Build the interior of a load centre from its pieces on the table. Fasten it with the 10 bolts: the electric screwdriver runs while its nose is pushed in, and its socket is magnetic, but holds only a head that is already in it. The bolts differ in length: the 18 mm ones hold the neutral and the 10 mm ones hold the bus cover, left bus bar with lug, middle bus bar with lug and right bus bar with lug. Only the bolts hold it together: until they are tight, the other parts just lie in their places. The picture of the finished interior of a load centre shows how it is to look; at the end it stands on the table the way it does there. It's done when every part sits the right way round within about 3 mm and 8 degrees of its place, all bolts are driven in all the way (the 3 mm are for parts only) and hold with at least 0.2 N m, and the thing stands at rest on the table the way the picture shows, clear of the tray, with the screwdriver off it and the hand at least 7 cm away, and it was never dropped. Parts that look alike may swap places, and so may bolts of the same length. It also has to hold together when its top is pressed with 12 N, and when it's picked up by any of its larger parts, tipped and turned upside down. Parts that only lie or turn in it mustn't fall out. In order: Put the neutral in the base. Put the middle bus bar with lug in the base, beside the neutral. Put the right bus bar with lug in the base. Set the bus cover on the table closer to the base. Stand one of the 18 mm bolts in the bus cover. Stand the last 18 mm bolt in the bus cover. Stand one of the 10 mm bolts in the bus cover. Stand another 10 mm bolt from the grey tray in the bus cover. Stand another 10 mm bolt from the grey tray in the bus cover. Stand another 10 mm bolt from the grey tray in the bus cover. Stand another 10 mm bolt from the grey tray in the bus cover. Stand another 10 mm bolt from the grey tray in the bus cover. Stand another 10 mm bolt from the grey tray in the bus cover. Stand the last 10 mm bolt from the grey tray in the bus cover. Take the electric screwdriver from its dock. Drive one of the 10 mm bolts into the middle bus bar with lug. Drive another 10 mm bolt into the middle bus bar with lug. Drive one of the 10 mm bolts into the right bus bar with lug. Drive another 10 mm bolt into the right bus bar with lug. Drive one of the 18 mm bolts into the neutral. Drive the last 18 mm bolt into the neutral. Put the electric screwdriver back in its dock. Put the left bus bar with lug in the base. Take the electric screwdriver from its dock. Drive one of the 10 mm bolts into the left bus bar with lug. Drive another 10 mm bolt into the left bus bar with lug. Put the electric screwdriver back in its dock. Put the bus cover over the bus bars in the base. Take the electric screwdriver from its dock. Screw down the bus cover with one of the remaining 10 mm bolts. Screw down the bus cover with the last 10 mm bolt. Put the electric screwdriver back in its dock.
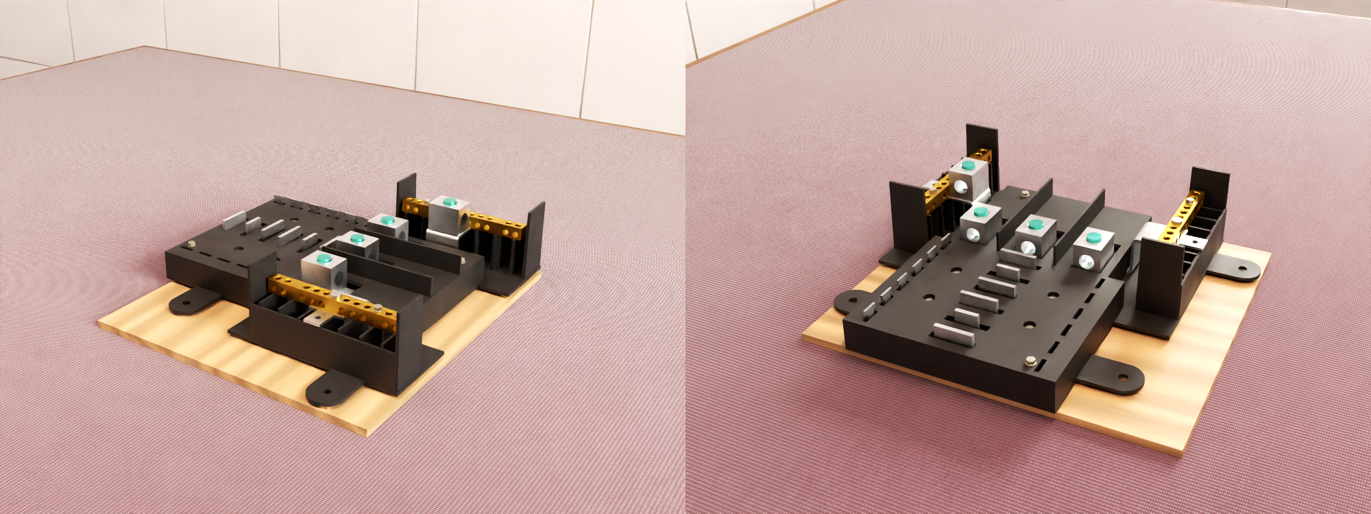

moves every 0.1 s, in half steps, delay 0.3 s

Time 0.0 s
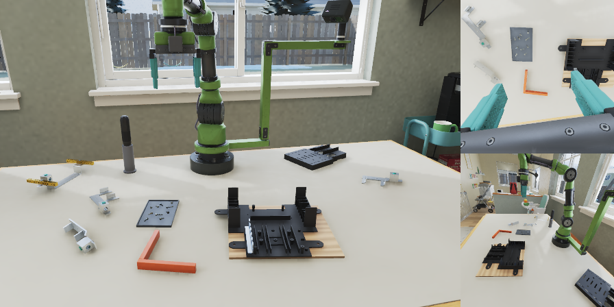C520 R469534473500600500598500521094e483495548

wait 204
R494496506500502500500
R483486517500506500500
R469482534500512500500
R454484551500518500500
R447490561500526500500
R445492558500534500500
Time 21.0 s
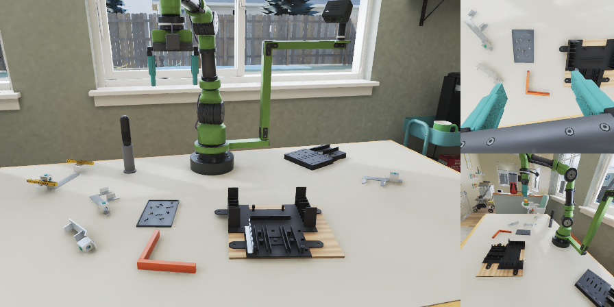C520 R465531477500600500599500516094e483494550

R447494555500540500500
R453496552500544500500
R457496551501546501500
R457498545503548500500
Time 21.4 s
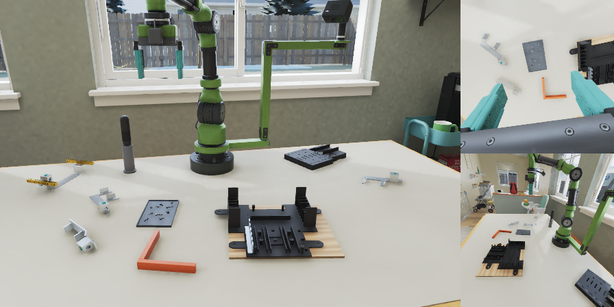C520 R454530490500600500600500492094e484493558

R460498542501550499500
R462498541500550500500
R462498541500550500500
R460500542500550500500
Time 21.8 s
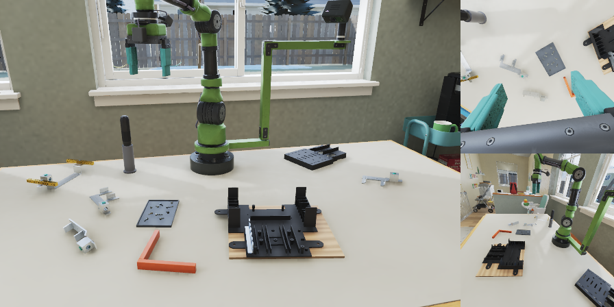C520 R445529500500600500590500457094e485493563

R459500544501548501500
R459500546501546501500
R454500551500542500500
R447504555500538500500
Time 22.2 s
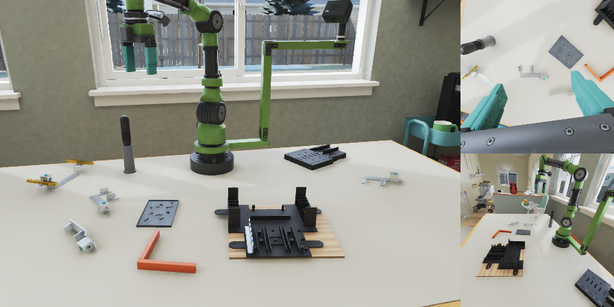C520 R436529509500600500569500427094e485493565

R446508556500532500500
R447512555500522500500
R457514545500514500500
R472514531501508501500
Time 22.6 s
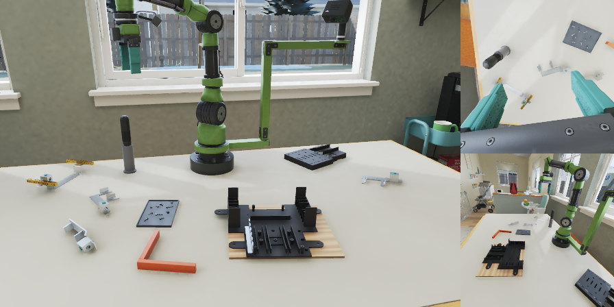C520 R426530521500600500545500411094e485493566

R486512517501504501500
R494506506500502500500
hold
hold
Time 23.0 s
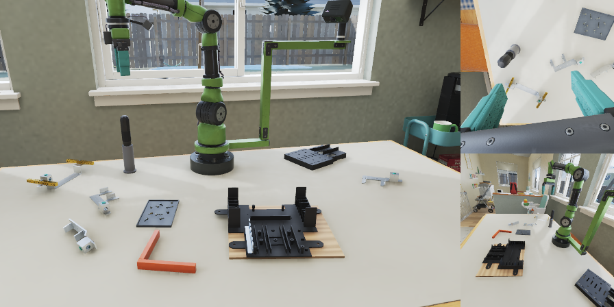C520 R419533528500600500538500407094e485493565

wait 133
R486506497500502500500
R468512493
R449530488501504501500
R438550483500508503460
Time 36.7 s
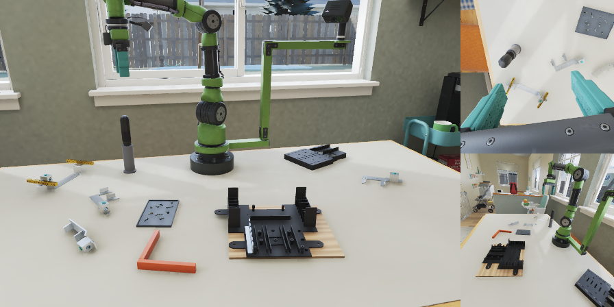C520 R419533528500600500538500407094e484493564

R432560480497512503460
R432558480499516504460
R435560480499518504460
R436564481499522504460
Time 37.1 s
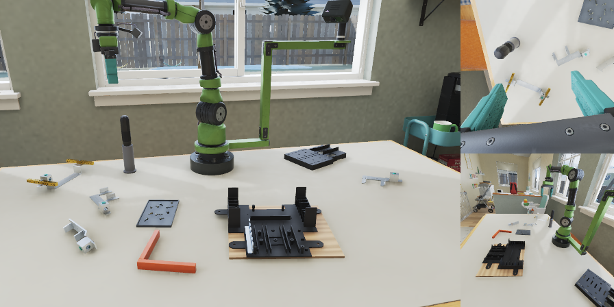C520 R407541525500600500533500406094e476494555

R436564481499526507500
R436562481499526507500
R438562483499528507500
R439562484500528508500e461528455
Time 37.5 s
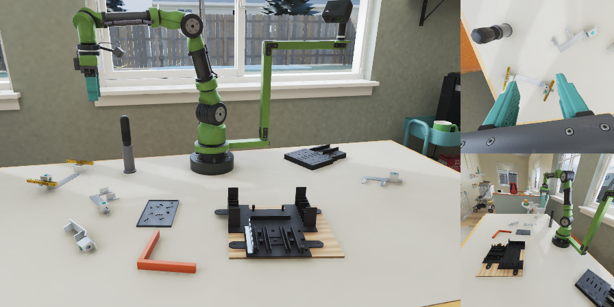C520 R393554521497600500519500402040e467497545

R439560484500528508500
R441560483499528507500
R438562486500524506500
R435564485500522506500e451550453
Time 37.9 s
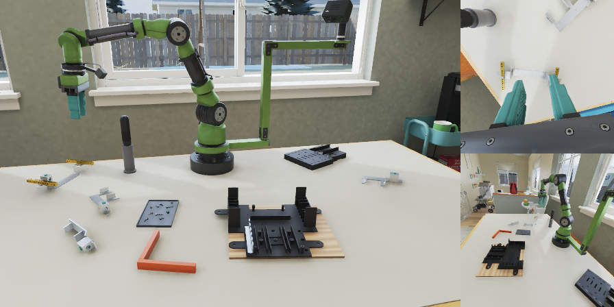C520 R380568517492600501499501400036e458503536

R435568483500518506500
R434570481500514506500e448568453
R439566484500510503500
R452558486500506503500e459564467
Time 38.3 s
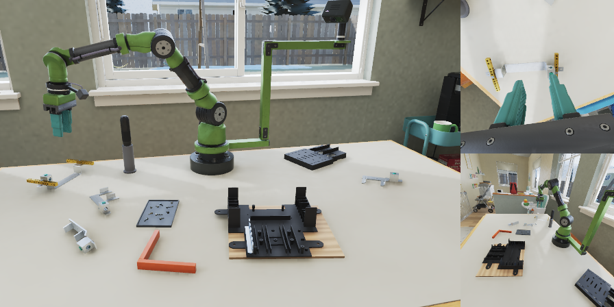C520 R366581514489599503481501402036e447514527

R466544491500504503500
R480532491
R492518497499502501500
hold
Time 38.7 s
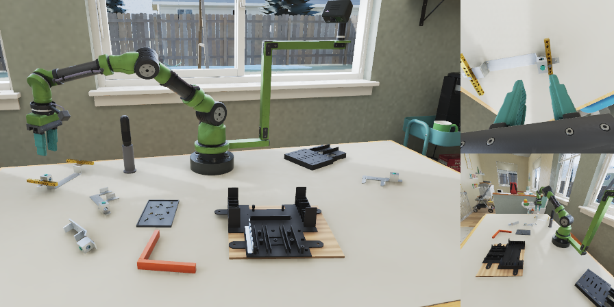C520 R355595511488599504474501403036e437527520

R500500500
hold
hold
hold
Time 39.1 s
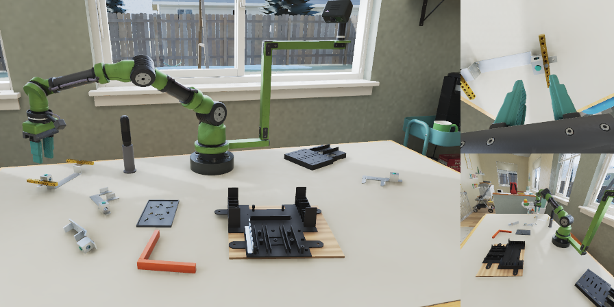C520 R353598511487599504473500404036e436529519

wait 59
R500508500
R499534499
R497572497e492532480
R499586499
R500562500
R500524500
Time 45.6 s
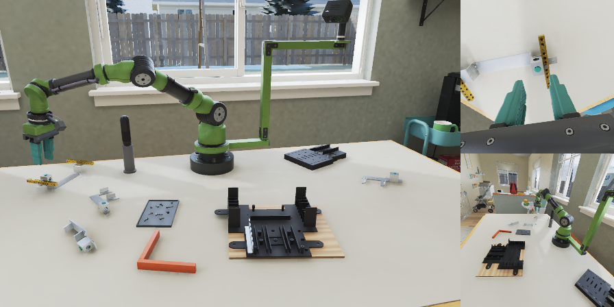C520 R353603510487599504473500404036e435532518

hold
hold
hold
hold
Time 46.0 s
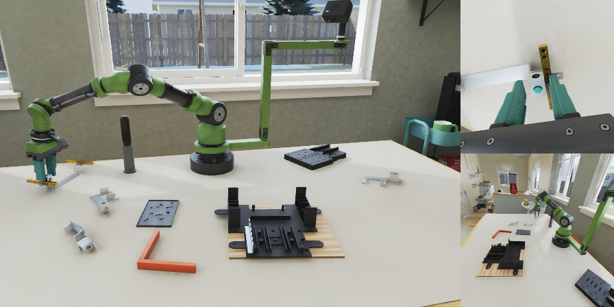C520 R353614510487599504473500404036e434535516

hold
R500500500500500500464
hold
hold
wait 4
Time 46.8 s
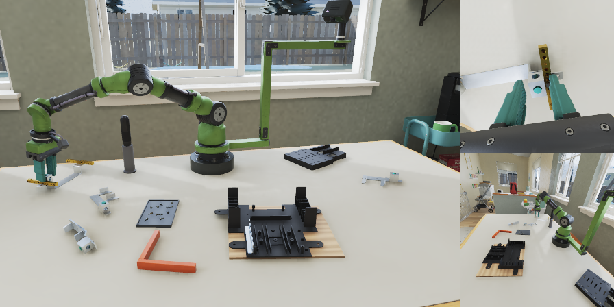C520 R353614510487599504473500404025e434535516

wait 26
R500498500
R500488500
R504470499
R513446490501502501500
R527430482503504500500
R545436472501506499500
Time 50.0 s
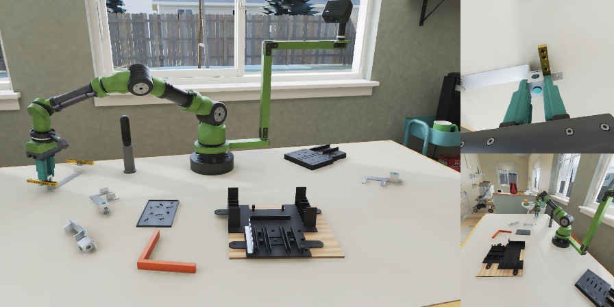C520 R353612510487599503473500404021e435534516

R561452465501508499500
R572468459501510499500
R577476458501510499500
R578484459501510501500e569476479
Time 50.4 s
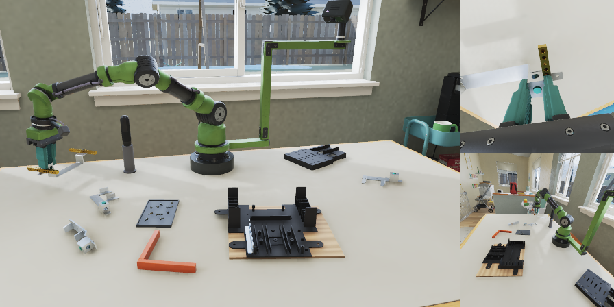C520 R360600505487599504470500405021e445525514

R578490459501512501500
R578494459501516499500
R577496461501518499500
R578498462501518499500
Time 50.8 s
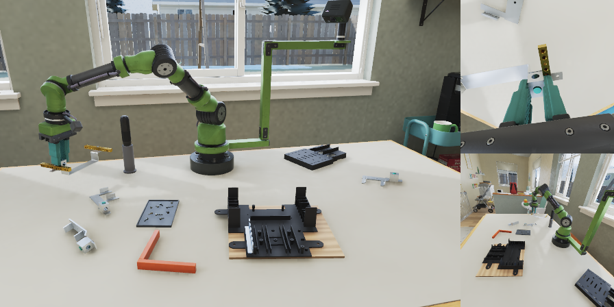C520 R377595497487599505462500407021e460519510

R579498467501518499500
R579496469501520499500
R579496472501522499500
R577496475501524499500
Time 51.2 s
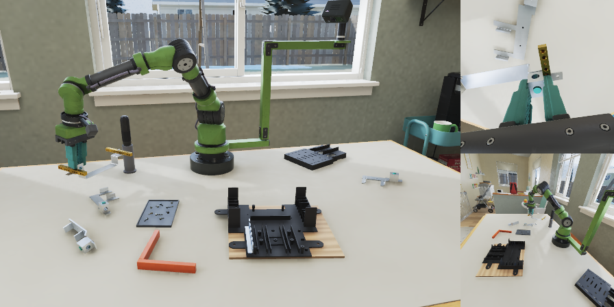C520 R394595488488599507450500413021e473516509

R575496476501524499500
R577498475501526499500
R577498475501526499500
R575498476501526499500e557508497
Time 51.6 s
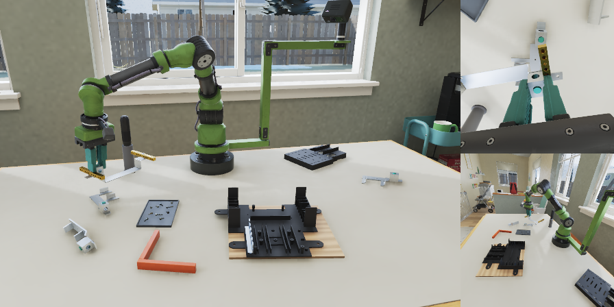C520 R410594482489599509436500423021e485514509

R575500479501526499500
R575500479501526499500
R575500479501526499500
R576498481501526499500
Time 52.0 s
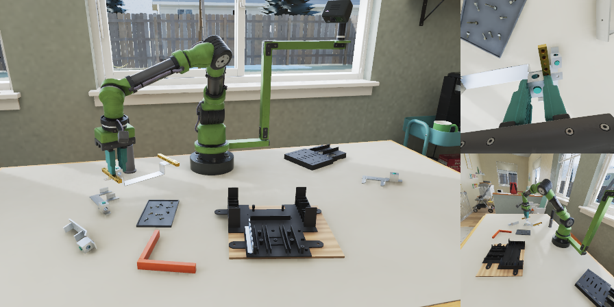C520 R427594477491599510422500438021e498516509

R578496482501526499500
R581496482501526499500
R581498482501524499500
R579500483501522499500
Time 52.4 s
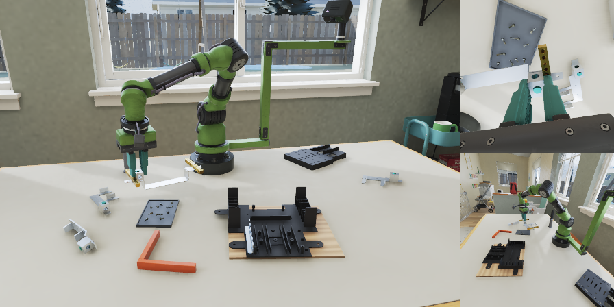C520 R443594473494599512411500455021e509517511

R581500485501522499500
R584498488501520499500
R585496489500518497500
R585498489500518497500
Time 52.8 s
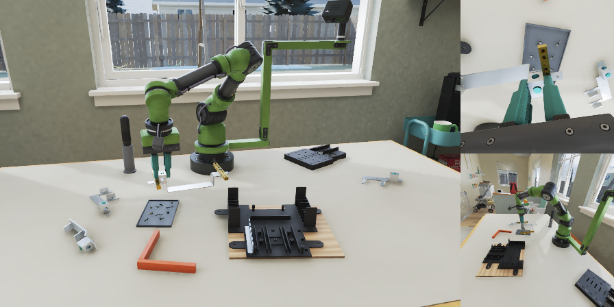C520 R461594469496599513404500472021e519520514

R585498489501516499500
R589498488501512499500
R593498489500512497500
R593500492499510499500
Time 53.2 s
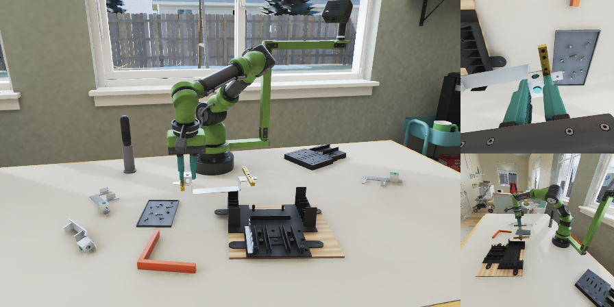C520 R479594466498599513401500486021e529523519

R589502493500508500500
R582508495501506499500
R571514498500506497500e530526513
R542522500
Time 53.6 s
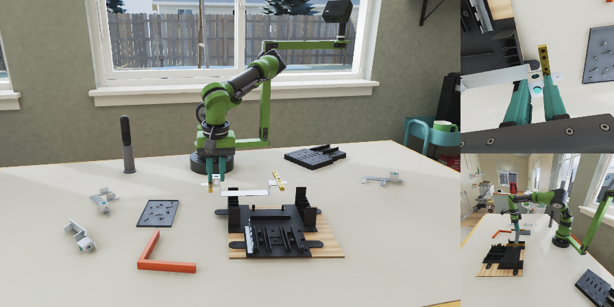C520 R499594464499599513400499494021e537526525

R518522499
R504512499501500499500
hold
hold
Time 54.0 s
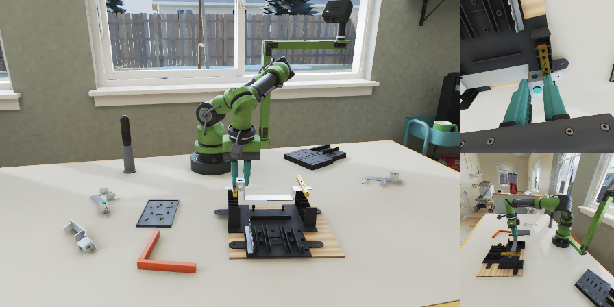C520 R511598464499599513400499498021e543531527

R500498500500500497500
hold
hold
hold
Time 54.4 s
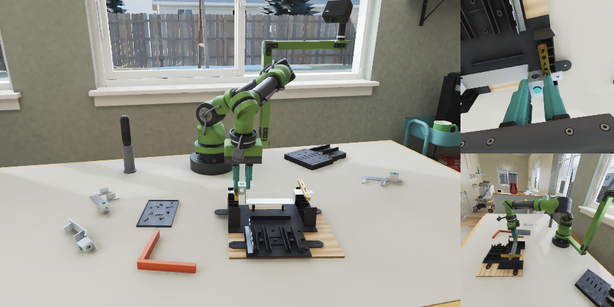C520 R511599464499599514400500498021e542532526

hold
hold
hold
hold
hold
hold
hold
hold
hold
hold
hold
hold
hold
hold
hold
hold
hold
hold
hold
hold
hold
hold
hold
R500498500
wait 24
R500500500
R501512499
R503526500
R503526500
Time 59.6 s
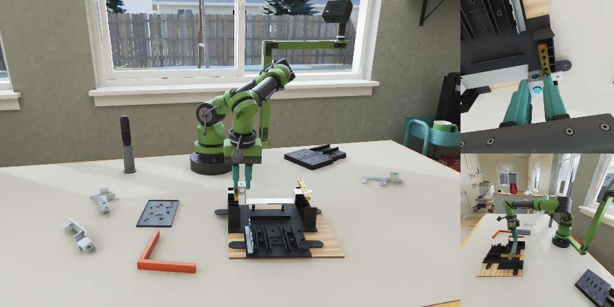C520 R511599464500599514400500498021e542531526

R501512501
R500502500
hold
hold
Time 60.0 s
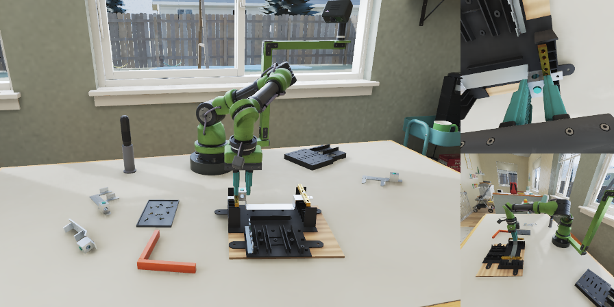C520 R512604464500599514400500498021e544534525

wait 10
R500506500
R501528501
R500542500
R500530500
hold
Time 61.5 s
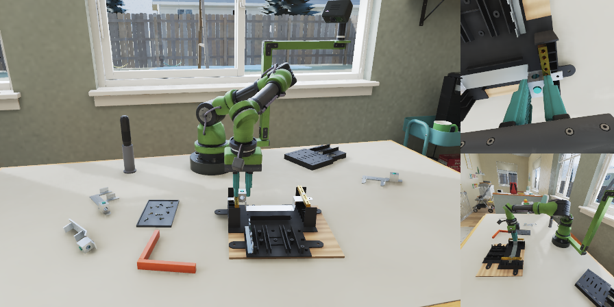C520 R512607464500599514400500498021e544536525

R500500500
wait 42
R500502500500500500514
R500502500500500500507
hold
hold
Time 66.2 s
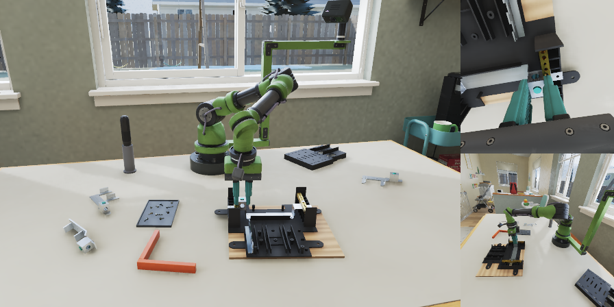C520 R512611464500599514400500498021e545538524

R500500500
hold
hold
hold
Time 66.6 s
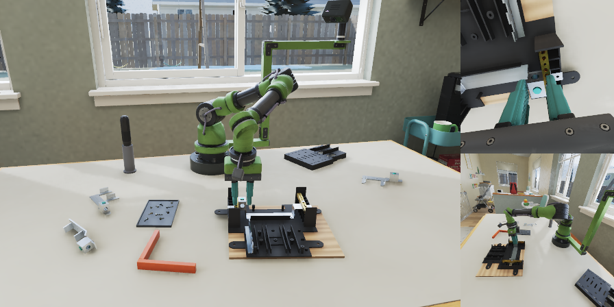C520 R512611464500599514400500498028e545538524

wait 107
R500492500
R500470500
R489456497500498500500
R456460490499490501500
R425472481499482501488
R412486480500474500500
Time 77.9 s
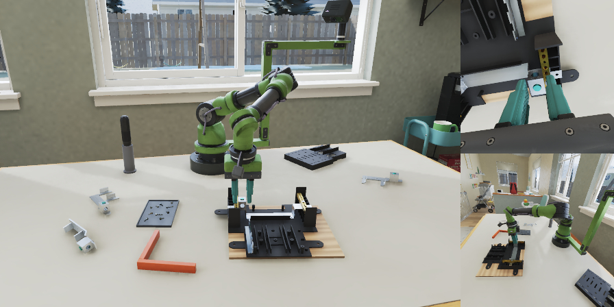C520 R512607464500599514400500498028e543535525

R411496481497468500500
R417502481497462500500
R421502483497456500500
R427500483497452500500
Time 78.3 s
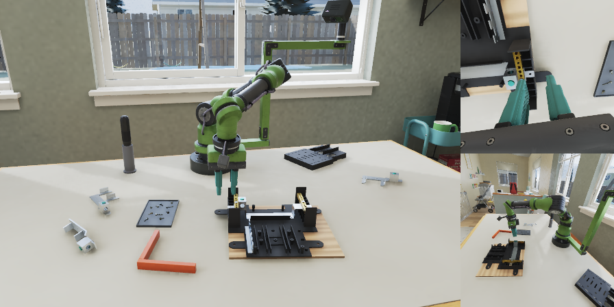C520 R496602460498599513402500482028e534529518

R432500483496450499500
R438500483496448499500
R442500481496448499500
R445500481496446499500
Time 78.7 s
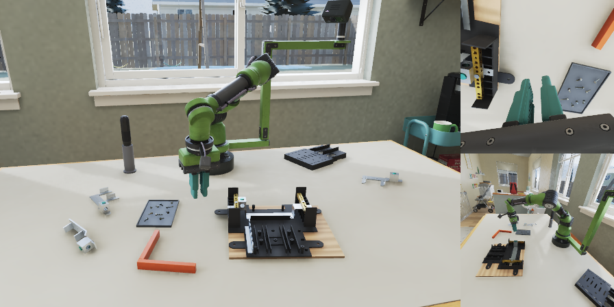C520 R479602456495599510413500451016e524526512

R448500484496444499500
R446502486496444499500
R446502486497444497500
R448502487499444499500
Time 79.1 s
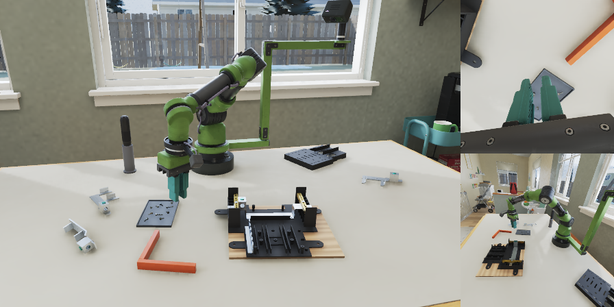C520 R467602452493600505439500421016e514522509

R451500487497444497500
R451502487499444496500
R448502487500446497500
R445502484500446497500
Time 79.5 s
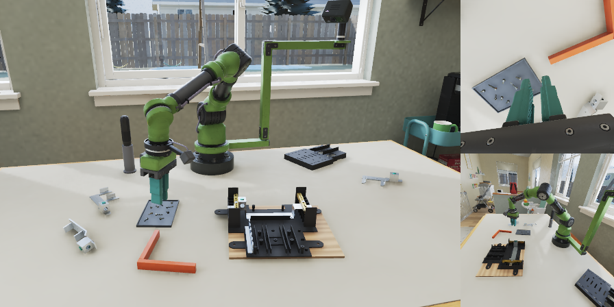C520 R455603449494600500477499403016e503519506

R442502484499446496500
R439502484499448496500
R436502481500450497500
R432502483501452499500
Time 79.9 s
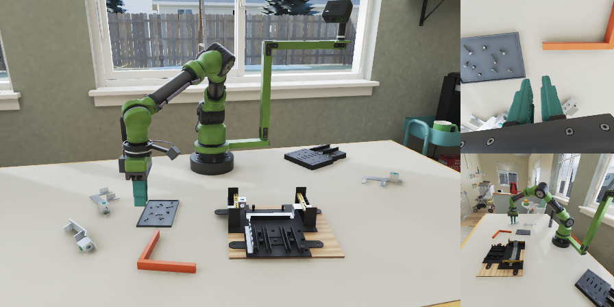C520 R444603446498600498518499402016e490520503

R427502483500456497500
R421504480500460497500
R417508478501466499500
R419512481500474500500
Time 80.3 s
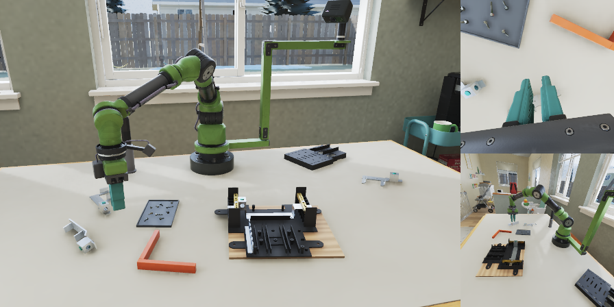C520 R429604443501600499552499415016e475526500

R431516484500482500500
R453518487500488500500
R473516490
R487508496
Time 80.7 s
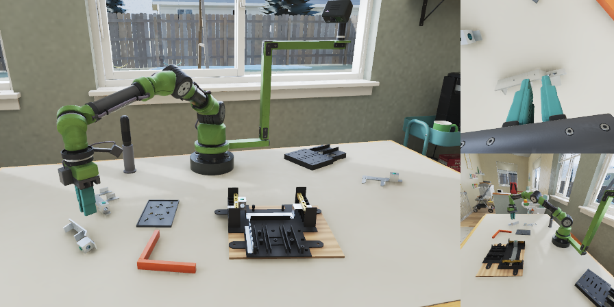C520 R412606438502600500570498429016e459539497

hold
hold
hold
R501500499499498499500
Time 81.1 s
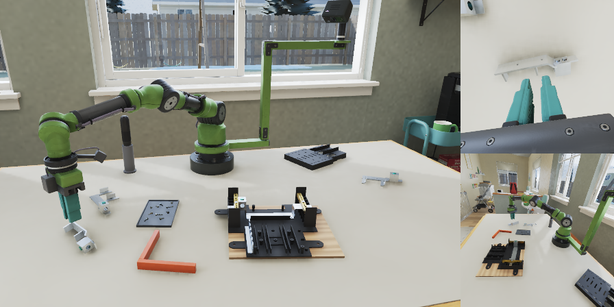C520 R407608437502600500573498432016e455543496

hold
R500500500500500500500
hold
hold
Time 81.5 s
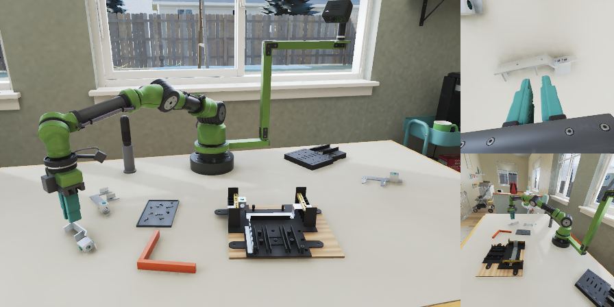C520 R407608437503600500573498432016e455543496

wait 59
R499506499
R499534499
R497572497500498503500e506530486
R499590499500496503500
R499566501
R499528501
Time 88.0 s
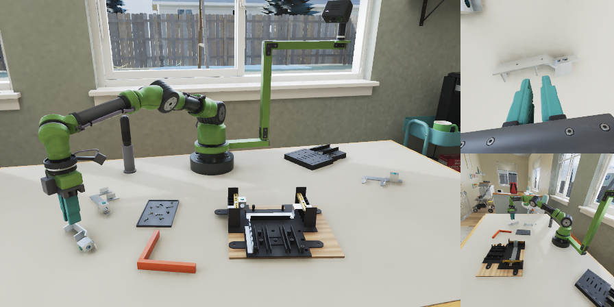C520 R407613437503600500573498432016e455547495

hold
hold
hold
hold
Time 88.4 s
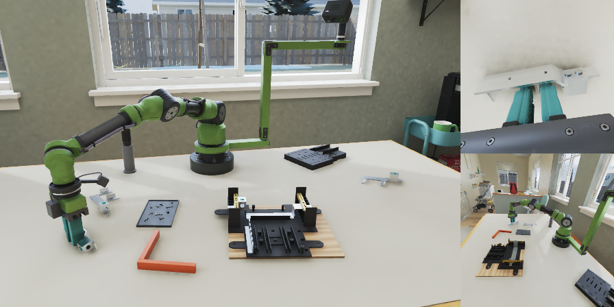C520 R406625437501600500575499433016e456550494

hold
R500500500501500501484
hold
R501500499500500500500
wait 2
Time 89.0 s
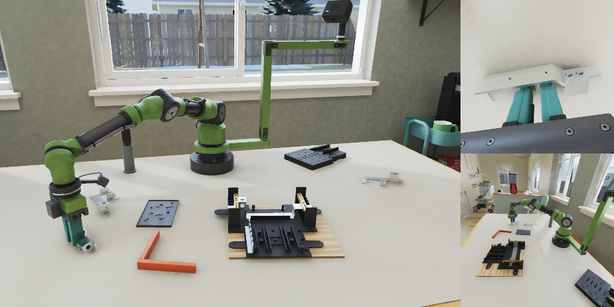C520 R406625437501600500575500433016e456550494

hold
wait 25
R500486500
R500466500
R521458502500504500500
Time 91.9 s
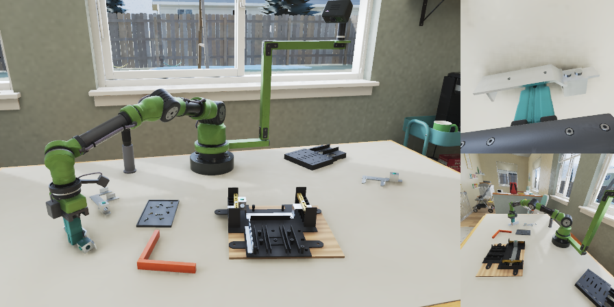C520 R406624437501600500575499433003e456550494

R554466506500508500500
R575478508500514500500
R578486510500520500500
R573492509501526499500e565464503
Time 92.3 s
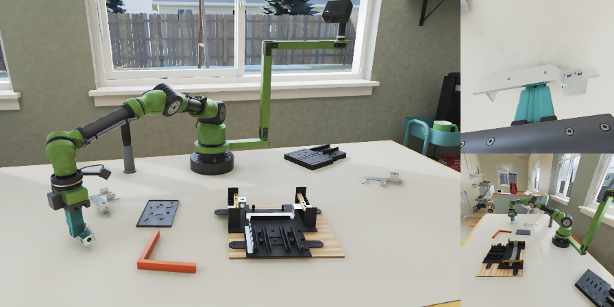C520 R412618437501600500573499431003e461542494

R568496506501530499500
R564498505501534499500
R561498505499536499500
R561500505499536499500
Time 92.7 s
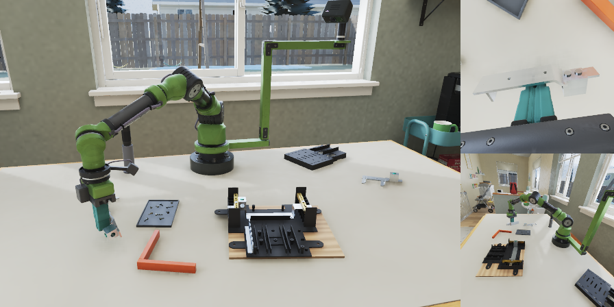C520 R428616439501600500559499419003e475533495

R557500506501538499500
R557500506501538499500
R558498505500538500500
R561500505500536500500
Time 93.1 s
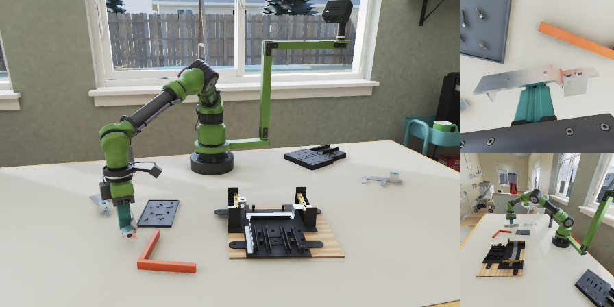C520 R441616440501600499534499406003e486530496

R561500505500534500500
R565500506499532499500
R569504507499528499500e554496514
R572508507500522500500
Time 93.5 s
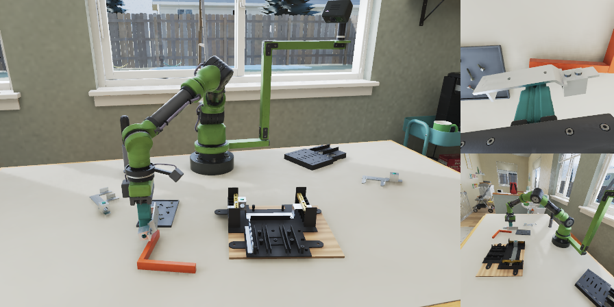C520 R453616441501600499507499400003e496527498

R574514506501518499500
R558516505500512500500
R537520506500506500500
R518514504
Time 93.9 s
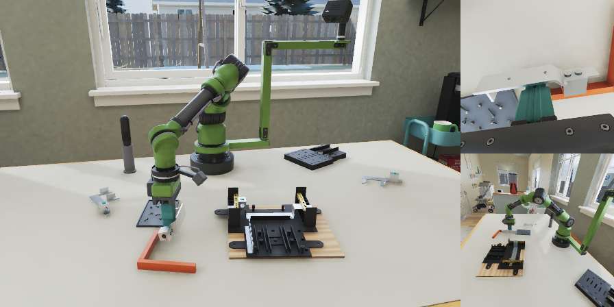C520 R469618442501600498489498401003e508527502

R507506501
hold
hold
hold
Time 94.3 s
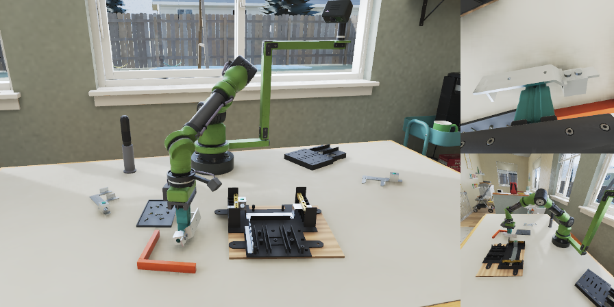C520 R474621443501600498486498401003e511528502

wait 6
R500500500500502500500
hold
hold
hold
hold
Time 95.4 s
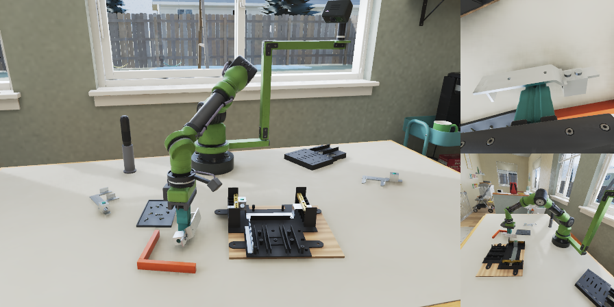C520 R474621443501600498486498401003e511528502

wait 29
R500506500499498501500
R500516500
R503522500
hold
R500502500
hold
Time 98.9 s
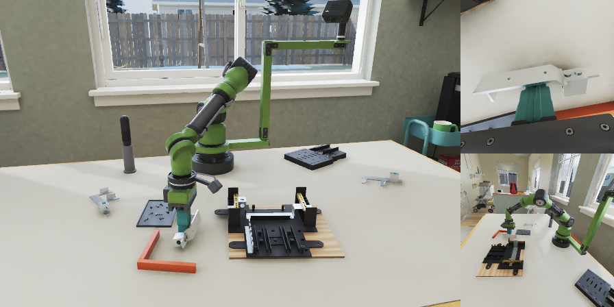C520 R474623443500600498487498401003e511529502

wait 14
R500500500500500500515
R500500500500500500509
hold
hold
hold
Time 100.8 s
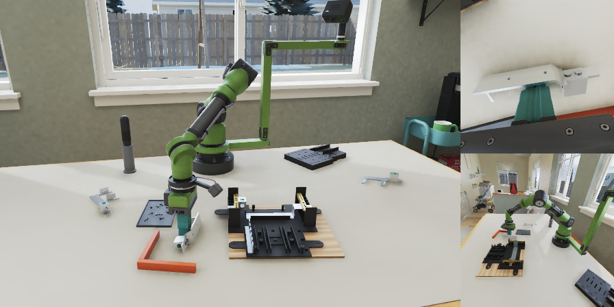C520 R474625443500600498487498401003e511529501

hold
hold
hold
hold
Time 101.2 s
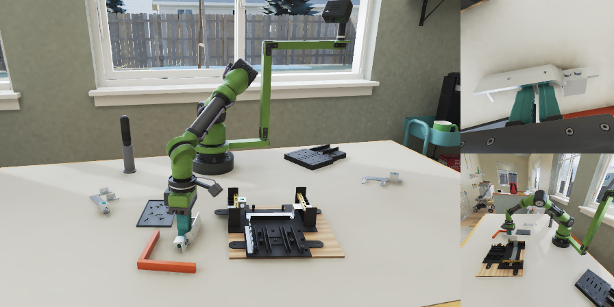C520 R474624443500600498487498401012e511529501

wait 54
R500498500
R500484500
R500468500
R500450500
R497442497499498496500
R485456487497498480500
R473478479496500462529
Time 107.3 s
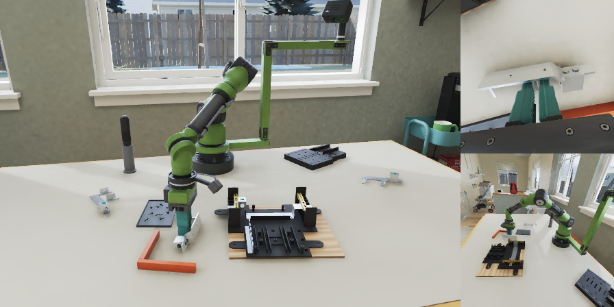C520 R474620443500600498487498401012e511526504

R473492479493500450500
R482498482490500445500
R487500484492500443500
R489500486492498443500
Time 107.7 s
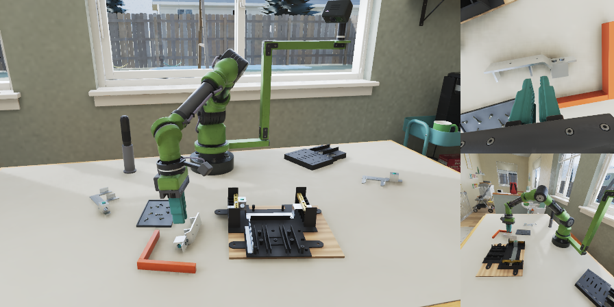C520 R471612440519598495487498401012e496524501

R486498486492498443500
R485498484492500443500
R480502483493500450500
R477508483495500463500
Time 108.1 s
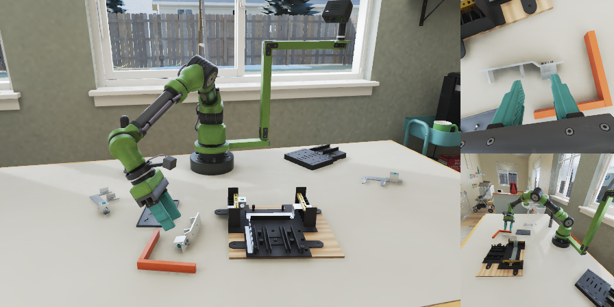C520 R468612437558581490487497401041e475531496

R483516489496500476500
R492520494499500487500
hold
R500504500
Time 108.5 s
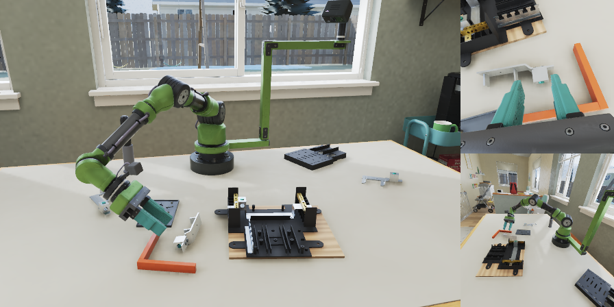C520 R463613433581558487486498401041e460544494

hold
hold
hold
hold
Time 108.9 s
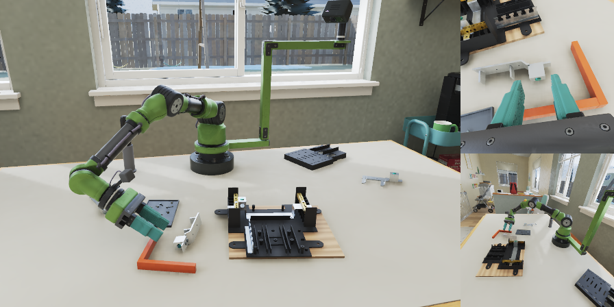C520 R463615433583555487486498401041e458546494

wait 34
R510508499
R537526495500500497500
R559540492501498499500
R550534493
R523516497
hold
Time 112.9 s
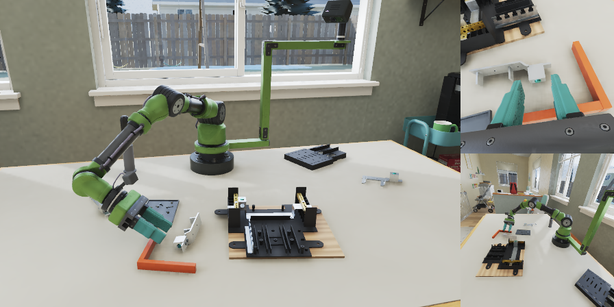C520 R468618432583554487486498401041e462548492

hold
hold
hold
hold
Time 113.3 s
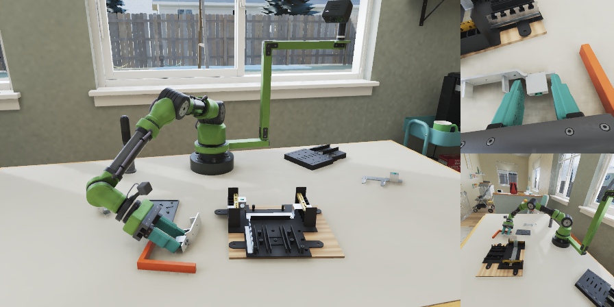C520 R473622432583555488487498401041e463548491

R500500500501500499460
hold
hold
hold
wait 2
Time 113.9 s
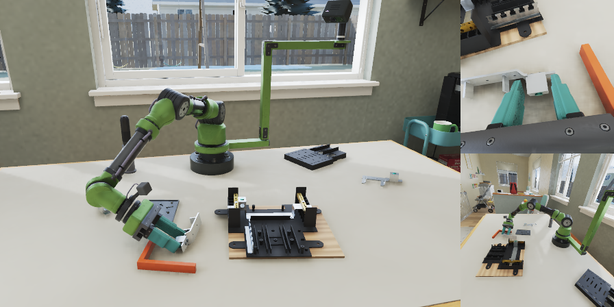C520 R473622432583554489487499401028e463548491

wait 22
R500496500
R500480500
R501462499500500503500
R513462496501496516500
R525470494503494531500
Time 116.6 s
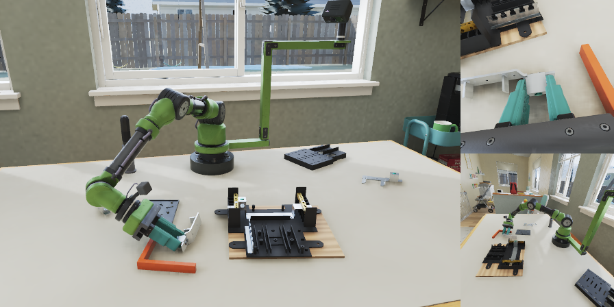C520 R473620432583554488487499401027e463547492

R528482495504492541500
R521494496504492544500
R516502496504492547500
R511502497504492547500
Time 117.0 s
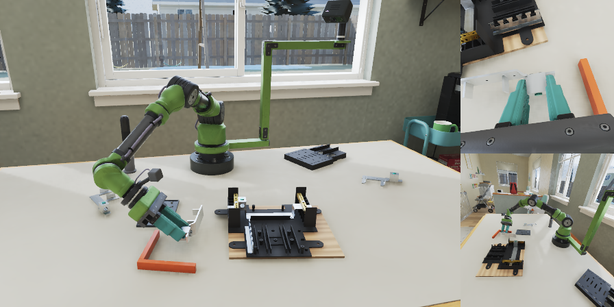C520 R477614431571570492491498400027e474537493

R509502497503490548500
R506502497501490550500
R507500496501492550500
R506498497500492548500
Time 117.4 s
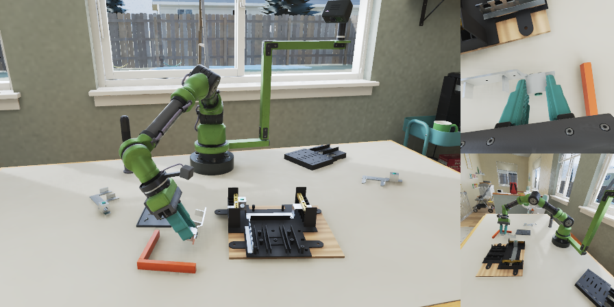C520 R479614430542591498498498400027e489532495

R504498496500492548500
R504498496498492549500
R506498494498490549500
R506496494497490548500
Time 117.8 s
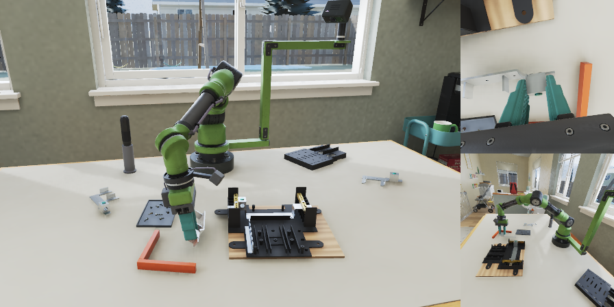C520 R481614429506600499505499400027e504531498

R507496496495492549500e579534520
R510494496494492548500
R513494493494490548500
R517494492493492547500
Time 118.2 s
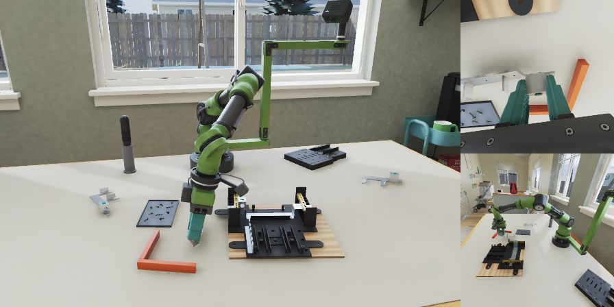C520 R482614428470595496512499401027e520536502

R526496489493492544500
R528500489494492540500
R520510492496496527500
R511516494497498514500
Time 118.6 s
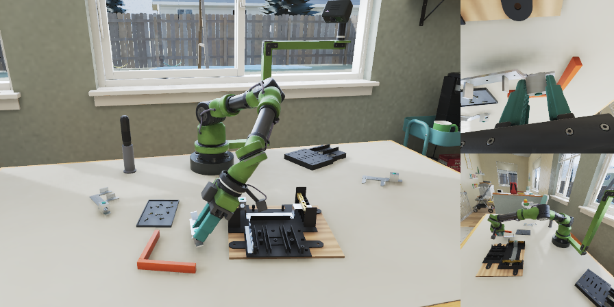C520 R486613426440579488519499402027e535547507

R506512497
R503504500
hold
R500498500501500501500
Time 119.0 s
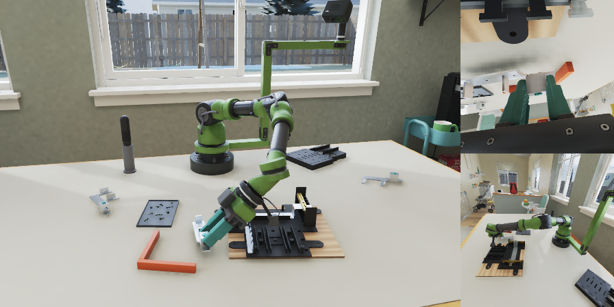C520 R489615425430570485521500402027e539555508

hold
hold
hold
hold
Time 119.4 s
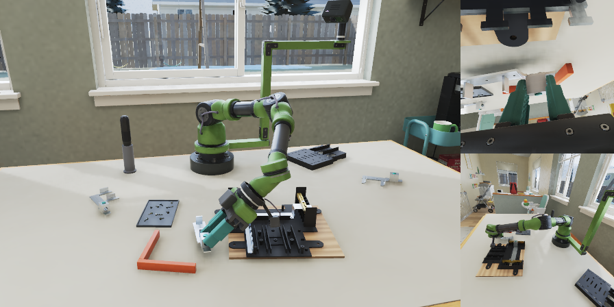C520 R489615425430570485521500402027e539555508

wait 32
R499506501
R497518500500502500500
R497524500501502499500
R500516500501502499500
hold
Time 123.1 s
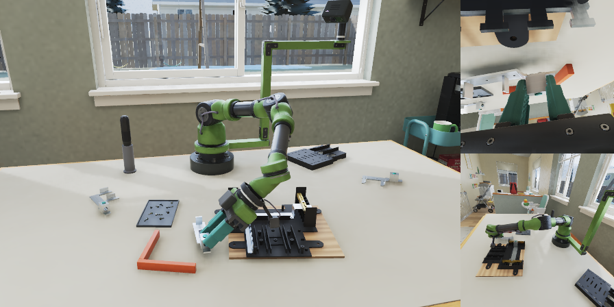C520 R489617425430570485521500402027e539556507

R500500500
hold
hold
hold
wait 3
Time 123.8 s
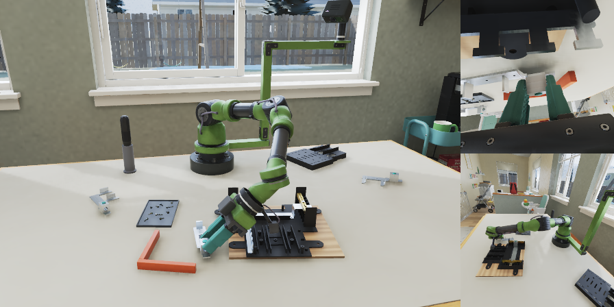C520 R489619425430570486520501402027e539557507

hold
hold
hold
hold
hold
R500500500500500500514
R500500500500500500508
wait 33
R503496500
R511488503
R520480506
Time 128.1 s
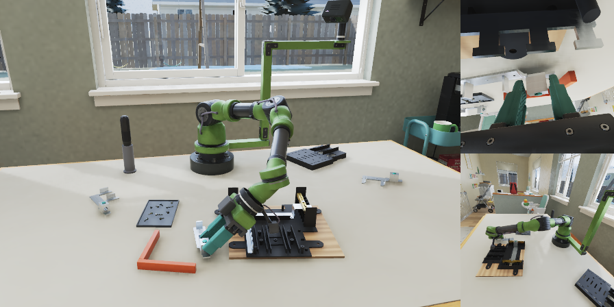C520 R489619425430570486520501402035e539557507

R530470507
R525468506501500493511
R506472500506500475500
R487480499509500458500
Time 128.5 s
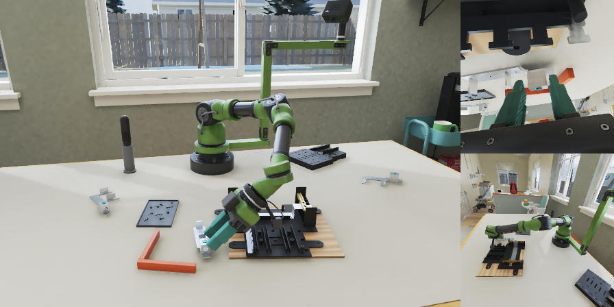C520 R493615426430570486520501402035e540555509

R487488499510500448500
R490494499512500446500
R493496499512500446500
R494494497510500448500
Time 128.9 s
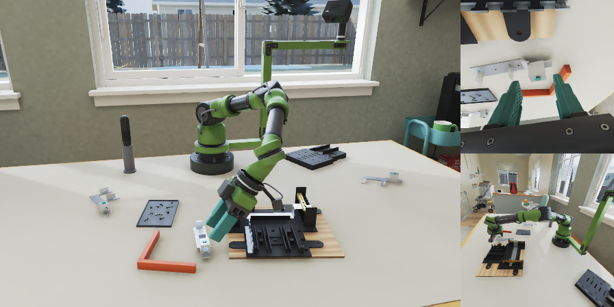C520 R492610426452587490520500402046e531542506

R492490497507500453500
R487492496506500463500
R486498497504500476500
R490502499503500486500
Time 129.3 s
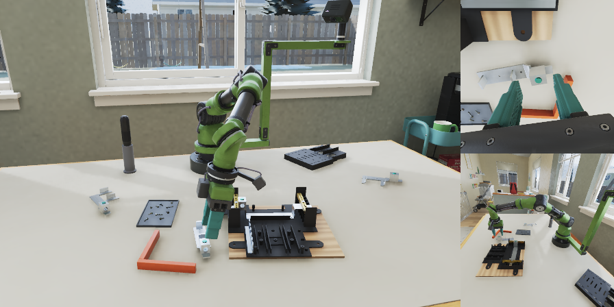C520 R491609425488599498520500402046e514533500

hold
R497500500
hold
hold
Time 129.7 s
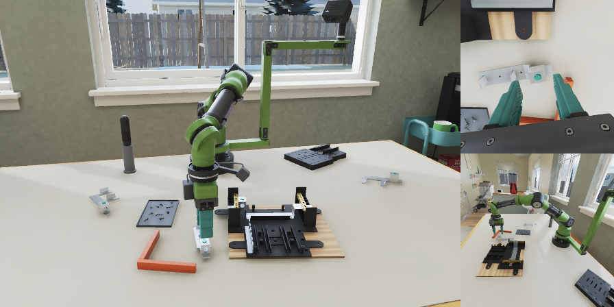C520 R488609425500600500520500402046e508533498

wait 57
R501508499
R501536499
R501568499501500499500
R500566500e507534484
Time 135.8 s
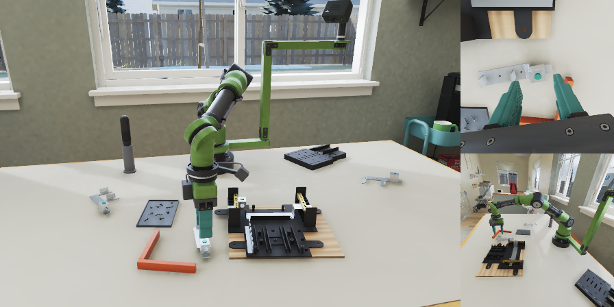C520 R488609425500600500520500402046e508533498

R500536500
R500510500
hold
hold
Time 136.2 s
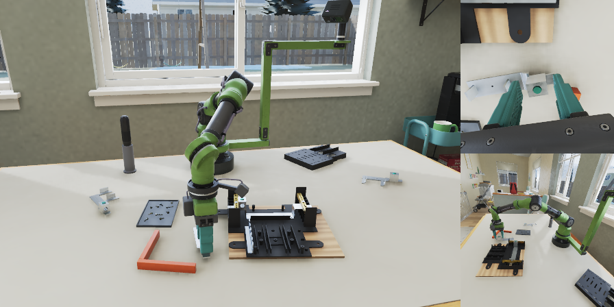C520 R488620425500600501520501402046e509539495

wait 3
R500500500500500500460
R500500500500500500460
R500500500500500500460
hold
R500500500500500500469
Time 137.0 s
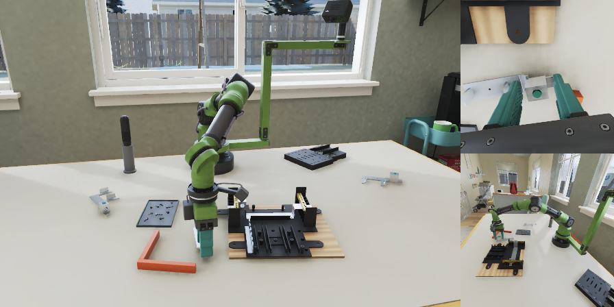C520 R489621425500600500520500402046e509539495

hold
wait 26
R500492500
R501480501
R511470509500490500500
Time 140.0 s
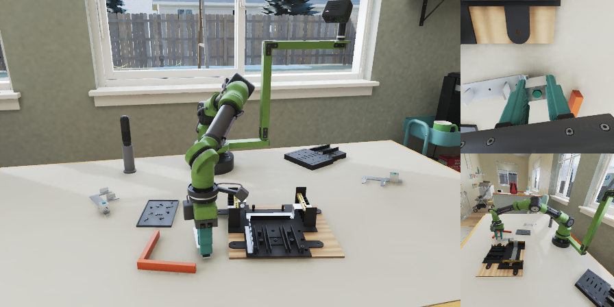C520 R489621425500600500520500402027e509539495

R527464519500476500500
R537468526501462501500
R541476527501452501500
R537484526500446500500
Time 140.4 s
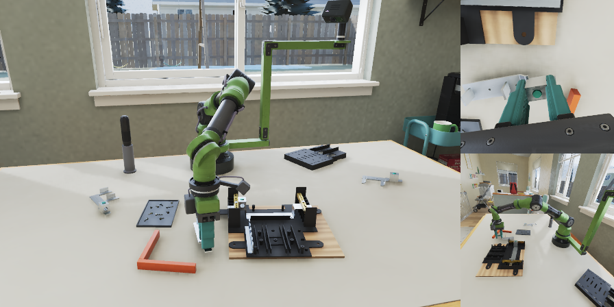C520 R491615427500600500529500404027e510534498

R531488523500442500500
R528490520501440499500
R527492519503440500500
R524492516501440501500
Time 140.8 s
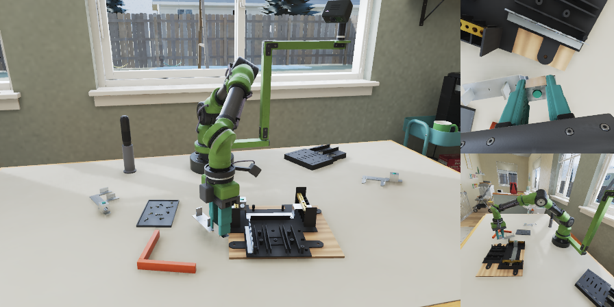C520 R499612432500600500563500423027e512527504

R524494516500440500500
R523494514500440500500
R518494513500442500500
R518494513500440500500
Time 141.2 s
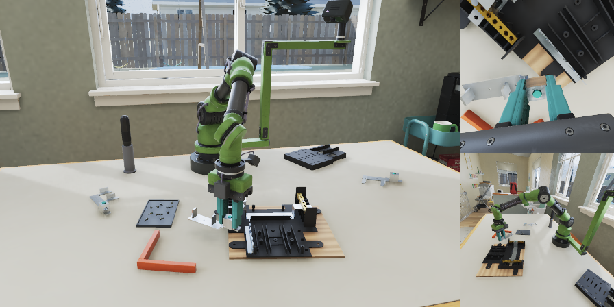C520 R505610436500600500591500458027e511522507

R518494513500440500500
R518496513501440501500
R518496513501440501500
R518494513500440500500e499490510
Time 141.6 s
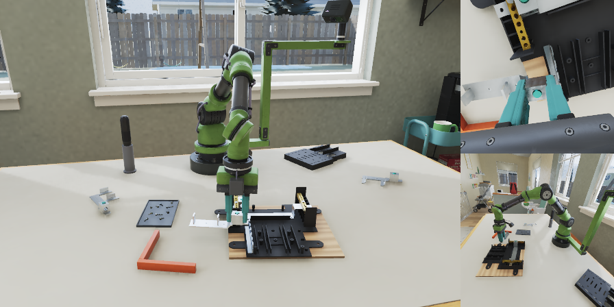C520 R509609438500600500600500503027e509519509

R518492513500440500500
R520492514500440500500
R521494516500440500500
R521496516500440500500
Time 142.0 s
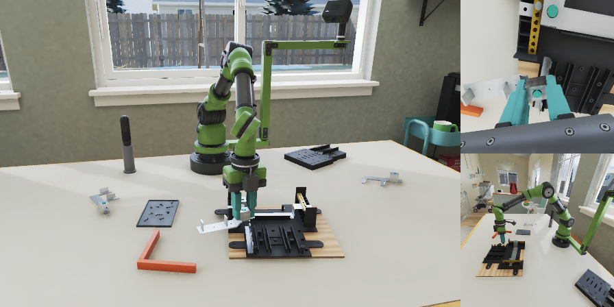C520 R513608441499600500589501546027e508517511

R523496514500440500500
R524496516500440500500
R527496519500440500500
R532494521500442500500
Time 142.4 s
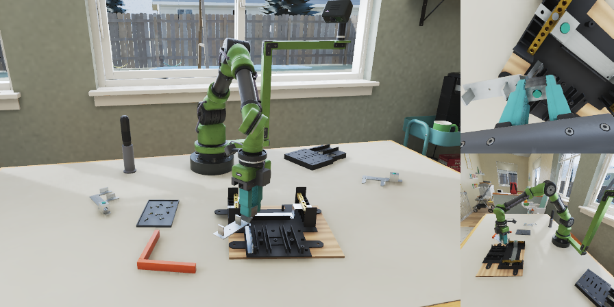C520 R518607444500600500559500581027e507514513

R538494527500446500500
R541500530500452500500
R542504529500460500500
R532512521500474500500
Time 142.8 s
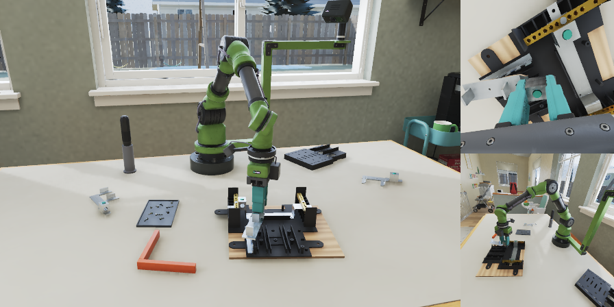C520 R524606449500600500519500598027e506512515

R518518510500488500500
R507516504500496500500
R501508501
hold
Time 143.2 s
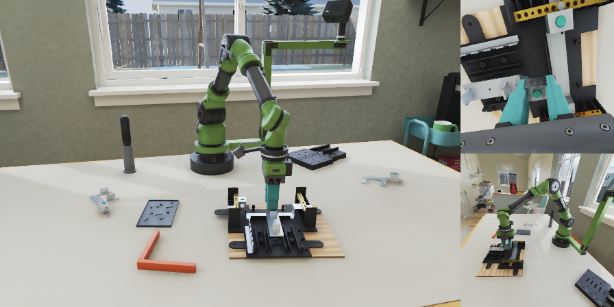C520 R531609454499600500498500600027e507512516

hold
hold
hold
hold
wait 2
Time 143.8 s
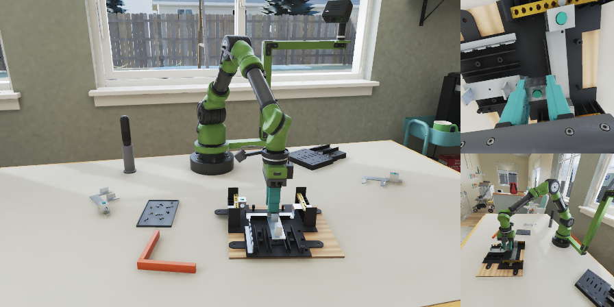C520 R531610454500600500498500600027e508512516

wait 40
R500500500
R500512500
R500526500
R500524500
R500512500
hold
hold
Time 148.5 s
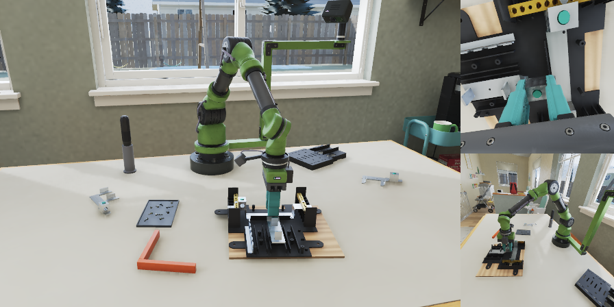C520 R531614454500600500498500600027e508514514

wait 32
R499500499
R499506499
R500514500
R500516500
hold
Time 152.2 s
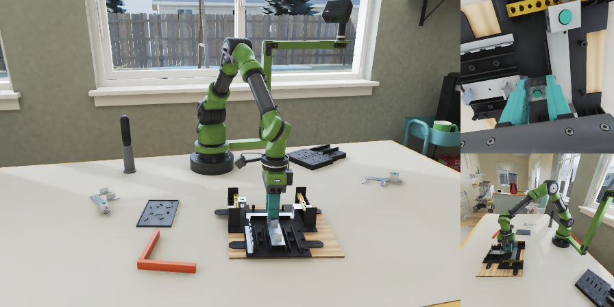C520 R531615454500600500498500600027e508514514

R500502500
hold
hold
hold
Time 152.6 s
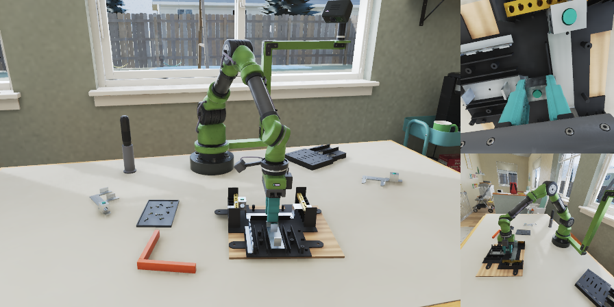C520 R531617454499600500498500600027e509515513

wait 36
R500502500500500500515
R500502500500500500508
hold
hold
hold
R500500500
hold
hold
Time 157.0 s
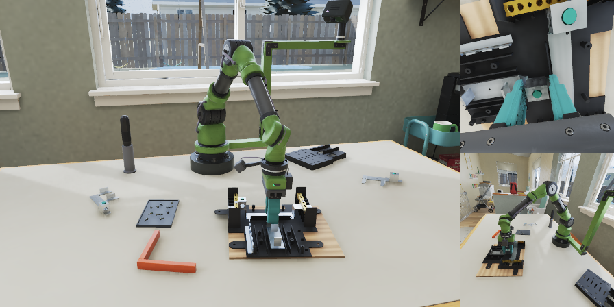C520 R531617454499600500498500600035e509515513

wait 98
R500498500
R500488500
R500478500
R500466500
R494456503500500500505
R460460508500504500500
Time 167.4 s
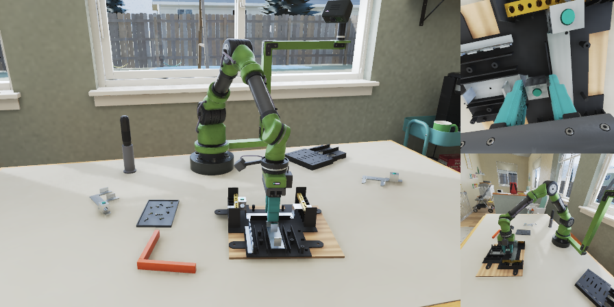C520 R531615454500600500498500600035e508514514

R426468514500508500500
R409480514501510501500
R404488514500510503500
R402494515500514503500
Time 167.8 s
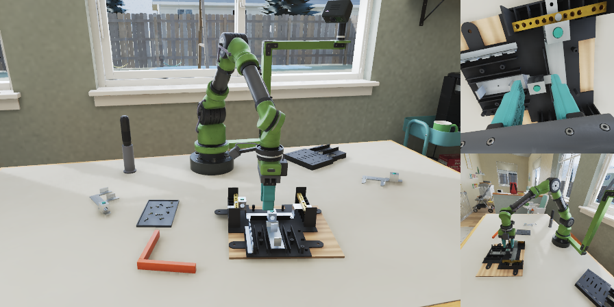C520 R523607456500600500501500600040e503509519

R402496515500518503500
R404498514501522504500
R407498514501524504500
R409496514501526504500
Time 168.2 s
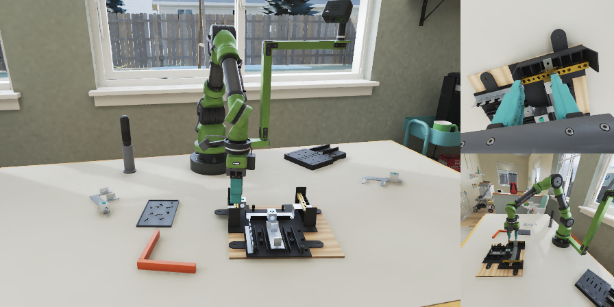C520 R502605459498600500511500599040e496504523

R411496515501530504500
R412498514503532506500
R412498514503532506500
R414498515503532506500
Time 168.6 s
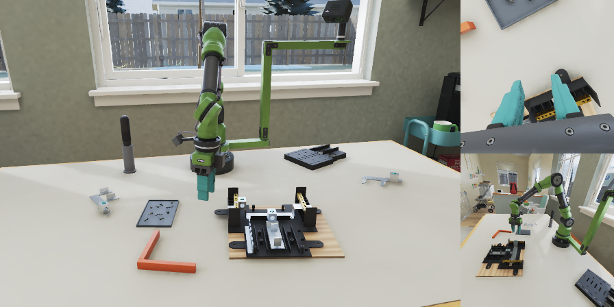C520 R482604462495600501531500595040e490503525

R414496518503532506500
R414496518501530504500
R412498516501530504500
R411498515503528503500
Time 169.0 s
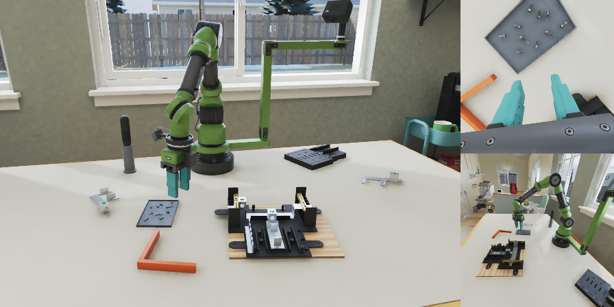C520 R463604465492600505553500585040e486503524

R407498514503526503500
R404498514503522503500
R402500515503520503500
R402502515503516503500
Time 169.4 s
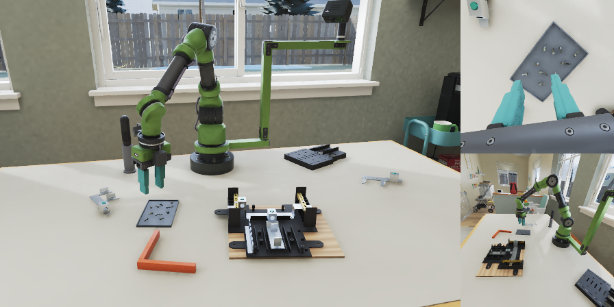C520 R444603468492599508570500572040e481505522

R402504515501512501500
R411506512500510503500
R424508511500508503500e469522480
R448510507
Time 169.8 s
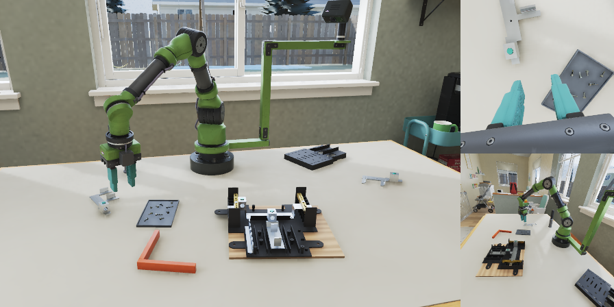C520 R423603472492599511578500563040e472509517

R467512504500502500500
R484510501
R497504500
hold
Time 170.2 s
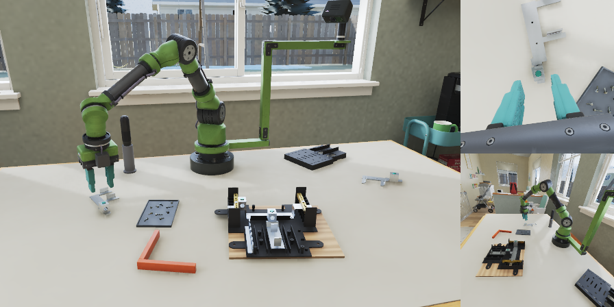C520 R410606474491599512580500559040e466513514

hold
hold
hold
hold
hold
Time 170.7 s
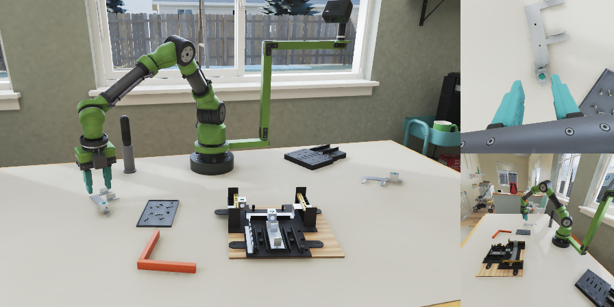C520 R410606474491599512581500559040e466514514

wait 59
R500510500
R503536500500498500500
R507570501500494500500
R508582503501494501500
R507560504501496501500
R503526503
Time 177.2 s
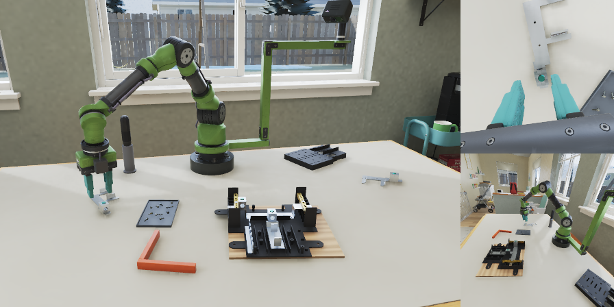C520 R411614474491599512579500561040e465516511

hold
R500500500
hold
hold
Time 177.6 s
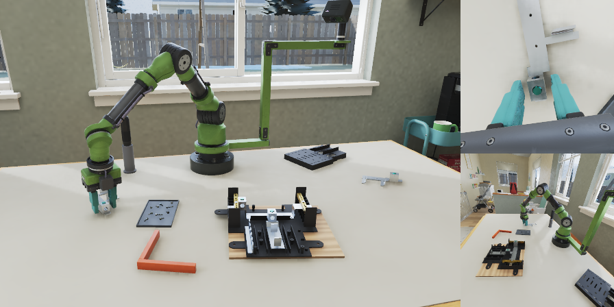C520 R411622474490599512578500562040e464519509

hold
R500500500500500500460
hold
hold
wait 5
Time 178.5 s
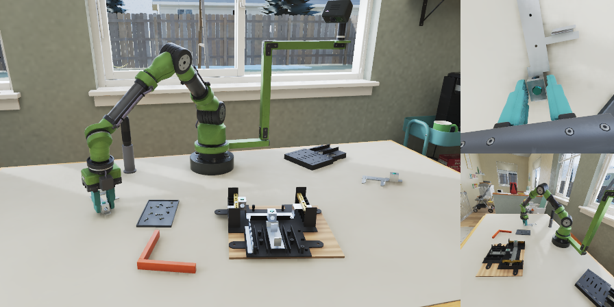C520 R412622474490599512578500562021e464519509

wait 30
R500496500
R500486500
R500472500500498500500
R507446499500494500500
R520426497500488500500
R542424495500482500500
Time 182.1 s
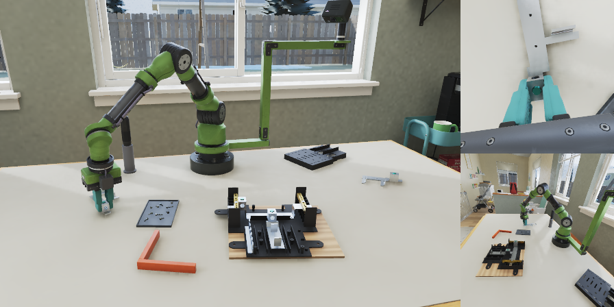C520 R412620474490599512578500562021e464517510

R564436490501478501500
R581454485503474500500
R588470484501470499500
R588482486500466500500
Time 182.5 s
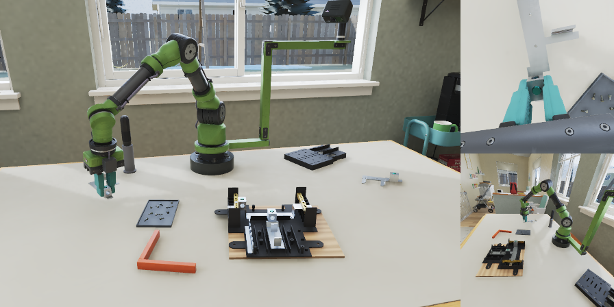C520 R418606473489599510571501570021e471509518

R585488489500462500500
R578492488501458501500
R572496488501456501500
R571498489501452499500
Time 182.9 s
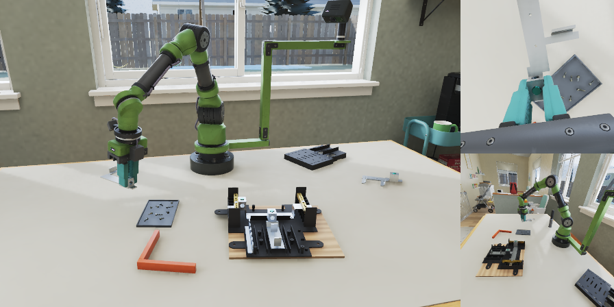C520 R437600470487599507553501585021e479503525

R569498490501452499500
R567498490500450500500
R565500492500450500500
R565500492500450500500
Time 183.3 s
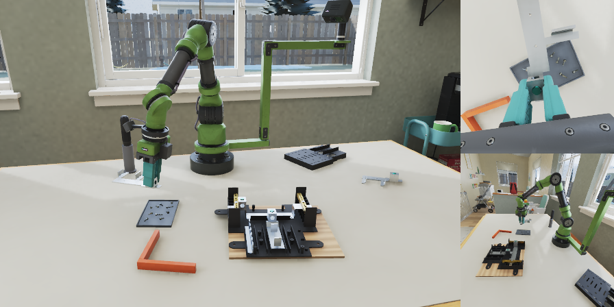C520 R453599468485599503521500598021e483501529

R564498490500450500500
R564500490499448501500
R565500489499448501500
R565498489501448501500
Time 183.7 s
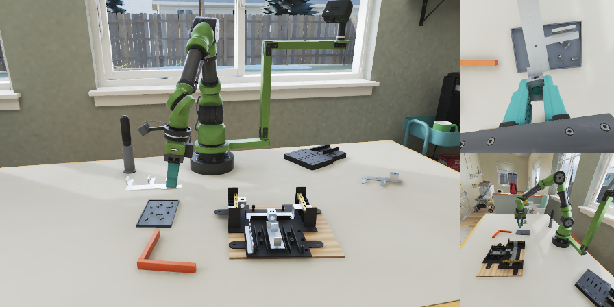C520 R467599466485599497483500599021e486499532

R564496488501448501500
R564496488499450501500
R565498489499450499500
R568500489500450500500
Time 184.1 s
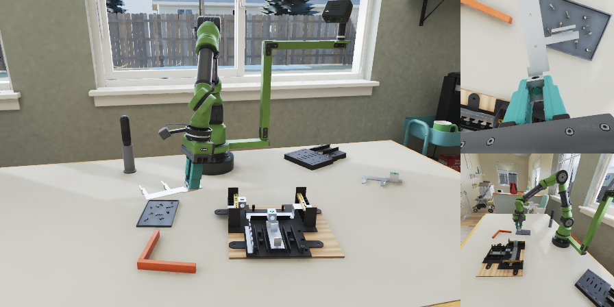C520 R481599463486599492446500584021e488499533

R571500489500452500500
R575500491499454501500e518504493
R576498489497456500500
R578500488499458499500
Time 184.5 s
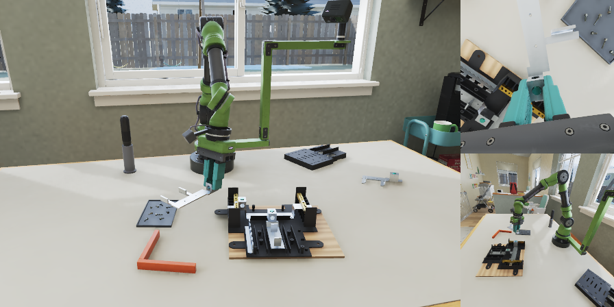C520 R495599461490599487419500558021e490499532

R581502488500460500500
R589502488499464501500
R593504486497468500500
R596512486499474499500
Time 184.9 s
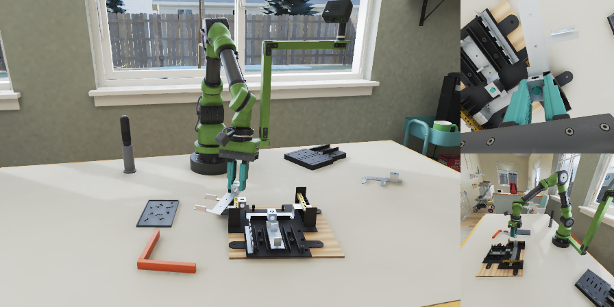C520 R512599459495599484404500529021e493501529

R593520486500478500500
R579532489500482500500
R557540492499486499500
R530538496
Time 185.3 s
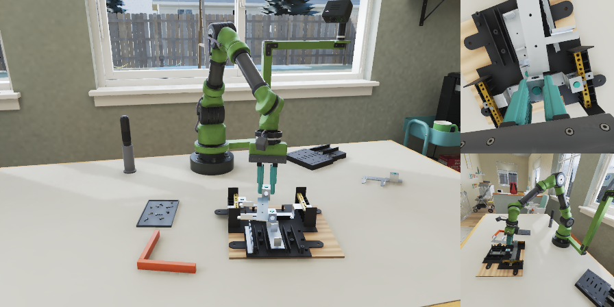C520 R532601456499599483400500506021e500506522

R510528499
R501514499500500500500
R500504500
hold
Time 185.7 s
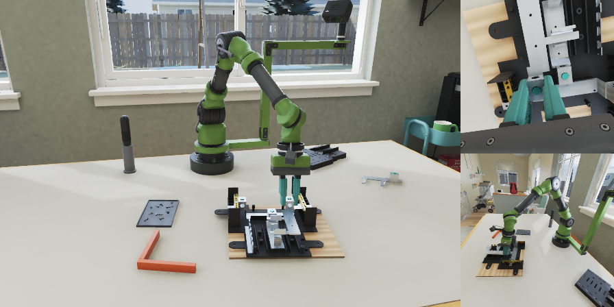C520 R543609454501599483400500498021e504510517

hold
hold
hold
hold
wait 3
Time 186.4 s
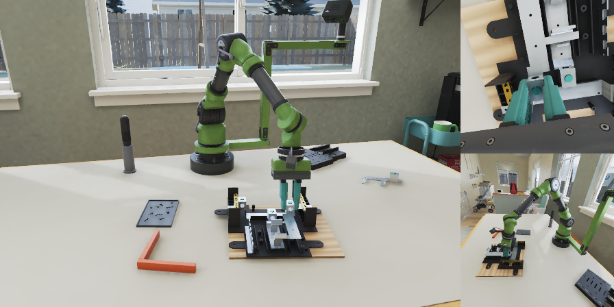C520 R543610454500599483400500498021e504511517

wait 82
R500502500
R499514499499500501500
R499530499
R500530500499500501500
R500516500
hold
hold
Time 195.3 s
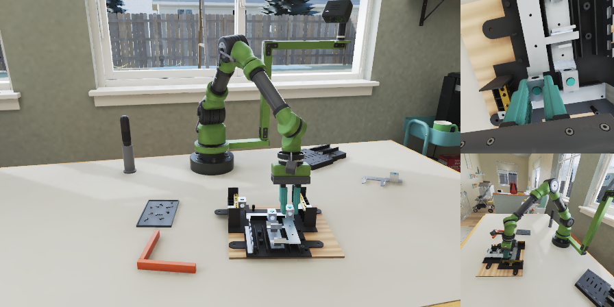C520 R543615454500599483400499498021e506513515

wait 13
R500500500
R500504500
hold
R500502500
hold
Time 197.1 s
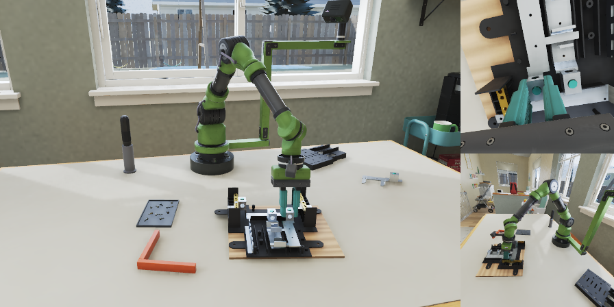C520 R543616454500598483400499498021e506513514

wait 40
R500500500500500500515
R500500500500500500508
hold
R500500500
hold
hold
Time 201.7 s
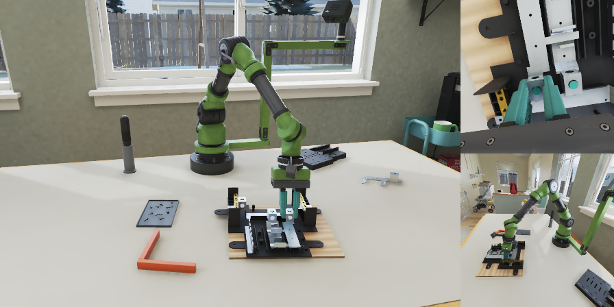C520 R543617454500598482400499498021e506513514

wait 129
R500498500
R500484500
R499466501
R499446499
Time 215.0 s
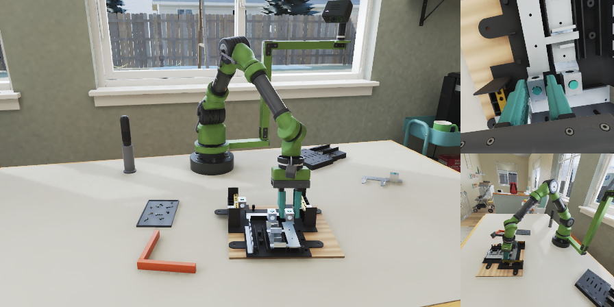C520 R543617454500598482400499498029e506513514

R501434504
R520444537503502500500
R536462574503504500537
R542480594501508501500
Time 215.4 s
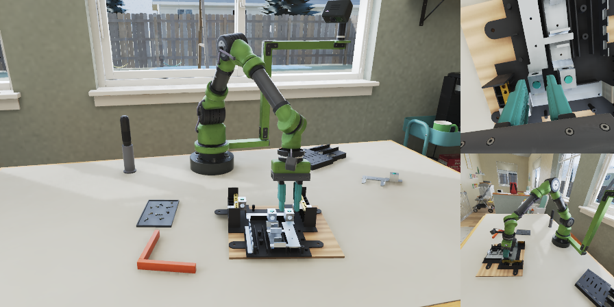C520 R543608454500598482400499498029e504509519

R539490596501510501500
R540496595503512500500
R542496594504512499500
R543498595504516499500
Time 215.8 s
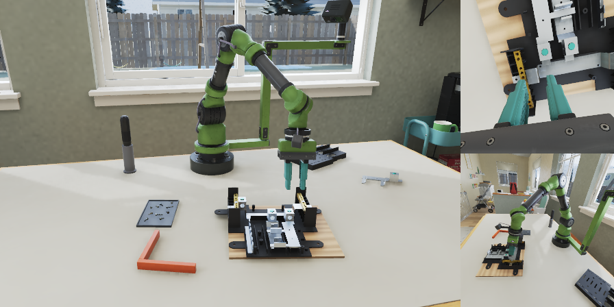C520 R550601470499599483400499502040e505503529

R545500594503518500500
R543502589504520499500
R542502588506524500500
R542500588506526500500
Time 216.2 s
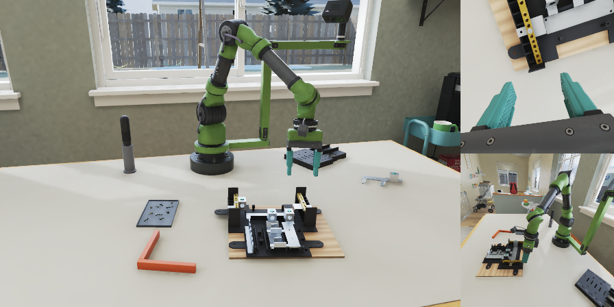C520 R559600490498599485401500513066e507500537

R541500589506526497500
R541500589506528497500
R539500588506528497500
R539500588506528497500
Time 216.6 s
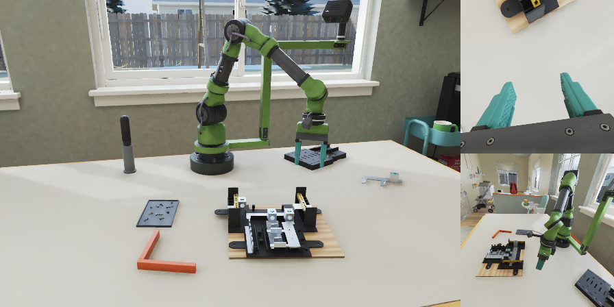C520 R568600509496599489405499530066e511500542

R539502588506528497500
R538500586506528497500
R536500588504528496500
R541500589503526497500
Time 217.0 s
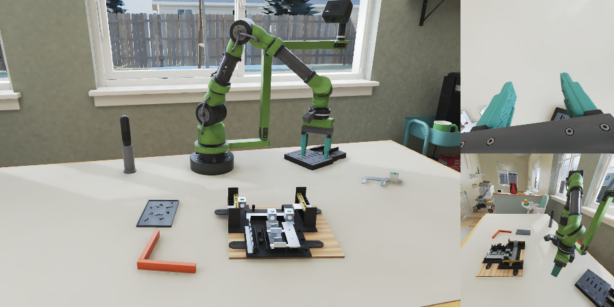C520 R577600529496600493413500550066e515501546

R545500591503524497500e531514509
R542500594503522497500e533518496
R540498595504520496500e534520492
R543498595503518497500e541526493
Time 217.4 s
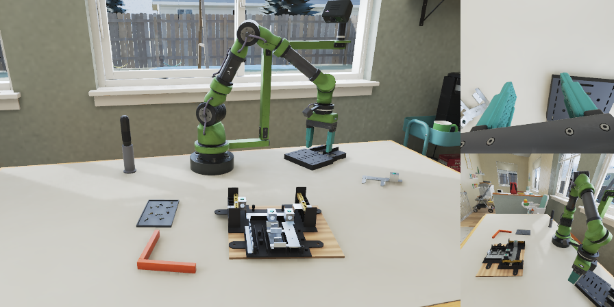C520 R585600548497600496425500566066e521503549

R546500595503514497500e551534495
R543502598503512497500e555540499
R540504595501510499500e557546503
R536508588501508499500e557548509
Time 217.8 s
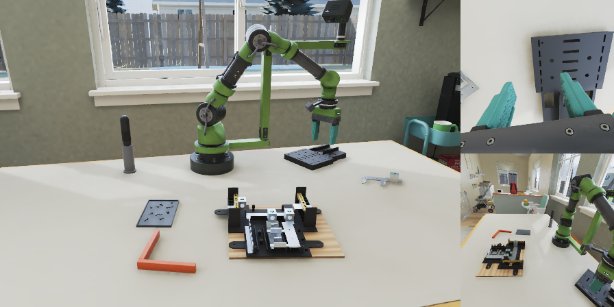C520 R595600569499600499435500576066e530509548

R534512574e551546512
R525514551501504499500e538540507
R515514530e525530500
R507510516
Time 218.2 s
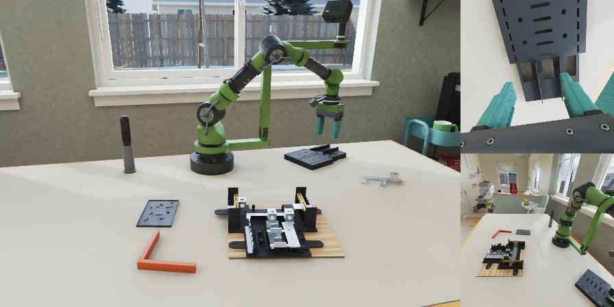C520 R603601588500600500441500580066e542519550

hold
hold
hold
hold
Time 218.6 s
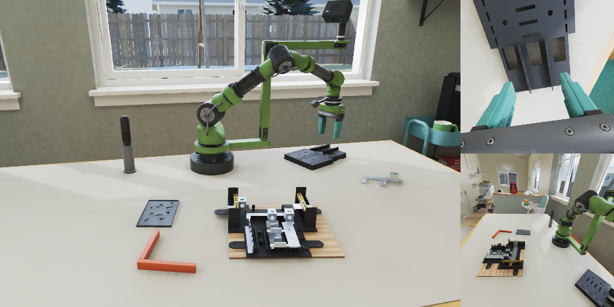C520 R606604594500600500442500581066e546523550

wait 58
R501506499
R500530497e511516492
R499562496497500500500e523536483
R496580499e528546480
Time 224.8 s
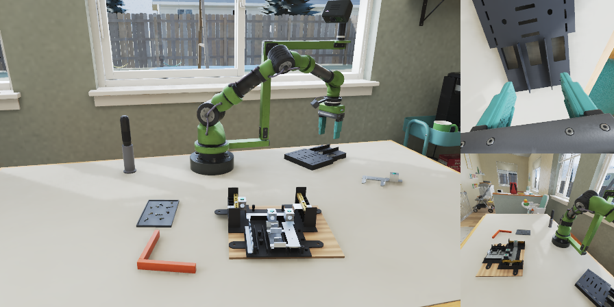C520 R606604594500600500442500581066e546523550

R496566501500500500500
R497534500
hold
hold
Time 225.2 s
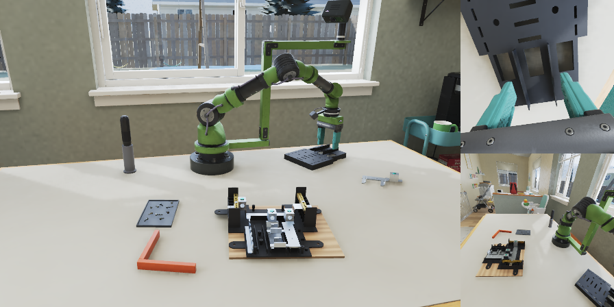C520 R605618594500600499442501581066e551531547

R500500500
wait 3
R500500500500500500460
R500500500500500500460
R500500500500500500460
hold
R500500500500500500460
R500500500500500500460
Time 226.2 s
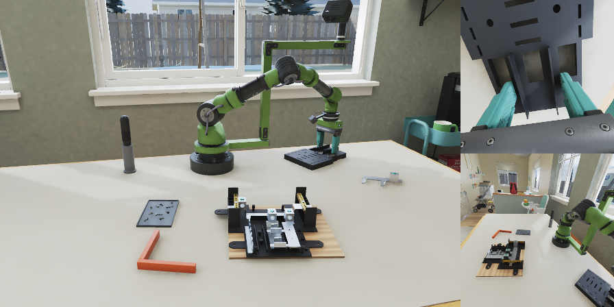C520 R605619594500600499442501581065e551532547

R500500500500500500490
R500500500500500500490
R500500500500500500490
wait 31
R500496500e501504493
R499486499
R493476493e492492486
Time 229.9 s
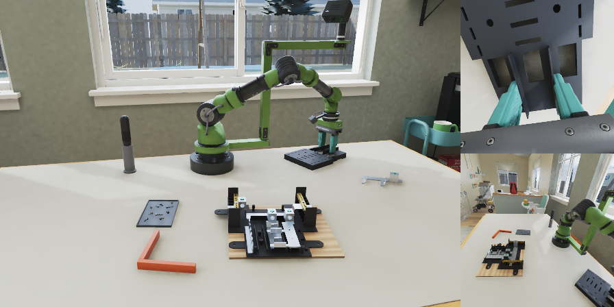C520 R605619594500600499442501581047e551532547

R475470474500498500500
R455472454500494500500
R442480439501490501500
R435490432500484503500
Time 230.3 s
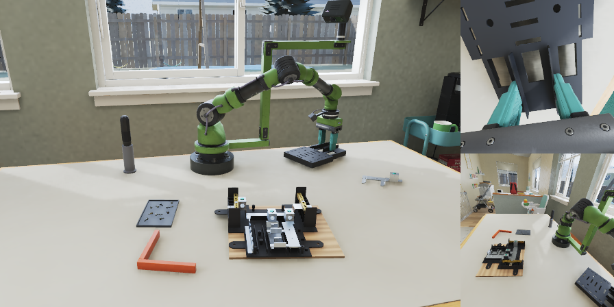C520 R603615591501600499441501581047e549529543

R434496430499480501500e442470445
R434496433499476501500
R435498435500472503500
R440498436500470503500
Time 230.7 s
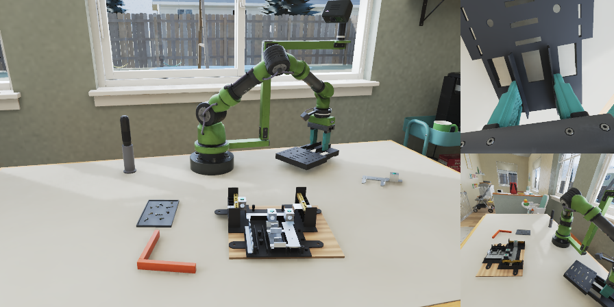C520 R590612577501600500433501574047e537521531

R442500436499468501500
R442500436499468501500
R440500433499470501500e429488463
R437502430499474501500
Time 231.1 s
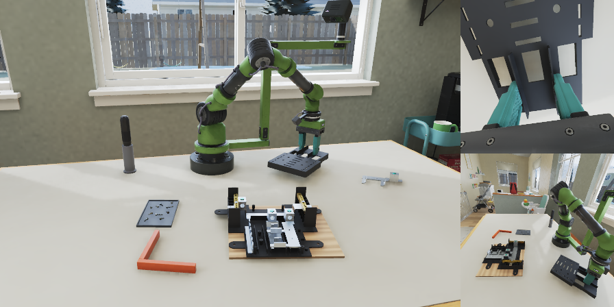C520 R577612563501600500418500557047e523516522

R435502429499478501500
R435504429500482503500
R441508435500486503500
R448510445499490501500
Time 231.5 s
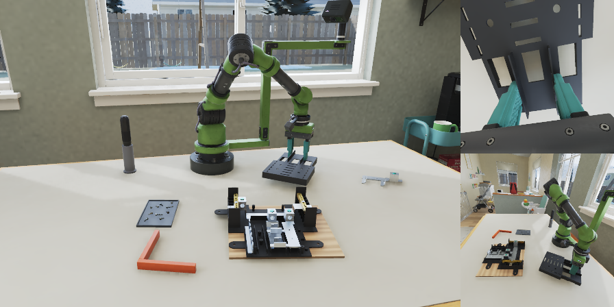C520 R563612548501600500408501539047e506513515

R463514460
R476514476
R489508489500500500500
hold
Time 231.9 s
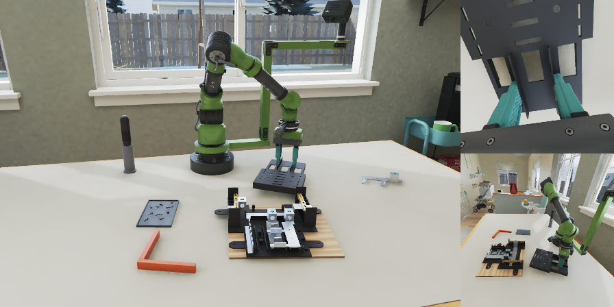C520 R552615537500600500405500532047e494512512

hold
hold
hold
hold
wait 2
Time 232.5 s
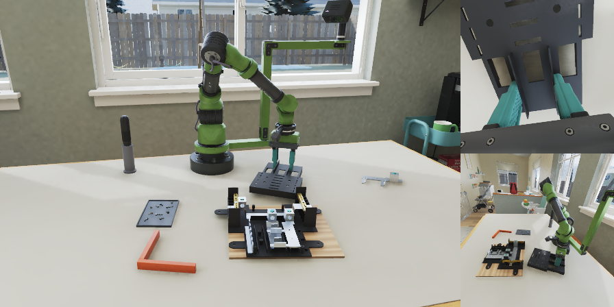C520 R551616535500600500405500532047e492512512

R500500500
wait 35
R500504500
R500514500497498500500
R500520500
R501514501e511498503
R500506500
hold
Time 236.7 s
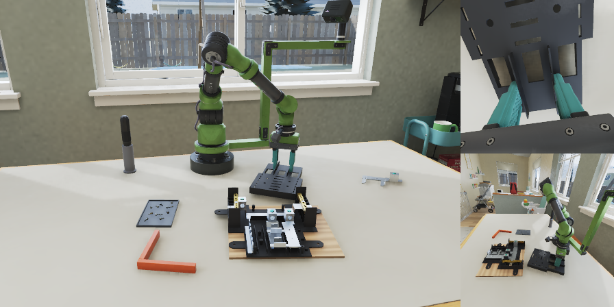C520 R551618535500600499405500531047e494513511

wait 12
R500500500500500500515
R500500500500500500507
hold
hold
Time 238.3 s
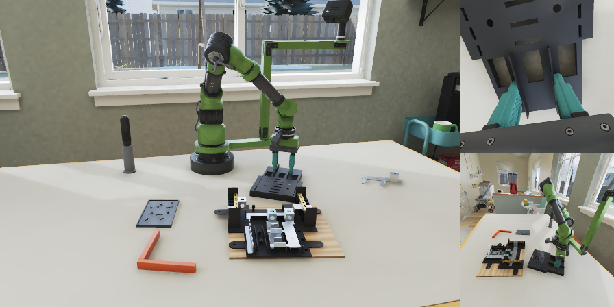C520 R551619535500600499405500531047e495512512

hold
hold
hold
hold
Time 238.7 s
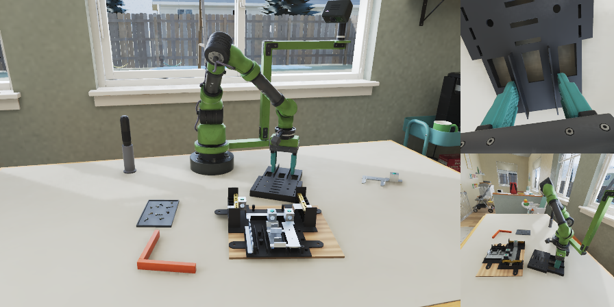C520 R551619535500600499405500531054e495512512

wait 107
R500488500
R500466500
R496448487499504499500
R486438463499512499500
R475446440499520501540
R464466426497528503500
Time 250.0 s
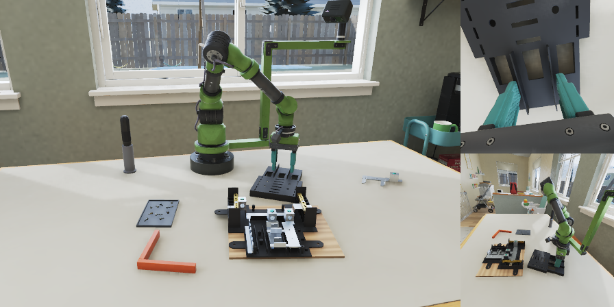C520 R551614535500600499405501531054e490510515

R455482423497534503500
R452490429496538504500
R454494433494542506500
R452496438494546506500e476494518
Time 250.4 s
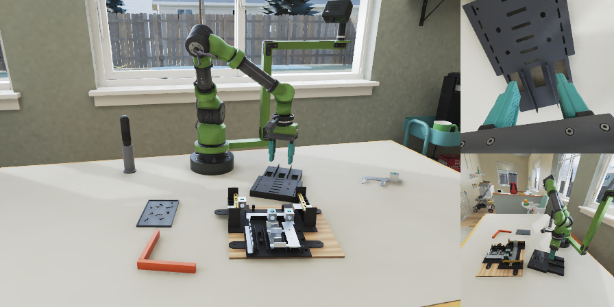C520 R545605522500600497412501547061e477507519

R452496443494548506500
R451498450494548506500
R452498454494550506500
R454498456496552507500
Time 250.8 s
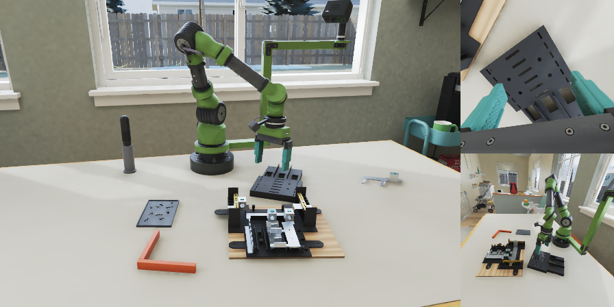C520 R534603508495600495431500572094e471505524

R454500459497552506500
R454500462499554507500
R454500467499554507500
R455500469499552507500e497502497
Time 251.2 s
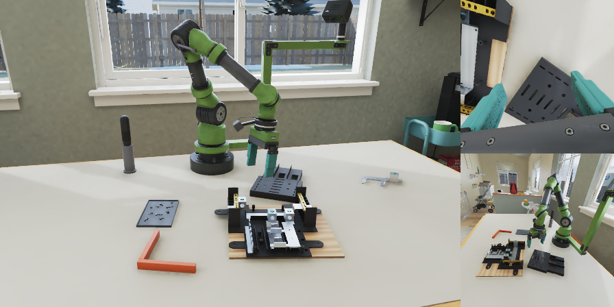C520 R524603498489599495463501593094e470503527

R452500469500554508500
R452500469500554508500
R451500470501552507500
R448500470503552509500
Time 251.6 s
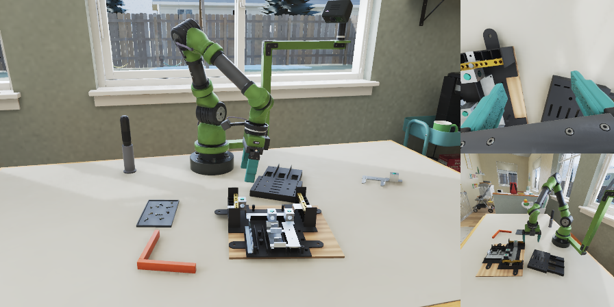C520 R514603490483599500503500600094e470504527

R445498470503552509500
R444498471503550506500e483512489
R442498476503550506500
R439500478504548507500
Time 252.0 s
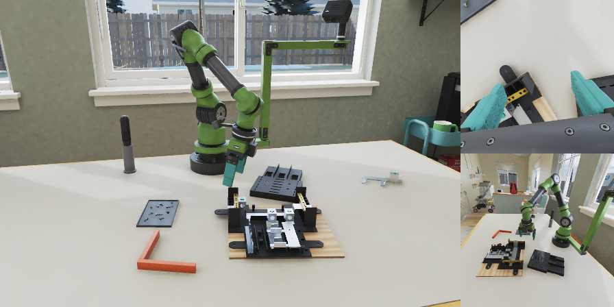C520 R503603484479597509542500591094e469505525

R435500480504546504500
R431500478504544504500
R425500478504540504500e470516493
R420502478504536504500
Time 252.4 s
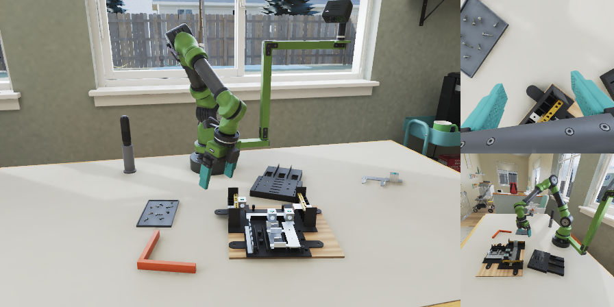C520 R490603479480596520572500569094e464507523

R412506480503534503500
R410510483504528501500
R412516488504522501500e483514491
R421524491501518501500
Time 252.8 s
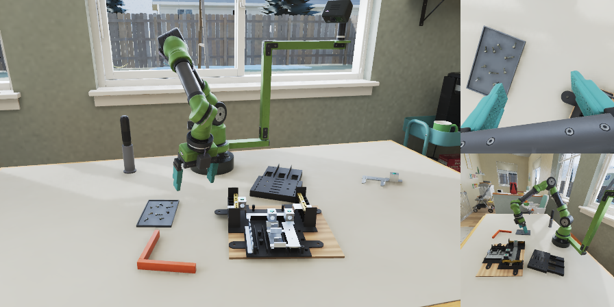C520 R473603474485595528589501545094e458511522

R442528493500512500500e492514489
R466528497501508501500
R487520499500504503500
hold
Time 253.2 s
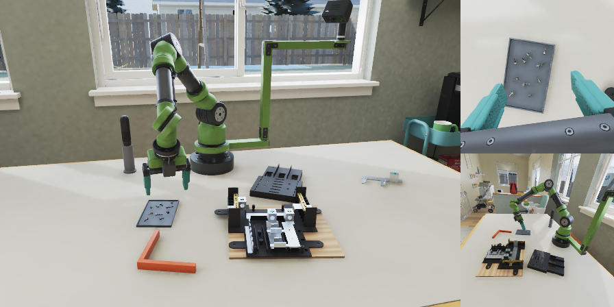C520 R455607472490594532595500530094e454514520

hold
R500500500
hold
hold
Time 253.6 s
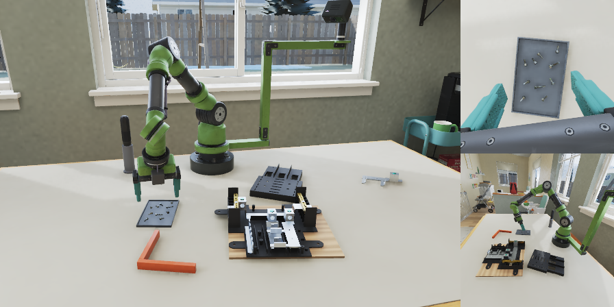C520 R452610471490594533596501527094e454515518

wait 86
R501496501499504499500
R503488506496510499500
R504490510492520497500e511478520
R508502511486536497500e518474524
R508512511479548498460e518472527
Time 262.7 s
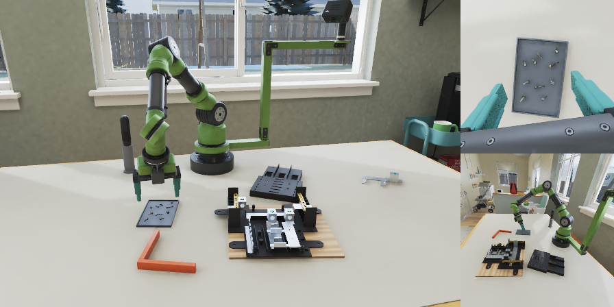C520 R452609472491594532597501524094e454514520

R507512507477554500460e524472527
R506510503476556501460
R504508501476556504500
R503508503477556506500
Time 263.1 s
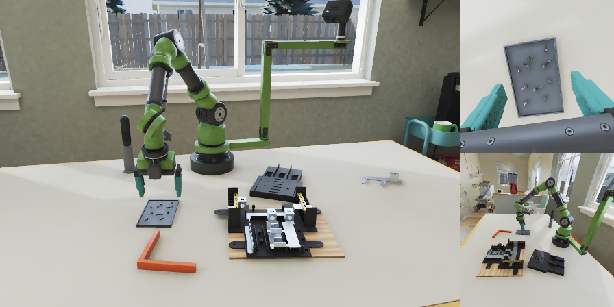C520 R454611474501598520600501491094e458508525

R500508503479556510460
R499510504479556513460
R500510506480556514460
R499510507483554514460
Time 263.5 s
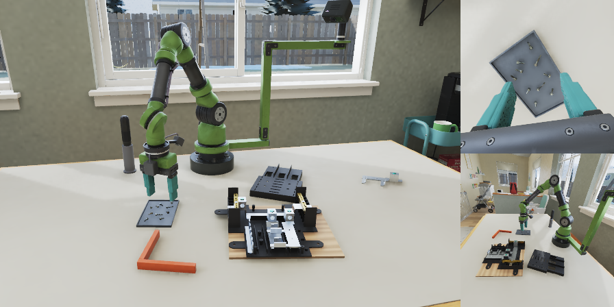C520 R455613475501600502587500451054e463503531

R497512508486550514460
R500514508490540513470
R501514507493528510500
R501510507496516504500
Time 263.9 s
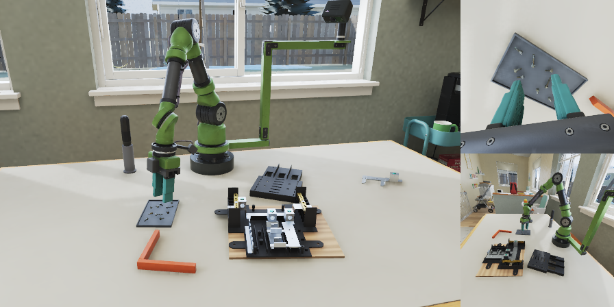C520 R454615476488599491561500421027e471501533

R500504503499506501500
hold
R500500500
hold
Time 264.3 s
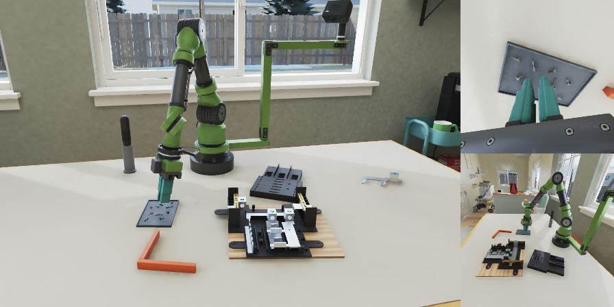C520 R454617477483598489550499413011e474501532

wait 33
R500508500
R500524500500502500500
R500536500
R500530500
R500514500
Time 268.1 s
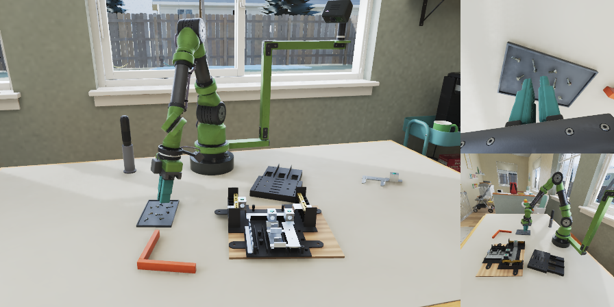C520 R454619477483598489550499413011e473501530

hold
hold
hold
hold
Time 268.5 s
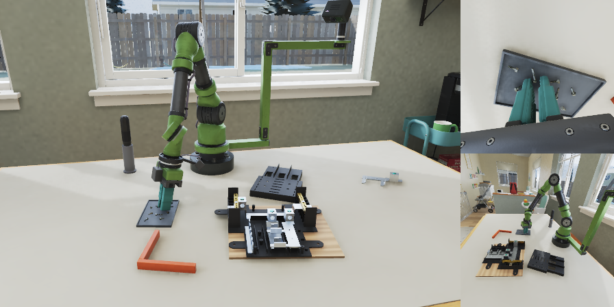C520 R454624477483598489550499413011e473503526

hold
R500500500500502500489
hold
hold
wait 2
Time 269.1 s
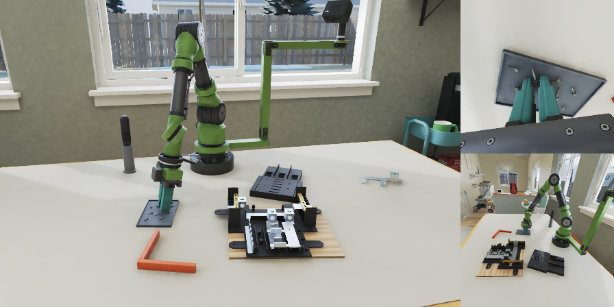C520 R454623477482598489549499413007e473503526

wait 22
R500490500
R500478500
R521466493500496503500
R552460485499494504500
R578464482497492506500
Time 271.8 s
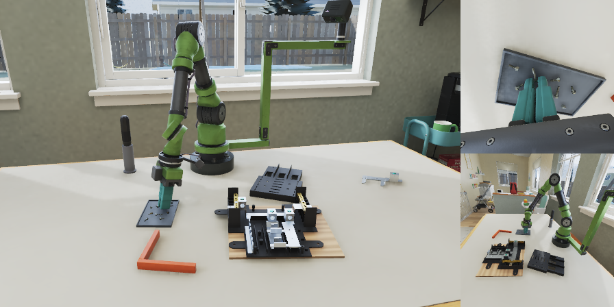C520 R454621477482598489549499413006e473502528

R589474482497488506500
R592480485494484508500
R592484488491480511500
R592486493490478513500
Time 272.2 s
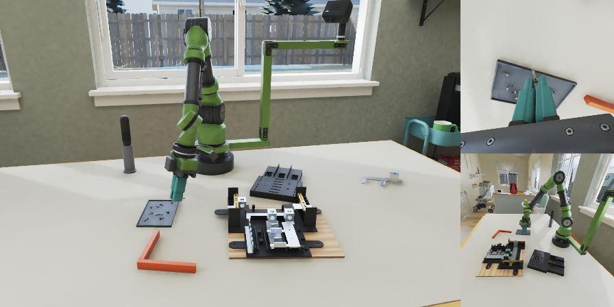C520 R469614474479597487554500416006e481499532

R591486495490474513500
R589486496487472513500
R586486499486470514500
R586486502484470513500
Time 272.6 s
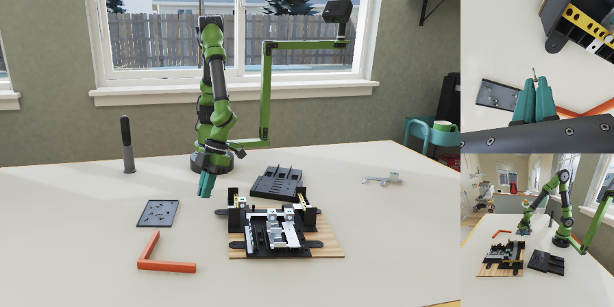C520 R489610472473593476568500426006e490498535

R588484506484470513500
R590486509484472510500
R590488512484472510500
R592490519486476508500
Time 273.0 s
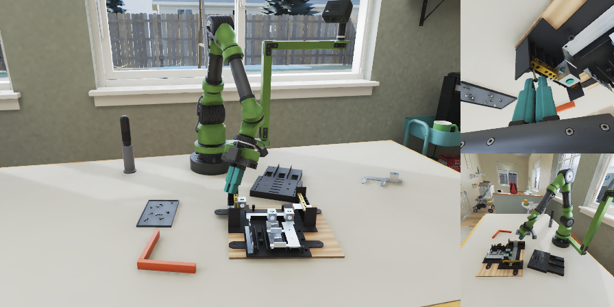C520 R508607472471587459582500443006e497498538

R595490525486478506500
R596492532487482504500
R596494534490484504500
R592500539494488503500
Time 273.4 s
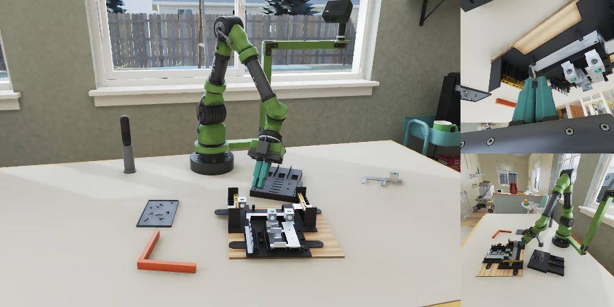C520 R528605476475580445591500459006e504499539

R585512537496492501500
R555524524
R523532509
R503530500
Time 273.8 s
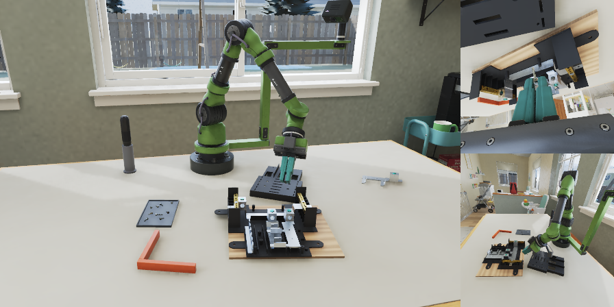C520 R548605484478576438595500468006e513502538

R499522499
R497512500
hold
hold
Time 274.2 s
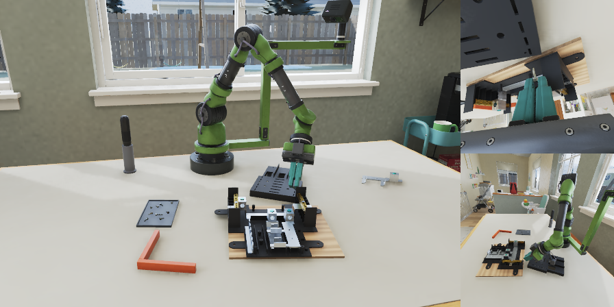C520 R551611485479575438595500468006e518505535

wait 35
R500504500
R500510500
R500516500e520506511
R500516500e525506520
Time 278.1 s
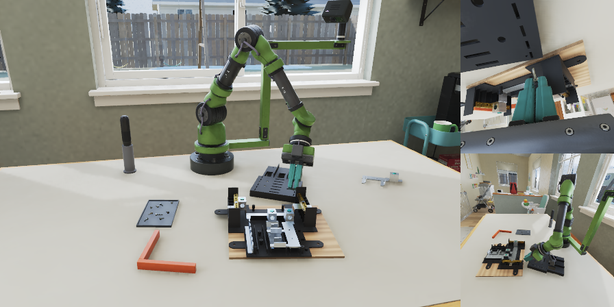C520 R550611485479576438595500468006e518506535

R501510499
hold
R499502499
hold
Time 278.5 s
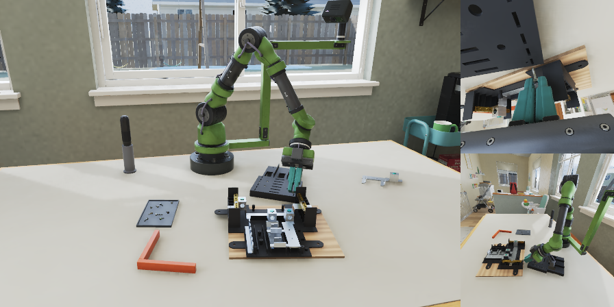C520 R550614485479575438595500468006e522507537

hold
hold
hold
hold
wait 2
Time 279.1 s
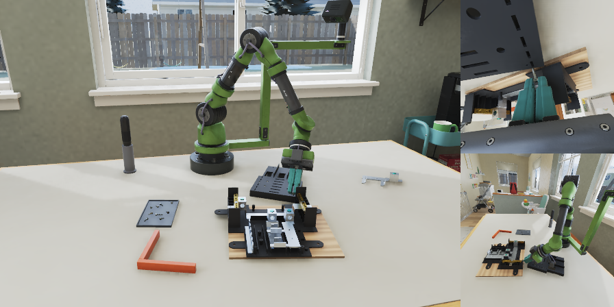C520 R550615485479576438595500468006e522507537

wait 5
R503504506
R506510514
R506514520
R504510516
R503504506
hold
hold
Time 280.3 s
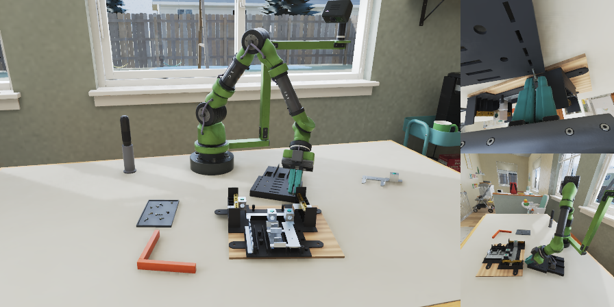C520 R551617488479575438595500468006e524508537

hold
R500500500
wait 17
R500500500500500500515
R500500500500500500505
hold
hold
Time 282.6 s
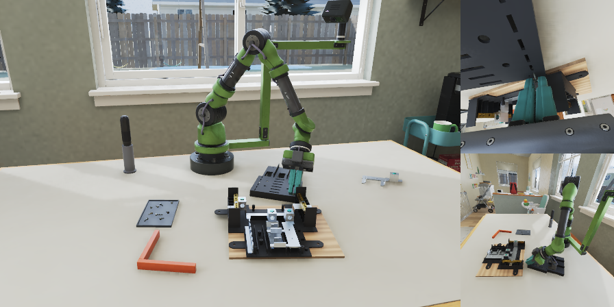C520 R551617488479576438595500468006e524508537

hold
hold
hold
hold
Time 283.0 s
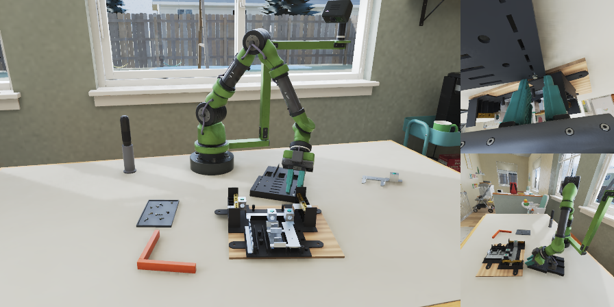C520 R551617488479576438595500468017e524508537

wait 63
R500490500
R500478500
R487460499500510500500
R470444496499522501500
R452444491499532501500
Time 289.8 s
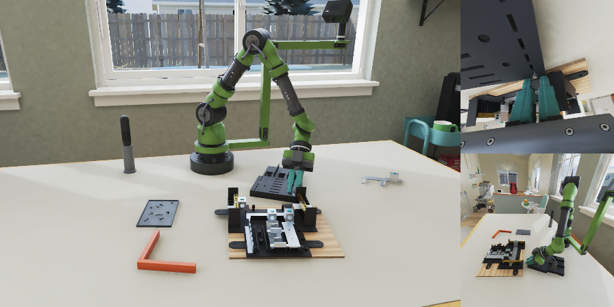C520 R551616488479576438595500468011e523507538

R434456490497538503500
R427468488499544504500
R429478488497548506500
R435488491496552504500
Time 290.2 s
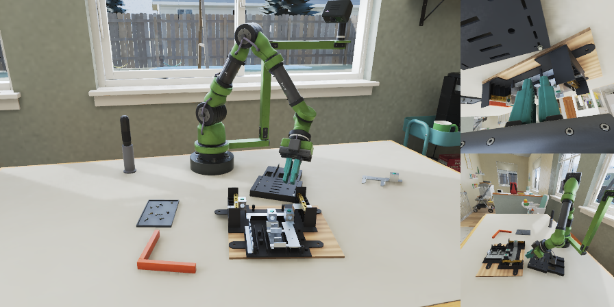C520 R544605487468575442588500452011e515502541

R438492494496554504500
R445494495497556506500
R449496497497558506500
R452498497496558507500
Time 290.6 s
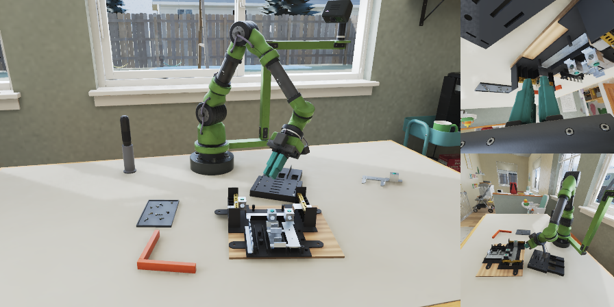C520 R529601485447573456564501423011e515503539

R455498497494558506500
R456500498494558506500
R458502500496558507500
R462502501496558507500
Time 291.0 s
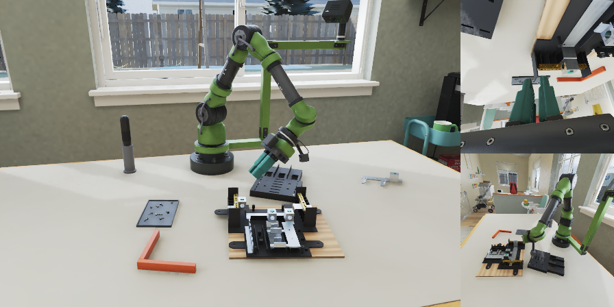C520 R518600484430569482526501403011e517507532

R465500501496560507500
R465500501496560507500
R467500501494560506500
R470498501494560506500
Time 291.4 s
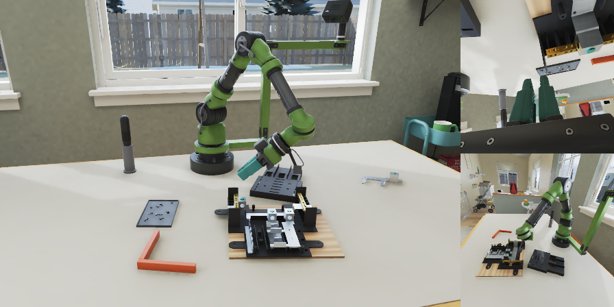C520 R509600484425565512482497402011e519511524

R472498500494560506500
R473498501494558506500
R475500503494558506500
R473502501494560506500
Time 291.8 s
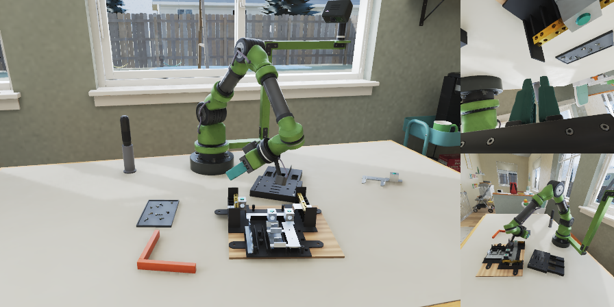C520 R502600485435563542441492420011e517516517

R475502500494560506500
R475500497494560506500e462510473
R475500494494560506500
R475500494493558504500
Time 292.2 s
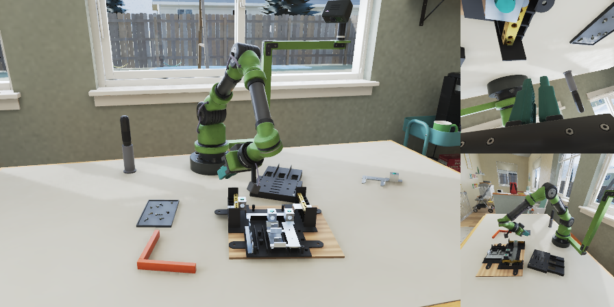C520 R496600485456563564412486454011e512519510

R476502493491558503500
R475502491491560503500
R472502489491558503500
R469502486491556503500
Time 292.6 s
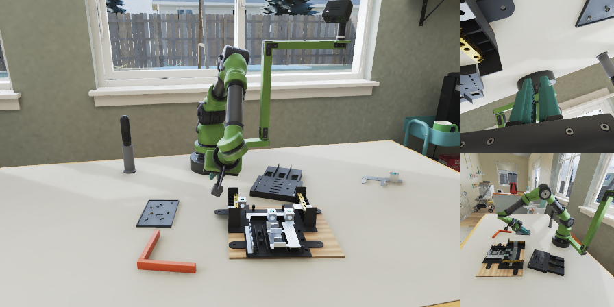C520 R491600484486566574402481497011e503520506

R468504484490556501500
R465504484489556500500
R460502483487556501500
R455502480487554501500
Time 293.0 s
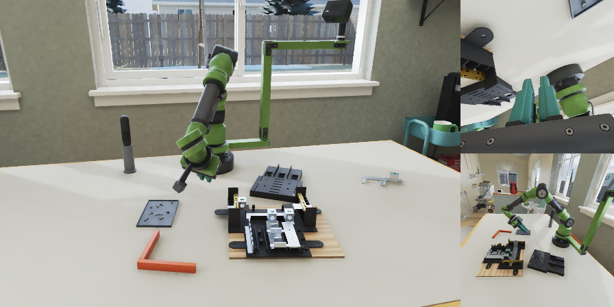C520 R485600481516570569411481541011e496520504

R451502479486552500500
R444506477486548500500
R441512477486544500500e459502498
R435522477487540501500
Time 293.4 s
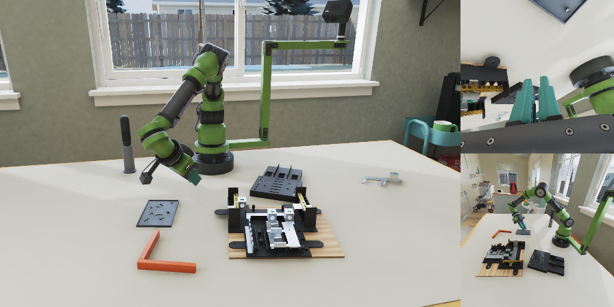C520 R476601477541576550435486575011e489519504

R431532476489536500500
R438542477489528500500
R452550483492520500500
R470546490494514500500
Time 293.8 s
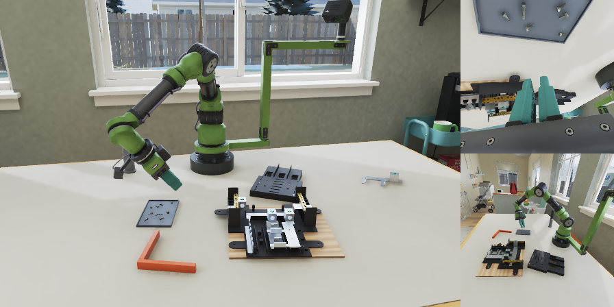C520 R462605472554580527463494593011e480522502

R487536496496508501500
R496520499
hold
R500500500500500500500
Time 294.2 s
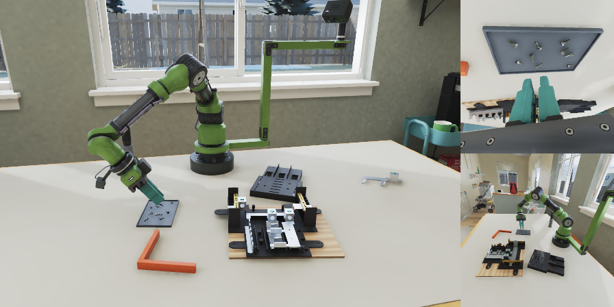C520 R453614469557581514476499597011e475528498

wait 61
R501502499
R501514499e506512492
R501532499e513530479
R501536499500502500500e516536476
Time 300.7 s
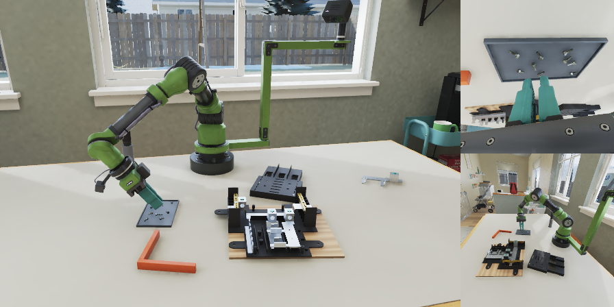C520 R453616469557581514477500597011e475528498

R500524500
hold
R500502500
hold
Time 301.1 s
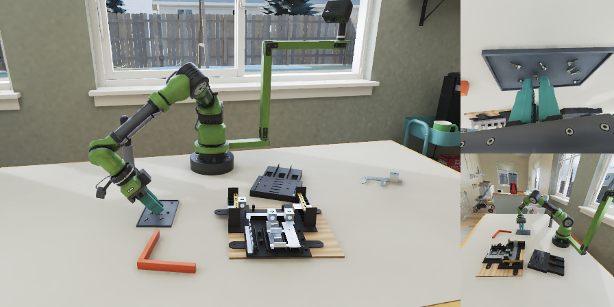C520 R454622468557581514477500597011e477534494

hold
hold
hold
R500500500500500500489
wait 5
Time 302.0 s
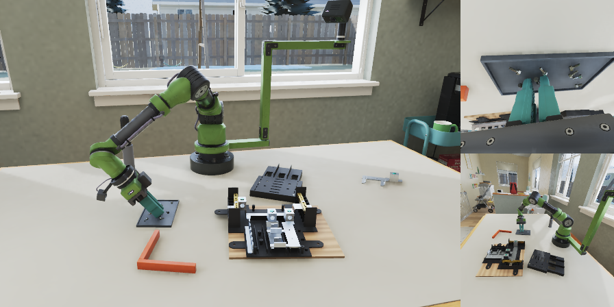C520 R454622468557581513478500597011e477534494

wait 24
R500498500
R500490500
R501476501500498500500
R508456506499490501500
R523440511499480501500
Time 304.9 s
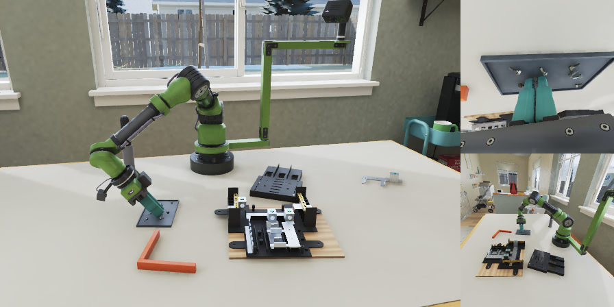C520 R454622468557581513478500597006e477533495

R542440517500470503500
R558454524500464503500
R563468527499458504500
R562478529499454504500
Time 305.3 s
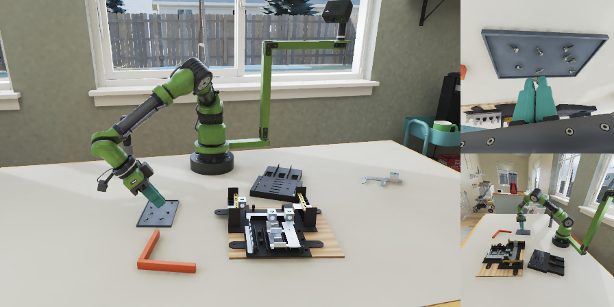C520 R457612470554582518468500595006e482525499

R556488526497450506500
R551494526496448504500
R545498523496446504500
R541498521496444504500
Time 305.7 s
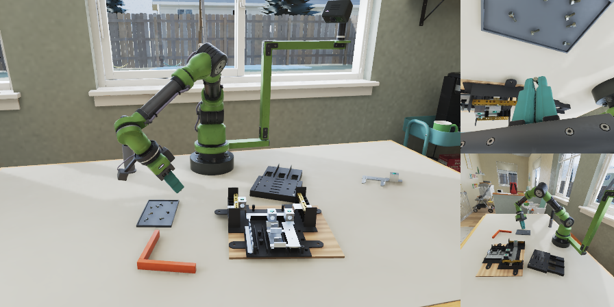C520 R470605476543584533439500580006e493517506

R538500519494442503500
R537500517493442501500
R535500516494442503500
R532502513493442501500
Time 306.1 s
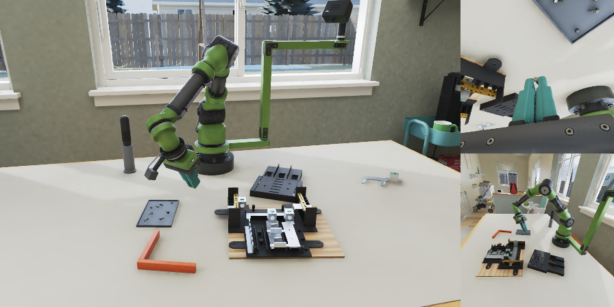C520 R480605481524587544412500548006e501513513

R532502510494442500500
R531500509493442499500
R531498509493440499500
R531498509493440499500
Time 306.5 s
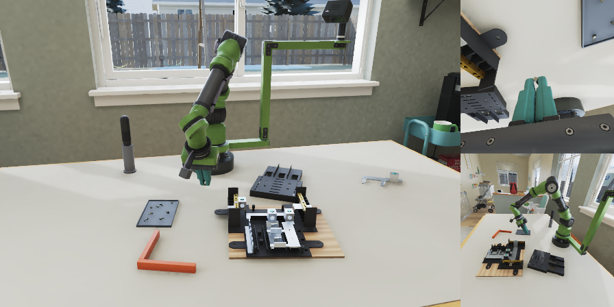C520 R487605484503589545400500506006e507509519

R530500510493440499500
R530500510493442496500
R531500509493442496500
R531502506493440496500
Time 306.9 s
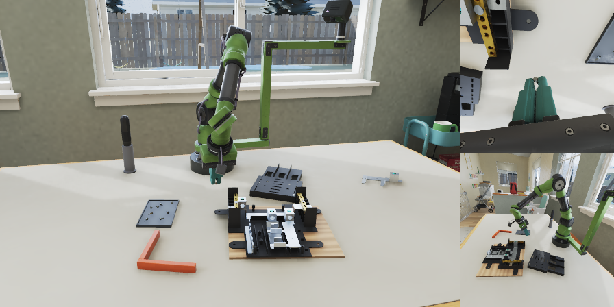C520 R494605486485591538408500462006e509505527

R534502506494440494500
R534502506497440494500
R532500507497440494500
R534500509496440493500
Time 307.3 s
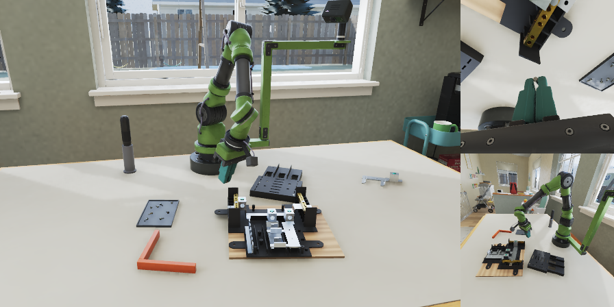C520 R501605488474594523434500425006e509502535

R537500509497442491500
R538498507499442493500
R538498507501440493500
R540500509501440493500
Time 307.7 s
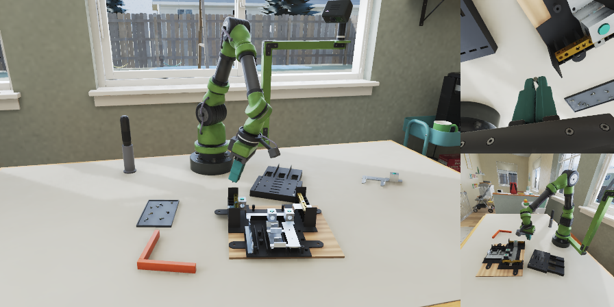C520 R508605489471595508473500404006e506499541

R542502512500442492500
R545502512500444492500
R548502512501444493500
R551502512504444493500
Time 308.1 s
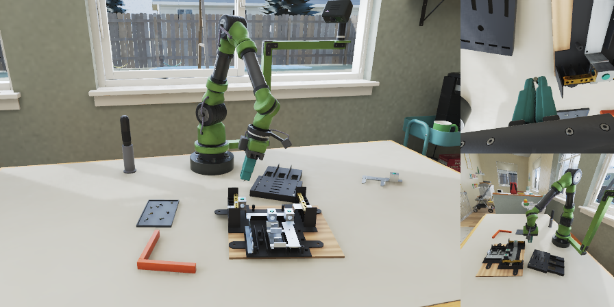C520 R517605491476597496518501402006e504497545

R554502514506444494500
R556502517504446496500
R561500519503448494500
R565500520506452494500
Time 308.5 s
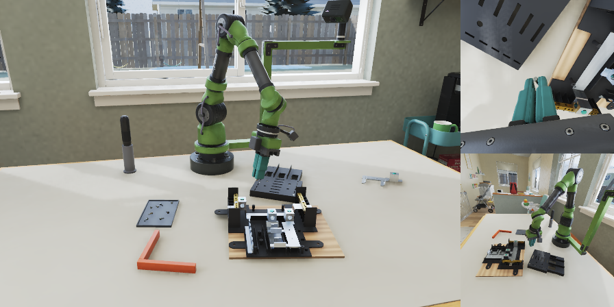C520 R527606494484598490557501418006e503497547

R572506524504456496500
R576514526503460497500
R572520524504466499500
R561524522504474499500
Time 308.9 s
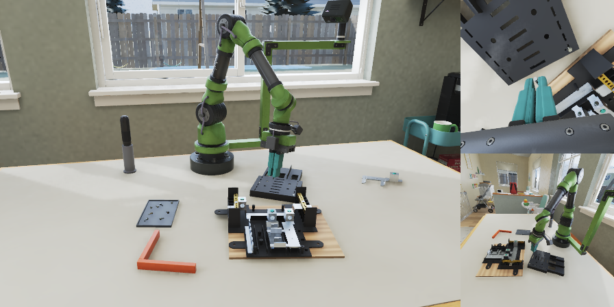C520 R541606498492599488583501445006e506498546

R540526514503484497500
R520524509501490499500
R508514503
hold
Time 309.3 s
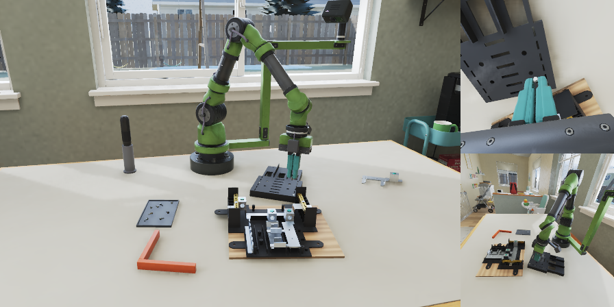C520 R555610503495599489594501466006e513501544

hold
hold
hold
hold
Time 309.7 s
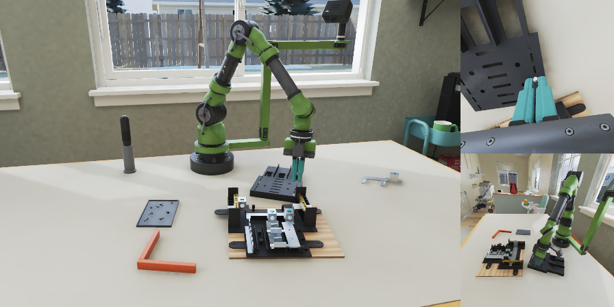C520 R557613503496599489595501468006e515501543

hold
hold
hold
hold
hold
hold
R500500500500498500500
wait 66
R500502500
R499510501500502500500
R499520501
R497520500500502500500
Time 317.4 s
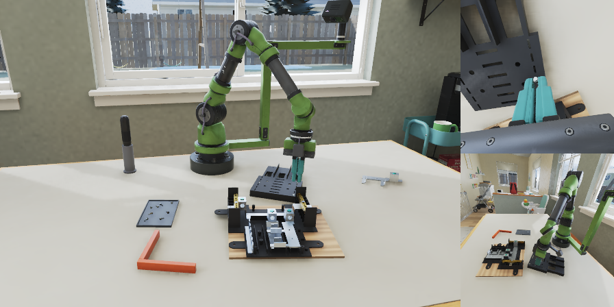C520 R557613503496599489595501469006e515501543

R499512499
R500504500
hold
hold
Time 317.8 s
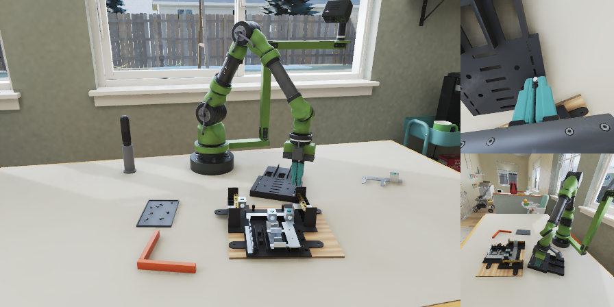C520 R556616503496599489595501468006e517503542

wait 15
R499504496
R496510487
R492514480
R494512483
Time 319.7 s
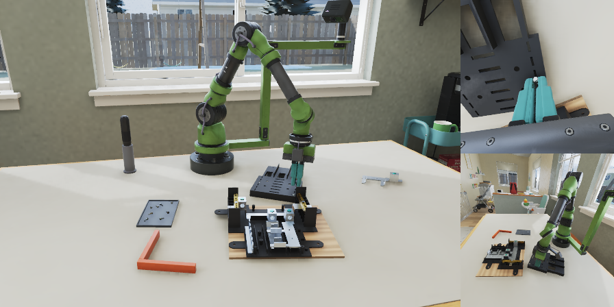C520 R556617503496599489595501468006e517503541

hold
hold
hold
hold
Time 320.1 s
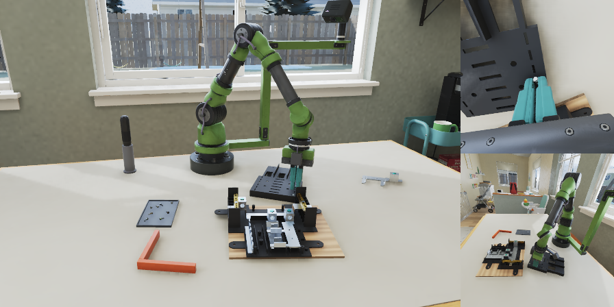C520 R555619500496599490595501468006e518504539

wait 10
R500500500500500500514
R500500500500500500505
hold
hold
hold
hold
hold
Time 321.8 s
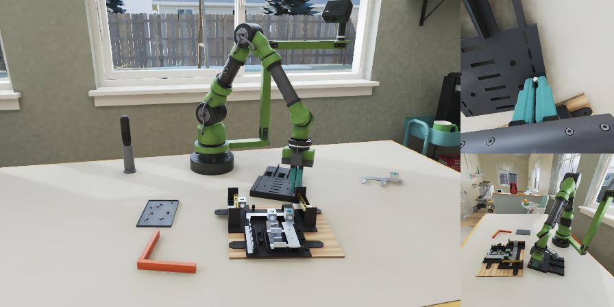C520 R555619500496599489595501468011e518504539

hold
hold
hold
hold
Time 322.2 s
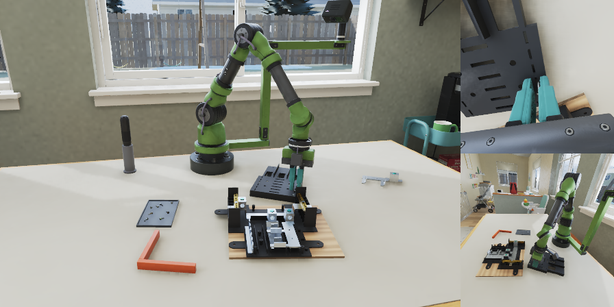C520 R555619500496599489595501468011e518504539

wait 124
R500496500
R500486500
R499478496497506500500
R493476484491518503500
R489478474487526504500
R489484474489522506500
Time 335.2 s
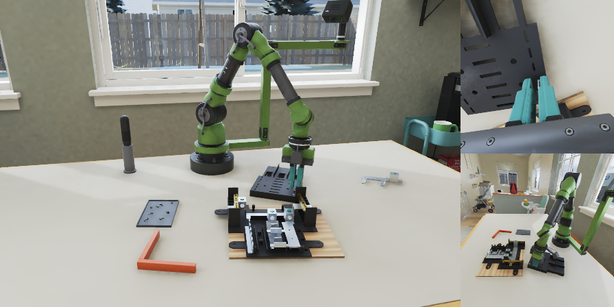C520 R555616500496599489594500466011e516503540

R492492483493514504500
R496498493
hold
R499500499500502500500
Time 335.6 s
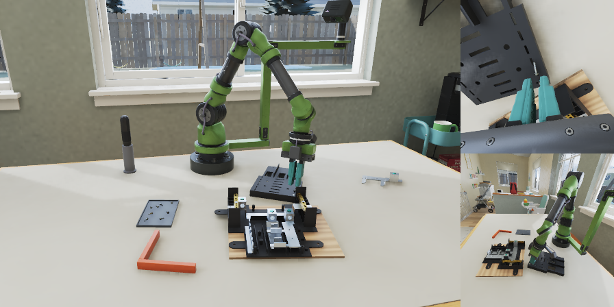C520 R553613495490598482588500452011e517502543

hold
hold
hold
hold
hold
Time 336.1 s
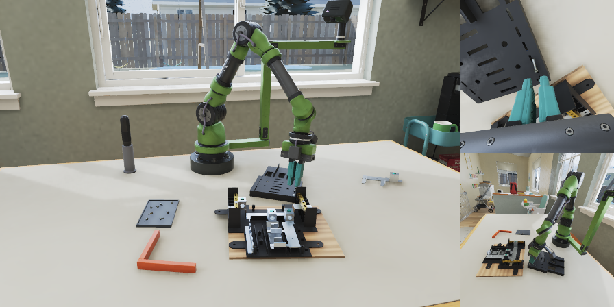C520 R553613495490598482587500451011e517502543

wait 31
R500502500
R500514500500498500500
R503532500500496500500
R503534500500496500500
R500520500
hold
hold
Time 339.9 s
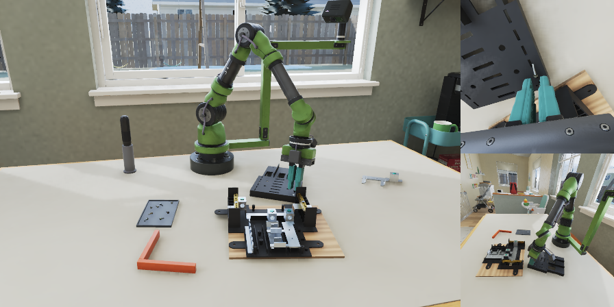C520 R553618495490598482588500453011e520504541

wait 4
R501500501500500500489
hold
R500500500
hold
hold
hold
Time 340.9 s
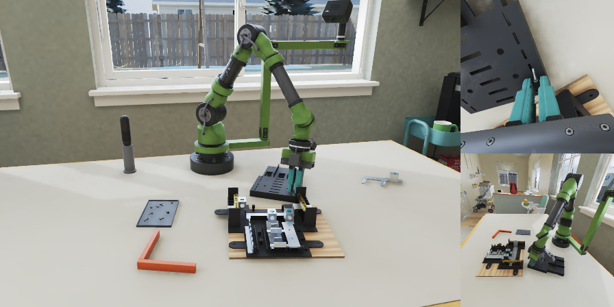C520 R553619495490598482588500453011e520505541

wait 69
R500494500
R500484500
R497478494487494507500
R496480487466488517500e508496531
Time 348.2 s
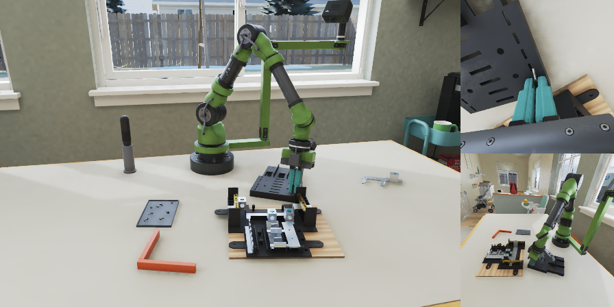C520 R553618495490598482588500453006e520504541

R493484484453484521500e518500533
R494486483449482522500e522506528
R499486484455484520500e523508520
R503486486466488511500
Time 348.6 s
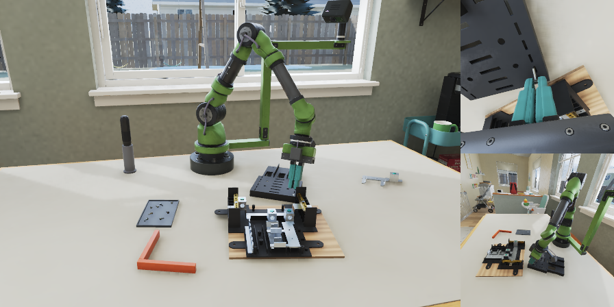C520 R552614493483591461592500460006e521503546

R501492490480492506500e508504506
hold
hold
hold
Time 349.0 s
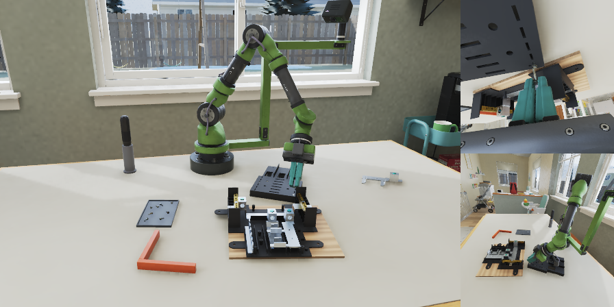C520 R552612490480576438595500469006e525505549

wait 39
R500502500
R500510500e502504484
R500516500e503508472
R500516500e500508472
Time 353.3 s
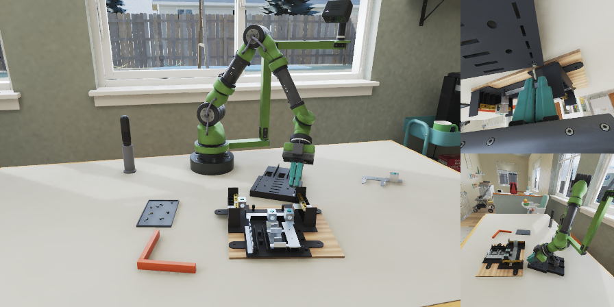C520 R552612490480576438595500469006e525505549

R501510501
hold
hold
hold
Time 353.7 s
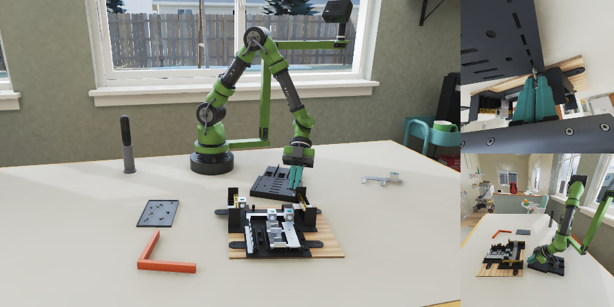C520 R552615490479576438595500469006e525506544

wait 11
R501506507
R506514517
R506516520
R503508511
hold
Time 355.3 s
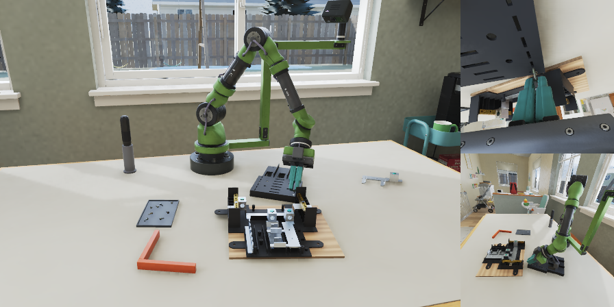C520 R552616491480576438595500469006e526507545

hold
hold
hold
hold
hold
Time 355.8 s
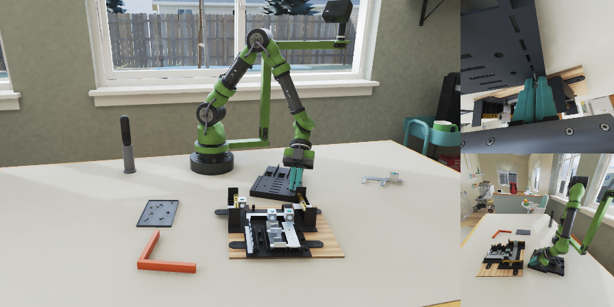C520 R553617493480576438595500469006e527507545

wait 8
R500502500500500500514
R500502500500500500505
R500500500
hold
hold
hold
hold
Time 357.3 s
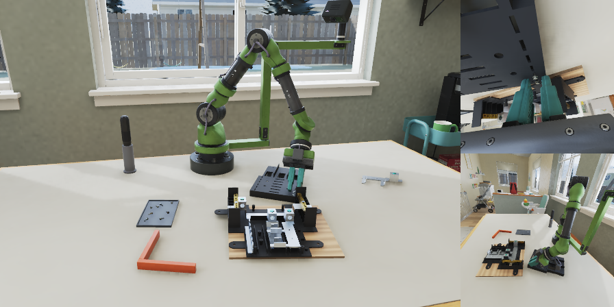C520 R553617493480576438595500469020e527507545

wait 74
R500492500
R500480500e482490496
R490460496500502500500
R475440491501502499500
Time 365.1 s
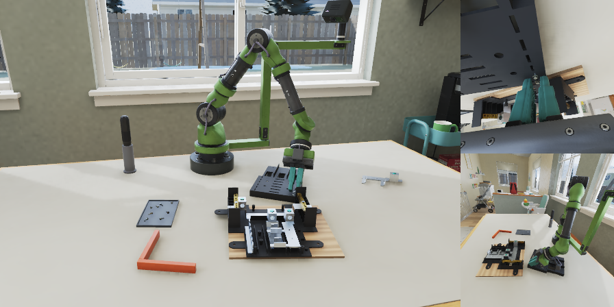C520 R553617493480576438595500469011e527507545

R452438483503504500500
R427452474504506499500
R411468470504508499500
R404482468507508499500
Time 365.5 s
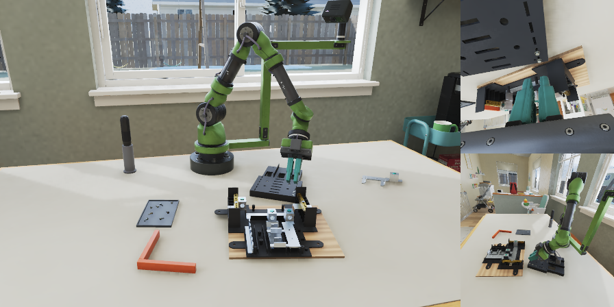C520 R548606491479576439595500468011e516501547

R404492468509510497500
R404498468509512497500
R407500468510514496500
R408502470511516494500
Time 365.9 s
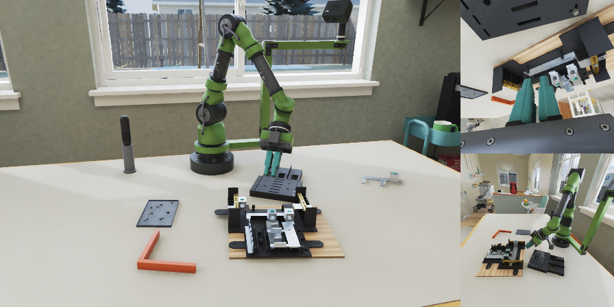C520 R527601484477580444592500462011e502496549

R407502471511518494500
R407500474511518494500
R407500474513518493500
R407500471513518493500
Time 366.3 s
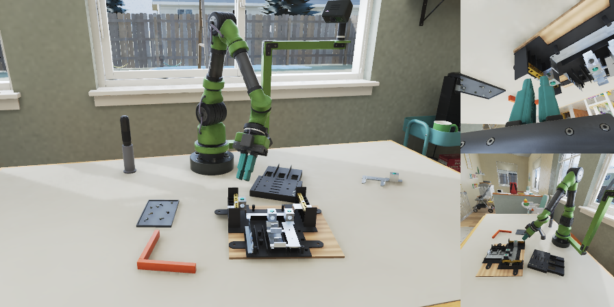C520 R507601478474585454587500451011e495495549

R405502470510516493500
R407502471509514494500
R407506471509512494500
R407510471509512494500
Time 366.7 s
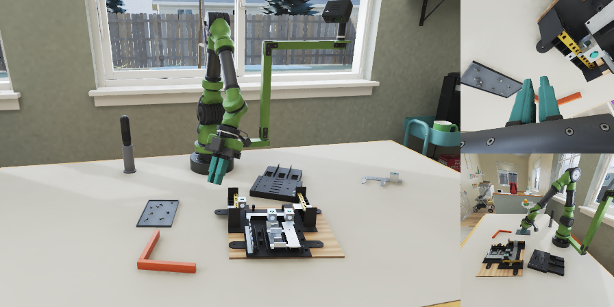C520 R487602472474590465580500440011e492495546

R408516470506510494500
R411526470504508496500
R422538473
R441550480501504499500
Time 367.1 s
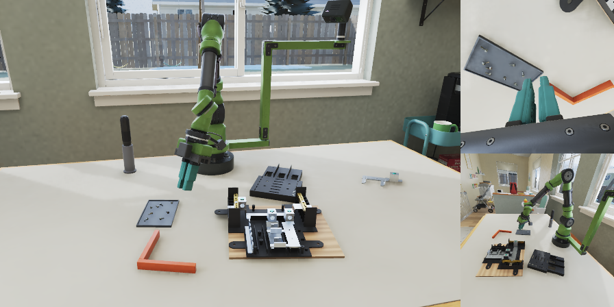C520 R467604466476593473575500433011e489497537

R463550488
R483542494
R496526496500500500500
R499510499
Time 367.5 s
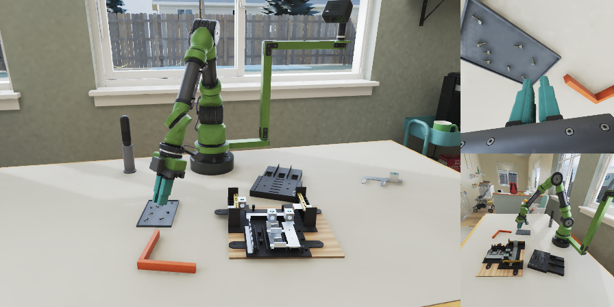C520 R453614461476594475572500431011e484503525

hold
hold
hold
hold
hold
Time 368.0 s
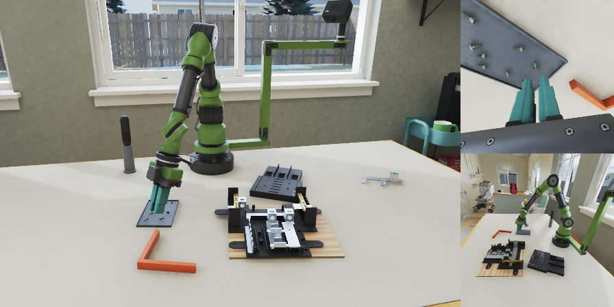C520 R453617461476594475572500431011e484504523

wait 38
R500508500
R501524499500502500500
R501536499500504500500
R501530499
R500514500500502500500
hold
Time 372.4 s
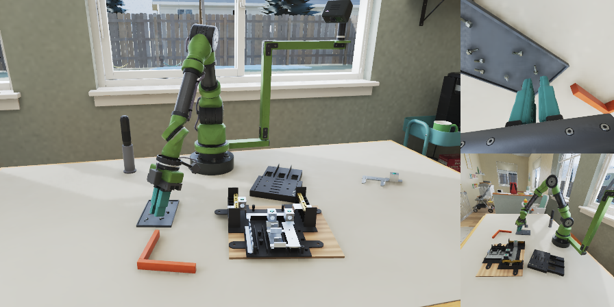C520 R453621460476594476571500430011e484506519

hold
hold
hold
hold
R500500500500500500489
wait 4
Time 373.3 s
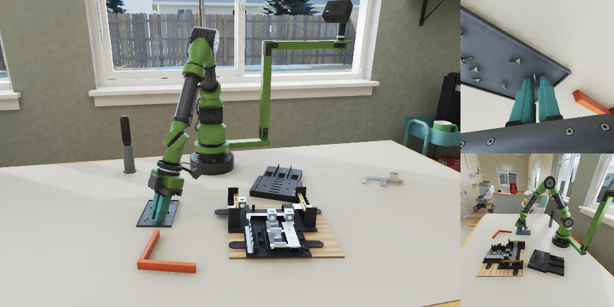C520 R453623460476594476571500429011e485507518

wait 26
R500498500
R500486500
R503470500
R516450504500498500500
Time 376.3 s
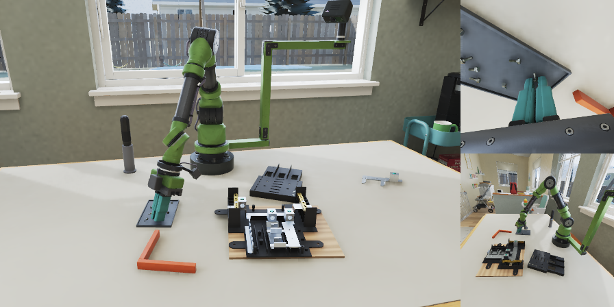C520 R453623460476594476571500429006e485507518

R532436510
R556440520499496501500
R578454530497494503500
R587470534497492503500
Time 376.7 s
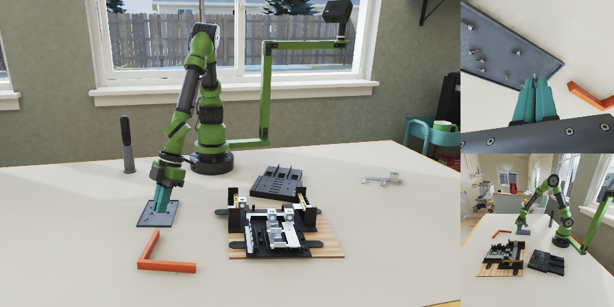C520 R456613461476594476571500430006e486502526

R590480534497490503500
R590490534497488503500
R592496533497486503500
R592498533496484504500
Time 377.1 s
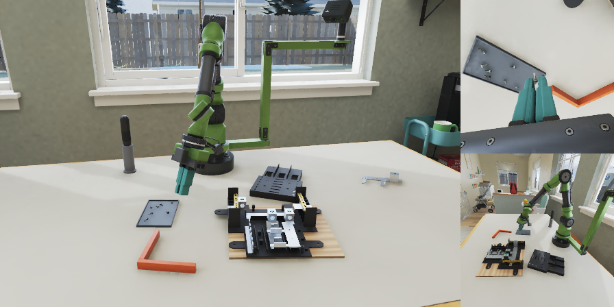C520 R474605468476593472575500434006e492497539

R590498532494484503500
R590500532494482503500
R592502533493482504500
R592500533493482504500
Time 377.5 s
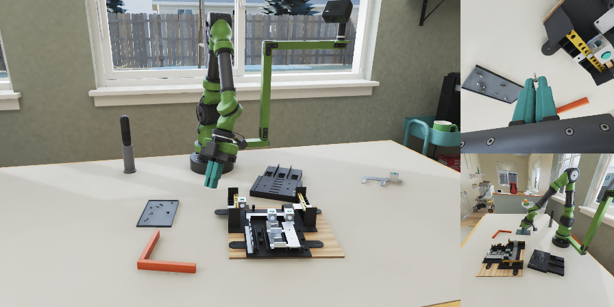C520 R494604475476591466582500443006e495495547

R590498532494482503500
R592498533494484503500
R595500533494484503500
R596502534496486501500
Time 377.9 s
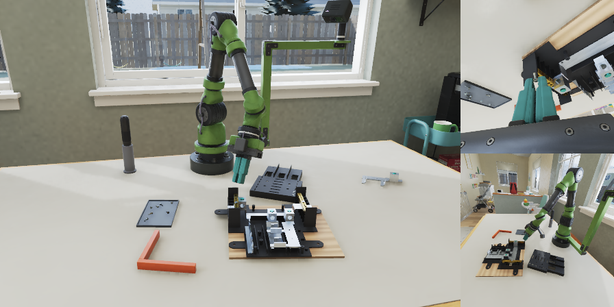C520 R514604482479588458589500455006e498495550

R596504537496488501500
R596510537496490501500
R592516536497494500500
R579522532499496499500
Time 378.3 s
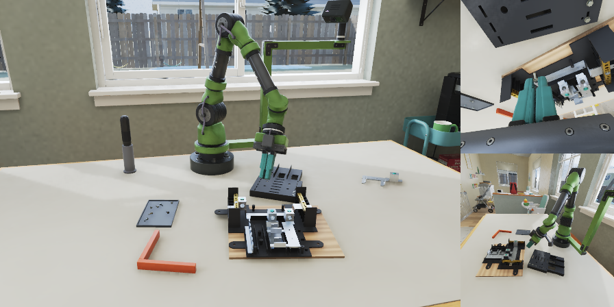C520 R534604490482586452593500465006e505497550

R565528526499496499500e544520482
R540530517
R520526509500498500500
R507514504
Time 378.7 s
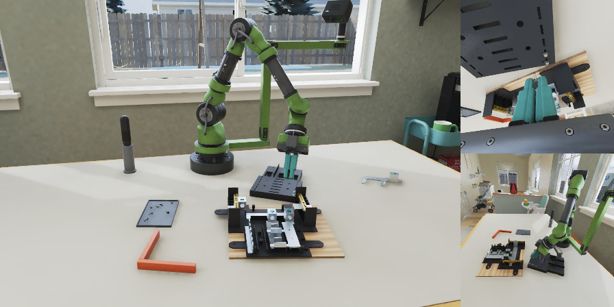C520 R552609497483585450595500468006e516501548

R501504501
R500500500
hold
hold
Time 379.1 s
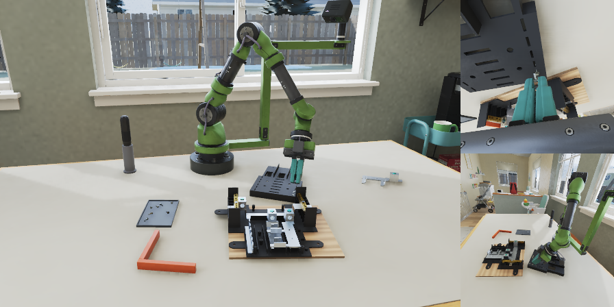C520 R554613498484585450595500469006e520503546

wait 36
R500502500
R501512499
R500526497
R500530497
R500518500
hold
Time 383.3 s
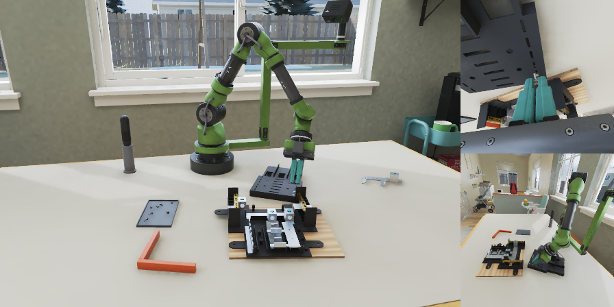C520 R555614498484585450595500469006e522504546

R500500500
hold
hold
hold
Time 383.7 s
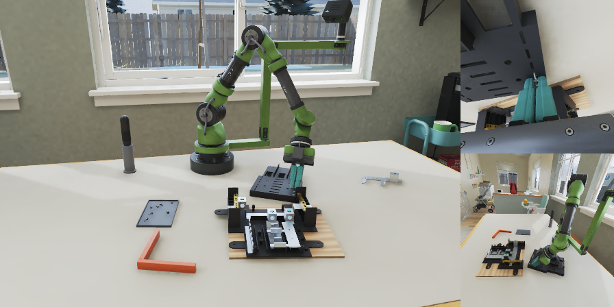C520 R554618498484585450595500469006e523505545

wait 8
R500500500500500500515
R500500500500500500505
hold
hold
hold
hold
hold
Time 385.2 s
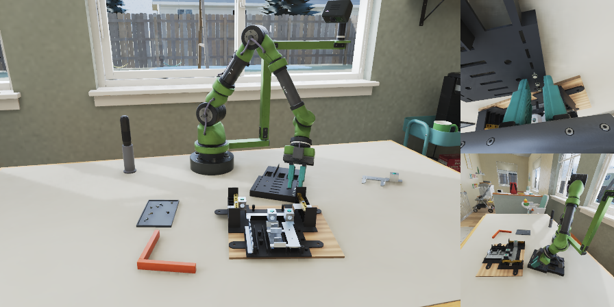C520 R554618498484585450595500469011e523505545

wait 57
R500490500
R499476499
R487456493
R472440486500502500500
R445442478501504501500
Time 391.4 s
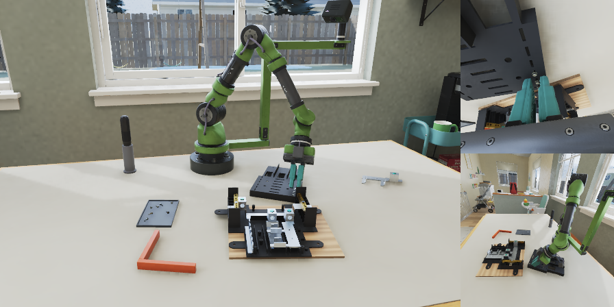C520 R554615498484585450595500469011e522504546

R422454473503504500500
R407470468503504500500
R401484466503506500500
R401494468504508499500
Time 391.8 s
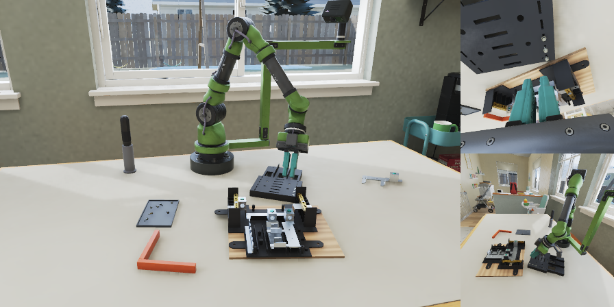C520 R543604493483586451594500467011e508498549

R404496471504508499500
R407496471504510499500
R407496468506512497500
R407500466506512497500
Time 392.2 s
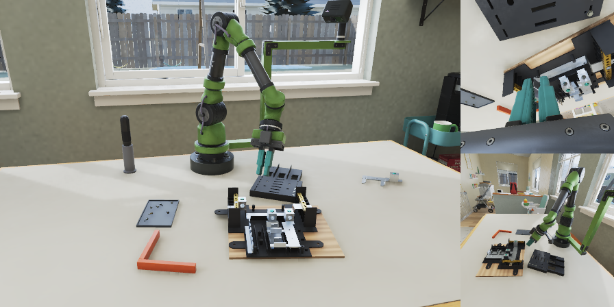C520 R522601487482587454593500463011e497495552

R407502466507512499500
R408504467507512499500
R410504466506512497500
R408502467506512497500
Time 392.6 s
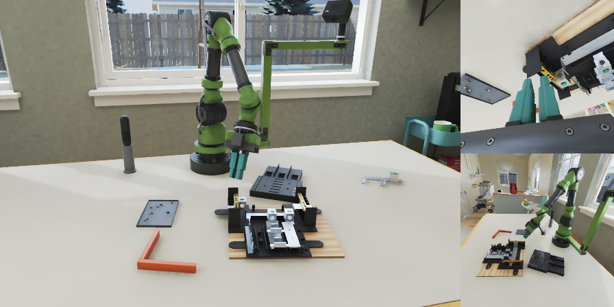C520 R502601479480590460589500455011e492494552

R407498468506512497500
R405500470506512497500
R405506470506510497500
R405510470503508497500
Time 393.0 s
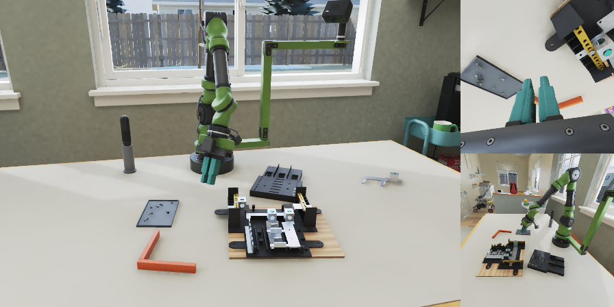C520 R482602472479592467585500447011e490495547

R405512470501506499500
R407520468503504500500
R411528470503504500500
R425540476501504499500
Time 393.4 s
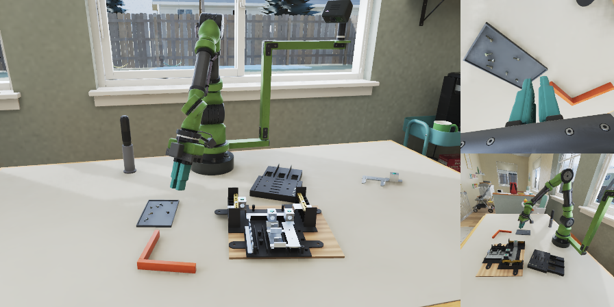C520 R461604466479593471581500441011e487497538

R444550480
R468548487
R486536494
R497520497
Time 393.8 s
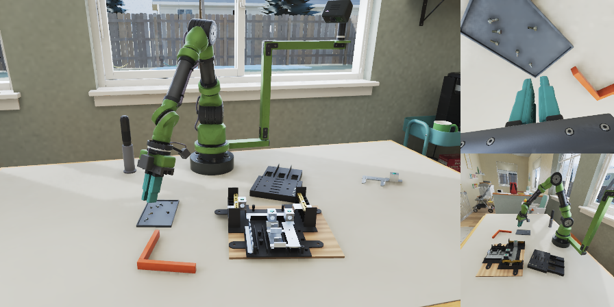C520 R445612460479594473579500439011e480503525

R501508499500502500500
hold
hold
hold
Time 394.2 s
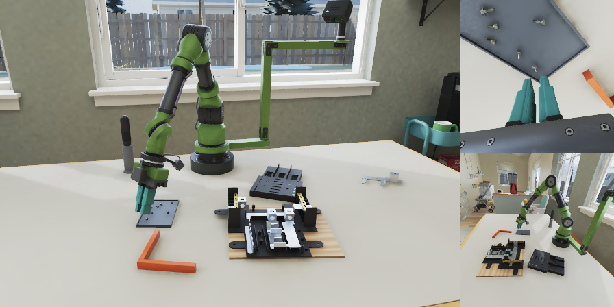C520 R443617459479594473579500439011e479505521

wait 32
R499506501500496500500
R499520501500492500500
R501524501500490500500
R501516501
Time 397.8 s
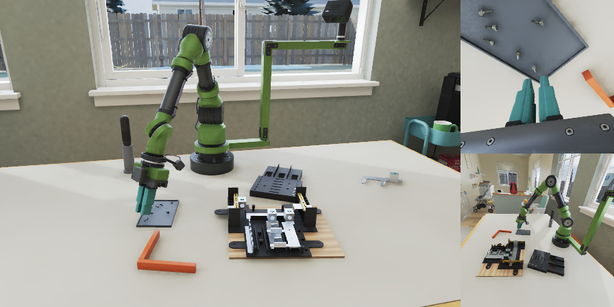C520 R443618459479594473579500439011e478505521

R500506500500498500500
R500500500
hold
hold
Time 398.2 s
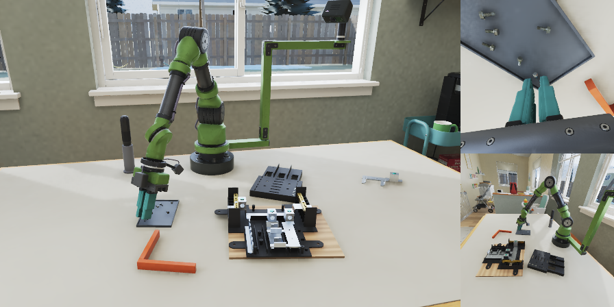C520 R443621460480594472582500443011e476507519

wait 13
R500502500
R500508500
R500514500
R500512500
hold
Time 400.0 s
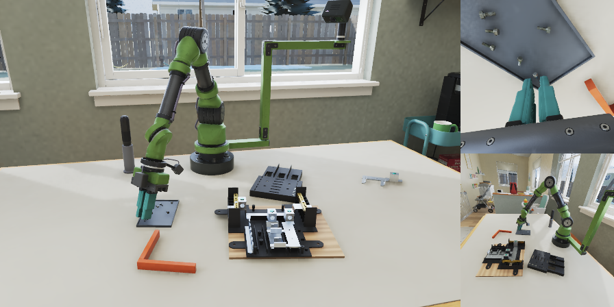C520 R443621460480594472582500443011e476507519

hold
hold
hold
hold
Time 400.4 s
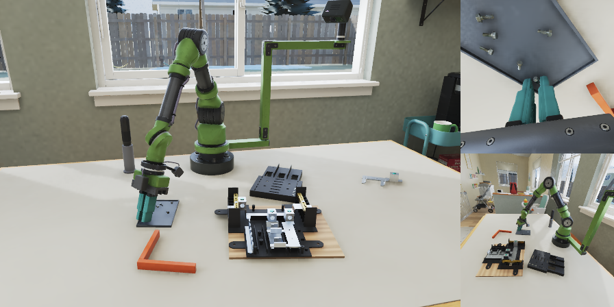C520 R443623460480594472582500443011e476508518

hold
R500500500500500500489
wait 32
R500492500
R501480501
R511460506
R523440511501498499500
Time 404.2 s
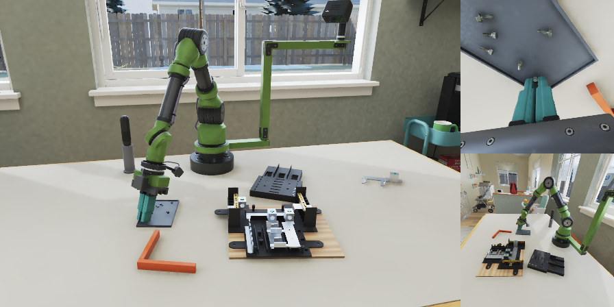C520 R443623460480594472582500443006e476507519

R545436520
R571448526501498499500
R588466532504496499500
R593478534504494499500
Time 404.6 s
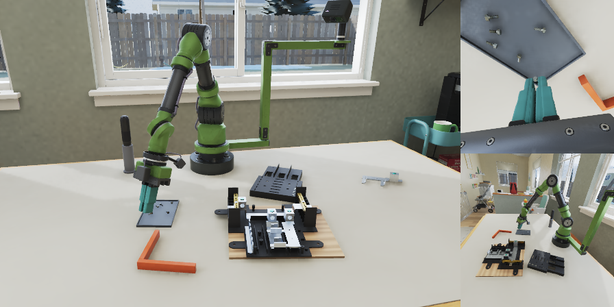C520 R447613461481594472583500444006e481501528

R595488536503494497500
R596496537504494496500
R596500537507492496500
R595500539507492496500
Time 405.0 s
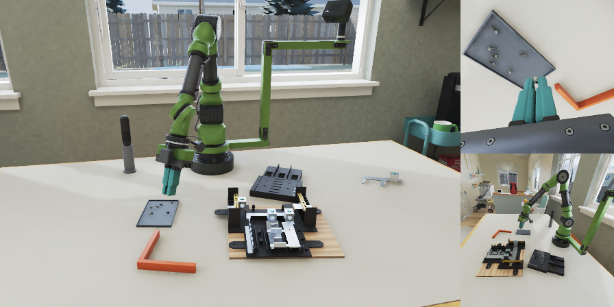C520 R466606468483595473584500446006e488497539

R592500539507490496500
R592502539507488496500
R593502537507490496500
R596502537507490496500
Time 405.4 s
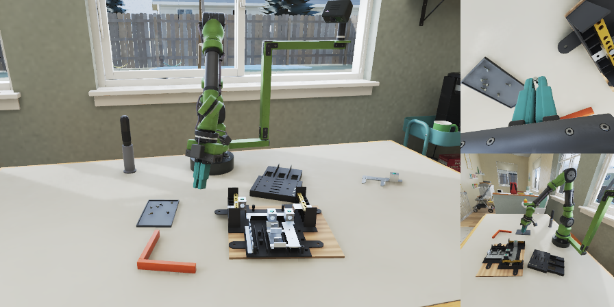C520 R486605477487596476587500451006e491495546

R595502539507490496500
R593502540507490496500
R593500540507490496500
R592498539506490497500
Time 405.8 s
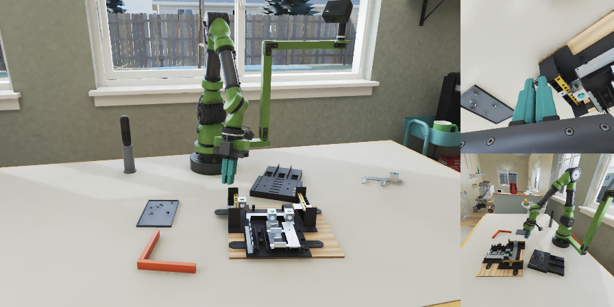C520 R507606485491598480591500458006e493495548

R595498539506492497500
R597502539506494497500
R599508537
R596512534501496499500
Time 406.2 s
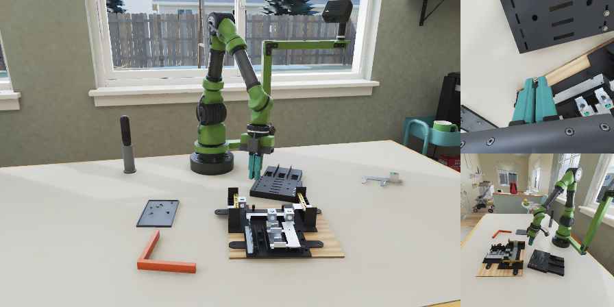C520 R527606493494599484594500465006e498495548

R586518530501496499500
R572526527
R549530519501498499500
R527528510
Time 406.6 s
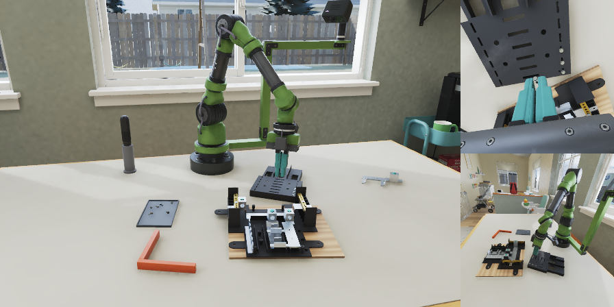C520 R548608501495599486595500468006e507498544

R511520503
hold
hold
hold
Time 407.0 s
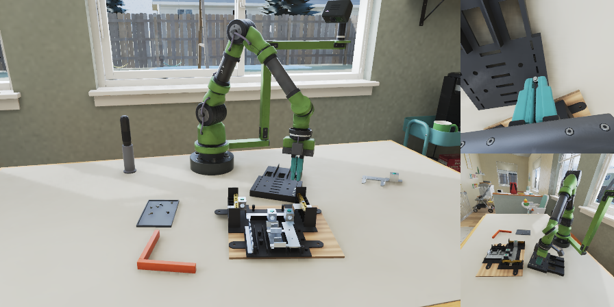C520 R557614505495599487595500469006e513501541

hold
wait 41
R500506500
R501522501
R500532503
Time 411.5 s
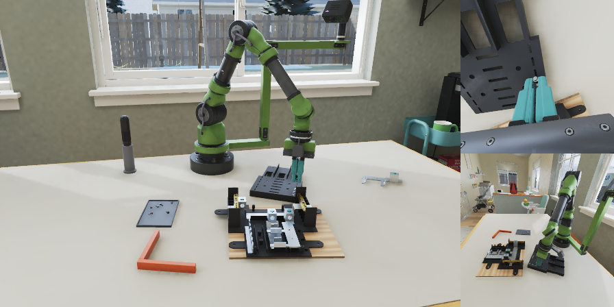C520 R557614505496599487595500469006e513501541

R499524501
hold
hold
hold
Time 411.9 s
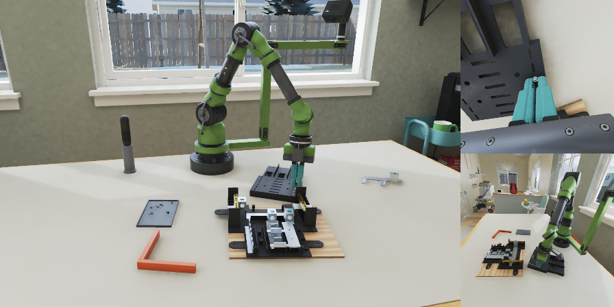C520 R557619505496599487595500469006e516503540

hold
hold
hold
hold
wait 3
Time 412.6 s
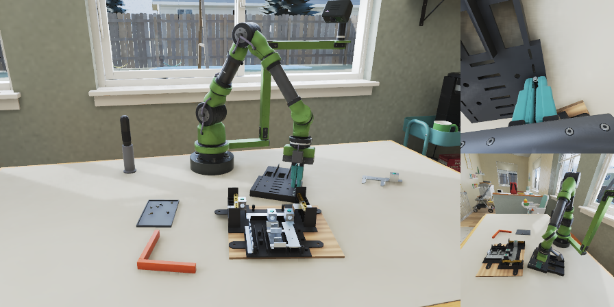C520 R557619505496599487595500469006e516503539

hold
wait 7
R500500500500500500514
R500500500500500500505
hold
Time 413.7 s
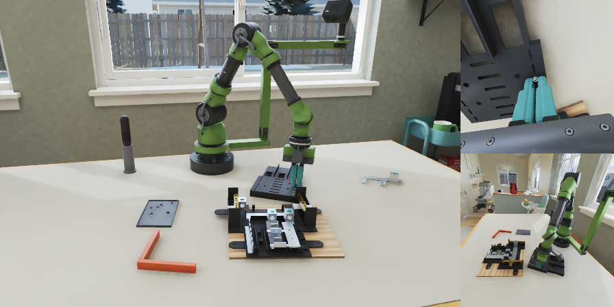C520 R557619505496599487595500469006e516503539

hold
hold
hold
hold
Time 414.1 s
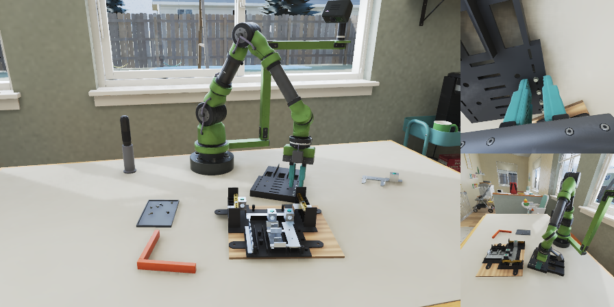C520 R557619505496599487595500469012e516503539

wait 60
R500498500
R500488500
R496472499
R482450496500502500500
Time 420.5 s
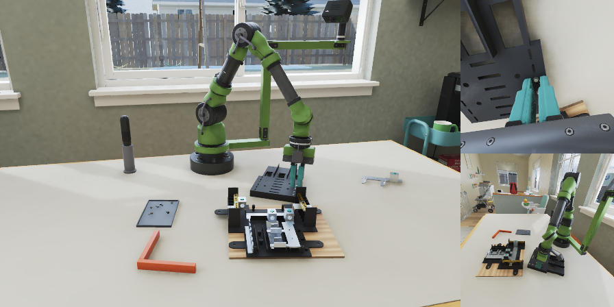C520 R557619505496599487595500469011e516503540

R463438488500504500500
R438444477500506500500
R418460471499508501500
R407476471499510501500
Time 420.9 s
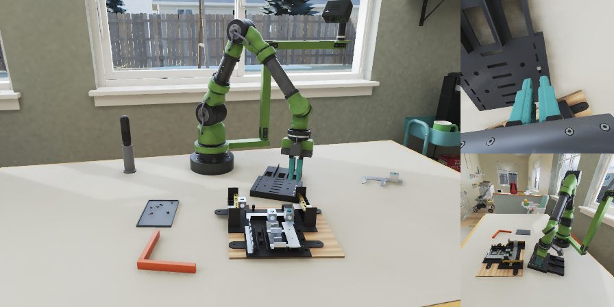C520 R553609504496599487595500468011e509499544

R403486470499514501500
R403492467499516501500
R404494468499518501500
R405496470499520501500
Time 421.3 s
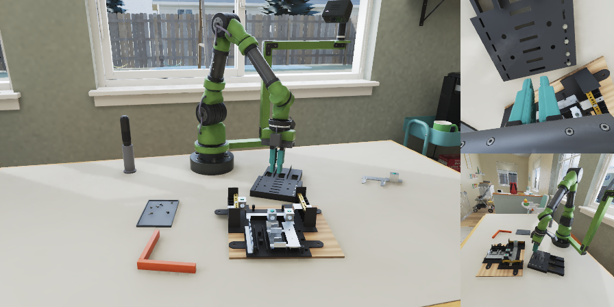C520 R534603497495599486592500460011e497495549

R407496468499522501500
R407498468497524503500
R405500470497524503500
R407502471497524503500
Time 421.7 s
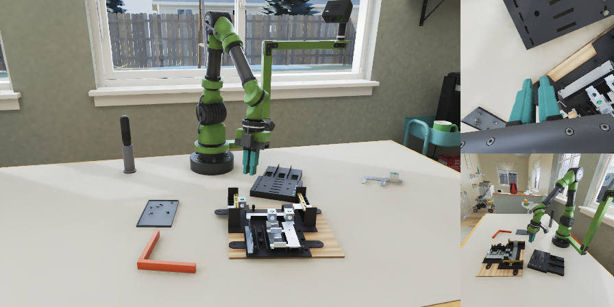C520 R513602491492599486585499447011e492494551

R408502473499526501500
R408500470500526503500
R408500467499522504500
R407500468497520503500
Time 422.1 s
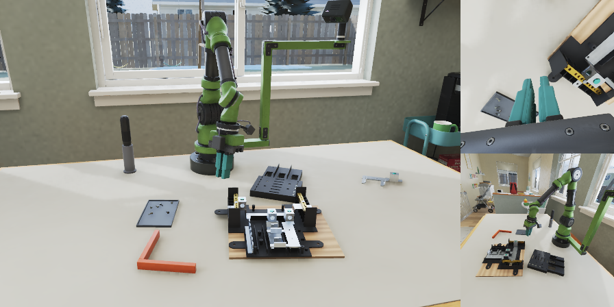C520 R493602484489598487574499432011e490494550

R404502468499520501500
R403504467499518501500
R403510467499514501500
R404520468497512503500
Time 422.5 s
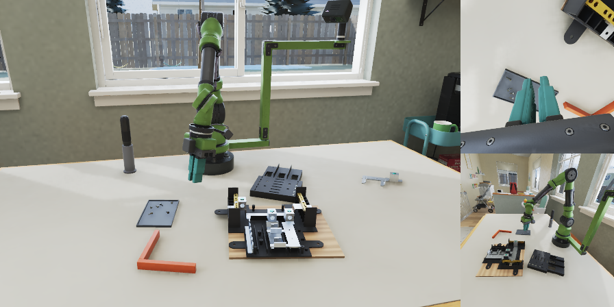C520 R472602477485598488562500421011e489496543

R410532471500510503500
R427546477499506501500
R449554486499504501500
R470548493
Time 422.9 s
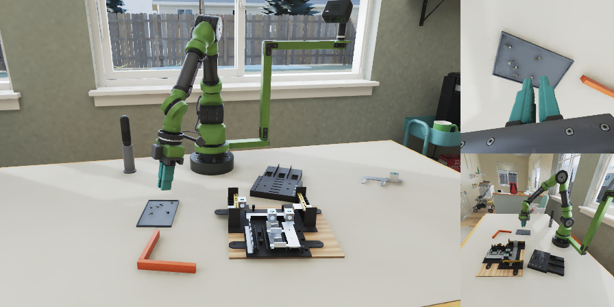C520 R452607471483598490554500416011e485500531

R489536494
R497518497
R500504500500502500500
hold
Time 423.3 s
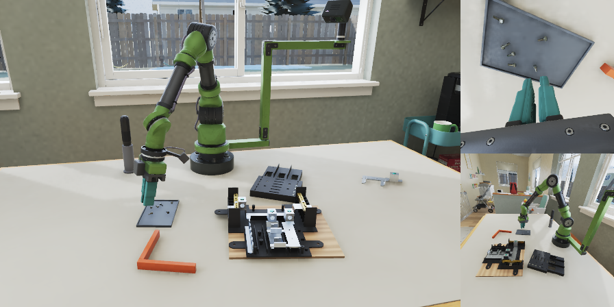C520 R444617469483598490552500415011e482505521

hold
hold
hold
hold
hold
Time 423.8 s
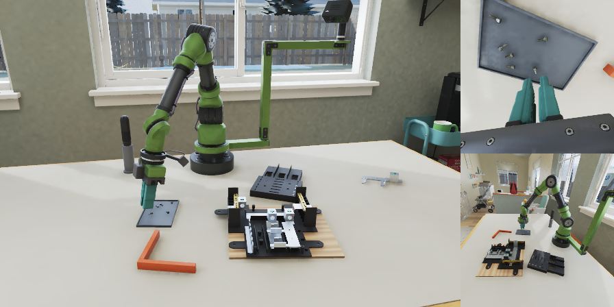C520 R444617469482598490552500414011e482505521

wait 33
R500506500
R500522500
R501536501
R500534503
hold
R500504500
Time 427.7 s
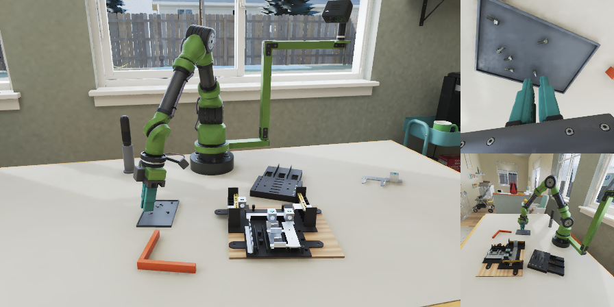C520 R444621469483598490552500414011e481507518

hold
hold
hold
R500500500
R500500500500500500489
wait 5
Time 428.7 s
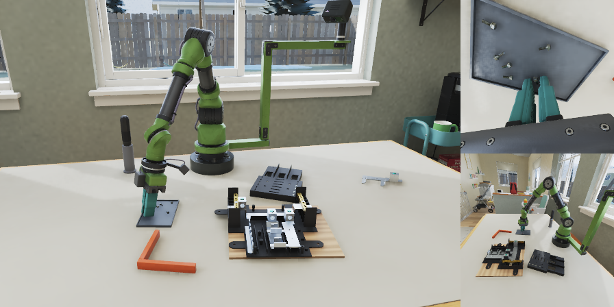C520 R444624469483598490552500414011e481508517

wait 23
R500498500
R500490500
R504478501
R530470513500496500500
R562470526501494499500
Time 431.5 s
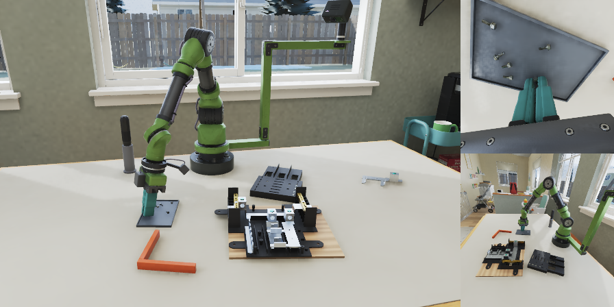C520 R444623469483598490552500414006e481507518

R585476532503488497500
R595482533504484496500
R596486534504478493500
R595490536504474493500
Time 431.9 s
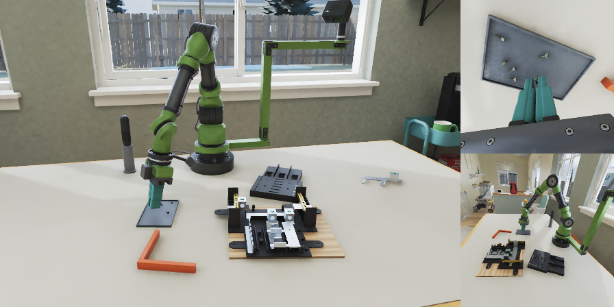C520 R453617472483598489555500416006e486502526

R592492536507468493500
R587494534509466492500
R587494534509466492500
R587496537509466494500
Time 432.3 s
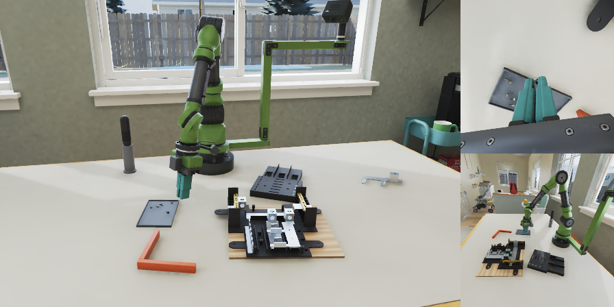C520 R474614480489599490568500427006e490498536

R586496536509466494500
R586498536509468494500
R590496537509472494500
R592494539507478496500
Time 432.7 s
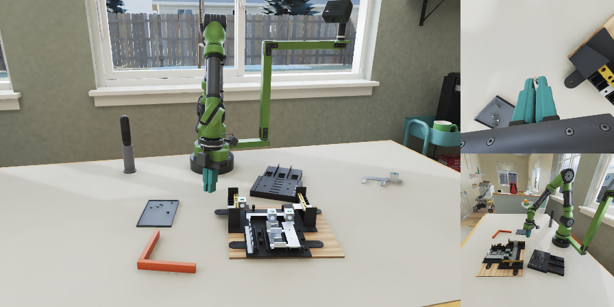C520 R493613488496600494585500447006e492496542

R587498537506484497500
R578506533503488497500
R556512523501494499500
R535512513501496499500
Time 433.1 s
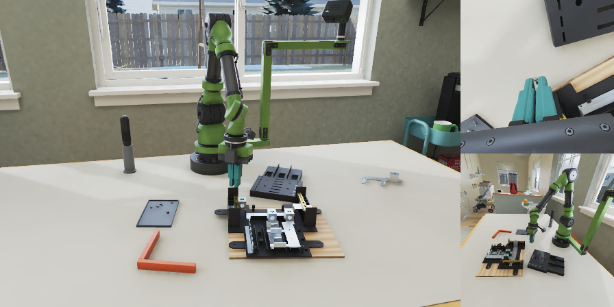C520 R512612496499600499593500464006e495496544

R517508506
hold
R500500500
hold
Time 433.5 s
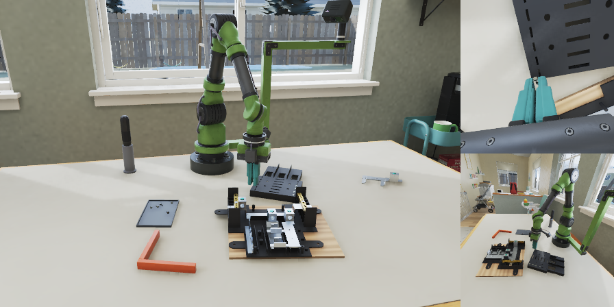C520 R523614500500600500595500469006e498497543

hold
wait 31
R500510500
R501524499
R501530499
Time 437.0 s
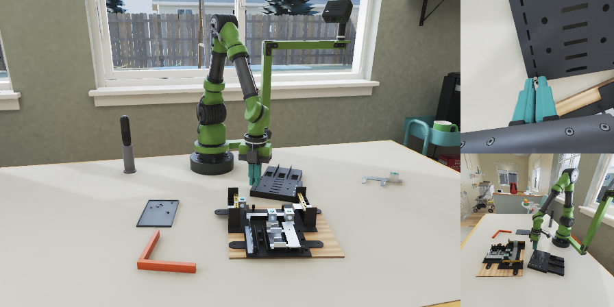C520 R523615500500600500595500469006e498497542

R500520500
hold
hold
hold
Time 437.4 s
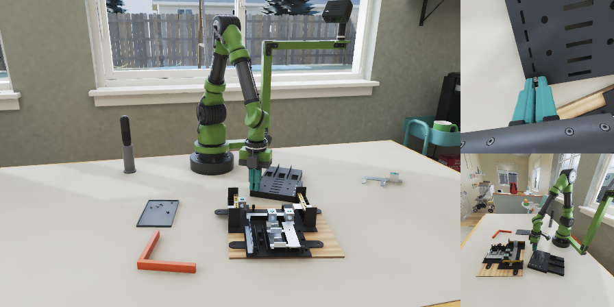C520 R523619500500600501595500469006e500498539

hold
hold
hold
hold
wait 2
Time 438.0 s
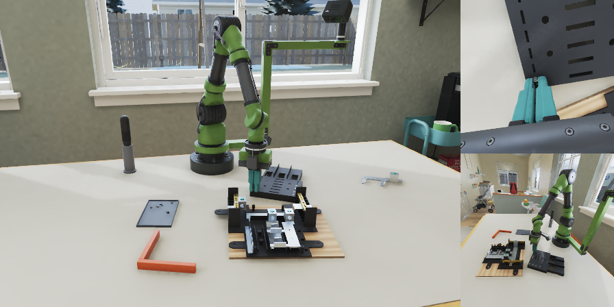C520 R523619500500600500595500469006e500498539

hold
hold
hold
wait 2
R500500500499500501515
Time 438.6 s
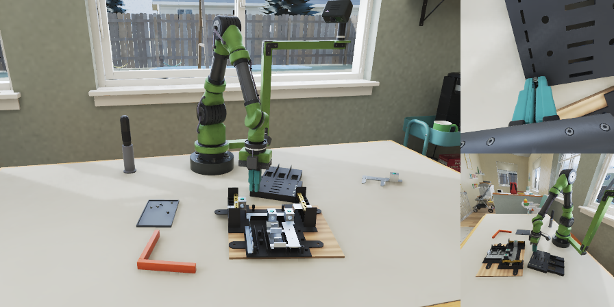C520 R523619500500600500595500469006e500498539

R500500500499500501505
R500500500500500500500
hold
hold
hold
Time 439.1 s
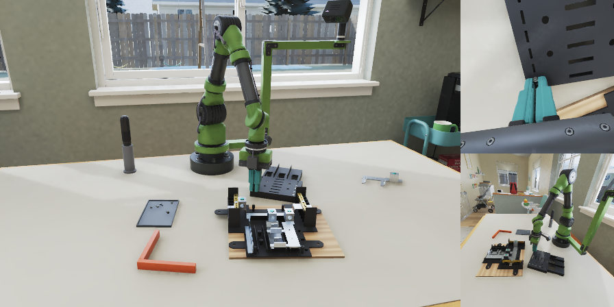C520 R523619500500600500595500469006e500498539

hold
hold
hold
hold
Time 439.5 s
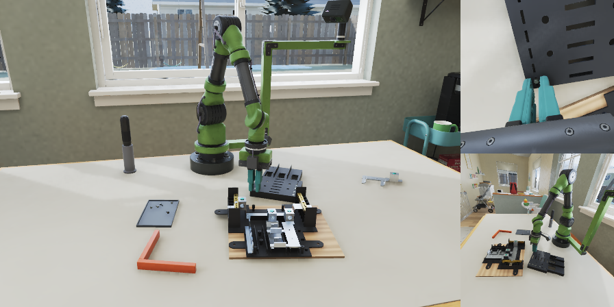C520 R523619500500600500595500469011e500498539

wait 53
R500492500
R499480499
R473472493500498500500
R439470484497496500500
R415478480496494501500
R407490477494490503500
R401498474490486504500
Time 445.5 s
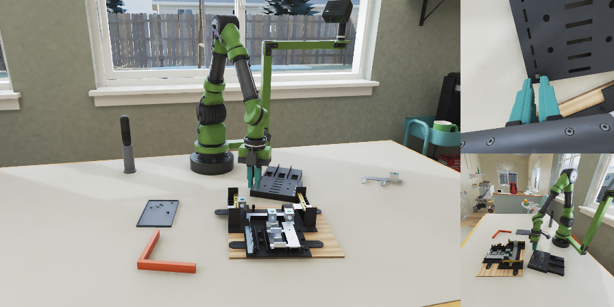C520 R519615499500600500595500470011e496496543

R400502473487482504500
R400502470486480503500
R401502471486480503500
R400504473486482503500
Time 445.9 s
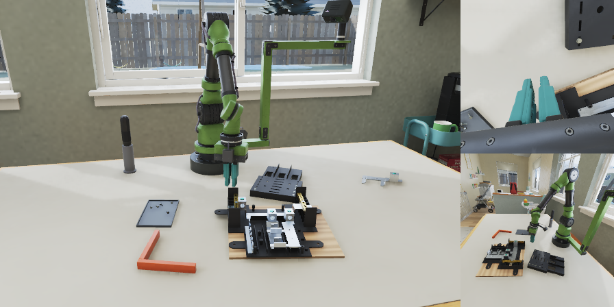C520 R498613494499600493598500478011e490495546

R400506475489484503500
R404508477491488503500
R412512477494492503500
R434514481496494501500
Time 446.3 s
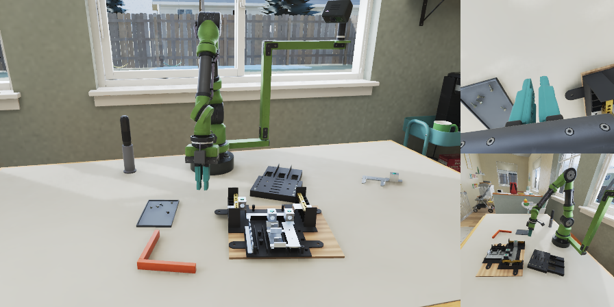C520 R477614488499599483600499492011e485496543

R458516488
R479512496
hold
hold
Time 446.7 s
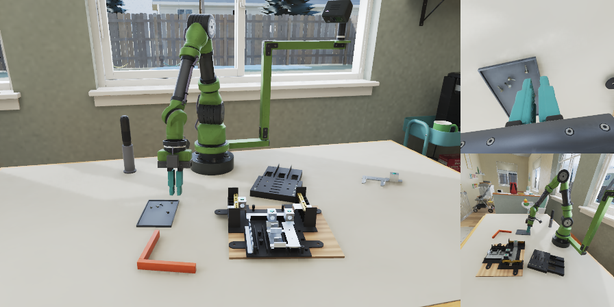C520 R460616483500598480600500498011e479498537

R500500500
hold
hold
hold
hold
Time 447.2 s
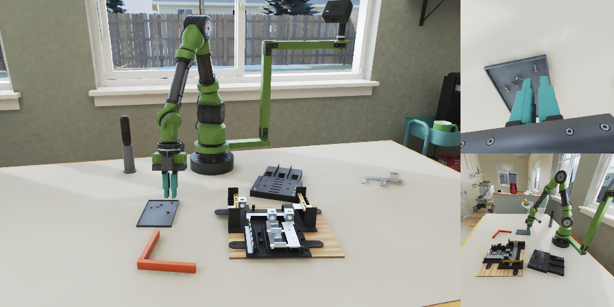C520 R459617483500598480600500498011e478498536

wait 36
R500502500
R500514500
R500532500500504500500
R500534500500506500500
R500522500
hold
hold
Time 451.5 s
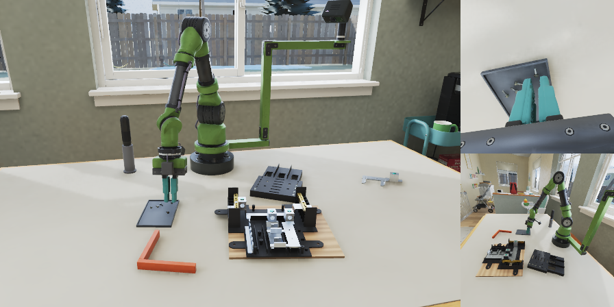C520 R459623483499598480600500496011e476500532

hold
hold
hold
hold
R500500500500500500489
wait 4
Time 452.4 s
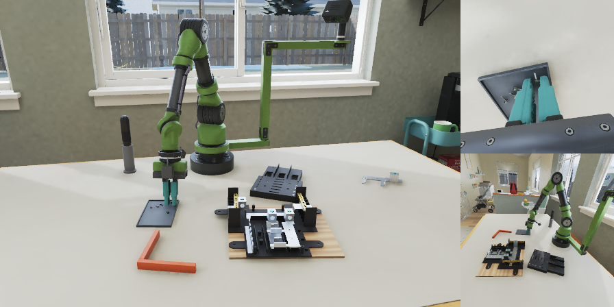C520 R459623483499598479600500495010e476500531

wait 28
R500494500
R500484500
R514474500
R542468500499502499500
R569470502497502500500
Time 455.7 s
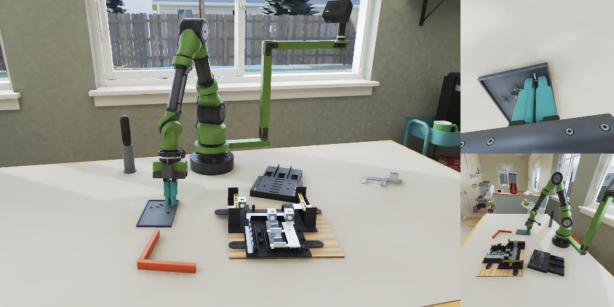C520 R459623483499598480600500495006e477500532

R588478503496502501500
R596486506494504500500
R599490509494506500500
R599492512492508500500
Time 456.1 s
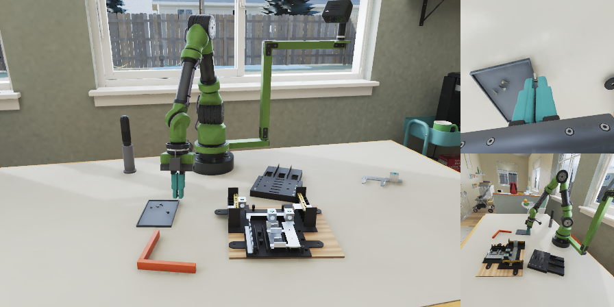C520 R469616483499598478600500494006e484496540

R598492513490510499500
R593492515490510499500
R588494517490510501500
R586494519487510501500
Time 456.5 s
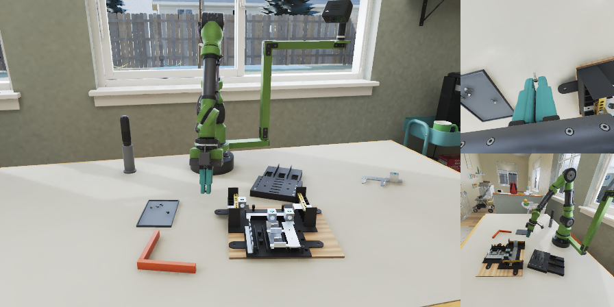C520 R490614485497596472599501490006e492495546

R585492520487512501500
R588492523487512501500
R592492525487512501500e527504507
R595492527490510501500
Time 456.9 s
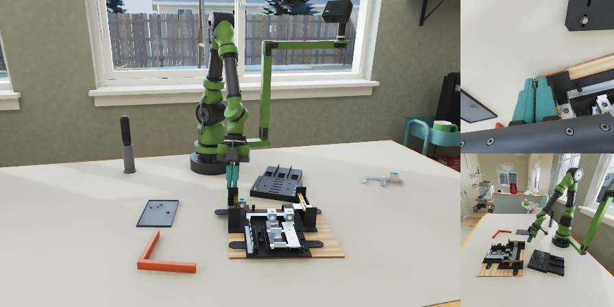C520 R509613489493593465598500483006e498495551

R592492530490510501500e528508495
R593494534492508500500e531510489
R592496536493506501500
R590502540496504501500e544516488
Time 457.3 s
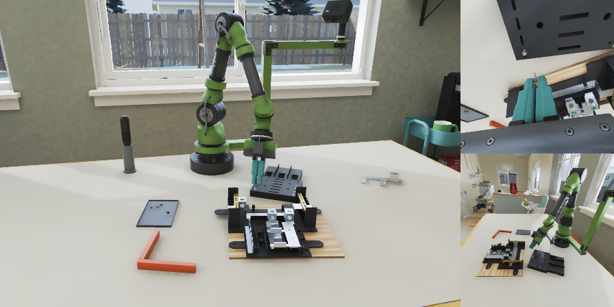C520 R529611494488590458597501475006e505496552

R580504541497504500500
R566506536497502500500e535516485
R551510526
R531514514500502500500
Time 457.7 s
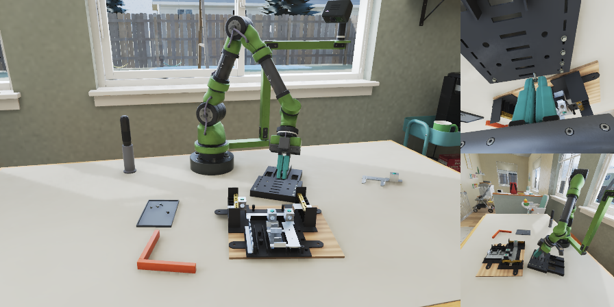C520 R548610503485587454595500470006e514500550

R516510507
hold
hold
hold
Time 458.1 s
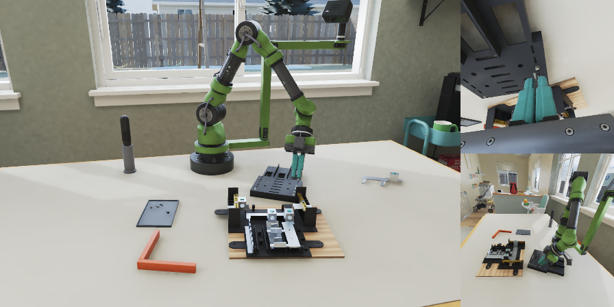C520 R558613507484587453595500469006e520502548

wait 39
R500510500
R500526500
R500532500
R499520501
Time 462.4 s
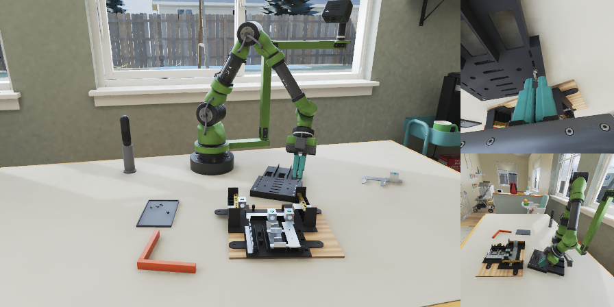C520 R558613507485587453595500469006e520503548

hold
R500502500
hold
hold
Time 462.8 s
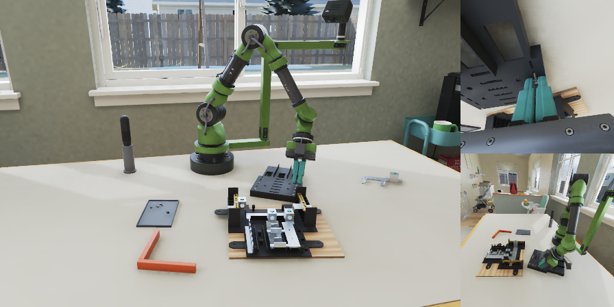C520 R558618508485587453595500469006e523504547

hold
hold
hold
hold
hold
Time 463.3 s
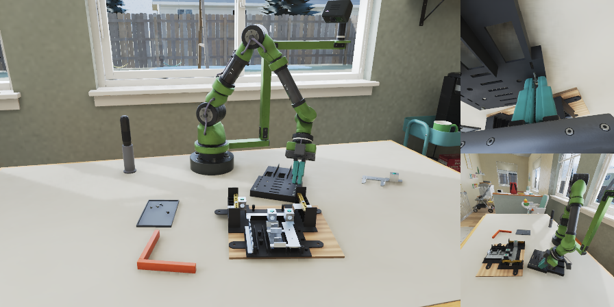C520 R558618508485587453595500469006e523504547

hold
hold
hold
hold
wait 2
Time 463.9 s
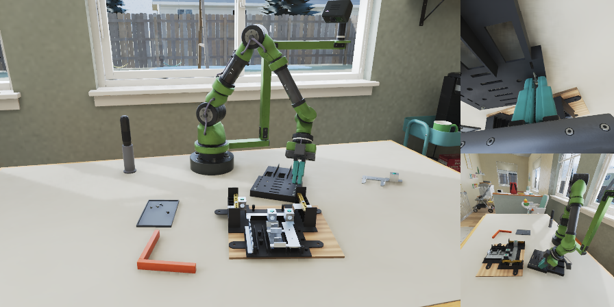C520 R558618508485587453595500469006e523504547

hold
hold
R500500500500500500514
R500500500500500500505
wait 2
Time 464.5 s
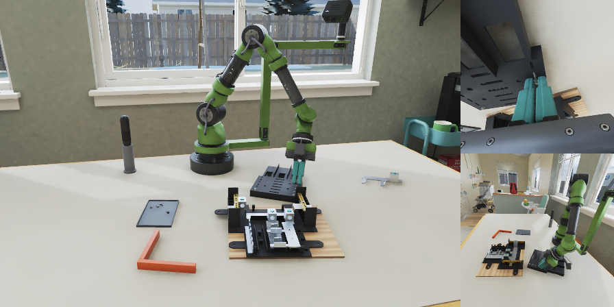C520 R558618508485587453595500469006e523504547

hold
hold
hold
hold
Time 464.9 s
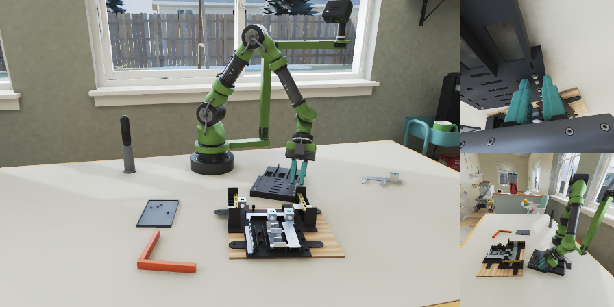C520 R558618508485587453595500469011e523504547

hold
hold
hold
hold
hold
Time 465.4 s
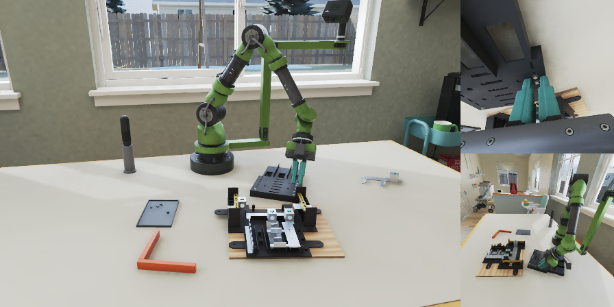C520 R558618508485587453595500469011e523504547

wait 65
R500498500
R500488500
R493476496
R466472486500506500500
R438478477500514500500
R420486470501522499500
R412492468503528500500
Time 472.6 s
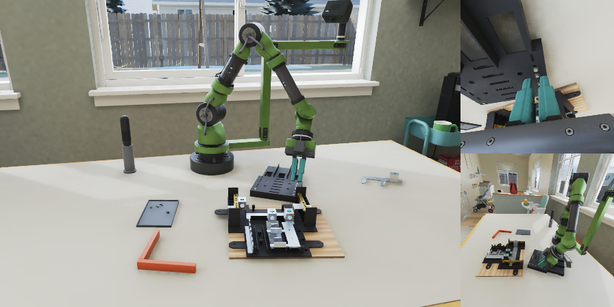C520 R555614506484587453595500467011e519502547

R414496470503534500500
R418498471501540499500
R424500474501544499500
R431500478503546497500
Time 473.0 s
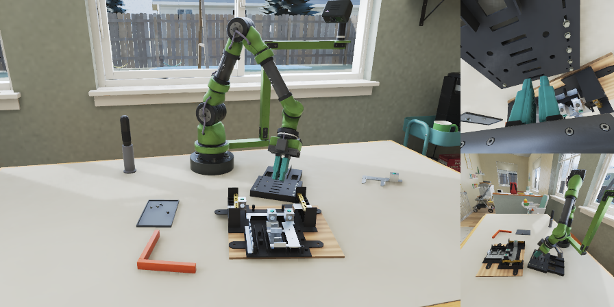C520 R537611500476588459586500449011e510499547

R436500481503548497500
R441500483503550497500
R442502484501552499500
R442502484501552499500
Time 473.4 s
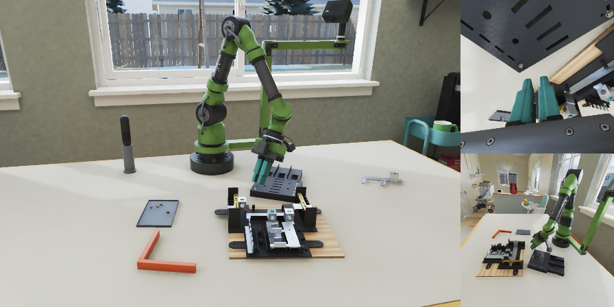C520 R521611495465589471564500423011e507498544

R445502487503554497500
R449500488501554496500
R451498487500554497500
R451498487500554497500
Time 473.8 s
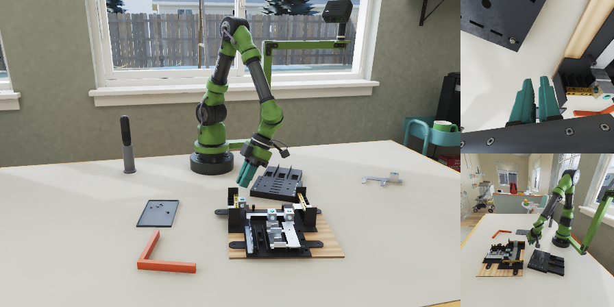C520 R509612492459590488529500404011e506499540

R451500484499552496500
R449500483499552496500
R446500483499552496500e480508469
R445500481499550496500
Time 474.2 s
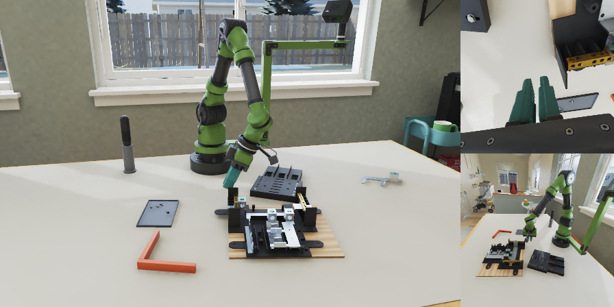C520 R498612489460592504489500401011e504501535

R444502480499548496500
R442502478499548499500
R438502477499546499500
R432502474497542497500
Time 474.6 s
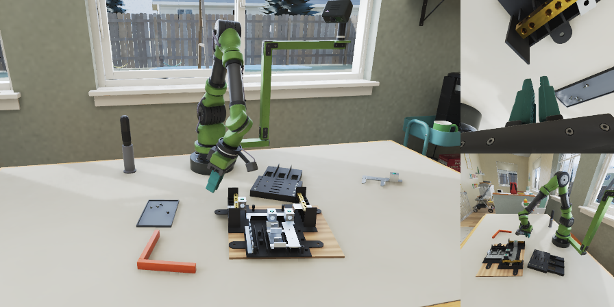C520 R486612485468593518452500412011e500503528

R424504471497536497500
R421508471499530499500
R425512473500522500500
R435518474497516500500
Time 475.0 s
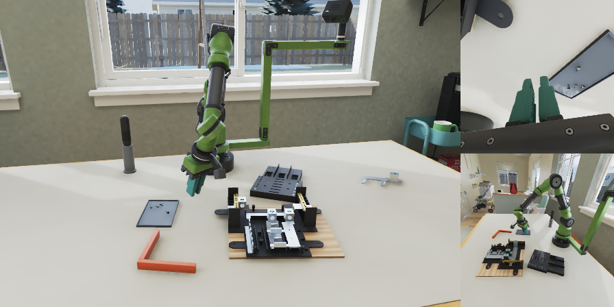C520 R472612479476594526427500432011e496506521

R456520481497510500500
R476518490499506501500
R490510496
hold
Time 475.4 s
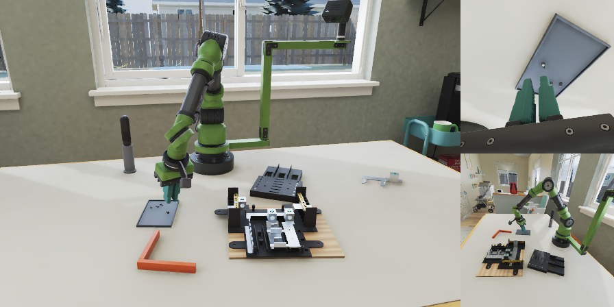C520 R458616474481594528418500442011e491511513

R500500500
hold
hold
hold
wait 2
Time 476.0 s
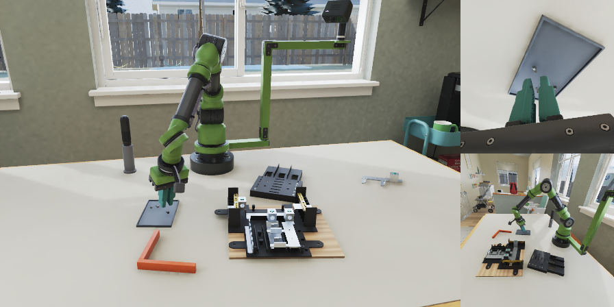C520 R457617473480594528418500443011e490512512

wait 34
R500504500
R500520500e490508490
R500536500
R500532500501498499500
hold
R500502500499500499500
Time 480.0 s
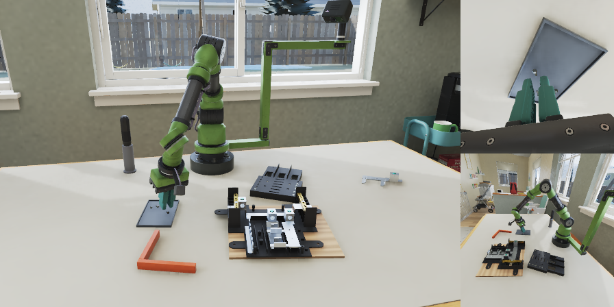C520 R457621473480594528418500443011e489514510

hold
hold
hold
hold
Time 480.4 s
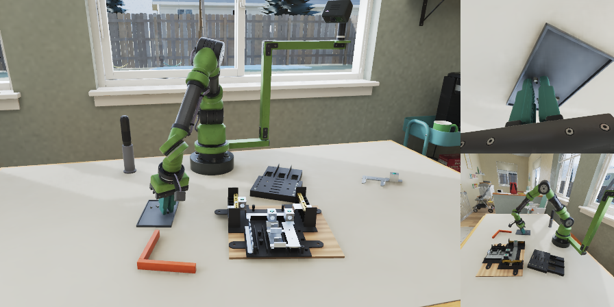C520 R457623473481594528418500443011e489514509

R500500500500500500489
hold
hold
hold
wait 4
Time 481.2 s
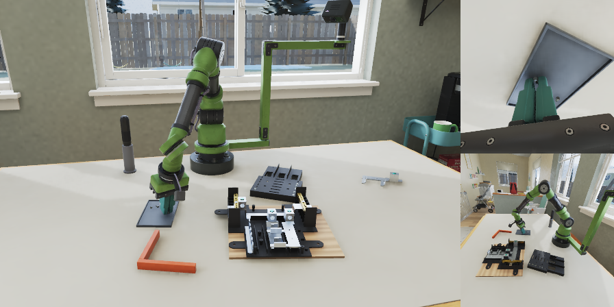C520 R457623473481594528418500443006e489514509

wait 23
R500492500
R500480500
R517472509500496500500
R545470520500488500500
R568474529500482500500
R579482534499476499500
R582488534499470499500
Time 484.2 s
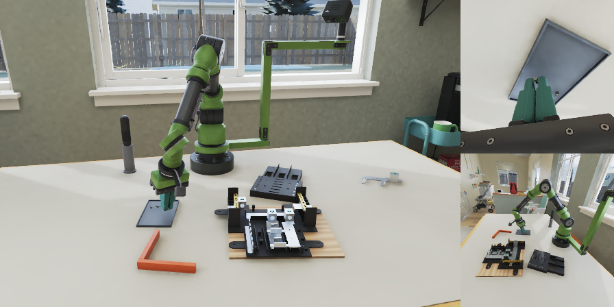C520 R460619475480594527419500441006e491510514

R576492532499466499500e514474545
R571494529499460496500
R568496526499456496500
R565496523499454496500
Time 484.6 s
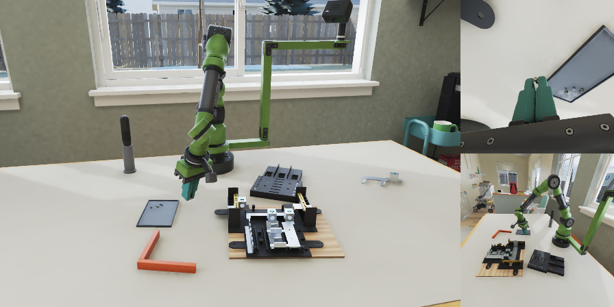C520 R476615482476595521433500426006e496504524

R561496522499452496500
R556496520500448494500
R556498520500448494500
R555498519500448494500
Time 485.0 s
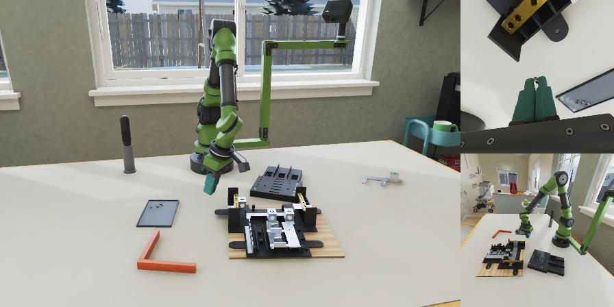C520 R491614487473596511461500408006e498500532

R552496519500448494500
R554494520500446494500
R555496522500446494500
R556496520501446493500
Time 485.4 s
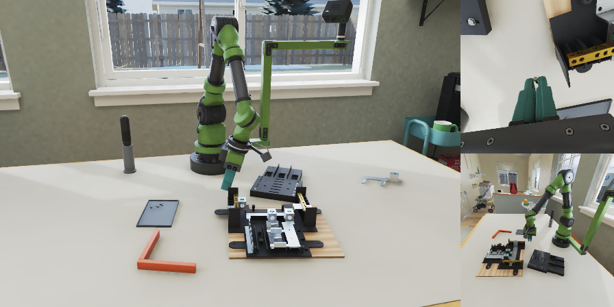C520 R503613491474597500500500400006e499498538

R556498520503448494500
R556498520503448494500
R561498522503448494500
R564498524503450497500
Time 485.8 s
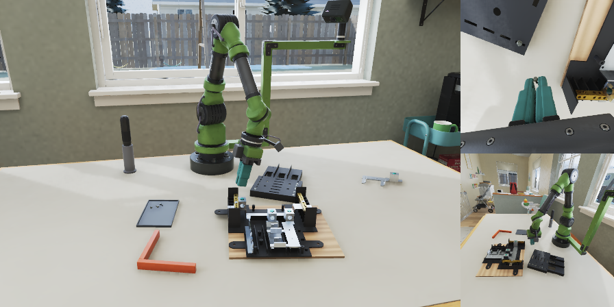C520 R515612496480598491539500408006e499497543

R568498526503452497500
R568498529504454496500
R569498530504458496500
R576498534503462497500
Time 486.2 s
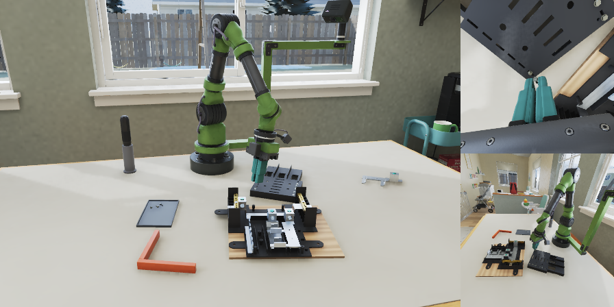C520 R528612501487598487571500430006e500497545

R585498537503466497500
R583502536503472500500
R576506532503480500500
R559510526501486499500
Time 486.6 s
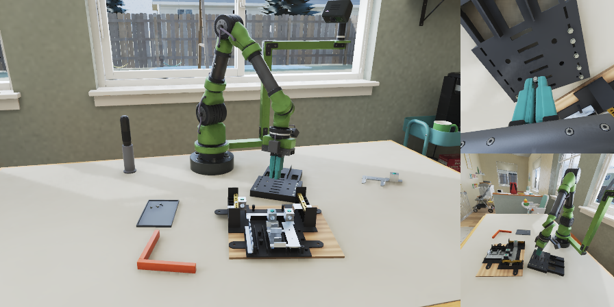C520 R544611508493599486589500455006e504498544

R537514517501492499500
R518512510
hold
hold
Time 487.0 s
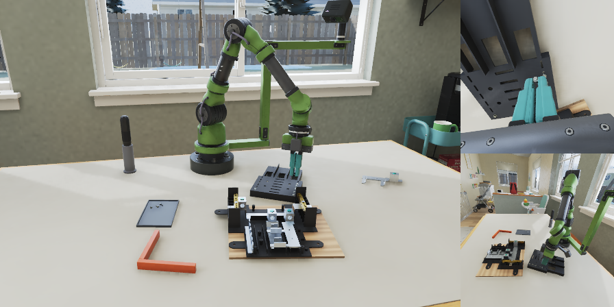C520 R559613514495599487595500468006e512501541

hold
hold
hold
hold
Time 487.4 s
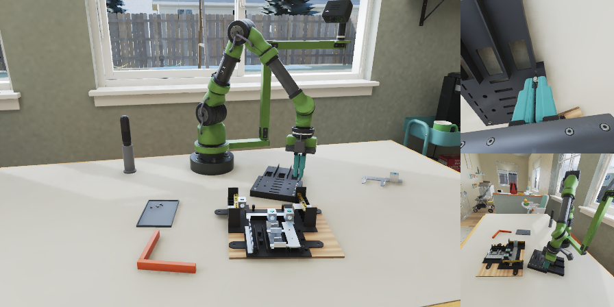C520 R560614515495599487595500468006e512501541

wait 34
R501502499
R501514499
R500528500500498500500
R497528500
R499514499
hold
hold
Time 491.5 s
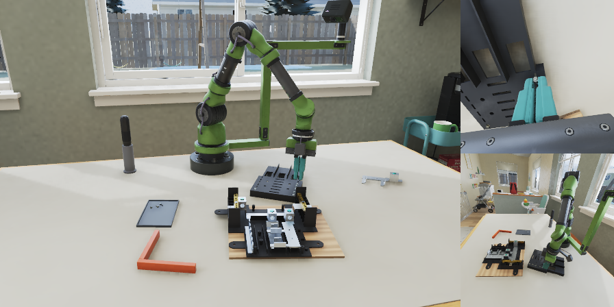C520 R560618515495599487595501469006e515503539

R500500500
hold
hold
hold
hold
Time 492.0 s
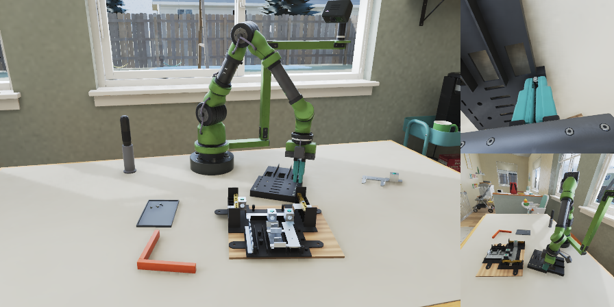C520 R560619515495599487595500469006e515503539

hold
hold
hold
hold
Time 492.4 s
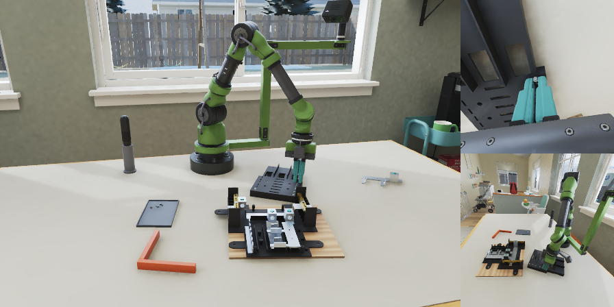C520 R560619515495599487595500469006e515503539

hold
R500500500500500500514
R500500500500500500505
hold
hold
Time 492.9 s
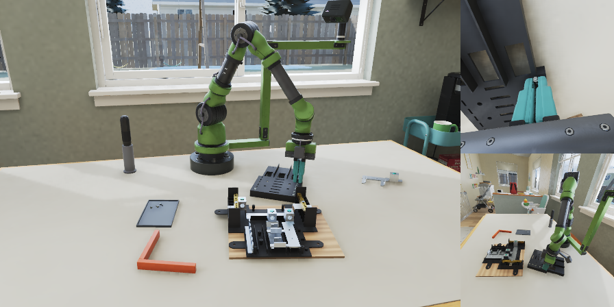C520 R560619515495599487595500469006e515503539

hold
hold
hold
hold
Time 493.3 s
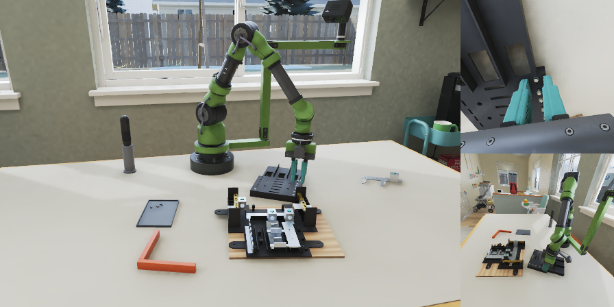C520 R560619515495599487595500469011e515503539

hold
hold
hold
hold
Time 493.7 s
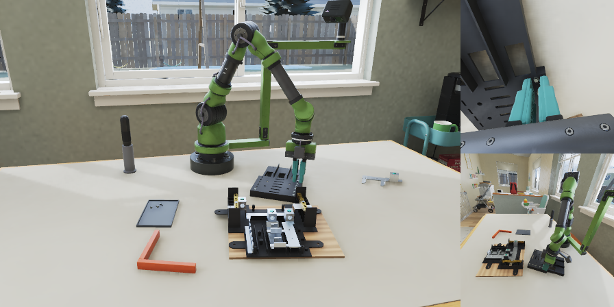C520 R560619515495599487595500469011e515503539

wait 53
R500494500
R500482500
R493462496
R476442487500498500500
R455440474497496500500
R435454463497494500500
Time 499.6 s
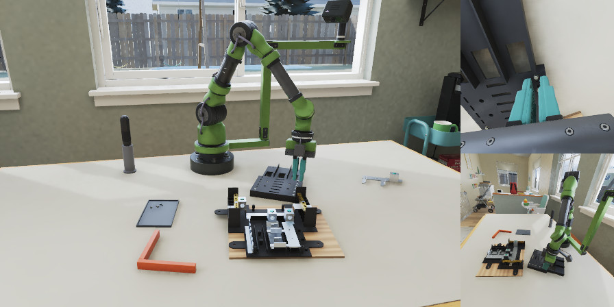C520 R560615514496599487595500469011e512501541

R421468454499492501500
R415480451497490503500
R413488451496488501500
R414494453496486501500
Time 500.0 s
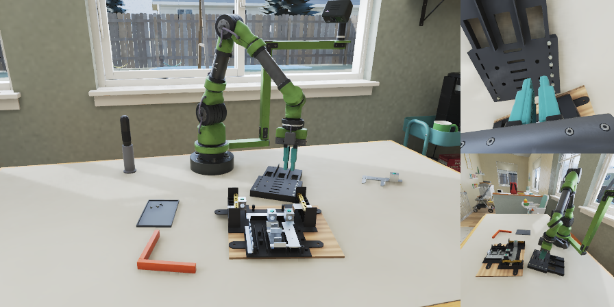C520 R547604507497599485596499473011e500496547

R414496456496484501500
R415498460494482503500
R415500463493482501500
R413502466493480501500
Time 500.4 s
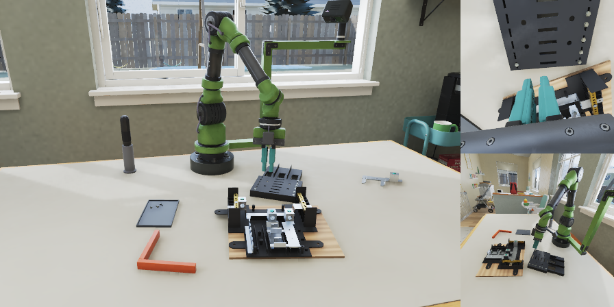C520 R528602497498598482599499483011e493494552

R411502467493478501500
R412500468493478501500
R411498470493478501500
R410498471493478501500
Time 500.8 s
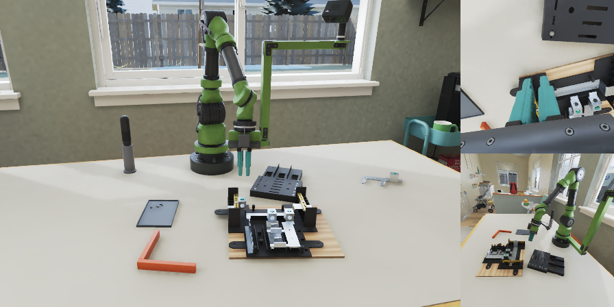C520 R509603489500597477600499498011e489494555

R410498474493478501500
R407498477494478500500
R407498480494480500500
R407500483494482500500
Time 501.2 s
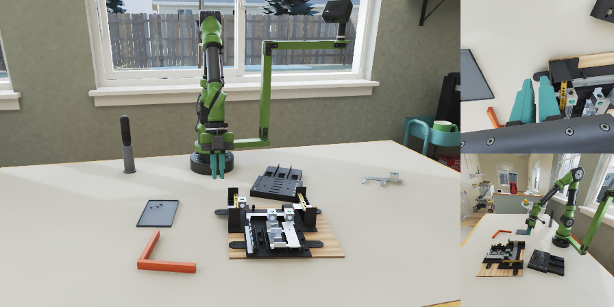C520 R490602483504596473599499514011e486494555

R408506484494484500500
R407510485494486500500
R407518488496488501500
R410528488497490500500
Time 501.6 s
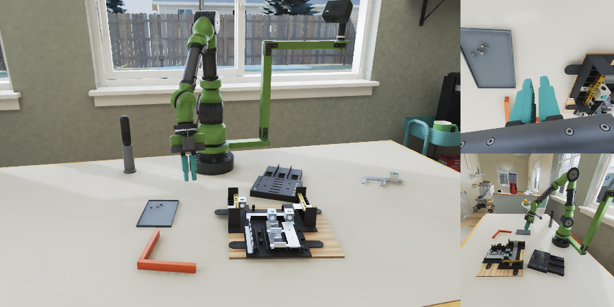C520 R470603479509595470596499527011e483494549

R424540491497492500500
R442552495499494501500
R465550498499496501500
R483538497
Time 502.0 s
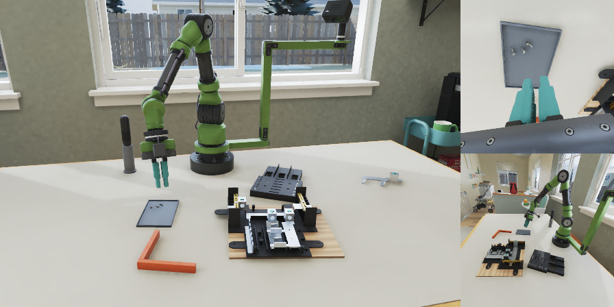C520 R451608476512594468594499533011e476498537

R493522499
hold
hold
hold
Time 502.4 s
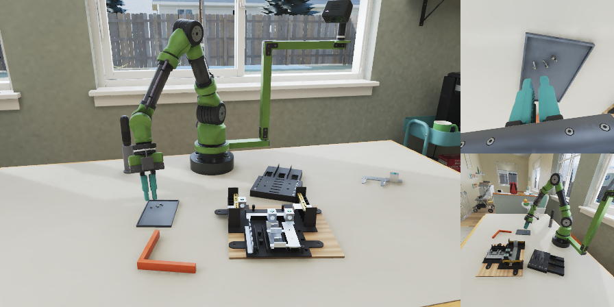C520 R446617476512594468594500535011e470502530

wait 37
R500502500
R500510500
R501528499
R501536499
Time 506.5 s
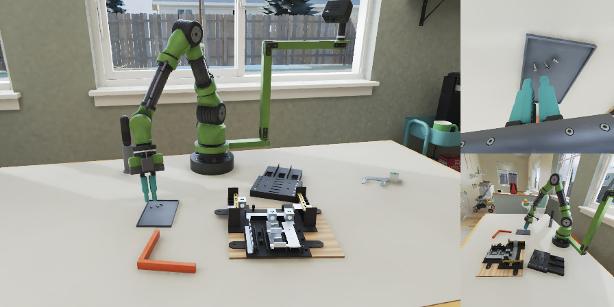C520 R446617476512594468594500535011e470502530

R501526499
hold
hold
hold
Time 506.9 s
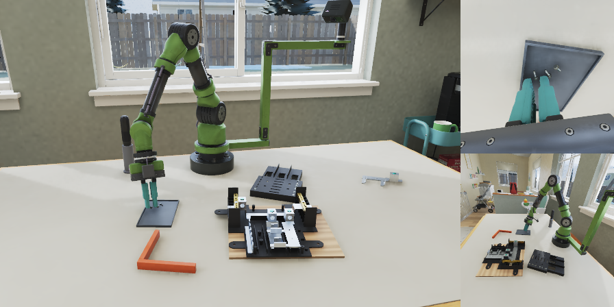C520 R446623476512594468594500535011e467504527

hold
hold
hold
R500500500500500500489
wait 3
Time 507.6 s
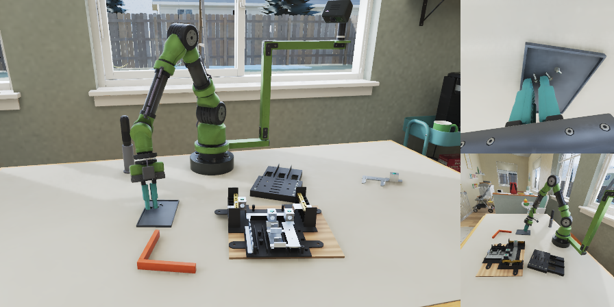C520 R446623476512594468594500535011e467504527

hold
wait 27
R500494500
R500484500
R514474506500496500500
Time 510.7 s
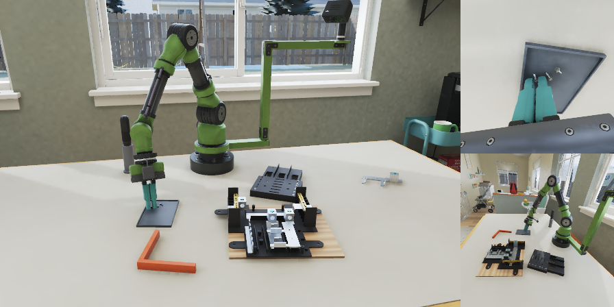C520 R446623476512594468594500535006e467504527

R541470516500486500500
R565472523499476499500
R575478527499466499500
R575484527497458497500
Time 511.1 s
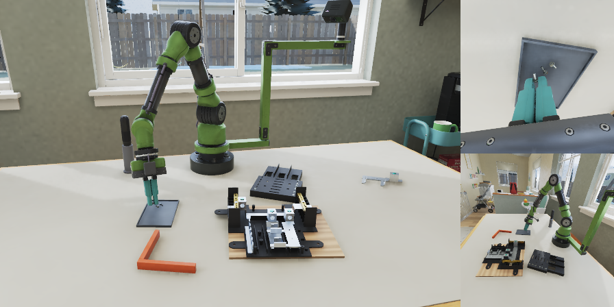C520 R450618477513594468592500539006e471501531

R572490524497452497500
R565492523497448497500
R561492522496446496500
R555494522497444494500
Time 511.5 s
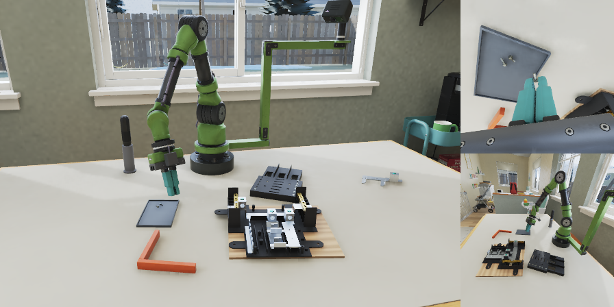C520 R466614483524593472576500564006e475498538

R548496520499442496500
R545498520499442496500
R545498520497442494500
R545496520500442494500
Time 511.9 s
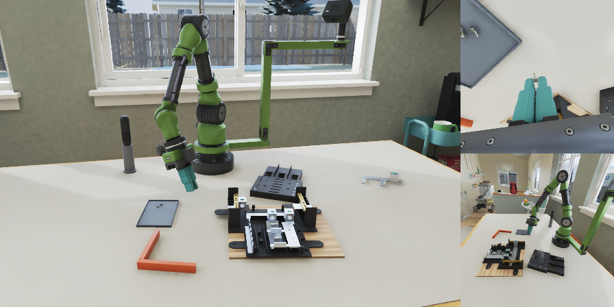C520 R478613488536592483543500590006e476497539

R544494521500442494500
R544494521500440494500
R544496521500440494500
R542496520501442496500
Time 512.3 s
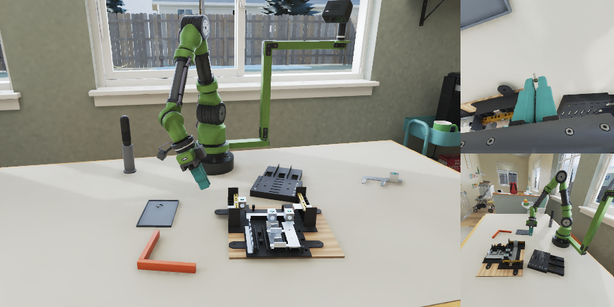C520 R487612492543590500501500600006e476498537

R541496521503442494500
R541496521503442494500
R545498523503442494500
R548498523503444497500
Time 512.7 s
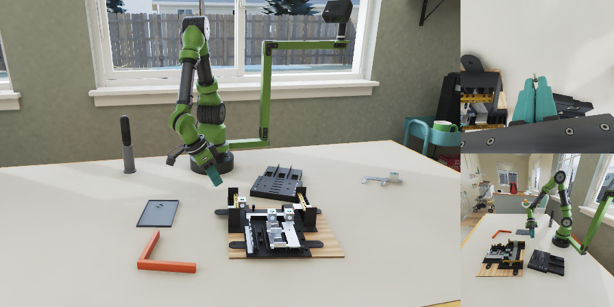C520 R497611497542588520457500590006e477499533

R551496526503446497500
R555496527503450497500
R562500529503452497500
R566502527503458497500
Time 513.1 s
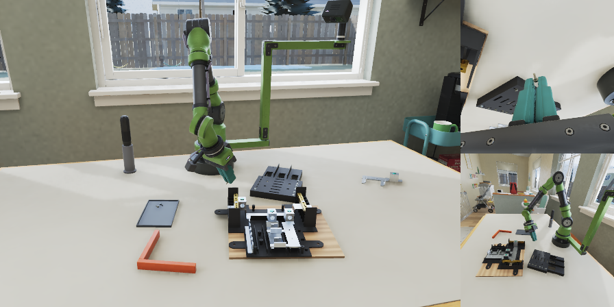C520 R507611502532587538423500564006e480501529

R566502527503468497500
R558506524501478499500
R540510517501486499500
R521510510
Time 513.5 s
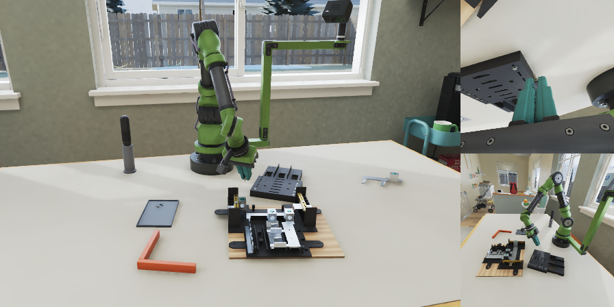C520 R521611508520585548407500538006e486503525

R508506503500498500500
hold
hold
hold
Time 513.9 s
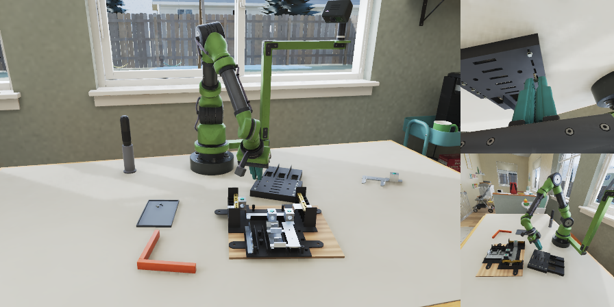C520 R526613510517585550405500531006e488504523

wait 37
R500502500
R500514500
R500526500e486518472
R501528499
R501516499e487512482
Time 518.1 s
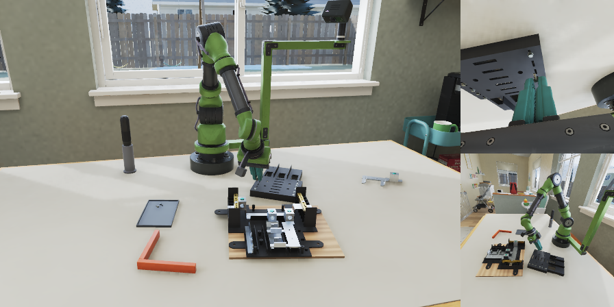C520 R526614510516585550405500531006e489505522

hold
hold
hold
hold
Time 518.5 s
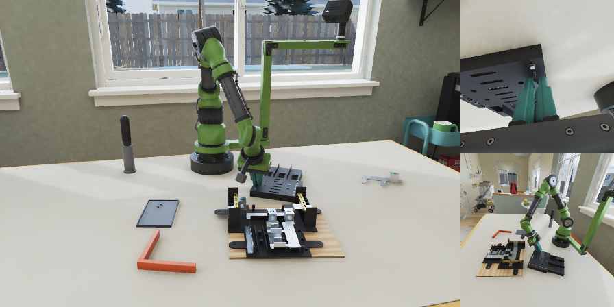C520 R526618510516585550405500531006e486507517

hold
hold
hold
hold
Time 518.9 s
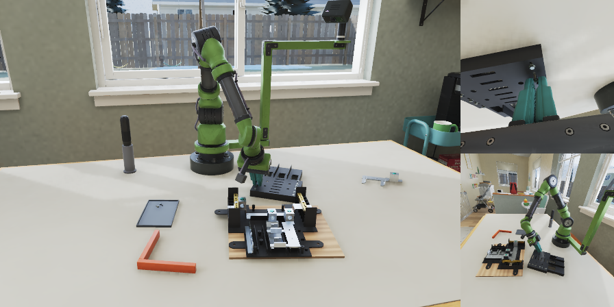C520 R526618510516585550405500531006e486507517

hold
hold
hold
hold
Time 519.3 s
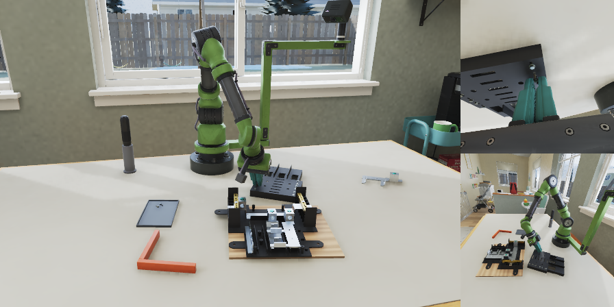C520 R527618510516585550405500531006e486507517

hold
hold
R500500500500500500514
R500500500500500500505
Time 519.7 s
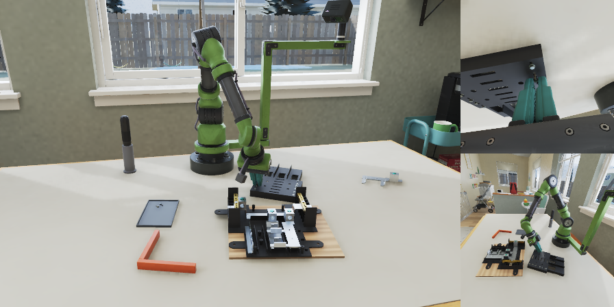C520 R527618510516585550405500531006e486507517

hold
hold
hold
hold
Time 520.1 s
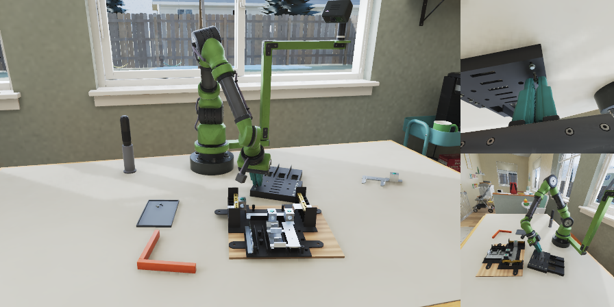C520 R527618510516585550405500531011e486507518

hold
hold
hold
hold
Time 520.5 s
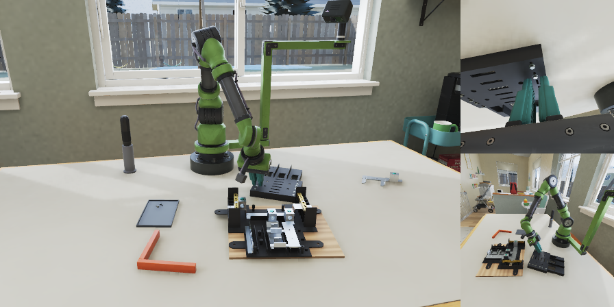C520 R527618510516585550405500531011e486507517

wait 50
R500490500
R497478500
R480474494503512509500
R460478486504524518503
R448486481504534524500
R444492483505542528500
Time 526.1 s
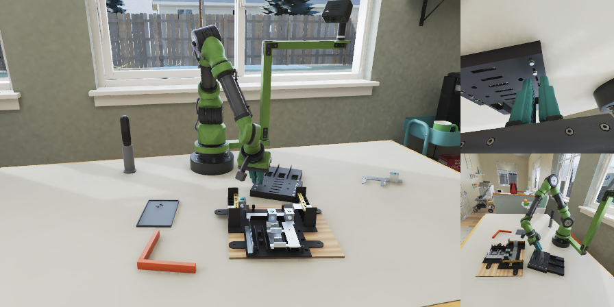C520 R526615510516585550405499532011e485505521

R448496484505546531500
R455498483504546533497
R463500483504548533500
R468500484505548534500
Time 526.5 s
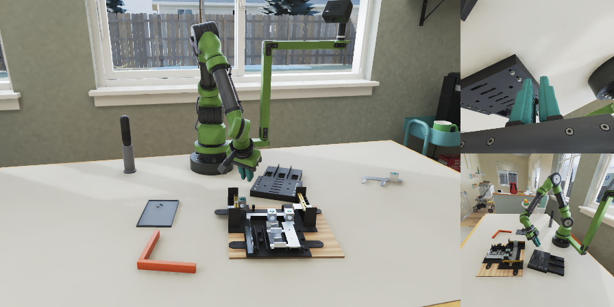C520 R515612506514586549420481556014e484503524

R469498486505550534500
R470500487503550534505
R472502489501550535500
R476502490503552534500
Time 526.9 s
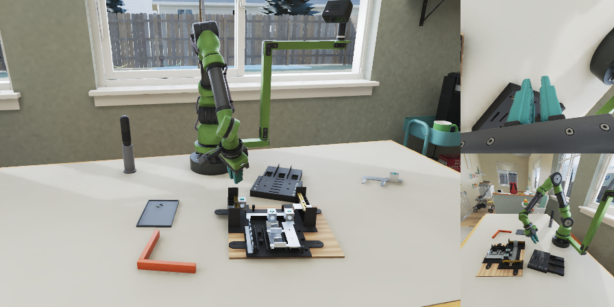C520 R507611503510587548452462579010e485503525

R477502491501552533500
R475500491500552534500
R475500491500552534500
R477500491500552534500
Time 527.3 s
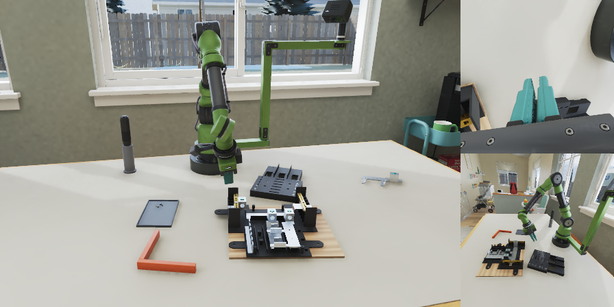C520 R501612501506588546496454589009e487503525

R479500493500552534500
R479500493500552534500
R479502493497552534500
R479502493497552534500
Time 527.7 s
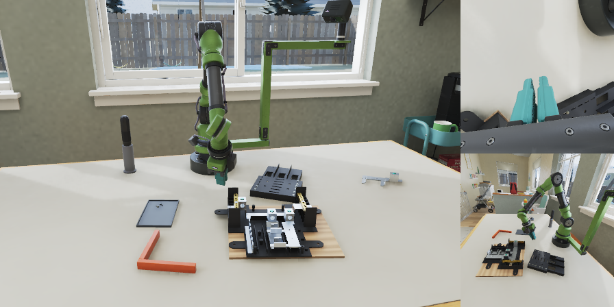C520 R496612499501589545541459581009e489503525

R479500493497554534500
R480500491496554533500
R482500493496552533500
R480500491494552534500
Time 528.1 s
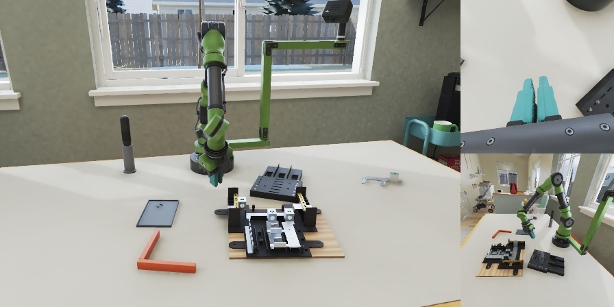C520 R491612497496590544578475558009e491503525

R480500491494554534500
R482502493493554532500
R480502494493552532500
R480500494491552534500
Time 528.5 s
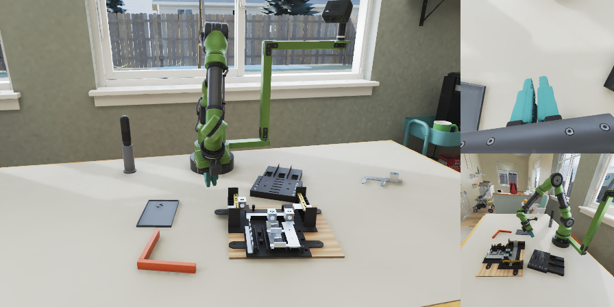C520 R487612495490590543597499523009e494504524

R479500496490552532500
R477500494490552532500
R479500493490552532500
R479500490488552534500
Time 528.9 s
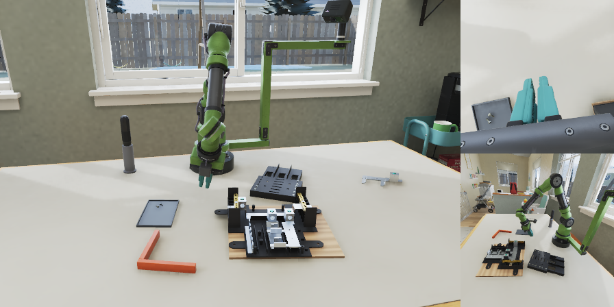C520 R483612494485589542596524483009e496504523

R477500491488552534500
R477500491487552532500
R477502491487552532500
R477502491486550534500
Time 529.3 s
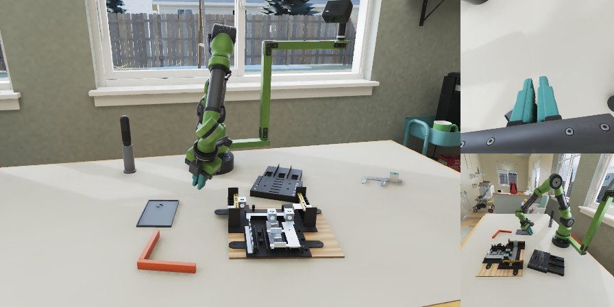C520 R478612492480589542573542446009e499506522

R475502491484550532500e526512492
R475500491484550532500
R473500490484550532500
R470500490484550532500
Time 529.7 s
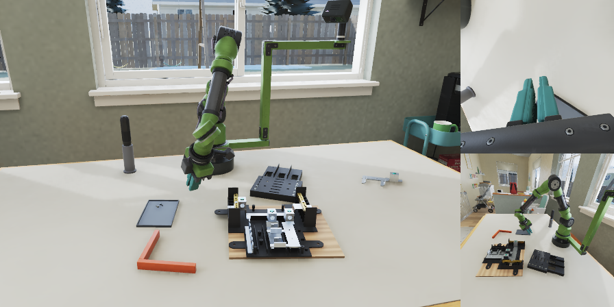C520 R473612491474587542536549420009e504508520

R470500490481548532500
R468502490481548532500
R465502487481546532500
R462502487483546531500
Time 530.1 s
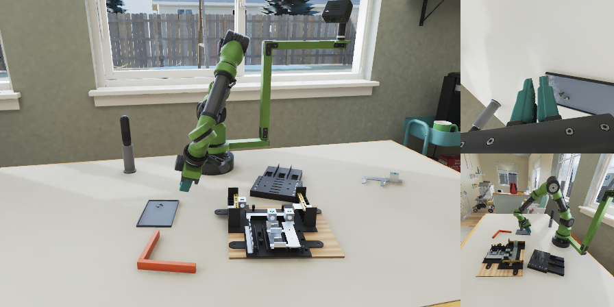C520 R467612489469585542491542410009e508512517

R456504487481544530500
R451506484481542530500
R451508481483534525500
R455512483486528520500
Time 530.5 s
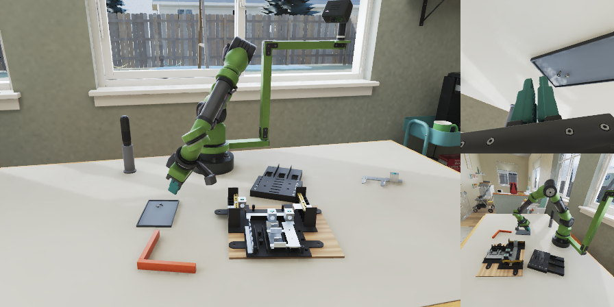C520 R459613486464583543452523415009e512517512

R469514489491518514500
R480512494494510508500
R492508497497506503500
R499504499499502501500
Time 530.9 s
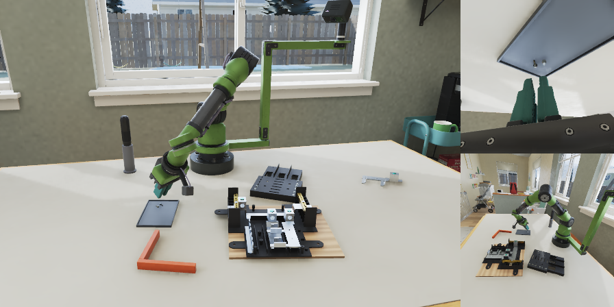C520 R449615482460581543430503428009e512524506

hold
R500500500
hold
hold
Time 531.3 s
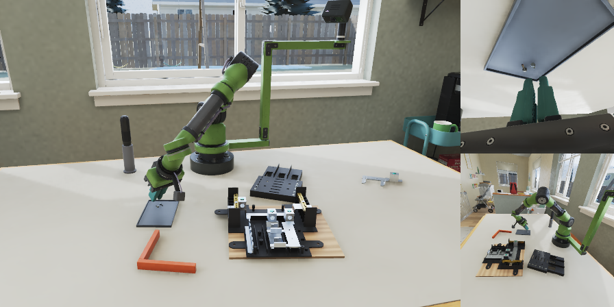C520 R447616482459581543428500431009e512525505

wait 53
R500512500
R501530501
R501536501
R501522501
hold
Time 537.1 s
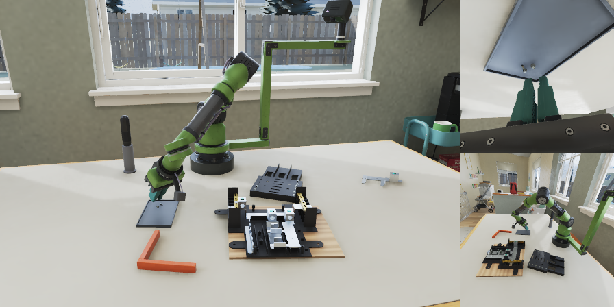C520 R447618482459581542428500430009e512527504

hold
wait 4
R500504500499502499491
hold
hold
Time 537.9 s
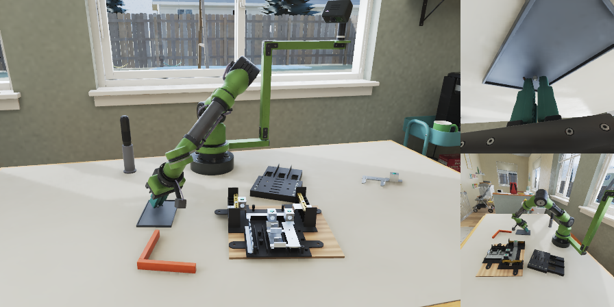C520 R447622482459581543428500430009e513528503

hold
hold
hold
hold
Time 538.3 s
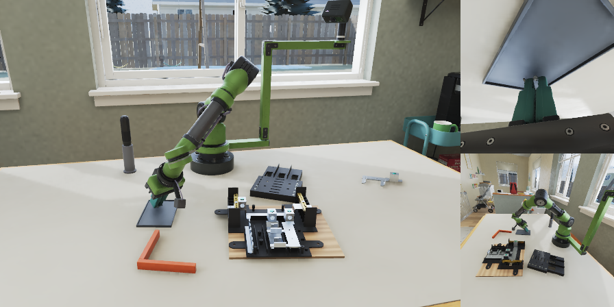C520 R447622482460581542428500431006e512528503

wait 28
R506496503501498499500
R514478506503492494500
R525466511507484487500
R542470517513474479500
R555482522519466473500
R555488522520462469500
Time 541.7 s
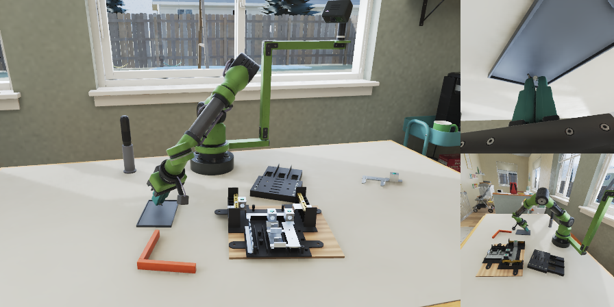C520 R450618483461582542432505427006e512524506

R548492520520460466500
R544494519519458465500
R540496517517454463500
R537496514516452462500
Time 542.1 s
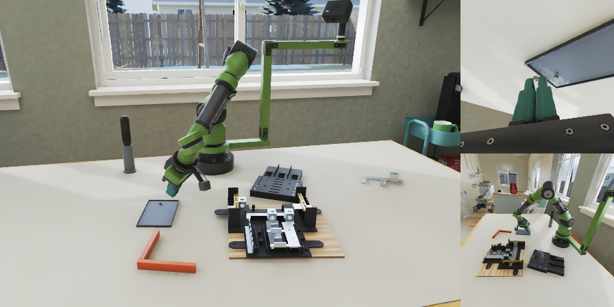C520 R462615488468584543459529414006e510516513

R532496513514452463500
R531498511514452463500
R528498511514452463500
R527498510512450463500
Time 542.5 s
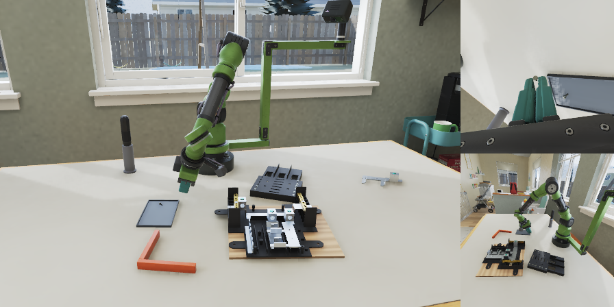C520 R470614491475587543501545411006e505510518

R525498509510450465500
R525498509510450465500
R524498510509448463500
R523498509506448463500
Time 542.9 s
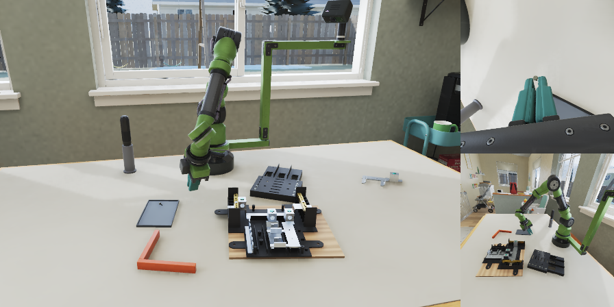C520 R476613493483588544545547424006e500507520

R523498509506448463500
R523498509506446466500
R523498509503446466500
R521500507503446466500
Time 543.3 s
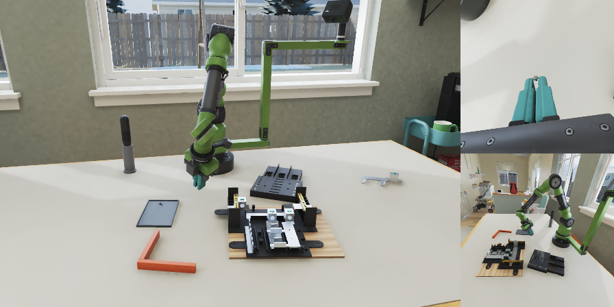C520 R481613495490590543581533451006e496505522

R521500507503446466500
R521498507502446467500
R521498507500446466500
R521500507499444467500
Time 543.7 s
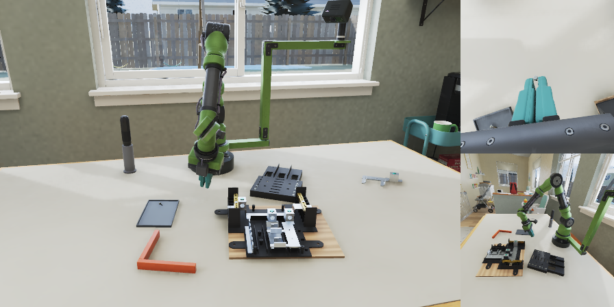C520 R485613497495590543599510489006e493503524

R520500506499444467500
R518498507497444469500
R520498509497444469500
R521498507496444470500
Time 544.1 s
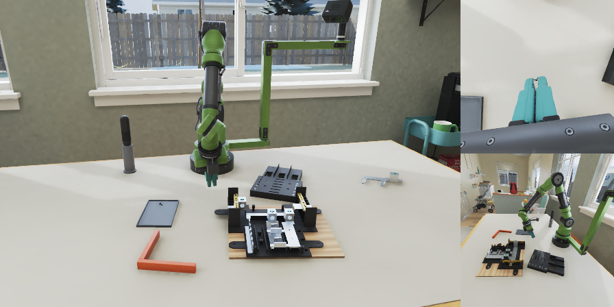C520 R490613498500591541594486531006e490502526

R520496506496444470500
R521496507496444470500
R523498509495444472500
R523498509493444473500
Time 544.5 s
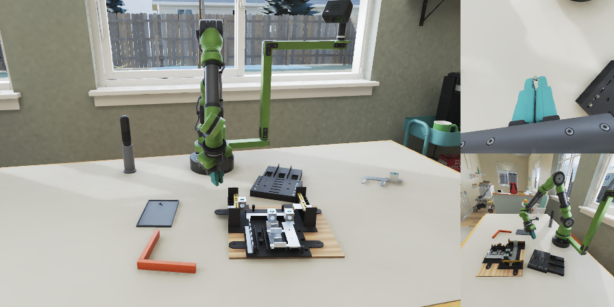C520 R494612500504592540568469566006e488501528

R523498509493442473500
R521498510493442473500
R523498509493442473500
R524498510492444474500
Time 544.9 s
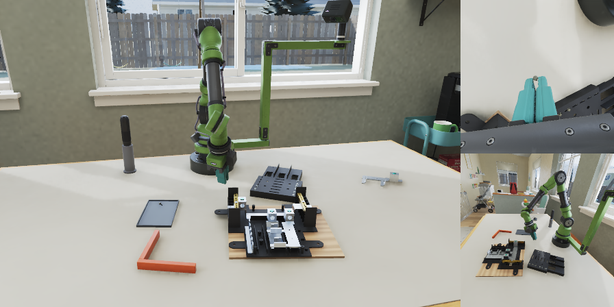C520 R499612502506592538527462589006e487500531

R525498511492444474500
R527498510490442476500
R527498510492442477500
R528498511492444477500
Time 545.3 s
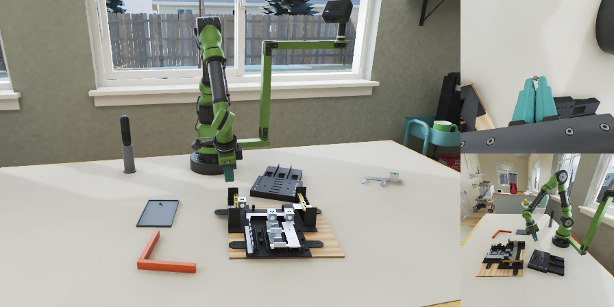C520 R504611504509593535480467592006e486499533

R531498511490444479500
R538498513490444479500
R542498517492444480500
R548500520490448482500
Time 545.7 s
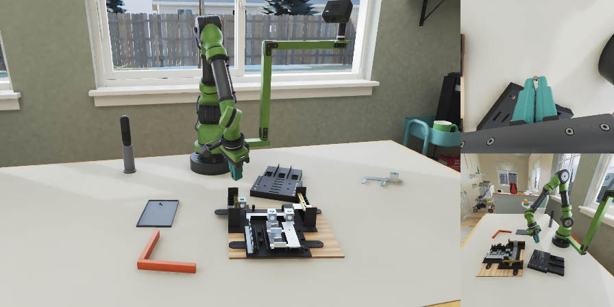C520 R511611506509594533438480576006e487498535

R549502521492452483500
R549504521493460487500
R541506519496470490500
R528508511497482494500
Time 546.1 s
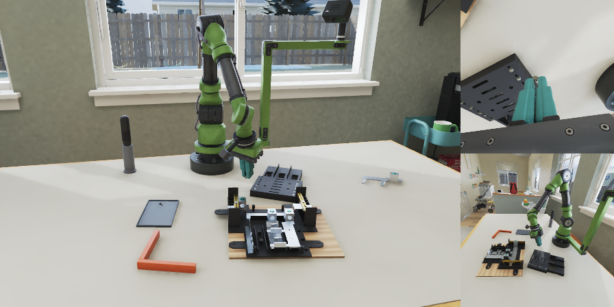C520 R521611510510595530412494547006e488498536

R514510506499490496500
hold
hold
hold
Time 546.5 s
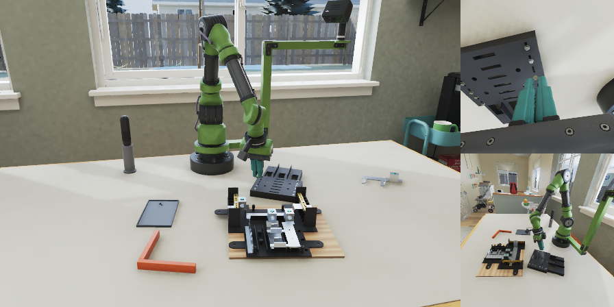C520 R527613513510595529405500532006e490498535

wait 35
R501504499
R501516499
R501530499
R500528500
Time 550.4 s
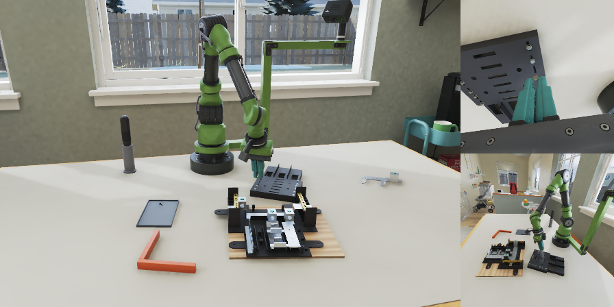C520 R527613513510595529405500532006e490498534

R500514500
hold
hold
hold
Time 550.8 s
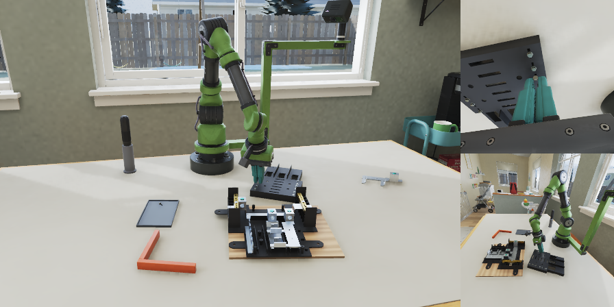C520 R527618513510595530405500532006e490501530

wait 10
R500500500500500500515
R500500500500500500505
hold
hold
hold
hold
hold
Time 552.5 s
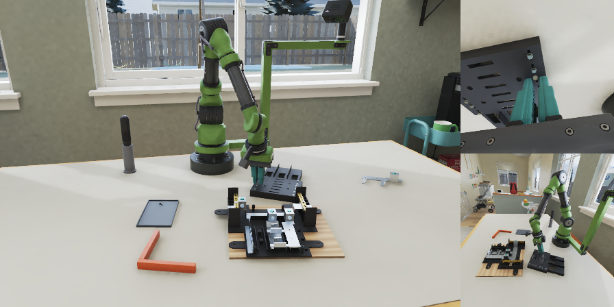C520 R527618513510595529405500532021e490500530

hold
hold
hold
hold
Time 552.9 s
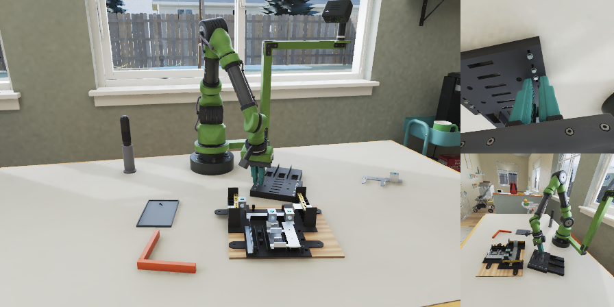C520 R527618513510595529405500532011e490500530

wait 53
R500498500
R492486497500502500500
R480472491500506500500
R458472483500514500500
R434480476500524500500
R425490473500534500500
R431496476500540500500
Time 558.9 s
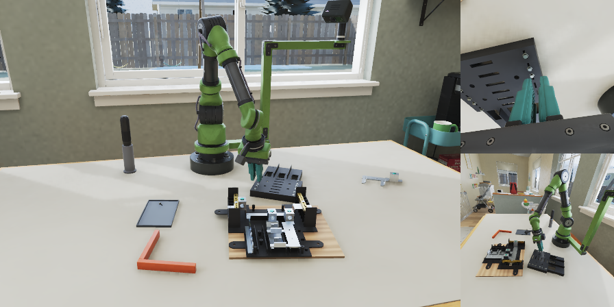C520 R523613511512595529407500537011e488498535

R438500477500544500500
R445500476500550500500
R449500474501552501500
R453500476503554500500
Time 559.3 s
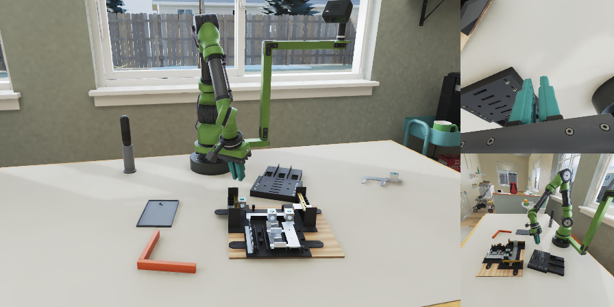C520 R508612505520595524421501562011e483497539

R453502476501556499500
R452502477500556500500
R453500479500556500500
R456500479500556500500
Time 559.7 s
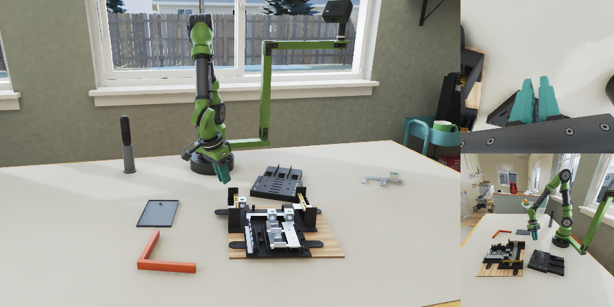C520 R497612500529595515452500588011e480497540

R456502479500556500500
R453502479500554500500
R451502479500554500500
R446504477500554500500
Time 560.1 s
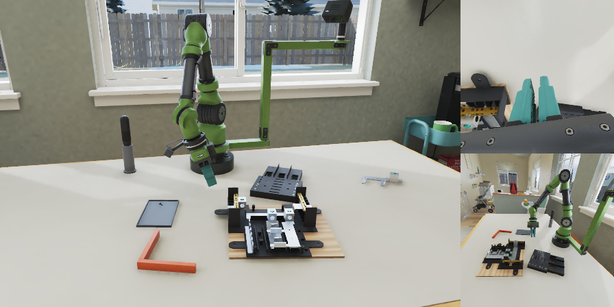C520 R487612495533594502493500600011e478497541

R444504477500552500500
R438504474500550500500
R432504474500546500500
R428506473500542500500
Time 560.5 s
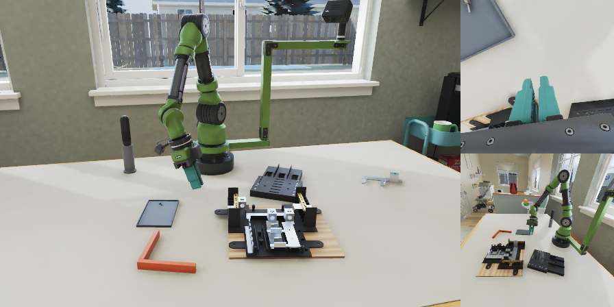C520 R476613490531594489533500594011e475497541

R428508473497534500500
R432510474499524501500
R449514480500516500500
R469516489500510500500
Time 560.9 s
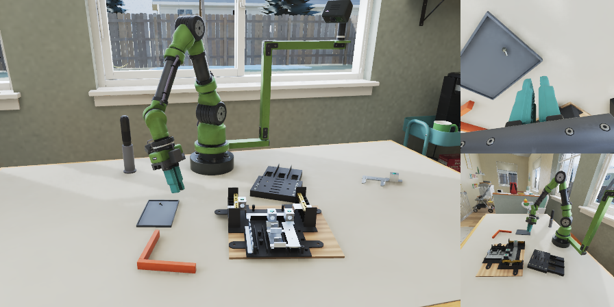C520 R461614485527594480560500580011e470499537

R484510496
hold
R500500500
hold
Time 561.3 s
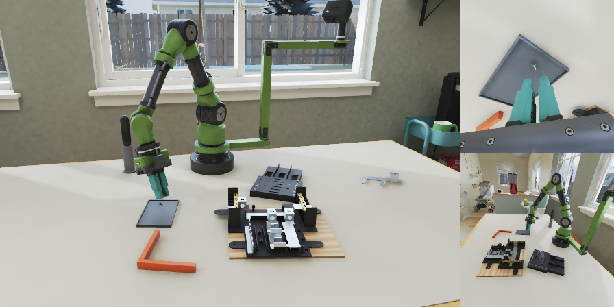C520 R453617482525594478567500574011e466501533

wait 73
R500506500
R499516501500496500500
R499524504500492500500
R499518504
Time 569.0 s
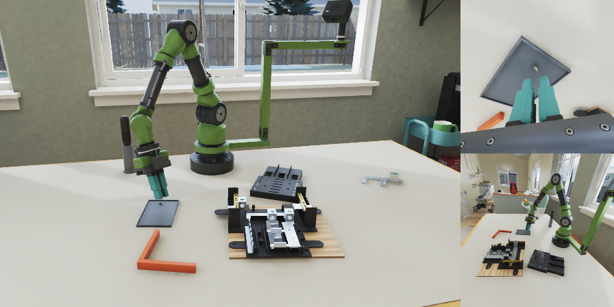C520 R453617482525594477567500575011e466502533

R499508501500498500500
hold
hold
hold
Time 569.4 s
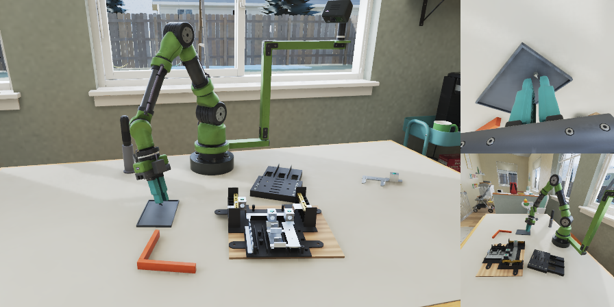C520 R452621482526594478564500577011e463503531

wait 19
R500502500
R500508500
R501512501
R501510501
hold
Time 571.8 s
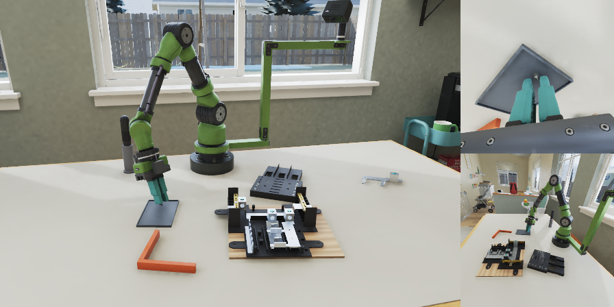C520 R452622482526594478564500577011e463504531

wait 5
R500500500500498500489
hold
hold
hold
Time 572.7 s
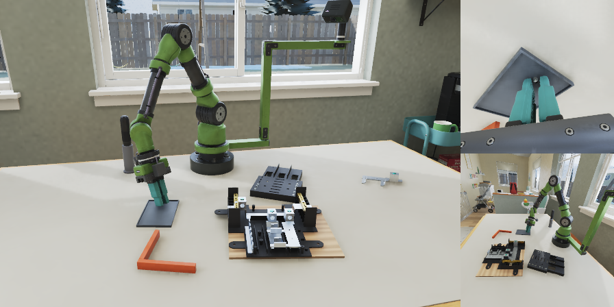C520 R453623482526594478564500577011e462504530

hold
hold
hold
hold
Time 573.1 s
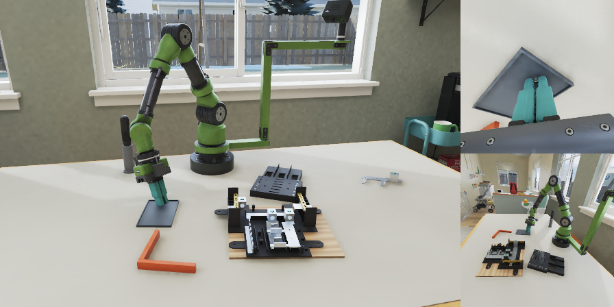C520 R453623482526594479563500578006e462504530

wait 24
R501498499
R501488499
R503478500
R524470510500494500500
R551470523500486500500
R569476530501476501500
R576484534503470503500
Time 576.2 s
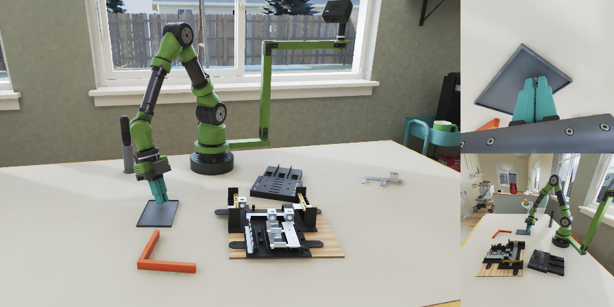C520 R453620483526594479563500578006e465502533

R572492533503464503500
R566494530503458503500
R561494527503452503500
R556494526501450504500
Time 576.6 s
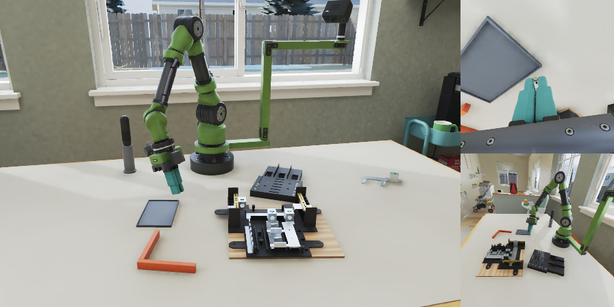C520 R468615489528595485547501588006e473498540

R551494523500450506500
R549494524501448504500
R547496524501446504500
R542496523500446506500
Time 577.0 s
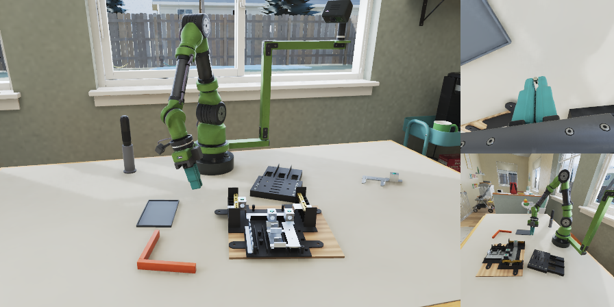C520 R481614495528596496513501599006e478496542

R539496523497448506500
R541496521497448506500
R542498523499448504500
R542498523499448504500
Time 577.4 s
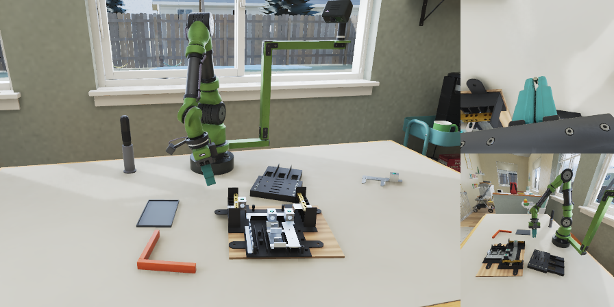C520 R491613500523597507473500596006e481495544

R545498523497448503500
R548496523497450503500
R554496526497452503500
R558496527497454503500
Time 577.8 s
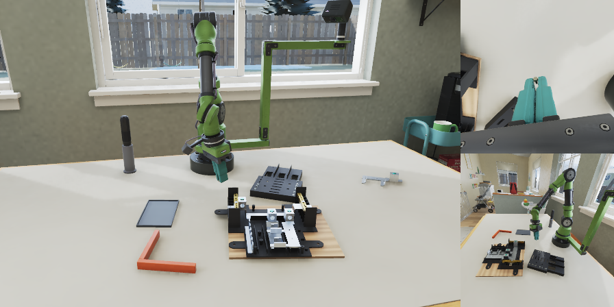C520 R500612505516598512438500579006e484495546

R563498530496458501500
R568498529496462501500
R569502527497470500500
R564506524499480499500
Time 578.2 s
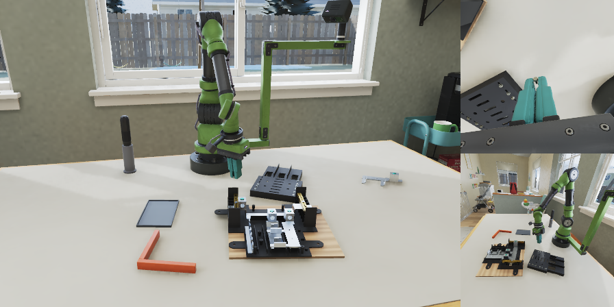C520 R512612511508599514414500552006e488495548

R548510517499488499500
R531512511500492500500
R516510507500496500500
hold
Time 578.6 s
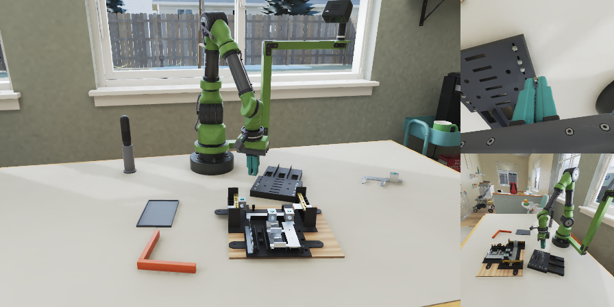C520 R526612516505599513406500533006e491495545

hold
hold
hold
hold
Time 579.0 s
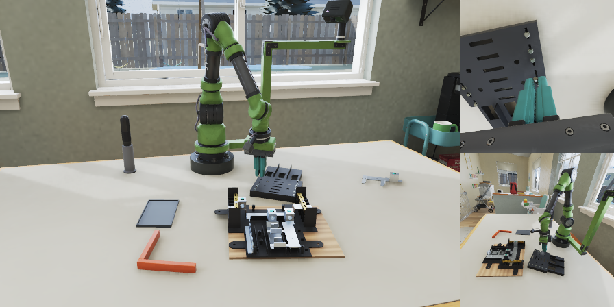C520 R529614517505599513405500531006e492496543

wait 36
R500504500
R501516499
R501528499499498501500
R501526501
R501514501
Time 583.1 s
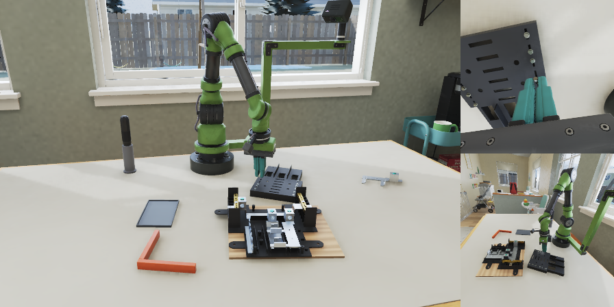C520 R529615517505599514405500531006e492496541

hold
hold
hold
hold
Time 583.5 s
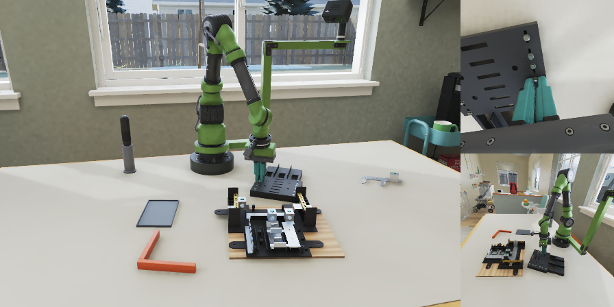C520 R529619518504599513405500530006e493497538

hold
hold
hold
hold
hold
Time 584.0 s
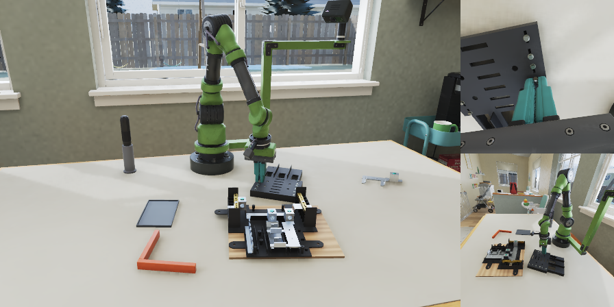C520 R529619517504599513405500530006e493497538

hold
hold
hold
hold
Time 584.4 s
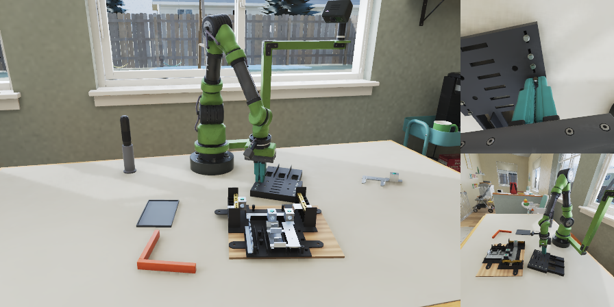C520 R529619517504599513405500530006e493497538

hold
hold
hold
hold
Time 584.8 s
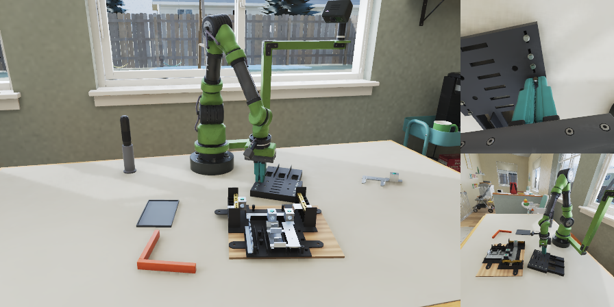C520 R529619517504599513405500530006e493497538

R500500500500500500514
R500500500500500500505
hold
hold
hold
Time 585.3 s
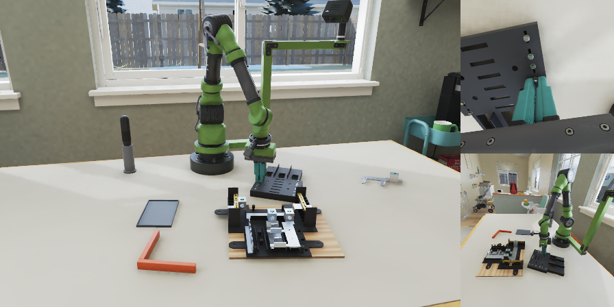C520 R529619517504599513405500530006e493497538

hold
hold
hold
hold
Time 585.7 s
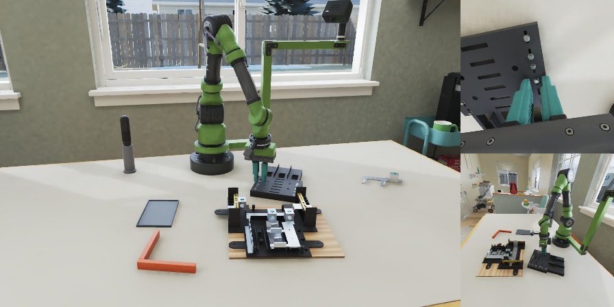C520 R529619517504599513405500530011e493497538

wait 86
R500492500
R499478499
R482462487500508500500
R459452476500516500539
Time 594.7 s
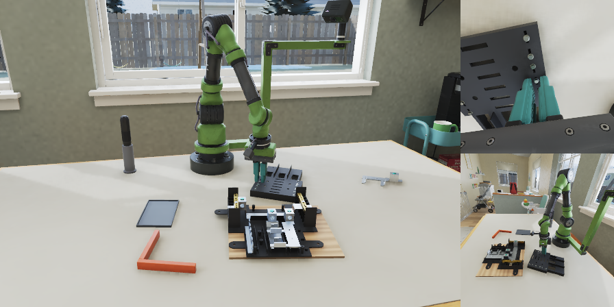C520 R529618518504599513405500530011e493497538

R441452469500524500500
R432456469500528500500
R428462473499534501500
R428466476499538501500
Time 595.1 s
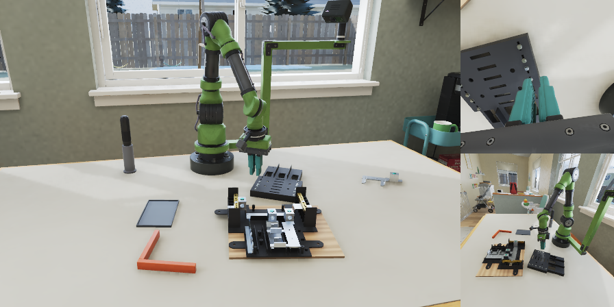C520 R521609513505599512409500540015e489494550

R429472480499542501500
R431476484499546501500
R435478488500548503500
R438476491500550503500
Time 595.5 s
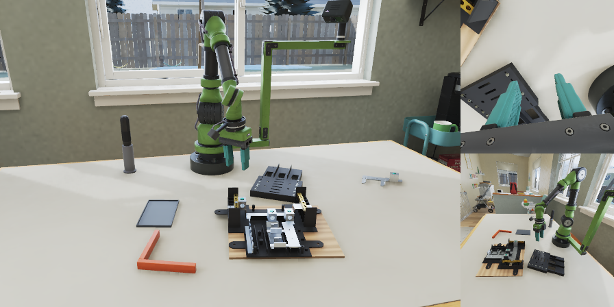C520 R506601507508599509423501564050e488493560

R442478493499552504500
R443482494499552504500
R445482495500554503500
R448482498500554503500
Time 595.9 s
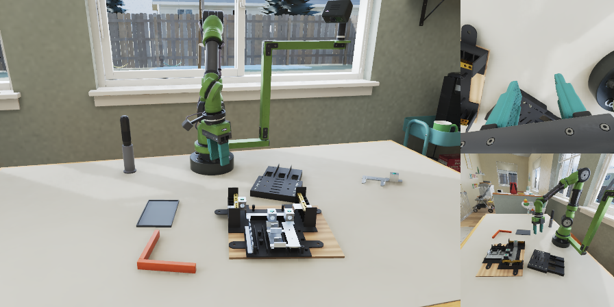C520 R492596505510599505452500588050e489493566

R449484500500554503500
R449484503500556503500
R449484503500556503500
R450484504500556503500
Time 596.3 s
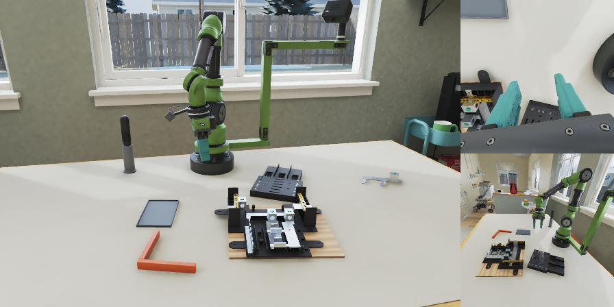C520 R481593505509600501491500600050e490494569

R450484507500556503500
R452482508500556503500e514502503
R452482511503556503500
R452484511503556503500
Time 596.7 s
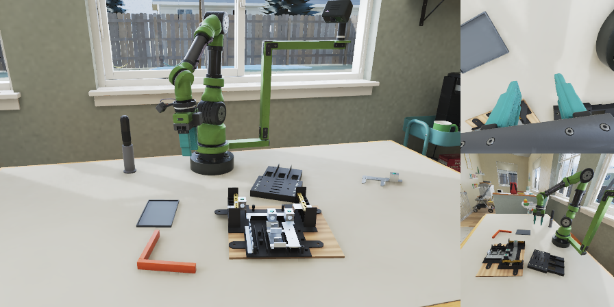C520 R470589506507600497533500594050e491494571

R450484512501556501500
R450484515501556501500
R450482518503554503500
R452482520503554503500
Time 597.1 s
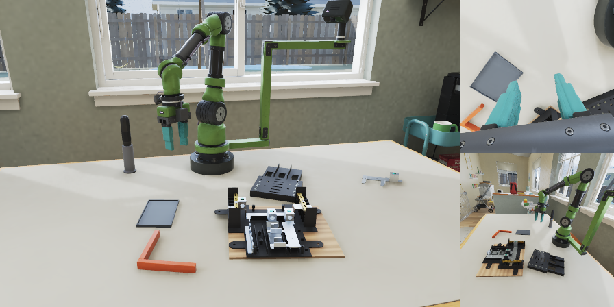C520 R459585509504600496569500572050e493494571

R452482522501554501500e493500504
R450482524501554501500
R450482527503552500500
R448482529503552500500e490500499
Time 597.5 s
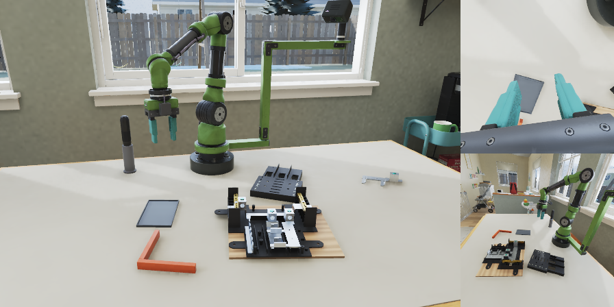C520 R448581513501600496593501538050e493494571

R447480532503550500500
R446480534503548500500
R443478539501548501500e489498497
R445478546503546500500
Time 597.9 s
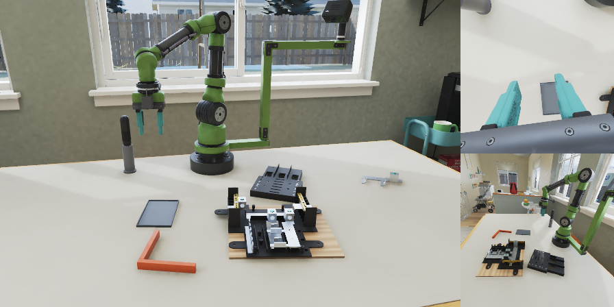C520 R437577519500600497600500500050e491494570

R445476552503540500500
R442474558503538500500
R442474563501534501500e483500497
R443474568500530500500
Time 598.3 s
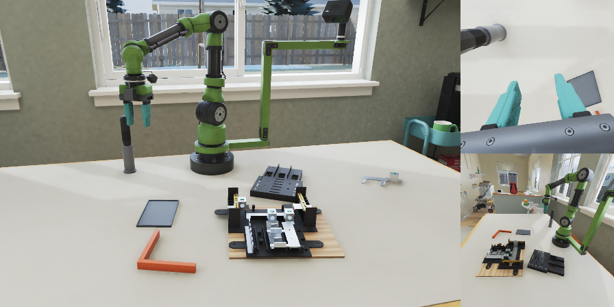C520 R425572529499600499594500466050e489494569

R452478568501522499500
R459486566503518500500
R471496548501512501500
R481504530500508500500
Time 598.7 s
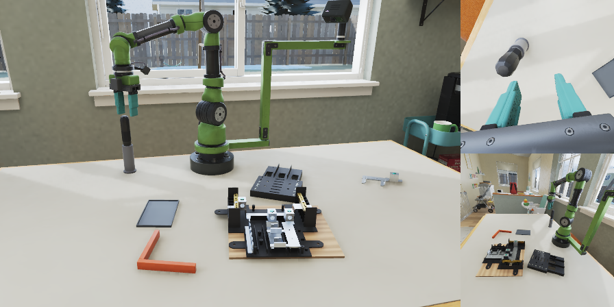C520 R413567543500600500584500446050e486493567

R491504514500504500500
R497502506
hold
hold
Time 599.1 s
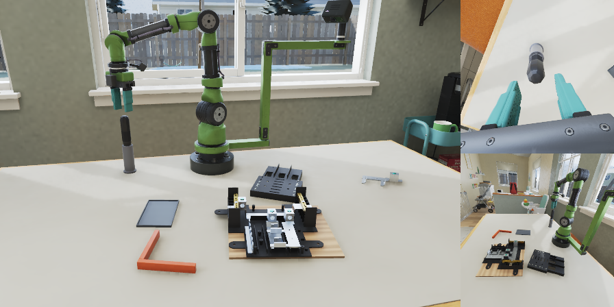C520 R409567551500600500580500440050e484493565

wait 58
R500502500
R499514499
R497538497499496499500
R499562496499494496500
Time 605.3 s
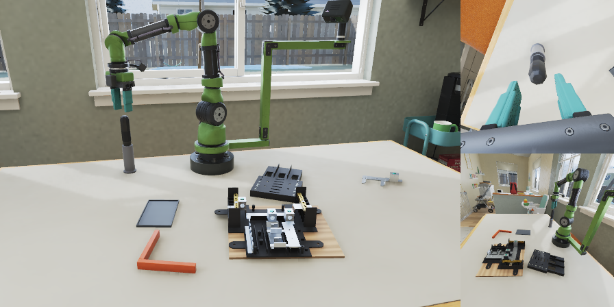C520 R409567551500600500580500440050e484493565

R500576497499494496500
R501576499500496500500
R503568503500498503500e483502472
R504550504
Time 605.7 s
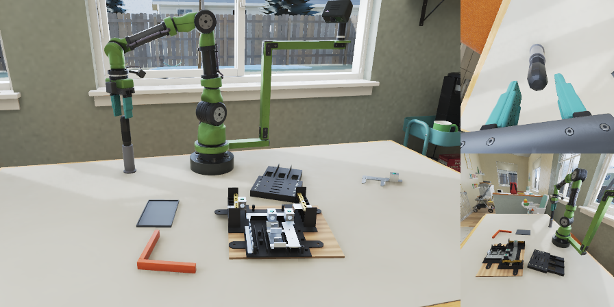C520 R408577550502600500582498443050e479494561

R504534504501498504500
hold
R499502501
hold
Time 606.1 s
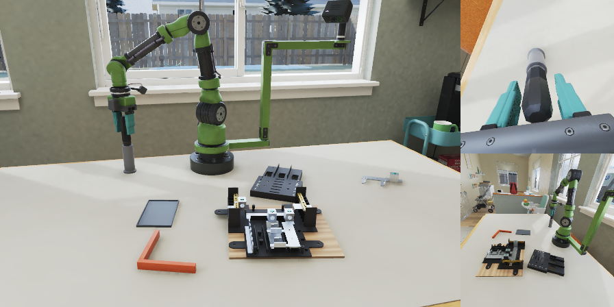C520 R409589551501600500583499444050e476494556

hold
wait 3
R500500500501500499460
R500500500501500499460
R500500500500500500460
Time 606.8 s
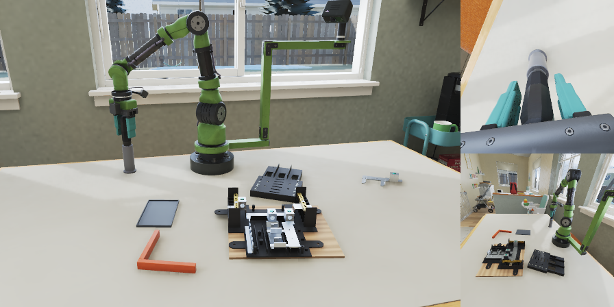C520 R409590551500600500583500444050e476494557

R500500500500500500460
R500500500500500500470
hold
hold
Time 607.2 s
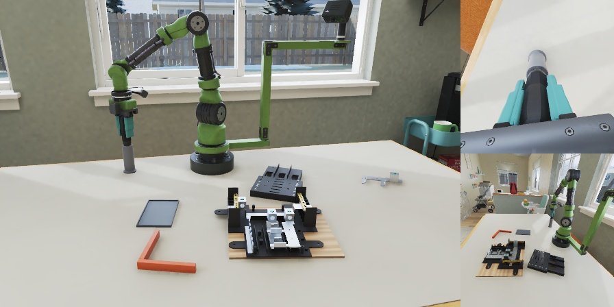C520 R409590551500600501583500444030e476494556

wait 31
R500498500
R499480501
R499454501
R499426501
R500410503
R500402500
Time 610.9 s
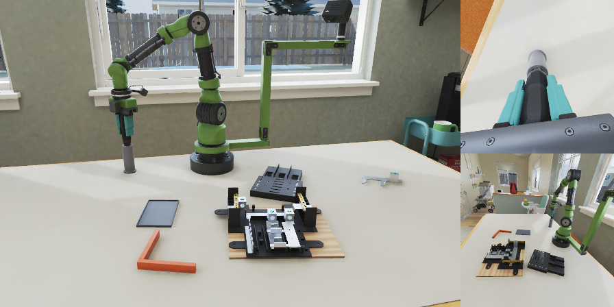C520 R409586551500600501583500444030e478494559

R504402496e520502545
R528428475500498500500
R557462449500496500500
R574488438500492500500
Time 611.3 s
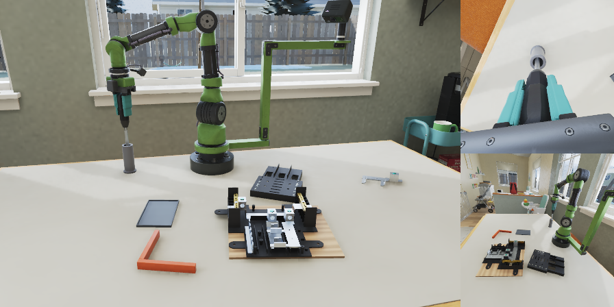C520 R409566551500600501583500444030e483494570

R581500437499490499500
R582506441499488499500
R582506447499486499500
R582506452500484500500
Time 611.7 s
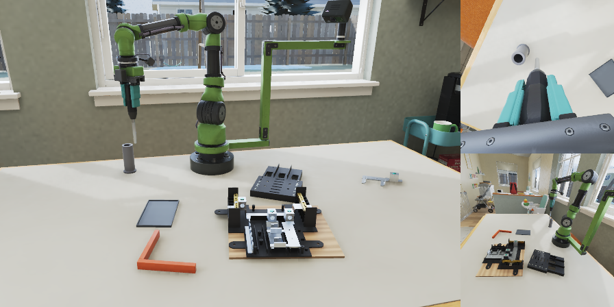C520 R424561539500600501586501448030e489496581

R584506454500482500500
R585508455499478499500
R585510458500476497500
R586510462500474497500
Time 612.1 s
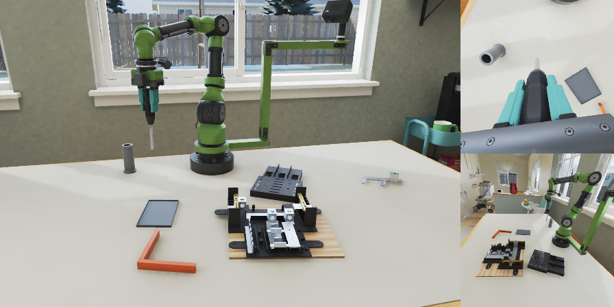C520 R441563528499600501591501459030e491498588

R588508464499474499500
R588508467499474499500
R586508471499474499500
R588508475499474499500
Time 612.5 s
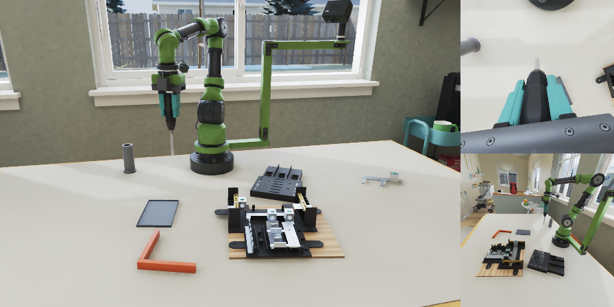C520 R460565520500600500597501476030e490499591

R589508476500474500500
R592510476501476499500
R593512478500478497500
R596512481499480499500
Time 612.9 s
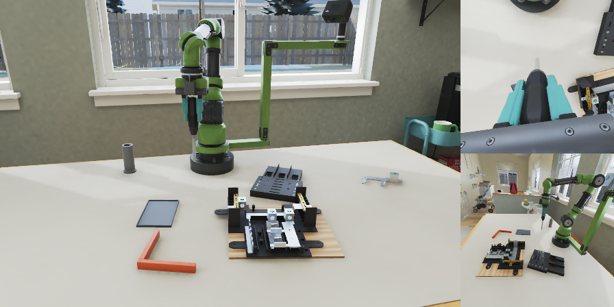C520 R479567514499600500600501495030e487499591

R598512485499482499500
R600514488500484497500
R600514491500488497500
R591518495499490499500
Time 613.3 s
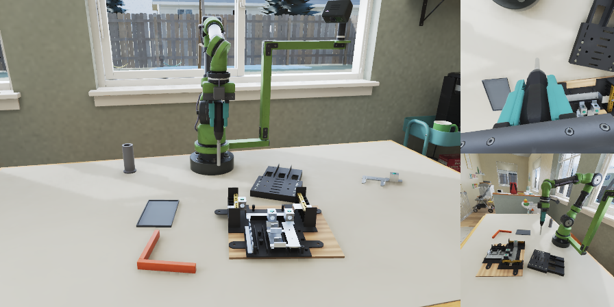C520 R500570511499600500599501510030e486497585

R576520498
R555520499500496497500
R533518499
R514510500
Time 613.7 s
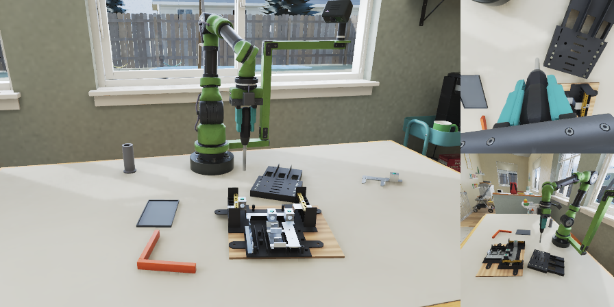C520 R519574510499600500598501518030e486495577

R506502500500500500500
hold
R499498499
hold
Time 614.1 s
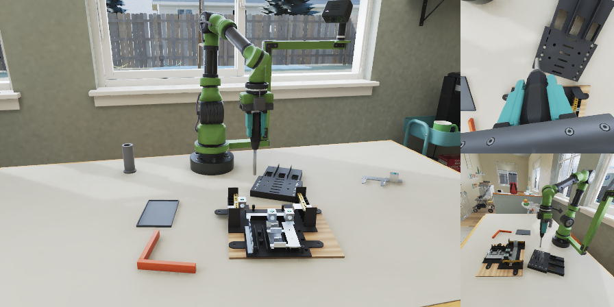C520 R523577510500600500598500519030e487494574

hold
hold
hold
hold
hold
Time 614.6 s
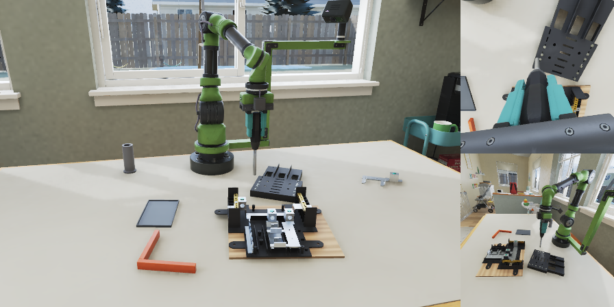C520 R523577510500600500598500519030e487494574

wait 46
R503504500
R510516501
R516532504e497496475
R517538506
R514526506
R506510503
hold
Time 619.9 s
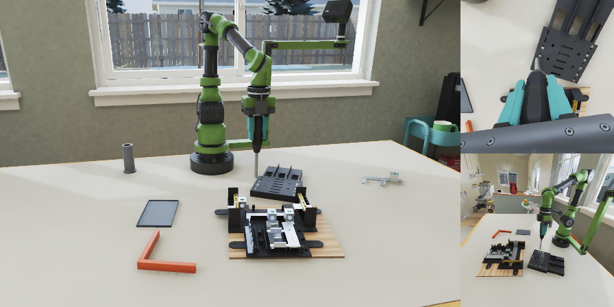C520 R525582510500600500598500519030e487494569

hold
hold
hold
hold
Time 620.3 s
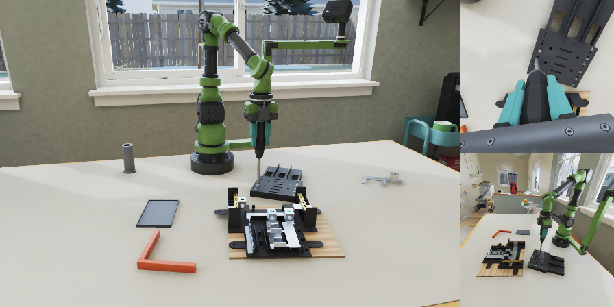C520 R527585511500600500598500519030e487494569

hold
hold
hold
hold
hold
hold
hold
hold
hold
hold
hold
R499498499
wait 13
R500500500
R500504500
R500516500
R500520500
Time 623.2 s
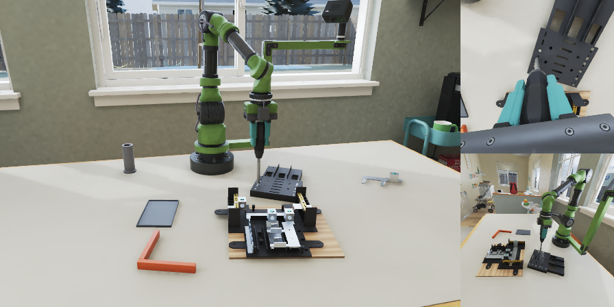C520 R526585511500600500598500519030e487494569

R500516500
hold
hold
hold
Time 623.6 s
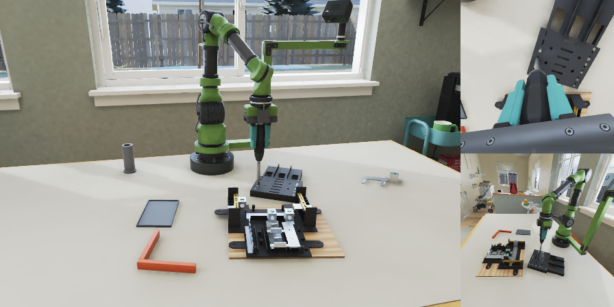C520 R526587510500600500598500519030e487493567

hold
hold
hold
hold
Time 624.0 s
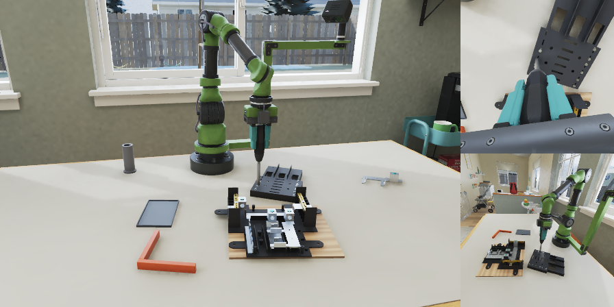C520 R527587510500600500598500519030e487493567

hold
hold
hold
hold
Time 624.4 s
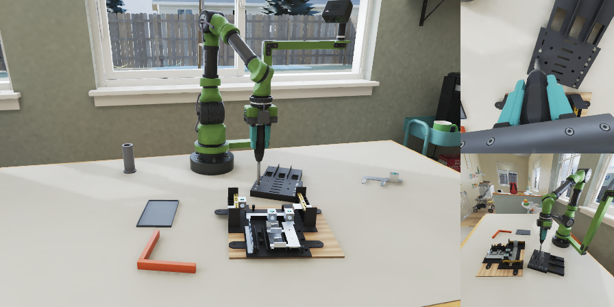C520 R527587510500600500598500519030e487493567

hold
hold
hold
R499498501
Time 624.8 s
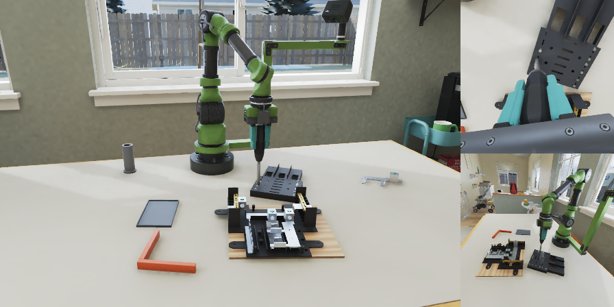C520 R527587510500600500598500519030e487493567

R499470501
R497452500
R493452499e486502520
R487464499
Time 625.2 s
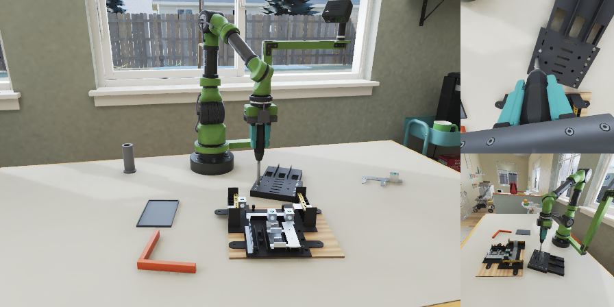C520 R526585510500600500598500519030e487494569

R486476497
R489486497
R496494499
hold
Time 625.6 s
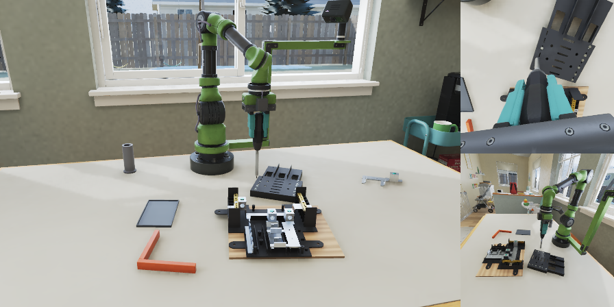C520 R524577510500600500598500519030e485494572

hold
R500498500
hold
hold
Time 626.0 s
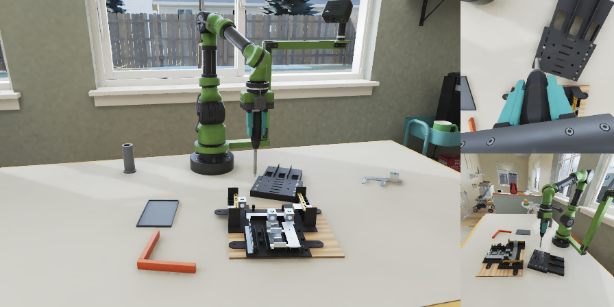C520 R523576510500600500598500519030e485494573

hold
hold
hold
hold
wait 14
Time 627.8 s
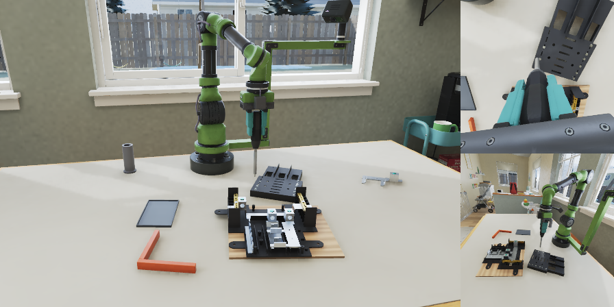C520 R523576510500600500598500519030e485494573

hold
hold
hold
hold
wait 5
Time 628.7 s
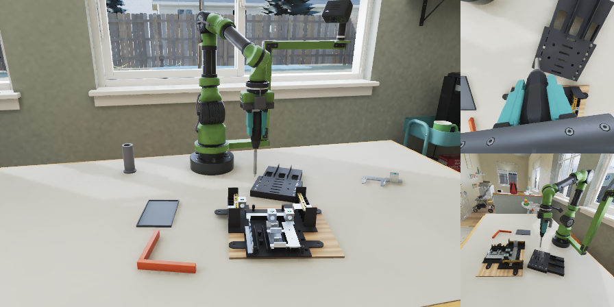C520 R523576510500600500598500519030e485494573

hold
hold
hold
hold
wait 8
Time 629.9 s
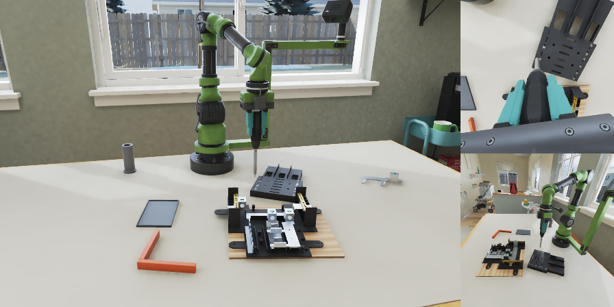C520 R523576510500600500598500519030e485494573

hold
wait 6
R500492497
R500478486
R500466469
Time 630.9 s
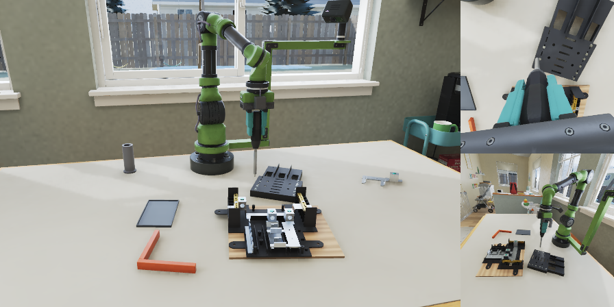C520 R523576510500600500598500519030e485494573

R503464438
R506470412
R508480400
R508488397
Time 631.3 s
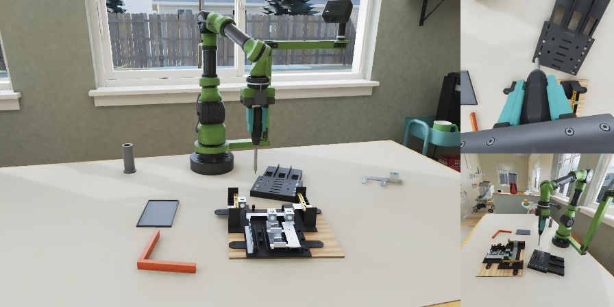C520 R524570503500600500598500519030e486493568

R506492398
R505496400
R508498400500500500500
R509504398
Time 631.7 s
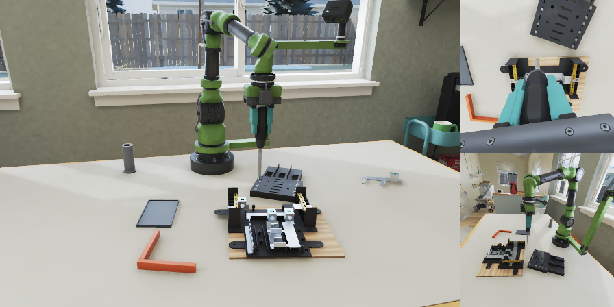C520 R525567481500600500598500519030e491495549

R510512400
R509522404
R508534417
R507542436
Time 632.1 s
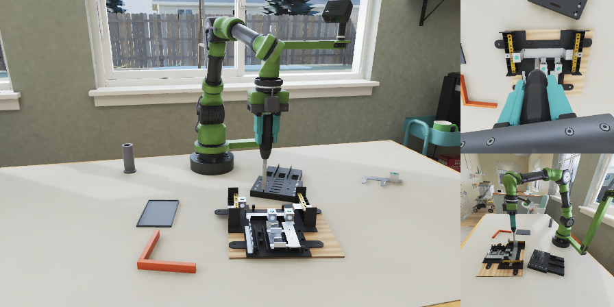C520 R527569459500600501598500519030e495501529

R504538465
R501528487
R500514497
hold
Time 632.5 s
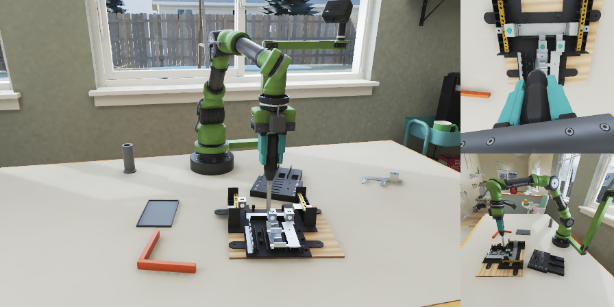C520 R528577445500600501598500519030e499510516

R500498503501500499500
R500498503
hold
hold
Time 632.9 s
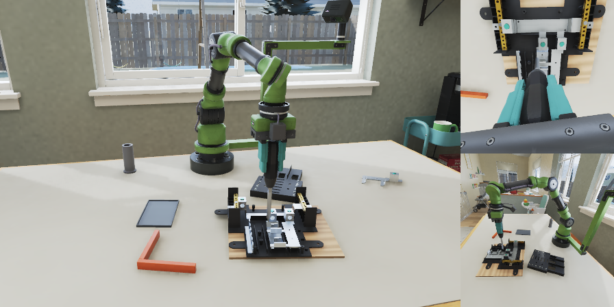C520 R528579445500600501598500519030e498510516

hold
hold
hold
hold
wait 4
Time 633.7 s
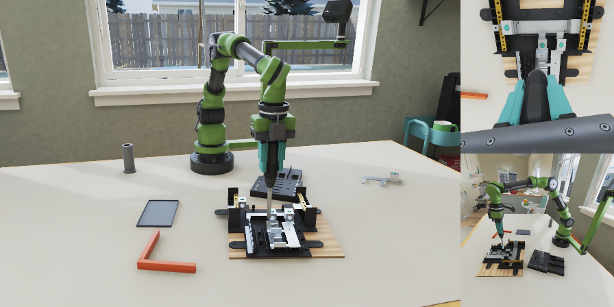C520 R528579445500600501598500519030e498510516

hold
hold
hold
hold
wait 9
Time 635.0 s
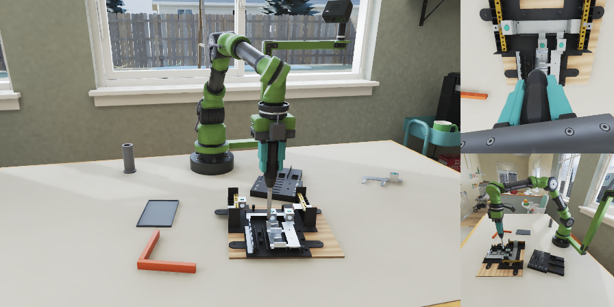C520 R528579445500600501598500519030e498510516

hold
hold
hold
hold
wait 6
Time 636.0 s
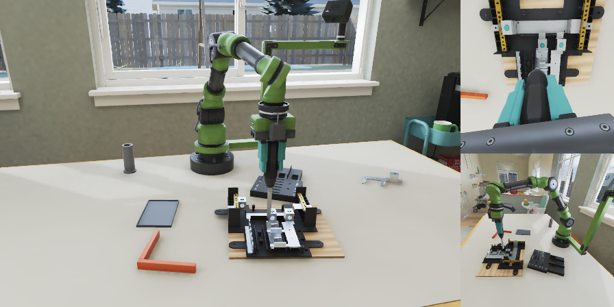C520 R528579445500600501598500519030e498510516

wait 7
R503500500
R510512501
R517526503
R517528503
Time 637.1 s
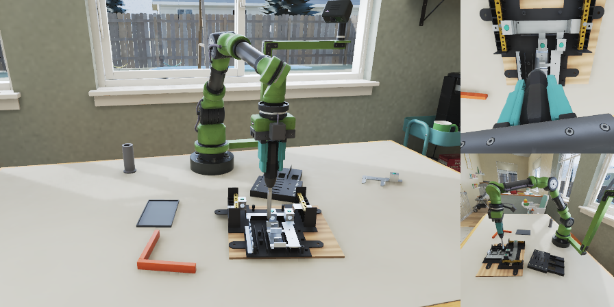C520 R528579445500600501598500519030e498510516

R510514501
hold
R500498500
hold
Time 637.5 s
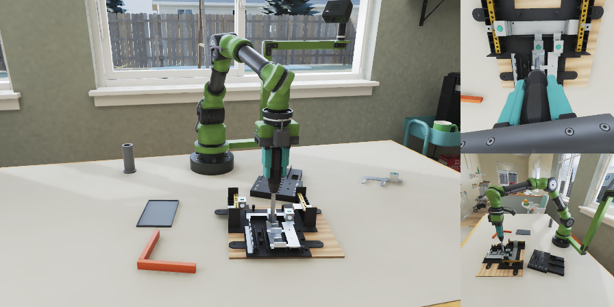C520 R531584445500600501598500519030e500511515

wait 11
R500500500
R500506500
R500512500
R500510500
hold
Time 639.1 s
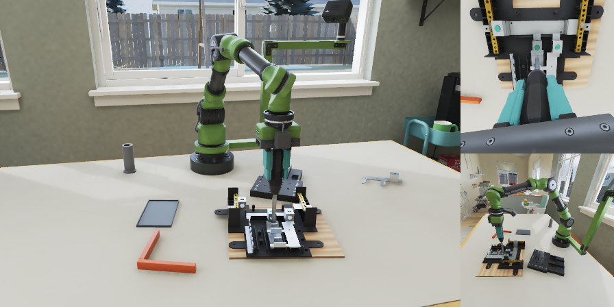C520 R531584445500600501598500519030e500511514

hold
hold
hold
hold
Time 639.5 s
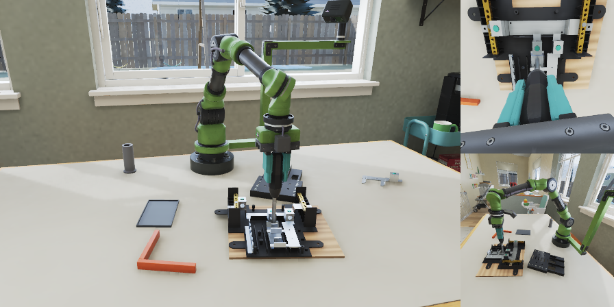C520 R531586445500600501598499519030e500511514

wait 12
R500504500
R499510501
R499516501
hold
hold
hold
hold
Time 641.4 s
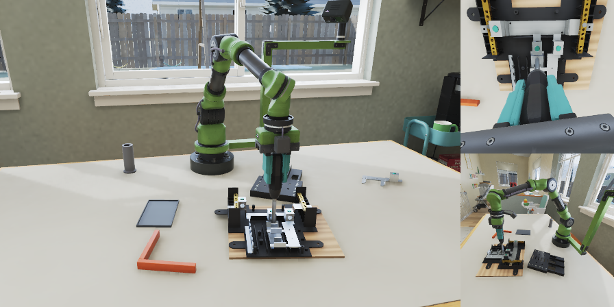C520 R531587446501600501598499519030e500511514

hold
hold
hold
R500510500
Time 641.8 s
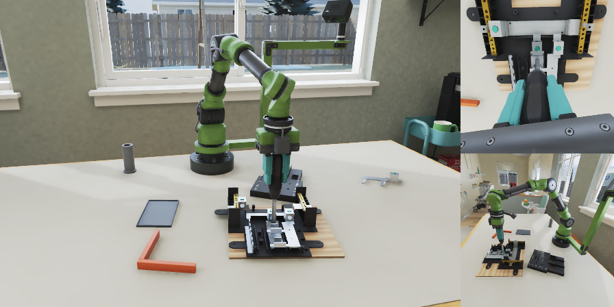C520 R531587446500600501598499519030e500511514

R500512500
R499514501
hold
hold
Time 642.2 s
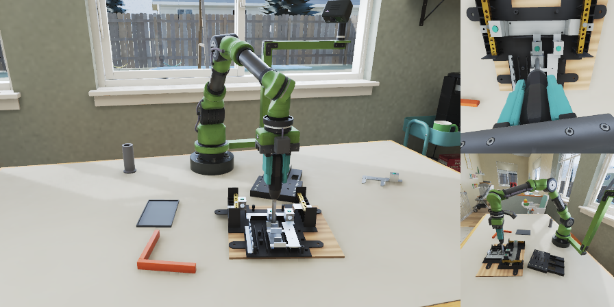C520 R531587446500600501598499519030e500512514

hold
hold
hold
hold
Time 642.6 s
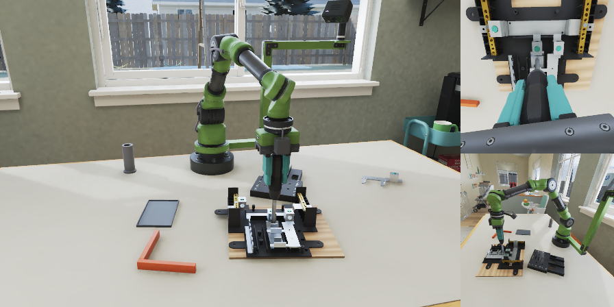C520 R531588446501600501598499519030e500511514

hold
hold
hold
hold
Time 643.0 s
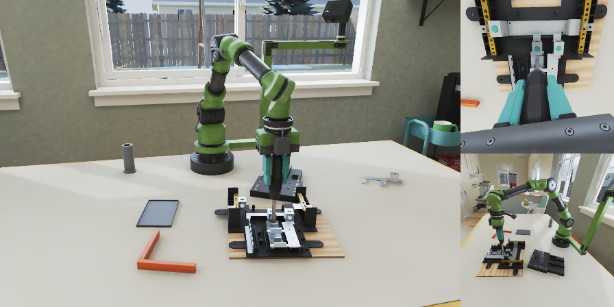C520 R531588446501600501598499519030e500511514

hold
hold
hold
hold
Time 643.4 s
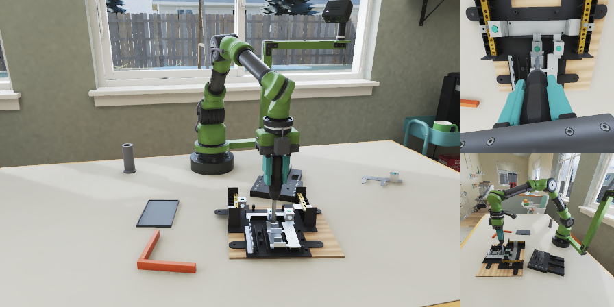C520 R531588446501600501598499519030e500511514

hold
hold
hold
hold
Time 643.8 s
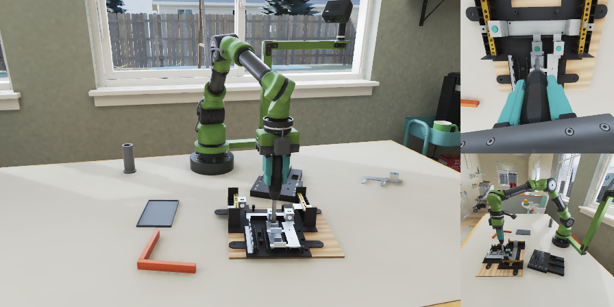C520 R531588446501600501598499519030e500511514

hold
hold
hold
hold
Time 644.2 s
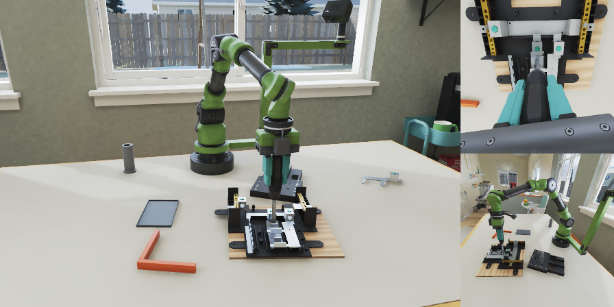C520 R531588446501600501598499519030e500511514

hold
hold
hold
hold
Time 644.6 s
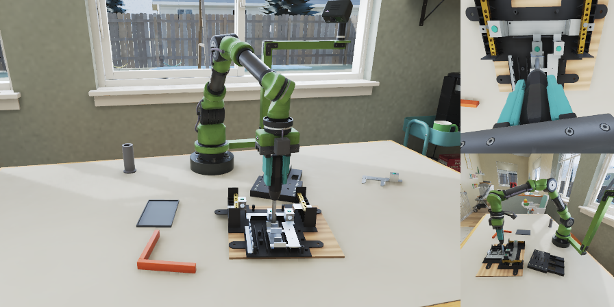C520 R531588446501600501598499519030e500511514

hold
hold
hold
hold
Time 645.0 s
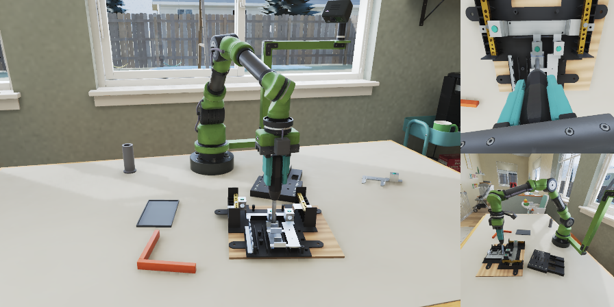C520 R531588446500600501598499519030e500511514

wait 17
R500498500
R500482503
R500466503
R499448501
R494448523500498500500
R488458559500496500500
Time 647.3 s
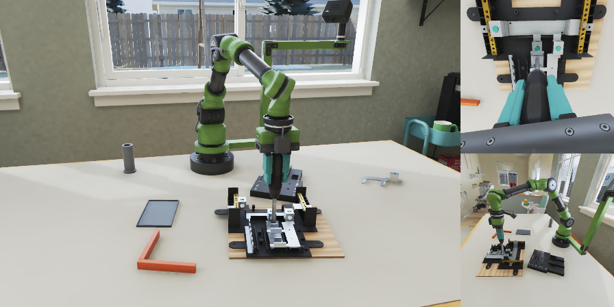C520 R531584446500600501598499519030e500511515

R483470588500492500500
R480482599500488500500
R480490602501482501500
R482494602501480501500
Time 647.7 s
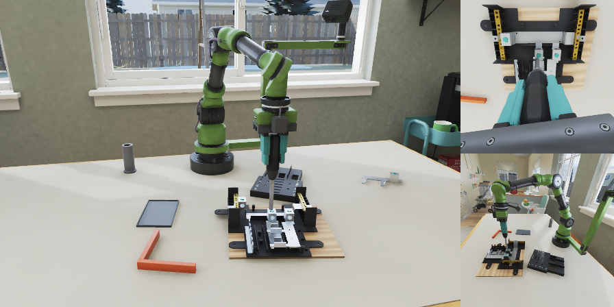C520 R529575457501600501598499522030e496503526

R482498602501480501500
R484502600501480501500
R484504597503484500500
R483506590501490499500
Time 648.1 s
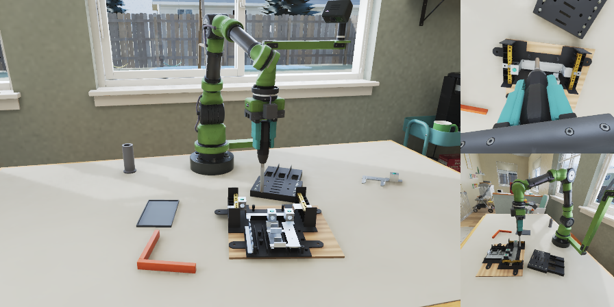C520 R525574479500600500594500535030e491495546

R487510572500494500500
R491514548
R496510524501498501500
R499504510
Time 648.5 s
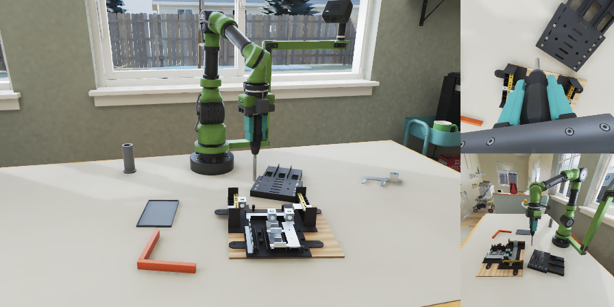C520 R521576497500600500590500543030e487493563

hold
hold
hold
hold
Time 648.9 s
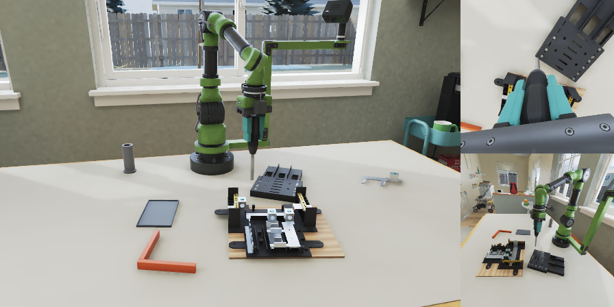C520 R521578501500600501590500544030e487493565

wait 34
R506508500
R514528503
R517542506
R511532506
R506512503
hold
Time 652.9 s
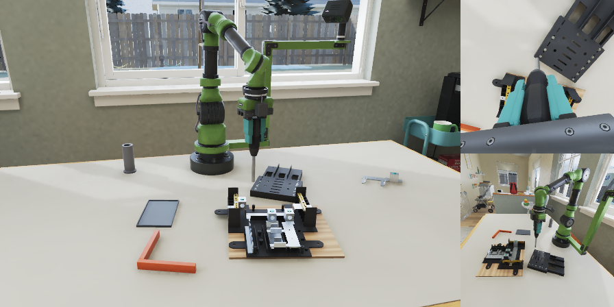C520 R523582501500600501590500544030e488493562

hold
hold
hold
hold
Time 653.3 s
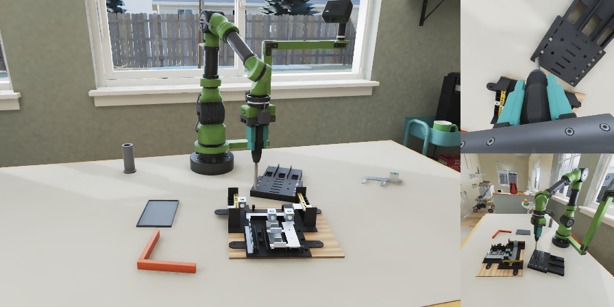C520 R524585502500600501590500544030e488493561

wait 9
R500504500
R500514500
R500522500
R500516500
hold
hold
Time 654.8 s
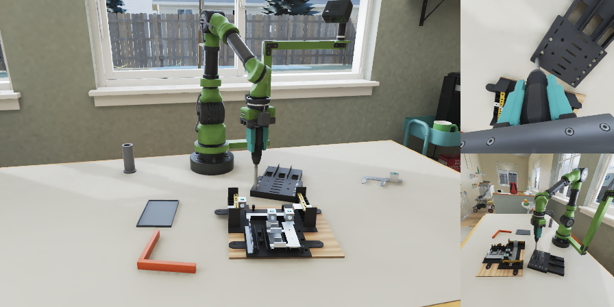C520 R524587502500600501590500544030e488493560

hold
hold
hold
hold
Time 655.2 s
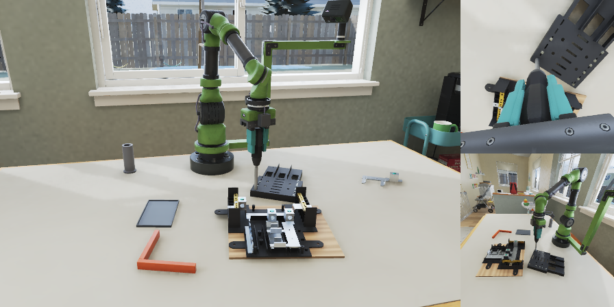C520 R524587501500600501590500544030e488493560

hold
hold
hold
hold
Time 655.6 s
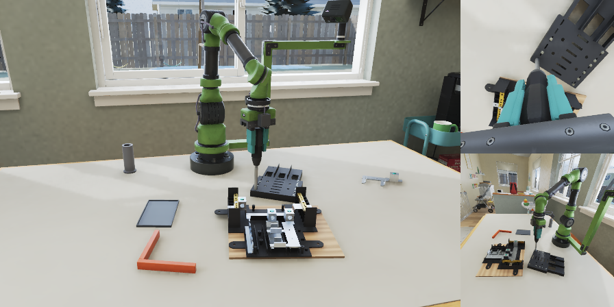C520 R524587501500600501590500544030e488493560

hold
hold
hold
R499506501
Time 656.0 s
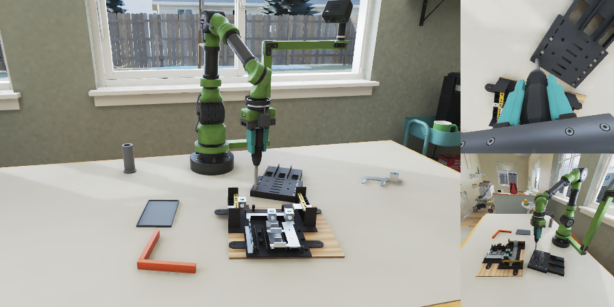C520 R524587501500600501590500544030e488493560

R500482500
R499454499
R494448497
R489458494
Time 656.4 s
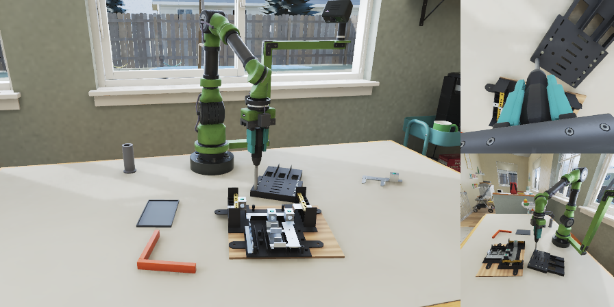C520 R524586502500600501590500544030e488493561

R487474493
R490484493
R493492496
hold
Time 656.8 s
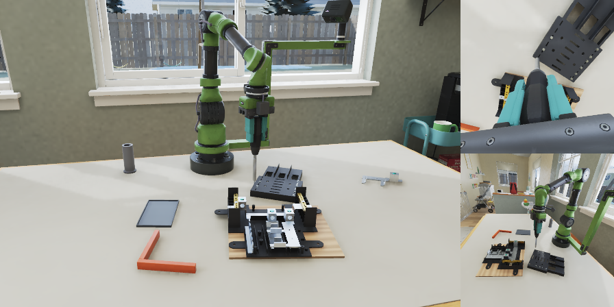C520 R522577500500600501590500544030e487493564

hold
R500498500
hold
hold
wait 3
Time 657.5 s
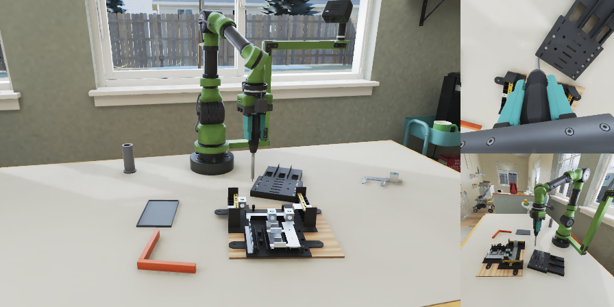C520 R521576500500600501590500544030e487493565

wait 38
R500496494
R502488479
R504480456500498500500
R509482429500496500500
R510488411500492500500
R510492402499490499500
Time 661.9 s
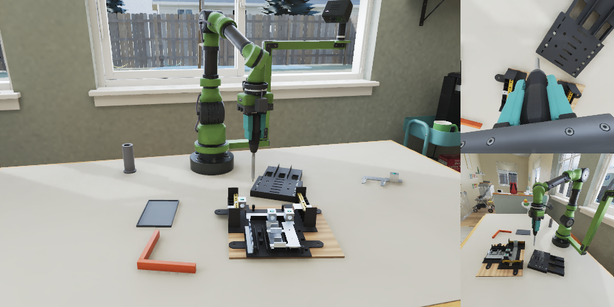C520 R521574495500600501590500544030e488493561

R512494401499488499500
R509498401497484500500
R508500402497482500500
R509500401499484499500
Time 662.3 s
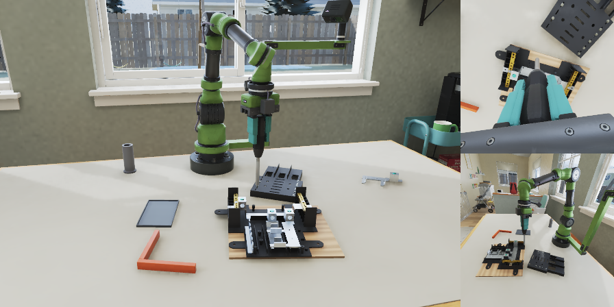C520 R524572475500600501586499550030e492496543

R512502401500484500500
R513504400499486501500
R513506402497490500500
R513512411499492499500
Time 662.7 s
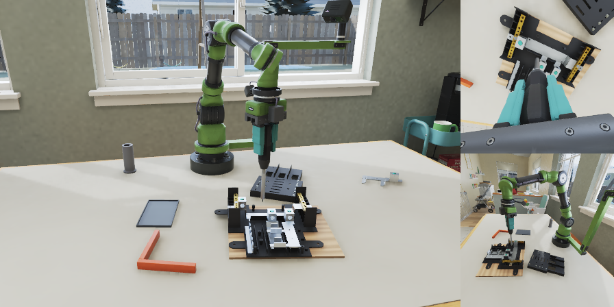C520 R526573454499600501580500561030e496504524

R512518427
R507522456
R503522480
R503512494
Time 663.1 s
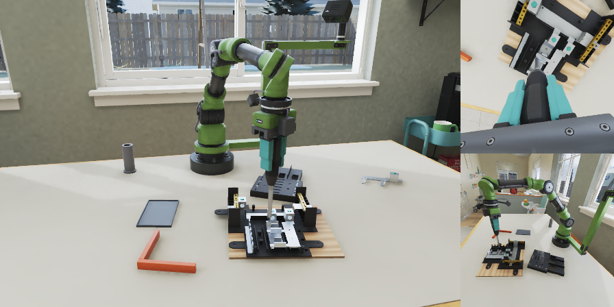C520 R528576435499600501576500565030e501518507

hold
hold
hold
hold
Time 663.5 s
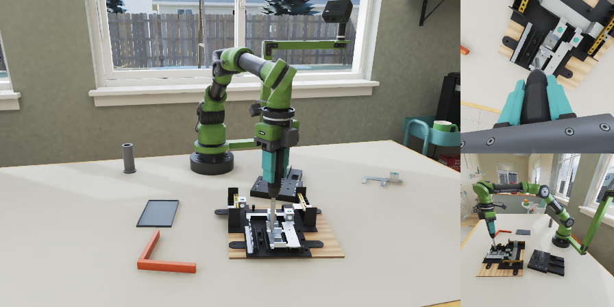C520 R529579432500600501576500565030e501521505

R500498500
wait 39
R501502501
R508516506
R515528513
R515526513
R507512507
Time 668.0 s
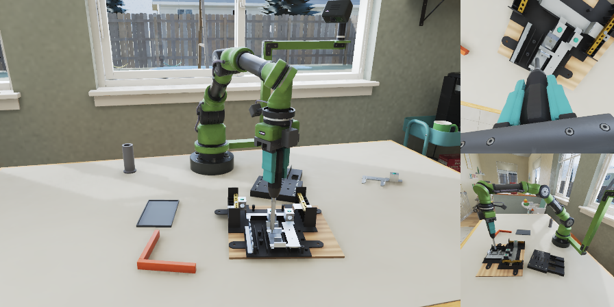C520 R530580433500600500576500565030e501521505

hold
hold
hold
hold
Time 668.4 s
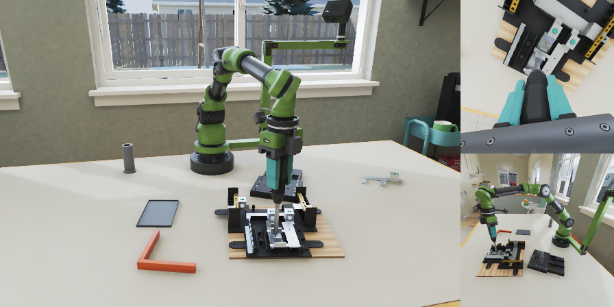C520 R532584435500600501576500565030e502520506

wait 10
R500502500
R500508500
R500510500
R500506500
hold
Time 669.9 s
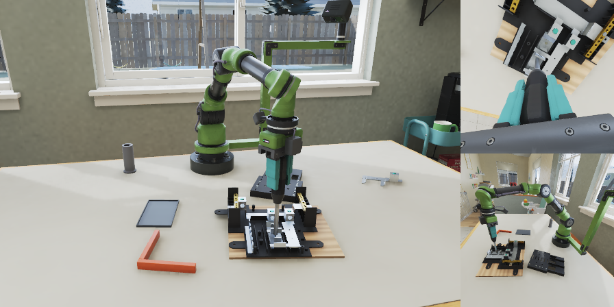C520 R532585434500600500576500565030e502520506

hold
hold
hold
hold
hold
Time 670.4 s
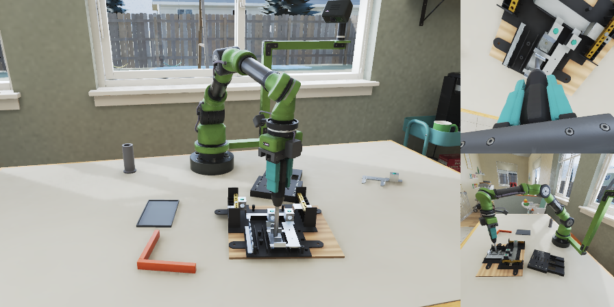C520 R532586434500600501576500565030e502520505

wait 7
R500500500
R499506501
R499512501
R499516501
hold
hold
hold
hold
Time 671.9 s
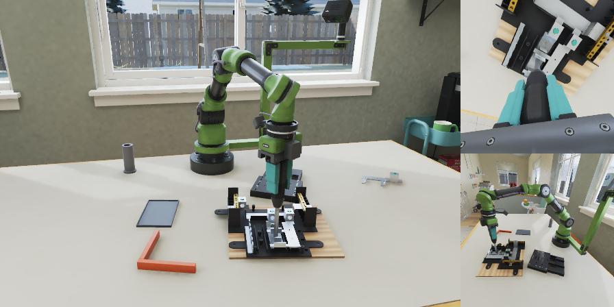C520 R532587435500600500576500565030e501520506

hold
hold
hold
R500512500
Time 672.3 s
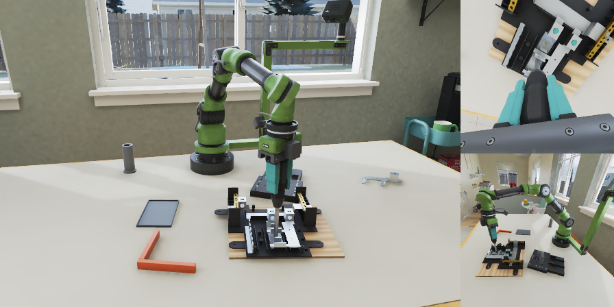C520 R532587435500600500576500565030e501520506

R500514500
hold
hold
R499512501
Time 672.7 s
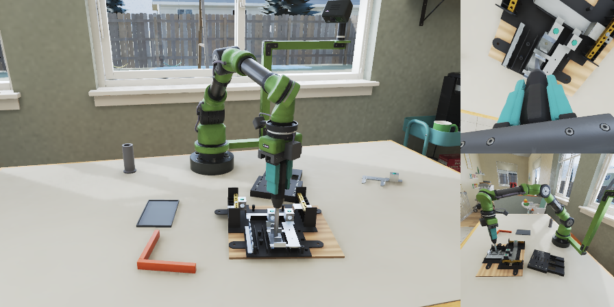C520 R532587435500600500576500565030e502520505

hold
hold
hold
hold
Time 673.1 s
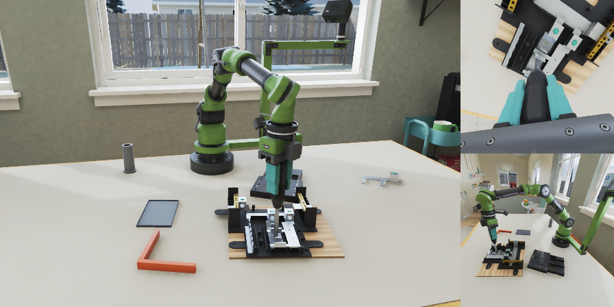C520 R532587435500600500576500565030e501520506

hold
hold
hold
hold
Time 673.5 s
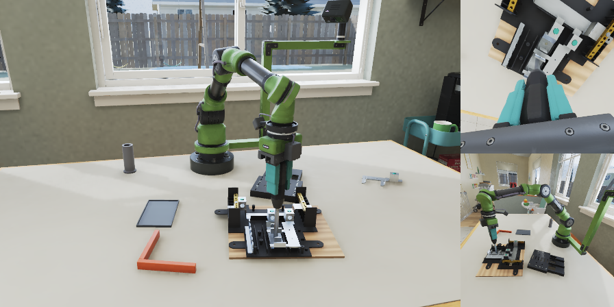C520 R532588435500600500576500565030e501520506

hold
hold
hold
hold
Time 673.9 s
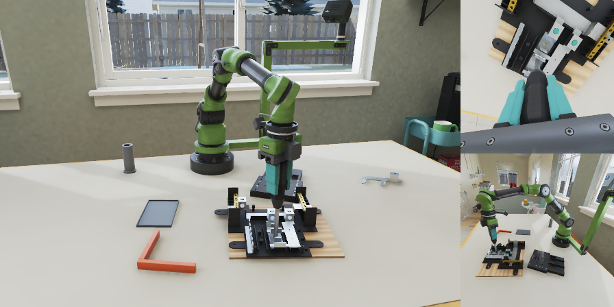C520 R532588435500600500576500565030e501520506

hold
hold
hold
hold
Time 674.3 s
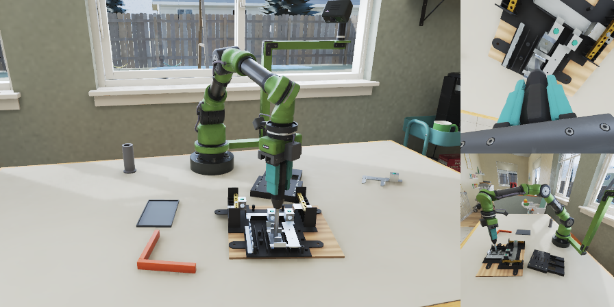C520 R532588435500600500576500565030e501520506

hold
hold
hold
hold
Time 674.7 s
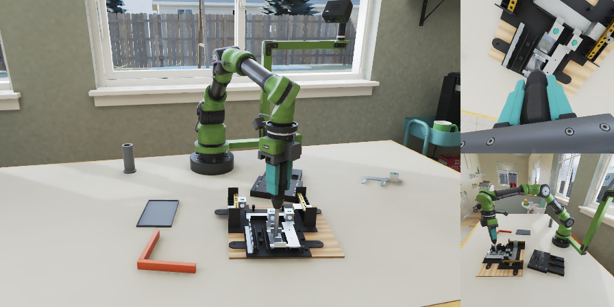C520 R532588435500600500576500565030e501520506

hold
hold
hold
hold
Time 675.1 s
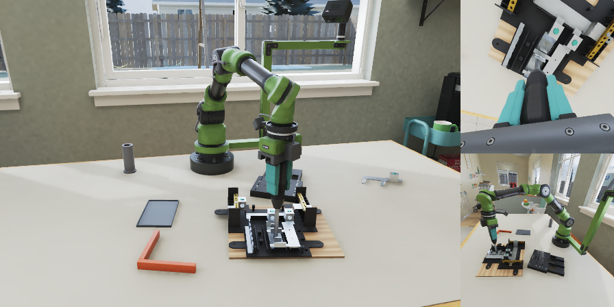C520 R532588435500600500576500565030e501520506

hold
hold
hold
hold
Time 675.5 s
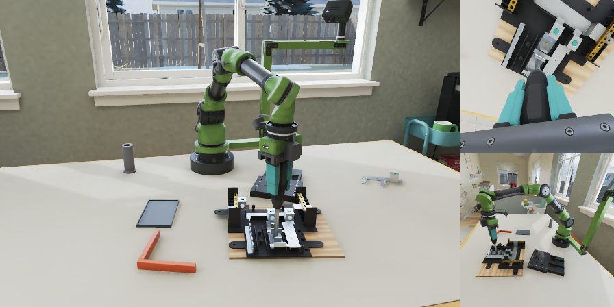C520 R532588435500600500575500566030e501520505

hold
hold
hold
hold
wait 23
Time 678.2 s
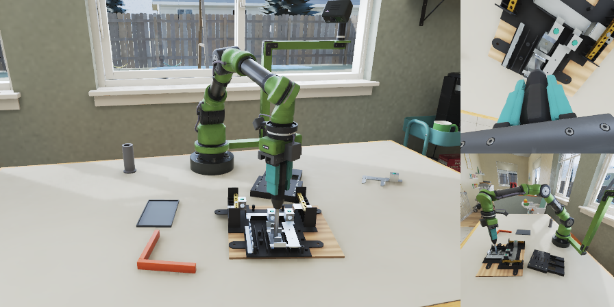C520 R532588435500600500576500565030e501520506

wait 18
R500508500
R500494500
R500478503
R500460503
R501444504
R508440523500496500500
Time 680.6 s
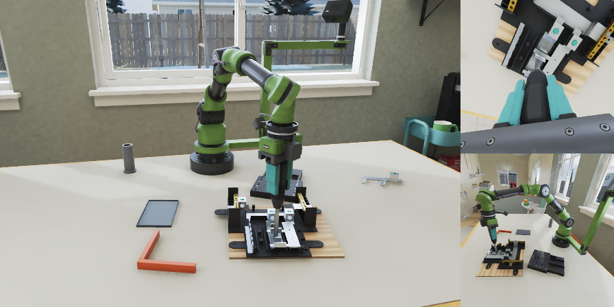C520 R532587435500600500576500565030e502520506

R518438547500490500500
R528450568500484500500
R529466578500480500500
R529480581501474501500
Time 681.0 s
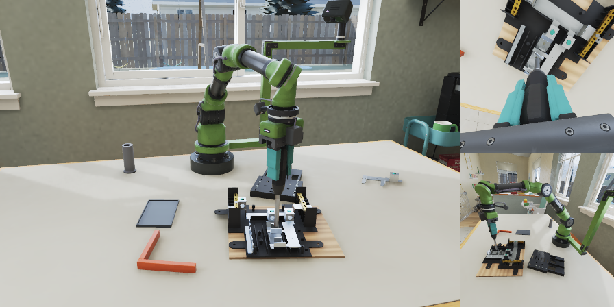C520 R533576438500600500574500567030e502515511

R529488578501470501500
R529494575501466499500
R525496574501464499500
R525498571501464501500
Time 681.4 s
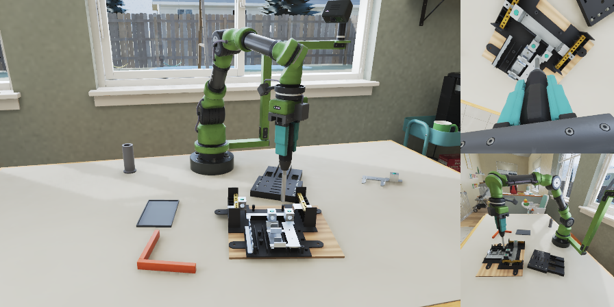C520 R539569455499600500562500578030e500505523

R526498569501464501500
R528500571500464500500
R529502572500466500500
R528506577500470500500
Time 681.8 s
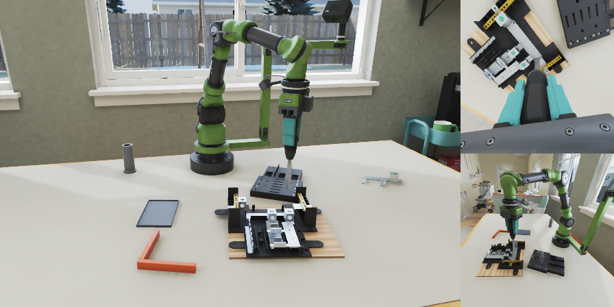C520 R545569470499600501539500592030e499500533

R531510579500476500500
R528520574500482500500
R524528564501488501500
R517530543503494500500
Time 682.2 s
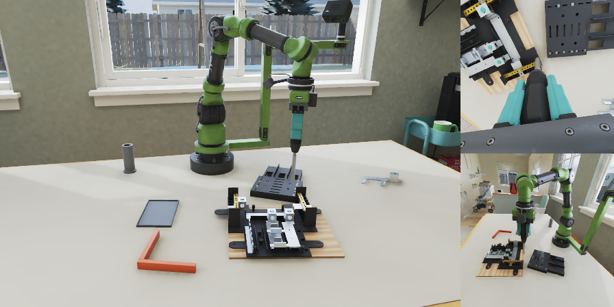C520 R551570487499600500516500599030e497497542

R508526520501496499500
R503514509
hold
R500498500
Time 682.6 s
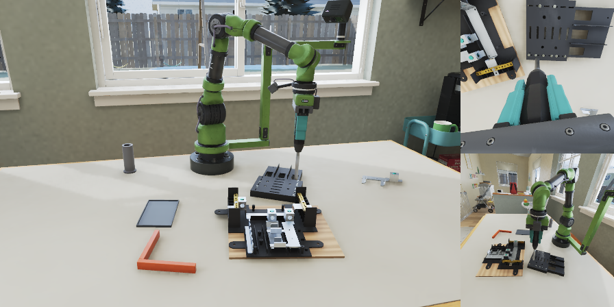C520 R556576498499600500508500600030e498496544

hold
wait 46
R501504501
R501516507
R501530513e510500504
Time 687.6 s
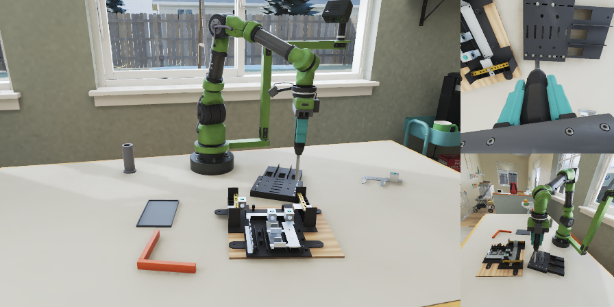C520 R556577499499600500507500600030e498496544

R503534514
R503526511e511500506
R500512506
hold
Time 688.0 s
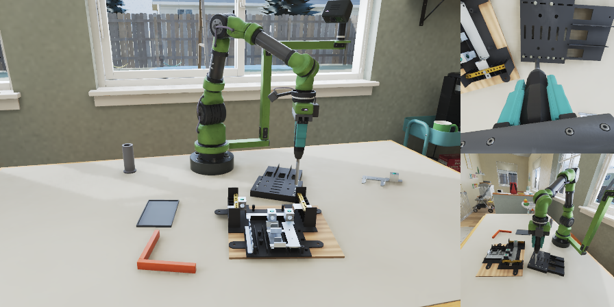C520 R556583501499600500507500600030e499496544

hold
hold
hold
hold
hold
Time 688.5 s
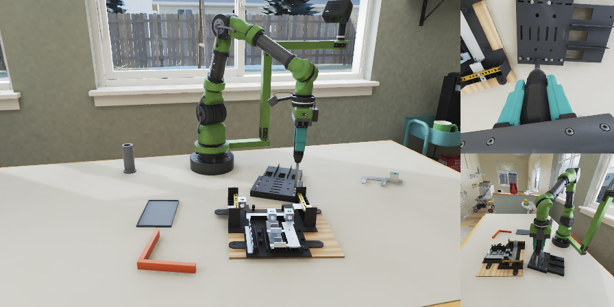C520 R556585502499600500507500600030e500496545

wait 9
R500508500
R500518500
R500520500
R499516501
hold
hold
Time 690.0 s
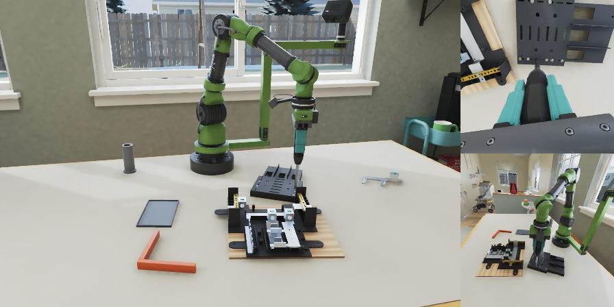C520 R556587501499600500507500600030e501497544

hold
hold
hold
hold
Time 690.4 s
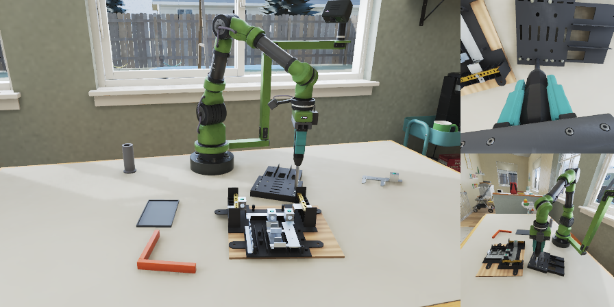C520 R556587501499600500507500600030e501497544

hold
hold
hold
hold
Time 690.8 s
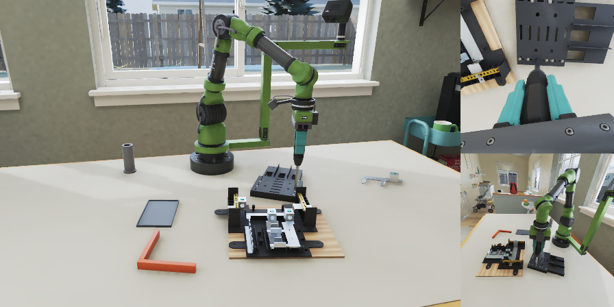C520 R556587501499600500507500600030e501497544

hold
hold
hold
R499504501
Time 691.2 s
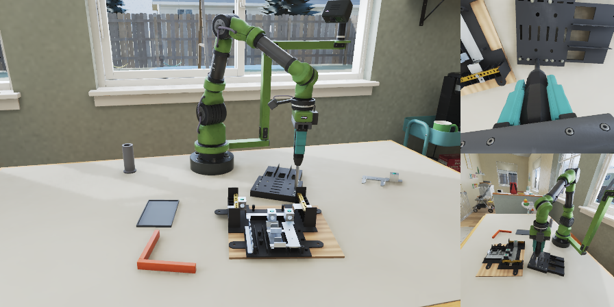C520 R556587501499600500507500600030e501497544

R499480501
R499454499
R497450491
R497460486
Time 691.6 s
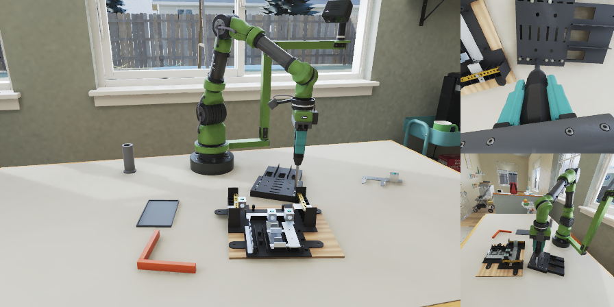C520 R556586502499600500507500600030e500497545

R499474484
R500484486
R499492490
hold
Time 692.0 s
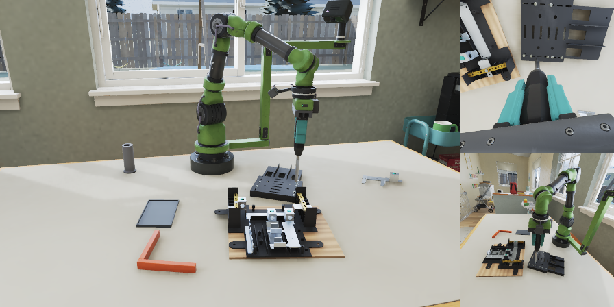C520 R556577499499600501507499600030e499496546

hold
hold
hold
hold
hold
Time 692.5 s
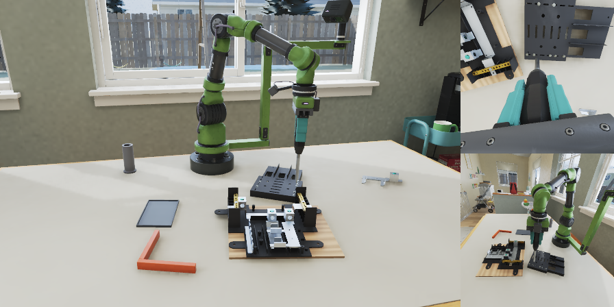C520 R556576498499600500507500600030e499496546

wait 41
R501496499
R500480492
R499464482
R492460458
R485464431
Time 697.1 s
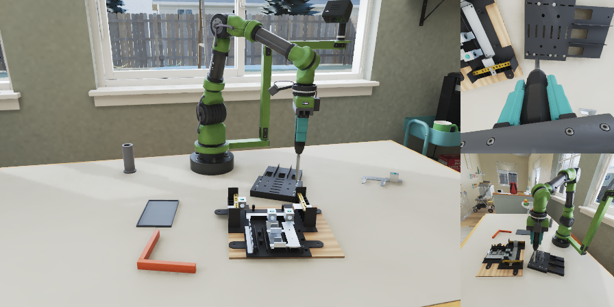C520 R556575497499600501507500600030e499496546

R478472409
R477482402
R475490401
R477496402
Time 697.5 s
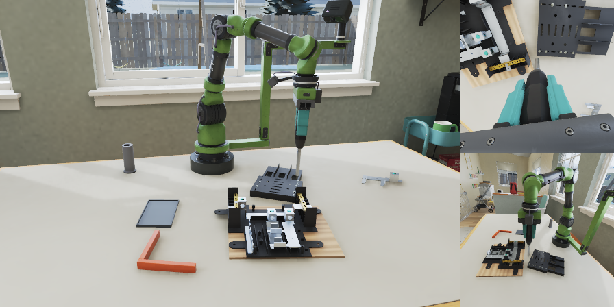C520 R553567484499600501507499600030e501498539

R475500404
R476502405
R476508405
R476516408
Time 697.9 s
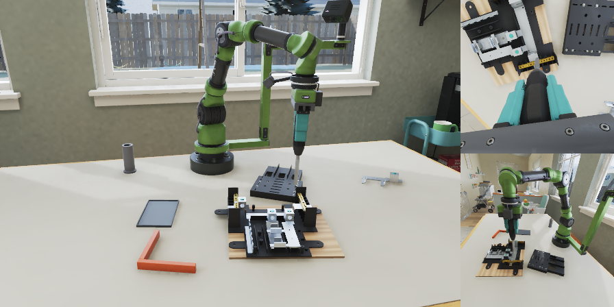C520 R548566463499600501507499600030e504504526

R479524419
R485532436
R492534460
R497530483
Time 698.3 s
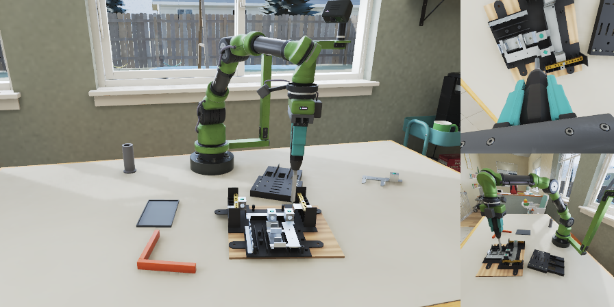C520 R543570443499600501507499600030e507516512

R500518497499500499500
R500506500
hold
hold
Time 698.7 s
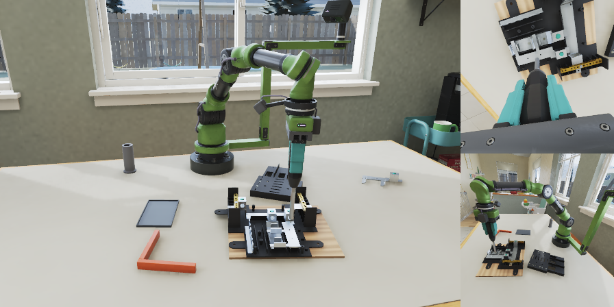C520 R541576438499600500507500600030e507520507

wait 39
R499506504
R499520510
R499528513e503486514
R499522513
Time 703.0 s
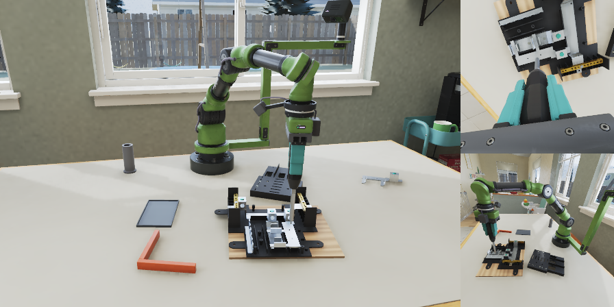C520 R541577438500600500507500600030e507519508

hold
hold
hold
hold
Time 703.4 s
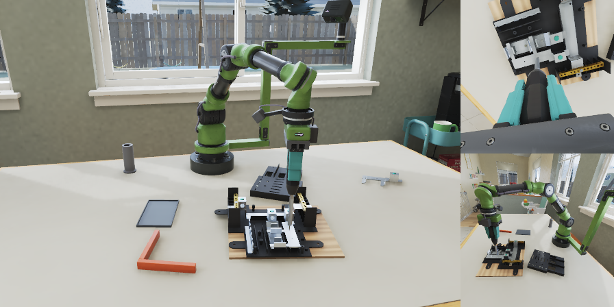C520 R541582440500600500508500600030e507517510

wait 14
R500500500
R500506500
R500512500
R500510500
hold
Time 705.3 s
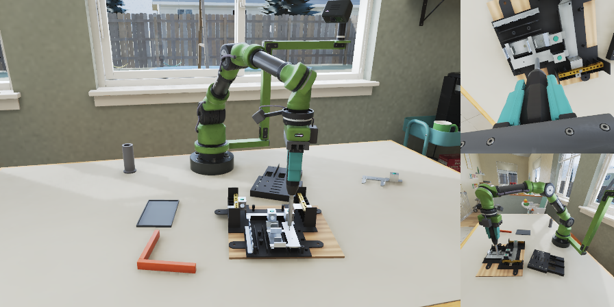C520 R541582440500600500507500600030e507517510

hold
hold
hold
hold
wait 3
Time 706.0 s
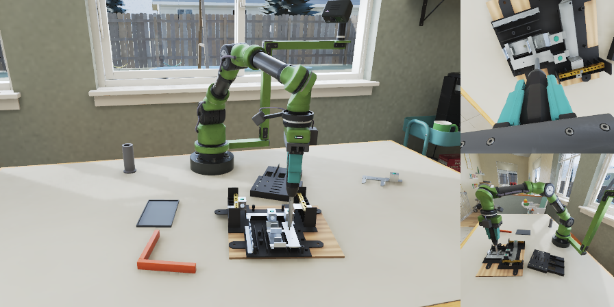C520 R541583440500600500508500600030e507518510

hold
hold
hold
hold
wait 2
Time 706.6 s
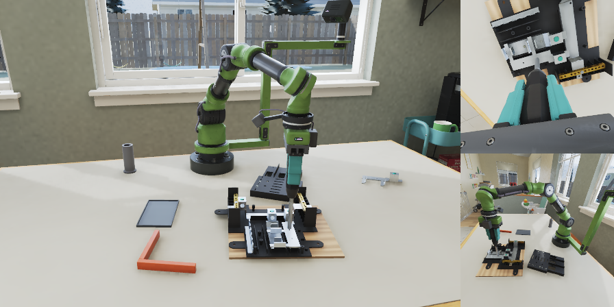C520 R541584440500600500507500600030e507518510

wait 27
R500500500
R499506501
R499512501
R499516501
hold
hold
R500510500
hold
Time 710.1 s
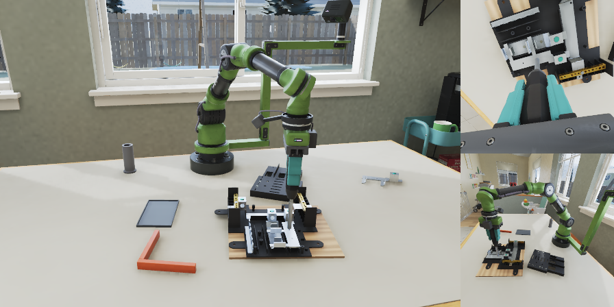C520 R541585441500600500507500600030e507517510

hold
hold
hold
hold
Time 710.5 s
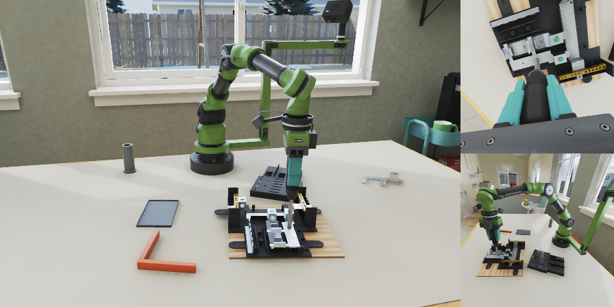C520 R541585440500600500507500600030e507518510

R500512500
R500514500
hold
hold
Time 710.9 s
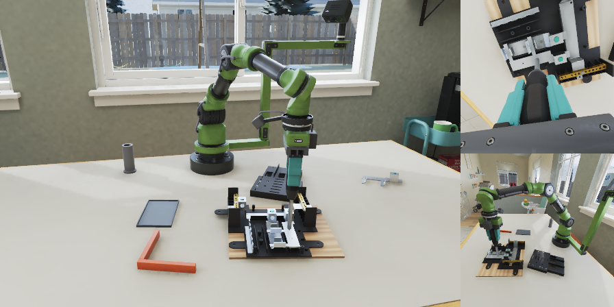C520 R541585440500600500507500600030e507518510

hold
hold
hold
hold
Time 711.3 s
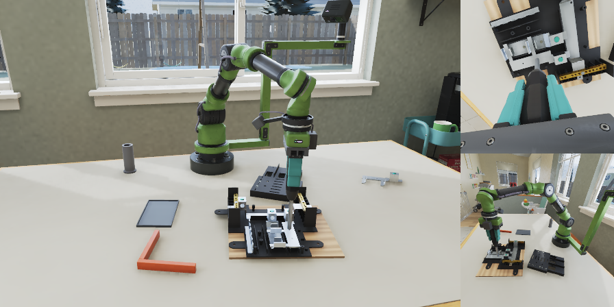C520 R541585440500600500507500600030e507518509

hold
hold
hold
hold
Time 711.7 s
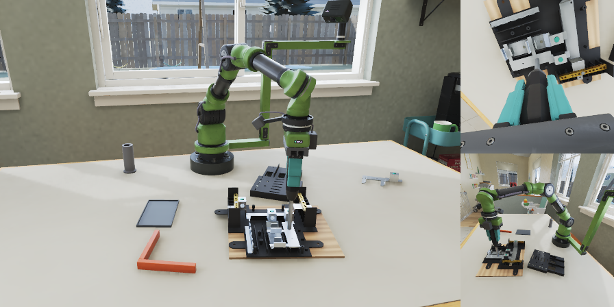C520 R541585440500600500507500600030e507518509

hold
hold
hold
hold
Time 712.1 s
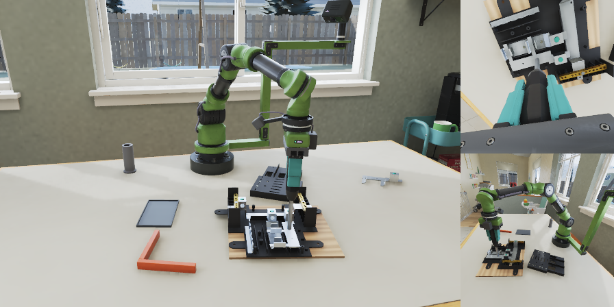C520 R541585440500600500507500600030e507518509

hold
hold
hold
hold
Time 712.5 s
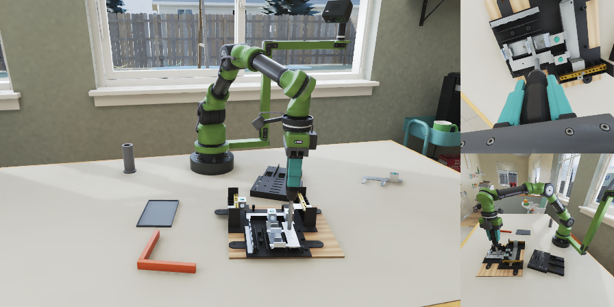C520 R541585440500600500507500600030e507518509

hold
hold
hold
hold
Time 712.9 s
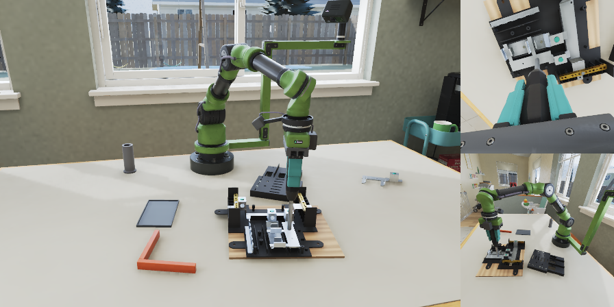C520 R541585440500600500507500600030e507518509

hold
hold
hold
hold
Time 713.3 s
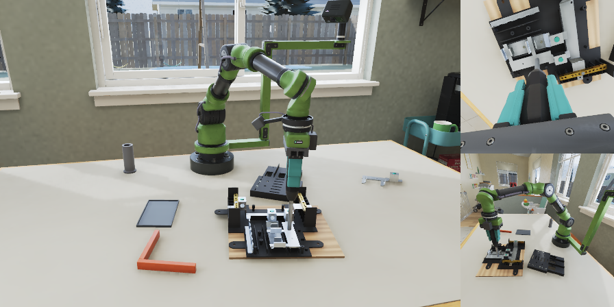C520 R541585440500600500507500600030e507518509

hold
hold
hold
hold
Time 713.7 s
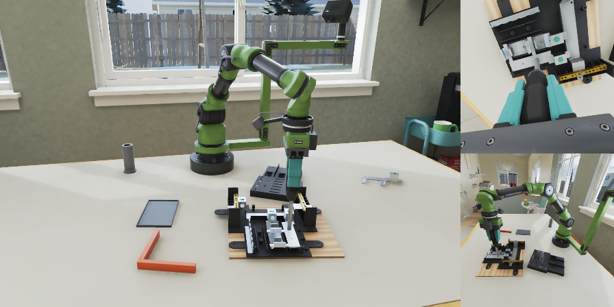C520 R541585440500600500507500600030e507518509

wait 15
R500490500
R500464500
R493450524
R484454558
R478470583
R474480593
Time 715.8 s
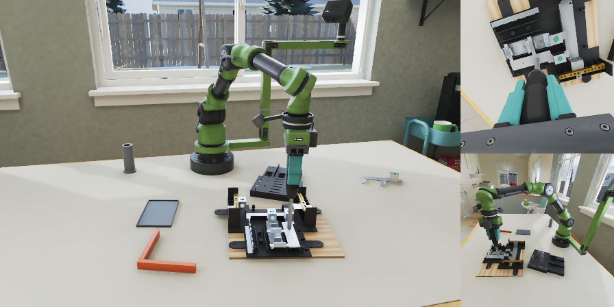C520 R541581441500600500507500600030e506515512

R474488596
R477492599
R480494602
R480496602
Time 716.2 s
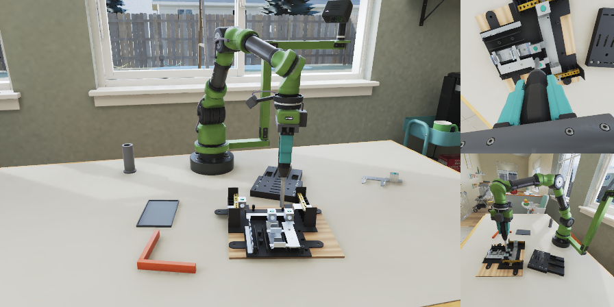C520 R536575459500600500507500600030e499502529

R477498599
R475500597
R477502590
R481504583
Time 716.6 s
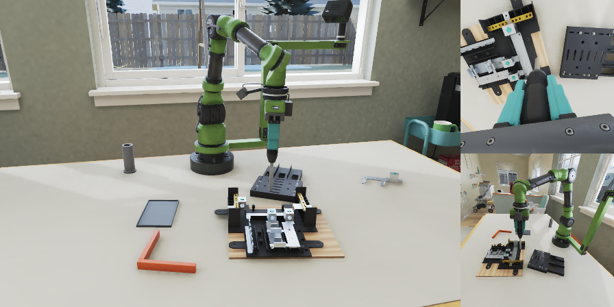C520 R531574480500600500507500600030e493495548

R485508565
R490514544
R494512523
hold
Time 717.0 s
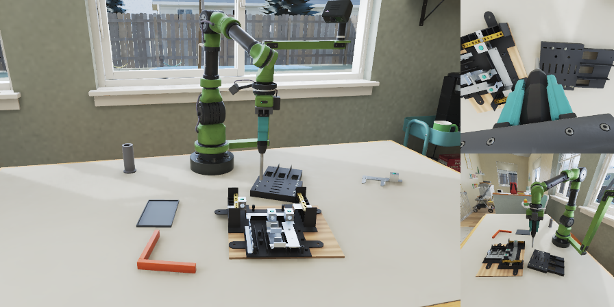C520 R526575499500600500507500600030e487493563

hold
hold
hold
hold
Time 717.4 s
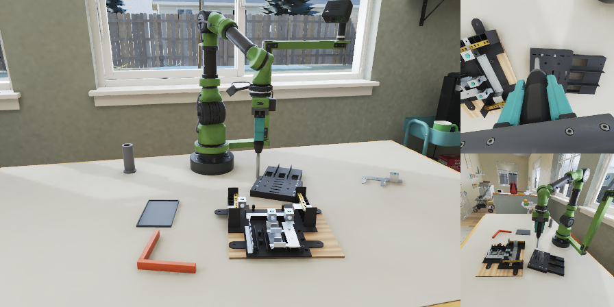C520 R525578503500600500507500600030e486493565

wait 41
R500502503
R500516508
R500534517
R500540520
R500526514
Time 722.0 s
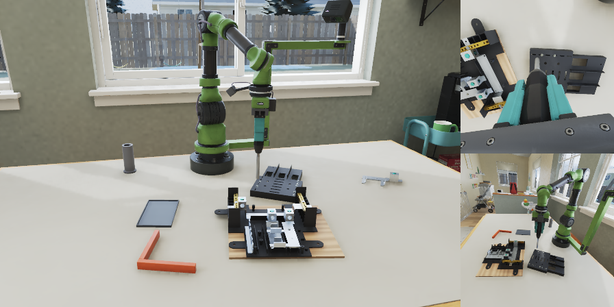C520 R525579504500600500507500600030e486493565

hold
hold
hold
hold
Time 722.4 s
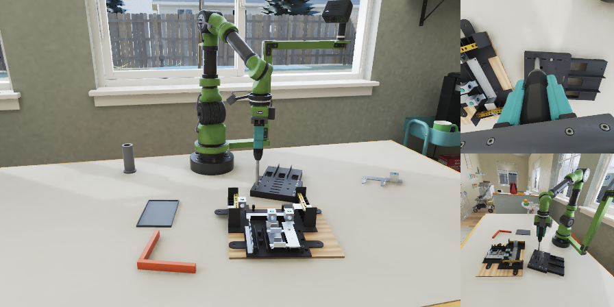C520 R525585507500600500507500600030e486493565

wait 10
R500504500
R500514500
R500520500
R501516501
hold
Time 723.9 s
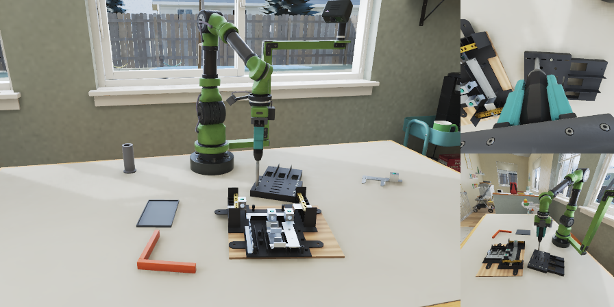C520 R525586507500600500507500600030e487493564

hold
hold
hold
hold
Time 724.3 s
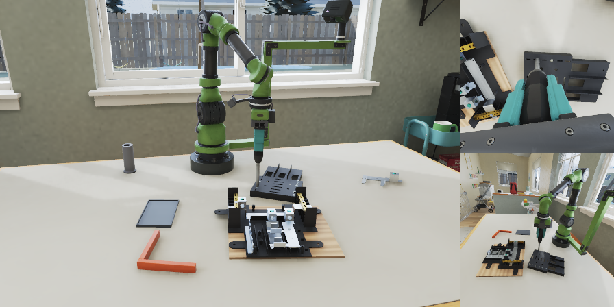C520 R526587507499600500507500600030e487493563

hold
hold
hold
hold
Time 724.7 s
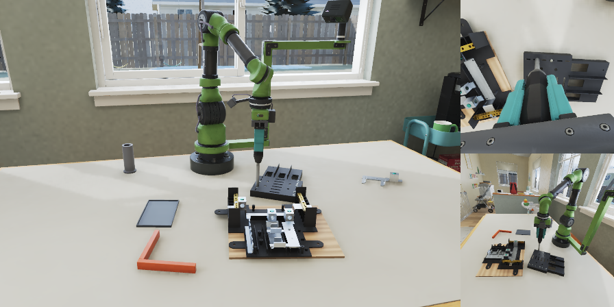C520 R526587507499600500507500600030e487493563

hold
hold
hold
hold
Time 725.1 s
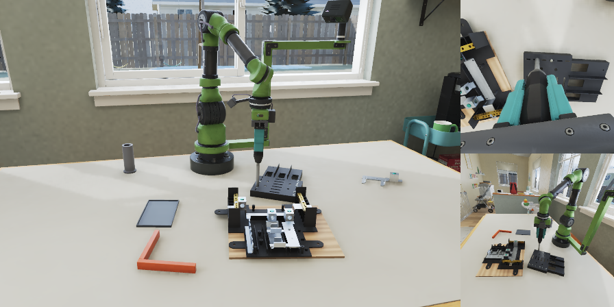C520 R526587507499600500507500600030e487493563

hold
R499502501
R499478501
R500454500
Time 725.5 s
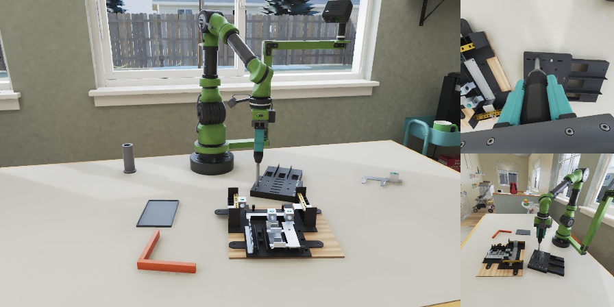C520 R526587507499600500507500600030e487493563

R500450492
R500460486
R499474484
R500484486
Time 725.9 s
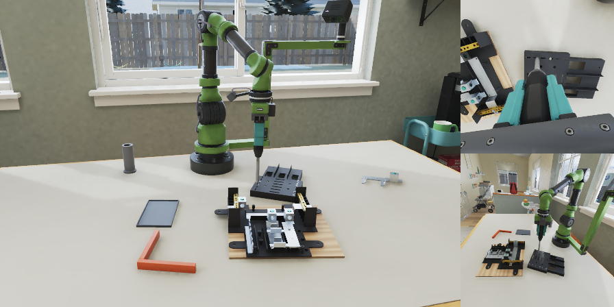C520 R526580506500600500507500600030e486493566

hold
hold
hold
hold
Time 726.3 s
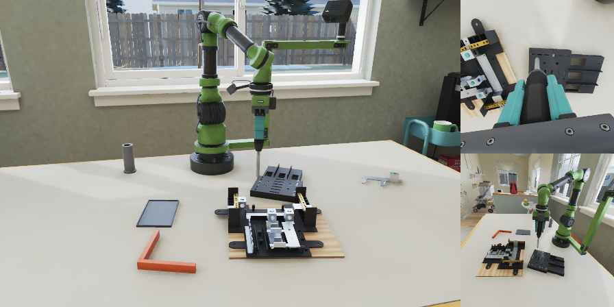C520 R526576504500600501508499600030e486493565

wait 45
R500498497
R502490484500504500500
R504480467500508500500
R509480443500516500500
R515486424500526500500
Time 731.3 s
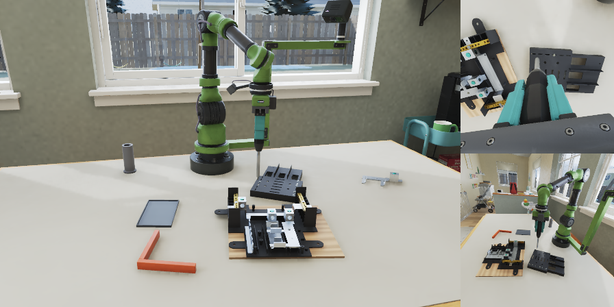C520 R526576502500600500508500600030e486493565

R515492418500534500500
R512494424500542500500
R512496432499548499500
R512496438499552499500
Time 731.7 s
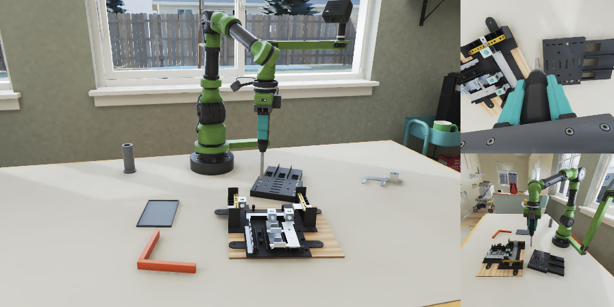C520 R528573488499600501526499597030e491494552

R512496441500552500500
R512498443500554500500
R509500443499556501500
R507498445499556501500
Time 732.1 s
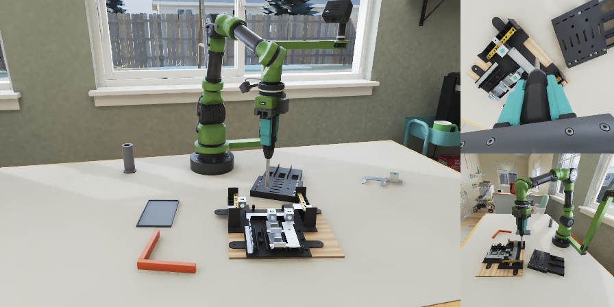C520 R531572474500600501560499580030e495497540

R507496445499554499500
R510496442499554499500
R512496438500552500500
R513498434500550500500
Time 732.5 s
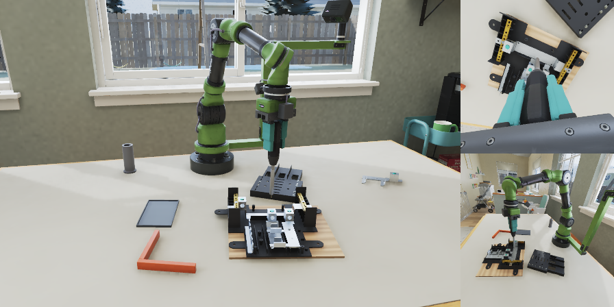C520 R532572462500600501587500549030e499501531

R513500428500546500500
R513502422500542500500
R513504419497532500500
R512508421497524500500
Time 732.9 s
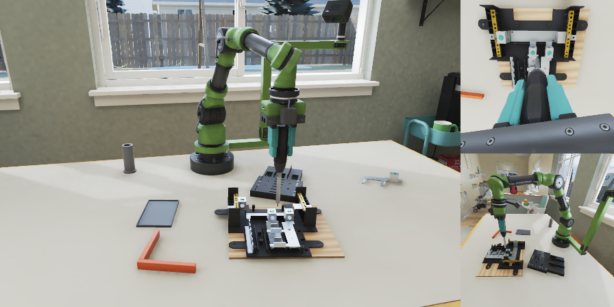C520 R535572447500600501599500513030e505510518

R509516443499514499500
R503522472499506499500
R501514490497502500500
hold
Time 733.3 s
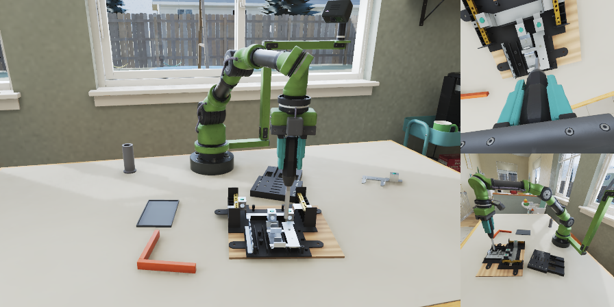C520 R538574432500600501600500494030e510525504

R501498499500500500500
hold
hold
hold
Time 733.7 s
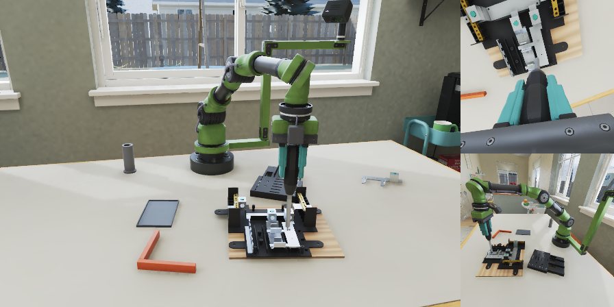C520 R538576431500600500600500493030e510526503

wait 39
R503504500
R513518501
R520532503
R517526503
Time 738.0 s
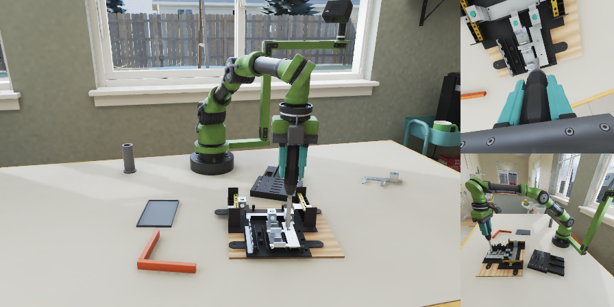C520 R538577431500600500600500493030e511527503

hold
hold
hold
hold
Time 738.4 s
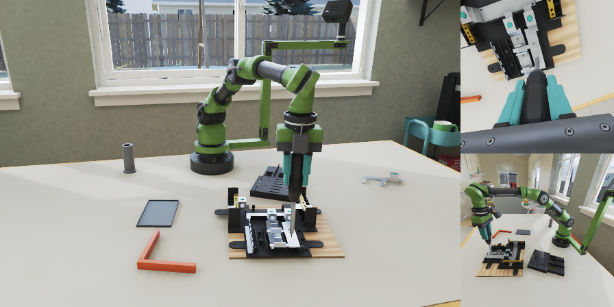C520 R541582431500600500600500493030e512528503

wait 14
R500504500
R500510500
R500510500
hold
hold
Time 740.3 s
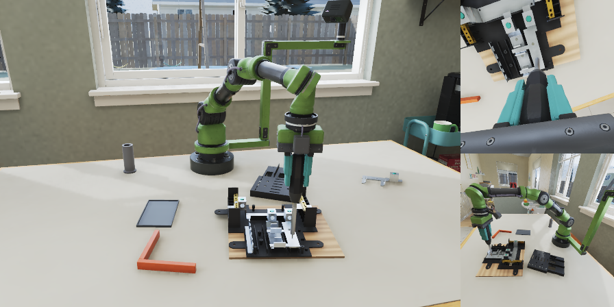C520 R541583431500600500600500493030e512527503

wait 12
R500500500
R500508500
R499514501
R500516503
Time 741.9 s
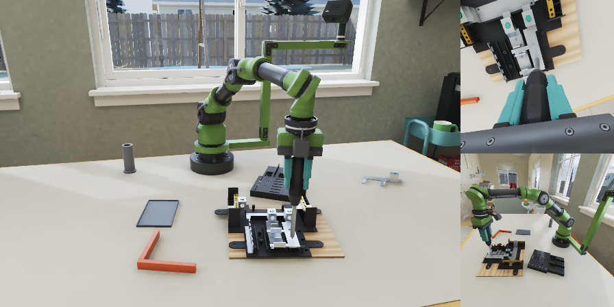C520 R541584431500600500600500493030e512527503

hold
hold
hold
hold
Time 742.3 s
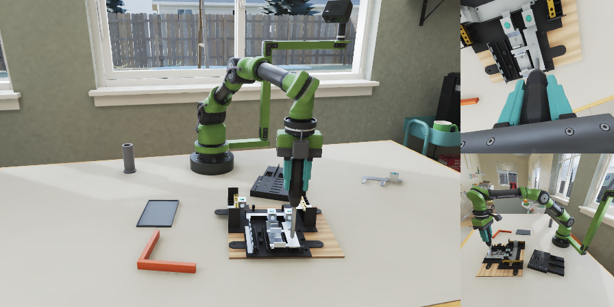C520 R541585431500600500600500493030e512527504

hold
hold
hold
R500512500
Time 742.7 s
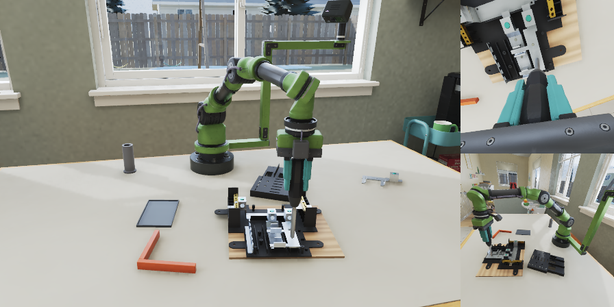C520 R541585431500600500600500493030e512527504

R500514500
R500514500
hold
hold
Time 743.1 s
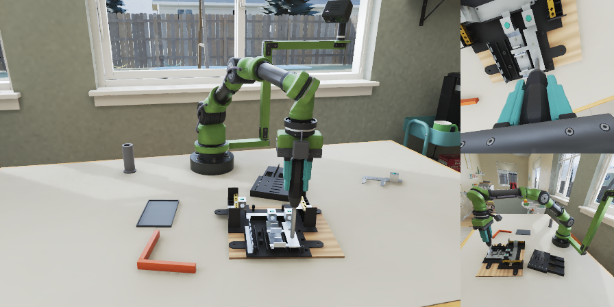C520 R541585431500600500600500493030e512527503

hold
hold
hold
hold
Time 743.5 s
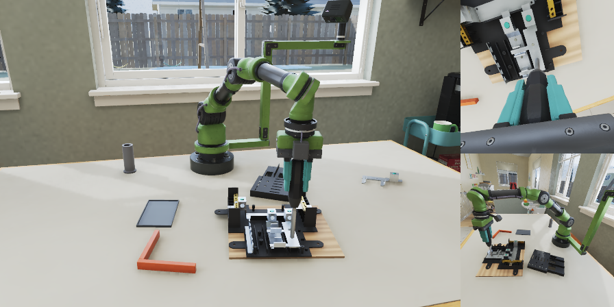C520 R541585431500600500600500493030e512527503

hold
hold
hold
hold
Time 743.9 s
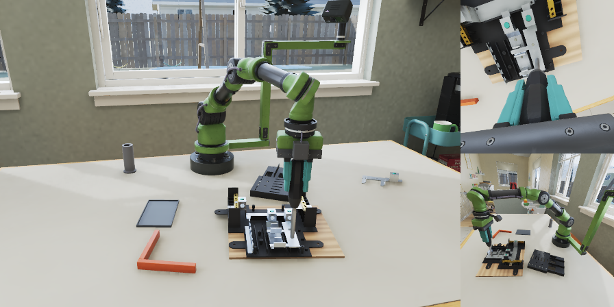C520 R541585431500600500600500493030e512527503

hold
hold
hold
hold
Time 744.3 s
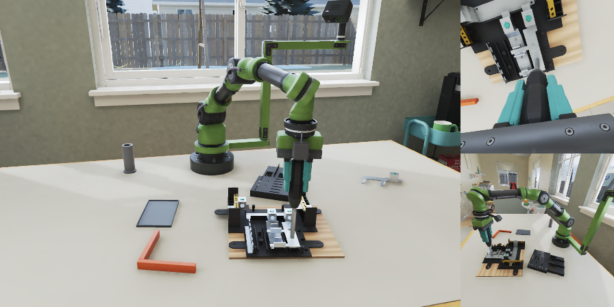C520 R541585431500600500600500493030e512527503

hold
hold
hold
hold
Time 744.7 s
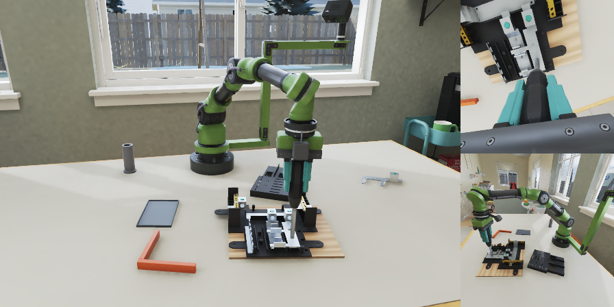C520 R541585431500600500600500493030e512527503

hold
hold
hold
hold
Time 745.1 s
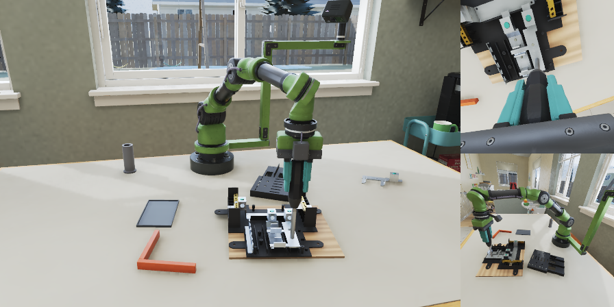C520 R541585431500600500600500493030e512527503

hold
hold
hold
hold
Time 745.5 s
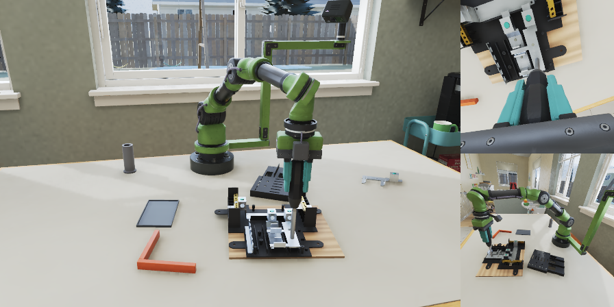C520 R541585431500600500600500493030e512527503

hold
hold
hold
hold
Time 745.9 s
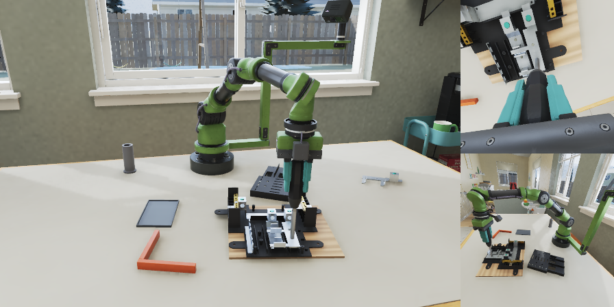C520 R541585431500600500600500493030e512527503

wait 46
R500504503
R500482503
R500456506
R504436527501504499500
R507434550500508500500
R511450574500512500500
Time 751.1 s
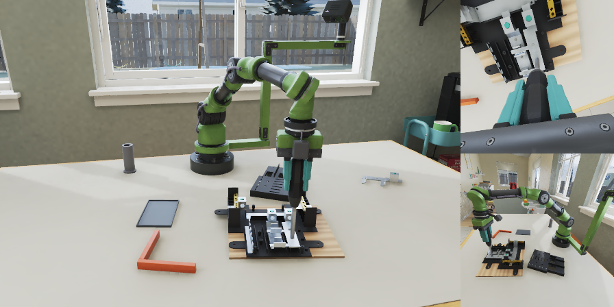C520 R541583432500600500600500493030e512527504

R511468585501516501500
R514480588501520501500
R514488585500526500500
R514494585500528500500
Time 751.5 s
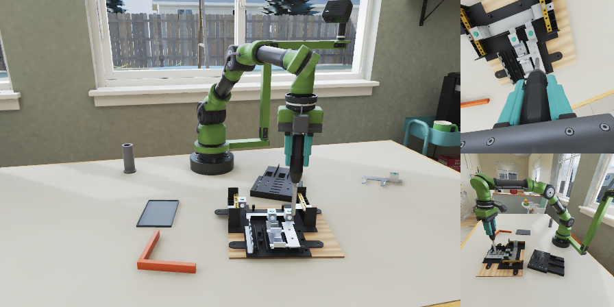C520 R543571444501600500599499486030e510513516

R514496582503530500500
R512498581503530500500
R512502581500528500500
R514508585500524500500
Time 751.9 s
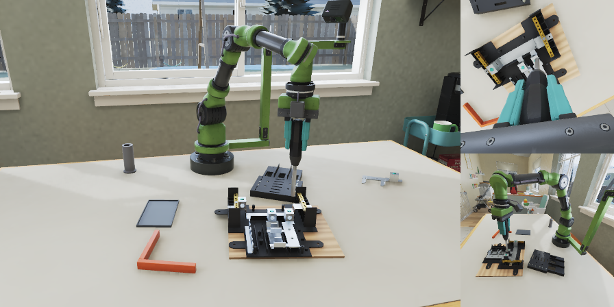C520 R546569462500600500594500467030e507503531

R514512585503520500500
R512518578503514500500
R511524568500508500500
R507526547500504500500
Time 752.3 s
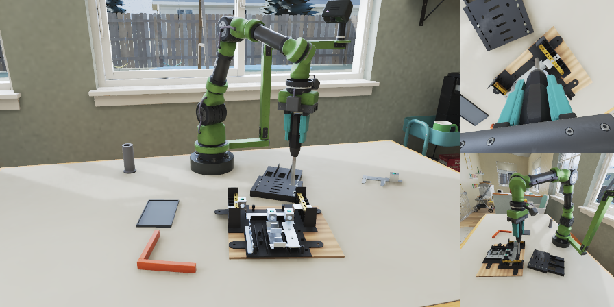C520 R549571480501600500586500449030e503498543

R503524523
R500514508500502500500
hold
hold
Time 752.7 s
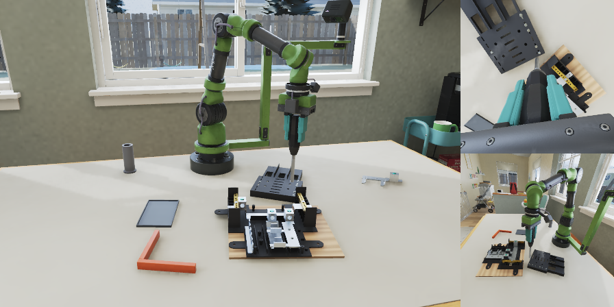C520 R550576492501600500583500444030e500496548

hold
hold
hold
hold
hold
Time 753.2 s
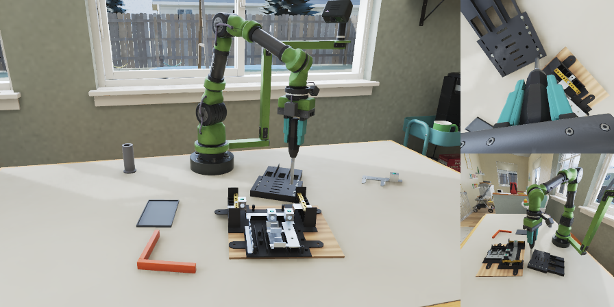C520 R550577493501600500583500444030e500496548

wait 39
R501502499
R504516496
R511536492
R514540492
R509524494
R503506497
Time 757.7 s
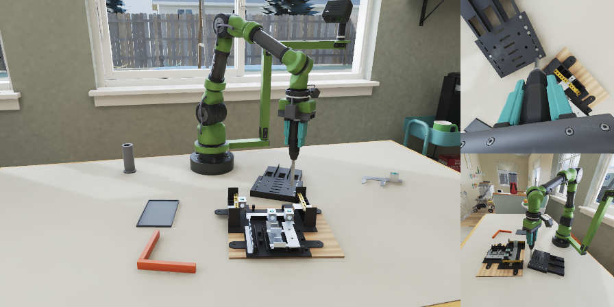C520 R552582492501600500583500444030e502497546

R500500500
hold
hold
hold
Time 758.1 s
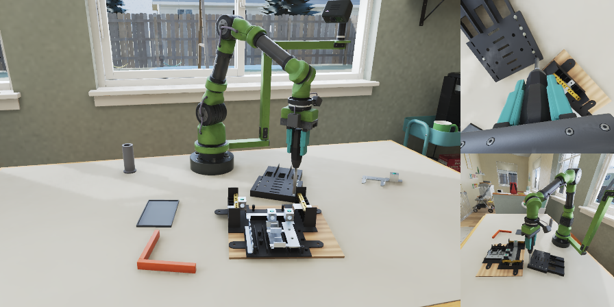C520 R553585491501600500583500444030e504497544

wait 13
R500506500
R500516500
R500520500
R500518500
hold
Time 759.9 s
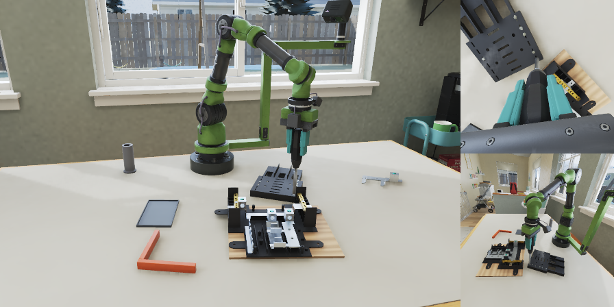C520 R553586491501600500583500444030e504498544

hold
hold
hold
hold
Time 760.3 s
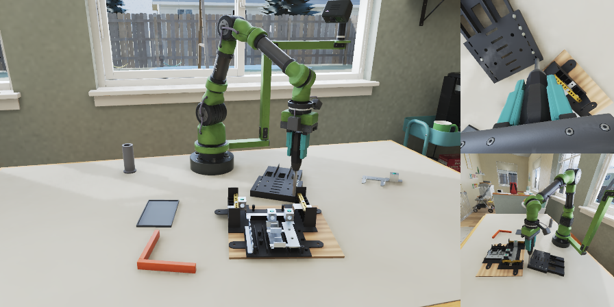C520 R553587491500600500583500444030e505498543

hold
hold
hold
hold
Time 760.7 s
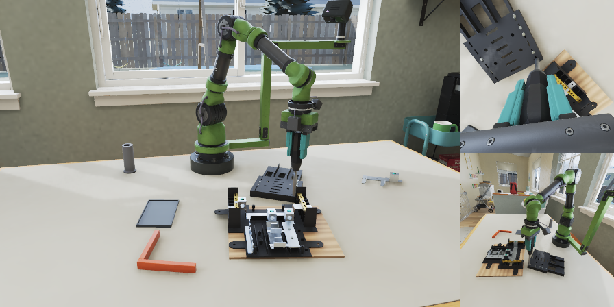C520 R553587491500600500583500444030e505498543

hold
hold
hold
hold
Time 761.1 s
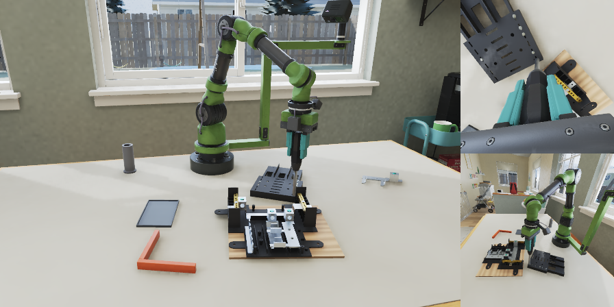C520 R553587491500600500583500444030e505498543

hold
R499504501
R500488500
R500472500
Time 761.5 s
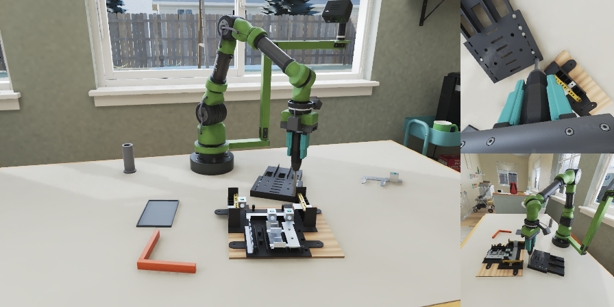C520 R553587491500600500583500444030e505498543

R501460501
R500454503
R494458506
R489464508
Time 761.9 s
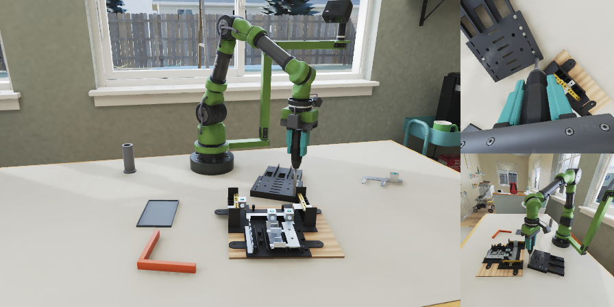C520 R553583491501600500583500444030e503497545

R486476508
R489486506
R494492503
hold
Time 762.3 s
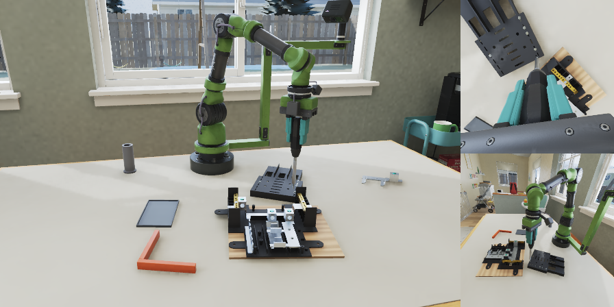C520 R551575493501600500583499444030e500496548

hold
hold
hold
hold
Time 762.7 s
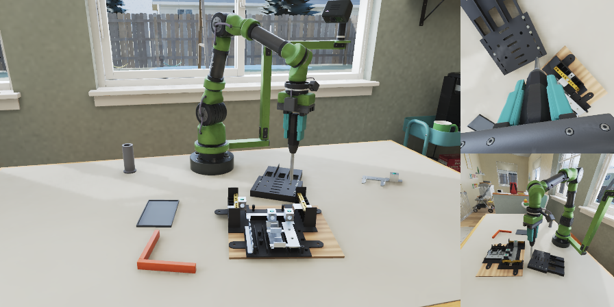C520 R550574493501600500583500444030e499496549

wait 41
R496494496
R485484487
R468476473
R448474456
R432476443
R425482439
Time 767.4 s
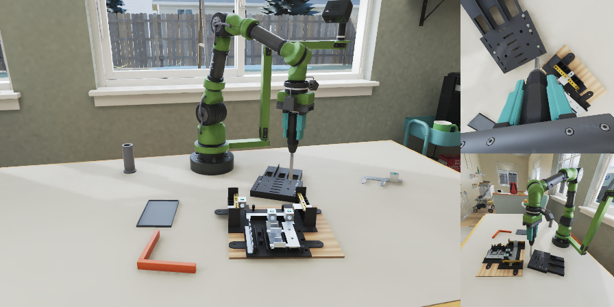C520 R548572491501600500583500444030e498495549

R423486439
R421486437
R420486436
R420488439
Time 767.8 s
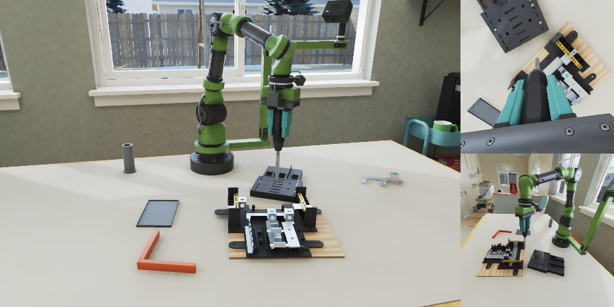C520 R533568479501600500583500444030e496496546

R421492440
R428500447
R442508459
R465516476
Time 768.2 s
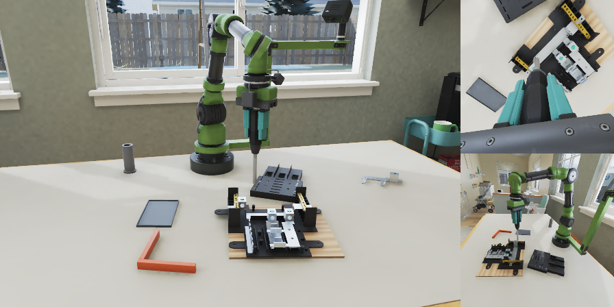C520 R516565466501600501583500444030e496497539

R483520489
hold
R500502500
hold
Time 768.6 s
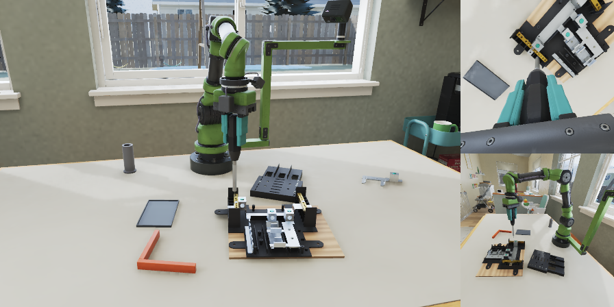C520 R505568458501600500583500444030e495499534

hold
hold
hold
hold
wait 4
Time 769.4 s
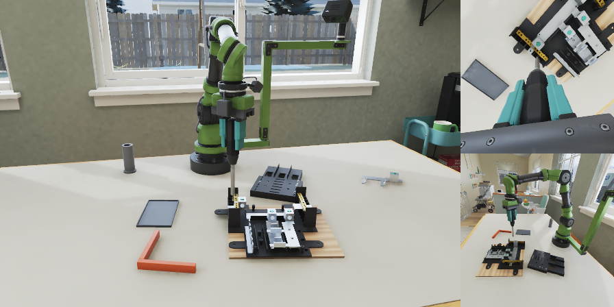C520 R505569458501600500583500444030e495499534

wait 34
R503502497
R510514493
R514524489
R511522492
R506510494
hold
hold
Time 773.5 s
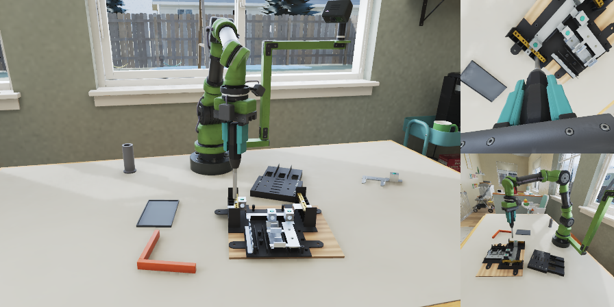C520 R507573456501600500583500444030e497500532

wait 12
R501498501
hold
hold
hold
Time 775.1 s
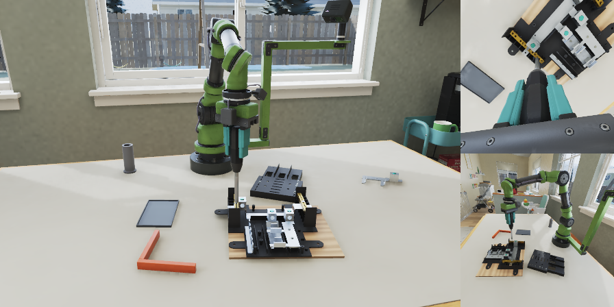C520 R508573456501600500583500444030e497500531

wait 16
R500500500
R500504500
R500510500
R500510500
hold
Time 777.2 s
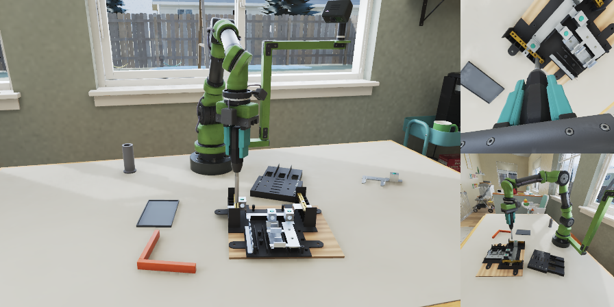C520 R508574456501600500583500444030e497500531

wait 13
R500500500
R500504500
R500508500
R500506500
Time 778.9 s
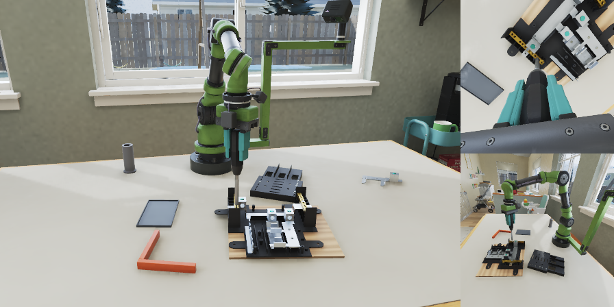C520 R508575456501600500583500444030e497501531

hold
hold
hold
hold
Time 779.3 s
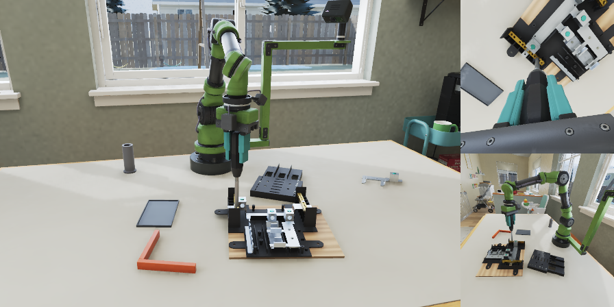C520 R508577456501600500583500444030e497501531

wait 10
R500504500
R500512500
R499516501
R500514503
hold
hold
hold
hold
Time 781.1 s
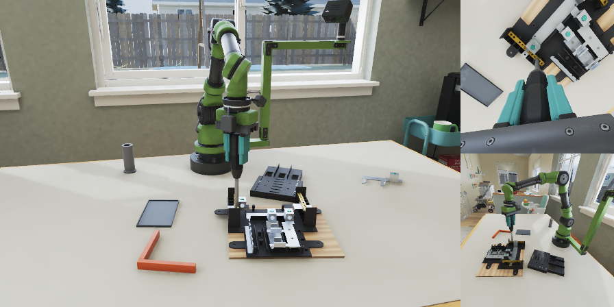C520 R508578456501600500583499444030e497501531

hold
hold
hold
R500512500
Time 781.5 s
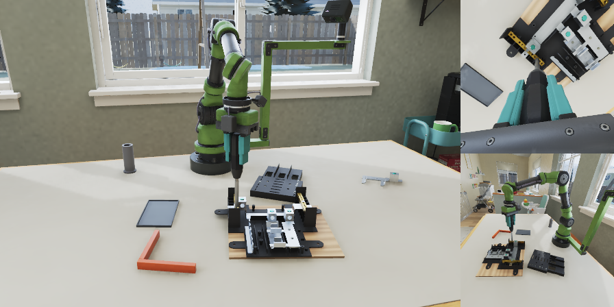C520 R508578456501600500583499444030e497501531

R500514500
hold
hold
hold
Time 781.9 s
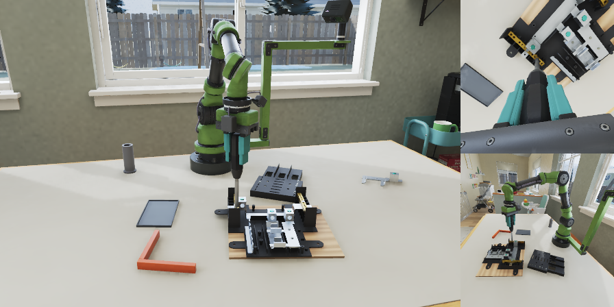C520 R508578456501600500583500444030e497501531

hold
hold
hold
hold
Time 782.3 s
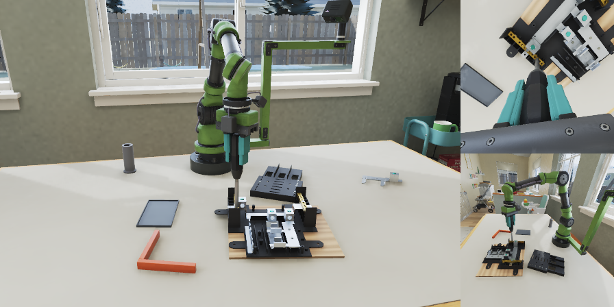C520 R508578456501600500583500444030e497501530

R500514503
hold
R499516501
hold
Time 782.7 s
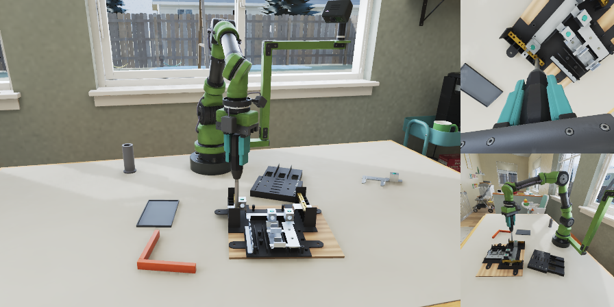C520 R508578456501600500583500444030e497501531

hold
hold
hold
hold
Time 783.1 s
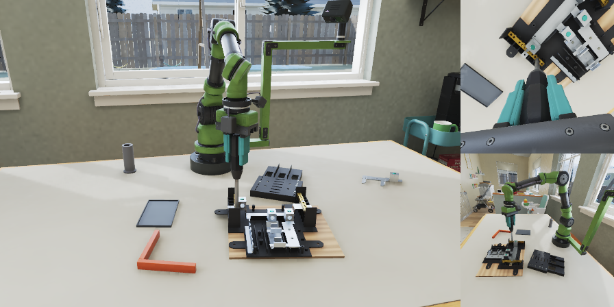C520 R508578456501600500583499444030e497501531

hold
hold
hold
hold
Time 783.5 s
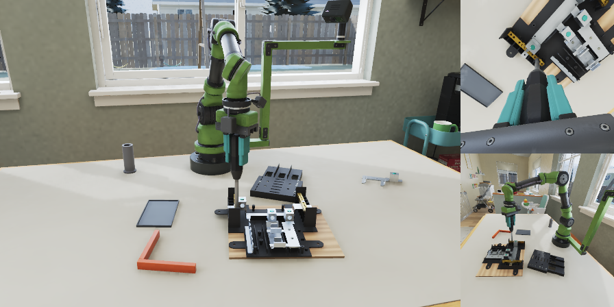C520 R508579456501600500583499444030e497501531

hold
hold
hold
hold
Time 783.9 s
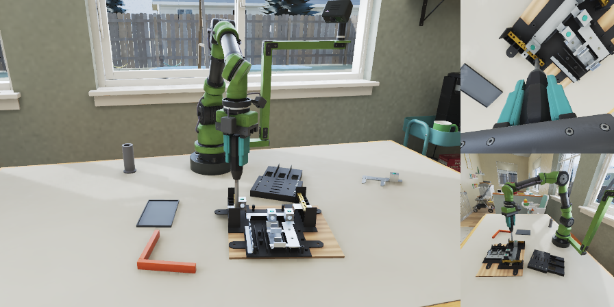C520 R508579456501600500583499444030e497501530

hold
hold
hold
hold
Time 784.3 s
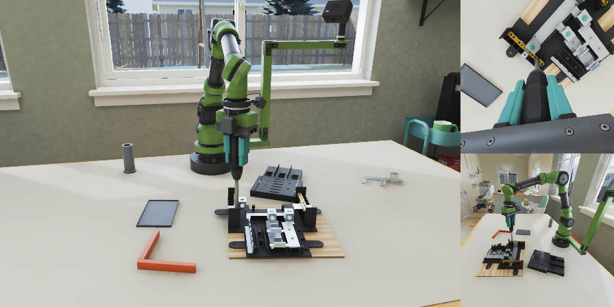C520 R508579456501600500583499444030e497501530

hold
hold
hold
hold
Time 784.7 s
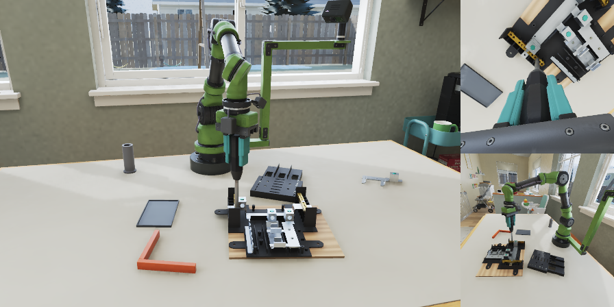C520 R508579456501600500583499444030e497501530

hold
hold
hold
hold
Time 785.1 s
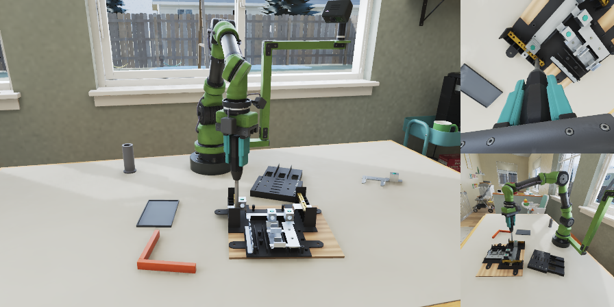C520 R508579456501600500583499444030e497501530

hold
hold
hold
hold
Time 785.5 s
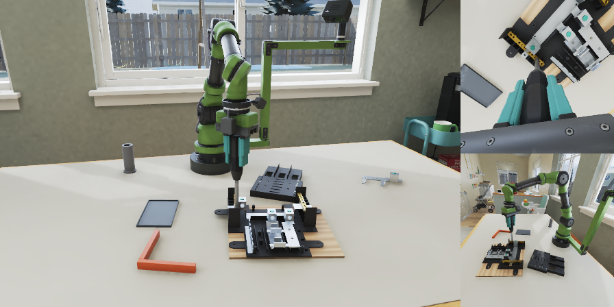C520 R508579456501600500583499444030e497501530

hold
hold
hold
hold
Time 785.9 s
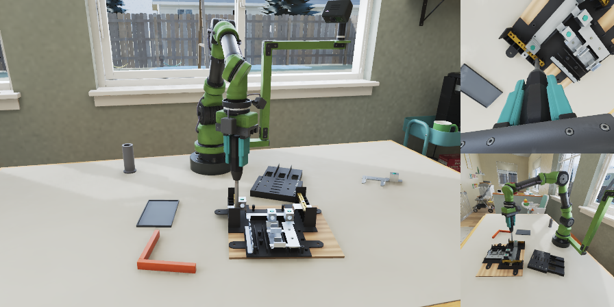C520 R508579456501600500583499444030e497501530

hold
hold
hold
hold
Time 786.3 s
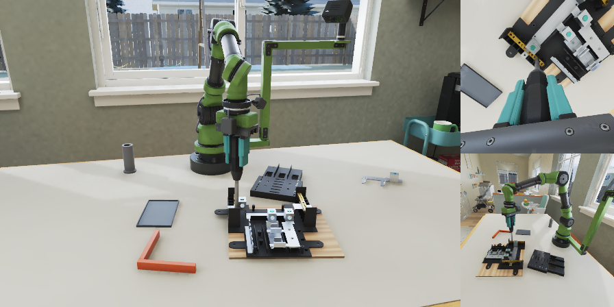C520 R508579456501600500583499445030e497501530

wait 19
R500502500
R500478500
R506456506
R528452526
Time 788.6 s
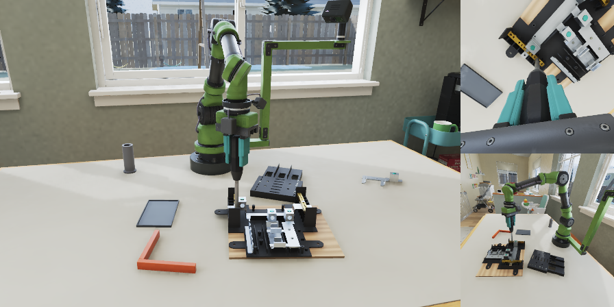C520 R508579456501600500583499444030e497501530

R552466547
R566486561
R569494567
R570498568
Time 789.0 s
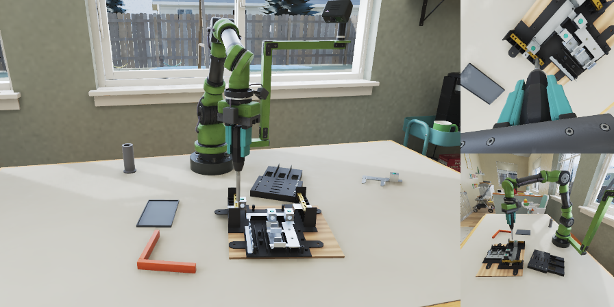C520 R512572460501600500583500444030e497499536

R568500565
R568504565
R568508565
R568510565
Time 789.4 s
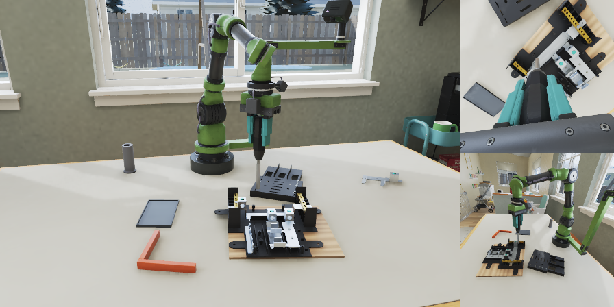C520 R527571474501600500583500444030e497496545

R566510564
R560514558
R552516550
R537518534
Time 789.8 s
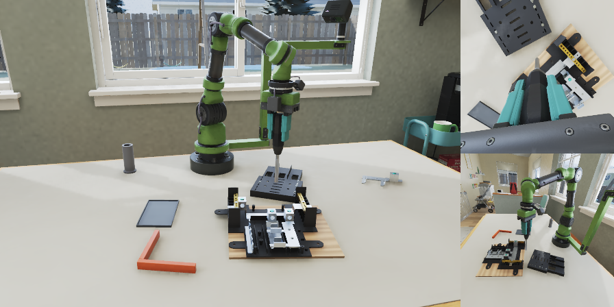C520 R541573488500600500583500444030e497495549

R521516519501500501500
R507510507
R501502501
R500498500
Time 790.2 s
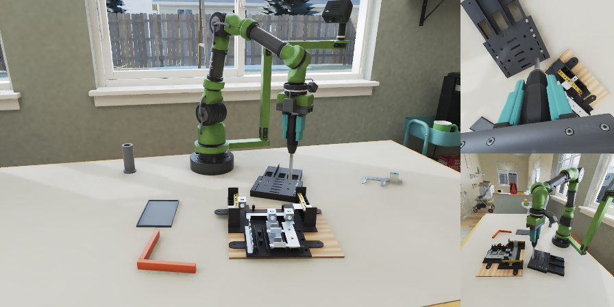C520 R551577497500600500583500444030e499495550

hold
hold
hold
hold
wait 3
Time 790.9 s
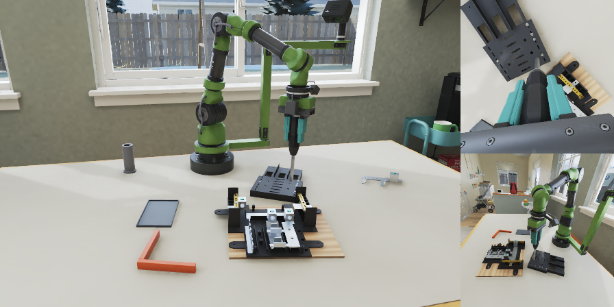C520 R551577498500600501583500444030e499495550

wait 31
R501500499
R507514496
R514534492
R517542492
R511528494
hold
hold
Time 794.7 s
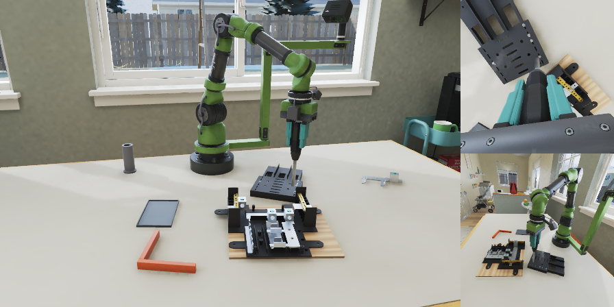C520 R554584496500600501583501444030e503497546

R500498500
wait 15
R501498499
R504496499500500503500
hold
hold
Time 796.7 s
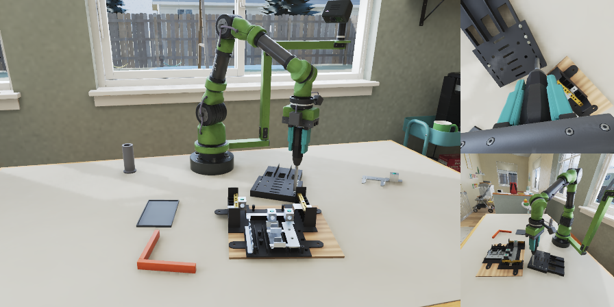C520 R554585496500600501583500444030e503497546

hold
hold
hold
hold
hold
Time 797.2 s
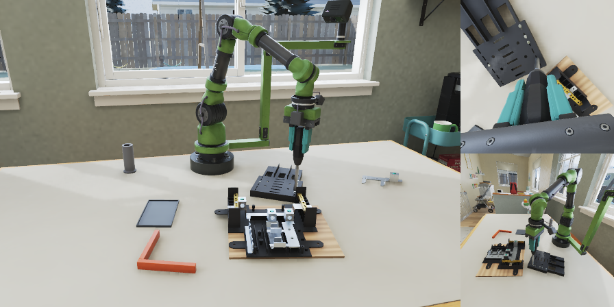C520 R555585496499600501583501444030e504497545

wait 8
R500500500
R500510500
R500520500
R500520500
hold
hold
hold
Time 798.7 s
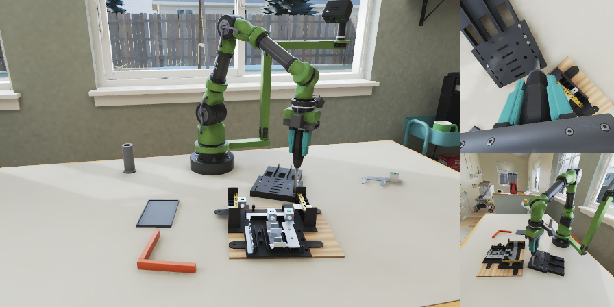C520 R555587496498600501583502444030e505498545

R500508500
hold
hold
hold
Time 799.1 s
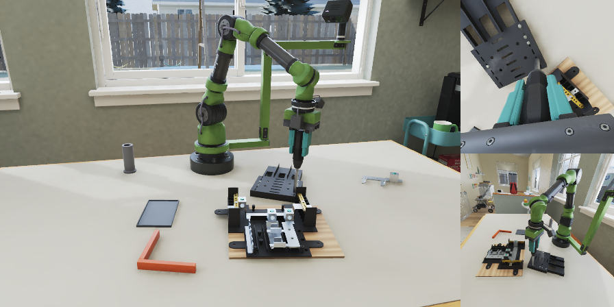C520 R555587496498600501583502444030e505498545

hold
hold
hold
hold
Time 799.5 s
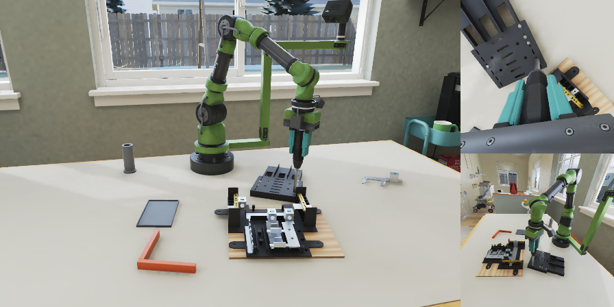C520 R555587496498600501583502444030e505498545

hold
hold
hold
hold
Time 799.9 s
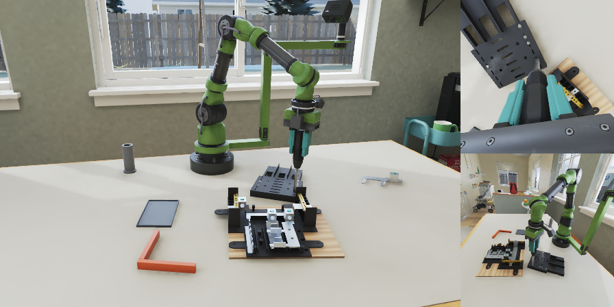C520 R555587496498600501583502444030e505498545

R500500500
R499484499
R499470499
R500458500
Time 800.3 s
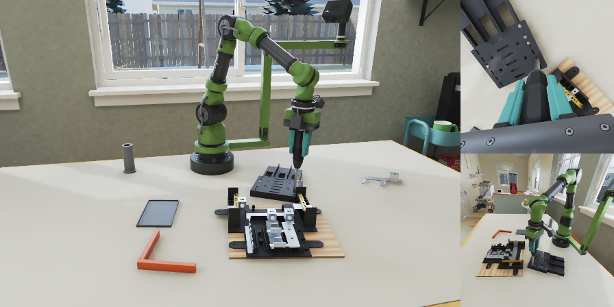C520 R555587496498600501583502444030e505498545

R500454503
R493460507
R487470510
R486478508
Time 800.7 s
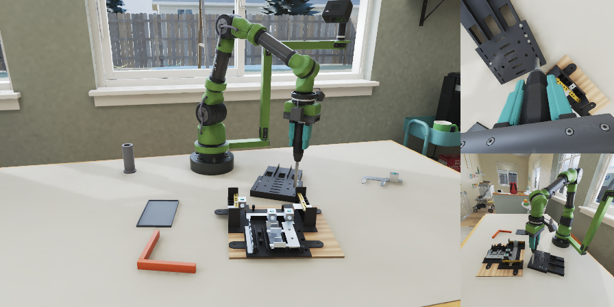C520 R555579496499600501583501444030e502497547

R491486506
R496494501
hold
hold
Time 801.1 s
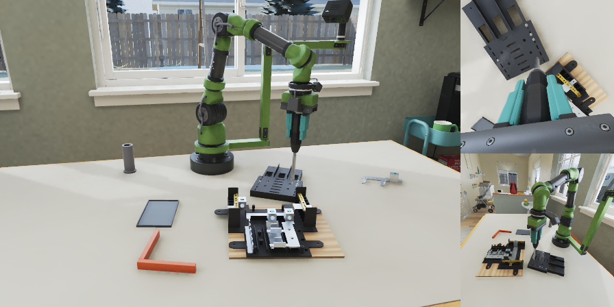C520 R552575498499600501583501444030e499495550

hold
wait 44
R499492496
R499480484
R499468465
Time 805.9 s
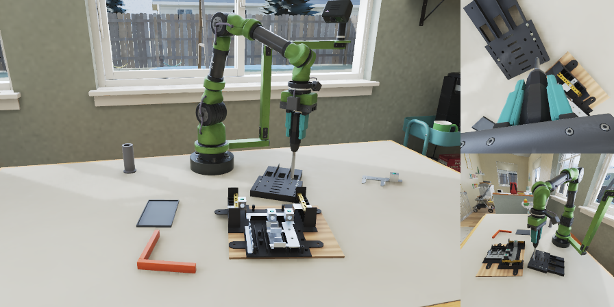C520 R552575498499600501583502444030e499495550

R499464439499500499500
R499468422500500497500
R498476421
R499488434499500499500
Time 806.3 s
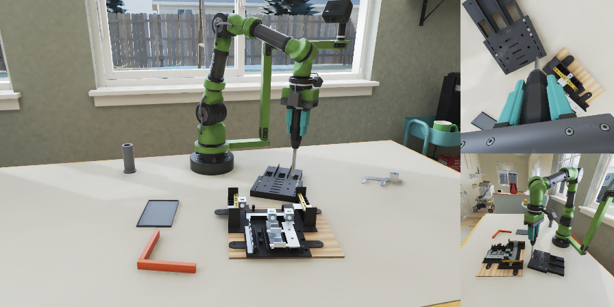C520 R552569490499600500583501444030e501496547

R500506458
R500514480
R500510494
hold
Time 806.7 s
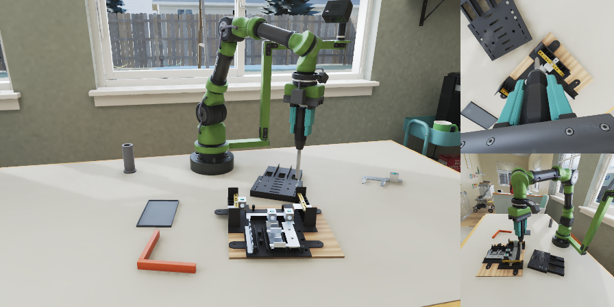C520 R552567477500600501583500444030e506500538

hold
hold
hold
hold
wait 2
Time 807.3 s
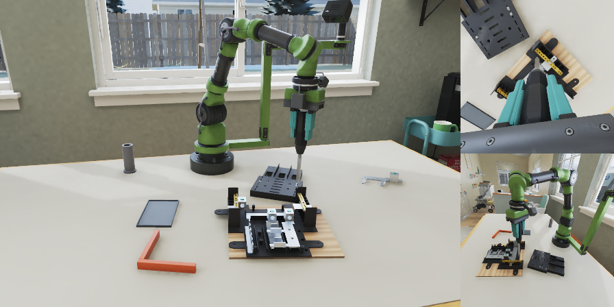C520 R552568476500600500583500444030e506500538

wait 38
R503502497
R510518493
R514530489
R511524492
R504510496
R501500499
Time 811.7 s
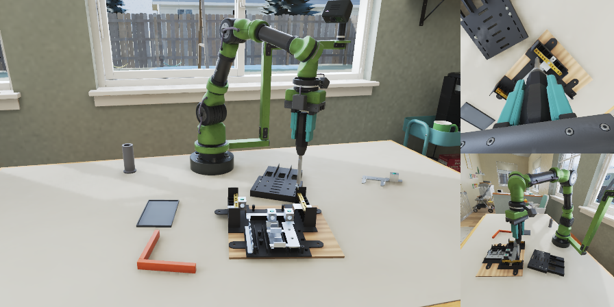C520 R553571475500600500583500444030e508501536

hold
hold
hold
hold
hold
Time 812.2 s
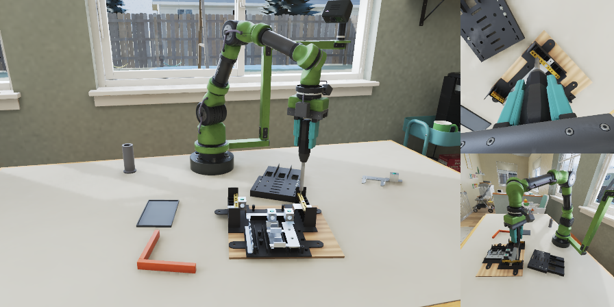C520 R554573474500600500583500444030e508502535

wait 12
R500498497503500500500
hold
hold
hold
hold
R500500500
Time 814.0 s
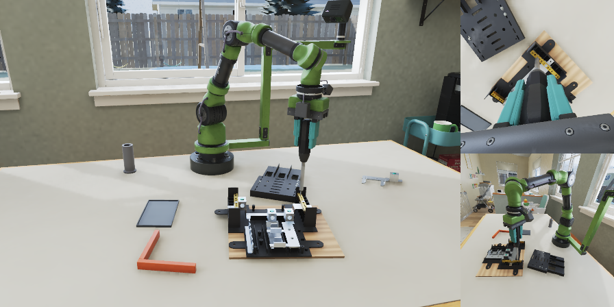C520 R554573474500600501583501444030e509502534

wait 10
R500500500
R500506500
R500510500
R500506500
hold
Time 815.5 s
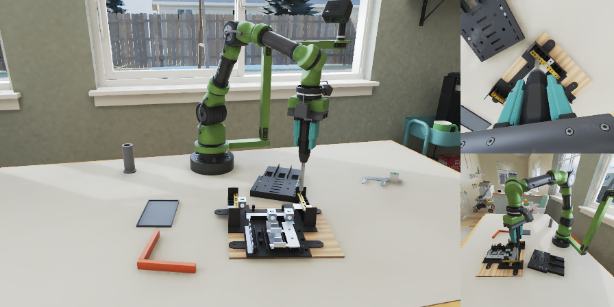C520 R554574474500600502583501444030e509502534

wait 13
R500504500
R500510500
R500508500
R500502500
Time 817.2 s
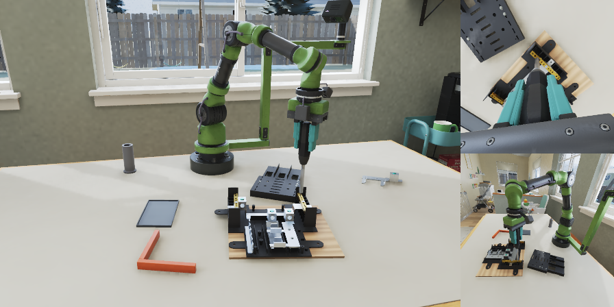C520 R554575474500600501583501444030e509502534

hold
hold
hold
hold
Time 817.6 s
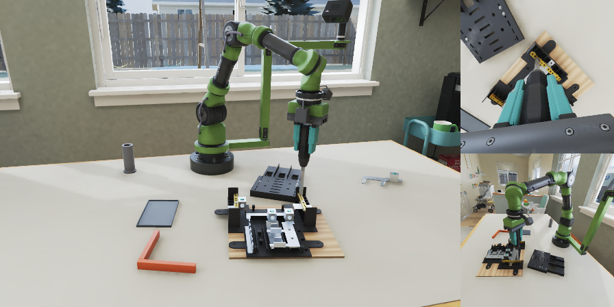C520 R554577474500600502583501444030e509502534

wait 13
R500502500
R500508500
R499516501
R499516501
hold
hold
hold
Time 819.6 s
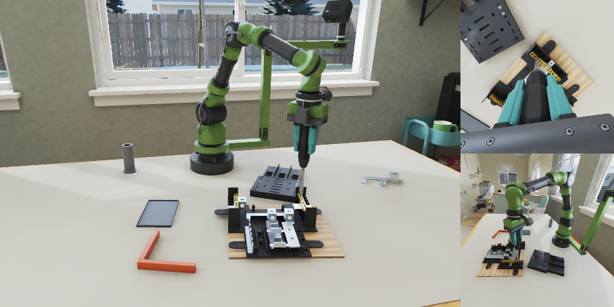C520 R554578474500600501583501444030e509502534

hold
hold
hold
hold
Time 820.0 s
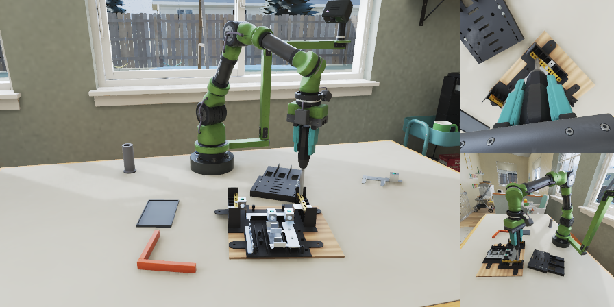C520 R554578474500600501583501444030e509502534

R500510500
R500512500
R499514501
hold
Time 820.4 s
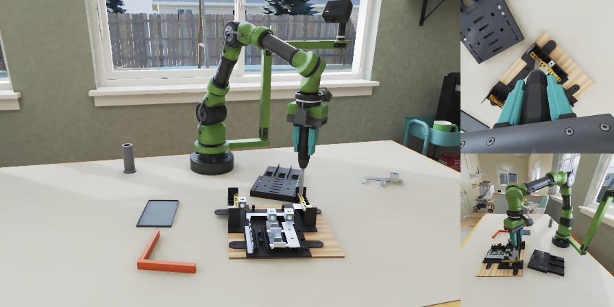C520 R554578474500600501583501444030e509502534

hold
R500512500
hold
hold
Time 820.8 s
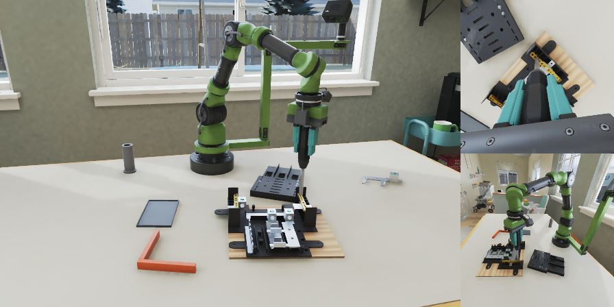C520 R554578474500600501583500444030e509502534

hold
hold
R499512501
R499514501
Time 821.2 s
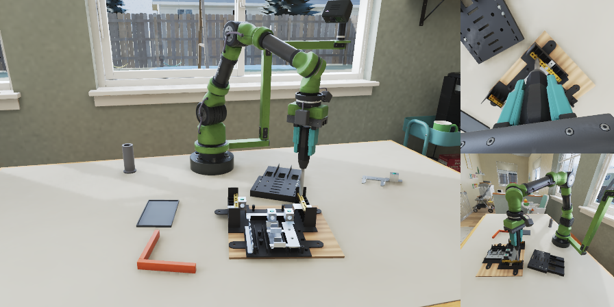C520 R554578474500600501583501444030e509502534

R500516500
hold
hold
hold
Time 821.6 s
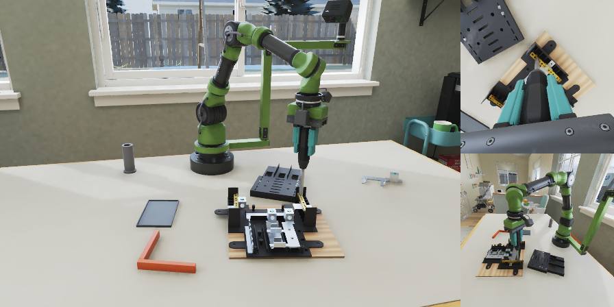C520 R554578474500600501583500444030e509502534

R499514501
hold
hold
hold
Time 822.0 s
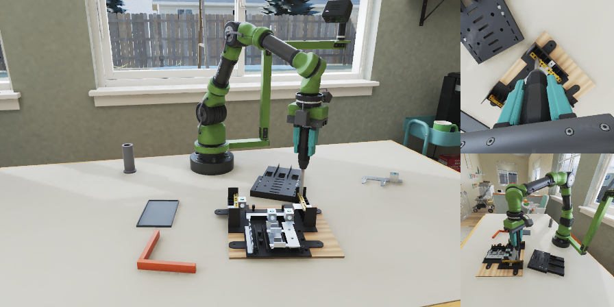C520 R554579474500600502583501444030e509502534

hold
hold
hold
hold
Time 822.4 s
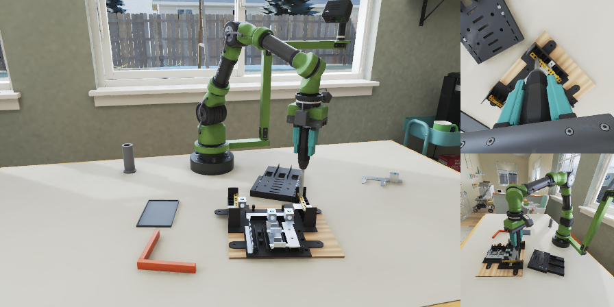C520 R554579474500600501583501444030e509502534

hold
hold
hold
hold
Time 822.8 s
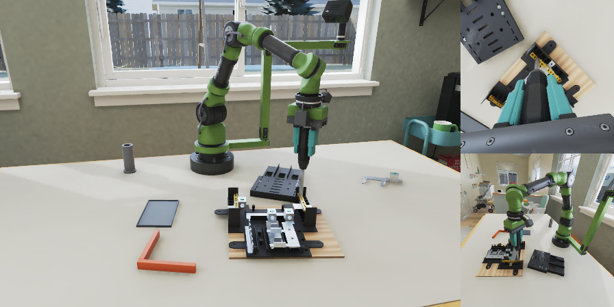C520 R554579474500600501583501444030e509502534

hold
hold
hold
hold
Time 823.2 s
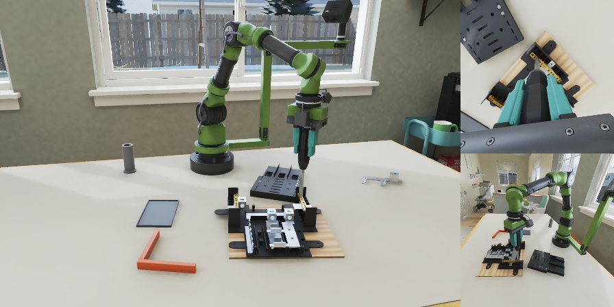C520 R554579474500600501583501444030e509502534

hold
hold
hold
hold
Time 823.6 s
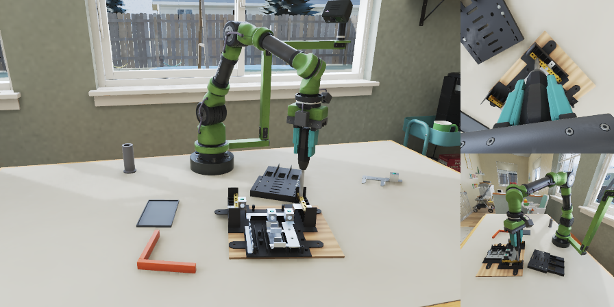C520 R554579474500600501583501444030e509502534

hold
hold
hold
hold
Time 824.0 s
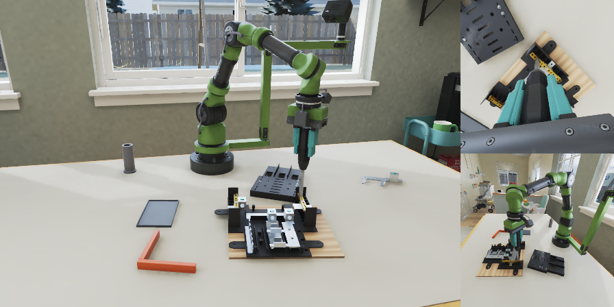C520 R554579474500600501583501444030e509502534

hold
hold
hold
hold
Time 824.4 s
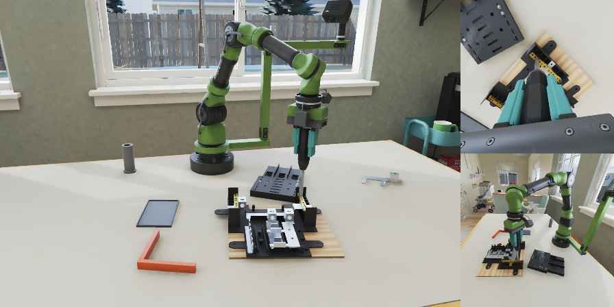C520 R554579474500600501583501444030e509502534

hold
hold
hold
hold
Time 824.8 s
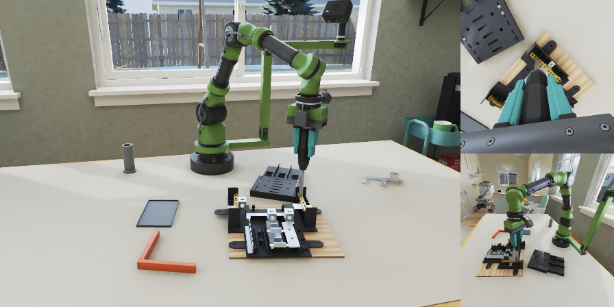C520 R554579474500600501583501445030e509502534

hold
hold
hold
hold
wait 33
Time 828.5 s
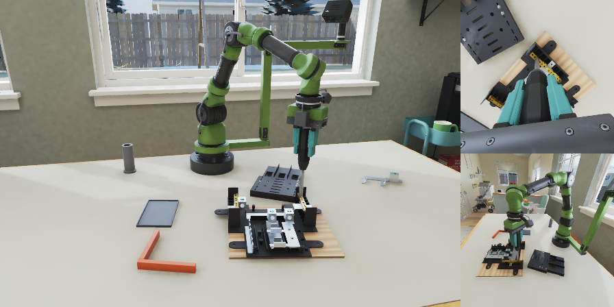C520 R554579474500600501583501444030e509502534

hold
hold
hold
hold
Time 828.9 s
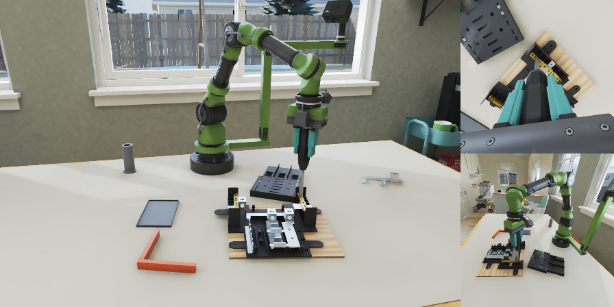C520 R554579474500600501583501444030e509502534

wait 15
R500500500
R499476499
R487456493
R458450477
R428464467
R410476463
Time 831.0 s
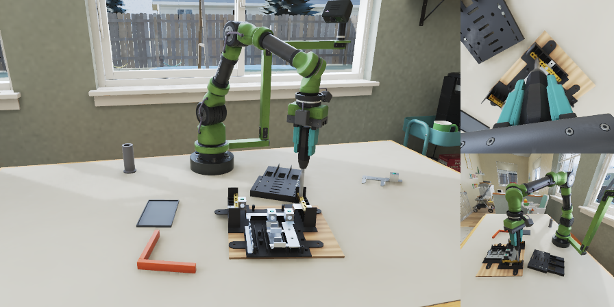C520 R554576474500600502583501444030e509502534

R403484464
R400490470
R401492474
R400492478
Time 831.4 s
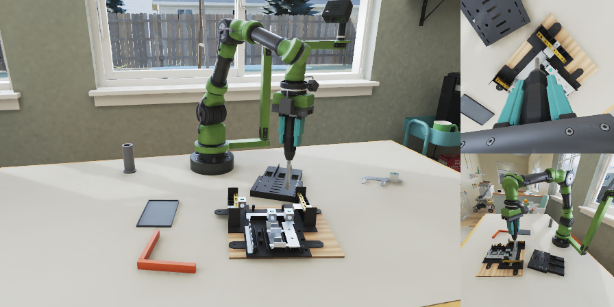C520 R538569467500600502583501444030e502500534

R401488482
R401488488
R398490494
R397494501
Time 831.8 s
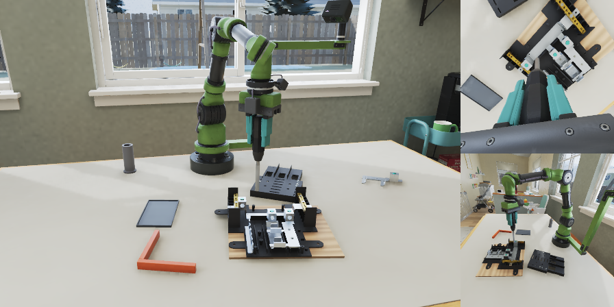C520 R516568461500600502583501444030e496499535

R397494506
R398494511
R400492515
R399494523
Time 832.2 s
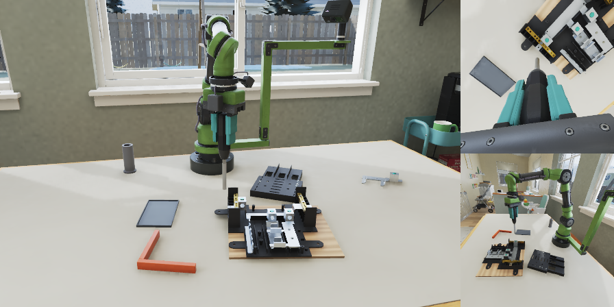C520 R494566461500600502583501444030e491498537

R402494532
R405494538
R406496542
R409492545
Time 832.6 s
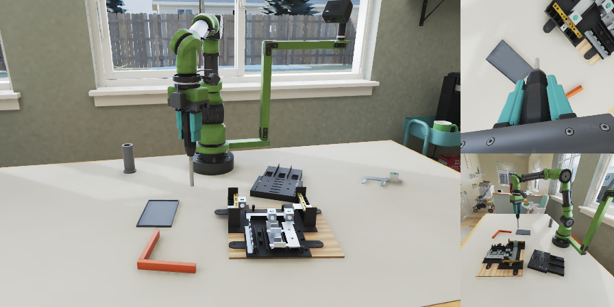C520 R472565465500600502583501444030e486496540

R411490549499500501500
R413490555
R419492560500500500500
R422494566
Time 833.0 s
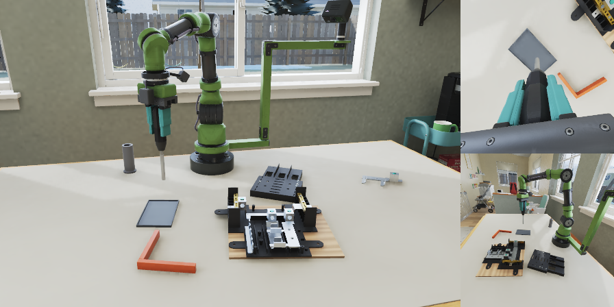C520 R452564474500600501583500444030e483495545

R423492570
R430494575
R439496580
R443496585
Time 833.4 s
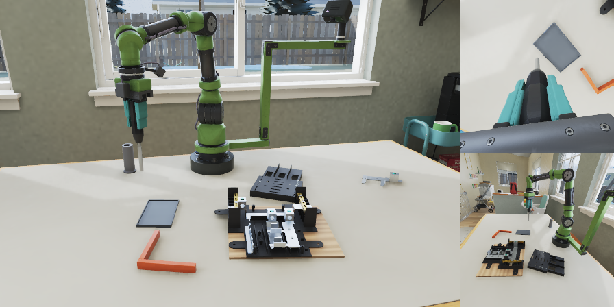C520 R434563488500600501583500444030e480494549

R446496587
R450492592
R456492595500500500500
R463490596
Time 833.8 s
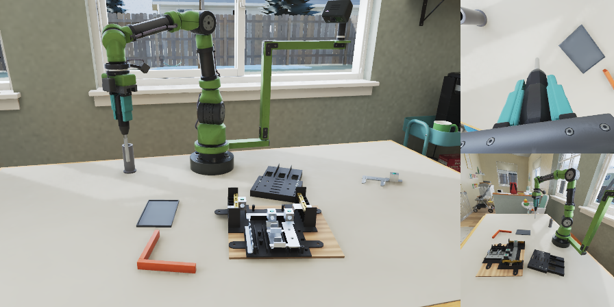C520 R421562505500600501583500444030e480494555

R470492597
R477494599
R484500600
R490510600
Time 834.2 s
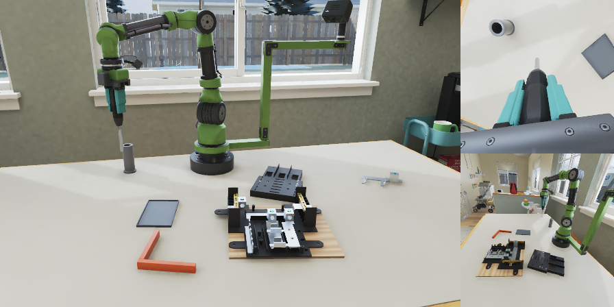C520 R412560526500600500583500444030e481493562

R495528586
R500560545
R501582510
R501580496
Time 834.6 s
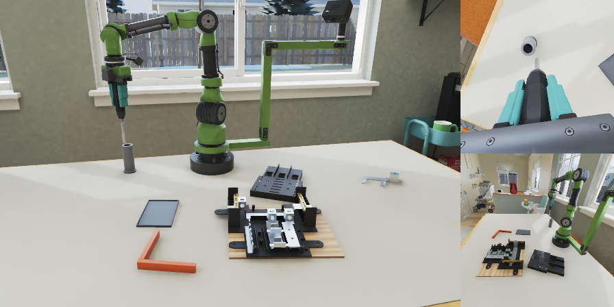C520 R409562548500600500583500444030e483493568

R501564496
R501544496
R501526499
R500510500
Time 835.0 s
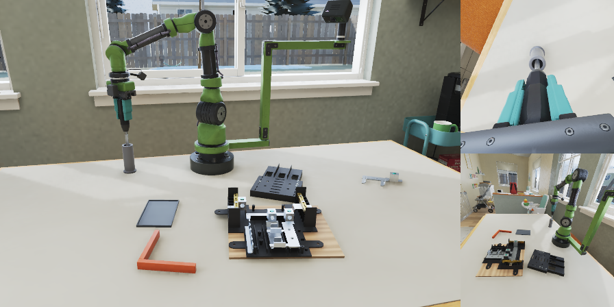C520 R409578551501600501583500444030e480493562

hold
hold
hold
hold
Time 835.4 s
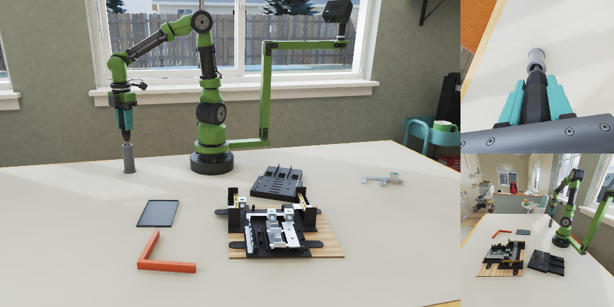C520 R409583550500600501583500444030e479494561

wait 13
R500504500
R500520500
R499538501
R500536503
R500518503
hold
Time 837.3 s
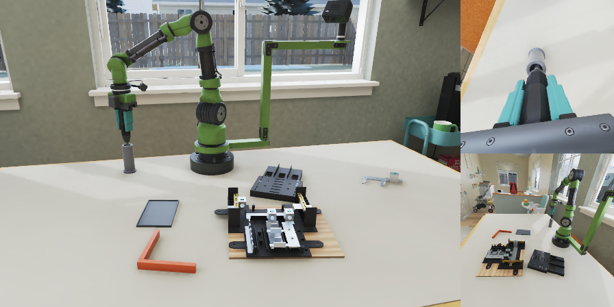C520 R409587550501600501583500444030e477494558

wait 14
R500500500500500500516
hold
hold
hold
hold
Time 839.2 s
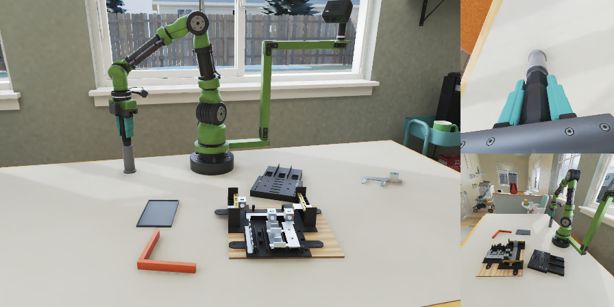C520 R409590551500600501583500444030e476494556

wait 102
R500498500
R501484499
R501466499
R500446500
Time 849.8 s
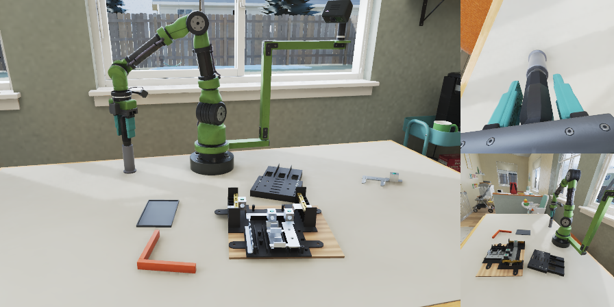C520 R409590551500600501583500444046e476494557

R500432500
R499424499
R506426494
R533444476497496500500
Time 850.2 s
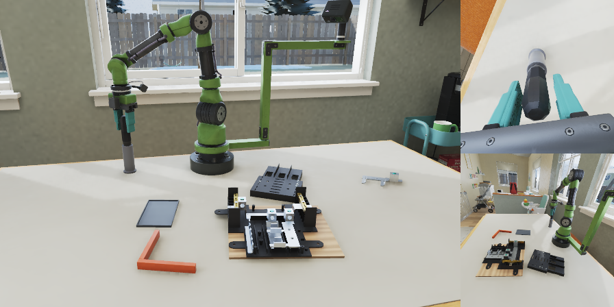C520 R409581551500600501583500444046e480493563

R561464457497494500494
R577484447500492500500
R582494447500490500500
R587500448497488500504
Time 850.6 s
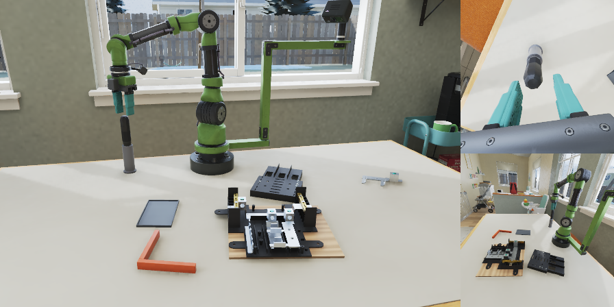C520 R414568547500600500584500445046e487494574

R588502447497488500500
R589504448497488500500
R589504451497486500500
R589504454494484500500
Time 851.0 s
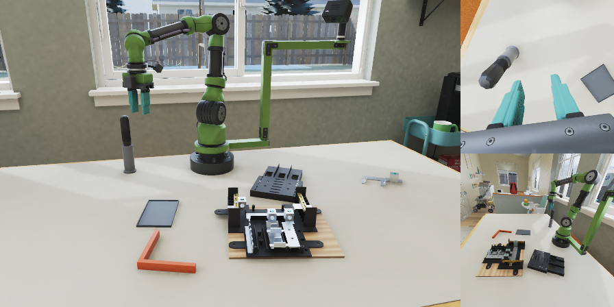C520 R432566536499600499588501452040e493497586

R591504455494482500500
R592504457496480499500
R591504458496480499500
R589504459494480500500
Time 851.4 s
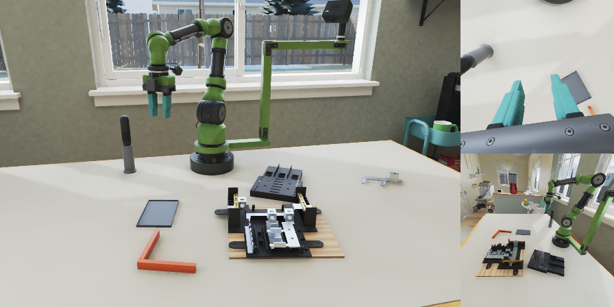C520 R451567525497600496592501462040e495500593

R591504461494478500500
R591502464494476500500
R591502467493476499500
R591502469494476497500
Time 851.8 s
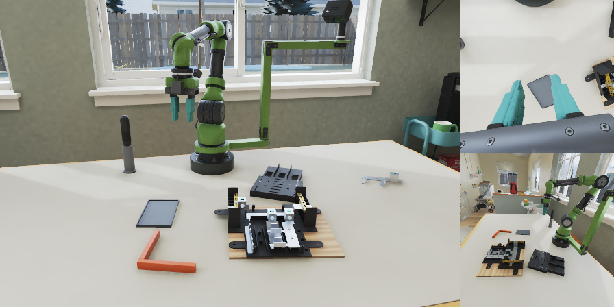C520 R470568517497600493597501476040e493501595

R589502471494474497500
R591502472493474499500
R592502476493474499500
R593502478494474497500
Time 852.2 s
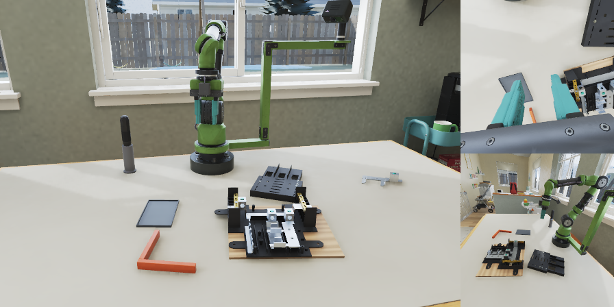C520 R490568510498599489600501493040e490500593

R595500479494474497500
R596500481494474497500e503488466
R599500484493474496500
R598502485493474496500
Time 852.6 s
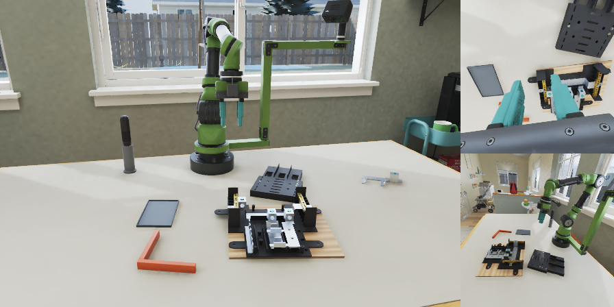C520 R509569505501599485599501512040e488497587

R598504488494474497500
R598504491494474497500
R599502492494474494500
R598500493494474494500
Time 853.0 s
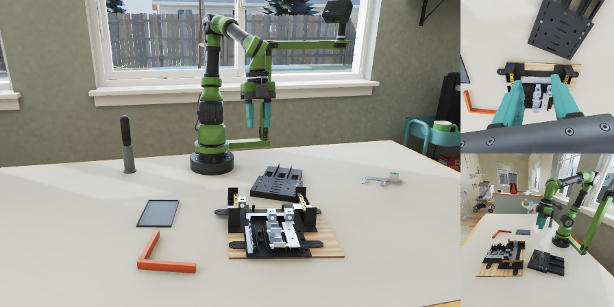C520 R530569502505598481595501531040e489495578

R596500498496474496500
R596500501496476496500
R599500503496476496500
R599500506496476496500
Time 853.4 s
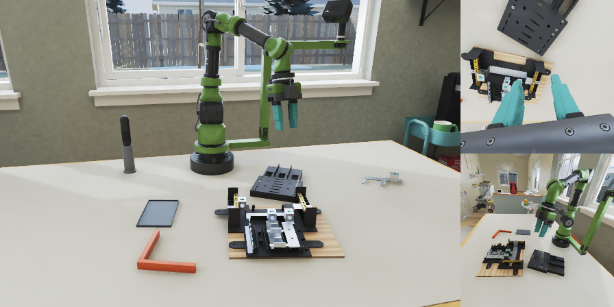C520 R551569501511597479588501548040e491493564

R598502508496478496500
R598502510496480496500
R596502515497480494500
R595502519497480494500
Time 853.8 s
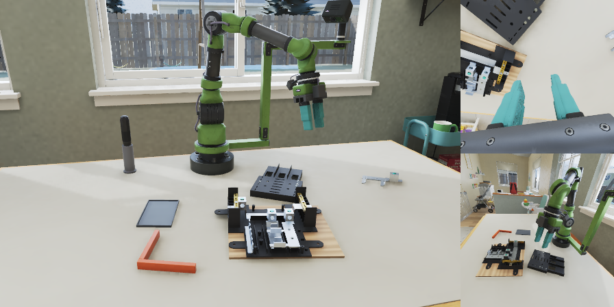C520 R572569503517596479578501563040e496495546

R596500523496480496500
R597500525496482496500
R599504526499484496500
R597506527499484496500
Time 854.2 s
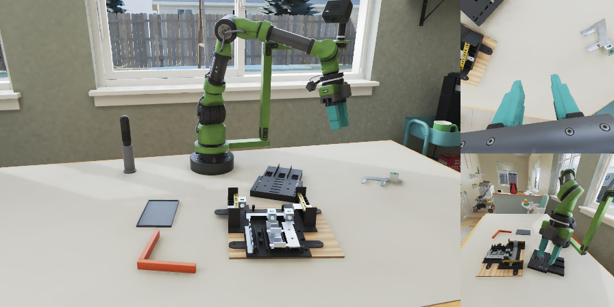C520 R593570506523595479567500574040e507501535

R596506532499486496500
R596510534499488496500
R597518536497488497500
R590530537497488497500
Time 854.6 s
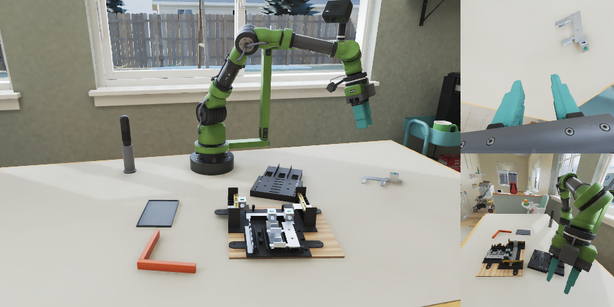C520 R614570513527594481558500582040e523510531

R582542537499490496500
R573556534499490496500
R565570531499490496500
R551586526500492497500e542560503
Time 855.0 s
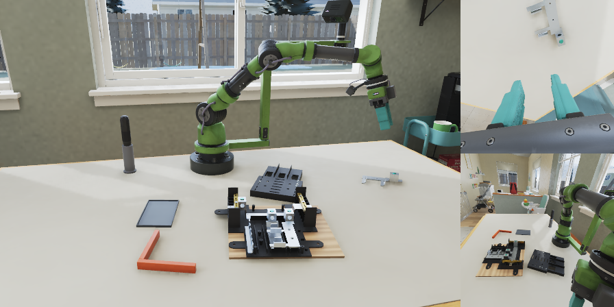C520 R634575521530594482551500586040e540523534

R535594519499494499500
R520586511499494499500
R508570506500494497500
R503550500
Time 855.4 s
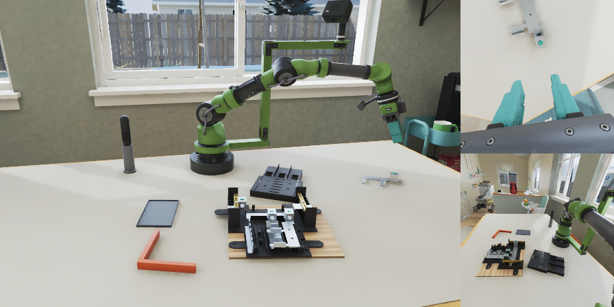C520 R646591527533593484545500589040e550536536

R500530500
R500514500
hold
hold
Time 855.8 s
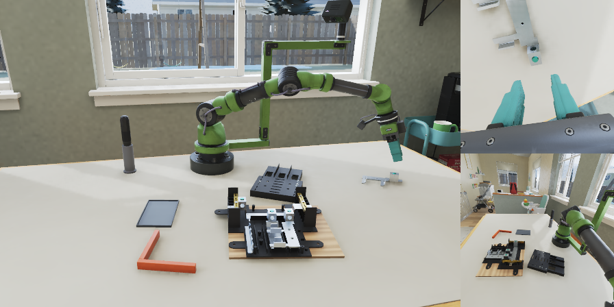C520 R648605528534593484542500591040e552539535

hold
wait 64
R500518500
R499558501499498501500
R496588501e510538487
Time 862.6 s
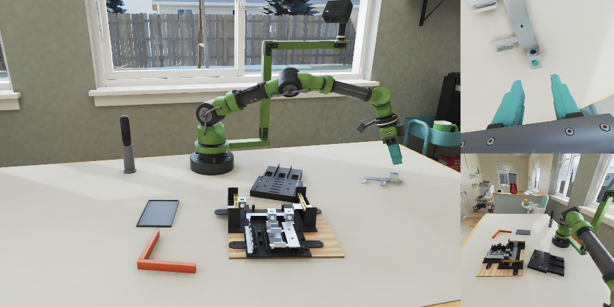C520 R648606528534593484542499591040e552540535

R496574504
R499536501
R500508500
hold
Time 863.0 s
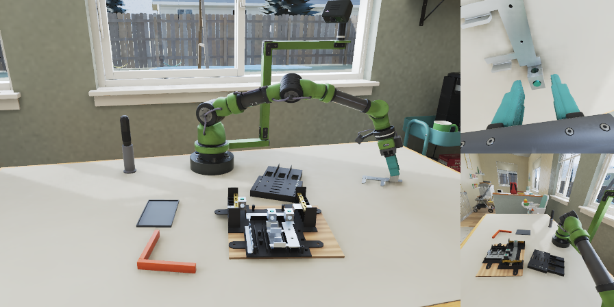C520 R648620529534593484542500591040e553546533

hold
hold
hold
R500500500500500500460
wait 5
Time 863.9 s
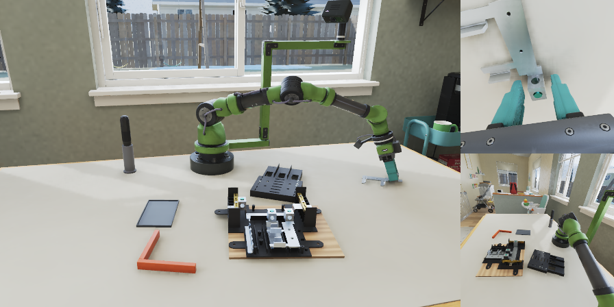C520 R648621529534593484542500591040e554546533

hold
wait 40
R500494500
R500484500
R497466497500502500500
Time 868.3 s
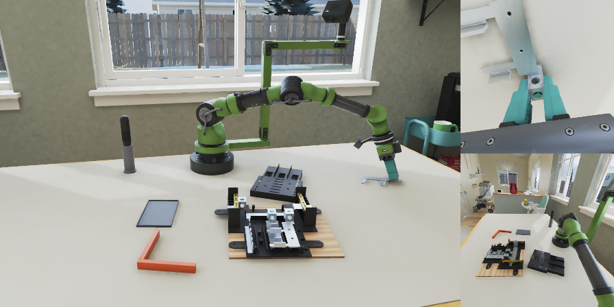C520 R648621529534593484542500591021e554546533

R490440493500510500500
R480424486500518500500
R461426474500524503500
R445442464500530503500
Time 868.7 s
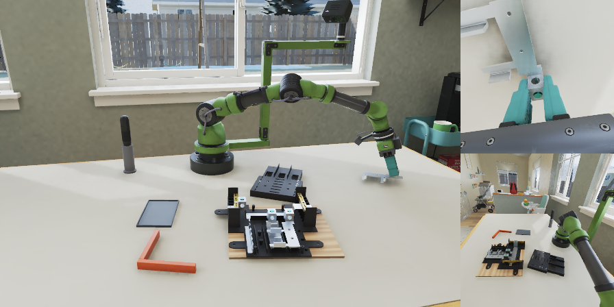C520 R647614528534593483544500590021e552542533

R438456457500534500500
R434470453500538500500
R431482456500540503500e462460487
R432490460500544503500
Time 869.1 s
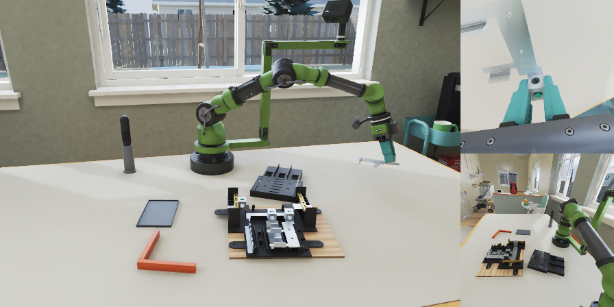C520 R636601521529593477562500578021e544529532

R438494463501548501500
R442498464501550501500
R444500466500550500500
R445500467500552500500
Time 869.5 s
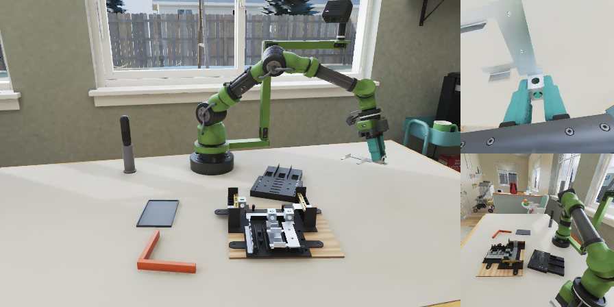C520 R622598512520593469584500554021e537521531

R446500469501554501500
R449498471501554501500
R451498473500554500500
R452498471499554501500
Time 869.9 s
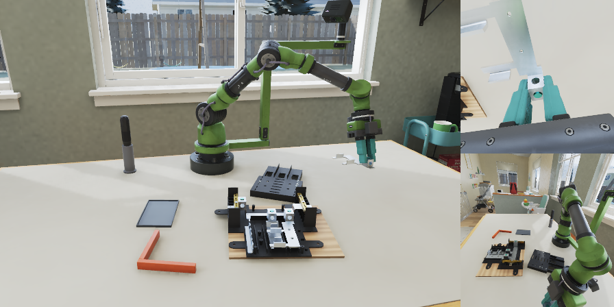C520 R610598505506593464598500517021e534518532

R452498474501554501500
R455500477501556501500
R455498474500556500500e497504489
R455498477500556500500
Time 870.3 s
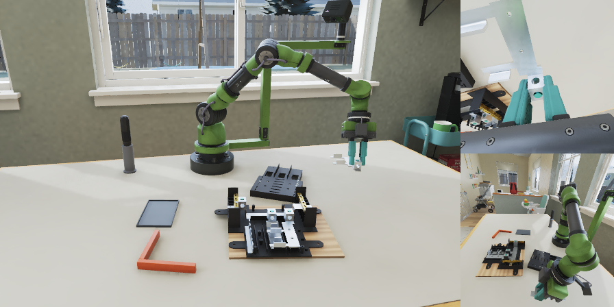C520 R599598499491593465597500477021e533517532

R458498477500556500500
R461500480500558500500
R459500479500558500500
R458500480501556501500
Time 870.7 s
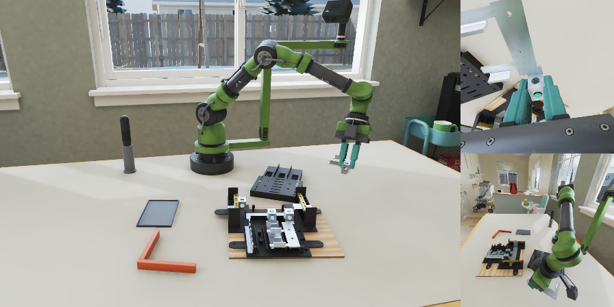C520 R590598494478593472579500438021e532518530

R459500481501556499500
R460500483501556499500
R459498481500556500500
R460500483500556500500
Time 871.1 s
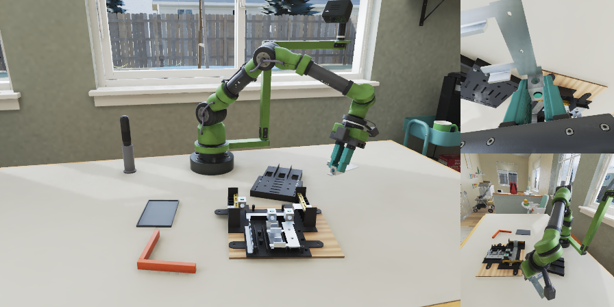C520 R581598490468593484546500411021e531519527

R459500481500556500500e482502476
R461498480500556500500
R461498477500556500500
R461498477500556500500
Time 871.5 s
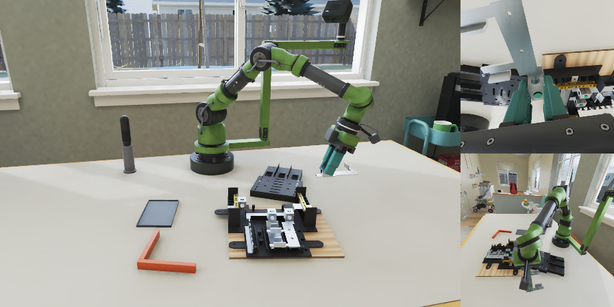C520 R572598486465594499505500400021e529519523

R459500479500556500500
R458498480499554499500
R455498477499554499500
R455500474500554500500
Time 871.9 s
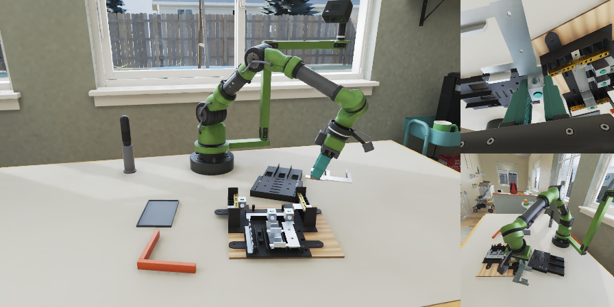C520 R563598481467594513463500407021e524519519

R455500471501552499500
R454500470500550500500
R451500470500550500500
R448500467500548500500
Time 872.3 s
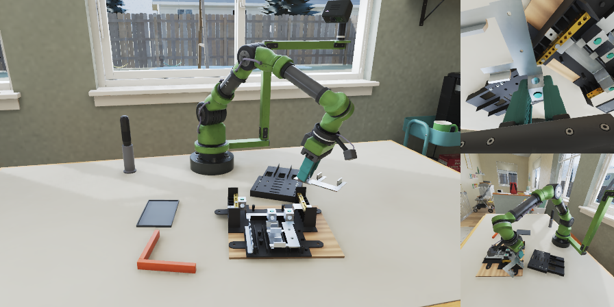C520 R554598476476594525429500429021e519518516

R444500463499546499500
R441502460497542500500e463500480
R438506457499538501500
R435510457500534500500
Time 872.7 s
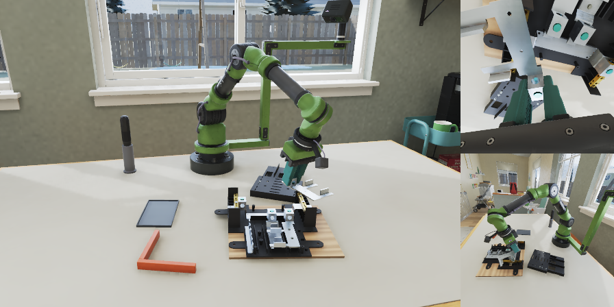C520 R542599469487594532409501460021e512517513

R431516456499532499500
R435524457499528499500
R446536466500522500500
R463540477499514501500
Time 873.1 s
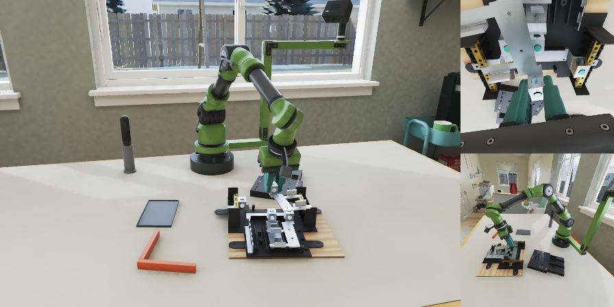C520 R528601459495594534401500485021e505519508

R483534489
R496522496500502500500
hold
hold
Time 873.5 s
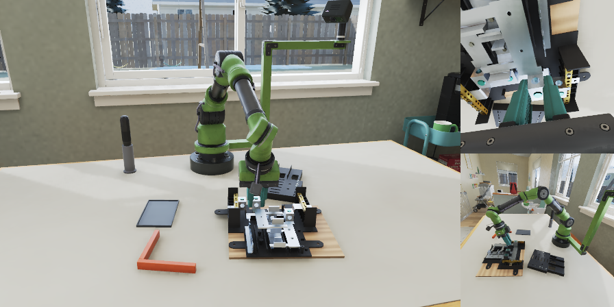C520 R520609454499594534400500497021e502523503

R500500500
R500500500
hold
hold
hold
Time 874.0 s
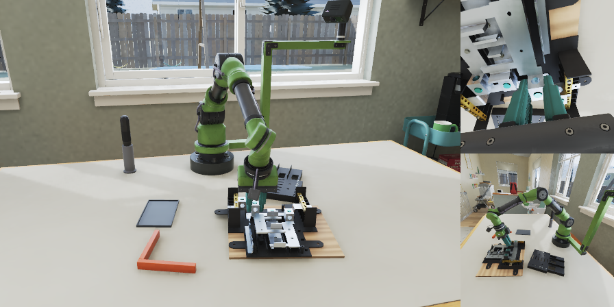C520 R520610454499594534400500497021e502524503

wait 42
R500504500
R500520500
R500534500500502500500
R500526500e511510494
hold
hold
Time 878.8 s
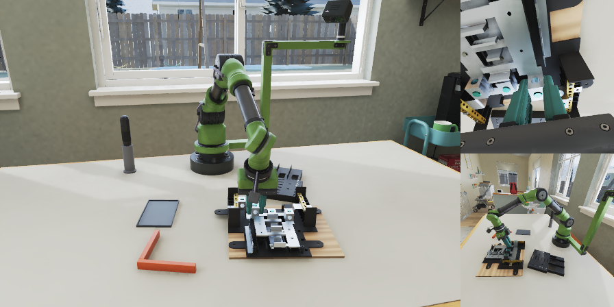C520 R520614454499594534400500498021e503525502

hold
hold
hold
hold
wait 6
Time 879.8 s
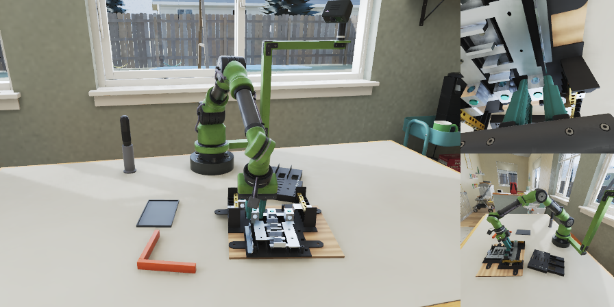C520 R520615454500594534400500498021e504526502

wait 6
R500502500
R500504500
R500506500e511504500
hold
hold
hold
hold
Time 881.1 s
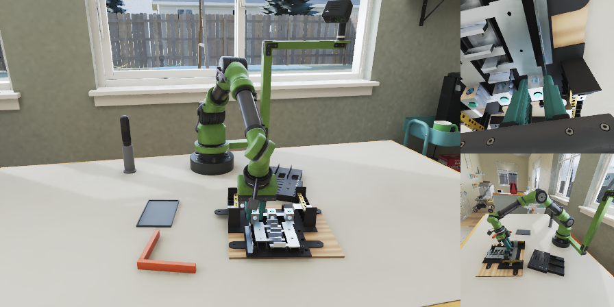C520 R520616454500594534400500498021e505526502

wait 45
R500502500500500500514
R500502500500500500508
hold
hold
hold
hold
hold
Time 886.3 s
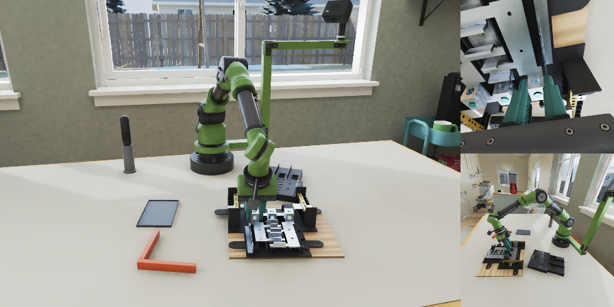C520 R520616454500594534400500498029e505526502

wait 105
R500488500
R500472500
R501452499
R500434497
R476432501500498500500
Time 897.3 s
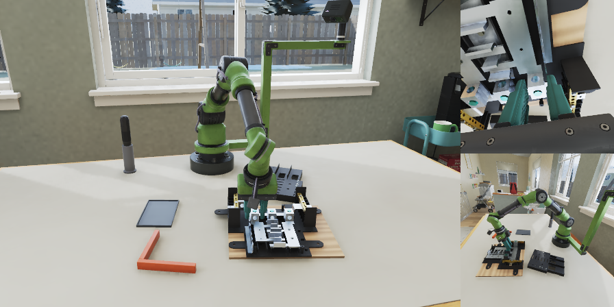C520 R520614454500594534400500498029e505525502

R438444508499496501521
R411456512499496501500
R401466516497494500500
R401472522499492499500
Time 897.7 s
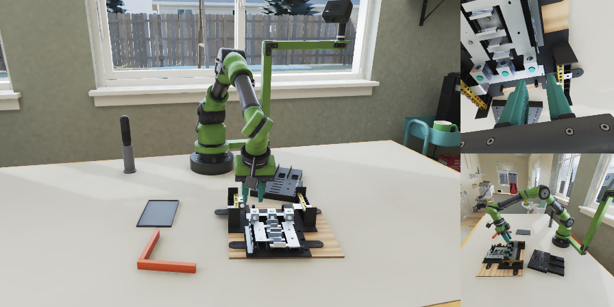C520 R514600454499594533400500497029e502519507

R402476526497490500500
R404476531497488500500
R404476536497488500500
R406476539494486500500
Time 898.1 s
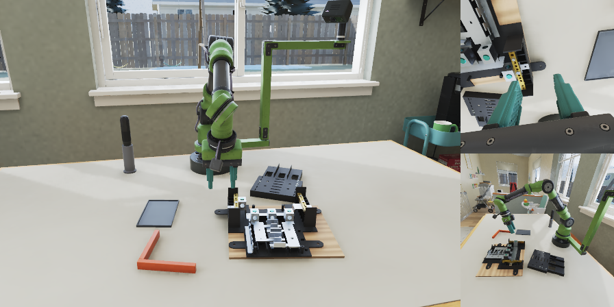C520 R492594459498595531400500491050e494511513

R411476541494482500500e466468548
R412476545494480500500
R413478549493480499500
R418478550493478499500
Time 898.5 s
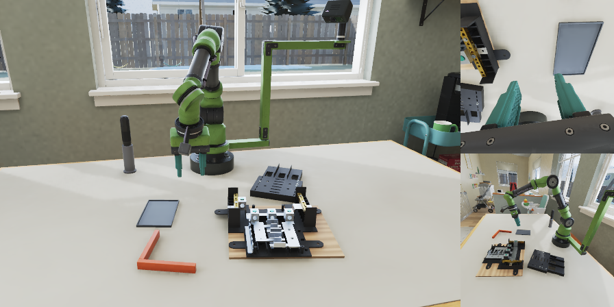C520 R472589467495596527402500480050e487504523

R423480553493478499500
R426480556492476497500
R429480559492474497500
R432480559493474496500
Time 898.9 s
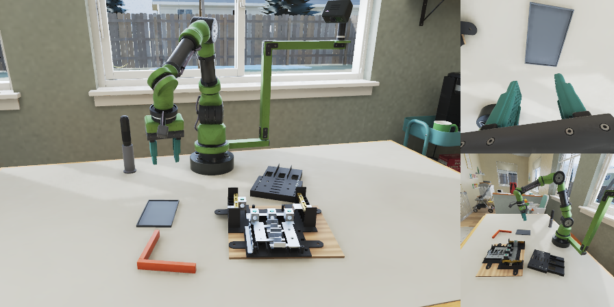C520 R454584478492598521406500465050e482498534

R435480562493474496500
R437480565493474496500
R439480566493474496500
R439480569493476496500
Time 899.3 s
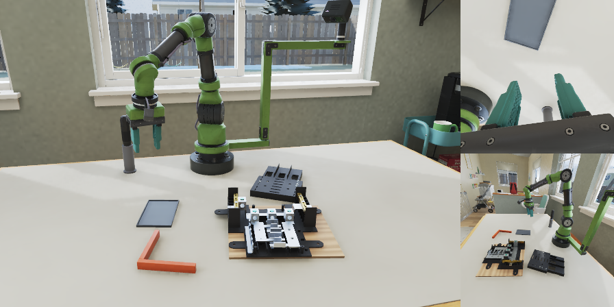C520 R439580491492599513415500447050e480495547

R443478573494476494500
R449478579494478494500
R451478582494480494500
R454478587496482496500
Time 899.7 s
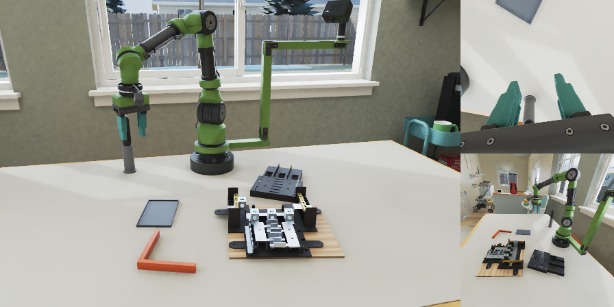C520 R426575507494600506426500432050e481494556

R457476593499482496500
R461474595499486496500
R464474592497488497500
R470480589499490499500
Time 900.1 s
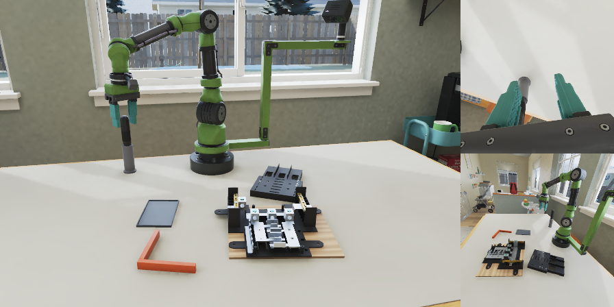C520 R417570526498600502437500423050e482493563

R478486583500492497500
R485494565
R490504541500498500500
R496508521
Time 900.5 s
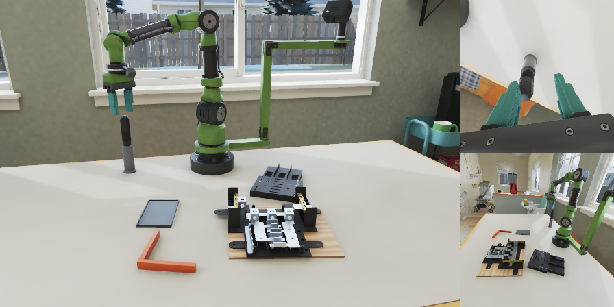C520 R410566545500600500443500418050e483493566

R499506507
hold
hold
hold
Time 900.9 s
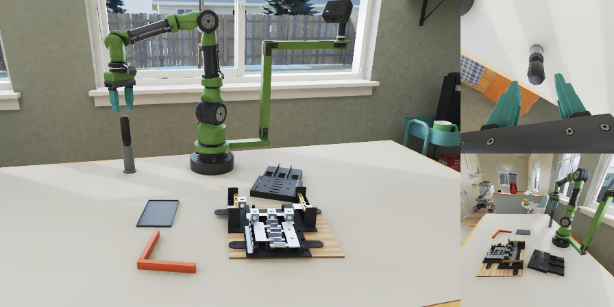C520 R409567551500600499444500417050e483493567

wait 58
R500504500500498500500
R499526499
R497556497501498499500
R499582499501498499500
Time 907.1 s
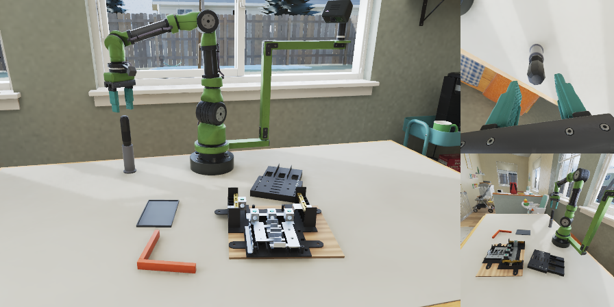C520 R409567551500600500444500417050e483493566

R501592501
R504582504
R504556504
R503526503501500501500
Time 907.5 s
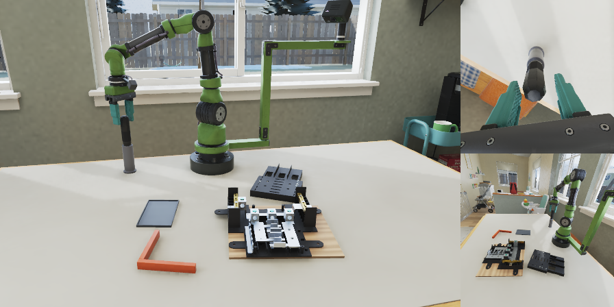C520 R409583550501600500445501416050e478494560

hold
hold
hold
hold
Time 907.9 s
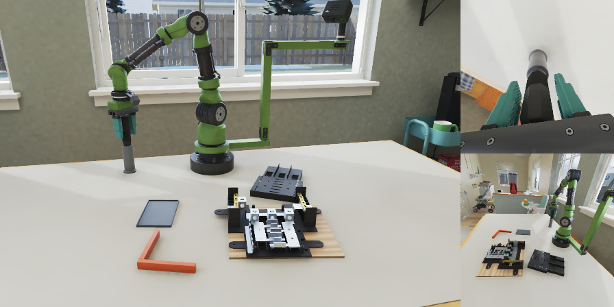C520 R409590551500600501445501417050e476494557

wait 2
R500500500500500500460
R500500500500500500460
R500500500500500500460
hold
R500500500500500500460
R500500500500500500470
hold
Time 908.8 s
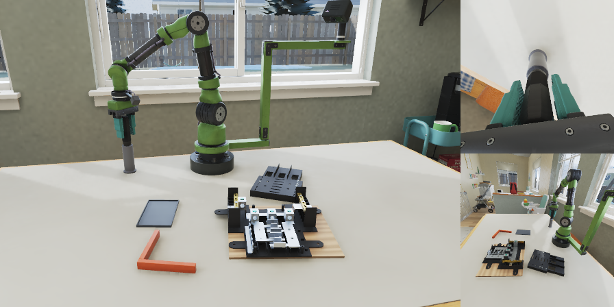C520 R409590551500600501445501416030e476494557

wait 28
R500492500
R500472503
R499444501
R500416500
R500400500
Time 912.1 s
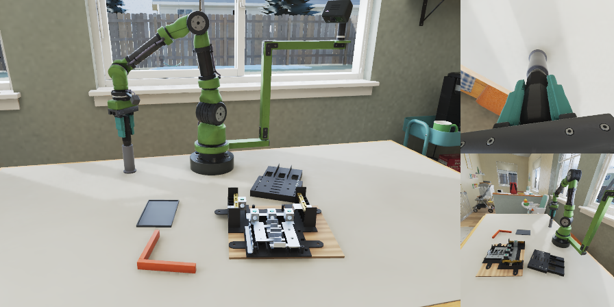C520 R409588551500600501445501416030e477494559

R500396500
R509408486
R526440455
R546472430
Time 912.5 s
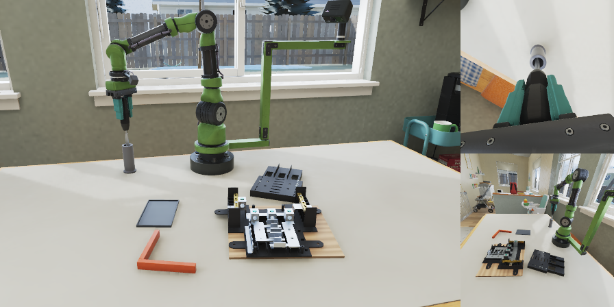C520 R409568551500600501445501417030e483493567

R558494423500498500500
R566504421
R568508424500496500500
R573510428500496500500
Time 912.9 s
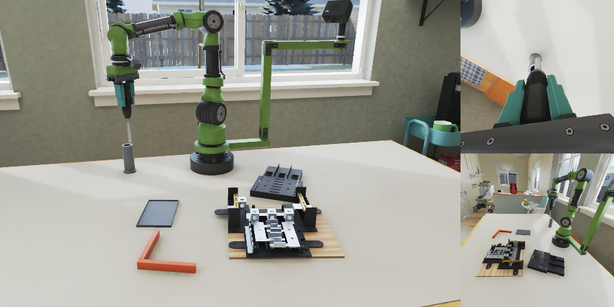C520 R418560539500600501445501416030e487494572

R577510433499496499500
R580508438499494499500
R584506445499494499500
R587508451499494499500
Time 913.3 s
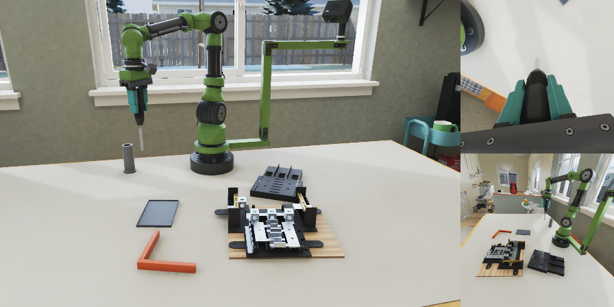C520 R434563523500600501448501415030e489494575

R589508457499492499500
R591508464500492500500
R594508469500492500500
R596508475499490499500
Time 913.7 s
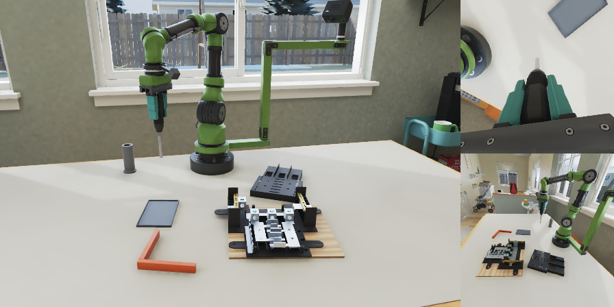C520 R452565512500600501452500412030e490495578

R599510481499490499500
R599510486499492499500
R598510493499492499500
R598508499499492499500
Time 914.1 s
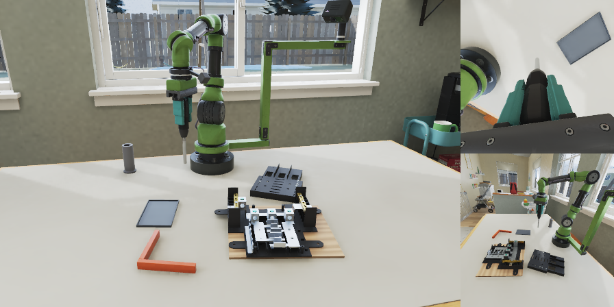C520 R473567506500600500458500409030e491496581

R599508506500492500500
R599508512501494499500
R599510520500494497500
R599510529
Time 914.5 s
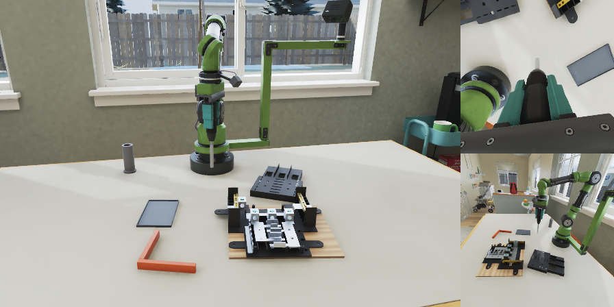C520 R495569506499600500464500407030e490496582

R596512534500496500500
R589516536500496500500
R575518539
R556518534
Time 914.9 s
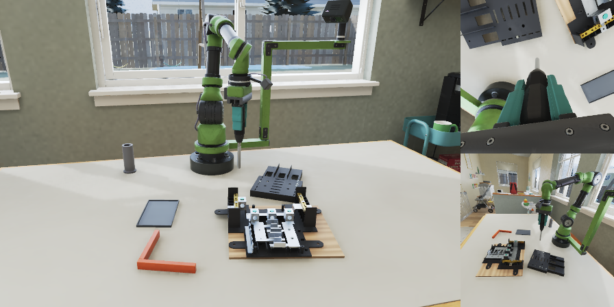C520 R516572512500600500467500406030e490496583

R537518523
R518514513
R507506504501498499500
hold
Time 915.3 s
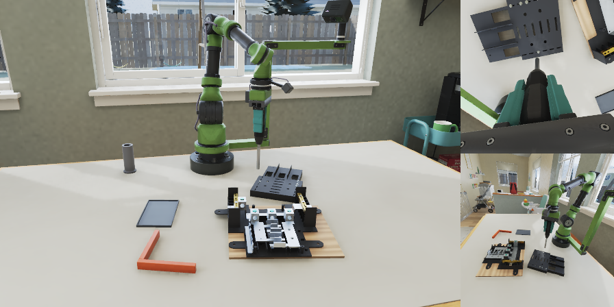C520 R529576519500600500468499405030e490496583

R500498500500500500500
hold
hold
hold
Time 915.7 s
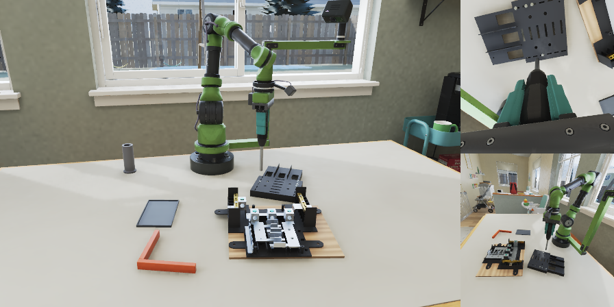C520 R529577519500600500468500405030e490496582

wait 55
R500502497
R497512491e494496483
R494530483e490490462
R494538480
R497528486e495494466
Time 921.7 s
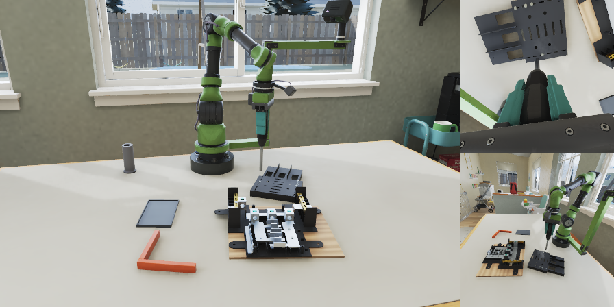C520 R529578519500600500468500405030e490496581

R500510494
hold
R500498500
hold
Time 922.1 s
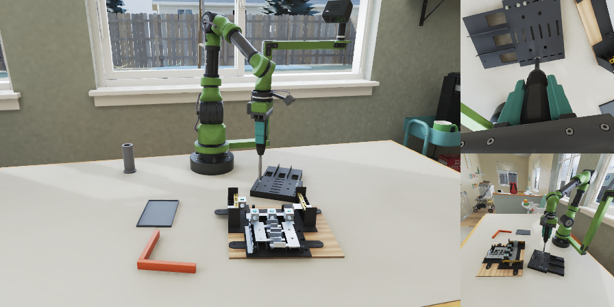C520 R529585516500600500468500405030e488494573

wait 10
R500500500
R500506500
R500518500
R500522500
hold
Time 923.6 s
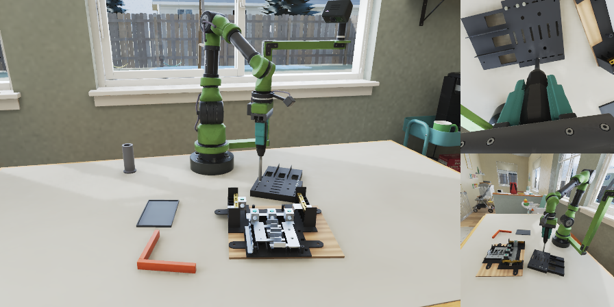C520 R529585516500600500468500405030e488494573

hold
hold
hold
hold
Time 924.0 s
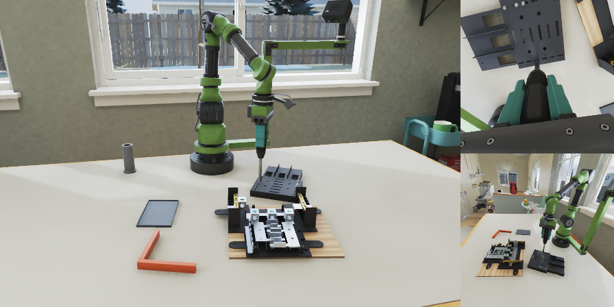C520 R529587515500600500468500405030e489494572

hold
hold
hold
hold
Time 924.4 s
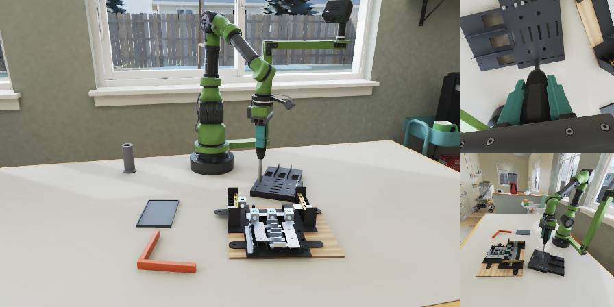C520 R529587516500600500468500405030e489494572

hold
hold
hold
hold
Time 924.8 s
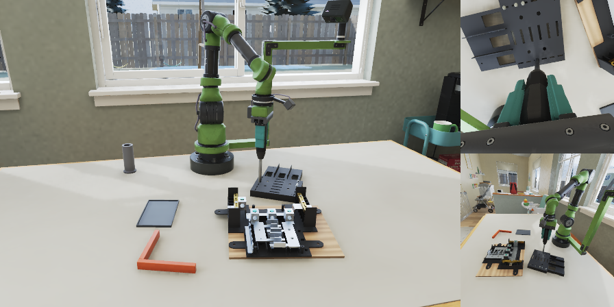C520 R529587516500600500468500405030e489494572

hold
hold
hold
hold
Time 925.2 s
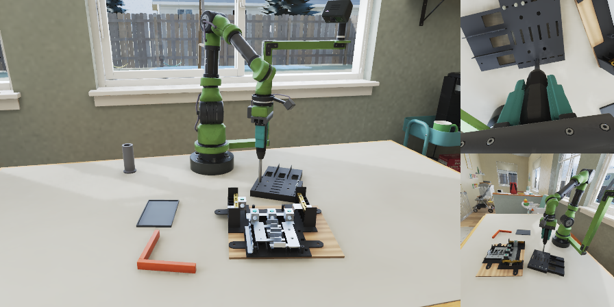C520 R529587516500600500468500405030e489494572

hold
hold
hold
hold
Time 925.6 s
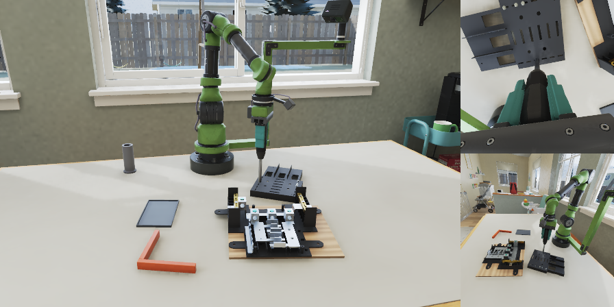C520 R529587516500600500468500405030e489494572

hold
hold
hold
hold
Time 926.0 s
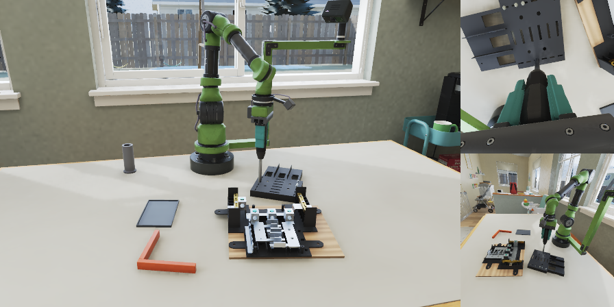C520 R529587516500600500468500405030e489494572

hold
hold
hold
hold
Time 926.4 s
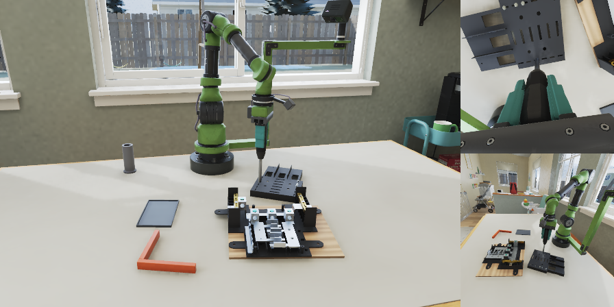C520 R529587516500600500468500405030e489494572

hold
hold
hold
hold
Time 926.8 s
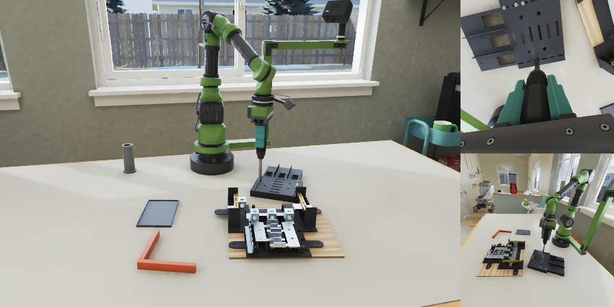C520 R529587516500600500468500405030e489494572

R499502501
R500476500
R500454500
R501452504
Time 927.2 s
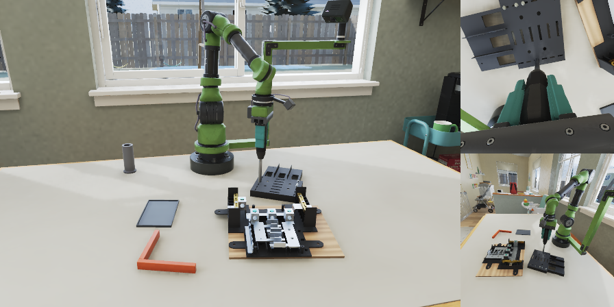C520 R529587516500600500468500405030e489494572

R504462513
R506476514
R504486513
hold
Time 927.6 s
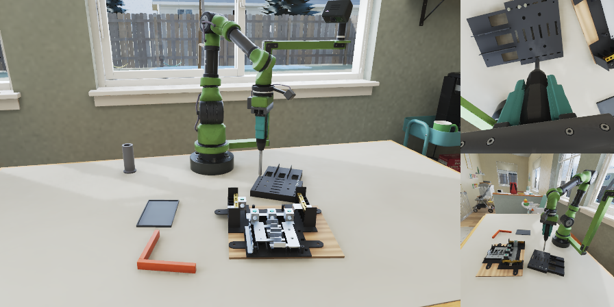C520 R529578517500600500468500405030e488495578

R501496501
hold
hold
hold
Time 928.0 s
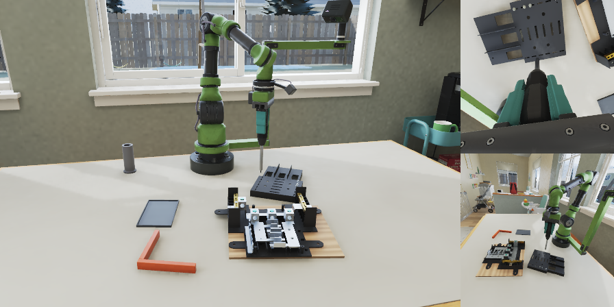C520 R530576518500600500468500405030e487495579

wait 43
R500492489
R499482470
R497480446
R495484426
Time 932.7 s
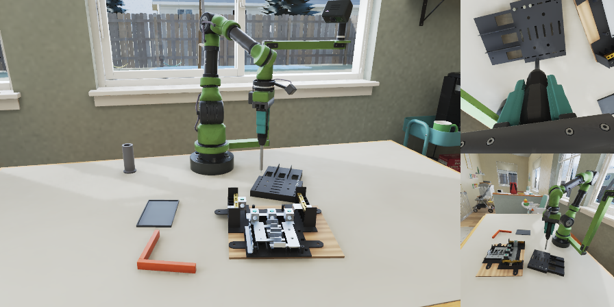C520 R530576518500600500468500405030e487495579

R492488412
R491492405
R491494402
R492494401
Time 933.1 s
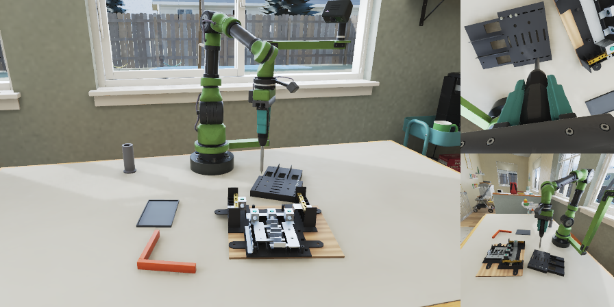C520 R528573503500600500468500405030e489493566

R492494404
R491494405
R491496402
R492498401
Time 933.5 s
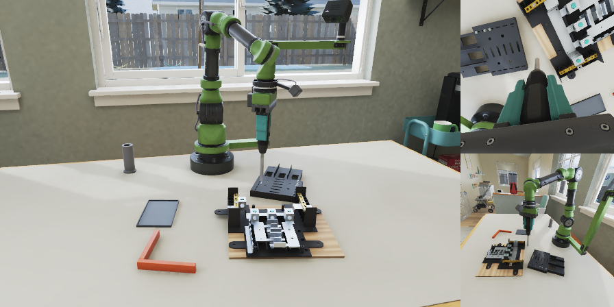C520 R527572482500600501468500405030e490495547

R492500404
R493502405
R495504412
R495508424
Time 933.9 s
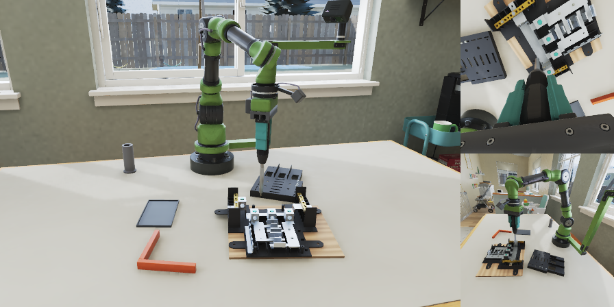C520 R524571461500600500468500405030e490501529

R497514446
R499522473
R501516490
R501506499
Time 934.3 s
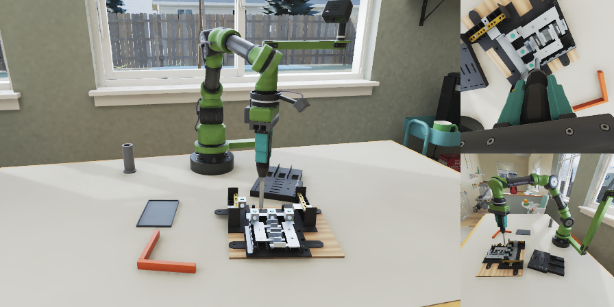C520 R523574444500600500468500405030e492509515

hold
hold
hold
hold
hold
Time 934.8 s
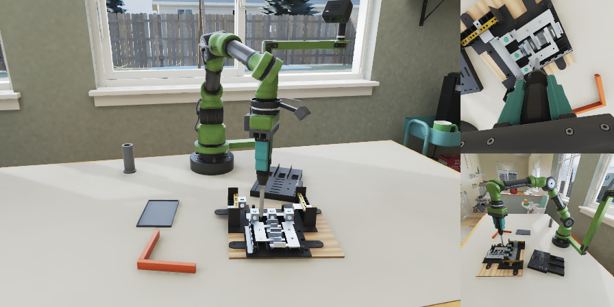C520 R523576443500600500468500405030e492510514

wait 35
R499506496
R494522486
R492532480
R494524486
hold
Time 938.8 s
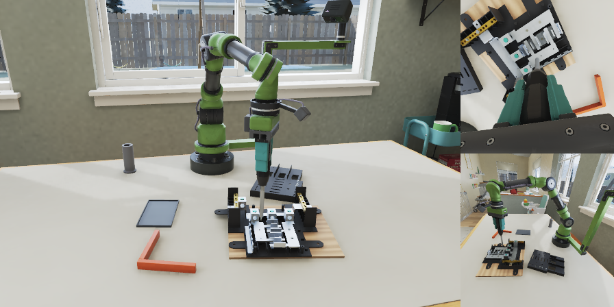C520 R523578442500600500468500405030e492511513

hold
hold
hold
hold
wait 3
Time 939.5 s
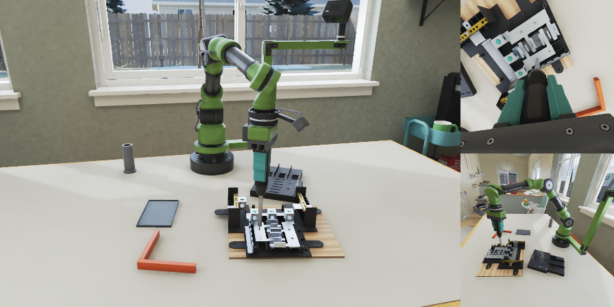C520 R522582440500600500468500405030e492513511

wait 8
R500498497503500500500
Re510504496
hold
hold
hold
hold
hold
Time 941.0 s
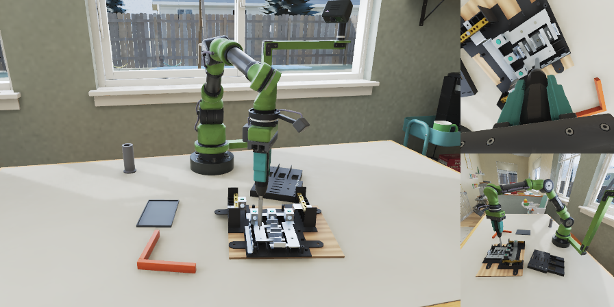C520 R522582440500600501468501405030e494513511

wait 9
R500500500
R500506500
R500512500
R500508500
R500502500
hold
hold
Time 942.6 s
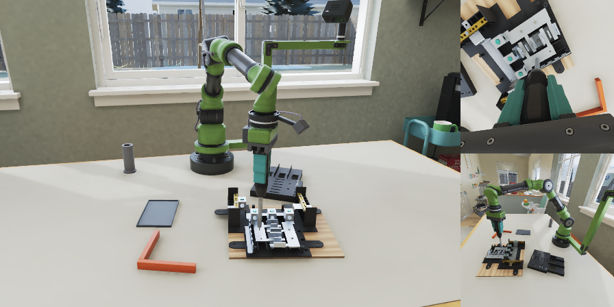C520 R522584440500600501468501405030e494514510

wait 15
R500500500
R500506500
R499514501
R499516501
hold
hold
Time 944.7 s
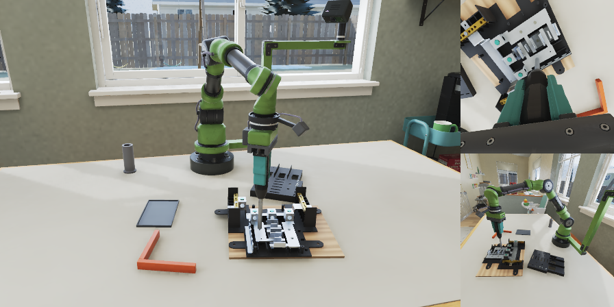C520 R522584440500600501468501405030e494514510

hold
hold
hold
hold
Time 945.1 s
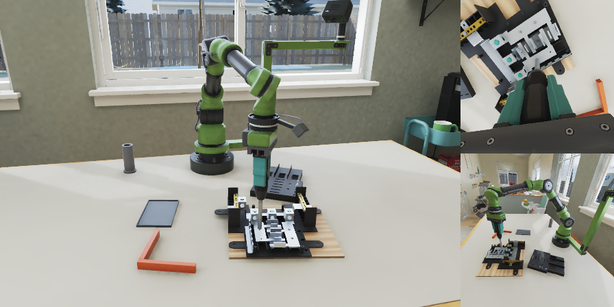C520 R522585440500600501468501405030e494513510

R500510500
R500512500
R499514501
hold
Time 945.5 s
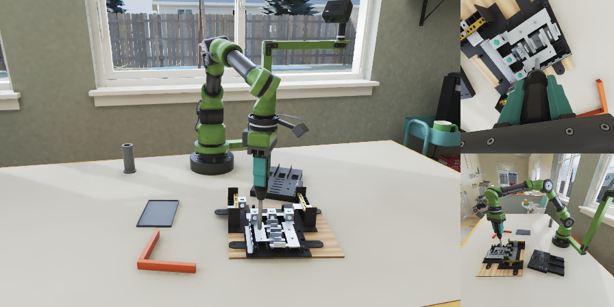C520 R522585440500600501468501405030e494514510

hold
hold
hold
hold
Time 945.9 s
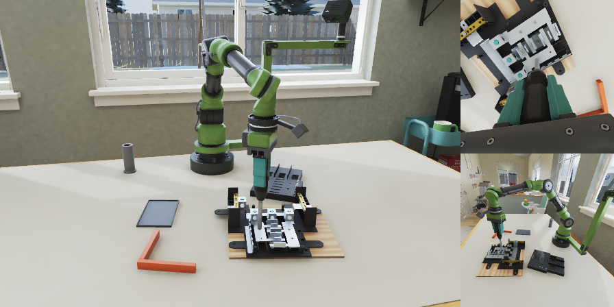C520 R522585440500600501468501405030e493513510

hold
hold
hold
hold
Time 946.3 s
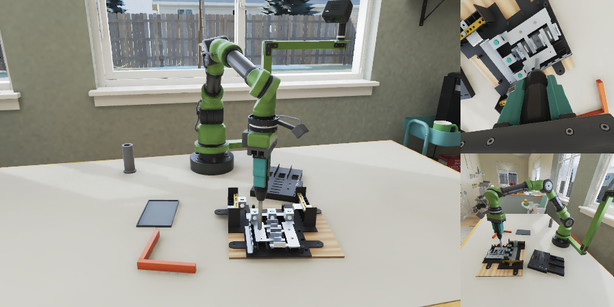C520 R522585440500600501468501405030e493513510

hold
hold
hold
hold
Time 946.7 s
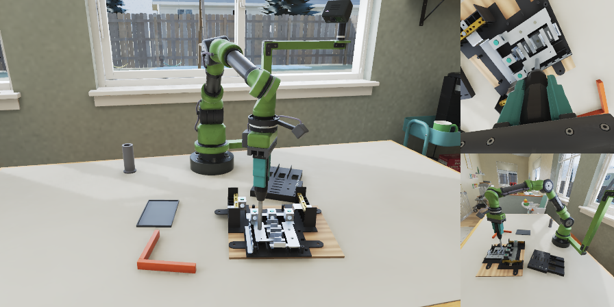C520 R522585440500600501468501405030e493513510

hold
hold
hold
hold
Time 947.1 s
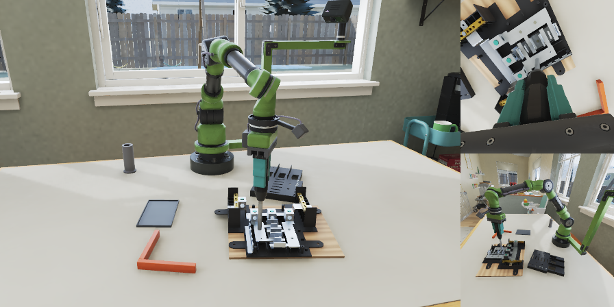C520 R522585440500600501468501405030e493513510

hold
hold
hold
hold
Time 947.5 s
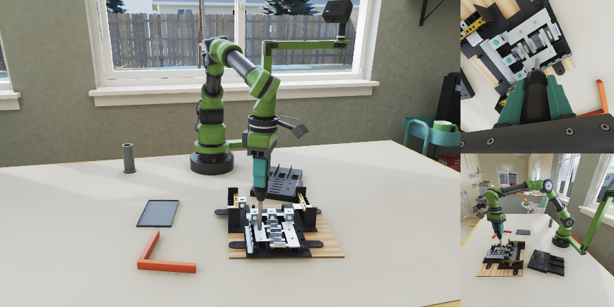C520 R522585440500600501468501405030e493513510

hold
hold
hold
hold
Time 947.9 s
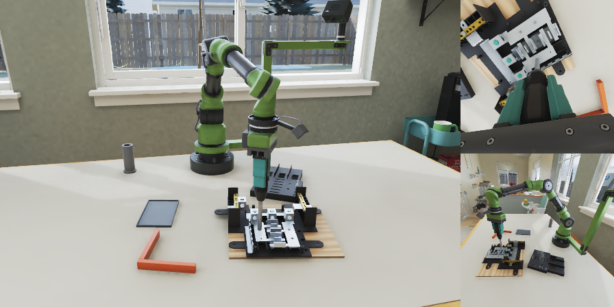C520 R522585440500600501468501405030e493513510

hold
hold
hold
hold
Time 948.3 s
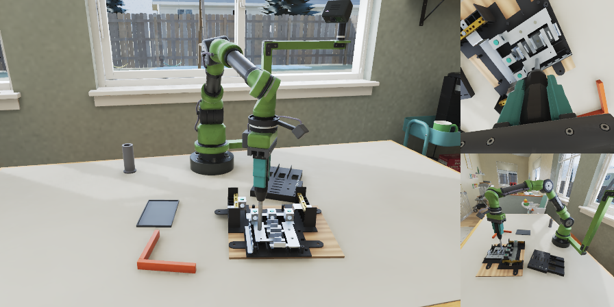C520 R522585440500600501468501405030e493513510

hold
hold
hold
hold
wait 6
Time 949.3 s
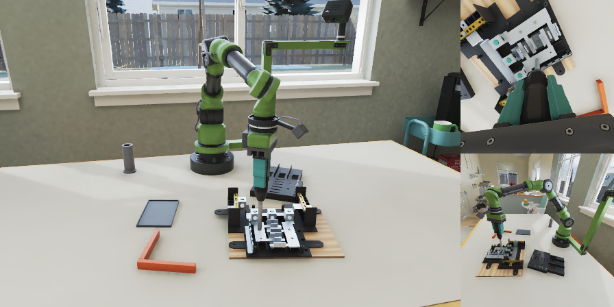C520 R522585440500600501468501405030e493513510

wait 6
R500506500
R500482500
R501456504
R514448534
R531460568500496500500
R546474589500494500500
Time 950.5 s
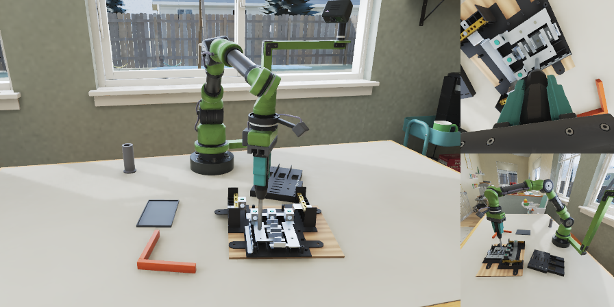C520 R522581440500600501468501405030e494513511

R550484594500492500500
R552492595500490500500
R550494594500488500500
R548494591500486500500
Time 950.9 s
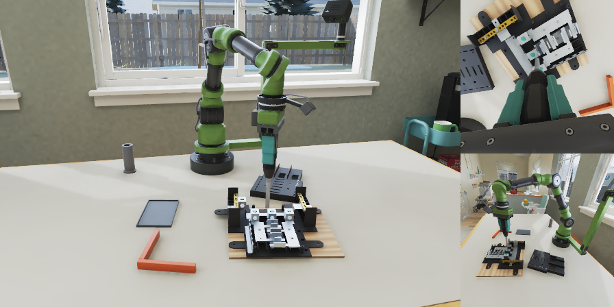C520 R531575457500600501472501404030e495504524

R546494589501484499500
R543496589500486500500
R543498592500486500500
R545500594500488500500
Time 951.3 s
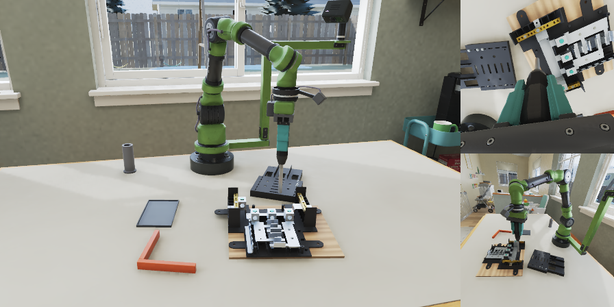C520 R541574477500600500482500402030e495498537

R546502595500490500500
R543504587500492500500
R539506577
R529510558501498499500
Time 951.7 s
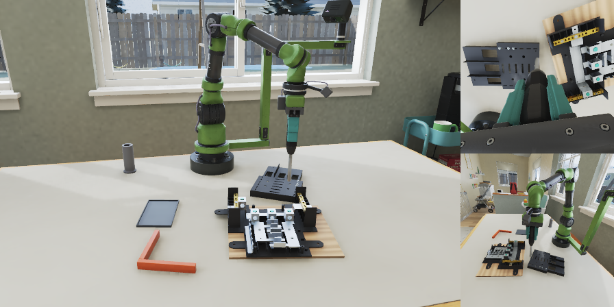C520 R551575497500600499491499400030e495495547

R518514535
R508508517
R503502506
hold
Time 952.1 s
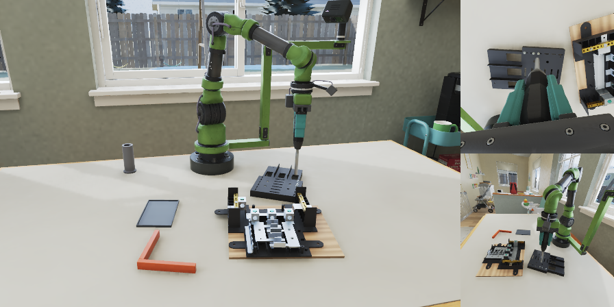C520 R558577510501600500493500400030e495495551

hold
hold
hold
hold
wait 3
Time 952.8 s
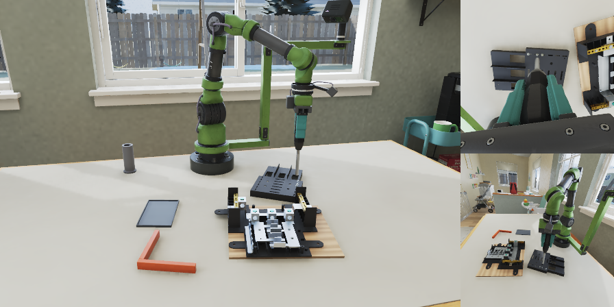C520 R558578511501600500493500400030e495495551

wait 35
R500500500
R501508496
R500518489
R499528484e513504487
R499528484
R501522490e514504494
R500510494
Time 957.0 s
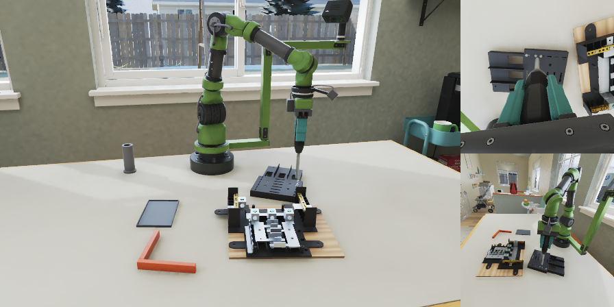C520 R558582509501600500493500400030e497495548

R500502500
hold
hold
hold
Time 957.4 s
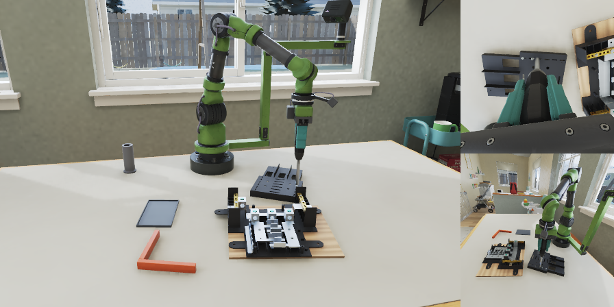C520 R558585508501600500493500400030e499496548

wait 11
R501498499
R504498499500500503500
hold
hold
hold
hold
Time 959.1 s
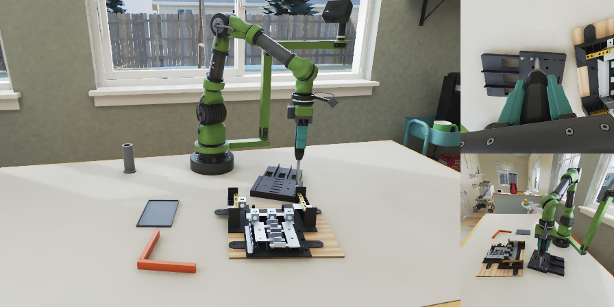C520 R558585507500600500493500400030e499496547

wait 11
R500504500
R500514500
R500520500
R500518500
hold
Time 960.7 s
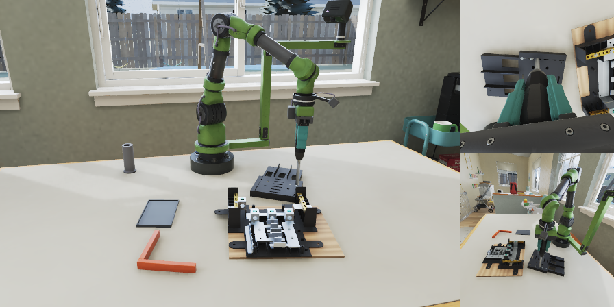C520 R558586507500600500493500400030e500496546

hold
R499510501
hold
hold
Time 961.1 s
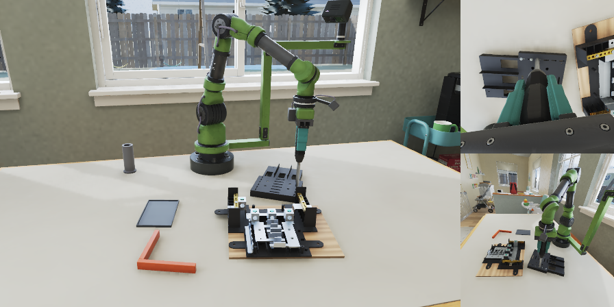C520 R559587507499600500493500400030e500496546

hold
hold
hold
hold
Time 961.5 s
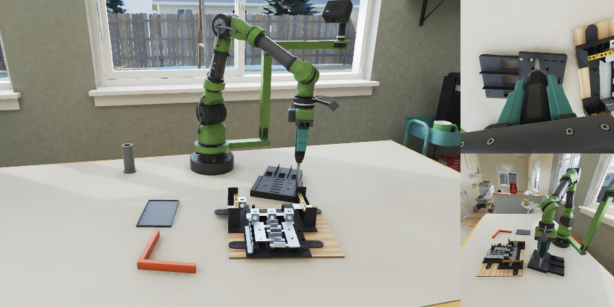C520 R558587507499600500493500400030e500496546

hold
hold
hold
hold
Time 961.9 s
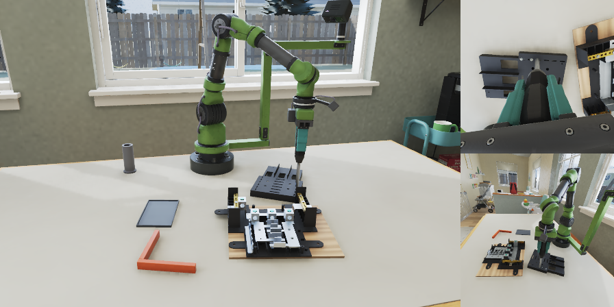C520 R558587507499600500493500400030e500496546

hold
hold
hold
hold
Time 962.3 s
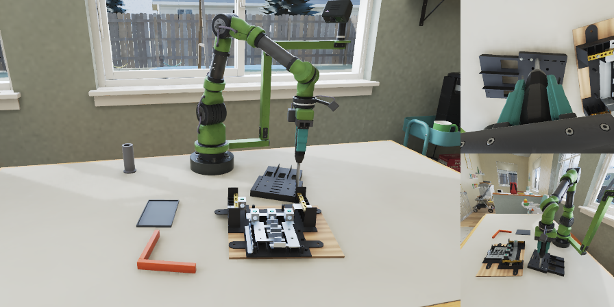C520 R558587507499600500493500400030e500496546

hold
hold
hold
hold
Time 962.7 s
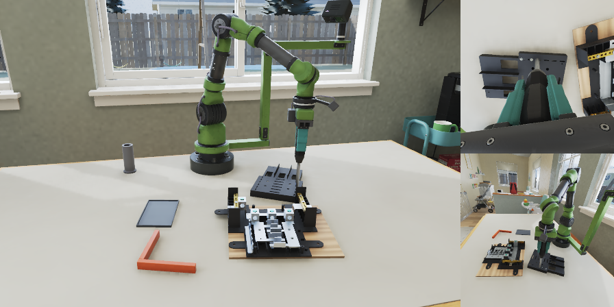C520 R558587507499600500493500400030e500496546

R500496500
R500468500
R500450503
R500450508
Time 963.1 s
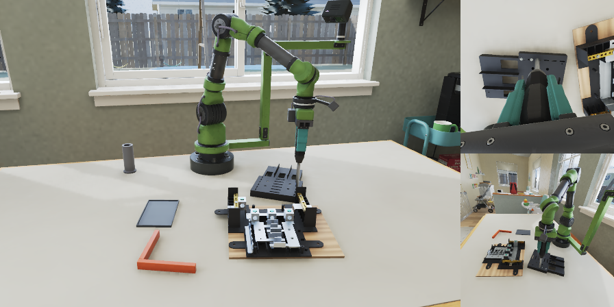C520 R558587507499600500493500400030e500496546

R500466514
R503478514
R503488511
hold
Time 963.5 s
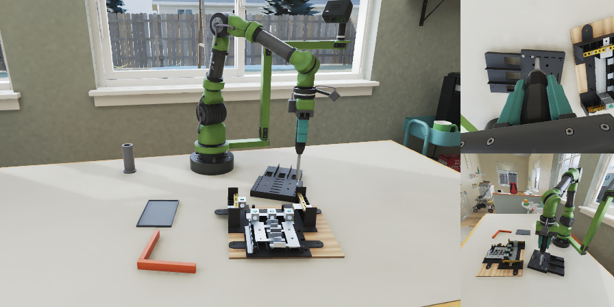C520 R558578509500600500493500400030e497495550

hold
R500498500
hold
hold
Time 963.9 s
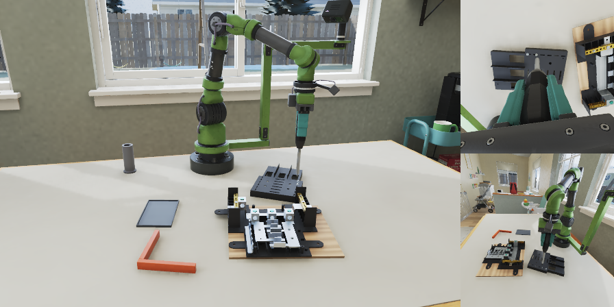C520 R559576510500600500493500400030e497495551

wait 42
R499496499
R492490483
R483480463
R471480439
R461486418
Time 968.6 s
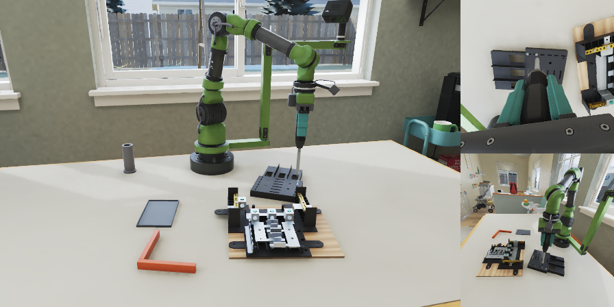C520 R558575509500600500493500400030e497495551

R457490408
R454494405
R454494405
R457494405499500499500
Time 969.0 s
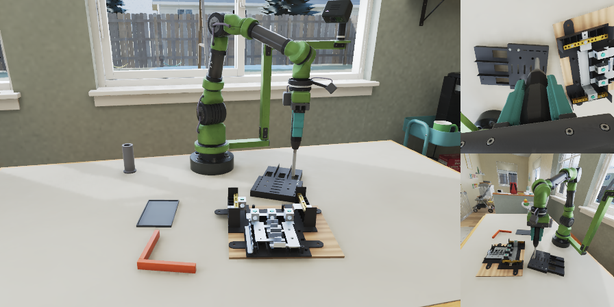C520 R550572493500600500493500400030e497496546

R460494405
R458496404
R455498404
R455500404
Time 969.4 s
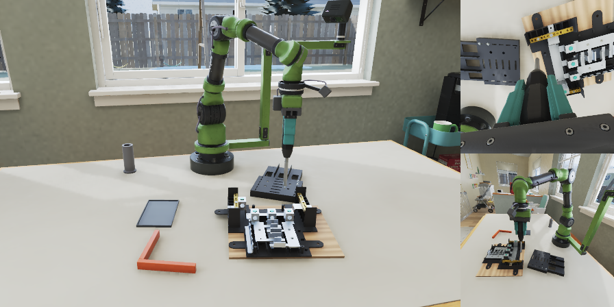C520 R541571472500600500493500400030e498499536

R457502405
R457502408
R458504412
R461508421499500499500
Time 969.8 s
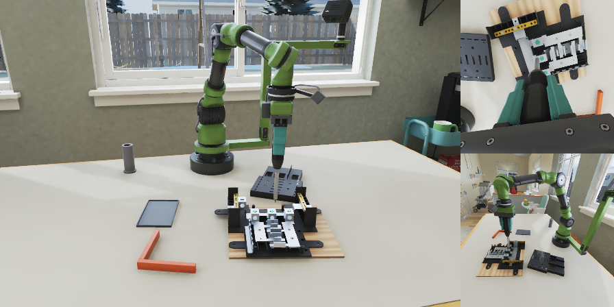C520 R531572452500600500493500400030e499506522

R473518445
R487524473
R499516490
hold
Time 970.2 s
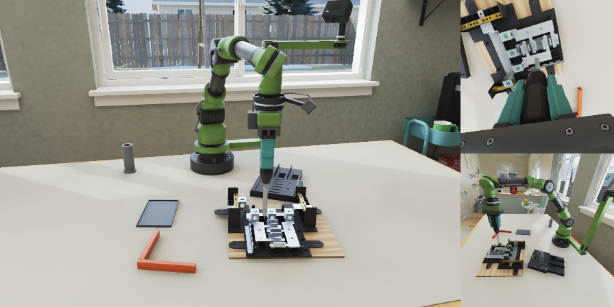C520 R523574435501600500493500400030e499516509

R500498500
hold
hold
hold
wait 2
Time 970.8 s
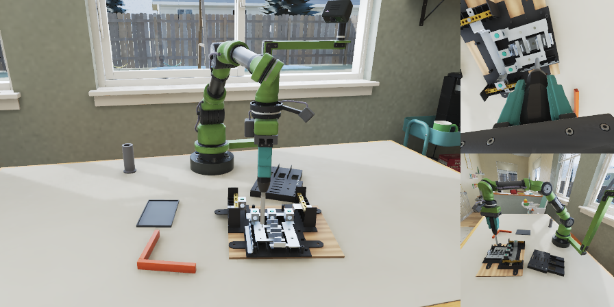C520 R523576434501600500493500400030e499516508

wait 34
R500504497
R497516489
R494528480
R494526483
R497512491
hold
hold
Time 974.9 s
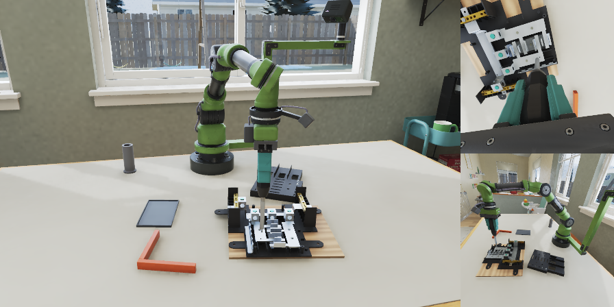C520 R522581431501600500493500400030e499520505

hold
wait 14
R500502500
R500508500
R500512500
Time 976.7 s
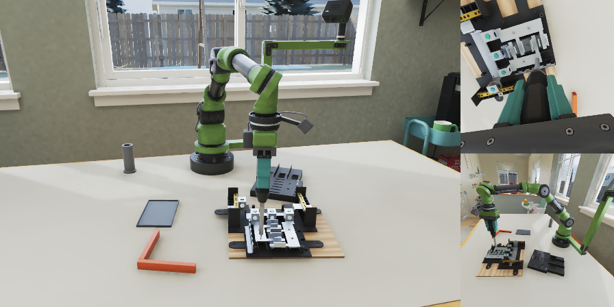C520 R522582431501600500493500400030e499520505

hold
hold
hold
hold
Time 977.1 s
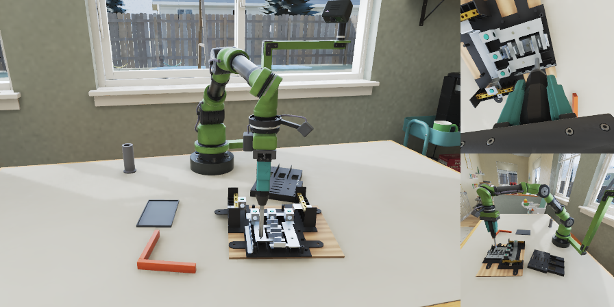C520 R522584431501600500493500400030e499520505

hold
hold
hold
R500500500
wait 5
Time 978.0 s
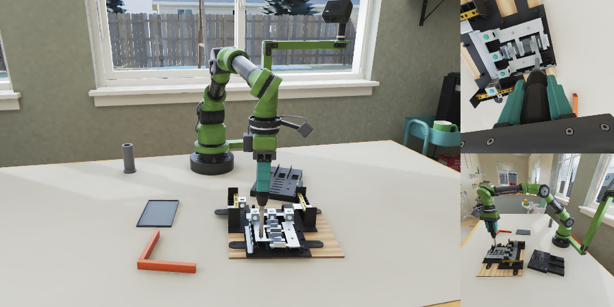C520 R522584431501600500493500400030e499520505

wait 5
R500502500
R500508500
R499514501
R499514501
hold
R500510500
hold
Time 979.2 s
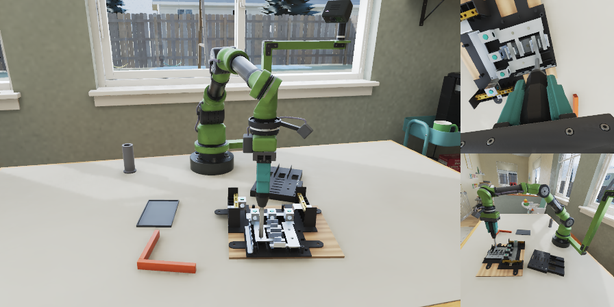C520 R522584431501600500493500400030e499520505

hold
hold
hold
hold
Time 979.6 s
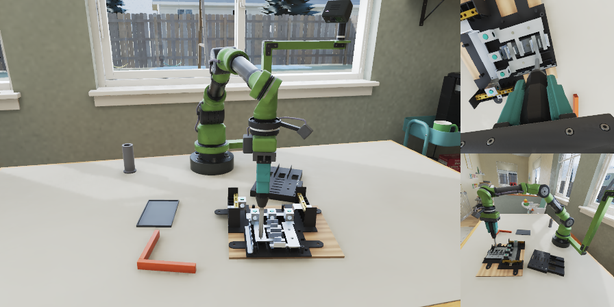C520 R522585431501600500493500400030e499520505

R500512500
R499514501
hold
hold
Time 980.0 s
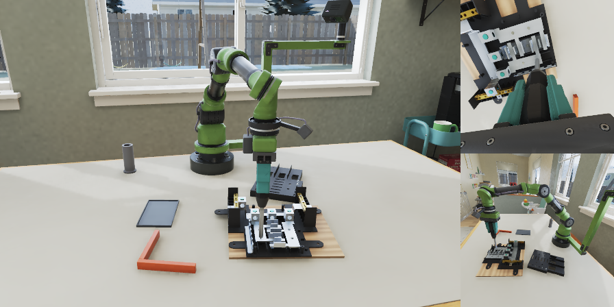C520 R522585431501600500494500400030e499520505

hold
R500512500
hold
hold
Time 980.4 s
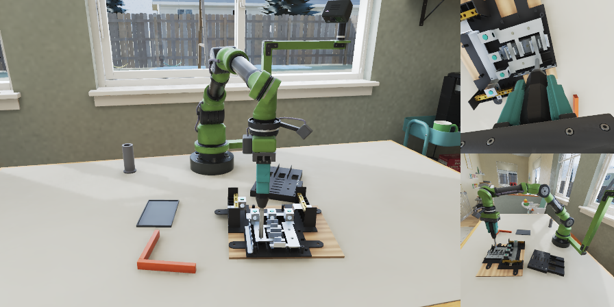C520 R522585431501600500493500400030e499520505

hold
hold
hold
hold
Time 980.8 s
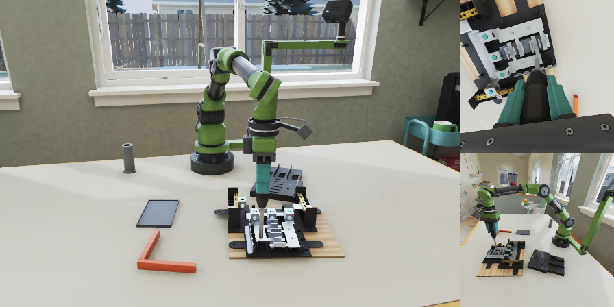C520 R522585431501600500493500400030e499520505

hold
hold
hold
hold
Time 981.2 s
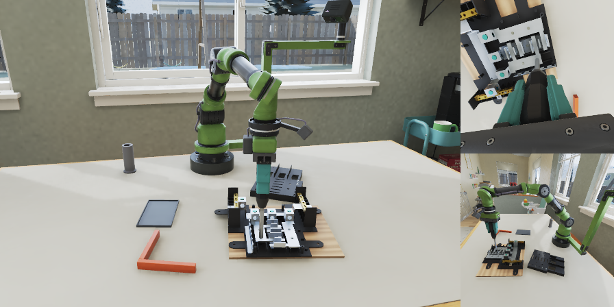C520 R522585431501600500493500400030e499520505

hold
hold
hold
hold
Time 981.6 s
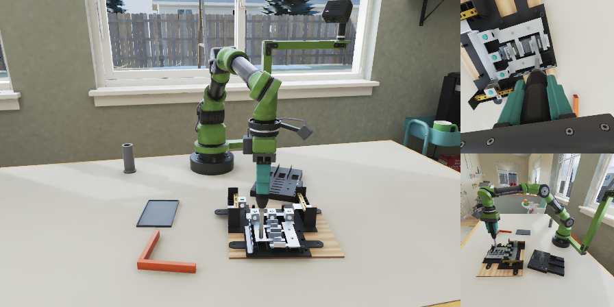C520 R522585431501600500493500400029e499520505

R500512500
R500510500
hold
R499512501
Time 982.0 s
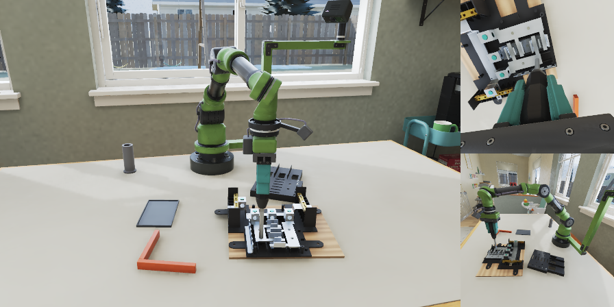C520 R522585431501600500493500400030e499520505

hold
hold
hold
hold
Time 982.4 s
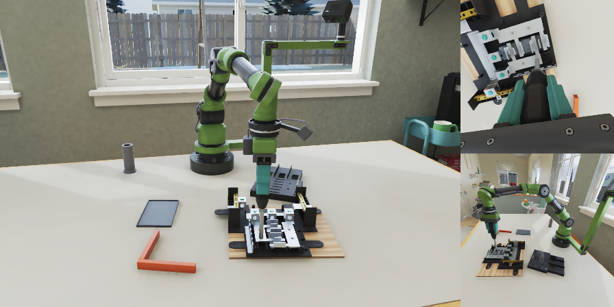C520 R522585431501600500493500400030e499520505

hold
hold
hold
hold
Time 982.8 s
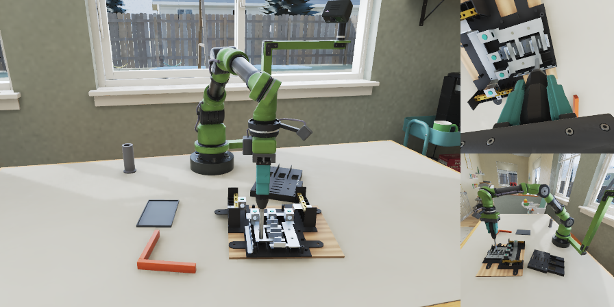C520 R522585431501600500493500400030e499520505

hold
hold
R500512500
hold
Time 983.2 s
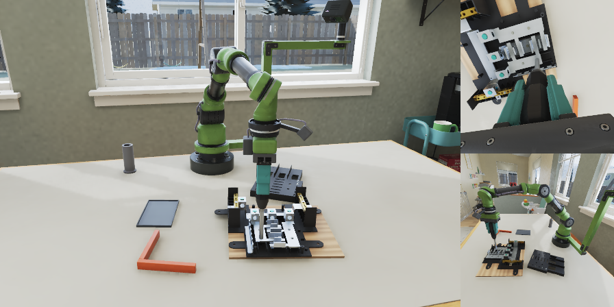C520 R522585431501600500494500400030e499520505

hold
R499512501
hold
hold
hold
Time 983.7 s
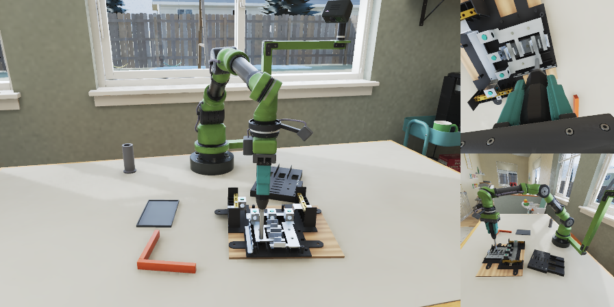C520 R522586431501600500493500400030e499520505

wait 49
R500504500
R500478500
R494454508
R470440532
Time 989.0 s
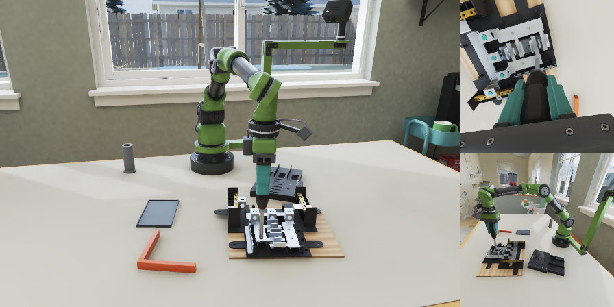C520 R522585431501600500493500400030e499520505

R449448556
R436466569
R432478573
R429484576
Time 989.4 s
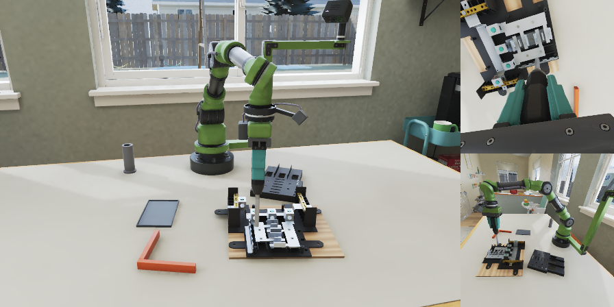C520 R516575437501600499493500400030e496512512

R429486576
R429486576
R427488575
R430488575
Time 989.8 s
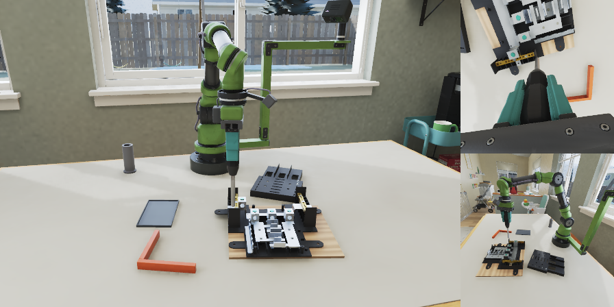C520 R501572453501600499493499400030e489501529

R433488575
R429488576
R426488576
R429486576
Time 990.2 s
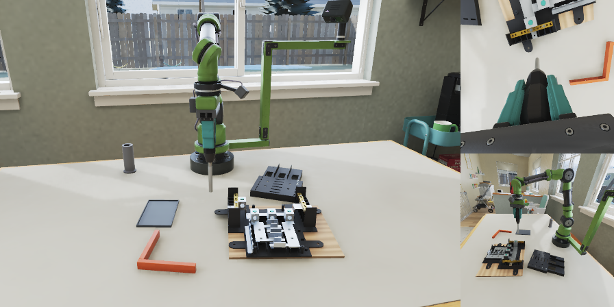C520 R486570469501600499493500400030e486495546

R430486575
R427488575
R427488575
R429488576501500501500
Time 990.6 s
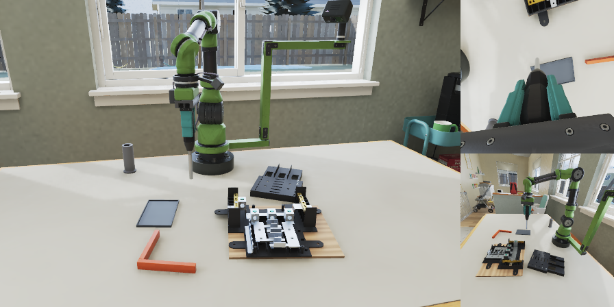C520 R471567486501600499493500400030e485493561

R429488576
R429488576
R427488575
R426488573
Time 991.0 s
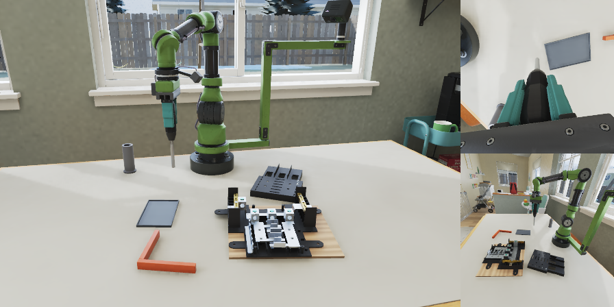C520 R456565502501600500493500400030e487494572

R425490572
R425490575
R426488576
R426488576
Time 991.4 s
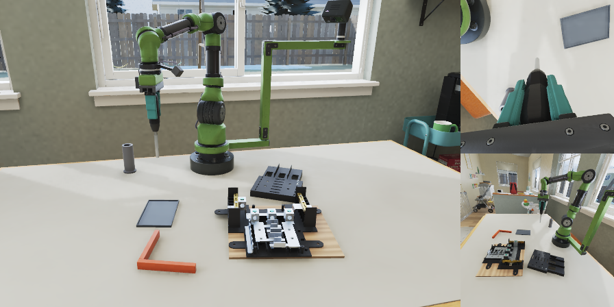C520 R440563518501600500493500400030e488495578

R426490576
R429490576
R432494576
R433506575
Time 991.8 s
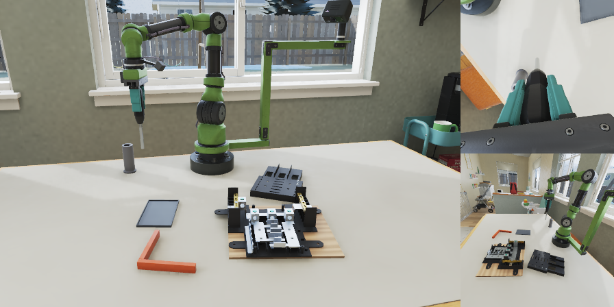C520 R425561534501600500493500400030e488495577

R442526563
R466558534
R487582510
R497582500
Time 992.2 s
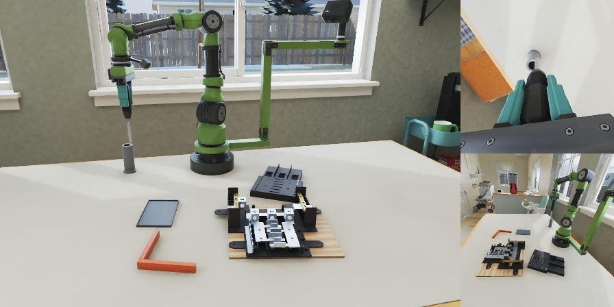C520 R411563550501600500493500400030e484494570

R500566500
R501544499
R503526500
hold
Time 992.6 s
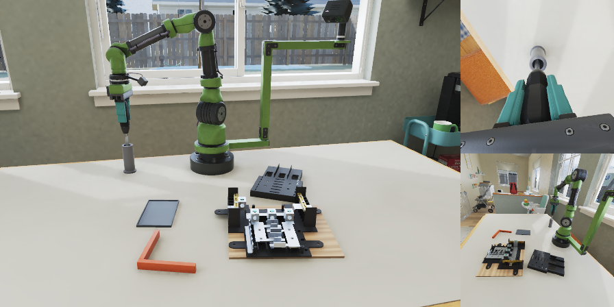C520 R409580551501600500493500400030e480493563

R500502500
hold
hold
hold
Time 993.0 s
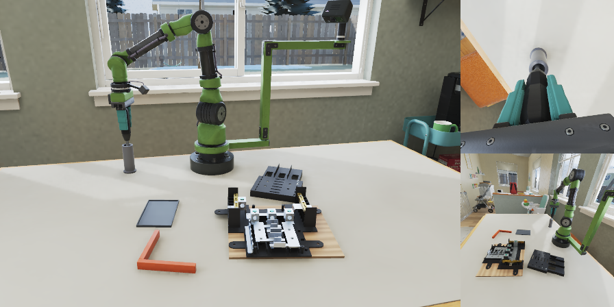C520 R409583551501600500493500400030e479494561

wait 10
R501504499
R500522497
R500538497
R501534499
R501516499
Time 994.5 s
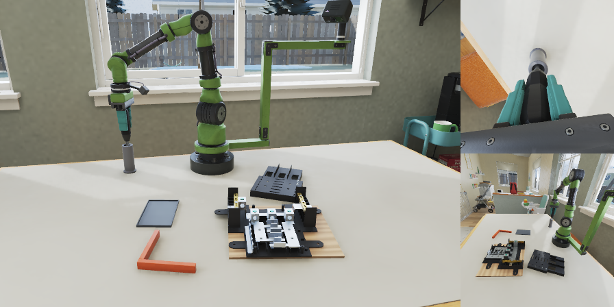C520 R409586551501600500493500400030e478494559

hold
hold
hold
hold
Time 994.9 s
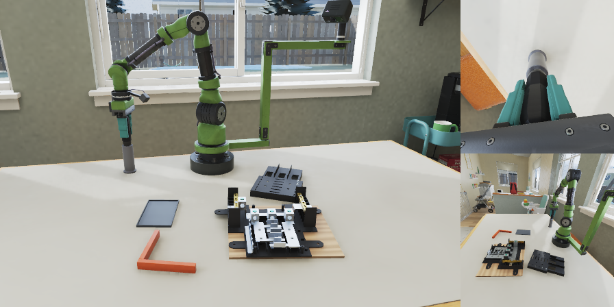C520 R409590551500600500493501400030e476494556

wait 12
R501500499499500499516
hold
hold
hold
hold
hold
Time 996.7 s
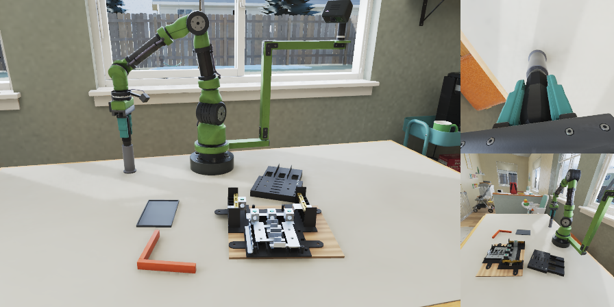C520 R409590551501600500493500400044e476494556

hold
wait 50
R500494500
R500480500
R500462500
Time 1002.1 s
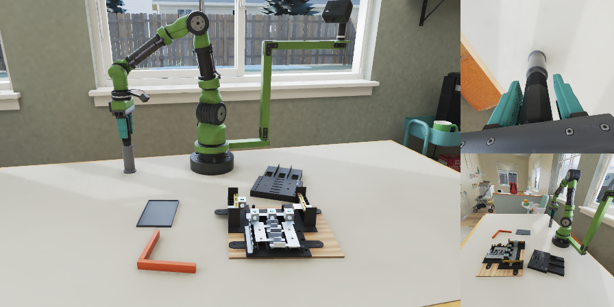C520 R409590551501600500493500400046e476494556

R499446499
R499434499
R500424500
R509432486500498500500
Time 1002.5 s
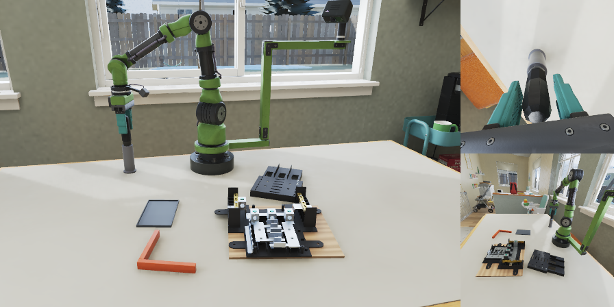C520 R409583551501600500493500400046e479494561

R526462455500496500500
R541492428500494500520
R554510421500492500500
R561516423499490499500
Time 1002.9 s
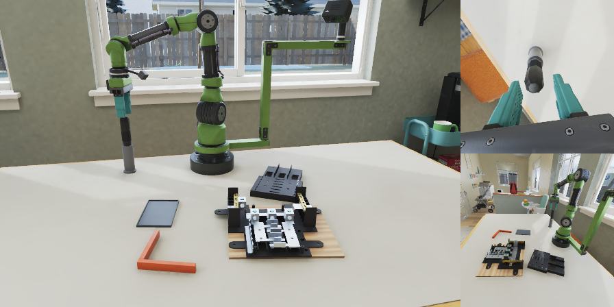C520 R412569546500600500495500400046e484494569

R567518428499488499500
R571518435500486500500
R574520441500484500500
R575520445499482499500
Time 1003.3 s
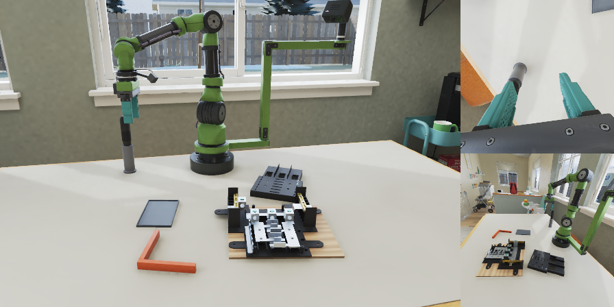C520 R424572530500600500502500400066e485494573

R575520451499480499500
R577520455500478500500
R581520457500476500500
R584518459499474499500
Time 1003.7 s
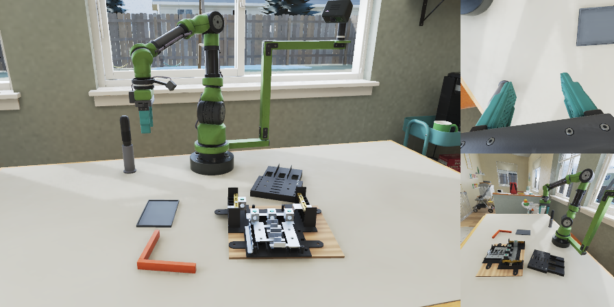C520 R440577518500600500515500401066e486494576

R584516465499472499500
R585516472499472499500
R585516478499470499500
R586518482501470499500
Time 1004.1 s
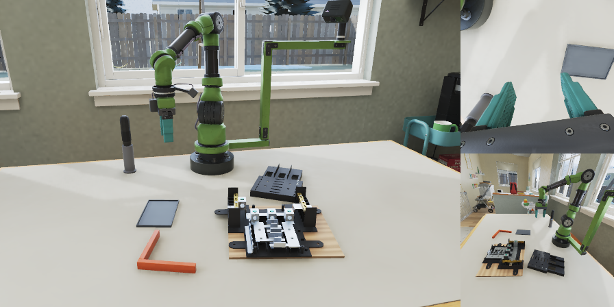C520 R458581509500600500534500406066e486494576

R586518488501470499500
R585520495499470499500
R582520500499468499500
R583518505500470500500
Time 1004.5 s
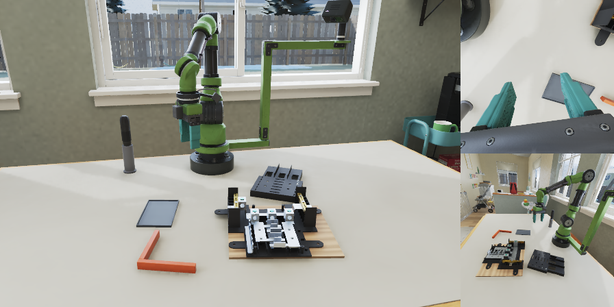C520 R477584505500600501554501416066e485494575

R586516505500470500500
R586514508499470499500
R586514513500472497500
R586516519501474499500
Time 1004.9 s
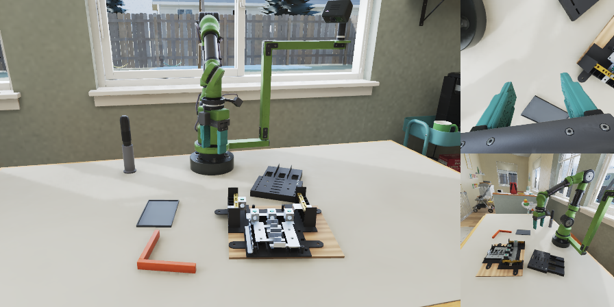C520 R495588506499600500572501431066e485494573

R588518526500474500500
R586520530499476499500
R585520537500478497500
R583522544501480499500
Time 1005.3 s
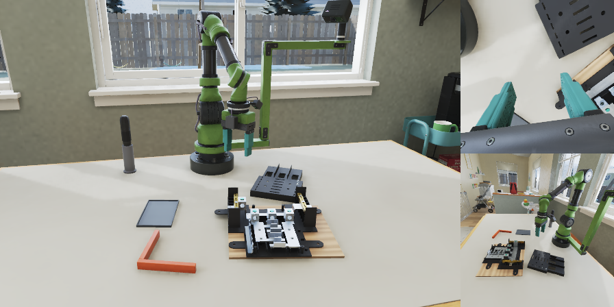C520 R514592510499600500585501447066e485494569

R582524549500484500500
R580526553499486499500
R577528556500488497500
R570528557501490499500
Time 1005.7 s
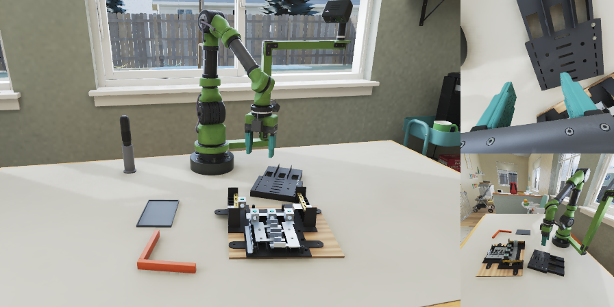C520 R532597519499600500592501460066e488493563

R558528553501492499500
R542528543500494497500
R525524528499496499500
R513518516500498500500
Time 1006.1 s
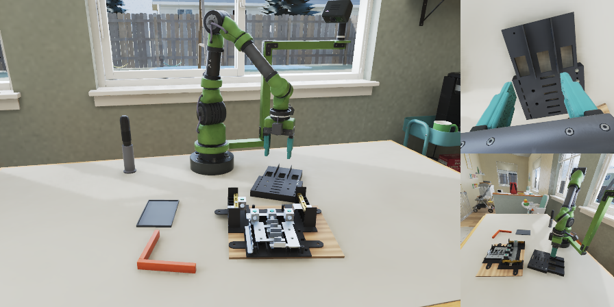C520 R547603531500600500595500468066e494494555

hold
R501502501
hold
hold
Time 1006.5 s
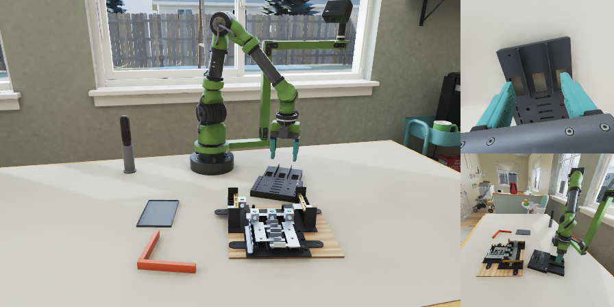C520 R551607535500600500595500470066e498495552

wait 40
R500508500
R500526497
R500550497
R501560501
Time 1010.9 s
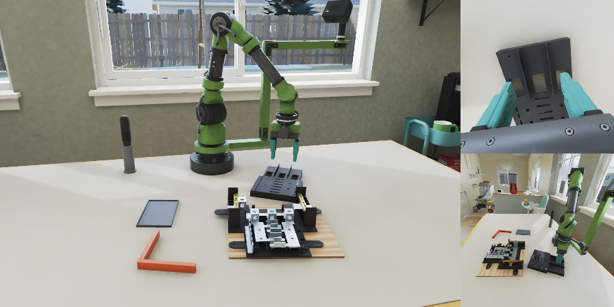C520 R551607535500600500595500469066e498495552

R500548506
R499526504
hold
hold
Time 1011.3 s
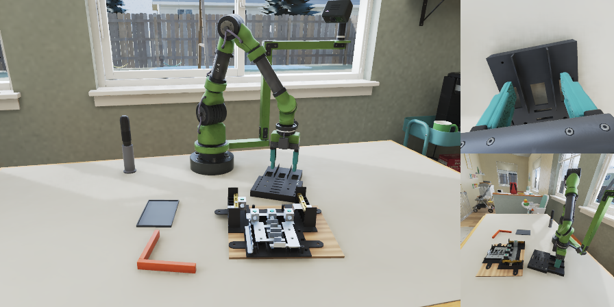C520 R551618535500600500595500470066e506498544

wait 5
R500500500500500500460
R500500500500500500460
R500500500500500500460
R500500500500500500460
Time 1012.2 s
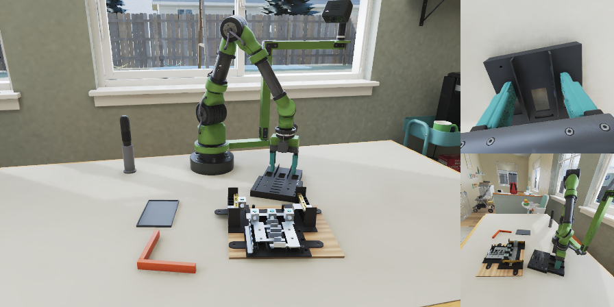C520 R551619536500600500595500470066e506498543

R500500500500500500460
R500500500500500500490
R500500500500500500490
R500500500500500500490
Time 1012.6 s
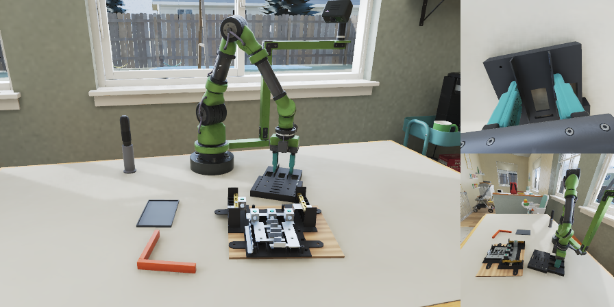C520 R551619536500600500595500470047e506498543

hold
hold
hold
hold
hold
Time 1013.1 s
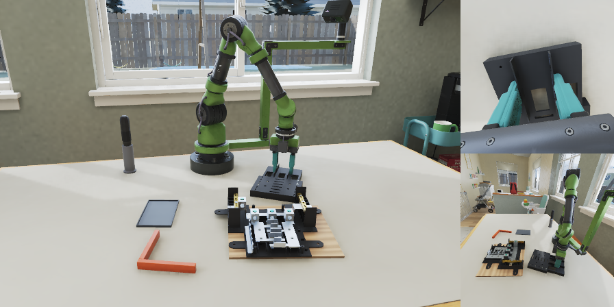C520 R551619536500600500595500469047e506498543

hold
hold
hold
hold
hold
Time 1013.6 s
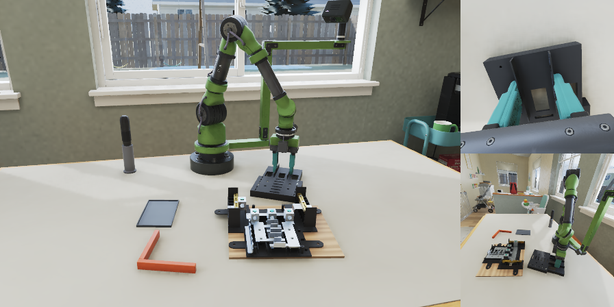C520 R551619536500600500595500469047e506498543

hold
hold
hold
hold
hold
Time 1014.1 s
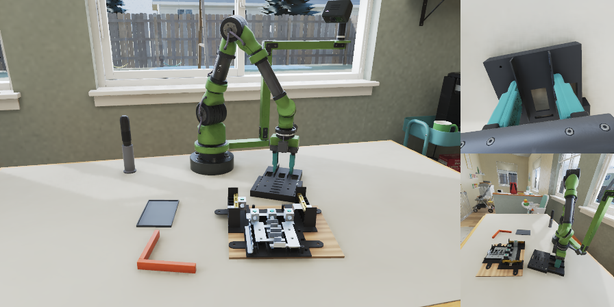C520 R551619536500600500595500470047e506498543

hold
hold
hold
hold
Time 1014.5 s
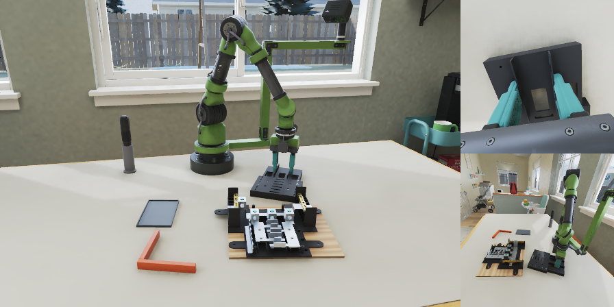C520 R551619536500600500595500469047e506498543

hold
hold
hold
hold
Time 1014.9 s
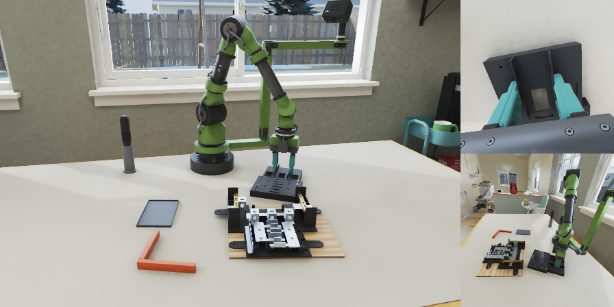C520 R551619536500600500595500469047e506498543

hold
hold
hold
hold
hold
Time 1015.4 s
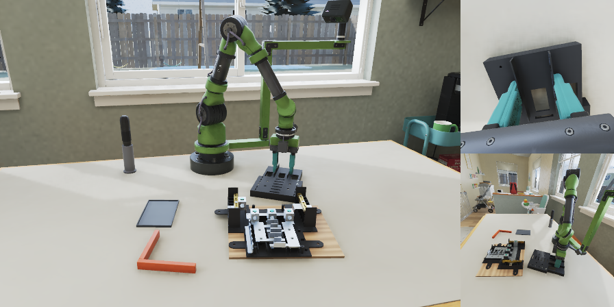C520 R551619536500600500595500470047e506498543

hold
R500498500
R500488500
R500476497
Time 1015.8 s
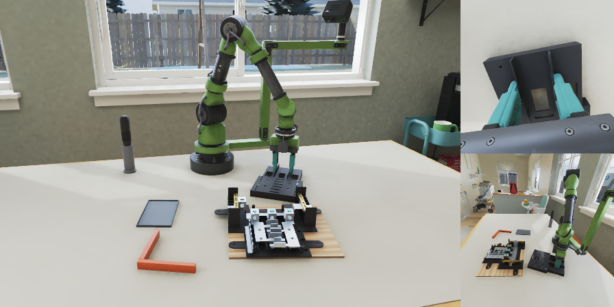C520 R551619536500600500595500470047e506498543

R500452494
R500430489500498500500
R495418472499494501500
R488420453499492501500
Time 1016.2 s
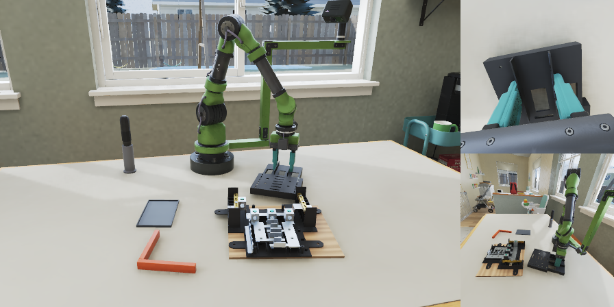C520 R551614535500600500595500469047e502496547

R482432436501492501500
R479448422501490501500
R478464412499488501500
R476478408499486501500
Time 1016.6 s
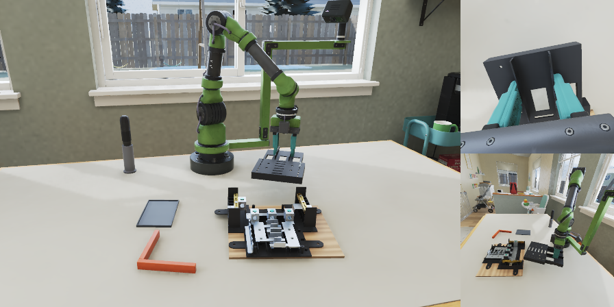C520 R548597526500600500597500474047e493494556

R475490407499484501500
R474496405497484500500
R472500404499484499500
R471502405500484500500
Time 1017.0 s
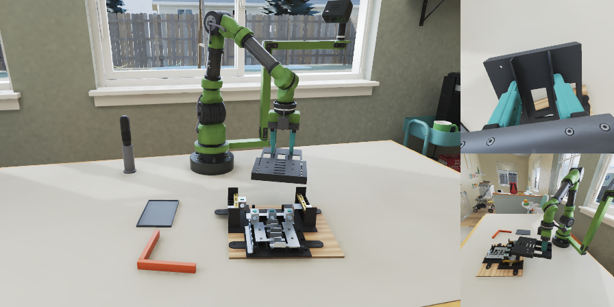C520 R543592506500600501599501484047e494494551

R472504407499486501500
R474506405497488500500
R474512405497492500500
R474520405497494500500
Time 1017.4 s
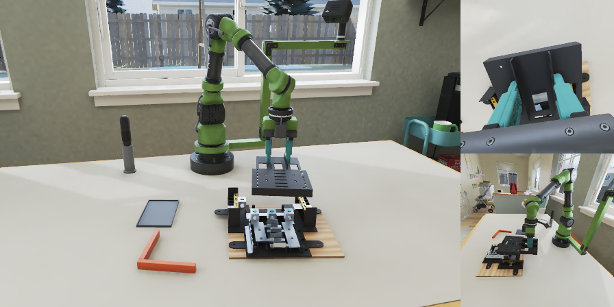C520 R537592486500600501600501496047e495497539

R478534421
R483546441499496501500
R493546467
R499536490
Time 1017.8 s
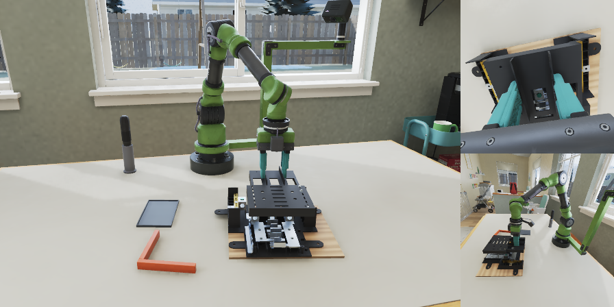C520 R532597466500600501600500501047e496503525

R500520500499500499500
hold
hold
hold
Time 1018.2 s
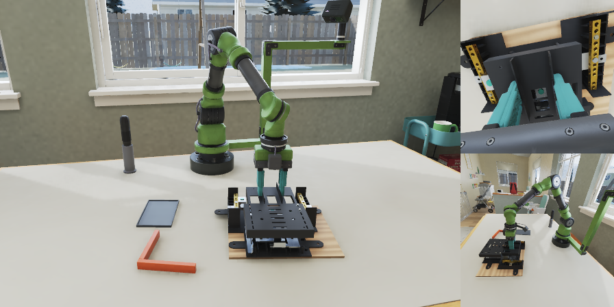C520 R531605462499600500600501502047e497507519

hold
hold
hold
hold
hold
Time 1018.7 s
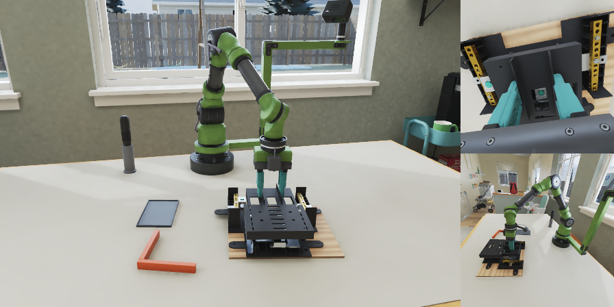C520 R531605462500600500600500502047e497507519

hold
hold
hold
hold
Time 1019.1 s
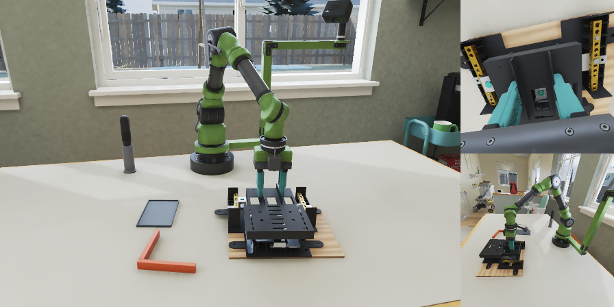C520 R531605462500600500600500502047e497507519

hold
hold
hold
hold
hold
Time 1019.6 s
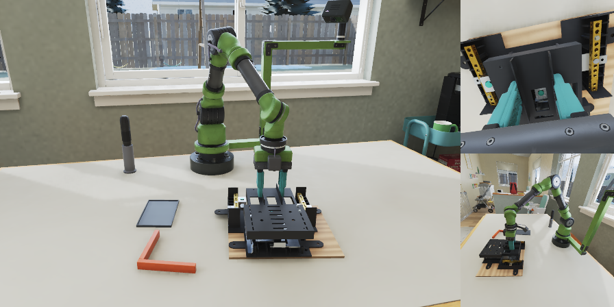C520 R531605462500600500600500502047e497507519

hold
hold
hold
hold
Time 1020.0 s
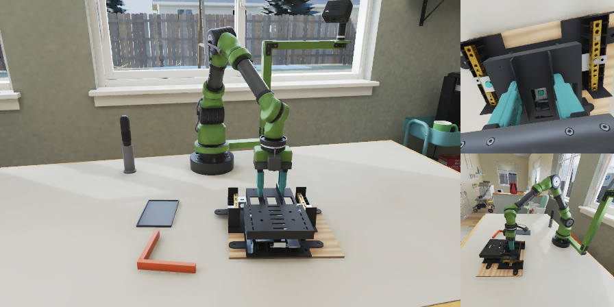C520 R531605462500600500600500502047e497507519

hold
hold
hold
hold
hold
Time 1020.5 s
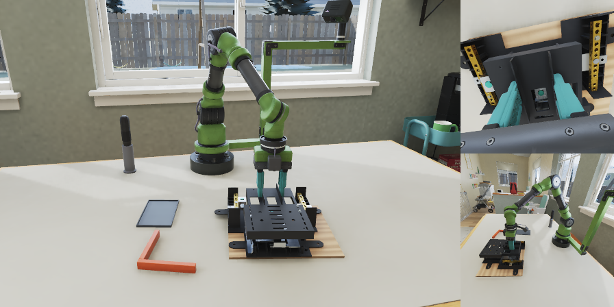C520 R531605462500600500600500502047e497507519

hold
hold
hold
hold
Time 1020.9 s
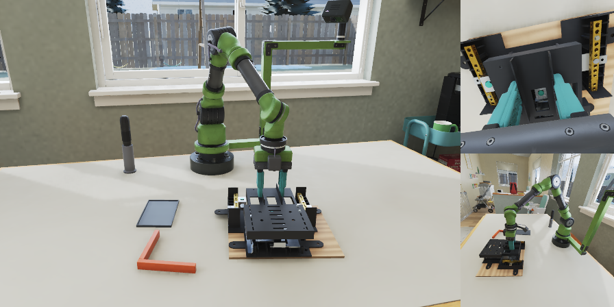C520 R531605462500600500600500502047e497507519

hold
hold
hold
hold
hold
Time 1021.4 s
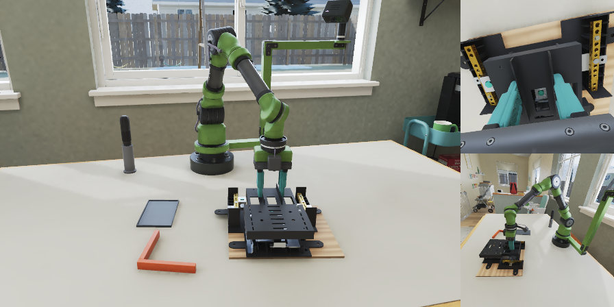C520 R531605462500600500600500502047e497507519

hold
hold
hold
hold
hold
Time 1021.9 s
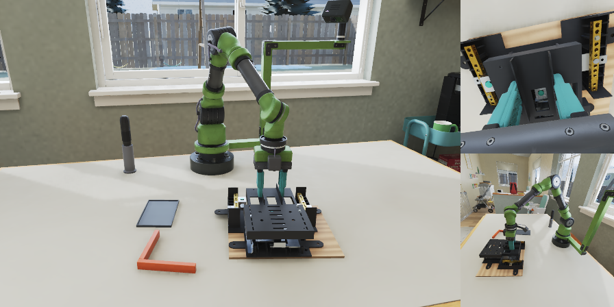C520 R531605462500600500600500502047e497507519

hold
hold
hold
hold
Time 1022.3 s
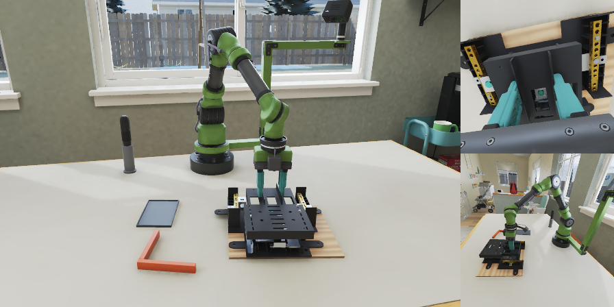C520 R531605462500600500600500502047e497507519

hold
hold
hold
hold
hold
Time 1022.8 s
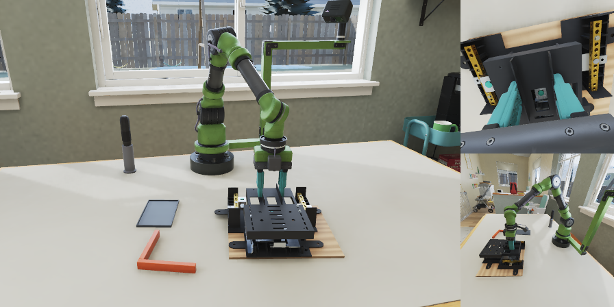C520 R531605462500600500600500502047e497507519

hold
hold
hold
hold
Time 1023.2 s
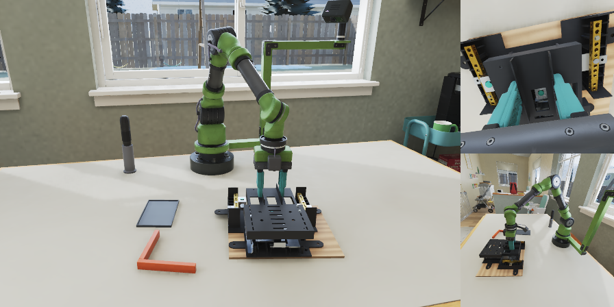C520 R531605462500600500600500502047e497507519

hold
hold
hold
R500506500
R501520501
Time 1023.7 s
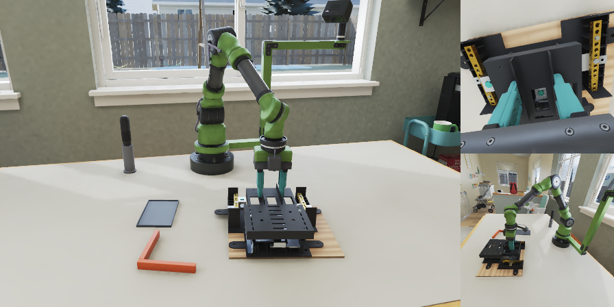C520 R531605462500600500600500502047e497507519

R500532503
R500524500
R500508500
R500500500499500499500
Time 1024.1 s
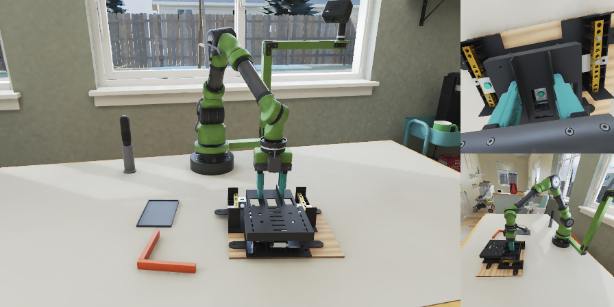C520 R531608463500600500600500502047e498508518

hold
hold
hold
hold
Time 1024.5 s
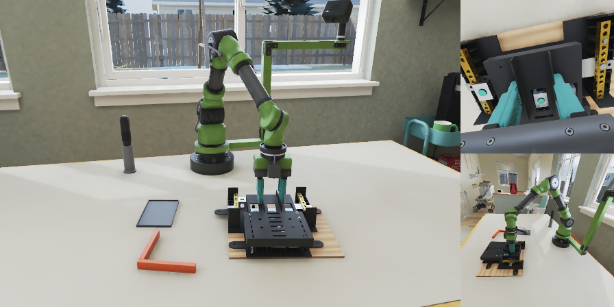C520 R531610463500600500600500502047e497508517

hold
hold
hold
hold
hold
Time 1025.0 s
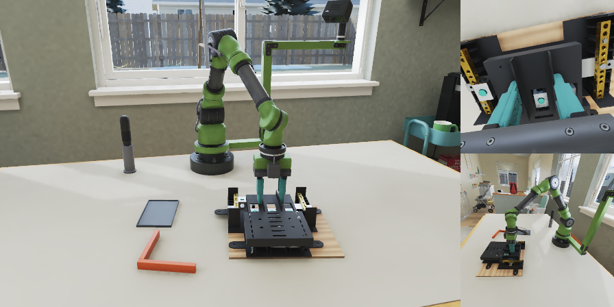C520 R531610463500600500600500502047e497508517

hold
hold
hold
hold
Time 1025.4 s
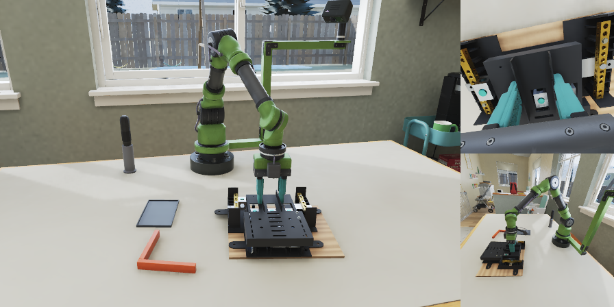C520 R531610463500600500600500502047e497508517

R500510500
R500530500
R500542500
R500528500
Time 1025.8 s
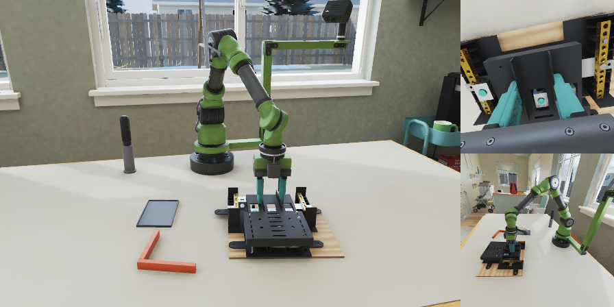C520 R531610463500600500600500502047e498509517

R500510500
hold
hold
hold
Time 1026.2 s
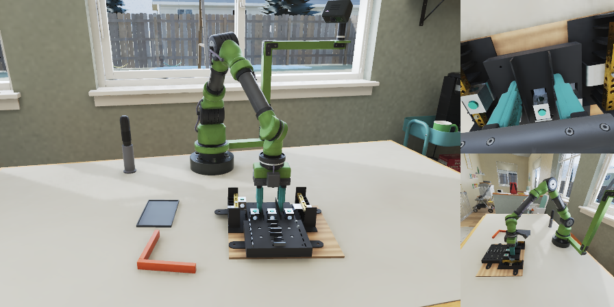C520 R531616463500600500600500502047e498511514

hold
hold
hold
hold
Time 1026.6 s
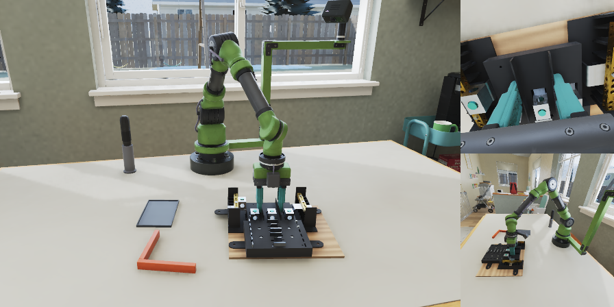C520 R531616463500600500600500502047e498511514

hold
hold
hold
hold
hold
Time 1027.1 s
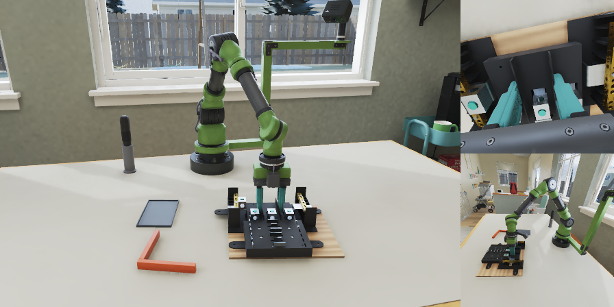C520 R531616463500600500600500502047e498511514

hold
hold
hold
hold
hold
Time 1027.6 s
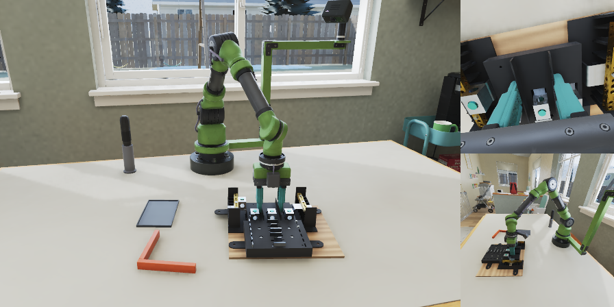C520 R531616463500600500600500502047e498511514

hold
hold
hold
hold
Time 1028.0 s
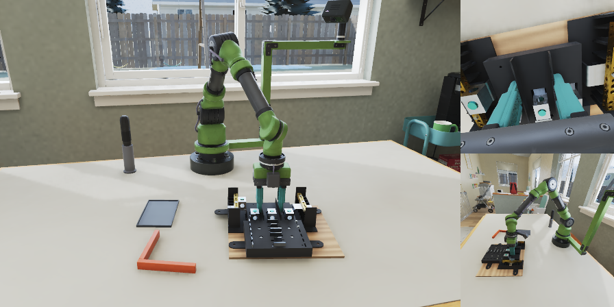C520 R531616463500600500600500502047e498511514

hold
hold
hold
hold
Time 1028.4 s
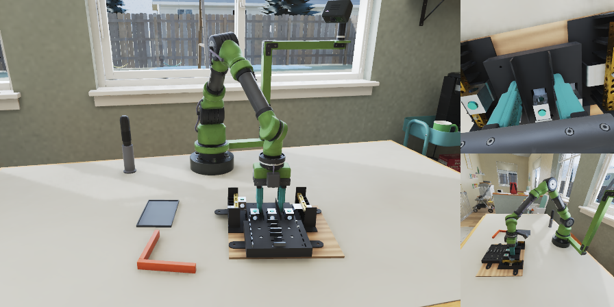C520 R531616463500600500600500502047e498511514

hold
hold
hold
hold
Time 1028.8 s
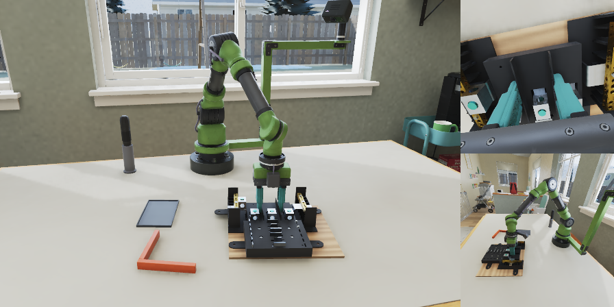C520 R531616463500600500600500502047e498511514

hold
hold
hold
hold
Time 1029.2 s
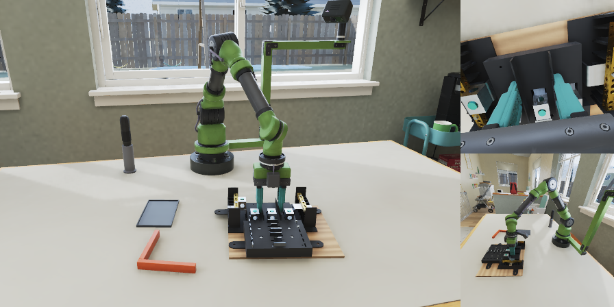C520 R531616463500600500600500502047e498511514

hold
hold
hold
hold
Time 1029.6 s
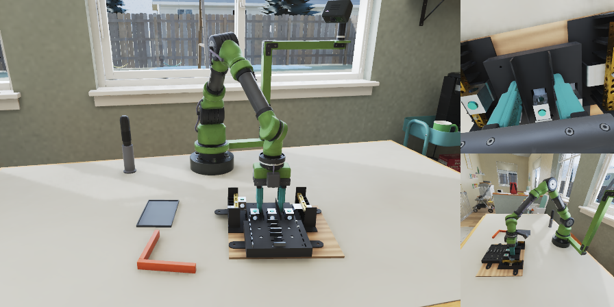C520 R531616463500600500600500502047e498511514

hold
hold
hold
hold
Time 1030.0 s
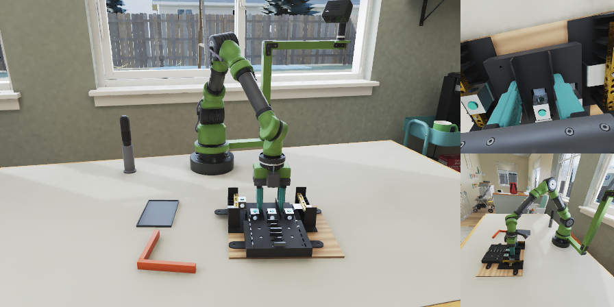C520 R531616463500600500600500502047e498511514

hold
hold
hold
hold
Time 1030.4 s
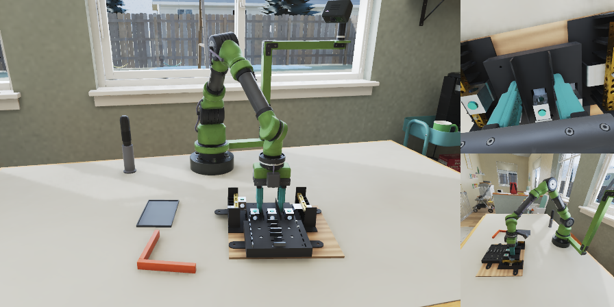C520 R531616463500600500600500502047e498511514

hold
hold
R500502500500500500515
R500502500500500500507
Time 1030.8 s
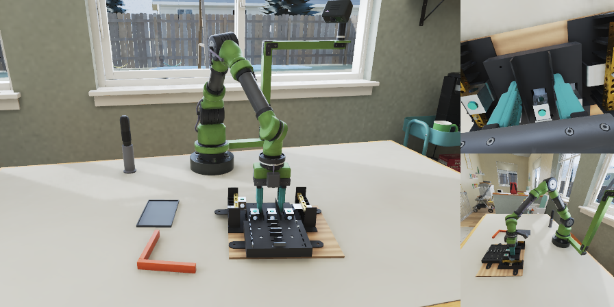C520 R531616463500600500600500502047e498511514

hold
hold
hold
hold
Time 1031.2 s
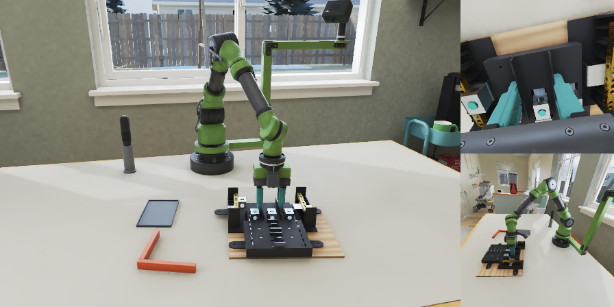C520 R531617463500600500600500502058e498511514

hold
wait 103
R500496500
R500472500
R496448501
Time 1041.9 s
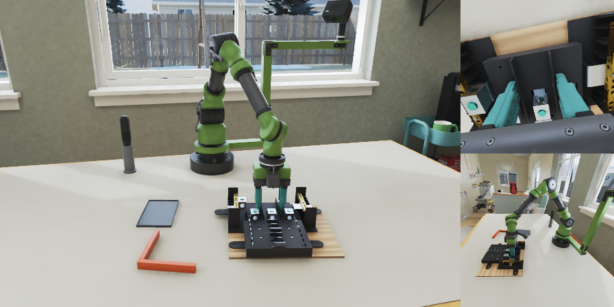C520 R531617463500600500600500502054e499511514

R466442511500504500500
R435446522499510501496
R416454529499512501500
R412462533497514500500
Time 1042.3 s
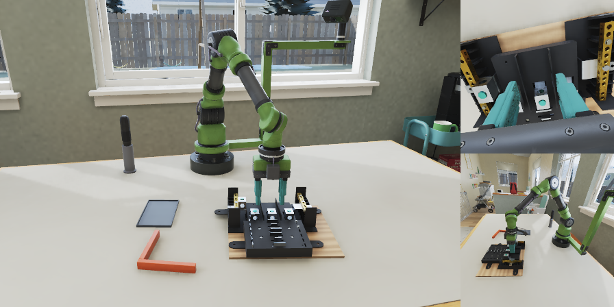C520 R528608464500600500600500501054e496507520

R412470536497518500500
R412474536499520501500
R412474539499524501500
R415474542496528501500
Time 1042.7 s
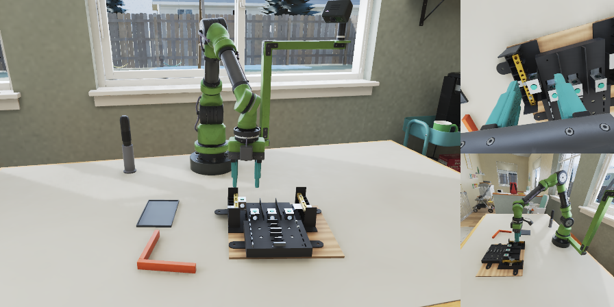C520 R510599471500600497600500490050e489499534

R419476543496530501500
R421478545496532501500
R423478545496536504500
R426478545496538504500
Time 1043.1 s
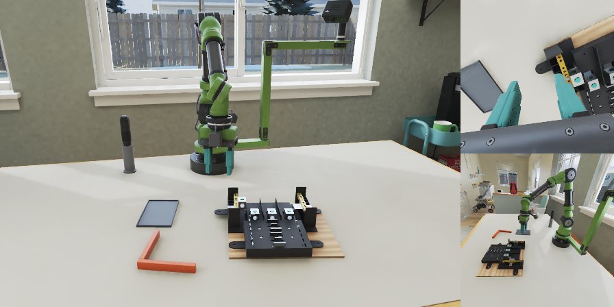C520 R491594479499600495596499471050e486495548

R430480546496538504500
R432480548496540504500
R433480546496542504500
R435480548494542506500
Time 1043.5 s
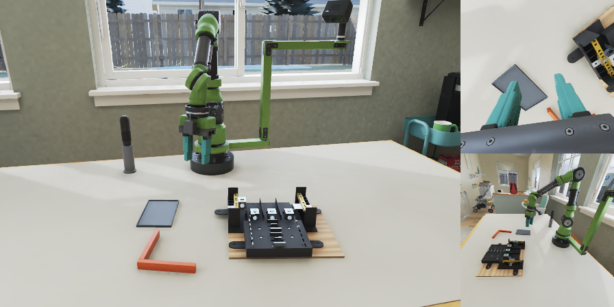C520 R475589489495600492584500446050e486493561

R436480552496542507500
R437480553497542506500
R437482553497540506500
R437482553499540507500
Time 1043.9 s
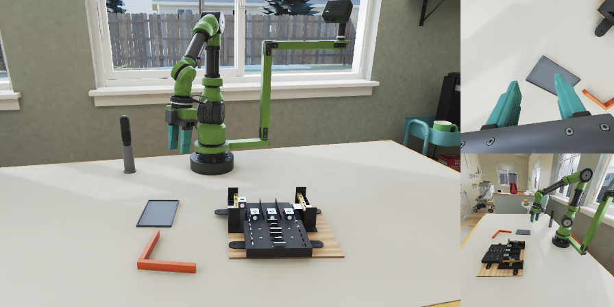C520 R461585500488599490563499422050e489494573

R437480556499540507500
R437476559499538507500
R437474562499536507500
R437474565500534506500
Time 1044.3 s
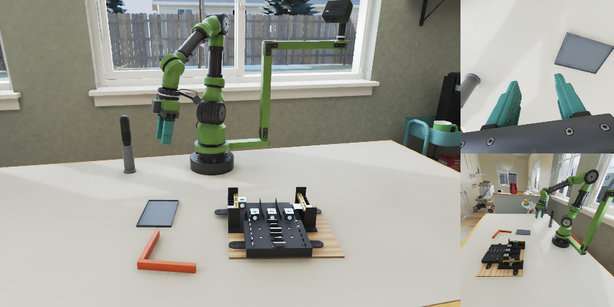C520 R447580512482598492537500407050e493496580

R439476569500530506500
R440476573500526506500
R442472577501522504500
R440472582501520504500
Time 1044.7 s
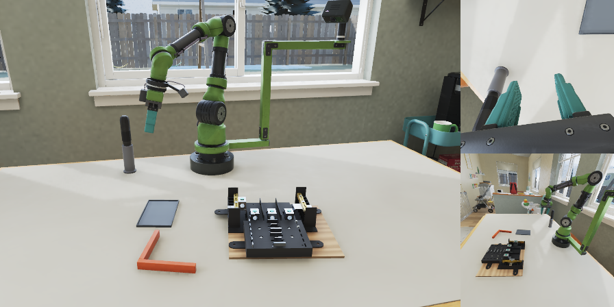C520 R434575526476597496512499401050e498497584

R443476576501516504500
R452484565503512503500
R464496546501508501500
R479506530
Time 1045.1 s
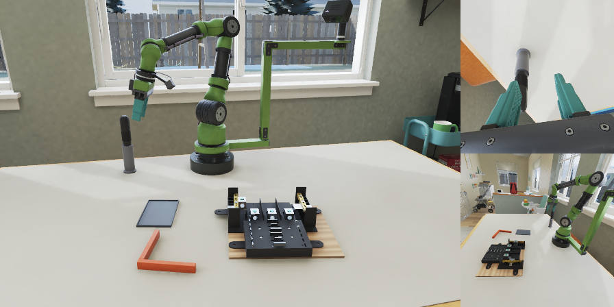C520 R422569543473596500497499400050e501498585

R489506514
R497504503501500501500
hold
hold
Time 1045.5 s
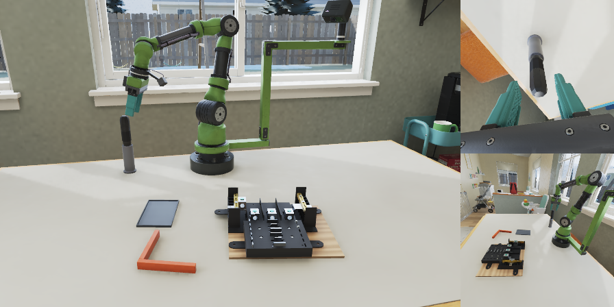C520 R416570551473596502494500400050e500498584

hold
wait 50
R499504501
R493522499499500499500
R483548494499498496500
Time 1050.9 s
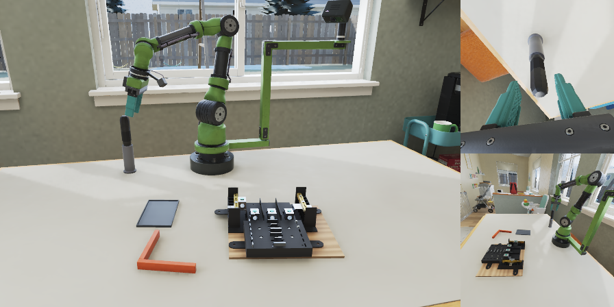C520 R416570550472596502494500400050e500498583

R477572494499498496500
R477582500e448486462
R480578506500500500500
R484560507501502501500
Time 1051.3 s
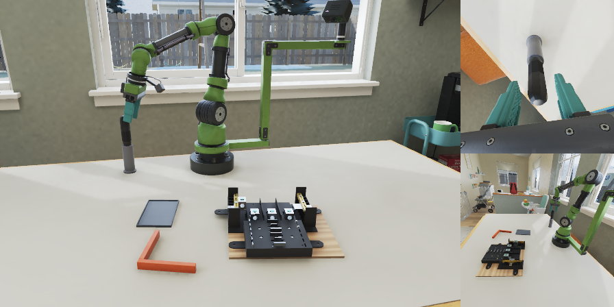C520 R413579550475597501494500400050e494495578

R491534506
R497512503
hold
hold
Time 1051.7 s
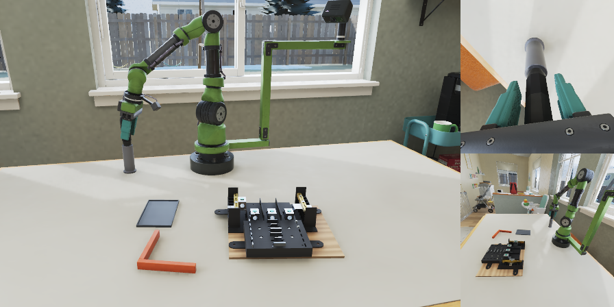C520 R410592551475597502493500400050e486494570

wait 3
R500500500500500500460
R500500500500500500460
R500500500500500500460
R500500500500500500460
R500500500500500500490
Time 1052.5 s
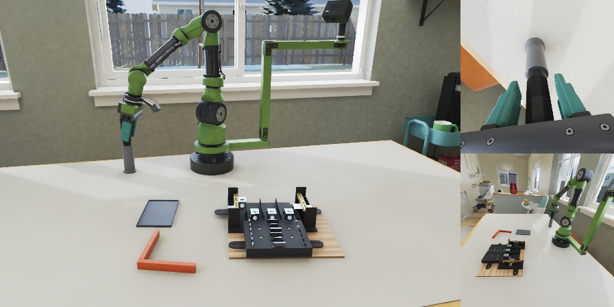C520 R410592551474597502493500400050e486494570

R500500500500500500490
R500500500500500500490
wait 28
R500490500
R500468500
R500440500
R499414501e531510551
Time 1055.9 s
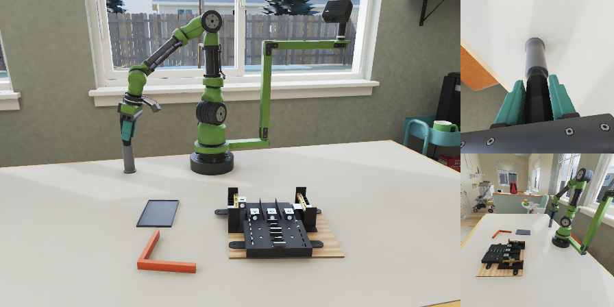C520 R410592551474597502494500400035e486494571

R499400501
R501396499
R517410486
R547440462
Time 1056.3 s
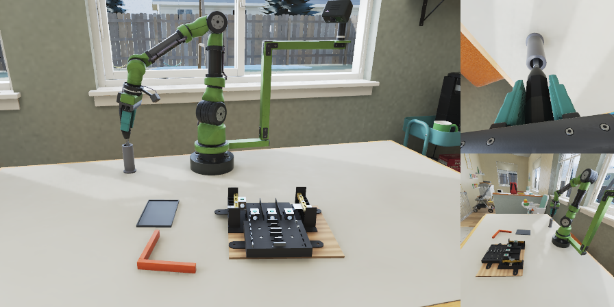C520 R410578551474597502493500400035e492496580

R571470444
R582490438
R587500437
R588504435
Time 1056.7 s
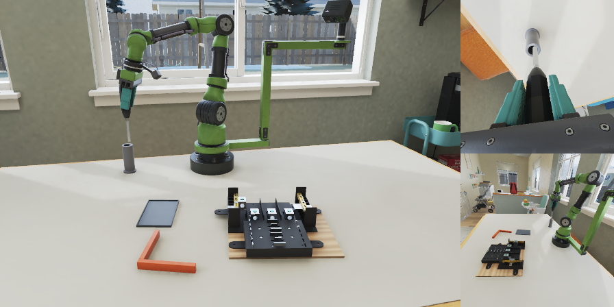C520 R417562546474597502493500400035e498498586

R588506433
R588510433
R587510434
R585508435
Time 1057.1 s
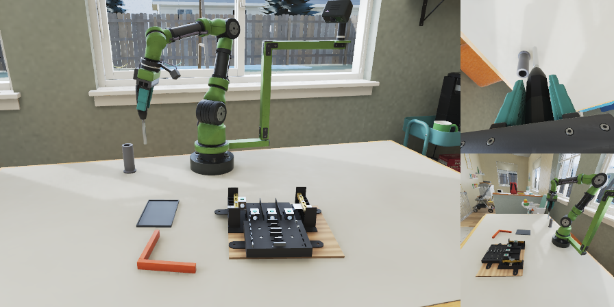C520 R435562532474596502493500400035e501500590

R584506437
R585506435
R587508434
R587510434500500500500
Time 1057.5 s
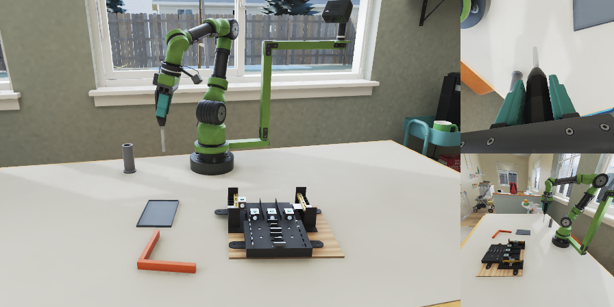C520 R453564519474597502493500400035e499499587

R588508433
R588508435
R589508437
R588510438
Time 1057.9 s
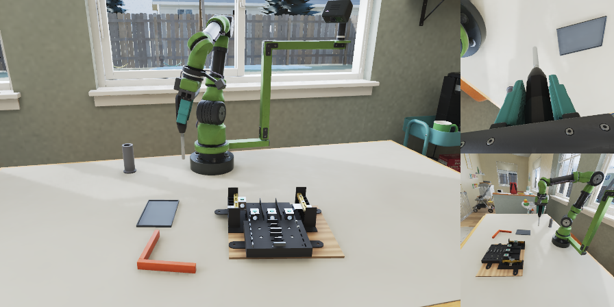C520 R471565505473596502493501400035e495495578

R587512437
R588510435
R589506434
R588504433
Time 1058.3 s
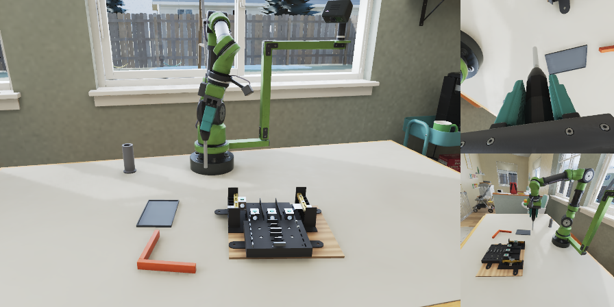C520 R490567491473596502493501400035e490493562

R585506433
R587510434
R589510434
R589508434
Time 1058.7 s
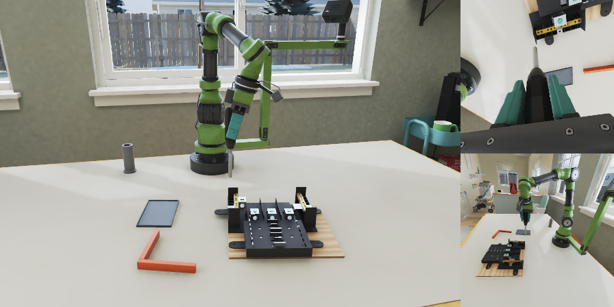C520 R509569477473596502493500400035e487497539

R588508433
R582510433499500501500
R578514437
R571520447
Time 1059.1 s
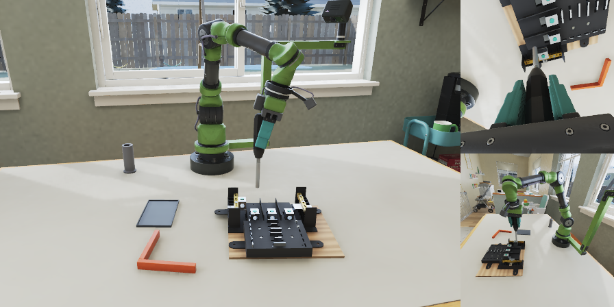C520 R528570463474596502493500400035e495507519

R558522459
R538520473
R518516485
R507508493
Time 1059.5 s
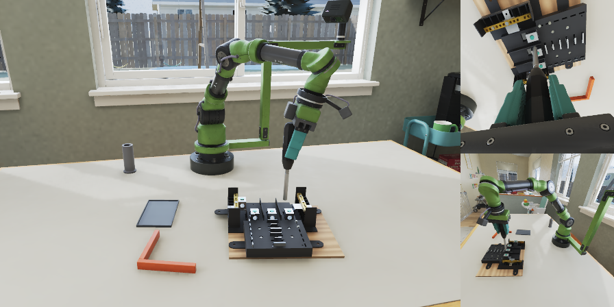C520 R544574451473596502493500400035e509521508

hold
hold
hold
hold
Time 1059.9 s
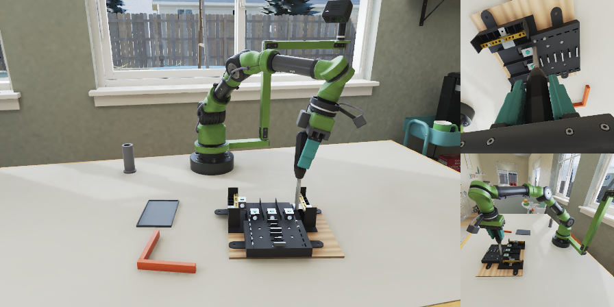C520 R548576448473596502493500400035e512524506

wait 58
R500502500
R501516499
R501536499e501504499
R501540499
R503524500
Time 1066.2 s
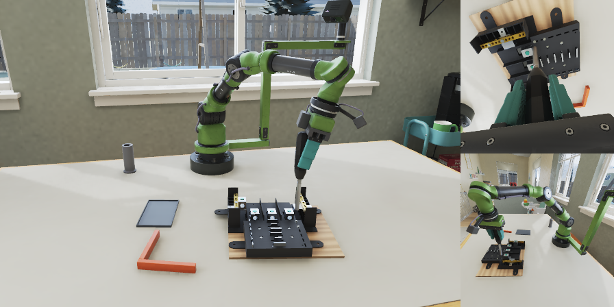C520 R548578448473596502493500400035e512524506

Re504498504
R500500500
hold
hold
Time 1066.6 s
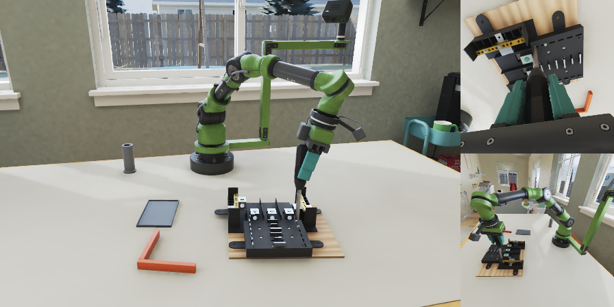C520 R548584448473596502493500400035e512524506

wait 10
R500502500
R500514500
R500524500
R500522500
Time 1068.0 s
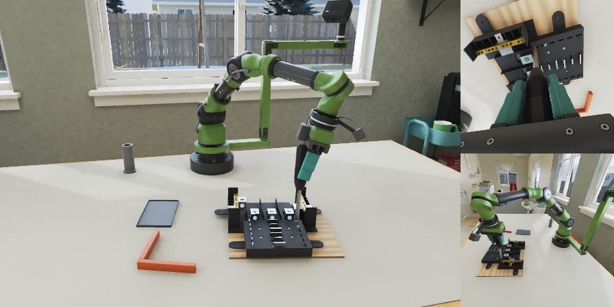C520 R548584448473596502493500400035e512524506

hold
hold
hold
hold
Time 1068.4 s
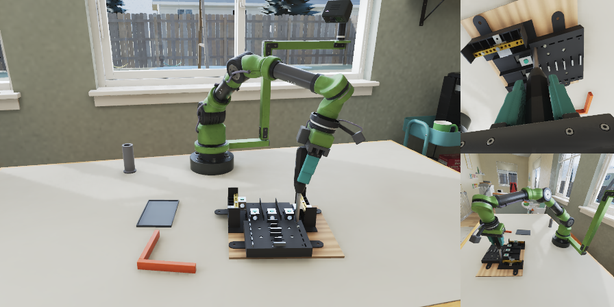C520 R548586448472596501493499400035e513525506

hold
hold
hold
hold
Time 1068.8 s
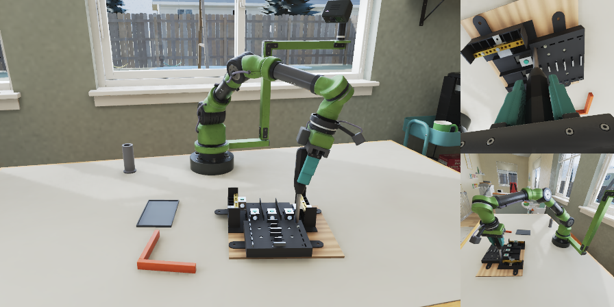C520 R548587448472596501493499400035e513525505

hold
hold
hold
hold
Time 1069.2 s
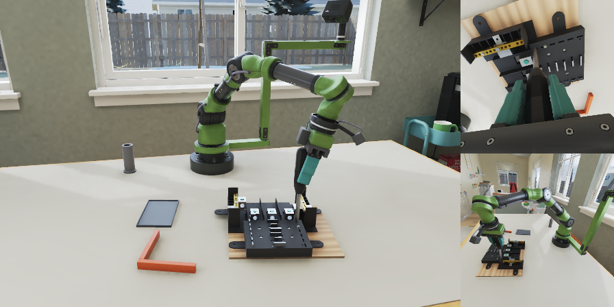C520 R548587448472596501493499400035e513525505

hold
hold
hold
hold
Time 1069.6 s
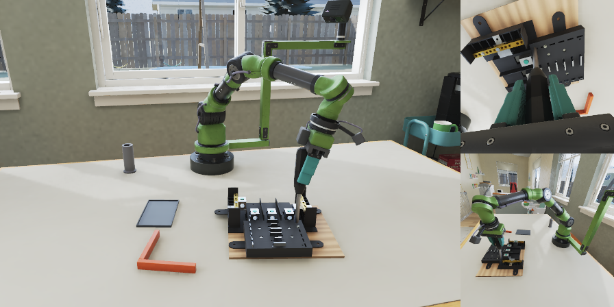C520 R548587448472596501493499400035e513525505

hold
hold
R501492501
R501460501
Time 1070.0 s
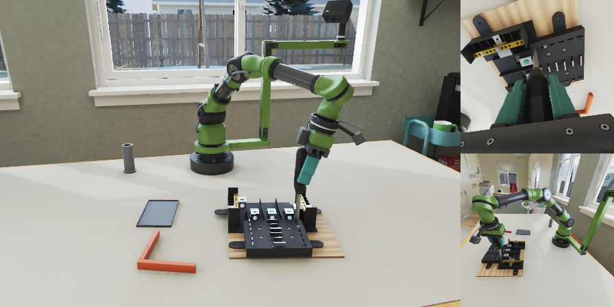C520 R548587448472596501493499400035e513525505

R500444500
R500444500
R500464500
hold
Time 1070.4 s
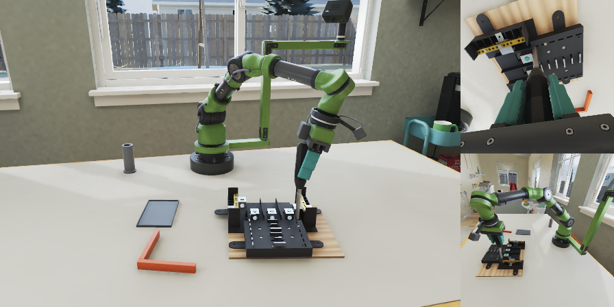C520 R548580448473596502493500400035e513524507

hold
hold
hold
hold
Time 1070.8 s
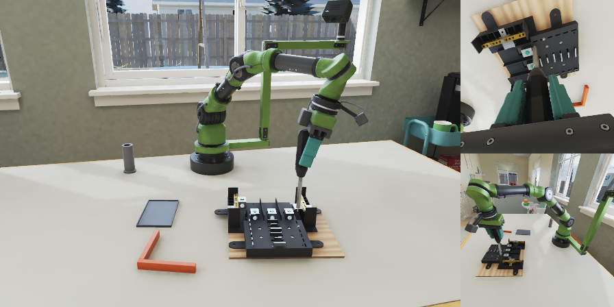C520 R548575448473596502493500400035e514524507

hold
hold
hold
hold
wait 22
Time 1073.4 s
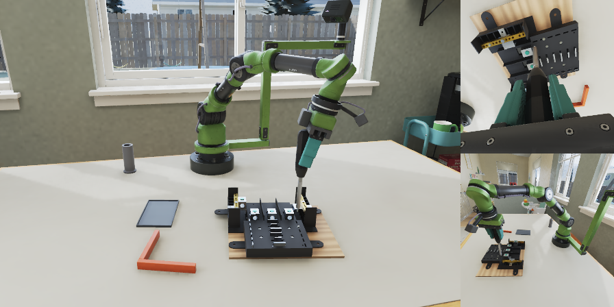C520 R548575448473596502493500400035e514524507

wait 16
R499496499
R497490491500492500500
R497484480500482500500
R497484469500468500500
R495488463500454500500
R496494465500446500500
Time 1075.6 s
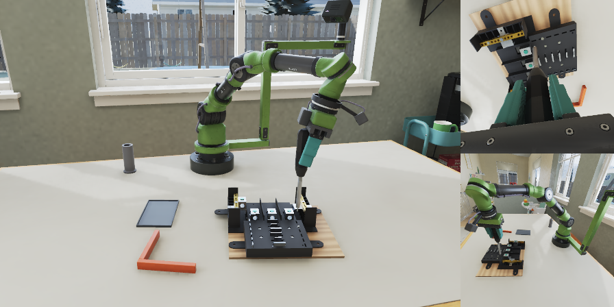C520 R548574446473596500500500400035e515525507

R499496467500444500500e482498493
R499498470500442500500
R497498472500442500500
R499498473499442499500
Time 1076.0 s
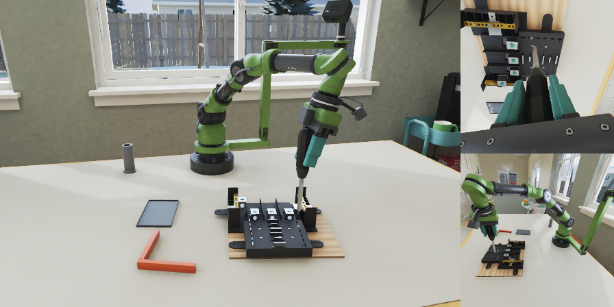C520 R547572438475596490537500407035e514526505

R499500473499442499500
R500500472500442500500
R500500469500444500500
R497506463500452500500
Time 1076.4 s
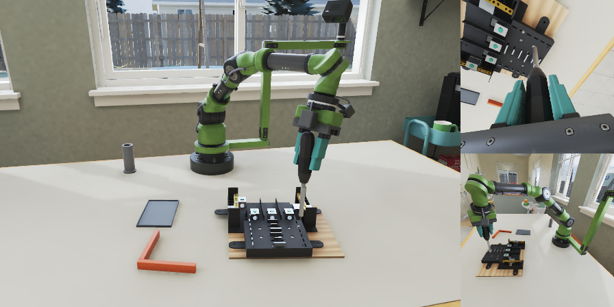C520 R546573432482596480573500432035e509524505

R497512463500462500500
R497518475500474500500
R499518487500486500500
R500514494
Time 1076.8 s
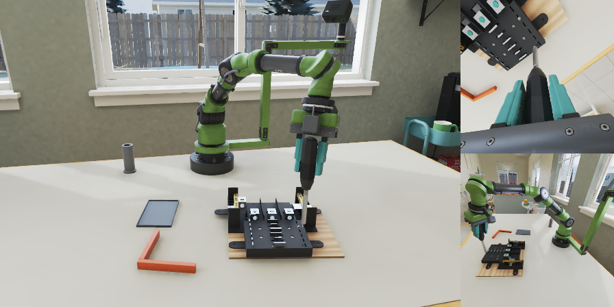C520 R546574425490596476592500462035e507527502

hold
hold
hold
hold
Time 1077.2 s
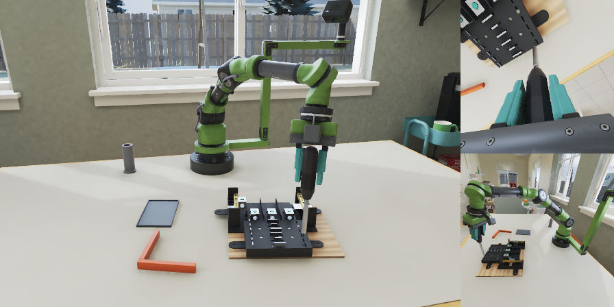C520 R546577423492597475595500468035e506528501

hold
hold
hold
hold
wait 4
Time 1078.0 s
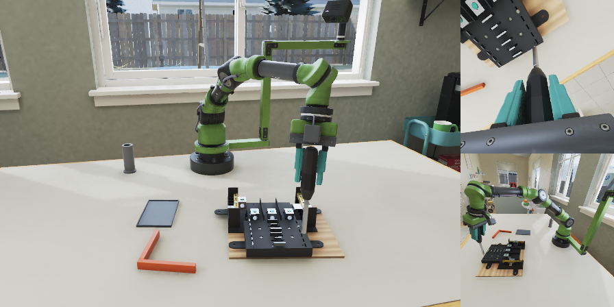C520 R546577423492597475595500468035e506528501

hold
hold
hold
hold
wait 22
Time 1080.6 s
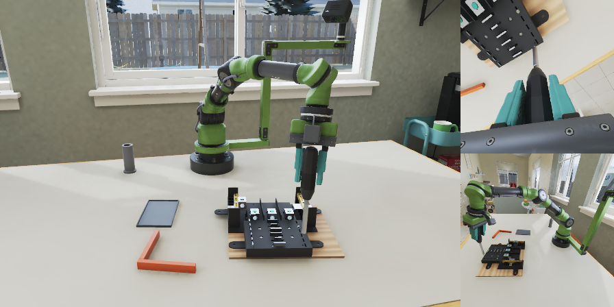C520 R546577423492597475595500468035e506528501

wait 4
R500500500
R500510500
R501522499e503498503
R500526500
R500516500e506496506
R500506500
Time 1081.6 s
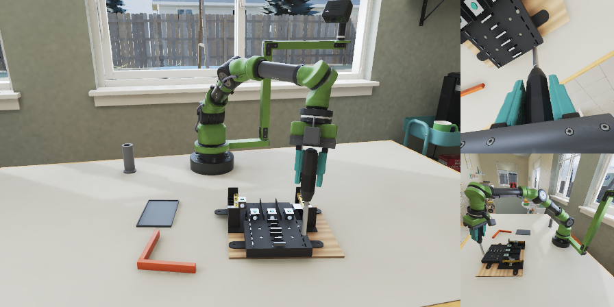C520 R546580423492597475595500468035e506528501

hold
hold
hold
hold
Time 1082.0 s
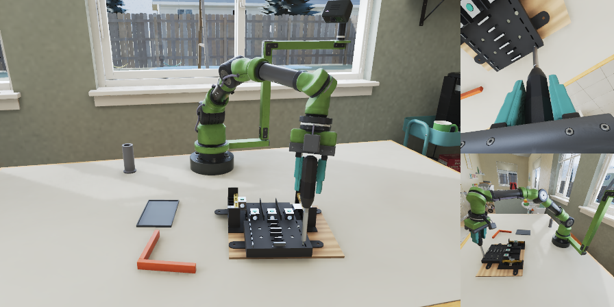C520 R546582423492597475595500468035e507527501

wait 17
R500500500
R500506500
R500512500
hold
hold
hold
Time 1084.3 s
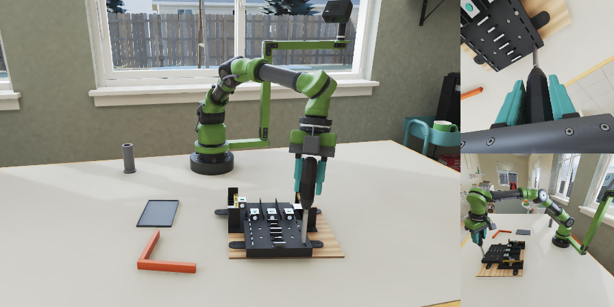C520 R546584423491597475595500468035e507527501

hold
hold
hold
hold
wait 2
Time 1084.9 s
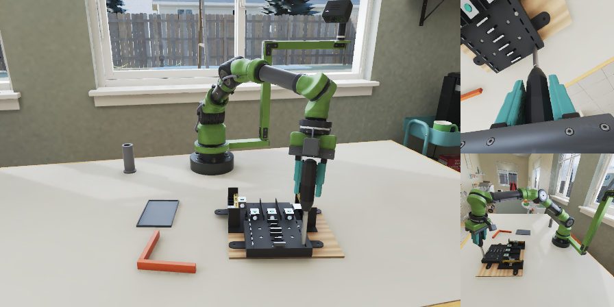C520 R546584423492597475595500468035e507527501

hold
hold
hold
hold
hold
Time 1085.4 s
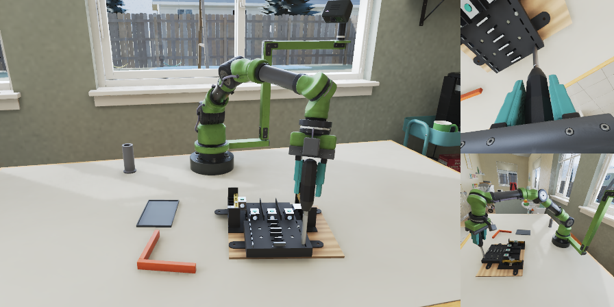C520 R546584423492597475595500468035e507527501

hold
hold
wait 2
R500500500
R500506500
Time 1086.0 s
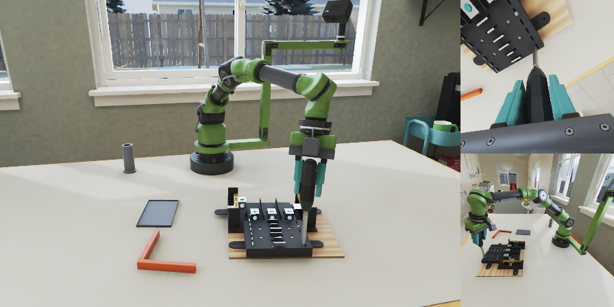C520 R546584423492597475595500468035e507527501

R500514503
R500518503
hold
R500510500
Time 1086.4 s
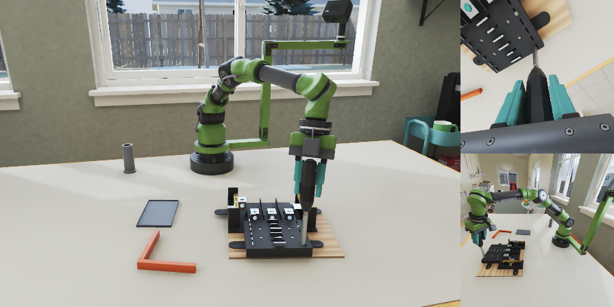C520 R546585423492596475595500468035e506527501

hold
hold
hold
hold
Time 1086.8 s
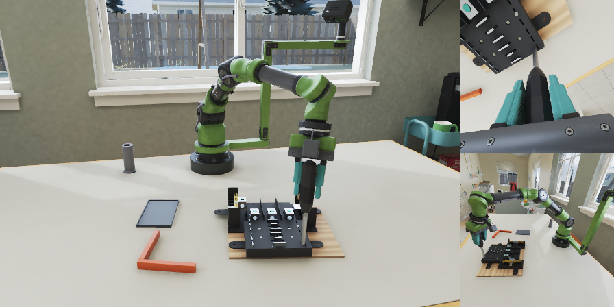C520 R546585423491596475595500468035e506527501

hold
R500512500
R500514500
hold
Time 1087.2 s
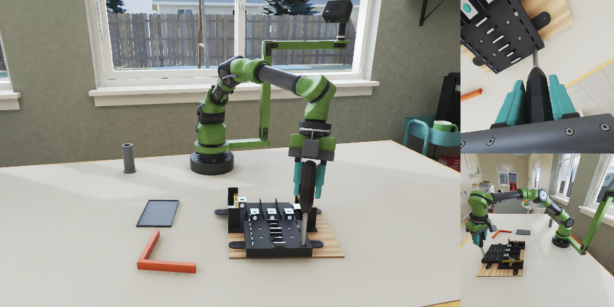C520 R546585423491596475595500468035e506527501

hold
hold
hold
hold
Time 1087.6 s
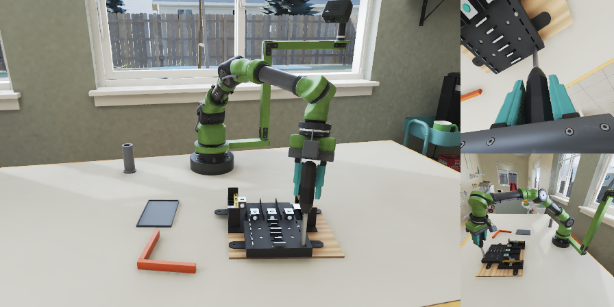C520 R546586423491596475595500468035e506527501

hold
R501512501
hold
R501514501
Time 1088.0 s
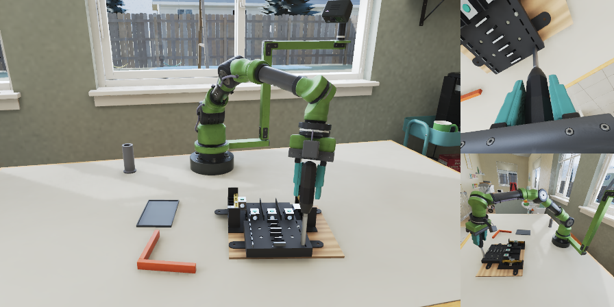C520 R546586423491596475595500468035e506527501

hold
hold
hold
hold
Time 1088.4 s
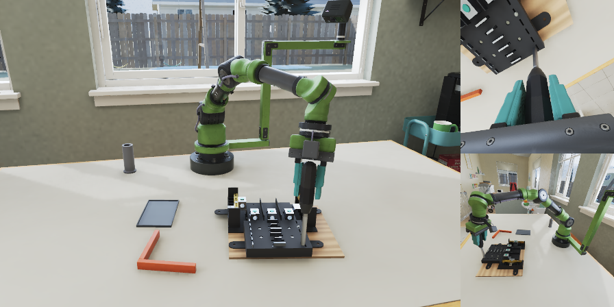C520 R546586423491596475595500468035e506527501

hold
hold
hold
hold
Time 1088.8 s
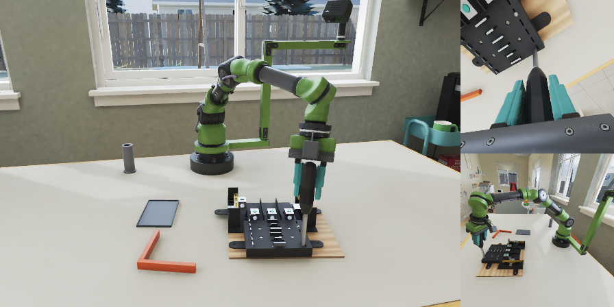C520 R546586423491596475595500468035e506527501

hold
R500514500
hold
hold
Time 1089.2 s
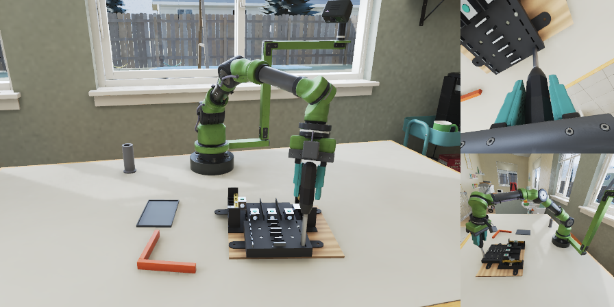C520 R546586423491596475595500468035e506527501

hold
hold
hold
hold
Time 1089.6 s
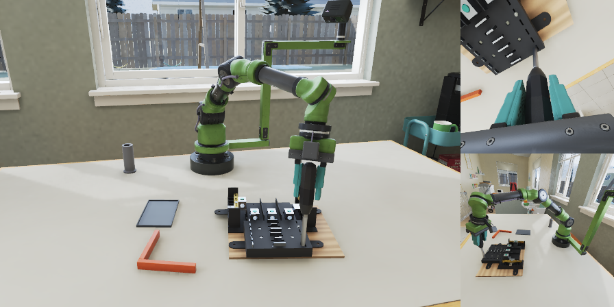C520 R546586423491596475595500468035e506527501

hold
hold
R500514503
hold
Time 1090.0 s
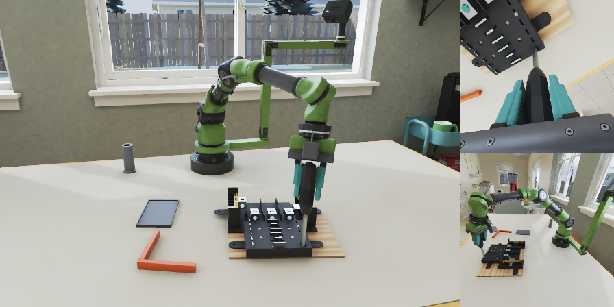C520 R546586423491596475595500468035e506527501

R500514500
hold
hold
hold
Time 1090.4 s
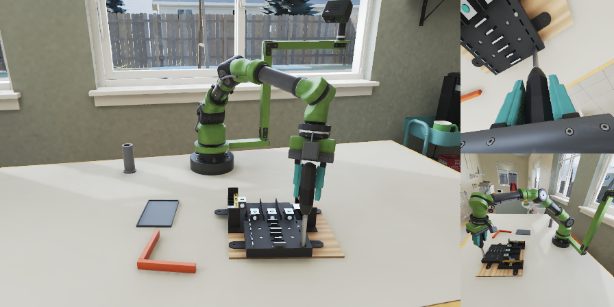C520 R546586423491596474595500468035e506527501

hold
hold
hold
hold
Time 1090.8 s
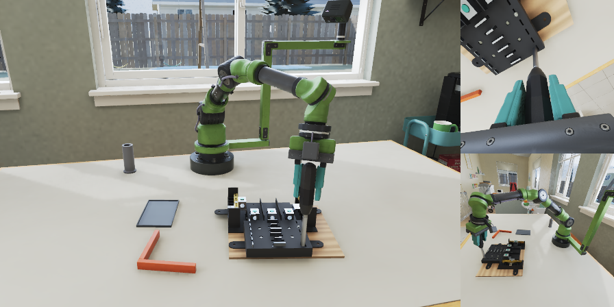C520 R546586423491596475595500468035e506527501

hold
hold
hold
hold
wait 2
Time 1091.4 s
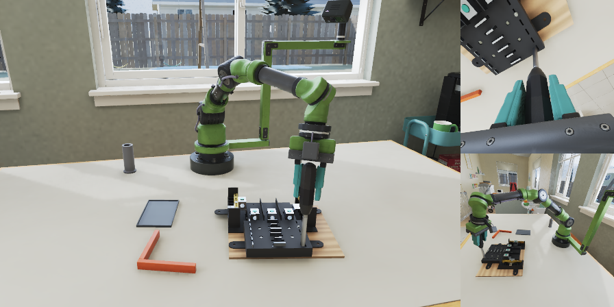C520 R546586423491596475595500468035e506527501

hold
hold
hold
hold
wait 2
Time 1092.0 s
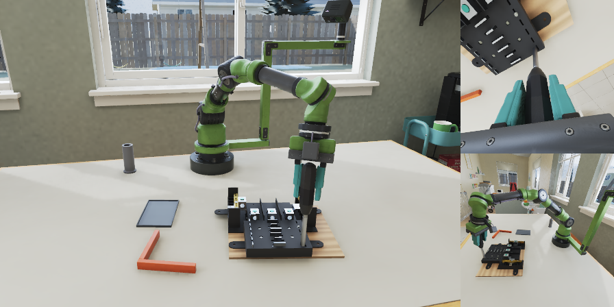C520 R546586423491596475595500468035e506527501

hold
hold
hold
hold
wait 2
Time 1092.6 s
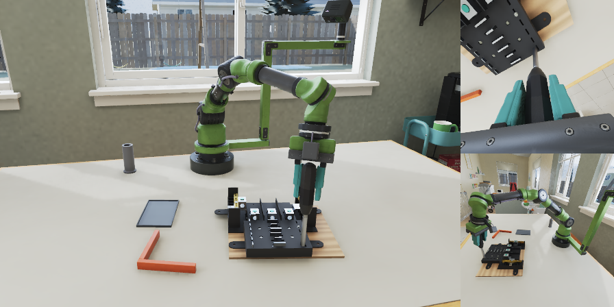C520 R546586423491596475595500468035e506527501

hold
hold
hold
hold
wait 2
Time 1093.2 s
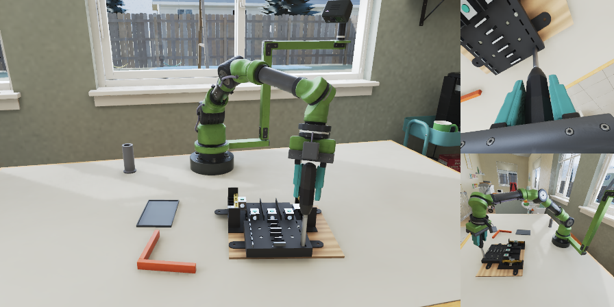C520 R546586423491596475595500468035e506527501

R501496501
R501466501
R501450521
R504446552
R505464574
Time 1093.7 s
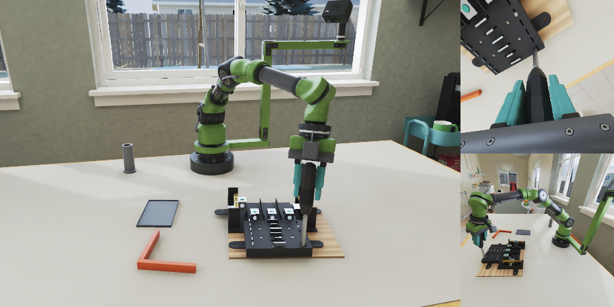C520 R546585423491596475595500468035e507527501

R504480578
R502494565
R501504544
R501508524
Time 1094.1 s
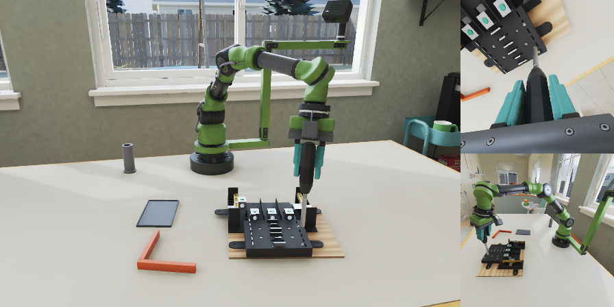C520 R547576434492596475595500468035e502515511

hold
hold
hold
hold
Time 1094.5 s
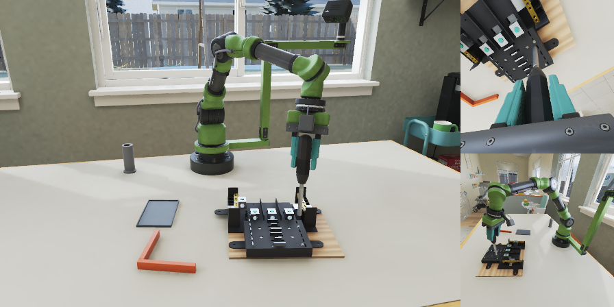C520 R547577443492596475595500468035e501511515

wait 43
R500500500
R500512500
R500532497e511502500
R499540499
R500524500
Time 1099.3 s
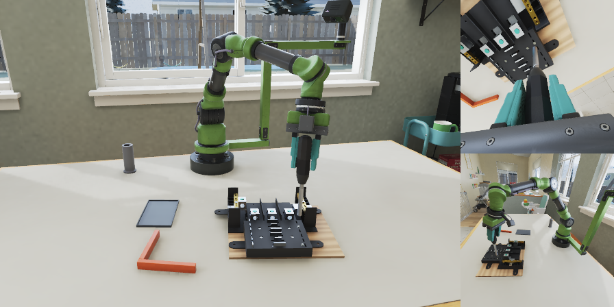C520 R547578443492597475595500468035e501511514

R500508500e506500503
hold
hold
hold
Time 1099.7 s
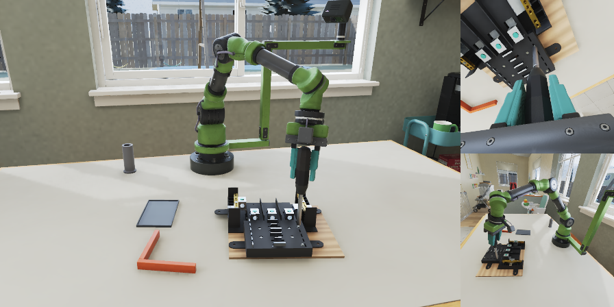C520 R547584442491597475595500468035e503512514

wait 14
R500506500
R500520500
R501526501
R501522501
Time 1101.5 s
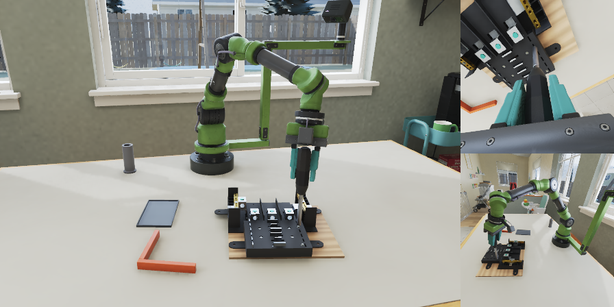C520 R547584442492597475595500468035e503512515

R500520503
hold
hold
hold
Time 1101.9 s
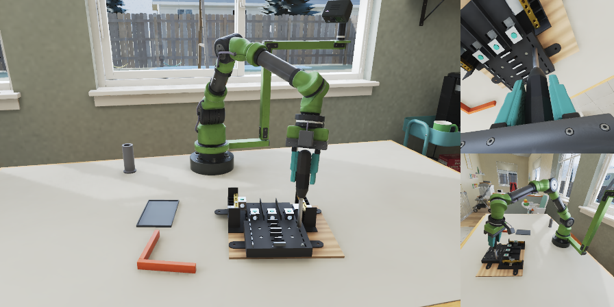C520 R547586442491596474595500468035e503512514

R500518503
hold
hold
hold
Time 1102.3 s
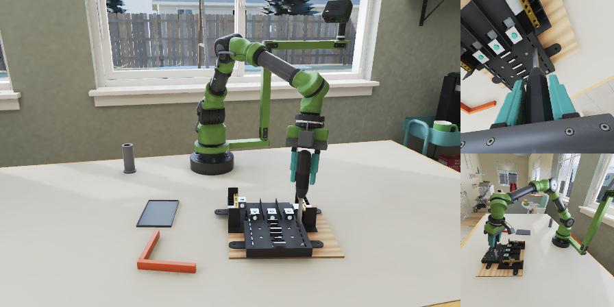C520 R547586442491596474595500468035e503512514

hold
hold
hold
hold
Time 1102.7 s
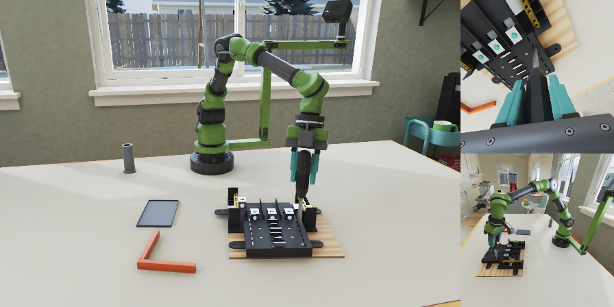C520 R547586442491596474595500468035e503512514

hold
hold
hold
hold
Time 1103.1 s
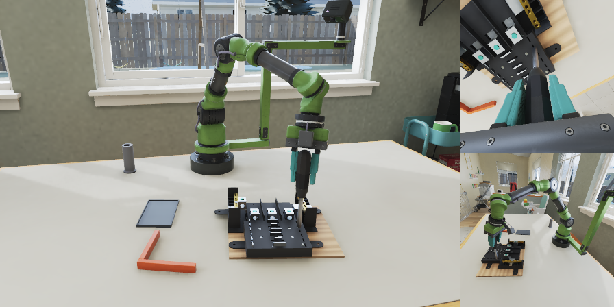C520 R547586442491596474595500468035e503512514

hold
hold
hold
hold
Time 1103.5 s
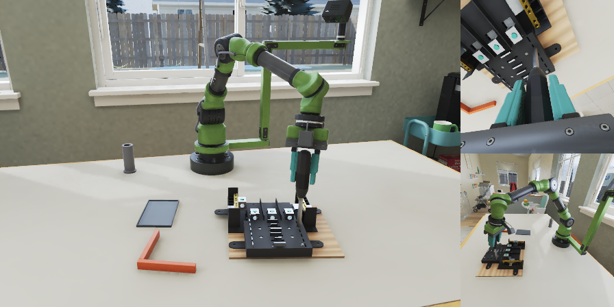C520 R547586442491596474595500468035e503512514

hold
hold
hold
hold
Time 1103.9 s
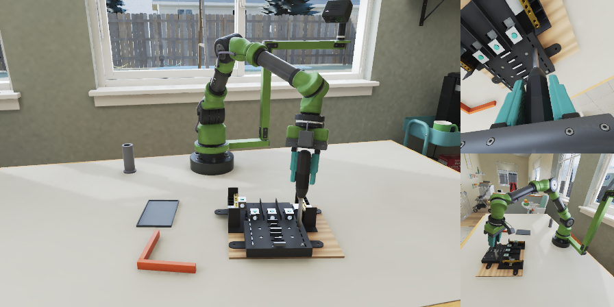C520 R547586442491596474595500468035e503512514

hold
hold
hold
hold
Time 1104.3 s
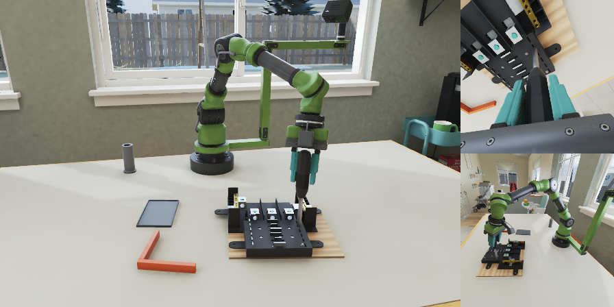C520 R547586442491596474595500468035e503512514

hold
hold
hold
hold
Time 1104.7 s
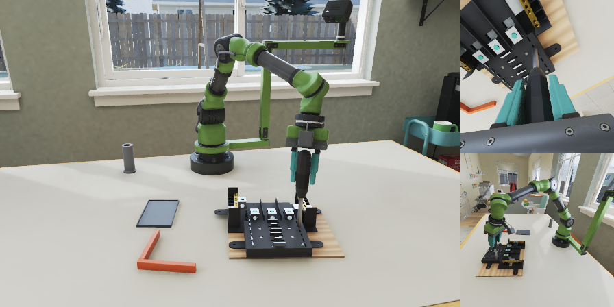C520 R547586442491596474595500468035e503512514

hold
hold
R500516503503508500500e510504499
R500508500503528500500
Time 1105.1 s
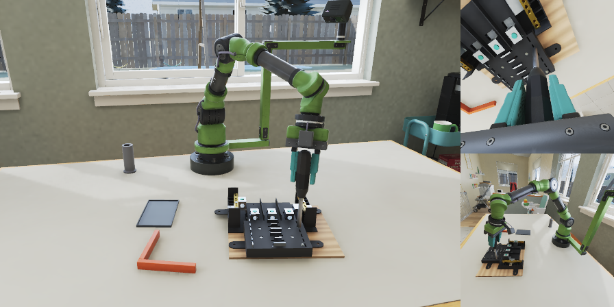C520 R547586442491596474595500468035e503512514

R500498497503550500500
R501490499500556500500
R501490501497542500500
R503492500
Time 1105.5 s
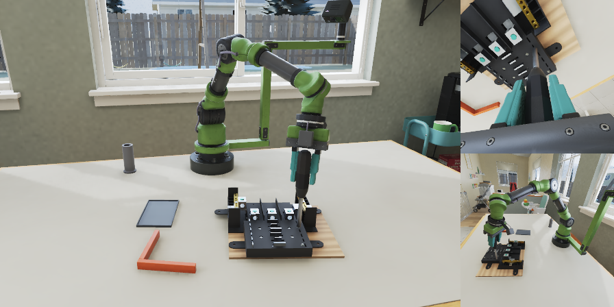C520 R547585442488596476589500455035e507514514

hold
hold
hold
hold
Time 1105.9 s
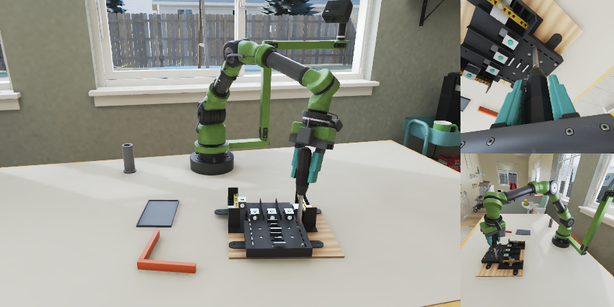C520 R548584442482596479576500435035e510515514

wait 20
R499498501
R499498504
R499498504
hold
hold
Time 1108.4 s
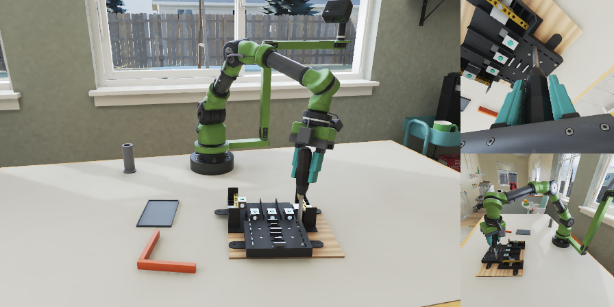C520 R547584442483596479576500435035e510515514

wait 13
R500502500
R500514500
R500526500
R500524500
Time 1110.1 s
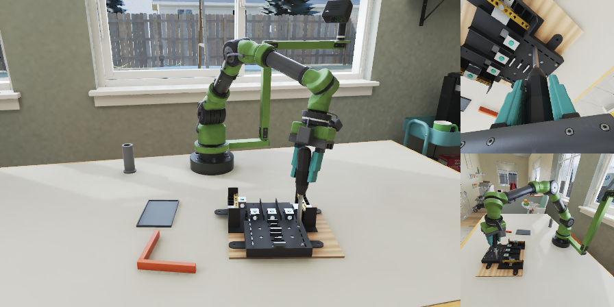C520 R547584442483596479576499435035e509515514

hold
hold
hold
hold
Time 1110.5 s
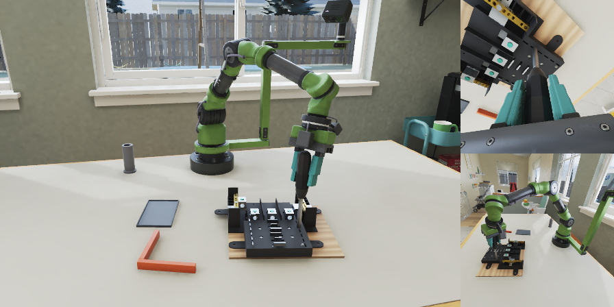C520 R548587442482596478576499435035e510515514

hold
hold
hold
hold
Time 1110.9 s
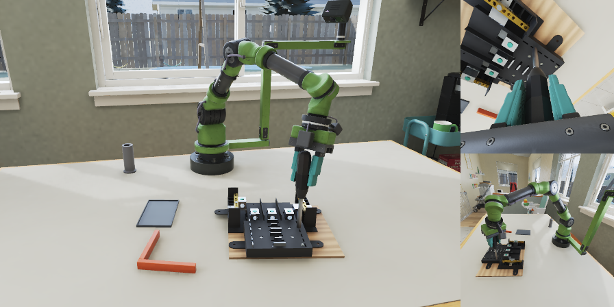C520 R548587442482596478576499435035e510515514

hold
hold
hold
hold
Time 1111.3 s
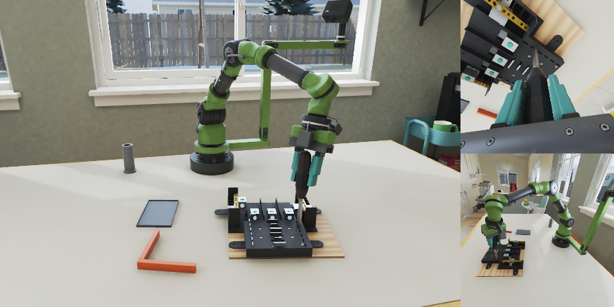C520 R548587442482596478576499435035e510515514

hold
hold
R499504501
R500474500
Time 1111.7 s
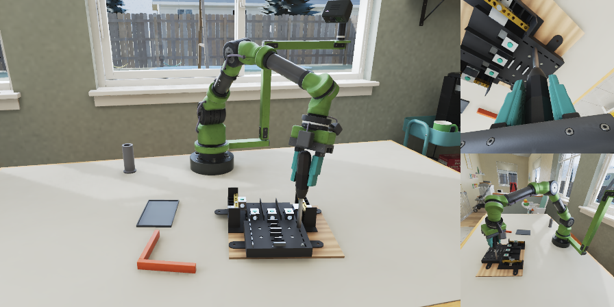C520 R548587442482596478576499435035e510515514

R503448500
R503442500
R503456503
R501476501
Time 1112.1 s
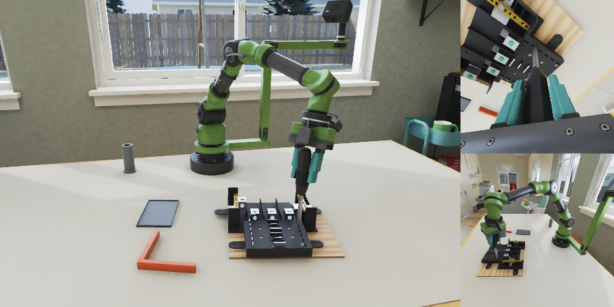C520 R548581442482596479576500435035e510514515

hold
hold
hold
hold
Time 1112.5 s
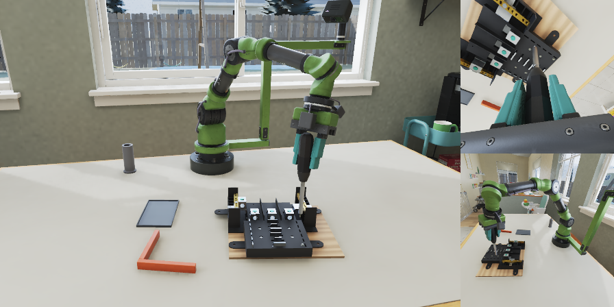C520 R548576443483596479576500435035e510514516

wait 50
R494492506
R487482515
R474478531
R457482548
R445488561
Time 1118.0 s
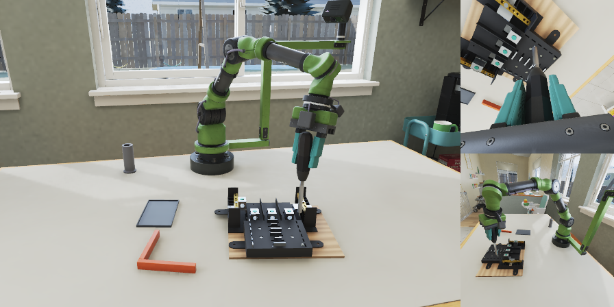C520 R547574444483596479576499435035e509512517

R439492566
R437498568
R437504568
R442508563
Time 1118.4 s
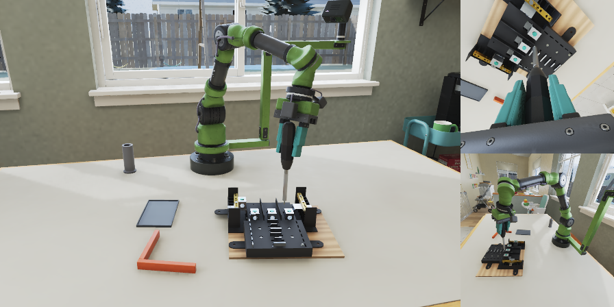C520 R536572456483596478576499435035e500502530

R449512556
R463518539
R480522520
R494518506
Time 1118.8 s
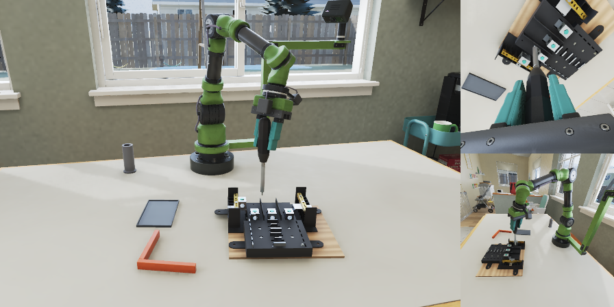C520 R523574470483596479576499435035e493496545

R499508501501500501500
hold
hold
hold
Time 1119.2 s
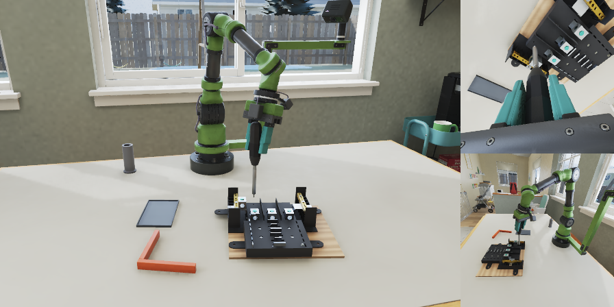C520 R521577472482596479576500435035e492495546

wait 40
R500500500
R501514499
R501528501
R501528501
hold
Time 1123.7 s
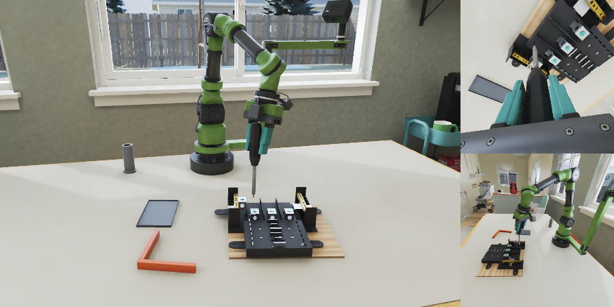C520 R521579472482596479576500435035e493495545

hold
hold
hold
hold
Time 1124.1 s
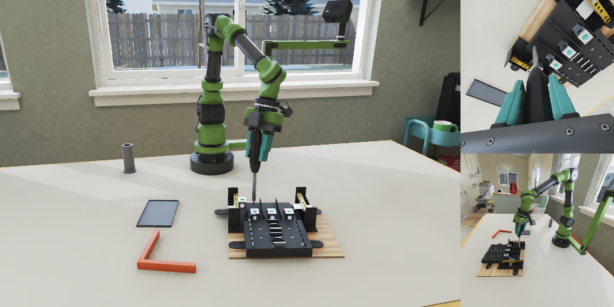C520 R521582472482596480576500435035e493496544

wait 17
R500502500
R500508500
R500512500
R500508500
hold
hold
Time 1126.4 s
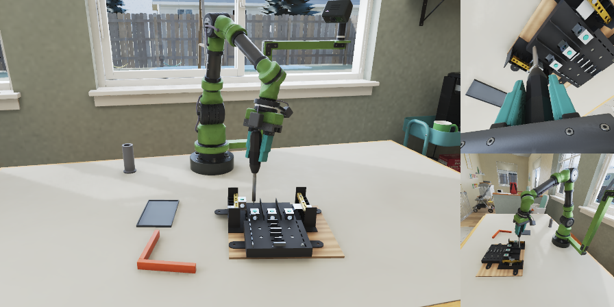C520 R521584472482596480576500435035e493496543

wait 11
R500502500
R500508500
R499514501
R499514501
R499510501
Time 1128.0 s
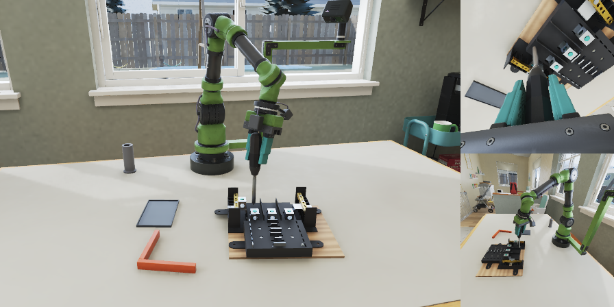C520 R521585472482596480576500435035e493496543

hold
hold
hold
hold
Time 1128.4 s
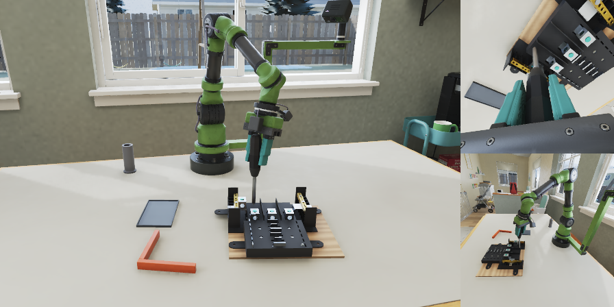C520 R521585472482596479576500435035e493496543

hold
R499510501
R499512501
R499512501
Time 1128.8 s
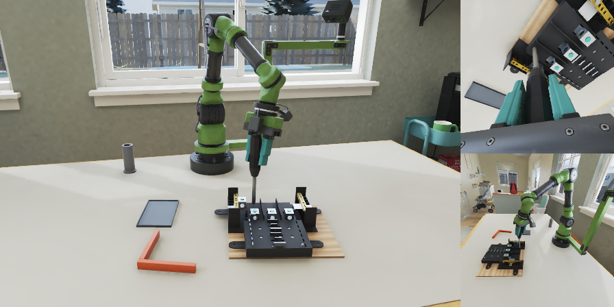C520 R521586472482596479576500435035e493496543

R500512500
hold
R499512501
hold
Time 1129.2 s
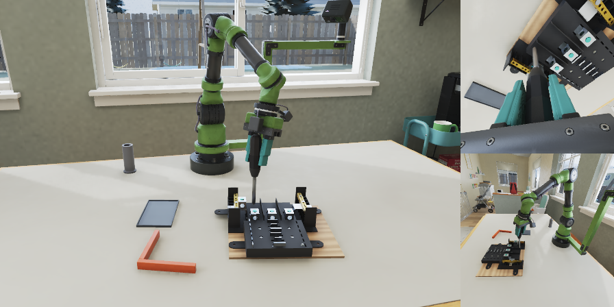C520 R521586472482596479576500435035e494496543

hold
hold
hold
hold
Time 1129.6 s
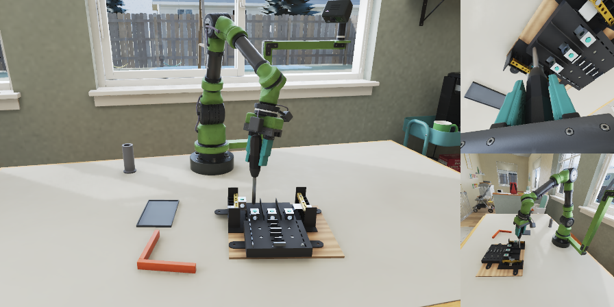C520 R521586472482596479576500435035e494496543

hold
hold
hold
hold
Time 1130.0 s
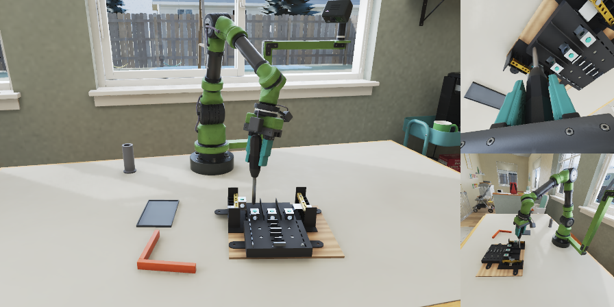C520 R521586472482596479576500435035e494496543

hold
hold
hold
hold
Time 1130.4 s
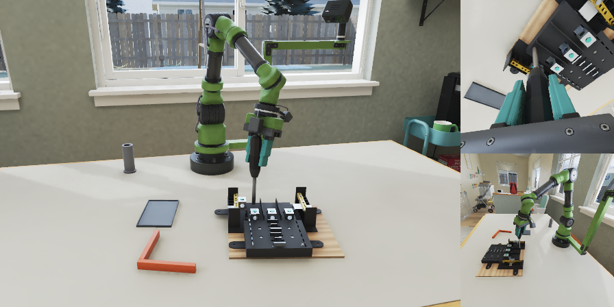C520 R521586472482596479576500435035e494496543

hold
hold
hold
hold
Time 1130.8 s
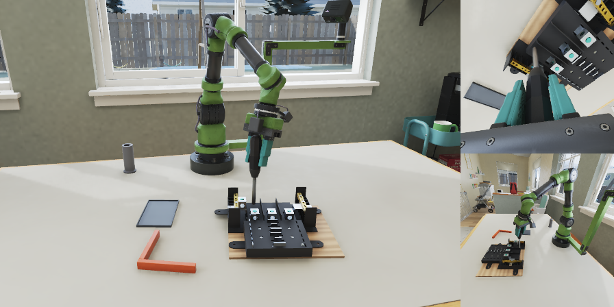C520 R521586472482596479576500435035e494496543

R499510501
hold
hold
hold
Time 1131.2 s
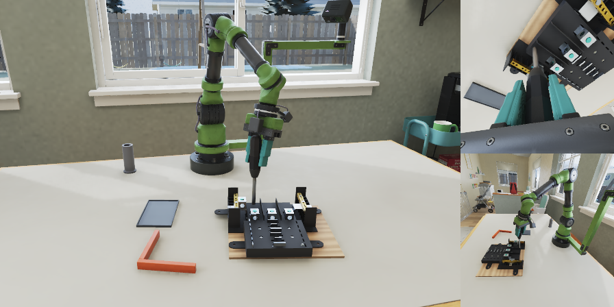C520 R521586472482596479576500435035e494496543

hold
hold
hold
hold
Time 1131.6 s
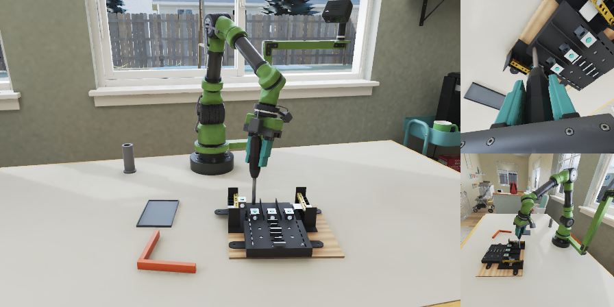C520 R521586472482596479577500436035e493496543

hold
hold
hold
hold
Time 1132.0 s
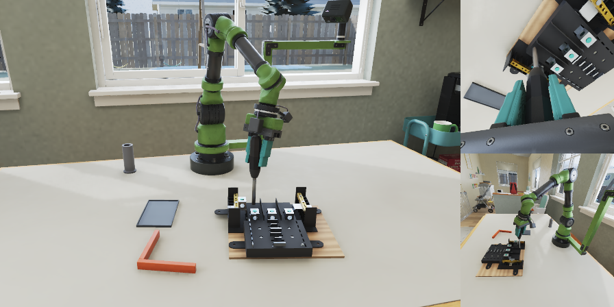C520 R521586472482596479576500435035e494496543

hold
hold
hold
hold
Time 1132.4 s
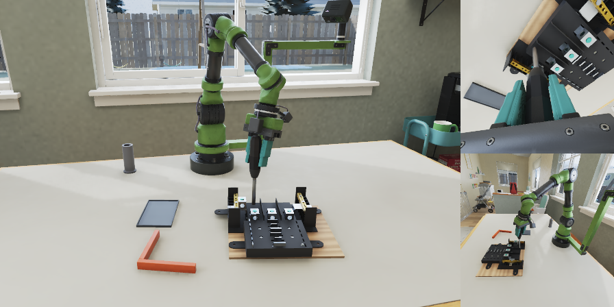C520 R521586472482596479576500435035e494496543

hold
hold
hold
hold
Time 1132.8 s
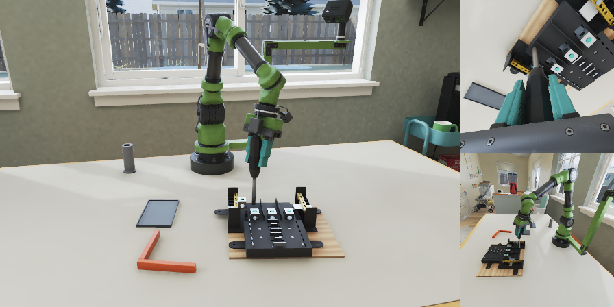C520 R521586472482596479576500435035e494496543

hold
hold
hold
hold
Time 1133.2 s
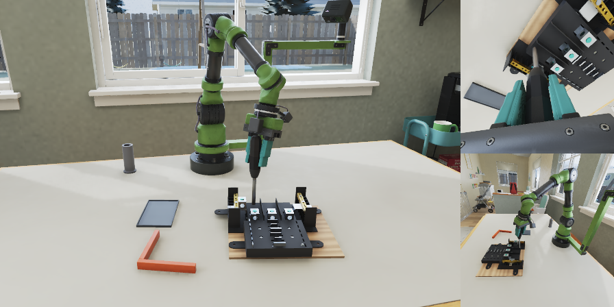C520 R521586472482596479576500435035e494496543

hold
hold
hold
hold
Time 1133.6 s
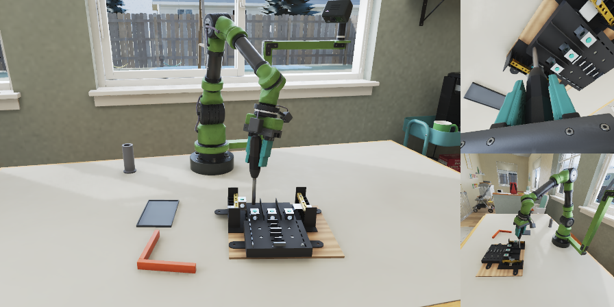C520 R521586472482596479576500435035e494496543

hold
hold
hold
hold
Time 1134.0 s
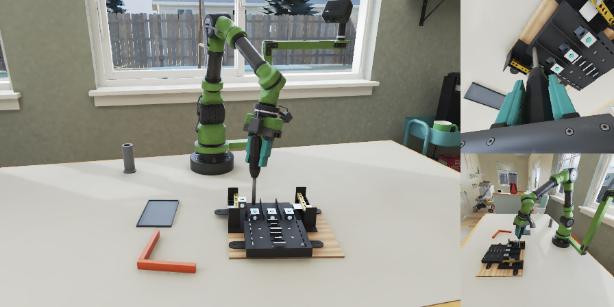C520 R521586472482596479576500435035e494496543

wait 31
R500506500
R500484500
R499456501
R474444517500504500500
R446448536500510500500
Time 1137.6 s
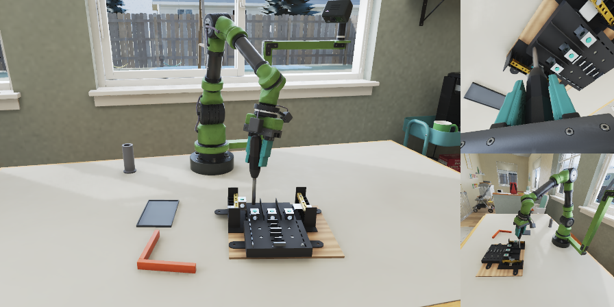C520 R521586472482596480576500435035e493496543

R425462552500514500500
R416472558500516500500
R415480559500518500500
R418486556501524501500
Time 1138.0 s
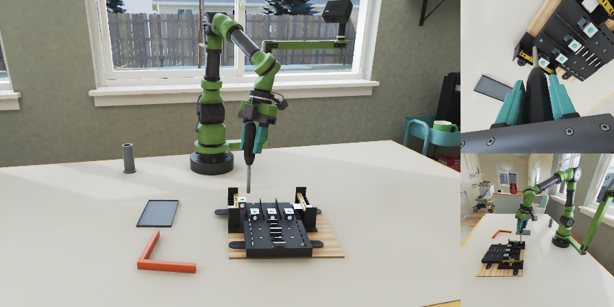C520 R513576478482596480573500431035e489494556

R421488553501528501500
R425486552501532501500
R428488549500534500500
R430490546500538500500
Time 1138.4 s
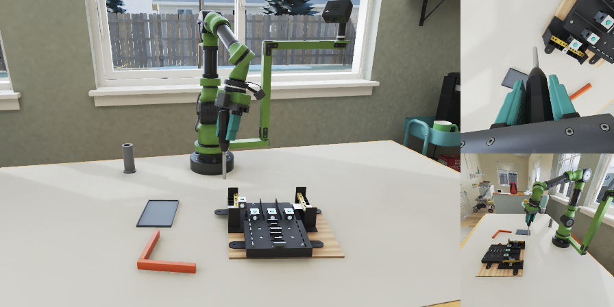C520 R495572490479596483561500421035e485494572

R432490548501540501500
R433486546501542501500
R433486546499544501500
R433490546499544501500
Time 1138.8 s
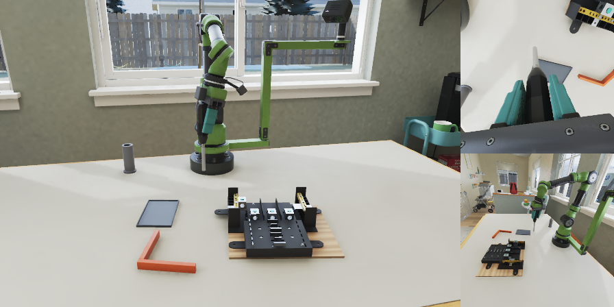C520 R480570500476596489539500408035e485496583

R435492545501544501500
R435490545501542501500
R435488545500542500500
R435490548500542500500
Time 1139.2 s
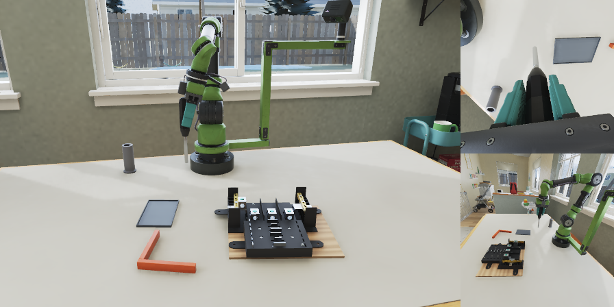C520 R466568511474596497508499400035e488498589

R433490549501542501500
R433490549501540501500
R429488551501536501500
R425488552501534501500
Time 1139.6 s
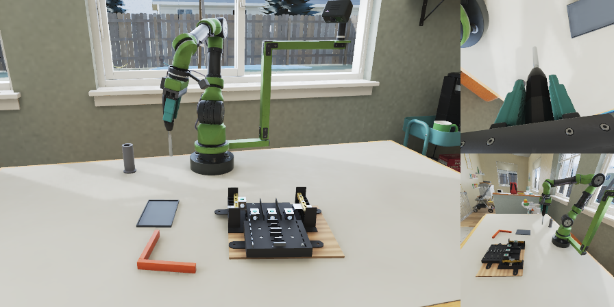C520 R452566521475597506476500403035e491499590

R423488553500530500500
R421488553500526500500
R419488555500522503500
R418490556500518503500e486492474
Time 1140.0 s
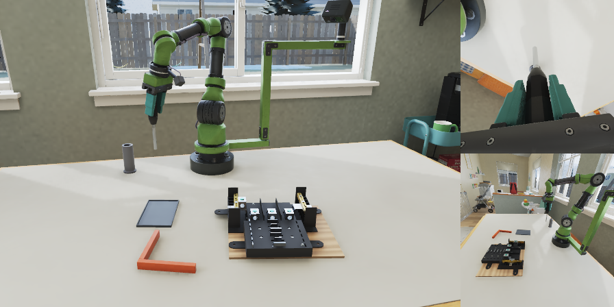C520 R436564532477597513451500413035e493498587

R418502556501514501500
R425518552501510501500
R452548534501506501500
R480578511
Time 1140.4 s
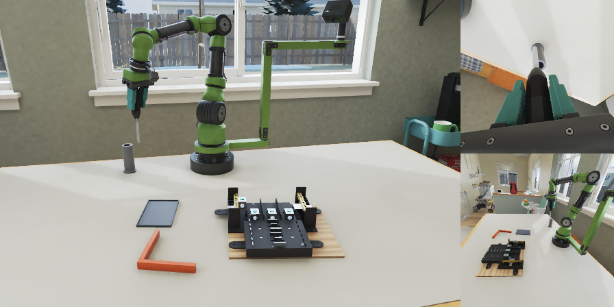C520 R419562544480597516438500422035e491496581

R496584499
R501572496
R501552496
R500534497
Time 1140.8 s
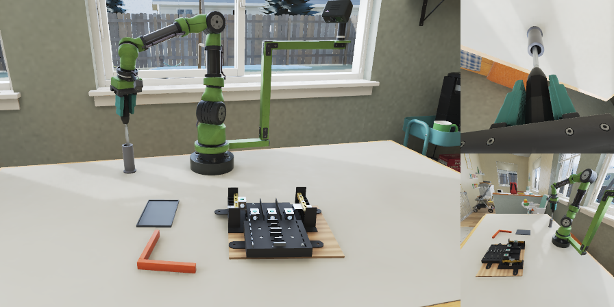C520 R410575551480596518435500424035e486494573

R500518500
hold
hold
hold
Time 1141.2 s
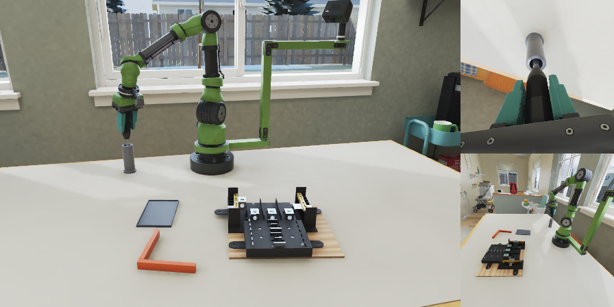C520 R410585550480596517435500424035e484494569

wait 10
R499500499
R499512499
R500530500
R499538501
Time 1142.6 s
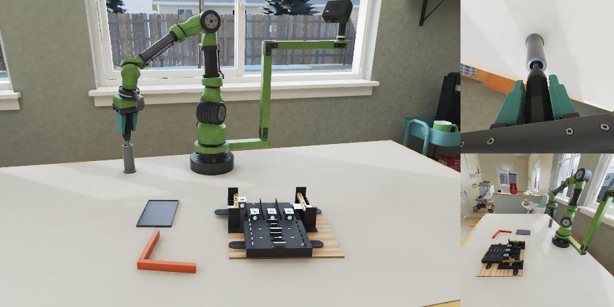C520 R410585550480596517435500424035e484494569

R500526503
R500510500
hold
R501500499500500500500
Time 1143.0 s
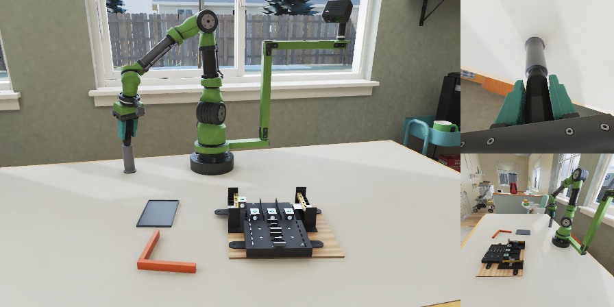C520 R410592550480596517435500424035e481493564

hold
hold
hold
hold
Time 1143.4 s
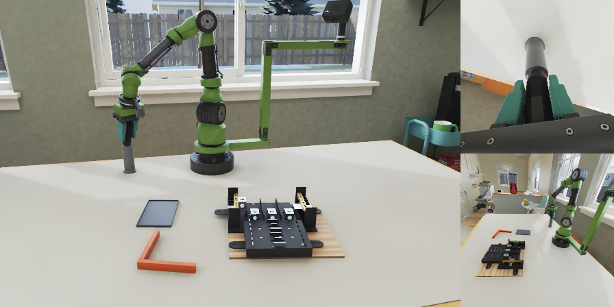C520 R410592550479596518435500424035e481493564

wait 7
R501500499499500499514
R501500499499500499511
hold
R501500499500500500500
hold
hold
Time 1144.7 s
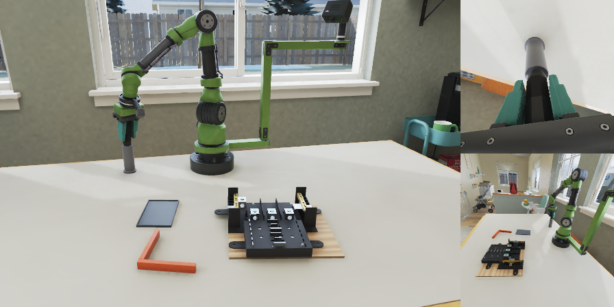C520 R410592550480596517435500424035e481493564

hold
hold
hold
hold
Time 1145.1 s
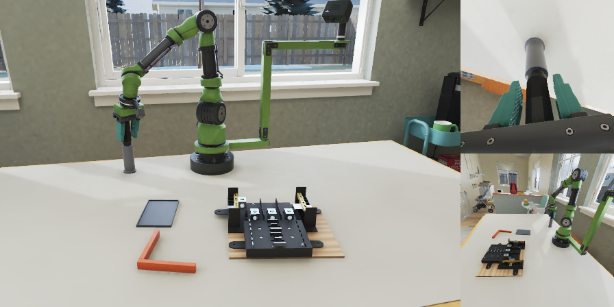C520 R410592550480596518435500424046e481493564

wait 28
R500496500
R503484497
R506466492500500500514
R510448490
R514436489
R514438489
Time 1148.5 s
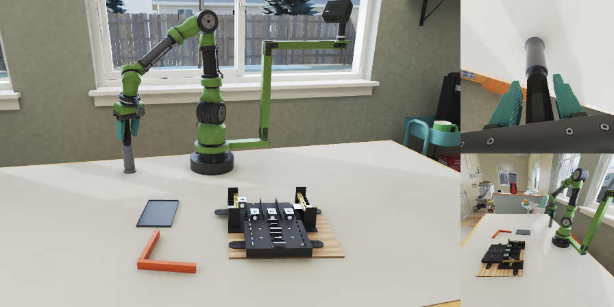C520 R411589549480596517435500424046e483493567

R511446492
R510458493
R507472496
R504486499
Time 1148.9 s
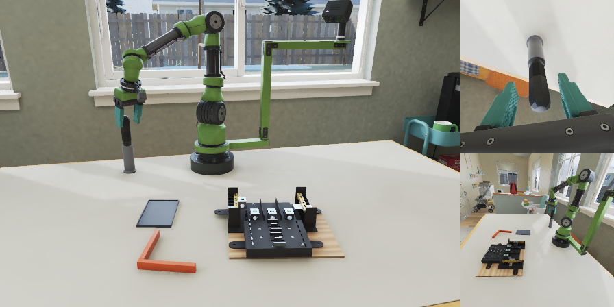C520 R413576547479596517435500424060e488494576

hold
hold
hold
hold
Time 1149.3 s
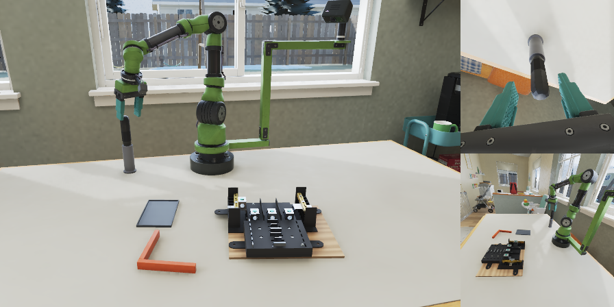C520 R414572547480596517435500424060e489495578

hold
hold
hold
hold
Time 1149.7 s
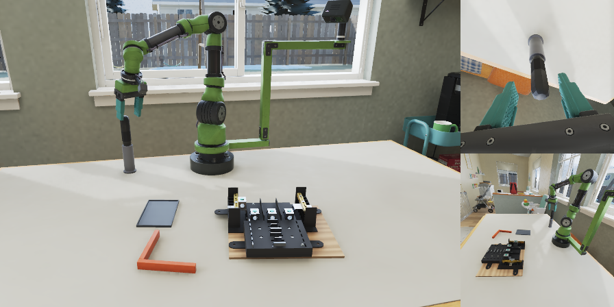C520 R414572547480596518435500424060e489495577

hold
hold
hold
hold
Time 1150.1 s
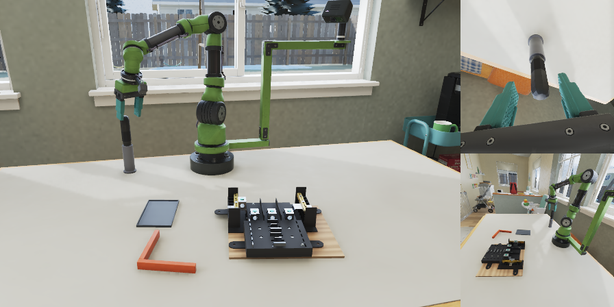C520 R414572547480596518435500424060e489495577

done
